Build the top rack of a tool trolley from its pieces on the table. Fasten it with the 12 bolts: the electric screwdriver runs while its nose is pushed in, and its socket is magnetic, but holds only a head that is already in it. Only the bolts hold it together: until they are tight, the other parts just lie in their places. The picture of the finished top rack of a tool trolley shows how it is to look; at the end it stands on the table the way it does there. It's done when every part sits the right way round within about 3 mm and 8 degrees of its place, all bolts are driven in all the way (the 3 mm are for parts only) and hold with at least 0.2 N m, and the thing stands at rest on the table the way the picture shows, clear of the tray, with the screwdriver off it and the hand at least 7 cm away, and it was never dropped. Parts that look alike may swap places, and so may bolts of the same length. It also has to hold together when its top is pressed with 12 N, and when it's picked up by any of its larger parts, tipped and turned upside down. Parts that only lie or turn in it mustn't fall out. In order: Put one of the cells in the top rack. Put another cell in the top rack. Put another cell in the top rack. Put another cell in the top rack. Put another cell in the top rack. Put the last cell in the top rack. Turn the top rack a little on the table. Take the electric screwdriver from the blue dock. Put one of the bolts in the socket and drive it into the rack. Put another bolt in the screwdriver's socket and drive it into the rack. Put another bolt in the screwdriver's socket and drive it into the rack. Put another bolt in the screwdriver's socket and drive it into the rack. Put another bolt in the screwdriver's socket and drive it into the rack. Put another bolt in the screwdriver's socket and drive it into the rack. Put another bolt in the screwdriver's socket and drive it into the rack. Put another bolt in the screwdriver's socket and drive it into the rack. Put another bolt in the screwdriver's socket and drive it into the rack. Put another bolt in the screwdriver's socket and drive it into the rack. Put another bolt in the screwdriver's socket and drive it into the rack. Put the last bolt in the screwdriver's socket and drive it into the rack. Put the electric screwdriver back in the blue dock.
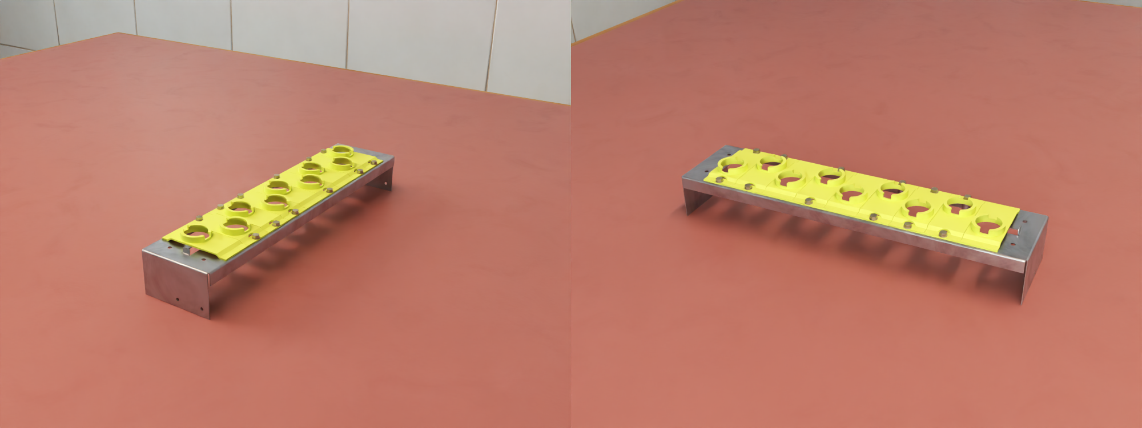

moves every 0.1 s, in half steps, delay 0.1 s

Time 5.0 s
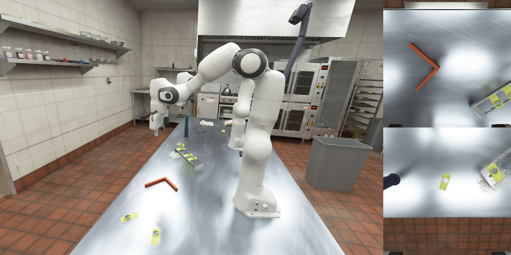C518 R484576598500600500484500401080e599490603 L460584478501600500516500599080e564491434

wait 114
R500502502500500500460 L500502498500500500460
R503506506500500500460 L499506492500500500460
R506512511500502500460 L495512483500500500460
R507518519500506500466 L493522469500502500460
R508524525500516500500 L490532455500506500500
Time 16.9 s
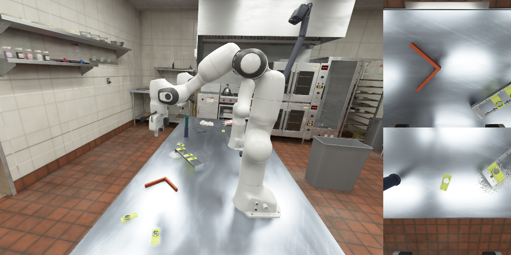C518 R485577598500600500484500401063e599490603 L460585477501600500516500599069e563491433

R509526527500530500500 L487544439500510500500
R511528529500544500500 L488552429500514500500
R513530530500560500500 L486556419500518500500
R514530532500572500500 L487556417500522500500
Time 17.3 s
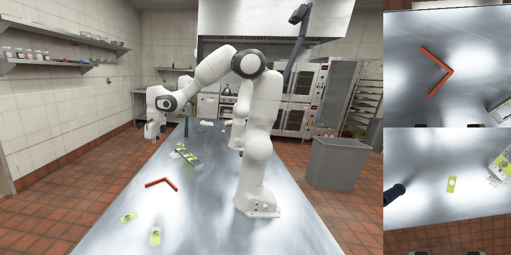C518 R487582604500600500464500407036e599490603 L458594465501600500523500597036e560492432

R512530532500578500500 L487558415500524500500
R511530530500580500500 L487562417500526502500
R511530530500582500500 L486562419500528502500
R511530530500584500500 L486562421498528500500
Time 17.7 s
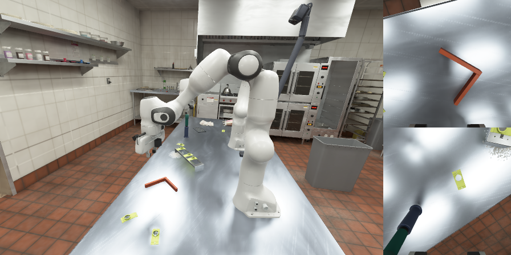C518 R489589611500600500420500440036e599490604 L455606447501600501540499592036e554493431

R511530530500582500500 L482560420498528500500
R511530529500578500500 L482558418500530500500
R511530529500572500500 L483556416500530502500
R511526529500562500500 L485556415500528502500
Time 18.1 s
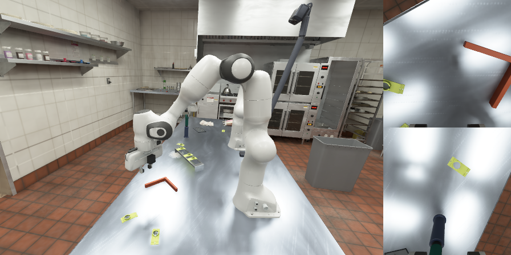C518 R491594616500600500401500490036e597490604 L452617433501600500557499582036e545497429

R511524527500550500500 L485558415500526502500
R508522523500540500500 L484558418498522500500
R507520519500530500500 L485554424498520500500
R507516517500522500500 L486548433500516500500
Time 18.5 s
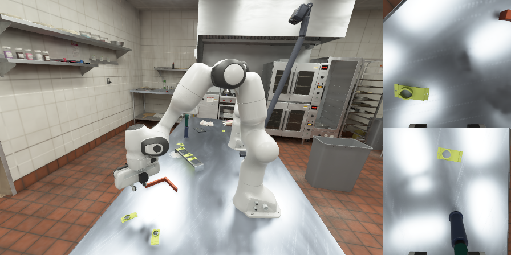C518 R494600623500600500407500536036e596490605 L448631413501600501574499568036e534502424

R504510511500512500500 L490542441500512502500
R503506508500506500500 L492536453500510502500
L493528461
R500500502 L495520470498504500500
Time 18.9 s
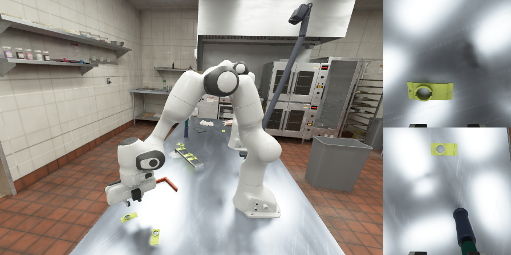C518 R495603625500600499411501546036e595491606 L446639402501600501580499560036e527508419

L495514481
L496508489
hold
hold
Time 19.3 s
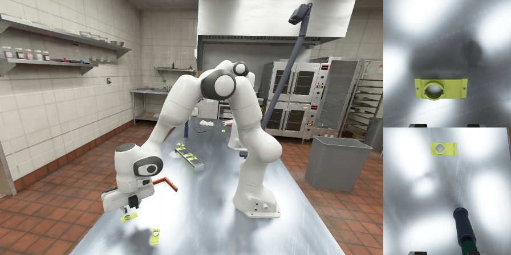C518 R495603625500600500411500546036e595491606 L444643396501600500582499558036e524511417

hold
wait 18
L498504500
L494510501
L488516502
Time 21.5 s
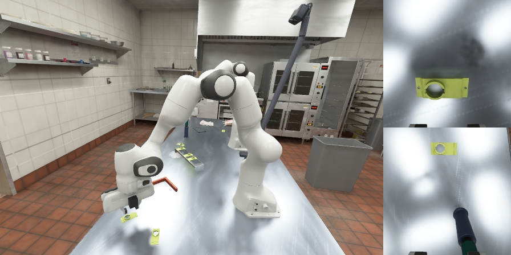C518 R495603625500600500411500546036e595491606 L444643396500600500582500558036e524511417

L480520503
L478526504500502502500
L482532503
L486530500
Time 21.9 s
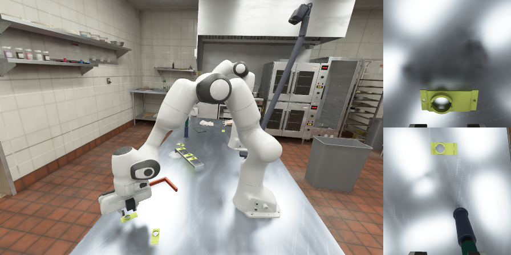C518 R495603625500600500411500546036e595491606 L441647396500600500582500557036e520515416

L492520501
L498512500
L500508500
L500508500
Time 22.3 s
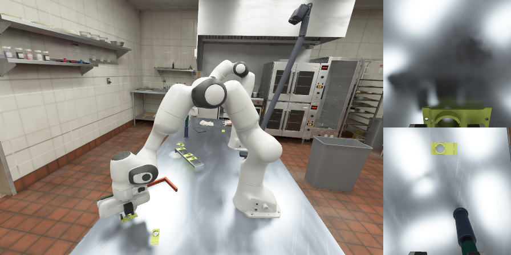C518 R495603625500600500411500546036e595491606 L439652396500600500582500557036e517518416

L500506500
hold
L500502502
L500502502
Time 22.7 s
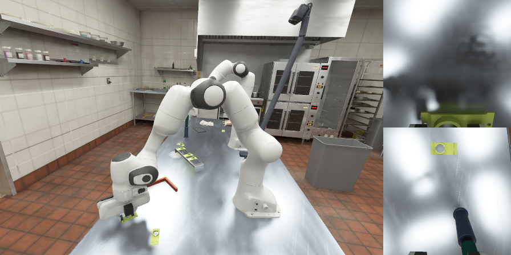C518 R495603625500600500411500546036e595491606 L439653396500600500582500557036e516519415

L502504500
hold
L500502500
L498502500500500500487
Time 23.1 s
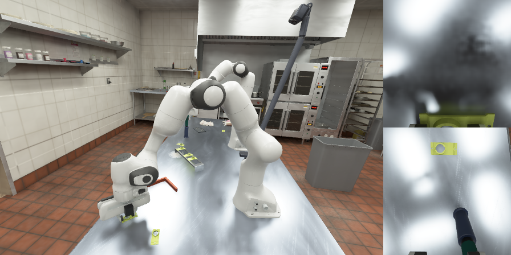C518 R495603625500600500411500546036e595491606 L439654396500600500582500557036e516519415

hold
hold
hold
hold
hold
L500502500500500500496
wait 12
L500500500
L500492500
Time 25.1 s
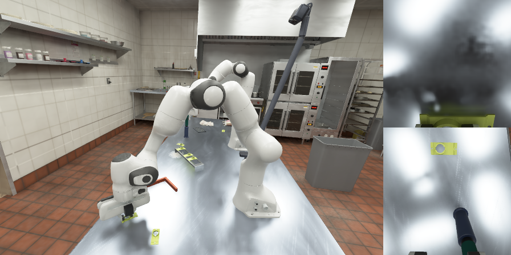C518 R495603625500600500411500546036e595491606 L439654397500600500582500557025e516519415

L500480502
L501462506
L507452515
L511444530
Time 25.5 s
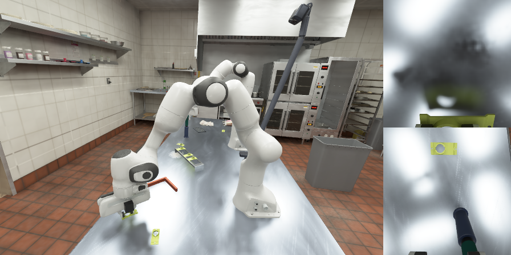C518 R495603625500600500411500546036e595491606 L439650397500600500582500557025e518517416

L517446552
L523454573
L530466590
L531478598500502498500
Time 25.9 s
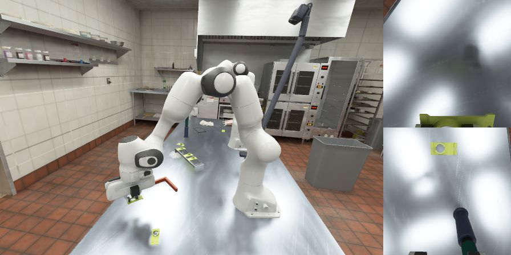C518 R495603625500600499411500546036e595491606 L443638409499600500582500557025e526509421

L532486602
L534492602
L534494604500504500500
L534494602
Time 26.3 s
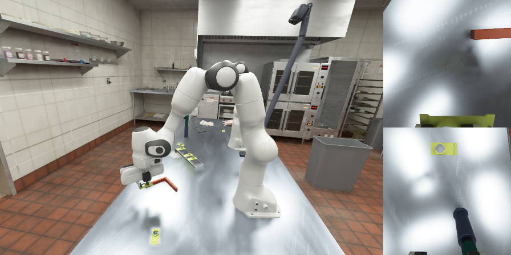C518 R495603625500600500411500546036e595491606 L450636430500600499582500557025e532504428

L534494604
L533494606502502500500
L533498608
L532500604
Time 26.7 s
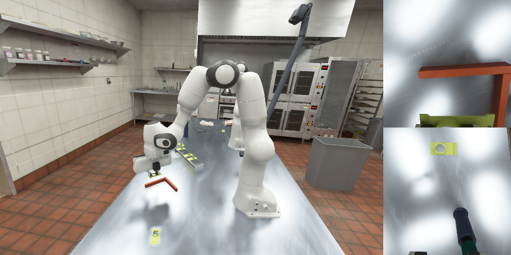C518 R495603625500600500411500546036e595491606 L458634452500600500583500555025e537501434

L532498602500504498500
L532494600
L534492600502504500500
L536492601
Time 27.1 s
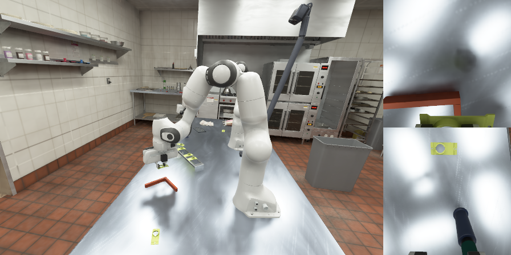C518 R495603625500600500411500546036e595491606 L464634473500600499584500554025e539501440

L536494601
L536494603500502500500
L534496602500504500500
L530496602
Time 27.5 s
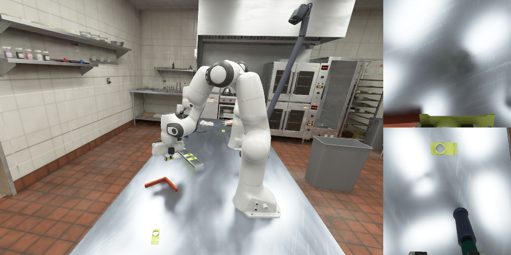C518 R495603625500600500411500546036e595491606 L472632495500600500585500553025e541501446

L530496602
L532494600502502500500
L531492598
L531496598
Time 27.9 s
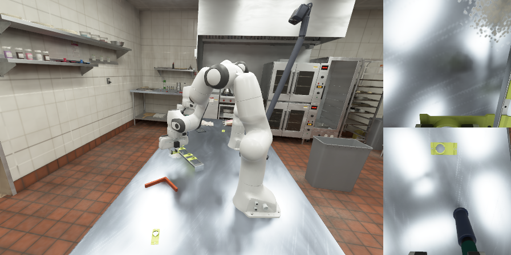C518 R495603625500600500411500546036e595491606 L478631516501600500586500552025e541504453

L531500598500502500500
L530508592
L527512583e499524543
L524516569
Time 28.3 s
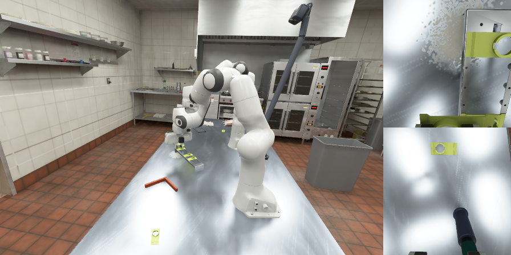C518 R495603625500600500411500546036e595491606 L484632533501600499586500551025e541508461

L520518557
L515524538
L510526525
L504522511
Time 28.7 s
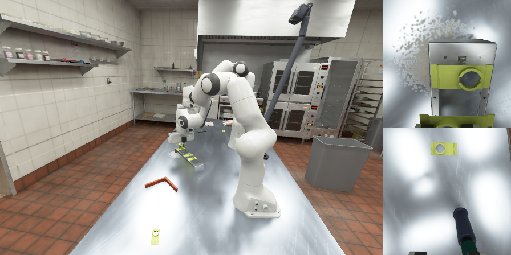C518 R495603625500600500411500546036e595491606 L489636546501600499586500551025e540513469

L501514506
L500506502
hold
hold
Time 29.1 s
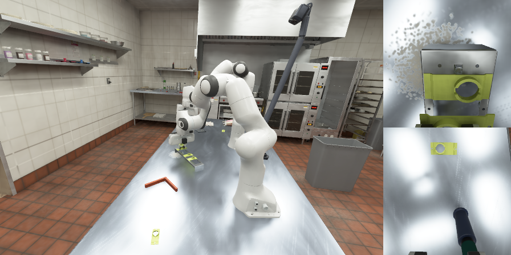C518 R495603625500600500411500546036e595491606 L489639547500600500586500551025e539515470

hold
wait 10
L500506502
L499514504500502500500
L501518504
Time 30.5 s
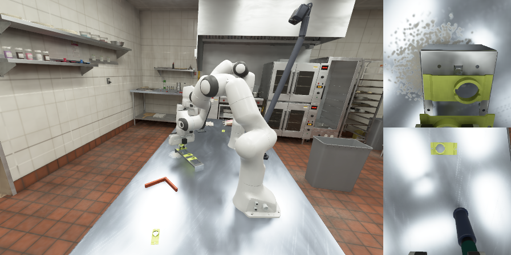C518 R495603625500600500411500546036e595491606 L489640547501600500586500551025e539515471

L500514502
L500508502
L500508500
L500506500
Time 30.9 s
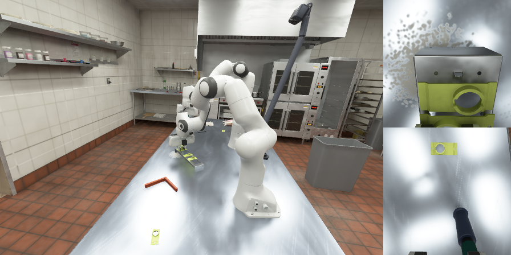C518 R495603625500600500411500546036e595491606 L489642548501600500587500550025e538517472

L500504500
L500502500
L500502500
L500502500
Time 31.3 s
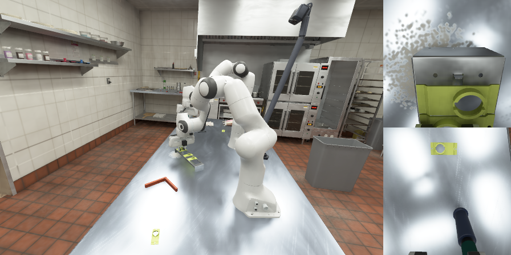C518 R495603625500600500411500546036e595491606 L489643548500600500587500550025e537517472

L498502500
hold
L498502502
hold
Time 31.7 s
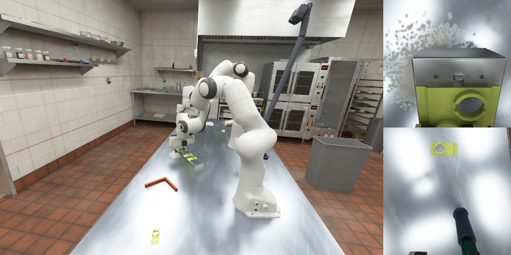C518 R495603625500600500411500546036e595491606 L489643548500600500587500550025e537518472

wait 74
L502502500500500500515
R497506496 L502502500500500500507
R495512493
R493526483 L498496498
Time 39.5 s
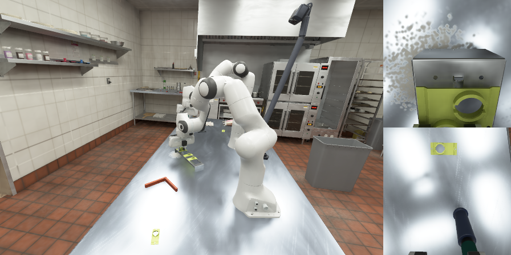C518 R494603625500600500411500546036e594491606 L489643548500600500587500550036e537518473

R490538475 L498488498
R488556464 L497472494
R484566456 L496462487500504500504
R483578448 L494462467500508500500
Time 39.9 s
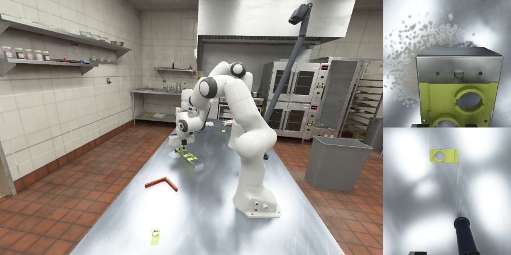C518 R492611620500600500411500546036e588492607 L489641547500600500587500550032e538516471

R480582447 L497470446500512500500
R482582446500500500500 L493478424500516500500
R485576450e433530487 L492486410500520500500
R486566456 L491490400500524500500
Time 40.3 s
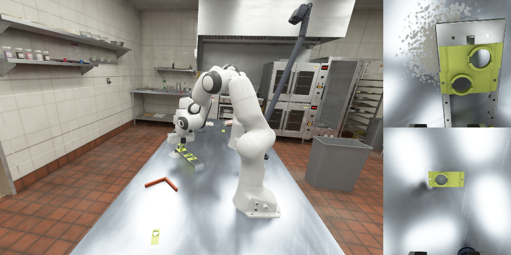C518 R489625611501600500411501546036e574497608 L488635539500600500590500544036e541509464

R487556462 L492494398500528500500
R489546471 L490498398498530498500
R492536477 L490504398498530498500
R493522485 L493504400498532498500
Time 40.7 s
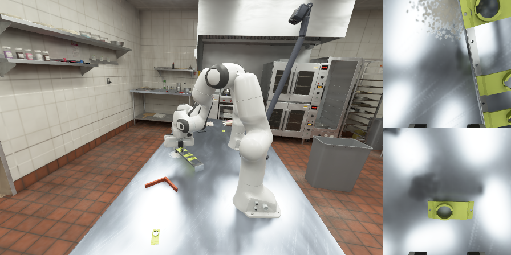C518 R486639601501600500411501546036e562503604 L486633516500600501597500524036e543503453

R496514490 L493506402500534500500
R497508496 L491504404500536500500
L489506404498536500500
L489500404498536500500
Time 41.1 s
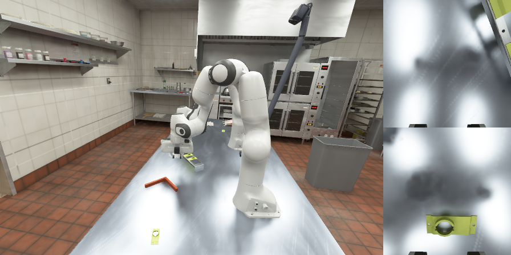C518 R485643599501600500411501546036e559505602 L484634496500600501600500498036e545499445

L491498402498538498500
L491498404500540500500
L491500404500540500500
R500500498 L493500404498538500500
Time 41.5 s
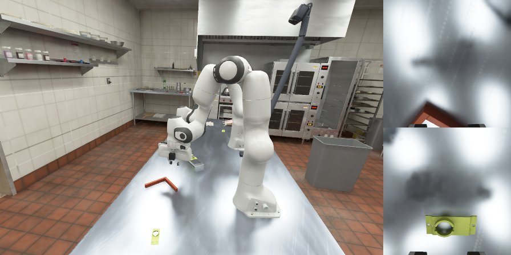C518 R485643599501600500411501546036e559505602 L482634476500600501595500470036e547497438

L493500404498538500500
L491504402498540498500
L489508400498540498500
L487506403500538500500
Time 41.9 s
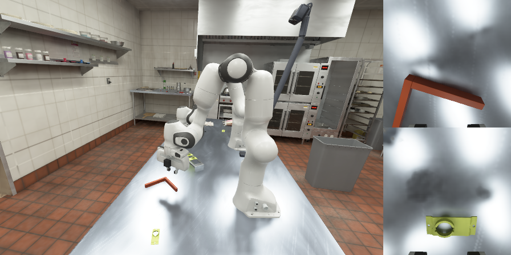C518 R485643599501600500411501546036e559505602 L480634455500600501582500443036e549495432

L489504404500538500500
L492502406498538500500
L494502406498538500500
L493502404500536500500
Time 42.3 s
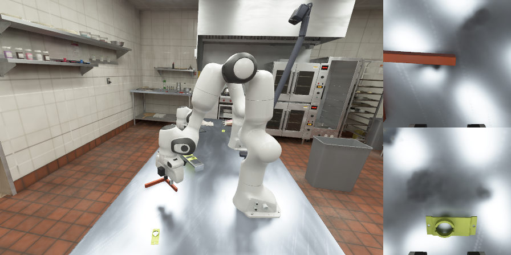C518 R485643599501600500411501546036e559505602 L478635435500600501563500422036e548495427

L493504402500534500500
L493504402498532500500
L493502402498532500500
L491504400498530500500
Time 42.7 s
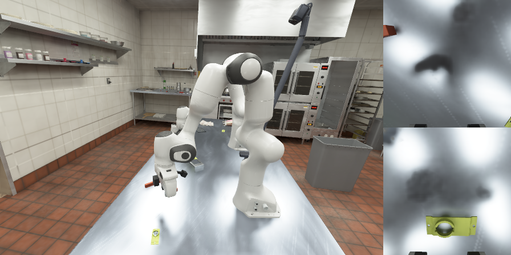C518 R485643599501600500411501546036e559505602 L477636418501600501543501410036e547496421

L493508400500526500500
L491510404500522500500
L493512412498520500500
L495514428498516500500
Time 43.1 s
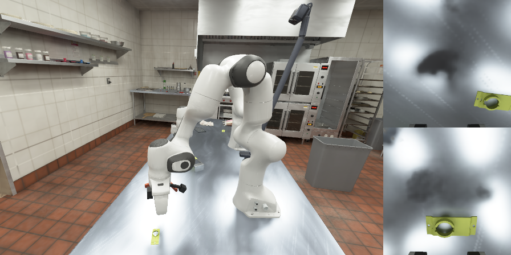C518 R485643599501600500411501546036e559505602 L475637395500600501520501402036e545498413

L498514440498512500500
L498516456500508500500
L498518466500504500500
L499518480500502500500
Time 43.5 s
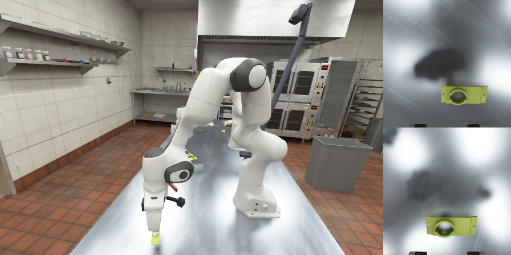C518 R485643599501600500411501546036e559505602 L474640382501600501510501401036e541501407

L498512490498502500500
L498506498
hold
hold
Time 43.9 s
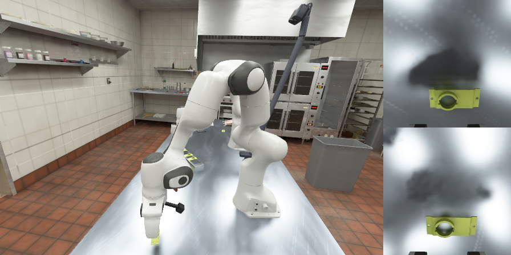C518 R485643599501600500411501546036e559505602 L474643379501600501509500400036e539503405

hold
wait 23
R502502500e500500490
R502508502
R504514499
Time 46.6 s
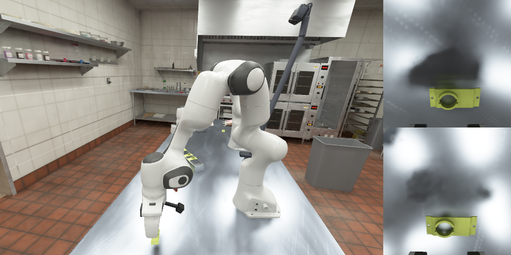C518 R485643599501600500412501547036e559505602 L473643379501600500509500400036e539503405

R504522501e488510488
R504526499
R502532500502502500500e480518479
R500528500 L500500500
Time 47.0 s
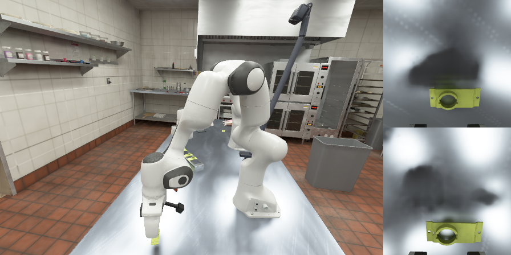C518 R486647599501600500411501546036e557507600 L473643379501600500509500400036e539503405

R502522498e487514482
R500512502500500502500
R502510500e496506487
R502508502
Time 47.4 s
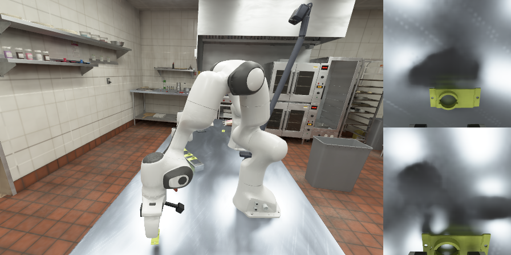C518 R486652599500600500412500547036e554510597 L473643379501600500509500400036e539503405

hold
R500502500e498504488
R500504500
Re498504486
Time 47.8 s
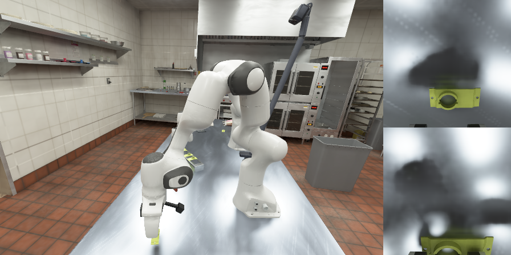C518 R486653599500600500412500547036e553511595 L473643379501600500509500400036e539503405

R500502500 L500500500
hold
R500502500e500504488
R500502500
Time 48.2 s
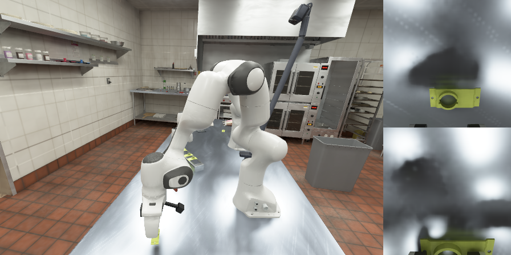C518 R486653599500600500412500547036e553512593 L473643379501600500509500400036e539503405

R500502500
hold
R500500500500500500487
hold
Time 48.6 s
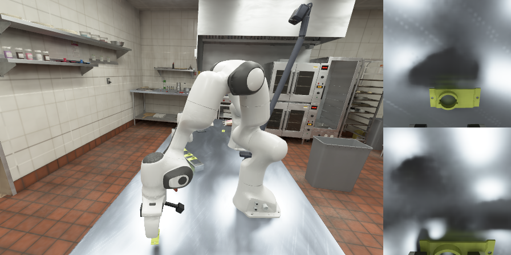C518 R486654599500600500412500547036e553512592 L473643379501600500509500400036e539503405

R500500500
R500500500500500500496
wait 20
R500492498
R500482498e514490487
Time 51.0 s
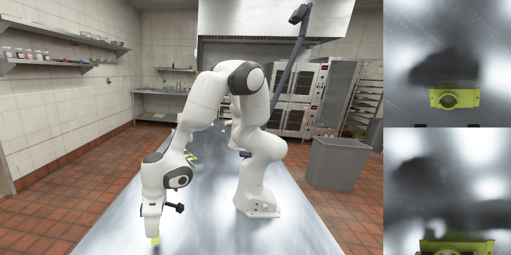C518 R486654599500600500412500547026e553512592 L473643379501600500509500400036e539503405

R499468496500496500500
R503460491500488498500
R504452479502474500500
R508452464502460500500
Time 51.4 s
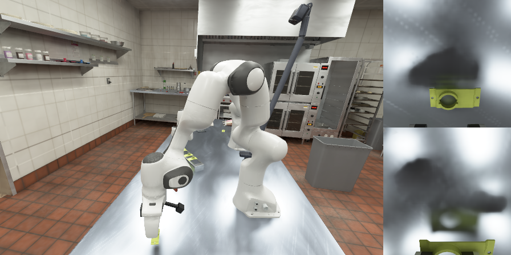C518 R486648598500600500410500544026e557508591 L473643379501600500509500400036e539503405

R514456451500446500500
R517464444500436498500 L500500500
R516472440500428498500
R516482440500422498500
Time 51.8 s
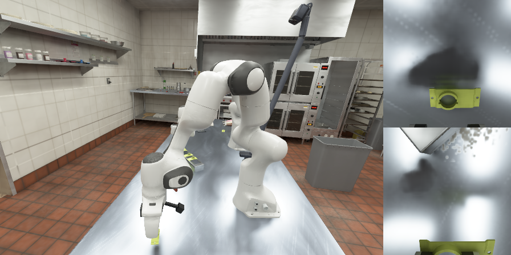C518 R489639589500600500400500508026e565503591 L473643379501600500509500400036e539503405

R514486443500420500500
R515490445500420500500
R515492447500420500500
R517494446500418498500
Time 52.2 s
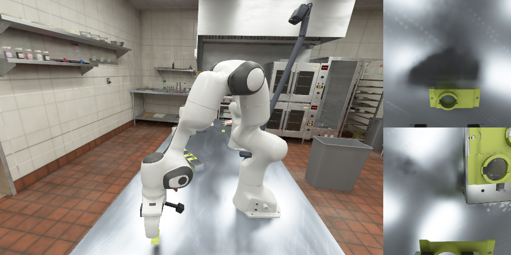C518 R492636577500600501413500451026e569500591 L473643379501600500509500400036e539503405

R515494447498418498500
R515496447498418500500
R513496447500418500500
R515496447500416500500
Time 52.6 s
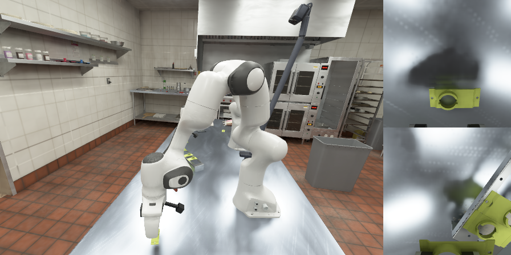C518 R495635567500600501450501414026e570500591 L473643379501600500509500400036e539503405

R513496449500416500500
R513496449500416500500
R515496449500416498500
R517496448500418498500
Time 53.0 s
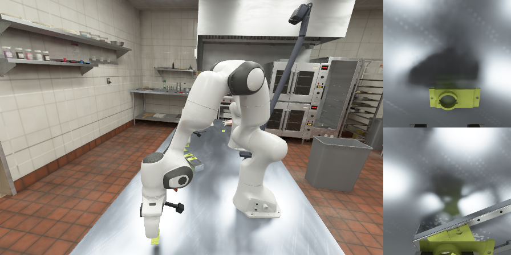C518 R498634555500600501517501402026e570500590 L473643379501600500509500400036e539503405

R515498449498418500500
R515498445498418500500
R515498445500418500500
R516496442500418500500
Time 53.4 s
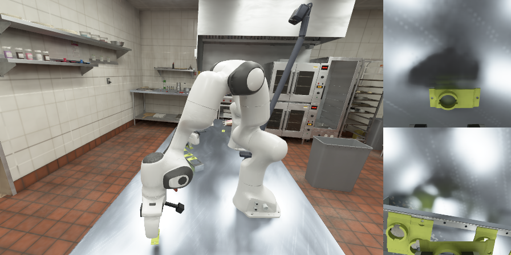C518 R501633544500600500571500430026e570501589 L473643379501600500509500400036e539503405

R518498440500420500500
R518498440498420500500
R520500438498422500500e491508483
R519502436498426500500
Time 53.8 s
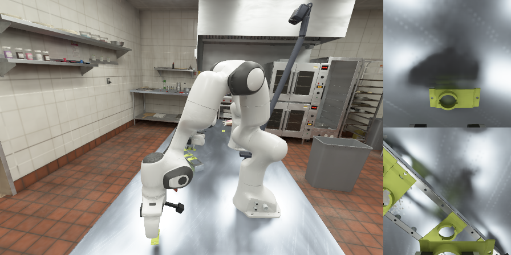C518 R504633533500600500597501475026e568502587 L473643379501600500509500400036e539503405

R519504436500434500500
R518508440500444500500
R515512447500454500500
R514518453500464500500
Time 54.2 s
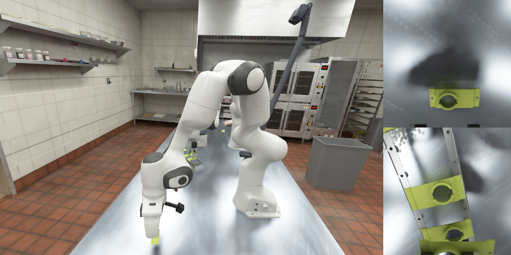C518 R509633518500600500595500531026e565505583 L473643379501600500509500400036e539503405

R510522464498478500500
R508524474498490500500
R502520487
R499514494
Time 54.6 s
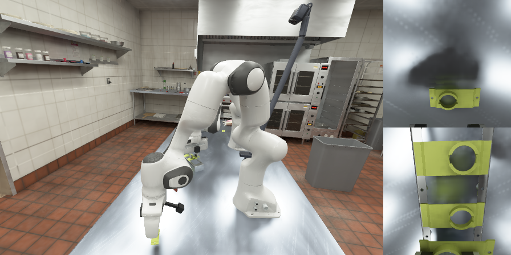C518 R511638511500600500587500548026e561509580 L473643379501600500509500400036e539503405

R500506498500500500500
R500502500500498500500
hold
hold
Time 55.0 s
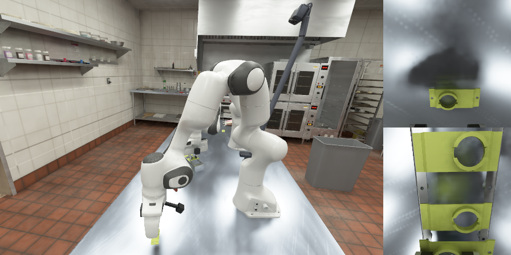C518 R511640510500600499587500549026e560510579 L473643379501600500509500400036e539503405

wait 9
R502502500500498500500
R502508498
R502512498
R500512500
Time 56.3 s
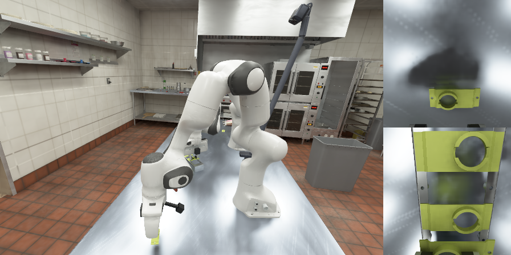C518 R511640510500600499587500550026e560510579 L473643379501600500509500400036e539503405

R500510500
R500508500
R500506500
hold
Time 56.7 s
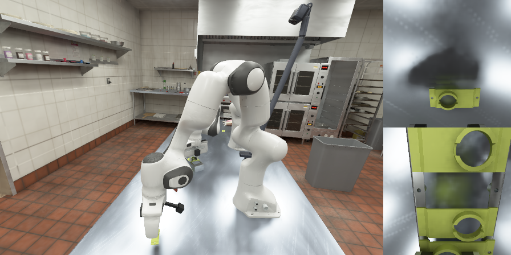C518 R511642509500600499587500550026e559511578 L473643379501600500509500400036e539503405

R500502500
R500502500
hold
R498502502
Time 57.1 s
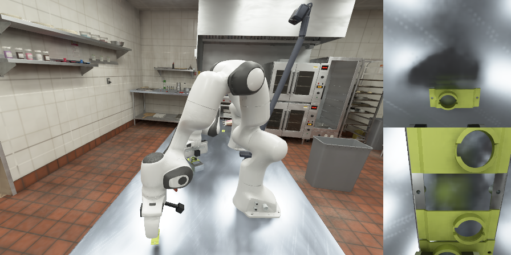C518 R511643510500600499587500550026e558512578 L473643379501600500509500400036e539503405

hold
R498502502
hold
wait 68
R500502500502500500514 L500504500
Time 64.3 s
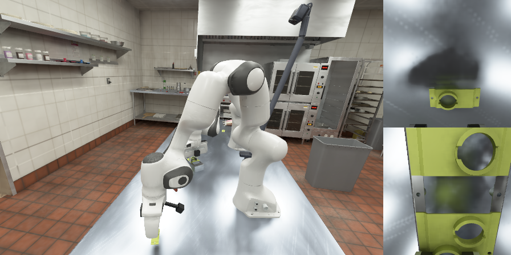C518 R511643510500600499587500550026e558512578 L473643379501600500509500400036e539503405

R500502500502500500506 L500510500
R500498500500500500500 L500516500e486508500
R500490500 L500522500500498502500
R500478502500502500524 L500526500
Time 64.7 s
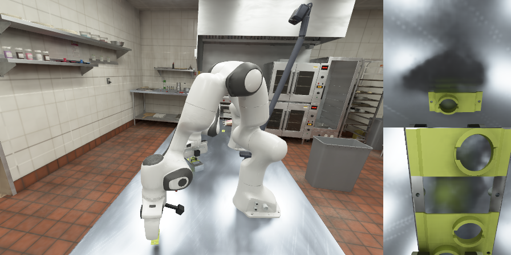C518 R511643510500600500587500550032e558512578 L473645379501600501509501400036e538504404

R501462508500504500500 L500532498
R500454524500508498500 L498528498e484518480
R500452549500514498500 L502522500
R502454569499522496500 L502512500
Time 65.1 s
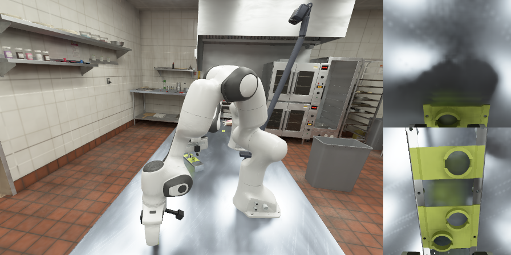C518 R511635513501600500589500546055e562507581 L473651379500600501510501400036e534508402

R503456585501528496500 L502508500
R504460591501532494500 L502506498
R504462593501536494500 L500504500
R506466592501538494500 L500504500
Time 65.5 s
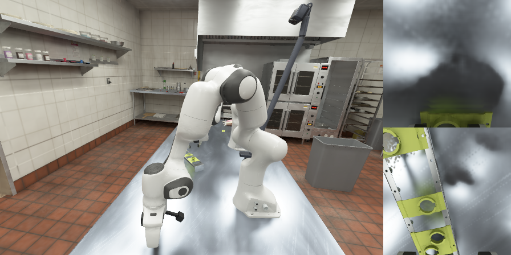C518 R512627528502600499595498530056e573499589 L474653379500600501510501400036e533509400

R508470592503540493500
R508474594503542493500 L500502500
R508474592505544493500
R506474590505546493500 L500502500
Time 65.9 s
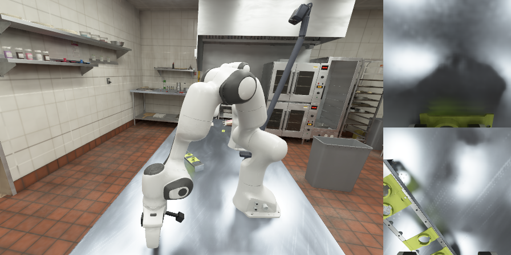C518 R513620550507600498600493498056e586493594 L474654379500600501510501400036e532509400

R506474590505548491500 L500502500
R506476590505548491500 L498502500498500500487
R508476592506550491500
R508476594509550492500
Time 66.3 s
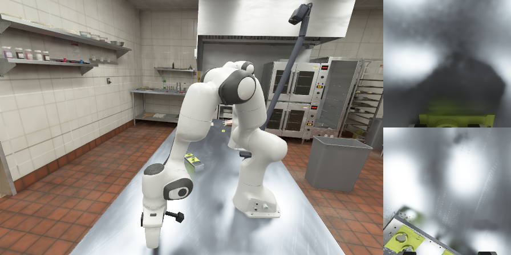C518 R515615568511599498593489464056e596491597 L473654379500600500510500400030e532510400

R508476592509550492500 L502502500500500500496
R508478590508550490500
R510480592508552490500
R510482594509552492500
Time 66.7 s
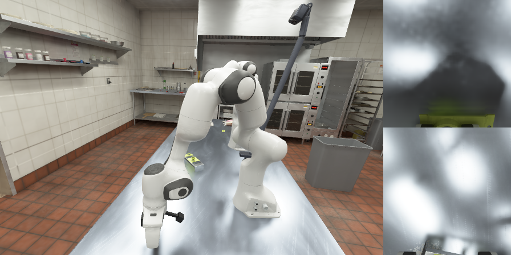C518 R517610587517599498572486432056e603490598 L473654379500600500510500400025e532510400

R508482594511552492500
R508480592512552490500
R510480590512552490500
R511480587513552492500
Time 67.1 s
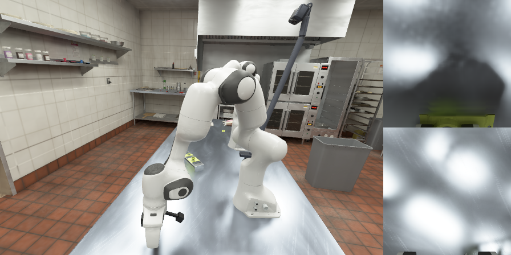C518 R519606606522598498541489410056e606490600 L473654379500600500510500400025e532510400

R511480587513550492500
R509478588515550491500
R510478590514550489500
R514478589515550491500
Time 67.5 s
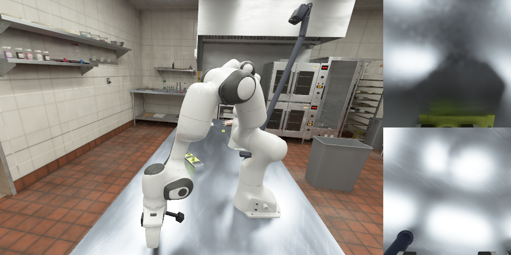C518 R521602624526596497505496400056e607490601 L473654379500600500510500400025e532510400

R518480590515548491500
R522478590515546491500
R528478589515546491500
R531474586517544491500
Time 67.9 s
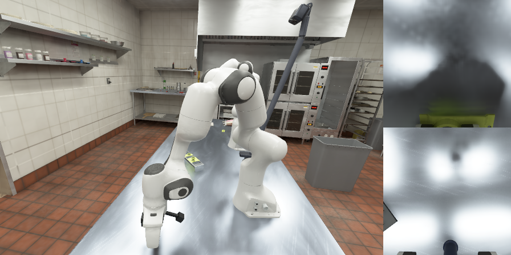C518 R525598643531595497470506405056e605490603 L474654379500600500510500400025e532510400

R537474583517542491500
R542470580515540491500
R552466576515540491500
R559462571515538493500
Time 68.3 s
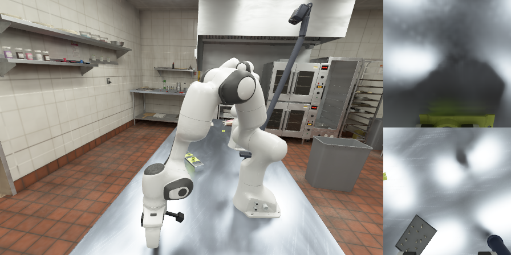C518 R533592660535593496443518420056e605490604 L474654379500600500510500400025e532510400

R566460564515534493500
R569460557513530494500
R570466551511526494500
R565472545509522494500
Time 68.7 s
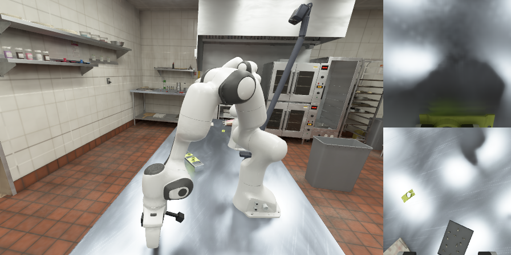C518 R545585671538592496428527436056e610490602 L474654379500600500510500400025e532510400

R556480541507518495500
R545490535508514497500
R535502526506510497500
R523510518504506497500
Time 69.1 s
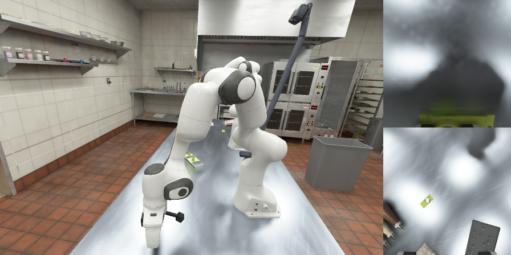C518 R558580681540592496420533450056e613490600 L474654379500600500510500400025e532510400

R512512510
R505510503502502500500
hold
hold
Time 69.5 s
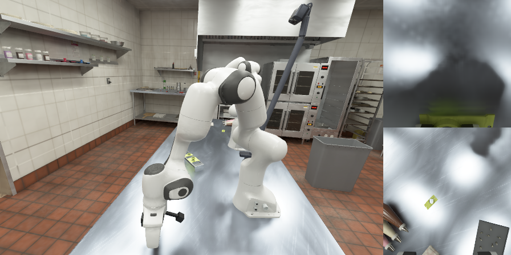C518 R561582682541591496419534452056e613490601 L474654379500600500510500400025e532510400

R500500500
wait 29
L498496500
L498488500
L500474502500498500500
L501460506
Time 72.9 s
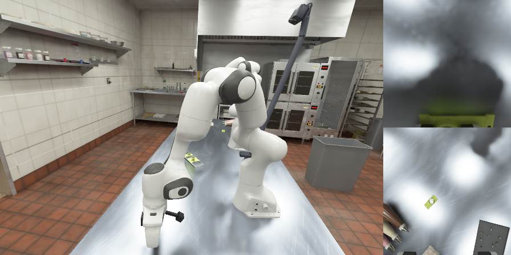C518 R561583682541591496419534452056e613490601 L473653379500600500510500400025e532509401

L503448520500494500500
L507444539500488500500
L509446561500482500500
L512456579502478500500
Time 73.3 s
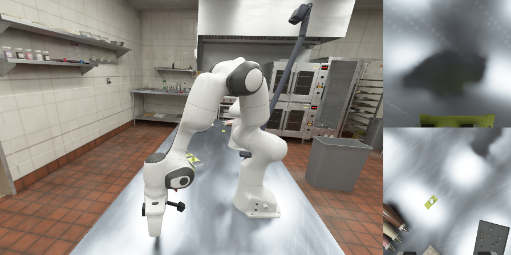C518 R561583683541591496419534452056e613490601 L474643383499600500515500401025e540502406

L516468593502474498500
L517480598502472498500
L516488601500470500500
L514496601500466500500
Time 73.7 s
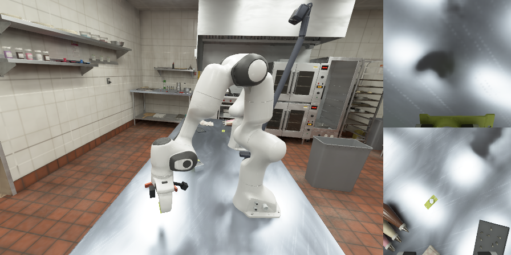C518 R561583682541591496419534452056e613490601 L477636401500600500533500406025e547496416

L514498601502464500500
L513498597502464500500
L512496593502462500500
L514498593502460500500
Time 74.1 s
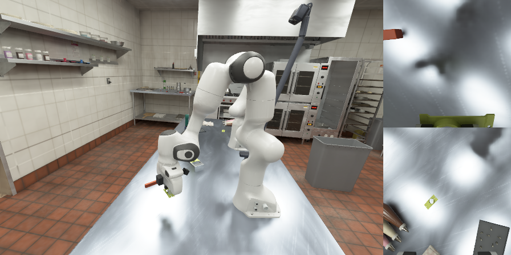C518 R561583682541591496419534452056e613490601 L480635419500600500554500416025e550495423

L512498593502460500500
L515500595502460500500
L513500597502458500500
L513498597500458500500
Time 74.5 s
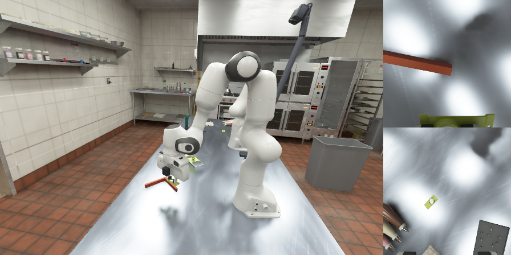C518 R561583682541591496419534452056e613490601 L483635441500600500579500439025e552494429

L510496594500458500500
L512496591502458500500
L512498593502458500500
L513498597502458500500
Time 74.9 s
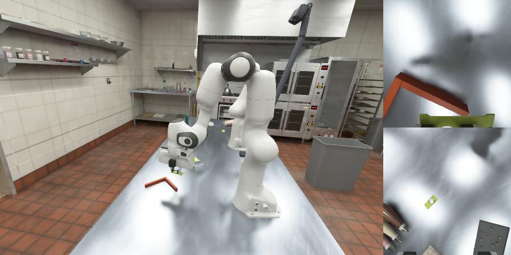C518 R561583682541591496419534452056e613490601 L486634461500600499594500467025e552494434

L513498599502460500500
L513496599502460500500
L515496599502460500500
L515494599502462502500
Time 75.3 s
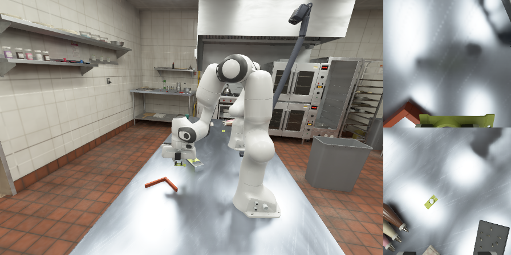C518 R561583682541591496419534452056e613490601 L489633481500600500600500497025e550496439

L517496598500464500500
L516496601500466500500
L516498601502468500500
L514498601502470500500
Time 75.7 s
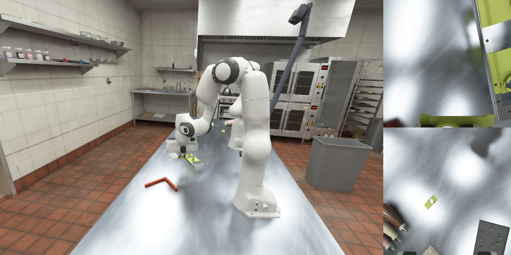C518 R561583682541591496419534452056e613490601 L492632502500600499597500524025e548498446

L511502598502474500500
L510510592500478500500
L510516579502482500500
L510518569502486502500
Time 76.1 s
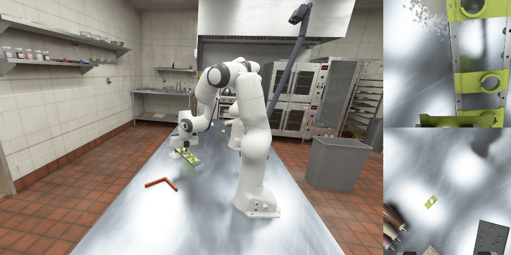C518 R561583682541591496419534452056e613490601 L495633522501600499590500544025e544502454

L507520554502490502500
L506524535
L501524520
L500518510
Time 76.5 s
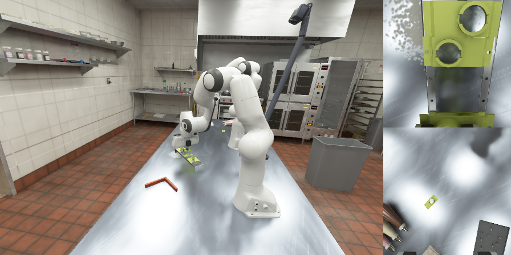C518 R561583682541591496419534452056e613490601 L496637533500600500586500550025e540508461

L500510502500500500500
hold
hold
hold
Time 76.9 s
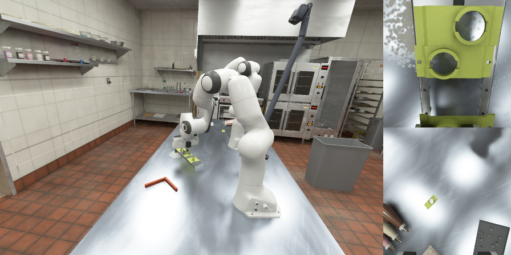C518 R561583682541591496419534452056e613490601 L496640535500600500586500550025e539509463

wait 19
L500502500
L498504502
L497506505
L496508503
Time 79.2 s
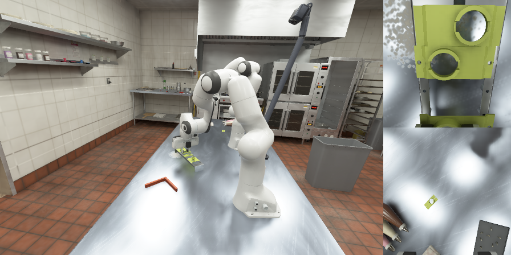C518 R561583682541591496419534452056e613490601 L496641535500600500586500550025e539509463

L500510500
L500508500
L500508500
L500506500
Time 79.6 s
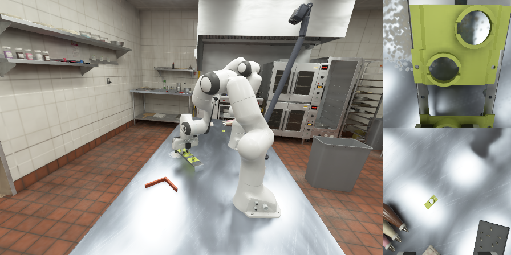C518 R561583682541591496419534452056e613490601 L496642535500600500586500550025e538511464

L500506500
hold
L500502500
hold
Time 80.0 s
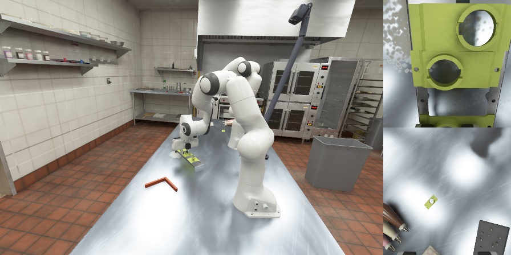C518 R561583682541591496419534452056e613490601 L496643535500600500586500550025e538511464

L500502498
L500502498
L502500498
hold
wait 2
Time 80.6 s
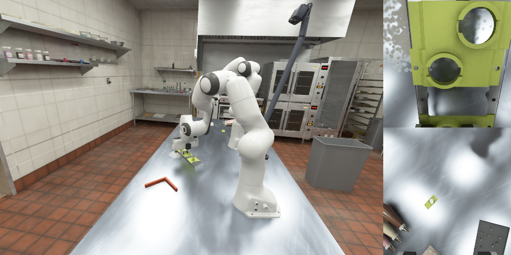C518 R561583682541591496419534452056e613490601 L496643535500600500586500550025e538511464

hold
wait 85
R500500500500500500480 L500500500500502500514
R502504502 L500500500500502500507
R507512505 L500500500500500500500
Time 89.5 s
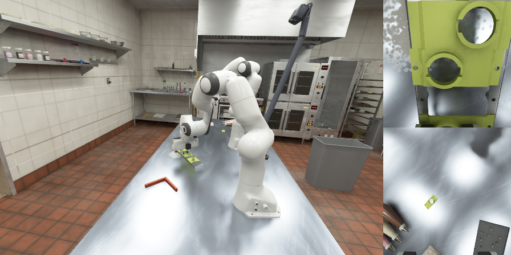C518 R561583682541591496419534452053e613490601 L496643535500600500587500550025e538511464

R516524509498498500500 L500494500
R523536514498494502500 L500486500
R532552521497490507500 L497472496
R537562526494484511500 L496462487500502500497
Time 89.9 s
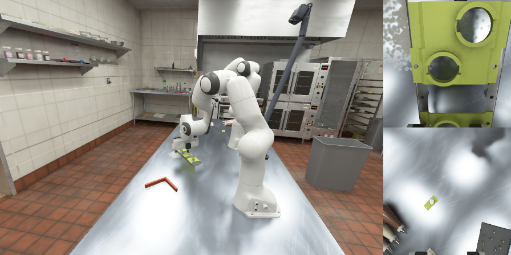C518 R563586684541591496420534451036e612490602 L496643535500600500587500550039e538510464

R544572529492476514500 L492460467500506500500
R546576531493470517500 L492470444500508500500
R548578528491466520500 L489480423500510500500
R545576527492464522500 L486490407500514500500
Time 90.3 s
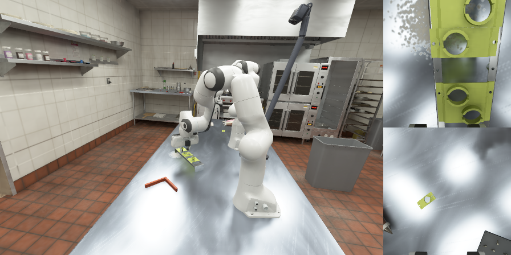C518 R571599689534594497425525439036e611490607 L495636530500600500588500547036e542505457

R543574525494462521500 L484496397500516498500
R543572527496462521500 L484496395500518498500
R545574527498462521500 L482496396498518500500
R546576529500462522500 L482500396498520500500
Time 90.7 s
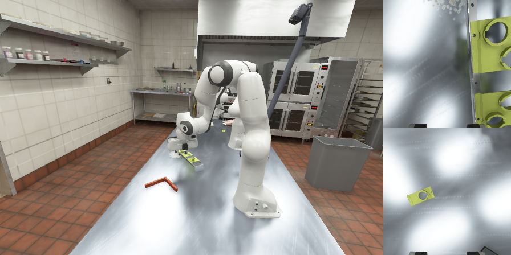C518 R581617696519598497444509418036e608490616 L492633508500600501593500536036e546500448

R544572529500466520500 L484504395498522498500
R544566529501472516500 L484504395500522498500
R537558526502478512500 L484502397500524500500
R532552523503482508500 L484502397498524500500
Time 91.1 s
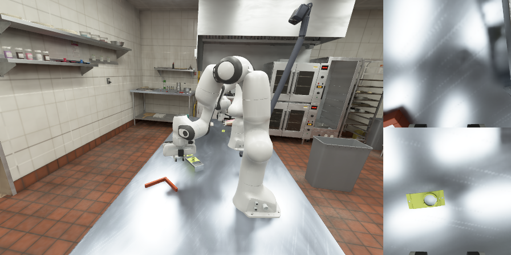C518 R590632701505600498465500406036e600494629 L488633486500600501598499521036e549496441

R524542518503488506500 L484502397498526500500
R519536513503492504500 L482500398500526500500
R512524510503496504500 L482500398500526500500
R509516506500498502500 L484502397498528500500
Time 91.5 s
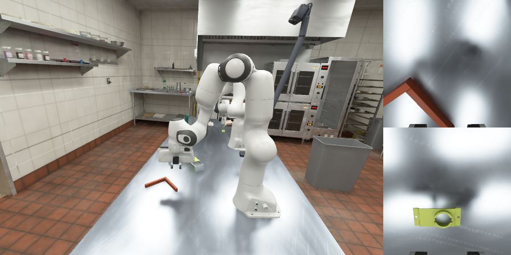C518 R596641705501600500475500403036e595499640 L485634465500600501600500501036e551495435

L484502395498528500500
L484502397498528500500
L484502399498528500500
L485502401498528500500
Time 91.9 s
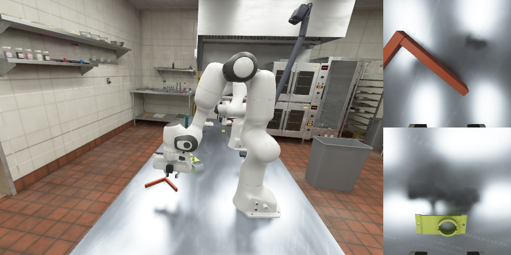C518 R597643706500600500476500403036e595500642 L481634444500600501598500480036e551494429

R500500500 L485502401500528500500
L483504402500528500500
L482502400498526500500
L484502397498526500500
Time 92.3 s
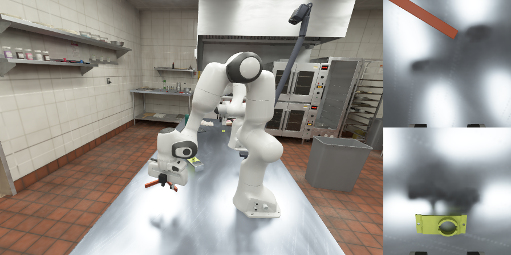C518 R597643706500600500476500403036e595500642 L478635426500600501593500462036e549495424

L486502397498526500500
L484502399498526500500
L484500399500526500500
L484500397500526500500
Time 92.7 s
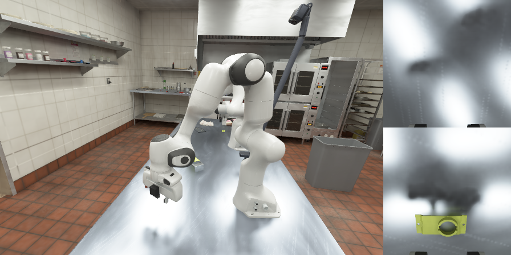C518 R597643706500600500476500403036e595500642 L474635402500600501582500442036e546497417

L484500395500524500500
L480500398498522500500
L482500398498522500500
L484502399498520500500
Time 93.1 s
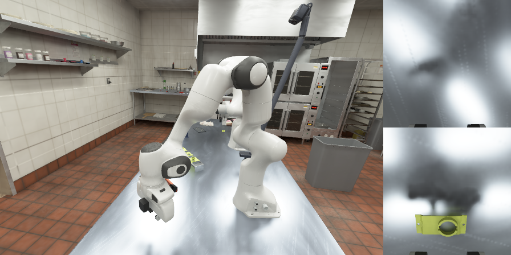C518 R597643706500600500476500403036e595500642 L471635380501600501569500428036e543500409

L484504399500518500500
L483508402500518500500
L483510405500516500500
L487510413498514502500
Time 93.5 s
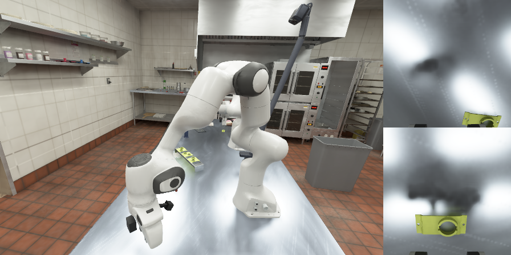C518 R597643706500600500476500403036e595500642 L467636360501600501558500418036e540505400

L489512425498510502500
L491516435498508500500
L491520451500506500500
L495520462
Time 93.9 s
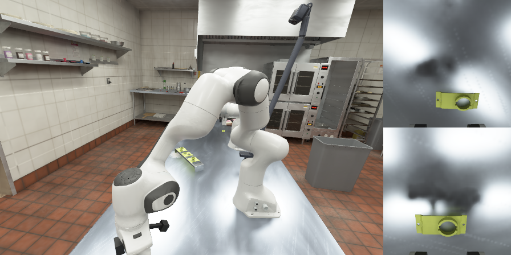C518 R597643706500600500476500403036e595500642 L465638345501600501551501414036e537510391

L498518478
L498514490498502500500
hold
hold
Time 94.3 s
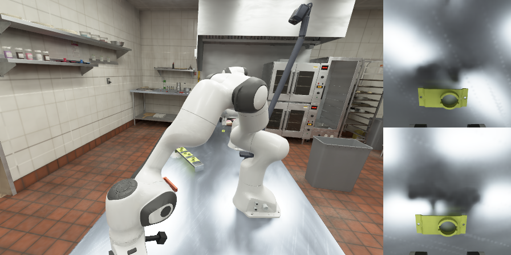C518 R597643706500600500476500403036e595500642 L464643338501600501549501413036e535514388

L500500500
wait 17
L500502500
L500510500
L502516500
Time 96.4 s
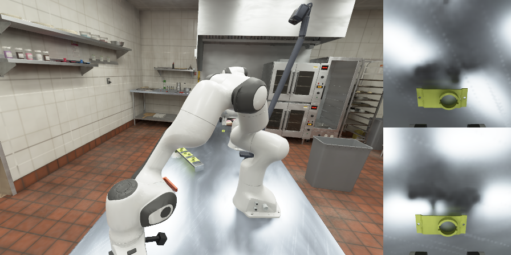C518 R597643706500600500476500403036e595500642 L464643338501600501548500412036e535514388

L502522500
L500526498
L500532498
L500532498498502502500
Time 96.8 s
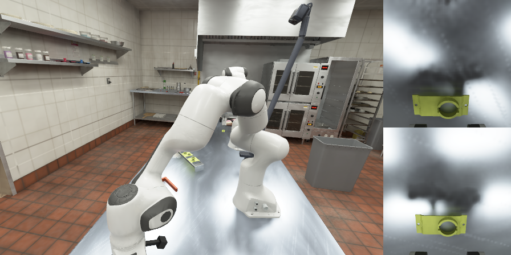C518 R597643706500600500476500403036e595500642 L464646338501600501548500412036e533517386

L500522498
L500514498
L500508498
L500506500
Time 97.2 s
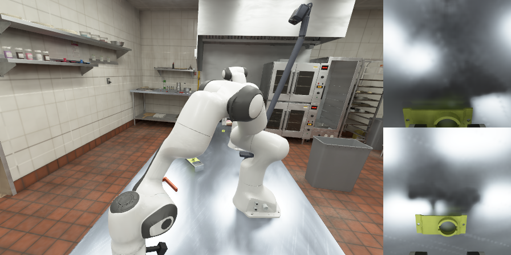C518 R597643706500600500476500403036e595500642 L464652337500600500547500412036e531520384

L500504500
hold
L500504500
hold
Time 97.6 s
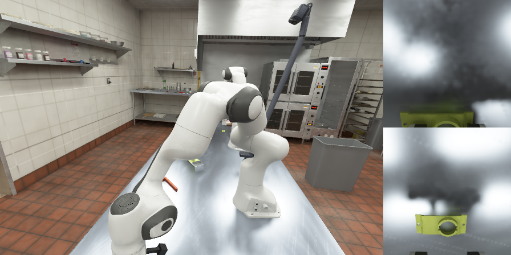C518 R597643706500600500476500403036e595500642 L464653337500600500548500412036e531520384

hold
L500502502
hold
L500502502500500500487
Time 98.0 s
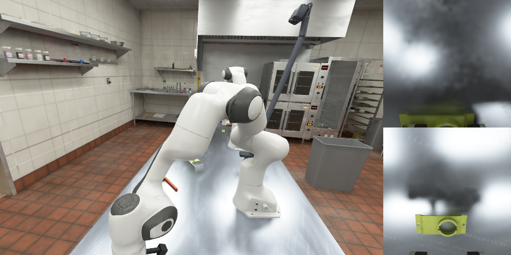C518 R597643706500600500476500403036e595500642 L464654337500600500548500412036e531521384

L500502500
hold
hold
L500502500500500500496
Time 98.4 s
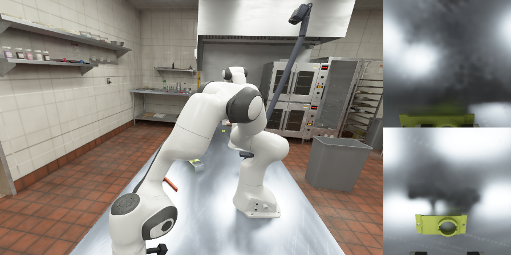C518 R597643706500600500476500403036e595500642 L464654337500600500548500412026e531521384

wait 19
L500498500
L500492500
L498478500
L499460504500498500500
L501446516500496500500
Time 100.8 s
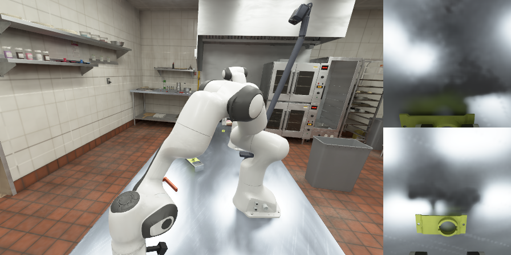C518 R597643706500600500476500403036e595500642 L464651337500600500548500412025e531520384

L506442535500494500500e519454541
L508446559502490498500
L513454583502488498500
L515466597500486498500
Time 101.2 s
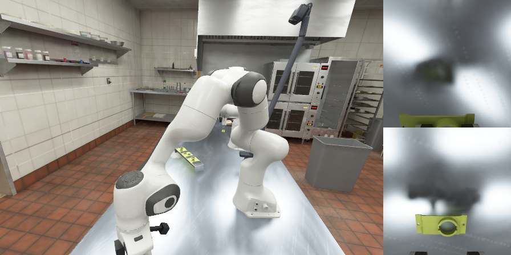C518 R597643706500600500476500403036e595500642 L465640346499600500553500415025e536511392

L516480603500484500500
L516490603502482500500
L518496602502480500500
L516498605500480498500
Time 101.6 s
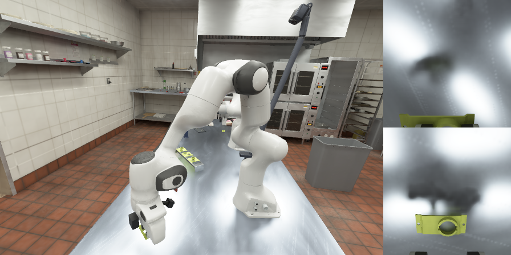C518 R597643706500600500476500403036e595500642 L469636367499600500563500423025e541503403

L519500606500480498500
L519500608502478500500
L518496604502476500500
L516496603502476500500
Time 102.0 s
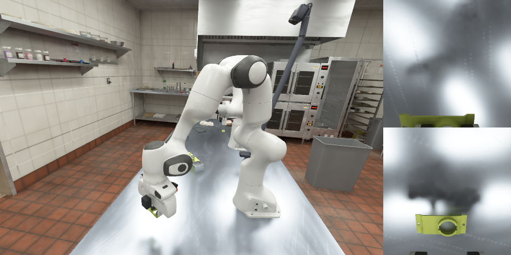C518 R597643706500600500476500403036e595500642 L473635390500600500575500434025e544499412

L514498603502476500500
L512500605502476500500
L512498605500474500500
L514496603500474500500
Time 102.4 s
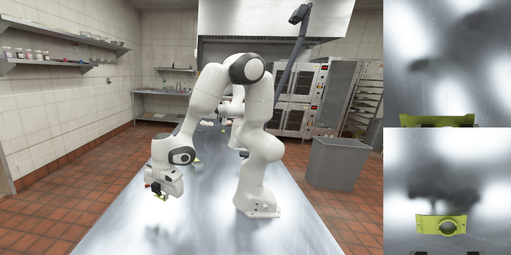C518 R597643706500600500476500403036e595500642 L476635411500600500586500450025e547496419

L516496605502474500500
L516496605502474500500
L516498603500474500500
L514498601500474500500
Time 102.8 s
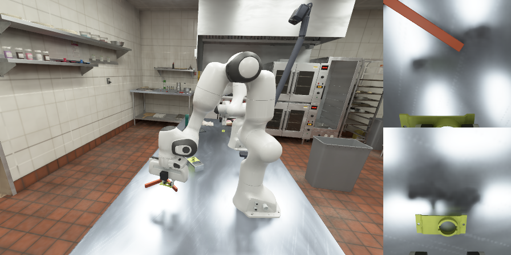C518 R597643706500600500476500403036e595500642 L479634433500600500595500468025e550495426

L516496601502472500500
L516496603502472500500
L516498601502474500500
L515500599502474500500
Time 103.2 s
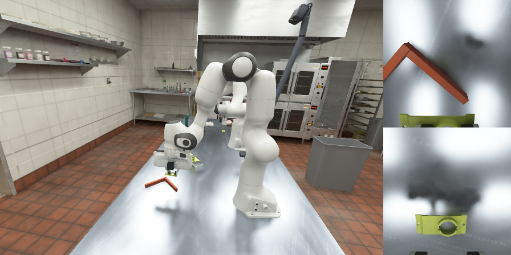C518 R597643706500600500476500403036e595500642 L482633451500600499599500486025e552494431

L513498599502474500500
L514498601502474500500
L516500601500474500500
L518500600500476500500
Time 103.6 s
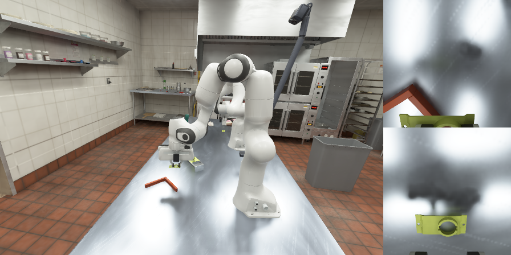C518 R597643706500600500476500403036e595500642 L485633474500600500600500509025e550495437

L518496602502478500500
L518496602502478500500
L518498602502478500500
L518498602500478500500
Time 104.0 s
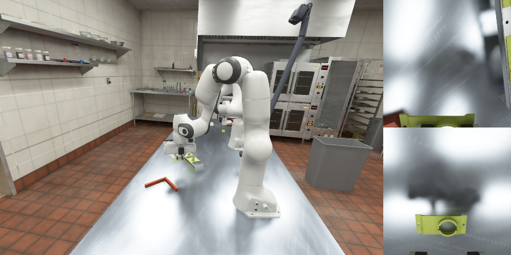C518 R597643706500600500476500403036e595500642 L489632496500600499597500526025e548497443

L518496602500480500500
L516494605502482502500
L515498607502484502500
L514502605502486500500
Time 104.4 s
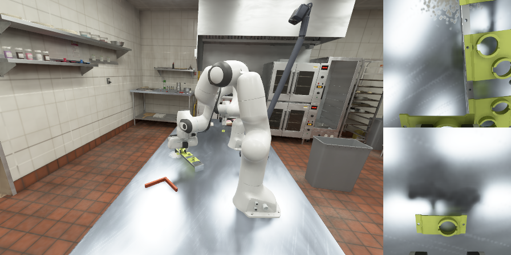C518 R597643706500600500476500403036e595500642 L493632517500600500592500540025e545500450

L515508597500488500500
L512512581500490500500
L511518565502492500500
L507522550502494502500
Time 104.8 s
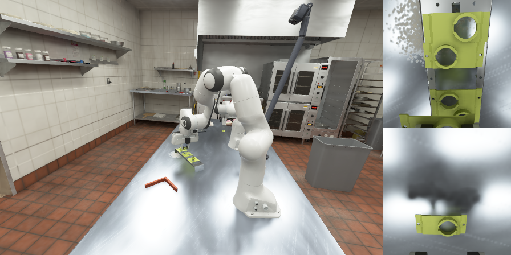C518 R597643706500600500476500403036e595500642 L496634536501600499588500548025e541506460

L506526535
L504524522
L500520510
L499512504
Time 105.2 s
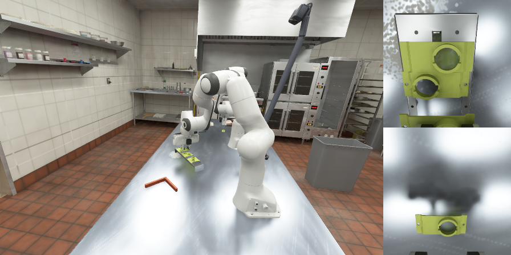C518 R597643706500600500476500403036e595500642 L497639543500600499587500550025e539511465

L498506500
hold
hold
hold
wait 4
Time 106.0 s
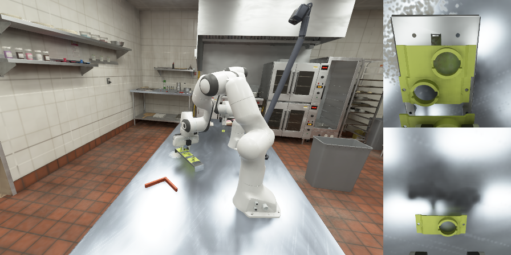C518 R597643706500600500476500403036e595500642 L497640543500600500587500550025e538512466

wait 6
L500502500495500497500
L500504500491500494500
L500508500491500494500
L500510500
L500510500
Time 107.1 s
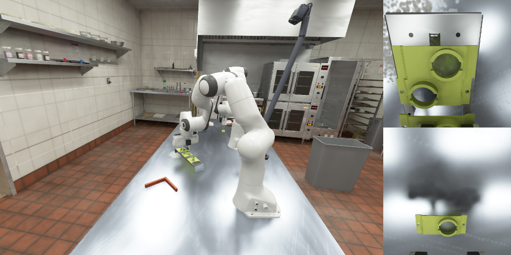C518 R597643706500600500476500403036e595500642 L497640543503600496587500550025e537514467

L500508500
L500508500
L500506500
hold
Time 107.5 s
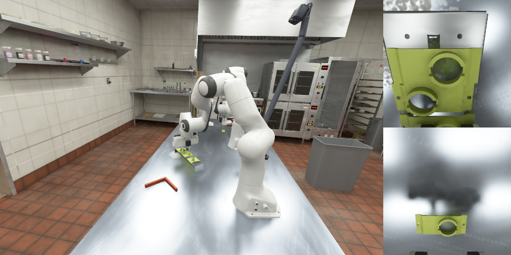C518 R597643706500600500476500403036e595500642 L497642544503600495587500550025e536515468

L500502500
hold
L498502500
L498500502
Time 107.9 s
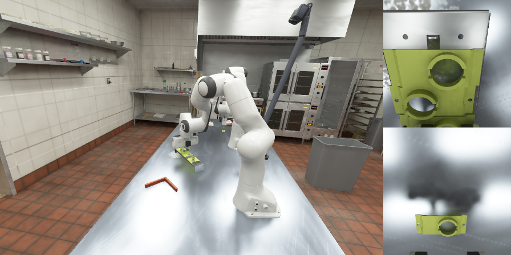C518 R597643706500600500476500403036e595500642 L497643543503600495587500550025e536515468

L498500502
L498500502502500502500
L500500500505500503500
L500502500507500505500
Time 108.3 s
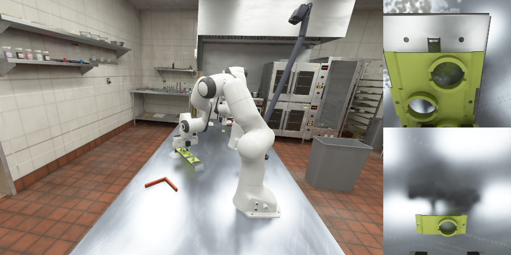C518 R597643706500600500476500403036e595500642 L496643544503600495587500550025e536515468

L500502500509500505500
hold
hold
hold
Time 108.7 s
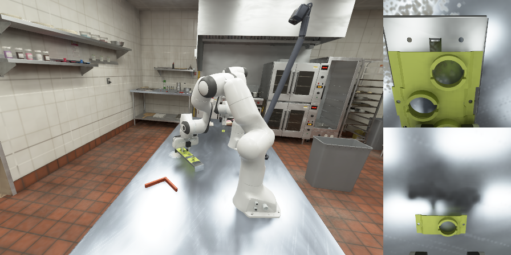C518 R597643706500600500476500403036e595500642 L496643544500600500587500550025e536514468

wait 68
R500504500 L500502500500500500514
R500510500 L500502500500500500507
R500516500 L500498500
R500520500500502500500 L500490500
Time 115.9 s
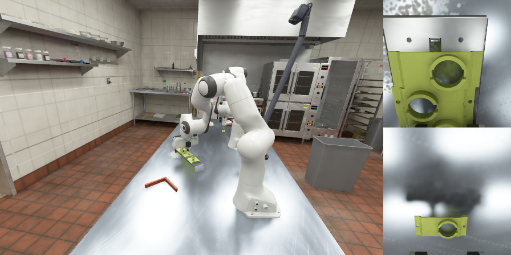C518 R597644706500600500476500403036e595500643 L496643544500600500587500550037e536514468

R500526500 L501476496500498500524
R502532498500502500500 L501460492
R500530498 L500452476500494500500
R500520500 L500450451500490498500
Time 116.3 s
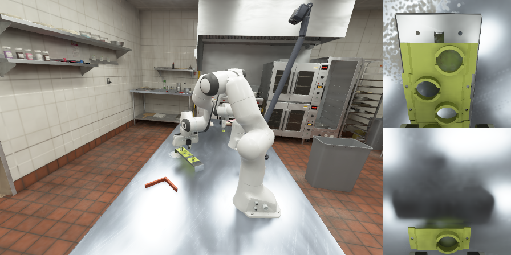C518 R597649706500600500475500403036e594503648 L496639543500600500586500551051e538512465

R500510500 L501456427499486496500
R502508500 L498458409499484494500
R500508500 L499464401497480494500
L497466401497476494500
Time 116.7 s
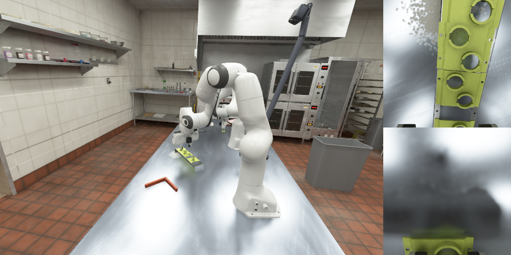C518 R597653706500600500475500403036e594506651 L496628527502600500580498560056e545503456

R500504500 L497468403497476492500
L496468399497474492500
L498470399495472493500
R500502500 L497472399495470493500
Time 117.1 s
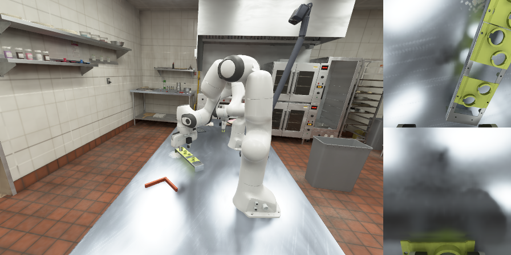C518 R597653706500600500475500403036e594506652 L496622506507600499568496573056e555495445

L495472399495470493500
R500502500 L493474400493470493500
R498500502502500500487 L493476400492468491500
L492476398492466491500
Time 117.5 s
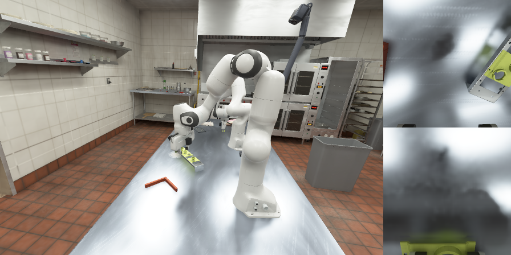C518 R597654706500600500475500403036e594506652 L495616486511599498551496586056e565491437

L492474398492466491500
L490474398491468494500
L490476398491466494500
R500500500500500500496 L490476398490466492500
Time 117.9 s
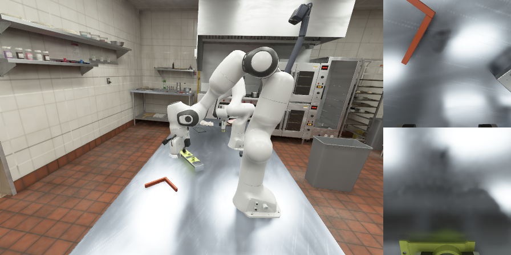C518 R597654706500600501475501403026e594507652 L493611465517598497528498596056e573490432

L491476400490466492500
L491474400489466494500
L491474402489466494500
L489474402488466492500
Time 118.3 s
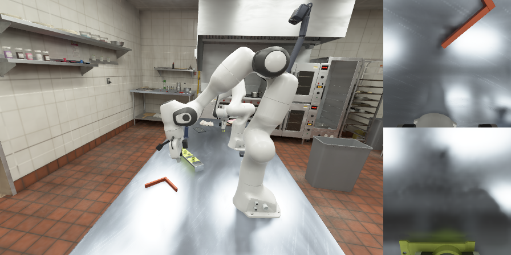C518 R597654706500600501475501403025e594507652 L492606444523597496504504600056e578490428

L487474403488468492500
L489474400487468494500
L491474400487468494500
L493472402487468494500
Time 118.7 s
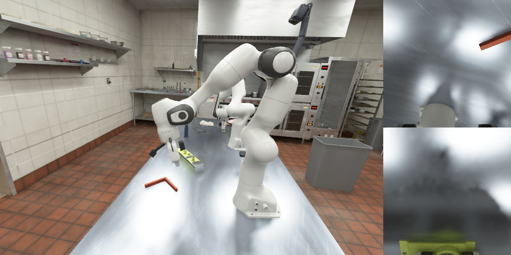C518 R597654706500600501475501403025e594507652 L490601424529596494481512597056e578490426

L497470403487470494500
L503468402487472494500
L511466403487474494500
L521464401489474496500
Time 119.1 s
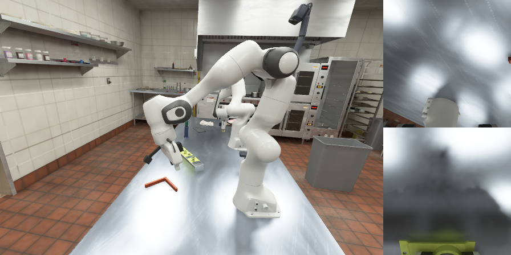C518 R597654706500600501475501403025e594507652 L490594405534594493461521590056e578490425

L532460403489476496500
L541458408489478496500
L545460419489480496500
L548462427489482496500
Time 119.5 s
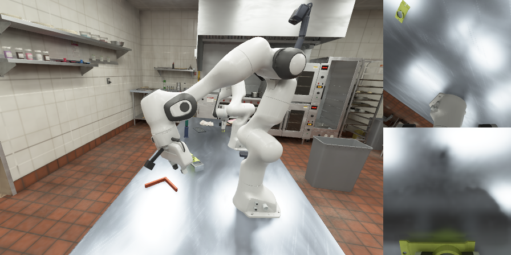C518 R597654706500600501475501403025e594507652 L497586385537592493447528580056e581490424

L545468435491486497500
L539476442493490497500
L532488452495492497500
L526500463496494499500
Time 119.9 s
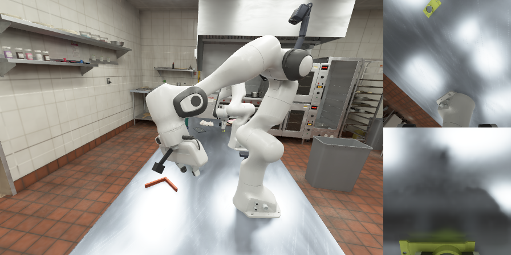C518 R597654706500600501475501403025e594507652 L505581374539592492441532574056e587490425

L518508475
L508512486498498498500
L503510495
hold
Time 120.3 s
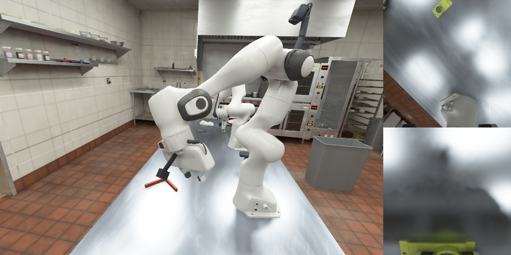C518 R597654706500600501475501403025e594507652 L509582368540591491439534571056e587490424

hold
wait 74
R500498500
R500490500
R500476500
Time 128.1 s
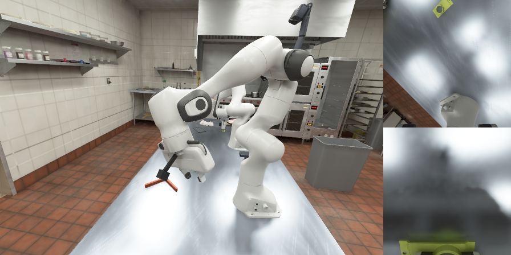C518 R597654706500600501475501403025e593507652 L509582368541591491439534571056e587490424

R500460500
R500444500498496500500
R500424500498494500500
R498408500500490500500
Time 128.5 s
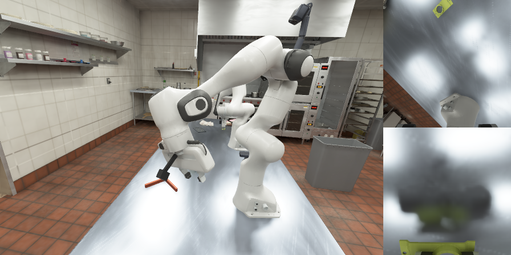C518 R597648706500600501475501403025e595502645 L509582368541591491439534571056e587490424

R494398499500488500500
R487396496500486500500
R477396496500484500500
R460404493498484498500
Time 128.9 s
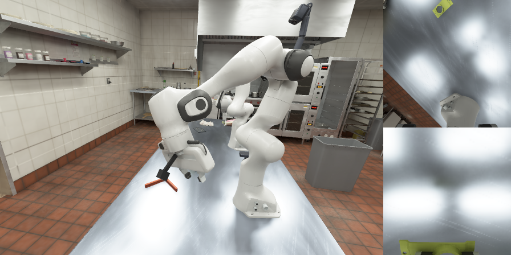C518 R595626706499600501484501401025e604493626 L509582368541591491439534571056e587490424

R441414488498482498500
R422428485498480500500
R408446484500478500500
R400468483500478500500
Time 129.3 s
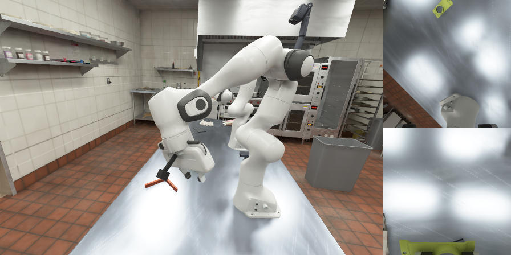C518 R584608703500600501497501400025e613490611 L509582368541591491439534571056e587490424

R395484480500478500500
R395494478498478502500
R397500471498476502500
R402504464500474502500
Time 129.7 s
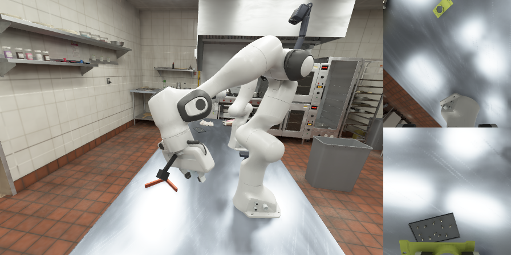C518 R566603700500600500511500401025e610490611 L509582368541591491439534571056e587490424

R407504453500474500500
R411502445500474500500
R418500435500474502500
R426500426500472502500
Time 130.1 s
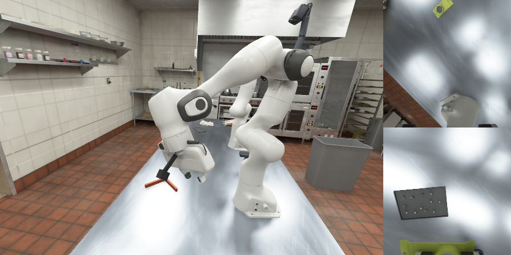C518 R543604690500600500531500405025e605490612 L509582368541591491439534571056e587490424

R437500420498472500500
R444500412498472500500e500498476
R451500407498472500500
R457500404500472500500
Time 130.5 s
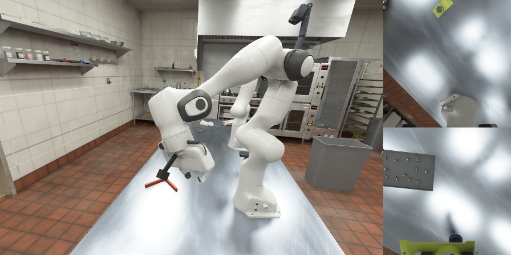C518 R529604674500600500549500413025e605490608 L509582368541591491439534571056e587490424

R463500403500470500500
R464498401500470502500
R468502398498470500500
R468502398498470500500
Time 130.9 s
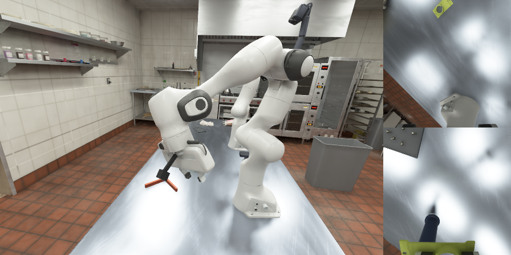C518 R521604653500600501567501426025e608490603 L509582368541591491439534571056e587490424

R470502400498470500500
R469498402498472500500
R468498400498472500500
R466498400498470500500
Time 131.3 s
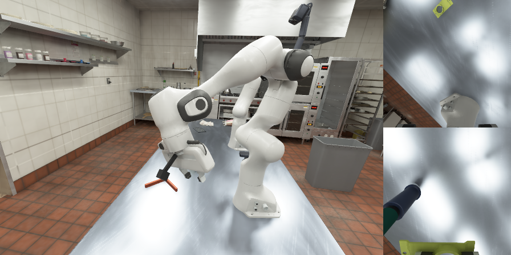C518 R515604632500600500581500441025e609490601 L509582368541591491439534571056e587490424

R467500402498470500500
R467502402498470500500
R465502403500470500500
R466502400500470500500
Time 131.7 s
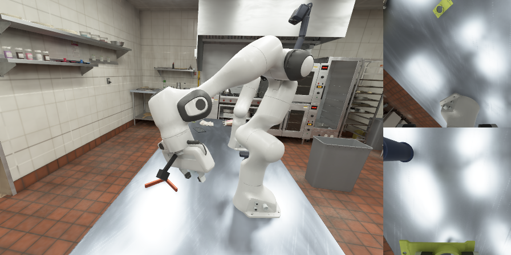C518 R509604614500600500591500458025e607490600 L509582368541591491439534571056e587490424

R472502399498472500500
R478502398498472502500
R484500397498472502500
R490500396498472500500
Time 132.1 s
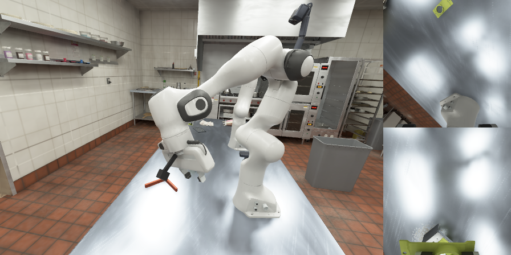C518 R502605593500600500597500478025e601490599 L509582368541591491439534571056e587490424

R494500397498474500500
R500500396500474500500
R506500395500474500500
R514500396500474500500
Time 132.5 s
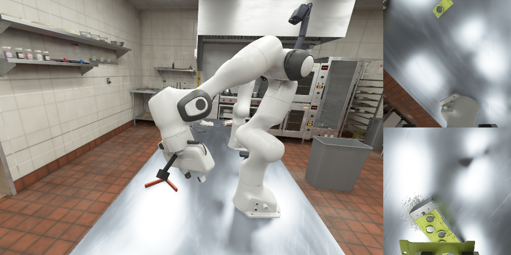C518 R501604569500600500600500500025e597491597 L509582368541591491439534571056e587490424

R521500399498476500500
R527498400498476500500
R531502399498476500500
R533504399500478500500
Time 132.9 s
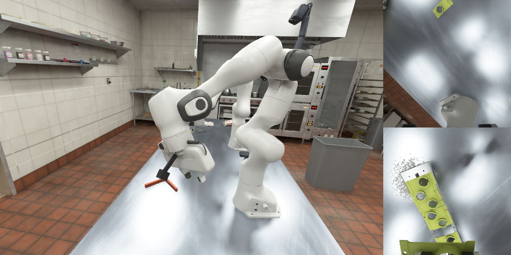C518 R505604547500600500598500518025e594491594 L509582368541591491439534571056e587490424

R535508398500480500500
R533514399498480500500
R532526403498480500500
R530544414500482500500
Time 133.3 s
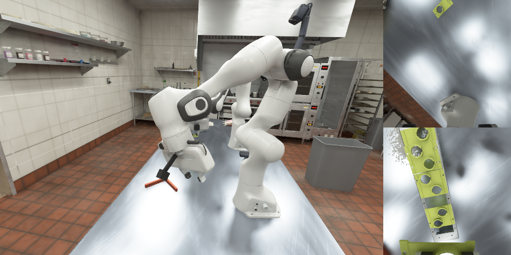C518 R512606526499600500594501533025e589493591 L509582368541591491439534571056e587490424

R526566426498484500500
R518582442498486500500
R513588461498486500500e421542479
R508582474498488500500
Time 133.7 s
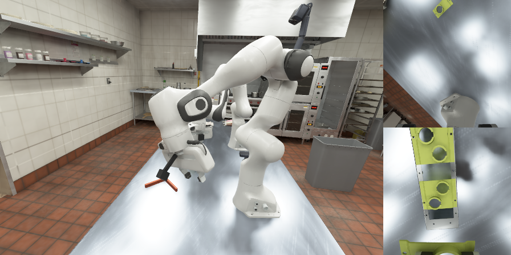C518 R517618510500600500590500544025e575499586 L509582368541591491439534571056e587490424

R504574487498492500500
R501564494500494500500
R500550498
R500538500
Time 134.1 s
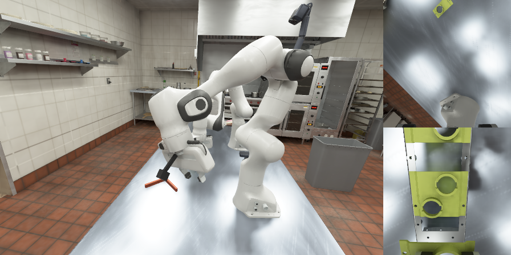C518 R518634506500600500586500550025e563506582 L509582368541591491439534571056e587490424

R500524500
R500516502
hold
hold
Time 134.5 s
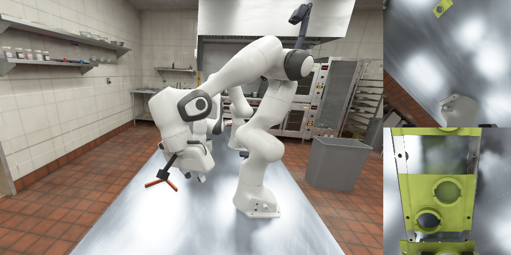C518 R518640506500600500586500551025e560510580 L509582368541591491439534571056e587490424

R500500500
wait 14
R500504498
R502506498
R502510498
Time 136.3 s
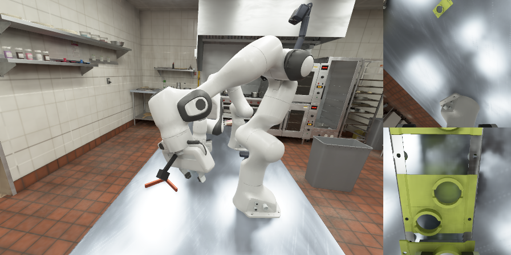C518 R518640506500600500586500551025e560510580 L509582368541591491439534571056e587490424

R502510498498500500500
R500510500
R500506500
R500504500
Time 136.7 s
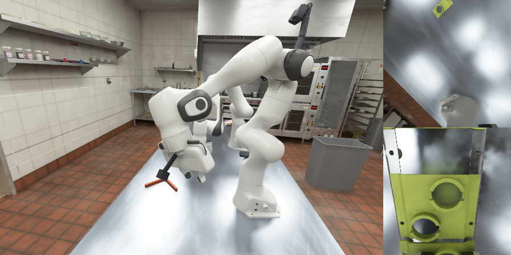C518 R519642506500600499586501551025e559511579 L509582368541591491439534571056e587490424

R500504500
R500504500
hold
hold
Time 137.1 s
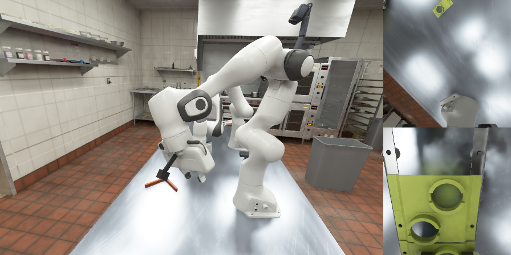C518 R519643506500600499586501551025e558511579 L509582368541591491439534571056e587490424

hold
R500502500
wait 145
R500500502500500500514 L500502498500500500480
R500500502500500500507 L501508494
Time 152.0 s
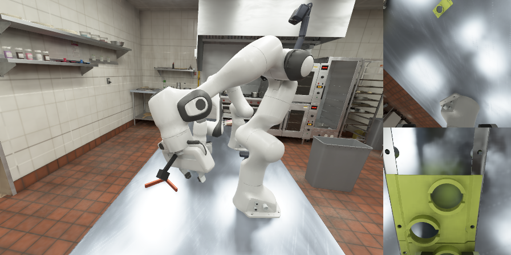C518 R519643506500600499586501551025e558512578 L509582368541591491439534571056e587490424

R500498500 L502516489
R500492500 L503530483500498502500
R500480500 L506542475499494504500
R498464500498502500500 L508556464497490509500
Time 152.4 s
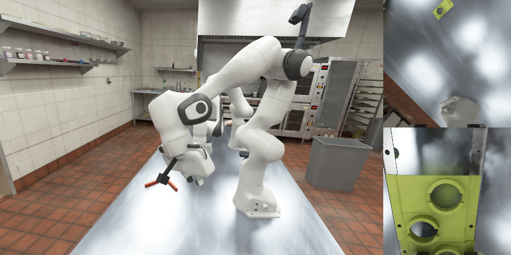C518 R519643506500600499586501551032e558511579 L509586366540591491438534571036e585490423

R498446498496508501524 L509566458496484513500
R500430500494514501500 L510574456495480517500
R500416500492518499500 L510578456493476519500
R500406500489524498500 L508578454494472521500
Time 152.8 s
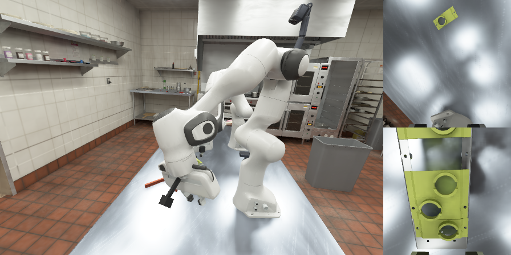C518 R518635506499600497588502547032e564505582 L510597359535593493430531564036e579490420

R500402500487528498500 L508580454496470523500
R502402500487530498500 L508578452496470523500
R500404502487532496500 L508578454498470523500
R499404506485534495500 L510578454498470523500
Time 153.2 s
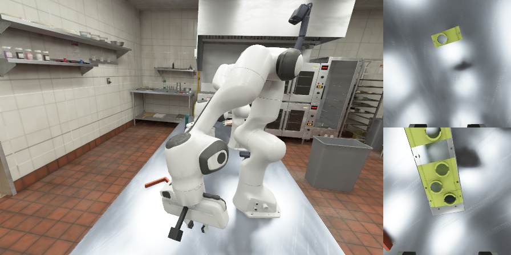C518 R519613506498599488596505528056e579496588 L512615348521598497413520545036e569491413

R497406515483534493500 L512576455500470520500
R494412523483536493500 L511570459499474516500
R492418536482538491500 L508562462498480514500
R493428552482538489500 L505554469500484512500
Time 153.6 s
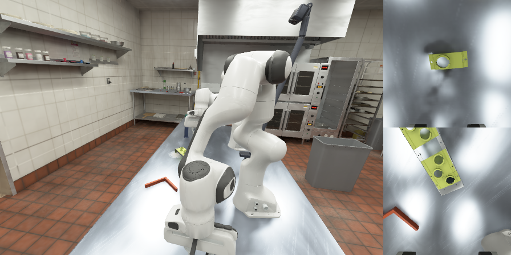C518 R518593509497597477600503502056e599491590 L514631339508600500404507526036e555496405

R491440566480538489500 L503546473499488508500
R489456577480540487500 L502538477499492506500
R488468581481540485500 L503528483
R489478585481540483500 L502518487500496502500
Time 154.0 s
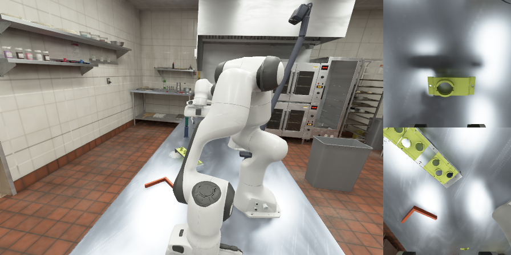C518 R516581521496593464596494474056e615491593 L515641333501600501401501517036e547502397

R491486585478540481500 L501510492
R491494585478540479500
R488498583478538478500
R488500583478538478500
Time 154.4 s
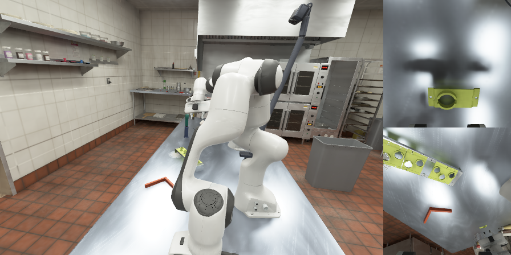C518 R515578539495587451583477450056e623492596 L515643332500600502401500515036e546504395

R489500585479538475500
R487500586479538473500
R484500584477536472500
R486500582477534472500
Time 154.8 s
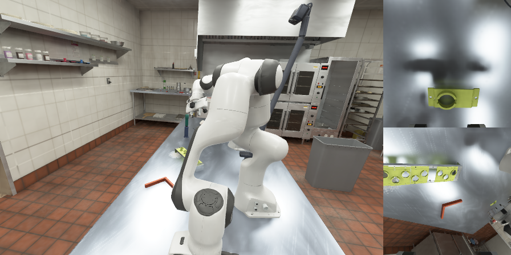C518 R512577556494579439561455435056e625492598 L515643332500600501401500515036e546503395

R488500581476534470500
R488500581478534467500
R488498581478532465500
R488496581478530465500
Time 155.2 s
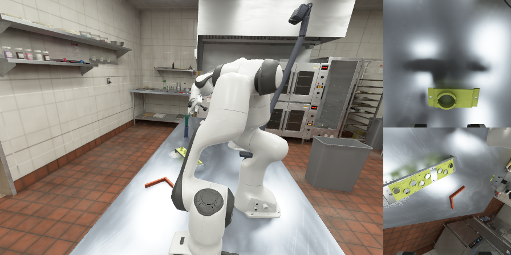C518 R509577573494569428531433433056e620491600 L515643332500600501401500515036e546503395

R488494583476528466500
R488496581475526464500
R486498582475526464500
R488500583477524461500
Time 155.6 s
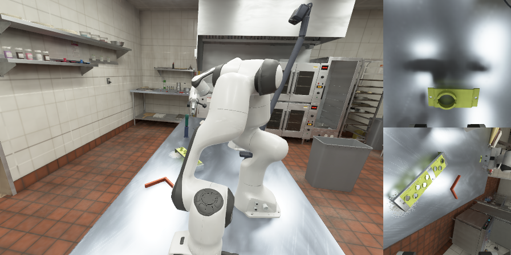C518 R507576590493557418498418443056e612490604 L515643332500600501401500515036e546503395

R491498585477522461500
R491498585477520461500
R489500585475518462500
R489502585475518460500
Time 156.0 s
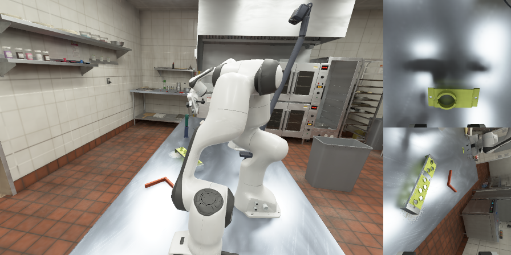C518 R505575608493545411466415460056e600490610 L515643332500600501401500515036e546503395

R489502585477516459500
R487500586477514459500
R487502588477512461500
R485504588477510461500
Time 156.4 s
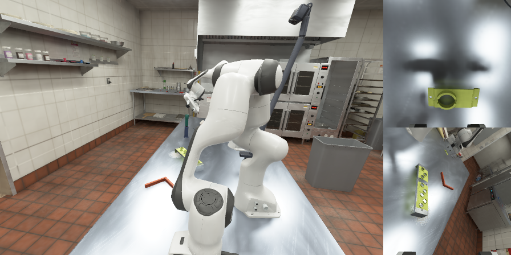C518 R502575626492531405438424480056e587494619 L515643332500600501401500515036e546503395

R485510586477508461500
R486518582475506462500
R488528579477506463500
R487540575477506463500
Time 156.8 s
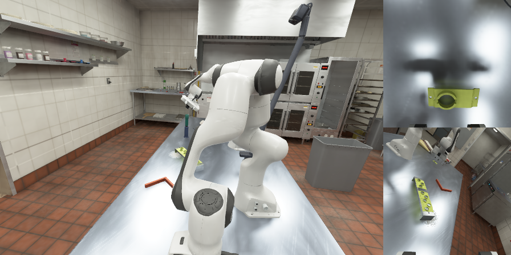C518 R500577642493520402420440494056e573502630 L515643332500600501401500515036e546503395

R489556567478504465500
R492572556480502467500
R493580544480502469500
R495588529480500469500
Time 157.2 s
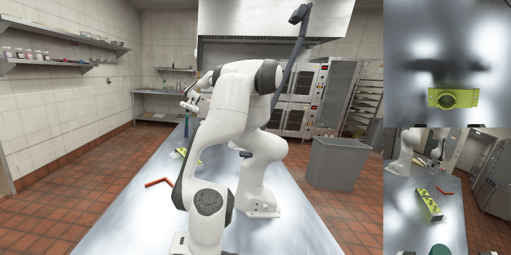C518 R498588659493506400406466505056e562516643 L515643332501600501401500515036e546503395

R497592519483500473500
R497588505486500476500
R500580502488500480500
R500570500491500483500
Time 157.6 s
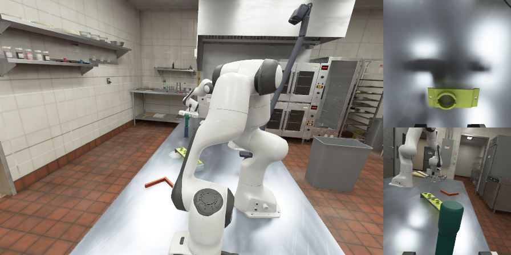C518 R497606663493495400401487508056e554531652 L515643332500600501401500515036e546503395

R500560500494500487500
R498546500494500491500
R500536500
R500522500497500496500
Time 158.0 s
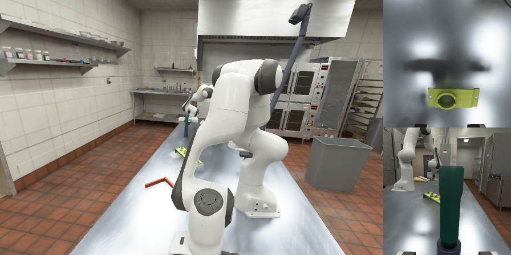C518 R497619663493490401400498507056e551542655 L515643332500600501401500515036e546503395

R500512500
hold
hold
hold
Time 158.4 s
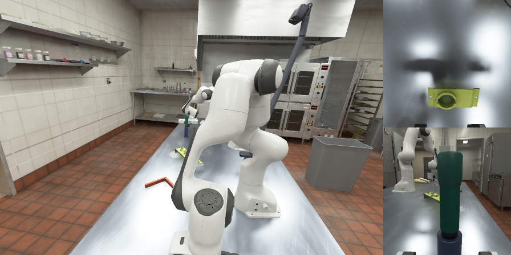C518 R497622663493489401400500507056e550545656 L515643332500600501401500515036e546503395

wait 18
L500506500
L500514500498502500500
L500522502
L502524500
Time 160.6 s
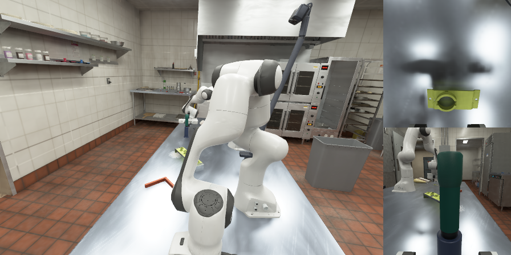C518 R497622663493489401400500507056e550545656 L515645332500600501401500516036e545504394

L502530500500502500500
L500530500
L500526502
L500514500
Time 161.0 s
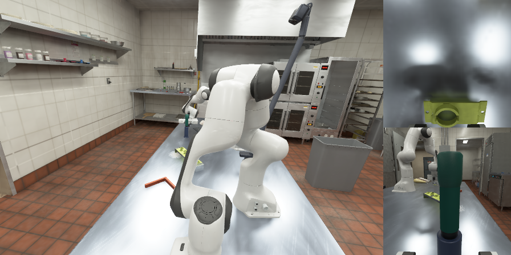C518 R497622663493489401400500507056e550545656 L515650332500600501401500517036e542508391

L500508500
L500506498
L500506500
L502504500
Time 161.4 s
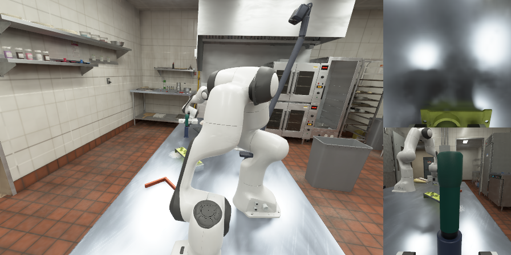C518 R497622663493489401400500507056e550545656 L515653332500600500401500517036e541509389

L500502500
L500502500
L500504500
hold
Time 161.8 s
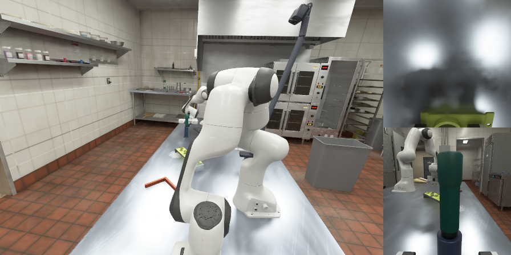C518 R497622663493489401400500507056e550545656 L515653332500600500401500517036e541510389

L500502500
L498502498500500500487
hold
hold
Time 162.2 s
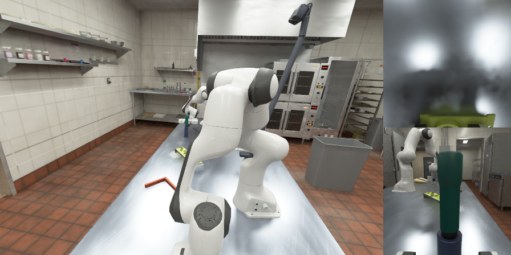C518 R497622663493489401400500507056e550545656 L515654331500600501401500517036e541510388

hold
L500502502500500500496
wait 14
L500498500
L500492500
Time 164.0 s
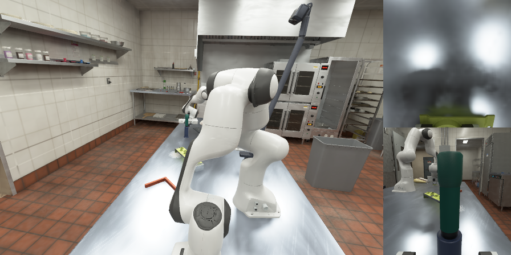C518 R497622663493489401400500507056e550545656 L515654331500600500401500517026e541510388

L500478500
L499460504500502500500
L492446512500506500500
L480440526500510500500
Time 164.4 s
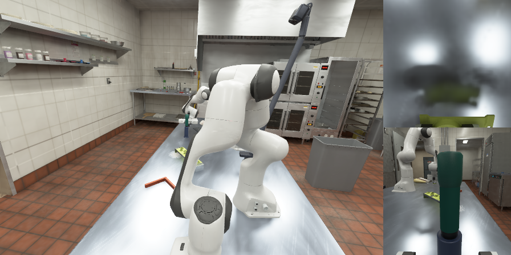C518 R497622663493489401400500507056e550545656 L515650332500600500402500518026e542507391

L465442543500514498500
L452454561500518498500
L444468575502524500500
L442484583502526500500
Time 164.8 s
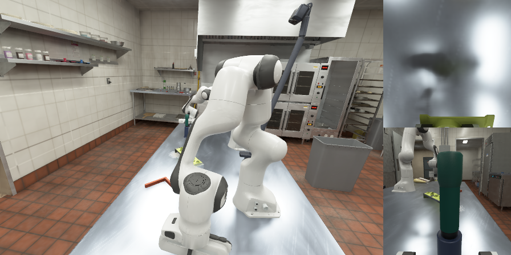C518 R497622663493489401400500507056e550545656 L507637342501600500404501529026e548500401

L440492588500528500500
L441496592500532500500
L443496591502534500500
L449496592502534500500
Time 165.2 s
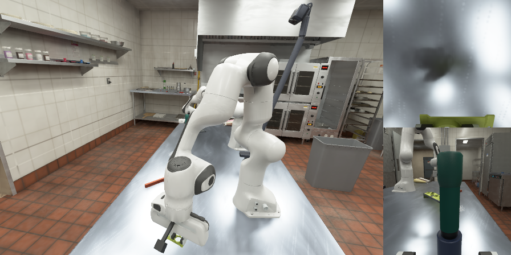C518 R497622663493489401400500507056e550545656 L495636360501600500413501549026e549497408

L459498592502534500500
L466498595500536502500
L468498597500538502500
L475496598500540500500
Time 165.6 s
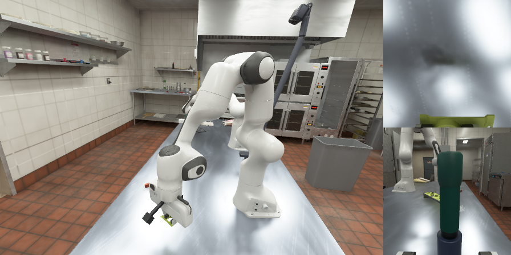C518 R497622664493489401400500507056e550545656 L488635377501600500426501567026e549496414

L480494597502540500500
L485496598502540500500
L491498599502542500500
L493498599500542500500
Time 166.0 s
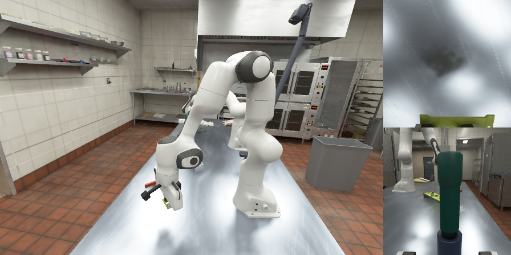C518 R497622664493489401400500507056e550545656 L483634400501600500452501588026e551495419

L495498596502542500500
L497500596502542500500
L495498596502542502500
L495498600500542502500
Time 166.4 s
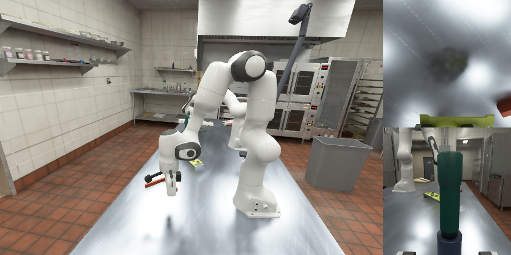C518 R497622663493489401400500507056e550545656 L482634420501600500481500598026e552494424

L496496602500542500500
L494496603500542500500
L495496600502542500500
L499498600502540500500
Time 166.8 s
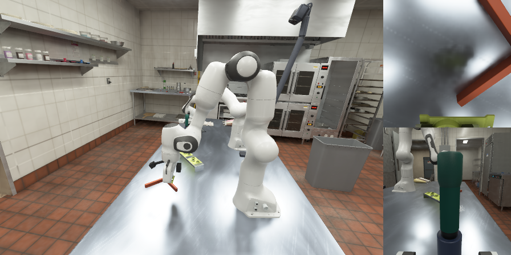C518 R497622663493489401400500507056e550545656 L481633439500600499508501600026e552494429

L503498599502540500500
L505500599500540500500
L509500598500538500500
L513500599502538500500
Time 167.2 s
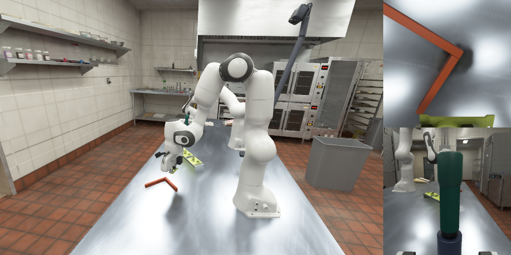C518 R497622663493489401400500507056e550545656 L482633462501600499540501592026e550495434

L519498598502538500500
L524498599502536502500
L529498598500534502500
L535498597500532500500
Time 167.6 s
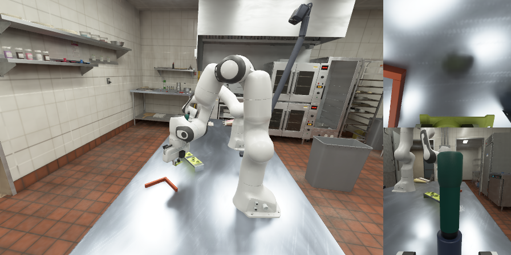C518 R497622663493489401400500507056e550545656 L486633483500600500563500578026e549496439

L539496597500530500500
L541498596502528500500
L543500594502526500500
L540502586502522500500
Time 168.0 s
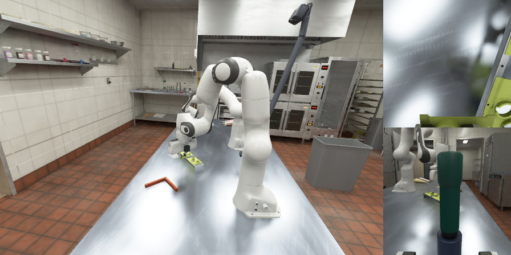C518 R497622663493489401400500507056e550545656 L494632503500600500578500562026e548497444

L538508577500518500500
L532516565500514500500
L525522552500510500500
L516526536502506500500
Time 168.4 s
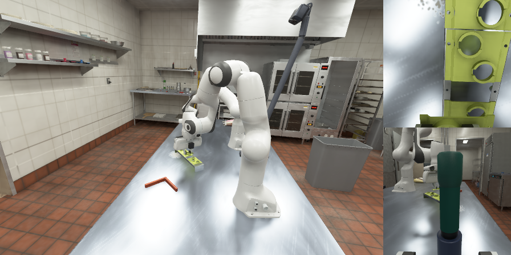C518 R497622663493489401400500507056e550545656 L501634517500600499585501553026e546500451

L510526523
L506522511
L503514504
hold
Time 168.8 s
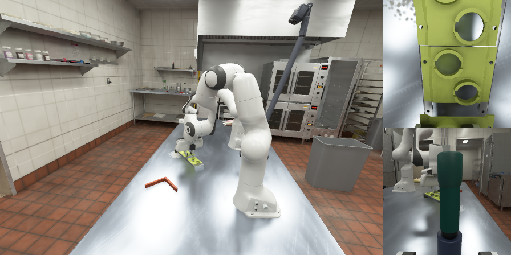C518 R497622663493489401400500507056e550545656 L503639522500600500586500551026e542504455

hold
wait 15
L500504500493500497500
L500506500489500494500
L502508500491500494500
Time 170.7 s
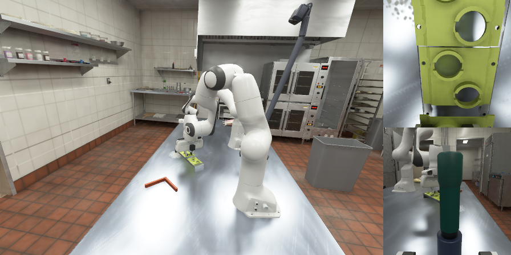C518 R497622664493489401400500507056e550545656 L503640522501600498586500551026e541504455

L500508500
L500508500
L498508500
L500506500
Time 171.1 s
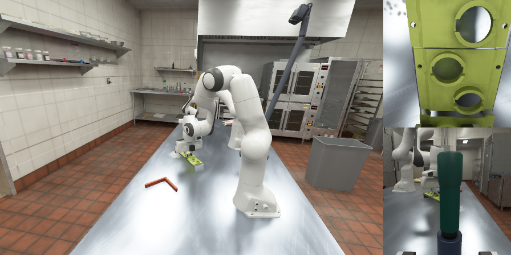C518 R497622663493489401400500507056e550545656 L503642522504600494586500551026e540506457

L500506500
hold
L500504500
L498502502
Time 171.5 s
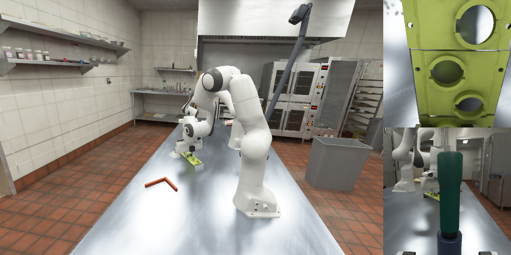C518 R497622663493489401400500507056e550545656 L503643522503600494586500551026e539506457

hold
L498500502
L498502500
L498500500502500502500
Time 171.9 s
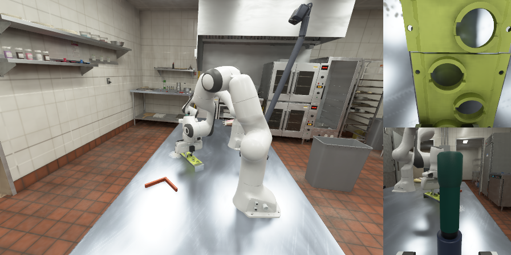C518 R497622663493489401400500507056e550545656 L503643523503600494586500551026e539507457

L498502500507500505500
L500502500509500505500
L500500500507500505500
hold
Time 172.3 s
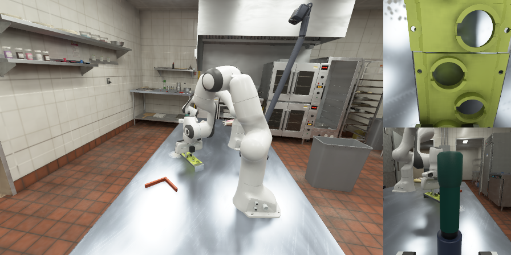C518 R497622664493489401400500507056e550545656 L503643523501600499586500551026e539506457

hold
hold
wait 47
L500502500502500500514
L500502500502500500506
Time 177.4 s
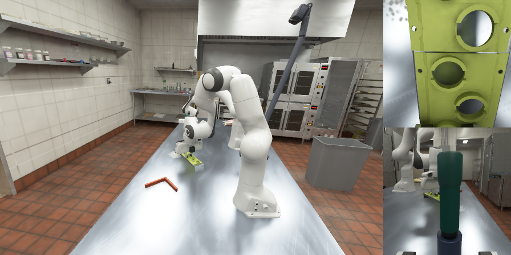C518 R497622663493489401400500507056e550545656 L503643523500600499586500551026e539506457

hold
hold
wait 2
L500498500
L500492500
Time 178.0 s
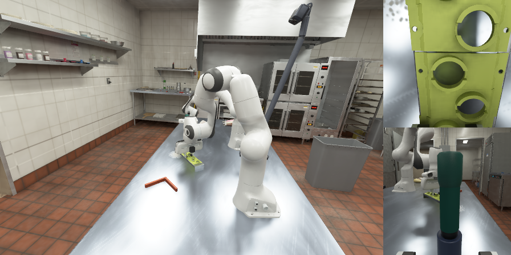C518 R497622663493489401400500507056e550545656 L503643523500600500586500551032e539506457

L500482502
L500466502
L499454504498500500540
L498450511498502500540
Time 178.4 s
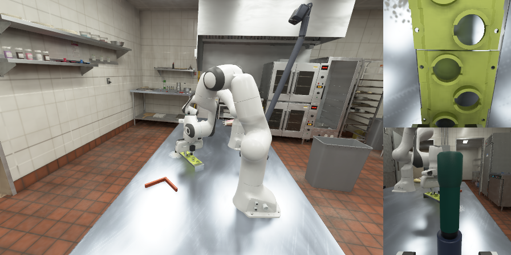C518 R497622663493489401400500507056e550545656 L503640523500600500586500551032e541504455

L497460519500502498540
L493478528500500498537
L493498530
L498518523
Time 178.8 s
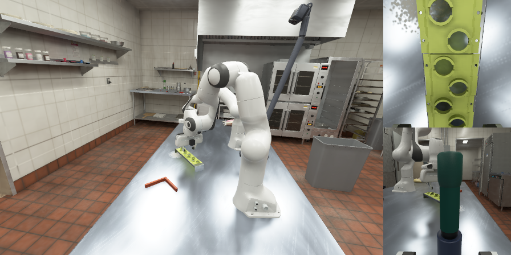C518 R497622664493489401400500507056e550545656 L502632527500600500586500550072e545502453

L496526513e476518512
L499524506
L500514502
hold
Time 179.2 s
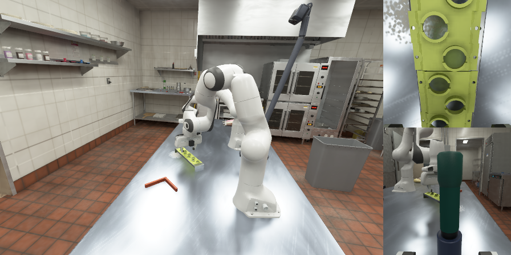C518 R497622663493489401400500507056e550545656 L502635530501600499586500550080e541505456

hold
hold
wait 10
L500504500
L500512502
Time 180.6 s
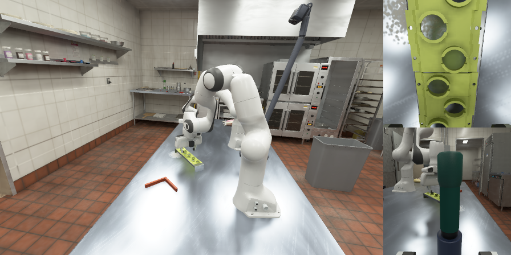C518 R497622664493489401400500507056e550545656 L502636530501600500586500550080e540505456

L500520502
L500526500
L500526498
L500524498500500502500
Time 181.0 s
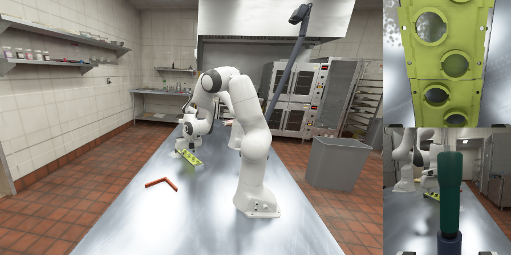C518 R497622663493489401400500507056e550545656 L502641530501600500586500550080e538507458

L500520498
L500518500
L500518500
L500516500
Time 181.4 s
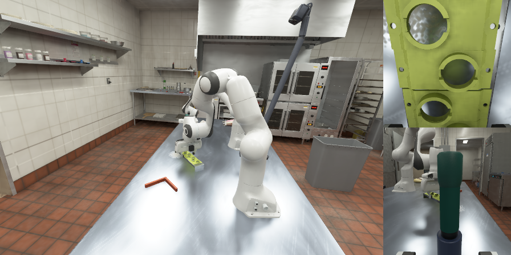C518 R497622663493489401400500507056e550545656 L502645530500600499586500550080e537509460

L500508502
L500504502
hold
L500500500500500500485
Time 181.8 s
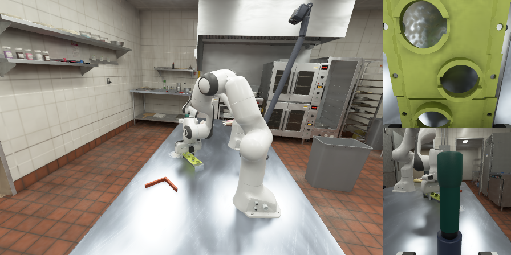C518 R497622663493489401400500507056e550545656 L502647530500600500586500550080e536511461

hold
hold
hold
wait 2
L500500500500500500490
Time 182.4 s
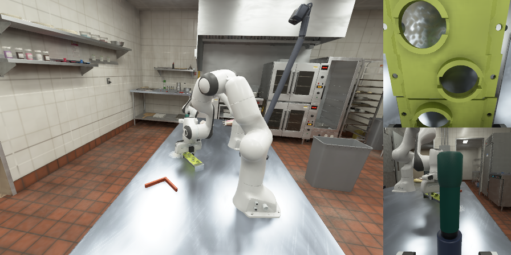C518 R497622663493489401400500507056e550545656 L502647530500600500586501550072e536511461

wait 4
L500498500
L500496500
L500494500500502500500
L500492500500506500500
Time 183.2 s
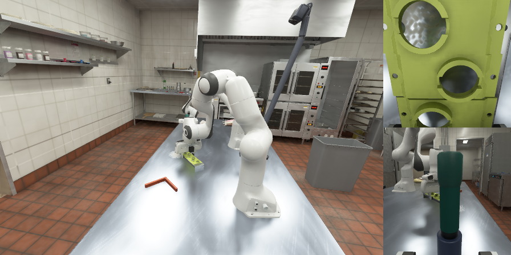C518 R497622663493489401400500507056e550545656 L502647530500600499586500550071e536511461

L500494500500512500500
L500496500500518500500
L500498498500522500500
L500498500500526500500
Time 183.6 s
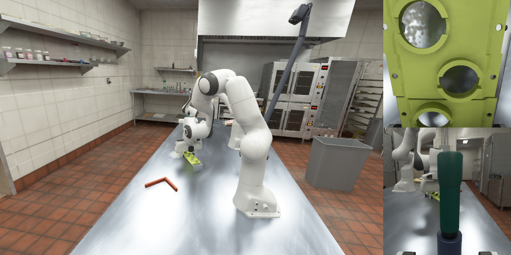C518 R497622663493489401400500507056e550545656 L502646530500600500591501541071e536510460

L500498500500530500500
L498498500500530500500
L498498500500528500500
L500500500500526498500
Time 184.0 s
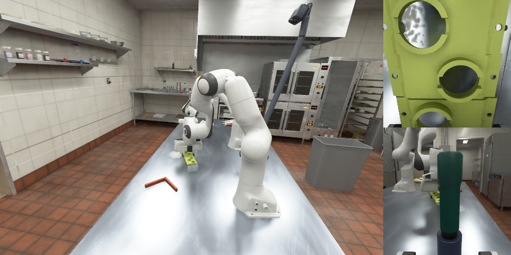C518 R497622663493489401400500507056e550545656 L501646530500600500598500520071e534511459

L500498500500520500500
L500498500500514500500
L500498502500508500500
L500502500
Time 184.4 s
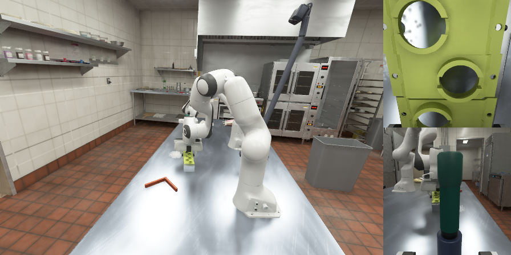C518 R497622663493489401400500507056e550545656 L502646530500600500600500507071e533511458

L500504500
L500504500
L500502500500502500500
L500502500
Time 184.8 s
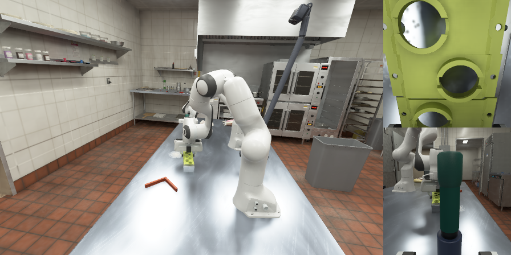C518 R497622663493489401400500507056e550545656 L502647530500600499600500506071e533511459

hold
hold
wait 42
L500500500
R499500496 L500502500500500500514
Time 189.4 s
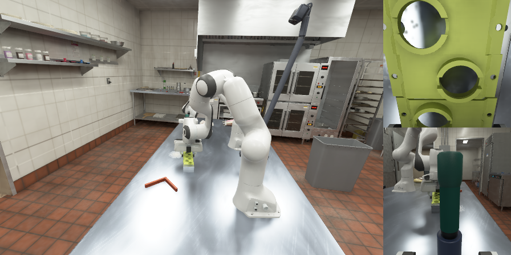C518 R497622663493489401400500507056e550545656 L502647530500600499600500505071e533512459

R497498482
R493498469 L500500500
R491496461502500500500 L500492500
R493496463 L500478500500500500476
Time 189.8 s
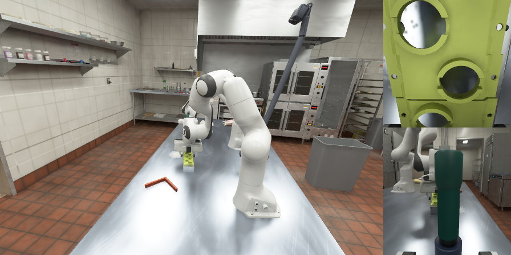C518 R496622659493489401400500507056e550543655 L502647530500600499600500505080e532512459

R493496461 L498460498
R495498460 L493444497
R497496462 L485426497500504500500
R500496467 L479412496
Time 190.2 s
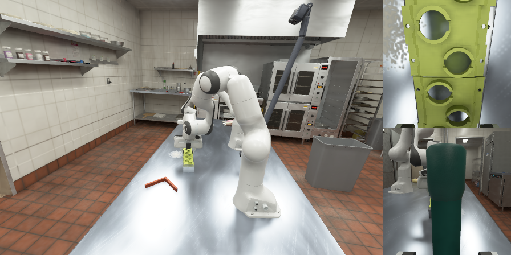C518 R495621652492490401400500508056e549538651 L501640530500600500600500505059e536507455

R500498478 L473402495500506500500
R500498486500500500460 L470398493500508498500
R499498492500500500460 L466394492500508498500
R500500498500500500460 L464392492500508500500
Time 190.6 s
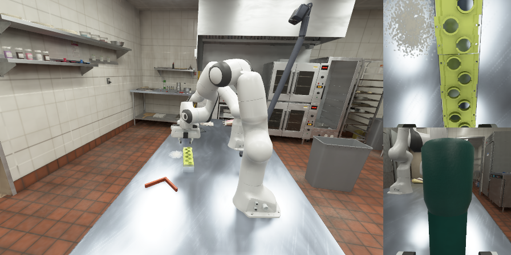C518 R495621647492490401400500508052e549536648 L495617528500600500600500500056e546499448

R500500500500500500460 L464392492498508500500
R500500500500500500469 L466394494498510500500
L466398494498508498500
L467400496500508498500
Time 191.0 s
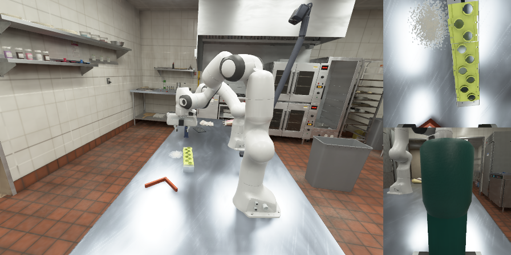C518 R495621646492490401400500508029e549535648 L488595527500600500600500493056e557494444

L464400494500508500500
L462402490500508500500
L464410492498506500500
L468418493498504500500
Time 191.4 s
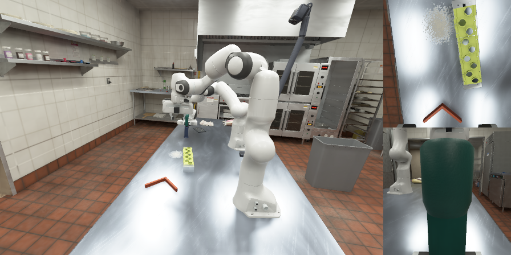C518 R495621646492490401400500508029e549535648 L482577526500600500599500487056e562493442

L475430494500504500500
L476444492
L481458493500502498500
L483472495
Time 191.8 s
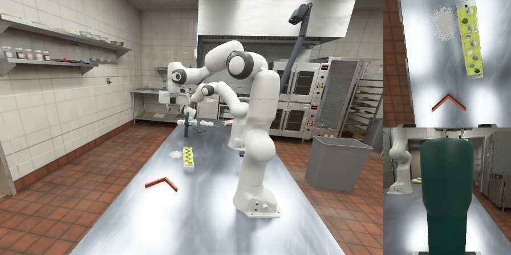C518 R495621646492490401400500508029e549535648 L476562524500600500599500485056e562493441

L489490496
L494502499
hold
hold
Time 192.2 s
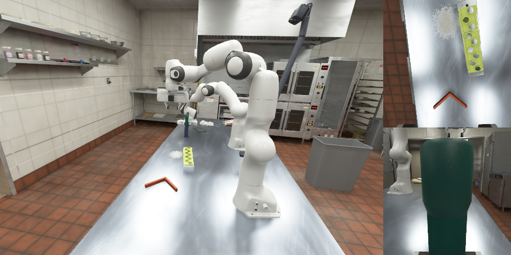C518 R495621646492490401400500508029e549535648 L474559524501600500599499484056e560493441

hold
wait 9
R502494500
R500486500
R500470500
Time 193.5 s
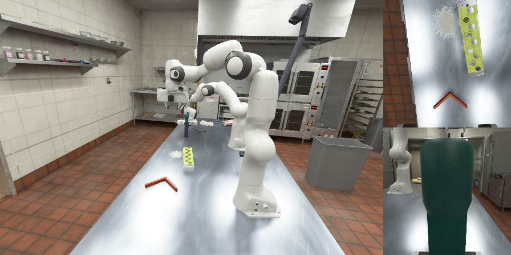C518 R495621646492490401400500508029e549535648 L474559524501600500599499484056e560493441

R500456500
R500436502e513460481
R500420502
R500410502
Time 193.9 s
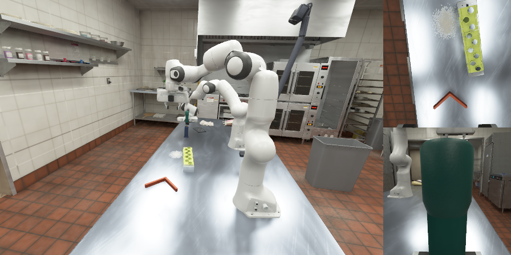C518 R495612646492490401400500508029e551530646 L474559524501600500599499484056e560493441

R498412500
R497420496
R498430490
R497444474
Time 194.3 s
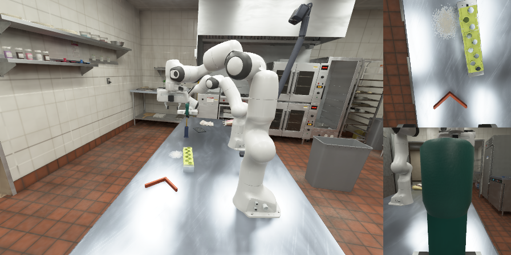C518 R494594646492490401400500508029e557519642 L474559524501600500599499484056e560493441

R494456452
R487468427
R484480411
R482488400500502500500
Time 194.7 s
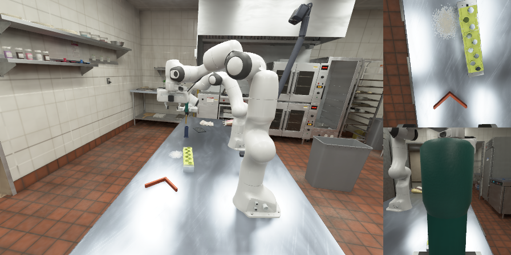C518 R493584635492490401400500508029e562511636 L474559524501600500599499484056e560493441

R484494397
R484498395
R484500395502502500500
R482500396502504500500
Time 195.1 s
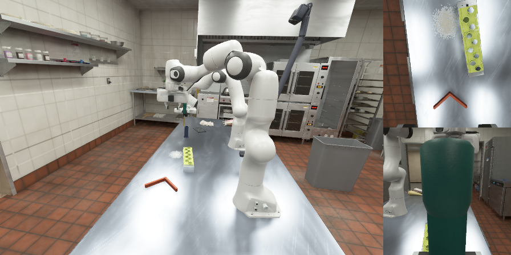C518 R489583613492489401400500508029e565505627 L474559524501600500599499484056e560493441

R482502398
R482506398500504500500
R480508398
R480506396500504500500
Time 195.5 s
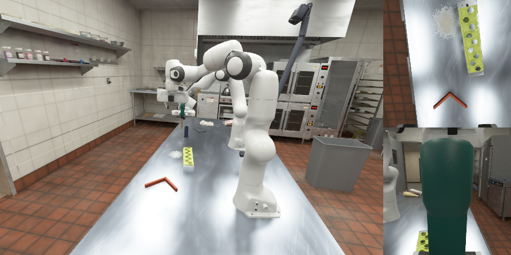C518 R485584591489489401401500511029e567502619 L474559524501600500599499484056e560493441

R482506396
R484504395500504500500
R486502397
R484502399500504502500
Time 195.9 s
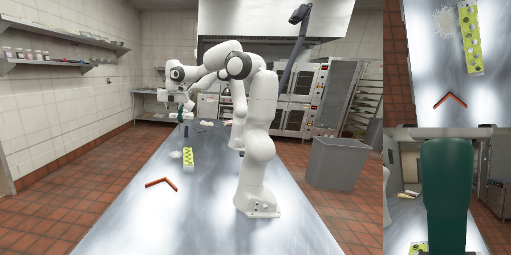C518 R482586570488489401401500513029e566501613 L474559524501600500599499484056e560493441

R483502402
R482502400502504500500
R482500398
R483502402
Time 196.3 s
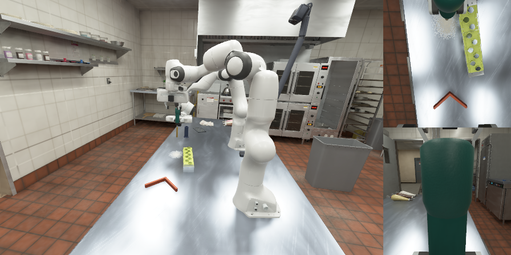C518 R479586549486490402401500514029e565501607 L474559524501600500599499484056e560493441

R482502412500502500500
R485502424
R486500433500504500500
R488500445
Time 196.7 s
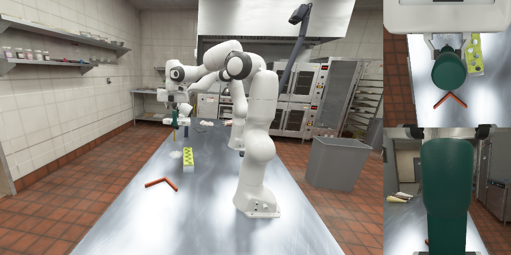C518 R476587533486490402401500514029e562503601 L474559524501600500599499484056e560493441

R490498457e494506479
R493500471
R495498481
R496500490
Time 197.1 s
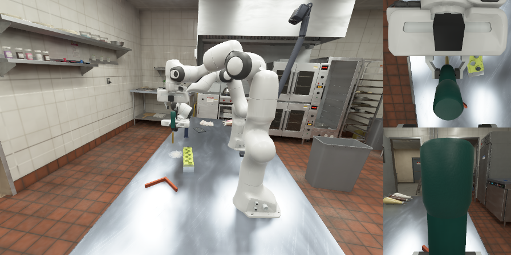C518 R474587523484490402401500516029e561505597 L474559524501600500599499484056e560493441

hold
R500500500
hold
hold
hold
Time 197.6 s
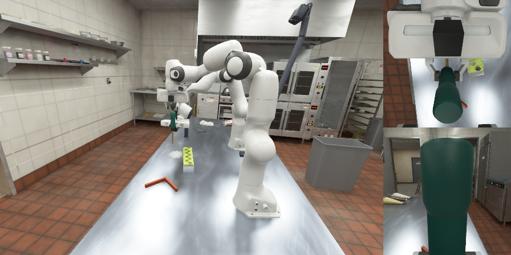C518 R474587522484490402401500516029e561505597 L474559524501600500599499484056e560493441

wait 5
L500502500
L500504500498500502500
L500510500
L502518502
L502528500
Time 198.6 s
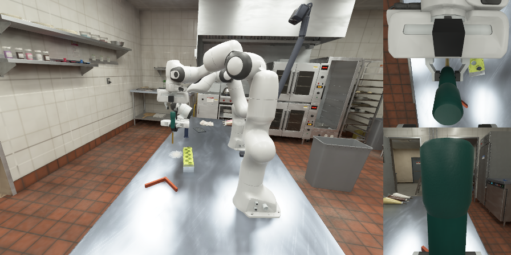C518 R474587522484490402401500516029e561505597 L474560524500600499599500484056e560493441

L502536500
L500540500498500502500
L500538500
L500532500500500500500
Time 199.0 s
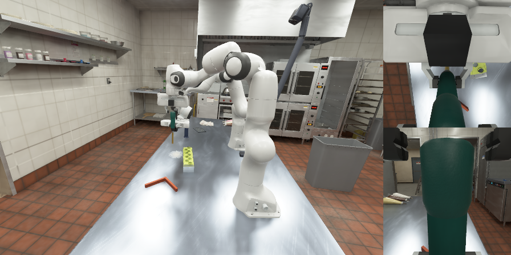C518 R474587522484490402401500516029e561505597 L474566524500600499599500484056e559493442

L500522500
L500516500
hold
hold
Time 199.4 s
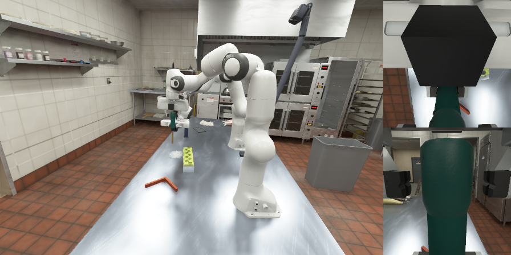C518 R474587522484490402401500516029e561505597 L474572524500600499599500484056e558494442

L500498500500500500460
L500500500500500500460
L500500500500500500460
L500500500500500500460
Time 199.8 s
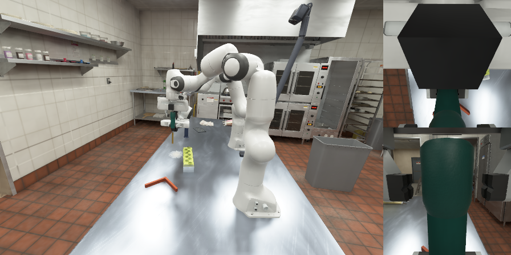C518 R474587522484490402401500516029e561505597 L474573524500600499599500484046e558494442

L500500500500500500490
L500500500500500500490
L500500500500500500490
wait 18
R500500500500500500527
hold
hold
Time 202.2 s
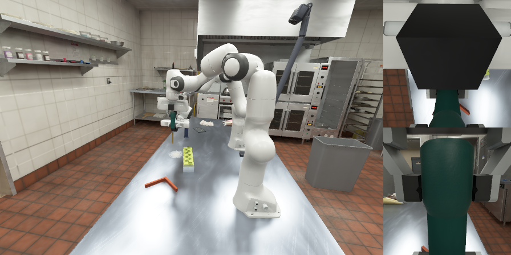C518 R474587522484490402401500516029e561505597 L474573524500600499599500484035e558494442

hold
hold
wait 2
R501500506
R500502514500500500460
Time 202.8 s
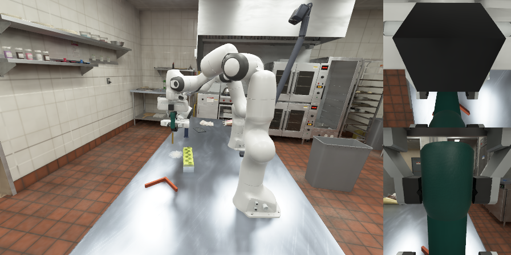C518 R474587522484490402401500516056e561505597 L474573524500600499599500484035e558494442

R503504528500500502460
R507506541503500504460
R513508561507500507460
R515512576512500510500
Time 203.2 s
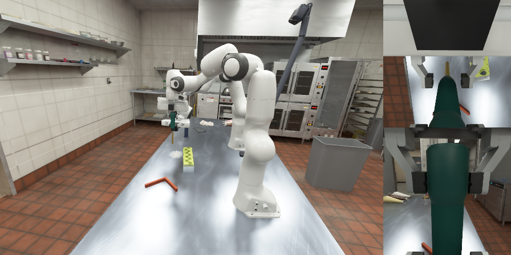C518 R475588527484490402401499516034e561504598 L474573524500600499599500484035e558494442

R521516586517500513500
R523518587519500517500
R524518591522500521500
R527522595524498522500
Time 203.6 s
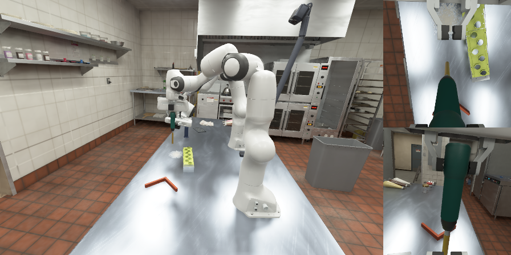C518 R479590544484499401402488516006e566501603 L474573524500600499599500484035e558494442

R528522592524496522500
R528522591527496524500
R526522589529494525500
R524520589529494525500
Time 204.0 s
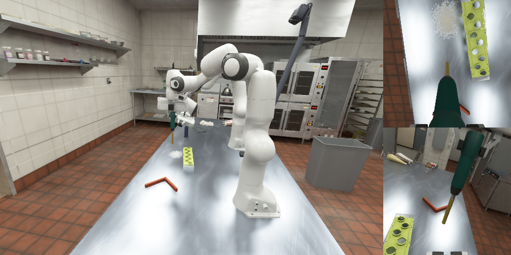C518 R485595563484514402406469511006e572498607 L474573524500600499599500484035e558494442

R523520587529492525500
R527522587531490525500
R527522585533488525500
R525520585533488525500
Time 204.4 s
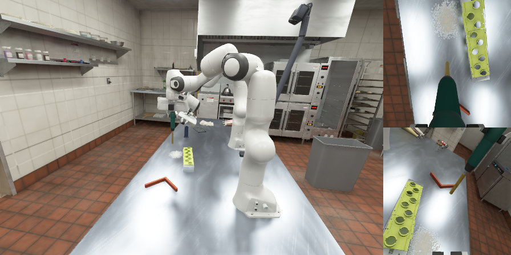C518 R489599579484528405412453500006e577496610 L474573524500600499599500484035e558494442

R523520583533486525500
R523522583533484525500
R524520579533482525500
R524520579533480525500
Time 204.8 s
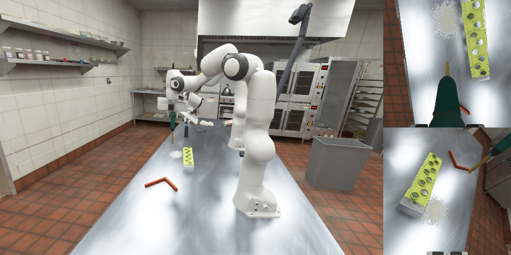C518 R495603597486547413423440481006e582494612 L474573524500600499599500484035e558494442

R524520581532480523500
R525520583532478521500
R525520583534476520500
R523520583534476520500
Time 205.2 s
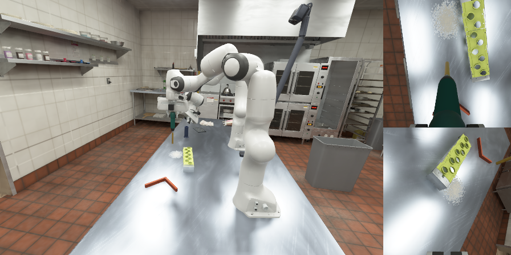C518 R501608615488565425441434453006e585493614 L474573524500600499599500484035e558494442

R523520583532476519500
R525520583531474517500
R525520583531472515500
R525520583533472515500
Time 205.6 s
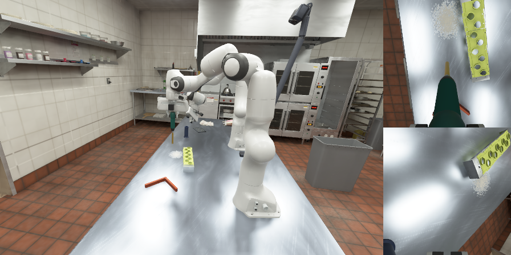C518 R505612630490577437458439433006e587493615 L474573524500600499599500484035e558494442

R523520585531472513500
R524518589530472511500
R526518589530470509500
R525518587530470509500
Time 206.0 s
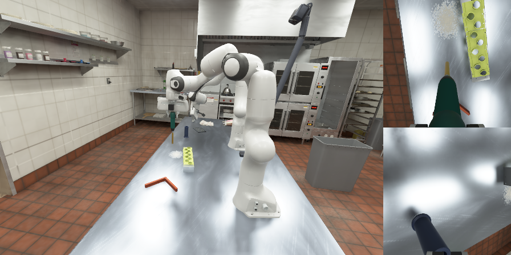C518 R511616650492589455482455413006e586493617 L474573524500600499599500484035e558494442

R526518589528472507500
R526518589527472505500
R528520591525472504500
R528520591525472502500
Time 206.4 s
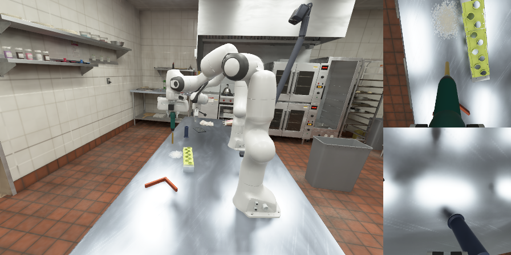C518 R517620668495596472504472404006e585494620 L474573524500600499599500484035e558494442

R528522591522474500500
R526522591522476500500
R525526587520480500500
R524526581516482501500
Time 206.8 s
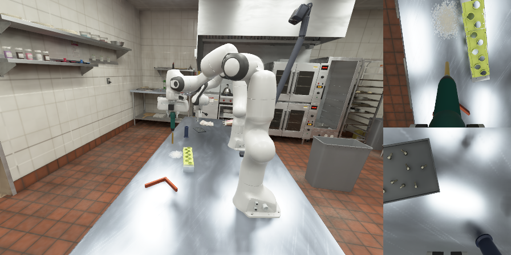C518 R522624687498599487523488404006e580497625 L474573524500600499599500484035e558494442

R522528569514484500500
R519528560512488498500
R512528545510492498500
R510526533506494499500
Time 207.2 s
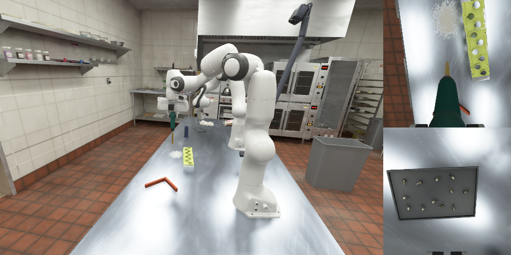C518 R527630702499600497535497406006e575501631 L474573524500600499599500484035e558494442

R506522521504496501500
R504516510
R500510502502500500500
hold
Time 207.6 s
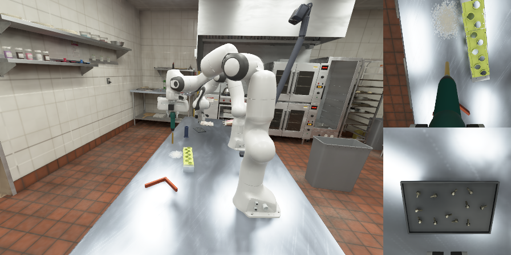C518 R529634707499600500538500407006e571504634 L474573524500600499599500484035e558494442

hold
hold
hold
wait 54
R500500500500504500500
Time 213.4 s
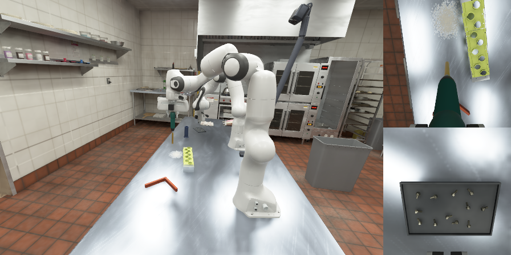C518 R529635707500600500537500407006e571504634 L474573524500600499599500484035e558494442

R498502502500510500500
R498506502500524500500
R496508503500538500500e481508495
R497510505500554500500
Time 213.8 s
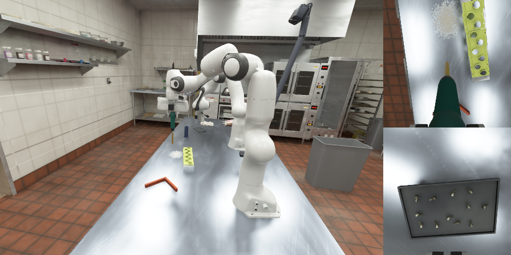C518 R529636707500600500526500403006e570505634 L474573524500600499599500484035e558494442

R495510505500568500500
R497512505500582500500
R494510503500590500500
R499512504500594500500
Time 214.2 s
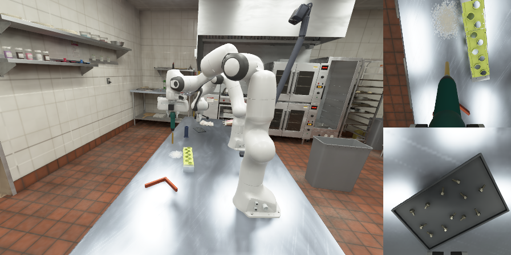C518 R527638708500600500473500404006e566507633 L474573524500600499599500484035e558494442

R497510505502594500500
R497510505500594498500
R497510505500594500500
R499510504500594500500e469518483
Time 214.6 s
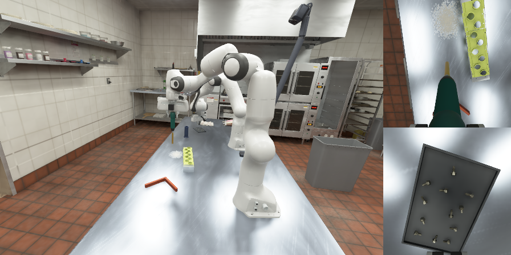C518 R527640709500600500423500437006e560510631 L474573524500600499599500484035e558494442

R496510503500594500500
R494508503500592500500
R497508505500592500500
R494510503500588498500
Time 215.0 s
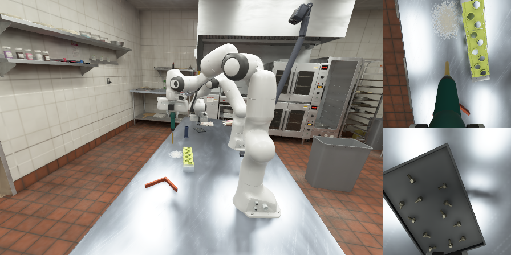C518 R526642710500600500400500510006e554514628 L474573524500600499599500484035e558494442

R496510503500580498500
R497510505500568500500
R499508504500560500500
R496510503500548500500
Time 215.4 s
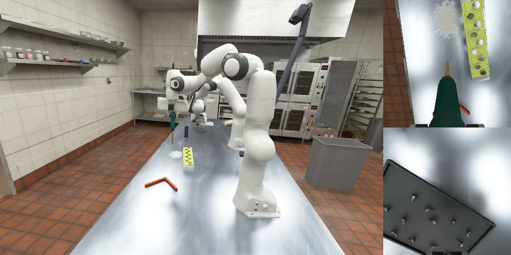C518 R526644711500600500422500562006e549518625 L474573524500600499599500484035e558494442

R494506503500536500500
R501506504500526500500
R500504502500516500500
R500502500500508500500
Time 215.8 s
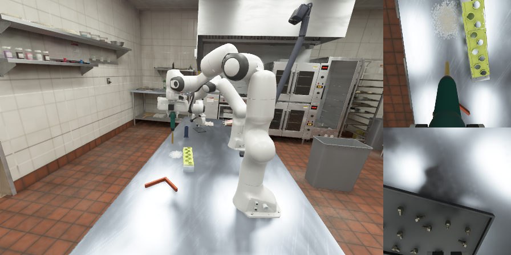C518 R525645711500600500440500580006e547520624 L474573524500600499599500484035e558494442

hold
hold
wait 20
R500502500
R500506500
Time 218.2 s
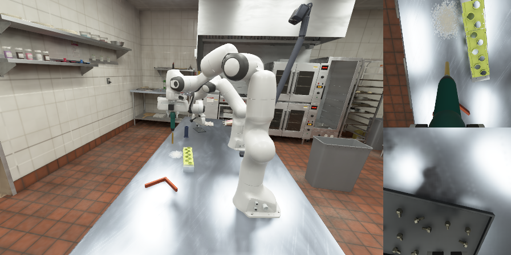C518 R525645711500600500441501581006e547520624 L474573524500600499599500484035e558494442

R500512502
R502514502
R502518502
R500520502
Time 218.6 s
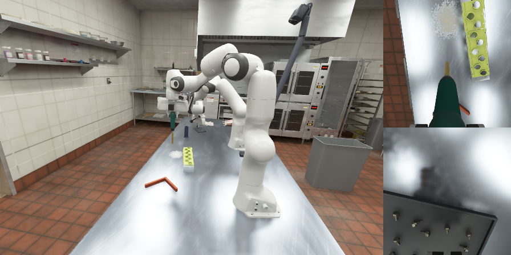C518 R525648711500600499441501581006e546522625 L474573524500600499599500484035e558494442

R498522500
R498518500
R500512500
R500508500
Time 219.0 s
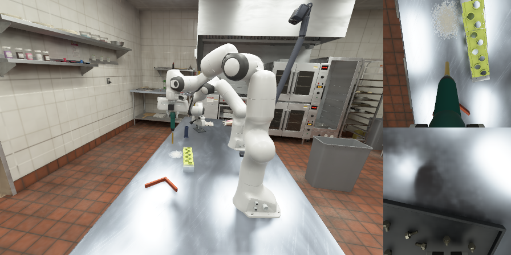C518 R525652712500600499441501581006e544524626 L474573524500600499599500484035e558494442

R500506498
R500506500
hold
R500502500
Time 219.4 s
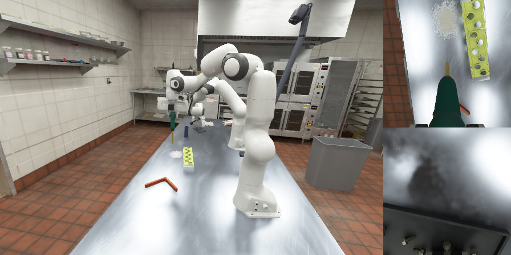C518 R525653712500600500441501581006e544525627 L474573524500600499599500484035e558494442

hold
R500500500500500500504
R500500500500500500504
R500500500500500500504
R500502500500500500504
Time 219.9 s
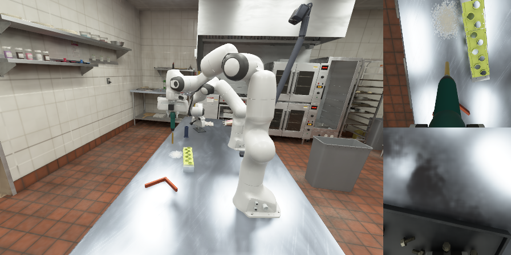C518 R525653712500600500441501581006e544525627 L474573524500600499599500484035e558494442

R500502500500500500497
R500502500
hold
R502502500500500500495
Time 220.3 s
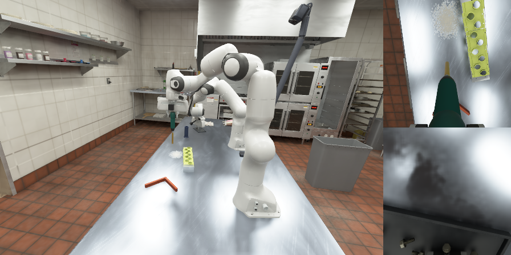C518 R525654712500600499441501581004e544526627 L474573524500600499599500484035e558494442

hold
R500500500
hold
hold
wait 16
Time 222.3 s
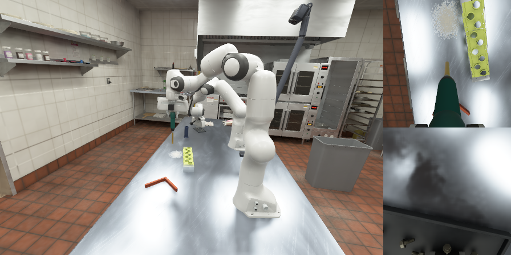C518 R525654712500600499441501581002e544526627 L474573524500600499599500484035e558494442

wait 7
R500494500
R500486500e500494490
R500468500
R500452498498498500500
R499432496496498501500
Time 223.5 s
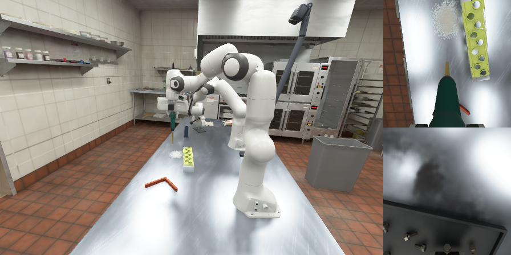C518 R525651711500600499441501581002e544524626 L474573524500600499599500484035e558494442

R494418487492494499500
R489410473488492500500
R486410458486492502500
R481420440484492503500
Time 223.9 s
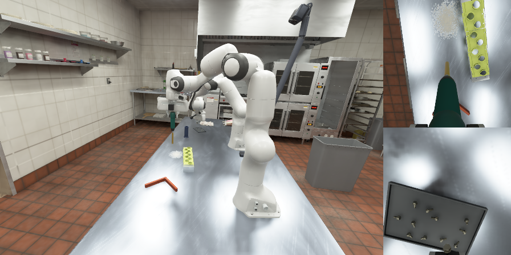C518 R524635709499600494438504579002e552514621 L474573524500600499599500484035e558494442

R475432425482490503500
R471450414478488504500
R468464408479488506500
R467480404479486506500
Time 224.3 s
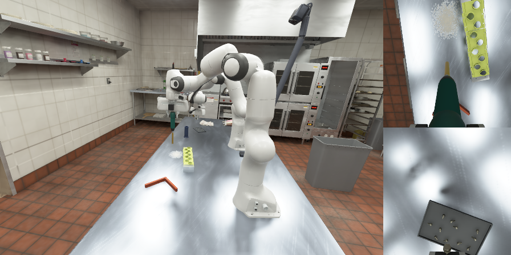C518 R519620694497598483433511573002e565503616 L474573524500600499599500484035e558494442

R467490404477486506500
R469498404477486506500e517490491
R469500404477486508500
R467500402475486510500
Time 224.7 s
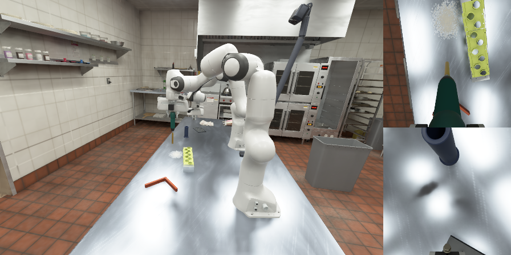C518 R513618675495594467426519564002e572498614 L474573524500600499599500484035e558494442

R467500404475488510500
R467498404475488510500
R469498404476488512500
R469498406474488513500
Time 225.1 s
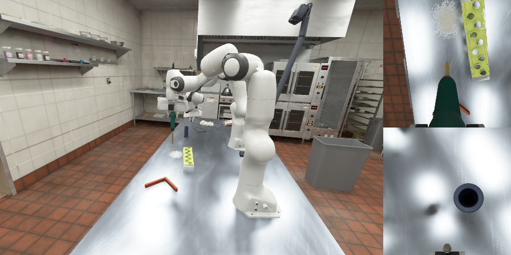C518 R506618655493587452418523553002e574497612 L474573524500600499599500484035e558494442

R469496406474488515500
R469498406476488514500
R469498406476488514500
R469500404476490514500
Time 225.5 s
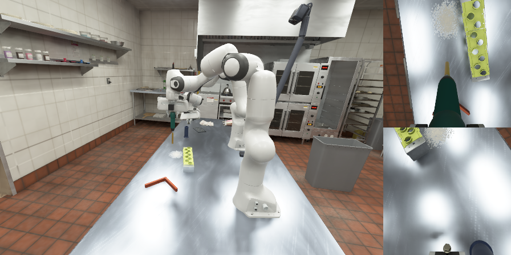C518 R499617635490577437412523542002e573497611 L474573524500600499599500484035e558494442

R467498406474490515500
R469498406476490514500e476510480
R470498408476492516500
R469496406476494516500
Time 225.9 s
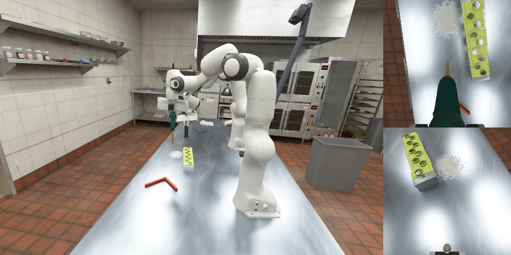C518 R493617615489564424407520531002e570499607 L474573524500600499599500484035e558494442

R469498406478494514500
R469498404480494514500
R469498404480494516500
R467502404480494516500
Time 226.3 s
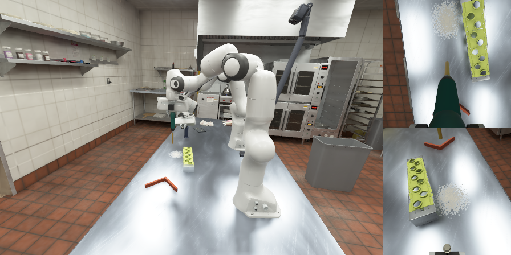C518 R487616595487550414404514523002e566501603 L474573524500600499599500484035e558494442

R467504404480496514500
R470508408484498513500 L499498506
R470512412486498511500e472524468 L498498514
R474520423489498508500 L499500531
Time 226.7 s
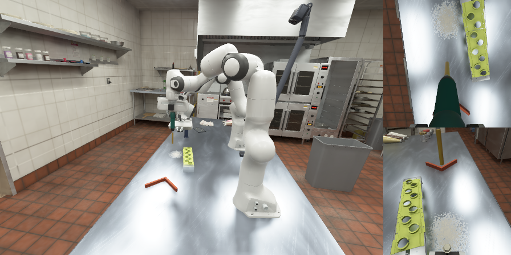C518 R480616576485537408402506518002e560505599 L474573524500600499599500484035e558494442

R477528439491498508500 L498502545
R483538460493500507500 L497502562
R492550475493500505500 L494504572
R494550477494502503500 L499504573
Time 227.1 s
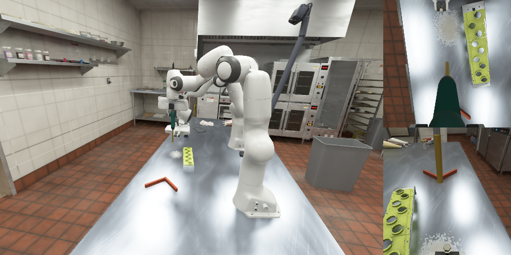C518 R475622562486530406401502516002e554511593 L473573533500600498599500484035e551496445

R492542467496502503500 L502504567
R493524459498500502500 L501502555
R493514461 L502504544e471522517
R495504470 L501504530
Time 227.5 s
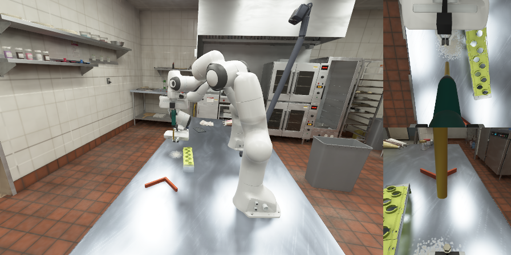C518 R474630555485527405401500516002e548517591 L473574547500600498599500484035e542502451

R496500478 L501504518
L501500508
R499500496
hold
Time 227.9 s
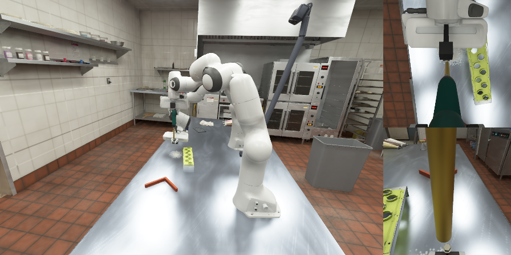C518 R473630551485527405401500516002e548518589 L473575551500600498599500484035e539504452

hold
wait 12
L498500500
L498504498
L497510496
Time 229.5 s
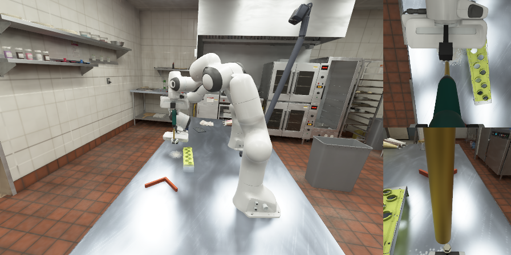C518 R473630551485527405401500516002e548518589 L474575551500600499599500484035e539504452

L497514496
L496514499500500498500
L498512500
R500498500 L500510500
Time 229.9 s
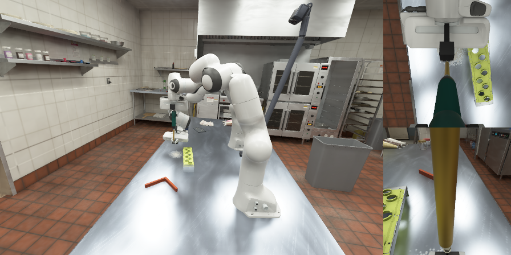C518 R473630551485527405401500516002e548518589 L473578551500600498599500484035e538505452

L500508500
L500506500500502502500
L500506500500506500500
L500506500500530500500
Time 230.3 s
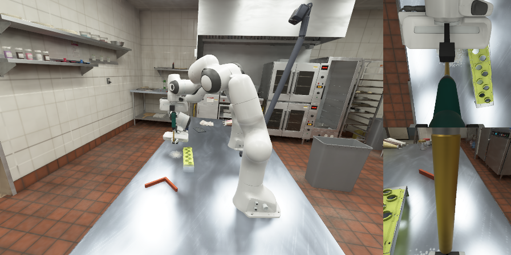C518 R473631551485527405401500516002e548518589 L473580551500600499599499484035e538505453

L500504500500562500500
L500504500500584500500
L500504498500590500500
L500504498502548498500
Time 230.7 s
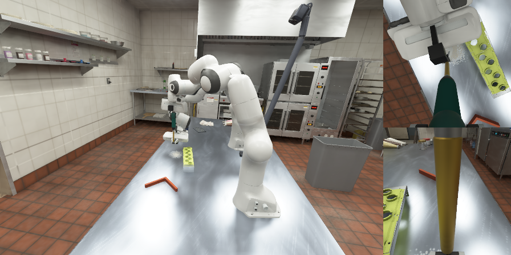C518 R473631551485527405401500516001e548518589 L473580551500600498589500455035e537506452

L500504498500482500500
L500504500500428500500
L500504500500402500500
L502504500500394500500
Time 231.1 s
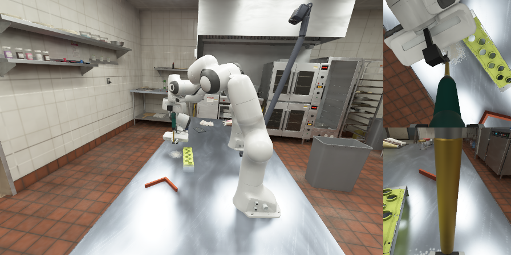C518 R473631551485527405401500516001e548518589 L473580551500600499581500442035e537505452

L502502500500392500500
L502502500500398500500
L500504500500406500500
L502504500500456500500
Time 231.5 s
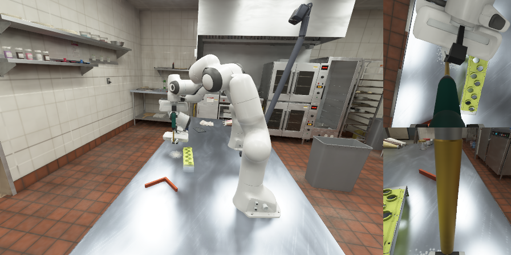C518 R473631551485527405401500516001e548518589 L473580550501600499597500524035e539505454

L500504500500526500500
L500502500500578500500
L500504500500598500500
L500504500500578500500
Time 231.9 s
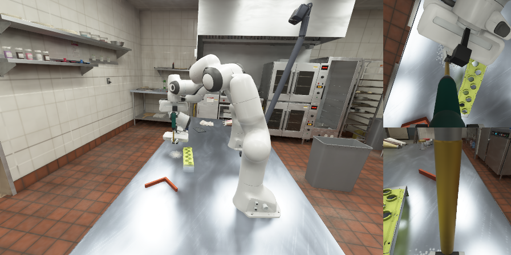C518 R473631551485527405401500516001e548518589 L473580551500600499598500519035e539505454

L500504500500536498500
L500500500500508500500
hold
hold
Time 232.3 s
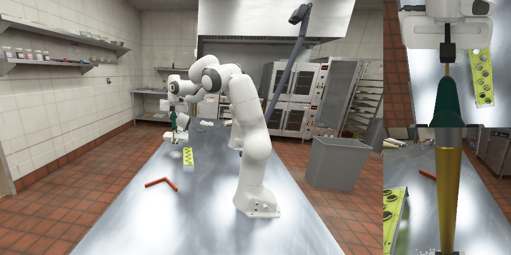C518 R473630551485527405401500516002e548518589 L473581551500600498599500484035e539505453

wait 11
R500500500500500500514
R500500500500500500506
R500500500500500500510
hold
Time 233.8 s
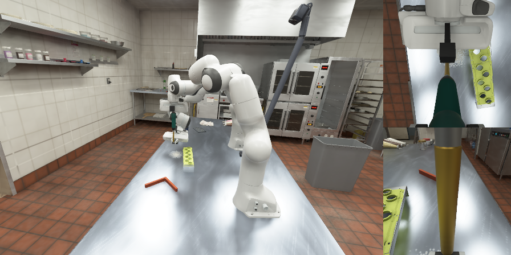C518 R473630551485527405401500516006e548518589 L473581550500600499599500484035e539505453

hold
hold
R503500504 L500494500
R504500510 L500486500
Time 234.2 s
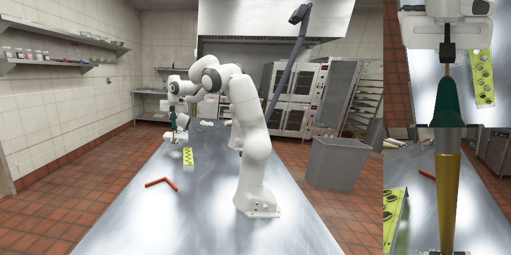C518 R473630551485527405401500516012e548518589 L473581550500600499599500484035e538505453

R507500519 L504480501
R515502530e503496504 L511478502
R527504536504498499500 L525484502500498500500
R536504534510494498500 L541490501500496500500
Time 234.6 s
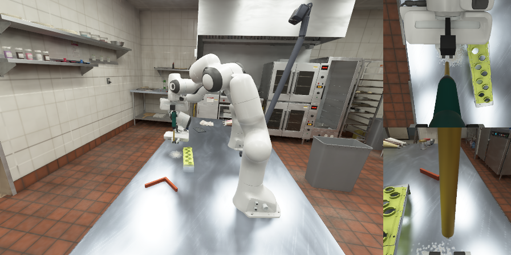C518 R475630554484527405401500516012e548517590 L474578551500600499599500484035e540504453

R547502534518492499488 L561498501500492500500
R560506538526488499500 L578506505500490498500
R563506538530486499500 L587510507500488500500
R563508534532484496500 L584516506500486500500
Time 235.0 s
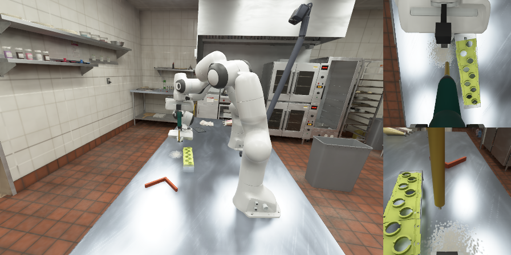C518 R483631561488536407401499512000e553512591 L483578551500600499599500489035e546500451

R560508530530484497500 L578520503500486500500
R557510526528486497500 L565528503500488498500
R553514523522488498500 L551532503500490498500
R546518518518490499500 L537536502500492498500
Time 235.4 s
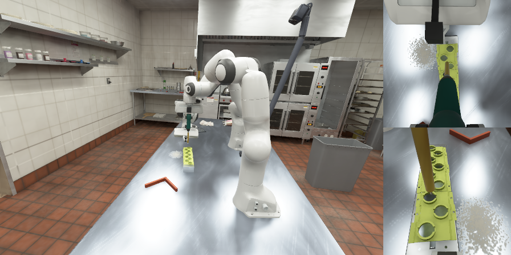C518 R497633569499556417400499501000e561505592 L502583552500600499600500500035e554497450

R537522514512494498500 L527534501500496500500
R526524508508496499500 L516530501500498500500
R515522503 L508522501500498500500
R508518501 L502516500
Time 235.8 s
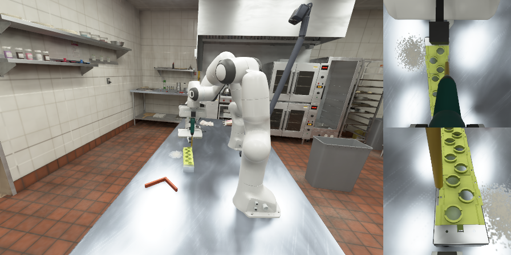C518 R505637572503564423400500496000e563504592 L508590552500600499600500504035e555497451

R502512500 L500508500
L498504500
hold
hold
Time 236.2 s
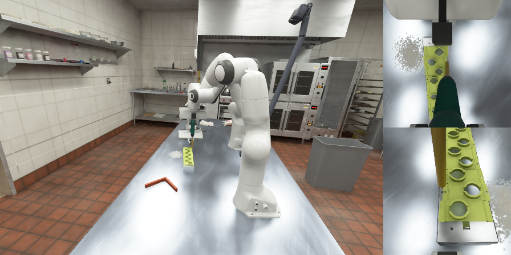C518 R506640572503564423400500495000e562505591 L508593552501600499600500504035e554497451

hold
hold
hold
hold
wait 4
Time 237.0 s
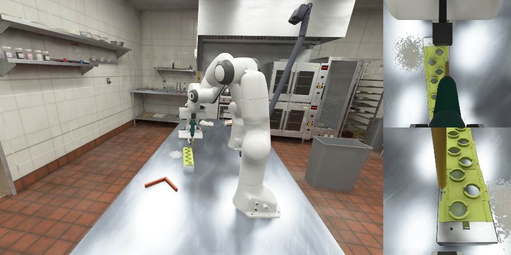C518 R506640572504564423400500495000e562505591 L508593552501600499600500504035e554497451

hold
hold
hold
hold
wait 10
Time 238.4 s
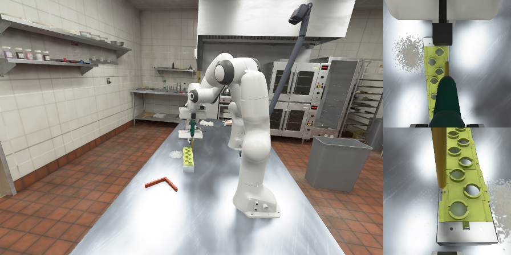C518 R506640572504564423400500495000e562505591 L508593552501600499600500504035e554497451

hold
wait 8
R499500496 L500500500
R498500490 L496502499
R497502480 L496506499
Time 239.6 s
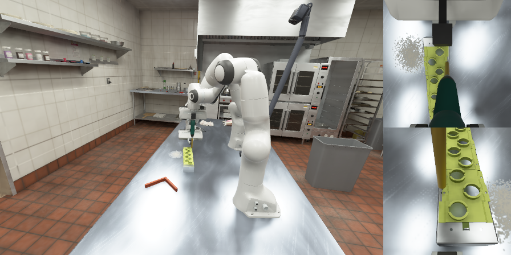C518 R506640571503564423400500495000e562505591 L508593552500600499600500504035e554497451

R497502474 L496508499
R497504474 L500508500
R497506480 L500506500
R498508488 L500506500
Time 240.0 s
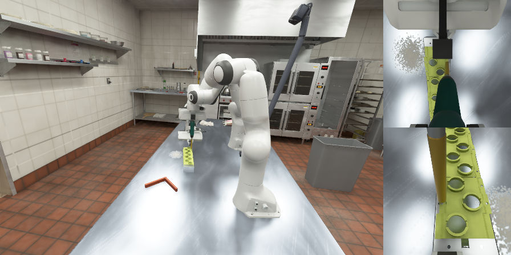C518 R505641567504564423400500495000e562505589 L507595552501600499600500504035e553498452

R499506492 L500506500
R499504496
Re501502492
hold
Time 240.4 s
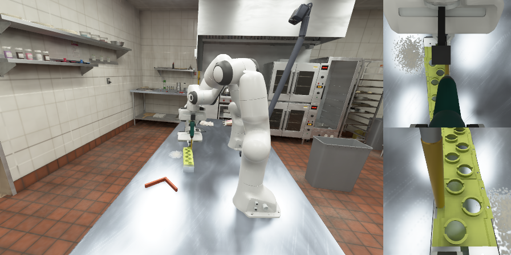C518 R505642565504564423400500495000e561506588 L507595552500600498600500504035e552498452

hold
L500504500
hold
hold
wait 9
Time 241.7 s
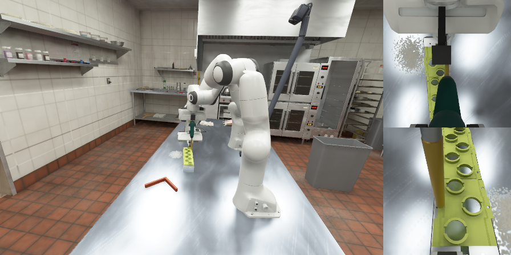C518 R505642565504564423400500495000e561507587 L507595552501600498600500504035e552498452

hold
hold
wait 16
L502502502
L503502504
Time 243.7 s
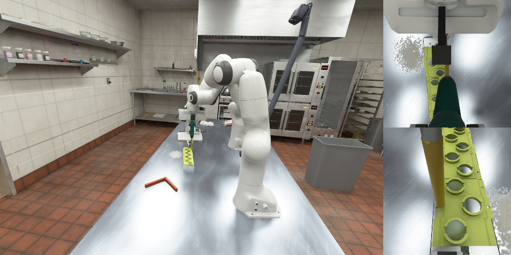C518 R505642565504564423400500495000e561507587 L507595552501600498600500504035e552498452

L503502506
L502502502
L500500500
L500502498
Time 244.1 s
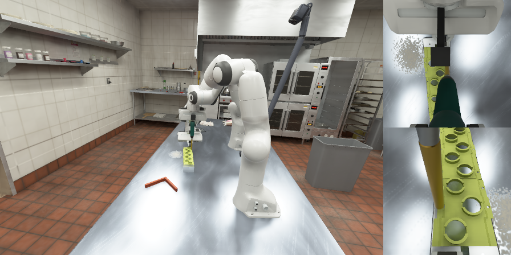C518 R505642565504564423400500495000e561507587 L507596553500600498600500505035e552498452

hold
hold
hold
hold
hold
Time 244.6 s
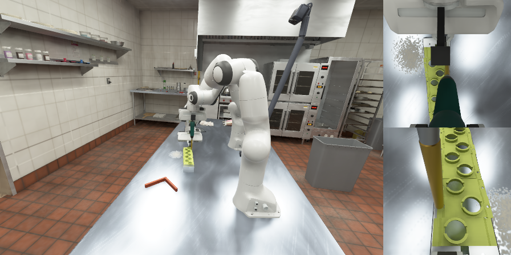C518 R505642565503564423400500495000e561507587 L507596552500600498600500504035e552498452

hold
hold
hold
hold
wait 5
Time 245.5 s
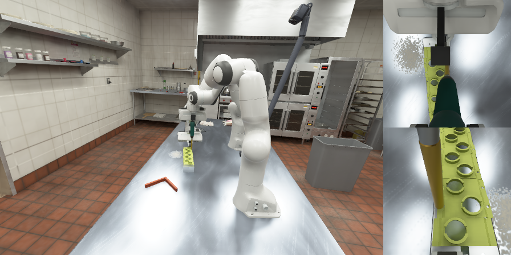C518 R505642565503564423400500495000e561507587 L507596552500600498600500504035e552498452

hold
hold
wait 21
R500502500
hold
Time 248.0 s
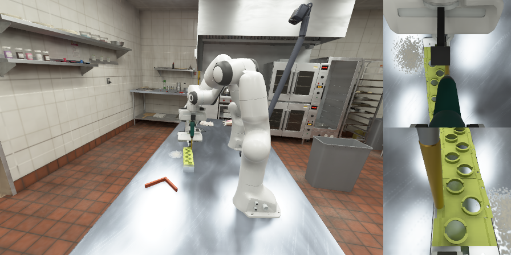C518 R505642565503564423400500495000e561507587 L507596552500600498600500504035e552498452

L502502500
R500502500 L506502499
hold
hold
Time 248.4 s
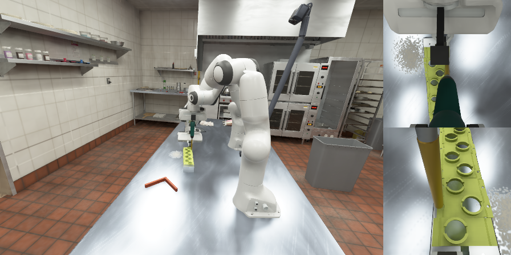C518 R505642565504564423400500495000e560507587 L508596552500600499600500505035e552498452

R500504498 L500500500
hold
R502506500 L498500500
L498502500
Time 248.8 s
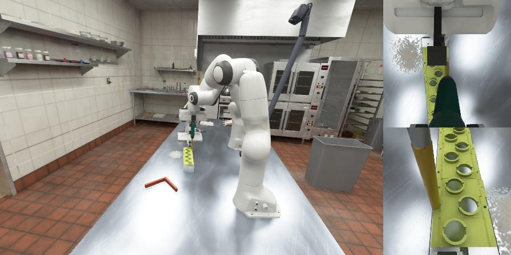C518 R504642565503564423400500495000e560507587 L508596552500600499600500504035e552498452

L500504500
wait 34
L500506500
L500510500
L500512500
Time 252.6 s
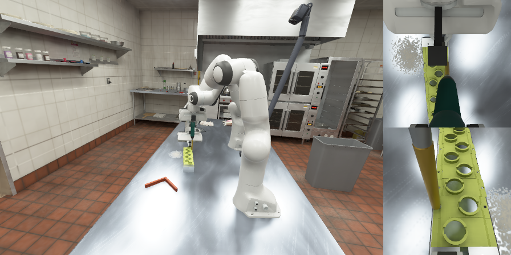C518 R504642565503564423400500496000e560507587 L508596552501600498600499504035e552498452

L500512500
L500512498
hold
L500510498
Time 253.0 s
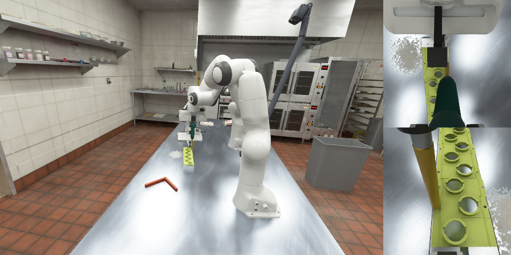C518 R504642565503564423400500496000e560507587 L508597552501600498600499504035e552499453

hold
hold
hold
hold
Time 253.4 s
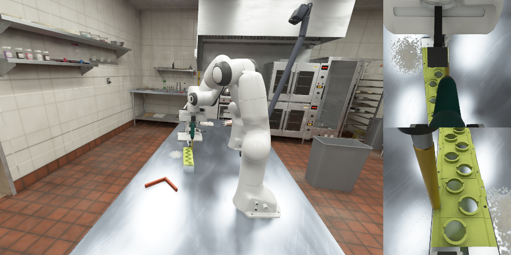C518 R504642565503564423400500496000e560507587 L508597552501600498600499504035e551499453

hold
hold
hold
hold
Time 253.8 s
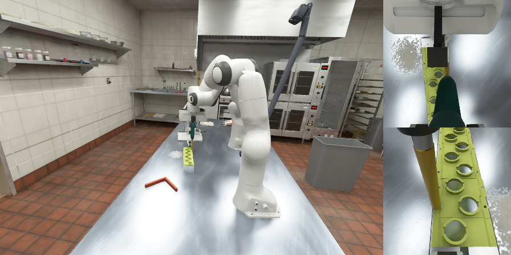C518 R504642565503564423400500496000e560507587 L508598552501600498600499504035e551499453

L500510500
hold
hold
hold
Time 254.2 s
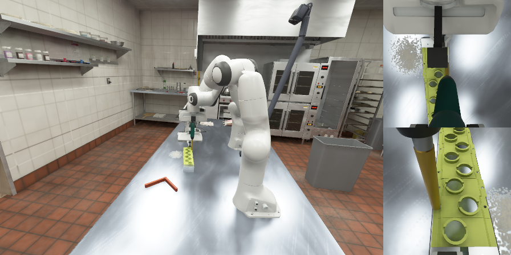C518 R504642565503564423400500496000e560507587 L508598552501600498600499504035e551499453

hold
hold
hold
hold
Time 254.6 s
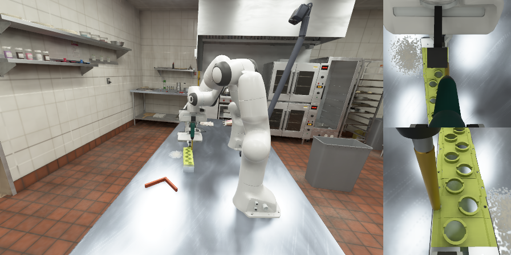C518 R504642565503564423400500496000e560507587 L508598552501600498600499504035e551499453

hold
hold
hold
L500510498
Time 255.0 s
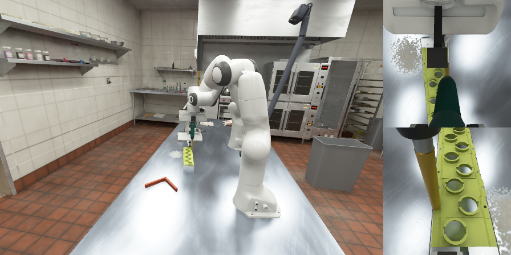C518 R504642565503564423400500496000e560507587 L508598552501600498600499504035e551499453

hold
hold
hold
L502508498
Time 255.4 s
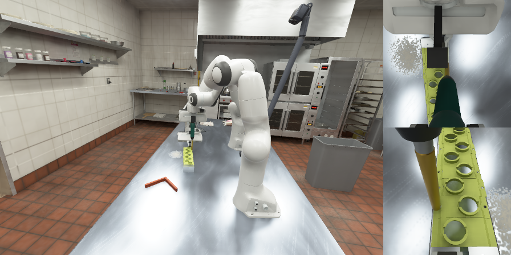C518 R504642565503564423400500496000e560507587 L508598552501600498600499504035e551499453

hold
hold
L500508500500500500500
hold
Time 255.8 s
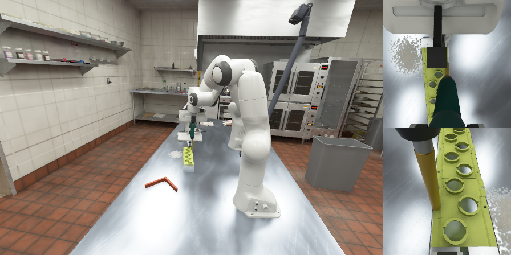C518 R504642565503564423400500496000e560507587 L508598552500600499600500505035e551499453

hold
hold
hold
hold
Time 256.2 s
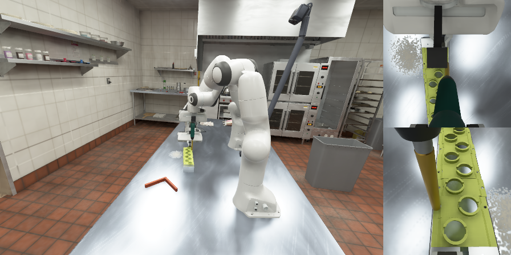C518 R504642565503564423400500496000e560507587 L508598552501600498600500505035e551499453

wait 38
L500506498
L500504498
L500498500
L500494500
L500490500
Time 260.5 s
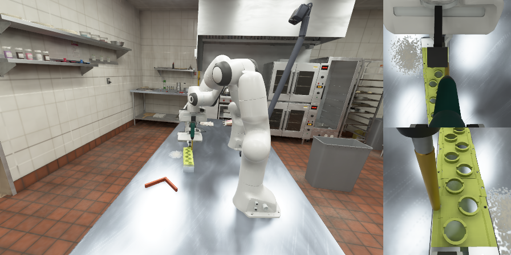C518 R504642565503564423400500496000e560507587 L508598552501600498600499505035e552499453

L500486500
R502502502 L498476500
R501496506 L496464499
R502482512500500500514 L486456488500502500500
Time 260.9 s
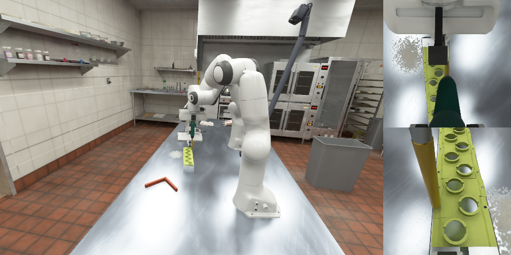C518 R505642565503564423400500495000e560507587 L508595552501600499600500505035e553498452

R503464518500500500508 L472452477500504500500
R504448522 L455454463500508500500
R502440522502500498500 L443456453500510500500
R500440522504502497500 L434458447500512500500
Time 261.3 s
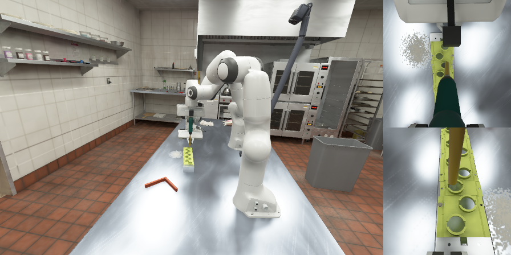C518 R505636568503564423400500496006e565503591 L502586548501600499600499501035e557496449

R501448520505504495500 L427462442500514502500
R505460530507504495500 L428466439500514502500
R508472545507506493500 L433470443498512500500
R514482567508508490500 L443474451498508500500
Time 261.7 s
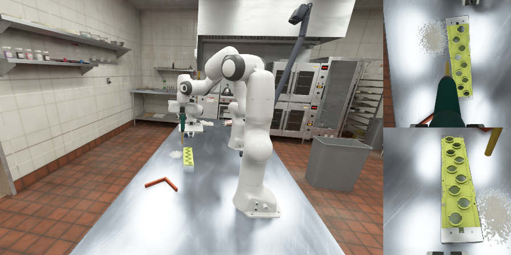C518 R506625574503567426400503498006e575497597 L488578536500600499600500491035e559494445

R519488584512510490500 L450480456498506500500
R519490594514512487500 L459484465500506502500
R519496596516516485500 L469486471
R517498598518518485500 L478490479500502500500
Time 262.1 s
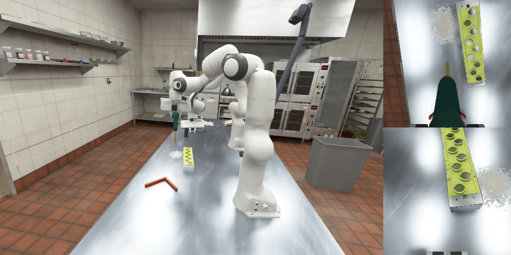C518 R509622590503572431401510506006e581494604 L477574527500600499599500485035e558494443

R517500597520518484500 L483492487
R517500597522520484500 L491496494
R521502596522520486500
R521502596522522486500
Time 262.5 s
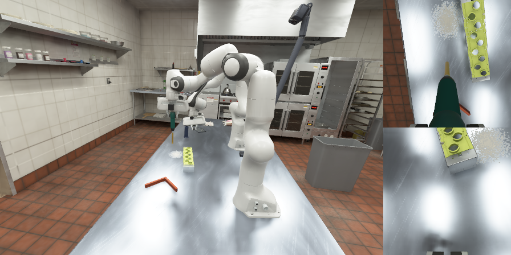C518 R513622610503580440404520522006e586493609 L474573524500600499599500484035e558494442

R519504594522524486500
R517504595522524486500
R517502595522524488500
R517502595522526488500
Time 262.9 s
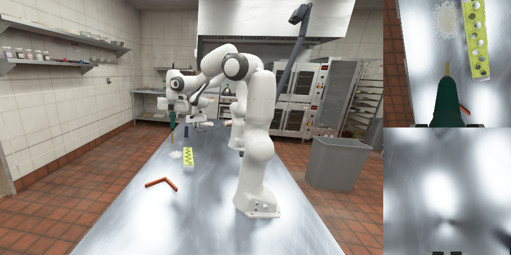C518 R517622627502587451411524538006e589492613 L474573524500600499599500484035e558494442

R519500596523526490500
R519500598523526490500
R519500598523526492500
R517500597523526492500
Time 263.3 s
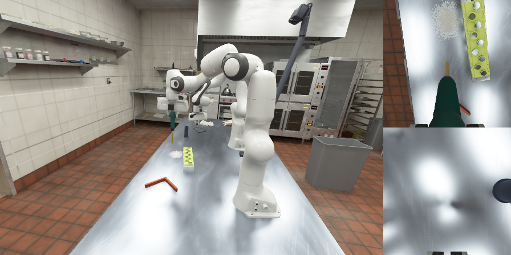C518 R521622649502594466423523560006e589492615 L474573524500600499599500484035e558494442

R517500598521526494500
R517504598521526494500e465510500
R517512598520524497500
R514520593520522497500
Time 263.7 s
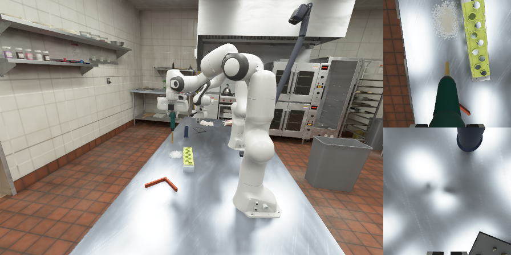C518 R525623670501598480438517576006e585494617 L474573524500600499599500484035e558494442

R516530593518522497500 L500498500
R515542583516520499500
R514554569514518500500
R509560551512514500500
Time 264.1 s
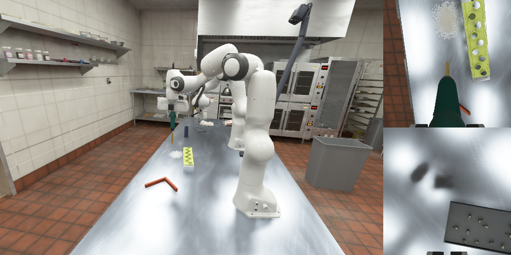C518 R528628689501600491451508587006e571499617 L474573524500600499599500484035e558494442

R506560535510510500500
R504552522506508501500
R500544512504506501500
R501532506504504499500
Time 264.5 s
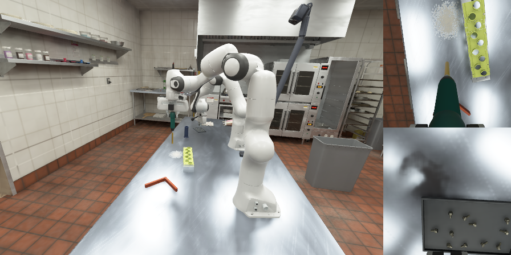C518 R530640697501600498458502591006e559508621 L474573524500600499599500484035e558494442

R500522502
R500510500
hold
hold
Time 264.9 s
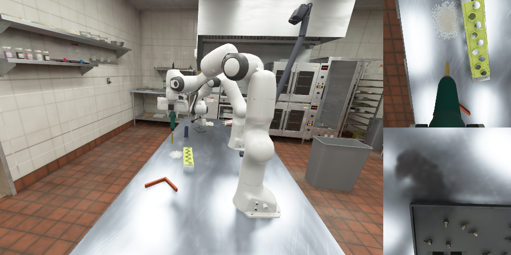C518 R530645698501600499460501592006e555511623 L474573524500600499599500484035e558494442

R500500500
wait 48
R500504500
R500510500
R500516500500498500500
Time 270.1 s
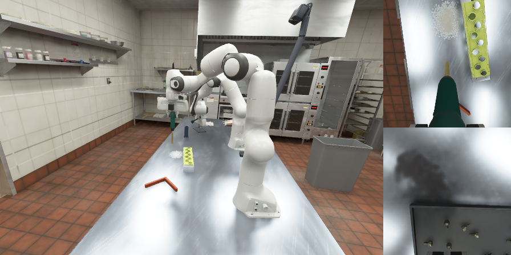C518 R530646698501600499460501592006e555511623 L474573524500600499599500484035e558494442

R500518500
R500520500500498502500
R500522500
R498520500
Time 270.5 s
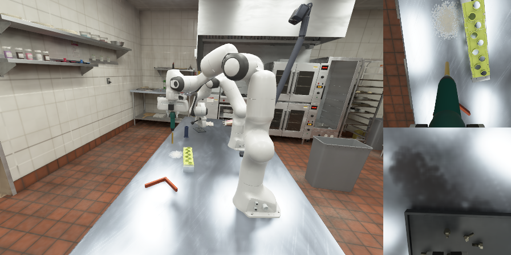C518 R530650698500600500459500591006e553513624 L474573524500600499599500484035e558494442

R498516500
R500510500
R500506500
R500504500
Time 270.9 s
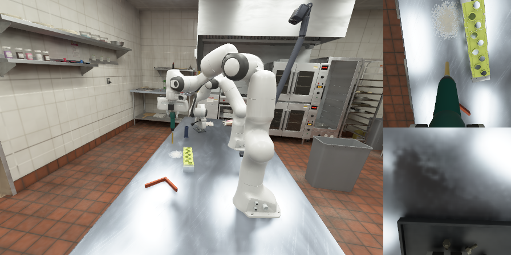C518 R530653698500600500459500591006e552516626 L474573524500600499599500484035e558494442

R500504500
R500504498
hold
R500502500
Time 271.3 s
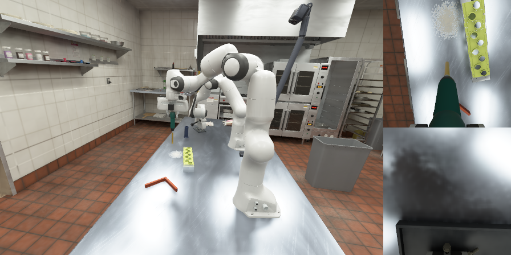C518 R530653698500600500459500591006e551516626 L474573524500600499599500484035e558494442

R500500500500500500504
R500500500500500500504
R500500500500500500504
R500502500500500500497
hold
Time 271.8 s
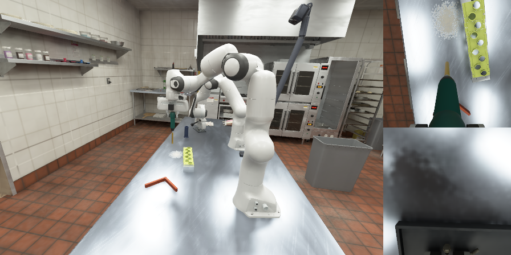C518 R530654698500600500459500591010e551516626 L474573524500600499599500484035e558494442

hold
R500500502500500500495
hold
hold
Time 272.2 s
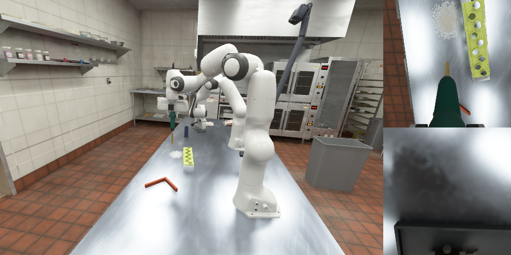C518 R530654698500600500459500591002e551516627 L474573524500600499599500484035e558494442

hold
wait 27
R500494498
R500484498
R500466500500498500500
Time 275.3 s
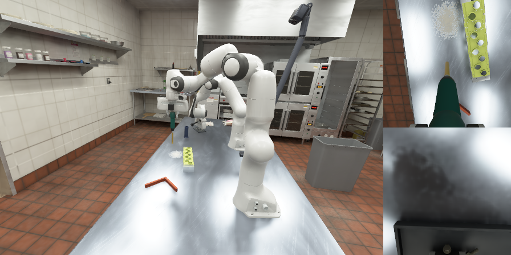C518 R530654698500600500459500591002e551516626 L474573524500600499599500484035e558494442

R502450500498498498500
R498430500494496501500
R498416498490494502500
R497402496488490502500
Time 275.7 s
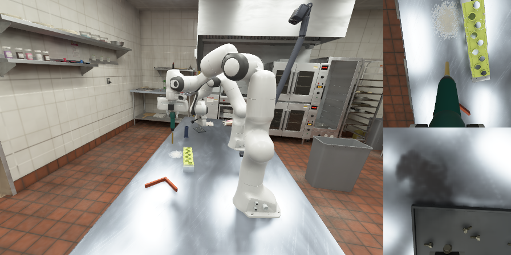C518 R530644697500600498457502590002e557510623 L474573524500600499599500484035e558494442

R498398490486488502500
R494400479482488503500
R488406464480486503500
R476420443480486503500
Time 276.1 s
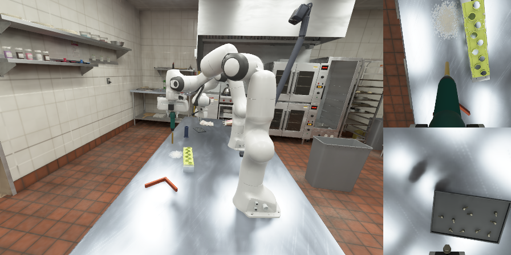C518 R529623695498599488450509586002e573499620 L474573524500600499599500484035e558494442

R471438428481486505500
R465462417479484506500
R464478411477482508500
R462496409475482510500
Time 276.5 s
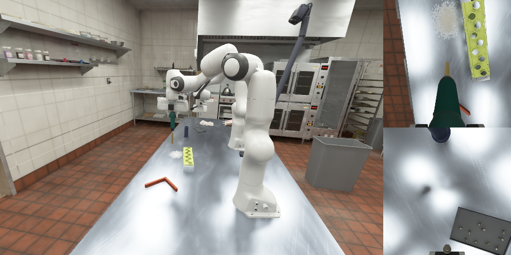C518 R523610682496597475441518579002e589493619 L474573524500600499599500484035e558494442

R464506409475484510500
R464514409475484510500
R464516409476484512500
R464518409474484515500
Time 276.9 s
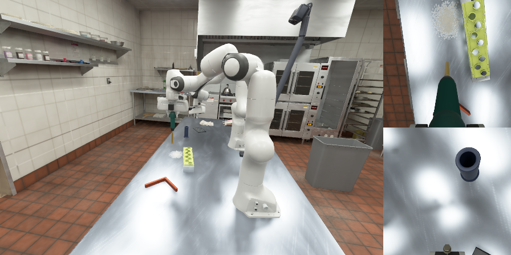C518 R517610665494592460432525568002e589493617 L474573524500600499599500484035e558494442

R464518409474484515500
R464516409476484516500
R461518407476484516500
R464518409474486517500
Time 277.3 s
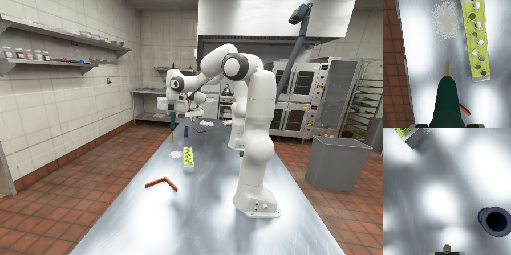C518 R509614644491581443420529553002e583494615 L474573524500600499599500484035e558494442

R464520413474486517500
R467518414477488518500
R466520412477488518500e455518477
R466520411477488518500
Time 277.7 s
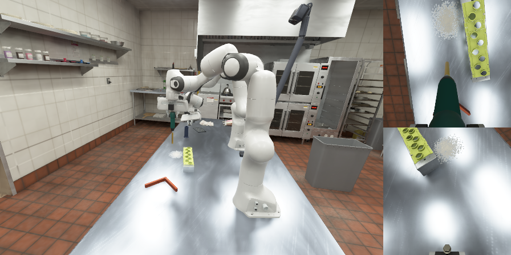C518 R501618626489569429412526539002e575497612 L474573524500600499599500484035e558494442

R464520409477488518500
R462520409477490518500
R462520409479492518500
R464520409479494518500
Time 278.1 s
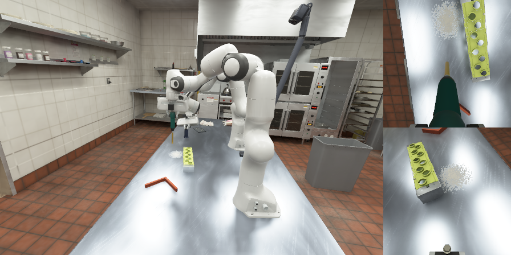C518 R495621609488557419407521529002e565501607 L474573524500600499599500484035e558494442

R466518409481494518500
R465518407481494518500 L499498506
R461514405483496517500 L499498516
R463516405484496515500e466530469 L498500533
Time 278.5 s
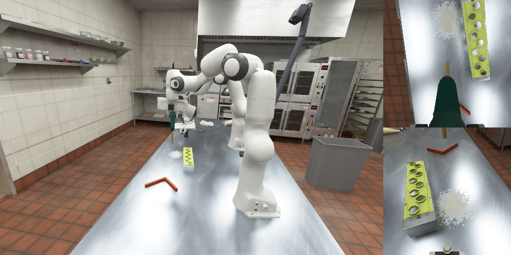C518 R487625588486542410403511520002e557507603 L474573524500600499599500484035e558494442

R463516407484498515500 L496502547
R468518410486498513500 L495502564
R471514416490498510500 L495504576e443528524
R474510423493500507500 L497504574
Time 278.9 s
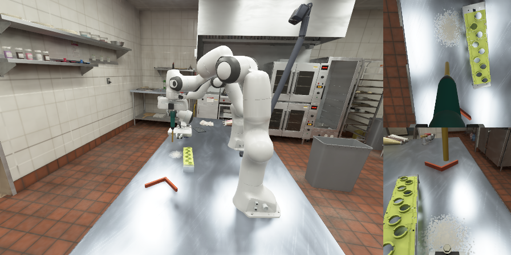C518 R480628571485532406402504517002e551513597 L473573532500600499599500484035e551497445

R478508433495500505500 L499504563
R484508446 L501502553
R490506457 L503504540
R493504473 L505502528
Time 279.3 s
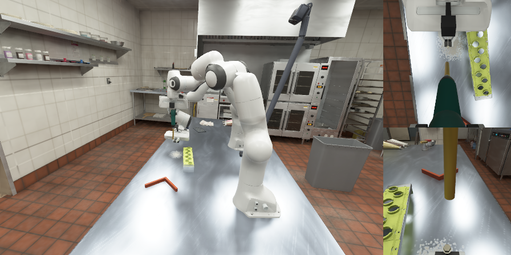C518 R475630555485526405401500515002e548517593 L473574547500600499599500484035e542502451

R495500483 L505500517
hold
L500498502
hold
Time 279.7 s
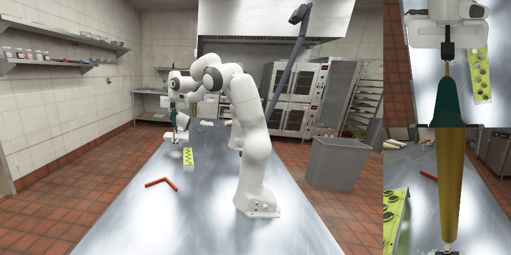C518 R474630550485526405401500516002e548517592 L473575551500600499599500484035e540504453

R500500500
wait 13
L500502500
L502506498
L501510496
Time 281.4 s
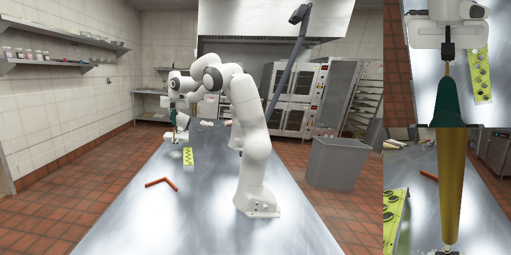C518 R474630550485526405401500516002e548517592 L473575551500600499599500484035e540504453

L501514496
L501516496
L502514498
L500510500
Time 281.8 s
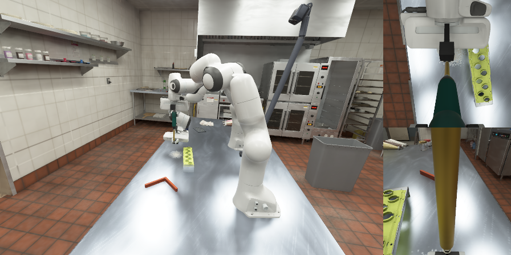C518 R474630550485526405401500516002e548517592 L474578550500600499599500484035e540504452

L500510500
L500508500500502500500
L500504500500506500500
L500502500500530500500
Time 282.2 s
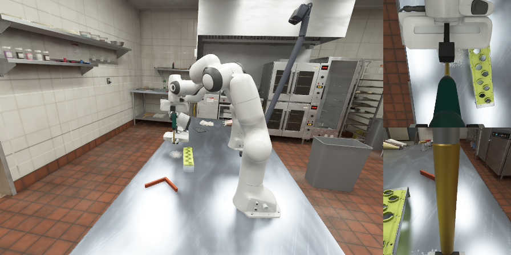C518 R474630550485527405401500516002e548517592 L474580550500600499599500484035e539504453

L500500500500562500500
L500500498500584500500
R500498500 L500500498500588500500
L500500498500546500500
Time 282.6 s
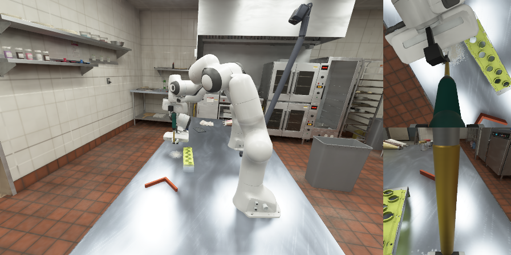C518 R474630550485527405401500516002e548517592 L474581550499600499580500440035e538504452

L500500500500480500500
L500500500500428500500
L500500502500404500500
L500500502500394500500
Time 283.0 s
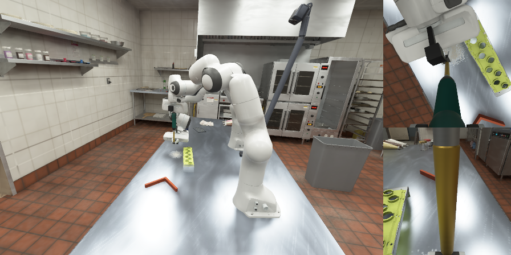C518 R474630550485527405401500516001e548517592 L474581550499600499591500458035e539504452

L500500502500392500500
L500500502500398500500
L498500502500408500500
L498500500500458500500
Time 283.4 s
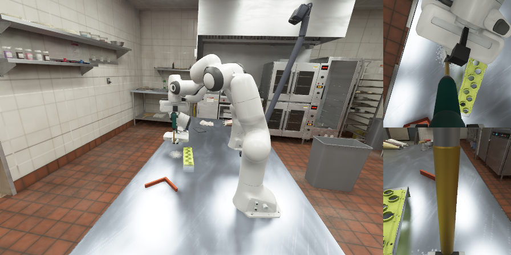C518 R474630550485527405401500516001e548517592 L474581550500600498595500533035e541504454

L500500498500526500500
L500500498500578500500
L502500500500598502500
L502500500500576500500
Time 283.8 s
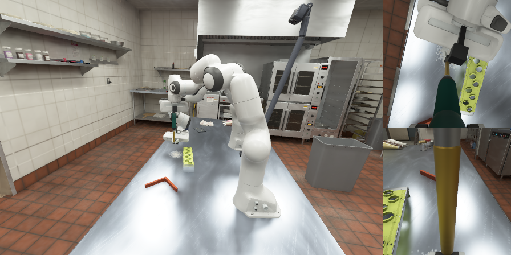C518 R474630550485527405401500516001e548517592 L474581550500600498598500518035e540504454

L500500500500534500500
L500500500
L500500500500500500500
hold
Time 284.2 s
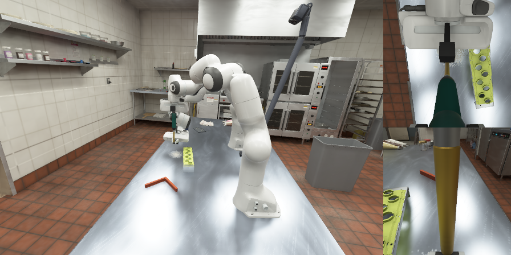C518 R474630550485527405401500516001e548517592 L474581550500600499599500484035e540504453

L500500500
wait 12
R500500500500500500514
R500500500500500500506
R500500500500500500511
hold
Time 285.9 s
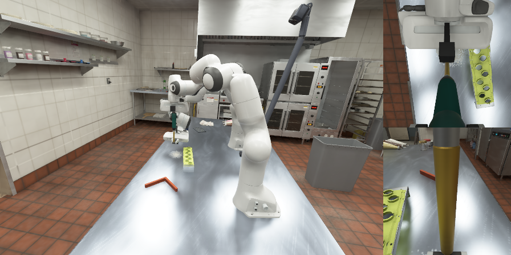C518 R474630550485527405401500516005e548517592 L474581550500600499599500484035e540504453

hold
hold
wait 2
R500500502 L500496500
R501500508 L500490500
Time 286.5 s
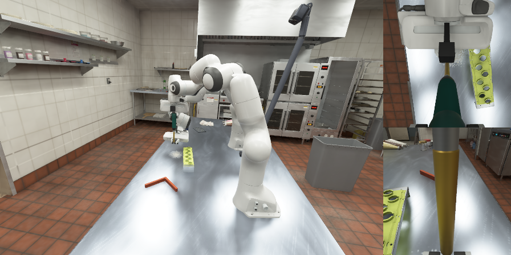C518 R474630550485527405401500516012e548517592 L474581550500600499599500484035e540504453

R503502516 L502484500
R509502527 L504480501
R516502534504500499500 L510484500500498500500
R523500537510496500500 L520490500500496500500
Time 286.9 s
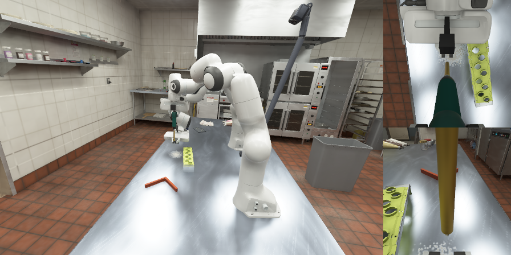C518 R475631555485527405401500516012e548517593 L474578550500600499599500484035e541504453

R531502535516492499488 L533496502500494500500
R539506538522488500500e525476494 L543506505500490500500
R545508539528486499500 L550514505500488500500
R547508534532484498500 L552524505500486500500
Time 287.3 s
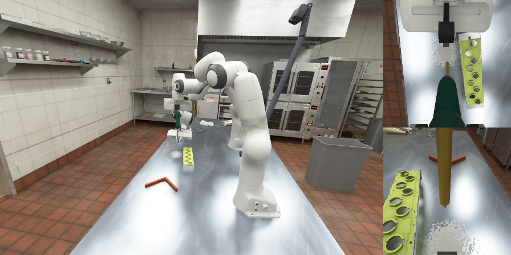C518 R481631562489537408401499511000e551513594 L480578551500600499599500489035e544502452

R544510533532486496500 L547528504500486500500
R541512525528486497500 L537532502500488500500
R537514524524488498500 L527532501500490500500
R534518518520488499500 L518532501500492498500
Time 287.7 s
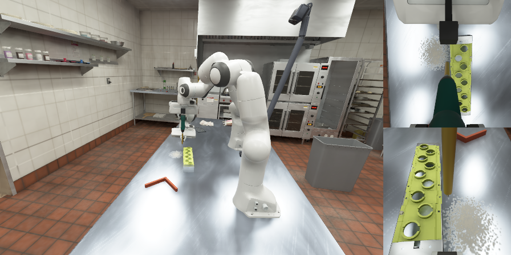C518 R491634569499557418400499500000e558508593 L490585551499600499600501500035e548500452

R529522515514492498500 L512530500500492498500
R519524507508496499500 L506526499
R511524502506498499500 L504518501
R506518499 L502512500500498500500
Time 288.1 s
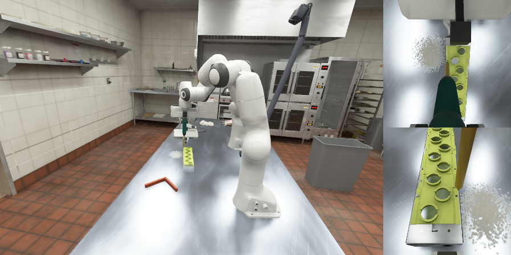C518 R496638571504564423400500495000e559507592 L493591552500600499600500504035e547500453

R502512500 L502508500
hold
hold
hold
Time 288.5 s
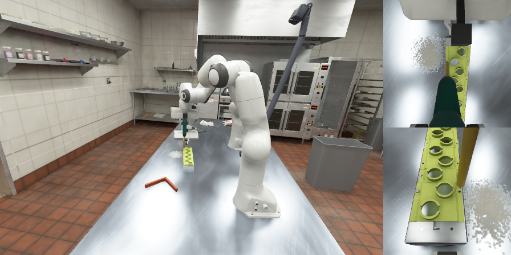C518 R497640571504565424400501495000e558508591 L493593552500600499600500505035e547501453

hold
hold
hold
hold
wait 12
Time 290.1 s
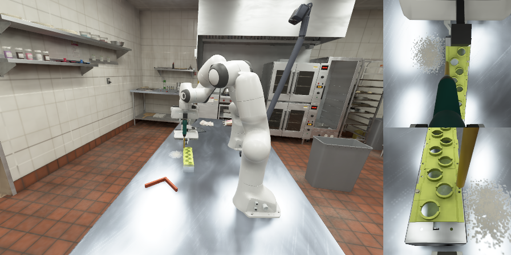C518 R497640571504565424400501495000e558508591 L493593552500600499600500505035e547501453

hold
hold
hold
hold
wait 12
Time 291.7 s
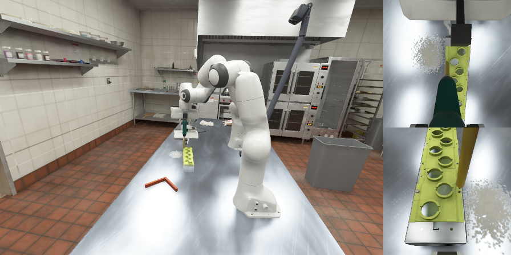C518 R497640571504565424400501495000e558508591 L493593552500600499600500505035e547501453

R499500494 L498500500
R498500486 L498502500
R498502478 L498506498
R497502474 L500508500
R498504476 L500508500
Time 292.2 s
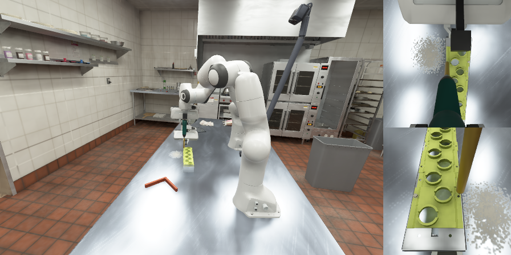C518 R496640569504565424400501495000e558508590 L493593552500600499600500505035e546501453

R497506482 L500506502
R498506488 L500504500
R499506492 L500504500
L500502500
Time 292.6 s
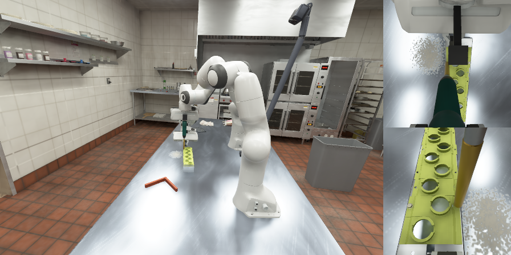C518 R496641565504565424400501495000e557509589 L493595552500600498600500505035e546501454

hold
hold
L500498500
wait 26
L500500500
R500502500
L500502500
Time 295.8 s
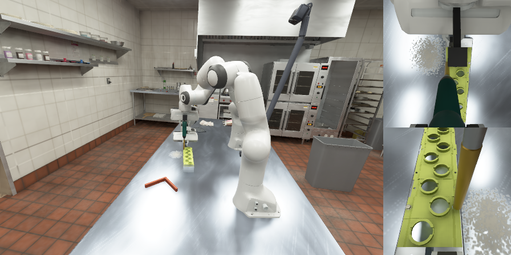C518 R496642565504565424400501495000e557509589 L493596552500600499600500505035e545501454

R500502502 L500504500e493502495
R500502502 L500506500
L500510500
R500502498 L500512500
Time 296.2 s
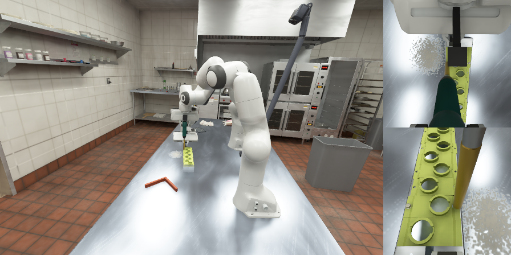C518 R496642565504565424400501495000e556509589 L493596552500600498600500505035e545502453

R500504498 L502512500
L500512500
R500506500
L500510498
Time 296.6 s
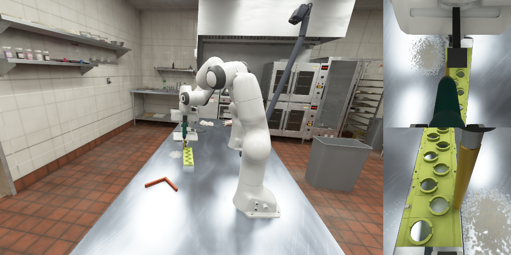C518 R495642565504564424400500495000e556510589 L493597552500600498600500505035e544502453

R500506502
R502506502
hold
hold
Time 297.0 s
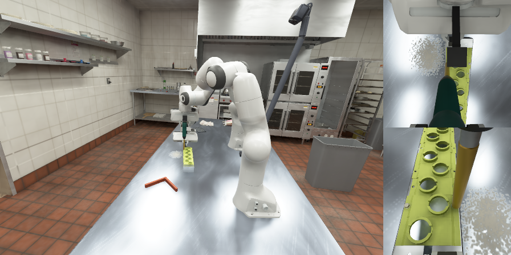C518 R495642565504564424400500495000e556510589 L493597552500600498600500505035e544502453

hold
hold
hold
hold
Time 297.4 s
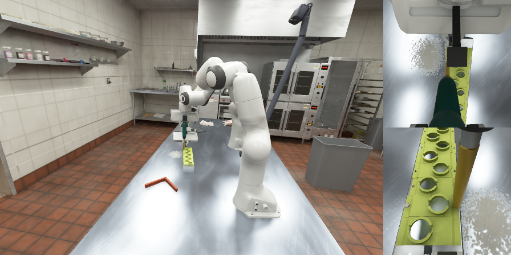C518 R495642565504564424400500495000e556510589 L493597552500600499600500505035e544502453

hold
hold
hold
hold
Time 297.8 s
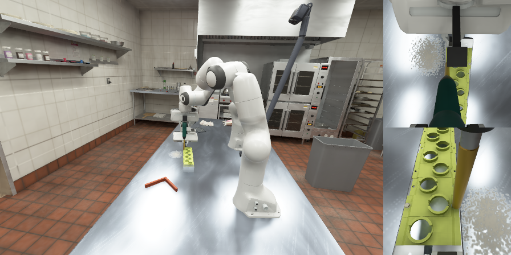C518 R495642565504564424400500495000e556510589 L493597552500600499600500505035e544502453

L500510500
hold
L500510498
hold
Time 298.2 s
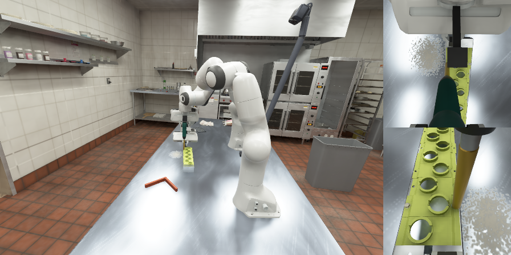C518 R495642565504564424400500495000e556510589 L493598552500600498600500505035e544502454

hold
hold
hold
hold
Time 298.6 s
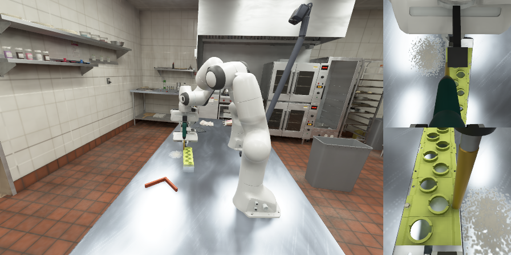C518 R495642565504564424400500495000e556510589 L493598552501600499600500505035e544502454

hold
L502510500
hold
hold
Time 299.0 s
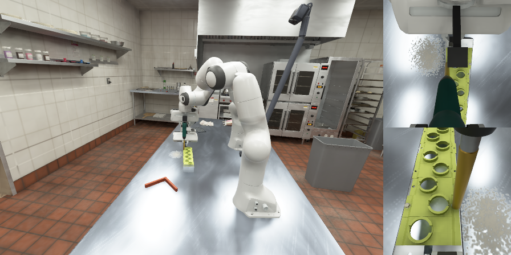C518 R495642565504564424400500495000e556510589 L493598552501600499600500505035e544502454

hold
hold
L502510498
hold
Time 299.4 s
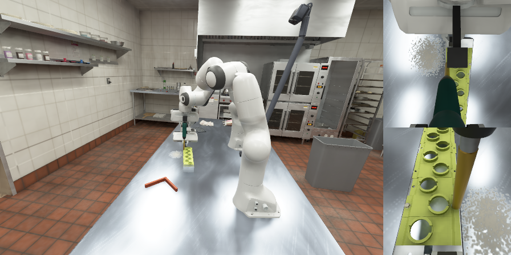C518 R495642565504564424400500495000e556510589 L493598552500600498600500505035e544502454

L500510498
hold
hold
hold
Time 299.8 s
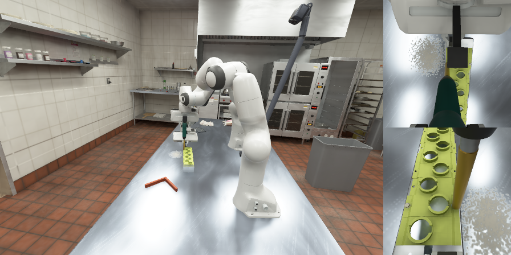C518 R495642565504564424400500495000e556510589 L493598552500600498600500505035e544502454

hold
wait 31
L502508498
L502504498
L502500498
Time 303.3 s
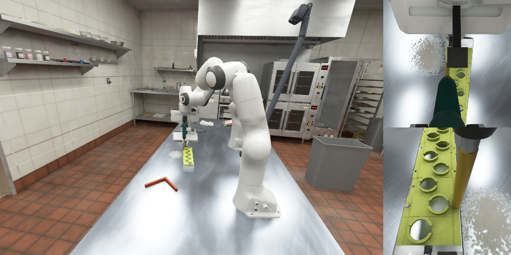C518 R495642565504564424400500495000e556510589 L493598552500600499600500505035e544502454

L500496498
L500492498
L500488500
R502504500 L500476500
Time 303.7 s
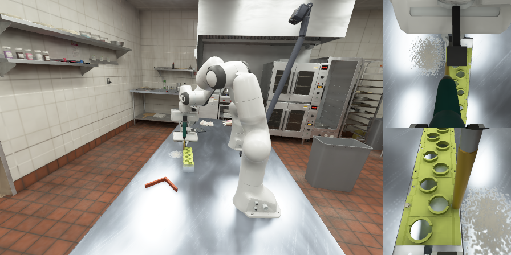C518 R495642565504564424400500495000e556510589 L493597552500600499600500505035e544502453

R503498504 L497464496500502500500
R503486508500500500514 L492454487
R503468516500500500508 L483450473500506500500
R504452522 L470450457500510500500
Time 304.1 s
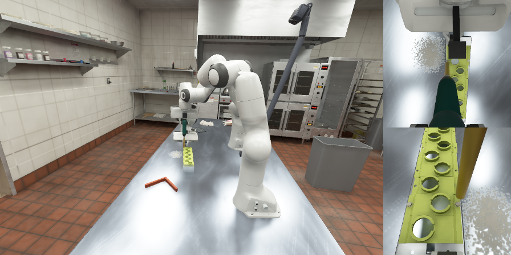C518 R496641566504564424400501495000e557509589 L492591550500600499600500504035e547500452

R504440526502498502500 L459452438500514500500
R504438524503496504500 L451454429500514500500
R506446523503494506500 L453458431500516500500
R507458529505494505500 L459466438498514500500
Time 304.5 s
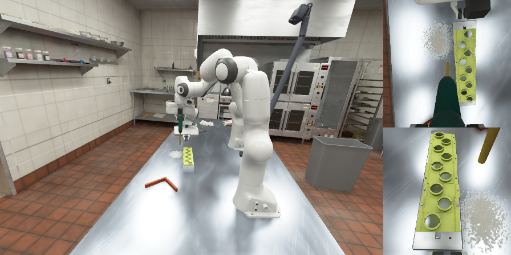C518 R497630570504565424400499494006e566502594 L485581539500600500600500495035e553496446

R508468545505492507500 L464470445498510502500
R511478565506490511500 L470476455500508500500
R519486584508488513500 L475480464500506500500
R521490594511486514500 L481486473
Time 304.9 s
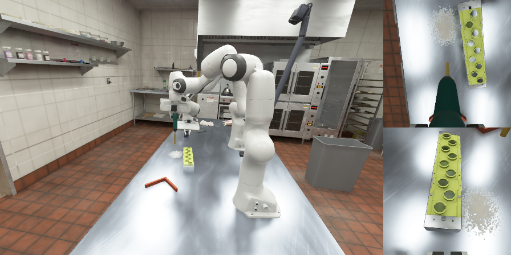C518 R498623578504568427401495489006e573498599 L478575529500600499599500486035e557494443

R519494598513482516500 L487490484
R521500598513480518500 L492494491500502500500
R521502598513480518500
R522504600515478518500
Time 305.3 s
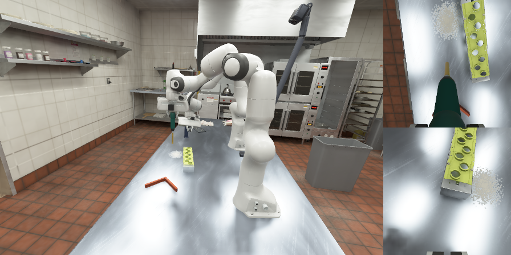C518 R502621597504574433404485477006e577495605 L474573524500600500599500485035e558494442

R521502598518476519500
R523502597518476519500
R525502597517474517500
R525502599517474517500
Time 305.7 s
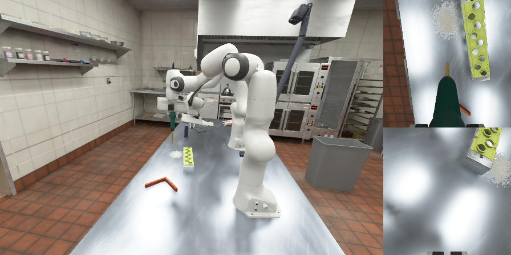C518 R508622620503582443413474458006e580495610 L474573523500600500599500484035e558494442

R521502598517472517500
R517504598517472517500
R517506597519470515500e487506506
R517504597519470515500
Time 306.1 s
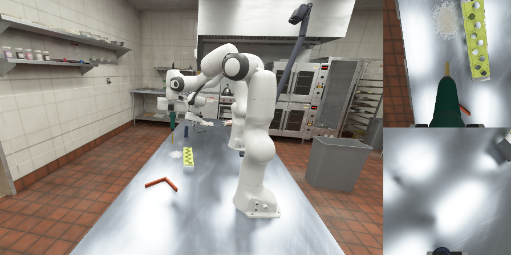C518 R512622640502588453428469438006e581495613 L474573523500600500599500484035e558494442

R519502594519470513500
R521500596519470513500
R521498594518470511500
R522498592518470511500
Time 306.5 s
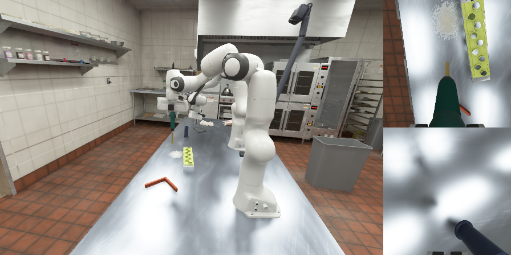C518 R517623660502594465447472420006e578496615 L474573523500600500599500484035e558494442

R522500594518470509500
R523502595518470509500
R519502598517472507500
R519504598517472505500
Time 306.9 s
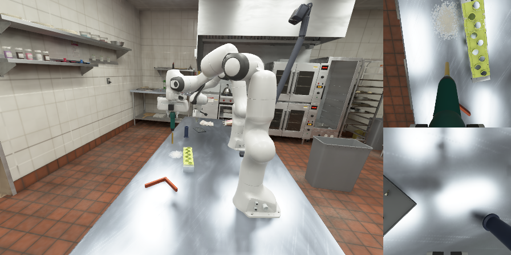C518 R521623680501597477469479407006e575497618 L474573523500600500599500484035e558494442

R520506600517474505500e463524519
R522514600515474505500
R521524596515476503500
R519538586513478502500
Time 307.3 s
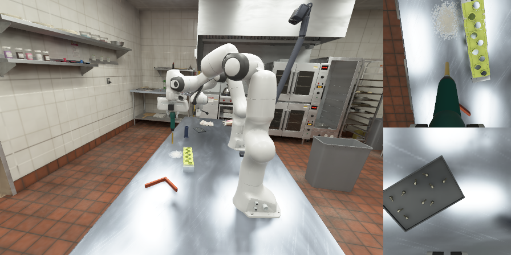C518 R526624701500599489489489401006e568502623 L474573523500600500599500484035e558494442

R516552570511482502500
R514560556511486502500
R509562539509488503500
R504556524506492501500
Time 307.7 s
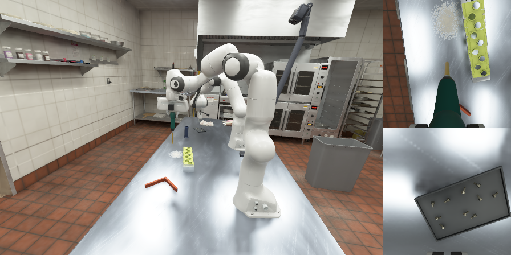C518 R529634717501600496504496400006e560511631 L474573523500600500599500484035e558494442

R502546512504494501500
R499536504504496501500
R498524502
R496514499
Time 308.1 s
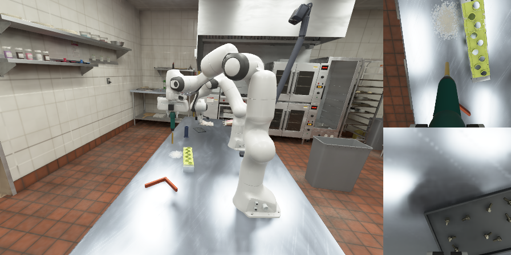C518 R530644720500600500509500400006e556517636 L474573523500600500599500484035e558494442

R498504500
R500502500
hold
hold
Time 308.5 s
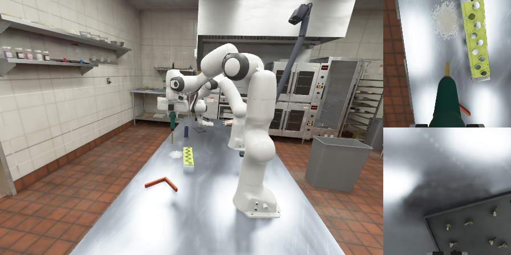C518 R530646720500600500509500400006e555518637 L474573523500600500599500484035e558494442

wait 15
R500504500500498500500
R500510498
R500516498500496500500
R498516498
R500520500500496500500
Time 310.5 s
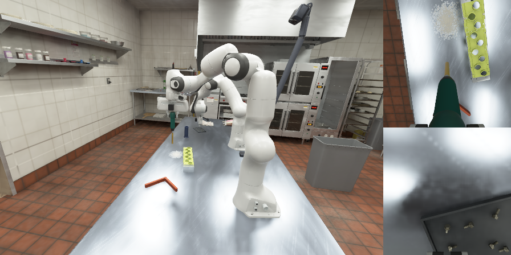C518 R530647720500600500510500401006e555519638 L474573523500600500599500484035e558494442

R500522500
R500520500
R498514502
R500510502
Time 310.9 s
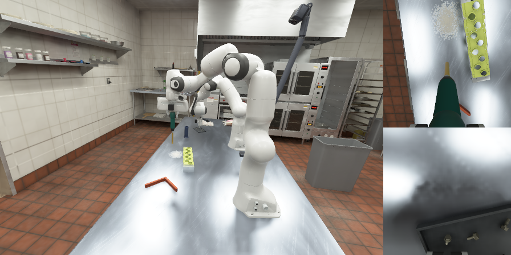C518 R529651720500600500513500401006e553521639 L474573523500600500599500484035e558494442

R502508500
R500504500
R500504500
R498502500
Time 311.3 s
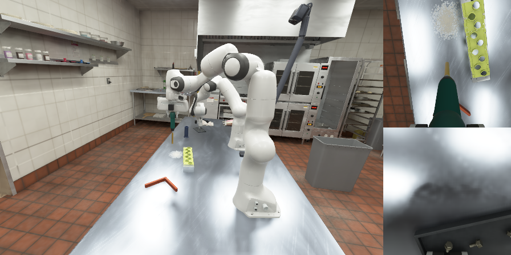C518 R529653720500600500512500401006e553522640 L474573523500600500599500484035e558494442

hold
hold
R500500500500500500504
R500500500500500500504
R500500500500500500504
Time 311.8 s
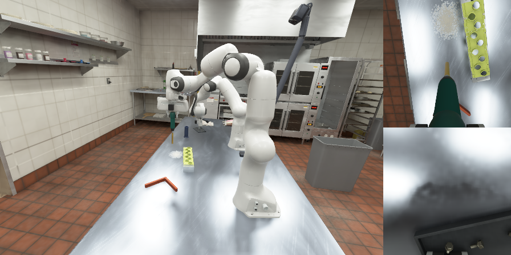C518 R529654720500600500512500401006e553523640 L474573523500600500599500484035e558494442

hold
R500502500500500500497e493504495
hold
R500502498
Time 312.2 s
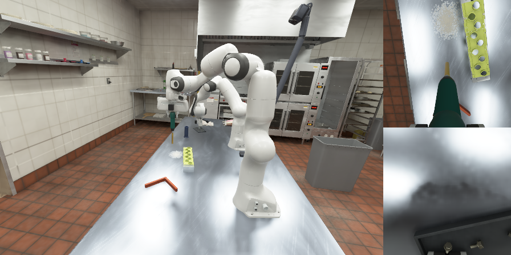C518 R529654720500600500512500401004e552523640 L474573523500600500599500484035e558494442

L500498500
R500500500500500500495
R500500500
hold
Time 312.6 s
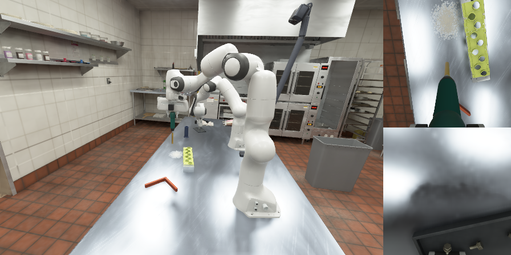C518 R529654720500600500513500401002e552523640 L474573523500600500599500484035e558494442

hold
hold
hold
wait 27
R500492500
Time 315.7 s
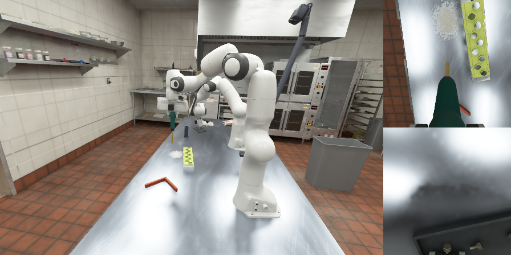C518 R529654720500600500513500401002e552523640 L474573523500600500599500484035e558494442

R500482500
R500466500500502500500
R500452500498504500500
R495434497494506501500
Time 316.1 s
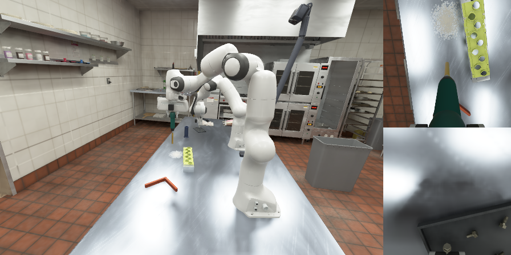C518 R529649720500600500512500401002e553521638 L474573523500600500599500484035e558494442

R492420491492510501500
R490412477490514500500
R487410460488518500500
R482420442484520499500
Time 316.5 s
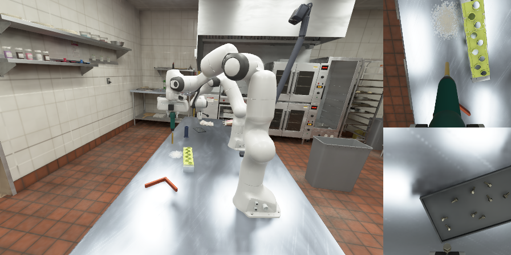C518 R528632717498600494503494400002e560512633 L474573523500600500599500484035e558494442

R477432429482522499500
R473452417481522497500
R468464412481524497500
R468480408479526498500
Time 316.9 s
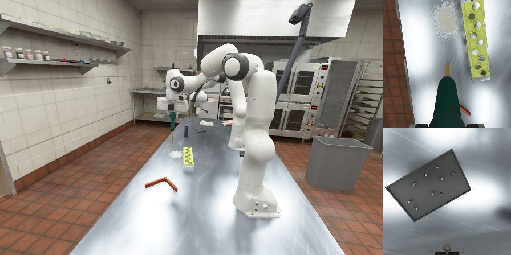C518 R523620702497599483487483402002e570502625 L474573523500600500599500484035e558494442

R470490408477526498500
R470496408477526496500
R468498408477526494500
R467498406477528494500e505494481
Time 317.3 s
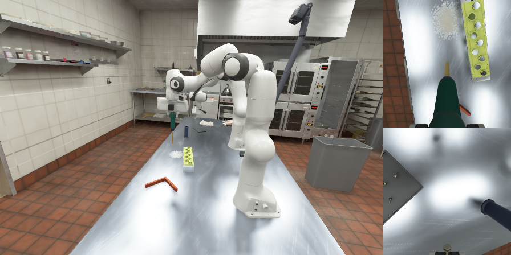C518 R517618685495596471470471409002e575498621 L474573523500600500599500484035e558494442

R472500408476528492500
R472498408476528490500
R472500409474526490500 L500498500
R470502410474526488500
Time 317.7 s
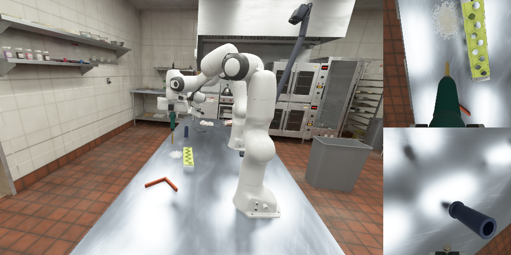C518 R511617666493590457450460423002e577497618 L474573523500600500599500484035e558494442

R468500412474526488500
R468498412475526486500
R469498414475526486500
R468496412473524484500
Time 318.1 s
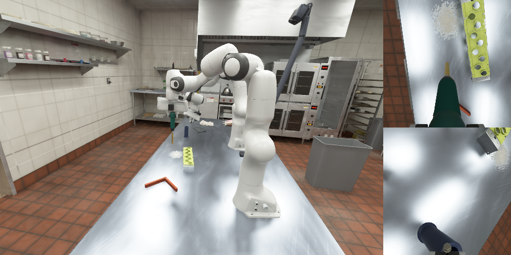C518 R504617645491581441431453446002e576497615 L474573523500600500599500484035e558494442

R470498412473524484500
R470498412473522482500
R470500412475522482500
R470502410475520482500
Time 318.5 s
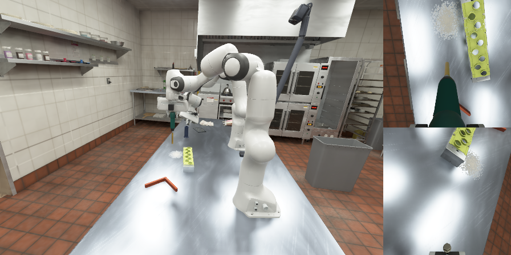C518 R498616629489571430419453465002e574497613 L474573523500600500599500484035e558494442

R472504408475520482500
R470502410474518480500
R468500412474518480500
R466498412474516480500
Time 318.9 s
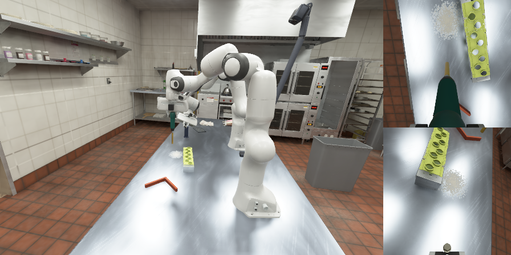C518 R491617608487557419408463488002e569499610 L474573523500600500599500484035e558494442

R468496412476516480500
R470496410478514481500e477512474
R470498408478512481500
R469506404478510481500
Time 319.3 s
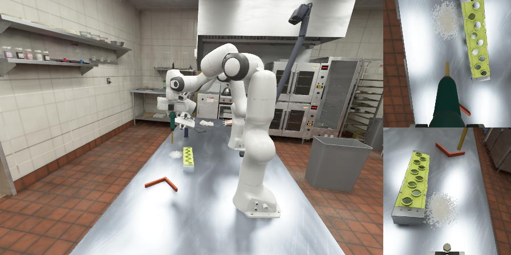C518 R485616592486547413403475502002e565501606 L474573523500600500599500484035e558494442

R470508408479510483500
R472510411481508485500 L499498508
R474512419485508486500 L499498516
R478522433488506490500 L498498533
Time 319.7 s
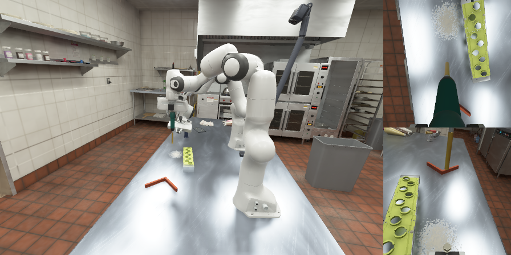C518 R479617571485534407401490512002e559505601 L474573524500600500599500484035e558494442

R483532448490504492500 L496498549
R490544467491504494500 L497500565
R494548477493504493500 L497502574
R494544475495502495500 L499504573500500500500
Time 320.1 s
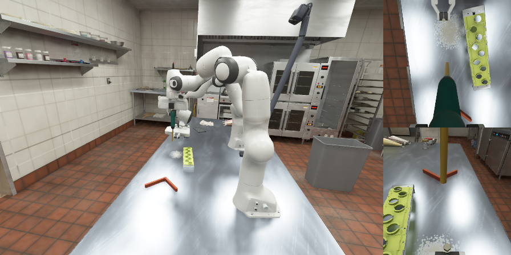C518 R476624561485529405401497515002e553511597 L473573535500600499599500484035e551496445

R491532463495502497500 L499504565
R491518459 L501504553
R492510465 L501504538
R495504472 L503502526
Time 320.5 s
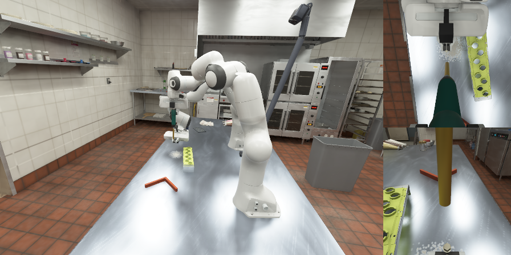C518 R474630553484526405401500516002e548517594 L473574548500600499599500484035e542502451

R497502484e502502486 L503502516
R499498494 L501500508
hold
R500500500
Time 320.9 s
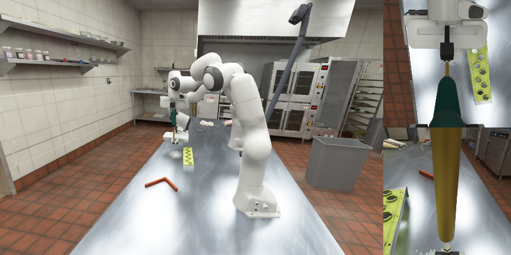C518 R473631550484527405401500516002e547517592 L473575551500600499599500484035e540504453

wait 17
L498500500
L498504498
L500510498
L501514496
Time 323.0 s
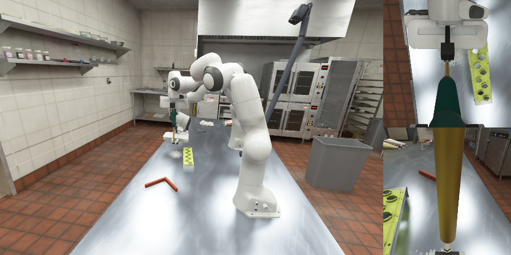C518 R473631550484527405401500516002e547517592 L473575551500600499599500484035e540504453

L499514496
L497512496
L500512498
L500512500
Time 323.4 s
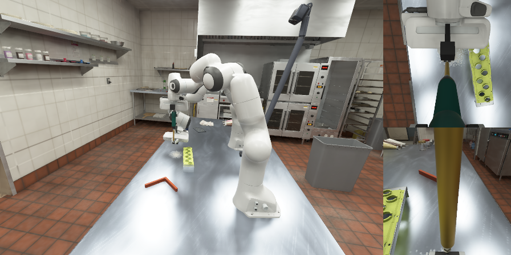C518 R473631550484527405401500516002e547517592 L473578550500600499599500484035e540504453

L500508500500502500500
L500504500500506500500
L500504500500522500500
L500504500500554500500
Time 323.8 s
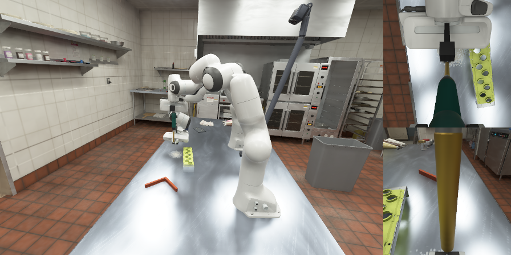C518 R473631550484527405401500516002e547517592 L473580550500600499598500482035e540504453

L500504498500580500500
L500504498500590500500
R500496500 L500504500500560500500
L500502500500494500500
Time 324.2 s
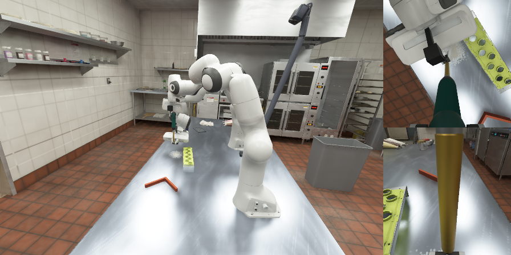C518 R473631550484527405401500516001e547517592 L473580550500600500582500443035e538504451

L502502500500436500500
L502502502500406500500
L500504502500396500500
L500504502500390500500
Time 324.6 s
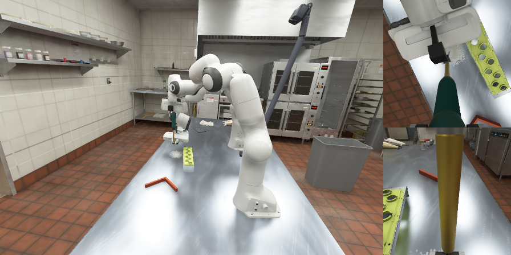C518 R473631550484527405401500516001e547517592 L473580550500600500593500462035e539504452

L500504502500394500500
L501502504500404500500
L500504502500444500500
L500504500500510500500
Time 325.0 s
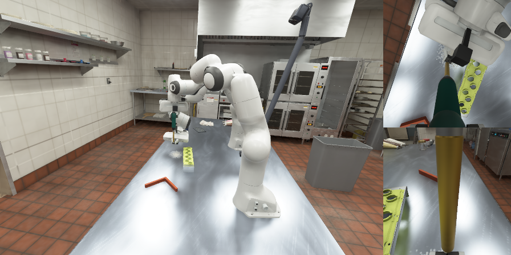C518 R473631550484527405401500516001e547517592 L473580550500600498593500536035e541504454

L502504498500568500500
L502504498500594500500
L500504498500582502500
L500502500500544502500e490502492
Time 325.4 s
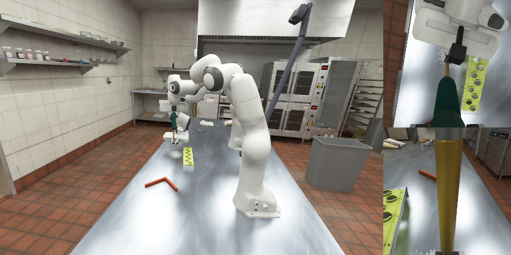C518 R473631550484527405401500516001e548517592 L473580550500600499599500513035e540504454

L500500500500512500500
hold
hold
hold
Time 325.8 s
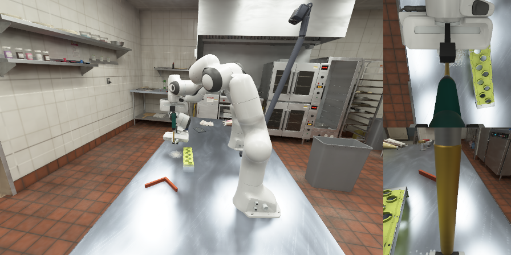C518 R473631550484527405401500516001e548517592 L473581550500600499599500484035e539504452

hold
hold
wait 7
R500500500500500500514
R500500500500500500506
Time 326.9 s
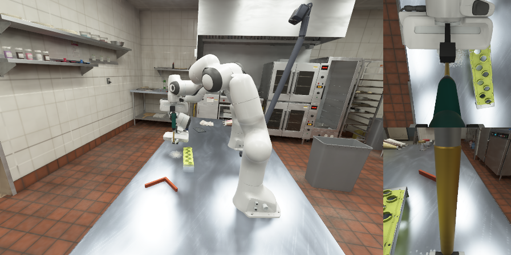C518 R473631550484527405401500516001e548517592 L473581550500600499599500484035e539504452

R500500500500500500511
hold
hold
hold
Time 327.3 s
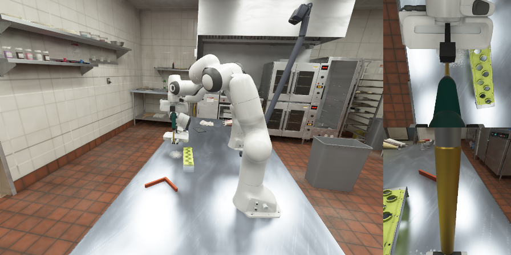C518 R473631550484527405401500516005e547517592 L473581550500600499599500484035e539505452

hold
R501500506 L498492500
R504500513 L500484500
R510500525 L506480499
R519500529502498500500 L516480499
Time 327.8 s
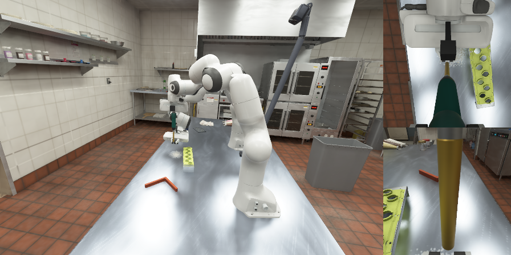C518 R474631552484527405401500516012e548517593 L473580550500600499599500484035e539504452

R530500533508496499500 L534486496500496500500
R538500532514494500488 L552492493500494500500
R546502532522490498500 L569502490500490500500
R556504531528486497500 L581508488500488500500
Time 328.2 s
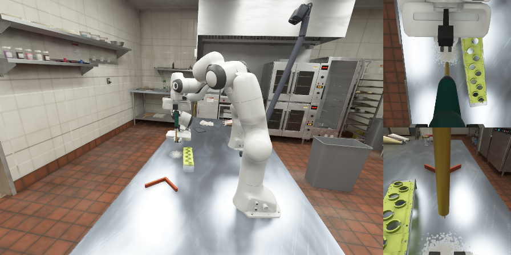C518 R479630558486531406401499514012e550514594 L480577549500600499599500487035e544501451

R560504528532484498500 L585512487500486500500
R559504524532484498500 L583516487500486500500
R556506521528484497500 L571524490500488498500
R552510517526486497500 L559528492500490498500
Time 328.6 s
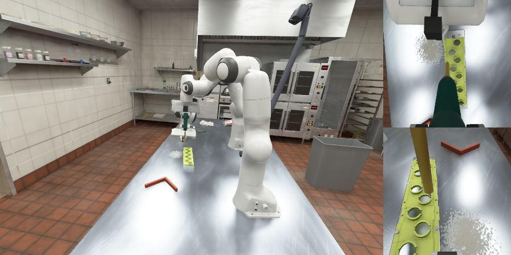C518 R490631563494548412400499506000e559506594 L494579547499600500600501495035e556495448

R545514514522490498500 L543534492500492500500
R538516510516492499500 L532536494500494500500
R530522507510494498500 L518536497
R520524500506496497500 L510532498500498498500
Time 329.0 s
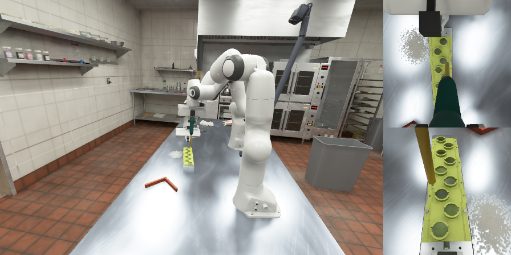C518 R501634567502562422400500497000e564503594 L506587545500600499600501503035e561494447

R510522500 L504522499500498500500
R504514497 L502512500500498500500
R500506498
R500502498
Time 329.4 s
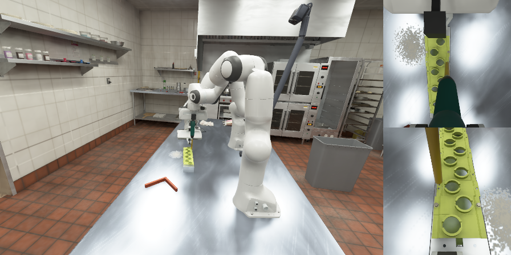C518 R504638567504564424400501495000e562504593 L508592545500600499600500505035e559495448

hold
hold
hold
hold
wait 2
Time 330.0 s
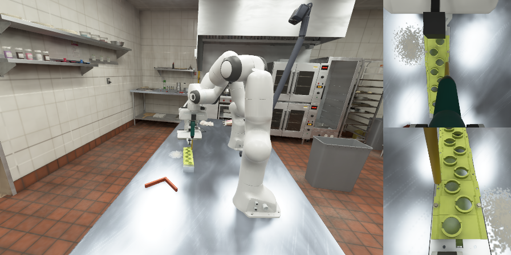C518 R504638567505564424400501495000e562504593 L508593545500600499600500505035e559495448

hold
hold
hold
hold
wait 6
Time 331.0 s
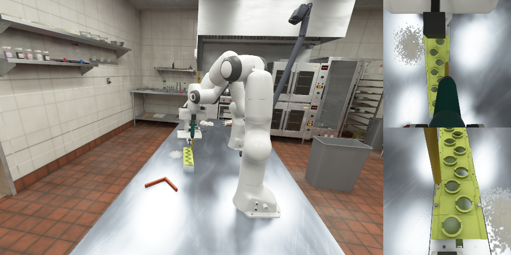C518 R504638567505564424400501495000e562504593 L508593545500600499600500505035e559495448

hold
hold
hold
hold
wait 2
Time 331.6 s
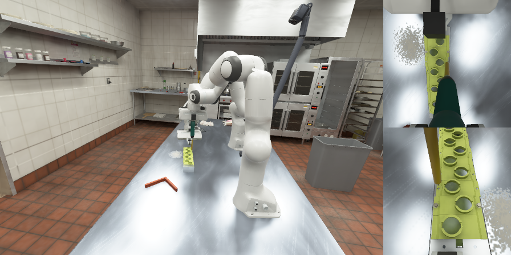C518 R504638567505564424400501495000e562504593 L508593545500600499600500505035e559495448

hold
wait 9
R500500498 L500500500
R499500492 L500502500
R497500484 L500504498
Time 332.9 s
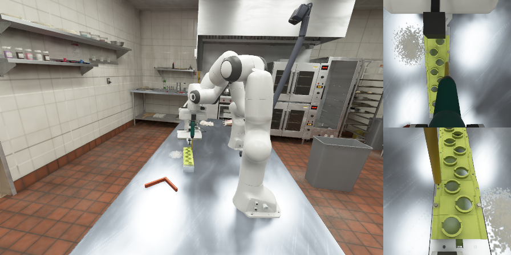C518 R504638567504564424400501495000e562504593 L508593545500600499600500505035e559495448

R496502478 L500506498
R498504478 L500506500
R499504480 L500506502
R497502484 L500504502
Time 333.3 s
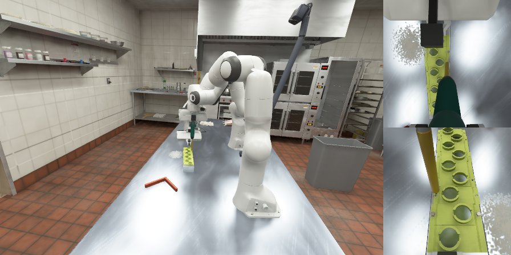C518 R503639563505564424400501495000e562505591 L508594545500600499600500505035e559495448

R498504488 L500504500
R499504494 L502504500
hold
hold
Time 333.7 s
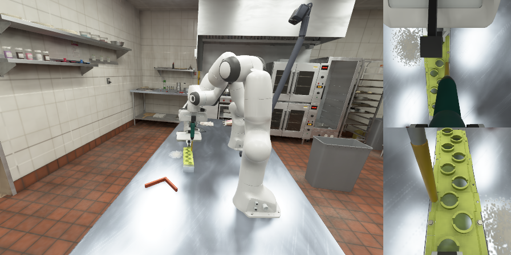C518 R503640561505564424400501495000e561505590 L508595545500600499600500505035e558495448

R500500500
hold
hold
hold
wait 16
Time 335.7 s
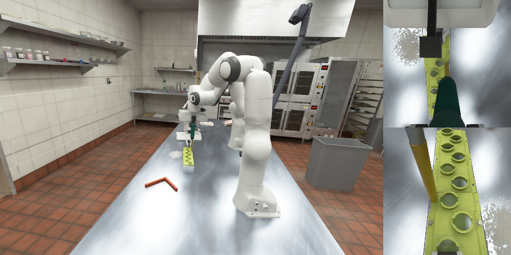C518 R503640561505564424400501495000e561505590 L508595545500600499600500505035e558495448

hold
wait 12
L502502502
L504502501
L504500501
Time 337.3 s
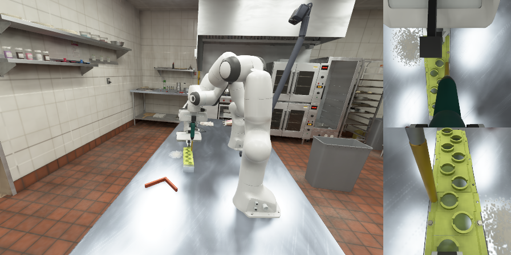C518 R503640561505564424400501495000e561505590 L508595545500600499600500505035e558495448

hold
L498498500
L496498499
hold
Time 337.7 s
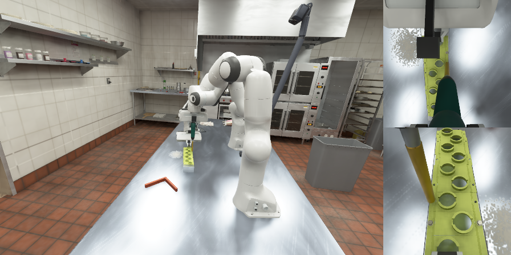C518 R503640561505564424400501495000e561505590 L509596545500600499600500505035e558495448

L498498498
hold
hold
hold
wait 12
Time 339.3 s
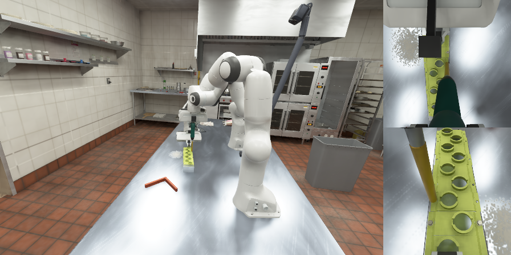C518 R503640561505564424400501495000e561505590 L508596545500600499600500505035e558495448

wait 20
L502498502
R498502500 L502500502
hold
R500502500 L502502500
R500502500 L502504500
R500504500 L500504500
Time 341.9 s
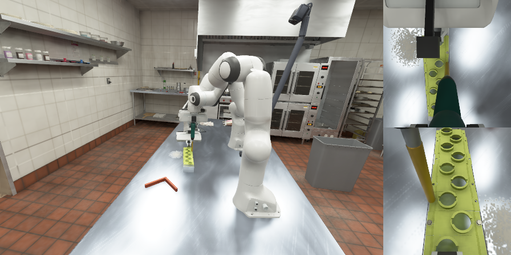C518 R502640561505564424400501495000e561506590 L508596545500600499600500505035e558495448

L500502500
R502504500
R502506500
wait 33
L500506500
L500508500
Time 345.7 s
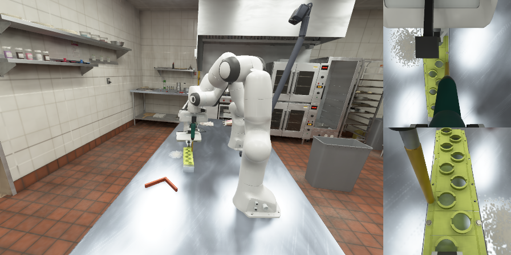C518 R502640561504564423400501495000e561506590 L509596545500600499600500505035e558495448

L500510500
L500512500
hold
hold
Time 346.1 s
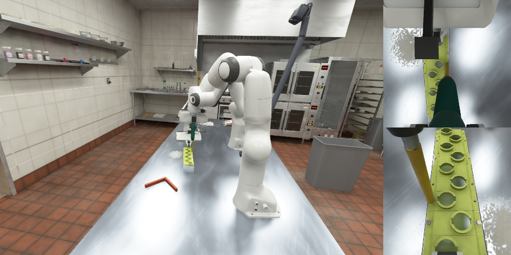C518 R502640561504564423400501495000e561506590 L509597545500600499600500505035e557495449

L500510498
hold
L500510500
hold
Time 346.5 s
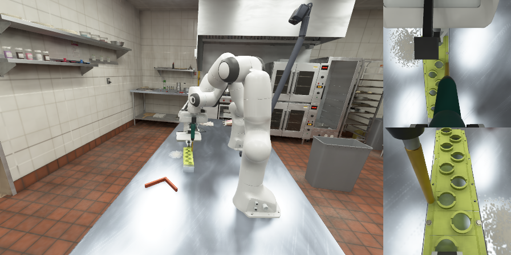C518 R502640561504564423400501495000e561506590 L508597545500600499600500505035e557496449

hold
hold
hold
hold
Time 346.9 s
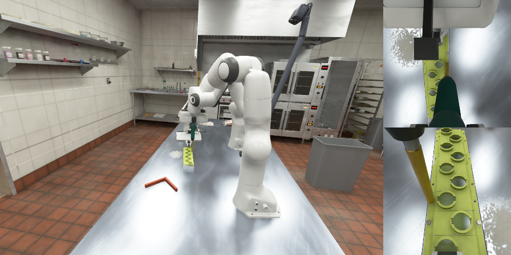C518 R502640561504564423400501495000e561506590 L509598545500600499600500505035e557496449

hold
hold
hold
L500508498
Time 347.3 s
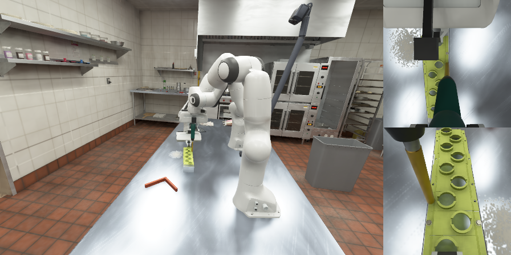C518 R502640561504564423400501495000e561506590 L509598545500600499600500505035e557496449

hold
hold
L500508500
hold
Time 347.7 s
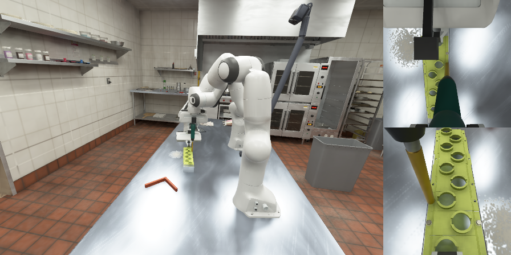C518 R502640561504564423400501495000e561506590 L508598545500600499600500505035e557496449

hold
hold
hold
hold
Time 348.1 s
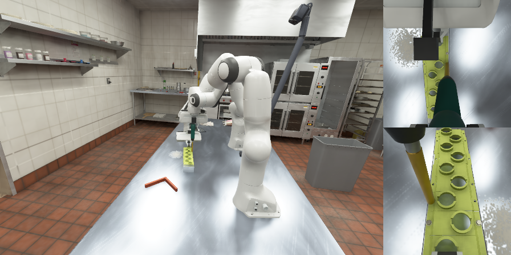C518 R502640561504564423400501495000e561506590 L508598545500600499600500505035e557496449

hold
hold
L500508500
L498508500
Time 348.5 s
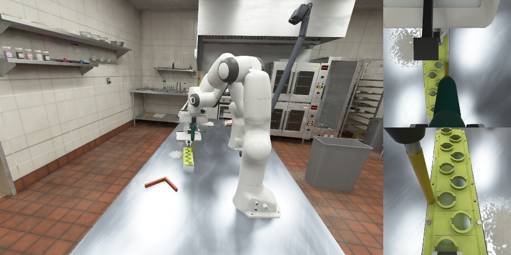C518 R502640561504564423400501495000e561506590 L508598545500600499600500505035e557496449

hold
hold
L500508500
hold
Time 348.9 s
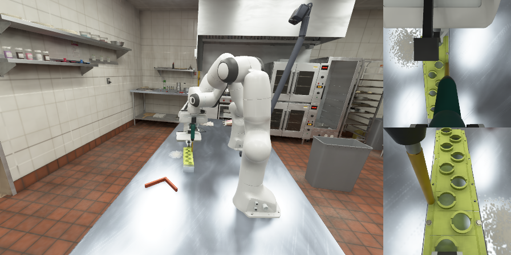C518 R502640561504564423400501495000e561506590 L508598545500600499600500505035e556496449

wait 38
L500506500
L500502500
L500496500
L500492498
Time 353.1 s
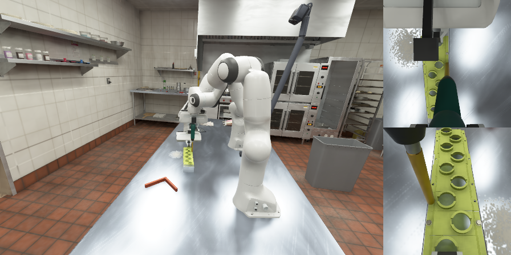C518 R502640561504564423400501495000e561506590 L508598545500600499600500505035e557496449

L500490498
L500484500
R502500502 L498470500
R503494508502500500514 L496460499
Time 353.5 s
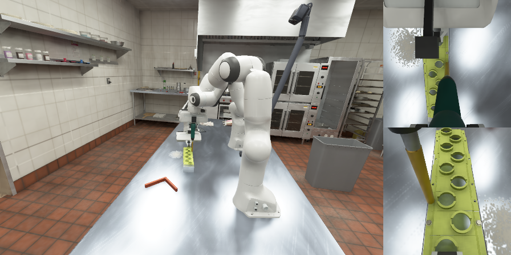C518 R502640561504564423400501495000e561506590 L508597545500600499600500505035e558495448

R503480520500500500508 L484454491500504500500
R504470534 L468454481500506500500
R508466556502498502500 L448454471500508500500
R515470573504496501500 L435454463500510500500
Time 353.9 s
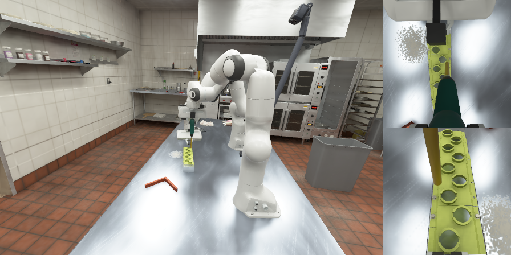C518 R503637565504564423400501495006e563503593 L505588543500600499600500502035e562494446

R516476593507496505500 L427458456500512500500
R520484602509494506500 L425464452498514500500
R519490606512492508500 L429470454498514500500
R520494604514490508500 L436474456500512502500
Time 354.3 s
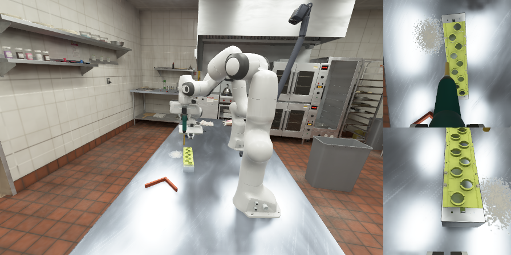C518 R506631582504568427400498492006e570499600 L491579534500600499600500493035e562493444

R520498602514490510500 L445476463500508502500
R520500602516490511500 L452478470500506500500
R520504602518488511500e509496515 L462482478
R520504600518486511500 L468488481500502500500
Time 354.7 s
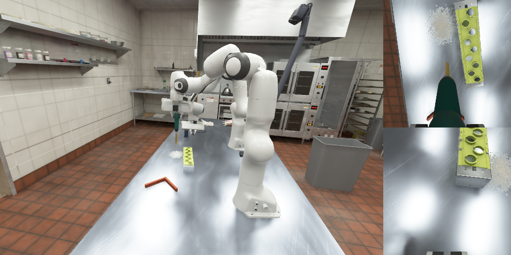C518 R511631604504575434402491485006e573497606 L479574527500600500599500485035e560493442

R517502598520486511500 L480492487
R518502600520486511500 L488494492498502502500
R518500600520484511500
R520502602522484510500 L498496500500500500500
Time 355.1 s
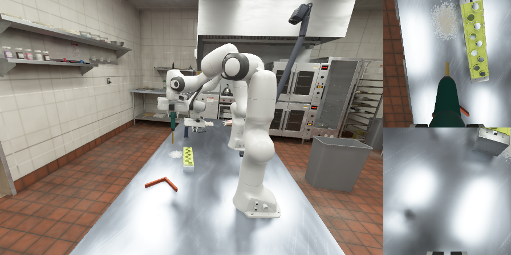C518 R514631622503582443404487475006e575496609 L474573524500600500599500484035e558494442

R519500598522484508500
R520502600522484508500 L500498500
R520504600522484508500
R520504602522484508500
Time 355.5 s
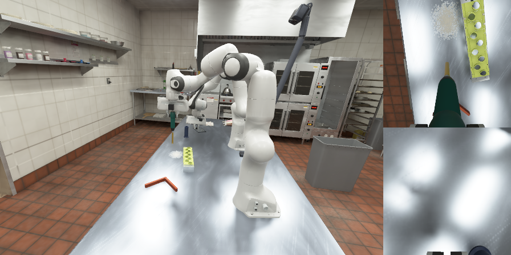C518 R518631642503590456409484462006e575497613 L474573524500600499599500484035e558494442

R518502600521482506500
R516502601521482506500
R518502600521484506500
R520504602521484504500e471516511
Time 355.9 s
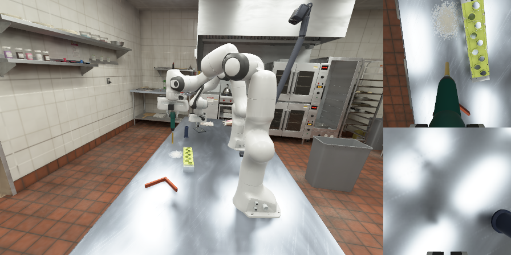C518 R522632663502595470415486449006e573498616 L474573524500600499599500484035e558494442

R520506602521484504500
R520508602519484503500
R518508604517486503500
R518512602517488503500
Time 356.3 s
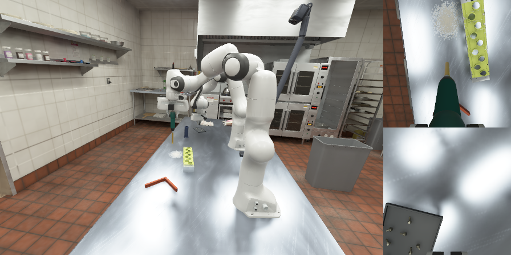C518 R526633685501599484423491437006e567502620 L474573524500600499599500484035e558494442

R517516597515490503500
R515522587513490502500
R510528571510492500500
R507534554508494501500
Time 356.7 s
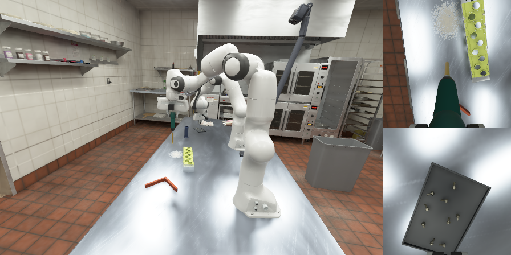C518 R530635705500600494429496430006e561508627 L474573524500600499599500484035e558494442

R504536536506496501500
R501536520504498501500
R499528508504498501500
R501518504
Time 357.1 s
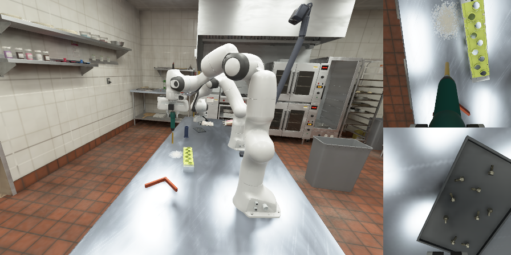C518 R532642716501600499432499426006e556515633 L474573524500600499599500484035e558494442

R500508500
hold
hold
hold
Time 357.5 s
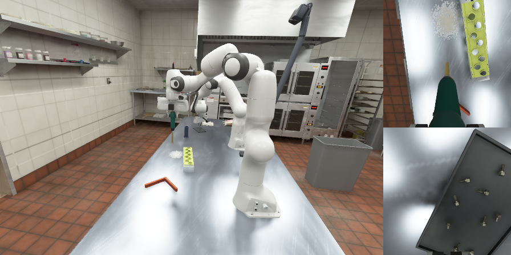C518 R532646716500600500433500426006e555516634 L474573524500600499599500484035e558494442

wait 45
R500502500500502500500
R498508500500504500500
R500514500500506500500e488512500
R500516500500506500500
R500518500500506500500
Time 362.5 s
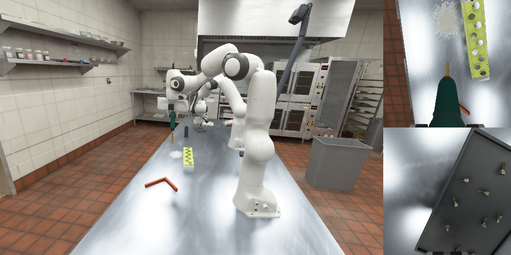C518 R532647716500600500431500428006e554518634 L474573524500600499599500484035e558494442

R500522500500506500500
R502524500
R500518500
R500512500
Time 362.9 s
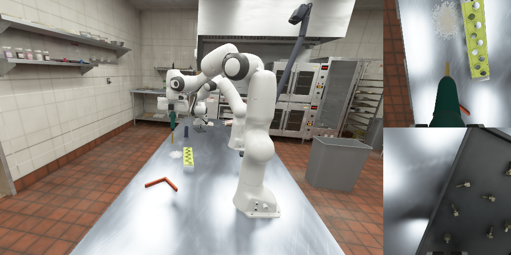C518 R532651716500600500428500430006e552520636 L474573524500600499599500484035e558494442

R500508500
R500506500
hold
hold
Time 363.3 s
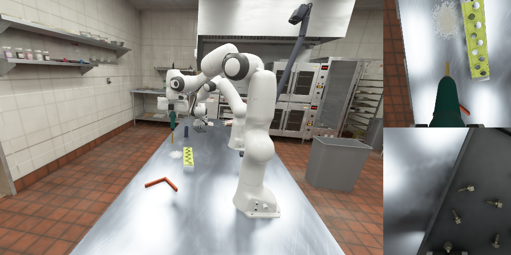C518 R532653716500600500428500430006e551522636 L474573524500600499599500484035e558494442

R500500500500500500504
R500500500500500500504
hold
R500500500500500500497
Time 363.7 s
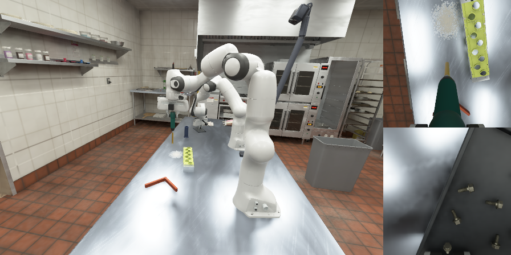C518 R532654716500600500428500430010e551522636 L474573524500600499599500484035e558494442

hold
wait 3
R500502500
hold
hold
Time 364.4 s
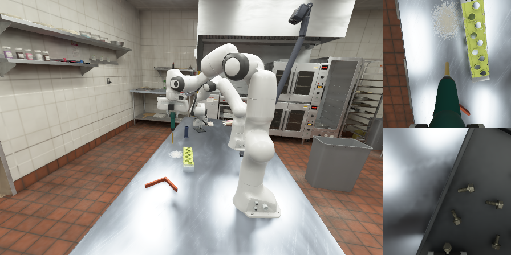C518 R532654716500600500428500430004e551522637 L474573524500600499599500484035e558494442

R500500500500500500495
hold
hold
hold
hold
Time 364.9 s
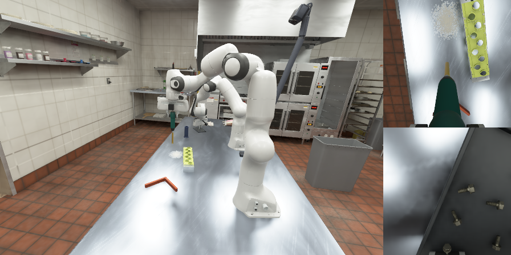C518 R532654716500600500428500430002e551522637 L474573524500600499599500484035e558494442

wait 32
R500496500
R500490500
R500476500
R500460498498502500500
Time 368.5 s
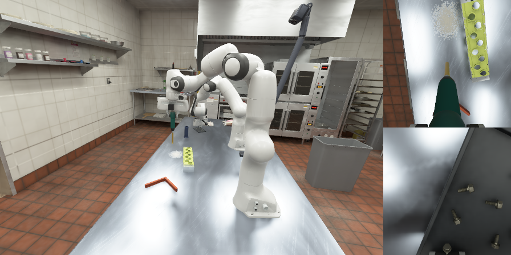C518 R532653716500600500428500430002e551521636 L474573524500600499599500484035e558494442

R497442496496504501500
R496426490494504501500
R493414483492506499500
R489408470488508500500
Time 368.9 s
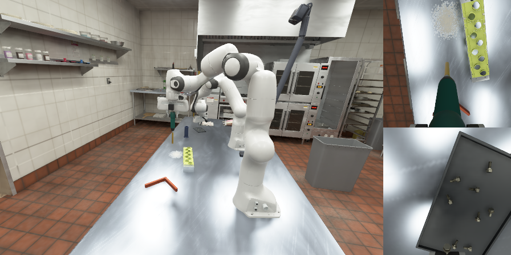C518 R531642715499600498427498432002e556514632 L474573524500600499599500484035e558494442

R483414450484510501500
R478424435482512501500
R472444420482512499500
R468462410480512500500
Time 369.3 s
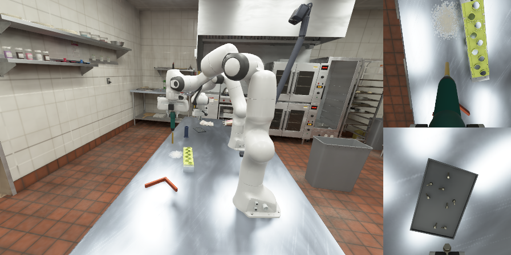C518 R529626708498600490423492437002e567503625 L474573524500600499599500484035e558494442

R465476405478512500500
R465484405478514500500
R463492405478514500500
R465496407476514500500
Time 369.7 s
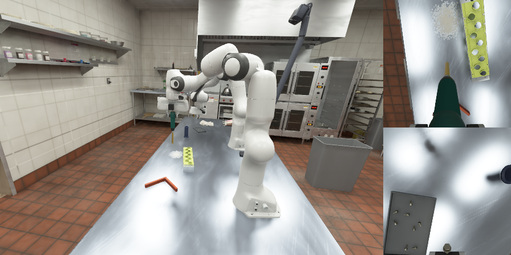C518 R521618687496597475417483447002e576497620 L474573524500600499599500484035e558494442

R467498406475514498500
R469500406475514496500
R467500406475514496500
R466500409473514497500
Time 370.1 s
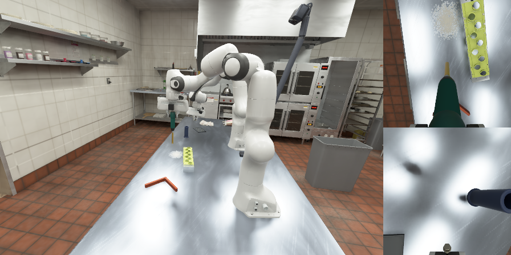C518 R515618668494592460411477460002e579496618 L474573524500600499599500484035e558494442

R464500409473514497500e487502484
R466500409473514497500
R465498407475514494500
R465498407475514494500
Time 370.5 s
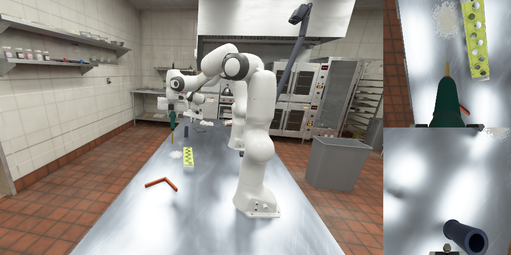C518 R507617649491583445407473474002e577496615 L474573524500600499599500484035e558494442

R463498405474514492500
R465498407472512493500
R466496409472512493500
R466496409474512492500
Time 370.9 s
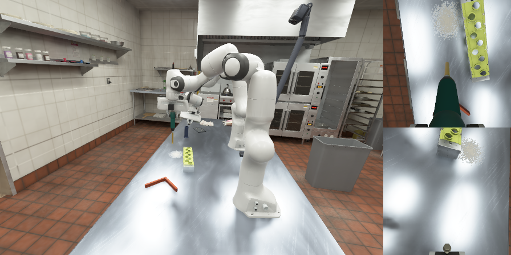C518 R500617629490572432404475488002e575497612 L474573524500600499599500484035e558494442

R468498408474512492500
R469500406474510492500
R469502406474510492500
R467502404476508492500
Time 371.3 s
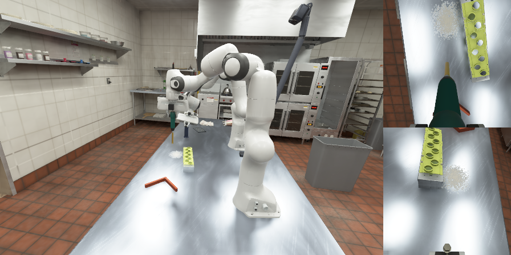C518 R494616613488561422402479499002e571498609 L474573524500600499599500484035e558494442

R465500407476508492500
R461498407476508492500e469518473
R461500407478506492500
R463504405480506491500
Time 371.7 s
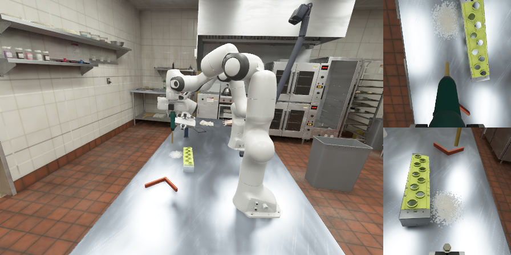C518 R487616593486548413401486508002e565501605 L474573524500600499599500484035e558494442

R466506409481506493500 L501498504
R469512414483504495500 L500498510
R473518426487504494500 L498500523
R477526437489504496500 L497500539
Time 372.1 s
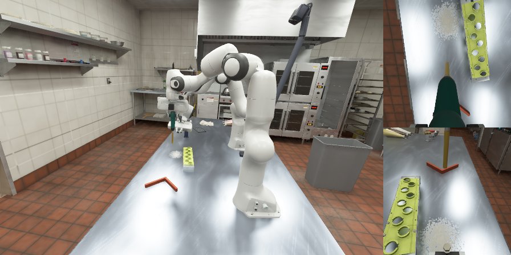C518 R480617574486536408401494513002e559506599 L474573524500600499599500484035e558494442

R483534452491504495500 L496502556
R491544469491502497500 L494502570
R494548477493502497500 L495504574
R492542469496502499500 L498504571
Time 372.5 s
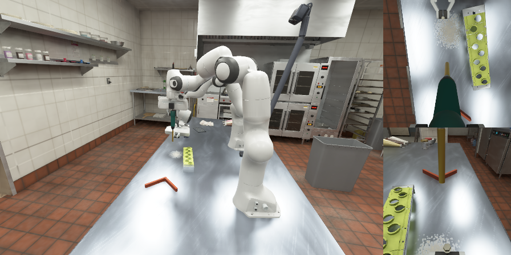C518 R475624561485529405401499515002e552512596 L473573535500600499599500484035e550497446

R490528457498502498500e482524477 L500504559
R492516457 L502504548
R494508467 L502504534
R496502478 L502502522
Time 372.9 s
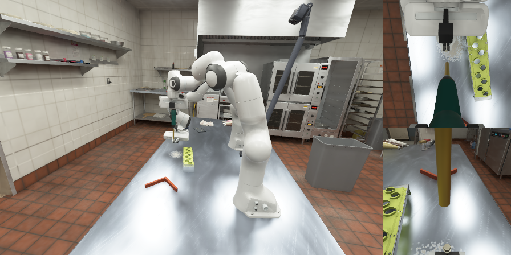C518 R474630553485527405401500516002e548517592 L473574548500600499599500484035e542502452

R500500488 L500500512
hold
hold
hold
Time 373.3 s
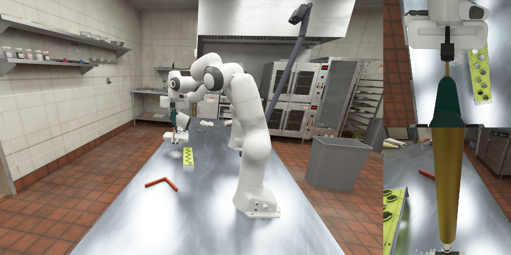C518 R473631550484527405401500516002e548517591 L473575551500600499599500484035e541504453

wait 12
L500500500
L500506498
L500512498
L499516496
L500514498
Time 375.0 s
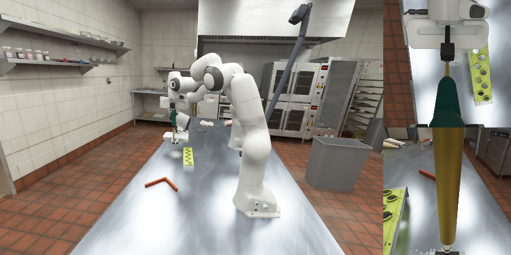C518 R473631551484527405401500516002e548517591 L473576551500600499599500484035e540504453

L500512498
L500510500
L500508498
L500506500500502500500
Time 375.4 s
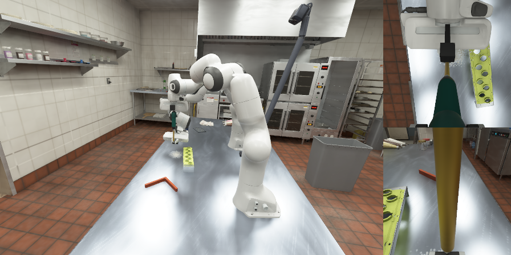C518 R473631551484527405401500516002e548517591 L473579550500600499599500484035e540504453

L500504500500506500500
R500498498 L500502500500530500500
L500502498500562500500
L500502498500584500500
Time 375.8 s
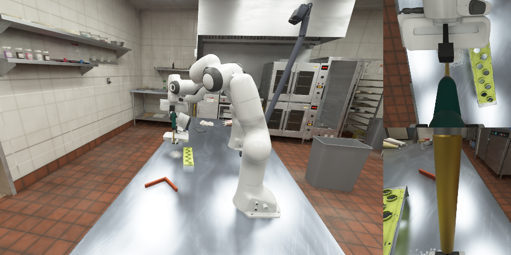C518 R473631550484527405401500516002e548517591 L473580550500600499597500475035e540504453

L502502500500588502500
L502502500500546500500
L500504500500482500500
L500504502500428500500
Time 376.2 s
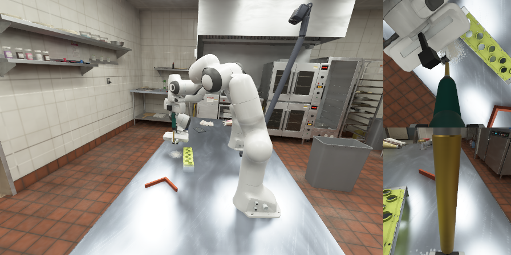C518 R473631550484527405401500516001e548517591 L473580550499600500571500430035e539504452

L500502502500402500500
L500502500500392500500
L500502500502392500500
L500500502500398500500
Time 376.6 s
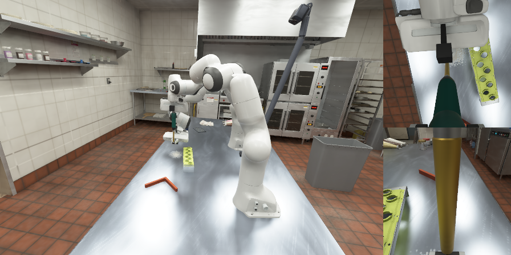C518 R473630550484527405401500516002e548517591 L473580550500600499599500486035e540504454

L501502504500408500500
L500502500500456500500
L500502498500526500500
L500502500500578500500
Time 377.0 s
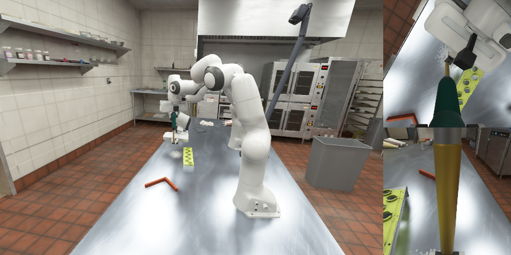C518 R473631550484527405401500516001e548517591 L473581550500600499590500544035e541504455

L500502500500598500500
L500500498500576500500e490502488
L502500500500536500500
L500500500
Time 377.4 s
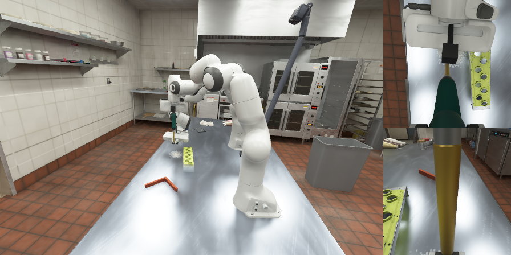C518 R473631550484527405401500516002e548517591 L473581550500600499599500487035e540504453

hold
hold
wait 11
R500500500498500500514
R500500500498500500506
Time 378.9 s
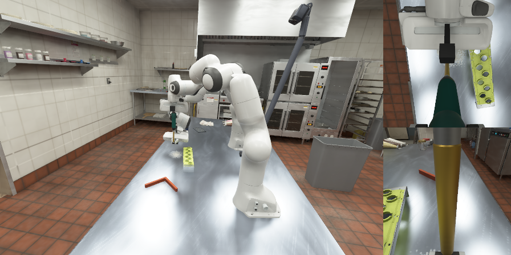C518 R473631550484527405401500516002e548517591 L473581550500600499599500484035e539505453

R500500502500500500510
hold
hold
hold
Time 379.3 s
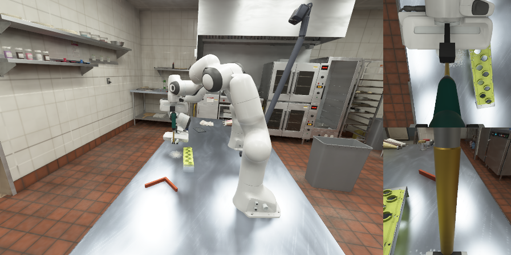C518 R473631550484527405401500516008e548517591 L473581550500600499599500484035e539505453

hold
R503500506 L500492500
R506500513 L502486500
R510500525 L504480497
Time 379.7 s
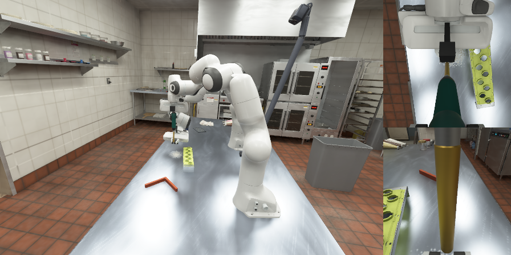C518 R474631551484527405401500516012e548517591 L473580550500600499599500484035e539505453

R518500531502498500500 L510480496500498500500
R529502536508496499500 L521486494500496500500
R538502534514494500488 L533494492500494500500
R550502530522490500500 L542506486500490500500
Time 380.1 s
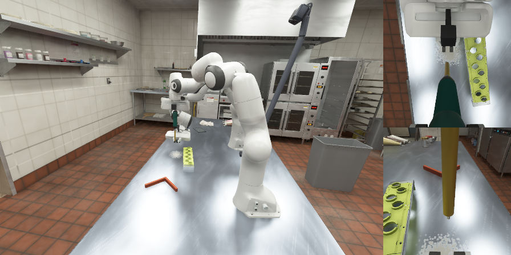C518 R478631558486530406401500515012e549515593 L476577550500600499599500486035e542503452

R558502528528486499500 L550514485500488500500
R563502525532484498500 L552520485500486500500
R561504524532484496500 L549522487500486500500
R556506519530484497500 L539528489500488500500
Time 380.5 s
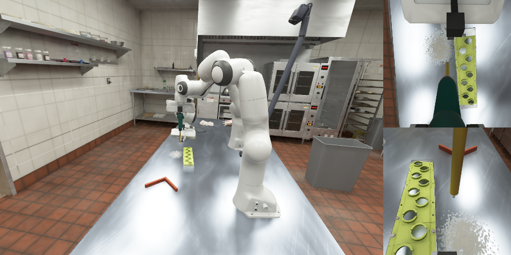C518 R490631564494548413400498505000e557508594 L487581546500600499600500495035e549499450

R551510515526486497500 L533534492500490500500
R545512512520490499500 L523534494500490498500
R538516510516492499500 L516532497500492498500
R527522505510494498500 L508528497500496500500
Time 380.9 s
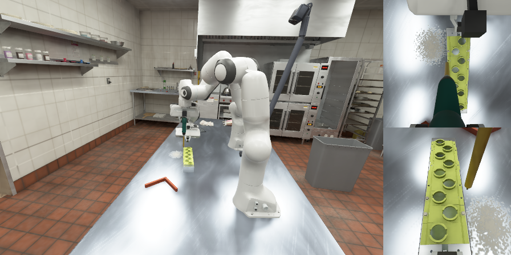C518 R499633567501561420400499498000e564503594 L492587545500600499600500502035e552497449

R518524501506496499500 L506522499500498500500
R508520501 L502514498500498500500
R502512498 L500508500
hold
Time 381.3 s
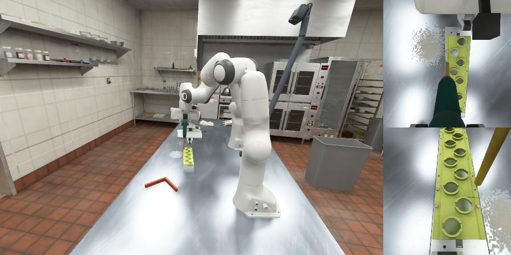C518 R504637567504565424400500495000e563503593 L494592545500600499600500505035e551498449

R500502500 L500500500
hold
hold
hold
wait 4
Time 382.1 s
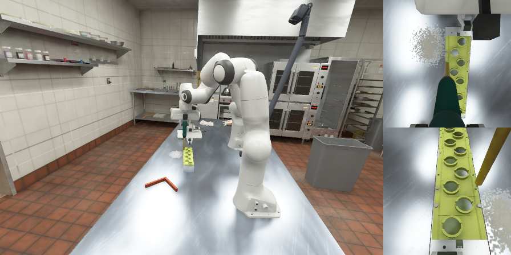C518 R504638567504565424400500495000e563504592 L493593544500600499600500505035e551498449

hold
hold
hold
hold
hold
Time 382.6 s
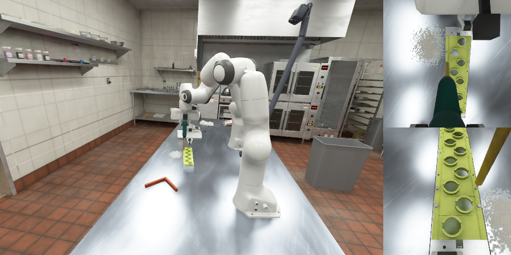C518 R504638567504565424400500495000e563504592 L493593545500600499600500505035e551498449

hold
hold
hold
hold
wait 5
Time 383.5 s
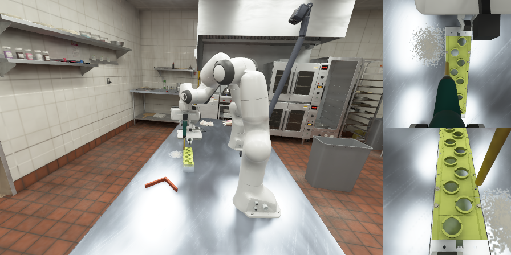C518 R504638567504565424400500495000e563504592 L493593545500600499600500505035e551498449

hold
hold
hold
hold
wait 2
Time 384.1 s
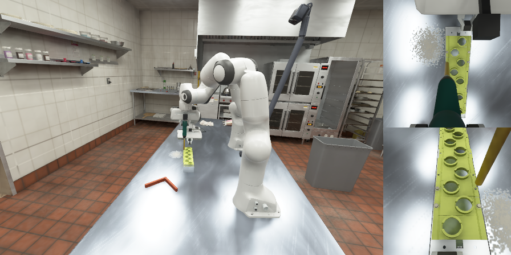C518 R504638567504565424400500495000e563504592 L493593545500600499600500505035e551498449

hold
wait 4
R500500498
R499500492 L500502498
R497500484 L500504498
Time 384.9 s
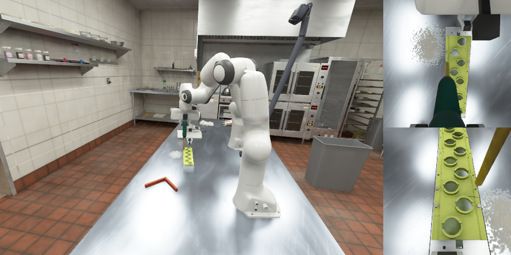C518 R504638567504565424400500495000e563504592 L493593544500600499600500505035e551498449

R496502478 L498506498
R496504476 L498506500
R496506478e497506482 L500506500
R497506482 L502504500
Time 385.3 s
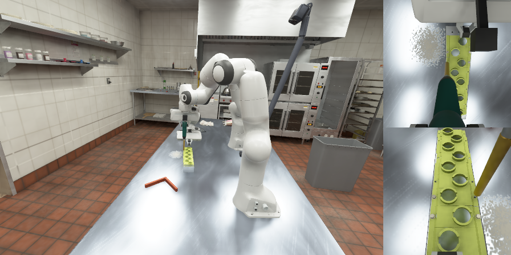C518 R503638562504565424400500495000e562504591 L493595544500600499600500505035e550498450

R498504488 L500504500
R497502494 L500504500
hold
hold
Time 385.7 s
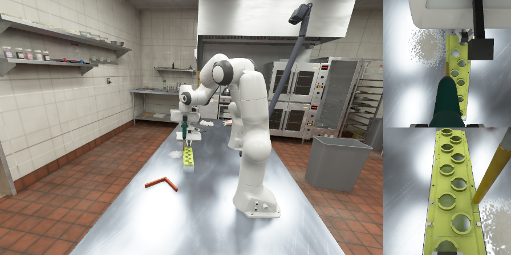C518 R502639560504565424400500495000e562505589 L493596544500600499600500505035e550498450

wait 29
R500502500 L500500500
L500500502
L500502502
R500502500 L500502502
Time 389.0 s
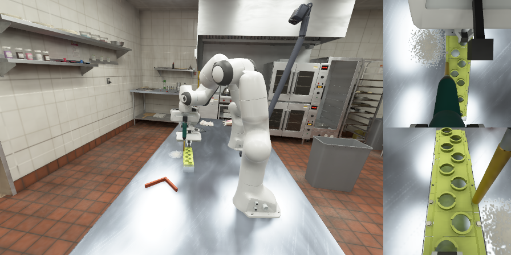C518 R502640560504565424400500495000e562506588 L493596544500600499600500505035e550498450

L500506500
R500504500 L500508498
L500510498
R500504500 L500512500
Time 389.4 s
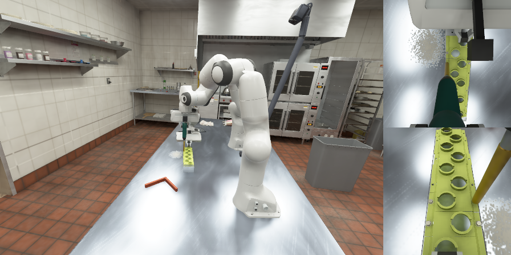C518 R502640560504565424400500495000e561506588 L493597544500600499600500505035e550498450

L500512500
R502506500
hold
L500510498
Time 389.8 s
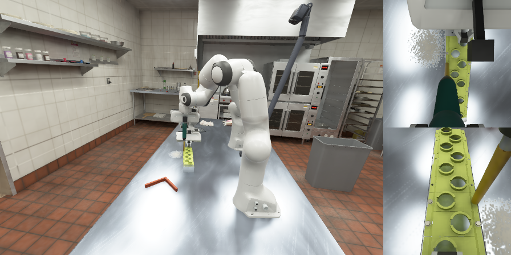C518 R502640560504564424400500495000e561506588 L493597544500600499600500505035e549499450

hold
hold
hold
hold
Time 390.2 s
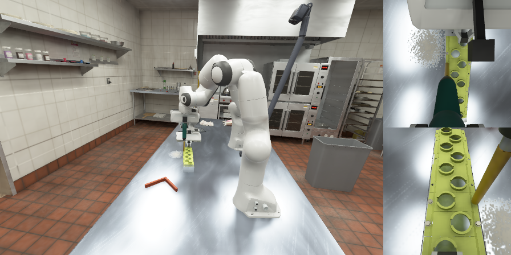C518 R502640560504564424400500495000e561506588 L493597544500600499600500505035e549499450

hold
hold
L500510498
hold
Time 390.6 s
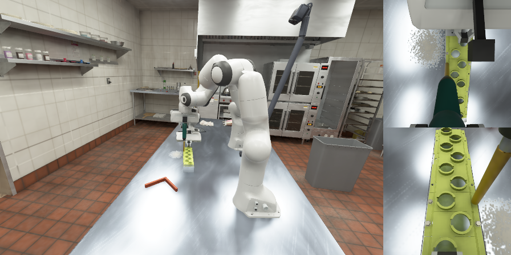C518 R502640560504564424400500495000e561506588 L493597544500600499600500505035e549499450

hold
hold
hold
hold
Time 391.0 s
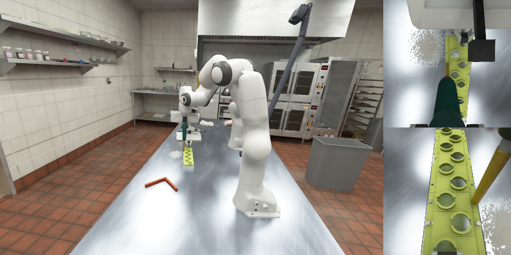C518 R502640560504564424400500495000e561506588 L493598544500600499600500505035e549499450

hold
hold
L500510500
hold
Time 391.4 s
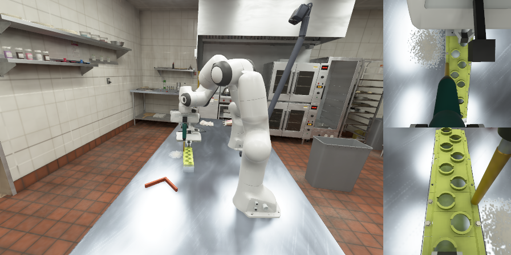C518 R502640560504564424400500495000e561506588 L493598544500600499600500505035e549499450

hold
L502508498
hold
L500508498
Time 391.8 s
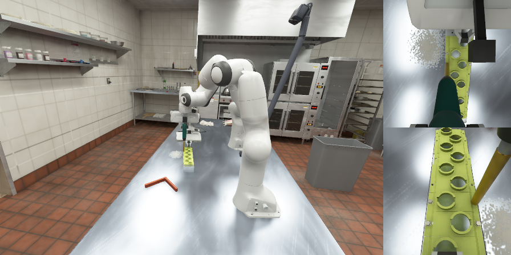C518 R502640560504564424400500495000e561506588 L493598544500600499600500505035e549499450

hold
hold
hold
hold
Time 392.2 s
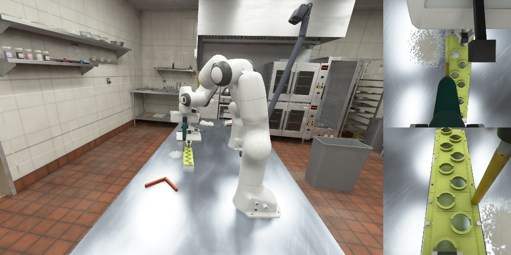C518 R502640560504564424400500495000e561506588 L493598544500600499600500505035e549499450

hold
hold
hold
hold
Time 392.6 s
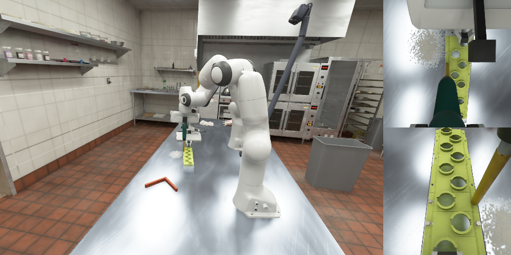C518 R502640560504564424400500495000e561506588 L493598544500600499600500505035e549499450

hold
hold
hold
hold
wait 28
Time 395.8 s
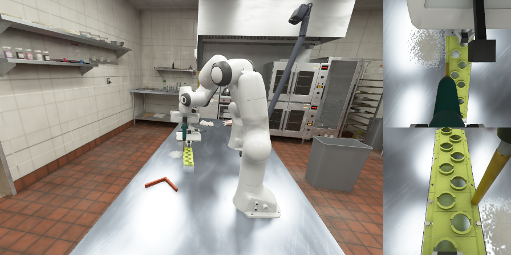C518 R502640560504564424400500495000e561506588 L493598544500600499600500505035e549499450

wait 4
L502506498
L502502498
L500498498
L500494500
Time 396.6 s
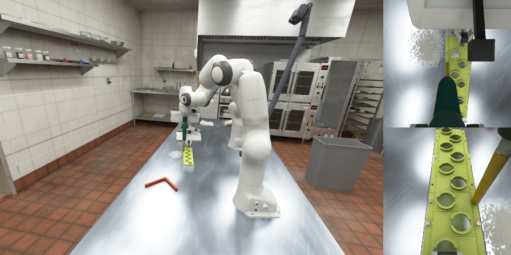C518 R502640560504564424400500495000e561506588 L493598544500600499600500505035e549499450

L500490500
L502484500
R503502504 L500472498
R505496507502500500514 L497464496
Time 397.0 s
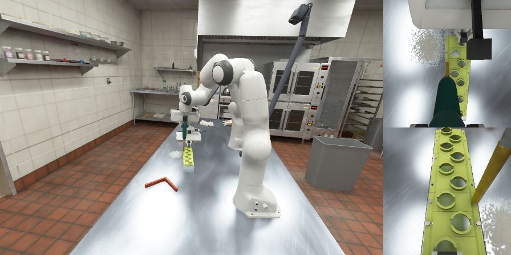C518 R502640560504564424400500495000e561506588 L493596544500600499600500505035e550498450

R504480513500500500509 L488456490500504500500
R503460520 L480452479500508500500
R503446526500500500500 L466450465500510500500
R504440524502500498500 L456450457500514500500
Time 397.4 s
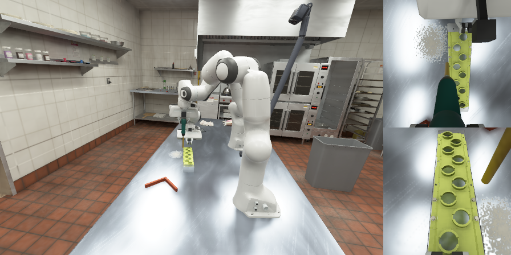C518 R503635564504565424400500495008e564503591 L491587541500600499600500501035e554496448

R503444526504500497500 L451454452500516500500
R503454528504502497500 L453458449500516500500
R505470540506502497500 L459464452500512500500
R508482559507504495500 L464470460500510500500
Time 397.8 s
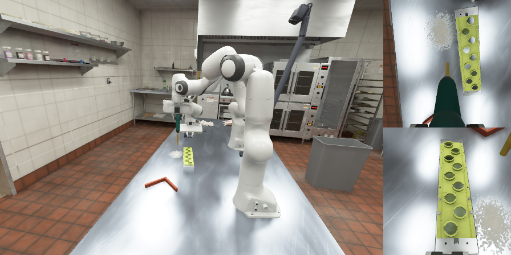C518 R504625569504566425400501496008e574497597 L482578532500600500600500491035e557494444

R510490581509506494500 L470476467500508500500
R510492592511506494500 L475480474
R512496602513508492500 L483486483498502502500
R510498606515510491500 L488490488
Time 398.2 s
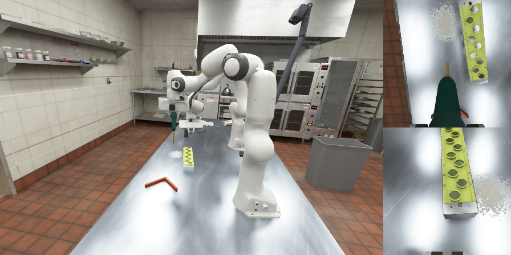C518 R506622587504571430400506500008e579495602 L475573525500600500599500485035e558494442

R510502606517510491500
R510502602517510491500
R508502602519512491500 L500498500
R510500602519514491500
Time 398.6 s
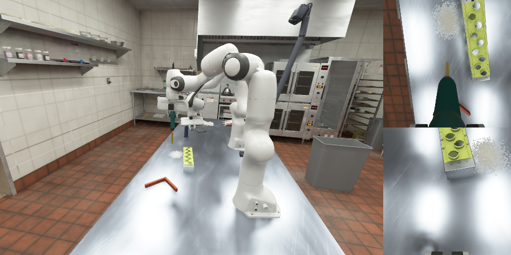C518 R508622606503577437401511508008e581494607 L474572524499600499599501484035e558494442

R511500600519514491500
R514502601521514490500
R512502602521514492500
R512504602521516492500
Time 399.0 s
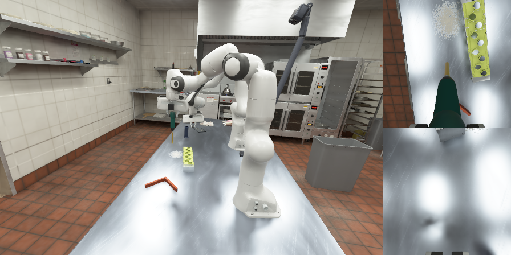C518 R511622630503586449404516521008e582494611 L474572524499600499599501484035e558494442

R512504602521516492500
R510502602521516492500
R508498602521516494500e482506503
R510498602522516496500
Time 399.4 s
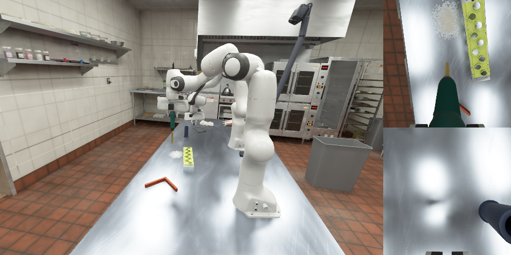C518 R513623651503592461408517535008e580495614 L474572524499600499599501484035e558494442

R510500602522516496500
R509500600521518494500
R509500600520516497500
R512500602520516497500
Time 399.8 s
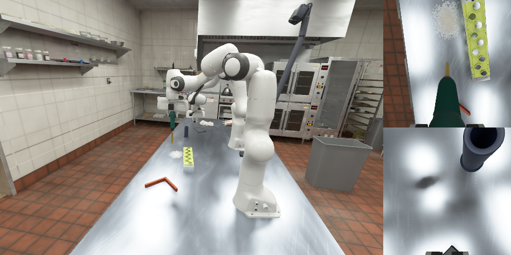C518 R516622672502597475414514548008e575497615 L474572524499600499599501484035e558494442

R514504603518516499500
R512508602518514499500
R512518603516514499500
R507528600516514499500
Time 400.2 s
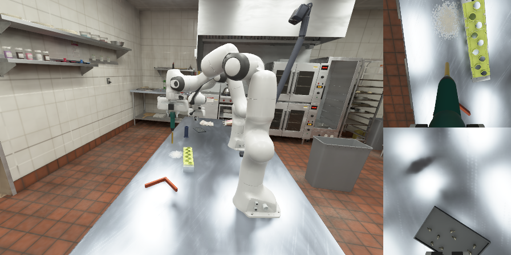C518 R518623691501599485419510558008e568501618 L474572524499600499599501484035e558494442

R508542590514512500500
R505554576512510500500
R506562556510508500500
R502562536508506501500
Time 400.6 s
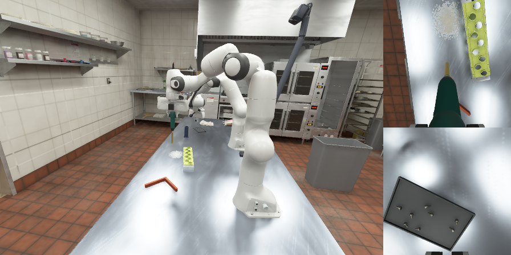C518 R520631710501600494425505565008e556511624 L474572524499600499599501484035e558494442

R501554520506504501500
R500546510504504501500
R498536502504502501500
R498524498e486516500
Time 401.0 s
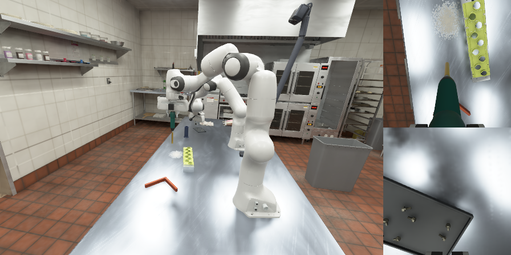C518 R521643716501600499427502569008e550519629 L474572524499600499599501484035e558494442

R498512498
hold
hold
hold
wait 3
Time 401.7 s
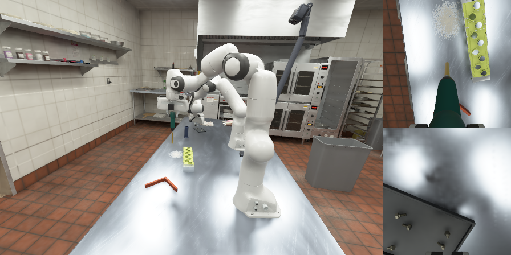C518 R520645716501600500427501569008e548521629 L474572524499600499599501484035e558494442

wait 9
R500502500
R500504500
R500508500
R500512500500498500500
R502516500500496500500
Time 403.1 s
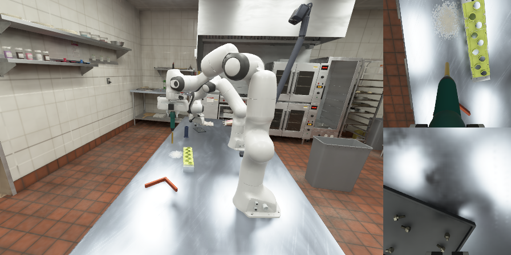C518 R520647715501600500427501568008e548521630 L474572524499600499599501484035e558494442

R500520500
R500522500
R500520500500498500500
R502514502
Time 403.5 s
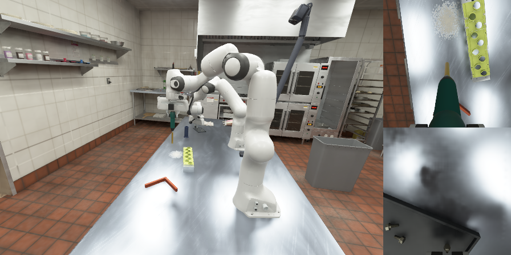C518 R520650715501600500426501567008e547524631 L474572524499600499599501484035e558494442

R500510502
R500506500
R500506500
R500504500
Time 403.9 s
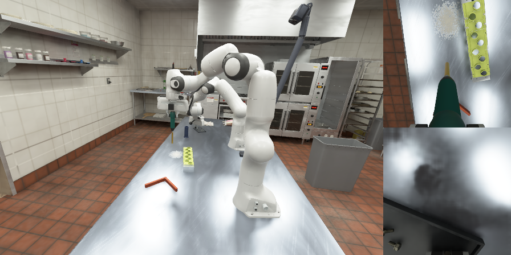C518 R520653716501600500425501567008e546525632 L474572524499600499599501484035e558494442

R500506500
hold
hold
R500500500500500500503
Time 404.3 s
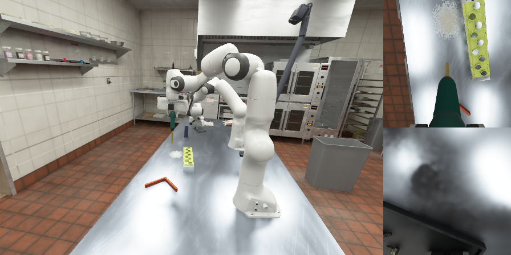C518 R520654716501600500425501567008e546526632 L474572524499600499599501484035e558494442

R500500500500500500503
R500500500500500500503
R500500500500500500496
hold
hold
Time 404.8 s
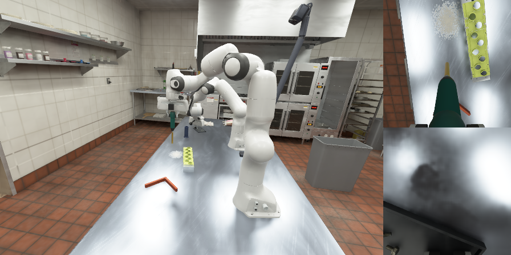C518 R520654716501600500425501567012e546526632 L474572524499600499599501484035e558494442

hold
R501500496500500500497
R503498491
R502498486
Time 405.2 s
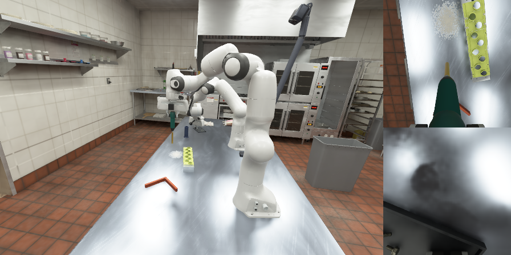C518 R520654716501600500425501567006e546526632 L474572524499600499599501484035e558494442

R503498483
R505500481
R505502485500500500505
R502502489500500500503
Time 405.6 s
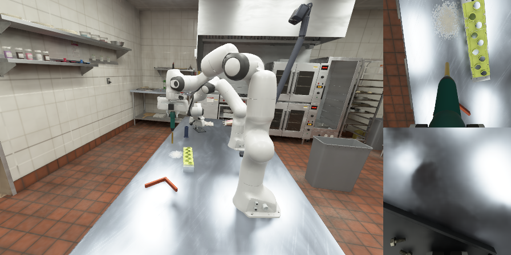C518 R521653712501600500425501567006e546524631 L474572524499600499599501484035e558494442

hold
R500500502
R505500505
R510500508
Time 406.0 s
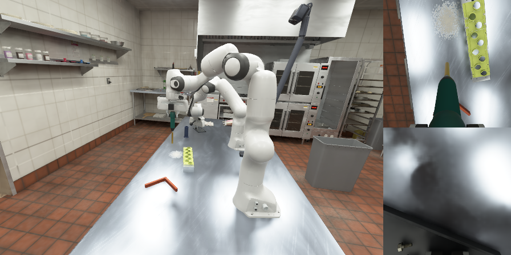C518 R522654711501600500425501567008e546524630 L474572524499600499599501484035e558494442

R510500510
R510500510
R505500507
R505500505
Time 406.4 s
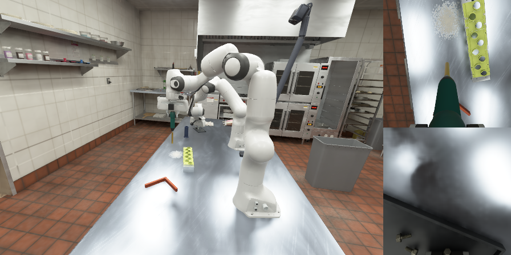C518 R523654713501600500425501567008e547524631 L474572524499600499599501484035e558494442

R502500502
hold
hold
hold
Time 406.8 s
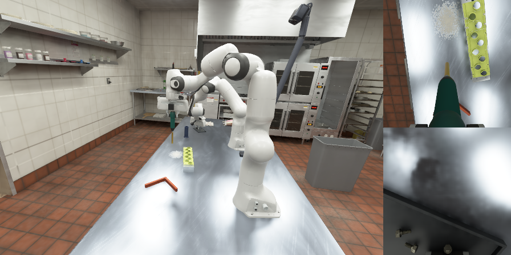C518 R524654713501600500425501567008e547524632 L474572524499600499599501484035e558494442

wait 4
R500500500500496500500
R498500502500484500500
R496500503500476500500
R496500503500478500500
R496500501500484500500
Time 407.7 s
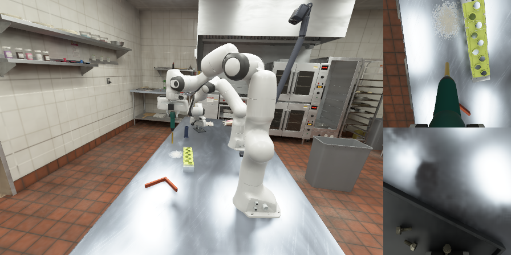C518 R524654714501600500421501561008e547524633 L474572524499600499599501484035e558494442

hold
hold
R500500500500500500503
R500500500500500500503
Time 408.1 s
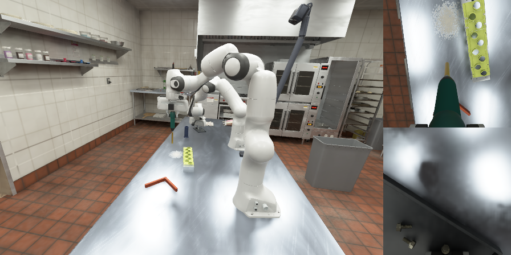C518 R523654714501600500415501553008e548524633 L474572524499600499599501484035e558494442

R500500500500500500503
R502500500500500500496
hold
hold
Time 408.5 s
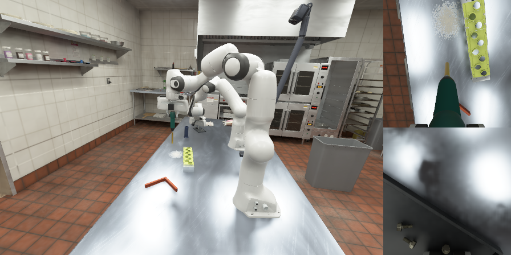C518 R523654714501600500415501553011e548524633 L474572524499600499599501484035e558494442

hold
hold
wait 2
R500500500500500500495
hold
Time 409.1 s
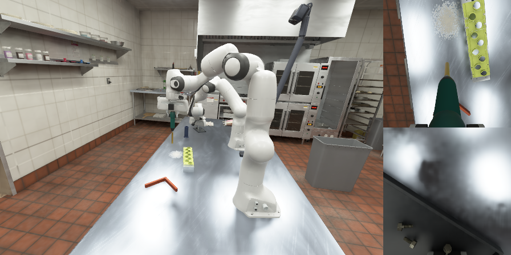C518 R523654714501600500415501553004e548524633 L474572524499600499599501484035e558494442

hold
hold
hold
hold
hold
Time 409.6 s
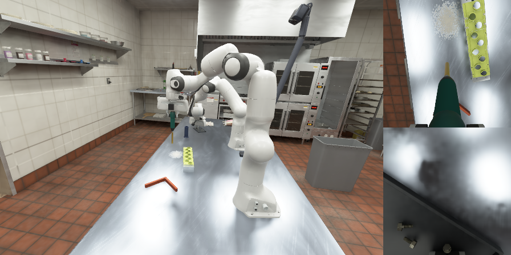C518 R523654714501600500415501553002e548524633 L474572524499600499599501484035e558494442

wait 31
R500496500
R500488500
R500474500
R500456498498500500500
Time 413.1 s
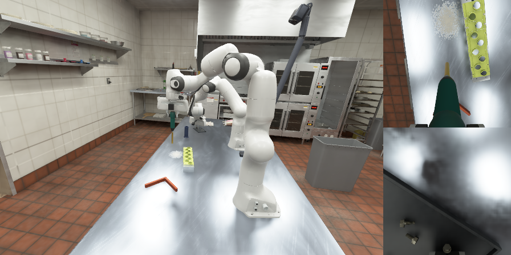C518 R524652714501600500415501553002e548523633 L474572524499600499599501484035e558494442

R499438496496500501500
R500422490492498501500
R496414478488496502500
R488408466486496502500
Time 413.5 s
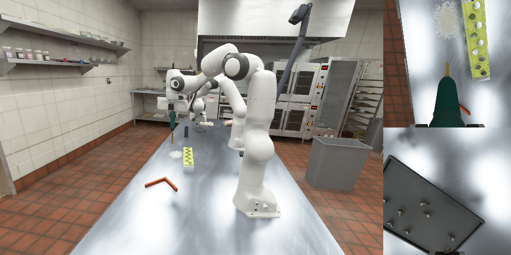C518 R524639712500600496415502552002e553515629 L474572524499600499599500484035e558494442

R480416447484496503500
R477426429482494503500
R475444415480494501500
R470460410478494504500
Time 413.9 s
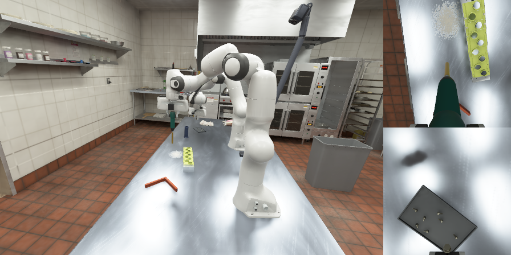C518 R520622700497599485413505549002e565504623 L474572524499600499599500484035e558494442

R467480404478492504500
R465490403478492504500
R466496398476492504500
R466498400475494506500
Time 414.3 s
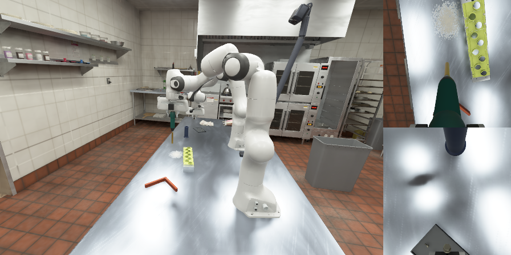C518 R513618680496596471410510543002e573499619 L474572524499600499599501484035e558494442

R468500400475494508500
R470502398475494508500
R470500400475494508500
R468500400475492506500
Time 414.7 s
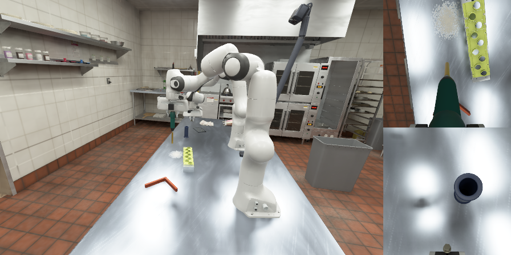C518 R507618662493590457408511538002e576497617 L474572524499600499599501484035e558494442

R469498402473492509500
R469498404473494509500
R472500408475494508500
R472500408475494510500
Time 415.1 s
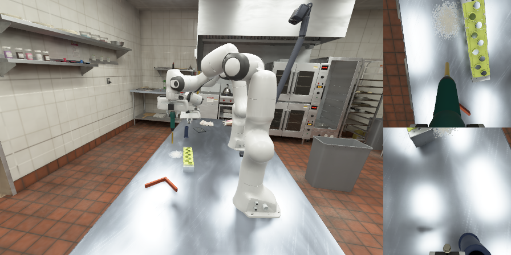C518 R500617639491579439406513531002e575497615 L474572524499600499599501484035e558494442

R471498406473496511500e481506483
R469496406473496511500
R469498404475494510500
R469498406477496510500
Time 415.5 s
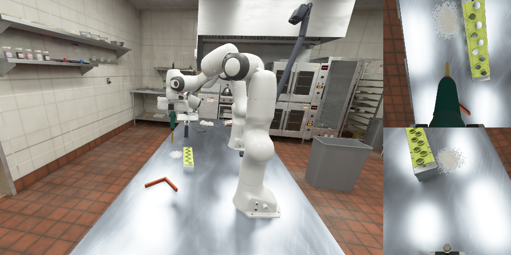C518 R495617622488568428404511526002e572498612 L474572524499600499599501484035e558494442

R469498404477496508500
R469498402477496510500
R468498398477496510500
R468498400477498510500
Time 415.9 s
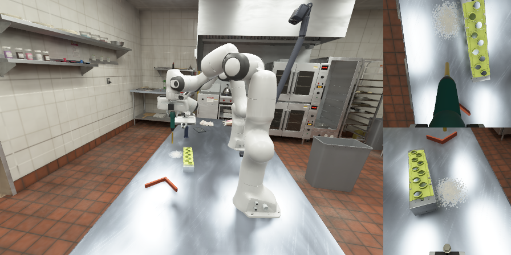C518 R488616600487553416402507520002e568500608 L474572524499600499599501484035e558494442

R471500402479498510500
R471502402481498509500
R471508404481498507500 L501498504
R470512410483500507500 L500498510
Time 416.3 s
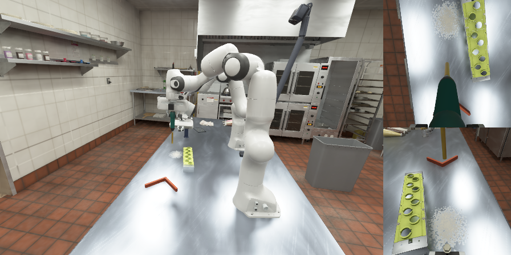C518 R481616579486540409401504517002e563503604 L474572524499600499599501484035e558494442

R472518422487500506500 L498500525
R476524433491500506500 L497502539
R483536452492500503500e466530478 L498504555
R491546469492502503500 L496502570
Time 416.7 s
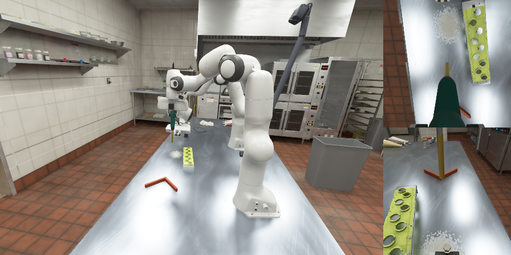C518 R476620564485531406401501516002e556508600 L473573530499600499599501484035e555495443

R494548475494502503500 L499502573
R492542467494500503500 L500504569
R493528459 L500502557502502500500
R491516461 L500502547
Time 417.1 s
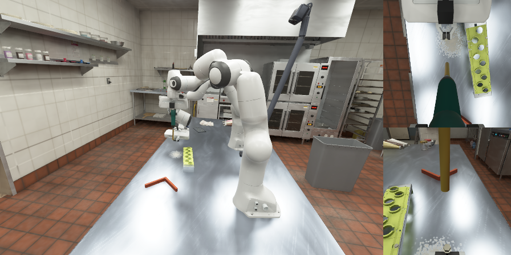C518 R475628558485527405401500516002e549515597 L473573542499600499599500484035e546500449

R493506469 L500500535
R498504478 L502502522
R500502488 L502502512
hold
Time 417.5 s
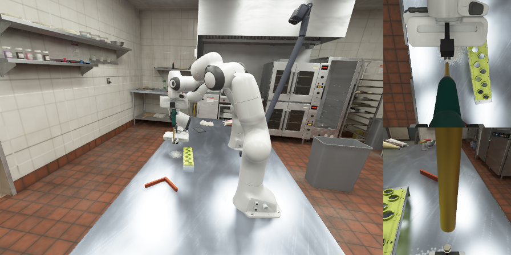C518 R474630551485527405401500516002e547517594 L473574550500600499599500483035e541503453

hold
L500498500
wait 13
L500500500
L500504498
L501510496
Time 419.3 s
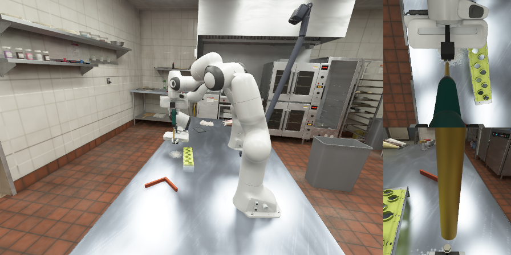C518 R474630551485527405401500516002e547517594 L473574551500600500599500484035e541503453

L501514496
L499514496
L498514498
L500514498
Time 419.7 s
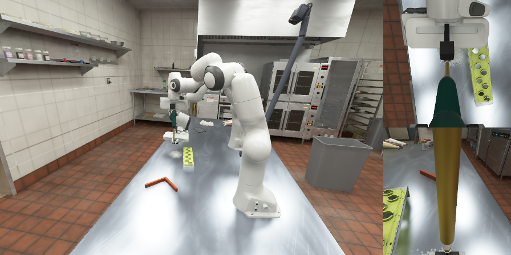C518 R474630551485527405401500516002e547517594 L473577550500600500599500484035e541503453

L500512502
L500508502
L500504502500504500500
R500498500 L500502500500520500500
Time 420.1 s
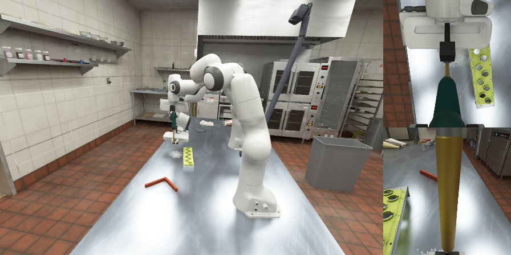C518 R474630551485527405401500516002e547517594 L473580550500600500599500484035e540504453

L502500500500552500500
L500500500500578500500
L500502500500590500500
L500502498500564500500
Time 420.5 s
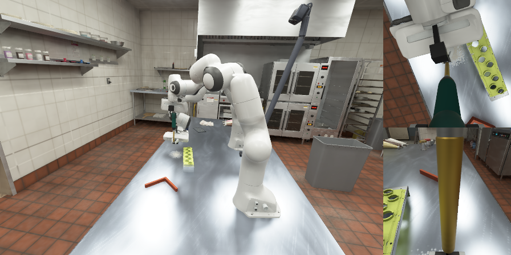C518 R474630551485527405401500516002e547517594 L473580550499600500587501451035e540504452

L500502498500500500500
L500502500500442500500
L502502502498408500500
L502502502500396500500
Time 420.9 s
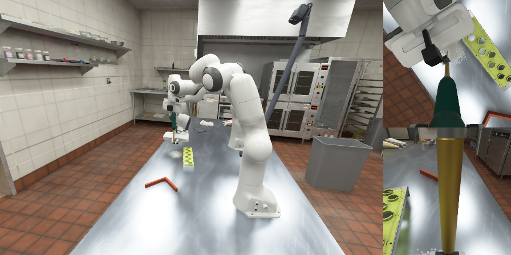C518 R474631551485527405401500516001e547517594 L473580550500600500583501445035e540504452

L500502502500392500500
L498502500500396500500
L500502500500406500500
L500502500500438500500
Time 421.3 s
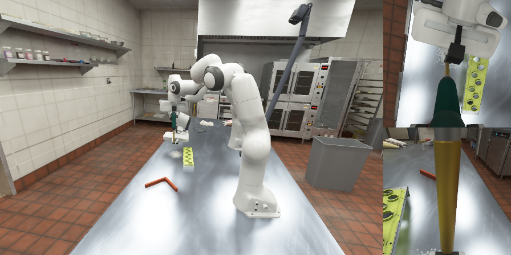C518 R474630551485527405401500516001e547517594 L473580550500600499598500519035e541504454

L500502500500506500500
L500502500500564500500
L502502500498594500500
L500502500500586500500
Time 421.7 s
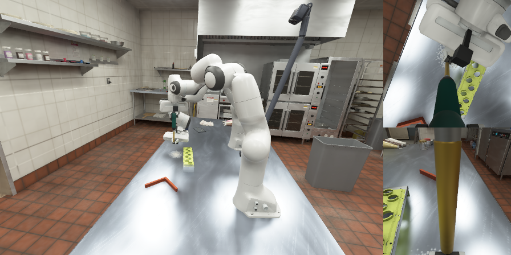C518 R474630551485527405401500516002e547517594 L473580550500600499597500524035e542504454

L500500498500550500500
hold
hold
hold
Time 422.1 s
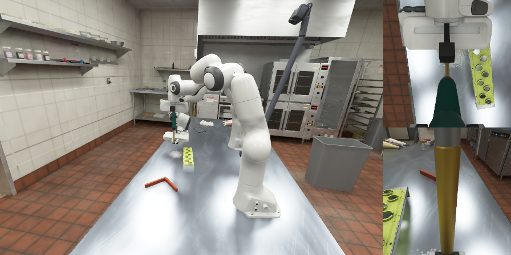C518 R474630551485527405401500516002e547517594 L473581550500600500599500483035e541504453

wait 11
R500500500500500500514
R500500500500500500506
R500500500500500500510
hold
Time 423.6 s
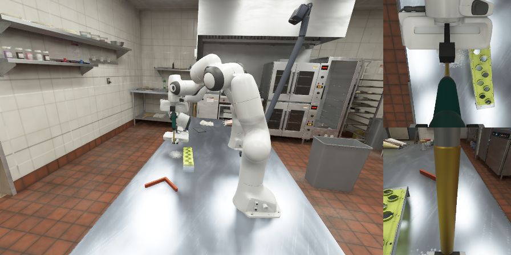C518 R474630551485527405401500516003e547517594 L473581550500600500599500484035e541504453

hold
hold
hold
hold
R501500504 L500494502
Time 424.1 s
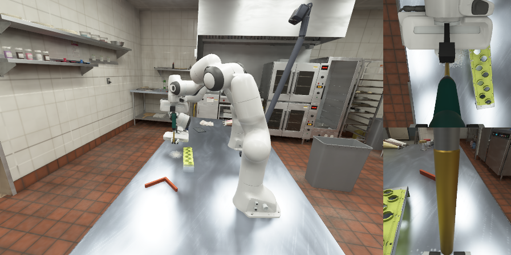C518 R474630551485527405401500516012e547517594 L473581550500600500599500484035e541504453

R502500510 L500486502
R505500517 L504480501
R512500524 L511478496
R521500527504500499500 L525482490500498500500
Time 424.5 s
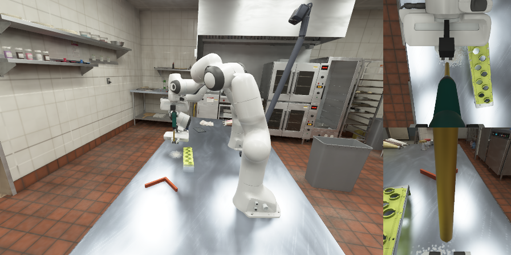C518 R474630553485527405401500516012e548517595 L474578550500600500599500484035e541504453

R528502523510496498500 L542490483500494500500
R536500518516492499488 L561498479500492500500
R546502516524488500500 L577504474500490500500
R551502513528486499500 L584510471500486500500
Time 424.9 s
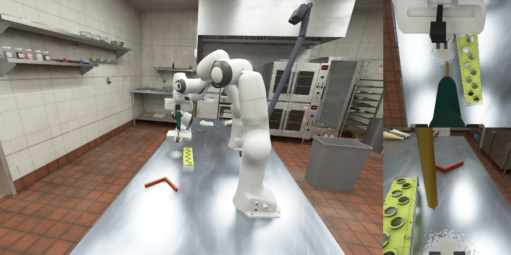C518 R481631558488535407401499512012e551513596 L484577547500600500599500488035e548499450

R552504509532484498500 L584518469500484500500
R550506507532484496500 L578524470500486498500
R547508504528486497500 L568528474500490498500
R541512505524488498500 L553532480498492500500
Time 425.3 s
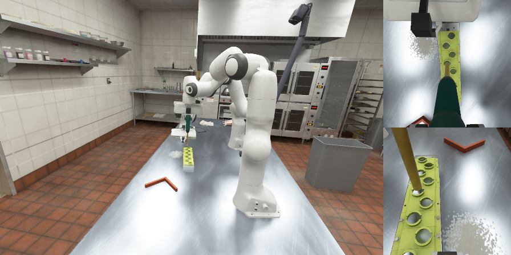C518 R491632560498554416400499502000e559506594 L501582540500600500600500499035e563493445

R536516500520490499500 L538536485498492500500
R526518499514492500500 L525534490
R522522496508494499500 L515530495500496498500
R512520498504498499500 L508522499
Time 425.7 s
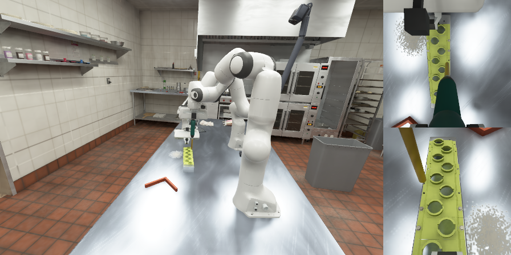C518 R498635560503564423400500495000e563504593 L508589537499600499600501504035e568492444

R506516497 L502516500
R502510498 L500508500
hold
hold
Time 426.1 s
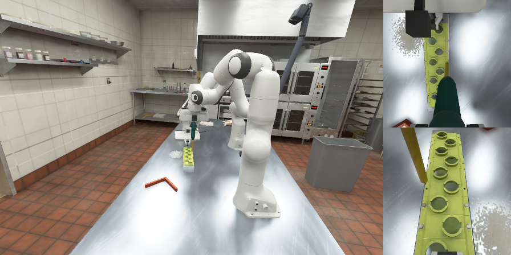C518 R500638560504564424400500495000e561505592 L509593537500600499600500505035e566493445

hold
hold
hold
hold
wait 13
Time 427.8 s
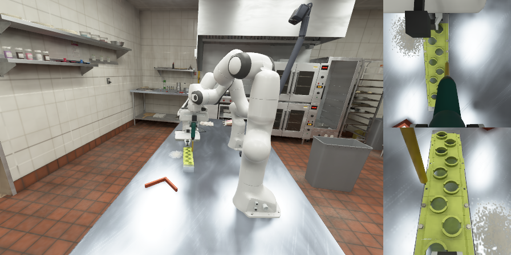C518 R500638560504564424400500495000e561505592 L509593537500600499600500505035e566493445

hold
hold
hold
hold
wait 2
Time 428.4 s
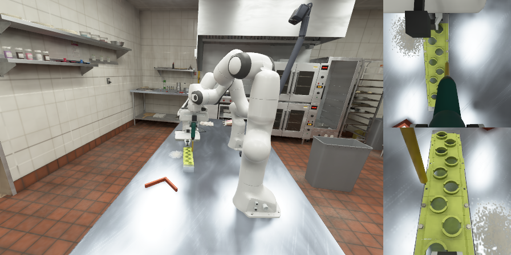C518 R500638560504564424400500495000e561505592 L509593537500600499600500505035e566493445

hold
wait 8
R499500494 L500500500
R498500488 L500504500
R499500480 L500506500
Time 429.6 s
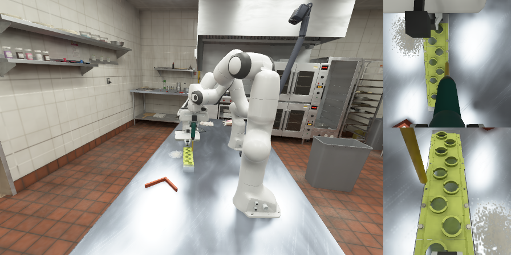C518 R500638560504564424400500495000e561505592 L509593537500600499600500505035e566493445

R498502476 L500508500
R496504476 L500506502
R497506482 L500506502
R498506488 L500504500
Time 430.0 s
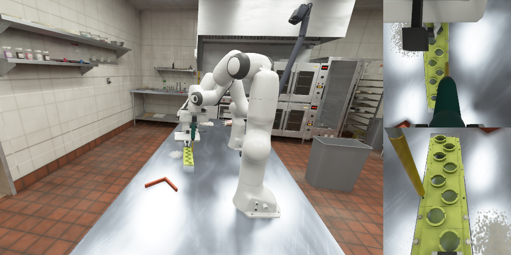C518 R499638555504564424400500495000e561506590 L509595537500600499600500505035e565493445

R499506492e498504488 L500504498
hold
hold
L500502500
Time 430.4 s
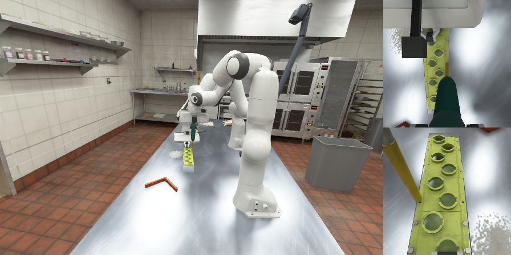C518 R499639553504564424400500495000e560507588 L509595537500600499600500505035e565493445

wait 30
L498502500
L496500503
hold
L498500502
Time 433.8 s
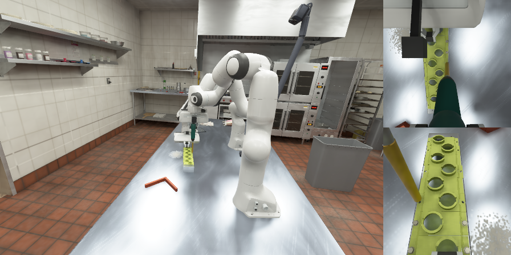C518 R498639553504564424400500495000e560507588 L509595538500600499600500505035e564493445

hold
L502498500
L502500500
L502500500
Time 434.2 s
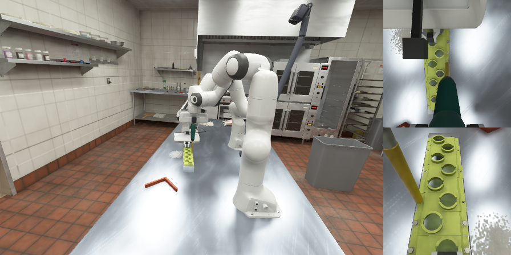C518 R498639553504564424400500495000e560507588 L508595538500600499600500505035e564493446

hold
hold
hold
hold
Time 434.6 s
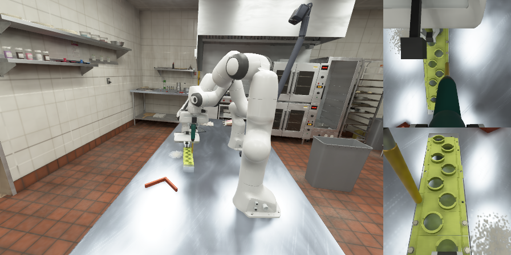C518 R498639553504564424400500495000e560507588 L509596538500600499600500505035e564493446

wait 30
R500502500
R500504498
L502500500
R500502500 L500502500
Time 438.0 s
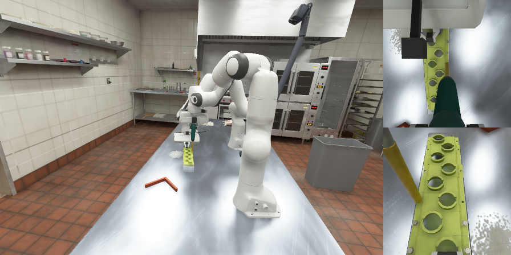C518 R498640553504564424400500495000e560507588 L509596538500600499600500505035e564493446

L500504502
R500502502
R500502500 L500502500
R500504500
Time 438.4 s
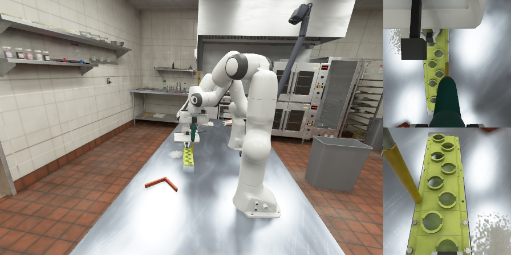C518 R498640553504564424400500495000e559507588 L509596538500600499600500505035e564493446

hold
hold
R502506502
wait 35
L500504500
L500508500
L500512500
L500512500
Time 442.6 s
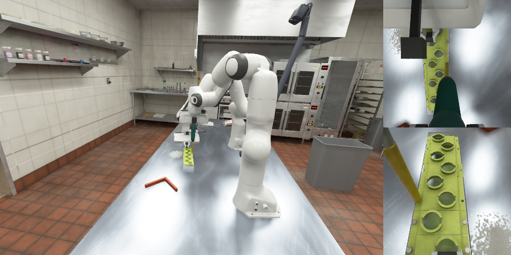C518 R498640553504564423400500495000e559507588 L509597538500600499600500505035e564493446

L500510500
L500510500
hold
L500510500502500502500
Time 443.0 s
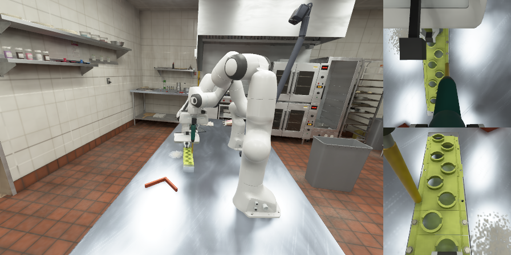C518 R498640553504564423400500495000e559507588 L509597538500600499600500505035e563493446

hold
hold
hold
hold
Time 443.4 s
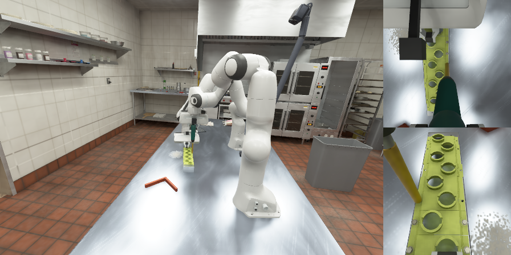C518 R498640553504564423400500495000e559507588 L509597538500600499600500505035e563493446

hold
hold
L502508498
hold
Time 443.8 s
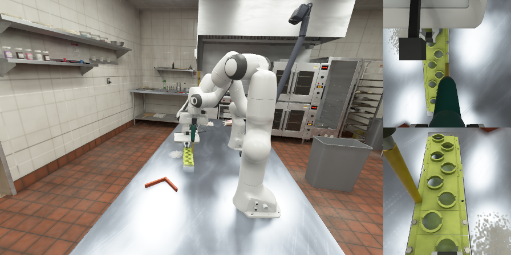C518 R498640553504564423400500495000e559507588 L509598538500600499600500505035e563493446

L500508500
hold
hold
L500508498
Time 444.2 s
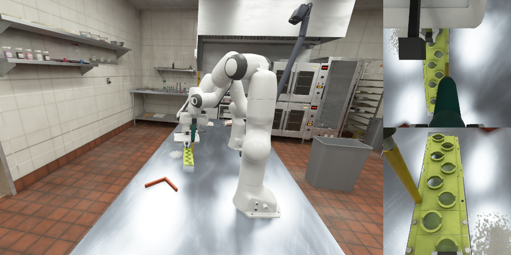C518 R498640553504564423400500495000e559507588 L509598538500600499600500505035e563493446

hold
L500508500
hold
hold
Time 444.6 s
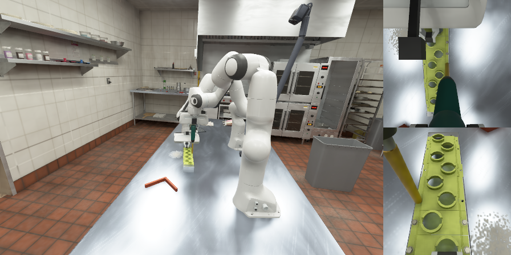C518 R498640553504564423400500495000e559507588 L509598538500600499600500505035e563493446

hold
hold
hold
L500508498
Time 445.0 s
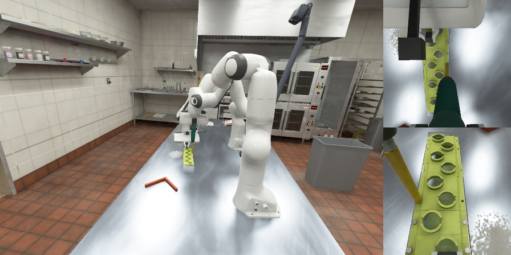C518 R498640553504564423400500495000e559507588 L509598538500600499600500505035e563493446

hold
L500508500
L500508500
hold
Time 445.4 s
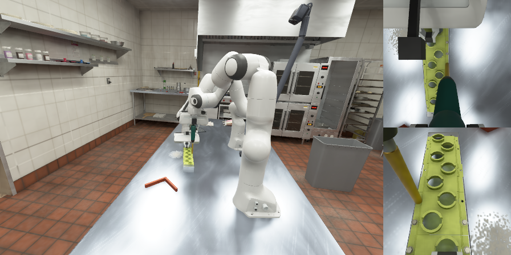C518 R498640553504564423400500495000e559507588 L509598538500600499600500505035e563493446

hold
hold
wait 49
L500504500
L500498500
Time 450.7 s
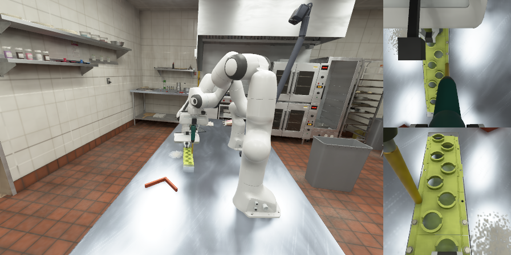C518 R498640553504564423400500495000e559507588 L509598538500600499600500505035e563493446

L500494500
L500492500
L500488500
R502504500 L498476500
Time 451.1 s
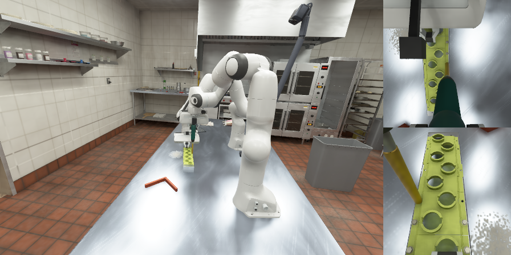C518 R498640553504564423400500495000e559507588 L509597538500600500600500505035e564493446

R503498504 L494462499
R504488510500500500514 L485454495500502500500
R503472516500500500508 L467450487500506500500
R501458520 L448450479498508500500
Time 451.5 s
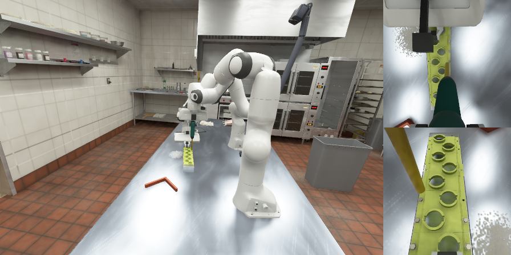C518 R499639554504564423400500495000e560507589 L508591537499600500600501504035e567492444

R504454524502498502500 L430450470500512500500
R504456526503496504500 L421454465500516500500
R506464532501494506500 L417460464500516500500
R507476539502490510500 L423466469498514500500
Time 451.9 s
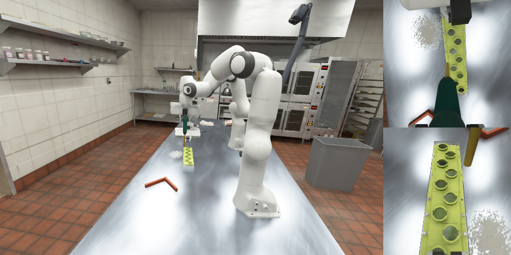C518 R500629559504565424400498493006e567501593 L492580531500600500600500493035e566492442

R510488555504488513500 L432472471498510500500
R512494569505484517500 L443476477500508500500
R513496583508478523500 L452482482500506500500
R516496589509472527500 L463484488500504500500
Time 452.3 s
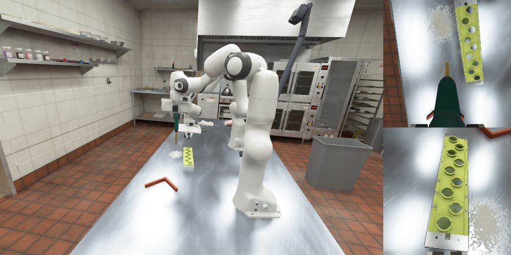C518 R502627572504568427402487483006e571498597 L479575525500600500599500485035e561493442

R516498593509470531500 L476488492
R516502593512468532500 L485492495
R516502589512464532500 L493496497
R513502587512462532500
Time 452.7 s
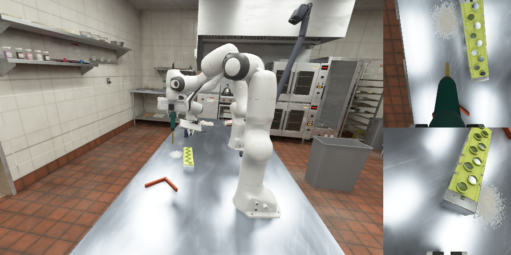C518 R505627591503574433414468460006e575496603 L474573524500600500599500484035e559494442

R513502585512460532500
R511502583514460532500
R515502585514458532500
R517502584514456532500
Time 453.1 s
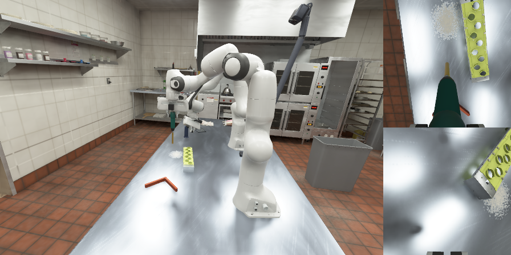C518 R508627609503580440439454435006e577496607 L474573524500600500599500484035e558494442

R516502582514454532500
R514500579515452530500 L498498500500502500500
R512500581515452530500
R512500581515452528500 L500498500500500500500
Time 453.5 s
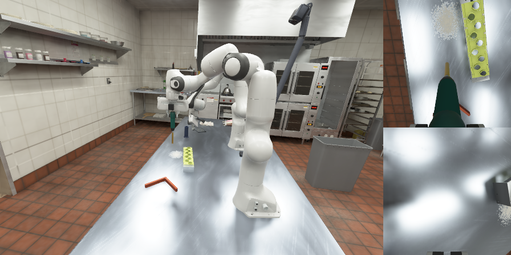C518 R511627626503586450477452416006e579495611 L474573524500600500599500484035e558494442

R514502581515450526500
R514502579515448526500
R512502579514448524500
R508500582516448522500
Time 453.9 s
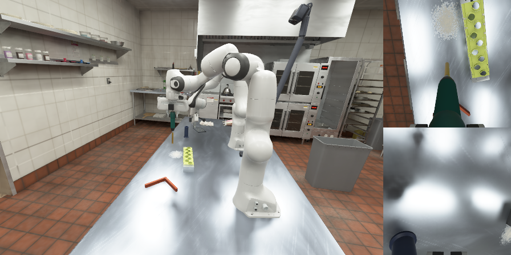C518 R514627643502591459520460411006e579495614 L474573524500600500599500484035e558494442

R508502582516448520500
R512502581516448520500
R514502581515448518500e487506508
R514500581515448516500
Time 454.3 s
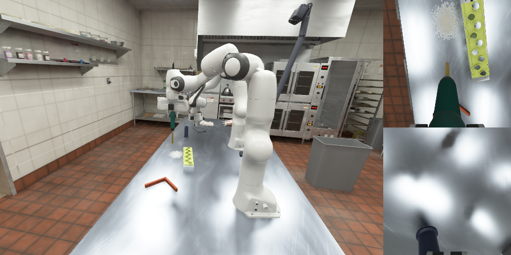C518 R517628660501595470558475422006e578496617 L474573524500600500599500484035e558494442

R514502583515448514500
R515500587515448514500
R515502587514448512500
R516500589514450510500
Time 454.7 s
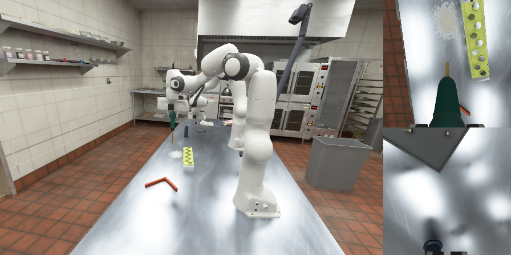C518 R520628678501598480585489449006e575498619 L474573524500600500599500484035e558494442

R516504589514452508500
R516506591513454506500
R516514591513456506500
R514518589513458506500
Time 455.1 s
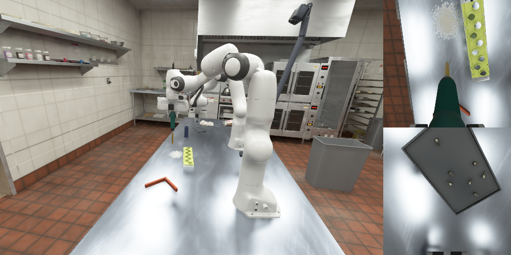C518 R523629696501599489598497482006e571501625 L474573524500600500599500484035e559494442

R514528579511464502500e467532532
R509538565511470502500
R508546547508478501500
R508548533506482501500
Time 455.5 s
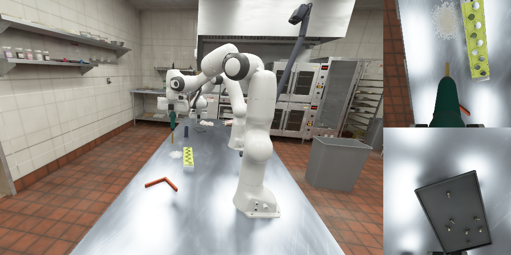C518 R525634711500600496600500506006e564508632 L474573524500600500599500484035e559494442

R503546518504486501500
R501540508502492502500
R498526502502496502500
R500514502502498500500
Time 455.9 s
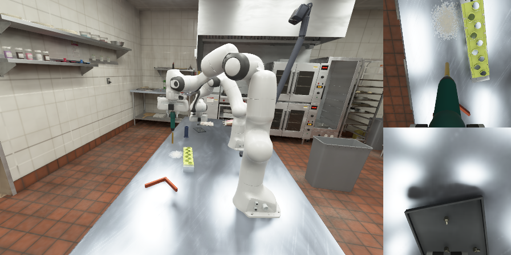C518 R526644716500600499599500517006e560514638 L474573524500600500599500484035e558494442

R500506500
hold
hold
hold
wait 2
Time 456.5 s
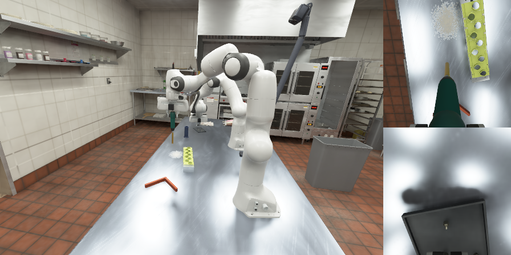C518 R526645716500600500598500518006e560515639 L474573524500600500599500484035e558494442

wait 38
R500502500
R498508500500498500500
R500512500
R500516498500496500500
R500520498
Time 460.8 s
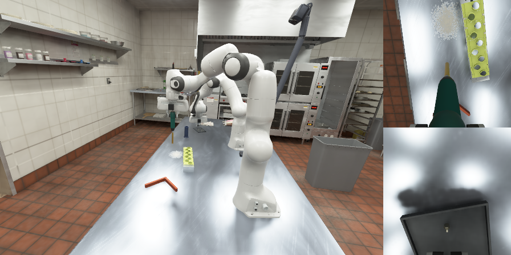C518 R526647716500600500598500519006e559515639 L474573524500600500599500484035e558494442

R500524498500496500500
R500522500
R500516502
R500514500
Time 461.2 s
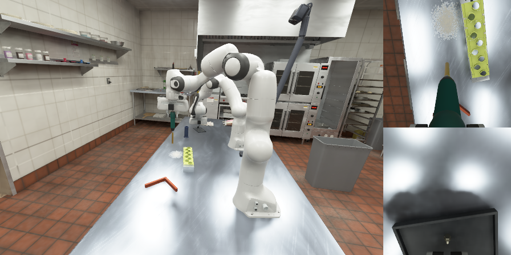C518 R526651715500600499598500521006e558518641 L474573524500600500599500484035e558494442

R500510500
R500508500
R502504500
hold
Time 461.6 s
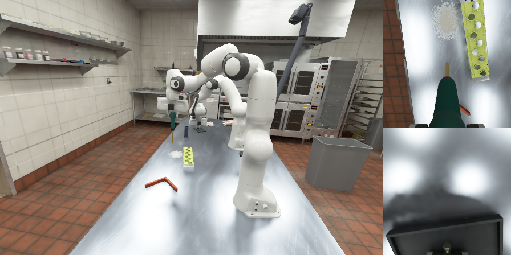C518 R526653716500600500598500521006e557519642 L474573524500600500599500484035e558494442

R500502500
R500502500
R500502500500500500504
R502500500500500500504
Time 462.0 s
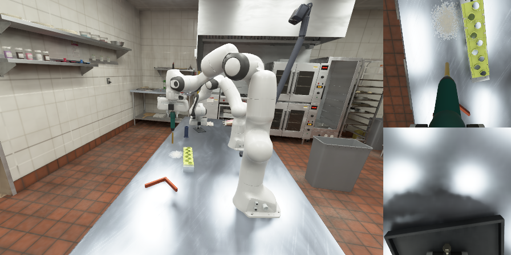C518 R526654715500600500598500521006e557520642 L474573524500600500599500484035e558494442

R500500500500500500504
R500500500500500500497
hold
R500502500
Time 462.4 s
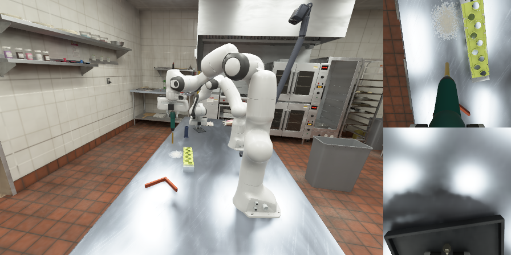C518 R526654715500600500598500521010e557520642 L474573524500600500599500484035e558494442

R500502500500500500495
hold
hold
hold
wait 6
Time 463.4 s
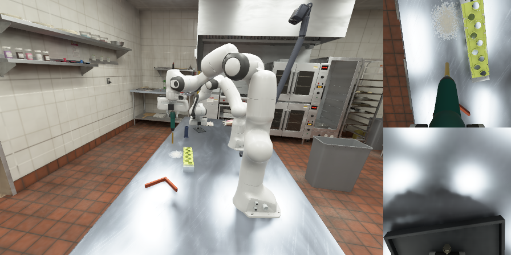C518 R526654715500600500598500521002e557520642 L474573524500600500599500484035e558494442

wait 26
R500498500
R500490500
R500478500e502488487
R498462498498504500500
R492448489498508500500
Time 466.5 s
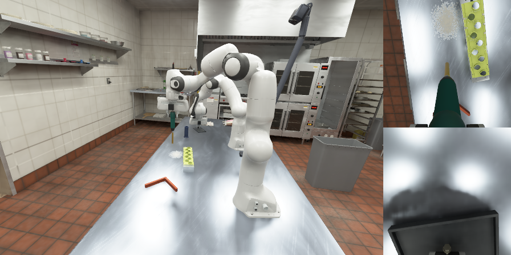C518 R526652715500600500598500521002e557518641 L474573524500600500599500484035e558494442

R488434476494514501500
R483430458492522501500
R482432442490528500500
R479440427486532498500
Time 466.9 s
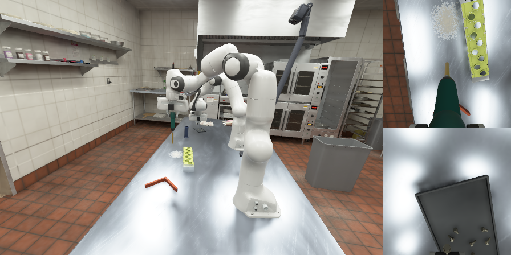C518 R523638709498600496600502508002e562510635 L474573524500600500599500484035e558494442

R476452419484536499500
R473462417483540497500
R471470416483540495500
R469474416483542495500
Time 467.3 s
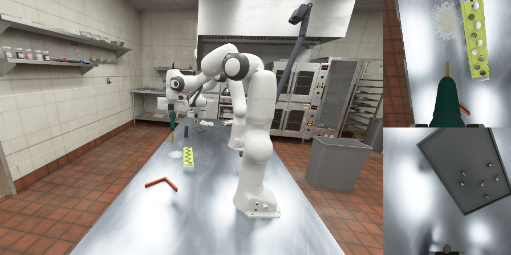C518 R519629695497599487599501484002e570502626 L474573524500600500599500484035e558494442

R469476416481544493500
R471478416478546492500
R473478417478546492500
R473480415478546490500
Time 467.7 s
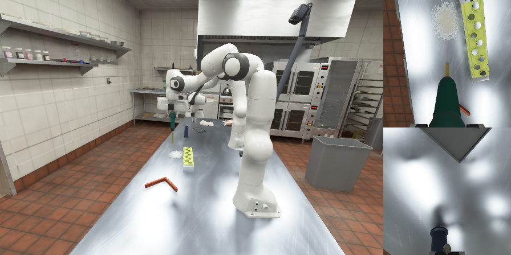C518 R512623675496596473586490450002e575498621 L474573524500600500599500484035e558494442

R473480417480546487500
R473482417477546486500
R474480419477546484500
R474480419476546482500
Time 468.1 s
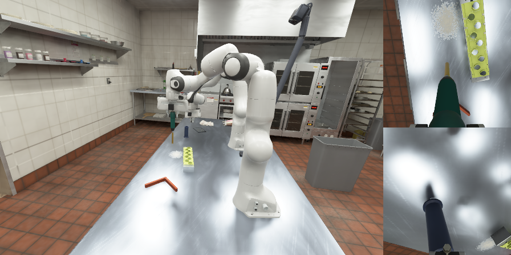C518 R508620660493593463566476429002e579496618 L474573524500600500599500484035e558494442

R472478420476546480500
R474478419476546478500
R472478422475546476500
R472478424475544476500
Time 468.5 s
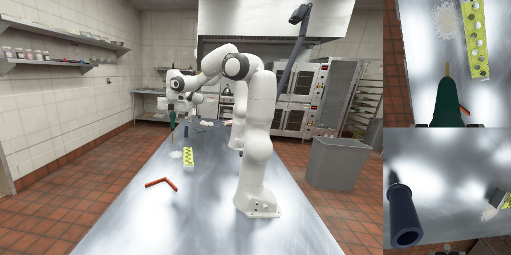C518 R502615643492586450533455417002e581495615 L474573524500600500599500484035e558494442

R474478423473542474500
R477476425473542472500
R477478425474540470500
R477478425474538470500
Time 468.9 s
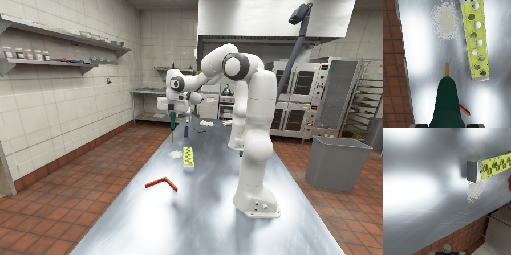C518 R496610625490576436491436424002e581494613 L474573524500600500599500484035e558494442

R477478425474538468500
R476478423474538468500
R476478423474534466500
R474480423473534464500
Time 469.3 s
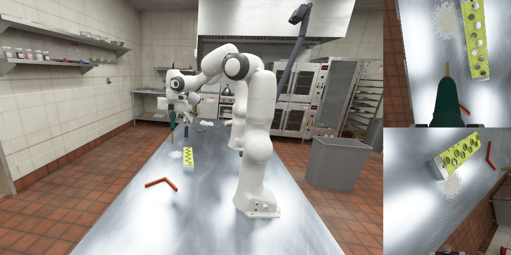C518 R492606611488568427460430441002e581494611 L474573524500600500599500484035e558494442

R474480421475532464500
R476480419475530464500
R474478421475528464500
R474482419473526464500
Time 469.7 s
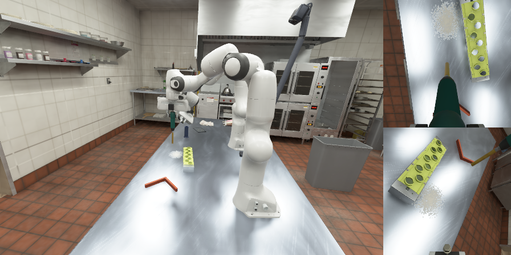C518 R486601592487556418427439470002e580495609 L474573524500600500599500484035e558494442

R471488418475524464500
R471496418475522464500e471512475
R473506415478518465500
R474518423478518467500 L500498502
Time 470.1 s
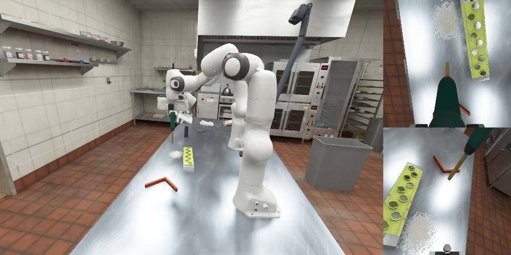C518 R480599575486544411409458493002e575496605 L474573524500600500599500484035e558494442

R478536435480516469500 L499498508
R484554454481514473500 L500500520
R491574473483512473500 L498500537
R494586487483512474500 L499500553
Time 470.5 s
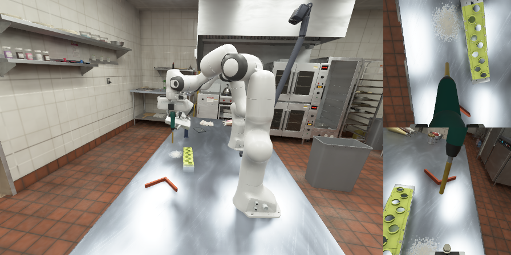C518 R476607562485535407402480508002e566501600 L474573526500600500599500484035e557494443

R496590489486510476500 L496502568
R497582484486508480500 L497504576e448526525
R497568472491506485500 L498504571
R494550467495504493500 L501502561
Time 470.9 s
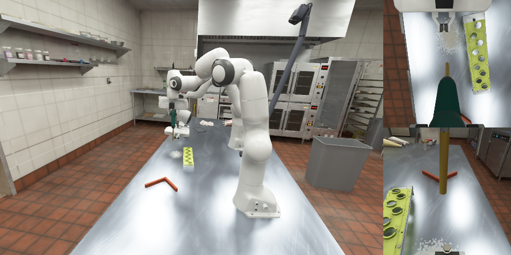C518 R475625559485527405401498515002e552511598 L473573540500600499599500484035e548498448

R493530463 L502504548
R494518467 L503504538
R496506476 L503502526
R500502486 L502500514
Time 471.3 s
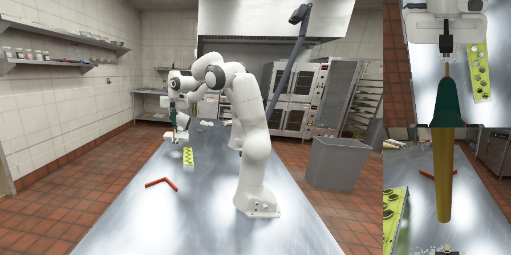C518 R473631551485526405401500516002e547517595 L473574550500600499599500484035e542503452

R499498494 L501498506
hold
R500500500500500498500
hold
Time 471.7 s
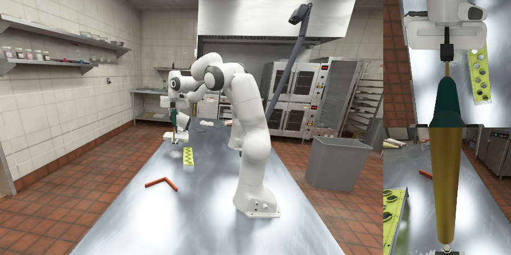C518 R473631550484527405401500516002e547517595 L474574551500600499599500484035e541503453

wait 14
L500500500
L500506498
L499512496
L499514494
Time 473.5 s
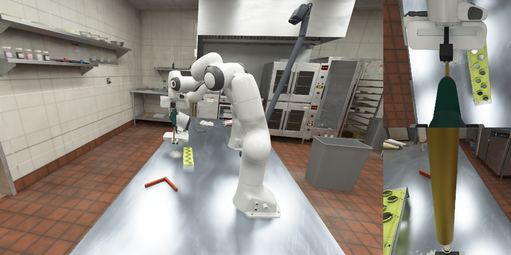C518 R473631550485527405401500516002e547517595 L474575551500600499599500484035e541503453

L497514496
L498512498
L500512498
L500510500
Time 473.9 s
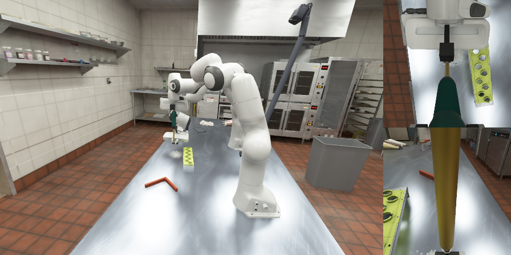C518 R473631550485527405401500516002e547517595 L473578550500600499599500484035e541504453

L498508500500502500500
L498504500500506500500
L500502500500526500500
L502502500500558500500
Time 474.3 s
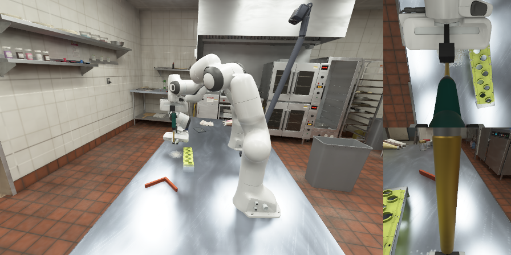C518 R473631550485527405401500516002e547517595 L473580550500600499598500482035e540504453

L500500498500582500500
L500500498500590500500
hold
L502502500500488500500
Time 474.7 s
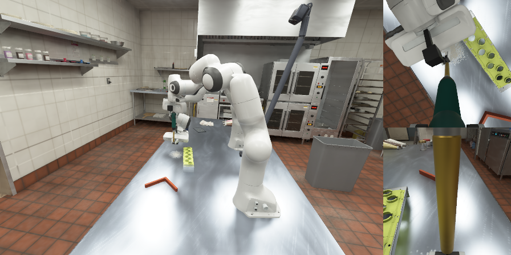C518 R473631550485527405401500516002e547517595 L473580550500600500576500435035e539504452

L500502500500432500500
L500502500500404500500
L500502502500394500500
L500500502500392500500
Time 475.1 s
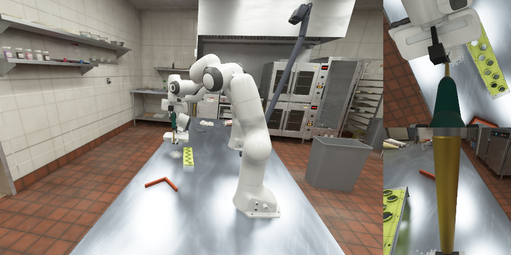C518 R473631550485527405401500516001e547517595 L473580550500600500590500456035e540504453

L498502502500398500500
L498502502500408500500
hold
L500502500500520500500
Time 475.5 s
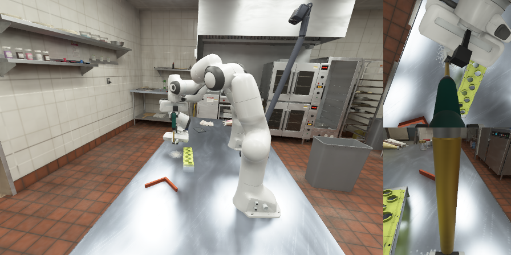C518 R473631550485527405401500516001e547517595 L473580550500600499592500538035e542504455

L502502498500574500500
L502502498500596500500
L500502498500578500500
L500502500500540500500
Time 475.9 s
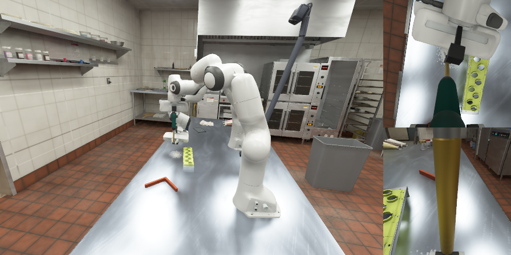C518 R473631550485527405401500516001e547517595 L473580550500600499600500501035e541504454

hold
hold
hold
hold
hold
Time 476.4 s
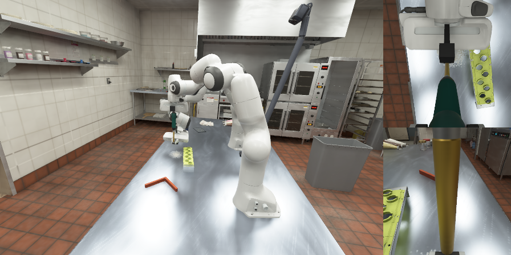C518 R473631550485527405401500516002e547517595 L473580550500600499599500484035e541504454

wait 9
L500500500500500500500
L500502500500504500500
L500502500500514500500
L500504500500544500500
L502502498500574500500
L502502498500588500500
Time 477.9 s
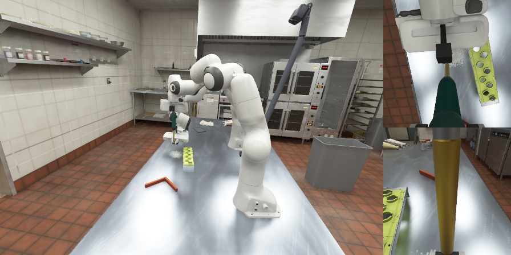C518 R473631550485527405401500516001e547517595 L473580550500600499597500475035e540504453

L500502498500574500500
L500502500500516500500
L498502500502454500500
L500502502500412500500
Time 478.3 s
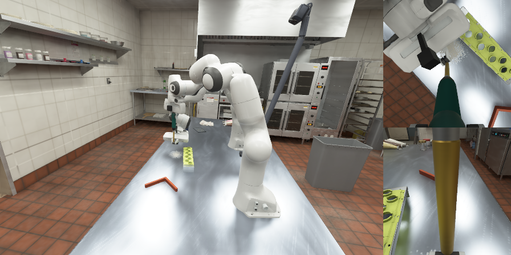C518 R473631550485527405401500516002e547517595 L473581550500600500573500431035e539504452

L500502502500396500500
L500502502500392500500
L498502502500394500500
L498502502500402500500
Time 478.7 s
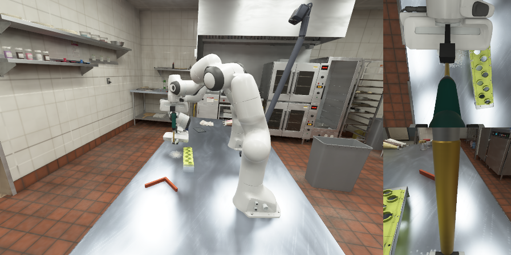C518 R473631550485527405401500516001e547517595 L473581550500600499600500495035e541504454

L500502502500426500500
L500502500500490500500
L502500500502554500500
L502500500502590500500
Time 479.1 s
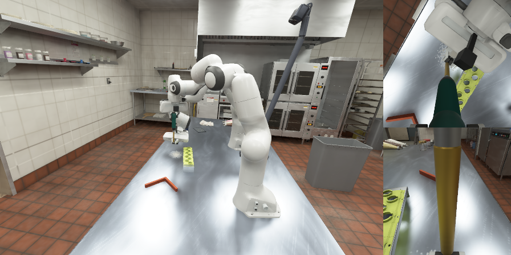C518 R473631550485527405401500516002e547517595 L473581550500600499590500544035e542504455

L502500500500592500500
L500500500500558500500
hold
hold
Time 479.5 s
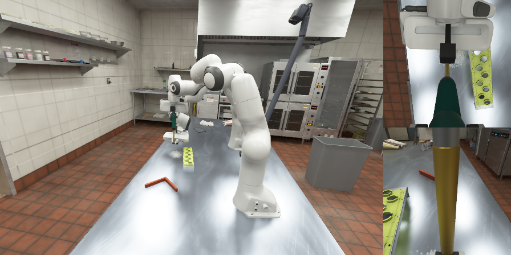C518 R473631550485527405401500516001e547517595 L473581550500600499599500484035e541504454

hold
hold
hold
hold
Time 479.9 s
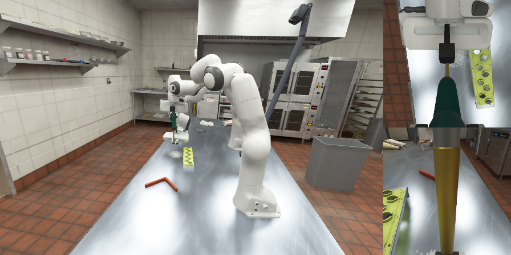C518 R473631550485527405401500516001e547517595 L473581550500600499599500484035e541504454

hold
hold
hold
hold
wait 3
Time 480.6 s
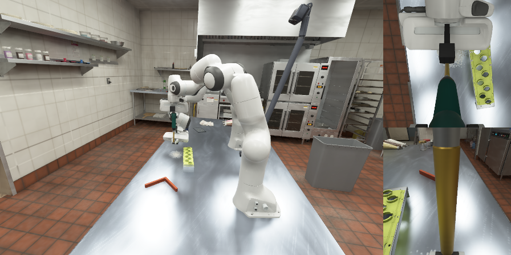C518 R473631550485527405401500516001e547517595 L473581550500600499599500484035e541504454

hold
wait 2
R500500500500500500514
R500500500500500500506
R500500500500500500511
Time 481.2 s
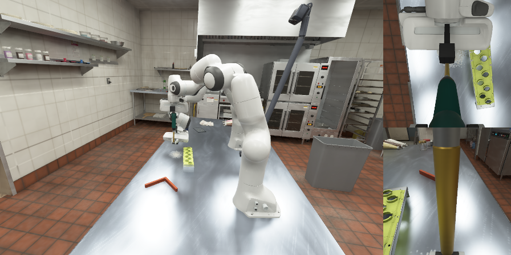C518 R473631550485527405401500516008e547517595 L473581550500600499599500484035e541504454

hold
hold
hold
R501500504 L500494500
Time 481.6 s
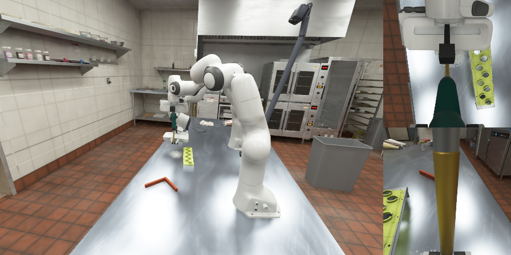C518 R473631550485527405401500516012e547517595 L473581550500600499599500484035e541504454

R502500512 L500488500
R507500519 L502482498
R515500526 L507480495
R521500527504498501500 L516484489500498500500
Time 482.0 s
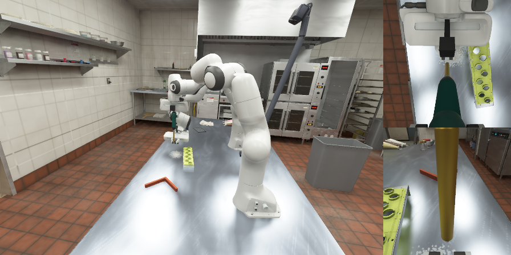C518 R474631553485527405401500516012e547517595 L474579550500600499599500484035e541504454

R527502528510496500500 L528490485500494500500
R536500520518492499488 L537498477500492500500
R546500518526488497500 L547504469500490500500
R551500513530484499500 L551512465500488500500
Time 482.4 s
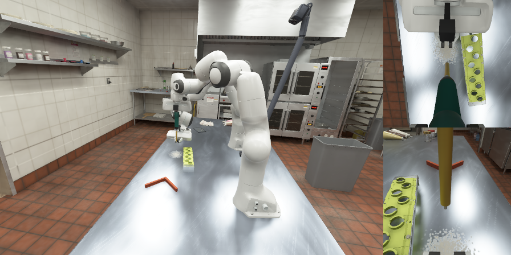C518 R481631558488535407401499512012e551513597 L480578546500600500599500488035e547500451

R554504509532484498500 L551518467500486500500
R552506507530486499500 L545526470500486500500
R548506506528486497500 L536530475500488500500
R541510503524488498500 L527534483500490498500
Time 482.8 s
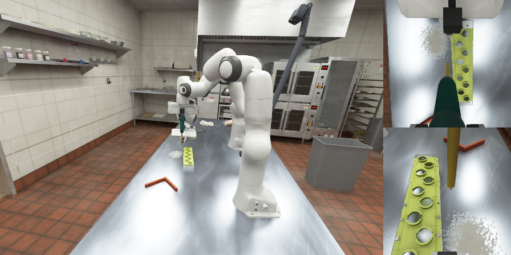C518 R492632560497554416400499502000e559506595 L490583539499600500600501498035e556495447

R536516500518490499500 L518534489500492498500
R528520499514492498500 L513530494500494500500
R518522499 L508526497500496500500
R510520496504498499500 L504520499
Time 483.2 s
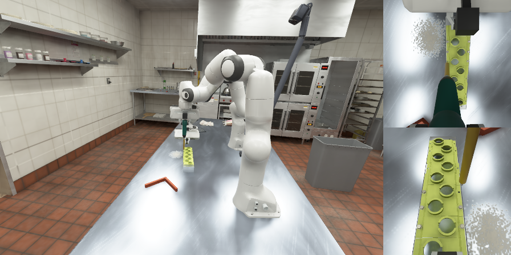C518 R498634561503563422400500496000e563504593 L493589537500600500600500504035e558494446

R506518497 L500514500
R500510498 L500506500
hold
hold
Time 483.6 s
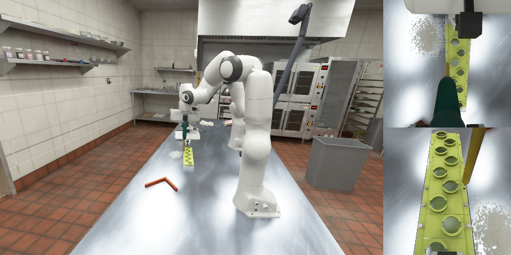C518 R499638560504564424400500495000e561505592 L494593537500600500600500504035e557495447

hold
hold
hold
hold
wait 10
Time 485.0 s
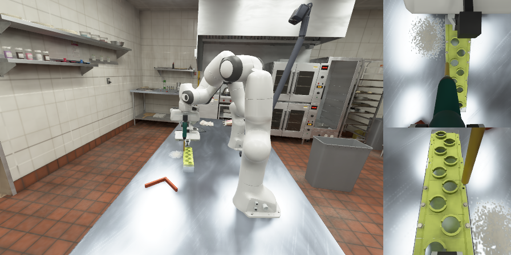C518 R499638560504564424400500495000e561505592 L494593537500600500600500504035e557495447

hold
hold
hold
hold
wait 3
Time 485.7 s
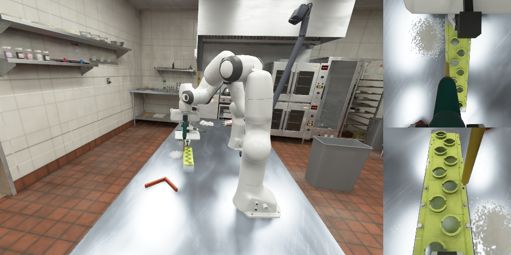C518 R499638560504564424400500495000e561505592 L494593537500600500600500504035e557495447

hold
hold
hold
hold
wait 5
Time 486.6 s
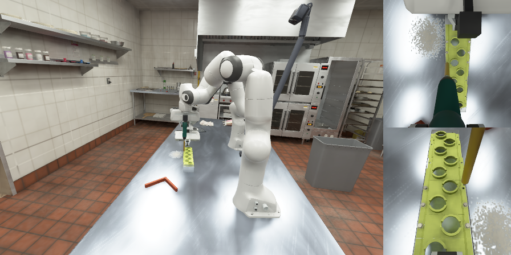C518 R499638560504564424400500495000e561505592 L494593537500600500600500504035e557495447

hold
R502500498
R501500492 L500500500
R499500484 L498504498
R496502478 L498506498
R496504476e497506482 L500508498500498500500
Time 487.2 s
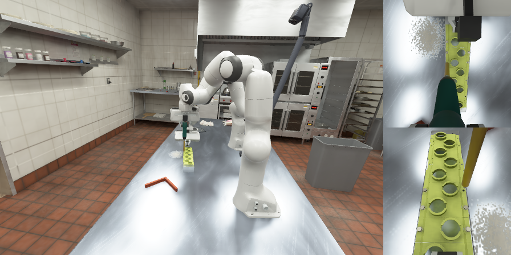C518 R499638558504564424400500495000e561505592 L494593537500600500600500504035e557495447

R496504478 L502506500
R497506482 L502506500
R498506488 L500504500
R501506492 L500506500
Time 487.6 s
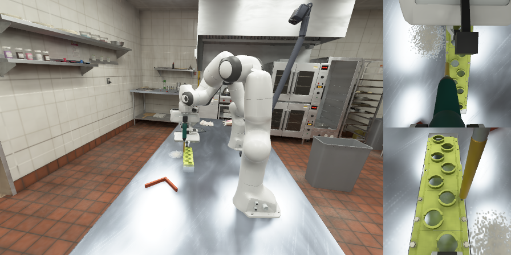C518 R498639555504564424400500495000e560506589 L494595537500600500600500505035e556495447

hold
hold
hold
hold
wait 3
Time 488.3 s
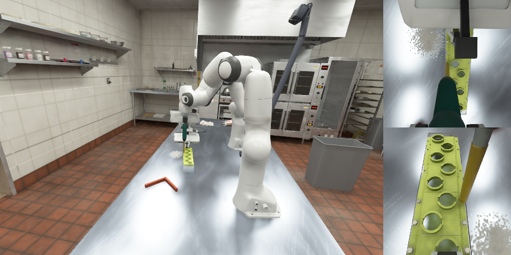C518 R498640553504564424400500495000e560507588 L494596537500600500600500505035e556495447

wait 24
L500500500
L498502500
R500502500 L500504500
L500504500
R500502500 L502504500
R500502500 L500508500
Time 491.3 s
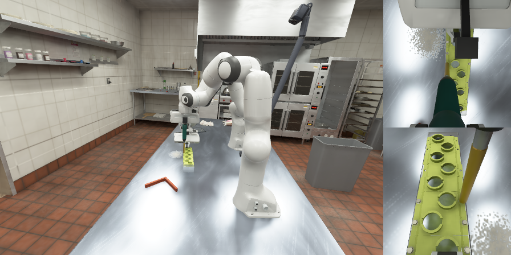C518 R498640553504564424400500495000e560507588 L493596537500600500600500505035e555496447

L500510500
R500504500 L500512500
L500510500
L500510500
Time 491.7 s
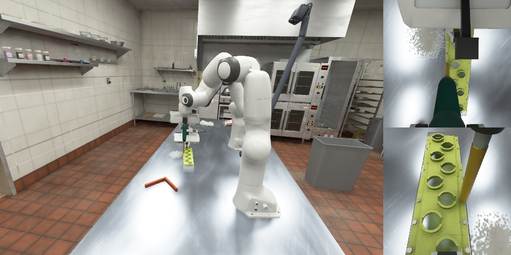C518 R498640553504564424400500495000e559507588 L493597537500600500600500505035e555496448

R502506500
hold
L500508498
L500510498
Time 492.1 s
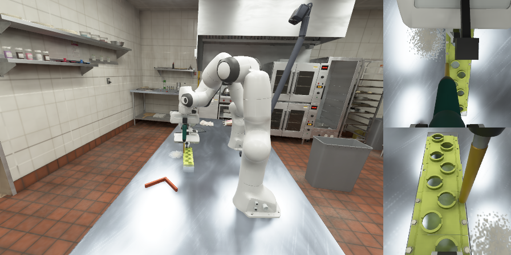C518 R498640553504564423400500495000e559507588 L493597537500600499600500505035e555496448

hold
L502510500
hold
hold
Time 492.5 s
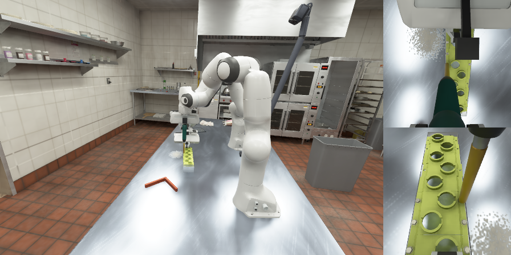C518 R498640553504564423400500495000e559507588 L493597537500600500600500505035e555496448

hold
hold
hold
L502510498
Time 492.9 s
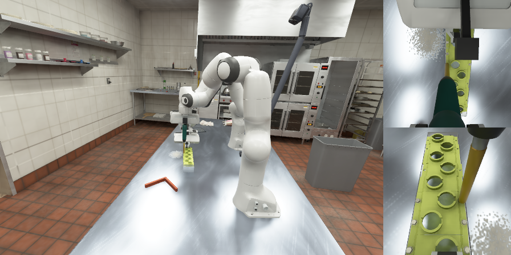C518 R498640553504564423400500495000e559507588 L493598537500600500600500505035e555496448

hold
hold
L500508500
hold
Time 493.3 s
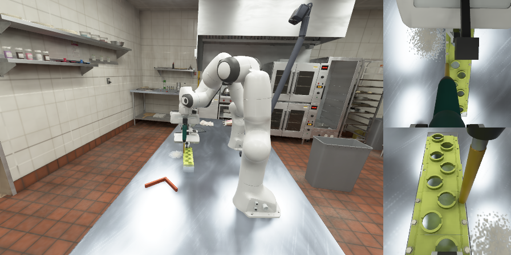C518 R498640553504564423400500495000e559507588 L494598537500600500600500505035e555496448

hold
hold
hold
hold
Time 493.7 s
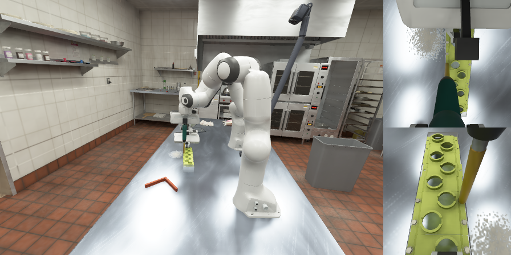C518 R498640553504564423400500495000e559507588 L493598537500600500600500505035e555496448

L502510500
hold
hold
hold
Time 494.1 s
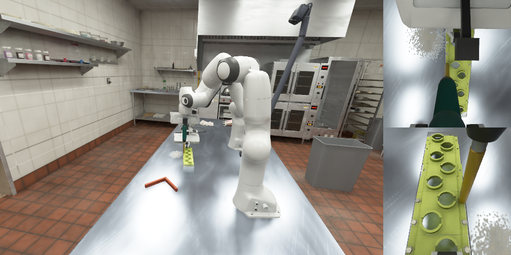C518 R498640553504564423400500495000e559507588 L494598537500600499600500505035e554496448

L500508498
hold
hold
hold
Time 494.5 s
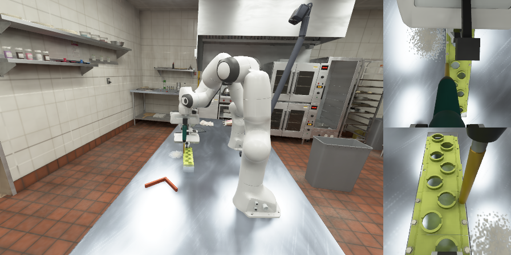C518 R498640553504564423400500495000e559507588 L493598537500600500600500506035e554496448

hold
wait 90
L500504498
L502498500
L502494500
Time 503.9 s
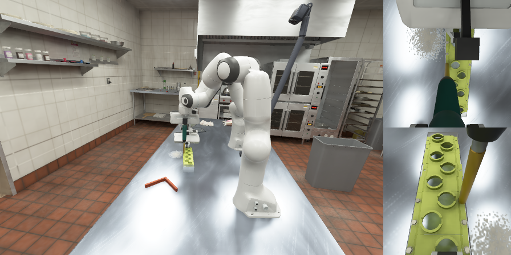C518 R498640553504564423400500495000e559507588 L493598537500600500600500505035e555496448

L502492500
L500486500
R502502502 L498472500
R503496504 L496460501500502500500
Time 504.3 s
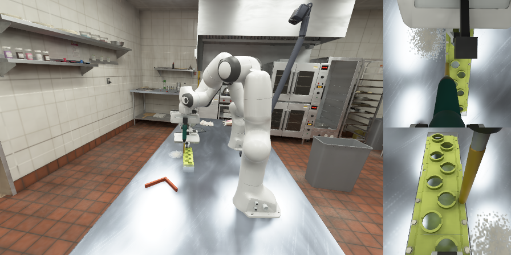C518 R498640553504564423400500495000e559507588 L494597537500600500600500505035e556496447

R502484510500500500514 L486450492500506500500
R501464516500500500509 L473442482500510500500
R502444522500498502500 L456440471500514500500
R506430523503494506500 L447444463500518500500
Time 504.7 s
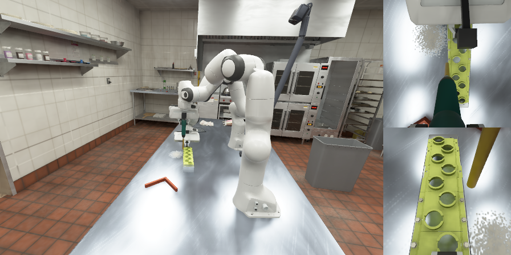C518 R498638555504564423400500495000e562505590 L492588536500600500600500502035e559494445

R506422521504490511500 L444450459498518500500
R502422514505484515500 L449458462498514500500
R499432518505482519500 L456466471500512500500
R498444535506480521500 L466474478500508500500
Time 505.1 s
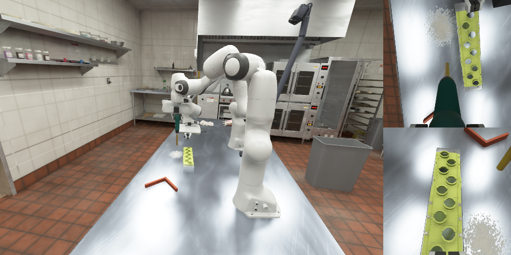C518 R500621559504566425401493489008e574497596 L480577528500600500599500488035e560493443

R496458558506478523500 L475482482500504500500
R491470577507472527500 L484488489
R489480587507468531500 L491494494
R487488590510464533500
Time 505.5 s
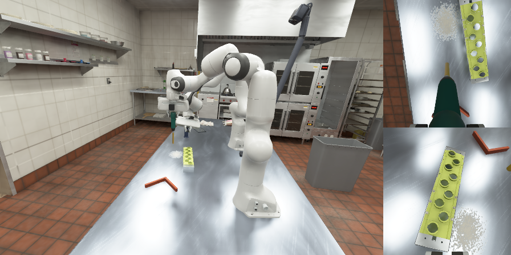C518 R499612570504570429407477472008e583494602 L474573524500600500599500484035e559494442

R487494590510462535500
R489500587510460535500
R491502587510460535500 L500498500
R491504585512458534500
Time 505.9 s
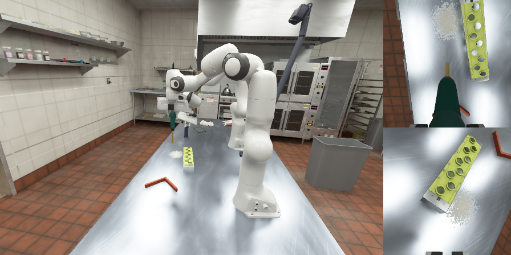C518 R496610589503576435427457447008e583493605 L474573524500600500599500484035e558494442

R493502587512456536500
R492500585512452534500
R496500582512452534500
R500502579514450532500
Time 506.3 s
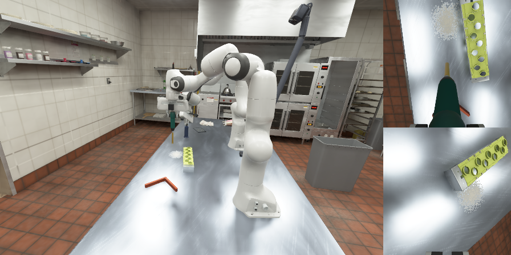C518 R495610607503582442462448424008e582494608 L474573524500600500599500484035e559494442

R504502581514450532500
R508502582513448530500
R512504579513448530500
R515500576513446528500
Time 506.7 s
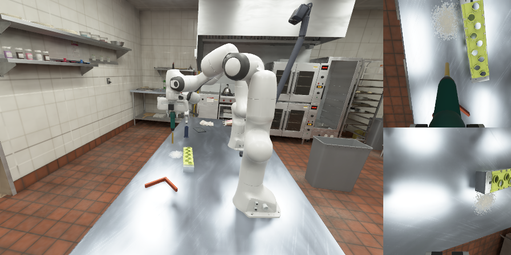C518 R495611624502587451505451413008e581494610 L474573524500600500599500484035e559494442

R522500577513446526500
R526500577513446526500
R531504574512444524500
R533502571514444522500
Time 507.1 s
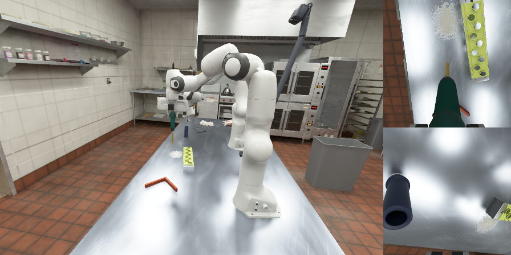C518 R499611638502591459544462418008e583494613 L474573524500600500599500484035e559494442

R537502571514444522500
R541500570514444520500
R545500569513444518500
R548500567513444516500
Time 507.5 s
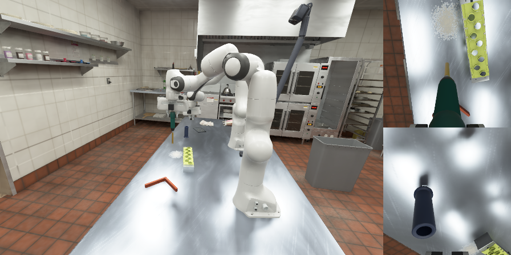C518 R507612655501595469582482446008e586493615 L474573524500600500599500484035e559494442

R550500566515444514500
R551500568514444512500
R553504570512444512500
R553512570512446510500
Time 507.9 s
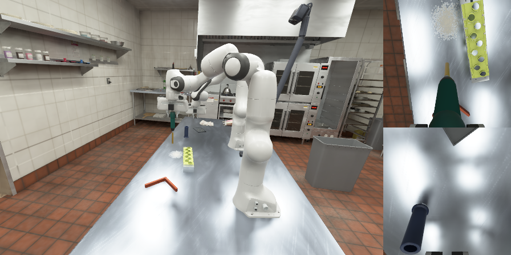C518 R518611669501598479599496483008e591492617 L474573524500600500599500484035e559494442

R553522570514448508500
R548534565513450506500
R545548559511452506500
R537562548511454504500
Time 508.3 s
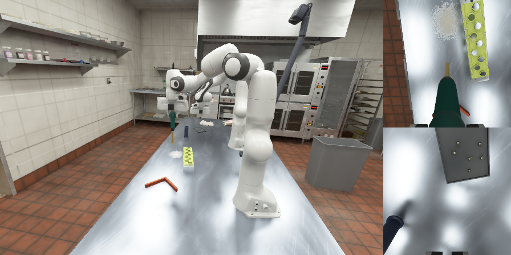C518 R528616684500599488597502522008e590493620 L474573524500600500599500484035e559494442

R531574539511458502500e430526516
R521578529511462502500
R514576520509470503500
R508570513508476501500
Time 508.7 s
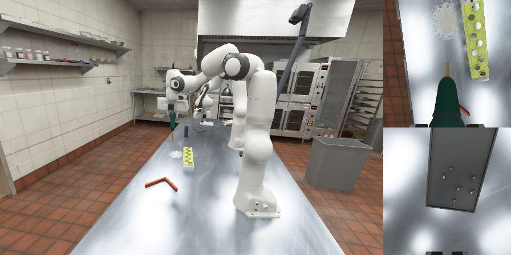C518 R535628692500600494587503550008e578498624 L474573524500600500599500484035e559494442

R505558507506482499500
R502546502504488499500e479522528 L500498500500502500500
R500532500502492502500
R500522498502494502500e498510521
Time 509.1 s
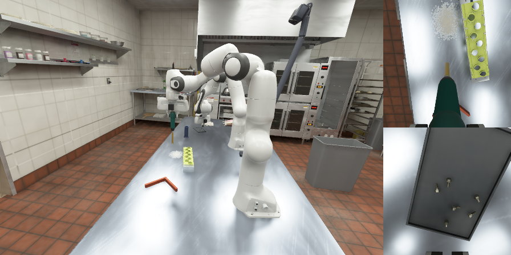C518 R536642695501600499576500565008e569504629 L474573524500600500599500484035e559494442

R500514498
hold
hold
hold
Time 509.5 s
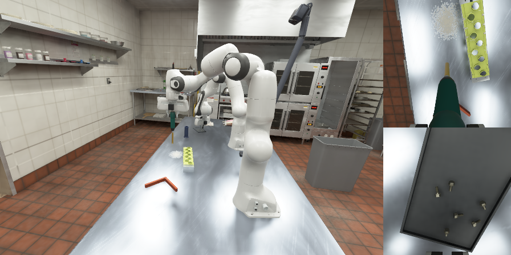C518 R536645694500600500575500567008e568505632 L474573524500600500599500483035e559494442

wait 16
R500504500500502500500
R500510500500506500500e500504512
R500516500500508500500
R502516502500510500500
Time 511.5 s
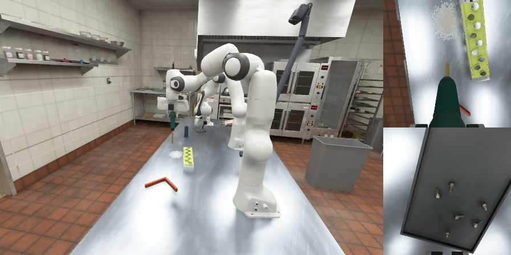C518 R536646694500600500576500565008e568506633 L474573524500600500599500483035e559494442

R500520500500510500500e495510517
R500520502
R500518500500502500500
R498514500e501506516
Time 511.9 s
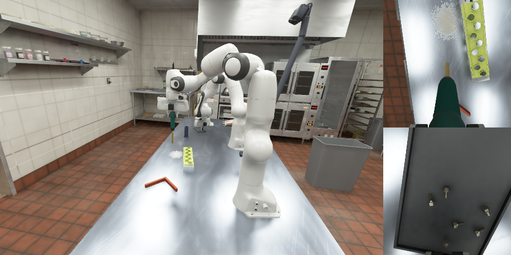C518 R536650694500600500580500560008e567508636 L474573524500600500599500483035e559494442

R500510500
R500508500
R500506500e506502511
R500506500
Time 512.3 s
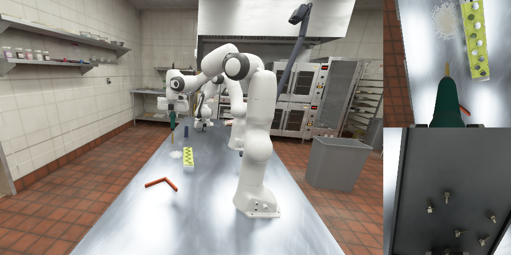C518 R536653694500600500580500560008e567509638 L474573524500600500599500483035e559494442

R500504500
R498504500
hold
hold
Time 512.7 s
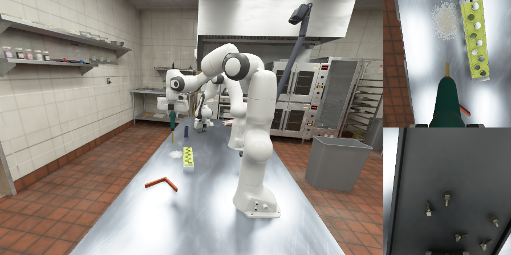C518 R536653694500600500580500560008e567510640 L474573524500600500599500483035e559494442

R500500500500500500503
R500500500500500500503
R500500500500500500496
hold
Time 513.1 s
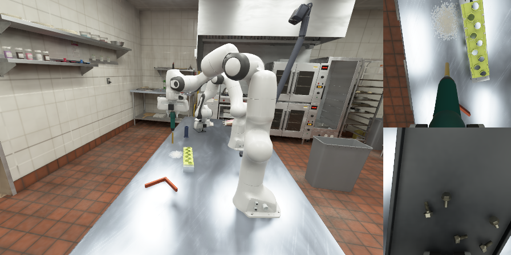C518 R536654695500600500580500560011e567510640 L474573524500600500599500483035e559494442

hold
hold
hold
R500496500500500500497
R500492500
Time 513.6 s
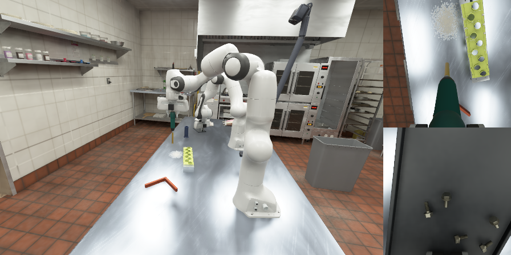C518 R536654695500600500580500560006e567510640 L474573524500600500599500483035e559494442

R496488501
R492490501
R485492505
R479496506
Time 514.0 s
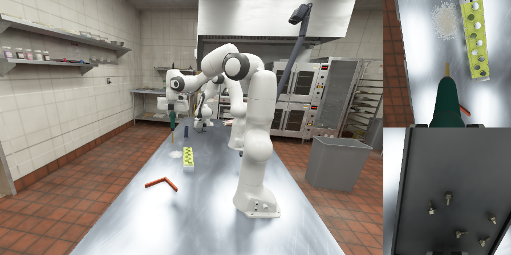C518 R535652695500600500580500560006e568509639 L474573524500600500599500483035e559494442

R478502504
R484508503
R490510504
R496508501
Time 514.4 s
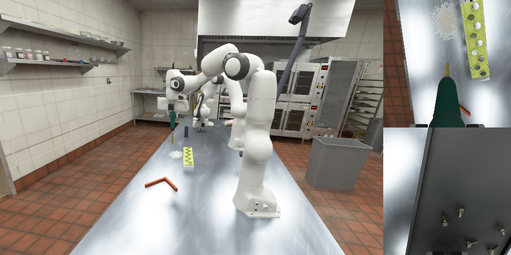C518 R532652696500600500580500560006e566510639 L474573524500600500599500483035e559494442

R500506500
R500504500500500502504
R500502500500500500503
hold
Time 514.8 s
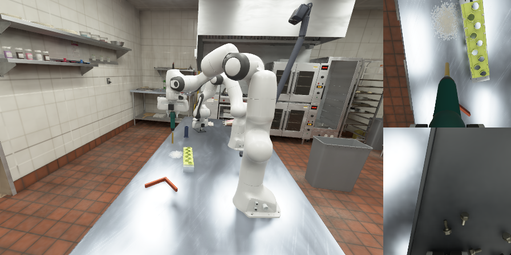C518 R531653696500600500580500560006e566511640 L474573524500600500599500483035e559494442

R500500498500500500500
R504500497
R507500493
R508500488
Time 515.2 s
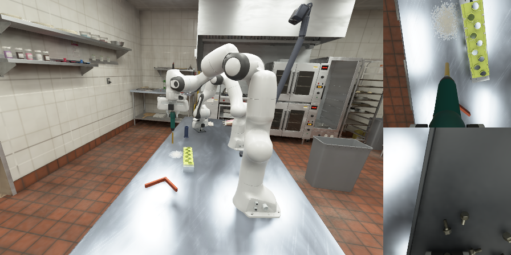C518 R531653696500600500580500560008e566511640 L474573524500600500599500483035e559494442

R506500489
R505500493
hold
R502500498
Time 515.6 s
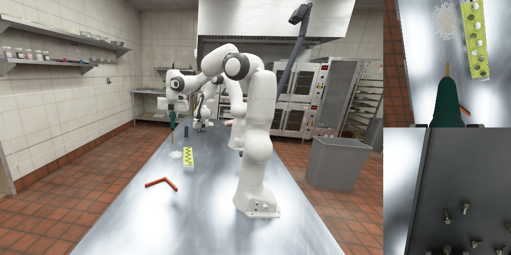C518 R533654694500600500580500560008e566510639 L474573524500600500599500483035e559494442

hold
hold
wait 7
R498500502500500500503
R498502502500500500503
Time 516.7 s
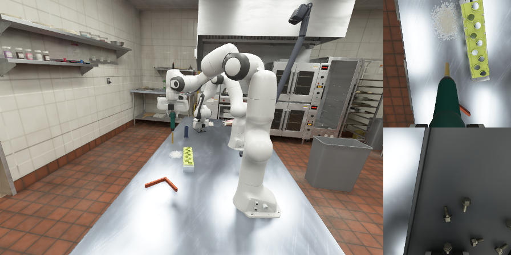C518 R533654693500600500580500560008e566510639 L474573524500600500599500483035e559494442

R500502500500500500503
R502500500500500500496
R500498500
hold
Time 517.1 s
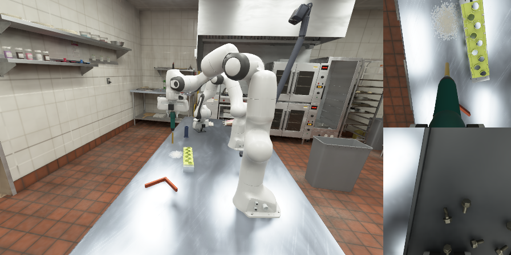C518 R533654693500600500580500560011e566510640 L474573524500600500599500483035e559494442

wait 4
R500502500
hold
hold
R500500500500500500495
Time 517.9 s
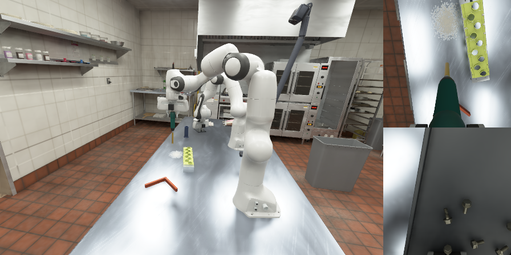C518 R533654693500600500580500560004e566510640 L474573524500600500599500483035e559494442

hold
hold
hold
hold
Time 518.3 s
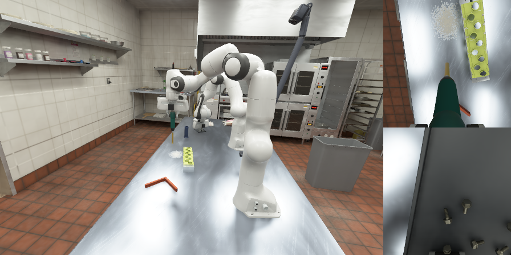C518 R533654693500600500580500560002e566510640 L474573524500600500599500483035e559494442

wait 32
R500496500
R500490500
R500478500500502500500
R499464496498504500500
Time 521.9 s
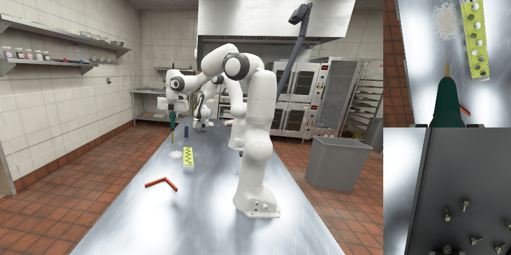C518 R533653693500600500580500560002e567510639 L474573524500600500599500483035e559494442

R496448487496510501500
R488434476494520501500
R481428459490528500500
R472430444487536498500
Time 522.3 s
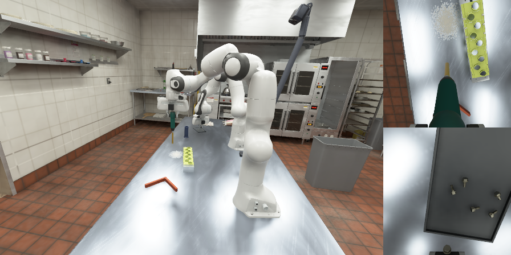C518 R531641690499600497586503551002e572503633 L474573524500600500599500483035e559494442

R468440433486542498500
R467454427483544497500
R466464425481546497500
R466470423479550496500
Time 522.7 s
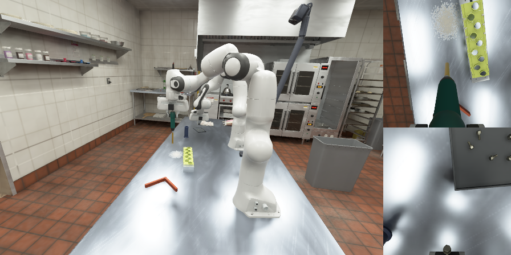C518 R525630676498599487597505522002e581496624 L474573524500600500599500483035e559494442

R466472423479552494500
R468474422478552490500
R470476422478554488500
R470478424478554488500
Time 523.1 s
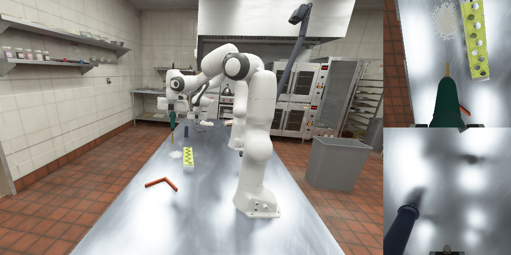C518 R518624660496597474599500483002e585494619 L474573524500600500599500483035e559494442

R469480426477554486500
R469478426476556482500
R469478426476556480500
R467480427474554480500
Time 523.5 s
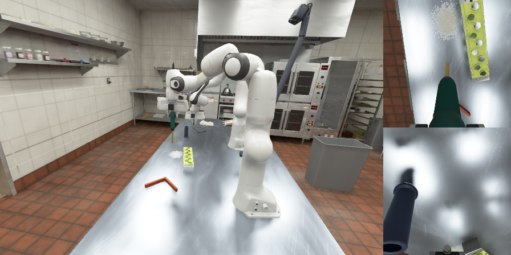C518 R512620645494592462583483447002e587493615 L474573524500600500599500483035e559494442

R467482427474554478500
R469480428473554474500
R468476431473552472500
R467476429472550470500
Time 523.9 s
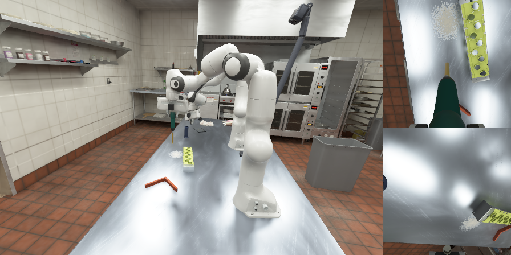C518 R506615630491585448552460425002e588493613 L474573524500600500599500483035e559494442

R468476431474550468500
R470478432474550466500
R470478432472548466500
R470476432471546464500
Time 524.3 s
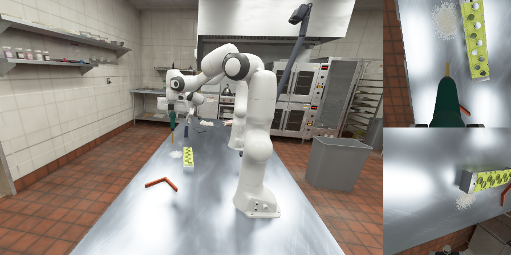C518 R500611617490578438516440422002e587493612 L474573524500600500599500483035e559494442

R469476430473544462500
R471476430473542460500
R471478430471540460500
R469478428470538458500
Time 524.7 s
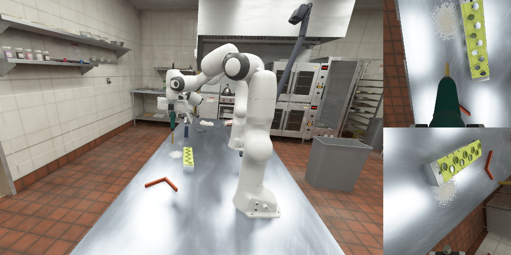C518 R493605601488566426468427440002e585493610 L474573524500600500599500483035e559494442

R469480426472536458500
R465480429474534458500
R465480427472532456500
R466486425472530456500
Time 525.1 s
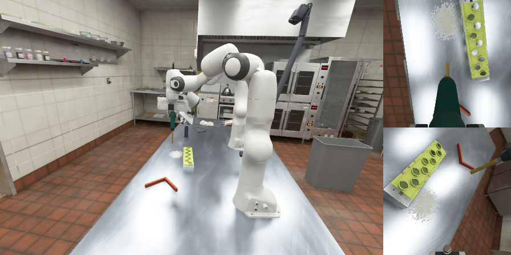C518 R487601588487556419437432463002e581494609 L474573524500600500599500483035e559494442

R468492422474528458500
R468502420474524458500
R467516427475522460500 L498498502
R473536440477520461500 L500498510
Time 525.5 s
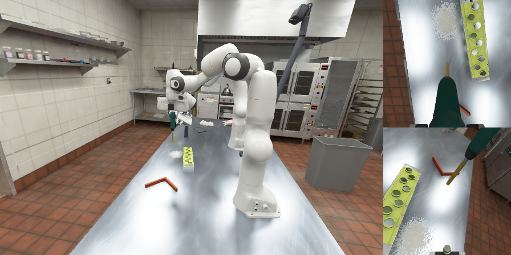C518 R479600570486543411411456493002e575496607 L474572524500600500599500483035e559494442

R482554454480518465500 L498498521
R491574473480516465500 L497500539
R495586485480514467500 L495502554
R496588490483512471500 L494502570
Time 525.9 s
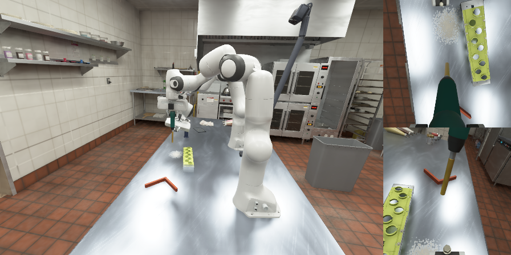C518 R476612561485533407402482509002e563503606 L473573529500600500599500483035e556495444

R495578485488508476500e441550498 L493502574
R494564475491506481500 L498506569e452528527
R494548467494504489500 L500504559
R496530464 L502504546
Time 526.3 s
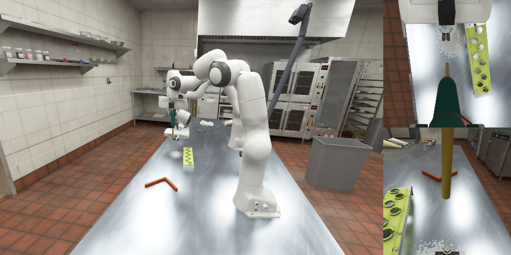C518 R474627557485527405401499515002e550513606 L473574544500600499599500483035e546500449

R494516468 L505502538
R496508476 L504502526
R498504486 L502500514
hold
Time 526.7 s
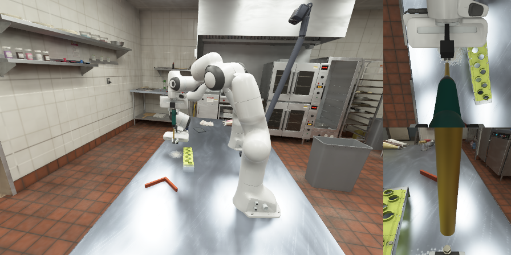C518 R474630551485527405401500516002e547517604 L473574551500600500599500483035e542503453

hold
hold
hold
R500500500
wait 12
L500504498
L500508498
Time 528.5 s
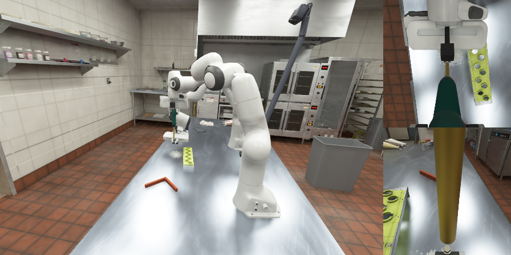C518 R473630550485527405401500516002e547517604 L473574551500600500599500483035e541503453

L499514496
L499514496
L500514498
L500512500
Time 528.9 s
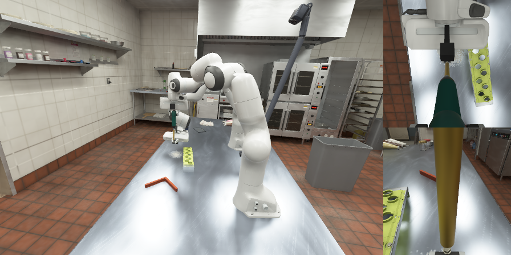C518 R473630550485527405401500516002e547517604 L473577550500600500599500483035e541504453

L502510500
L502508500
L500504500500504500500
R500498500 L498502500500518500500
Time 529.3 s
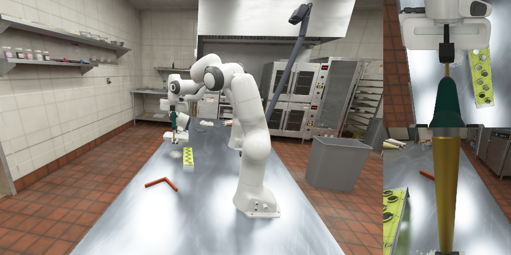C518 R473630550485527405401500516002e547517604 L473580550500600500599500483035e541504453

L500502500500548500500
L500500500500576500500
L500500498500588502500
L498500498500568500500
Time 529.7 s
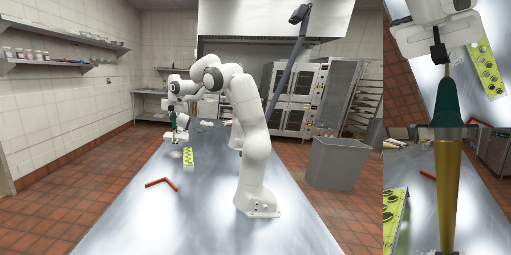C518 R473630550485527405401500516002e547517604 L473580550500600500588500453035e540504453

L500500498500508500500
L502500500500448500500
L502500500500410500500
L500500502500396500500
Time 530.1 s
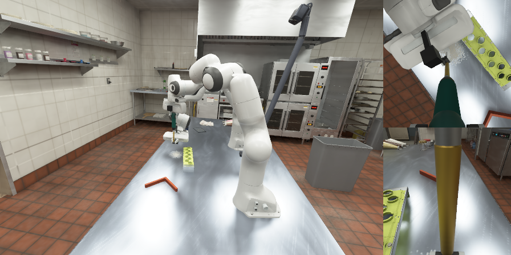C518 R473630550485527405401500516001e547517604 L473580550500600501578500437035e540504452

L500500502500392500500
L500498502500396500500
L500500500500404500500
L498500500500432500500
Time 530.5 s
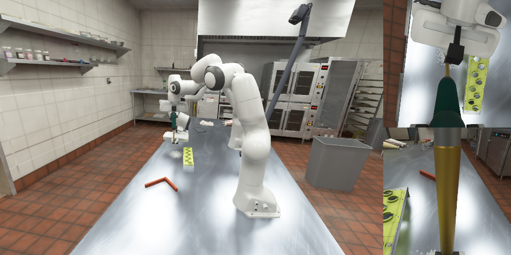C518 R473630550485527405401500516001e547517604 L473580550500600500600500508035e542504454

L498500500500498500500
L500500500498560500500
L500500498500592500500
L500500498500588500500
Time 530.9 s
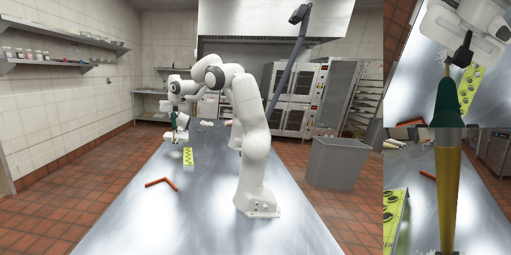C518 R473630550485527405401500516002e547517604 L473580550500600499597500525035e542504455

L500500500500552500500
hold
L500500500500502500500
hold
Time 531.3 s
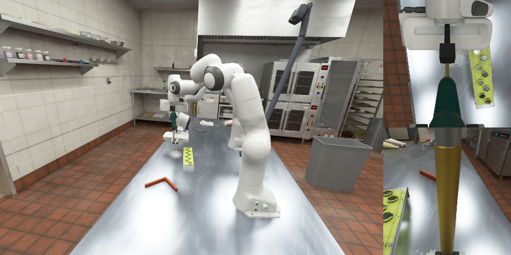C518 R473630550485527405401500516002e547517604 L473580550500600500599500484035e541504454

hold
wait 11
R500500500500500500514
R500500500500500500506
R500500500500500500510
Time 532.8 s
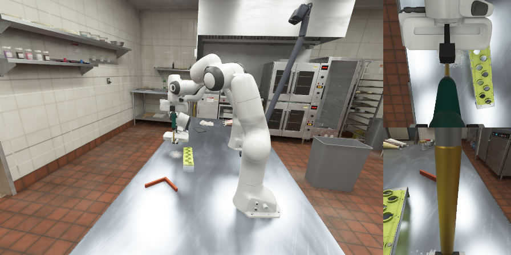C518 R473630550485527405401500516002e547517604 L473580550500600500599500484035e541504454

hold
hold
hold
L500496500
hold
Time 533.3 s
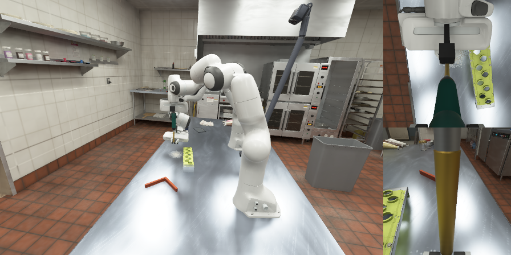C518 R473630550485527405401500516012e547517604 L473581550500600500599500483035e541504454

R501500504 L500494500
R503500508 L500488500
R506500513 L504482499
R513500516 L510480496500498502500
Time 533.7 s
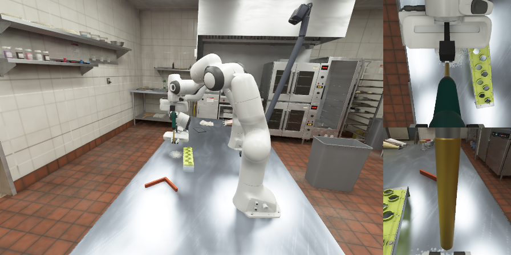C518 R474630551485527405401500516012e547517604 L473579550500600500599500484035e541504454

R521500517502500500500 L520484486
R530500511506498499500 L532490476500496500500
R535502502510494500500 L546496463500494500500
R540504495516492499500 L559500455500492500500
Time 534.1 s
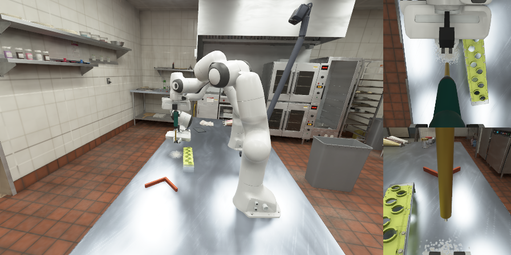C518 R478630554485528405401500516012e549514605 L477577547499600500599501485035e546500451

R543504488522490498488 L566504448500490500500
R544502484526488497500 L573510442500488498500
R546504482528486497500 L575516442500486498500
R546504482528486499500 L572518445498488500500
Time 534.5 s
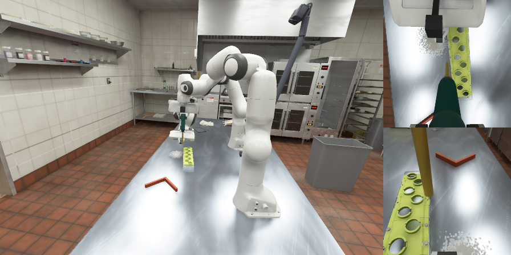C518 R486631552492542409400499509000e554509602 L490578537500600501600500493035e561494445

R541506481526488499500 L562522450498490500500
R537510481524488498500 L554526460500490500500
R532514484520490497500 L543530468500492498500
R526514487514492500500 L532530476498494498500
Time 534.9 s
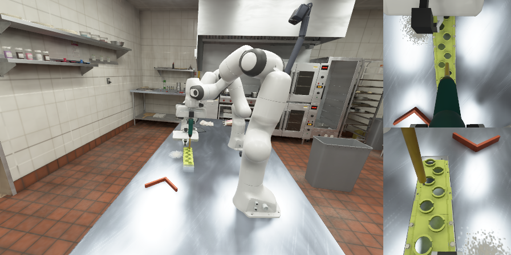C518 R496633548501559419400500498000e560505597 L505584526499600501600501502035e576491439

R520518488510494500500 L522530484
R514520489 L513528492500498500500
R508520490504498499500 L506522497
R505514495 L504514499
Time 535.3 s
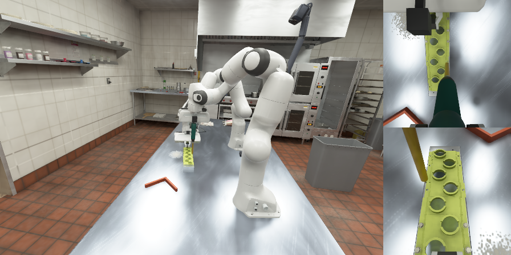C518 R500637546504564423400500495000e561505595 L509591523500600500600500505035e579490439

R502508498 L500508500
hold
L500500500
hold
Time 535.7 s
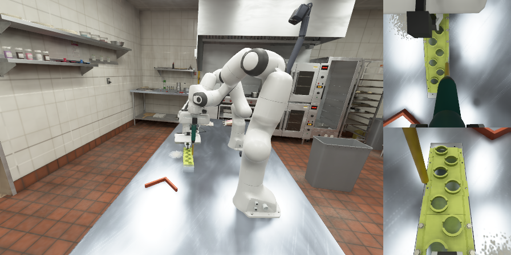C518 R500638545504565424400500495000e559506594 L509593523500600500600500505035e578491439

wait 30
R500500498
R499500494 L500500498
R498500486 L500502498
R497502480 L500506498
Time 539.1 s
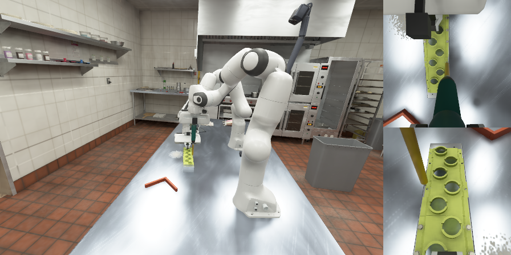C518 R500638545504565424400500495000e559506594 L509593523500600500600500504035e578491439

R496502476 L500508500
R496504478 L500508500
R497504480 L500504500
R498506488 L500504500
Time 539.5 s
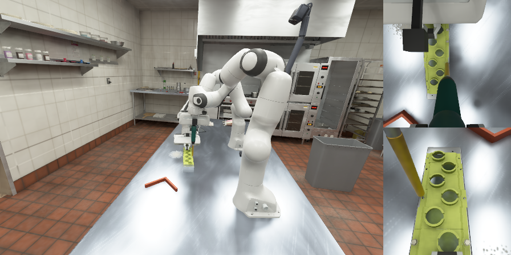C518 R499639540504565424400500495000e558507593 L509595523500600500600500505035e577491439

R499504492 L500506502
hold
hold
hold
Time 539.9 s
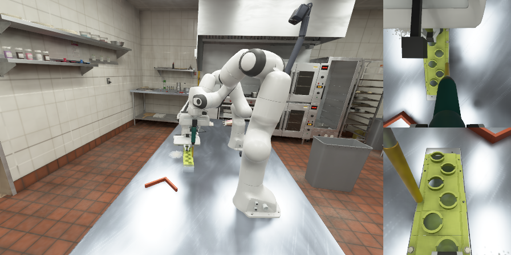C518 R499639539504565424400500495000e557508592 L509596523500600500600500505035e576491440

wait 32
R500502500 L500500500
L502500500
hold
R500502498 L502500502
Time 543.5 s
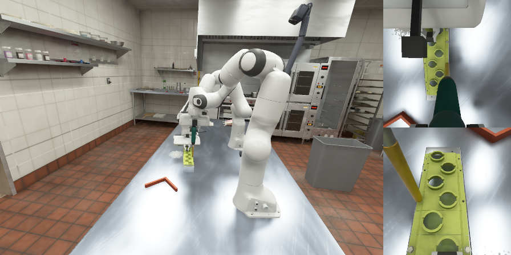C518 R499640539504565424400500495000e557508592 L509596523500600500600500505035e576491440

L500502500
R500504500 L500504500
hold
R500504502
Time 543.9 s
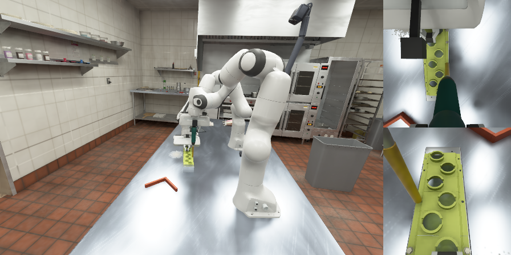C518 R499640539504564424400500495000e557508592 L510596523500600500600500505035e576491440

hold
R502506500
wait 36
L500504500
L500506500
L500510500
L500510500
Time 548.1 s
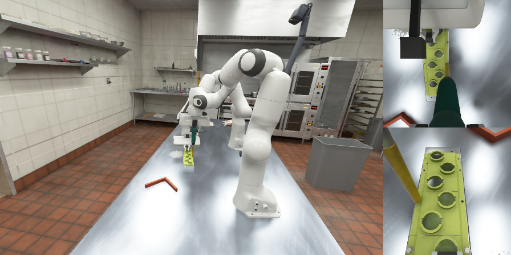C518 R499640539504564424400500495000e557508592 L510597523500600500600500505035e576491440

L500510500
hold
L500508498
L500508498
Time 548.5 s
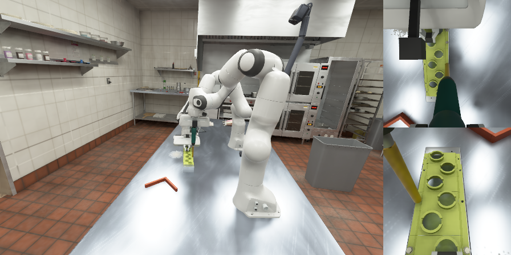C518 R499640539504564424400500495000e557508592 L510597523500600500600500505035e575491440

L500508500
hold
L500508500
hold
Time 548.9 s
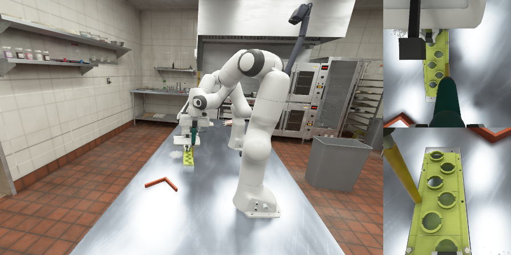C518 R499640539504564424400500495000e557508592 L510597523500600500600500505035e575491440

hold
L500508500
hold
hold
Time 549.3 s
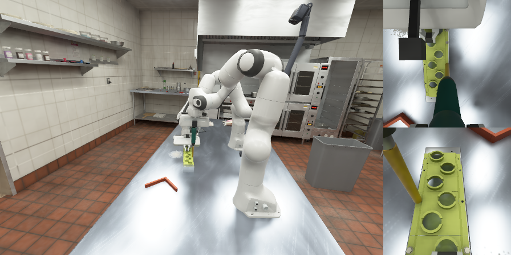C518 R499640539504564424400500495000e557508592 L510598523500600500600500505035e575491440

hold
hold
hold
hold
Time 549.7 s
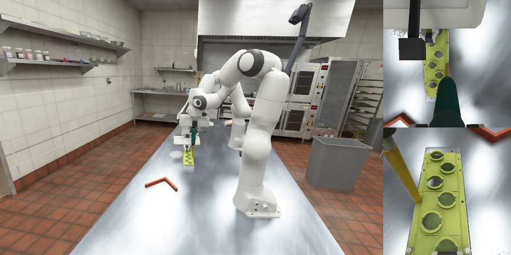C518 R499640539504564424400500495000e557508592 L510598523500600500600500505035e575491440

hold
L500508500
hold
hold
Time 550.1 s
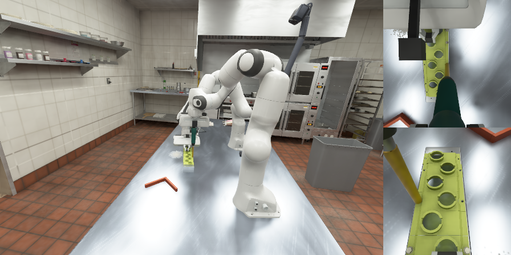C518 R499640539504564424400500495000e557508592 L510598523500600500600500505035e575491440

hold
hold
hold
hold
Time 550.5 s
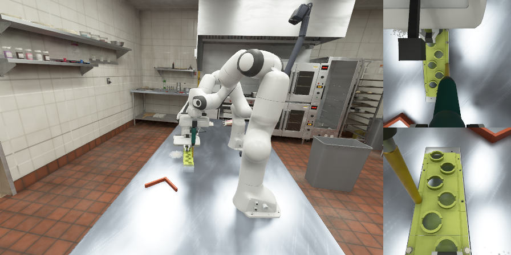C518 R499640539504564424400500495000e557508592 L509598523500600500600500505035e575491440

L500508498
hold
L502508500
hold
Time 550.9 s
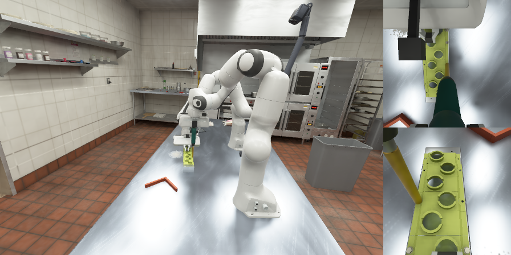C518 R499640539504564424400500495000e557508592 L509598523500600500600500505035e575491440

hold
L500508498
L500508498500500500500
hold
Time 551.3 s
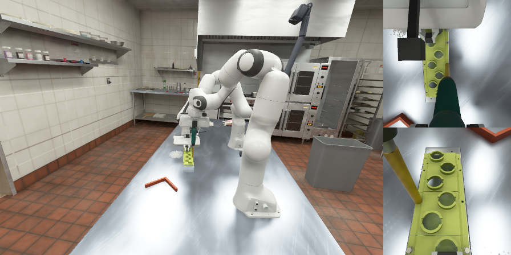C518 R499640539504564424400500495000e557508592 L510598523500600500600500505035e575491440

hold
hold
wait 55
L500502500
L500498500
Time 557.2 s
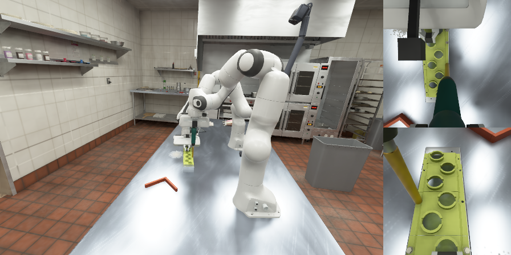C518 R499640539504564424400500495000e557508592 L510598523500600500600500505035e575491440

L502494500
L502492500
L500486500
R502504502 L498474500
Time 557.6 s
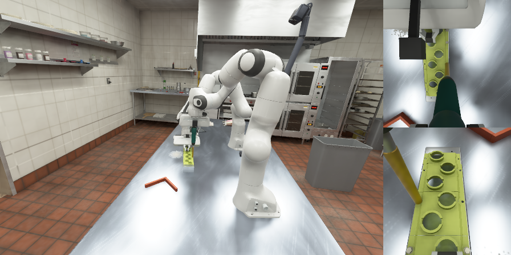C518 R499640539504564424400500495000e557508592 L510597523499600500600501505035e576491440

R503498504 L494460501
R503494506e509494494 L492462501
R501494504e513494480 L494476501500502500500
Re515496467 L498490500
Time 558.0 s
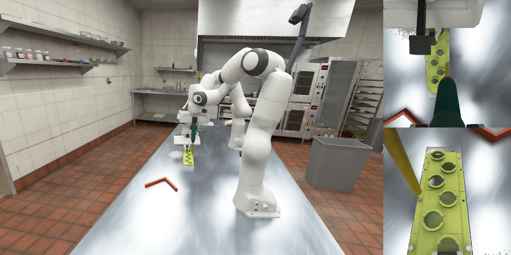C518 R499640539504564424400500495000e558508591 L509591523500600500600500505035e578490439

Re514500463
Re514500465
Re514502465
Re514502463
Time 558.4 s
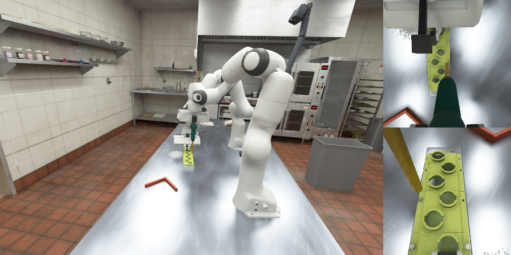C518 R499639540504564424400500495000e560507584 L509590523500600500600500504035e579490439

Re513504461
Re515506461
R500494502500500500514e517502471 L494492499
R502476512500500500509 L473474499500504500500
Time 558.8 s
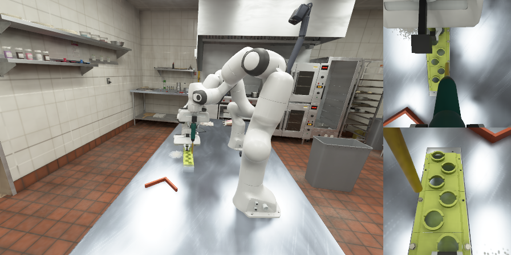C518 R499639540504565424400500495000e563508577 L509590523500600500600500504035e579490439

R503454520 L449458499500508500500
R502436524502502498500 L427450501500514500500
R502430522503504495500 L414452499500516500500
R501434520505504495500 L413460499500516500500
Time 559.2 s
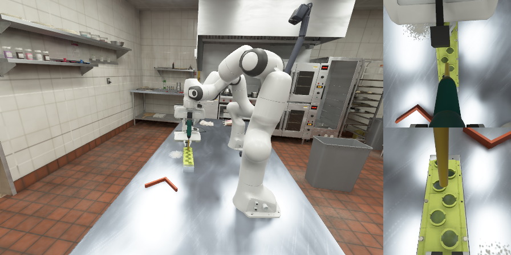C518 R500633542504564424400500495008e569503580 L502584523500600500600500499035e575491439

R502444524505506493500 L419466500500514500500
R503460542506508491500 L431472500500510500500
R505472566508510488500 L441474500500508502500
R507482586510512486500 L451480500500506502500
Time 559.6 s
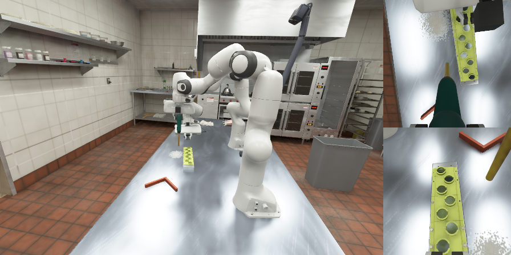C518 R500620547504567425400505499008e578497589 L484576523501600500599499488035e565492441

R509490596509514484500 L462486503
R509496600511516484500 L474490503
R512500602513518481500 L486494500
R510500602515520481500 L494496499500502500500
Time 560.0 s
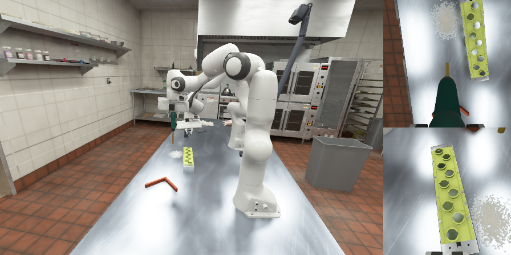C518 R502617568504572430402516511008e582494598 L474573523500600500599500484035e559493442

R512500603515522481500
R516500601517524481500
R518502600517526481500
R519504598517526481500
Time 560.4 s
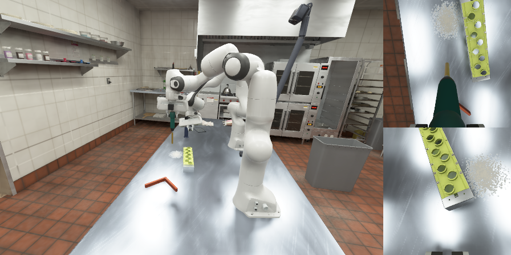C518 R505616589503578437408527529008e586492605 L474572523500600500599500483035e559494442

R519504598517528481500
R519502596517528481500
R521500596517528481500
R523500595517530483500
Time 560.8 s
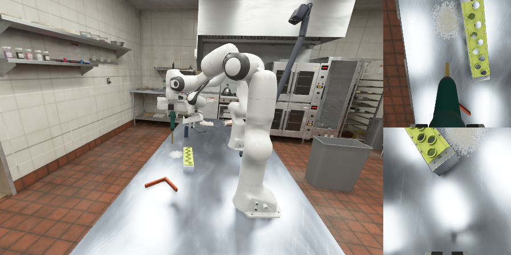C518 R509617609503584446421535550008e590492611 L474572523500600500599500484035e559493442

R524500593520532484500
R524502593520532484500 L500498502
R523502594518532485500
R523502597518532485500
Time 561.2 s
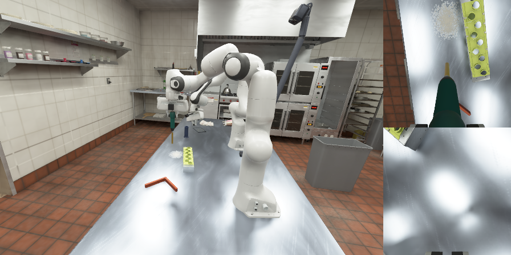C518 R514617629502590456439536571008e594491615 L474572523500600500599500484035e559494442

R523502597518532487500
R523502597518532489500
R525502597516534489500
R525500595517534491500
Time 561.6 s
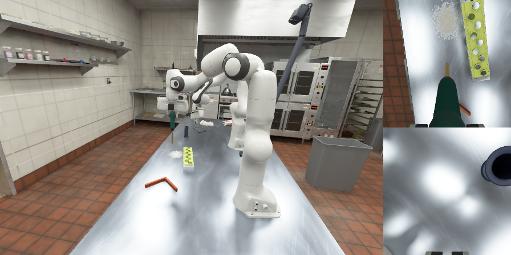C518 R518618646502594466458532585008e593492616 L474572523500600500599500483035e559494442

R524502589517530493500
R519502574513524494500e479504498
R516500556509520494500e471504487
R513496553510518496500
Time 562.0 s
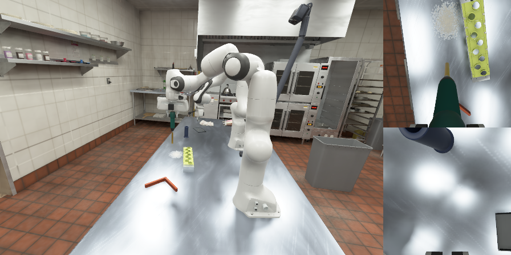C518 R524618667501597476483524596008e591492617 L474572523500600500599500484035e559494442

R515496562511520496500e452508472 L500498500
R520500580513524496500e422520459
R524504593513528496500e397536455
R527510599514528498500e388550465
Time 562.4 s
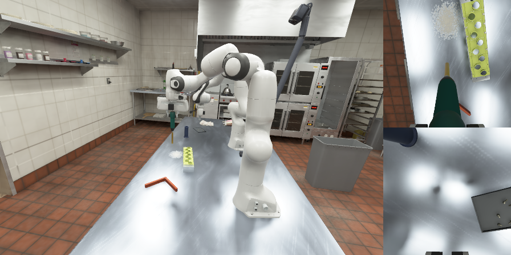C518 R527617680501599483499517599008e580495611 L474572523500600500599500484035e559494442

R527524595514526498500e397556490
R525544585512524498500
R522562569512522498500
R517572550510520500500
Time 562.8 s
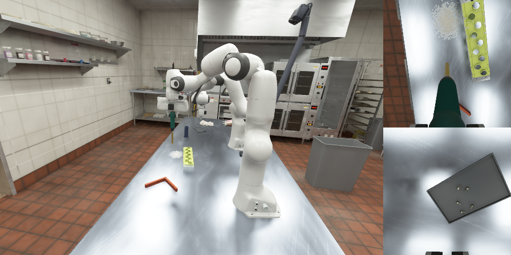C518 R532621698501600491516509598008e560505609 L474572523500600500599500483035e559493442

R512572532508516501500
R509568519508514501500 L500498500
R503558508506510501500
R500548502504506501500
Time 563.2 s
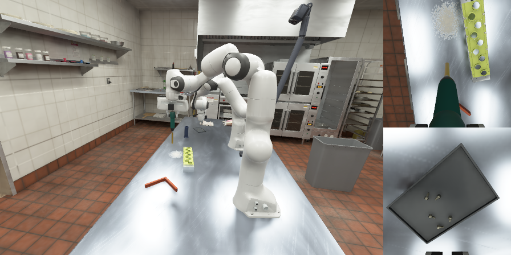C518 R535635708501600496529503596008e549515616 L474572523500600500599500484035e559494442

R500532502502504502500
R498520498502502502500
R500510500
hold
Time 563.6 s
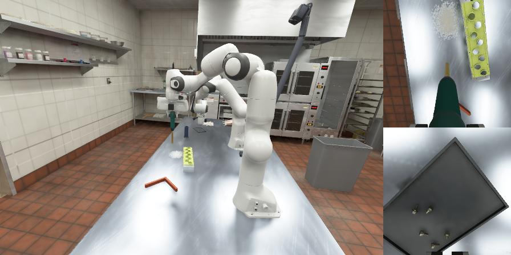C518 R536644708500600499534501594008e546520619 L474572523500600500599500483035e559494442

hold
hold
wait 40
R500502500
R500506500
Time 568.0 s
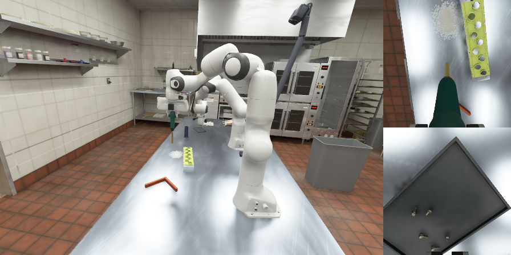C518 R536645708500600499534501594008e546520619 L474572523500600500599500484035e559494442

R500510500
R500514500
R500518500
R500522500
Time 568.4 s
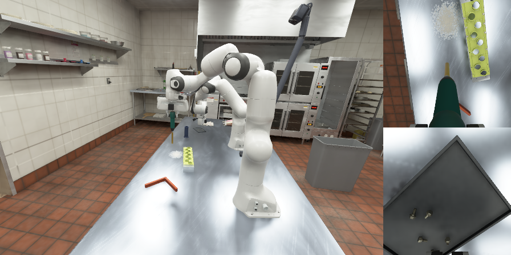C518 R536647708500600499534501594008e545521620 L474572523500600500599500483035e559494442

R502520500
R500516500
R498512500
R500510500
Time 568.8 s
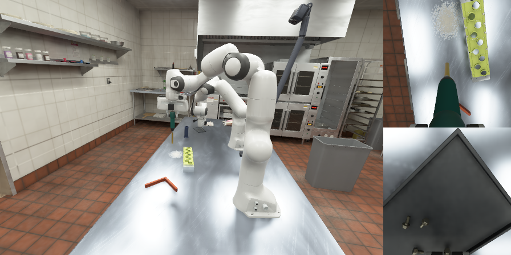C518 R536651708500600499534501594008e543524621 L474572523500600500599500484035e559494442

R502506502
R500506500e493508497
R498506500
hold
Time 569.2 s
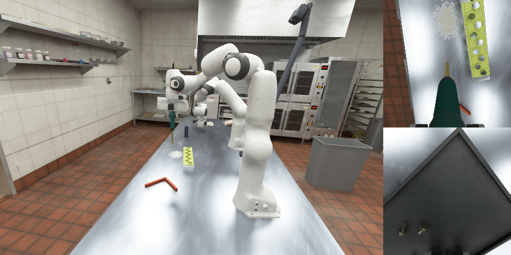C518 R536653708500600499534501594008e542525622 L474572523500600500599500484035e559494442

R500502502
R500502500500500500503
R500500500500500500503
R500500500500500500503
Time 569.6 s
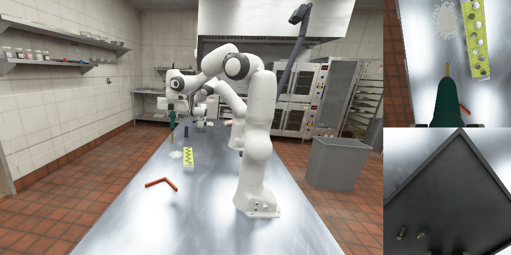C518 R536654708500600499534501594008e542526622 L474572523500600500599500484035e559494442

R500500500500500500497
hold
hold
R500500500500500500497
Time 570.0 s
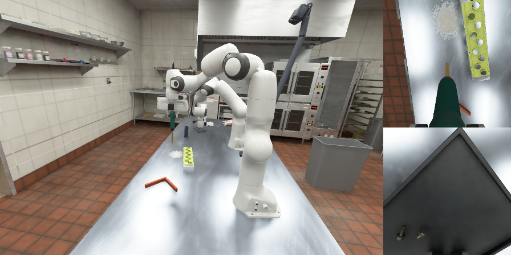C518 R536654708500600499534500594006e542526622 L474572523500600500599500484035e559494442

R498498500
R494498503
R487498506
R481500509
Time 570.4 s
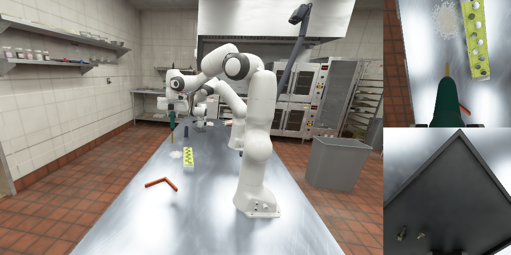C518 R535653709500600500534500594006e542526622 L474572523500600500599500484035e559494442

R479500510
R481500509
R485502509
R487502506500500500503
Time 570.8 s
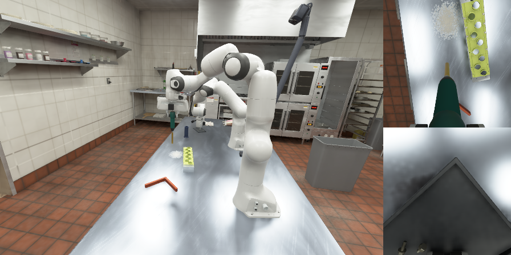C518 R531653711500600499534501594006e541528622 L474572523500600500599500483035e559494442

hold
hold
R506500497
R511500496
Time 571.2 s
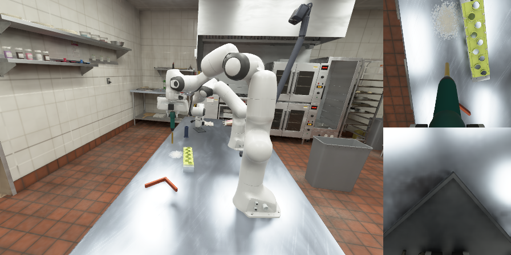C518 R530654711500600499534501594008e540528622 L474572523500600500599500484035e559494442

R517500495
R519500495
R517500495
R511498496
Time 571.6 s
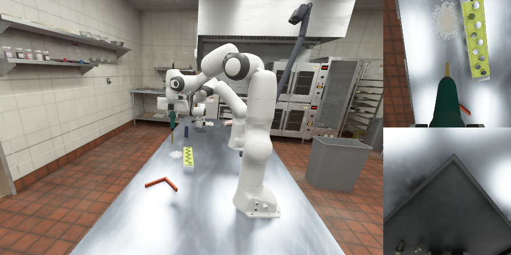C518 R533654710500600499534501594008e541527623 L474572523500600500599500484035e559494442

R506500497
hold
hold
hold
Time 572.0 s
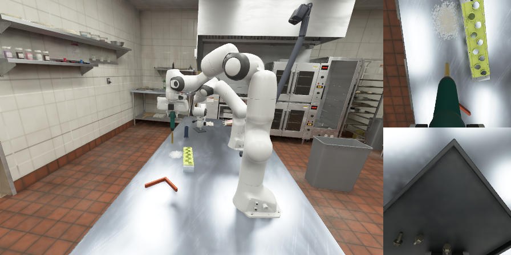C518 R534654710500600499534501594008e542527622 L474572523500600500599500483035e559494442

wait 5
R500500500500504500500
R500500498500508500503
R498500498500508500503
R498500500500504500503
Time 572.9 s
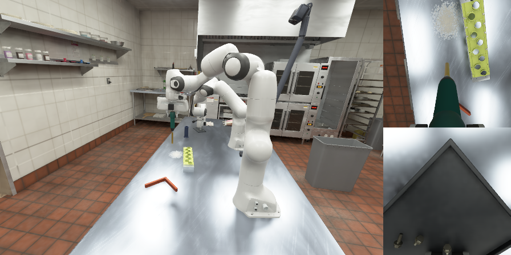C518 R534654710500600499537501593008e541527622 L474572523500600500599500484035e559494442

R500500502502500500503
R502500500500500500496
R500500498500500500500
hold
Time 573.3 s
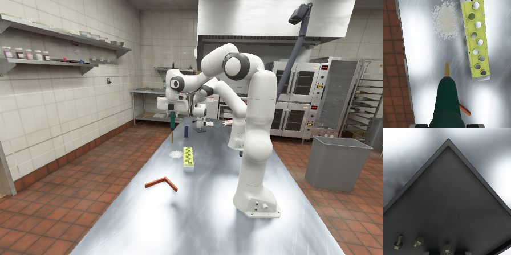C518 R534654710500600500538500592012e541527622 L474572523500600500599500483035e559494442

hold
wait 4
R500500500500500500495
hold
hold
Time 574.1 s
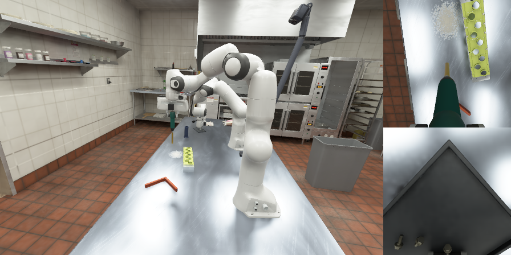C518 R534654710500600500538500592004e541527622 L474572523500600500599500484035e559494442

hold
hold
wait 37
R500492500
R500482500
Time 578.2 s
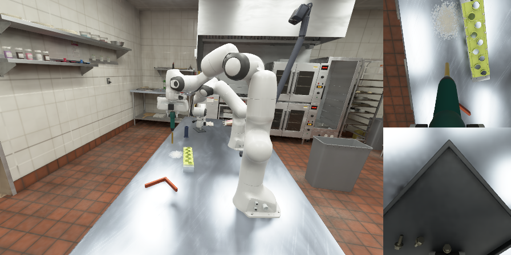C518 R534654710500600500538500592002e541527622 L474572523500600500599500484035e559494442

R500466498
R499454492496496501500
R490438479494492501500
R483430462492488501500
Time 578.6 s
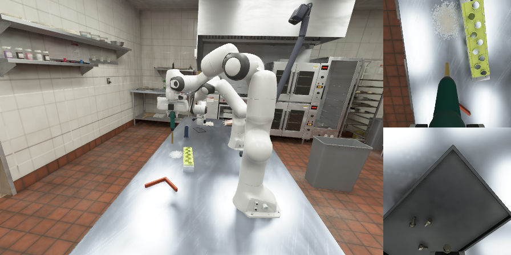C518 R534646708500600499536502593002e544522620 L474572523500600500599500484035e559494442

R474432442490484502500
R469440426486482502500
R465450417484480503500e548452461
R462458413482478503500
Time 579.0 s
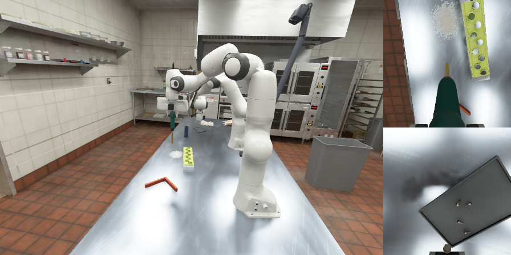C518 R529634698498600492527508596002e554510612 L474572523500600500599500484035e558494442

R462468409481476505500
R463472407481474507500
R466476409481474507500
R464476409479474510500
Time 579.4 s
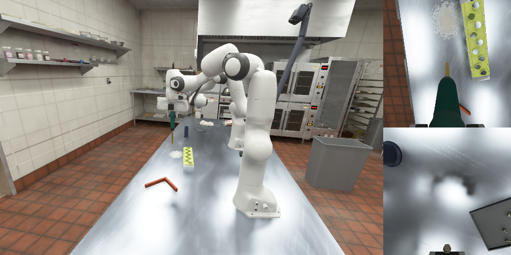C518 R521626677496598478507522597002e565502607 L474572523500600500599500483035e559494442

R464476411479472510500
R462474411480472512500
R462474411480472514500
R462474411478472516500
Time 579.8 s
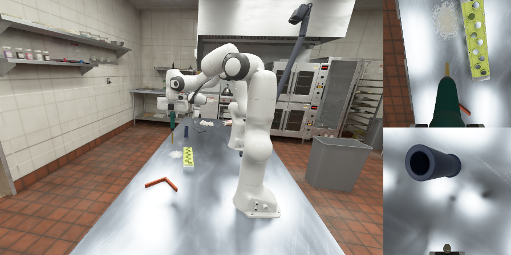C518 R513621659495593464486535593002e575496608 L474572523500600500599500484035e559494442

R464476413479472518500
R467476416479474518500
R467476416479474520500
R465474417479474520500
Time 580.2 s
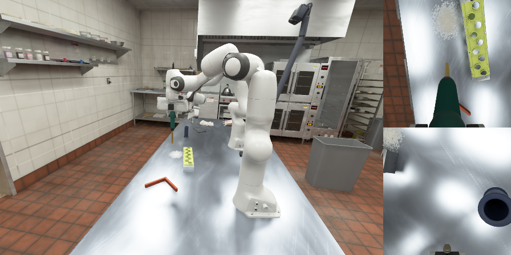C518 R507616643492587451466544583002e582494610 L474572523500600500599500484035e559494442

R467476414479474522500
R469476414480474524500
R469476414480476524500
R469476414478478524500
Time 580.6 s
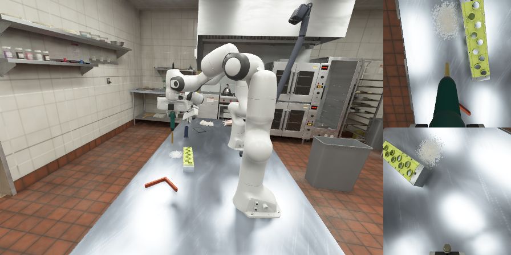C518 R500611625490578438444547568002e584493610 L474572523500600500599500483035e559494442

R469478414478478526500
R469478414480480526500
R466474412481482528500
R464472411481482528500
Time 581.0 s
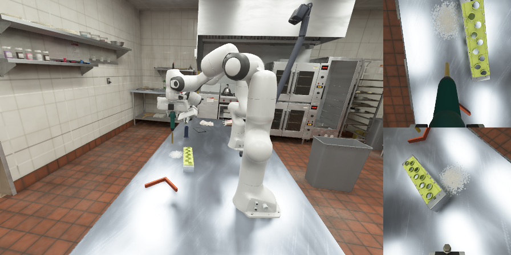C518 R493605605488564424424543549002e582494607 L474572523500600500599500483035e559494442

R464474409482482527500
R464476409482484527500e480506469
R464480409482486527500
R462488411482488527500
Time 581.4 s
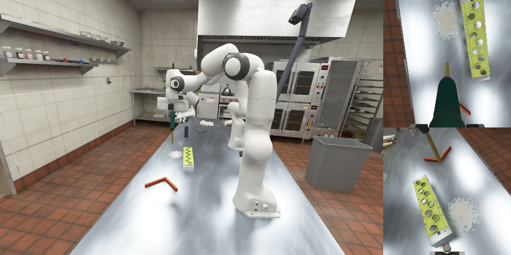C518 R486600586487552416411531533002e580494603 L474572523500600500599500484035e559494442

R462500413484490525500
R465512417486492523500
R469530428487494520500 L499500508
R474548446487494520500 L499500518
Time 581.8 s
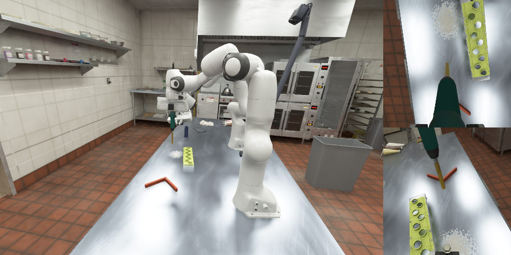C518 R479600570486542410405520524002e573498595 L474572523500600500599500484035e559494442

R482572467487494519500 L500500535
R489588482489496518500 L498498549
R494592491491498516500e431562465 L497502565
R496586489492498514500 L497504574
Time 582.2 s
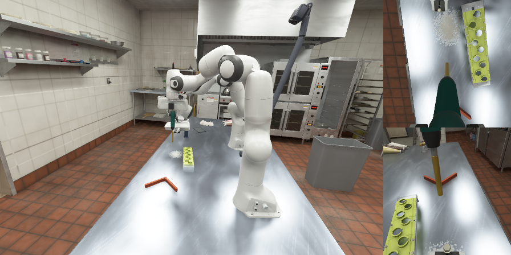C518 R475612561486532406402507518002e560507587 L473573530500600500599500484035e555495445

R496572478494498509500 L497508574
R494556468495500507500 L499506565
R494536467 L501504553
R494522468 L503502542
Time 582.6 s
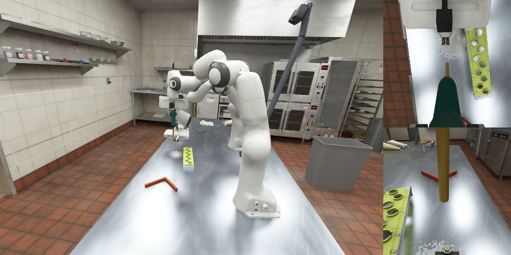C518 R474628556485526405401500516002e550518582 L473574546500600499599500484035e546501451

R496510474 L503502528
R497504480 L503500516
hold
L500498502
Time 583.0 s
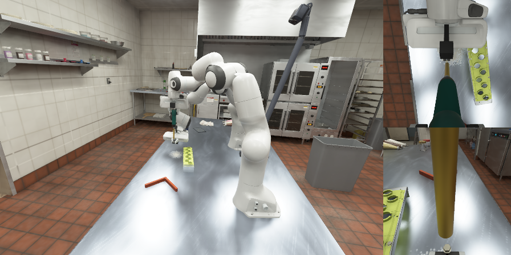C518 R473630551485526405401500516002e549520580 L473575551500600500599500484035e543503454

hold
R500500500 L500498500
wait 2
Re499498508
Re498494521
Re497492527
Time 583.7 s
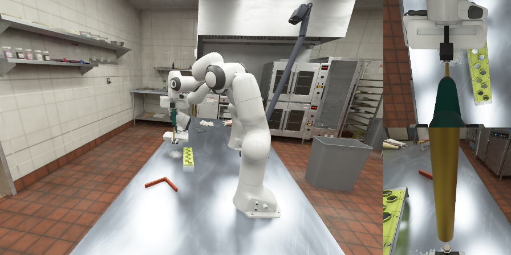C518 R473630551484527405401500516002e549520580 L473575551500600500599500483035e543503454

hold
hold
hold
hold
hold
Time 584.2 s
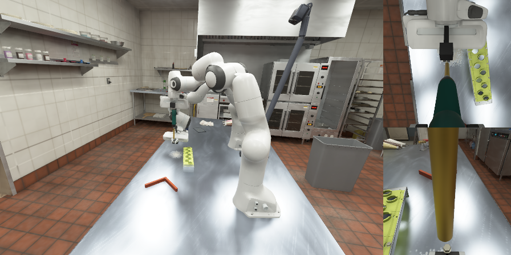C518 R473630551484527405401500516002e549519584 L473575551500600500599500483035e543503454

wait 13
L500502500
L498508498
L498514498
L497514496
L500514498e493502495
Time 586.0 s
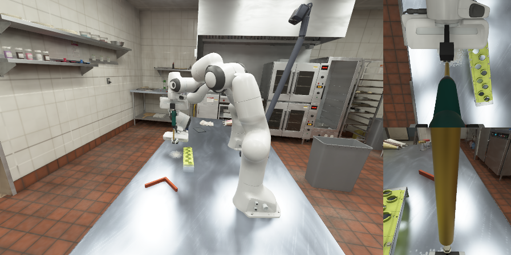C518 R473630551484527405401500516002e549519584 L473577551500600500599500483035e542503454

L500512498
L500512500
L500508500
L500506500500504500500
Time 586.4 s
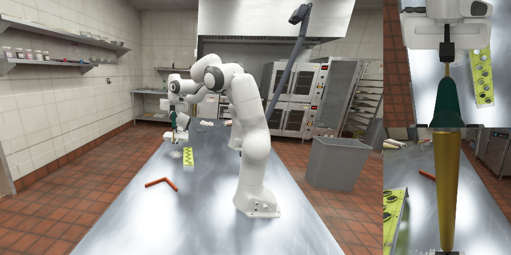C518 R473630551484527405401500516002e549519584 L473580551500600500599500483035e541504454

R500498500 L500502500500512500500
L500500500500542500500
L500498500500572500500
L500500498500588500500
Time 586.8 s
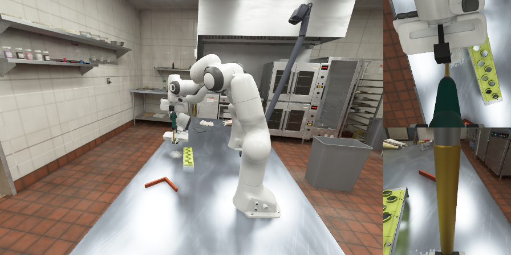C518 R473630551484527405401500516002e549518584 L473580551500600500593500463035e541504454

L500500500500578500500
L500500500500520500500
L500500502500456500500
L500500502500414500500
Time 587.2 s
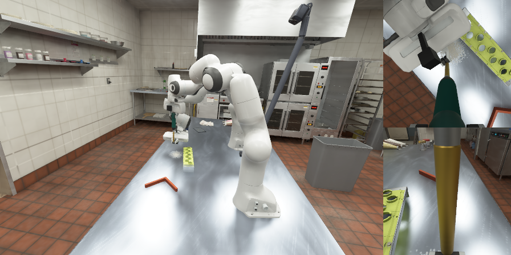C518 R473630551484527405401500516002e549518584 L473580551500600500576500435035e539504453

L500500502500400500500
L500500502500394500500
L498500500500394500500
L498500502500402500500
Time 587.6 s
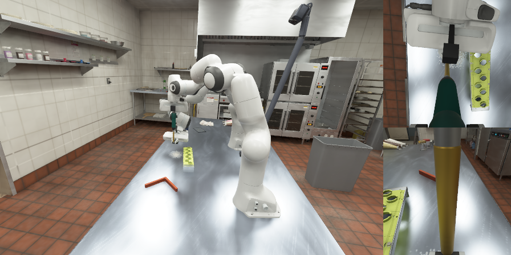C518 R473630551485527405401500516001e549519584 L473580551500600499600500504035e541504455

L500500502500422500500
L500500500500484502500
L500500500502550500500
L500500498502588500500
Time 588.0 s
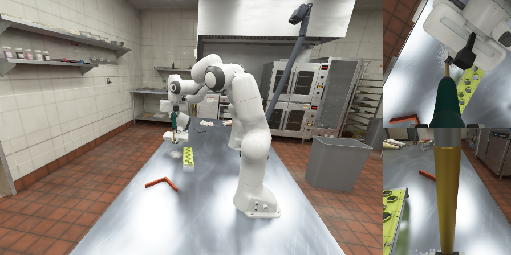C518 R473630551484527405401500516001e549519584 L473580551500600499593501536035e542504456

L500500500500592500500
L502500500500560502500
L500500500500522500500
L500500498502502500500
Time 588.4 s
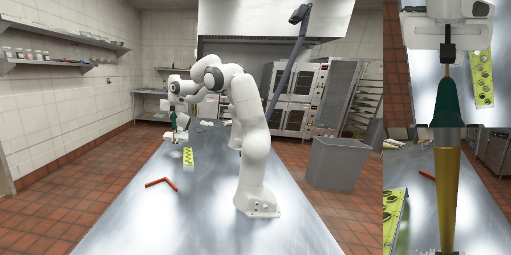C518 R473630551484527405401500516002e549518584 L473580551500600500599500484035e541504455

hold
L500500500
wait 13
R500500500500500500514
R500500500500500500506
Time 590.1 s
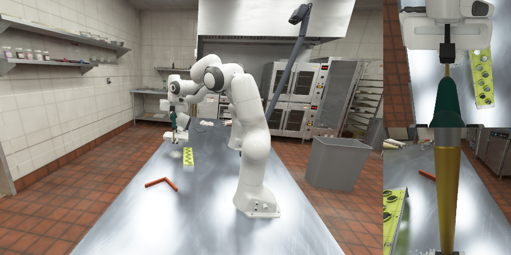C518 R473630551484527405401500516002e549518584 L473580551500600500599500484035e541504454

R500500500500500500510
hold
hold
hold
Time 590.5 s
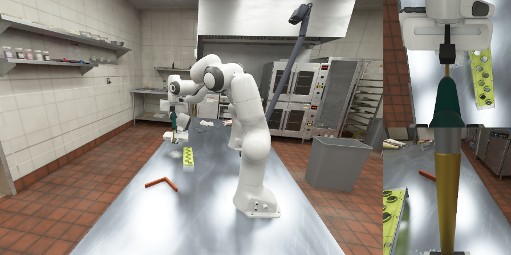C518 R473630551484527405401500516012e549518584 L473581551500600500599500484035e541504454

R500500502 L500496500
R501500508 L500490500
R506500513 L500482500
R515500518 L505478493
R524500518502498500500 L513480483500498500500
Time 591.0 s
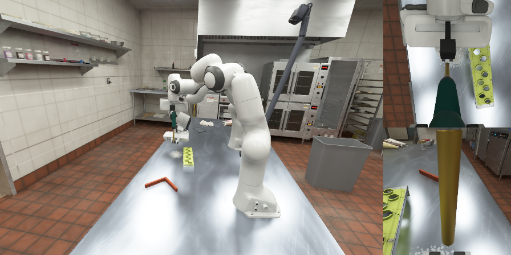C518 R474630553484527405401500516012e549518584 L473579551500600500599500484035e541504454

R531502513506496499500 L523486470500496500500
R537504502512494500488 L533494458500494500500
R547504490520490499500 L545504443500490500500
R552502485528488499500 L551510434500486500500
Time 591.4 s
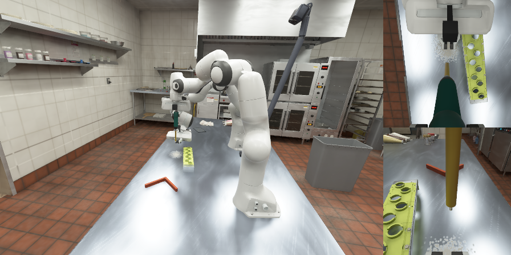C518 R480631554487531406401500514008e551515585 L477577545500600500599500486035e548499450

R555502480532486498500 L553514430498486500500
R553504479532484498500 L547520433498486498500
R547508480530484497500 L543528444500486498500
R539510481528486497500 L534534453500488500500
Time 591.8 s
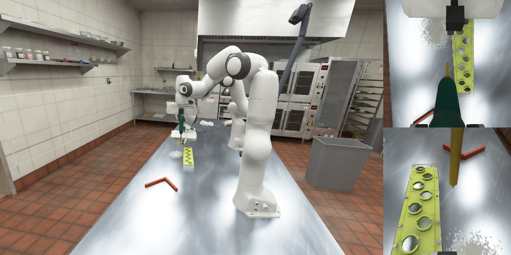C518 R492631550497552414400499503000e560508583 L489581530500600500600500498035e562493443

R535514482522490498500 L524538465498492500500
R529518483516492499500 L516536477498494500500
R522522486510494498500 L510532488500496498500
R514522487506496499500 L507526495
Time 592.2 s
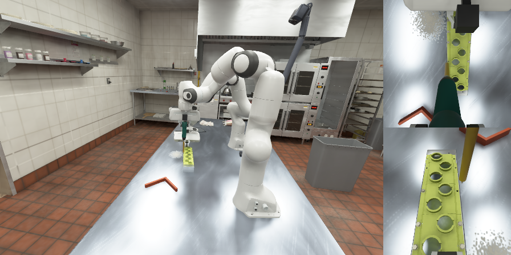C518 R499635547503563422400500496000e565505581 L494589523499600500600501504035e568491441

R509518492 L504518497500498500500
R503512495 L502510500
hold
hold
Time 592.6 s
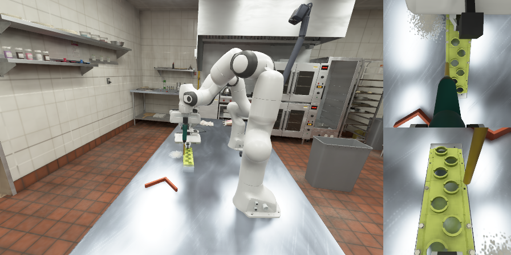C518 R500638545504564424400500495000e564507579 L494592523500600500600500505035e567492441

hold
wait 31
R499500496
R498500490 L500502498
R497500482 L500506498
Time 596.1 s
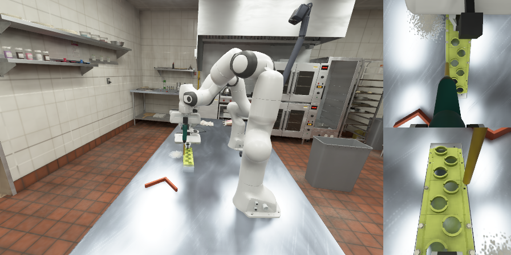C518 R500638545504564424400500495000e564507578 L494593523500600500600500505035e567492441

R496502476 L500508500
R496504476 L500506500
R497506480 L500504500
R498506486e500506486 L500504500
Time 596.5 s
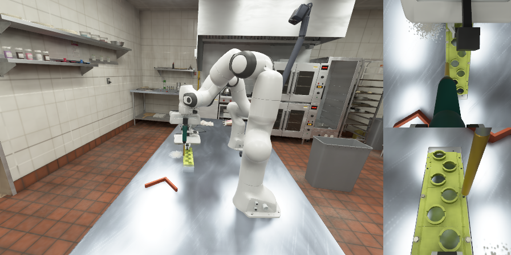C518 R500639541504564424400500495000e564508577 L494594522500600500600500505035e566492442

R500506490 L500506500
L500504500
hold
hold
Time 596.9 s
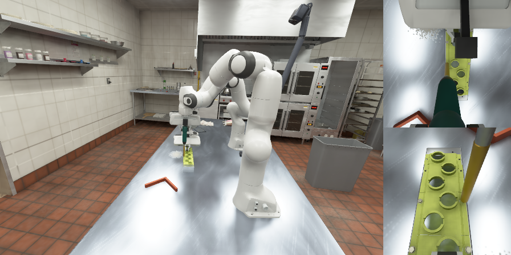C518 R499640539504564424400500495000e564509575 L494596522500600500600500505035e566492442

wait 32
L500500500
R500502498
L498502498
L498504500
R498502500 L500506500
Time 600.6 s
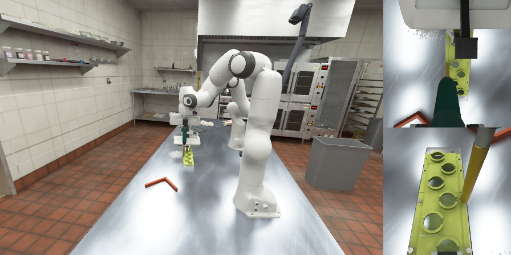C518 R499640539504564424400500495000e564509574 L494596522500600500600500505035e565492442

L500506500
L502510500
R500502500 L502512500
L502512500
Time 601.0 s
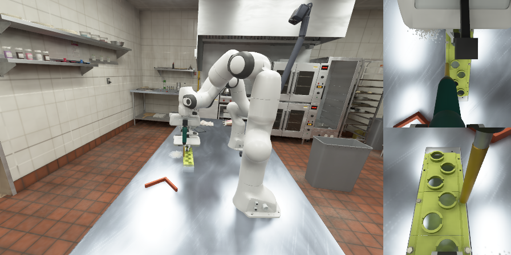C518 R499640539504564424400500495000e563509574 L494597522500600500600500505035e565492442

R500504500
hold
R500506500
L500508500
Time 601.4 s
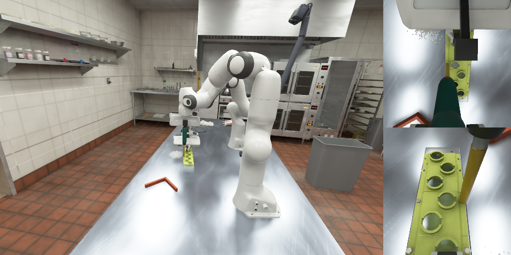C518 R499640539504564423400500495000e563509574 L494597523500600500600500505035e564492442

hold
hold
hold
hold
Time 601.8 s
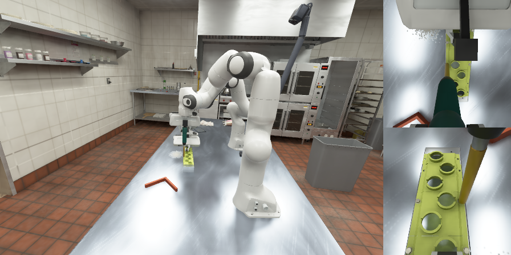C518 R499640538504564423400500495000e563509574 L494597523500600499600500505035e564492442

hold
hold
L500508500
hold
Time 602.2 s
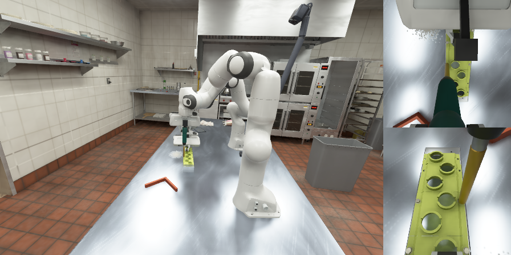C518 R499640538504564423400500495000e563509574 L494597523500600500600500505035e564492442

L502510498
hold
L502508500
hold
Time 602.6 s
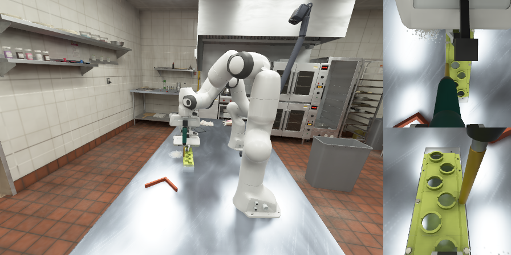C518 R499640538504564423400500495000e563509574 L494598523500600500600500505035e564492442

hold
hold
L500510500
hold
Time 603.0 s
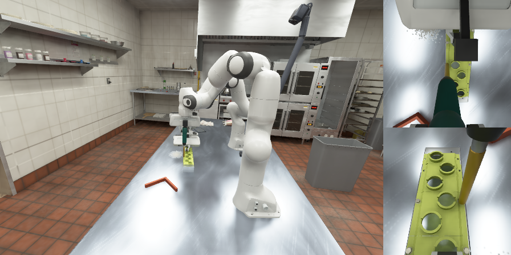C518 R499640539504564423400500495000e563509574 L494598523500600499600500505035e564492442

hold
hold
hold
L500508498
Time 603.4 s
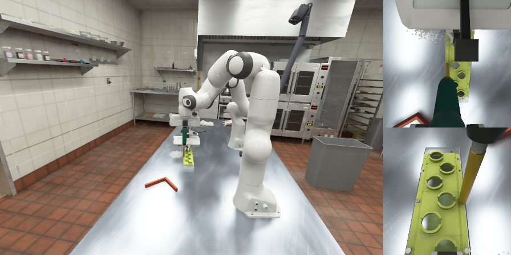C518 R499640539504564423400500495000e563509574 L494598523500600499600500505035e564492443

hold
hold
hold
L502508500
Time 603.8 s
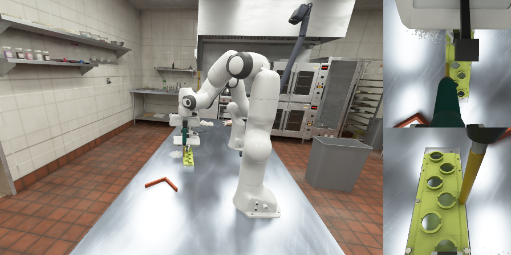C518 R499640539504564423400500495000e563509574 L494598523500600500600500506035e564492443

hold
hold
hold
hold
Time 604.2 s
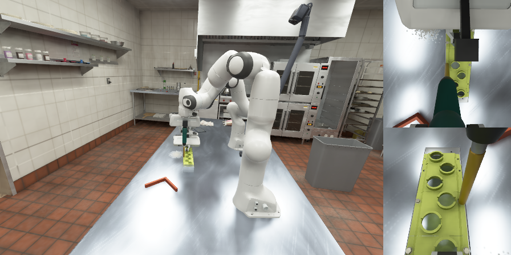C518 R499640539504564423400500495000e563509574 L494598523500600500600500506035e564492443

hold
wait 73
L502506498
L502502498
L500496500
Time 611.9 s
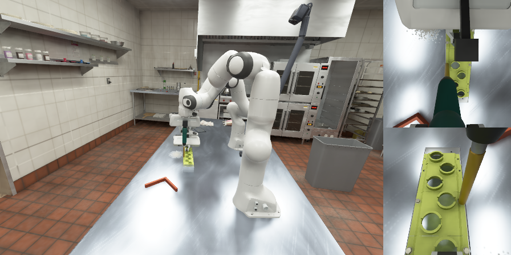C518 R499640539504564423400500495000e563509574 L494598523500600500600500505035e564492442

L500492500
L502490500
L502482500
R503500504 L500466500500502500500
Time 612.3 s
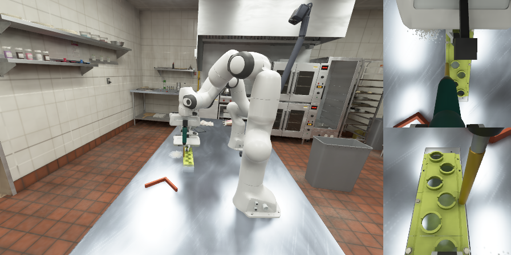C518 R499640539504564423400500495000e563509574 L494597522500600500600500505035e565492442

R503490508502500500514 L494456501
R502474514500500500509 L478446502500508500500
R501456520 L462442501500512500500
R503438526501496504500 L448442503500516500500
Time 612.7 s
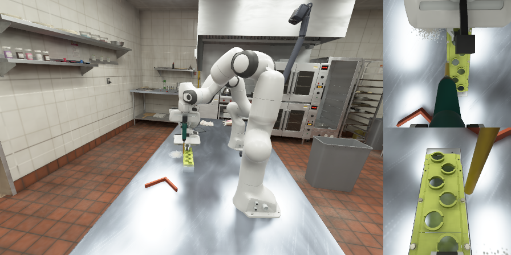C518 R499638540504564424400500495006e565508576 L493589523500600500600500502035e568492441

R504424524503492508500 L442446504500518500500
R501420518504488513500 L444454504498518500500
R500426512505484515500 L450462505500514500500
R504442524505482517500 L460474505500510500500
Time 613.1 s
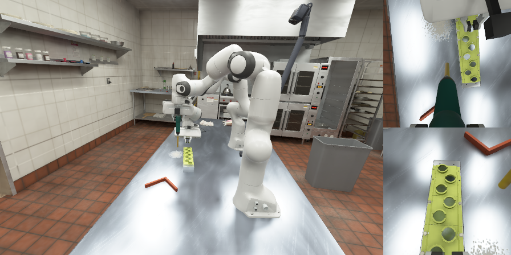C518 R500623545504566425401495490008e574499586 L481578523500600500599500490035e563492441

R508456543505482519500 L468480502500506500500
R511474565506478523500 L478486500500504502500
R513486577507472529500 L484488501
R516498589509468531500
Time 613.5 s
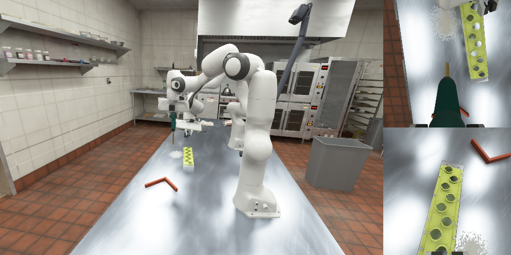C518 R501614551504569427404483479008e582494595 L475573524500600500599500484035e559493442

R518504590510464533500
R516508589510462535500
R513510587512460534500
R511512587512458534500
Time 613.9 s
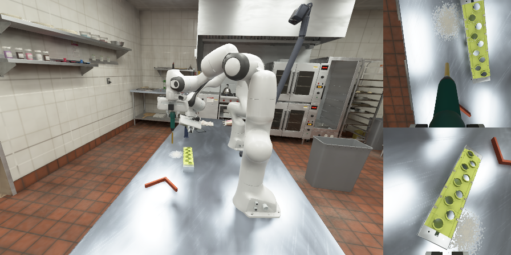C518 R505614572504575433421461452008e587492602 L474573524499600500599501484035e558494442

R511514587512456534500
R513514587512456534500
R515514585512454532500
R516514582514452532500
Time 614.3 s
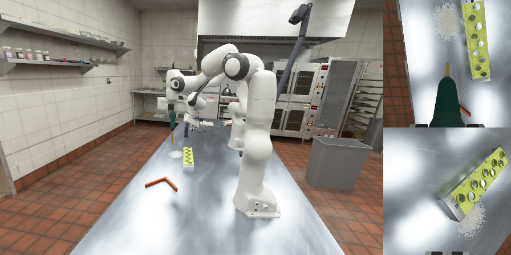C518 R507617590503581441452449428008e589492607 L474573524499600500599501484035e559494442

R514514581514452532500
R512512581514450532500
R512512581513450530500
R512512581513448528500
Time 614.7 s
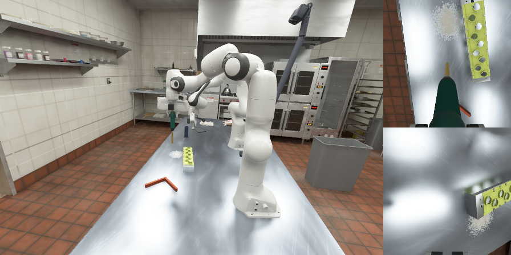C518 R510619605502586448488449415008e590492610 L474573524499600500599501484035e559494442

R512514581513448526500
R512514581515446526500
R514514581514446524500
R512510581514446522500
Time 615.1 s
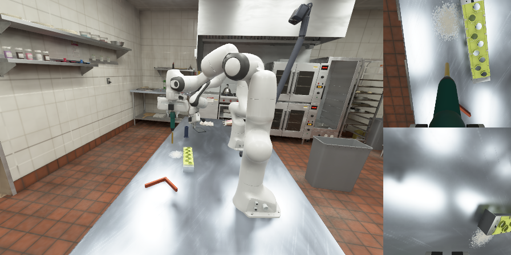C518 R513622624502591459537461416008e589492611 L474573524499600500599501484035e559494442

R510510581514446522500
R510510581514444522500
R514514581513444518500e473506495
R515514583515444516500
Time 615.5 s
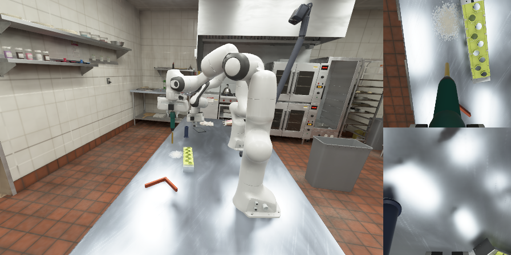C518 R515624641501595468573477436008e586493612 L474573524499600500599501484035e559494442

R514514581515446516500
R513514583513446514500 L500498500
R513512585512446512500
R513512587514446510500
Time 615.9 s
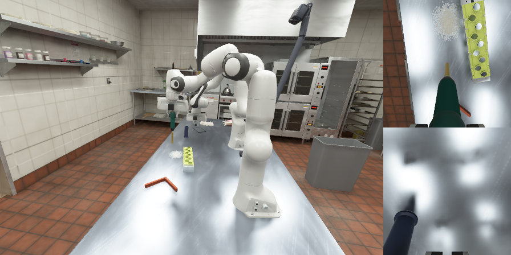C518 R518627658501597478595492470008e579495612 L474573524499600500599501484035e559494442

R515512587514448510500
R515514587514450508500
R516514591512452508500e458524517
R516520591511454506500
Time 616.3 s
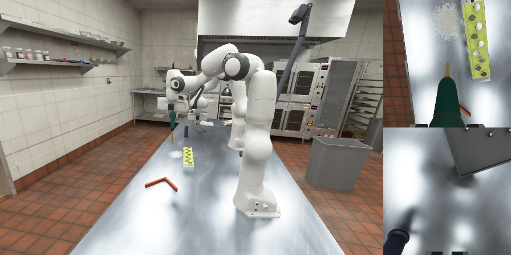C518 R521629674501599486600500504008e572498614 L474573524499600500599501484035e559494442

R516524591511456504500
R515528585511462502500
R514528579511468502500
R511534563509474503500
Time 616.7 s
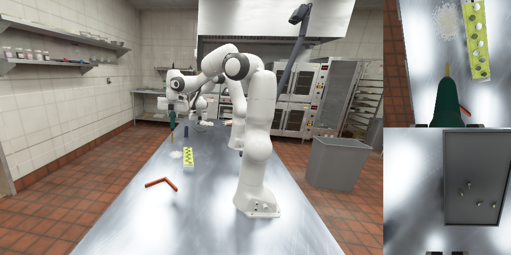C518 R524634693500600493593502537008e563505621 L474573524499600500599501484035e559494442

R511536549506480501500
R506536532504484501500
R502532522504490501500e491520530
R500526510502494502500
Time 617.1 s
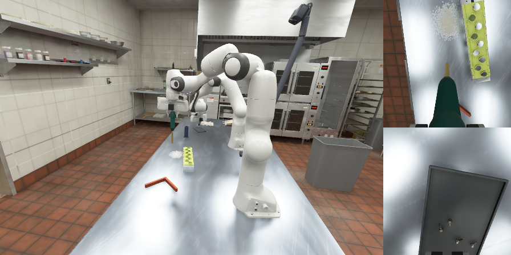C518 R527641705501600498584500553008e558511628 L474573524499600500599501484035e559494442

R499516504e503506518
R498506500500498500500
hold
hold
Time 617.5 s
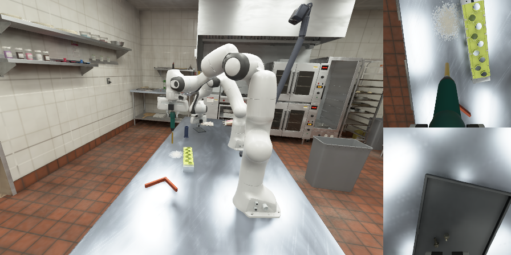C518 R527645708500600499582500557008e557513632 L474573524499600500599501484035e559494442

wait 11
R500502500
R498506500
R498512500e504504511
R500514500
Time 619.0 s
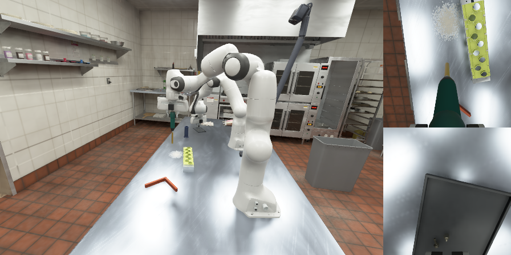C518 R526646708500600499582500557008e557513632 L474573524499600500599501484035e559494442

R502516502502502502500e503506516
R498520500
R500520500500502500500e501510518
R498516498
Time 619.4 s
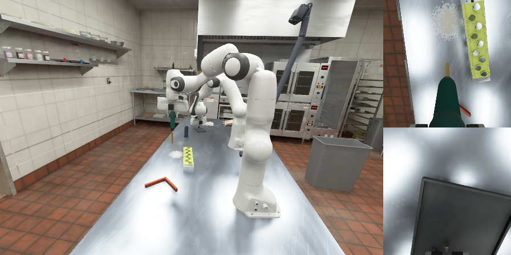C518 R526649708500600500582500557008e557515635 L474573524499600500599501484035e559494442

R500512502e505504515
R500510500
R502508502e508502513
R500506498
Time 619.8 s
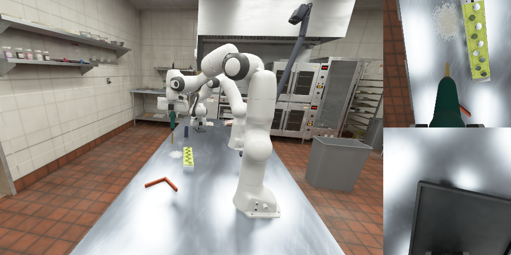C518 R526652708500600500583500556008e558516638 L474573524499600500599501484035e559494442

R502506500e508500513
R500504500
hold
hold
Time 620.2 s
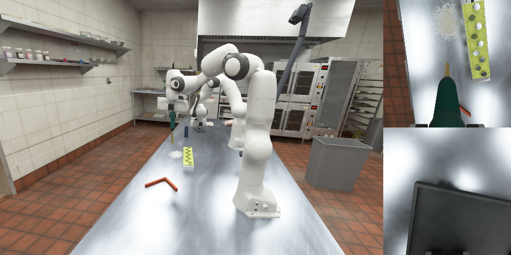C518 R527653708500600500583500556008e559516640 L474573524499600500599501484035e559494442

R500502500500500500503
R500502500500500500503
R500500500500500500503
R500498500500500500496
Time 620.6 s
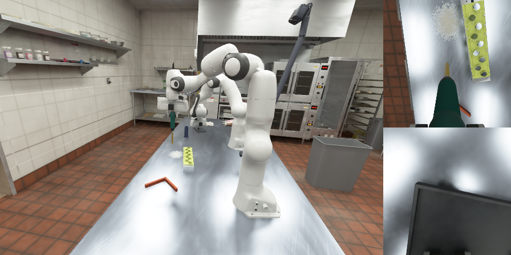C518 R526654708500600500582500557011e559516640 L474573524499600500599501484035e559494442

hold
hold
R500500500500500500497
hold
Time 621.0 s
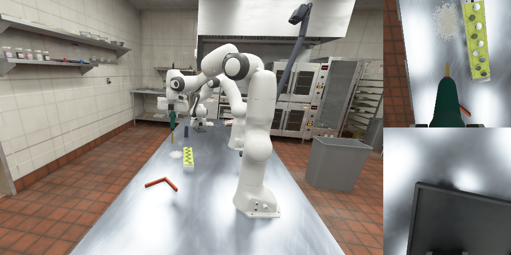C518 R526654708500600500582500557007e559516640 L474573524499600500599501484035e559494442

hold
R502500502
R504498501
R507498503e512496508
R509500505
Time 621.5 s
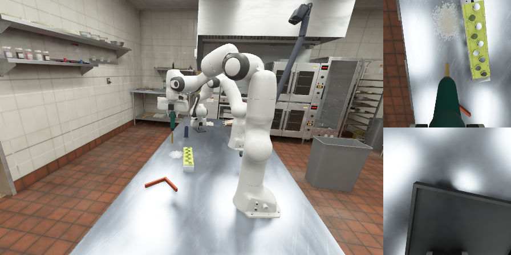C518 R527653708500600500582500557006e559516640 L474573524499600500599501484035e559494442

R511502504
R506502501500500500503e512498510
R504500501
L500498500
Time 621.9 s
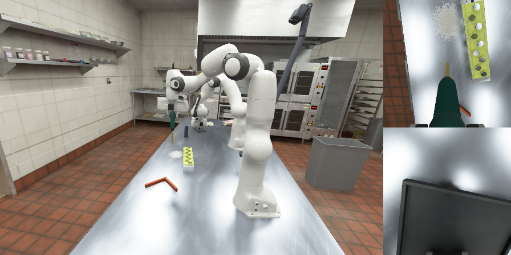C518 R529654709500600500582500557006e561516642 L474573524499600500599501484035e559494442

R503500495
R507500493
R510500486
R511500484
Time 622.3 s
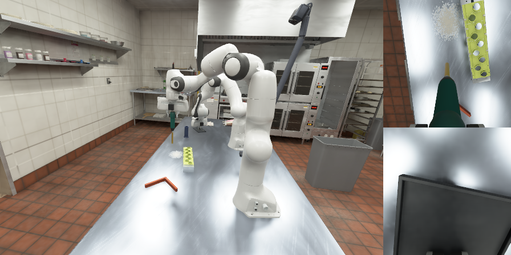C518 R529654708500600500583500556006e562515643 L474573524499600500599501484035e559494442

R509500484
R508500488
hold
hold
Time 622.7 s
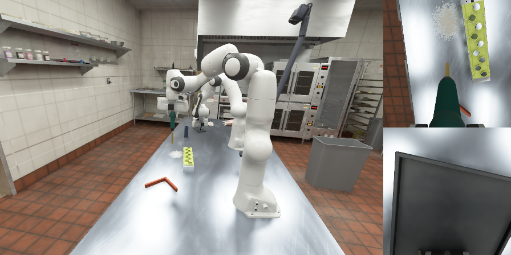C518 R531654705500600500583500556008e563514642 L474573524499600500599501484035e558494442

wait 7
R502502498500496500500
R505502493500488500500
R507502493500486500503
R503500495500492502503
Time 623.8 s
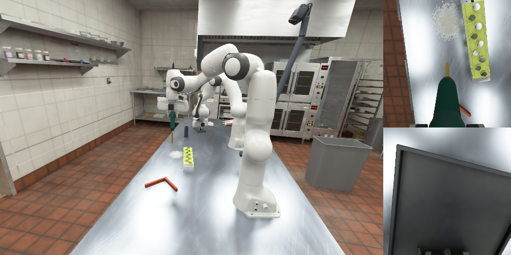C518 R532654704500600500580500560008e564513642 L474573524499600500599501484035e559494442

R502500500500498500503
R500498500500500500496
hold
hold
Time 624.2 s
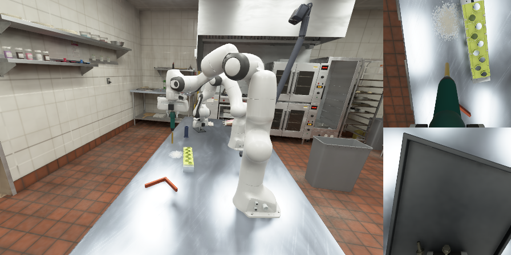C518 R532654703500600500578500562005e564513642 L474573524499600500599501484035e559494442

hold
R500502502e508500509
hold
hold
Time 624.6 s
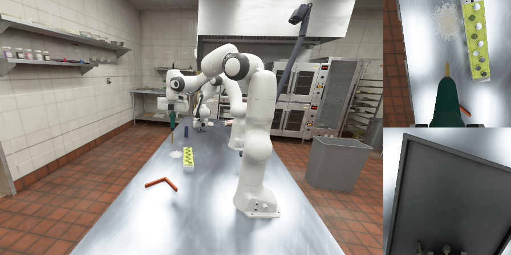C518 R533654704500600500578500562004e565513643 L474573524499600500599501484035e559494442

Re507500507
R502502500500500500495
hold
hold
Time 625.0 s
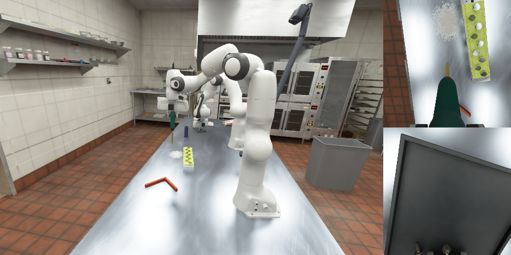C518 R533654704500600500578500563004e566513644 L474573524499600500599501484035e559494442

hold
hold
hold
hold
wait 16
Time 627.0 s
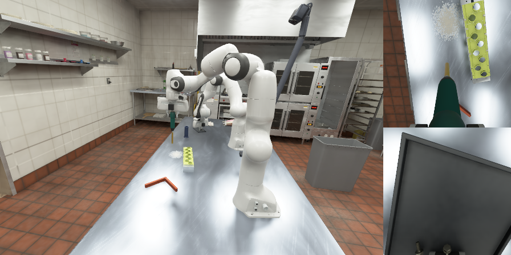C518 R533654704500600500578500563002e566513644 L474573524499600500599501484035e559494442

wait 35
R500496500
R500488500
R498472500500502500500
R495458497498506500500
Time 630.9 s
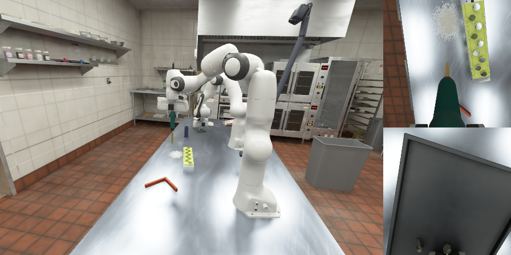C518 R533652704500600500578500562002e567512644 L474573524499600500599501484035e559494442

R491442485496512501500
R489434471492520501500
R480430457490530500500
R477436441487536498500
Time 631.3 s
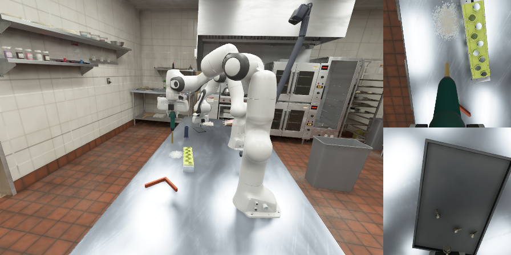C518 R531642701499600498583502555002e572505637 L474573524500600500599501484035e558494442

R471444430486540498500
R468454422484542499500
R466462421481546497500
R468468420481548495500
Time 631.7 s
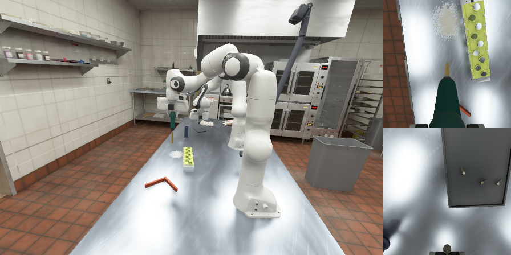C518 R525629685497599487597506525002e579498627 L474573524499600500599501484035e558494442

R470472422481548493500
R469476418480550491500
R470480420480552489500
R468480422478552488500
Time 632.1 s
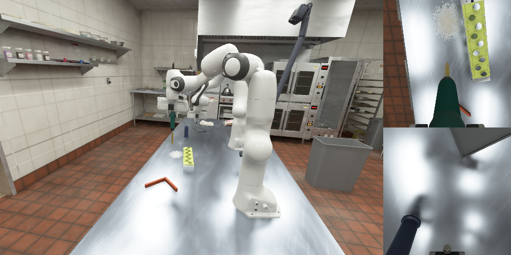C518 R519624668496597475599501487002e584495621 L474573524499600500599501484035e558494442

R468480424478552488500
R466480425477552486500
R469480426476552482500
R469480426476552480500
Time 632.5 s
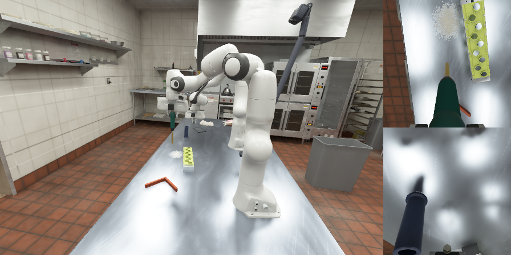C518 R513620654494593464589489455002e586494618 L474573524499600500599501484035e559494442

R469478428476552480500
R469478428476552478500
R471478428475552474500
R471478428475550472500
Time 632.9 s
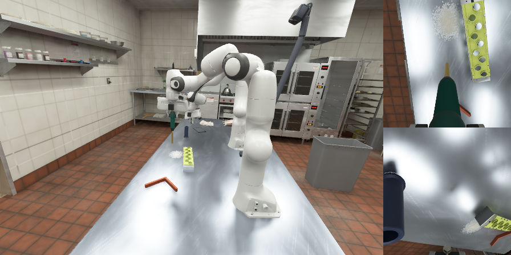C518 R507616639492587452562467429002e586493615 L474573524499600500599501484035e559494442

R471480428475548472500
R473480428474546470500
R473480428474546468500
R473480428474546466500
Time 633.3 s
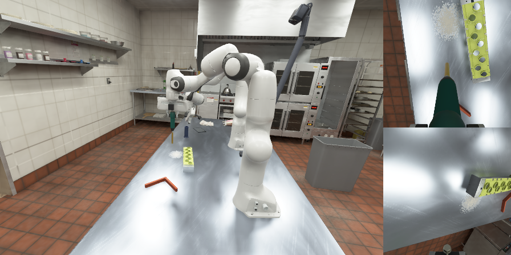C518 R500611622490578439519441422002e586493613 L474573524499600500599501484035e559494442

R471480428474544466500
R469480430473542464500
R470478432473540462500
R469478430473538462500
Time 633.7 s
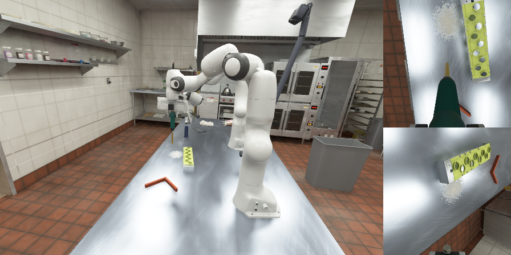C518 R494607607488569428478428435002e585493611 L474573524499600500599501484035e559494442

R469478430473536460500
R471478428473534460500
R471478428474532458500
R469478428474532458500
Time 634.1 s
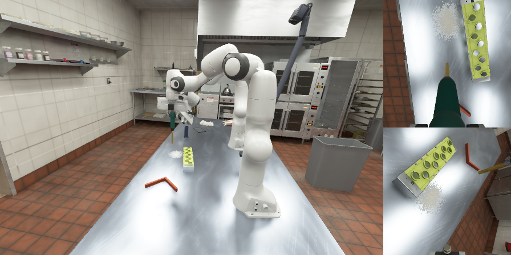C518 R488602592487558419441430459002e582494610 L474573524499600500599501484035e559494442

R468484424474530458500
R468492424475526460500
R468502424475524460500
R468510422477522459500
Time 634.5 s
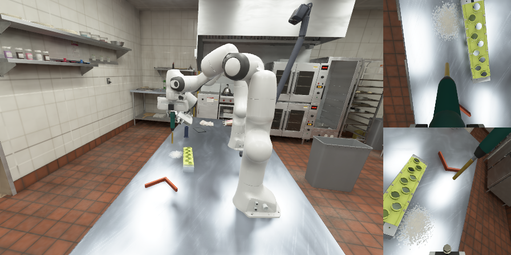C518 R481599576486547413416448485002e577495608 L474573524499600500599501484035e559494442

R471526430479520463500 L499498504
R478542443480518467500 L500498510
R484564464480516467500 L498500525
R491580481480514467500 L497500541
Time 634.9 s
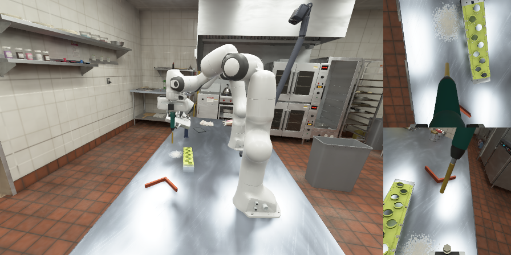C518 R476605563485536408404472504002e568500607 L474573526499600500599501484035e558494443

R496590490482512469500 L496502558
R498588490485512474500 L496500572
R497576480490508479500 L497502576
R495558472493506485500 L498504571
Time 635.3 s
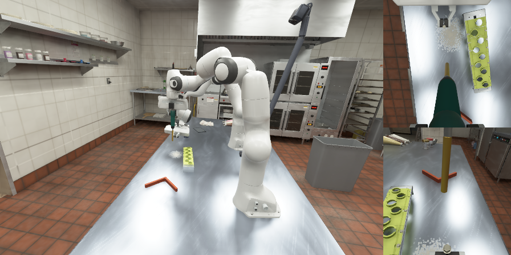C518 R475621560485529405401493513002e554510608 L473573536499600500599500484035e551497447

R496538464497502492500e473528484 L500504559
R496524464 L502504546
R497512470500500500500 L502502532
R497506480 L503500520
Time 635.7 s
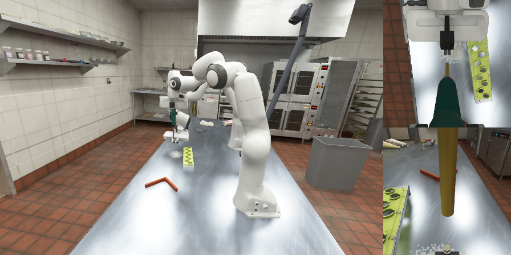C518 R473630553485527405401500516002e547516606 L473574550500600500599500484035e544502453

R500502488 L502498510
hold
hold
hold
hold
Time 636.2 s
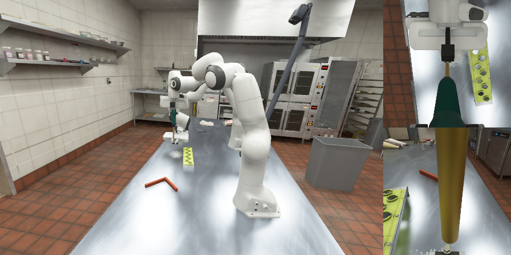C518 R473631550485527405401500516002e546517605 L473574551499600500599501484035e543503454

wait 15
L500500500
L502506498
L502512498
L501514496
L499516496
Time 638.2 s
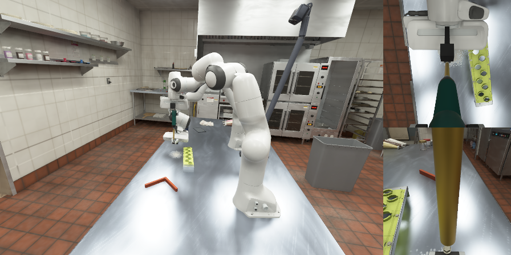C518 R473631550485527405401500516002e546517605 L473576551499600500599501484035e543503454

L499516496
L500514498
R498498500 L500510500
L500508500500502500500
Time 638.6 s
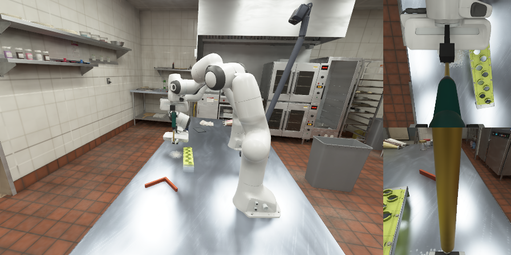C518 R473631550485527405401500516002e546517605 L473579550499600500599501484035e542503454

L500506500500506498500
L502504498500524498500
L502502498500554500500
L502502498500580500500
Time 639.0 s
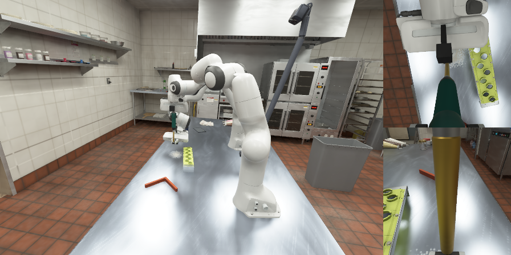C518 R473631551485527405401500516002e546517605 L473580550499600500596501471035e542504454

R500498500 L500502498500590498500
L500502500500558498500
L502502502498494500500
L502502502500438500500
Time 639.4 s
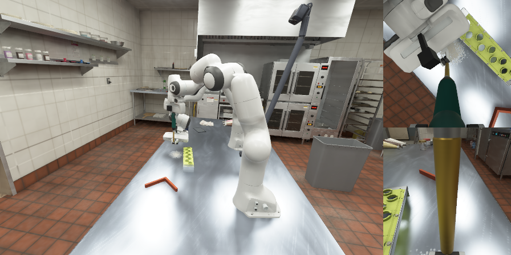C518 R473631550485527405401500516002e546517605 L473580550500600501572501430035e541504453

L500500500500406498500
L500500500500394498500
L502500502500392500500
L500498502500398500500
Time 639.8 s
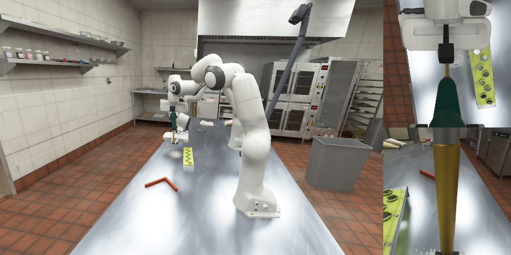C518 R473631550485527405401500516001e546517605 L473581550499600500600501492035e542504454

L498498500500406498500
L500500500500444498500
L502500500500512500500
L502500500500570500500
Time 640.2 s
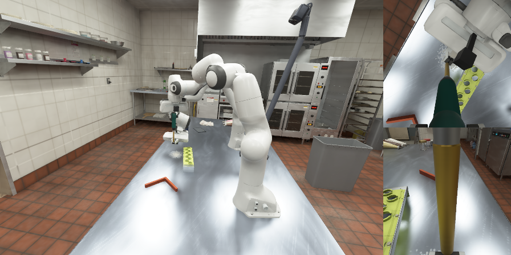C518 R473631550485527405401500516002e546517605 L473581550499600500591501543035e543503456

L500500498500596498500
L500500498500582498500e486502490
L502500500500542500500
L502500500500512500500
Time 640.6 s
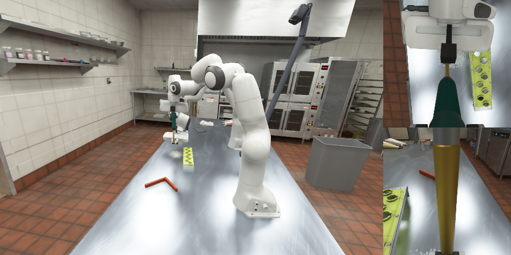C518 R473631550485527405401500516002e546517605 L473581550499600500599501485035e542504454

hold
hold
hold
hold
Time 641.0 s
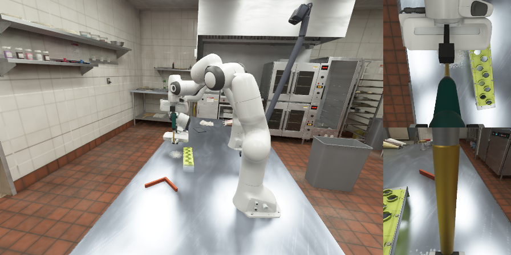C518 R473631550485527405401500516001e546517605 L473581550499600500599501483035e542503454

hold
hold
hold
hold
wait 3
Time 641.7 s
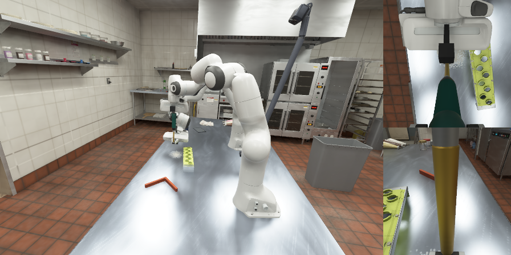C518 R473631550485527405401500516001e546517605 L473581550499600500599501483035e542503454

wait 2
R500500500500500500514
R500500500500500500506
R500500500500500500511
hold
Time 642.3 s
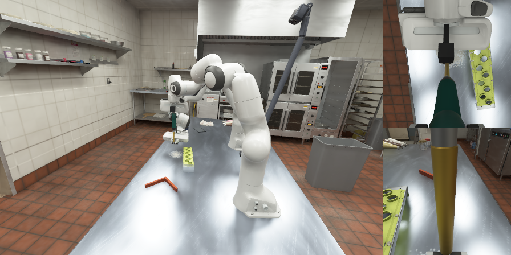C518 R473631551485527405401500516005e546517605 L473581550499600500599501483035e542503454

hold
hold
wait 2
L500496500
R501500504 L500492500
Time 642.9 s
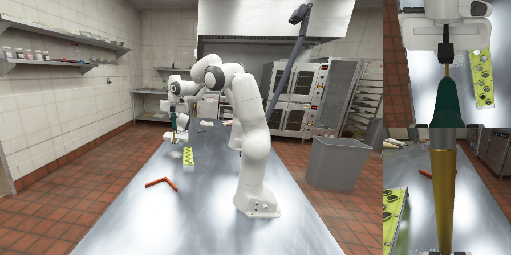C518 R473631550485527405401500516012e546517605 L474581550500600500599500483035e542504454

R504500510 L500486500
R510500512 L503482495
R517500507 L508480488500498500500
R524500500502498500500 L520484476
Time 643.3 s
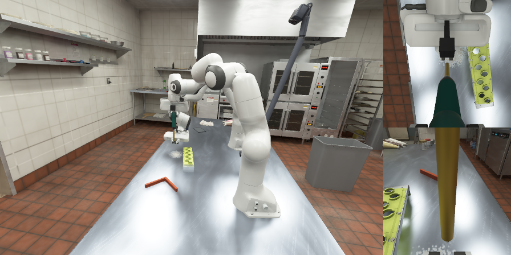C518 R474631552485527405401500516012e547517606 L474579550500600500599500483035e542503453

R529500493506498499500 L530492464500496500500
R532500484510496500500 L542496452500494500500
R536500475514494500488 L551498442500492500500
R539502469520490499500 L562500434498492500500
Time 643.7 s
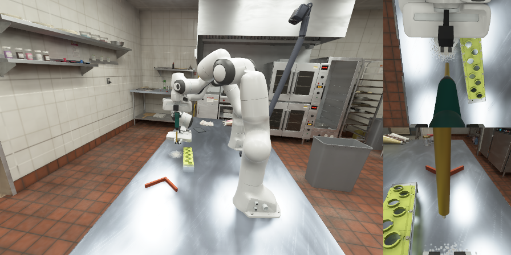C518 R481631550487532406401499514012e549514605 L481577541499600501599501487035e550498449

R542500464524488498500 L564502428498490498500
R544502462526488497500 L566506427500488498500
R542504460526488499500 L564510428500488500500
R540506461526488499500 L559514433498488500500
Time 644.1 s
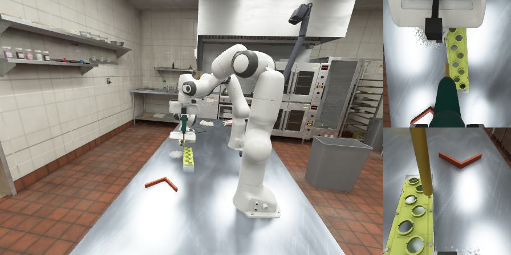C518 R490631543494547412400499506000e555509599 L494579527500600501600500495035e568492441

R535506466522488498500 L554516440498490498500
R531510468518490497500 L548522447498492498500
R527512471516492499500 L541528454500494500500
R524514473512494500500 L532530464500496500500
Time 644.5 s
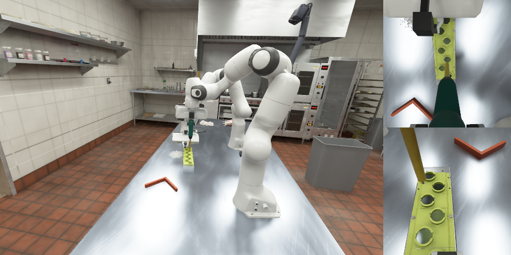C518 R496633537501558419400500499000e559506594 L504582516500600500600500501035e584490435

R519514478510496500500 L523532472500496498500
R512518486506498499500 L515530481
R510516486504498499500 L508526488498498500500
R505516493 L503518495
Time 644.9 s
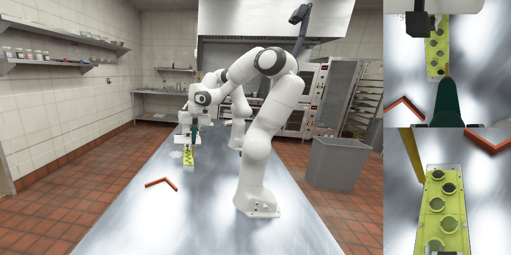C518 R500636532504564423400500495000e560506591 L510590509500600501600500504035e589491433

R503508493 L502512498
R502506498
hold
hold
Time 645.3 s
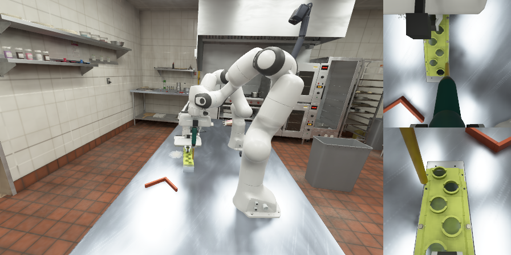C518 R501638531504565424400500495000e558508590 L510593509500600500600500505035e588491434

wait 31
R500500498 L500500500
R499500492 L500502500
R497500484 L500504500
R496502478 L500506500
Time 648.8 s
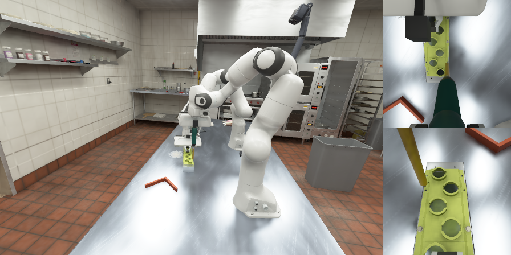C518 R501638530504565424400500495000e558508590 L510593509500600500600500505035e588491434

R496504476 L500506500
R494504479 L500506500
R495506485 L500504500
R498506490 L500506500
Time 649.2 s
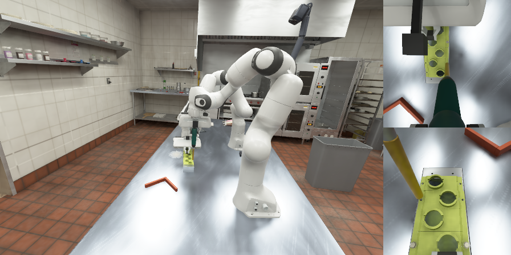C518 R500639525504565424400500495000e557509588 L510594509500600500600500505035e587490434

R501504494 L500506500
hold
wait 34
R500502500 L502498502
hold
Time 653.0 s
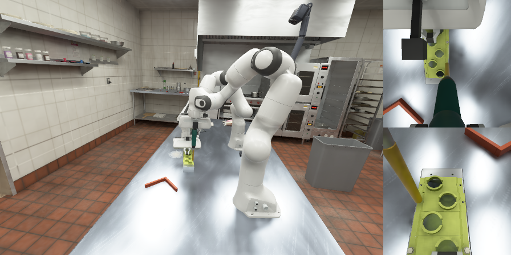C518 R500640524504565424400500495000e556510587 L510596509500600500600500505035e587490435

R500504500
L500502500
L500504500
R500502500 L500504500
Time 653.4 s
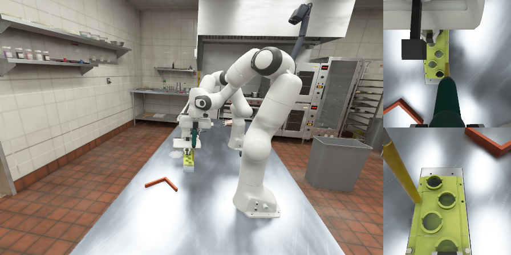C518 R500640524504565424400500495000e556510587 L510596509500600500600500505035e587490435

R500504500
hold
hold
R502506502
hold
hold
R500506500
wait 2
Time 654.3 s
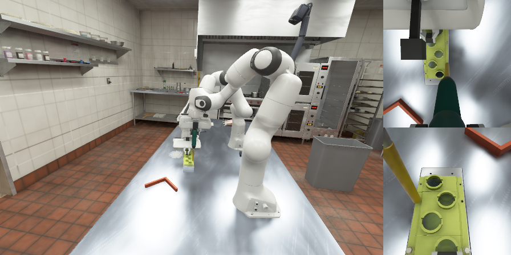C518 R500640524504564424400500495000e556510587 L510596509500600500600500505035e586490435

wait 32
L498500498
L497500496
hold
hold
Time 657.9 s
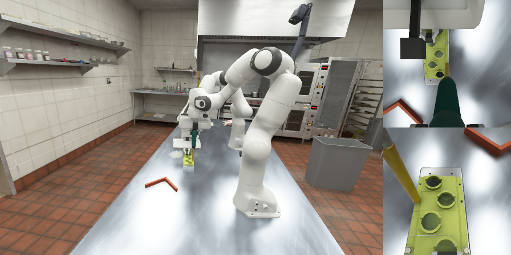C518 R499640524504564424400500495000e556511587 L510596509500600500600500505035e586490435

L500498502
L500500502
L500500502
L500500502
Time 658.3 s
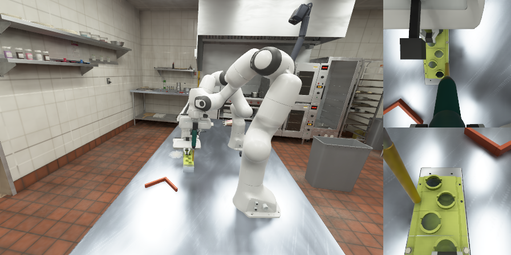C518 R499640524504564424400500495000e556511587 L510596509500600500600500505035e586490435

hold
hold
L500500500502500500500
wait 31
L500502500
L500504500
L500508500
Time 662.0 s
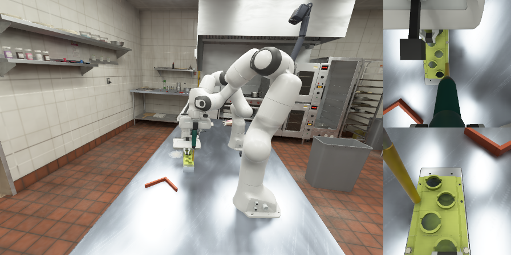C518 R499640524504564424400500495000e556511587 L510596509500600500600500505035e586490435

L500510500
L500510500
L500510500
hold
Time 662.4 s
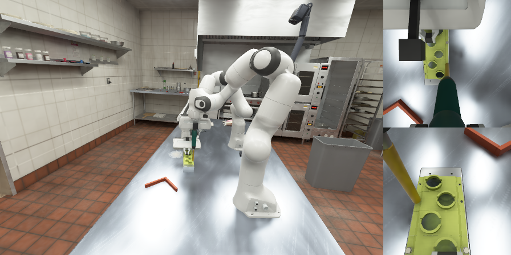C518 R499640524504564424400500495000e556511587 L510597509500600500600500505035e586490435

hold
hold
L502508500
hold
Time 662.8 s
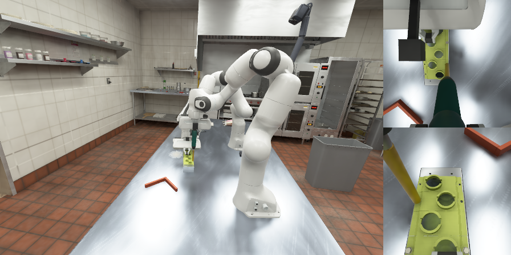C518 R499640524504564424400500495000e556511587 L510597509500600499600500505035e585490435

L500510500
hold
hold
hold
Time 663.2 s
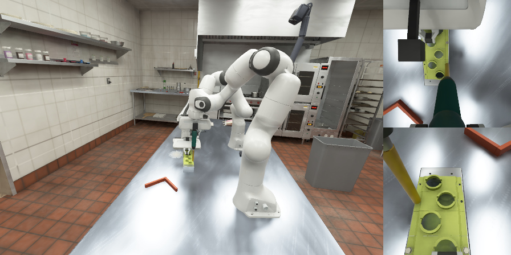C518 R499640524504564424400500495000e556511587 L510598509500600499600500505035e585490435

hold
hold
L502508498
hold
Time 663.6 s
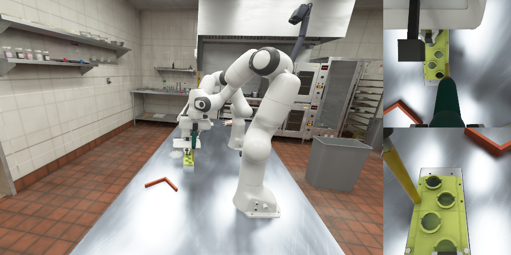C518 R499640524504564424400500495000e556511587 L510598509500600499600500505035e585490435

hold
hold
hold
hold
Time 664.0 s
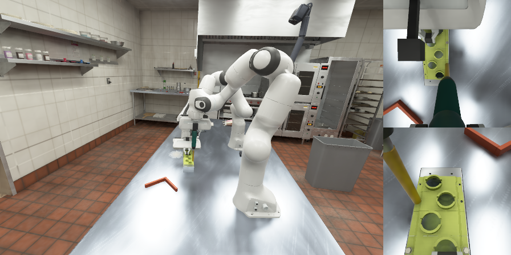C518 R499640524504564424400500495000e556511587 L510598509500600500600500505035e585490435

L500508500
hold
hold
L502508500
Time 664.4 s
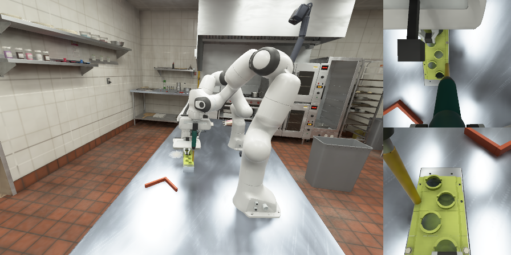C518 R499640524504564424400500495000e556511587 L510598509500600500600500505035e585490435

hold
hold
hold
L500508500
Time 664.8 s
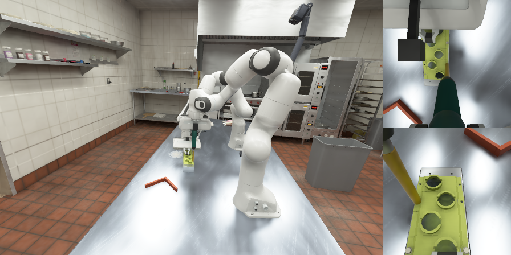C518 R499640524504564424400500495000e556511587 L510598509500600500600500506035e585490435

hold
hold
hold
hold
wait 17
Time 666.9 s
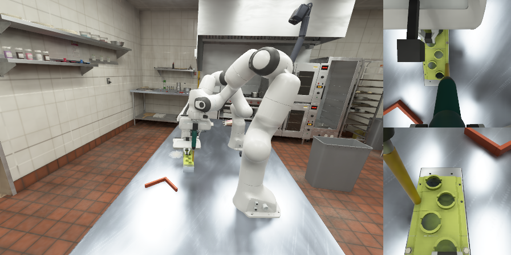C518 R499640524504564424400500495000e556511587 L510598509500600499600500505035e585490435

hold
hold
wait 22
L500504500
L500500500
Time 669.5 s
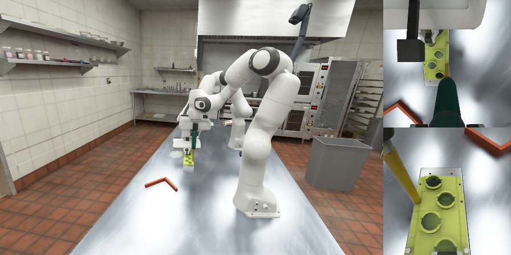C518 R499640524504564424400500495000e556511587 L510598509500600500600500505035e585490435

L500496500
L500494500
L500490500
L500482500
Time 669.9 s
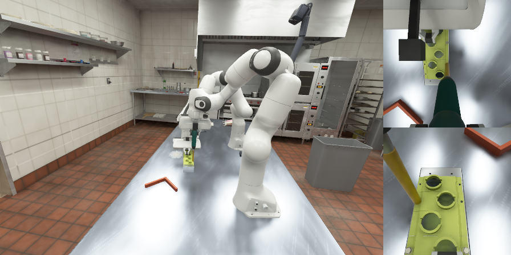C518 R499640524504564424400500495000e556511587 L510597509500600500600500505035e586490435

R503500504 L498470500
R504494510502500500514 L496462503
R503480520500500500508 L483456507500502500500
R504468532 L468454514500506500500
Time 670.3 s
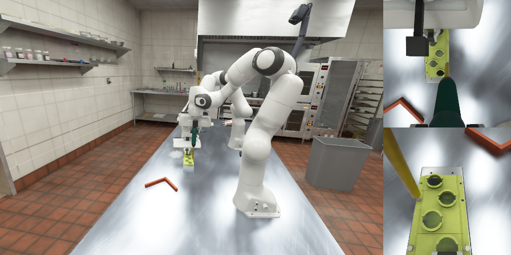C518 R500640525504565424400500495000e556510587 L510592509500600500600500505035e588490434

R508464556502498500500 L447456520500510500500
R513464575504498501500 L432458526500512500500
R512472593505498503500 L424460532500512500500
R514484603507496505500 L423462534500514500500
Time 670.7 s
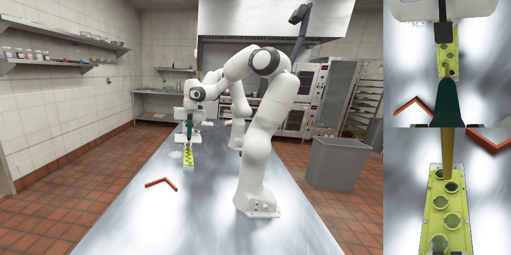C518 R501633535504566425400500495006e563504592 L500583513500600500600500498035e582490435

R513494607509494505500 L424466532500514500500
R514498603511492506500 L430472527500512500500
R514500603513492506500 L439476525500510500500
R516500603514492508500 L449480521
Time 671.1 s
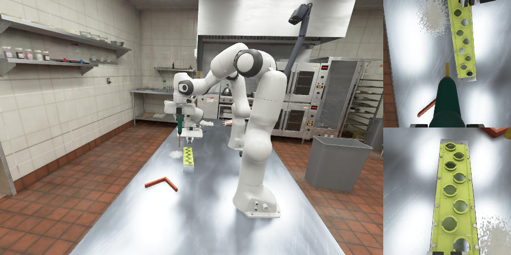C518 R504631557503570429400496491006e570499598 L484576519501600500599499488035e568491440

R516502603516490507500 L458484515500504502500
R514504603516490507500 L468488512
R514502603516490507500 L479492508502502500500
R516502605518490509500 L487494504
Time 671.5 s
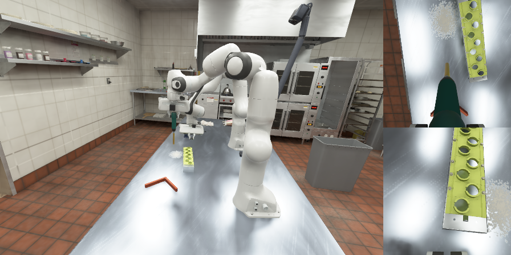C518 R507631578503577436402491484006e575496603 L475573523500600500599500484035e560493442

R514502603520488509500 L494496501500502500500
R514506603519488507500
R512506603517488507500
R512504603517488507500
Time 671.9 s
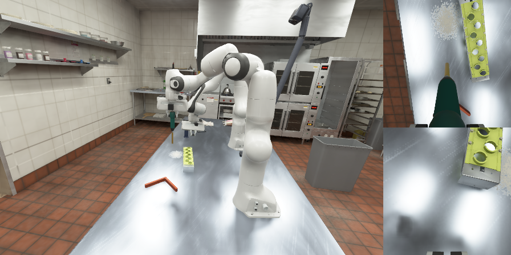C518 R511631599503585447404488475006e578495607 L474572523500600500599500483035e558494442

R512502603520488509500
R514502601519486507500
R514502601519486507500
R512504602519488507500
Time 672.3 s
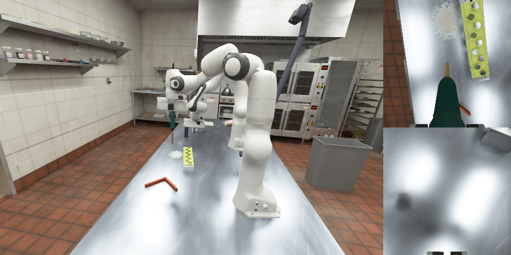C518 R513632621502591458408486464006e580495611 L474572523500600500599500483035e559494442

R512504602519488507500
R513504599519486505500
R514502601519486505500
R514502603519488503500
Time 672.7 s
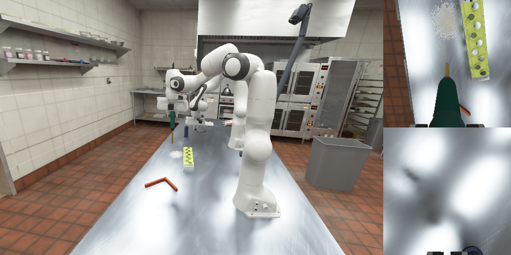C518 R516632642502595470412487454006e580495615 L474572523500600500599500483035e559494442

R514502605519488503500
R514504603517488503500
R514504605517488503500
R512504605517490503500
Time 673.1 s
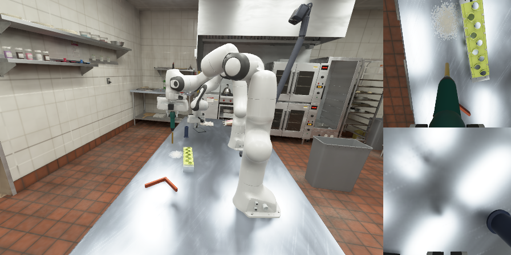C518 R519633660502598481417491445006e578497620 L474572523500600500599500483035e559494442

R510506606515490503500
R512508603514490502500
R513516597513492502500
R511522587510494500500
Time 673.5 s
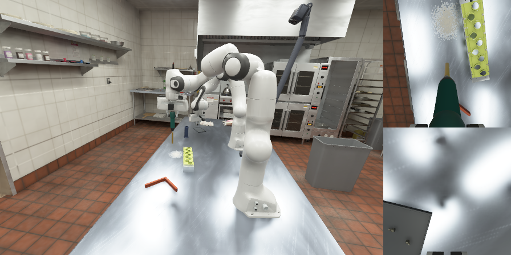C518 R522634685501600492422496437006e573500626 L474572523500600500599500483035e559494442

R509530574508496501500e462532529
R506530560508496501500
R505534540506496501500
R502534524
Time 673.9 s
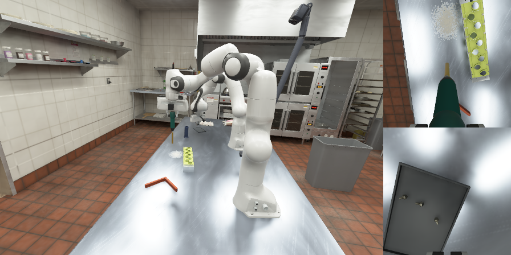C518 R524639699501600498425499434006e566507632 L474572523500600500599500483035e559494442

R500528510
R501518504502500500500
R500508502
hold
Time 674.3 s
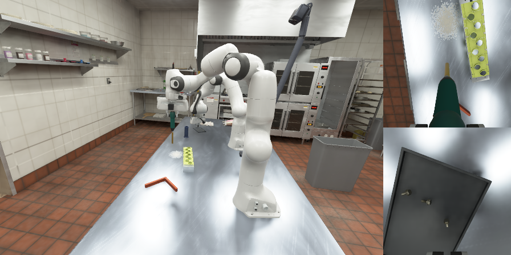C518 R524645704500600500426500433006e563510636 L474572523500600500599500483035e559494442

hold
hold
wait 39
R500504500
R500508498
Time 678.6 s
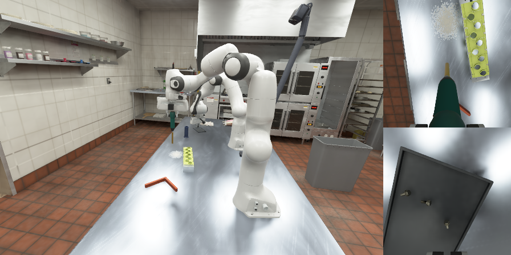C518 R524645704501600500426501433006e562511636 L474572523500600500599500483035e559494442

R500514498
R500516500500498502500
R500520500
R500522500
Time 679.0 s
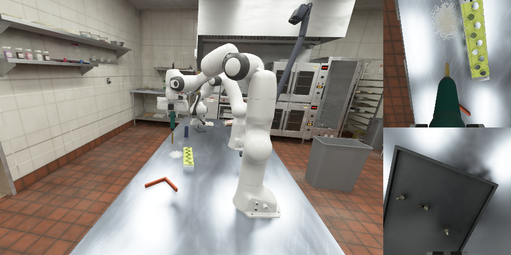C518 R524648704500600500426500432006e562512637 L474572523500600500599500483035e559494442

R500520500
R500516500
R498512498
R500510498
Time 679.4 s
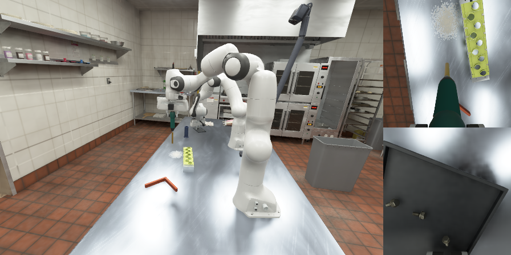C518 R524652704500600500426500432006e560514639 L474572523500600500599500483035e559494442

R500506500
R502504500
hold
R500502500
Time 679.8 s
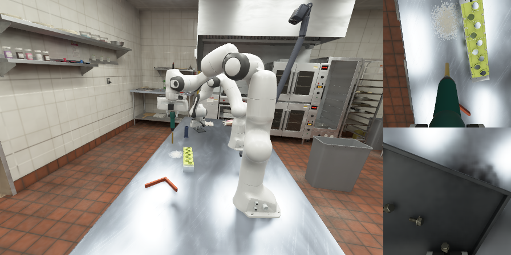C518 R524654704500600500426500432006e559515639 L474572523500600500599500483035e559494442

R498500500500500500504
R500500500500500500504
R500500500502500500504
R500502500500500500503
R500502500500500500497
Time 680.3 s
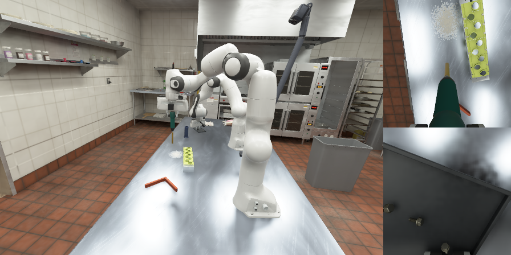C518 R524654704500600501426501432010e559516639 L474572523500600500599500483035e559494442

hold
hold
R500500500500500500495
hold
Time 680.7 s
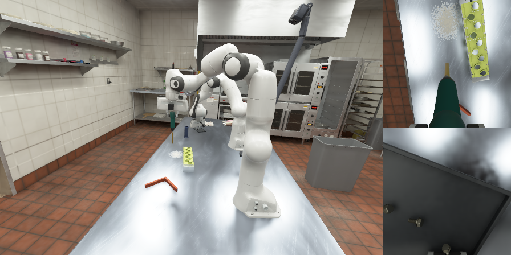C518 R524654704500600501426500432004e559516639 L474572523500600500599500483035e559494442

hold
hold
hold
hold
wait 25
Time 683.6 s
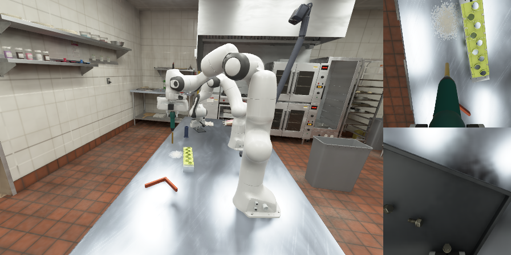C518 R524654704500600501426500432002e559516639 L474572523500600500599500483035e559494442

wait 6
R500494500
R500486500
R500470500
R500454498498502498500
R499434494494504499500
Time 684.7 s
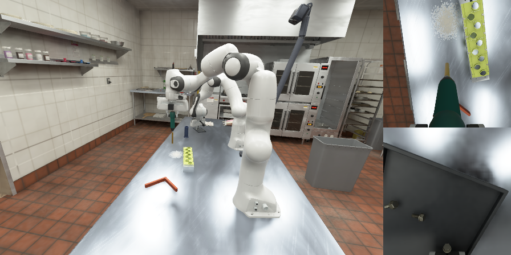C518 R524651704500600501426500432002e560514638 L474572523500600500599500483035e558494442

R498422488492504501500
R492412475488508502500
R485410460484510501500
R478416445482510501500
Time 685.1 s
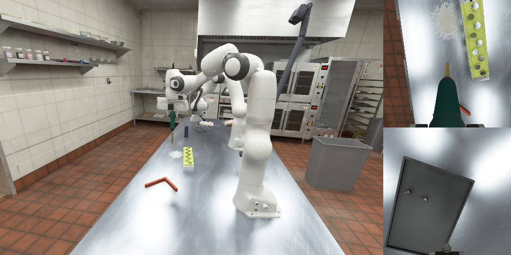C518 R524638702499600497425497434002e569505632 L474572523500600500599500483035e558494442

R476428433480512501500
R472444422480512500500
R471458414478514500500
R468478408476514500500
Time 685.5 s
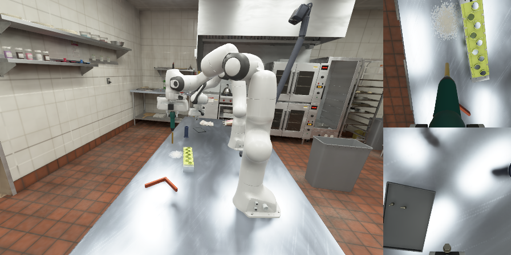C518 R519620688497599483418488443002e579497624 L474572523500600500599500483035e558494442

R467492406475514498500
R467498406475514498500
R467498406475514498500
R467498406473514499500
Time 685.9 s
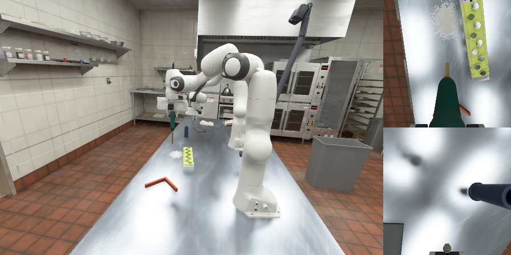C518 R512617669495595468413480455002e582495621 L474572523500600500599500483035e558494442

R469498404473514497500
R470498408473516497500
R468498408471516497500
R468500408471514495500
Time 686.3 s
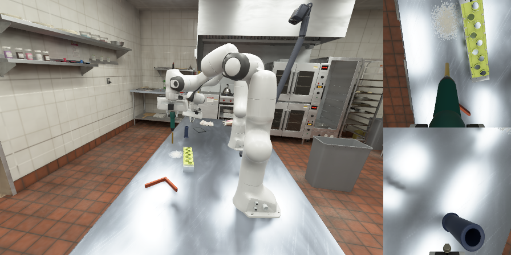C518 R506617650492587452408475469002e582495618 L474572523500600500599500483035e559494442

R468500408473514495500
R468500410472514493500
R468500410472514493500
R466500409470512493500
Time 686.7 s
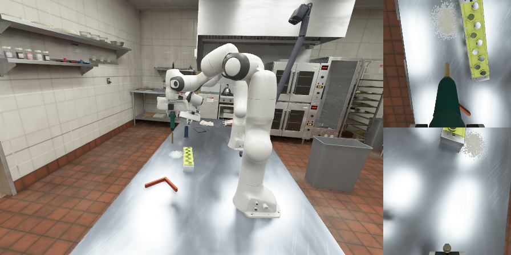C518 R499617631490577437405475484002e579496616 L474572523500600500599500483035e559494442

R464500409472512493500
R466500409472512493500
R468500408472512493500
R467500406472510491500
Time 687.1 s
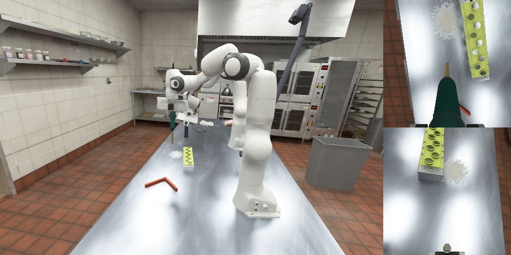C518 R492616612488564424402478497002e574498615 L474572523500600500599500483035e559494442

R469500404474508490500
R469498404474508492500
R469498406476508492500
R468502408476508490500
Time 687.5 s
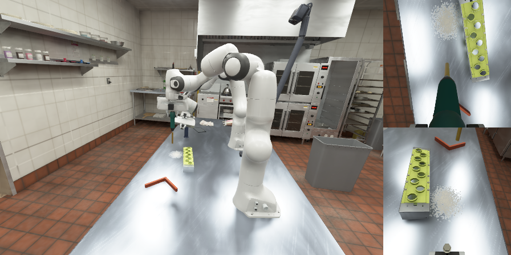C518 R486616595487552415401485506002e568500613 L474572523500600500599500483035e559494442

R469506406478506492500
R470512412481506493500 L499498506
R471514418483504493500 L499500516
R476524431485504495500 L497502531
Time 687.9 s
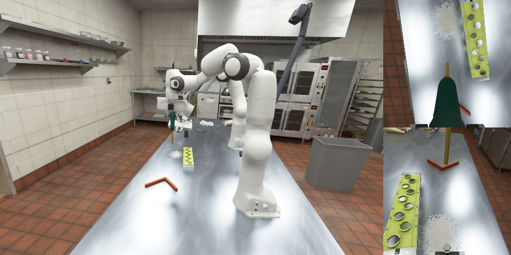C518 R479617574486537408401493513002e561504610 L473572524500600500599500483035e558494442

R480530443489504496500 L498502545
R487542460491504495500 L497502562
R493548473493502497500 L495502574
R496546474493502497500 L495506574
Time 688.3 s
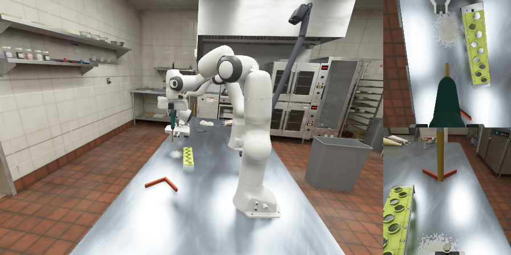C518 R475622562485530406401498515002e553510608 L473573533500600500599500484035e553496446

R493536463 L497504565
R492522457498502498500 L501504555
R493512463 L502504544
R496504474 L501504530
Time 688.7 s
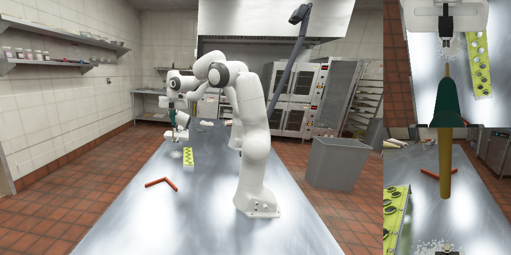C518 R474630555485527405401500516002e547516607 L472574547500600500599499483035e544502452

R499502480 L501502518
hold
R500500498 L501498504
hold
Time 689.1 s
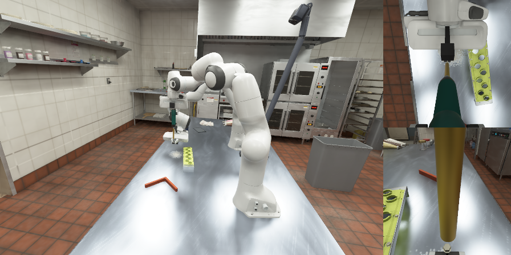C518 R473631551485527405401500516002e546517605 L473575551500600500599500483035e542504455

hold
hold
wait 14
L500502498
L500506498
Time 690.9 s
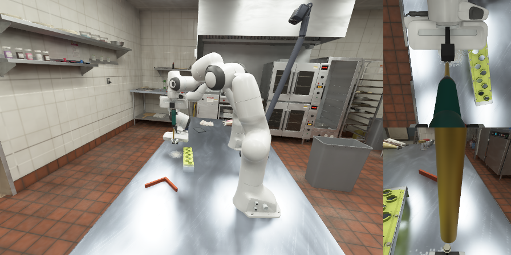C518 R473631551484527405401500516002e546517605 L473575551500600500599500483035e542504455

L499510496
L499514496
L500516498
L500514500
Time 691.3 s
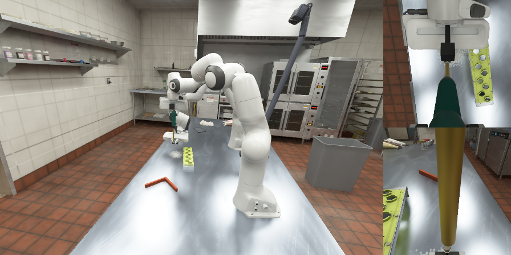C518 R473631551484527405401500516002e546517605 L472578551500600500599500483035e542504455

L502512500
L502510500
L500506500500502500500
L500502500500506500500
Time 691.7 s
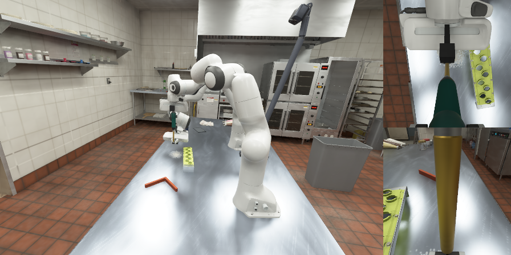C518 R473631551484527405401500516002e546517605 L473580551500600500599500483035e542504455

L500500500500532500500
R500498500 L500500500500566500500
Re501500492 L500500498500586500500
L502500498500586500500
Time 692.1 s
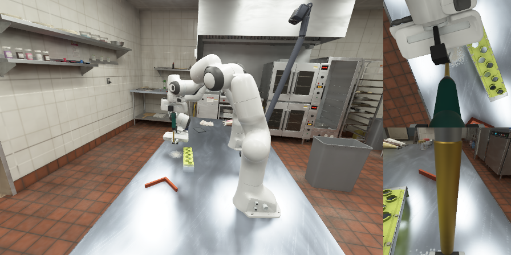C518 R473631551484527405401500516001e546517605 L473580551501600500588499452035e541504455

L502500498500540500500
L502500500500474500500
L500500500500424500500
L500500502500402500500
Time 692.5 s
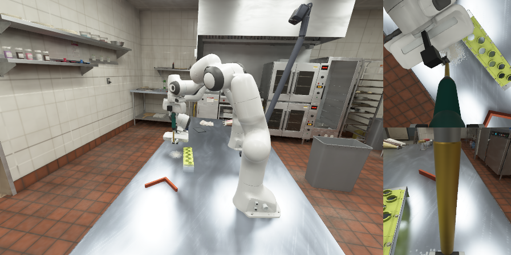C518 R473631550484527405401500516001e546517604 L473580550500600500582500443035e541504454

L500500502500394500500
L500500502500392500500
L500502500500400500500
L500502500500410500500
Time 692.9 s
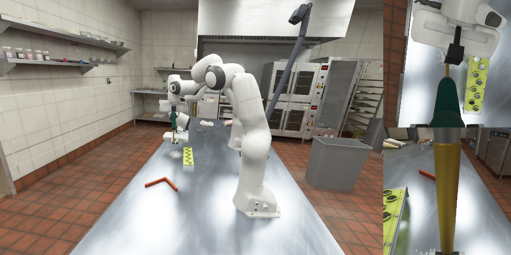C518 R473631551485527405401500516001e546517604 L473581551500600500598500517035e542504455

L500500500500464500500
L500500500500532500500
L500500500500582500500
L502500500500598500500
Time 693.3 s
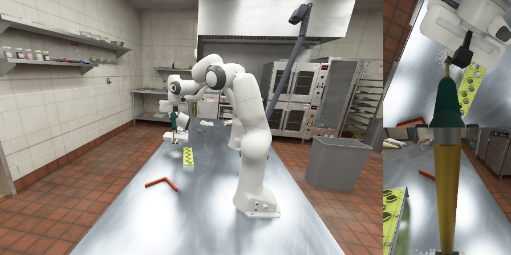C518 R473631551484527405401500516001e546517604 L473581551500600500597500525035e543504456

L500500500500572500500
L500500500500530500500
hold
hold
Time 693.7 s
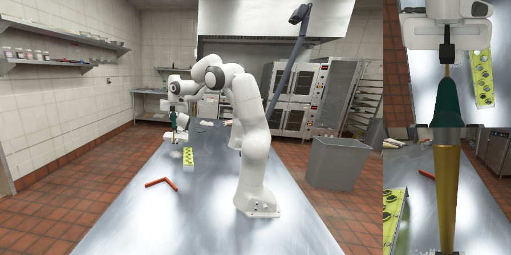C518 R473631551484527405401500516002e546517604 L473581551500600500599500484035e542504455

hold
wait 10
R500500500500500500515
R500500500500500500506
R500500500500500500510
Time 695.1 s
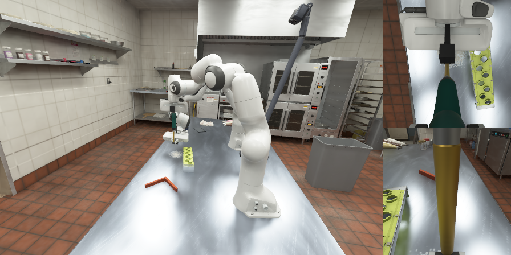C518 R473631551484527405401500516002e546517604 L473581551500600500599500484035e542504455

L500498500
hold
L500498500500502500500
hold
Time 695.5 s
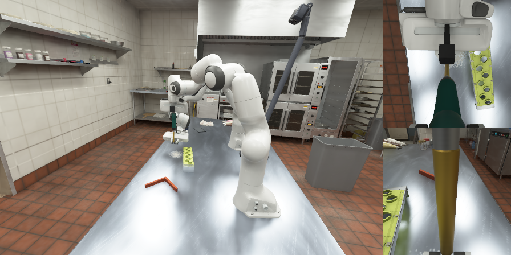C518 R473631550484527405401500516012e546517604 L473581550500600500599500484035e542504455

hold
L500496500
R501500506 L500490500
R506500511 L500484498
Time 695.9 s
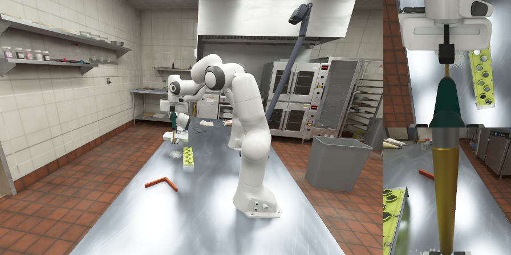C518 R473631551484527405401500516012e546517604 L473581550500600500599500483035e542504455

R514500512 L503480491500498500500
R525502504 L509480482
R533502494504496499500 L518484466500496500500
R538502485510494500500 L528492450500496500500
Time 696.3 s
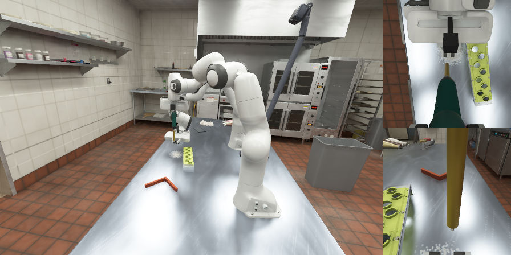C518 R477631552485527405401500516012e547516605 L474577548500600500599500484035e544502453

R542498472516492501500 L535500433500492500500
R545500466522490498488 L541504422500490500500
R546502461526488497500 L544508415500488500500
R546504459528488497500 L546508413498486500500
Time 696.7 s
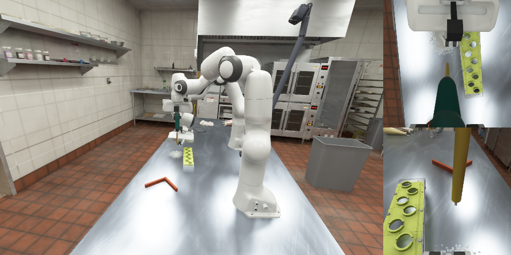C518 R486631547490539408401499510012e552511601 L482578534500600501600500491035e555495446

R543506458528486499500 L542514417498486498500
R539508459526486499500 L538518426498488498500
R536512463522488498500 L534526437498490498500
R532512464520492499500 L531528448500492500500
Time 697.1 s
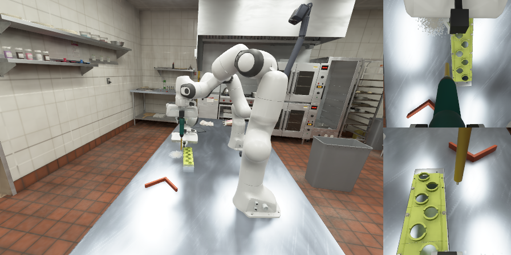C518 R493632539498554416400499501000e558507595 L489581519500600500600500499035e571491439

R527514469516494499500 L523532459500494500500
R522514474510494500500 L515532471
R517518483506496499500 L509530482498498500500
R512516486504498499500 L506526489
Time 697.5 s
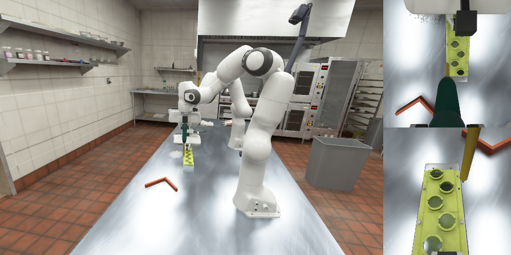C518 R500636532503563423400500496000e560506591 L495589509500600500600500504035e577490436

R506514491 L501518496500498500500
R501508496 L500512498
R500504498
hold
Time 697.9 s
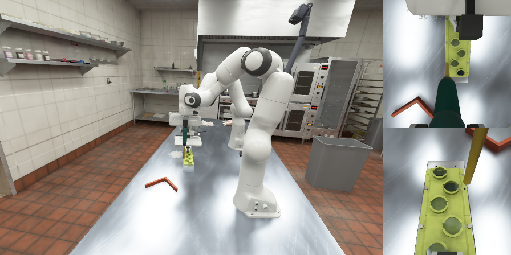C518 R501638531504564424400500495000e559507589 L495592508500600500600500505035e576490437

hold
hold
hold
hold
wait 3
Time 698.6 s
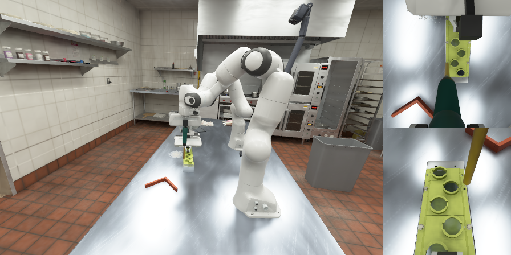C518 R501638531504564424400500495000e559508589 L495592508500600500600500505035e576490437

hold
hold
hold
hold
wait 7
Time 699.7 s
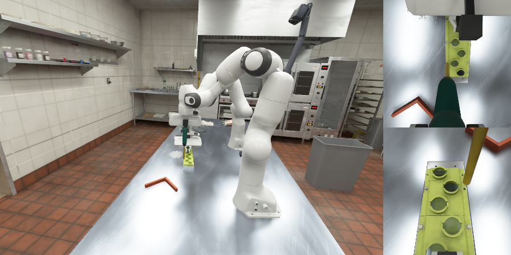C518 R501638531504564424400500495000e559508589 L495592508500600500600500505035e576490437

hold
hold
hold
hold
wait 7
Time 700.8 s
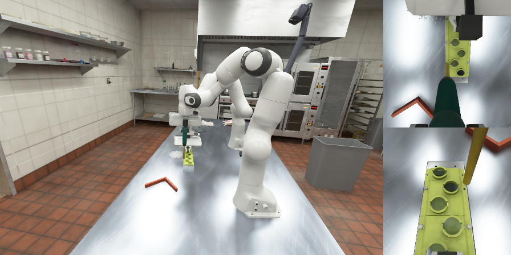C518 R501638531504564424400500495000e559508589 L495592508500600500600500505035e576490437

hold
R500500498 L500500500
R499500492 L500502500
R497500484 L500504498
R496500476 L500506500
R496502474 L500508500
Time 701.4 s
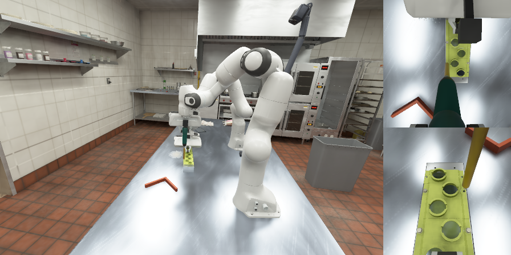C518 R501638530504564424400500495000e558508589 L495593508500600500600500505035e576490437

R496504478 L500506500
R497506484 L500504500
R498506490 L500506500
R499504494 L502506498
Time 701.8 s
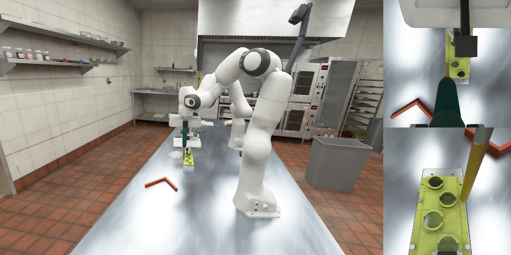C518 R500639525504564424400500495000e557509587 L495595508500600500600500505035e575490437

hold
hold
hold
hold
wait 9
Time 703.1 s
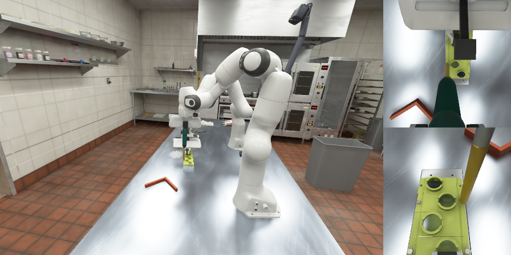C518 R500639524504564424400500495000e557510586 L495595508500600501600500505035e575490437

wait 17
L502502498
L502500498
hold
L500498498
L500498500
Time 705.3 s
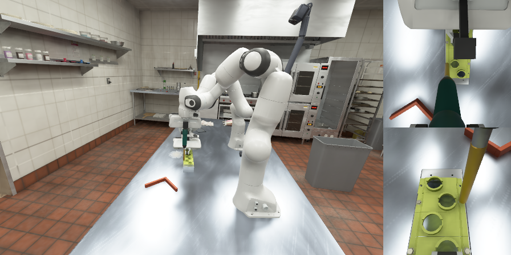C518 R500639524504564424400500495000e557510586 L495595508499600501600501505035e575490437

L498498502
hold
L498498502
hold
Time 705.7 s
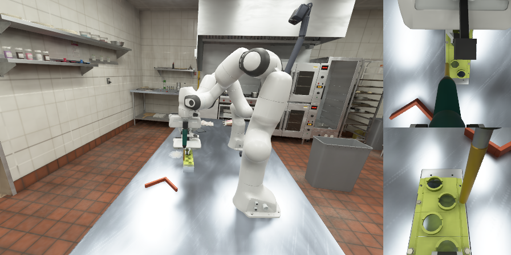C518 R500639524504564424400500495000e557510586 L495595508500600500600500505035e575490437

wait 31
R500502500 L500500500
hold
L500502498
R500502500 L500502500
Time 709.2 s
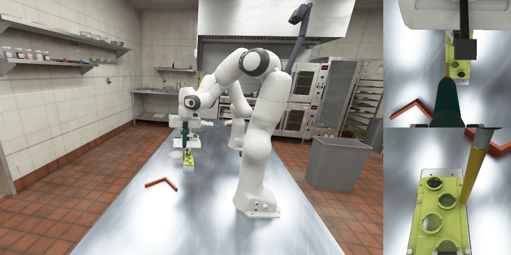C518 R500640524504564424400500495000e556510586 L495596508500600500600500505035e575490437

L500504500
R500502500 L500506500
R498502500 L500508500
L502510500
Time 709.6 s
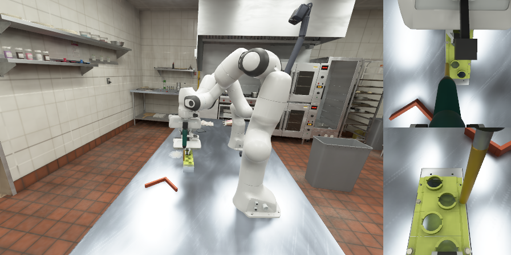C518 R500640524504564424400500495000e556510586 L495596508500600500600500505035e574490437

R500504502 L502510500
L502510500
R502506502 L500510500
hold
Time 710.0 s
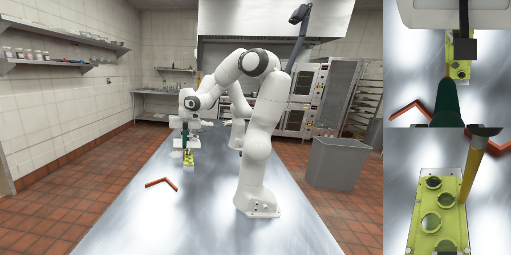C518 R499640524504564423400500495000e556510586 L495597508500600500600500505035e574490438

hold
hold
hold
hold
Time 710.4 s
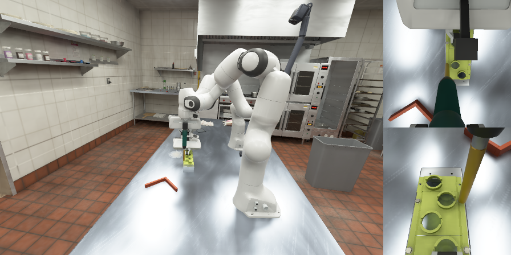C518 R499640524504564423400500495000e556510586 L495597508500600500600500505035e573490438

L500510498
hold
hold
L502508500
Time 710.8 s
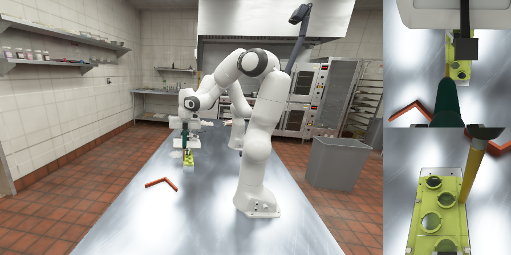C518 R499640524504564423400500495000e556510586 L495597508500600500600500505035e573490438

hold
hold
hold
hold
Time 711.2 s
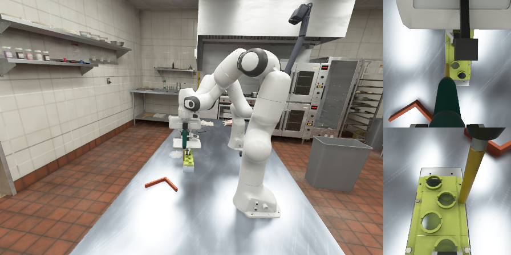C518 R499640524504564423400500495000e556510586 L495597508500600500600500505035e573490438

hold
hold
L500508498
hold
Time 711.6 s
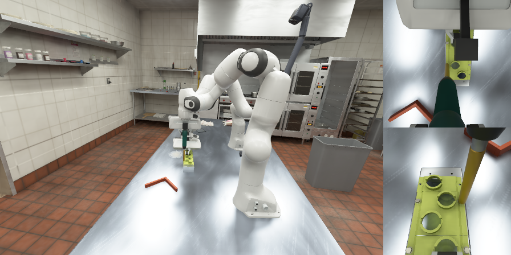C518 R499640524504564423400500495000e556510586 L495598508500600500600500505035e573490438

hold
hold
L502508498
hold
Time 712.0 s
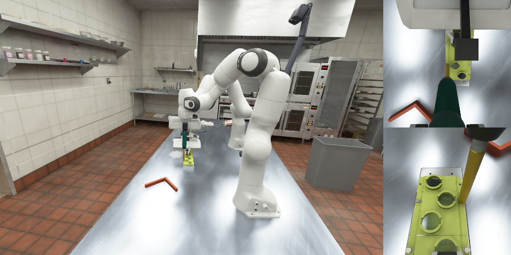C518 R499640524504564423400500495000e556510586 L495598508500600500600500505035e573491438

L502508500
L500508500
hold
hold
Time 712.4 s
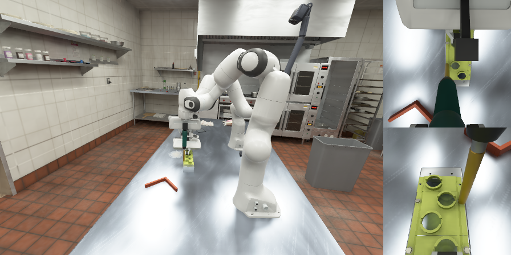C518 R499640524504564423400500495000e556510586 L495598508500600500600500505035e573491438

L502508498
hold
hold
hold
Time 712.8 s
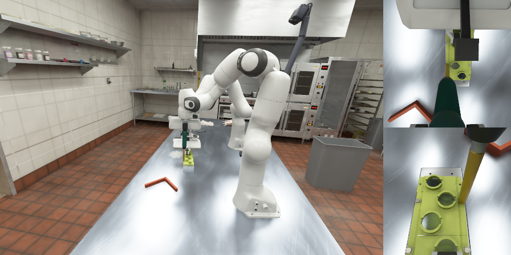C518 R499640524504564423400500495000e556510586 L495598508500600500600500505035e573491438

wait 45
L502504500
L502500500
L502494498
L500492498
L500488498
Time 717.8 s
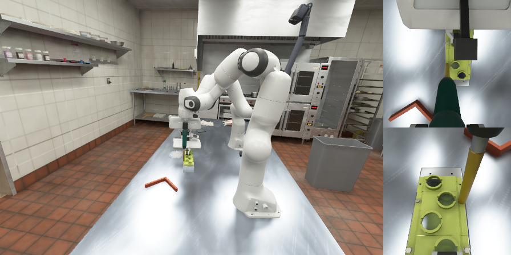C518 R499640524504564423400500495000e556510586 L495597508500600500600500505035e574490437

L500478500
R503498504 L500468502
R504488510 L495462507500502500500
R503470516 L482454513500506500500
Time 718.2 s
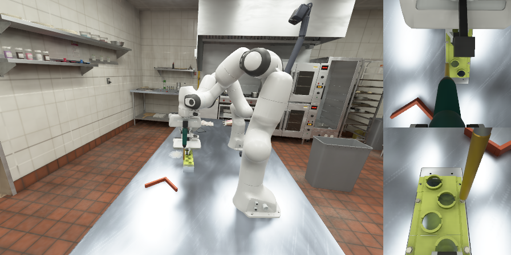C518 R500640524504564424400500495000e556510587 L495594508500600500600500505035e576490437

R502454522500500500514 L469450522500510500500
R504444526502500500509 L457448532500514500500
R504442526 L448450538500516500500
R504448526504500497500 L446454538500516500500
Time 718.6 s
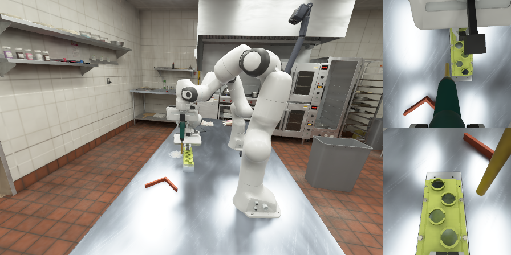C518 R500633528503564424400500496000e563504589 L491585511500600500600500499035e573490437

R504462534503502495500 L449460535500514500500
R504474548505504495500 L457468532502512500500
R504484566505504495500 L464476527502508502500
R506490582507504495500 L471482521500506502500
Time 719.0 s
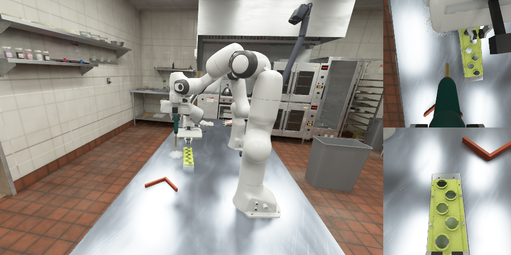C518 R501623536503567426400503498008e571499593 L479575520501600500599500487035e564492441

R507494596509506494500 L476484516
R509498600511508492500 L484490511500502500500
R510502602513508492500 L491492506
R512504603515508491500 L498498502
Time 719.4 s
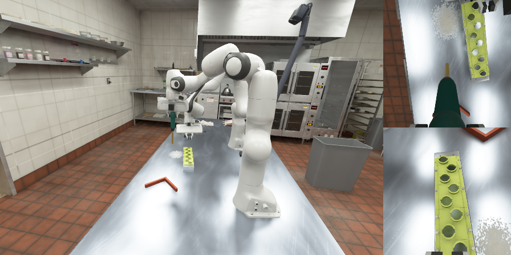C518 R503621555503571429400507502008e577496598 L474572523500600500599500484035e559493442

R510502604515510491500
R512500603515510491500
R511498600515512491500
R513500599517512491500
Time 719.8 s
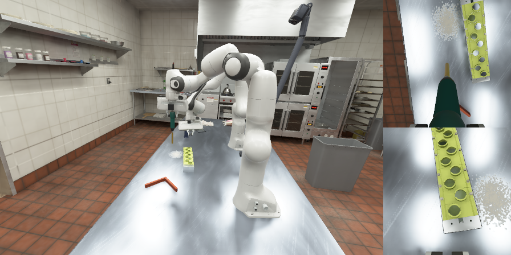C518 R505622574503576436401512509008e582494603 L474572524500600501599500484035e559494442

R515502599519512491500
R515502599519514491500
R513500599517514491500
R512500602517514491500
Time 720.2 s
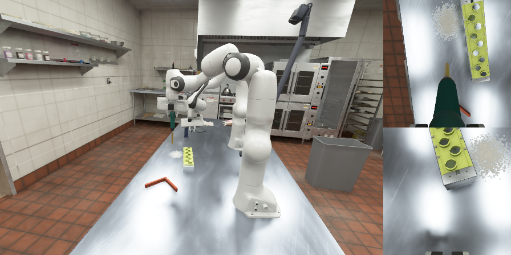C518 R509622597502584446404517521008e586492607 L474572524500600501599500484035e559494442

R511502600519514493500
R513502597519516493500
R515500597519516493500
R515500597517516493500
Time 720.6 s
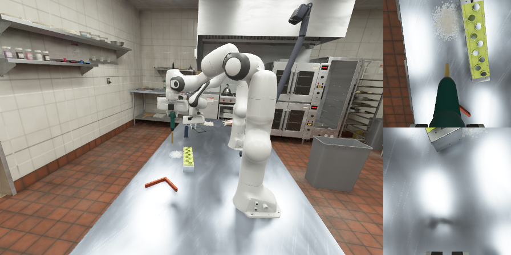C518 R511622615502589455407519532008e588492610 L474572524500600501599500484035e559494442

R515500599517516495500
R518502600519516495500
R520502602519516495500
R524504603517516495500
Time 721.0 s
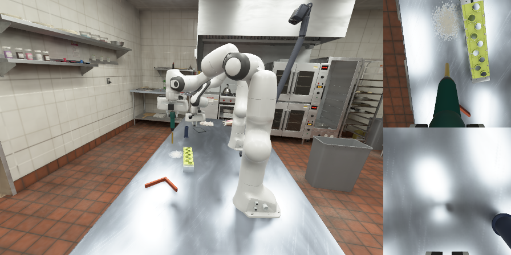C518 R515622638502594467413518547008e589492613 L474572524500600501599500484035e559493442

R526502603516516497500
R528502601516514497500
R529500598518514497500
R531500596516514497500
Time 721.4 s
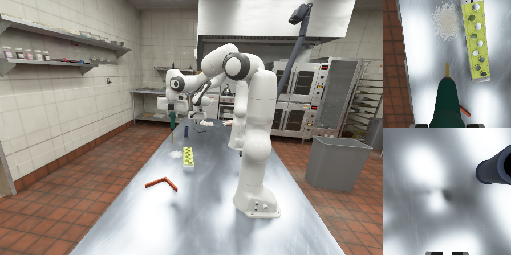C518 R520622656501597476419515557008e588493617 L474572524500600501599500484035e559493442

R533500596516514499500
R533504596516514499500
R535508593514514500500
R534522591512512500500
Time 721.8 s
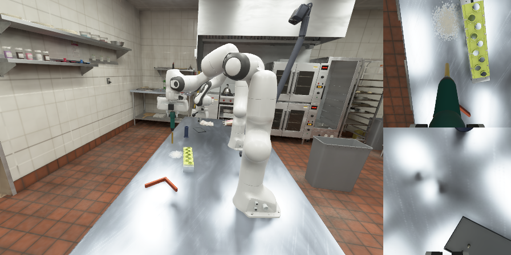C518 R527623679501599488426509567008e587494621 L474572524500600501599500484035e559493442

R533540586512510500500
R528556568510510498500
R521564549508508499500
R511564530506506501500
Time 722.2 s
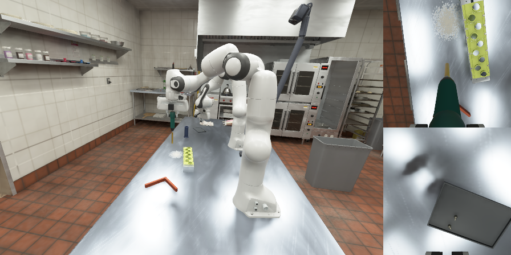C518 R534630696501600495432504573008e579498628 L474572524500600501599500484035e559493442

R505560517506504501500
R499548508
R498538502504502499500
R498526500
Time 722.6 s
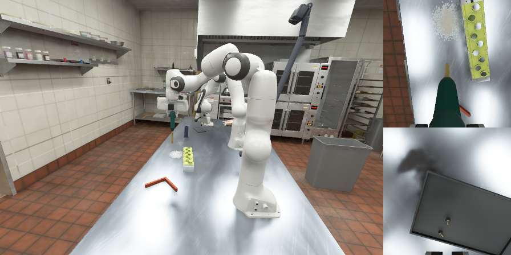C518 R536641701500600499434501576008e570505634 L474572524500600501599500484035e559493442

R498516498
hold
hold
hold
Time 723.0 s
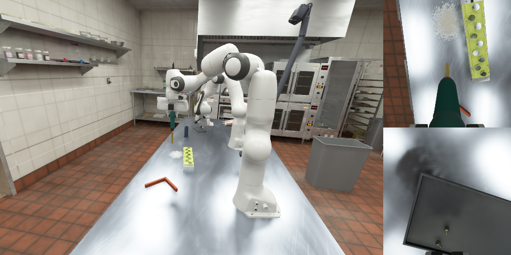C518 R535645701501600500435500576008e568507636 L474572524500600501599500484035e559494442

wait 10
R500502500500502500500
R502506500
R502508500500502500500
R502512502500504500500
R500516502500506500500
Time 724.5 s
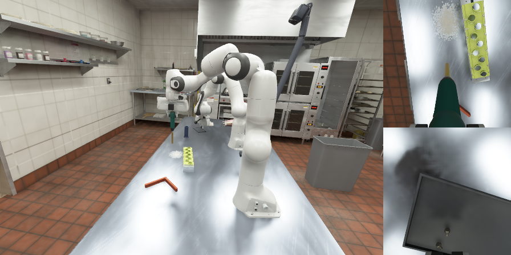C518 R536646701501600500436500577008e567508636 L474572524500600501599500484035e559494442

R500520500500506500500
R498520500
R500518500500502500500
R500514500
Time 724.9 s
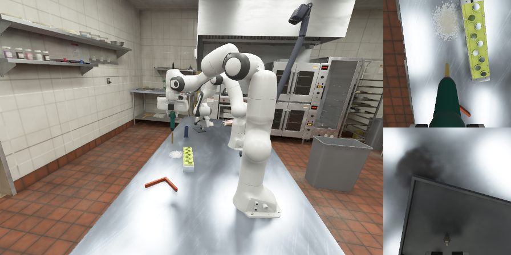C518 R536650701501600500439501579008e565510638 L474572524500600501599500484035e559494442

R500510498
R500508498
R500506500
R500506500
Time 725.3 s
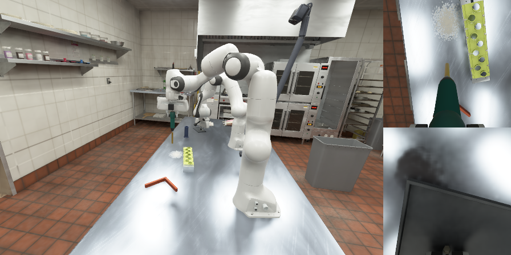C518 R535653701501600500439501579008e564512639 L474572524500600501599500484035e559494442

R500504500
R500504500
hold
hold
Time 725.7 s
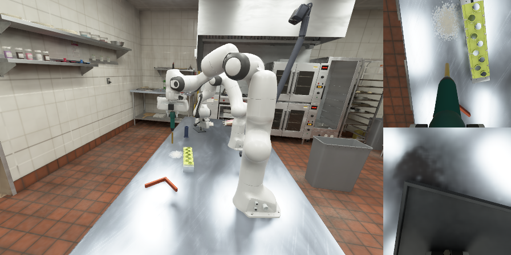C518 R535654701501600500439501579008e563512640 L474572524500600501599500484035e559494442

hold
R500500500500500500503
R500500500500500500503
R500500500500500500503
R500500500500500500496
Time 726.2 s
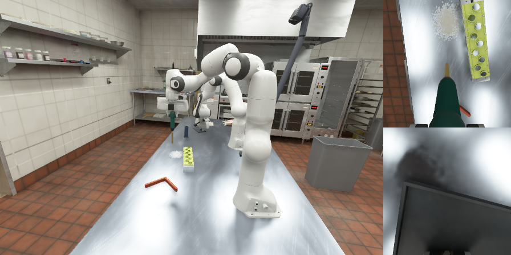C518 R535654701501600500439501579011e563512640 L474572524500600501599500484035e559494442

hold
R500500500500500500497
hold
hold
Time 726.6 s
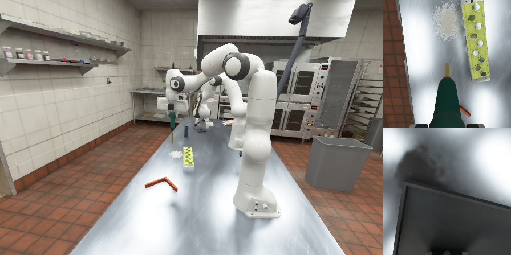C518 R535654701501600500439501579006e563512640 L474572524500600501599500484035e559494442

R498498498
hold
R495498497
R495498497
R495498495
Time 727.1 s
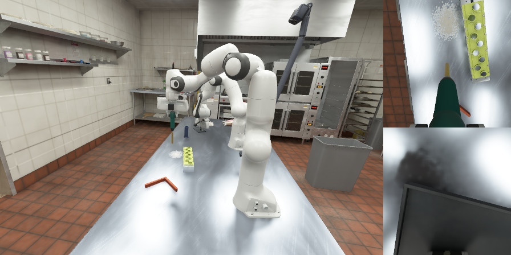C518 R535654701501600500439501579006e563512639 L474572524500600501599500484035e559494442

R497500496
R497502496500500500503
hold
hold
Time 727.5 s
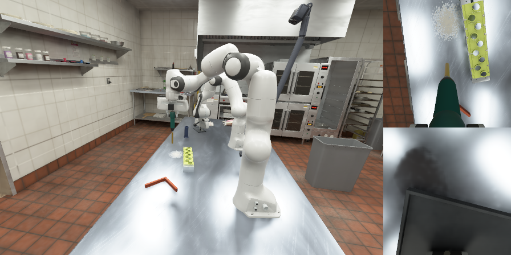C518 R534654700501600500439501579006e563512639 L474572524500600501599500484035e559494442

R502500502
R505500503
R507500505
R507500505
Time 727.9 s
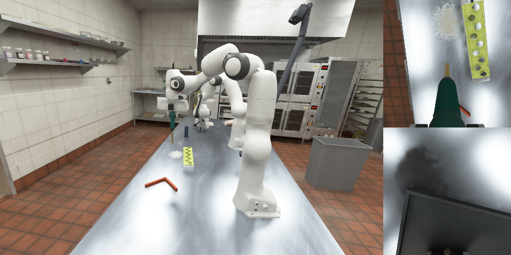C518 R534654700501600500439501579008e563512639 L474572524500600501599500484035e559494442

R505500505
R503498504
hold
hold
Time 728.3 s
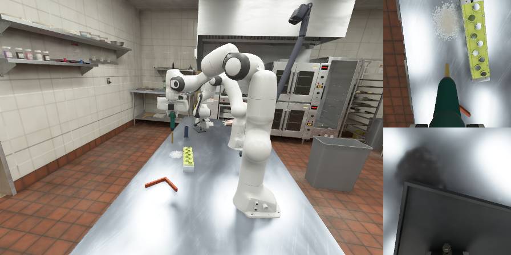C518 R536654701501600500439501579008e563512639 L474572524500600501599500484035e559494442

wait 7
R500502500
R498502500500502500503
R498502500500502500503
R500500500500500500503
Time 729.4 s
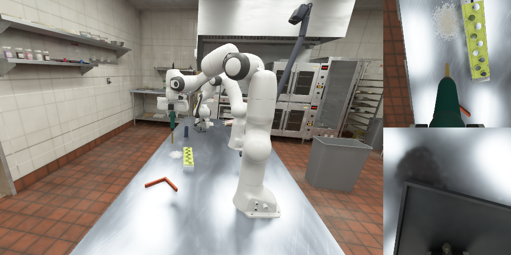C518 R535654701501600500439501580009e563512639 L474572524500600501599500484035e559494442

R500500500500500500496
hold
hold
hold
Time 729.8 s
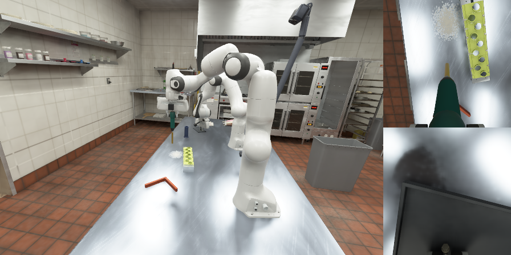C518 R535654701501600500440501580004e563512639 L474572524500600501599500484035e559494442

hold
hold
R502502498
R502502498500500500495
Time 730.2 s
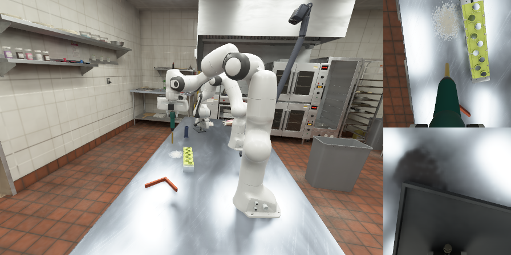C518 R535654701501600500440501580004e563512639 L474572524500600501599500484035e559494442

hold
hold
hold
hold
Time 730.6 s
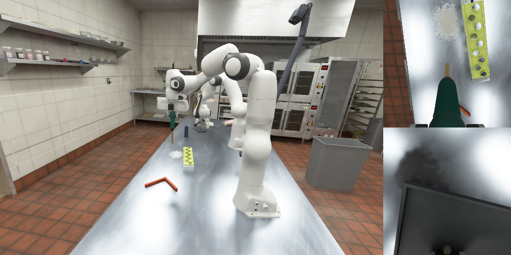C518 R535654701501600500440500580002e563512640 L474572524500600501599500484035e559494442

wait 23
R500498500
R500492500
R500480500
R499464496
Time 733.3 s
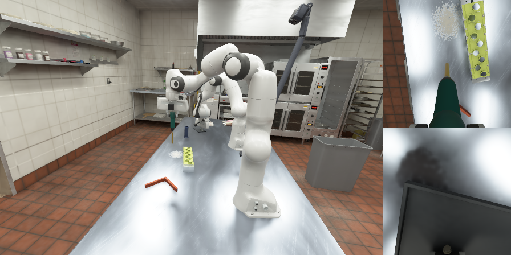C518 R535653701501600500440501580002e563512639 L474572524500600501599500484035e559494442

R496448489496498501500
R487436474492494501500
R480430457490494502500
R472436434486492502500
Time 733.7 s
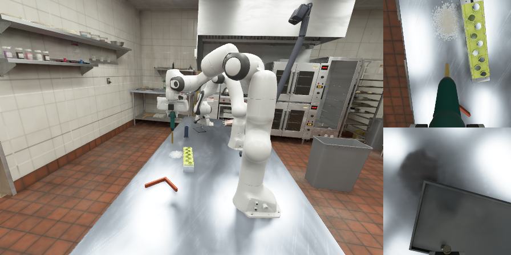C518 R534644698500600497438502579002e569506634 L474572524500600501599500484035e559494442

R465448419482490503500
R462458411480490503500
R461466405480488503500
R461474403479488506500
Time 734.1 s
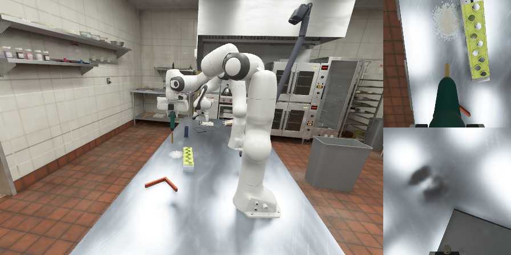C518 R528632683498599487434509574002e578498625 L474572524500600501599500484035e559494442

R461480405477486506500
R460480410475486506500
R458480410475486508500
R458482410475488510500
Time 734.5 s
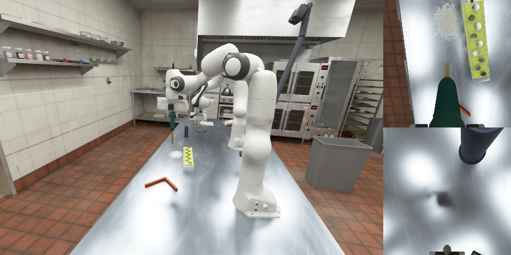C518 R520627664496596472426516566002e582495620 L474572524500600501599500484035e559494442

R460486410475486510500
R462488411473486511500
R462486411473486511500
R460486412474488513500
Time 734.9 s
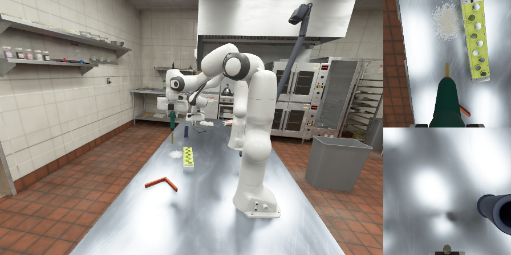C518 R512624645493589456419521555002e583495617 L474572524500600501599500484035e559494442

R458486412474488513500
R458488414472488515500
R458486414472488515500
R460486412474488515500
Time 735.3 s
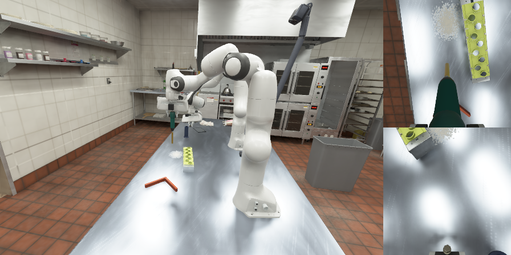C518 R503621627490579439413522543002e580495616 L474572524500600501599500484035e559494442

R460484412474488515500
R460484412474490517500
R460484410474492517500
R460484410474492517500
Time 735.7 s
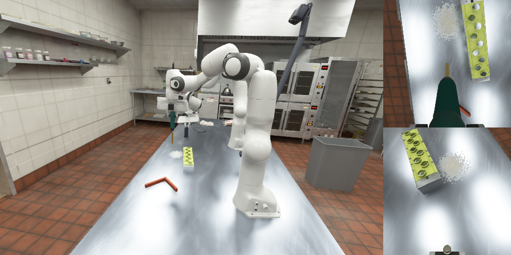C518 R496618611489568427408520533002e576497614 L474572524500600501599500484035e559494442

R460484410476492516500
R458484410476494516500
R455486408478494516500
R457490408478494514500
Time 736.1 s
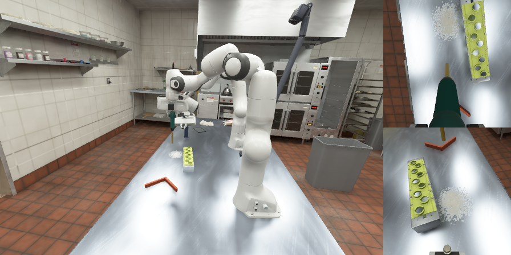C518 R487614590486551415404513523002e571499612 L474572524500600501599500484035e559494442

R459496408480496514500 L498498502
R462504413482498513500 L499498508
R468514420486498511500 L499500518
R475528439487498508500 L498498537
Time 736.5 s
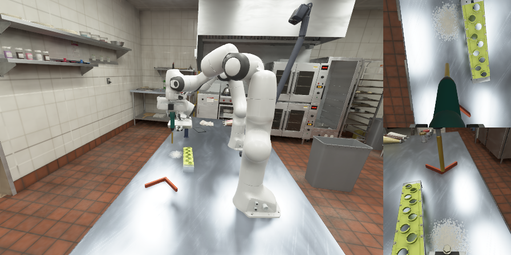C518 R479613571486538409402506518002e563503610 L473572524500600501599500484035e558494443

R482542454489500508500 L497500551
R491558471491500508500 L498502567
R494562477493500505500 L499502573
R495558472494500503500 L500504571
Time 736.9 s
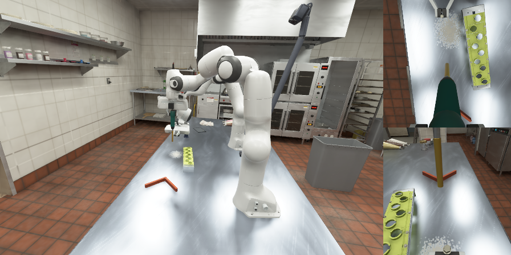C518 R475621561485530406401502516002e554510610 L473573534500600500599500484035e552496447

R495542462496500503500 L499502561e461524523
R495524458 L498504549
R494512465 L500502536
R495504472 L503502526
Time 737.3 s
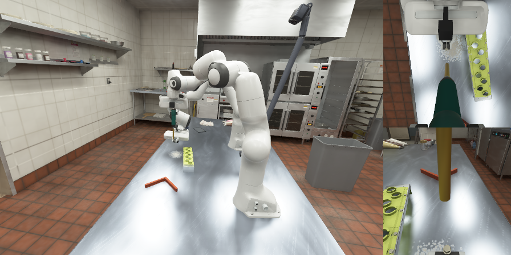C518 R474630555485527405401500515002e547516609 L473573546500600500599500484035e544501452

R499500484 L503502516
hold
R500500498 L500498502
hold
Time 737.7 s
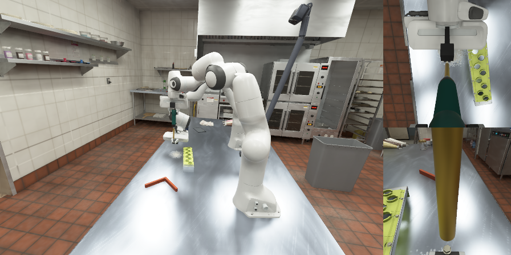C518 R473630550485527405401500516002e546517607 L473574551500600500599500484035e543503454

hold
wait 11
L500500500
L500506500
L500512498
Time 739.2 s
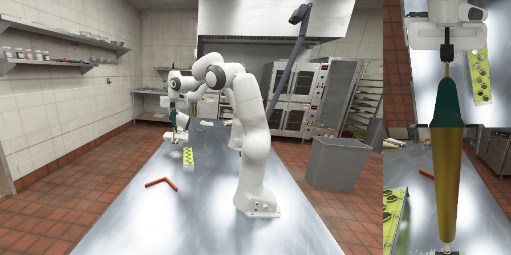C518 R473630550485527405401500516002e546517607 L473574551500600501599500484035e543503454

L499516496
L499516496
L500516498
R500498500 L500514500
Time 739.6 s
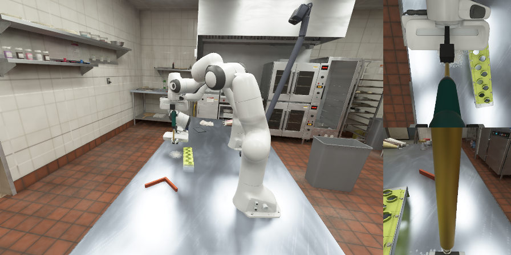C518 R473630550485527405401500516002e546517607 L473578550500600500599500484035e542503454

L500510500
L500508500500502500500
L500506500500506500500
R500498500498500500500 L500506498500524500500
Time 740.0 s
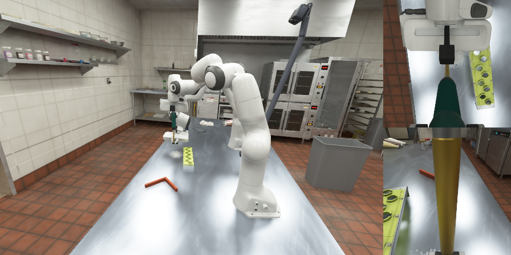C518 R473630550485527405401500516002e546517607 L473580551500600501599500484035e542504454

L502504498500556500500
L502504498500580500500
L502504498500590500500
L500504498500560500500
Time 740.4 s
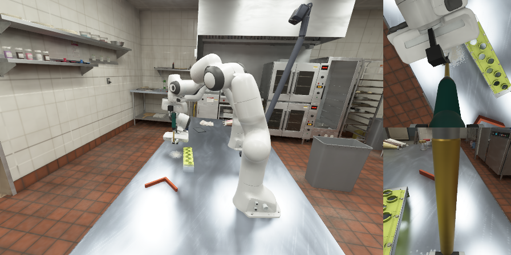C518 R473631550485527405401500516002e546517608 L473580550500600501582500443035e541504453

L500504500500494500500
L500504502500436500500
L502504502500406500500
L500504502500394500500
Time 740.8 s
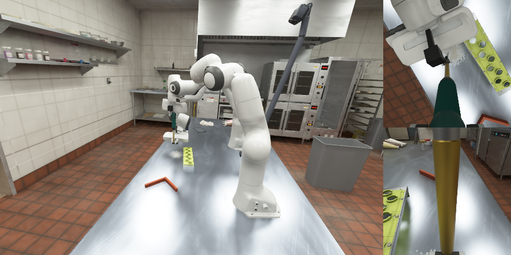C518 R473630550485527405401500516001e546517608 L473580550500600501588500453035e541504453

L500504502500390500500
L500504502500394500500
L500502500500404500500
L500502500500442500500
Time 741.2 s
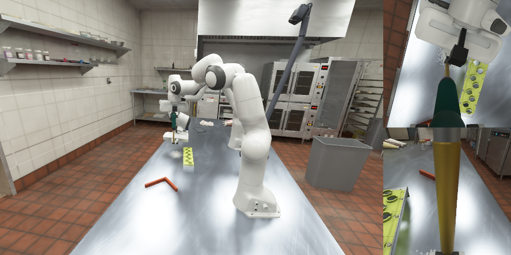C518 R473631550485527405401500516001e546517608 L473580551499600500596501528035e543504455

L500502500500510500500
L502502500500568500500
L500502498500596500500
L500504498502582500500
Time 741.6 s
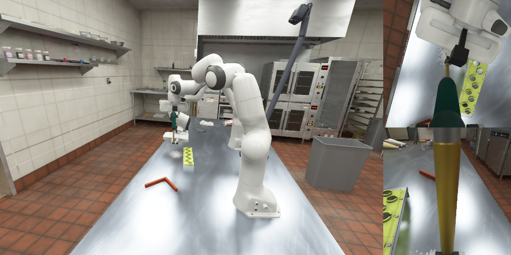C518 R473630550485527405401500516001e546517608 L473580550500600500599500513035e543503455

L500504498500544500500
hold
hold
hold
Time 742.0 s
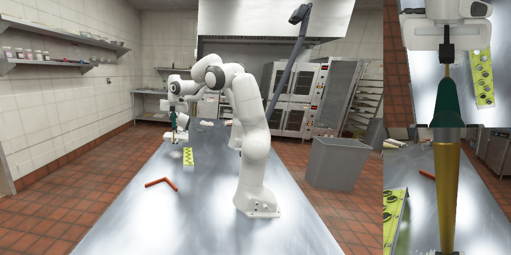C518 R473630550485527405401500516002e546517608 L473580550500600500599500483035e542503454

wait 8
L500502500
L500500502
L500500502500500500500
L502502500500504500500
L502502500502518500500
L500502500500548500500
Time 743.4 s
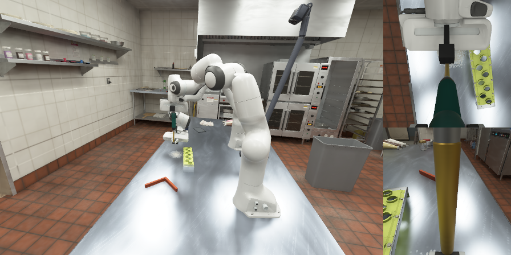C518 R473630550485527405401500516002e546517608 L473580550500600500599500483035e542504454

L500502500500576500500
L500502498502588500500
L500502498502568500500
L500502500500508500500
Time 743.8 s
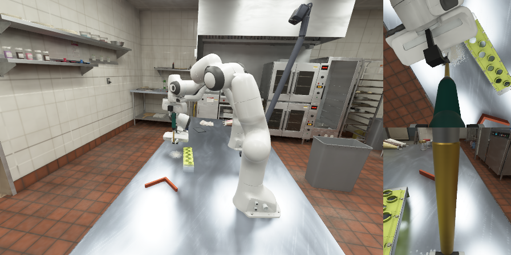C518 R473630550485527405401500516001e546517608 L473580550500600501579500438035e541504453

L500504502500448500500
L500502502500410500500
L498502502500394500500
L498502502500390500500
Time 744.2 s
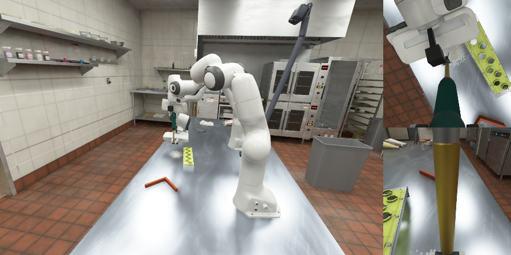C518 R473631550485527405401500516002e546517608 L473581550500600500591500458035e541504454

L498502502502394500500
L500502502502402500500
L500502502500432502500
L502502500500498500500
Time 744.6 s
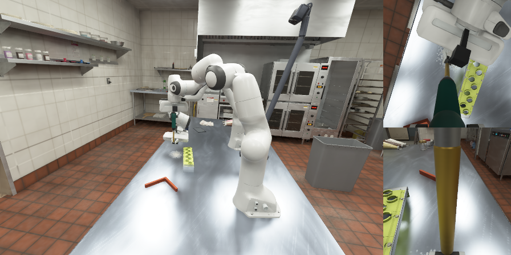C518 R473630550485527405401500516002e546517608 L473581550500600500594500534035e543504456

L502500500502560500500
L500502498502592500500
L500502500500590500500
L500502500502552500500
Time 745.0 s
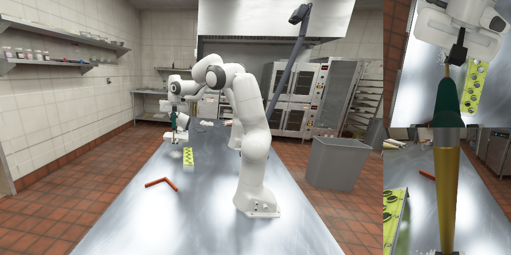C518 R473630550485527405401500516002e546517608 L473581550500600500599500516035e543503455

L500502500502516500500
hold
hold
hold
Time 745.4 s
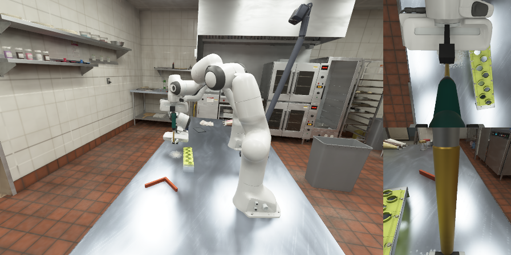C518 R473630550485527405401500516002e546517608 L473581550500600500599500484035e542504455

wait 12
R500500500500500500514
R500500500500500500506
R500500500500500500510
L500500500
L500496500
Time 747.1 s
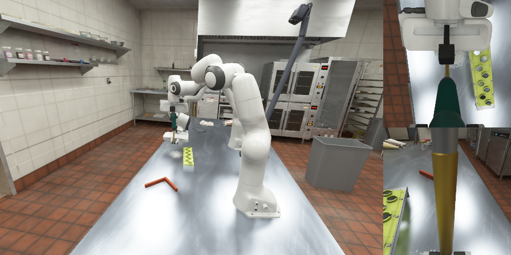C518 R473630550485527405401500516012e546517608 L473581550500600501599500484035e542504455

hold
R500500502 L498492500
R503500508 L500486500
R508500511 L502482498
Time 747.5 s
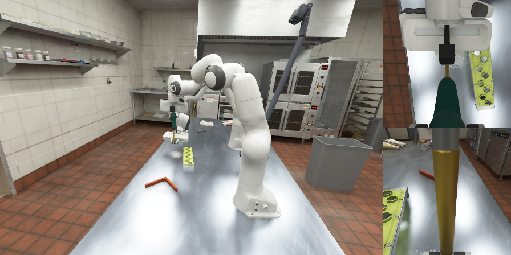C518 R473630550485527405401500516012e546517608 L473581550500600501599500484035e542503454

R516502509 L508478488
R525502502502500500500 L514482477
R533500490504498499500 L526488463500498500500
R539500479508496501500 L540496448500496500500
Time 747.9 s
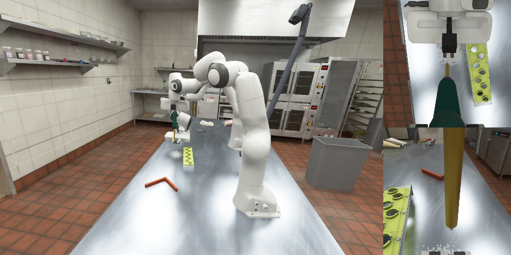C518 R477631552485528405401500516012e548516608 L475577547500600501599501484035e545501452

R543500466514494500500 L552498436500492500500
R546502460518492499488 L561500428498490498500
R547502455522488498500 L563500422498490498500
R549506455526488497500 L563502418498490500500
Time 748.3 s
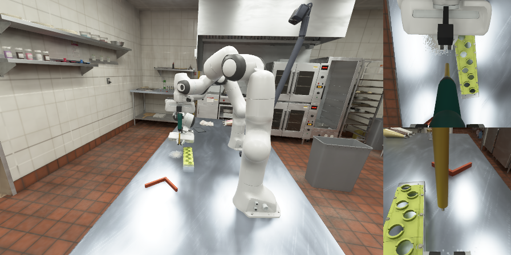C518 R486631545489537408401499511012e552511604 L487577534500600501600500490035e559494445

R548504451526488499500 L563506418500488500500
R547506453524488500500 L561512420500488498500
R543506456522488498500 L558516427498490498500
R537506459520490499500 L551518434498492500500
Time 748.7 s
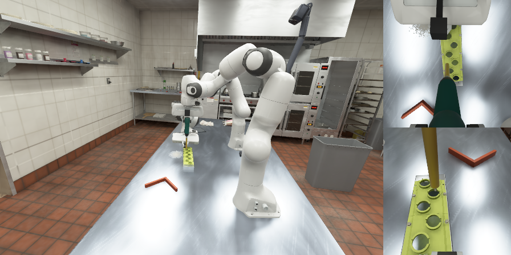C518 R496632535497553415400499502000e558507597 L499580517500600502600500498035e578490437

R534508462518492499500 L545522441498492500500
R530512464514492500500 L536526451
R525516469510494498500 L530530462498496498500
R518516475508496499500 L521530472
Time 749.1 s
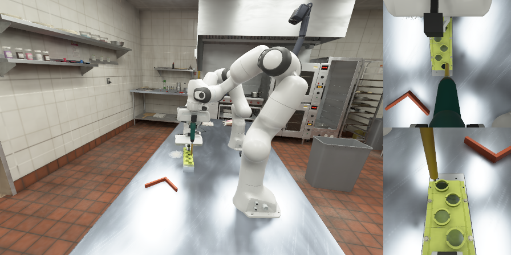C518 R503634527503562422400500496000e560506592 L508585505499600501600501503035e592491431

R515516481 L513528481500498500500
R508514488 L506524489500498500500
R503510495 L503518495
R501506496 L502510500
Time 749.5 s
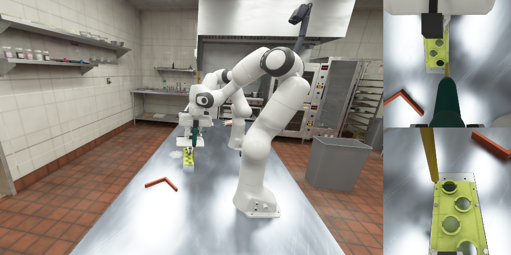C518 R505637524504564424400501495000e559507589 L511590502499600501600500505035e594491430

hold
hold
R498500500 L500498500
hold
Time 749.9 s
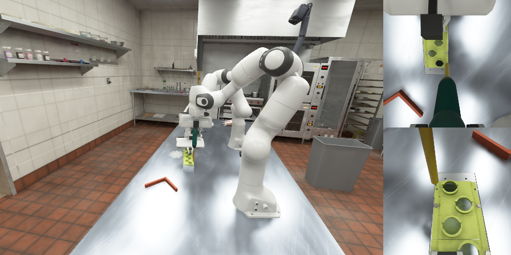C518 R506638524504564423400501495000e559508589 L511592502500600500600500505035e593491430

hold
hold
hold
hold
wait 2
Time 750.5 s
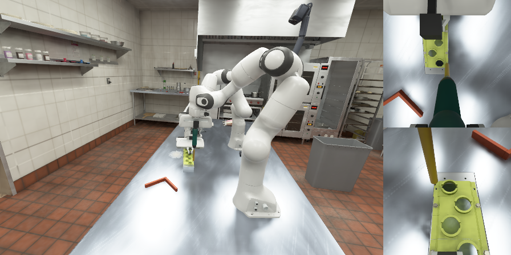C518 R505638524504564423400501495000e558508589 L511592502500600500600500505035e593491430

hold
hold
hold
hold
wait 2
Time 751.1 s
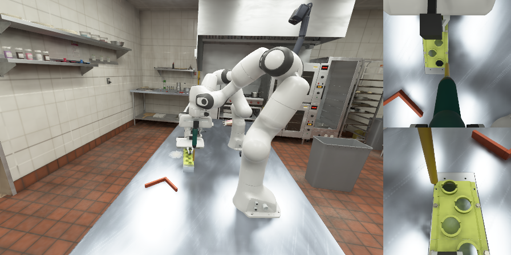C518 R505638524504564423400500495000e558508589 L511592502500600500600500505035e593491430

hold
hold
hold
hold
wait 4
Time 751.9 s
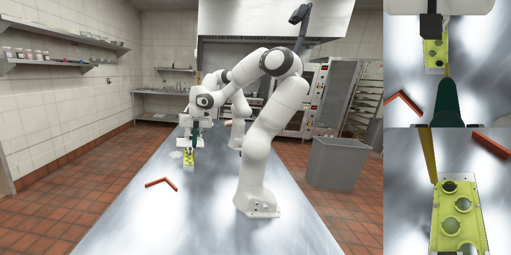C518 R505638524504564423400500495000e558508589 L511592502500600500600500505035e593491430

hold
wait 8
R500500498 L500500500
R499500492 L500502500
R497502484 L500506500
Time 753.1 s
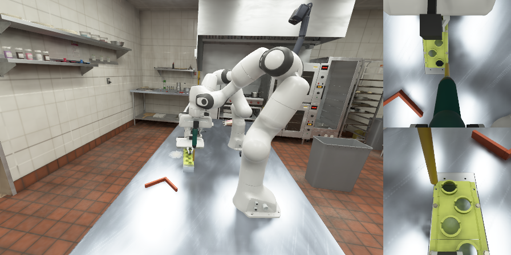C518 R505638523504564423400500495000e558508589 L511592502500600500600500505035e593491430

R498502476 L500508500
R497502474 L500508500
R496504478 L498506500
R498506486 L498506500
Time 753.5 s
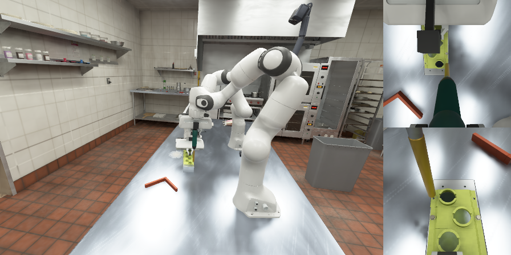C518 R505638519504564423400501495000e557509587 L511594502500600500600500505035e592491431

R500506490 L500506500
R499504494 L502506500
hold
hold
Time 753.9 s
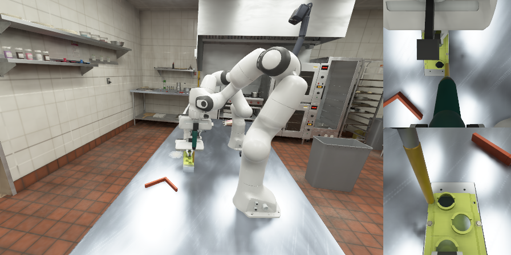C518 R504639517504564423400501495000e556510586 L511595502500600500600500505035e591491431

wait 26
L502502498
L502500498
L504500497
L504500497
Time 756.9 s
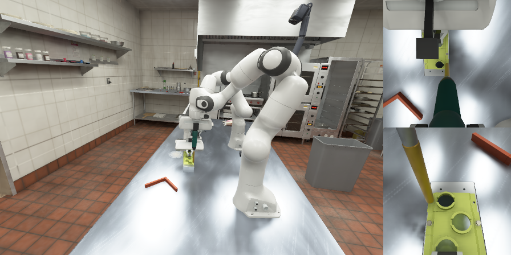C518 R504639517504564423400500495000e556510586 L511595501499600501600501505035e592491431

hold
L500500500
L498500502
hold
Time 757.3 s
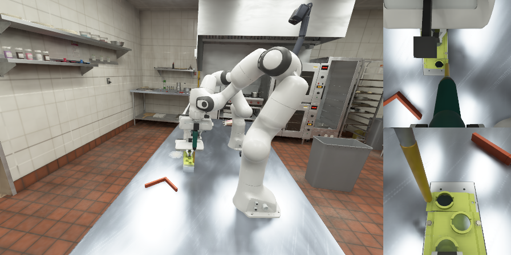C518 R504639517504564423400500495000e556510586 L511595501500600500600500505035e592491431

L498500502
hold
hold
hold
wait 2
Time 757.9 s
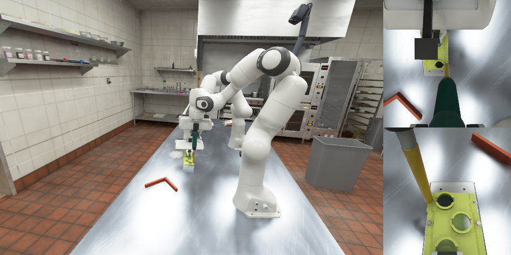C518 R504639517504564423400500495000e556510586 L511596502500600500600500505035e591491431

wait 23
R502500500 L498498500
R502502500
L498500500
R500504500 L500502500
L500504498
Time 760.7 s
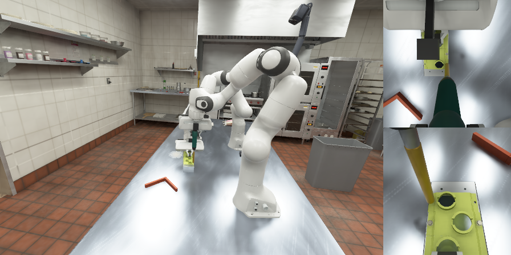C518 R504640517504564423400500495000e556510586 L511596502500600500600500505035e591491431

hold
R500502500 L500502500
R500504500
hold
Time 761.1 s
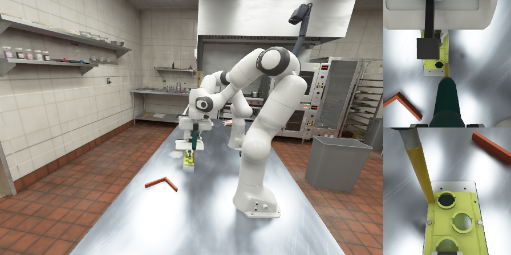C518 R504640517504564423400500495000e556511586 L511596502500600500600500505035e591491431

R500506500
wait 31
L498502498
hold
L496500499
L496500499
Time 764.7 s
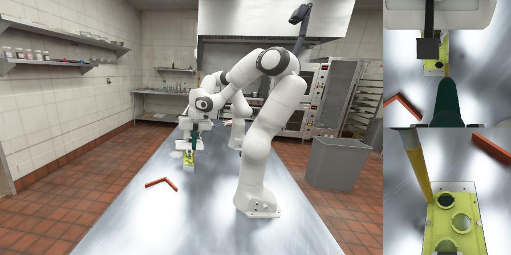C518 R504640517504564423400500495000e556511586 L510596501500600501600500505035e590491431

hold
L500500500
L502500500
L504500501
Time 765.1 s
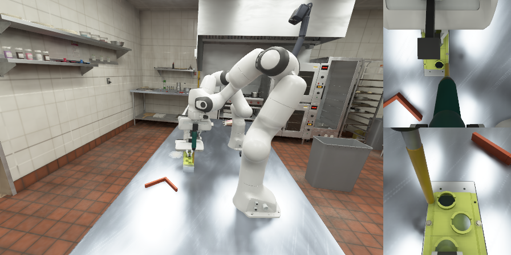C518 R504640517504564423400500495000e556511586 L510596501500600501600500505035e590491431

hold
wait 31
L500502500
L500506500
L500508500
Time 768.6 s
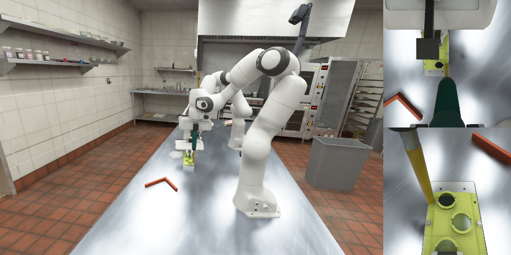C518 R504640517504564423400500495000e556511586 L511596502500600500600500505035e591491431

L500510500
L500510500
L500510500
hold
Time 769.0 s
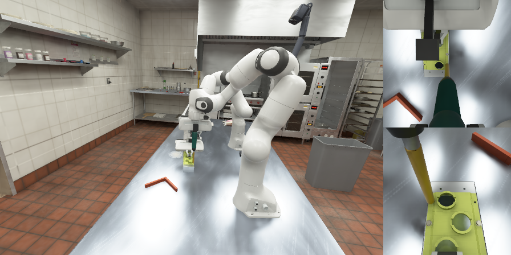C518 R504640517504564423400500495000e556511586 L511597502500600500600500505035e590491432

hold
hold
L500508500
hold
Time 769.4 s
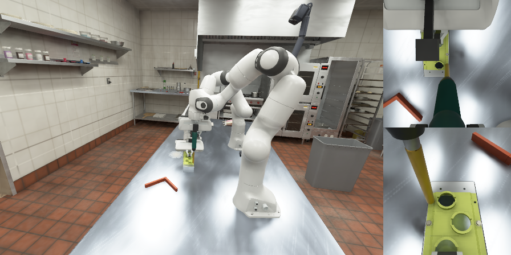C518 R504640517504564423400500495000e556511586 L510597502500600500600500505035e590491432

hold
hold
hold
hold
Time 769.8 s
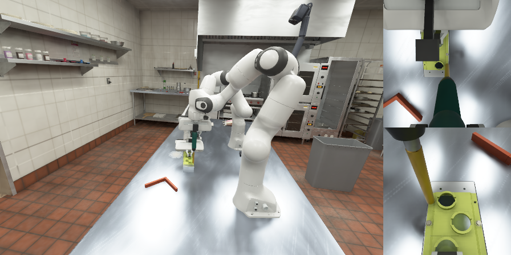C518 R504640517504564423400500495000e556511586 L510597502500600500600500505035e589491432

L500508498
hold
hold
hold
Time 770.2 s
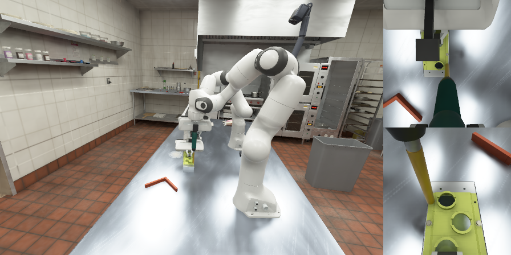C518 R504640517504564423400500495000e556511586 L510597502500600500600500505035e589490432

hold
hold
L502508500
hold
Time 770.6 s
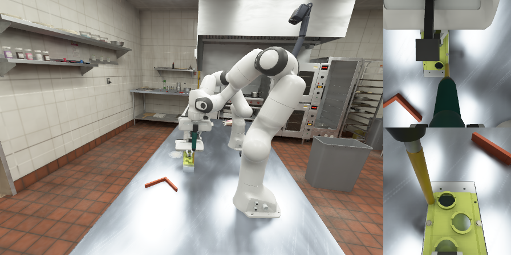C518 R504640517504564423400500495000e556511586 L510597502500600500600500505035e589490432

L500508500
hold
hold
hold
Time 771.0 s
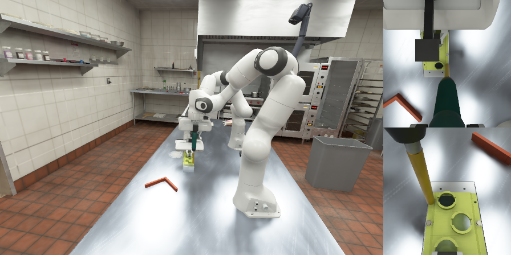C518 R504640517504564423400500495000e556511586 L510598502500600500600500505035e589490432

hold
hold
L502508500
hold
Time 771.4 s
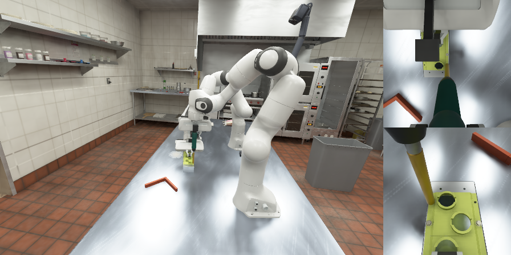C518 R504640517504564423400500495000e556511586 L510598502500600500600500505035e589490432

hold
hold
hold
hold
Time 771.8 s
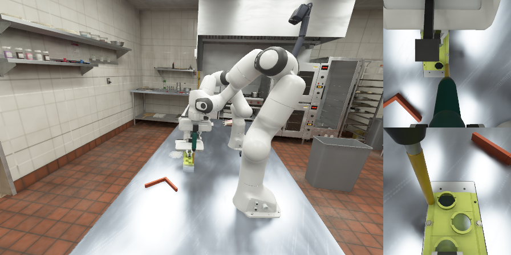C518 R504640517504564423400500495000e556511586 L510598502500600500600500505035e589490432

hold
L500508498
hold
hold
hold
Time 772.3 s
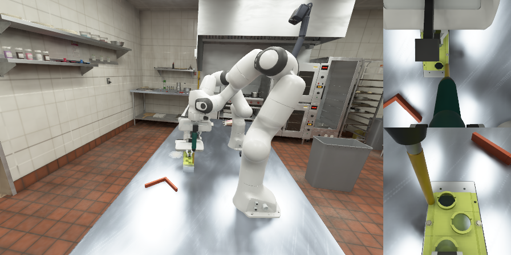C518 R504640517504564423400500495000e556511586 L510598502500600500600500505035e589490432

hold
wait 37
L502506500
L502502500
L502498498
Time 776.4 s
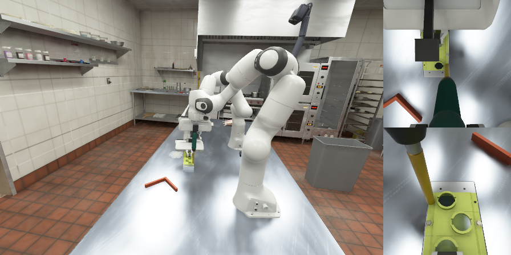C518 R504640517504564423400500495000e556511586 L510598502500600500600500505035e589490432

L502494498
L502490500
L500486500
R502504502 L498476502
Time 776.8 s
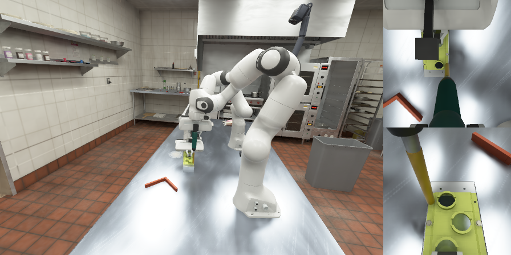C518 R504640517504564423400500495000e556511586 L511597501499600501600501505035e591491431

R503498504 L494466503
R504490510 L489460508500502500500
R503472516 L474456517500504500500
R504456524 L458454526500506500500
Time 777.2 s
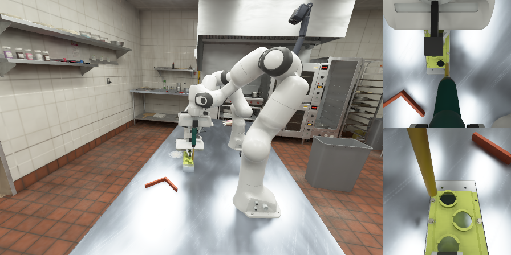C518 R505639518504564423400501495000e556510587 L509590503500600500600500504035e592491430

R504448524 L441456535500510500500
R505452528502500500500 L430458541500512500500
R502466536504500497500 L424462544500514500500
R501480551504500497500 L423464546502514500500
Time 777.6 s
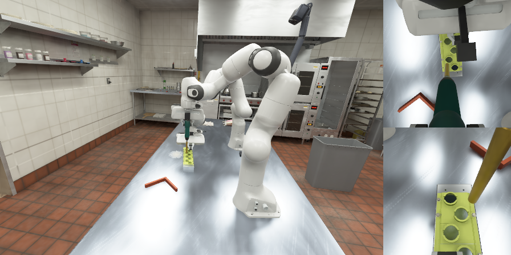C518 R506630523504565424400500495000e565503590 L499582509500600500600500497035e583490434

R500494569506502497500 L428470541502512500500
R499498586508504497500 L435476536500510502500
R498500596510504496500 L443480532500508502500
R498500602510504496500 L451484531500506502500
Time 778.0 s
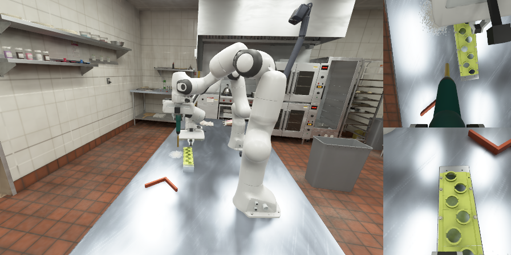C518 R506627539504568427400503498000e570499594 L482575518500600500599500487035e569491439

R500500602511504494500 L460484525502504500500
R500500604513504494500 L471488519502504500500
R500500606513506494500 L480490512
R502500605513506496500 L491494506
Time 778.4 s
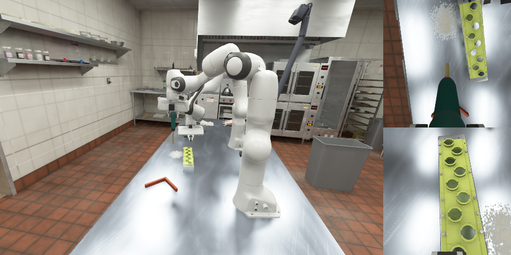C518 R506627558504573432400506501000e574497599 L475573523501600501599500484035e560493442

R506500605515508495500 L496496503
R508500602515508495500
R509502600517508493500
R511504600517508493500
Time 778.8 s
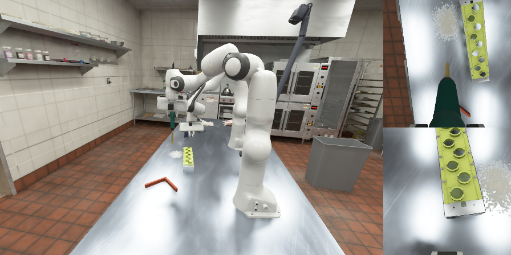C518 R507627582503580440401509508000e579495604 L473572524500600501599500484035e559494442

R511502600517508495500
R512500602517508495500
R512498602517508495500
R514500601517510495500
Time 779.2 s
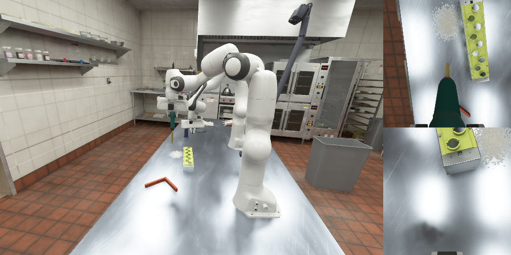C518 R510627603503586449402512515000e582494607 L474572524500600501599500484035e559494442

R514502601518510497500
R514502603518510497500
R516500603520510497500
R516498603520510497500
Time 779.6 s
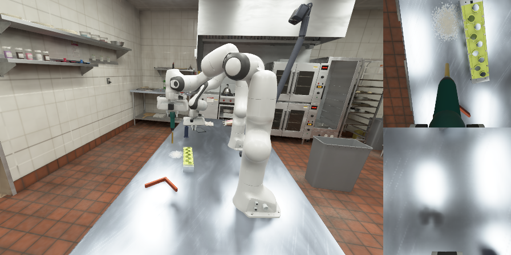C518 R513627624502592460404513523000e584493611 L474572524500600501599500484035e559494442

R518498600518510497500
R520500600518510497500
R522502600518510497500
R524504599516510499500
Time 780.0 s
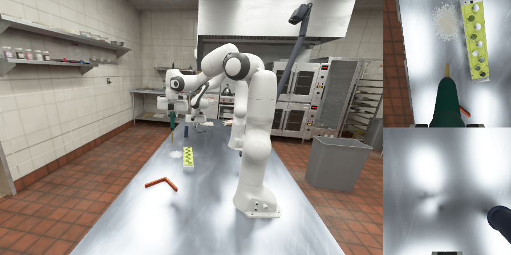C518 R516627643502595470406512531000e585493615 L474572524500600501599500484035e559494442

R527502599516510499500
R531500596516510499500
R531498596516510499500
R535498597516510499500
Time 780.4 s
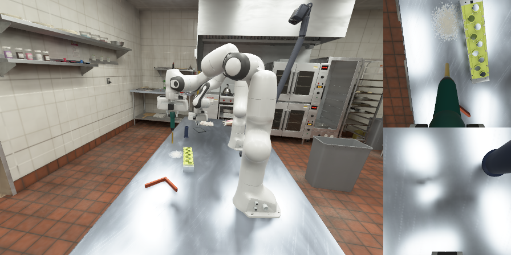C518 R522627663501598481408509538000e584494619 L474572524500600501599500484035e559493442

R541500596514508500500
R547504595514508500500
R548510591512508500500
R545518585512508500500
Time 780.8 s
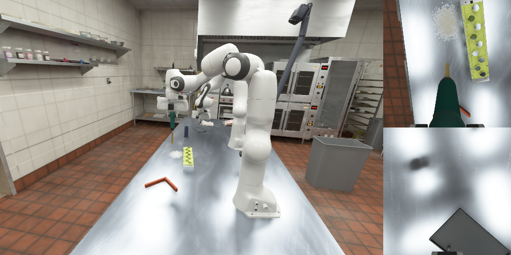C518 R532628685501600491411505546000e584495623 L474572524500600501599500484035e559493442

R542530578510506498500
R535540563508504499500
R524548545506504501500
R515550528506504501500
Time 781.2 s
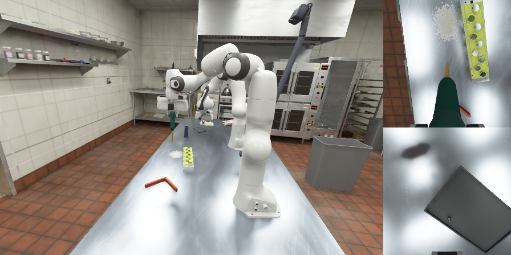C518 R540634701501600497413502549000e578499630 L474572524500600501599500484035e559493442

R506546513
R503536506504502499500
R500524502
R500514500
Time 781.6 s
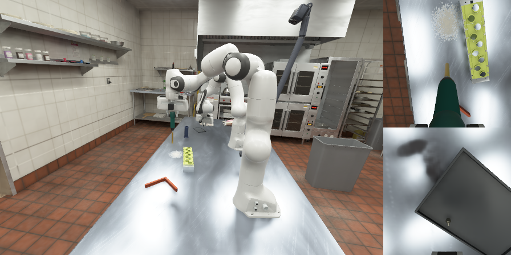C518 R542643703501600500414501551000e572505636 L474572524500600501599500484035e559494442

hold
hold
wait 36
R500502500
R500506500500498500500
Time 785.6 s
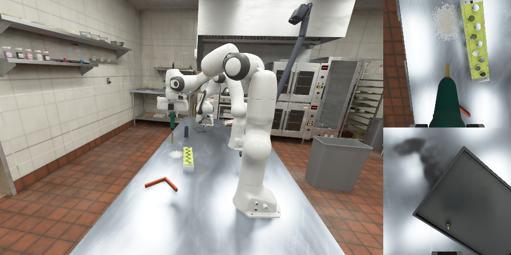C518 R542644703501600500414501551000e571506637 L474572524500600501599500484035e559494442

R500512500500496500500
R500516500500494500500
R500518500500494500500
R500520502500494500500
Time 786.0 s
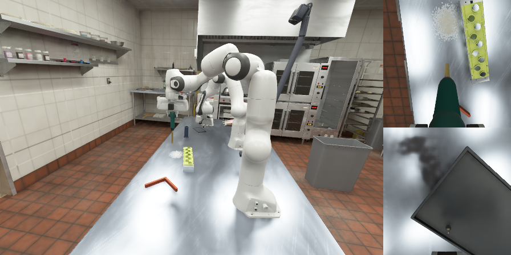C518 R541646703501600500413501549000e570507638 L474572524500600501599500484035e559494442

R500520502500496500500
R500518500
R500512500
R500510500
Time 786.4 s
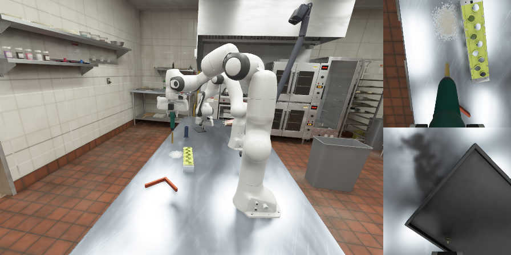C518 R541650704501600500411501546000e568509640 L474572524500600501599500484035e559494442

R498506500
R500506500
hold
hold
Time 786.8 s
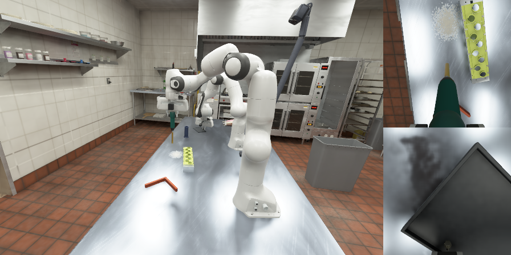C518 R541652703501600500411501546000e568510641 L474572524500600501599500484035e559494442

R500502500
hold
hold
R500502500
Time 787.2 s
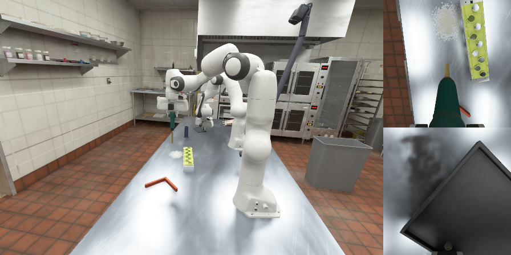C518 R542652704501600500411501546000e567511642 L474572524500600501599500484035e559494442

R500502498
R497502494
R492504489
R487504486
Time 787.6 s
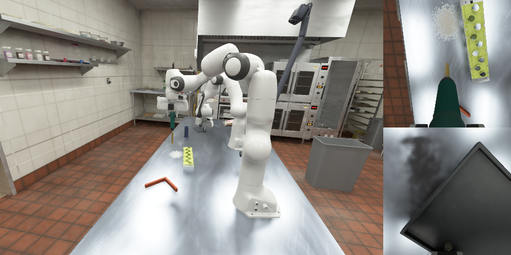C518 R541652703501600500411501546000e567511641 L474572524500600501599500484035e559494442

R487504482500498500500
R484504480
R486502480
R487502482
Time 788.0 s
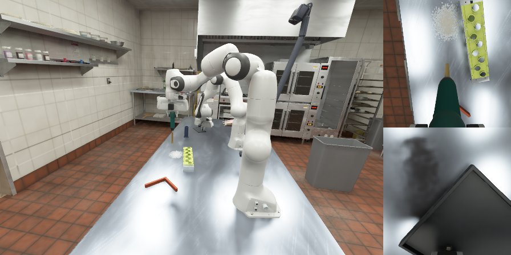C518 R539652700501600500411500546000e567510640 L474572524500600501599500484035e559494442

R492502487
R497502496
R502500502
R503494504
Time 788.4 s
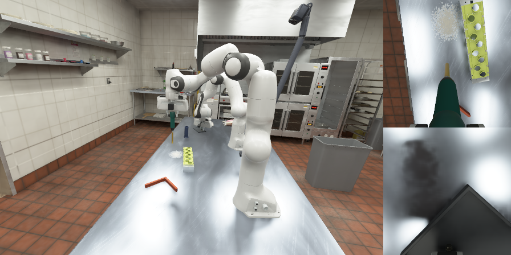C518 R537652698501600500411501545000e566510639 L474572524500600501599500484035e559494442

R503486504500500500514
R504482510500500500508
R506486511
R506492511
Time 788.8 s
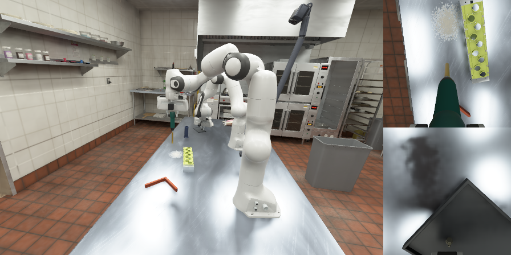C518 R537650698501600500411501545000e567509638 L474572524500600501599500484035e559494442

R501496508
R501500504
hold
hold
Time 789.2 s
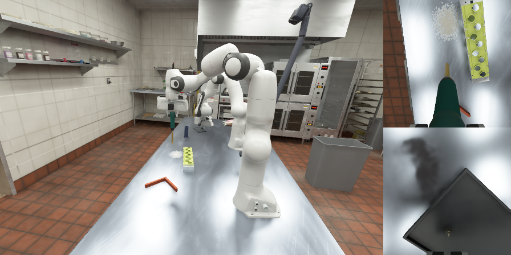C518 R538649700501600500411501545006e568508638 L474572524500600501599500484035e559494442

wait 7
R498502500
R498506498
R498510498500502500500
R498510498
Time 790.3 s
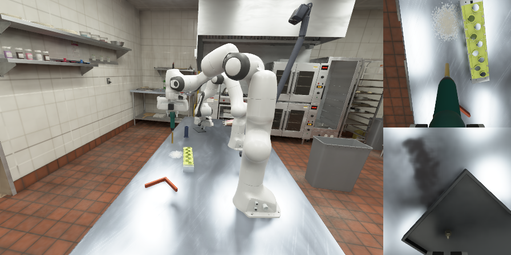C518 R538650700501600500411501545006e567509638 L474572524500600501599500484035e559494442

R498512498
R498512500
R500510500
R500506500
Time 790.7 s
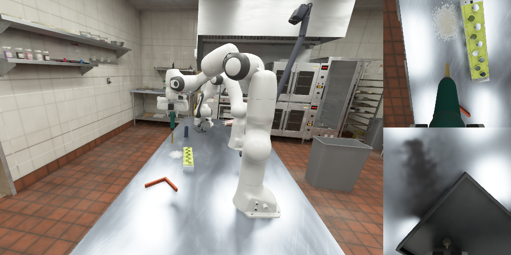C518 R537652700501600500411501546006e566510639 L474572524500600501599500484035e559494442

R500506500
R500506500
hold
hold
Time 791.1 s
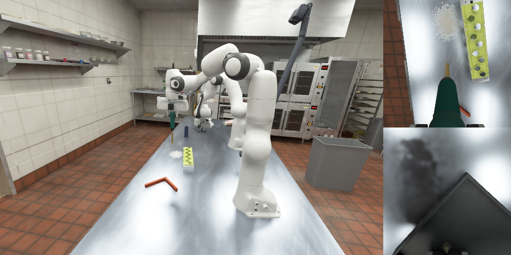C518 R538654700501600500411501546006e565511640 L474572524500600501599500484035e559494442

R500500500500500500504
R500500500500500500504
R500500500500500500504
R500502500500500500497
hold
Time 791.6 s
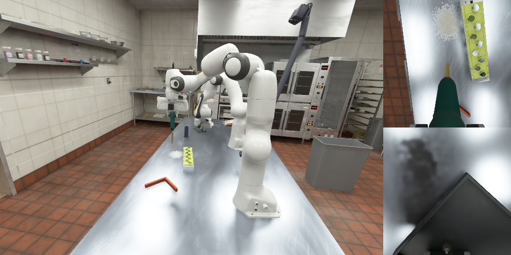C518 R538654700501600500411501546010e565511640 L474572524500600501599500484035e559494442

hold
R500500500500500500495
hold
hold
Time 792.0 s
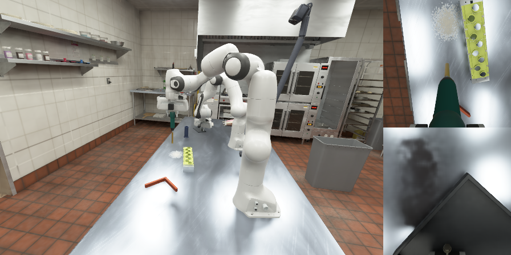C518 R538654700501600500411501546002e565511640 L474572524500600501599500484035e559494442

hold
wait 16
R500494500
R500486500
R500470500
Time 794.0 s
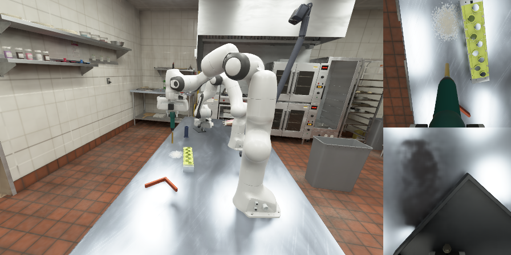C518 R538654700501600500411501546002e565511640 L474572524500600501599500484035e559494442

R500454498498498500500
R497432492494498501500
R493418483490498502500
R484414466488498502500
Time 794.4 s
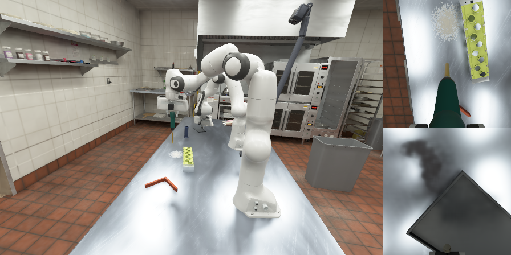C518 R537644699500600498411501545002e570505635 L474572524500600501599500484035e559494442

R477420449484496503500
R470434432482496503500
R465450419480496503500
R460466410478494504500
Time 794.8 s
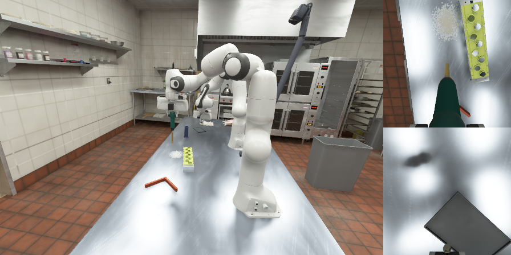C518 R533628690498599489410503543002e582497626 L474572524500600501599500484035e559494442

R457478408476494504500
R457488406474494504500
R459494406474494504500
R459496406473494507500
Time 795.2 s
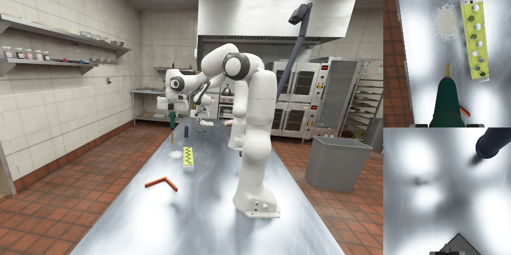C518 R525623671496596474408507539002e587494621 L474572524500600501599500484035e559494442

R457498408473494507500
R458498410473494507500
R457498408473494507500
R457498406471494509500
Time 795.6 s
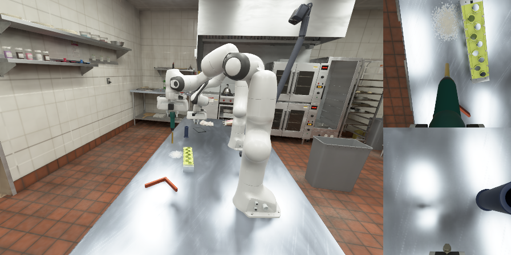C518 R516622652494590457406510534002e585494618 L474572524500600501599500484035e559494442

R459500406471494509500
R459500406471494509500
R458498410473496509500
R458498410473496509500
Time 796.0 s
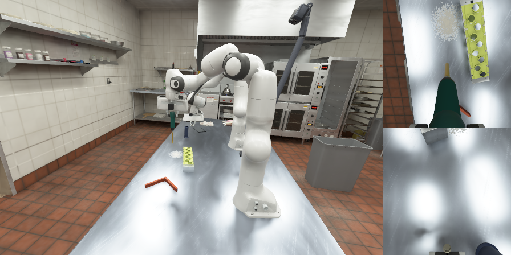C518 R509622635491581442405510528002e581495617 L474572524500600501599500484035e559494442

R459498408471496509500
R459500408471496509500
R460498412473496509500
R458498410475496510500
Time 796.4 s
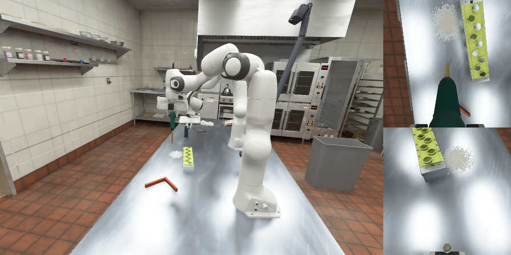C518 R499621614488566426403509523002e575497616 L474572524500600501599500484035e559494442

R455498408475498510500
R457500404475498508500
R456500402475498508500
R456502402477498510500
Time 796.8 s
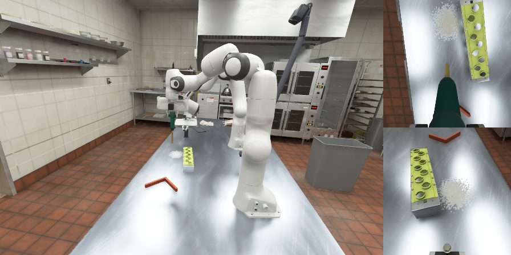C518 R490621595487552415402506519002e568501615 L474572524500600501599500484035e559494442

R457504404479500510500
R462506409481500507500 L499500504
R465510417483500505500 L500500512
R469516428487500504500 L499500529
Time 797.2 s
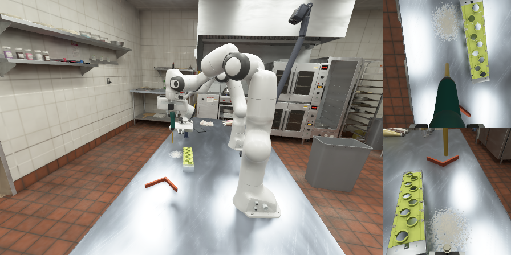C518 R483621578486539409401503517002e560505613 L474572524500600501599500484035e559494443

R473518438489500504500 L498498545
R479526451490500504500 L496500560
R486534468492500503500 L496500572
R491536469 L499502575
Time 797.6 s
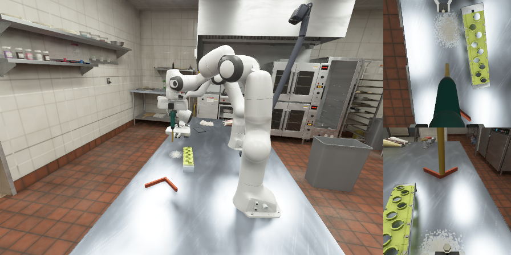C518 R476624563485530406401501516002e552511611 L473572532500600501599500484035e553496446

R493530461496502501500 L500504569
R492518455 L502506557
R493510459 L502506544
R493502469500500502500 L501504530
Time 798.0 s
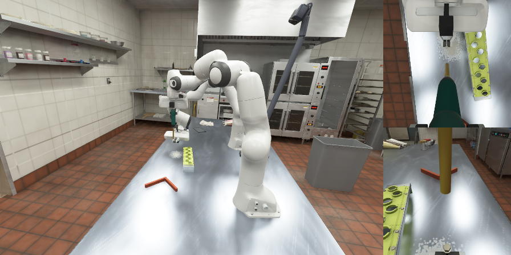C518 R474631555485527405401501516002e547517610 L473573547501600501599500484035e546501452

R497500480 L501500520
L502500510
R499500496 L501498504
hold
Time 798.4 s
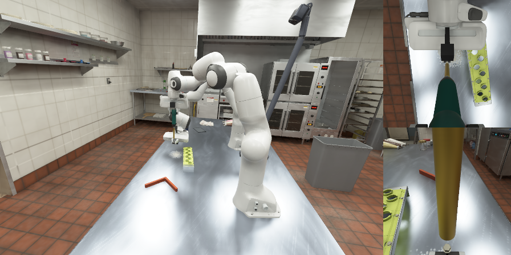C518 R473631550485527405401500516002e546517608 L473574551500600501599500484035e544503455

L500498500
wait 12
L500500500
L500504498
L499510496
L499514494
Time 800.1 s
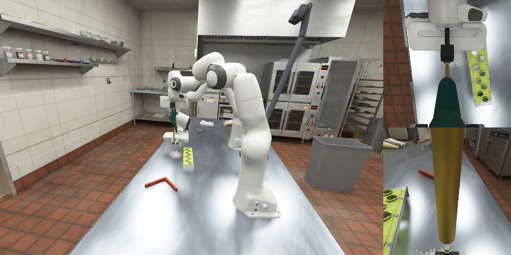C518 R473631550485527405401500516002e546518608 L473575551500600501599500484035e544503455

L499514496
L499514496
L500514498
R500498500 L500512498
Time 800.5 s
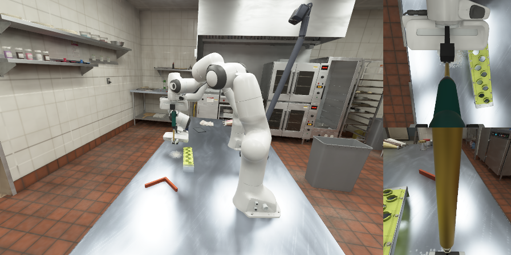C518 R473631550485527405401500516002e546518608 L473577551500600501599500484035e543503455

L500508500500502500500
L500504500500506500500
L502502500500520500500
L502500498500552500500
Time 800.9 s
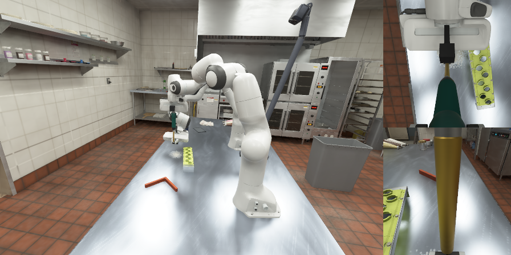C518 R473631550485527405401500516002e546517608 L473580550500600501598500482035e543503455

L502500498500578500500
L500500500498588500500
L500500500498562500500e486504492
L500500500500500500500
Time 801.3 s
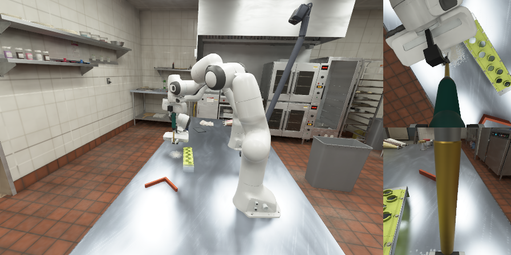C518 R473631550484527405401500516002e546517608 L473580550500600501578500437035e542503454

L500500500500442498500
L500500502500408498500
L500500502500396500500
L498500500500392500500
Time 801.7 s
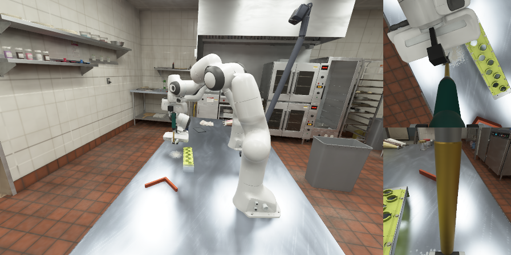C518 R473631550485527405401500516002e546517608 L473581550500600501592500461035e542504454

L498500502500396500500
L500500500500404500500
L500500500500438500500
L500500500500506500500
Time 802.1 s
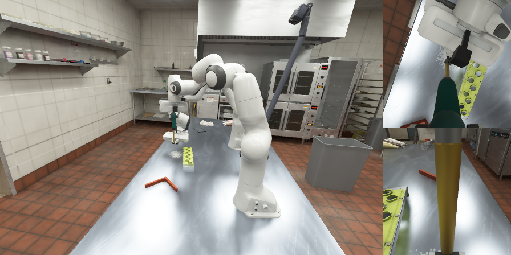C518 R473631550485527405401500516002e546517608 L473581550500600500593500536035e543503456

L500500500500566500500
L500500498500594500500
L500500498500584500500
L500500500500548500500
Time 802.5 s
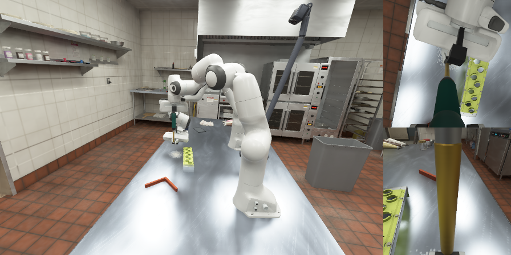C518 R473631550484527405401500516001e546517608 L473581550500600501600500505035e543503455

hold
hold
hold
hold
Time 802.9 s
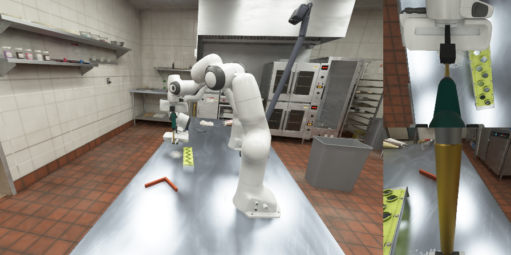C518 R473631550485527405401500516002e546517608 L473581550500600501599500484035e542504455

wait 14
R500500500500500500514
R500500500500500500506
R500500500500500500510
hold
hold
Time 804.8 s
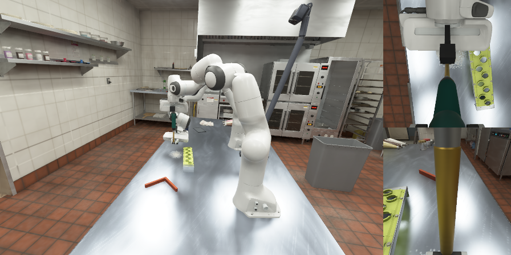C518 R473631550485527405401500516007e546517608 L473581550500600501599500485035e542504455

hold
L500498500500502500500
hold
R503500504 L500494500
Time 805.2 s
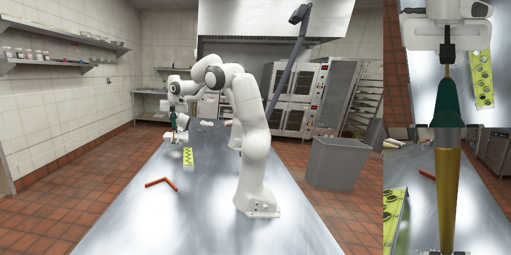C518 R473631550485527405401500516012e546517608 L473581550500600501599500484035e542504455

R504500510 L500486500
R510500510 L503480495
R519500507 L508480486
R530500497502498500500 L513484471500498502500
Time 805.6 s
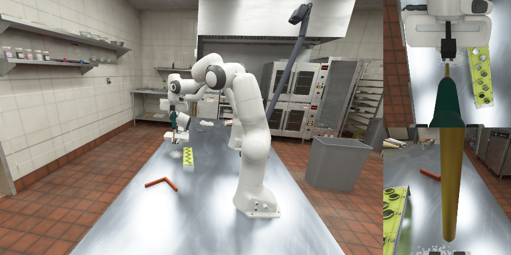C518 R475631552485527405401500516012e547517609 L473579550500600501599500484035e543503454

R538502485506498499500 L520488454500496500500
R545502468512494500488 L528492438500494500500
R549500455518492499500 L535498423500490500500
R552500446524488498500 L543504411498488500500
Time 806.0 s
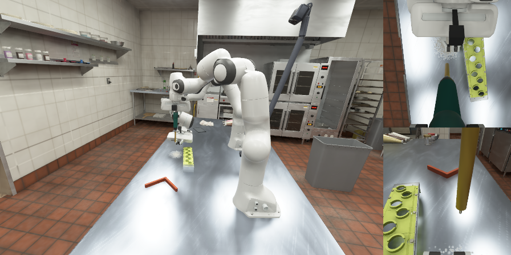C518 R483631548487532406401499513006e550513607 L478577539500600501599500487035e550498449

R555500446528486499500 L542506403498488500500
R553502446530486499500 L542510403500488498500
R550502447528486499500 L538516406500488498500
R546506451526488497500 L538522416498488498500
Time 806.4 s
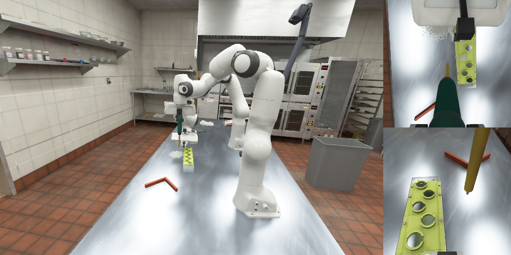C518 R494631537496550414400499504000e557508599 L487579519500600502600500496035e567491440

R543508456522490498500 L534526429498490500500
R536512461518492499500 L528528440498492500500
R530516464512492500500 L522532453
R523518470508494499500 L516532467498496500500
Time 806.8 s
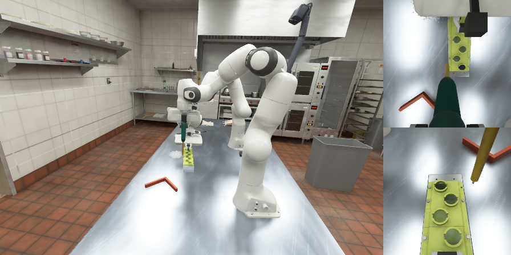C518 R502633528502562422400500497000e561505593 L494585505500600501600500503035e580490435

R516520477 L510530478
R510518486502500500500 L504522489500498500500
R505514493 L501516496
R502508498 L500508500
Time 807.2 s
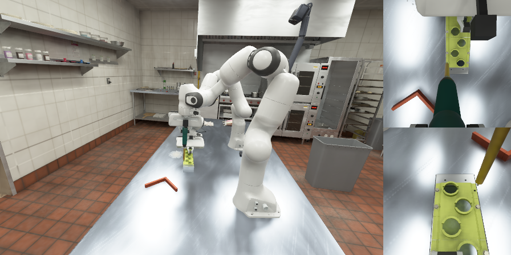C518 R506637523504564423400500495000e559507590 L495591501499600501600501505035e582490434

hold
hold
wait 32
R499500494 L500502498
R498500488 L500504498
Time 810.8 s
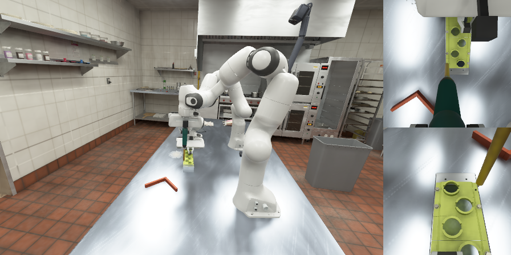C518 R506638523504564423400500495000e558508589 L495592501499600501600500505035e581490434

R497502480 L500506498
R496504476 L500506500
R496506476 L500508500
R497506482 L500506500
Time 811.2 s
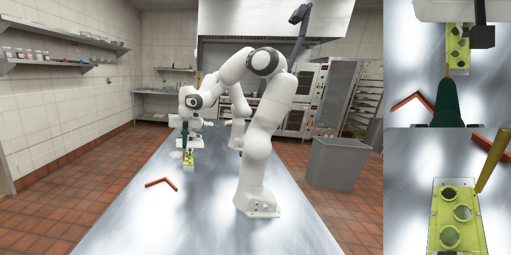C518 R505638520504564423400500495000e557509588 L495593501499600501600501505035e580490435

R498504490 L500506500
R499504494 L500506500
hold
hold
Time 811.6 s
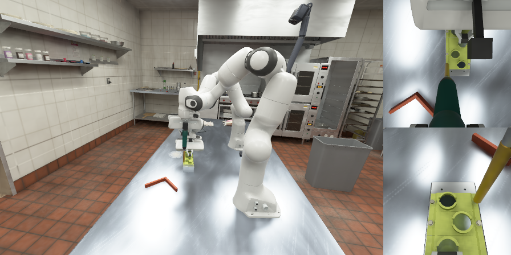C518 R504639517504564423400500495000e556510587 L495595501500600501600500505035e579490435

hold
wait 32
L500500500
R500502500 L502502500
L502504500
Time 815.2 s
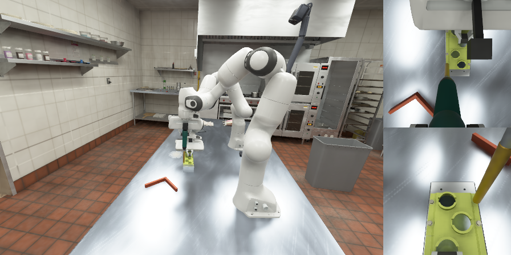C518 R504639517504564423400500495000e556510587 L495595501500600501600500505035e579490435

R500502500 L500504500
R500502500 L500504500
R500504500 L500506500
L500510500
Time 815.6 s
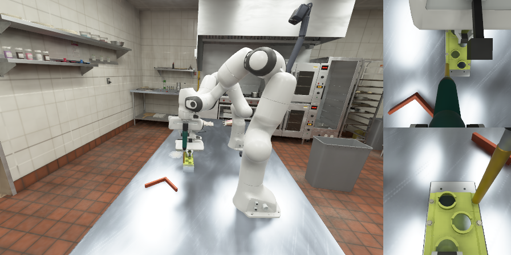C518 R504640517504564423400500495000e556511587 L495596501499600500600501505035e579490435

R502504500 L500512500
hold
R500506502
L500508498
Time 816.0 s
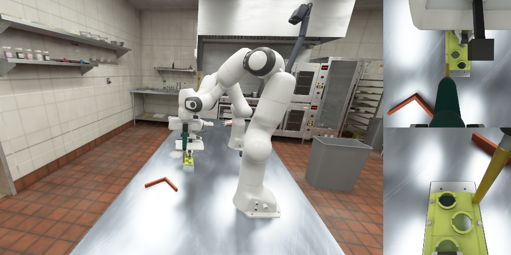C518 R504640517504564423400500495000e555511587 L495597501500600500600500505035e578490435

hold
hold
hold
hold
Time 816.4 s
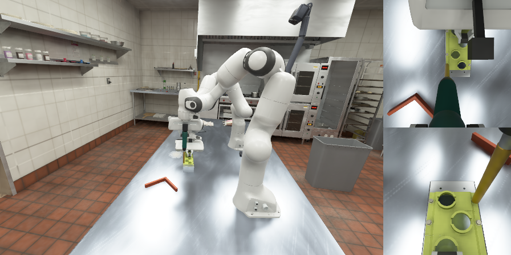C518 R504640517504564423400500495000e555511587 L495597501500600501600500505035e578490435

L502508500
R502506500
hold
hold
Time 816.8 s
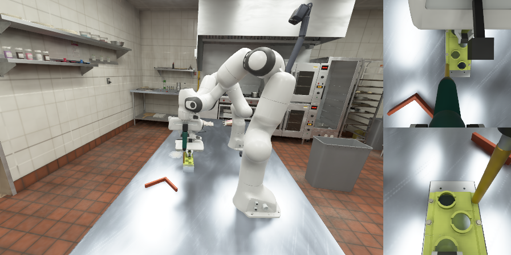C518 R504640517504564423400500495000e555511587 L495597501500600501600500505035e578490435

L502510500
hold
hold
hold
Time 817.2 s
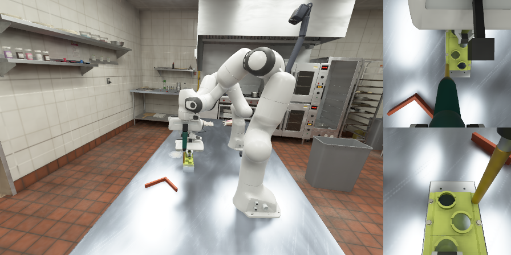C518 R504640517504564423400500495000e555511587 L495597501500600500600500505035e578490436

hold
hold
hold
hold
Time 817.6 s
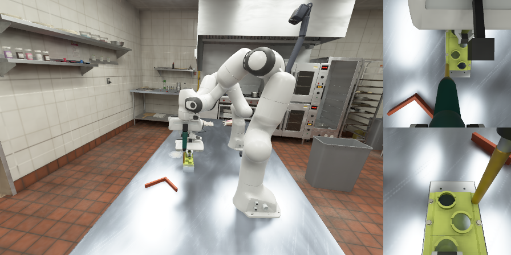C518 R504640517504564423400500495000e555511587 L495597501499600500600501505035e578490436

L500508498
hold
hold
hold
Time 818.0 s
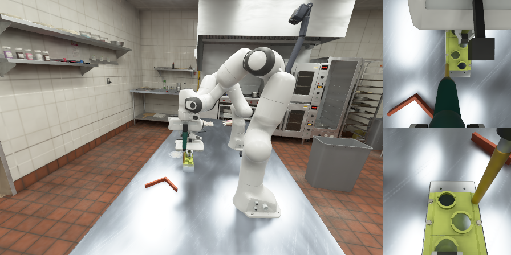C518 R504640517504564423400500495000e555511587 L495598501500600501600500505035e578490436

hold
hold
hold
L502508500
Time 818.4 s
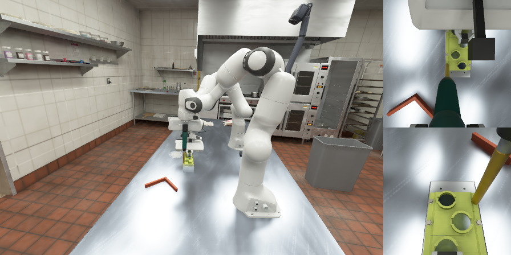C518 R504640517504564423400500495000e555511587 L495598501500600501600500505035e578490436

hold
L502508500500502500500
hold
hold
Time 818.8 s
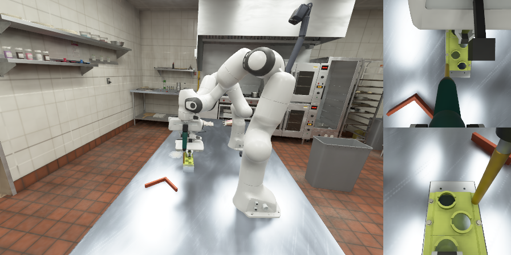C518 R504640517504564423400500495000e555511587 L495598501500600501600500505035e578490436

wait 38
L502506498
L500502498
L500498498
L502494500
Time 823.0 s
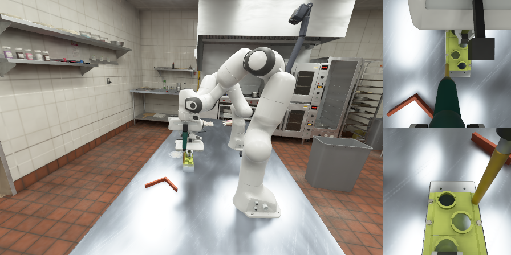C518 R504640517504564423400500495000e555511587 L495598501500600501600500505035e578490435

L502490498
L500484500
R502502502 L498474500
R503496506 L497462505
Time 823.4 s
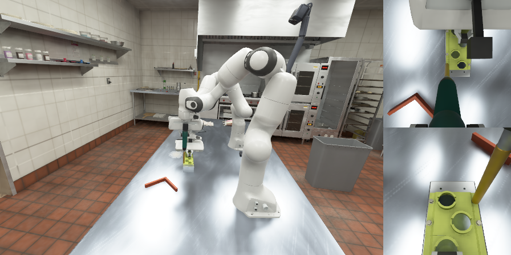C518 R504640517504564423400500495000e555511587 L495596500499600501600500505035e579490435

R500482512500500500540 L490454512500504500500
R495464519500500500540 L478452524500506500500
R490452524500500500540 L464452539500510500500
R486450523498500500540 L454452549500514500500
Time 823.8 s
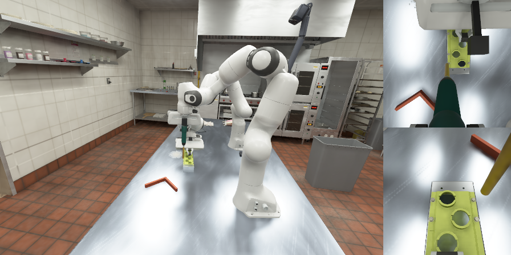C518 R504636519504564423400500495006e558508588 L493587503500600501600500502035e580490434

R480448524490502500535 L449452556500516500500
R474442525482504501500 L449456556500516500500
R468438526474506503500 L452464551502514500500
R464436525466508502500 L457472544502512502500
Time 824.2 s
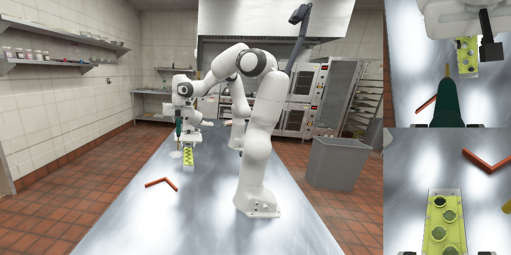C518 R500625524502559419400499497056e564503592 L483578514500600500600500491035e570491438

R462438525460510501500 L466478536500508502500
R459438523458510501500 L475482529500506502500
R457438524456510502500 L481488520
R456440526456510504500 L486492513
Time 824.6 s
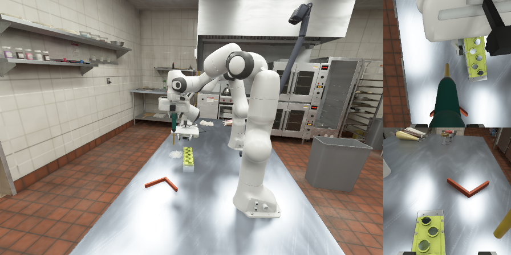C518 R493612529495536407400498504056e566501598 L476573522500600501599500485035e561493441

R456442526458510503500 L491494508
R459442523460510501500 L497496505
R463446523465508500500
R467452520472506501500
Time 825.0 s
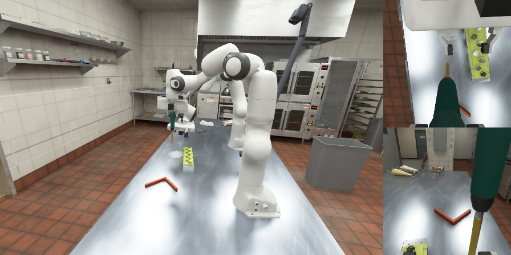C518 R484600534488508401401498512056e563503604 L474572524500600501599501484035e559493442

R471458517478504502500
R478466514484502501500
R484476511490502502500
R489486506494502501500
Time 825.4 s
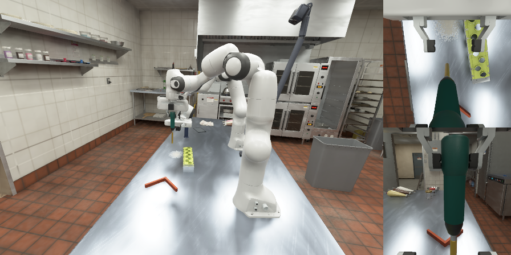C518 R478591538485494401401500515056e562503606 L474572524500600501599501484035e559493442

R492494503
hold
R500498500
hold
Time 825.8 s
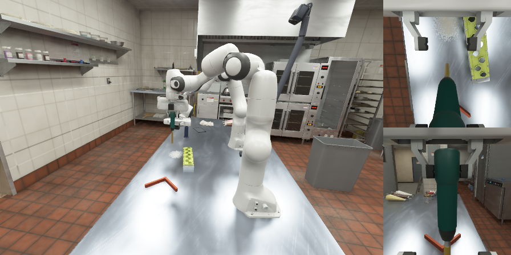C518 R476589539484490402401500516056e562504607 L474572524500600501599501484035e559493442

hold
hold
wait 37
R499500492
R496498476
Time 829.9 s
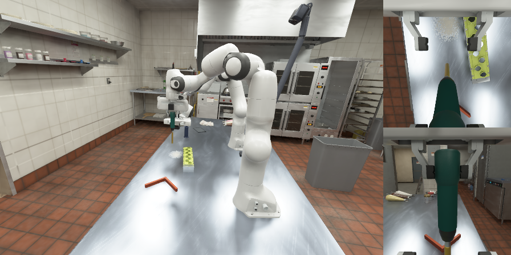C518 R476589539484490402401500516056e562504607 L474572524500600501599501484035e559493442

R496496464500500498500
R495494462
R493496463
R495496460
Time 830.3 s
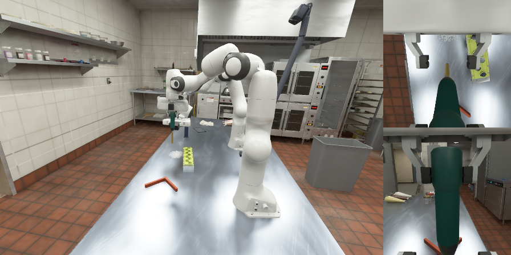C518 R475588532484490402401501516056e561504605 L474572524500600501599501484035e559493442

R495498460
R495496462
R495496470
R496496478e500502486
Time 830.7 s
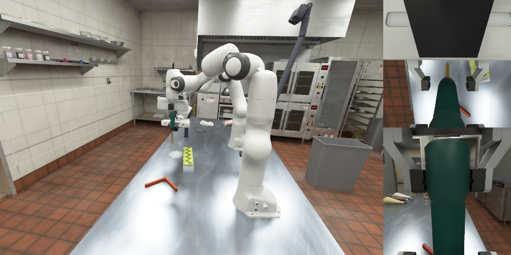C518 R474587524484490402401501516056e560505603 L474572524500600501599501484035e559493442

R498498488
hold
R498500500
R500500500500500500460
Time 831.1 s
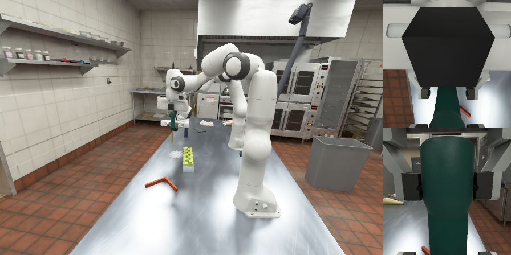C518 R474587522484490402401501516056e560505601 L474572524500600501599501484035e559493442

R500500500500500500460
R500500500500500500460
R500500500500500500460
R500500500500500500467
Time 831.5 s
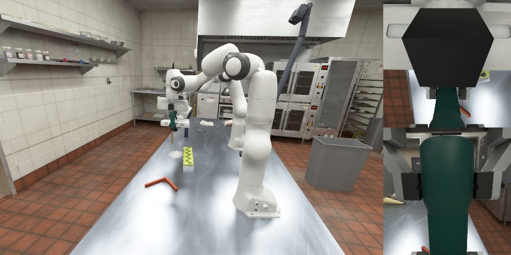C518 R474587522484490402401501516033e560505601 L474572524500600501599501484035e559493442

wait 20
L500500500500500500521
hold
hold
hold
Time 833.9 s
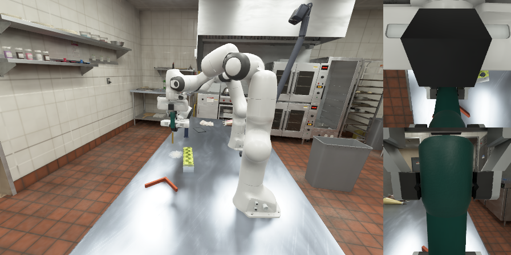C518 R474587522484490402401501516030e560505601 L474572524500600501599500484036e559493442

L500500500
hold
L500496500
L500490500
L500478500
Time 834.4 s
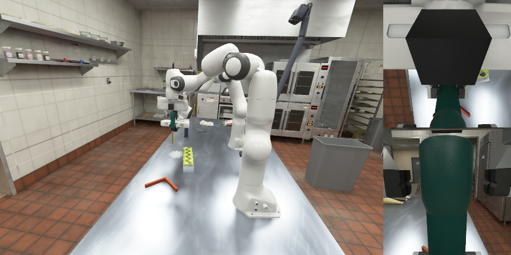C518 R474587522484490402401501516030e560505601 L474572524500600501599500484056e559493442

L498464500
R500498502 L498452500
R501494508 L500448498
R503492520 L502450498
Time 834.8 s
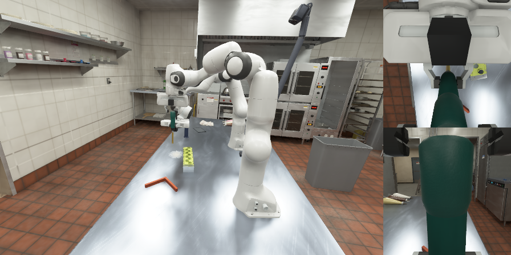C518 R474587522484490402401501516030e560505601 L474564524500600501599500484056e560493442

R505494538 L502456498
R508496556 L500468500
R511498573 L500480500
R515496587500498500500 L500490500
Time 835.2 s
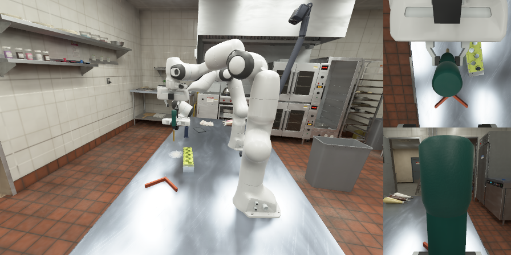C518 R475586529484490402401501516030e562503603 L474556524500600501599500484056e562493441

R516496601
R515496607500496500500
R515496609
R517496609498496500500 L500500498
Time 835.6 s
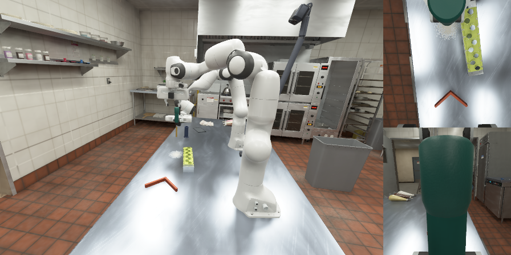C518 R478585552485491402401501515030e566501608 L474555524500600501599500484056e562493441

R517496609498496500500
R517500609 L500500500
R517502607500496500500
R517502609500496500500
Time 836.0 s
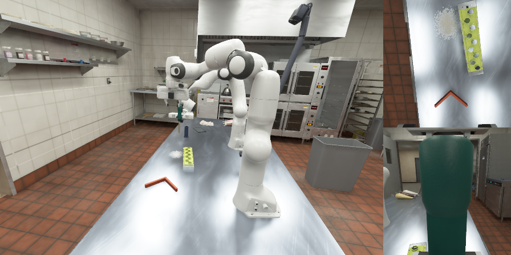C518 R482585574486490401401501514030e568501615 L474555523500600501599500484056e562493441

R519502610500496500500
R519500610500496500500
R521500610
R521498608498496500500
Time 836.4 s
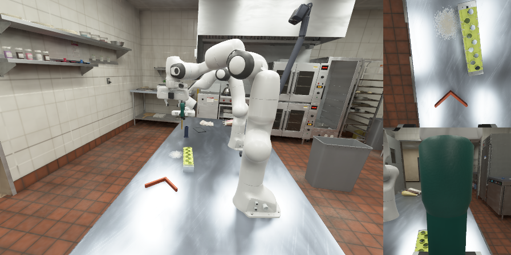C518 R486585597489491401401501511030e568502622 L474555523500600501599500484056e562493441

R519498606498496500500
R518500604
R517502607500496500500
R514506603
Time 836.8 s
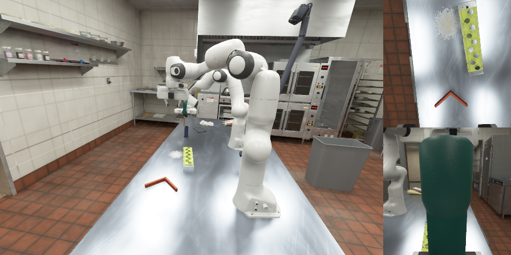C518 R490585619491490401400501509030e567505630 L474555523500600501599500484056e562493441

R513508595
R513510587
R511514573
R510518557
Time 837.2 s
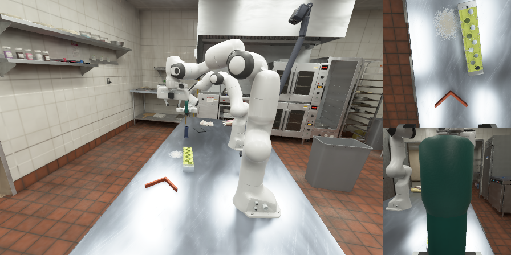C518 R493586638492491401400501508030e564511639 L474555523500600501599500484056e562493441

R507522539
R504522526
R502518512500498500500
R501510504
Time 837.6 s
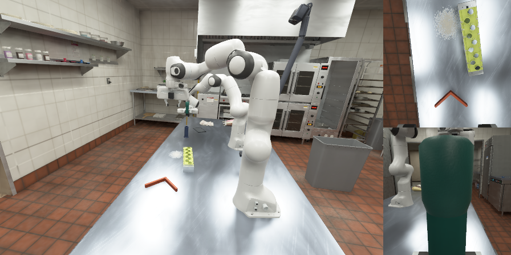C518 R495591646492490401400501508030e562516644 L474555523500600501599500484056e562493441

R500504500
R500500500
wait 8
R500502500
R500510500
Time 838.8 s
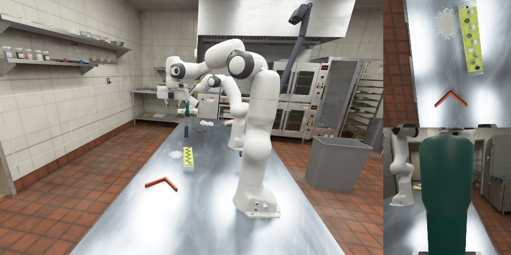C518 R495592646493490401400501507030e562517645 L474555523500600501599500484056e562493441

R500520500498500500500
R500524500
R500528500
R500530500
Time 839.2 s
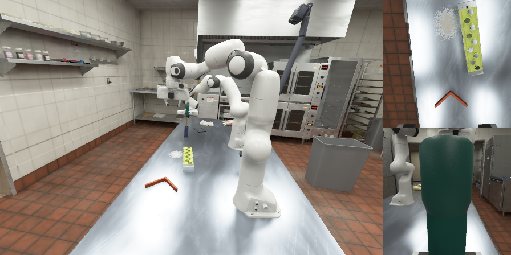C518 R495596646493489401400500507030e560519646 L474555523500600501599500484056e562493441

R502536500
R502546498
R502552498
R502554498
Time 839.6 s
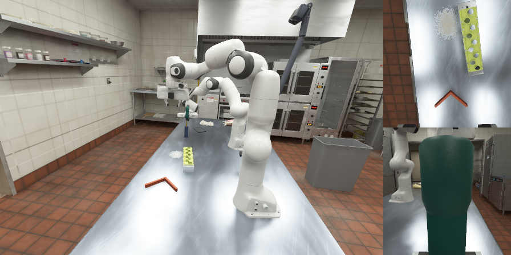C518 R495603646493490401400500507030e558523648 L474555523500600501599500484056e562493441

R500550500
R498544502
R498536502
R498528502
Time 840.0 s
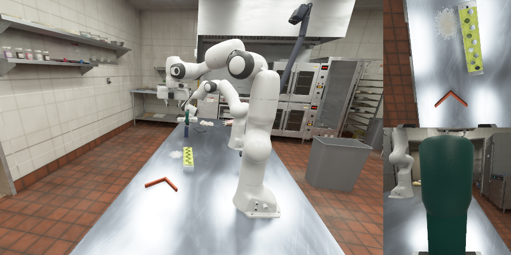C518 R495614646493489401400500507030e554530651 L474555523500600501599500484056e562493441

R500522500
R500514500
R502510500
R500508500
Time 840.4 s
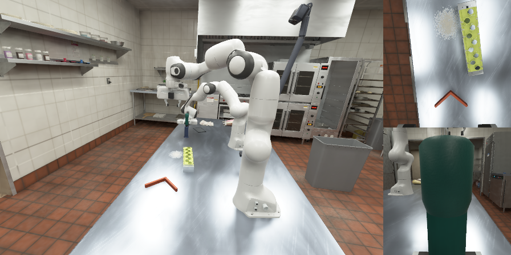C518 R495619646493489401400500507030e553534652 L474555523500600501599500484056e562493441

R500506500
R500504500
hold
hold
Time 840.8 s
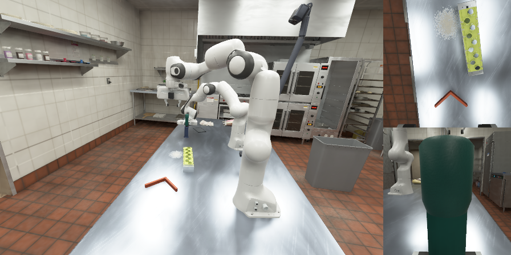C518 R495620646493489401400500507030e553534652 L474555523500600501599500484056e562493441

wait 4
R500502500500500500526
hold
hold
hold
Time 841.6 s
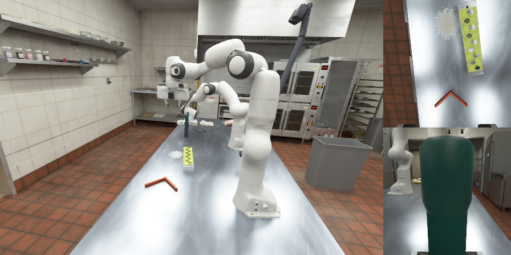C518 R495621646493490401400500507039e553535652 L474555523500600501599500484056e562493441

hold
hold
R500500502
R501500508
R503502516
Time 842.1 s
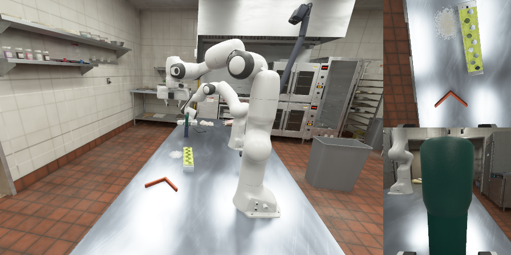C518 R495621646493490401400500507055e553535653 L474555523500600501599500484056e562493441

R503504528
R503506538
R503506550
R503506554
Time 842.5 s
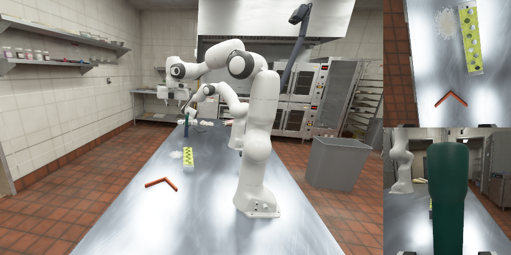C518 R495622652493490401400500507055e553537655 L474555523500600501599500484056e562493441

R505506550
R502504536
R500500524
R500500514
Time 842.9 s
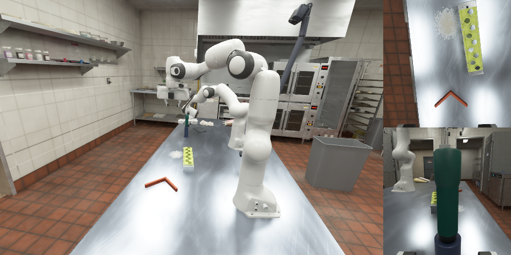C518 R496623661493490401400500507055e554543659 L474555523500600501599500484056e562493441

hold
hold
R500500500
hold
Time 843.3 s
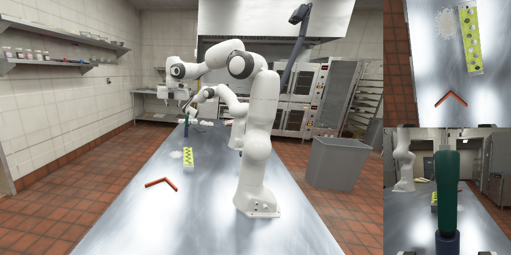C518 R496623664493490401400500507055e554544660 L474555523500600501599500484056e562493441

hold
hold
hold
hold
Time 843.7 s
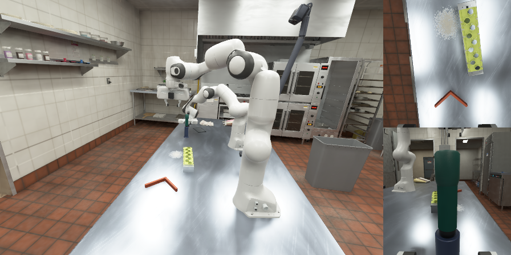C518 R496623664493490401400500507055e554544660 L474555523500600501599500484056e562493441

hold
hold
hold
hold
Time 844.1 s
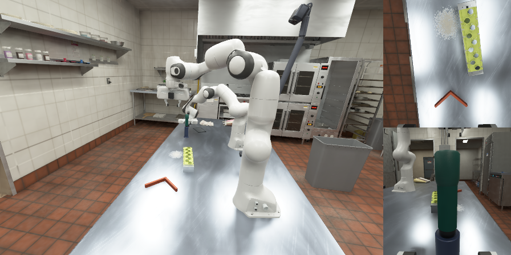C518 R496623664493490401400500507055e554544660 L474555523500600501599500484056e562493441

done
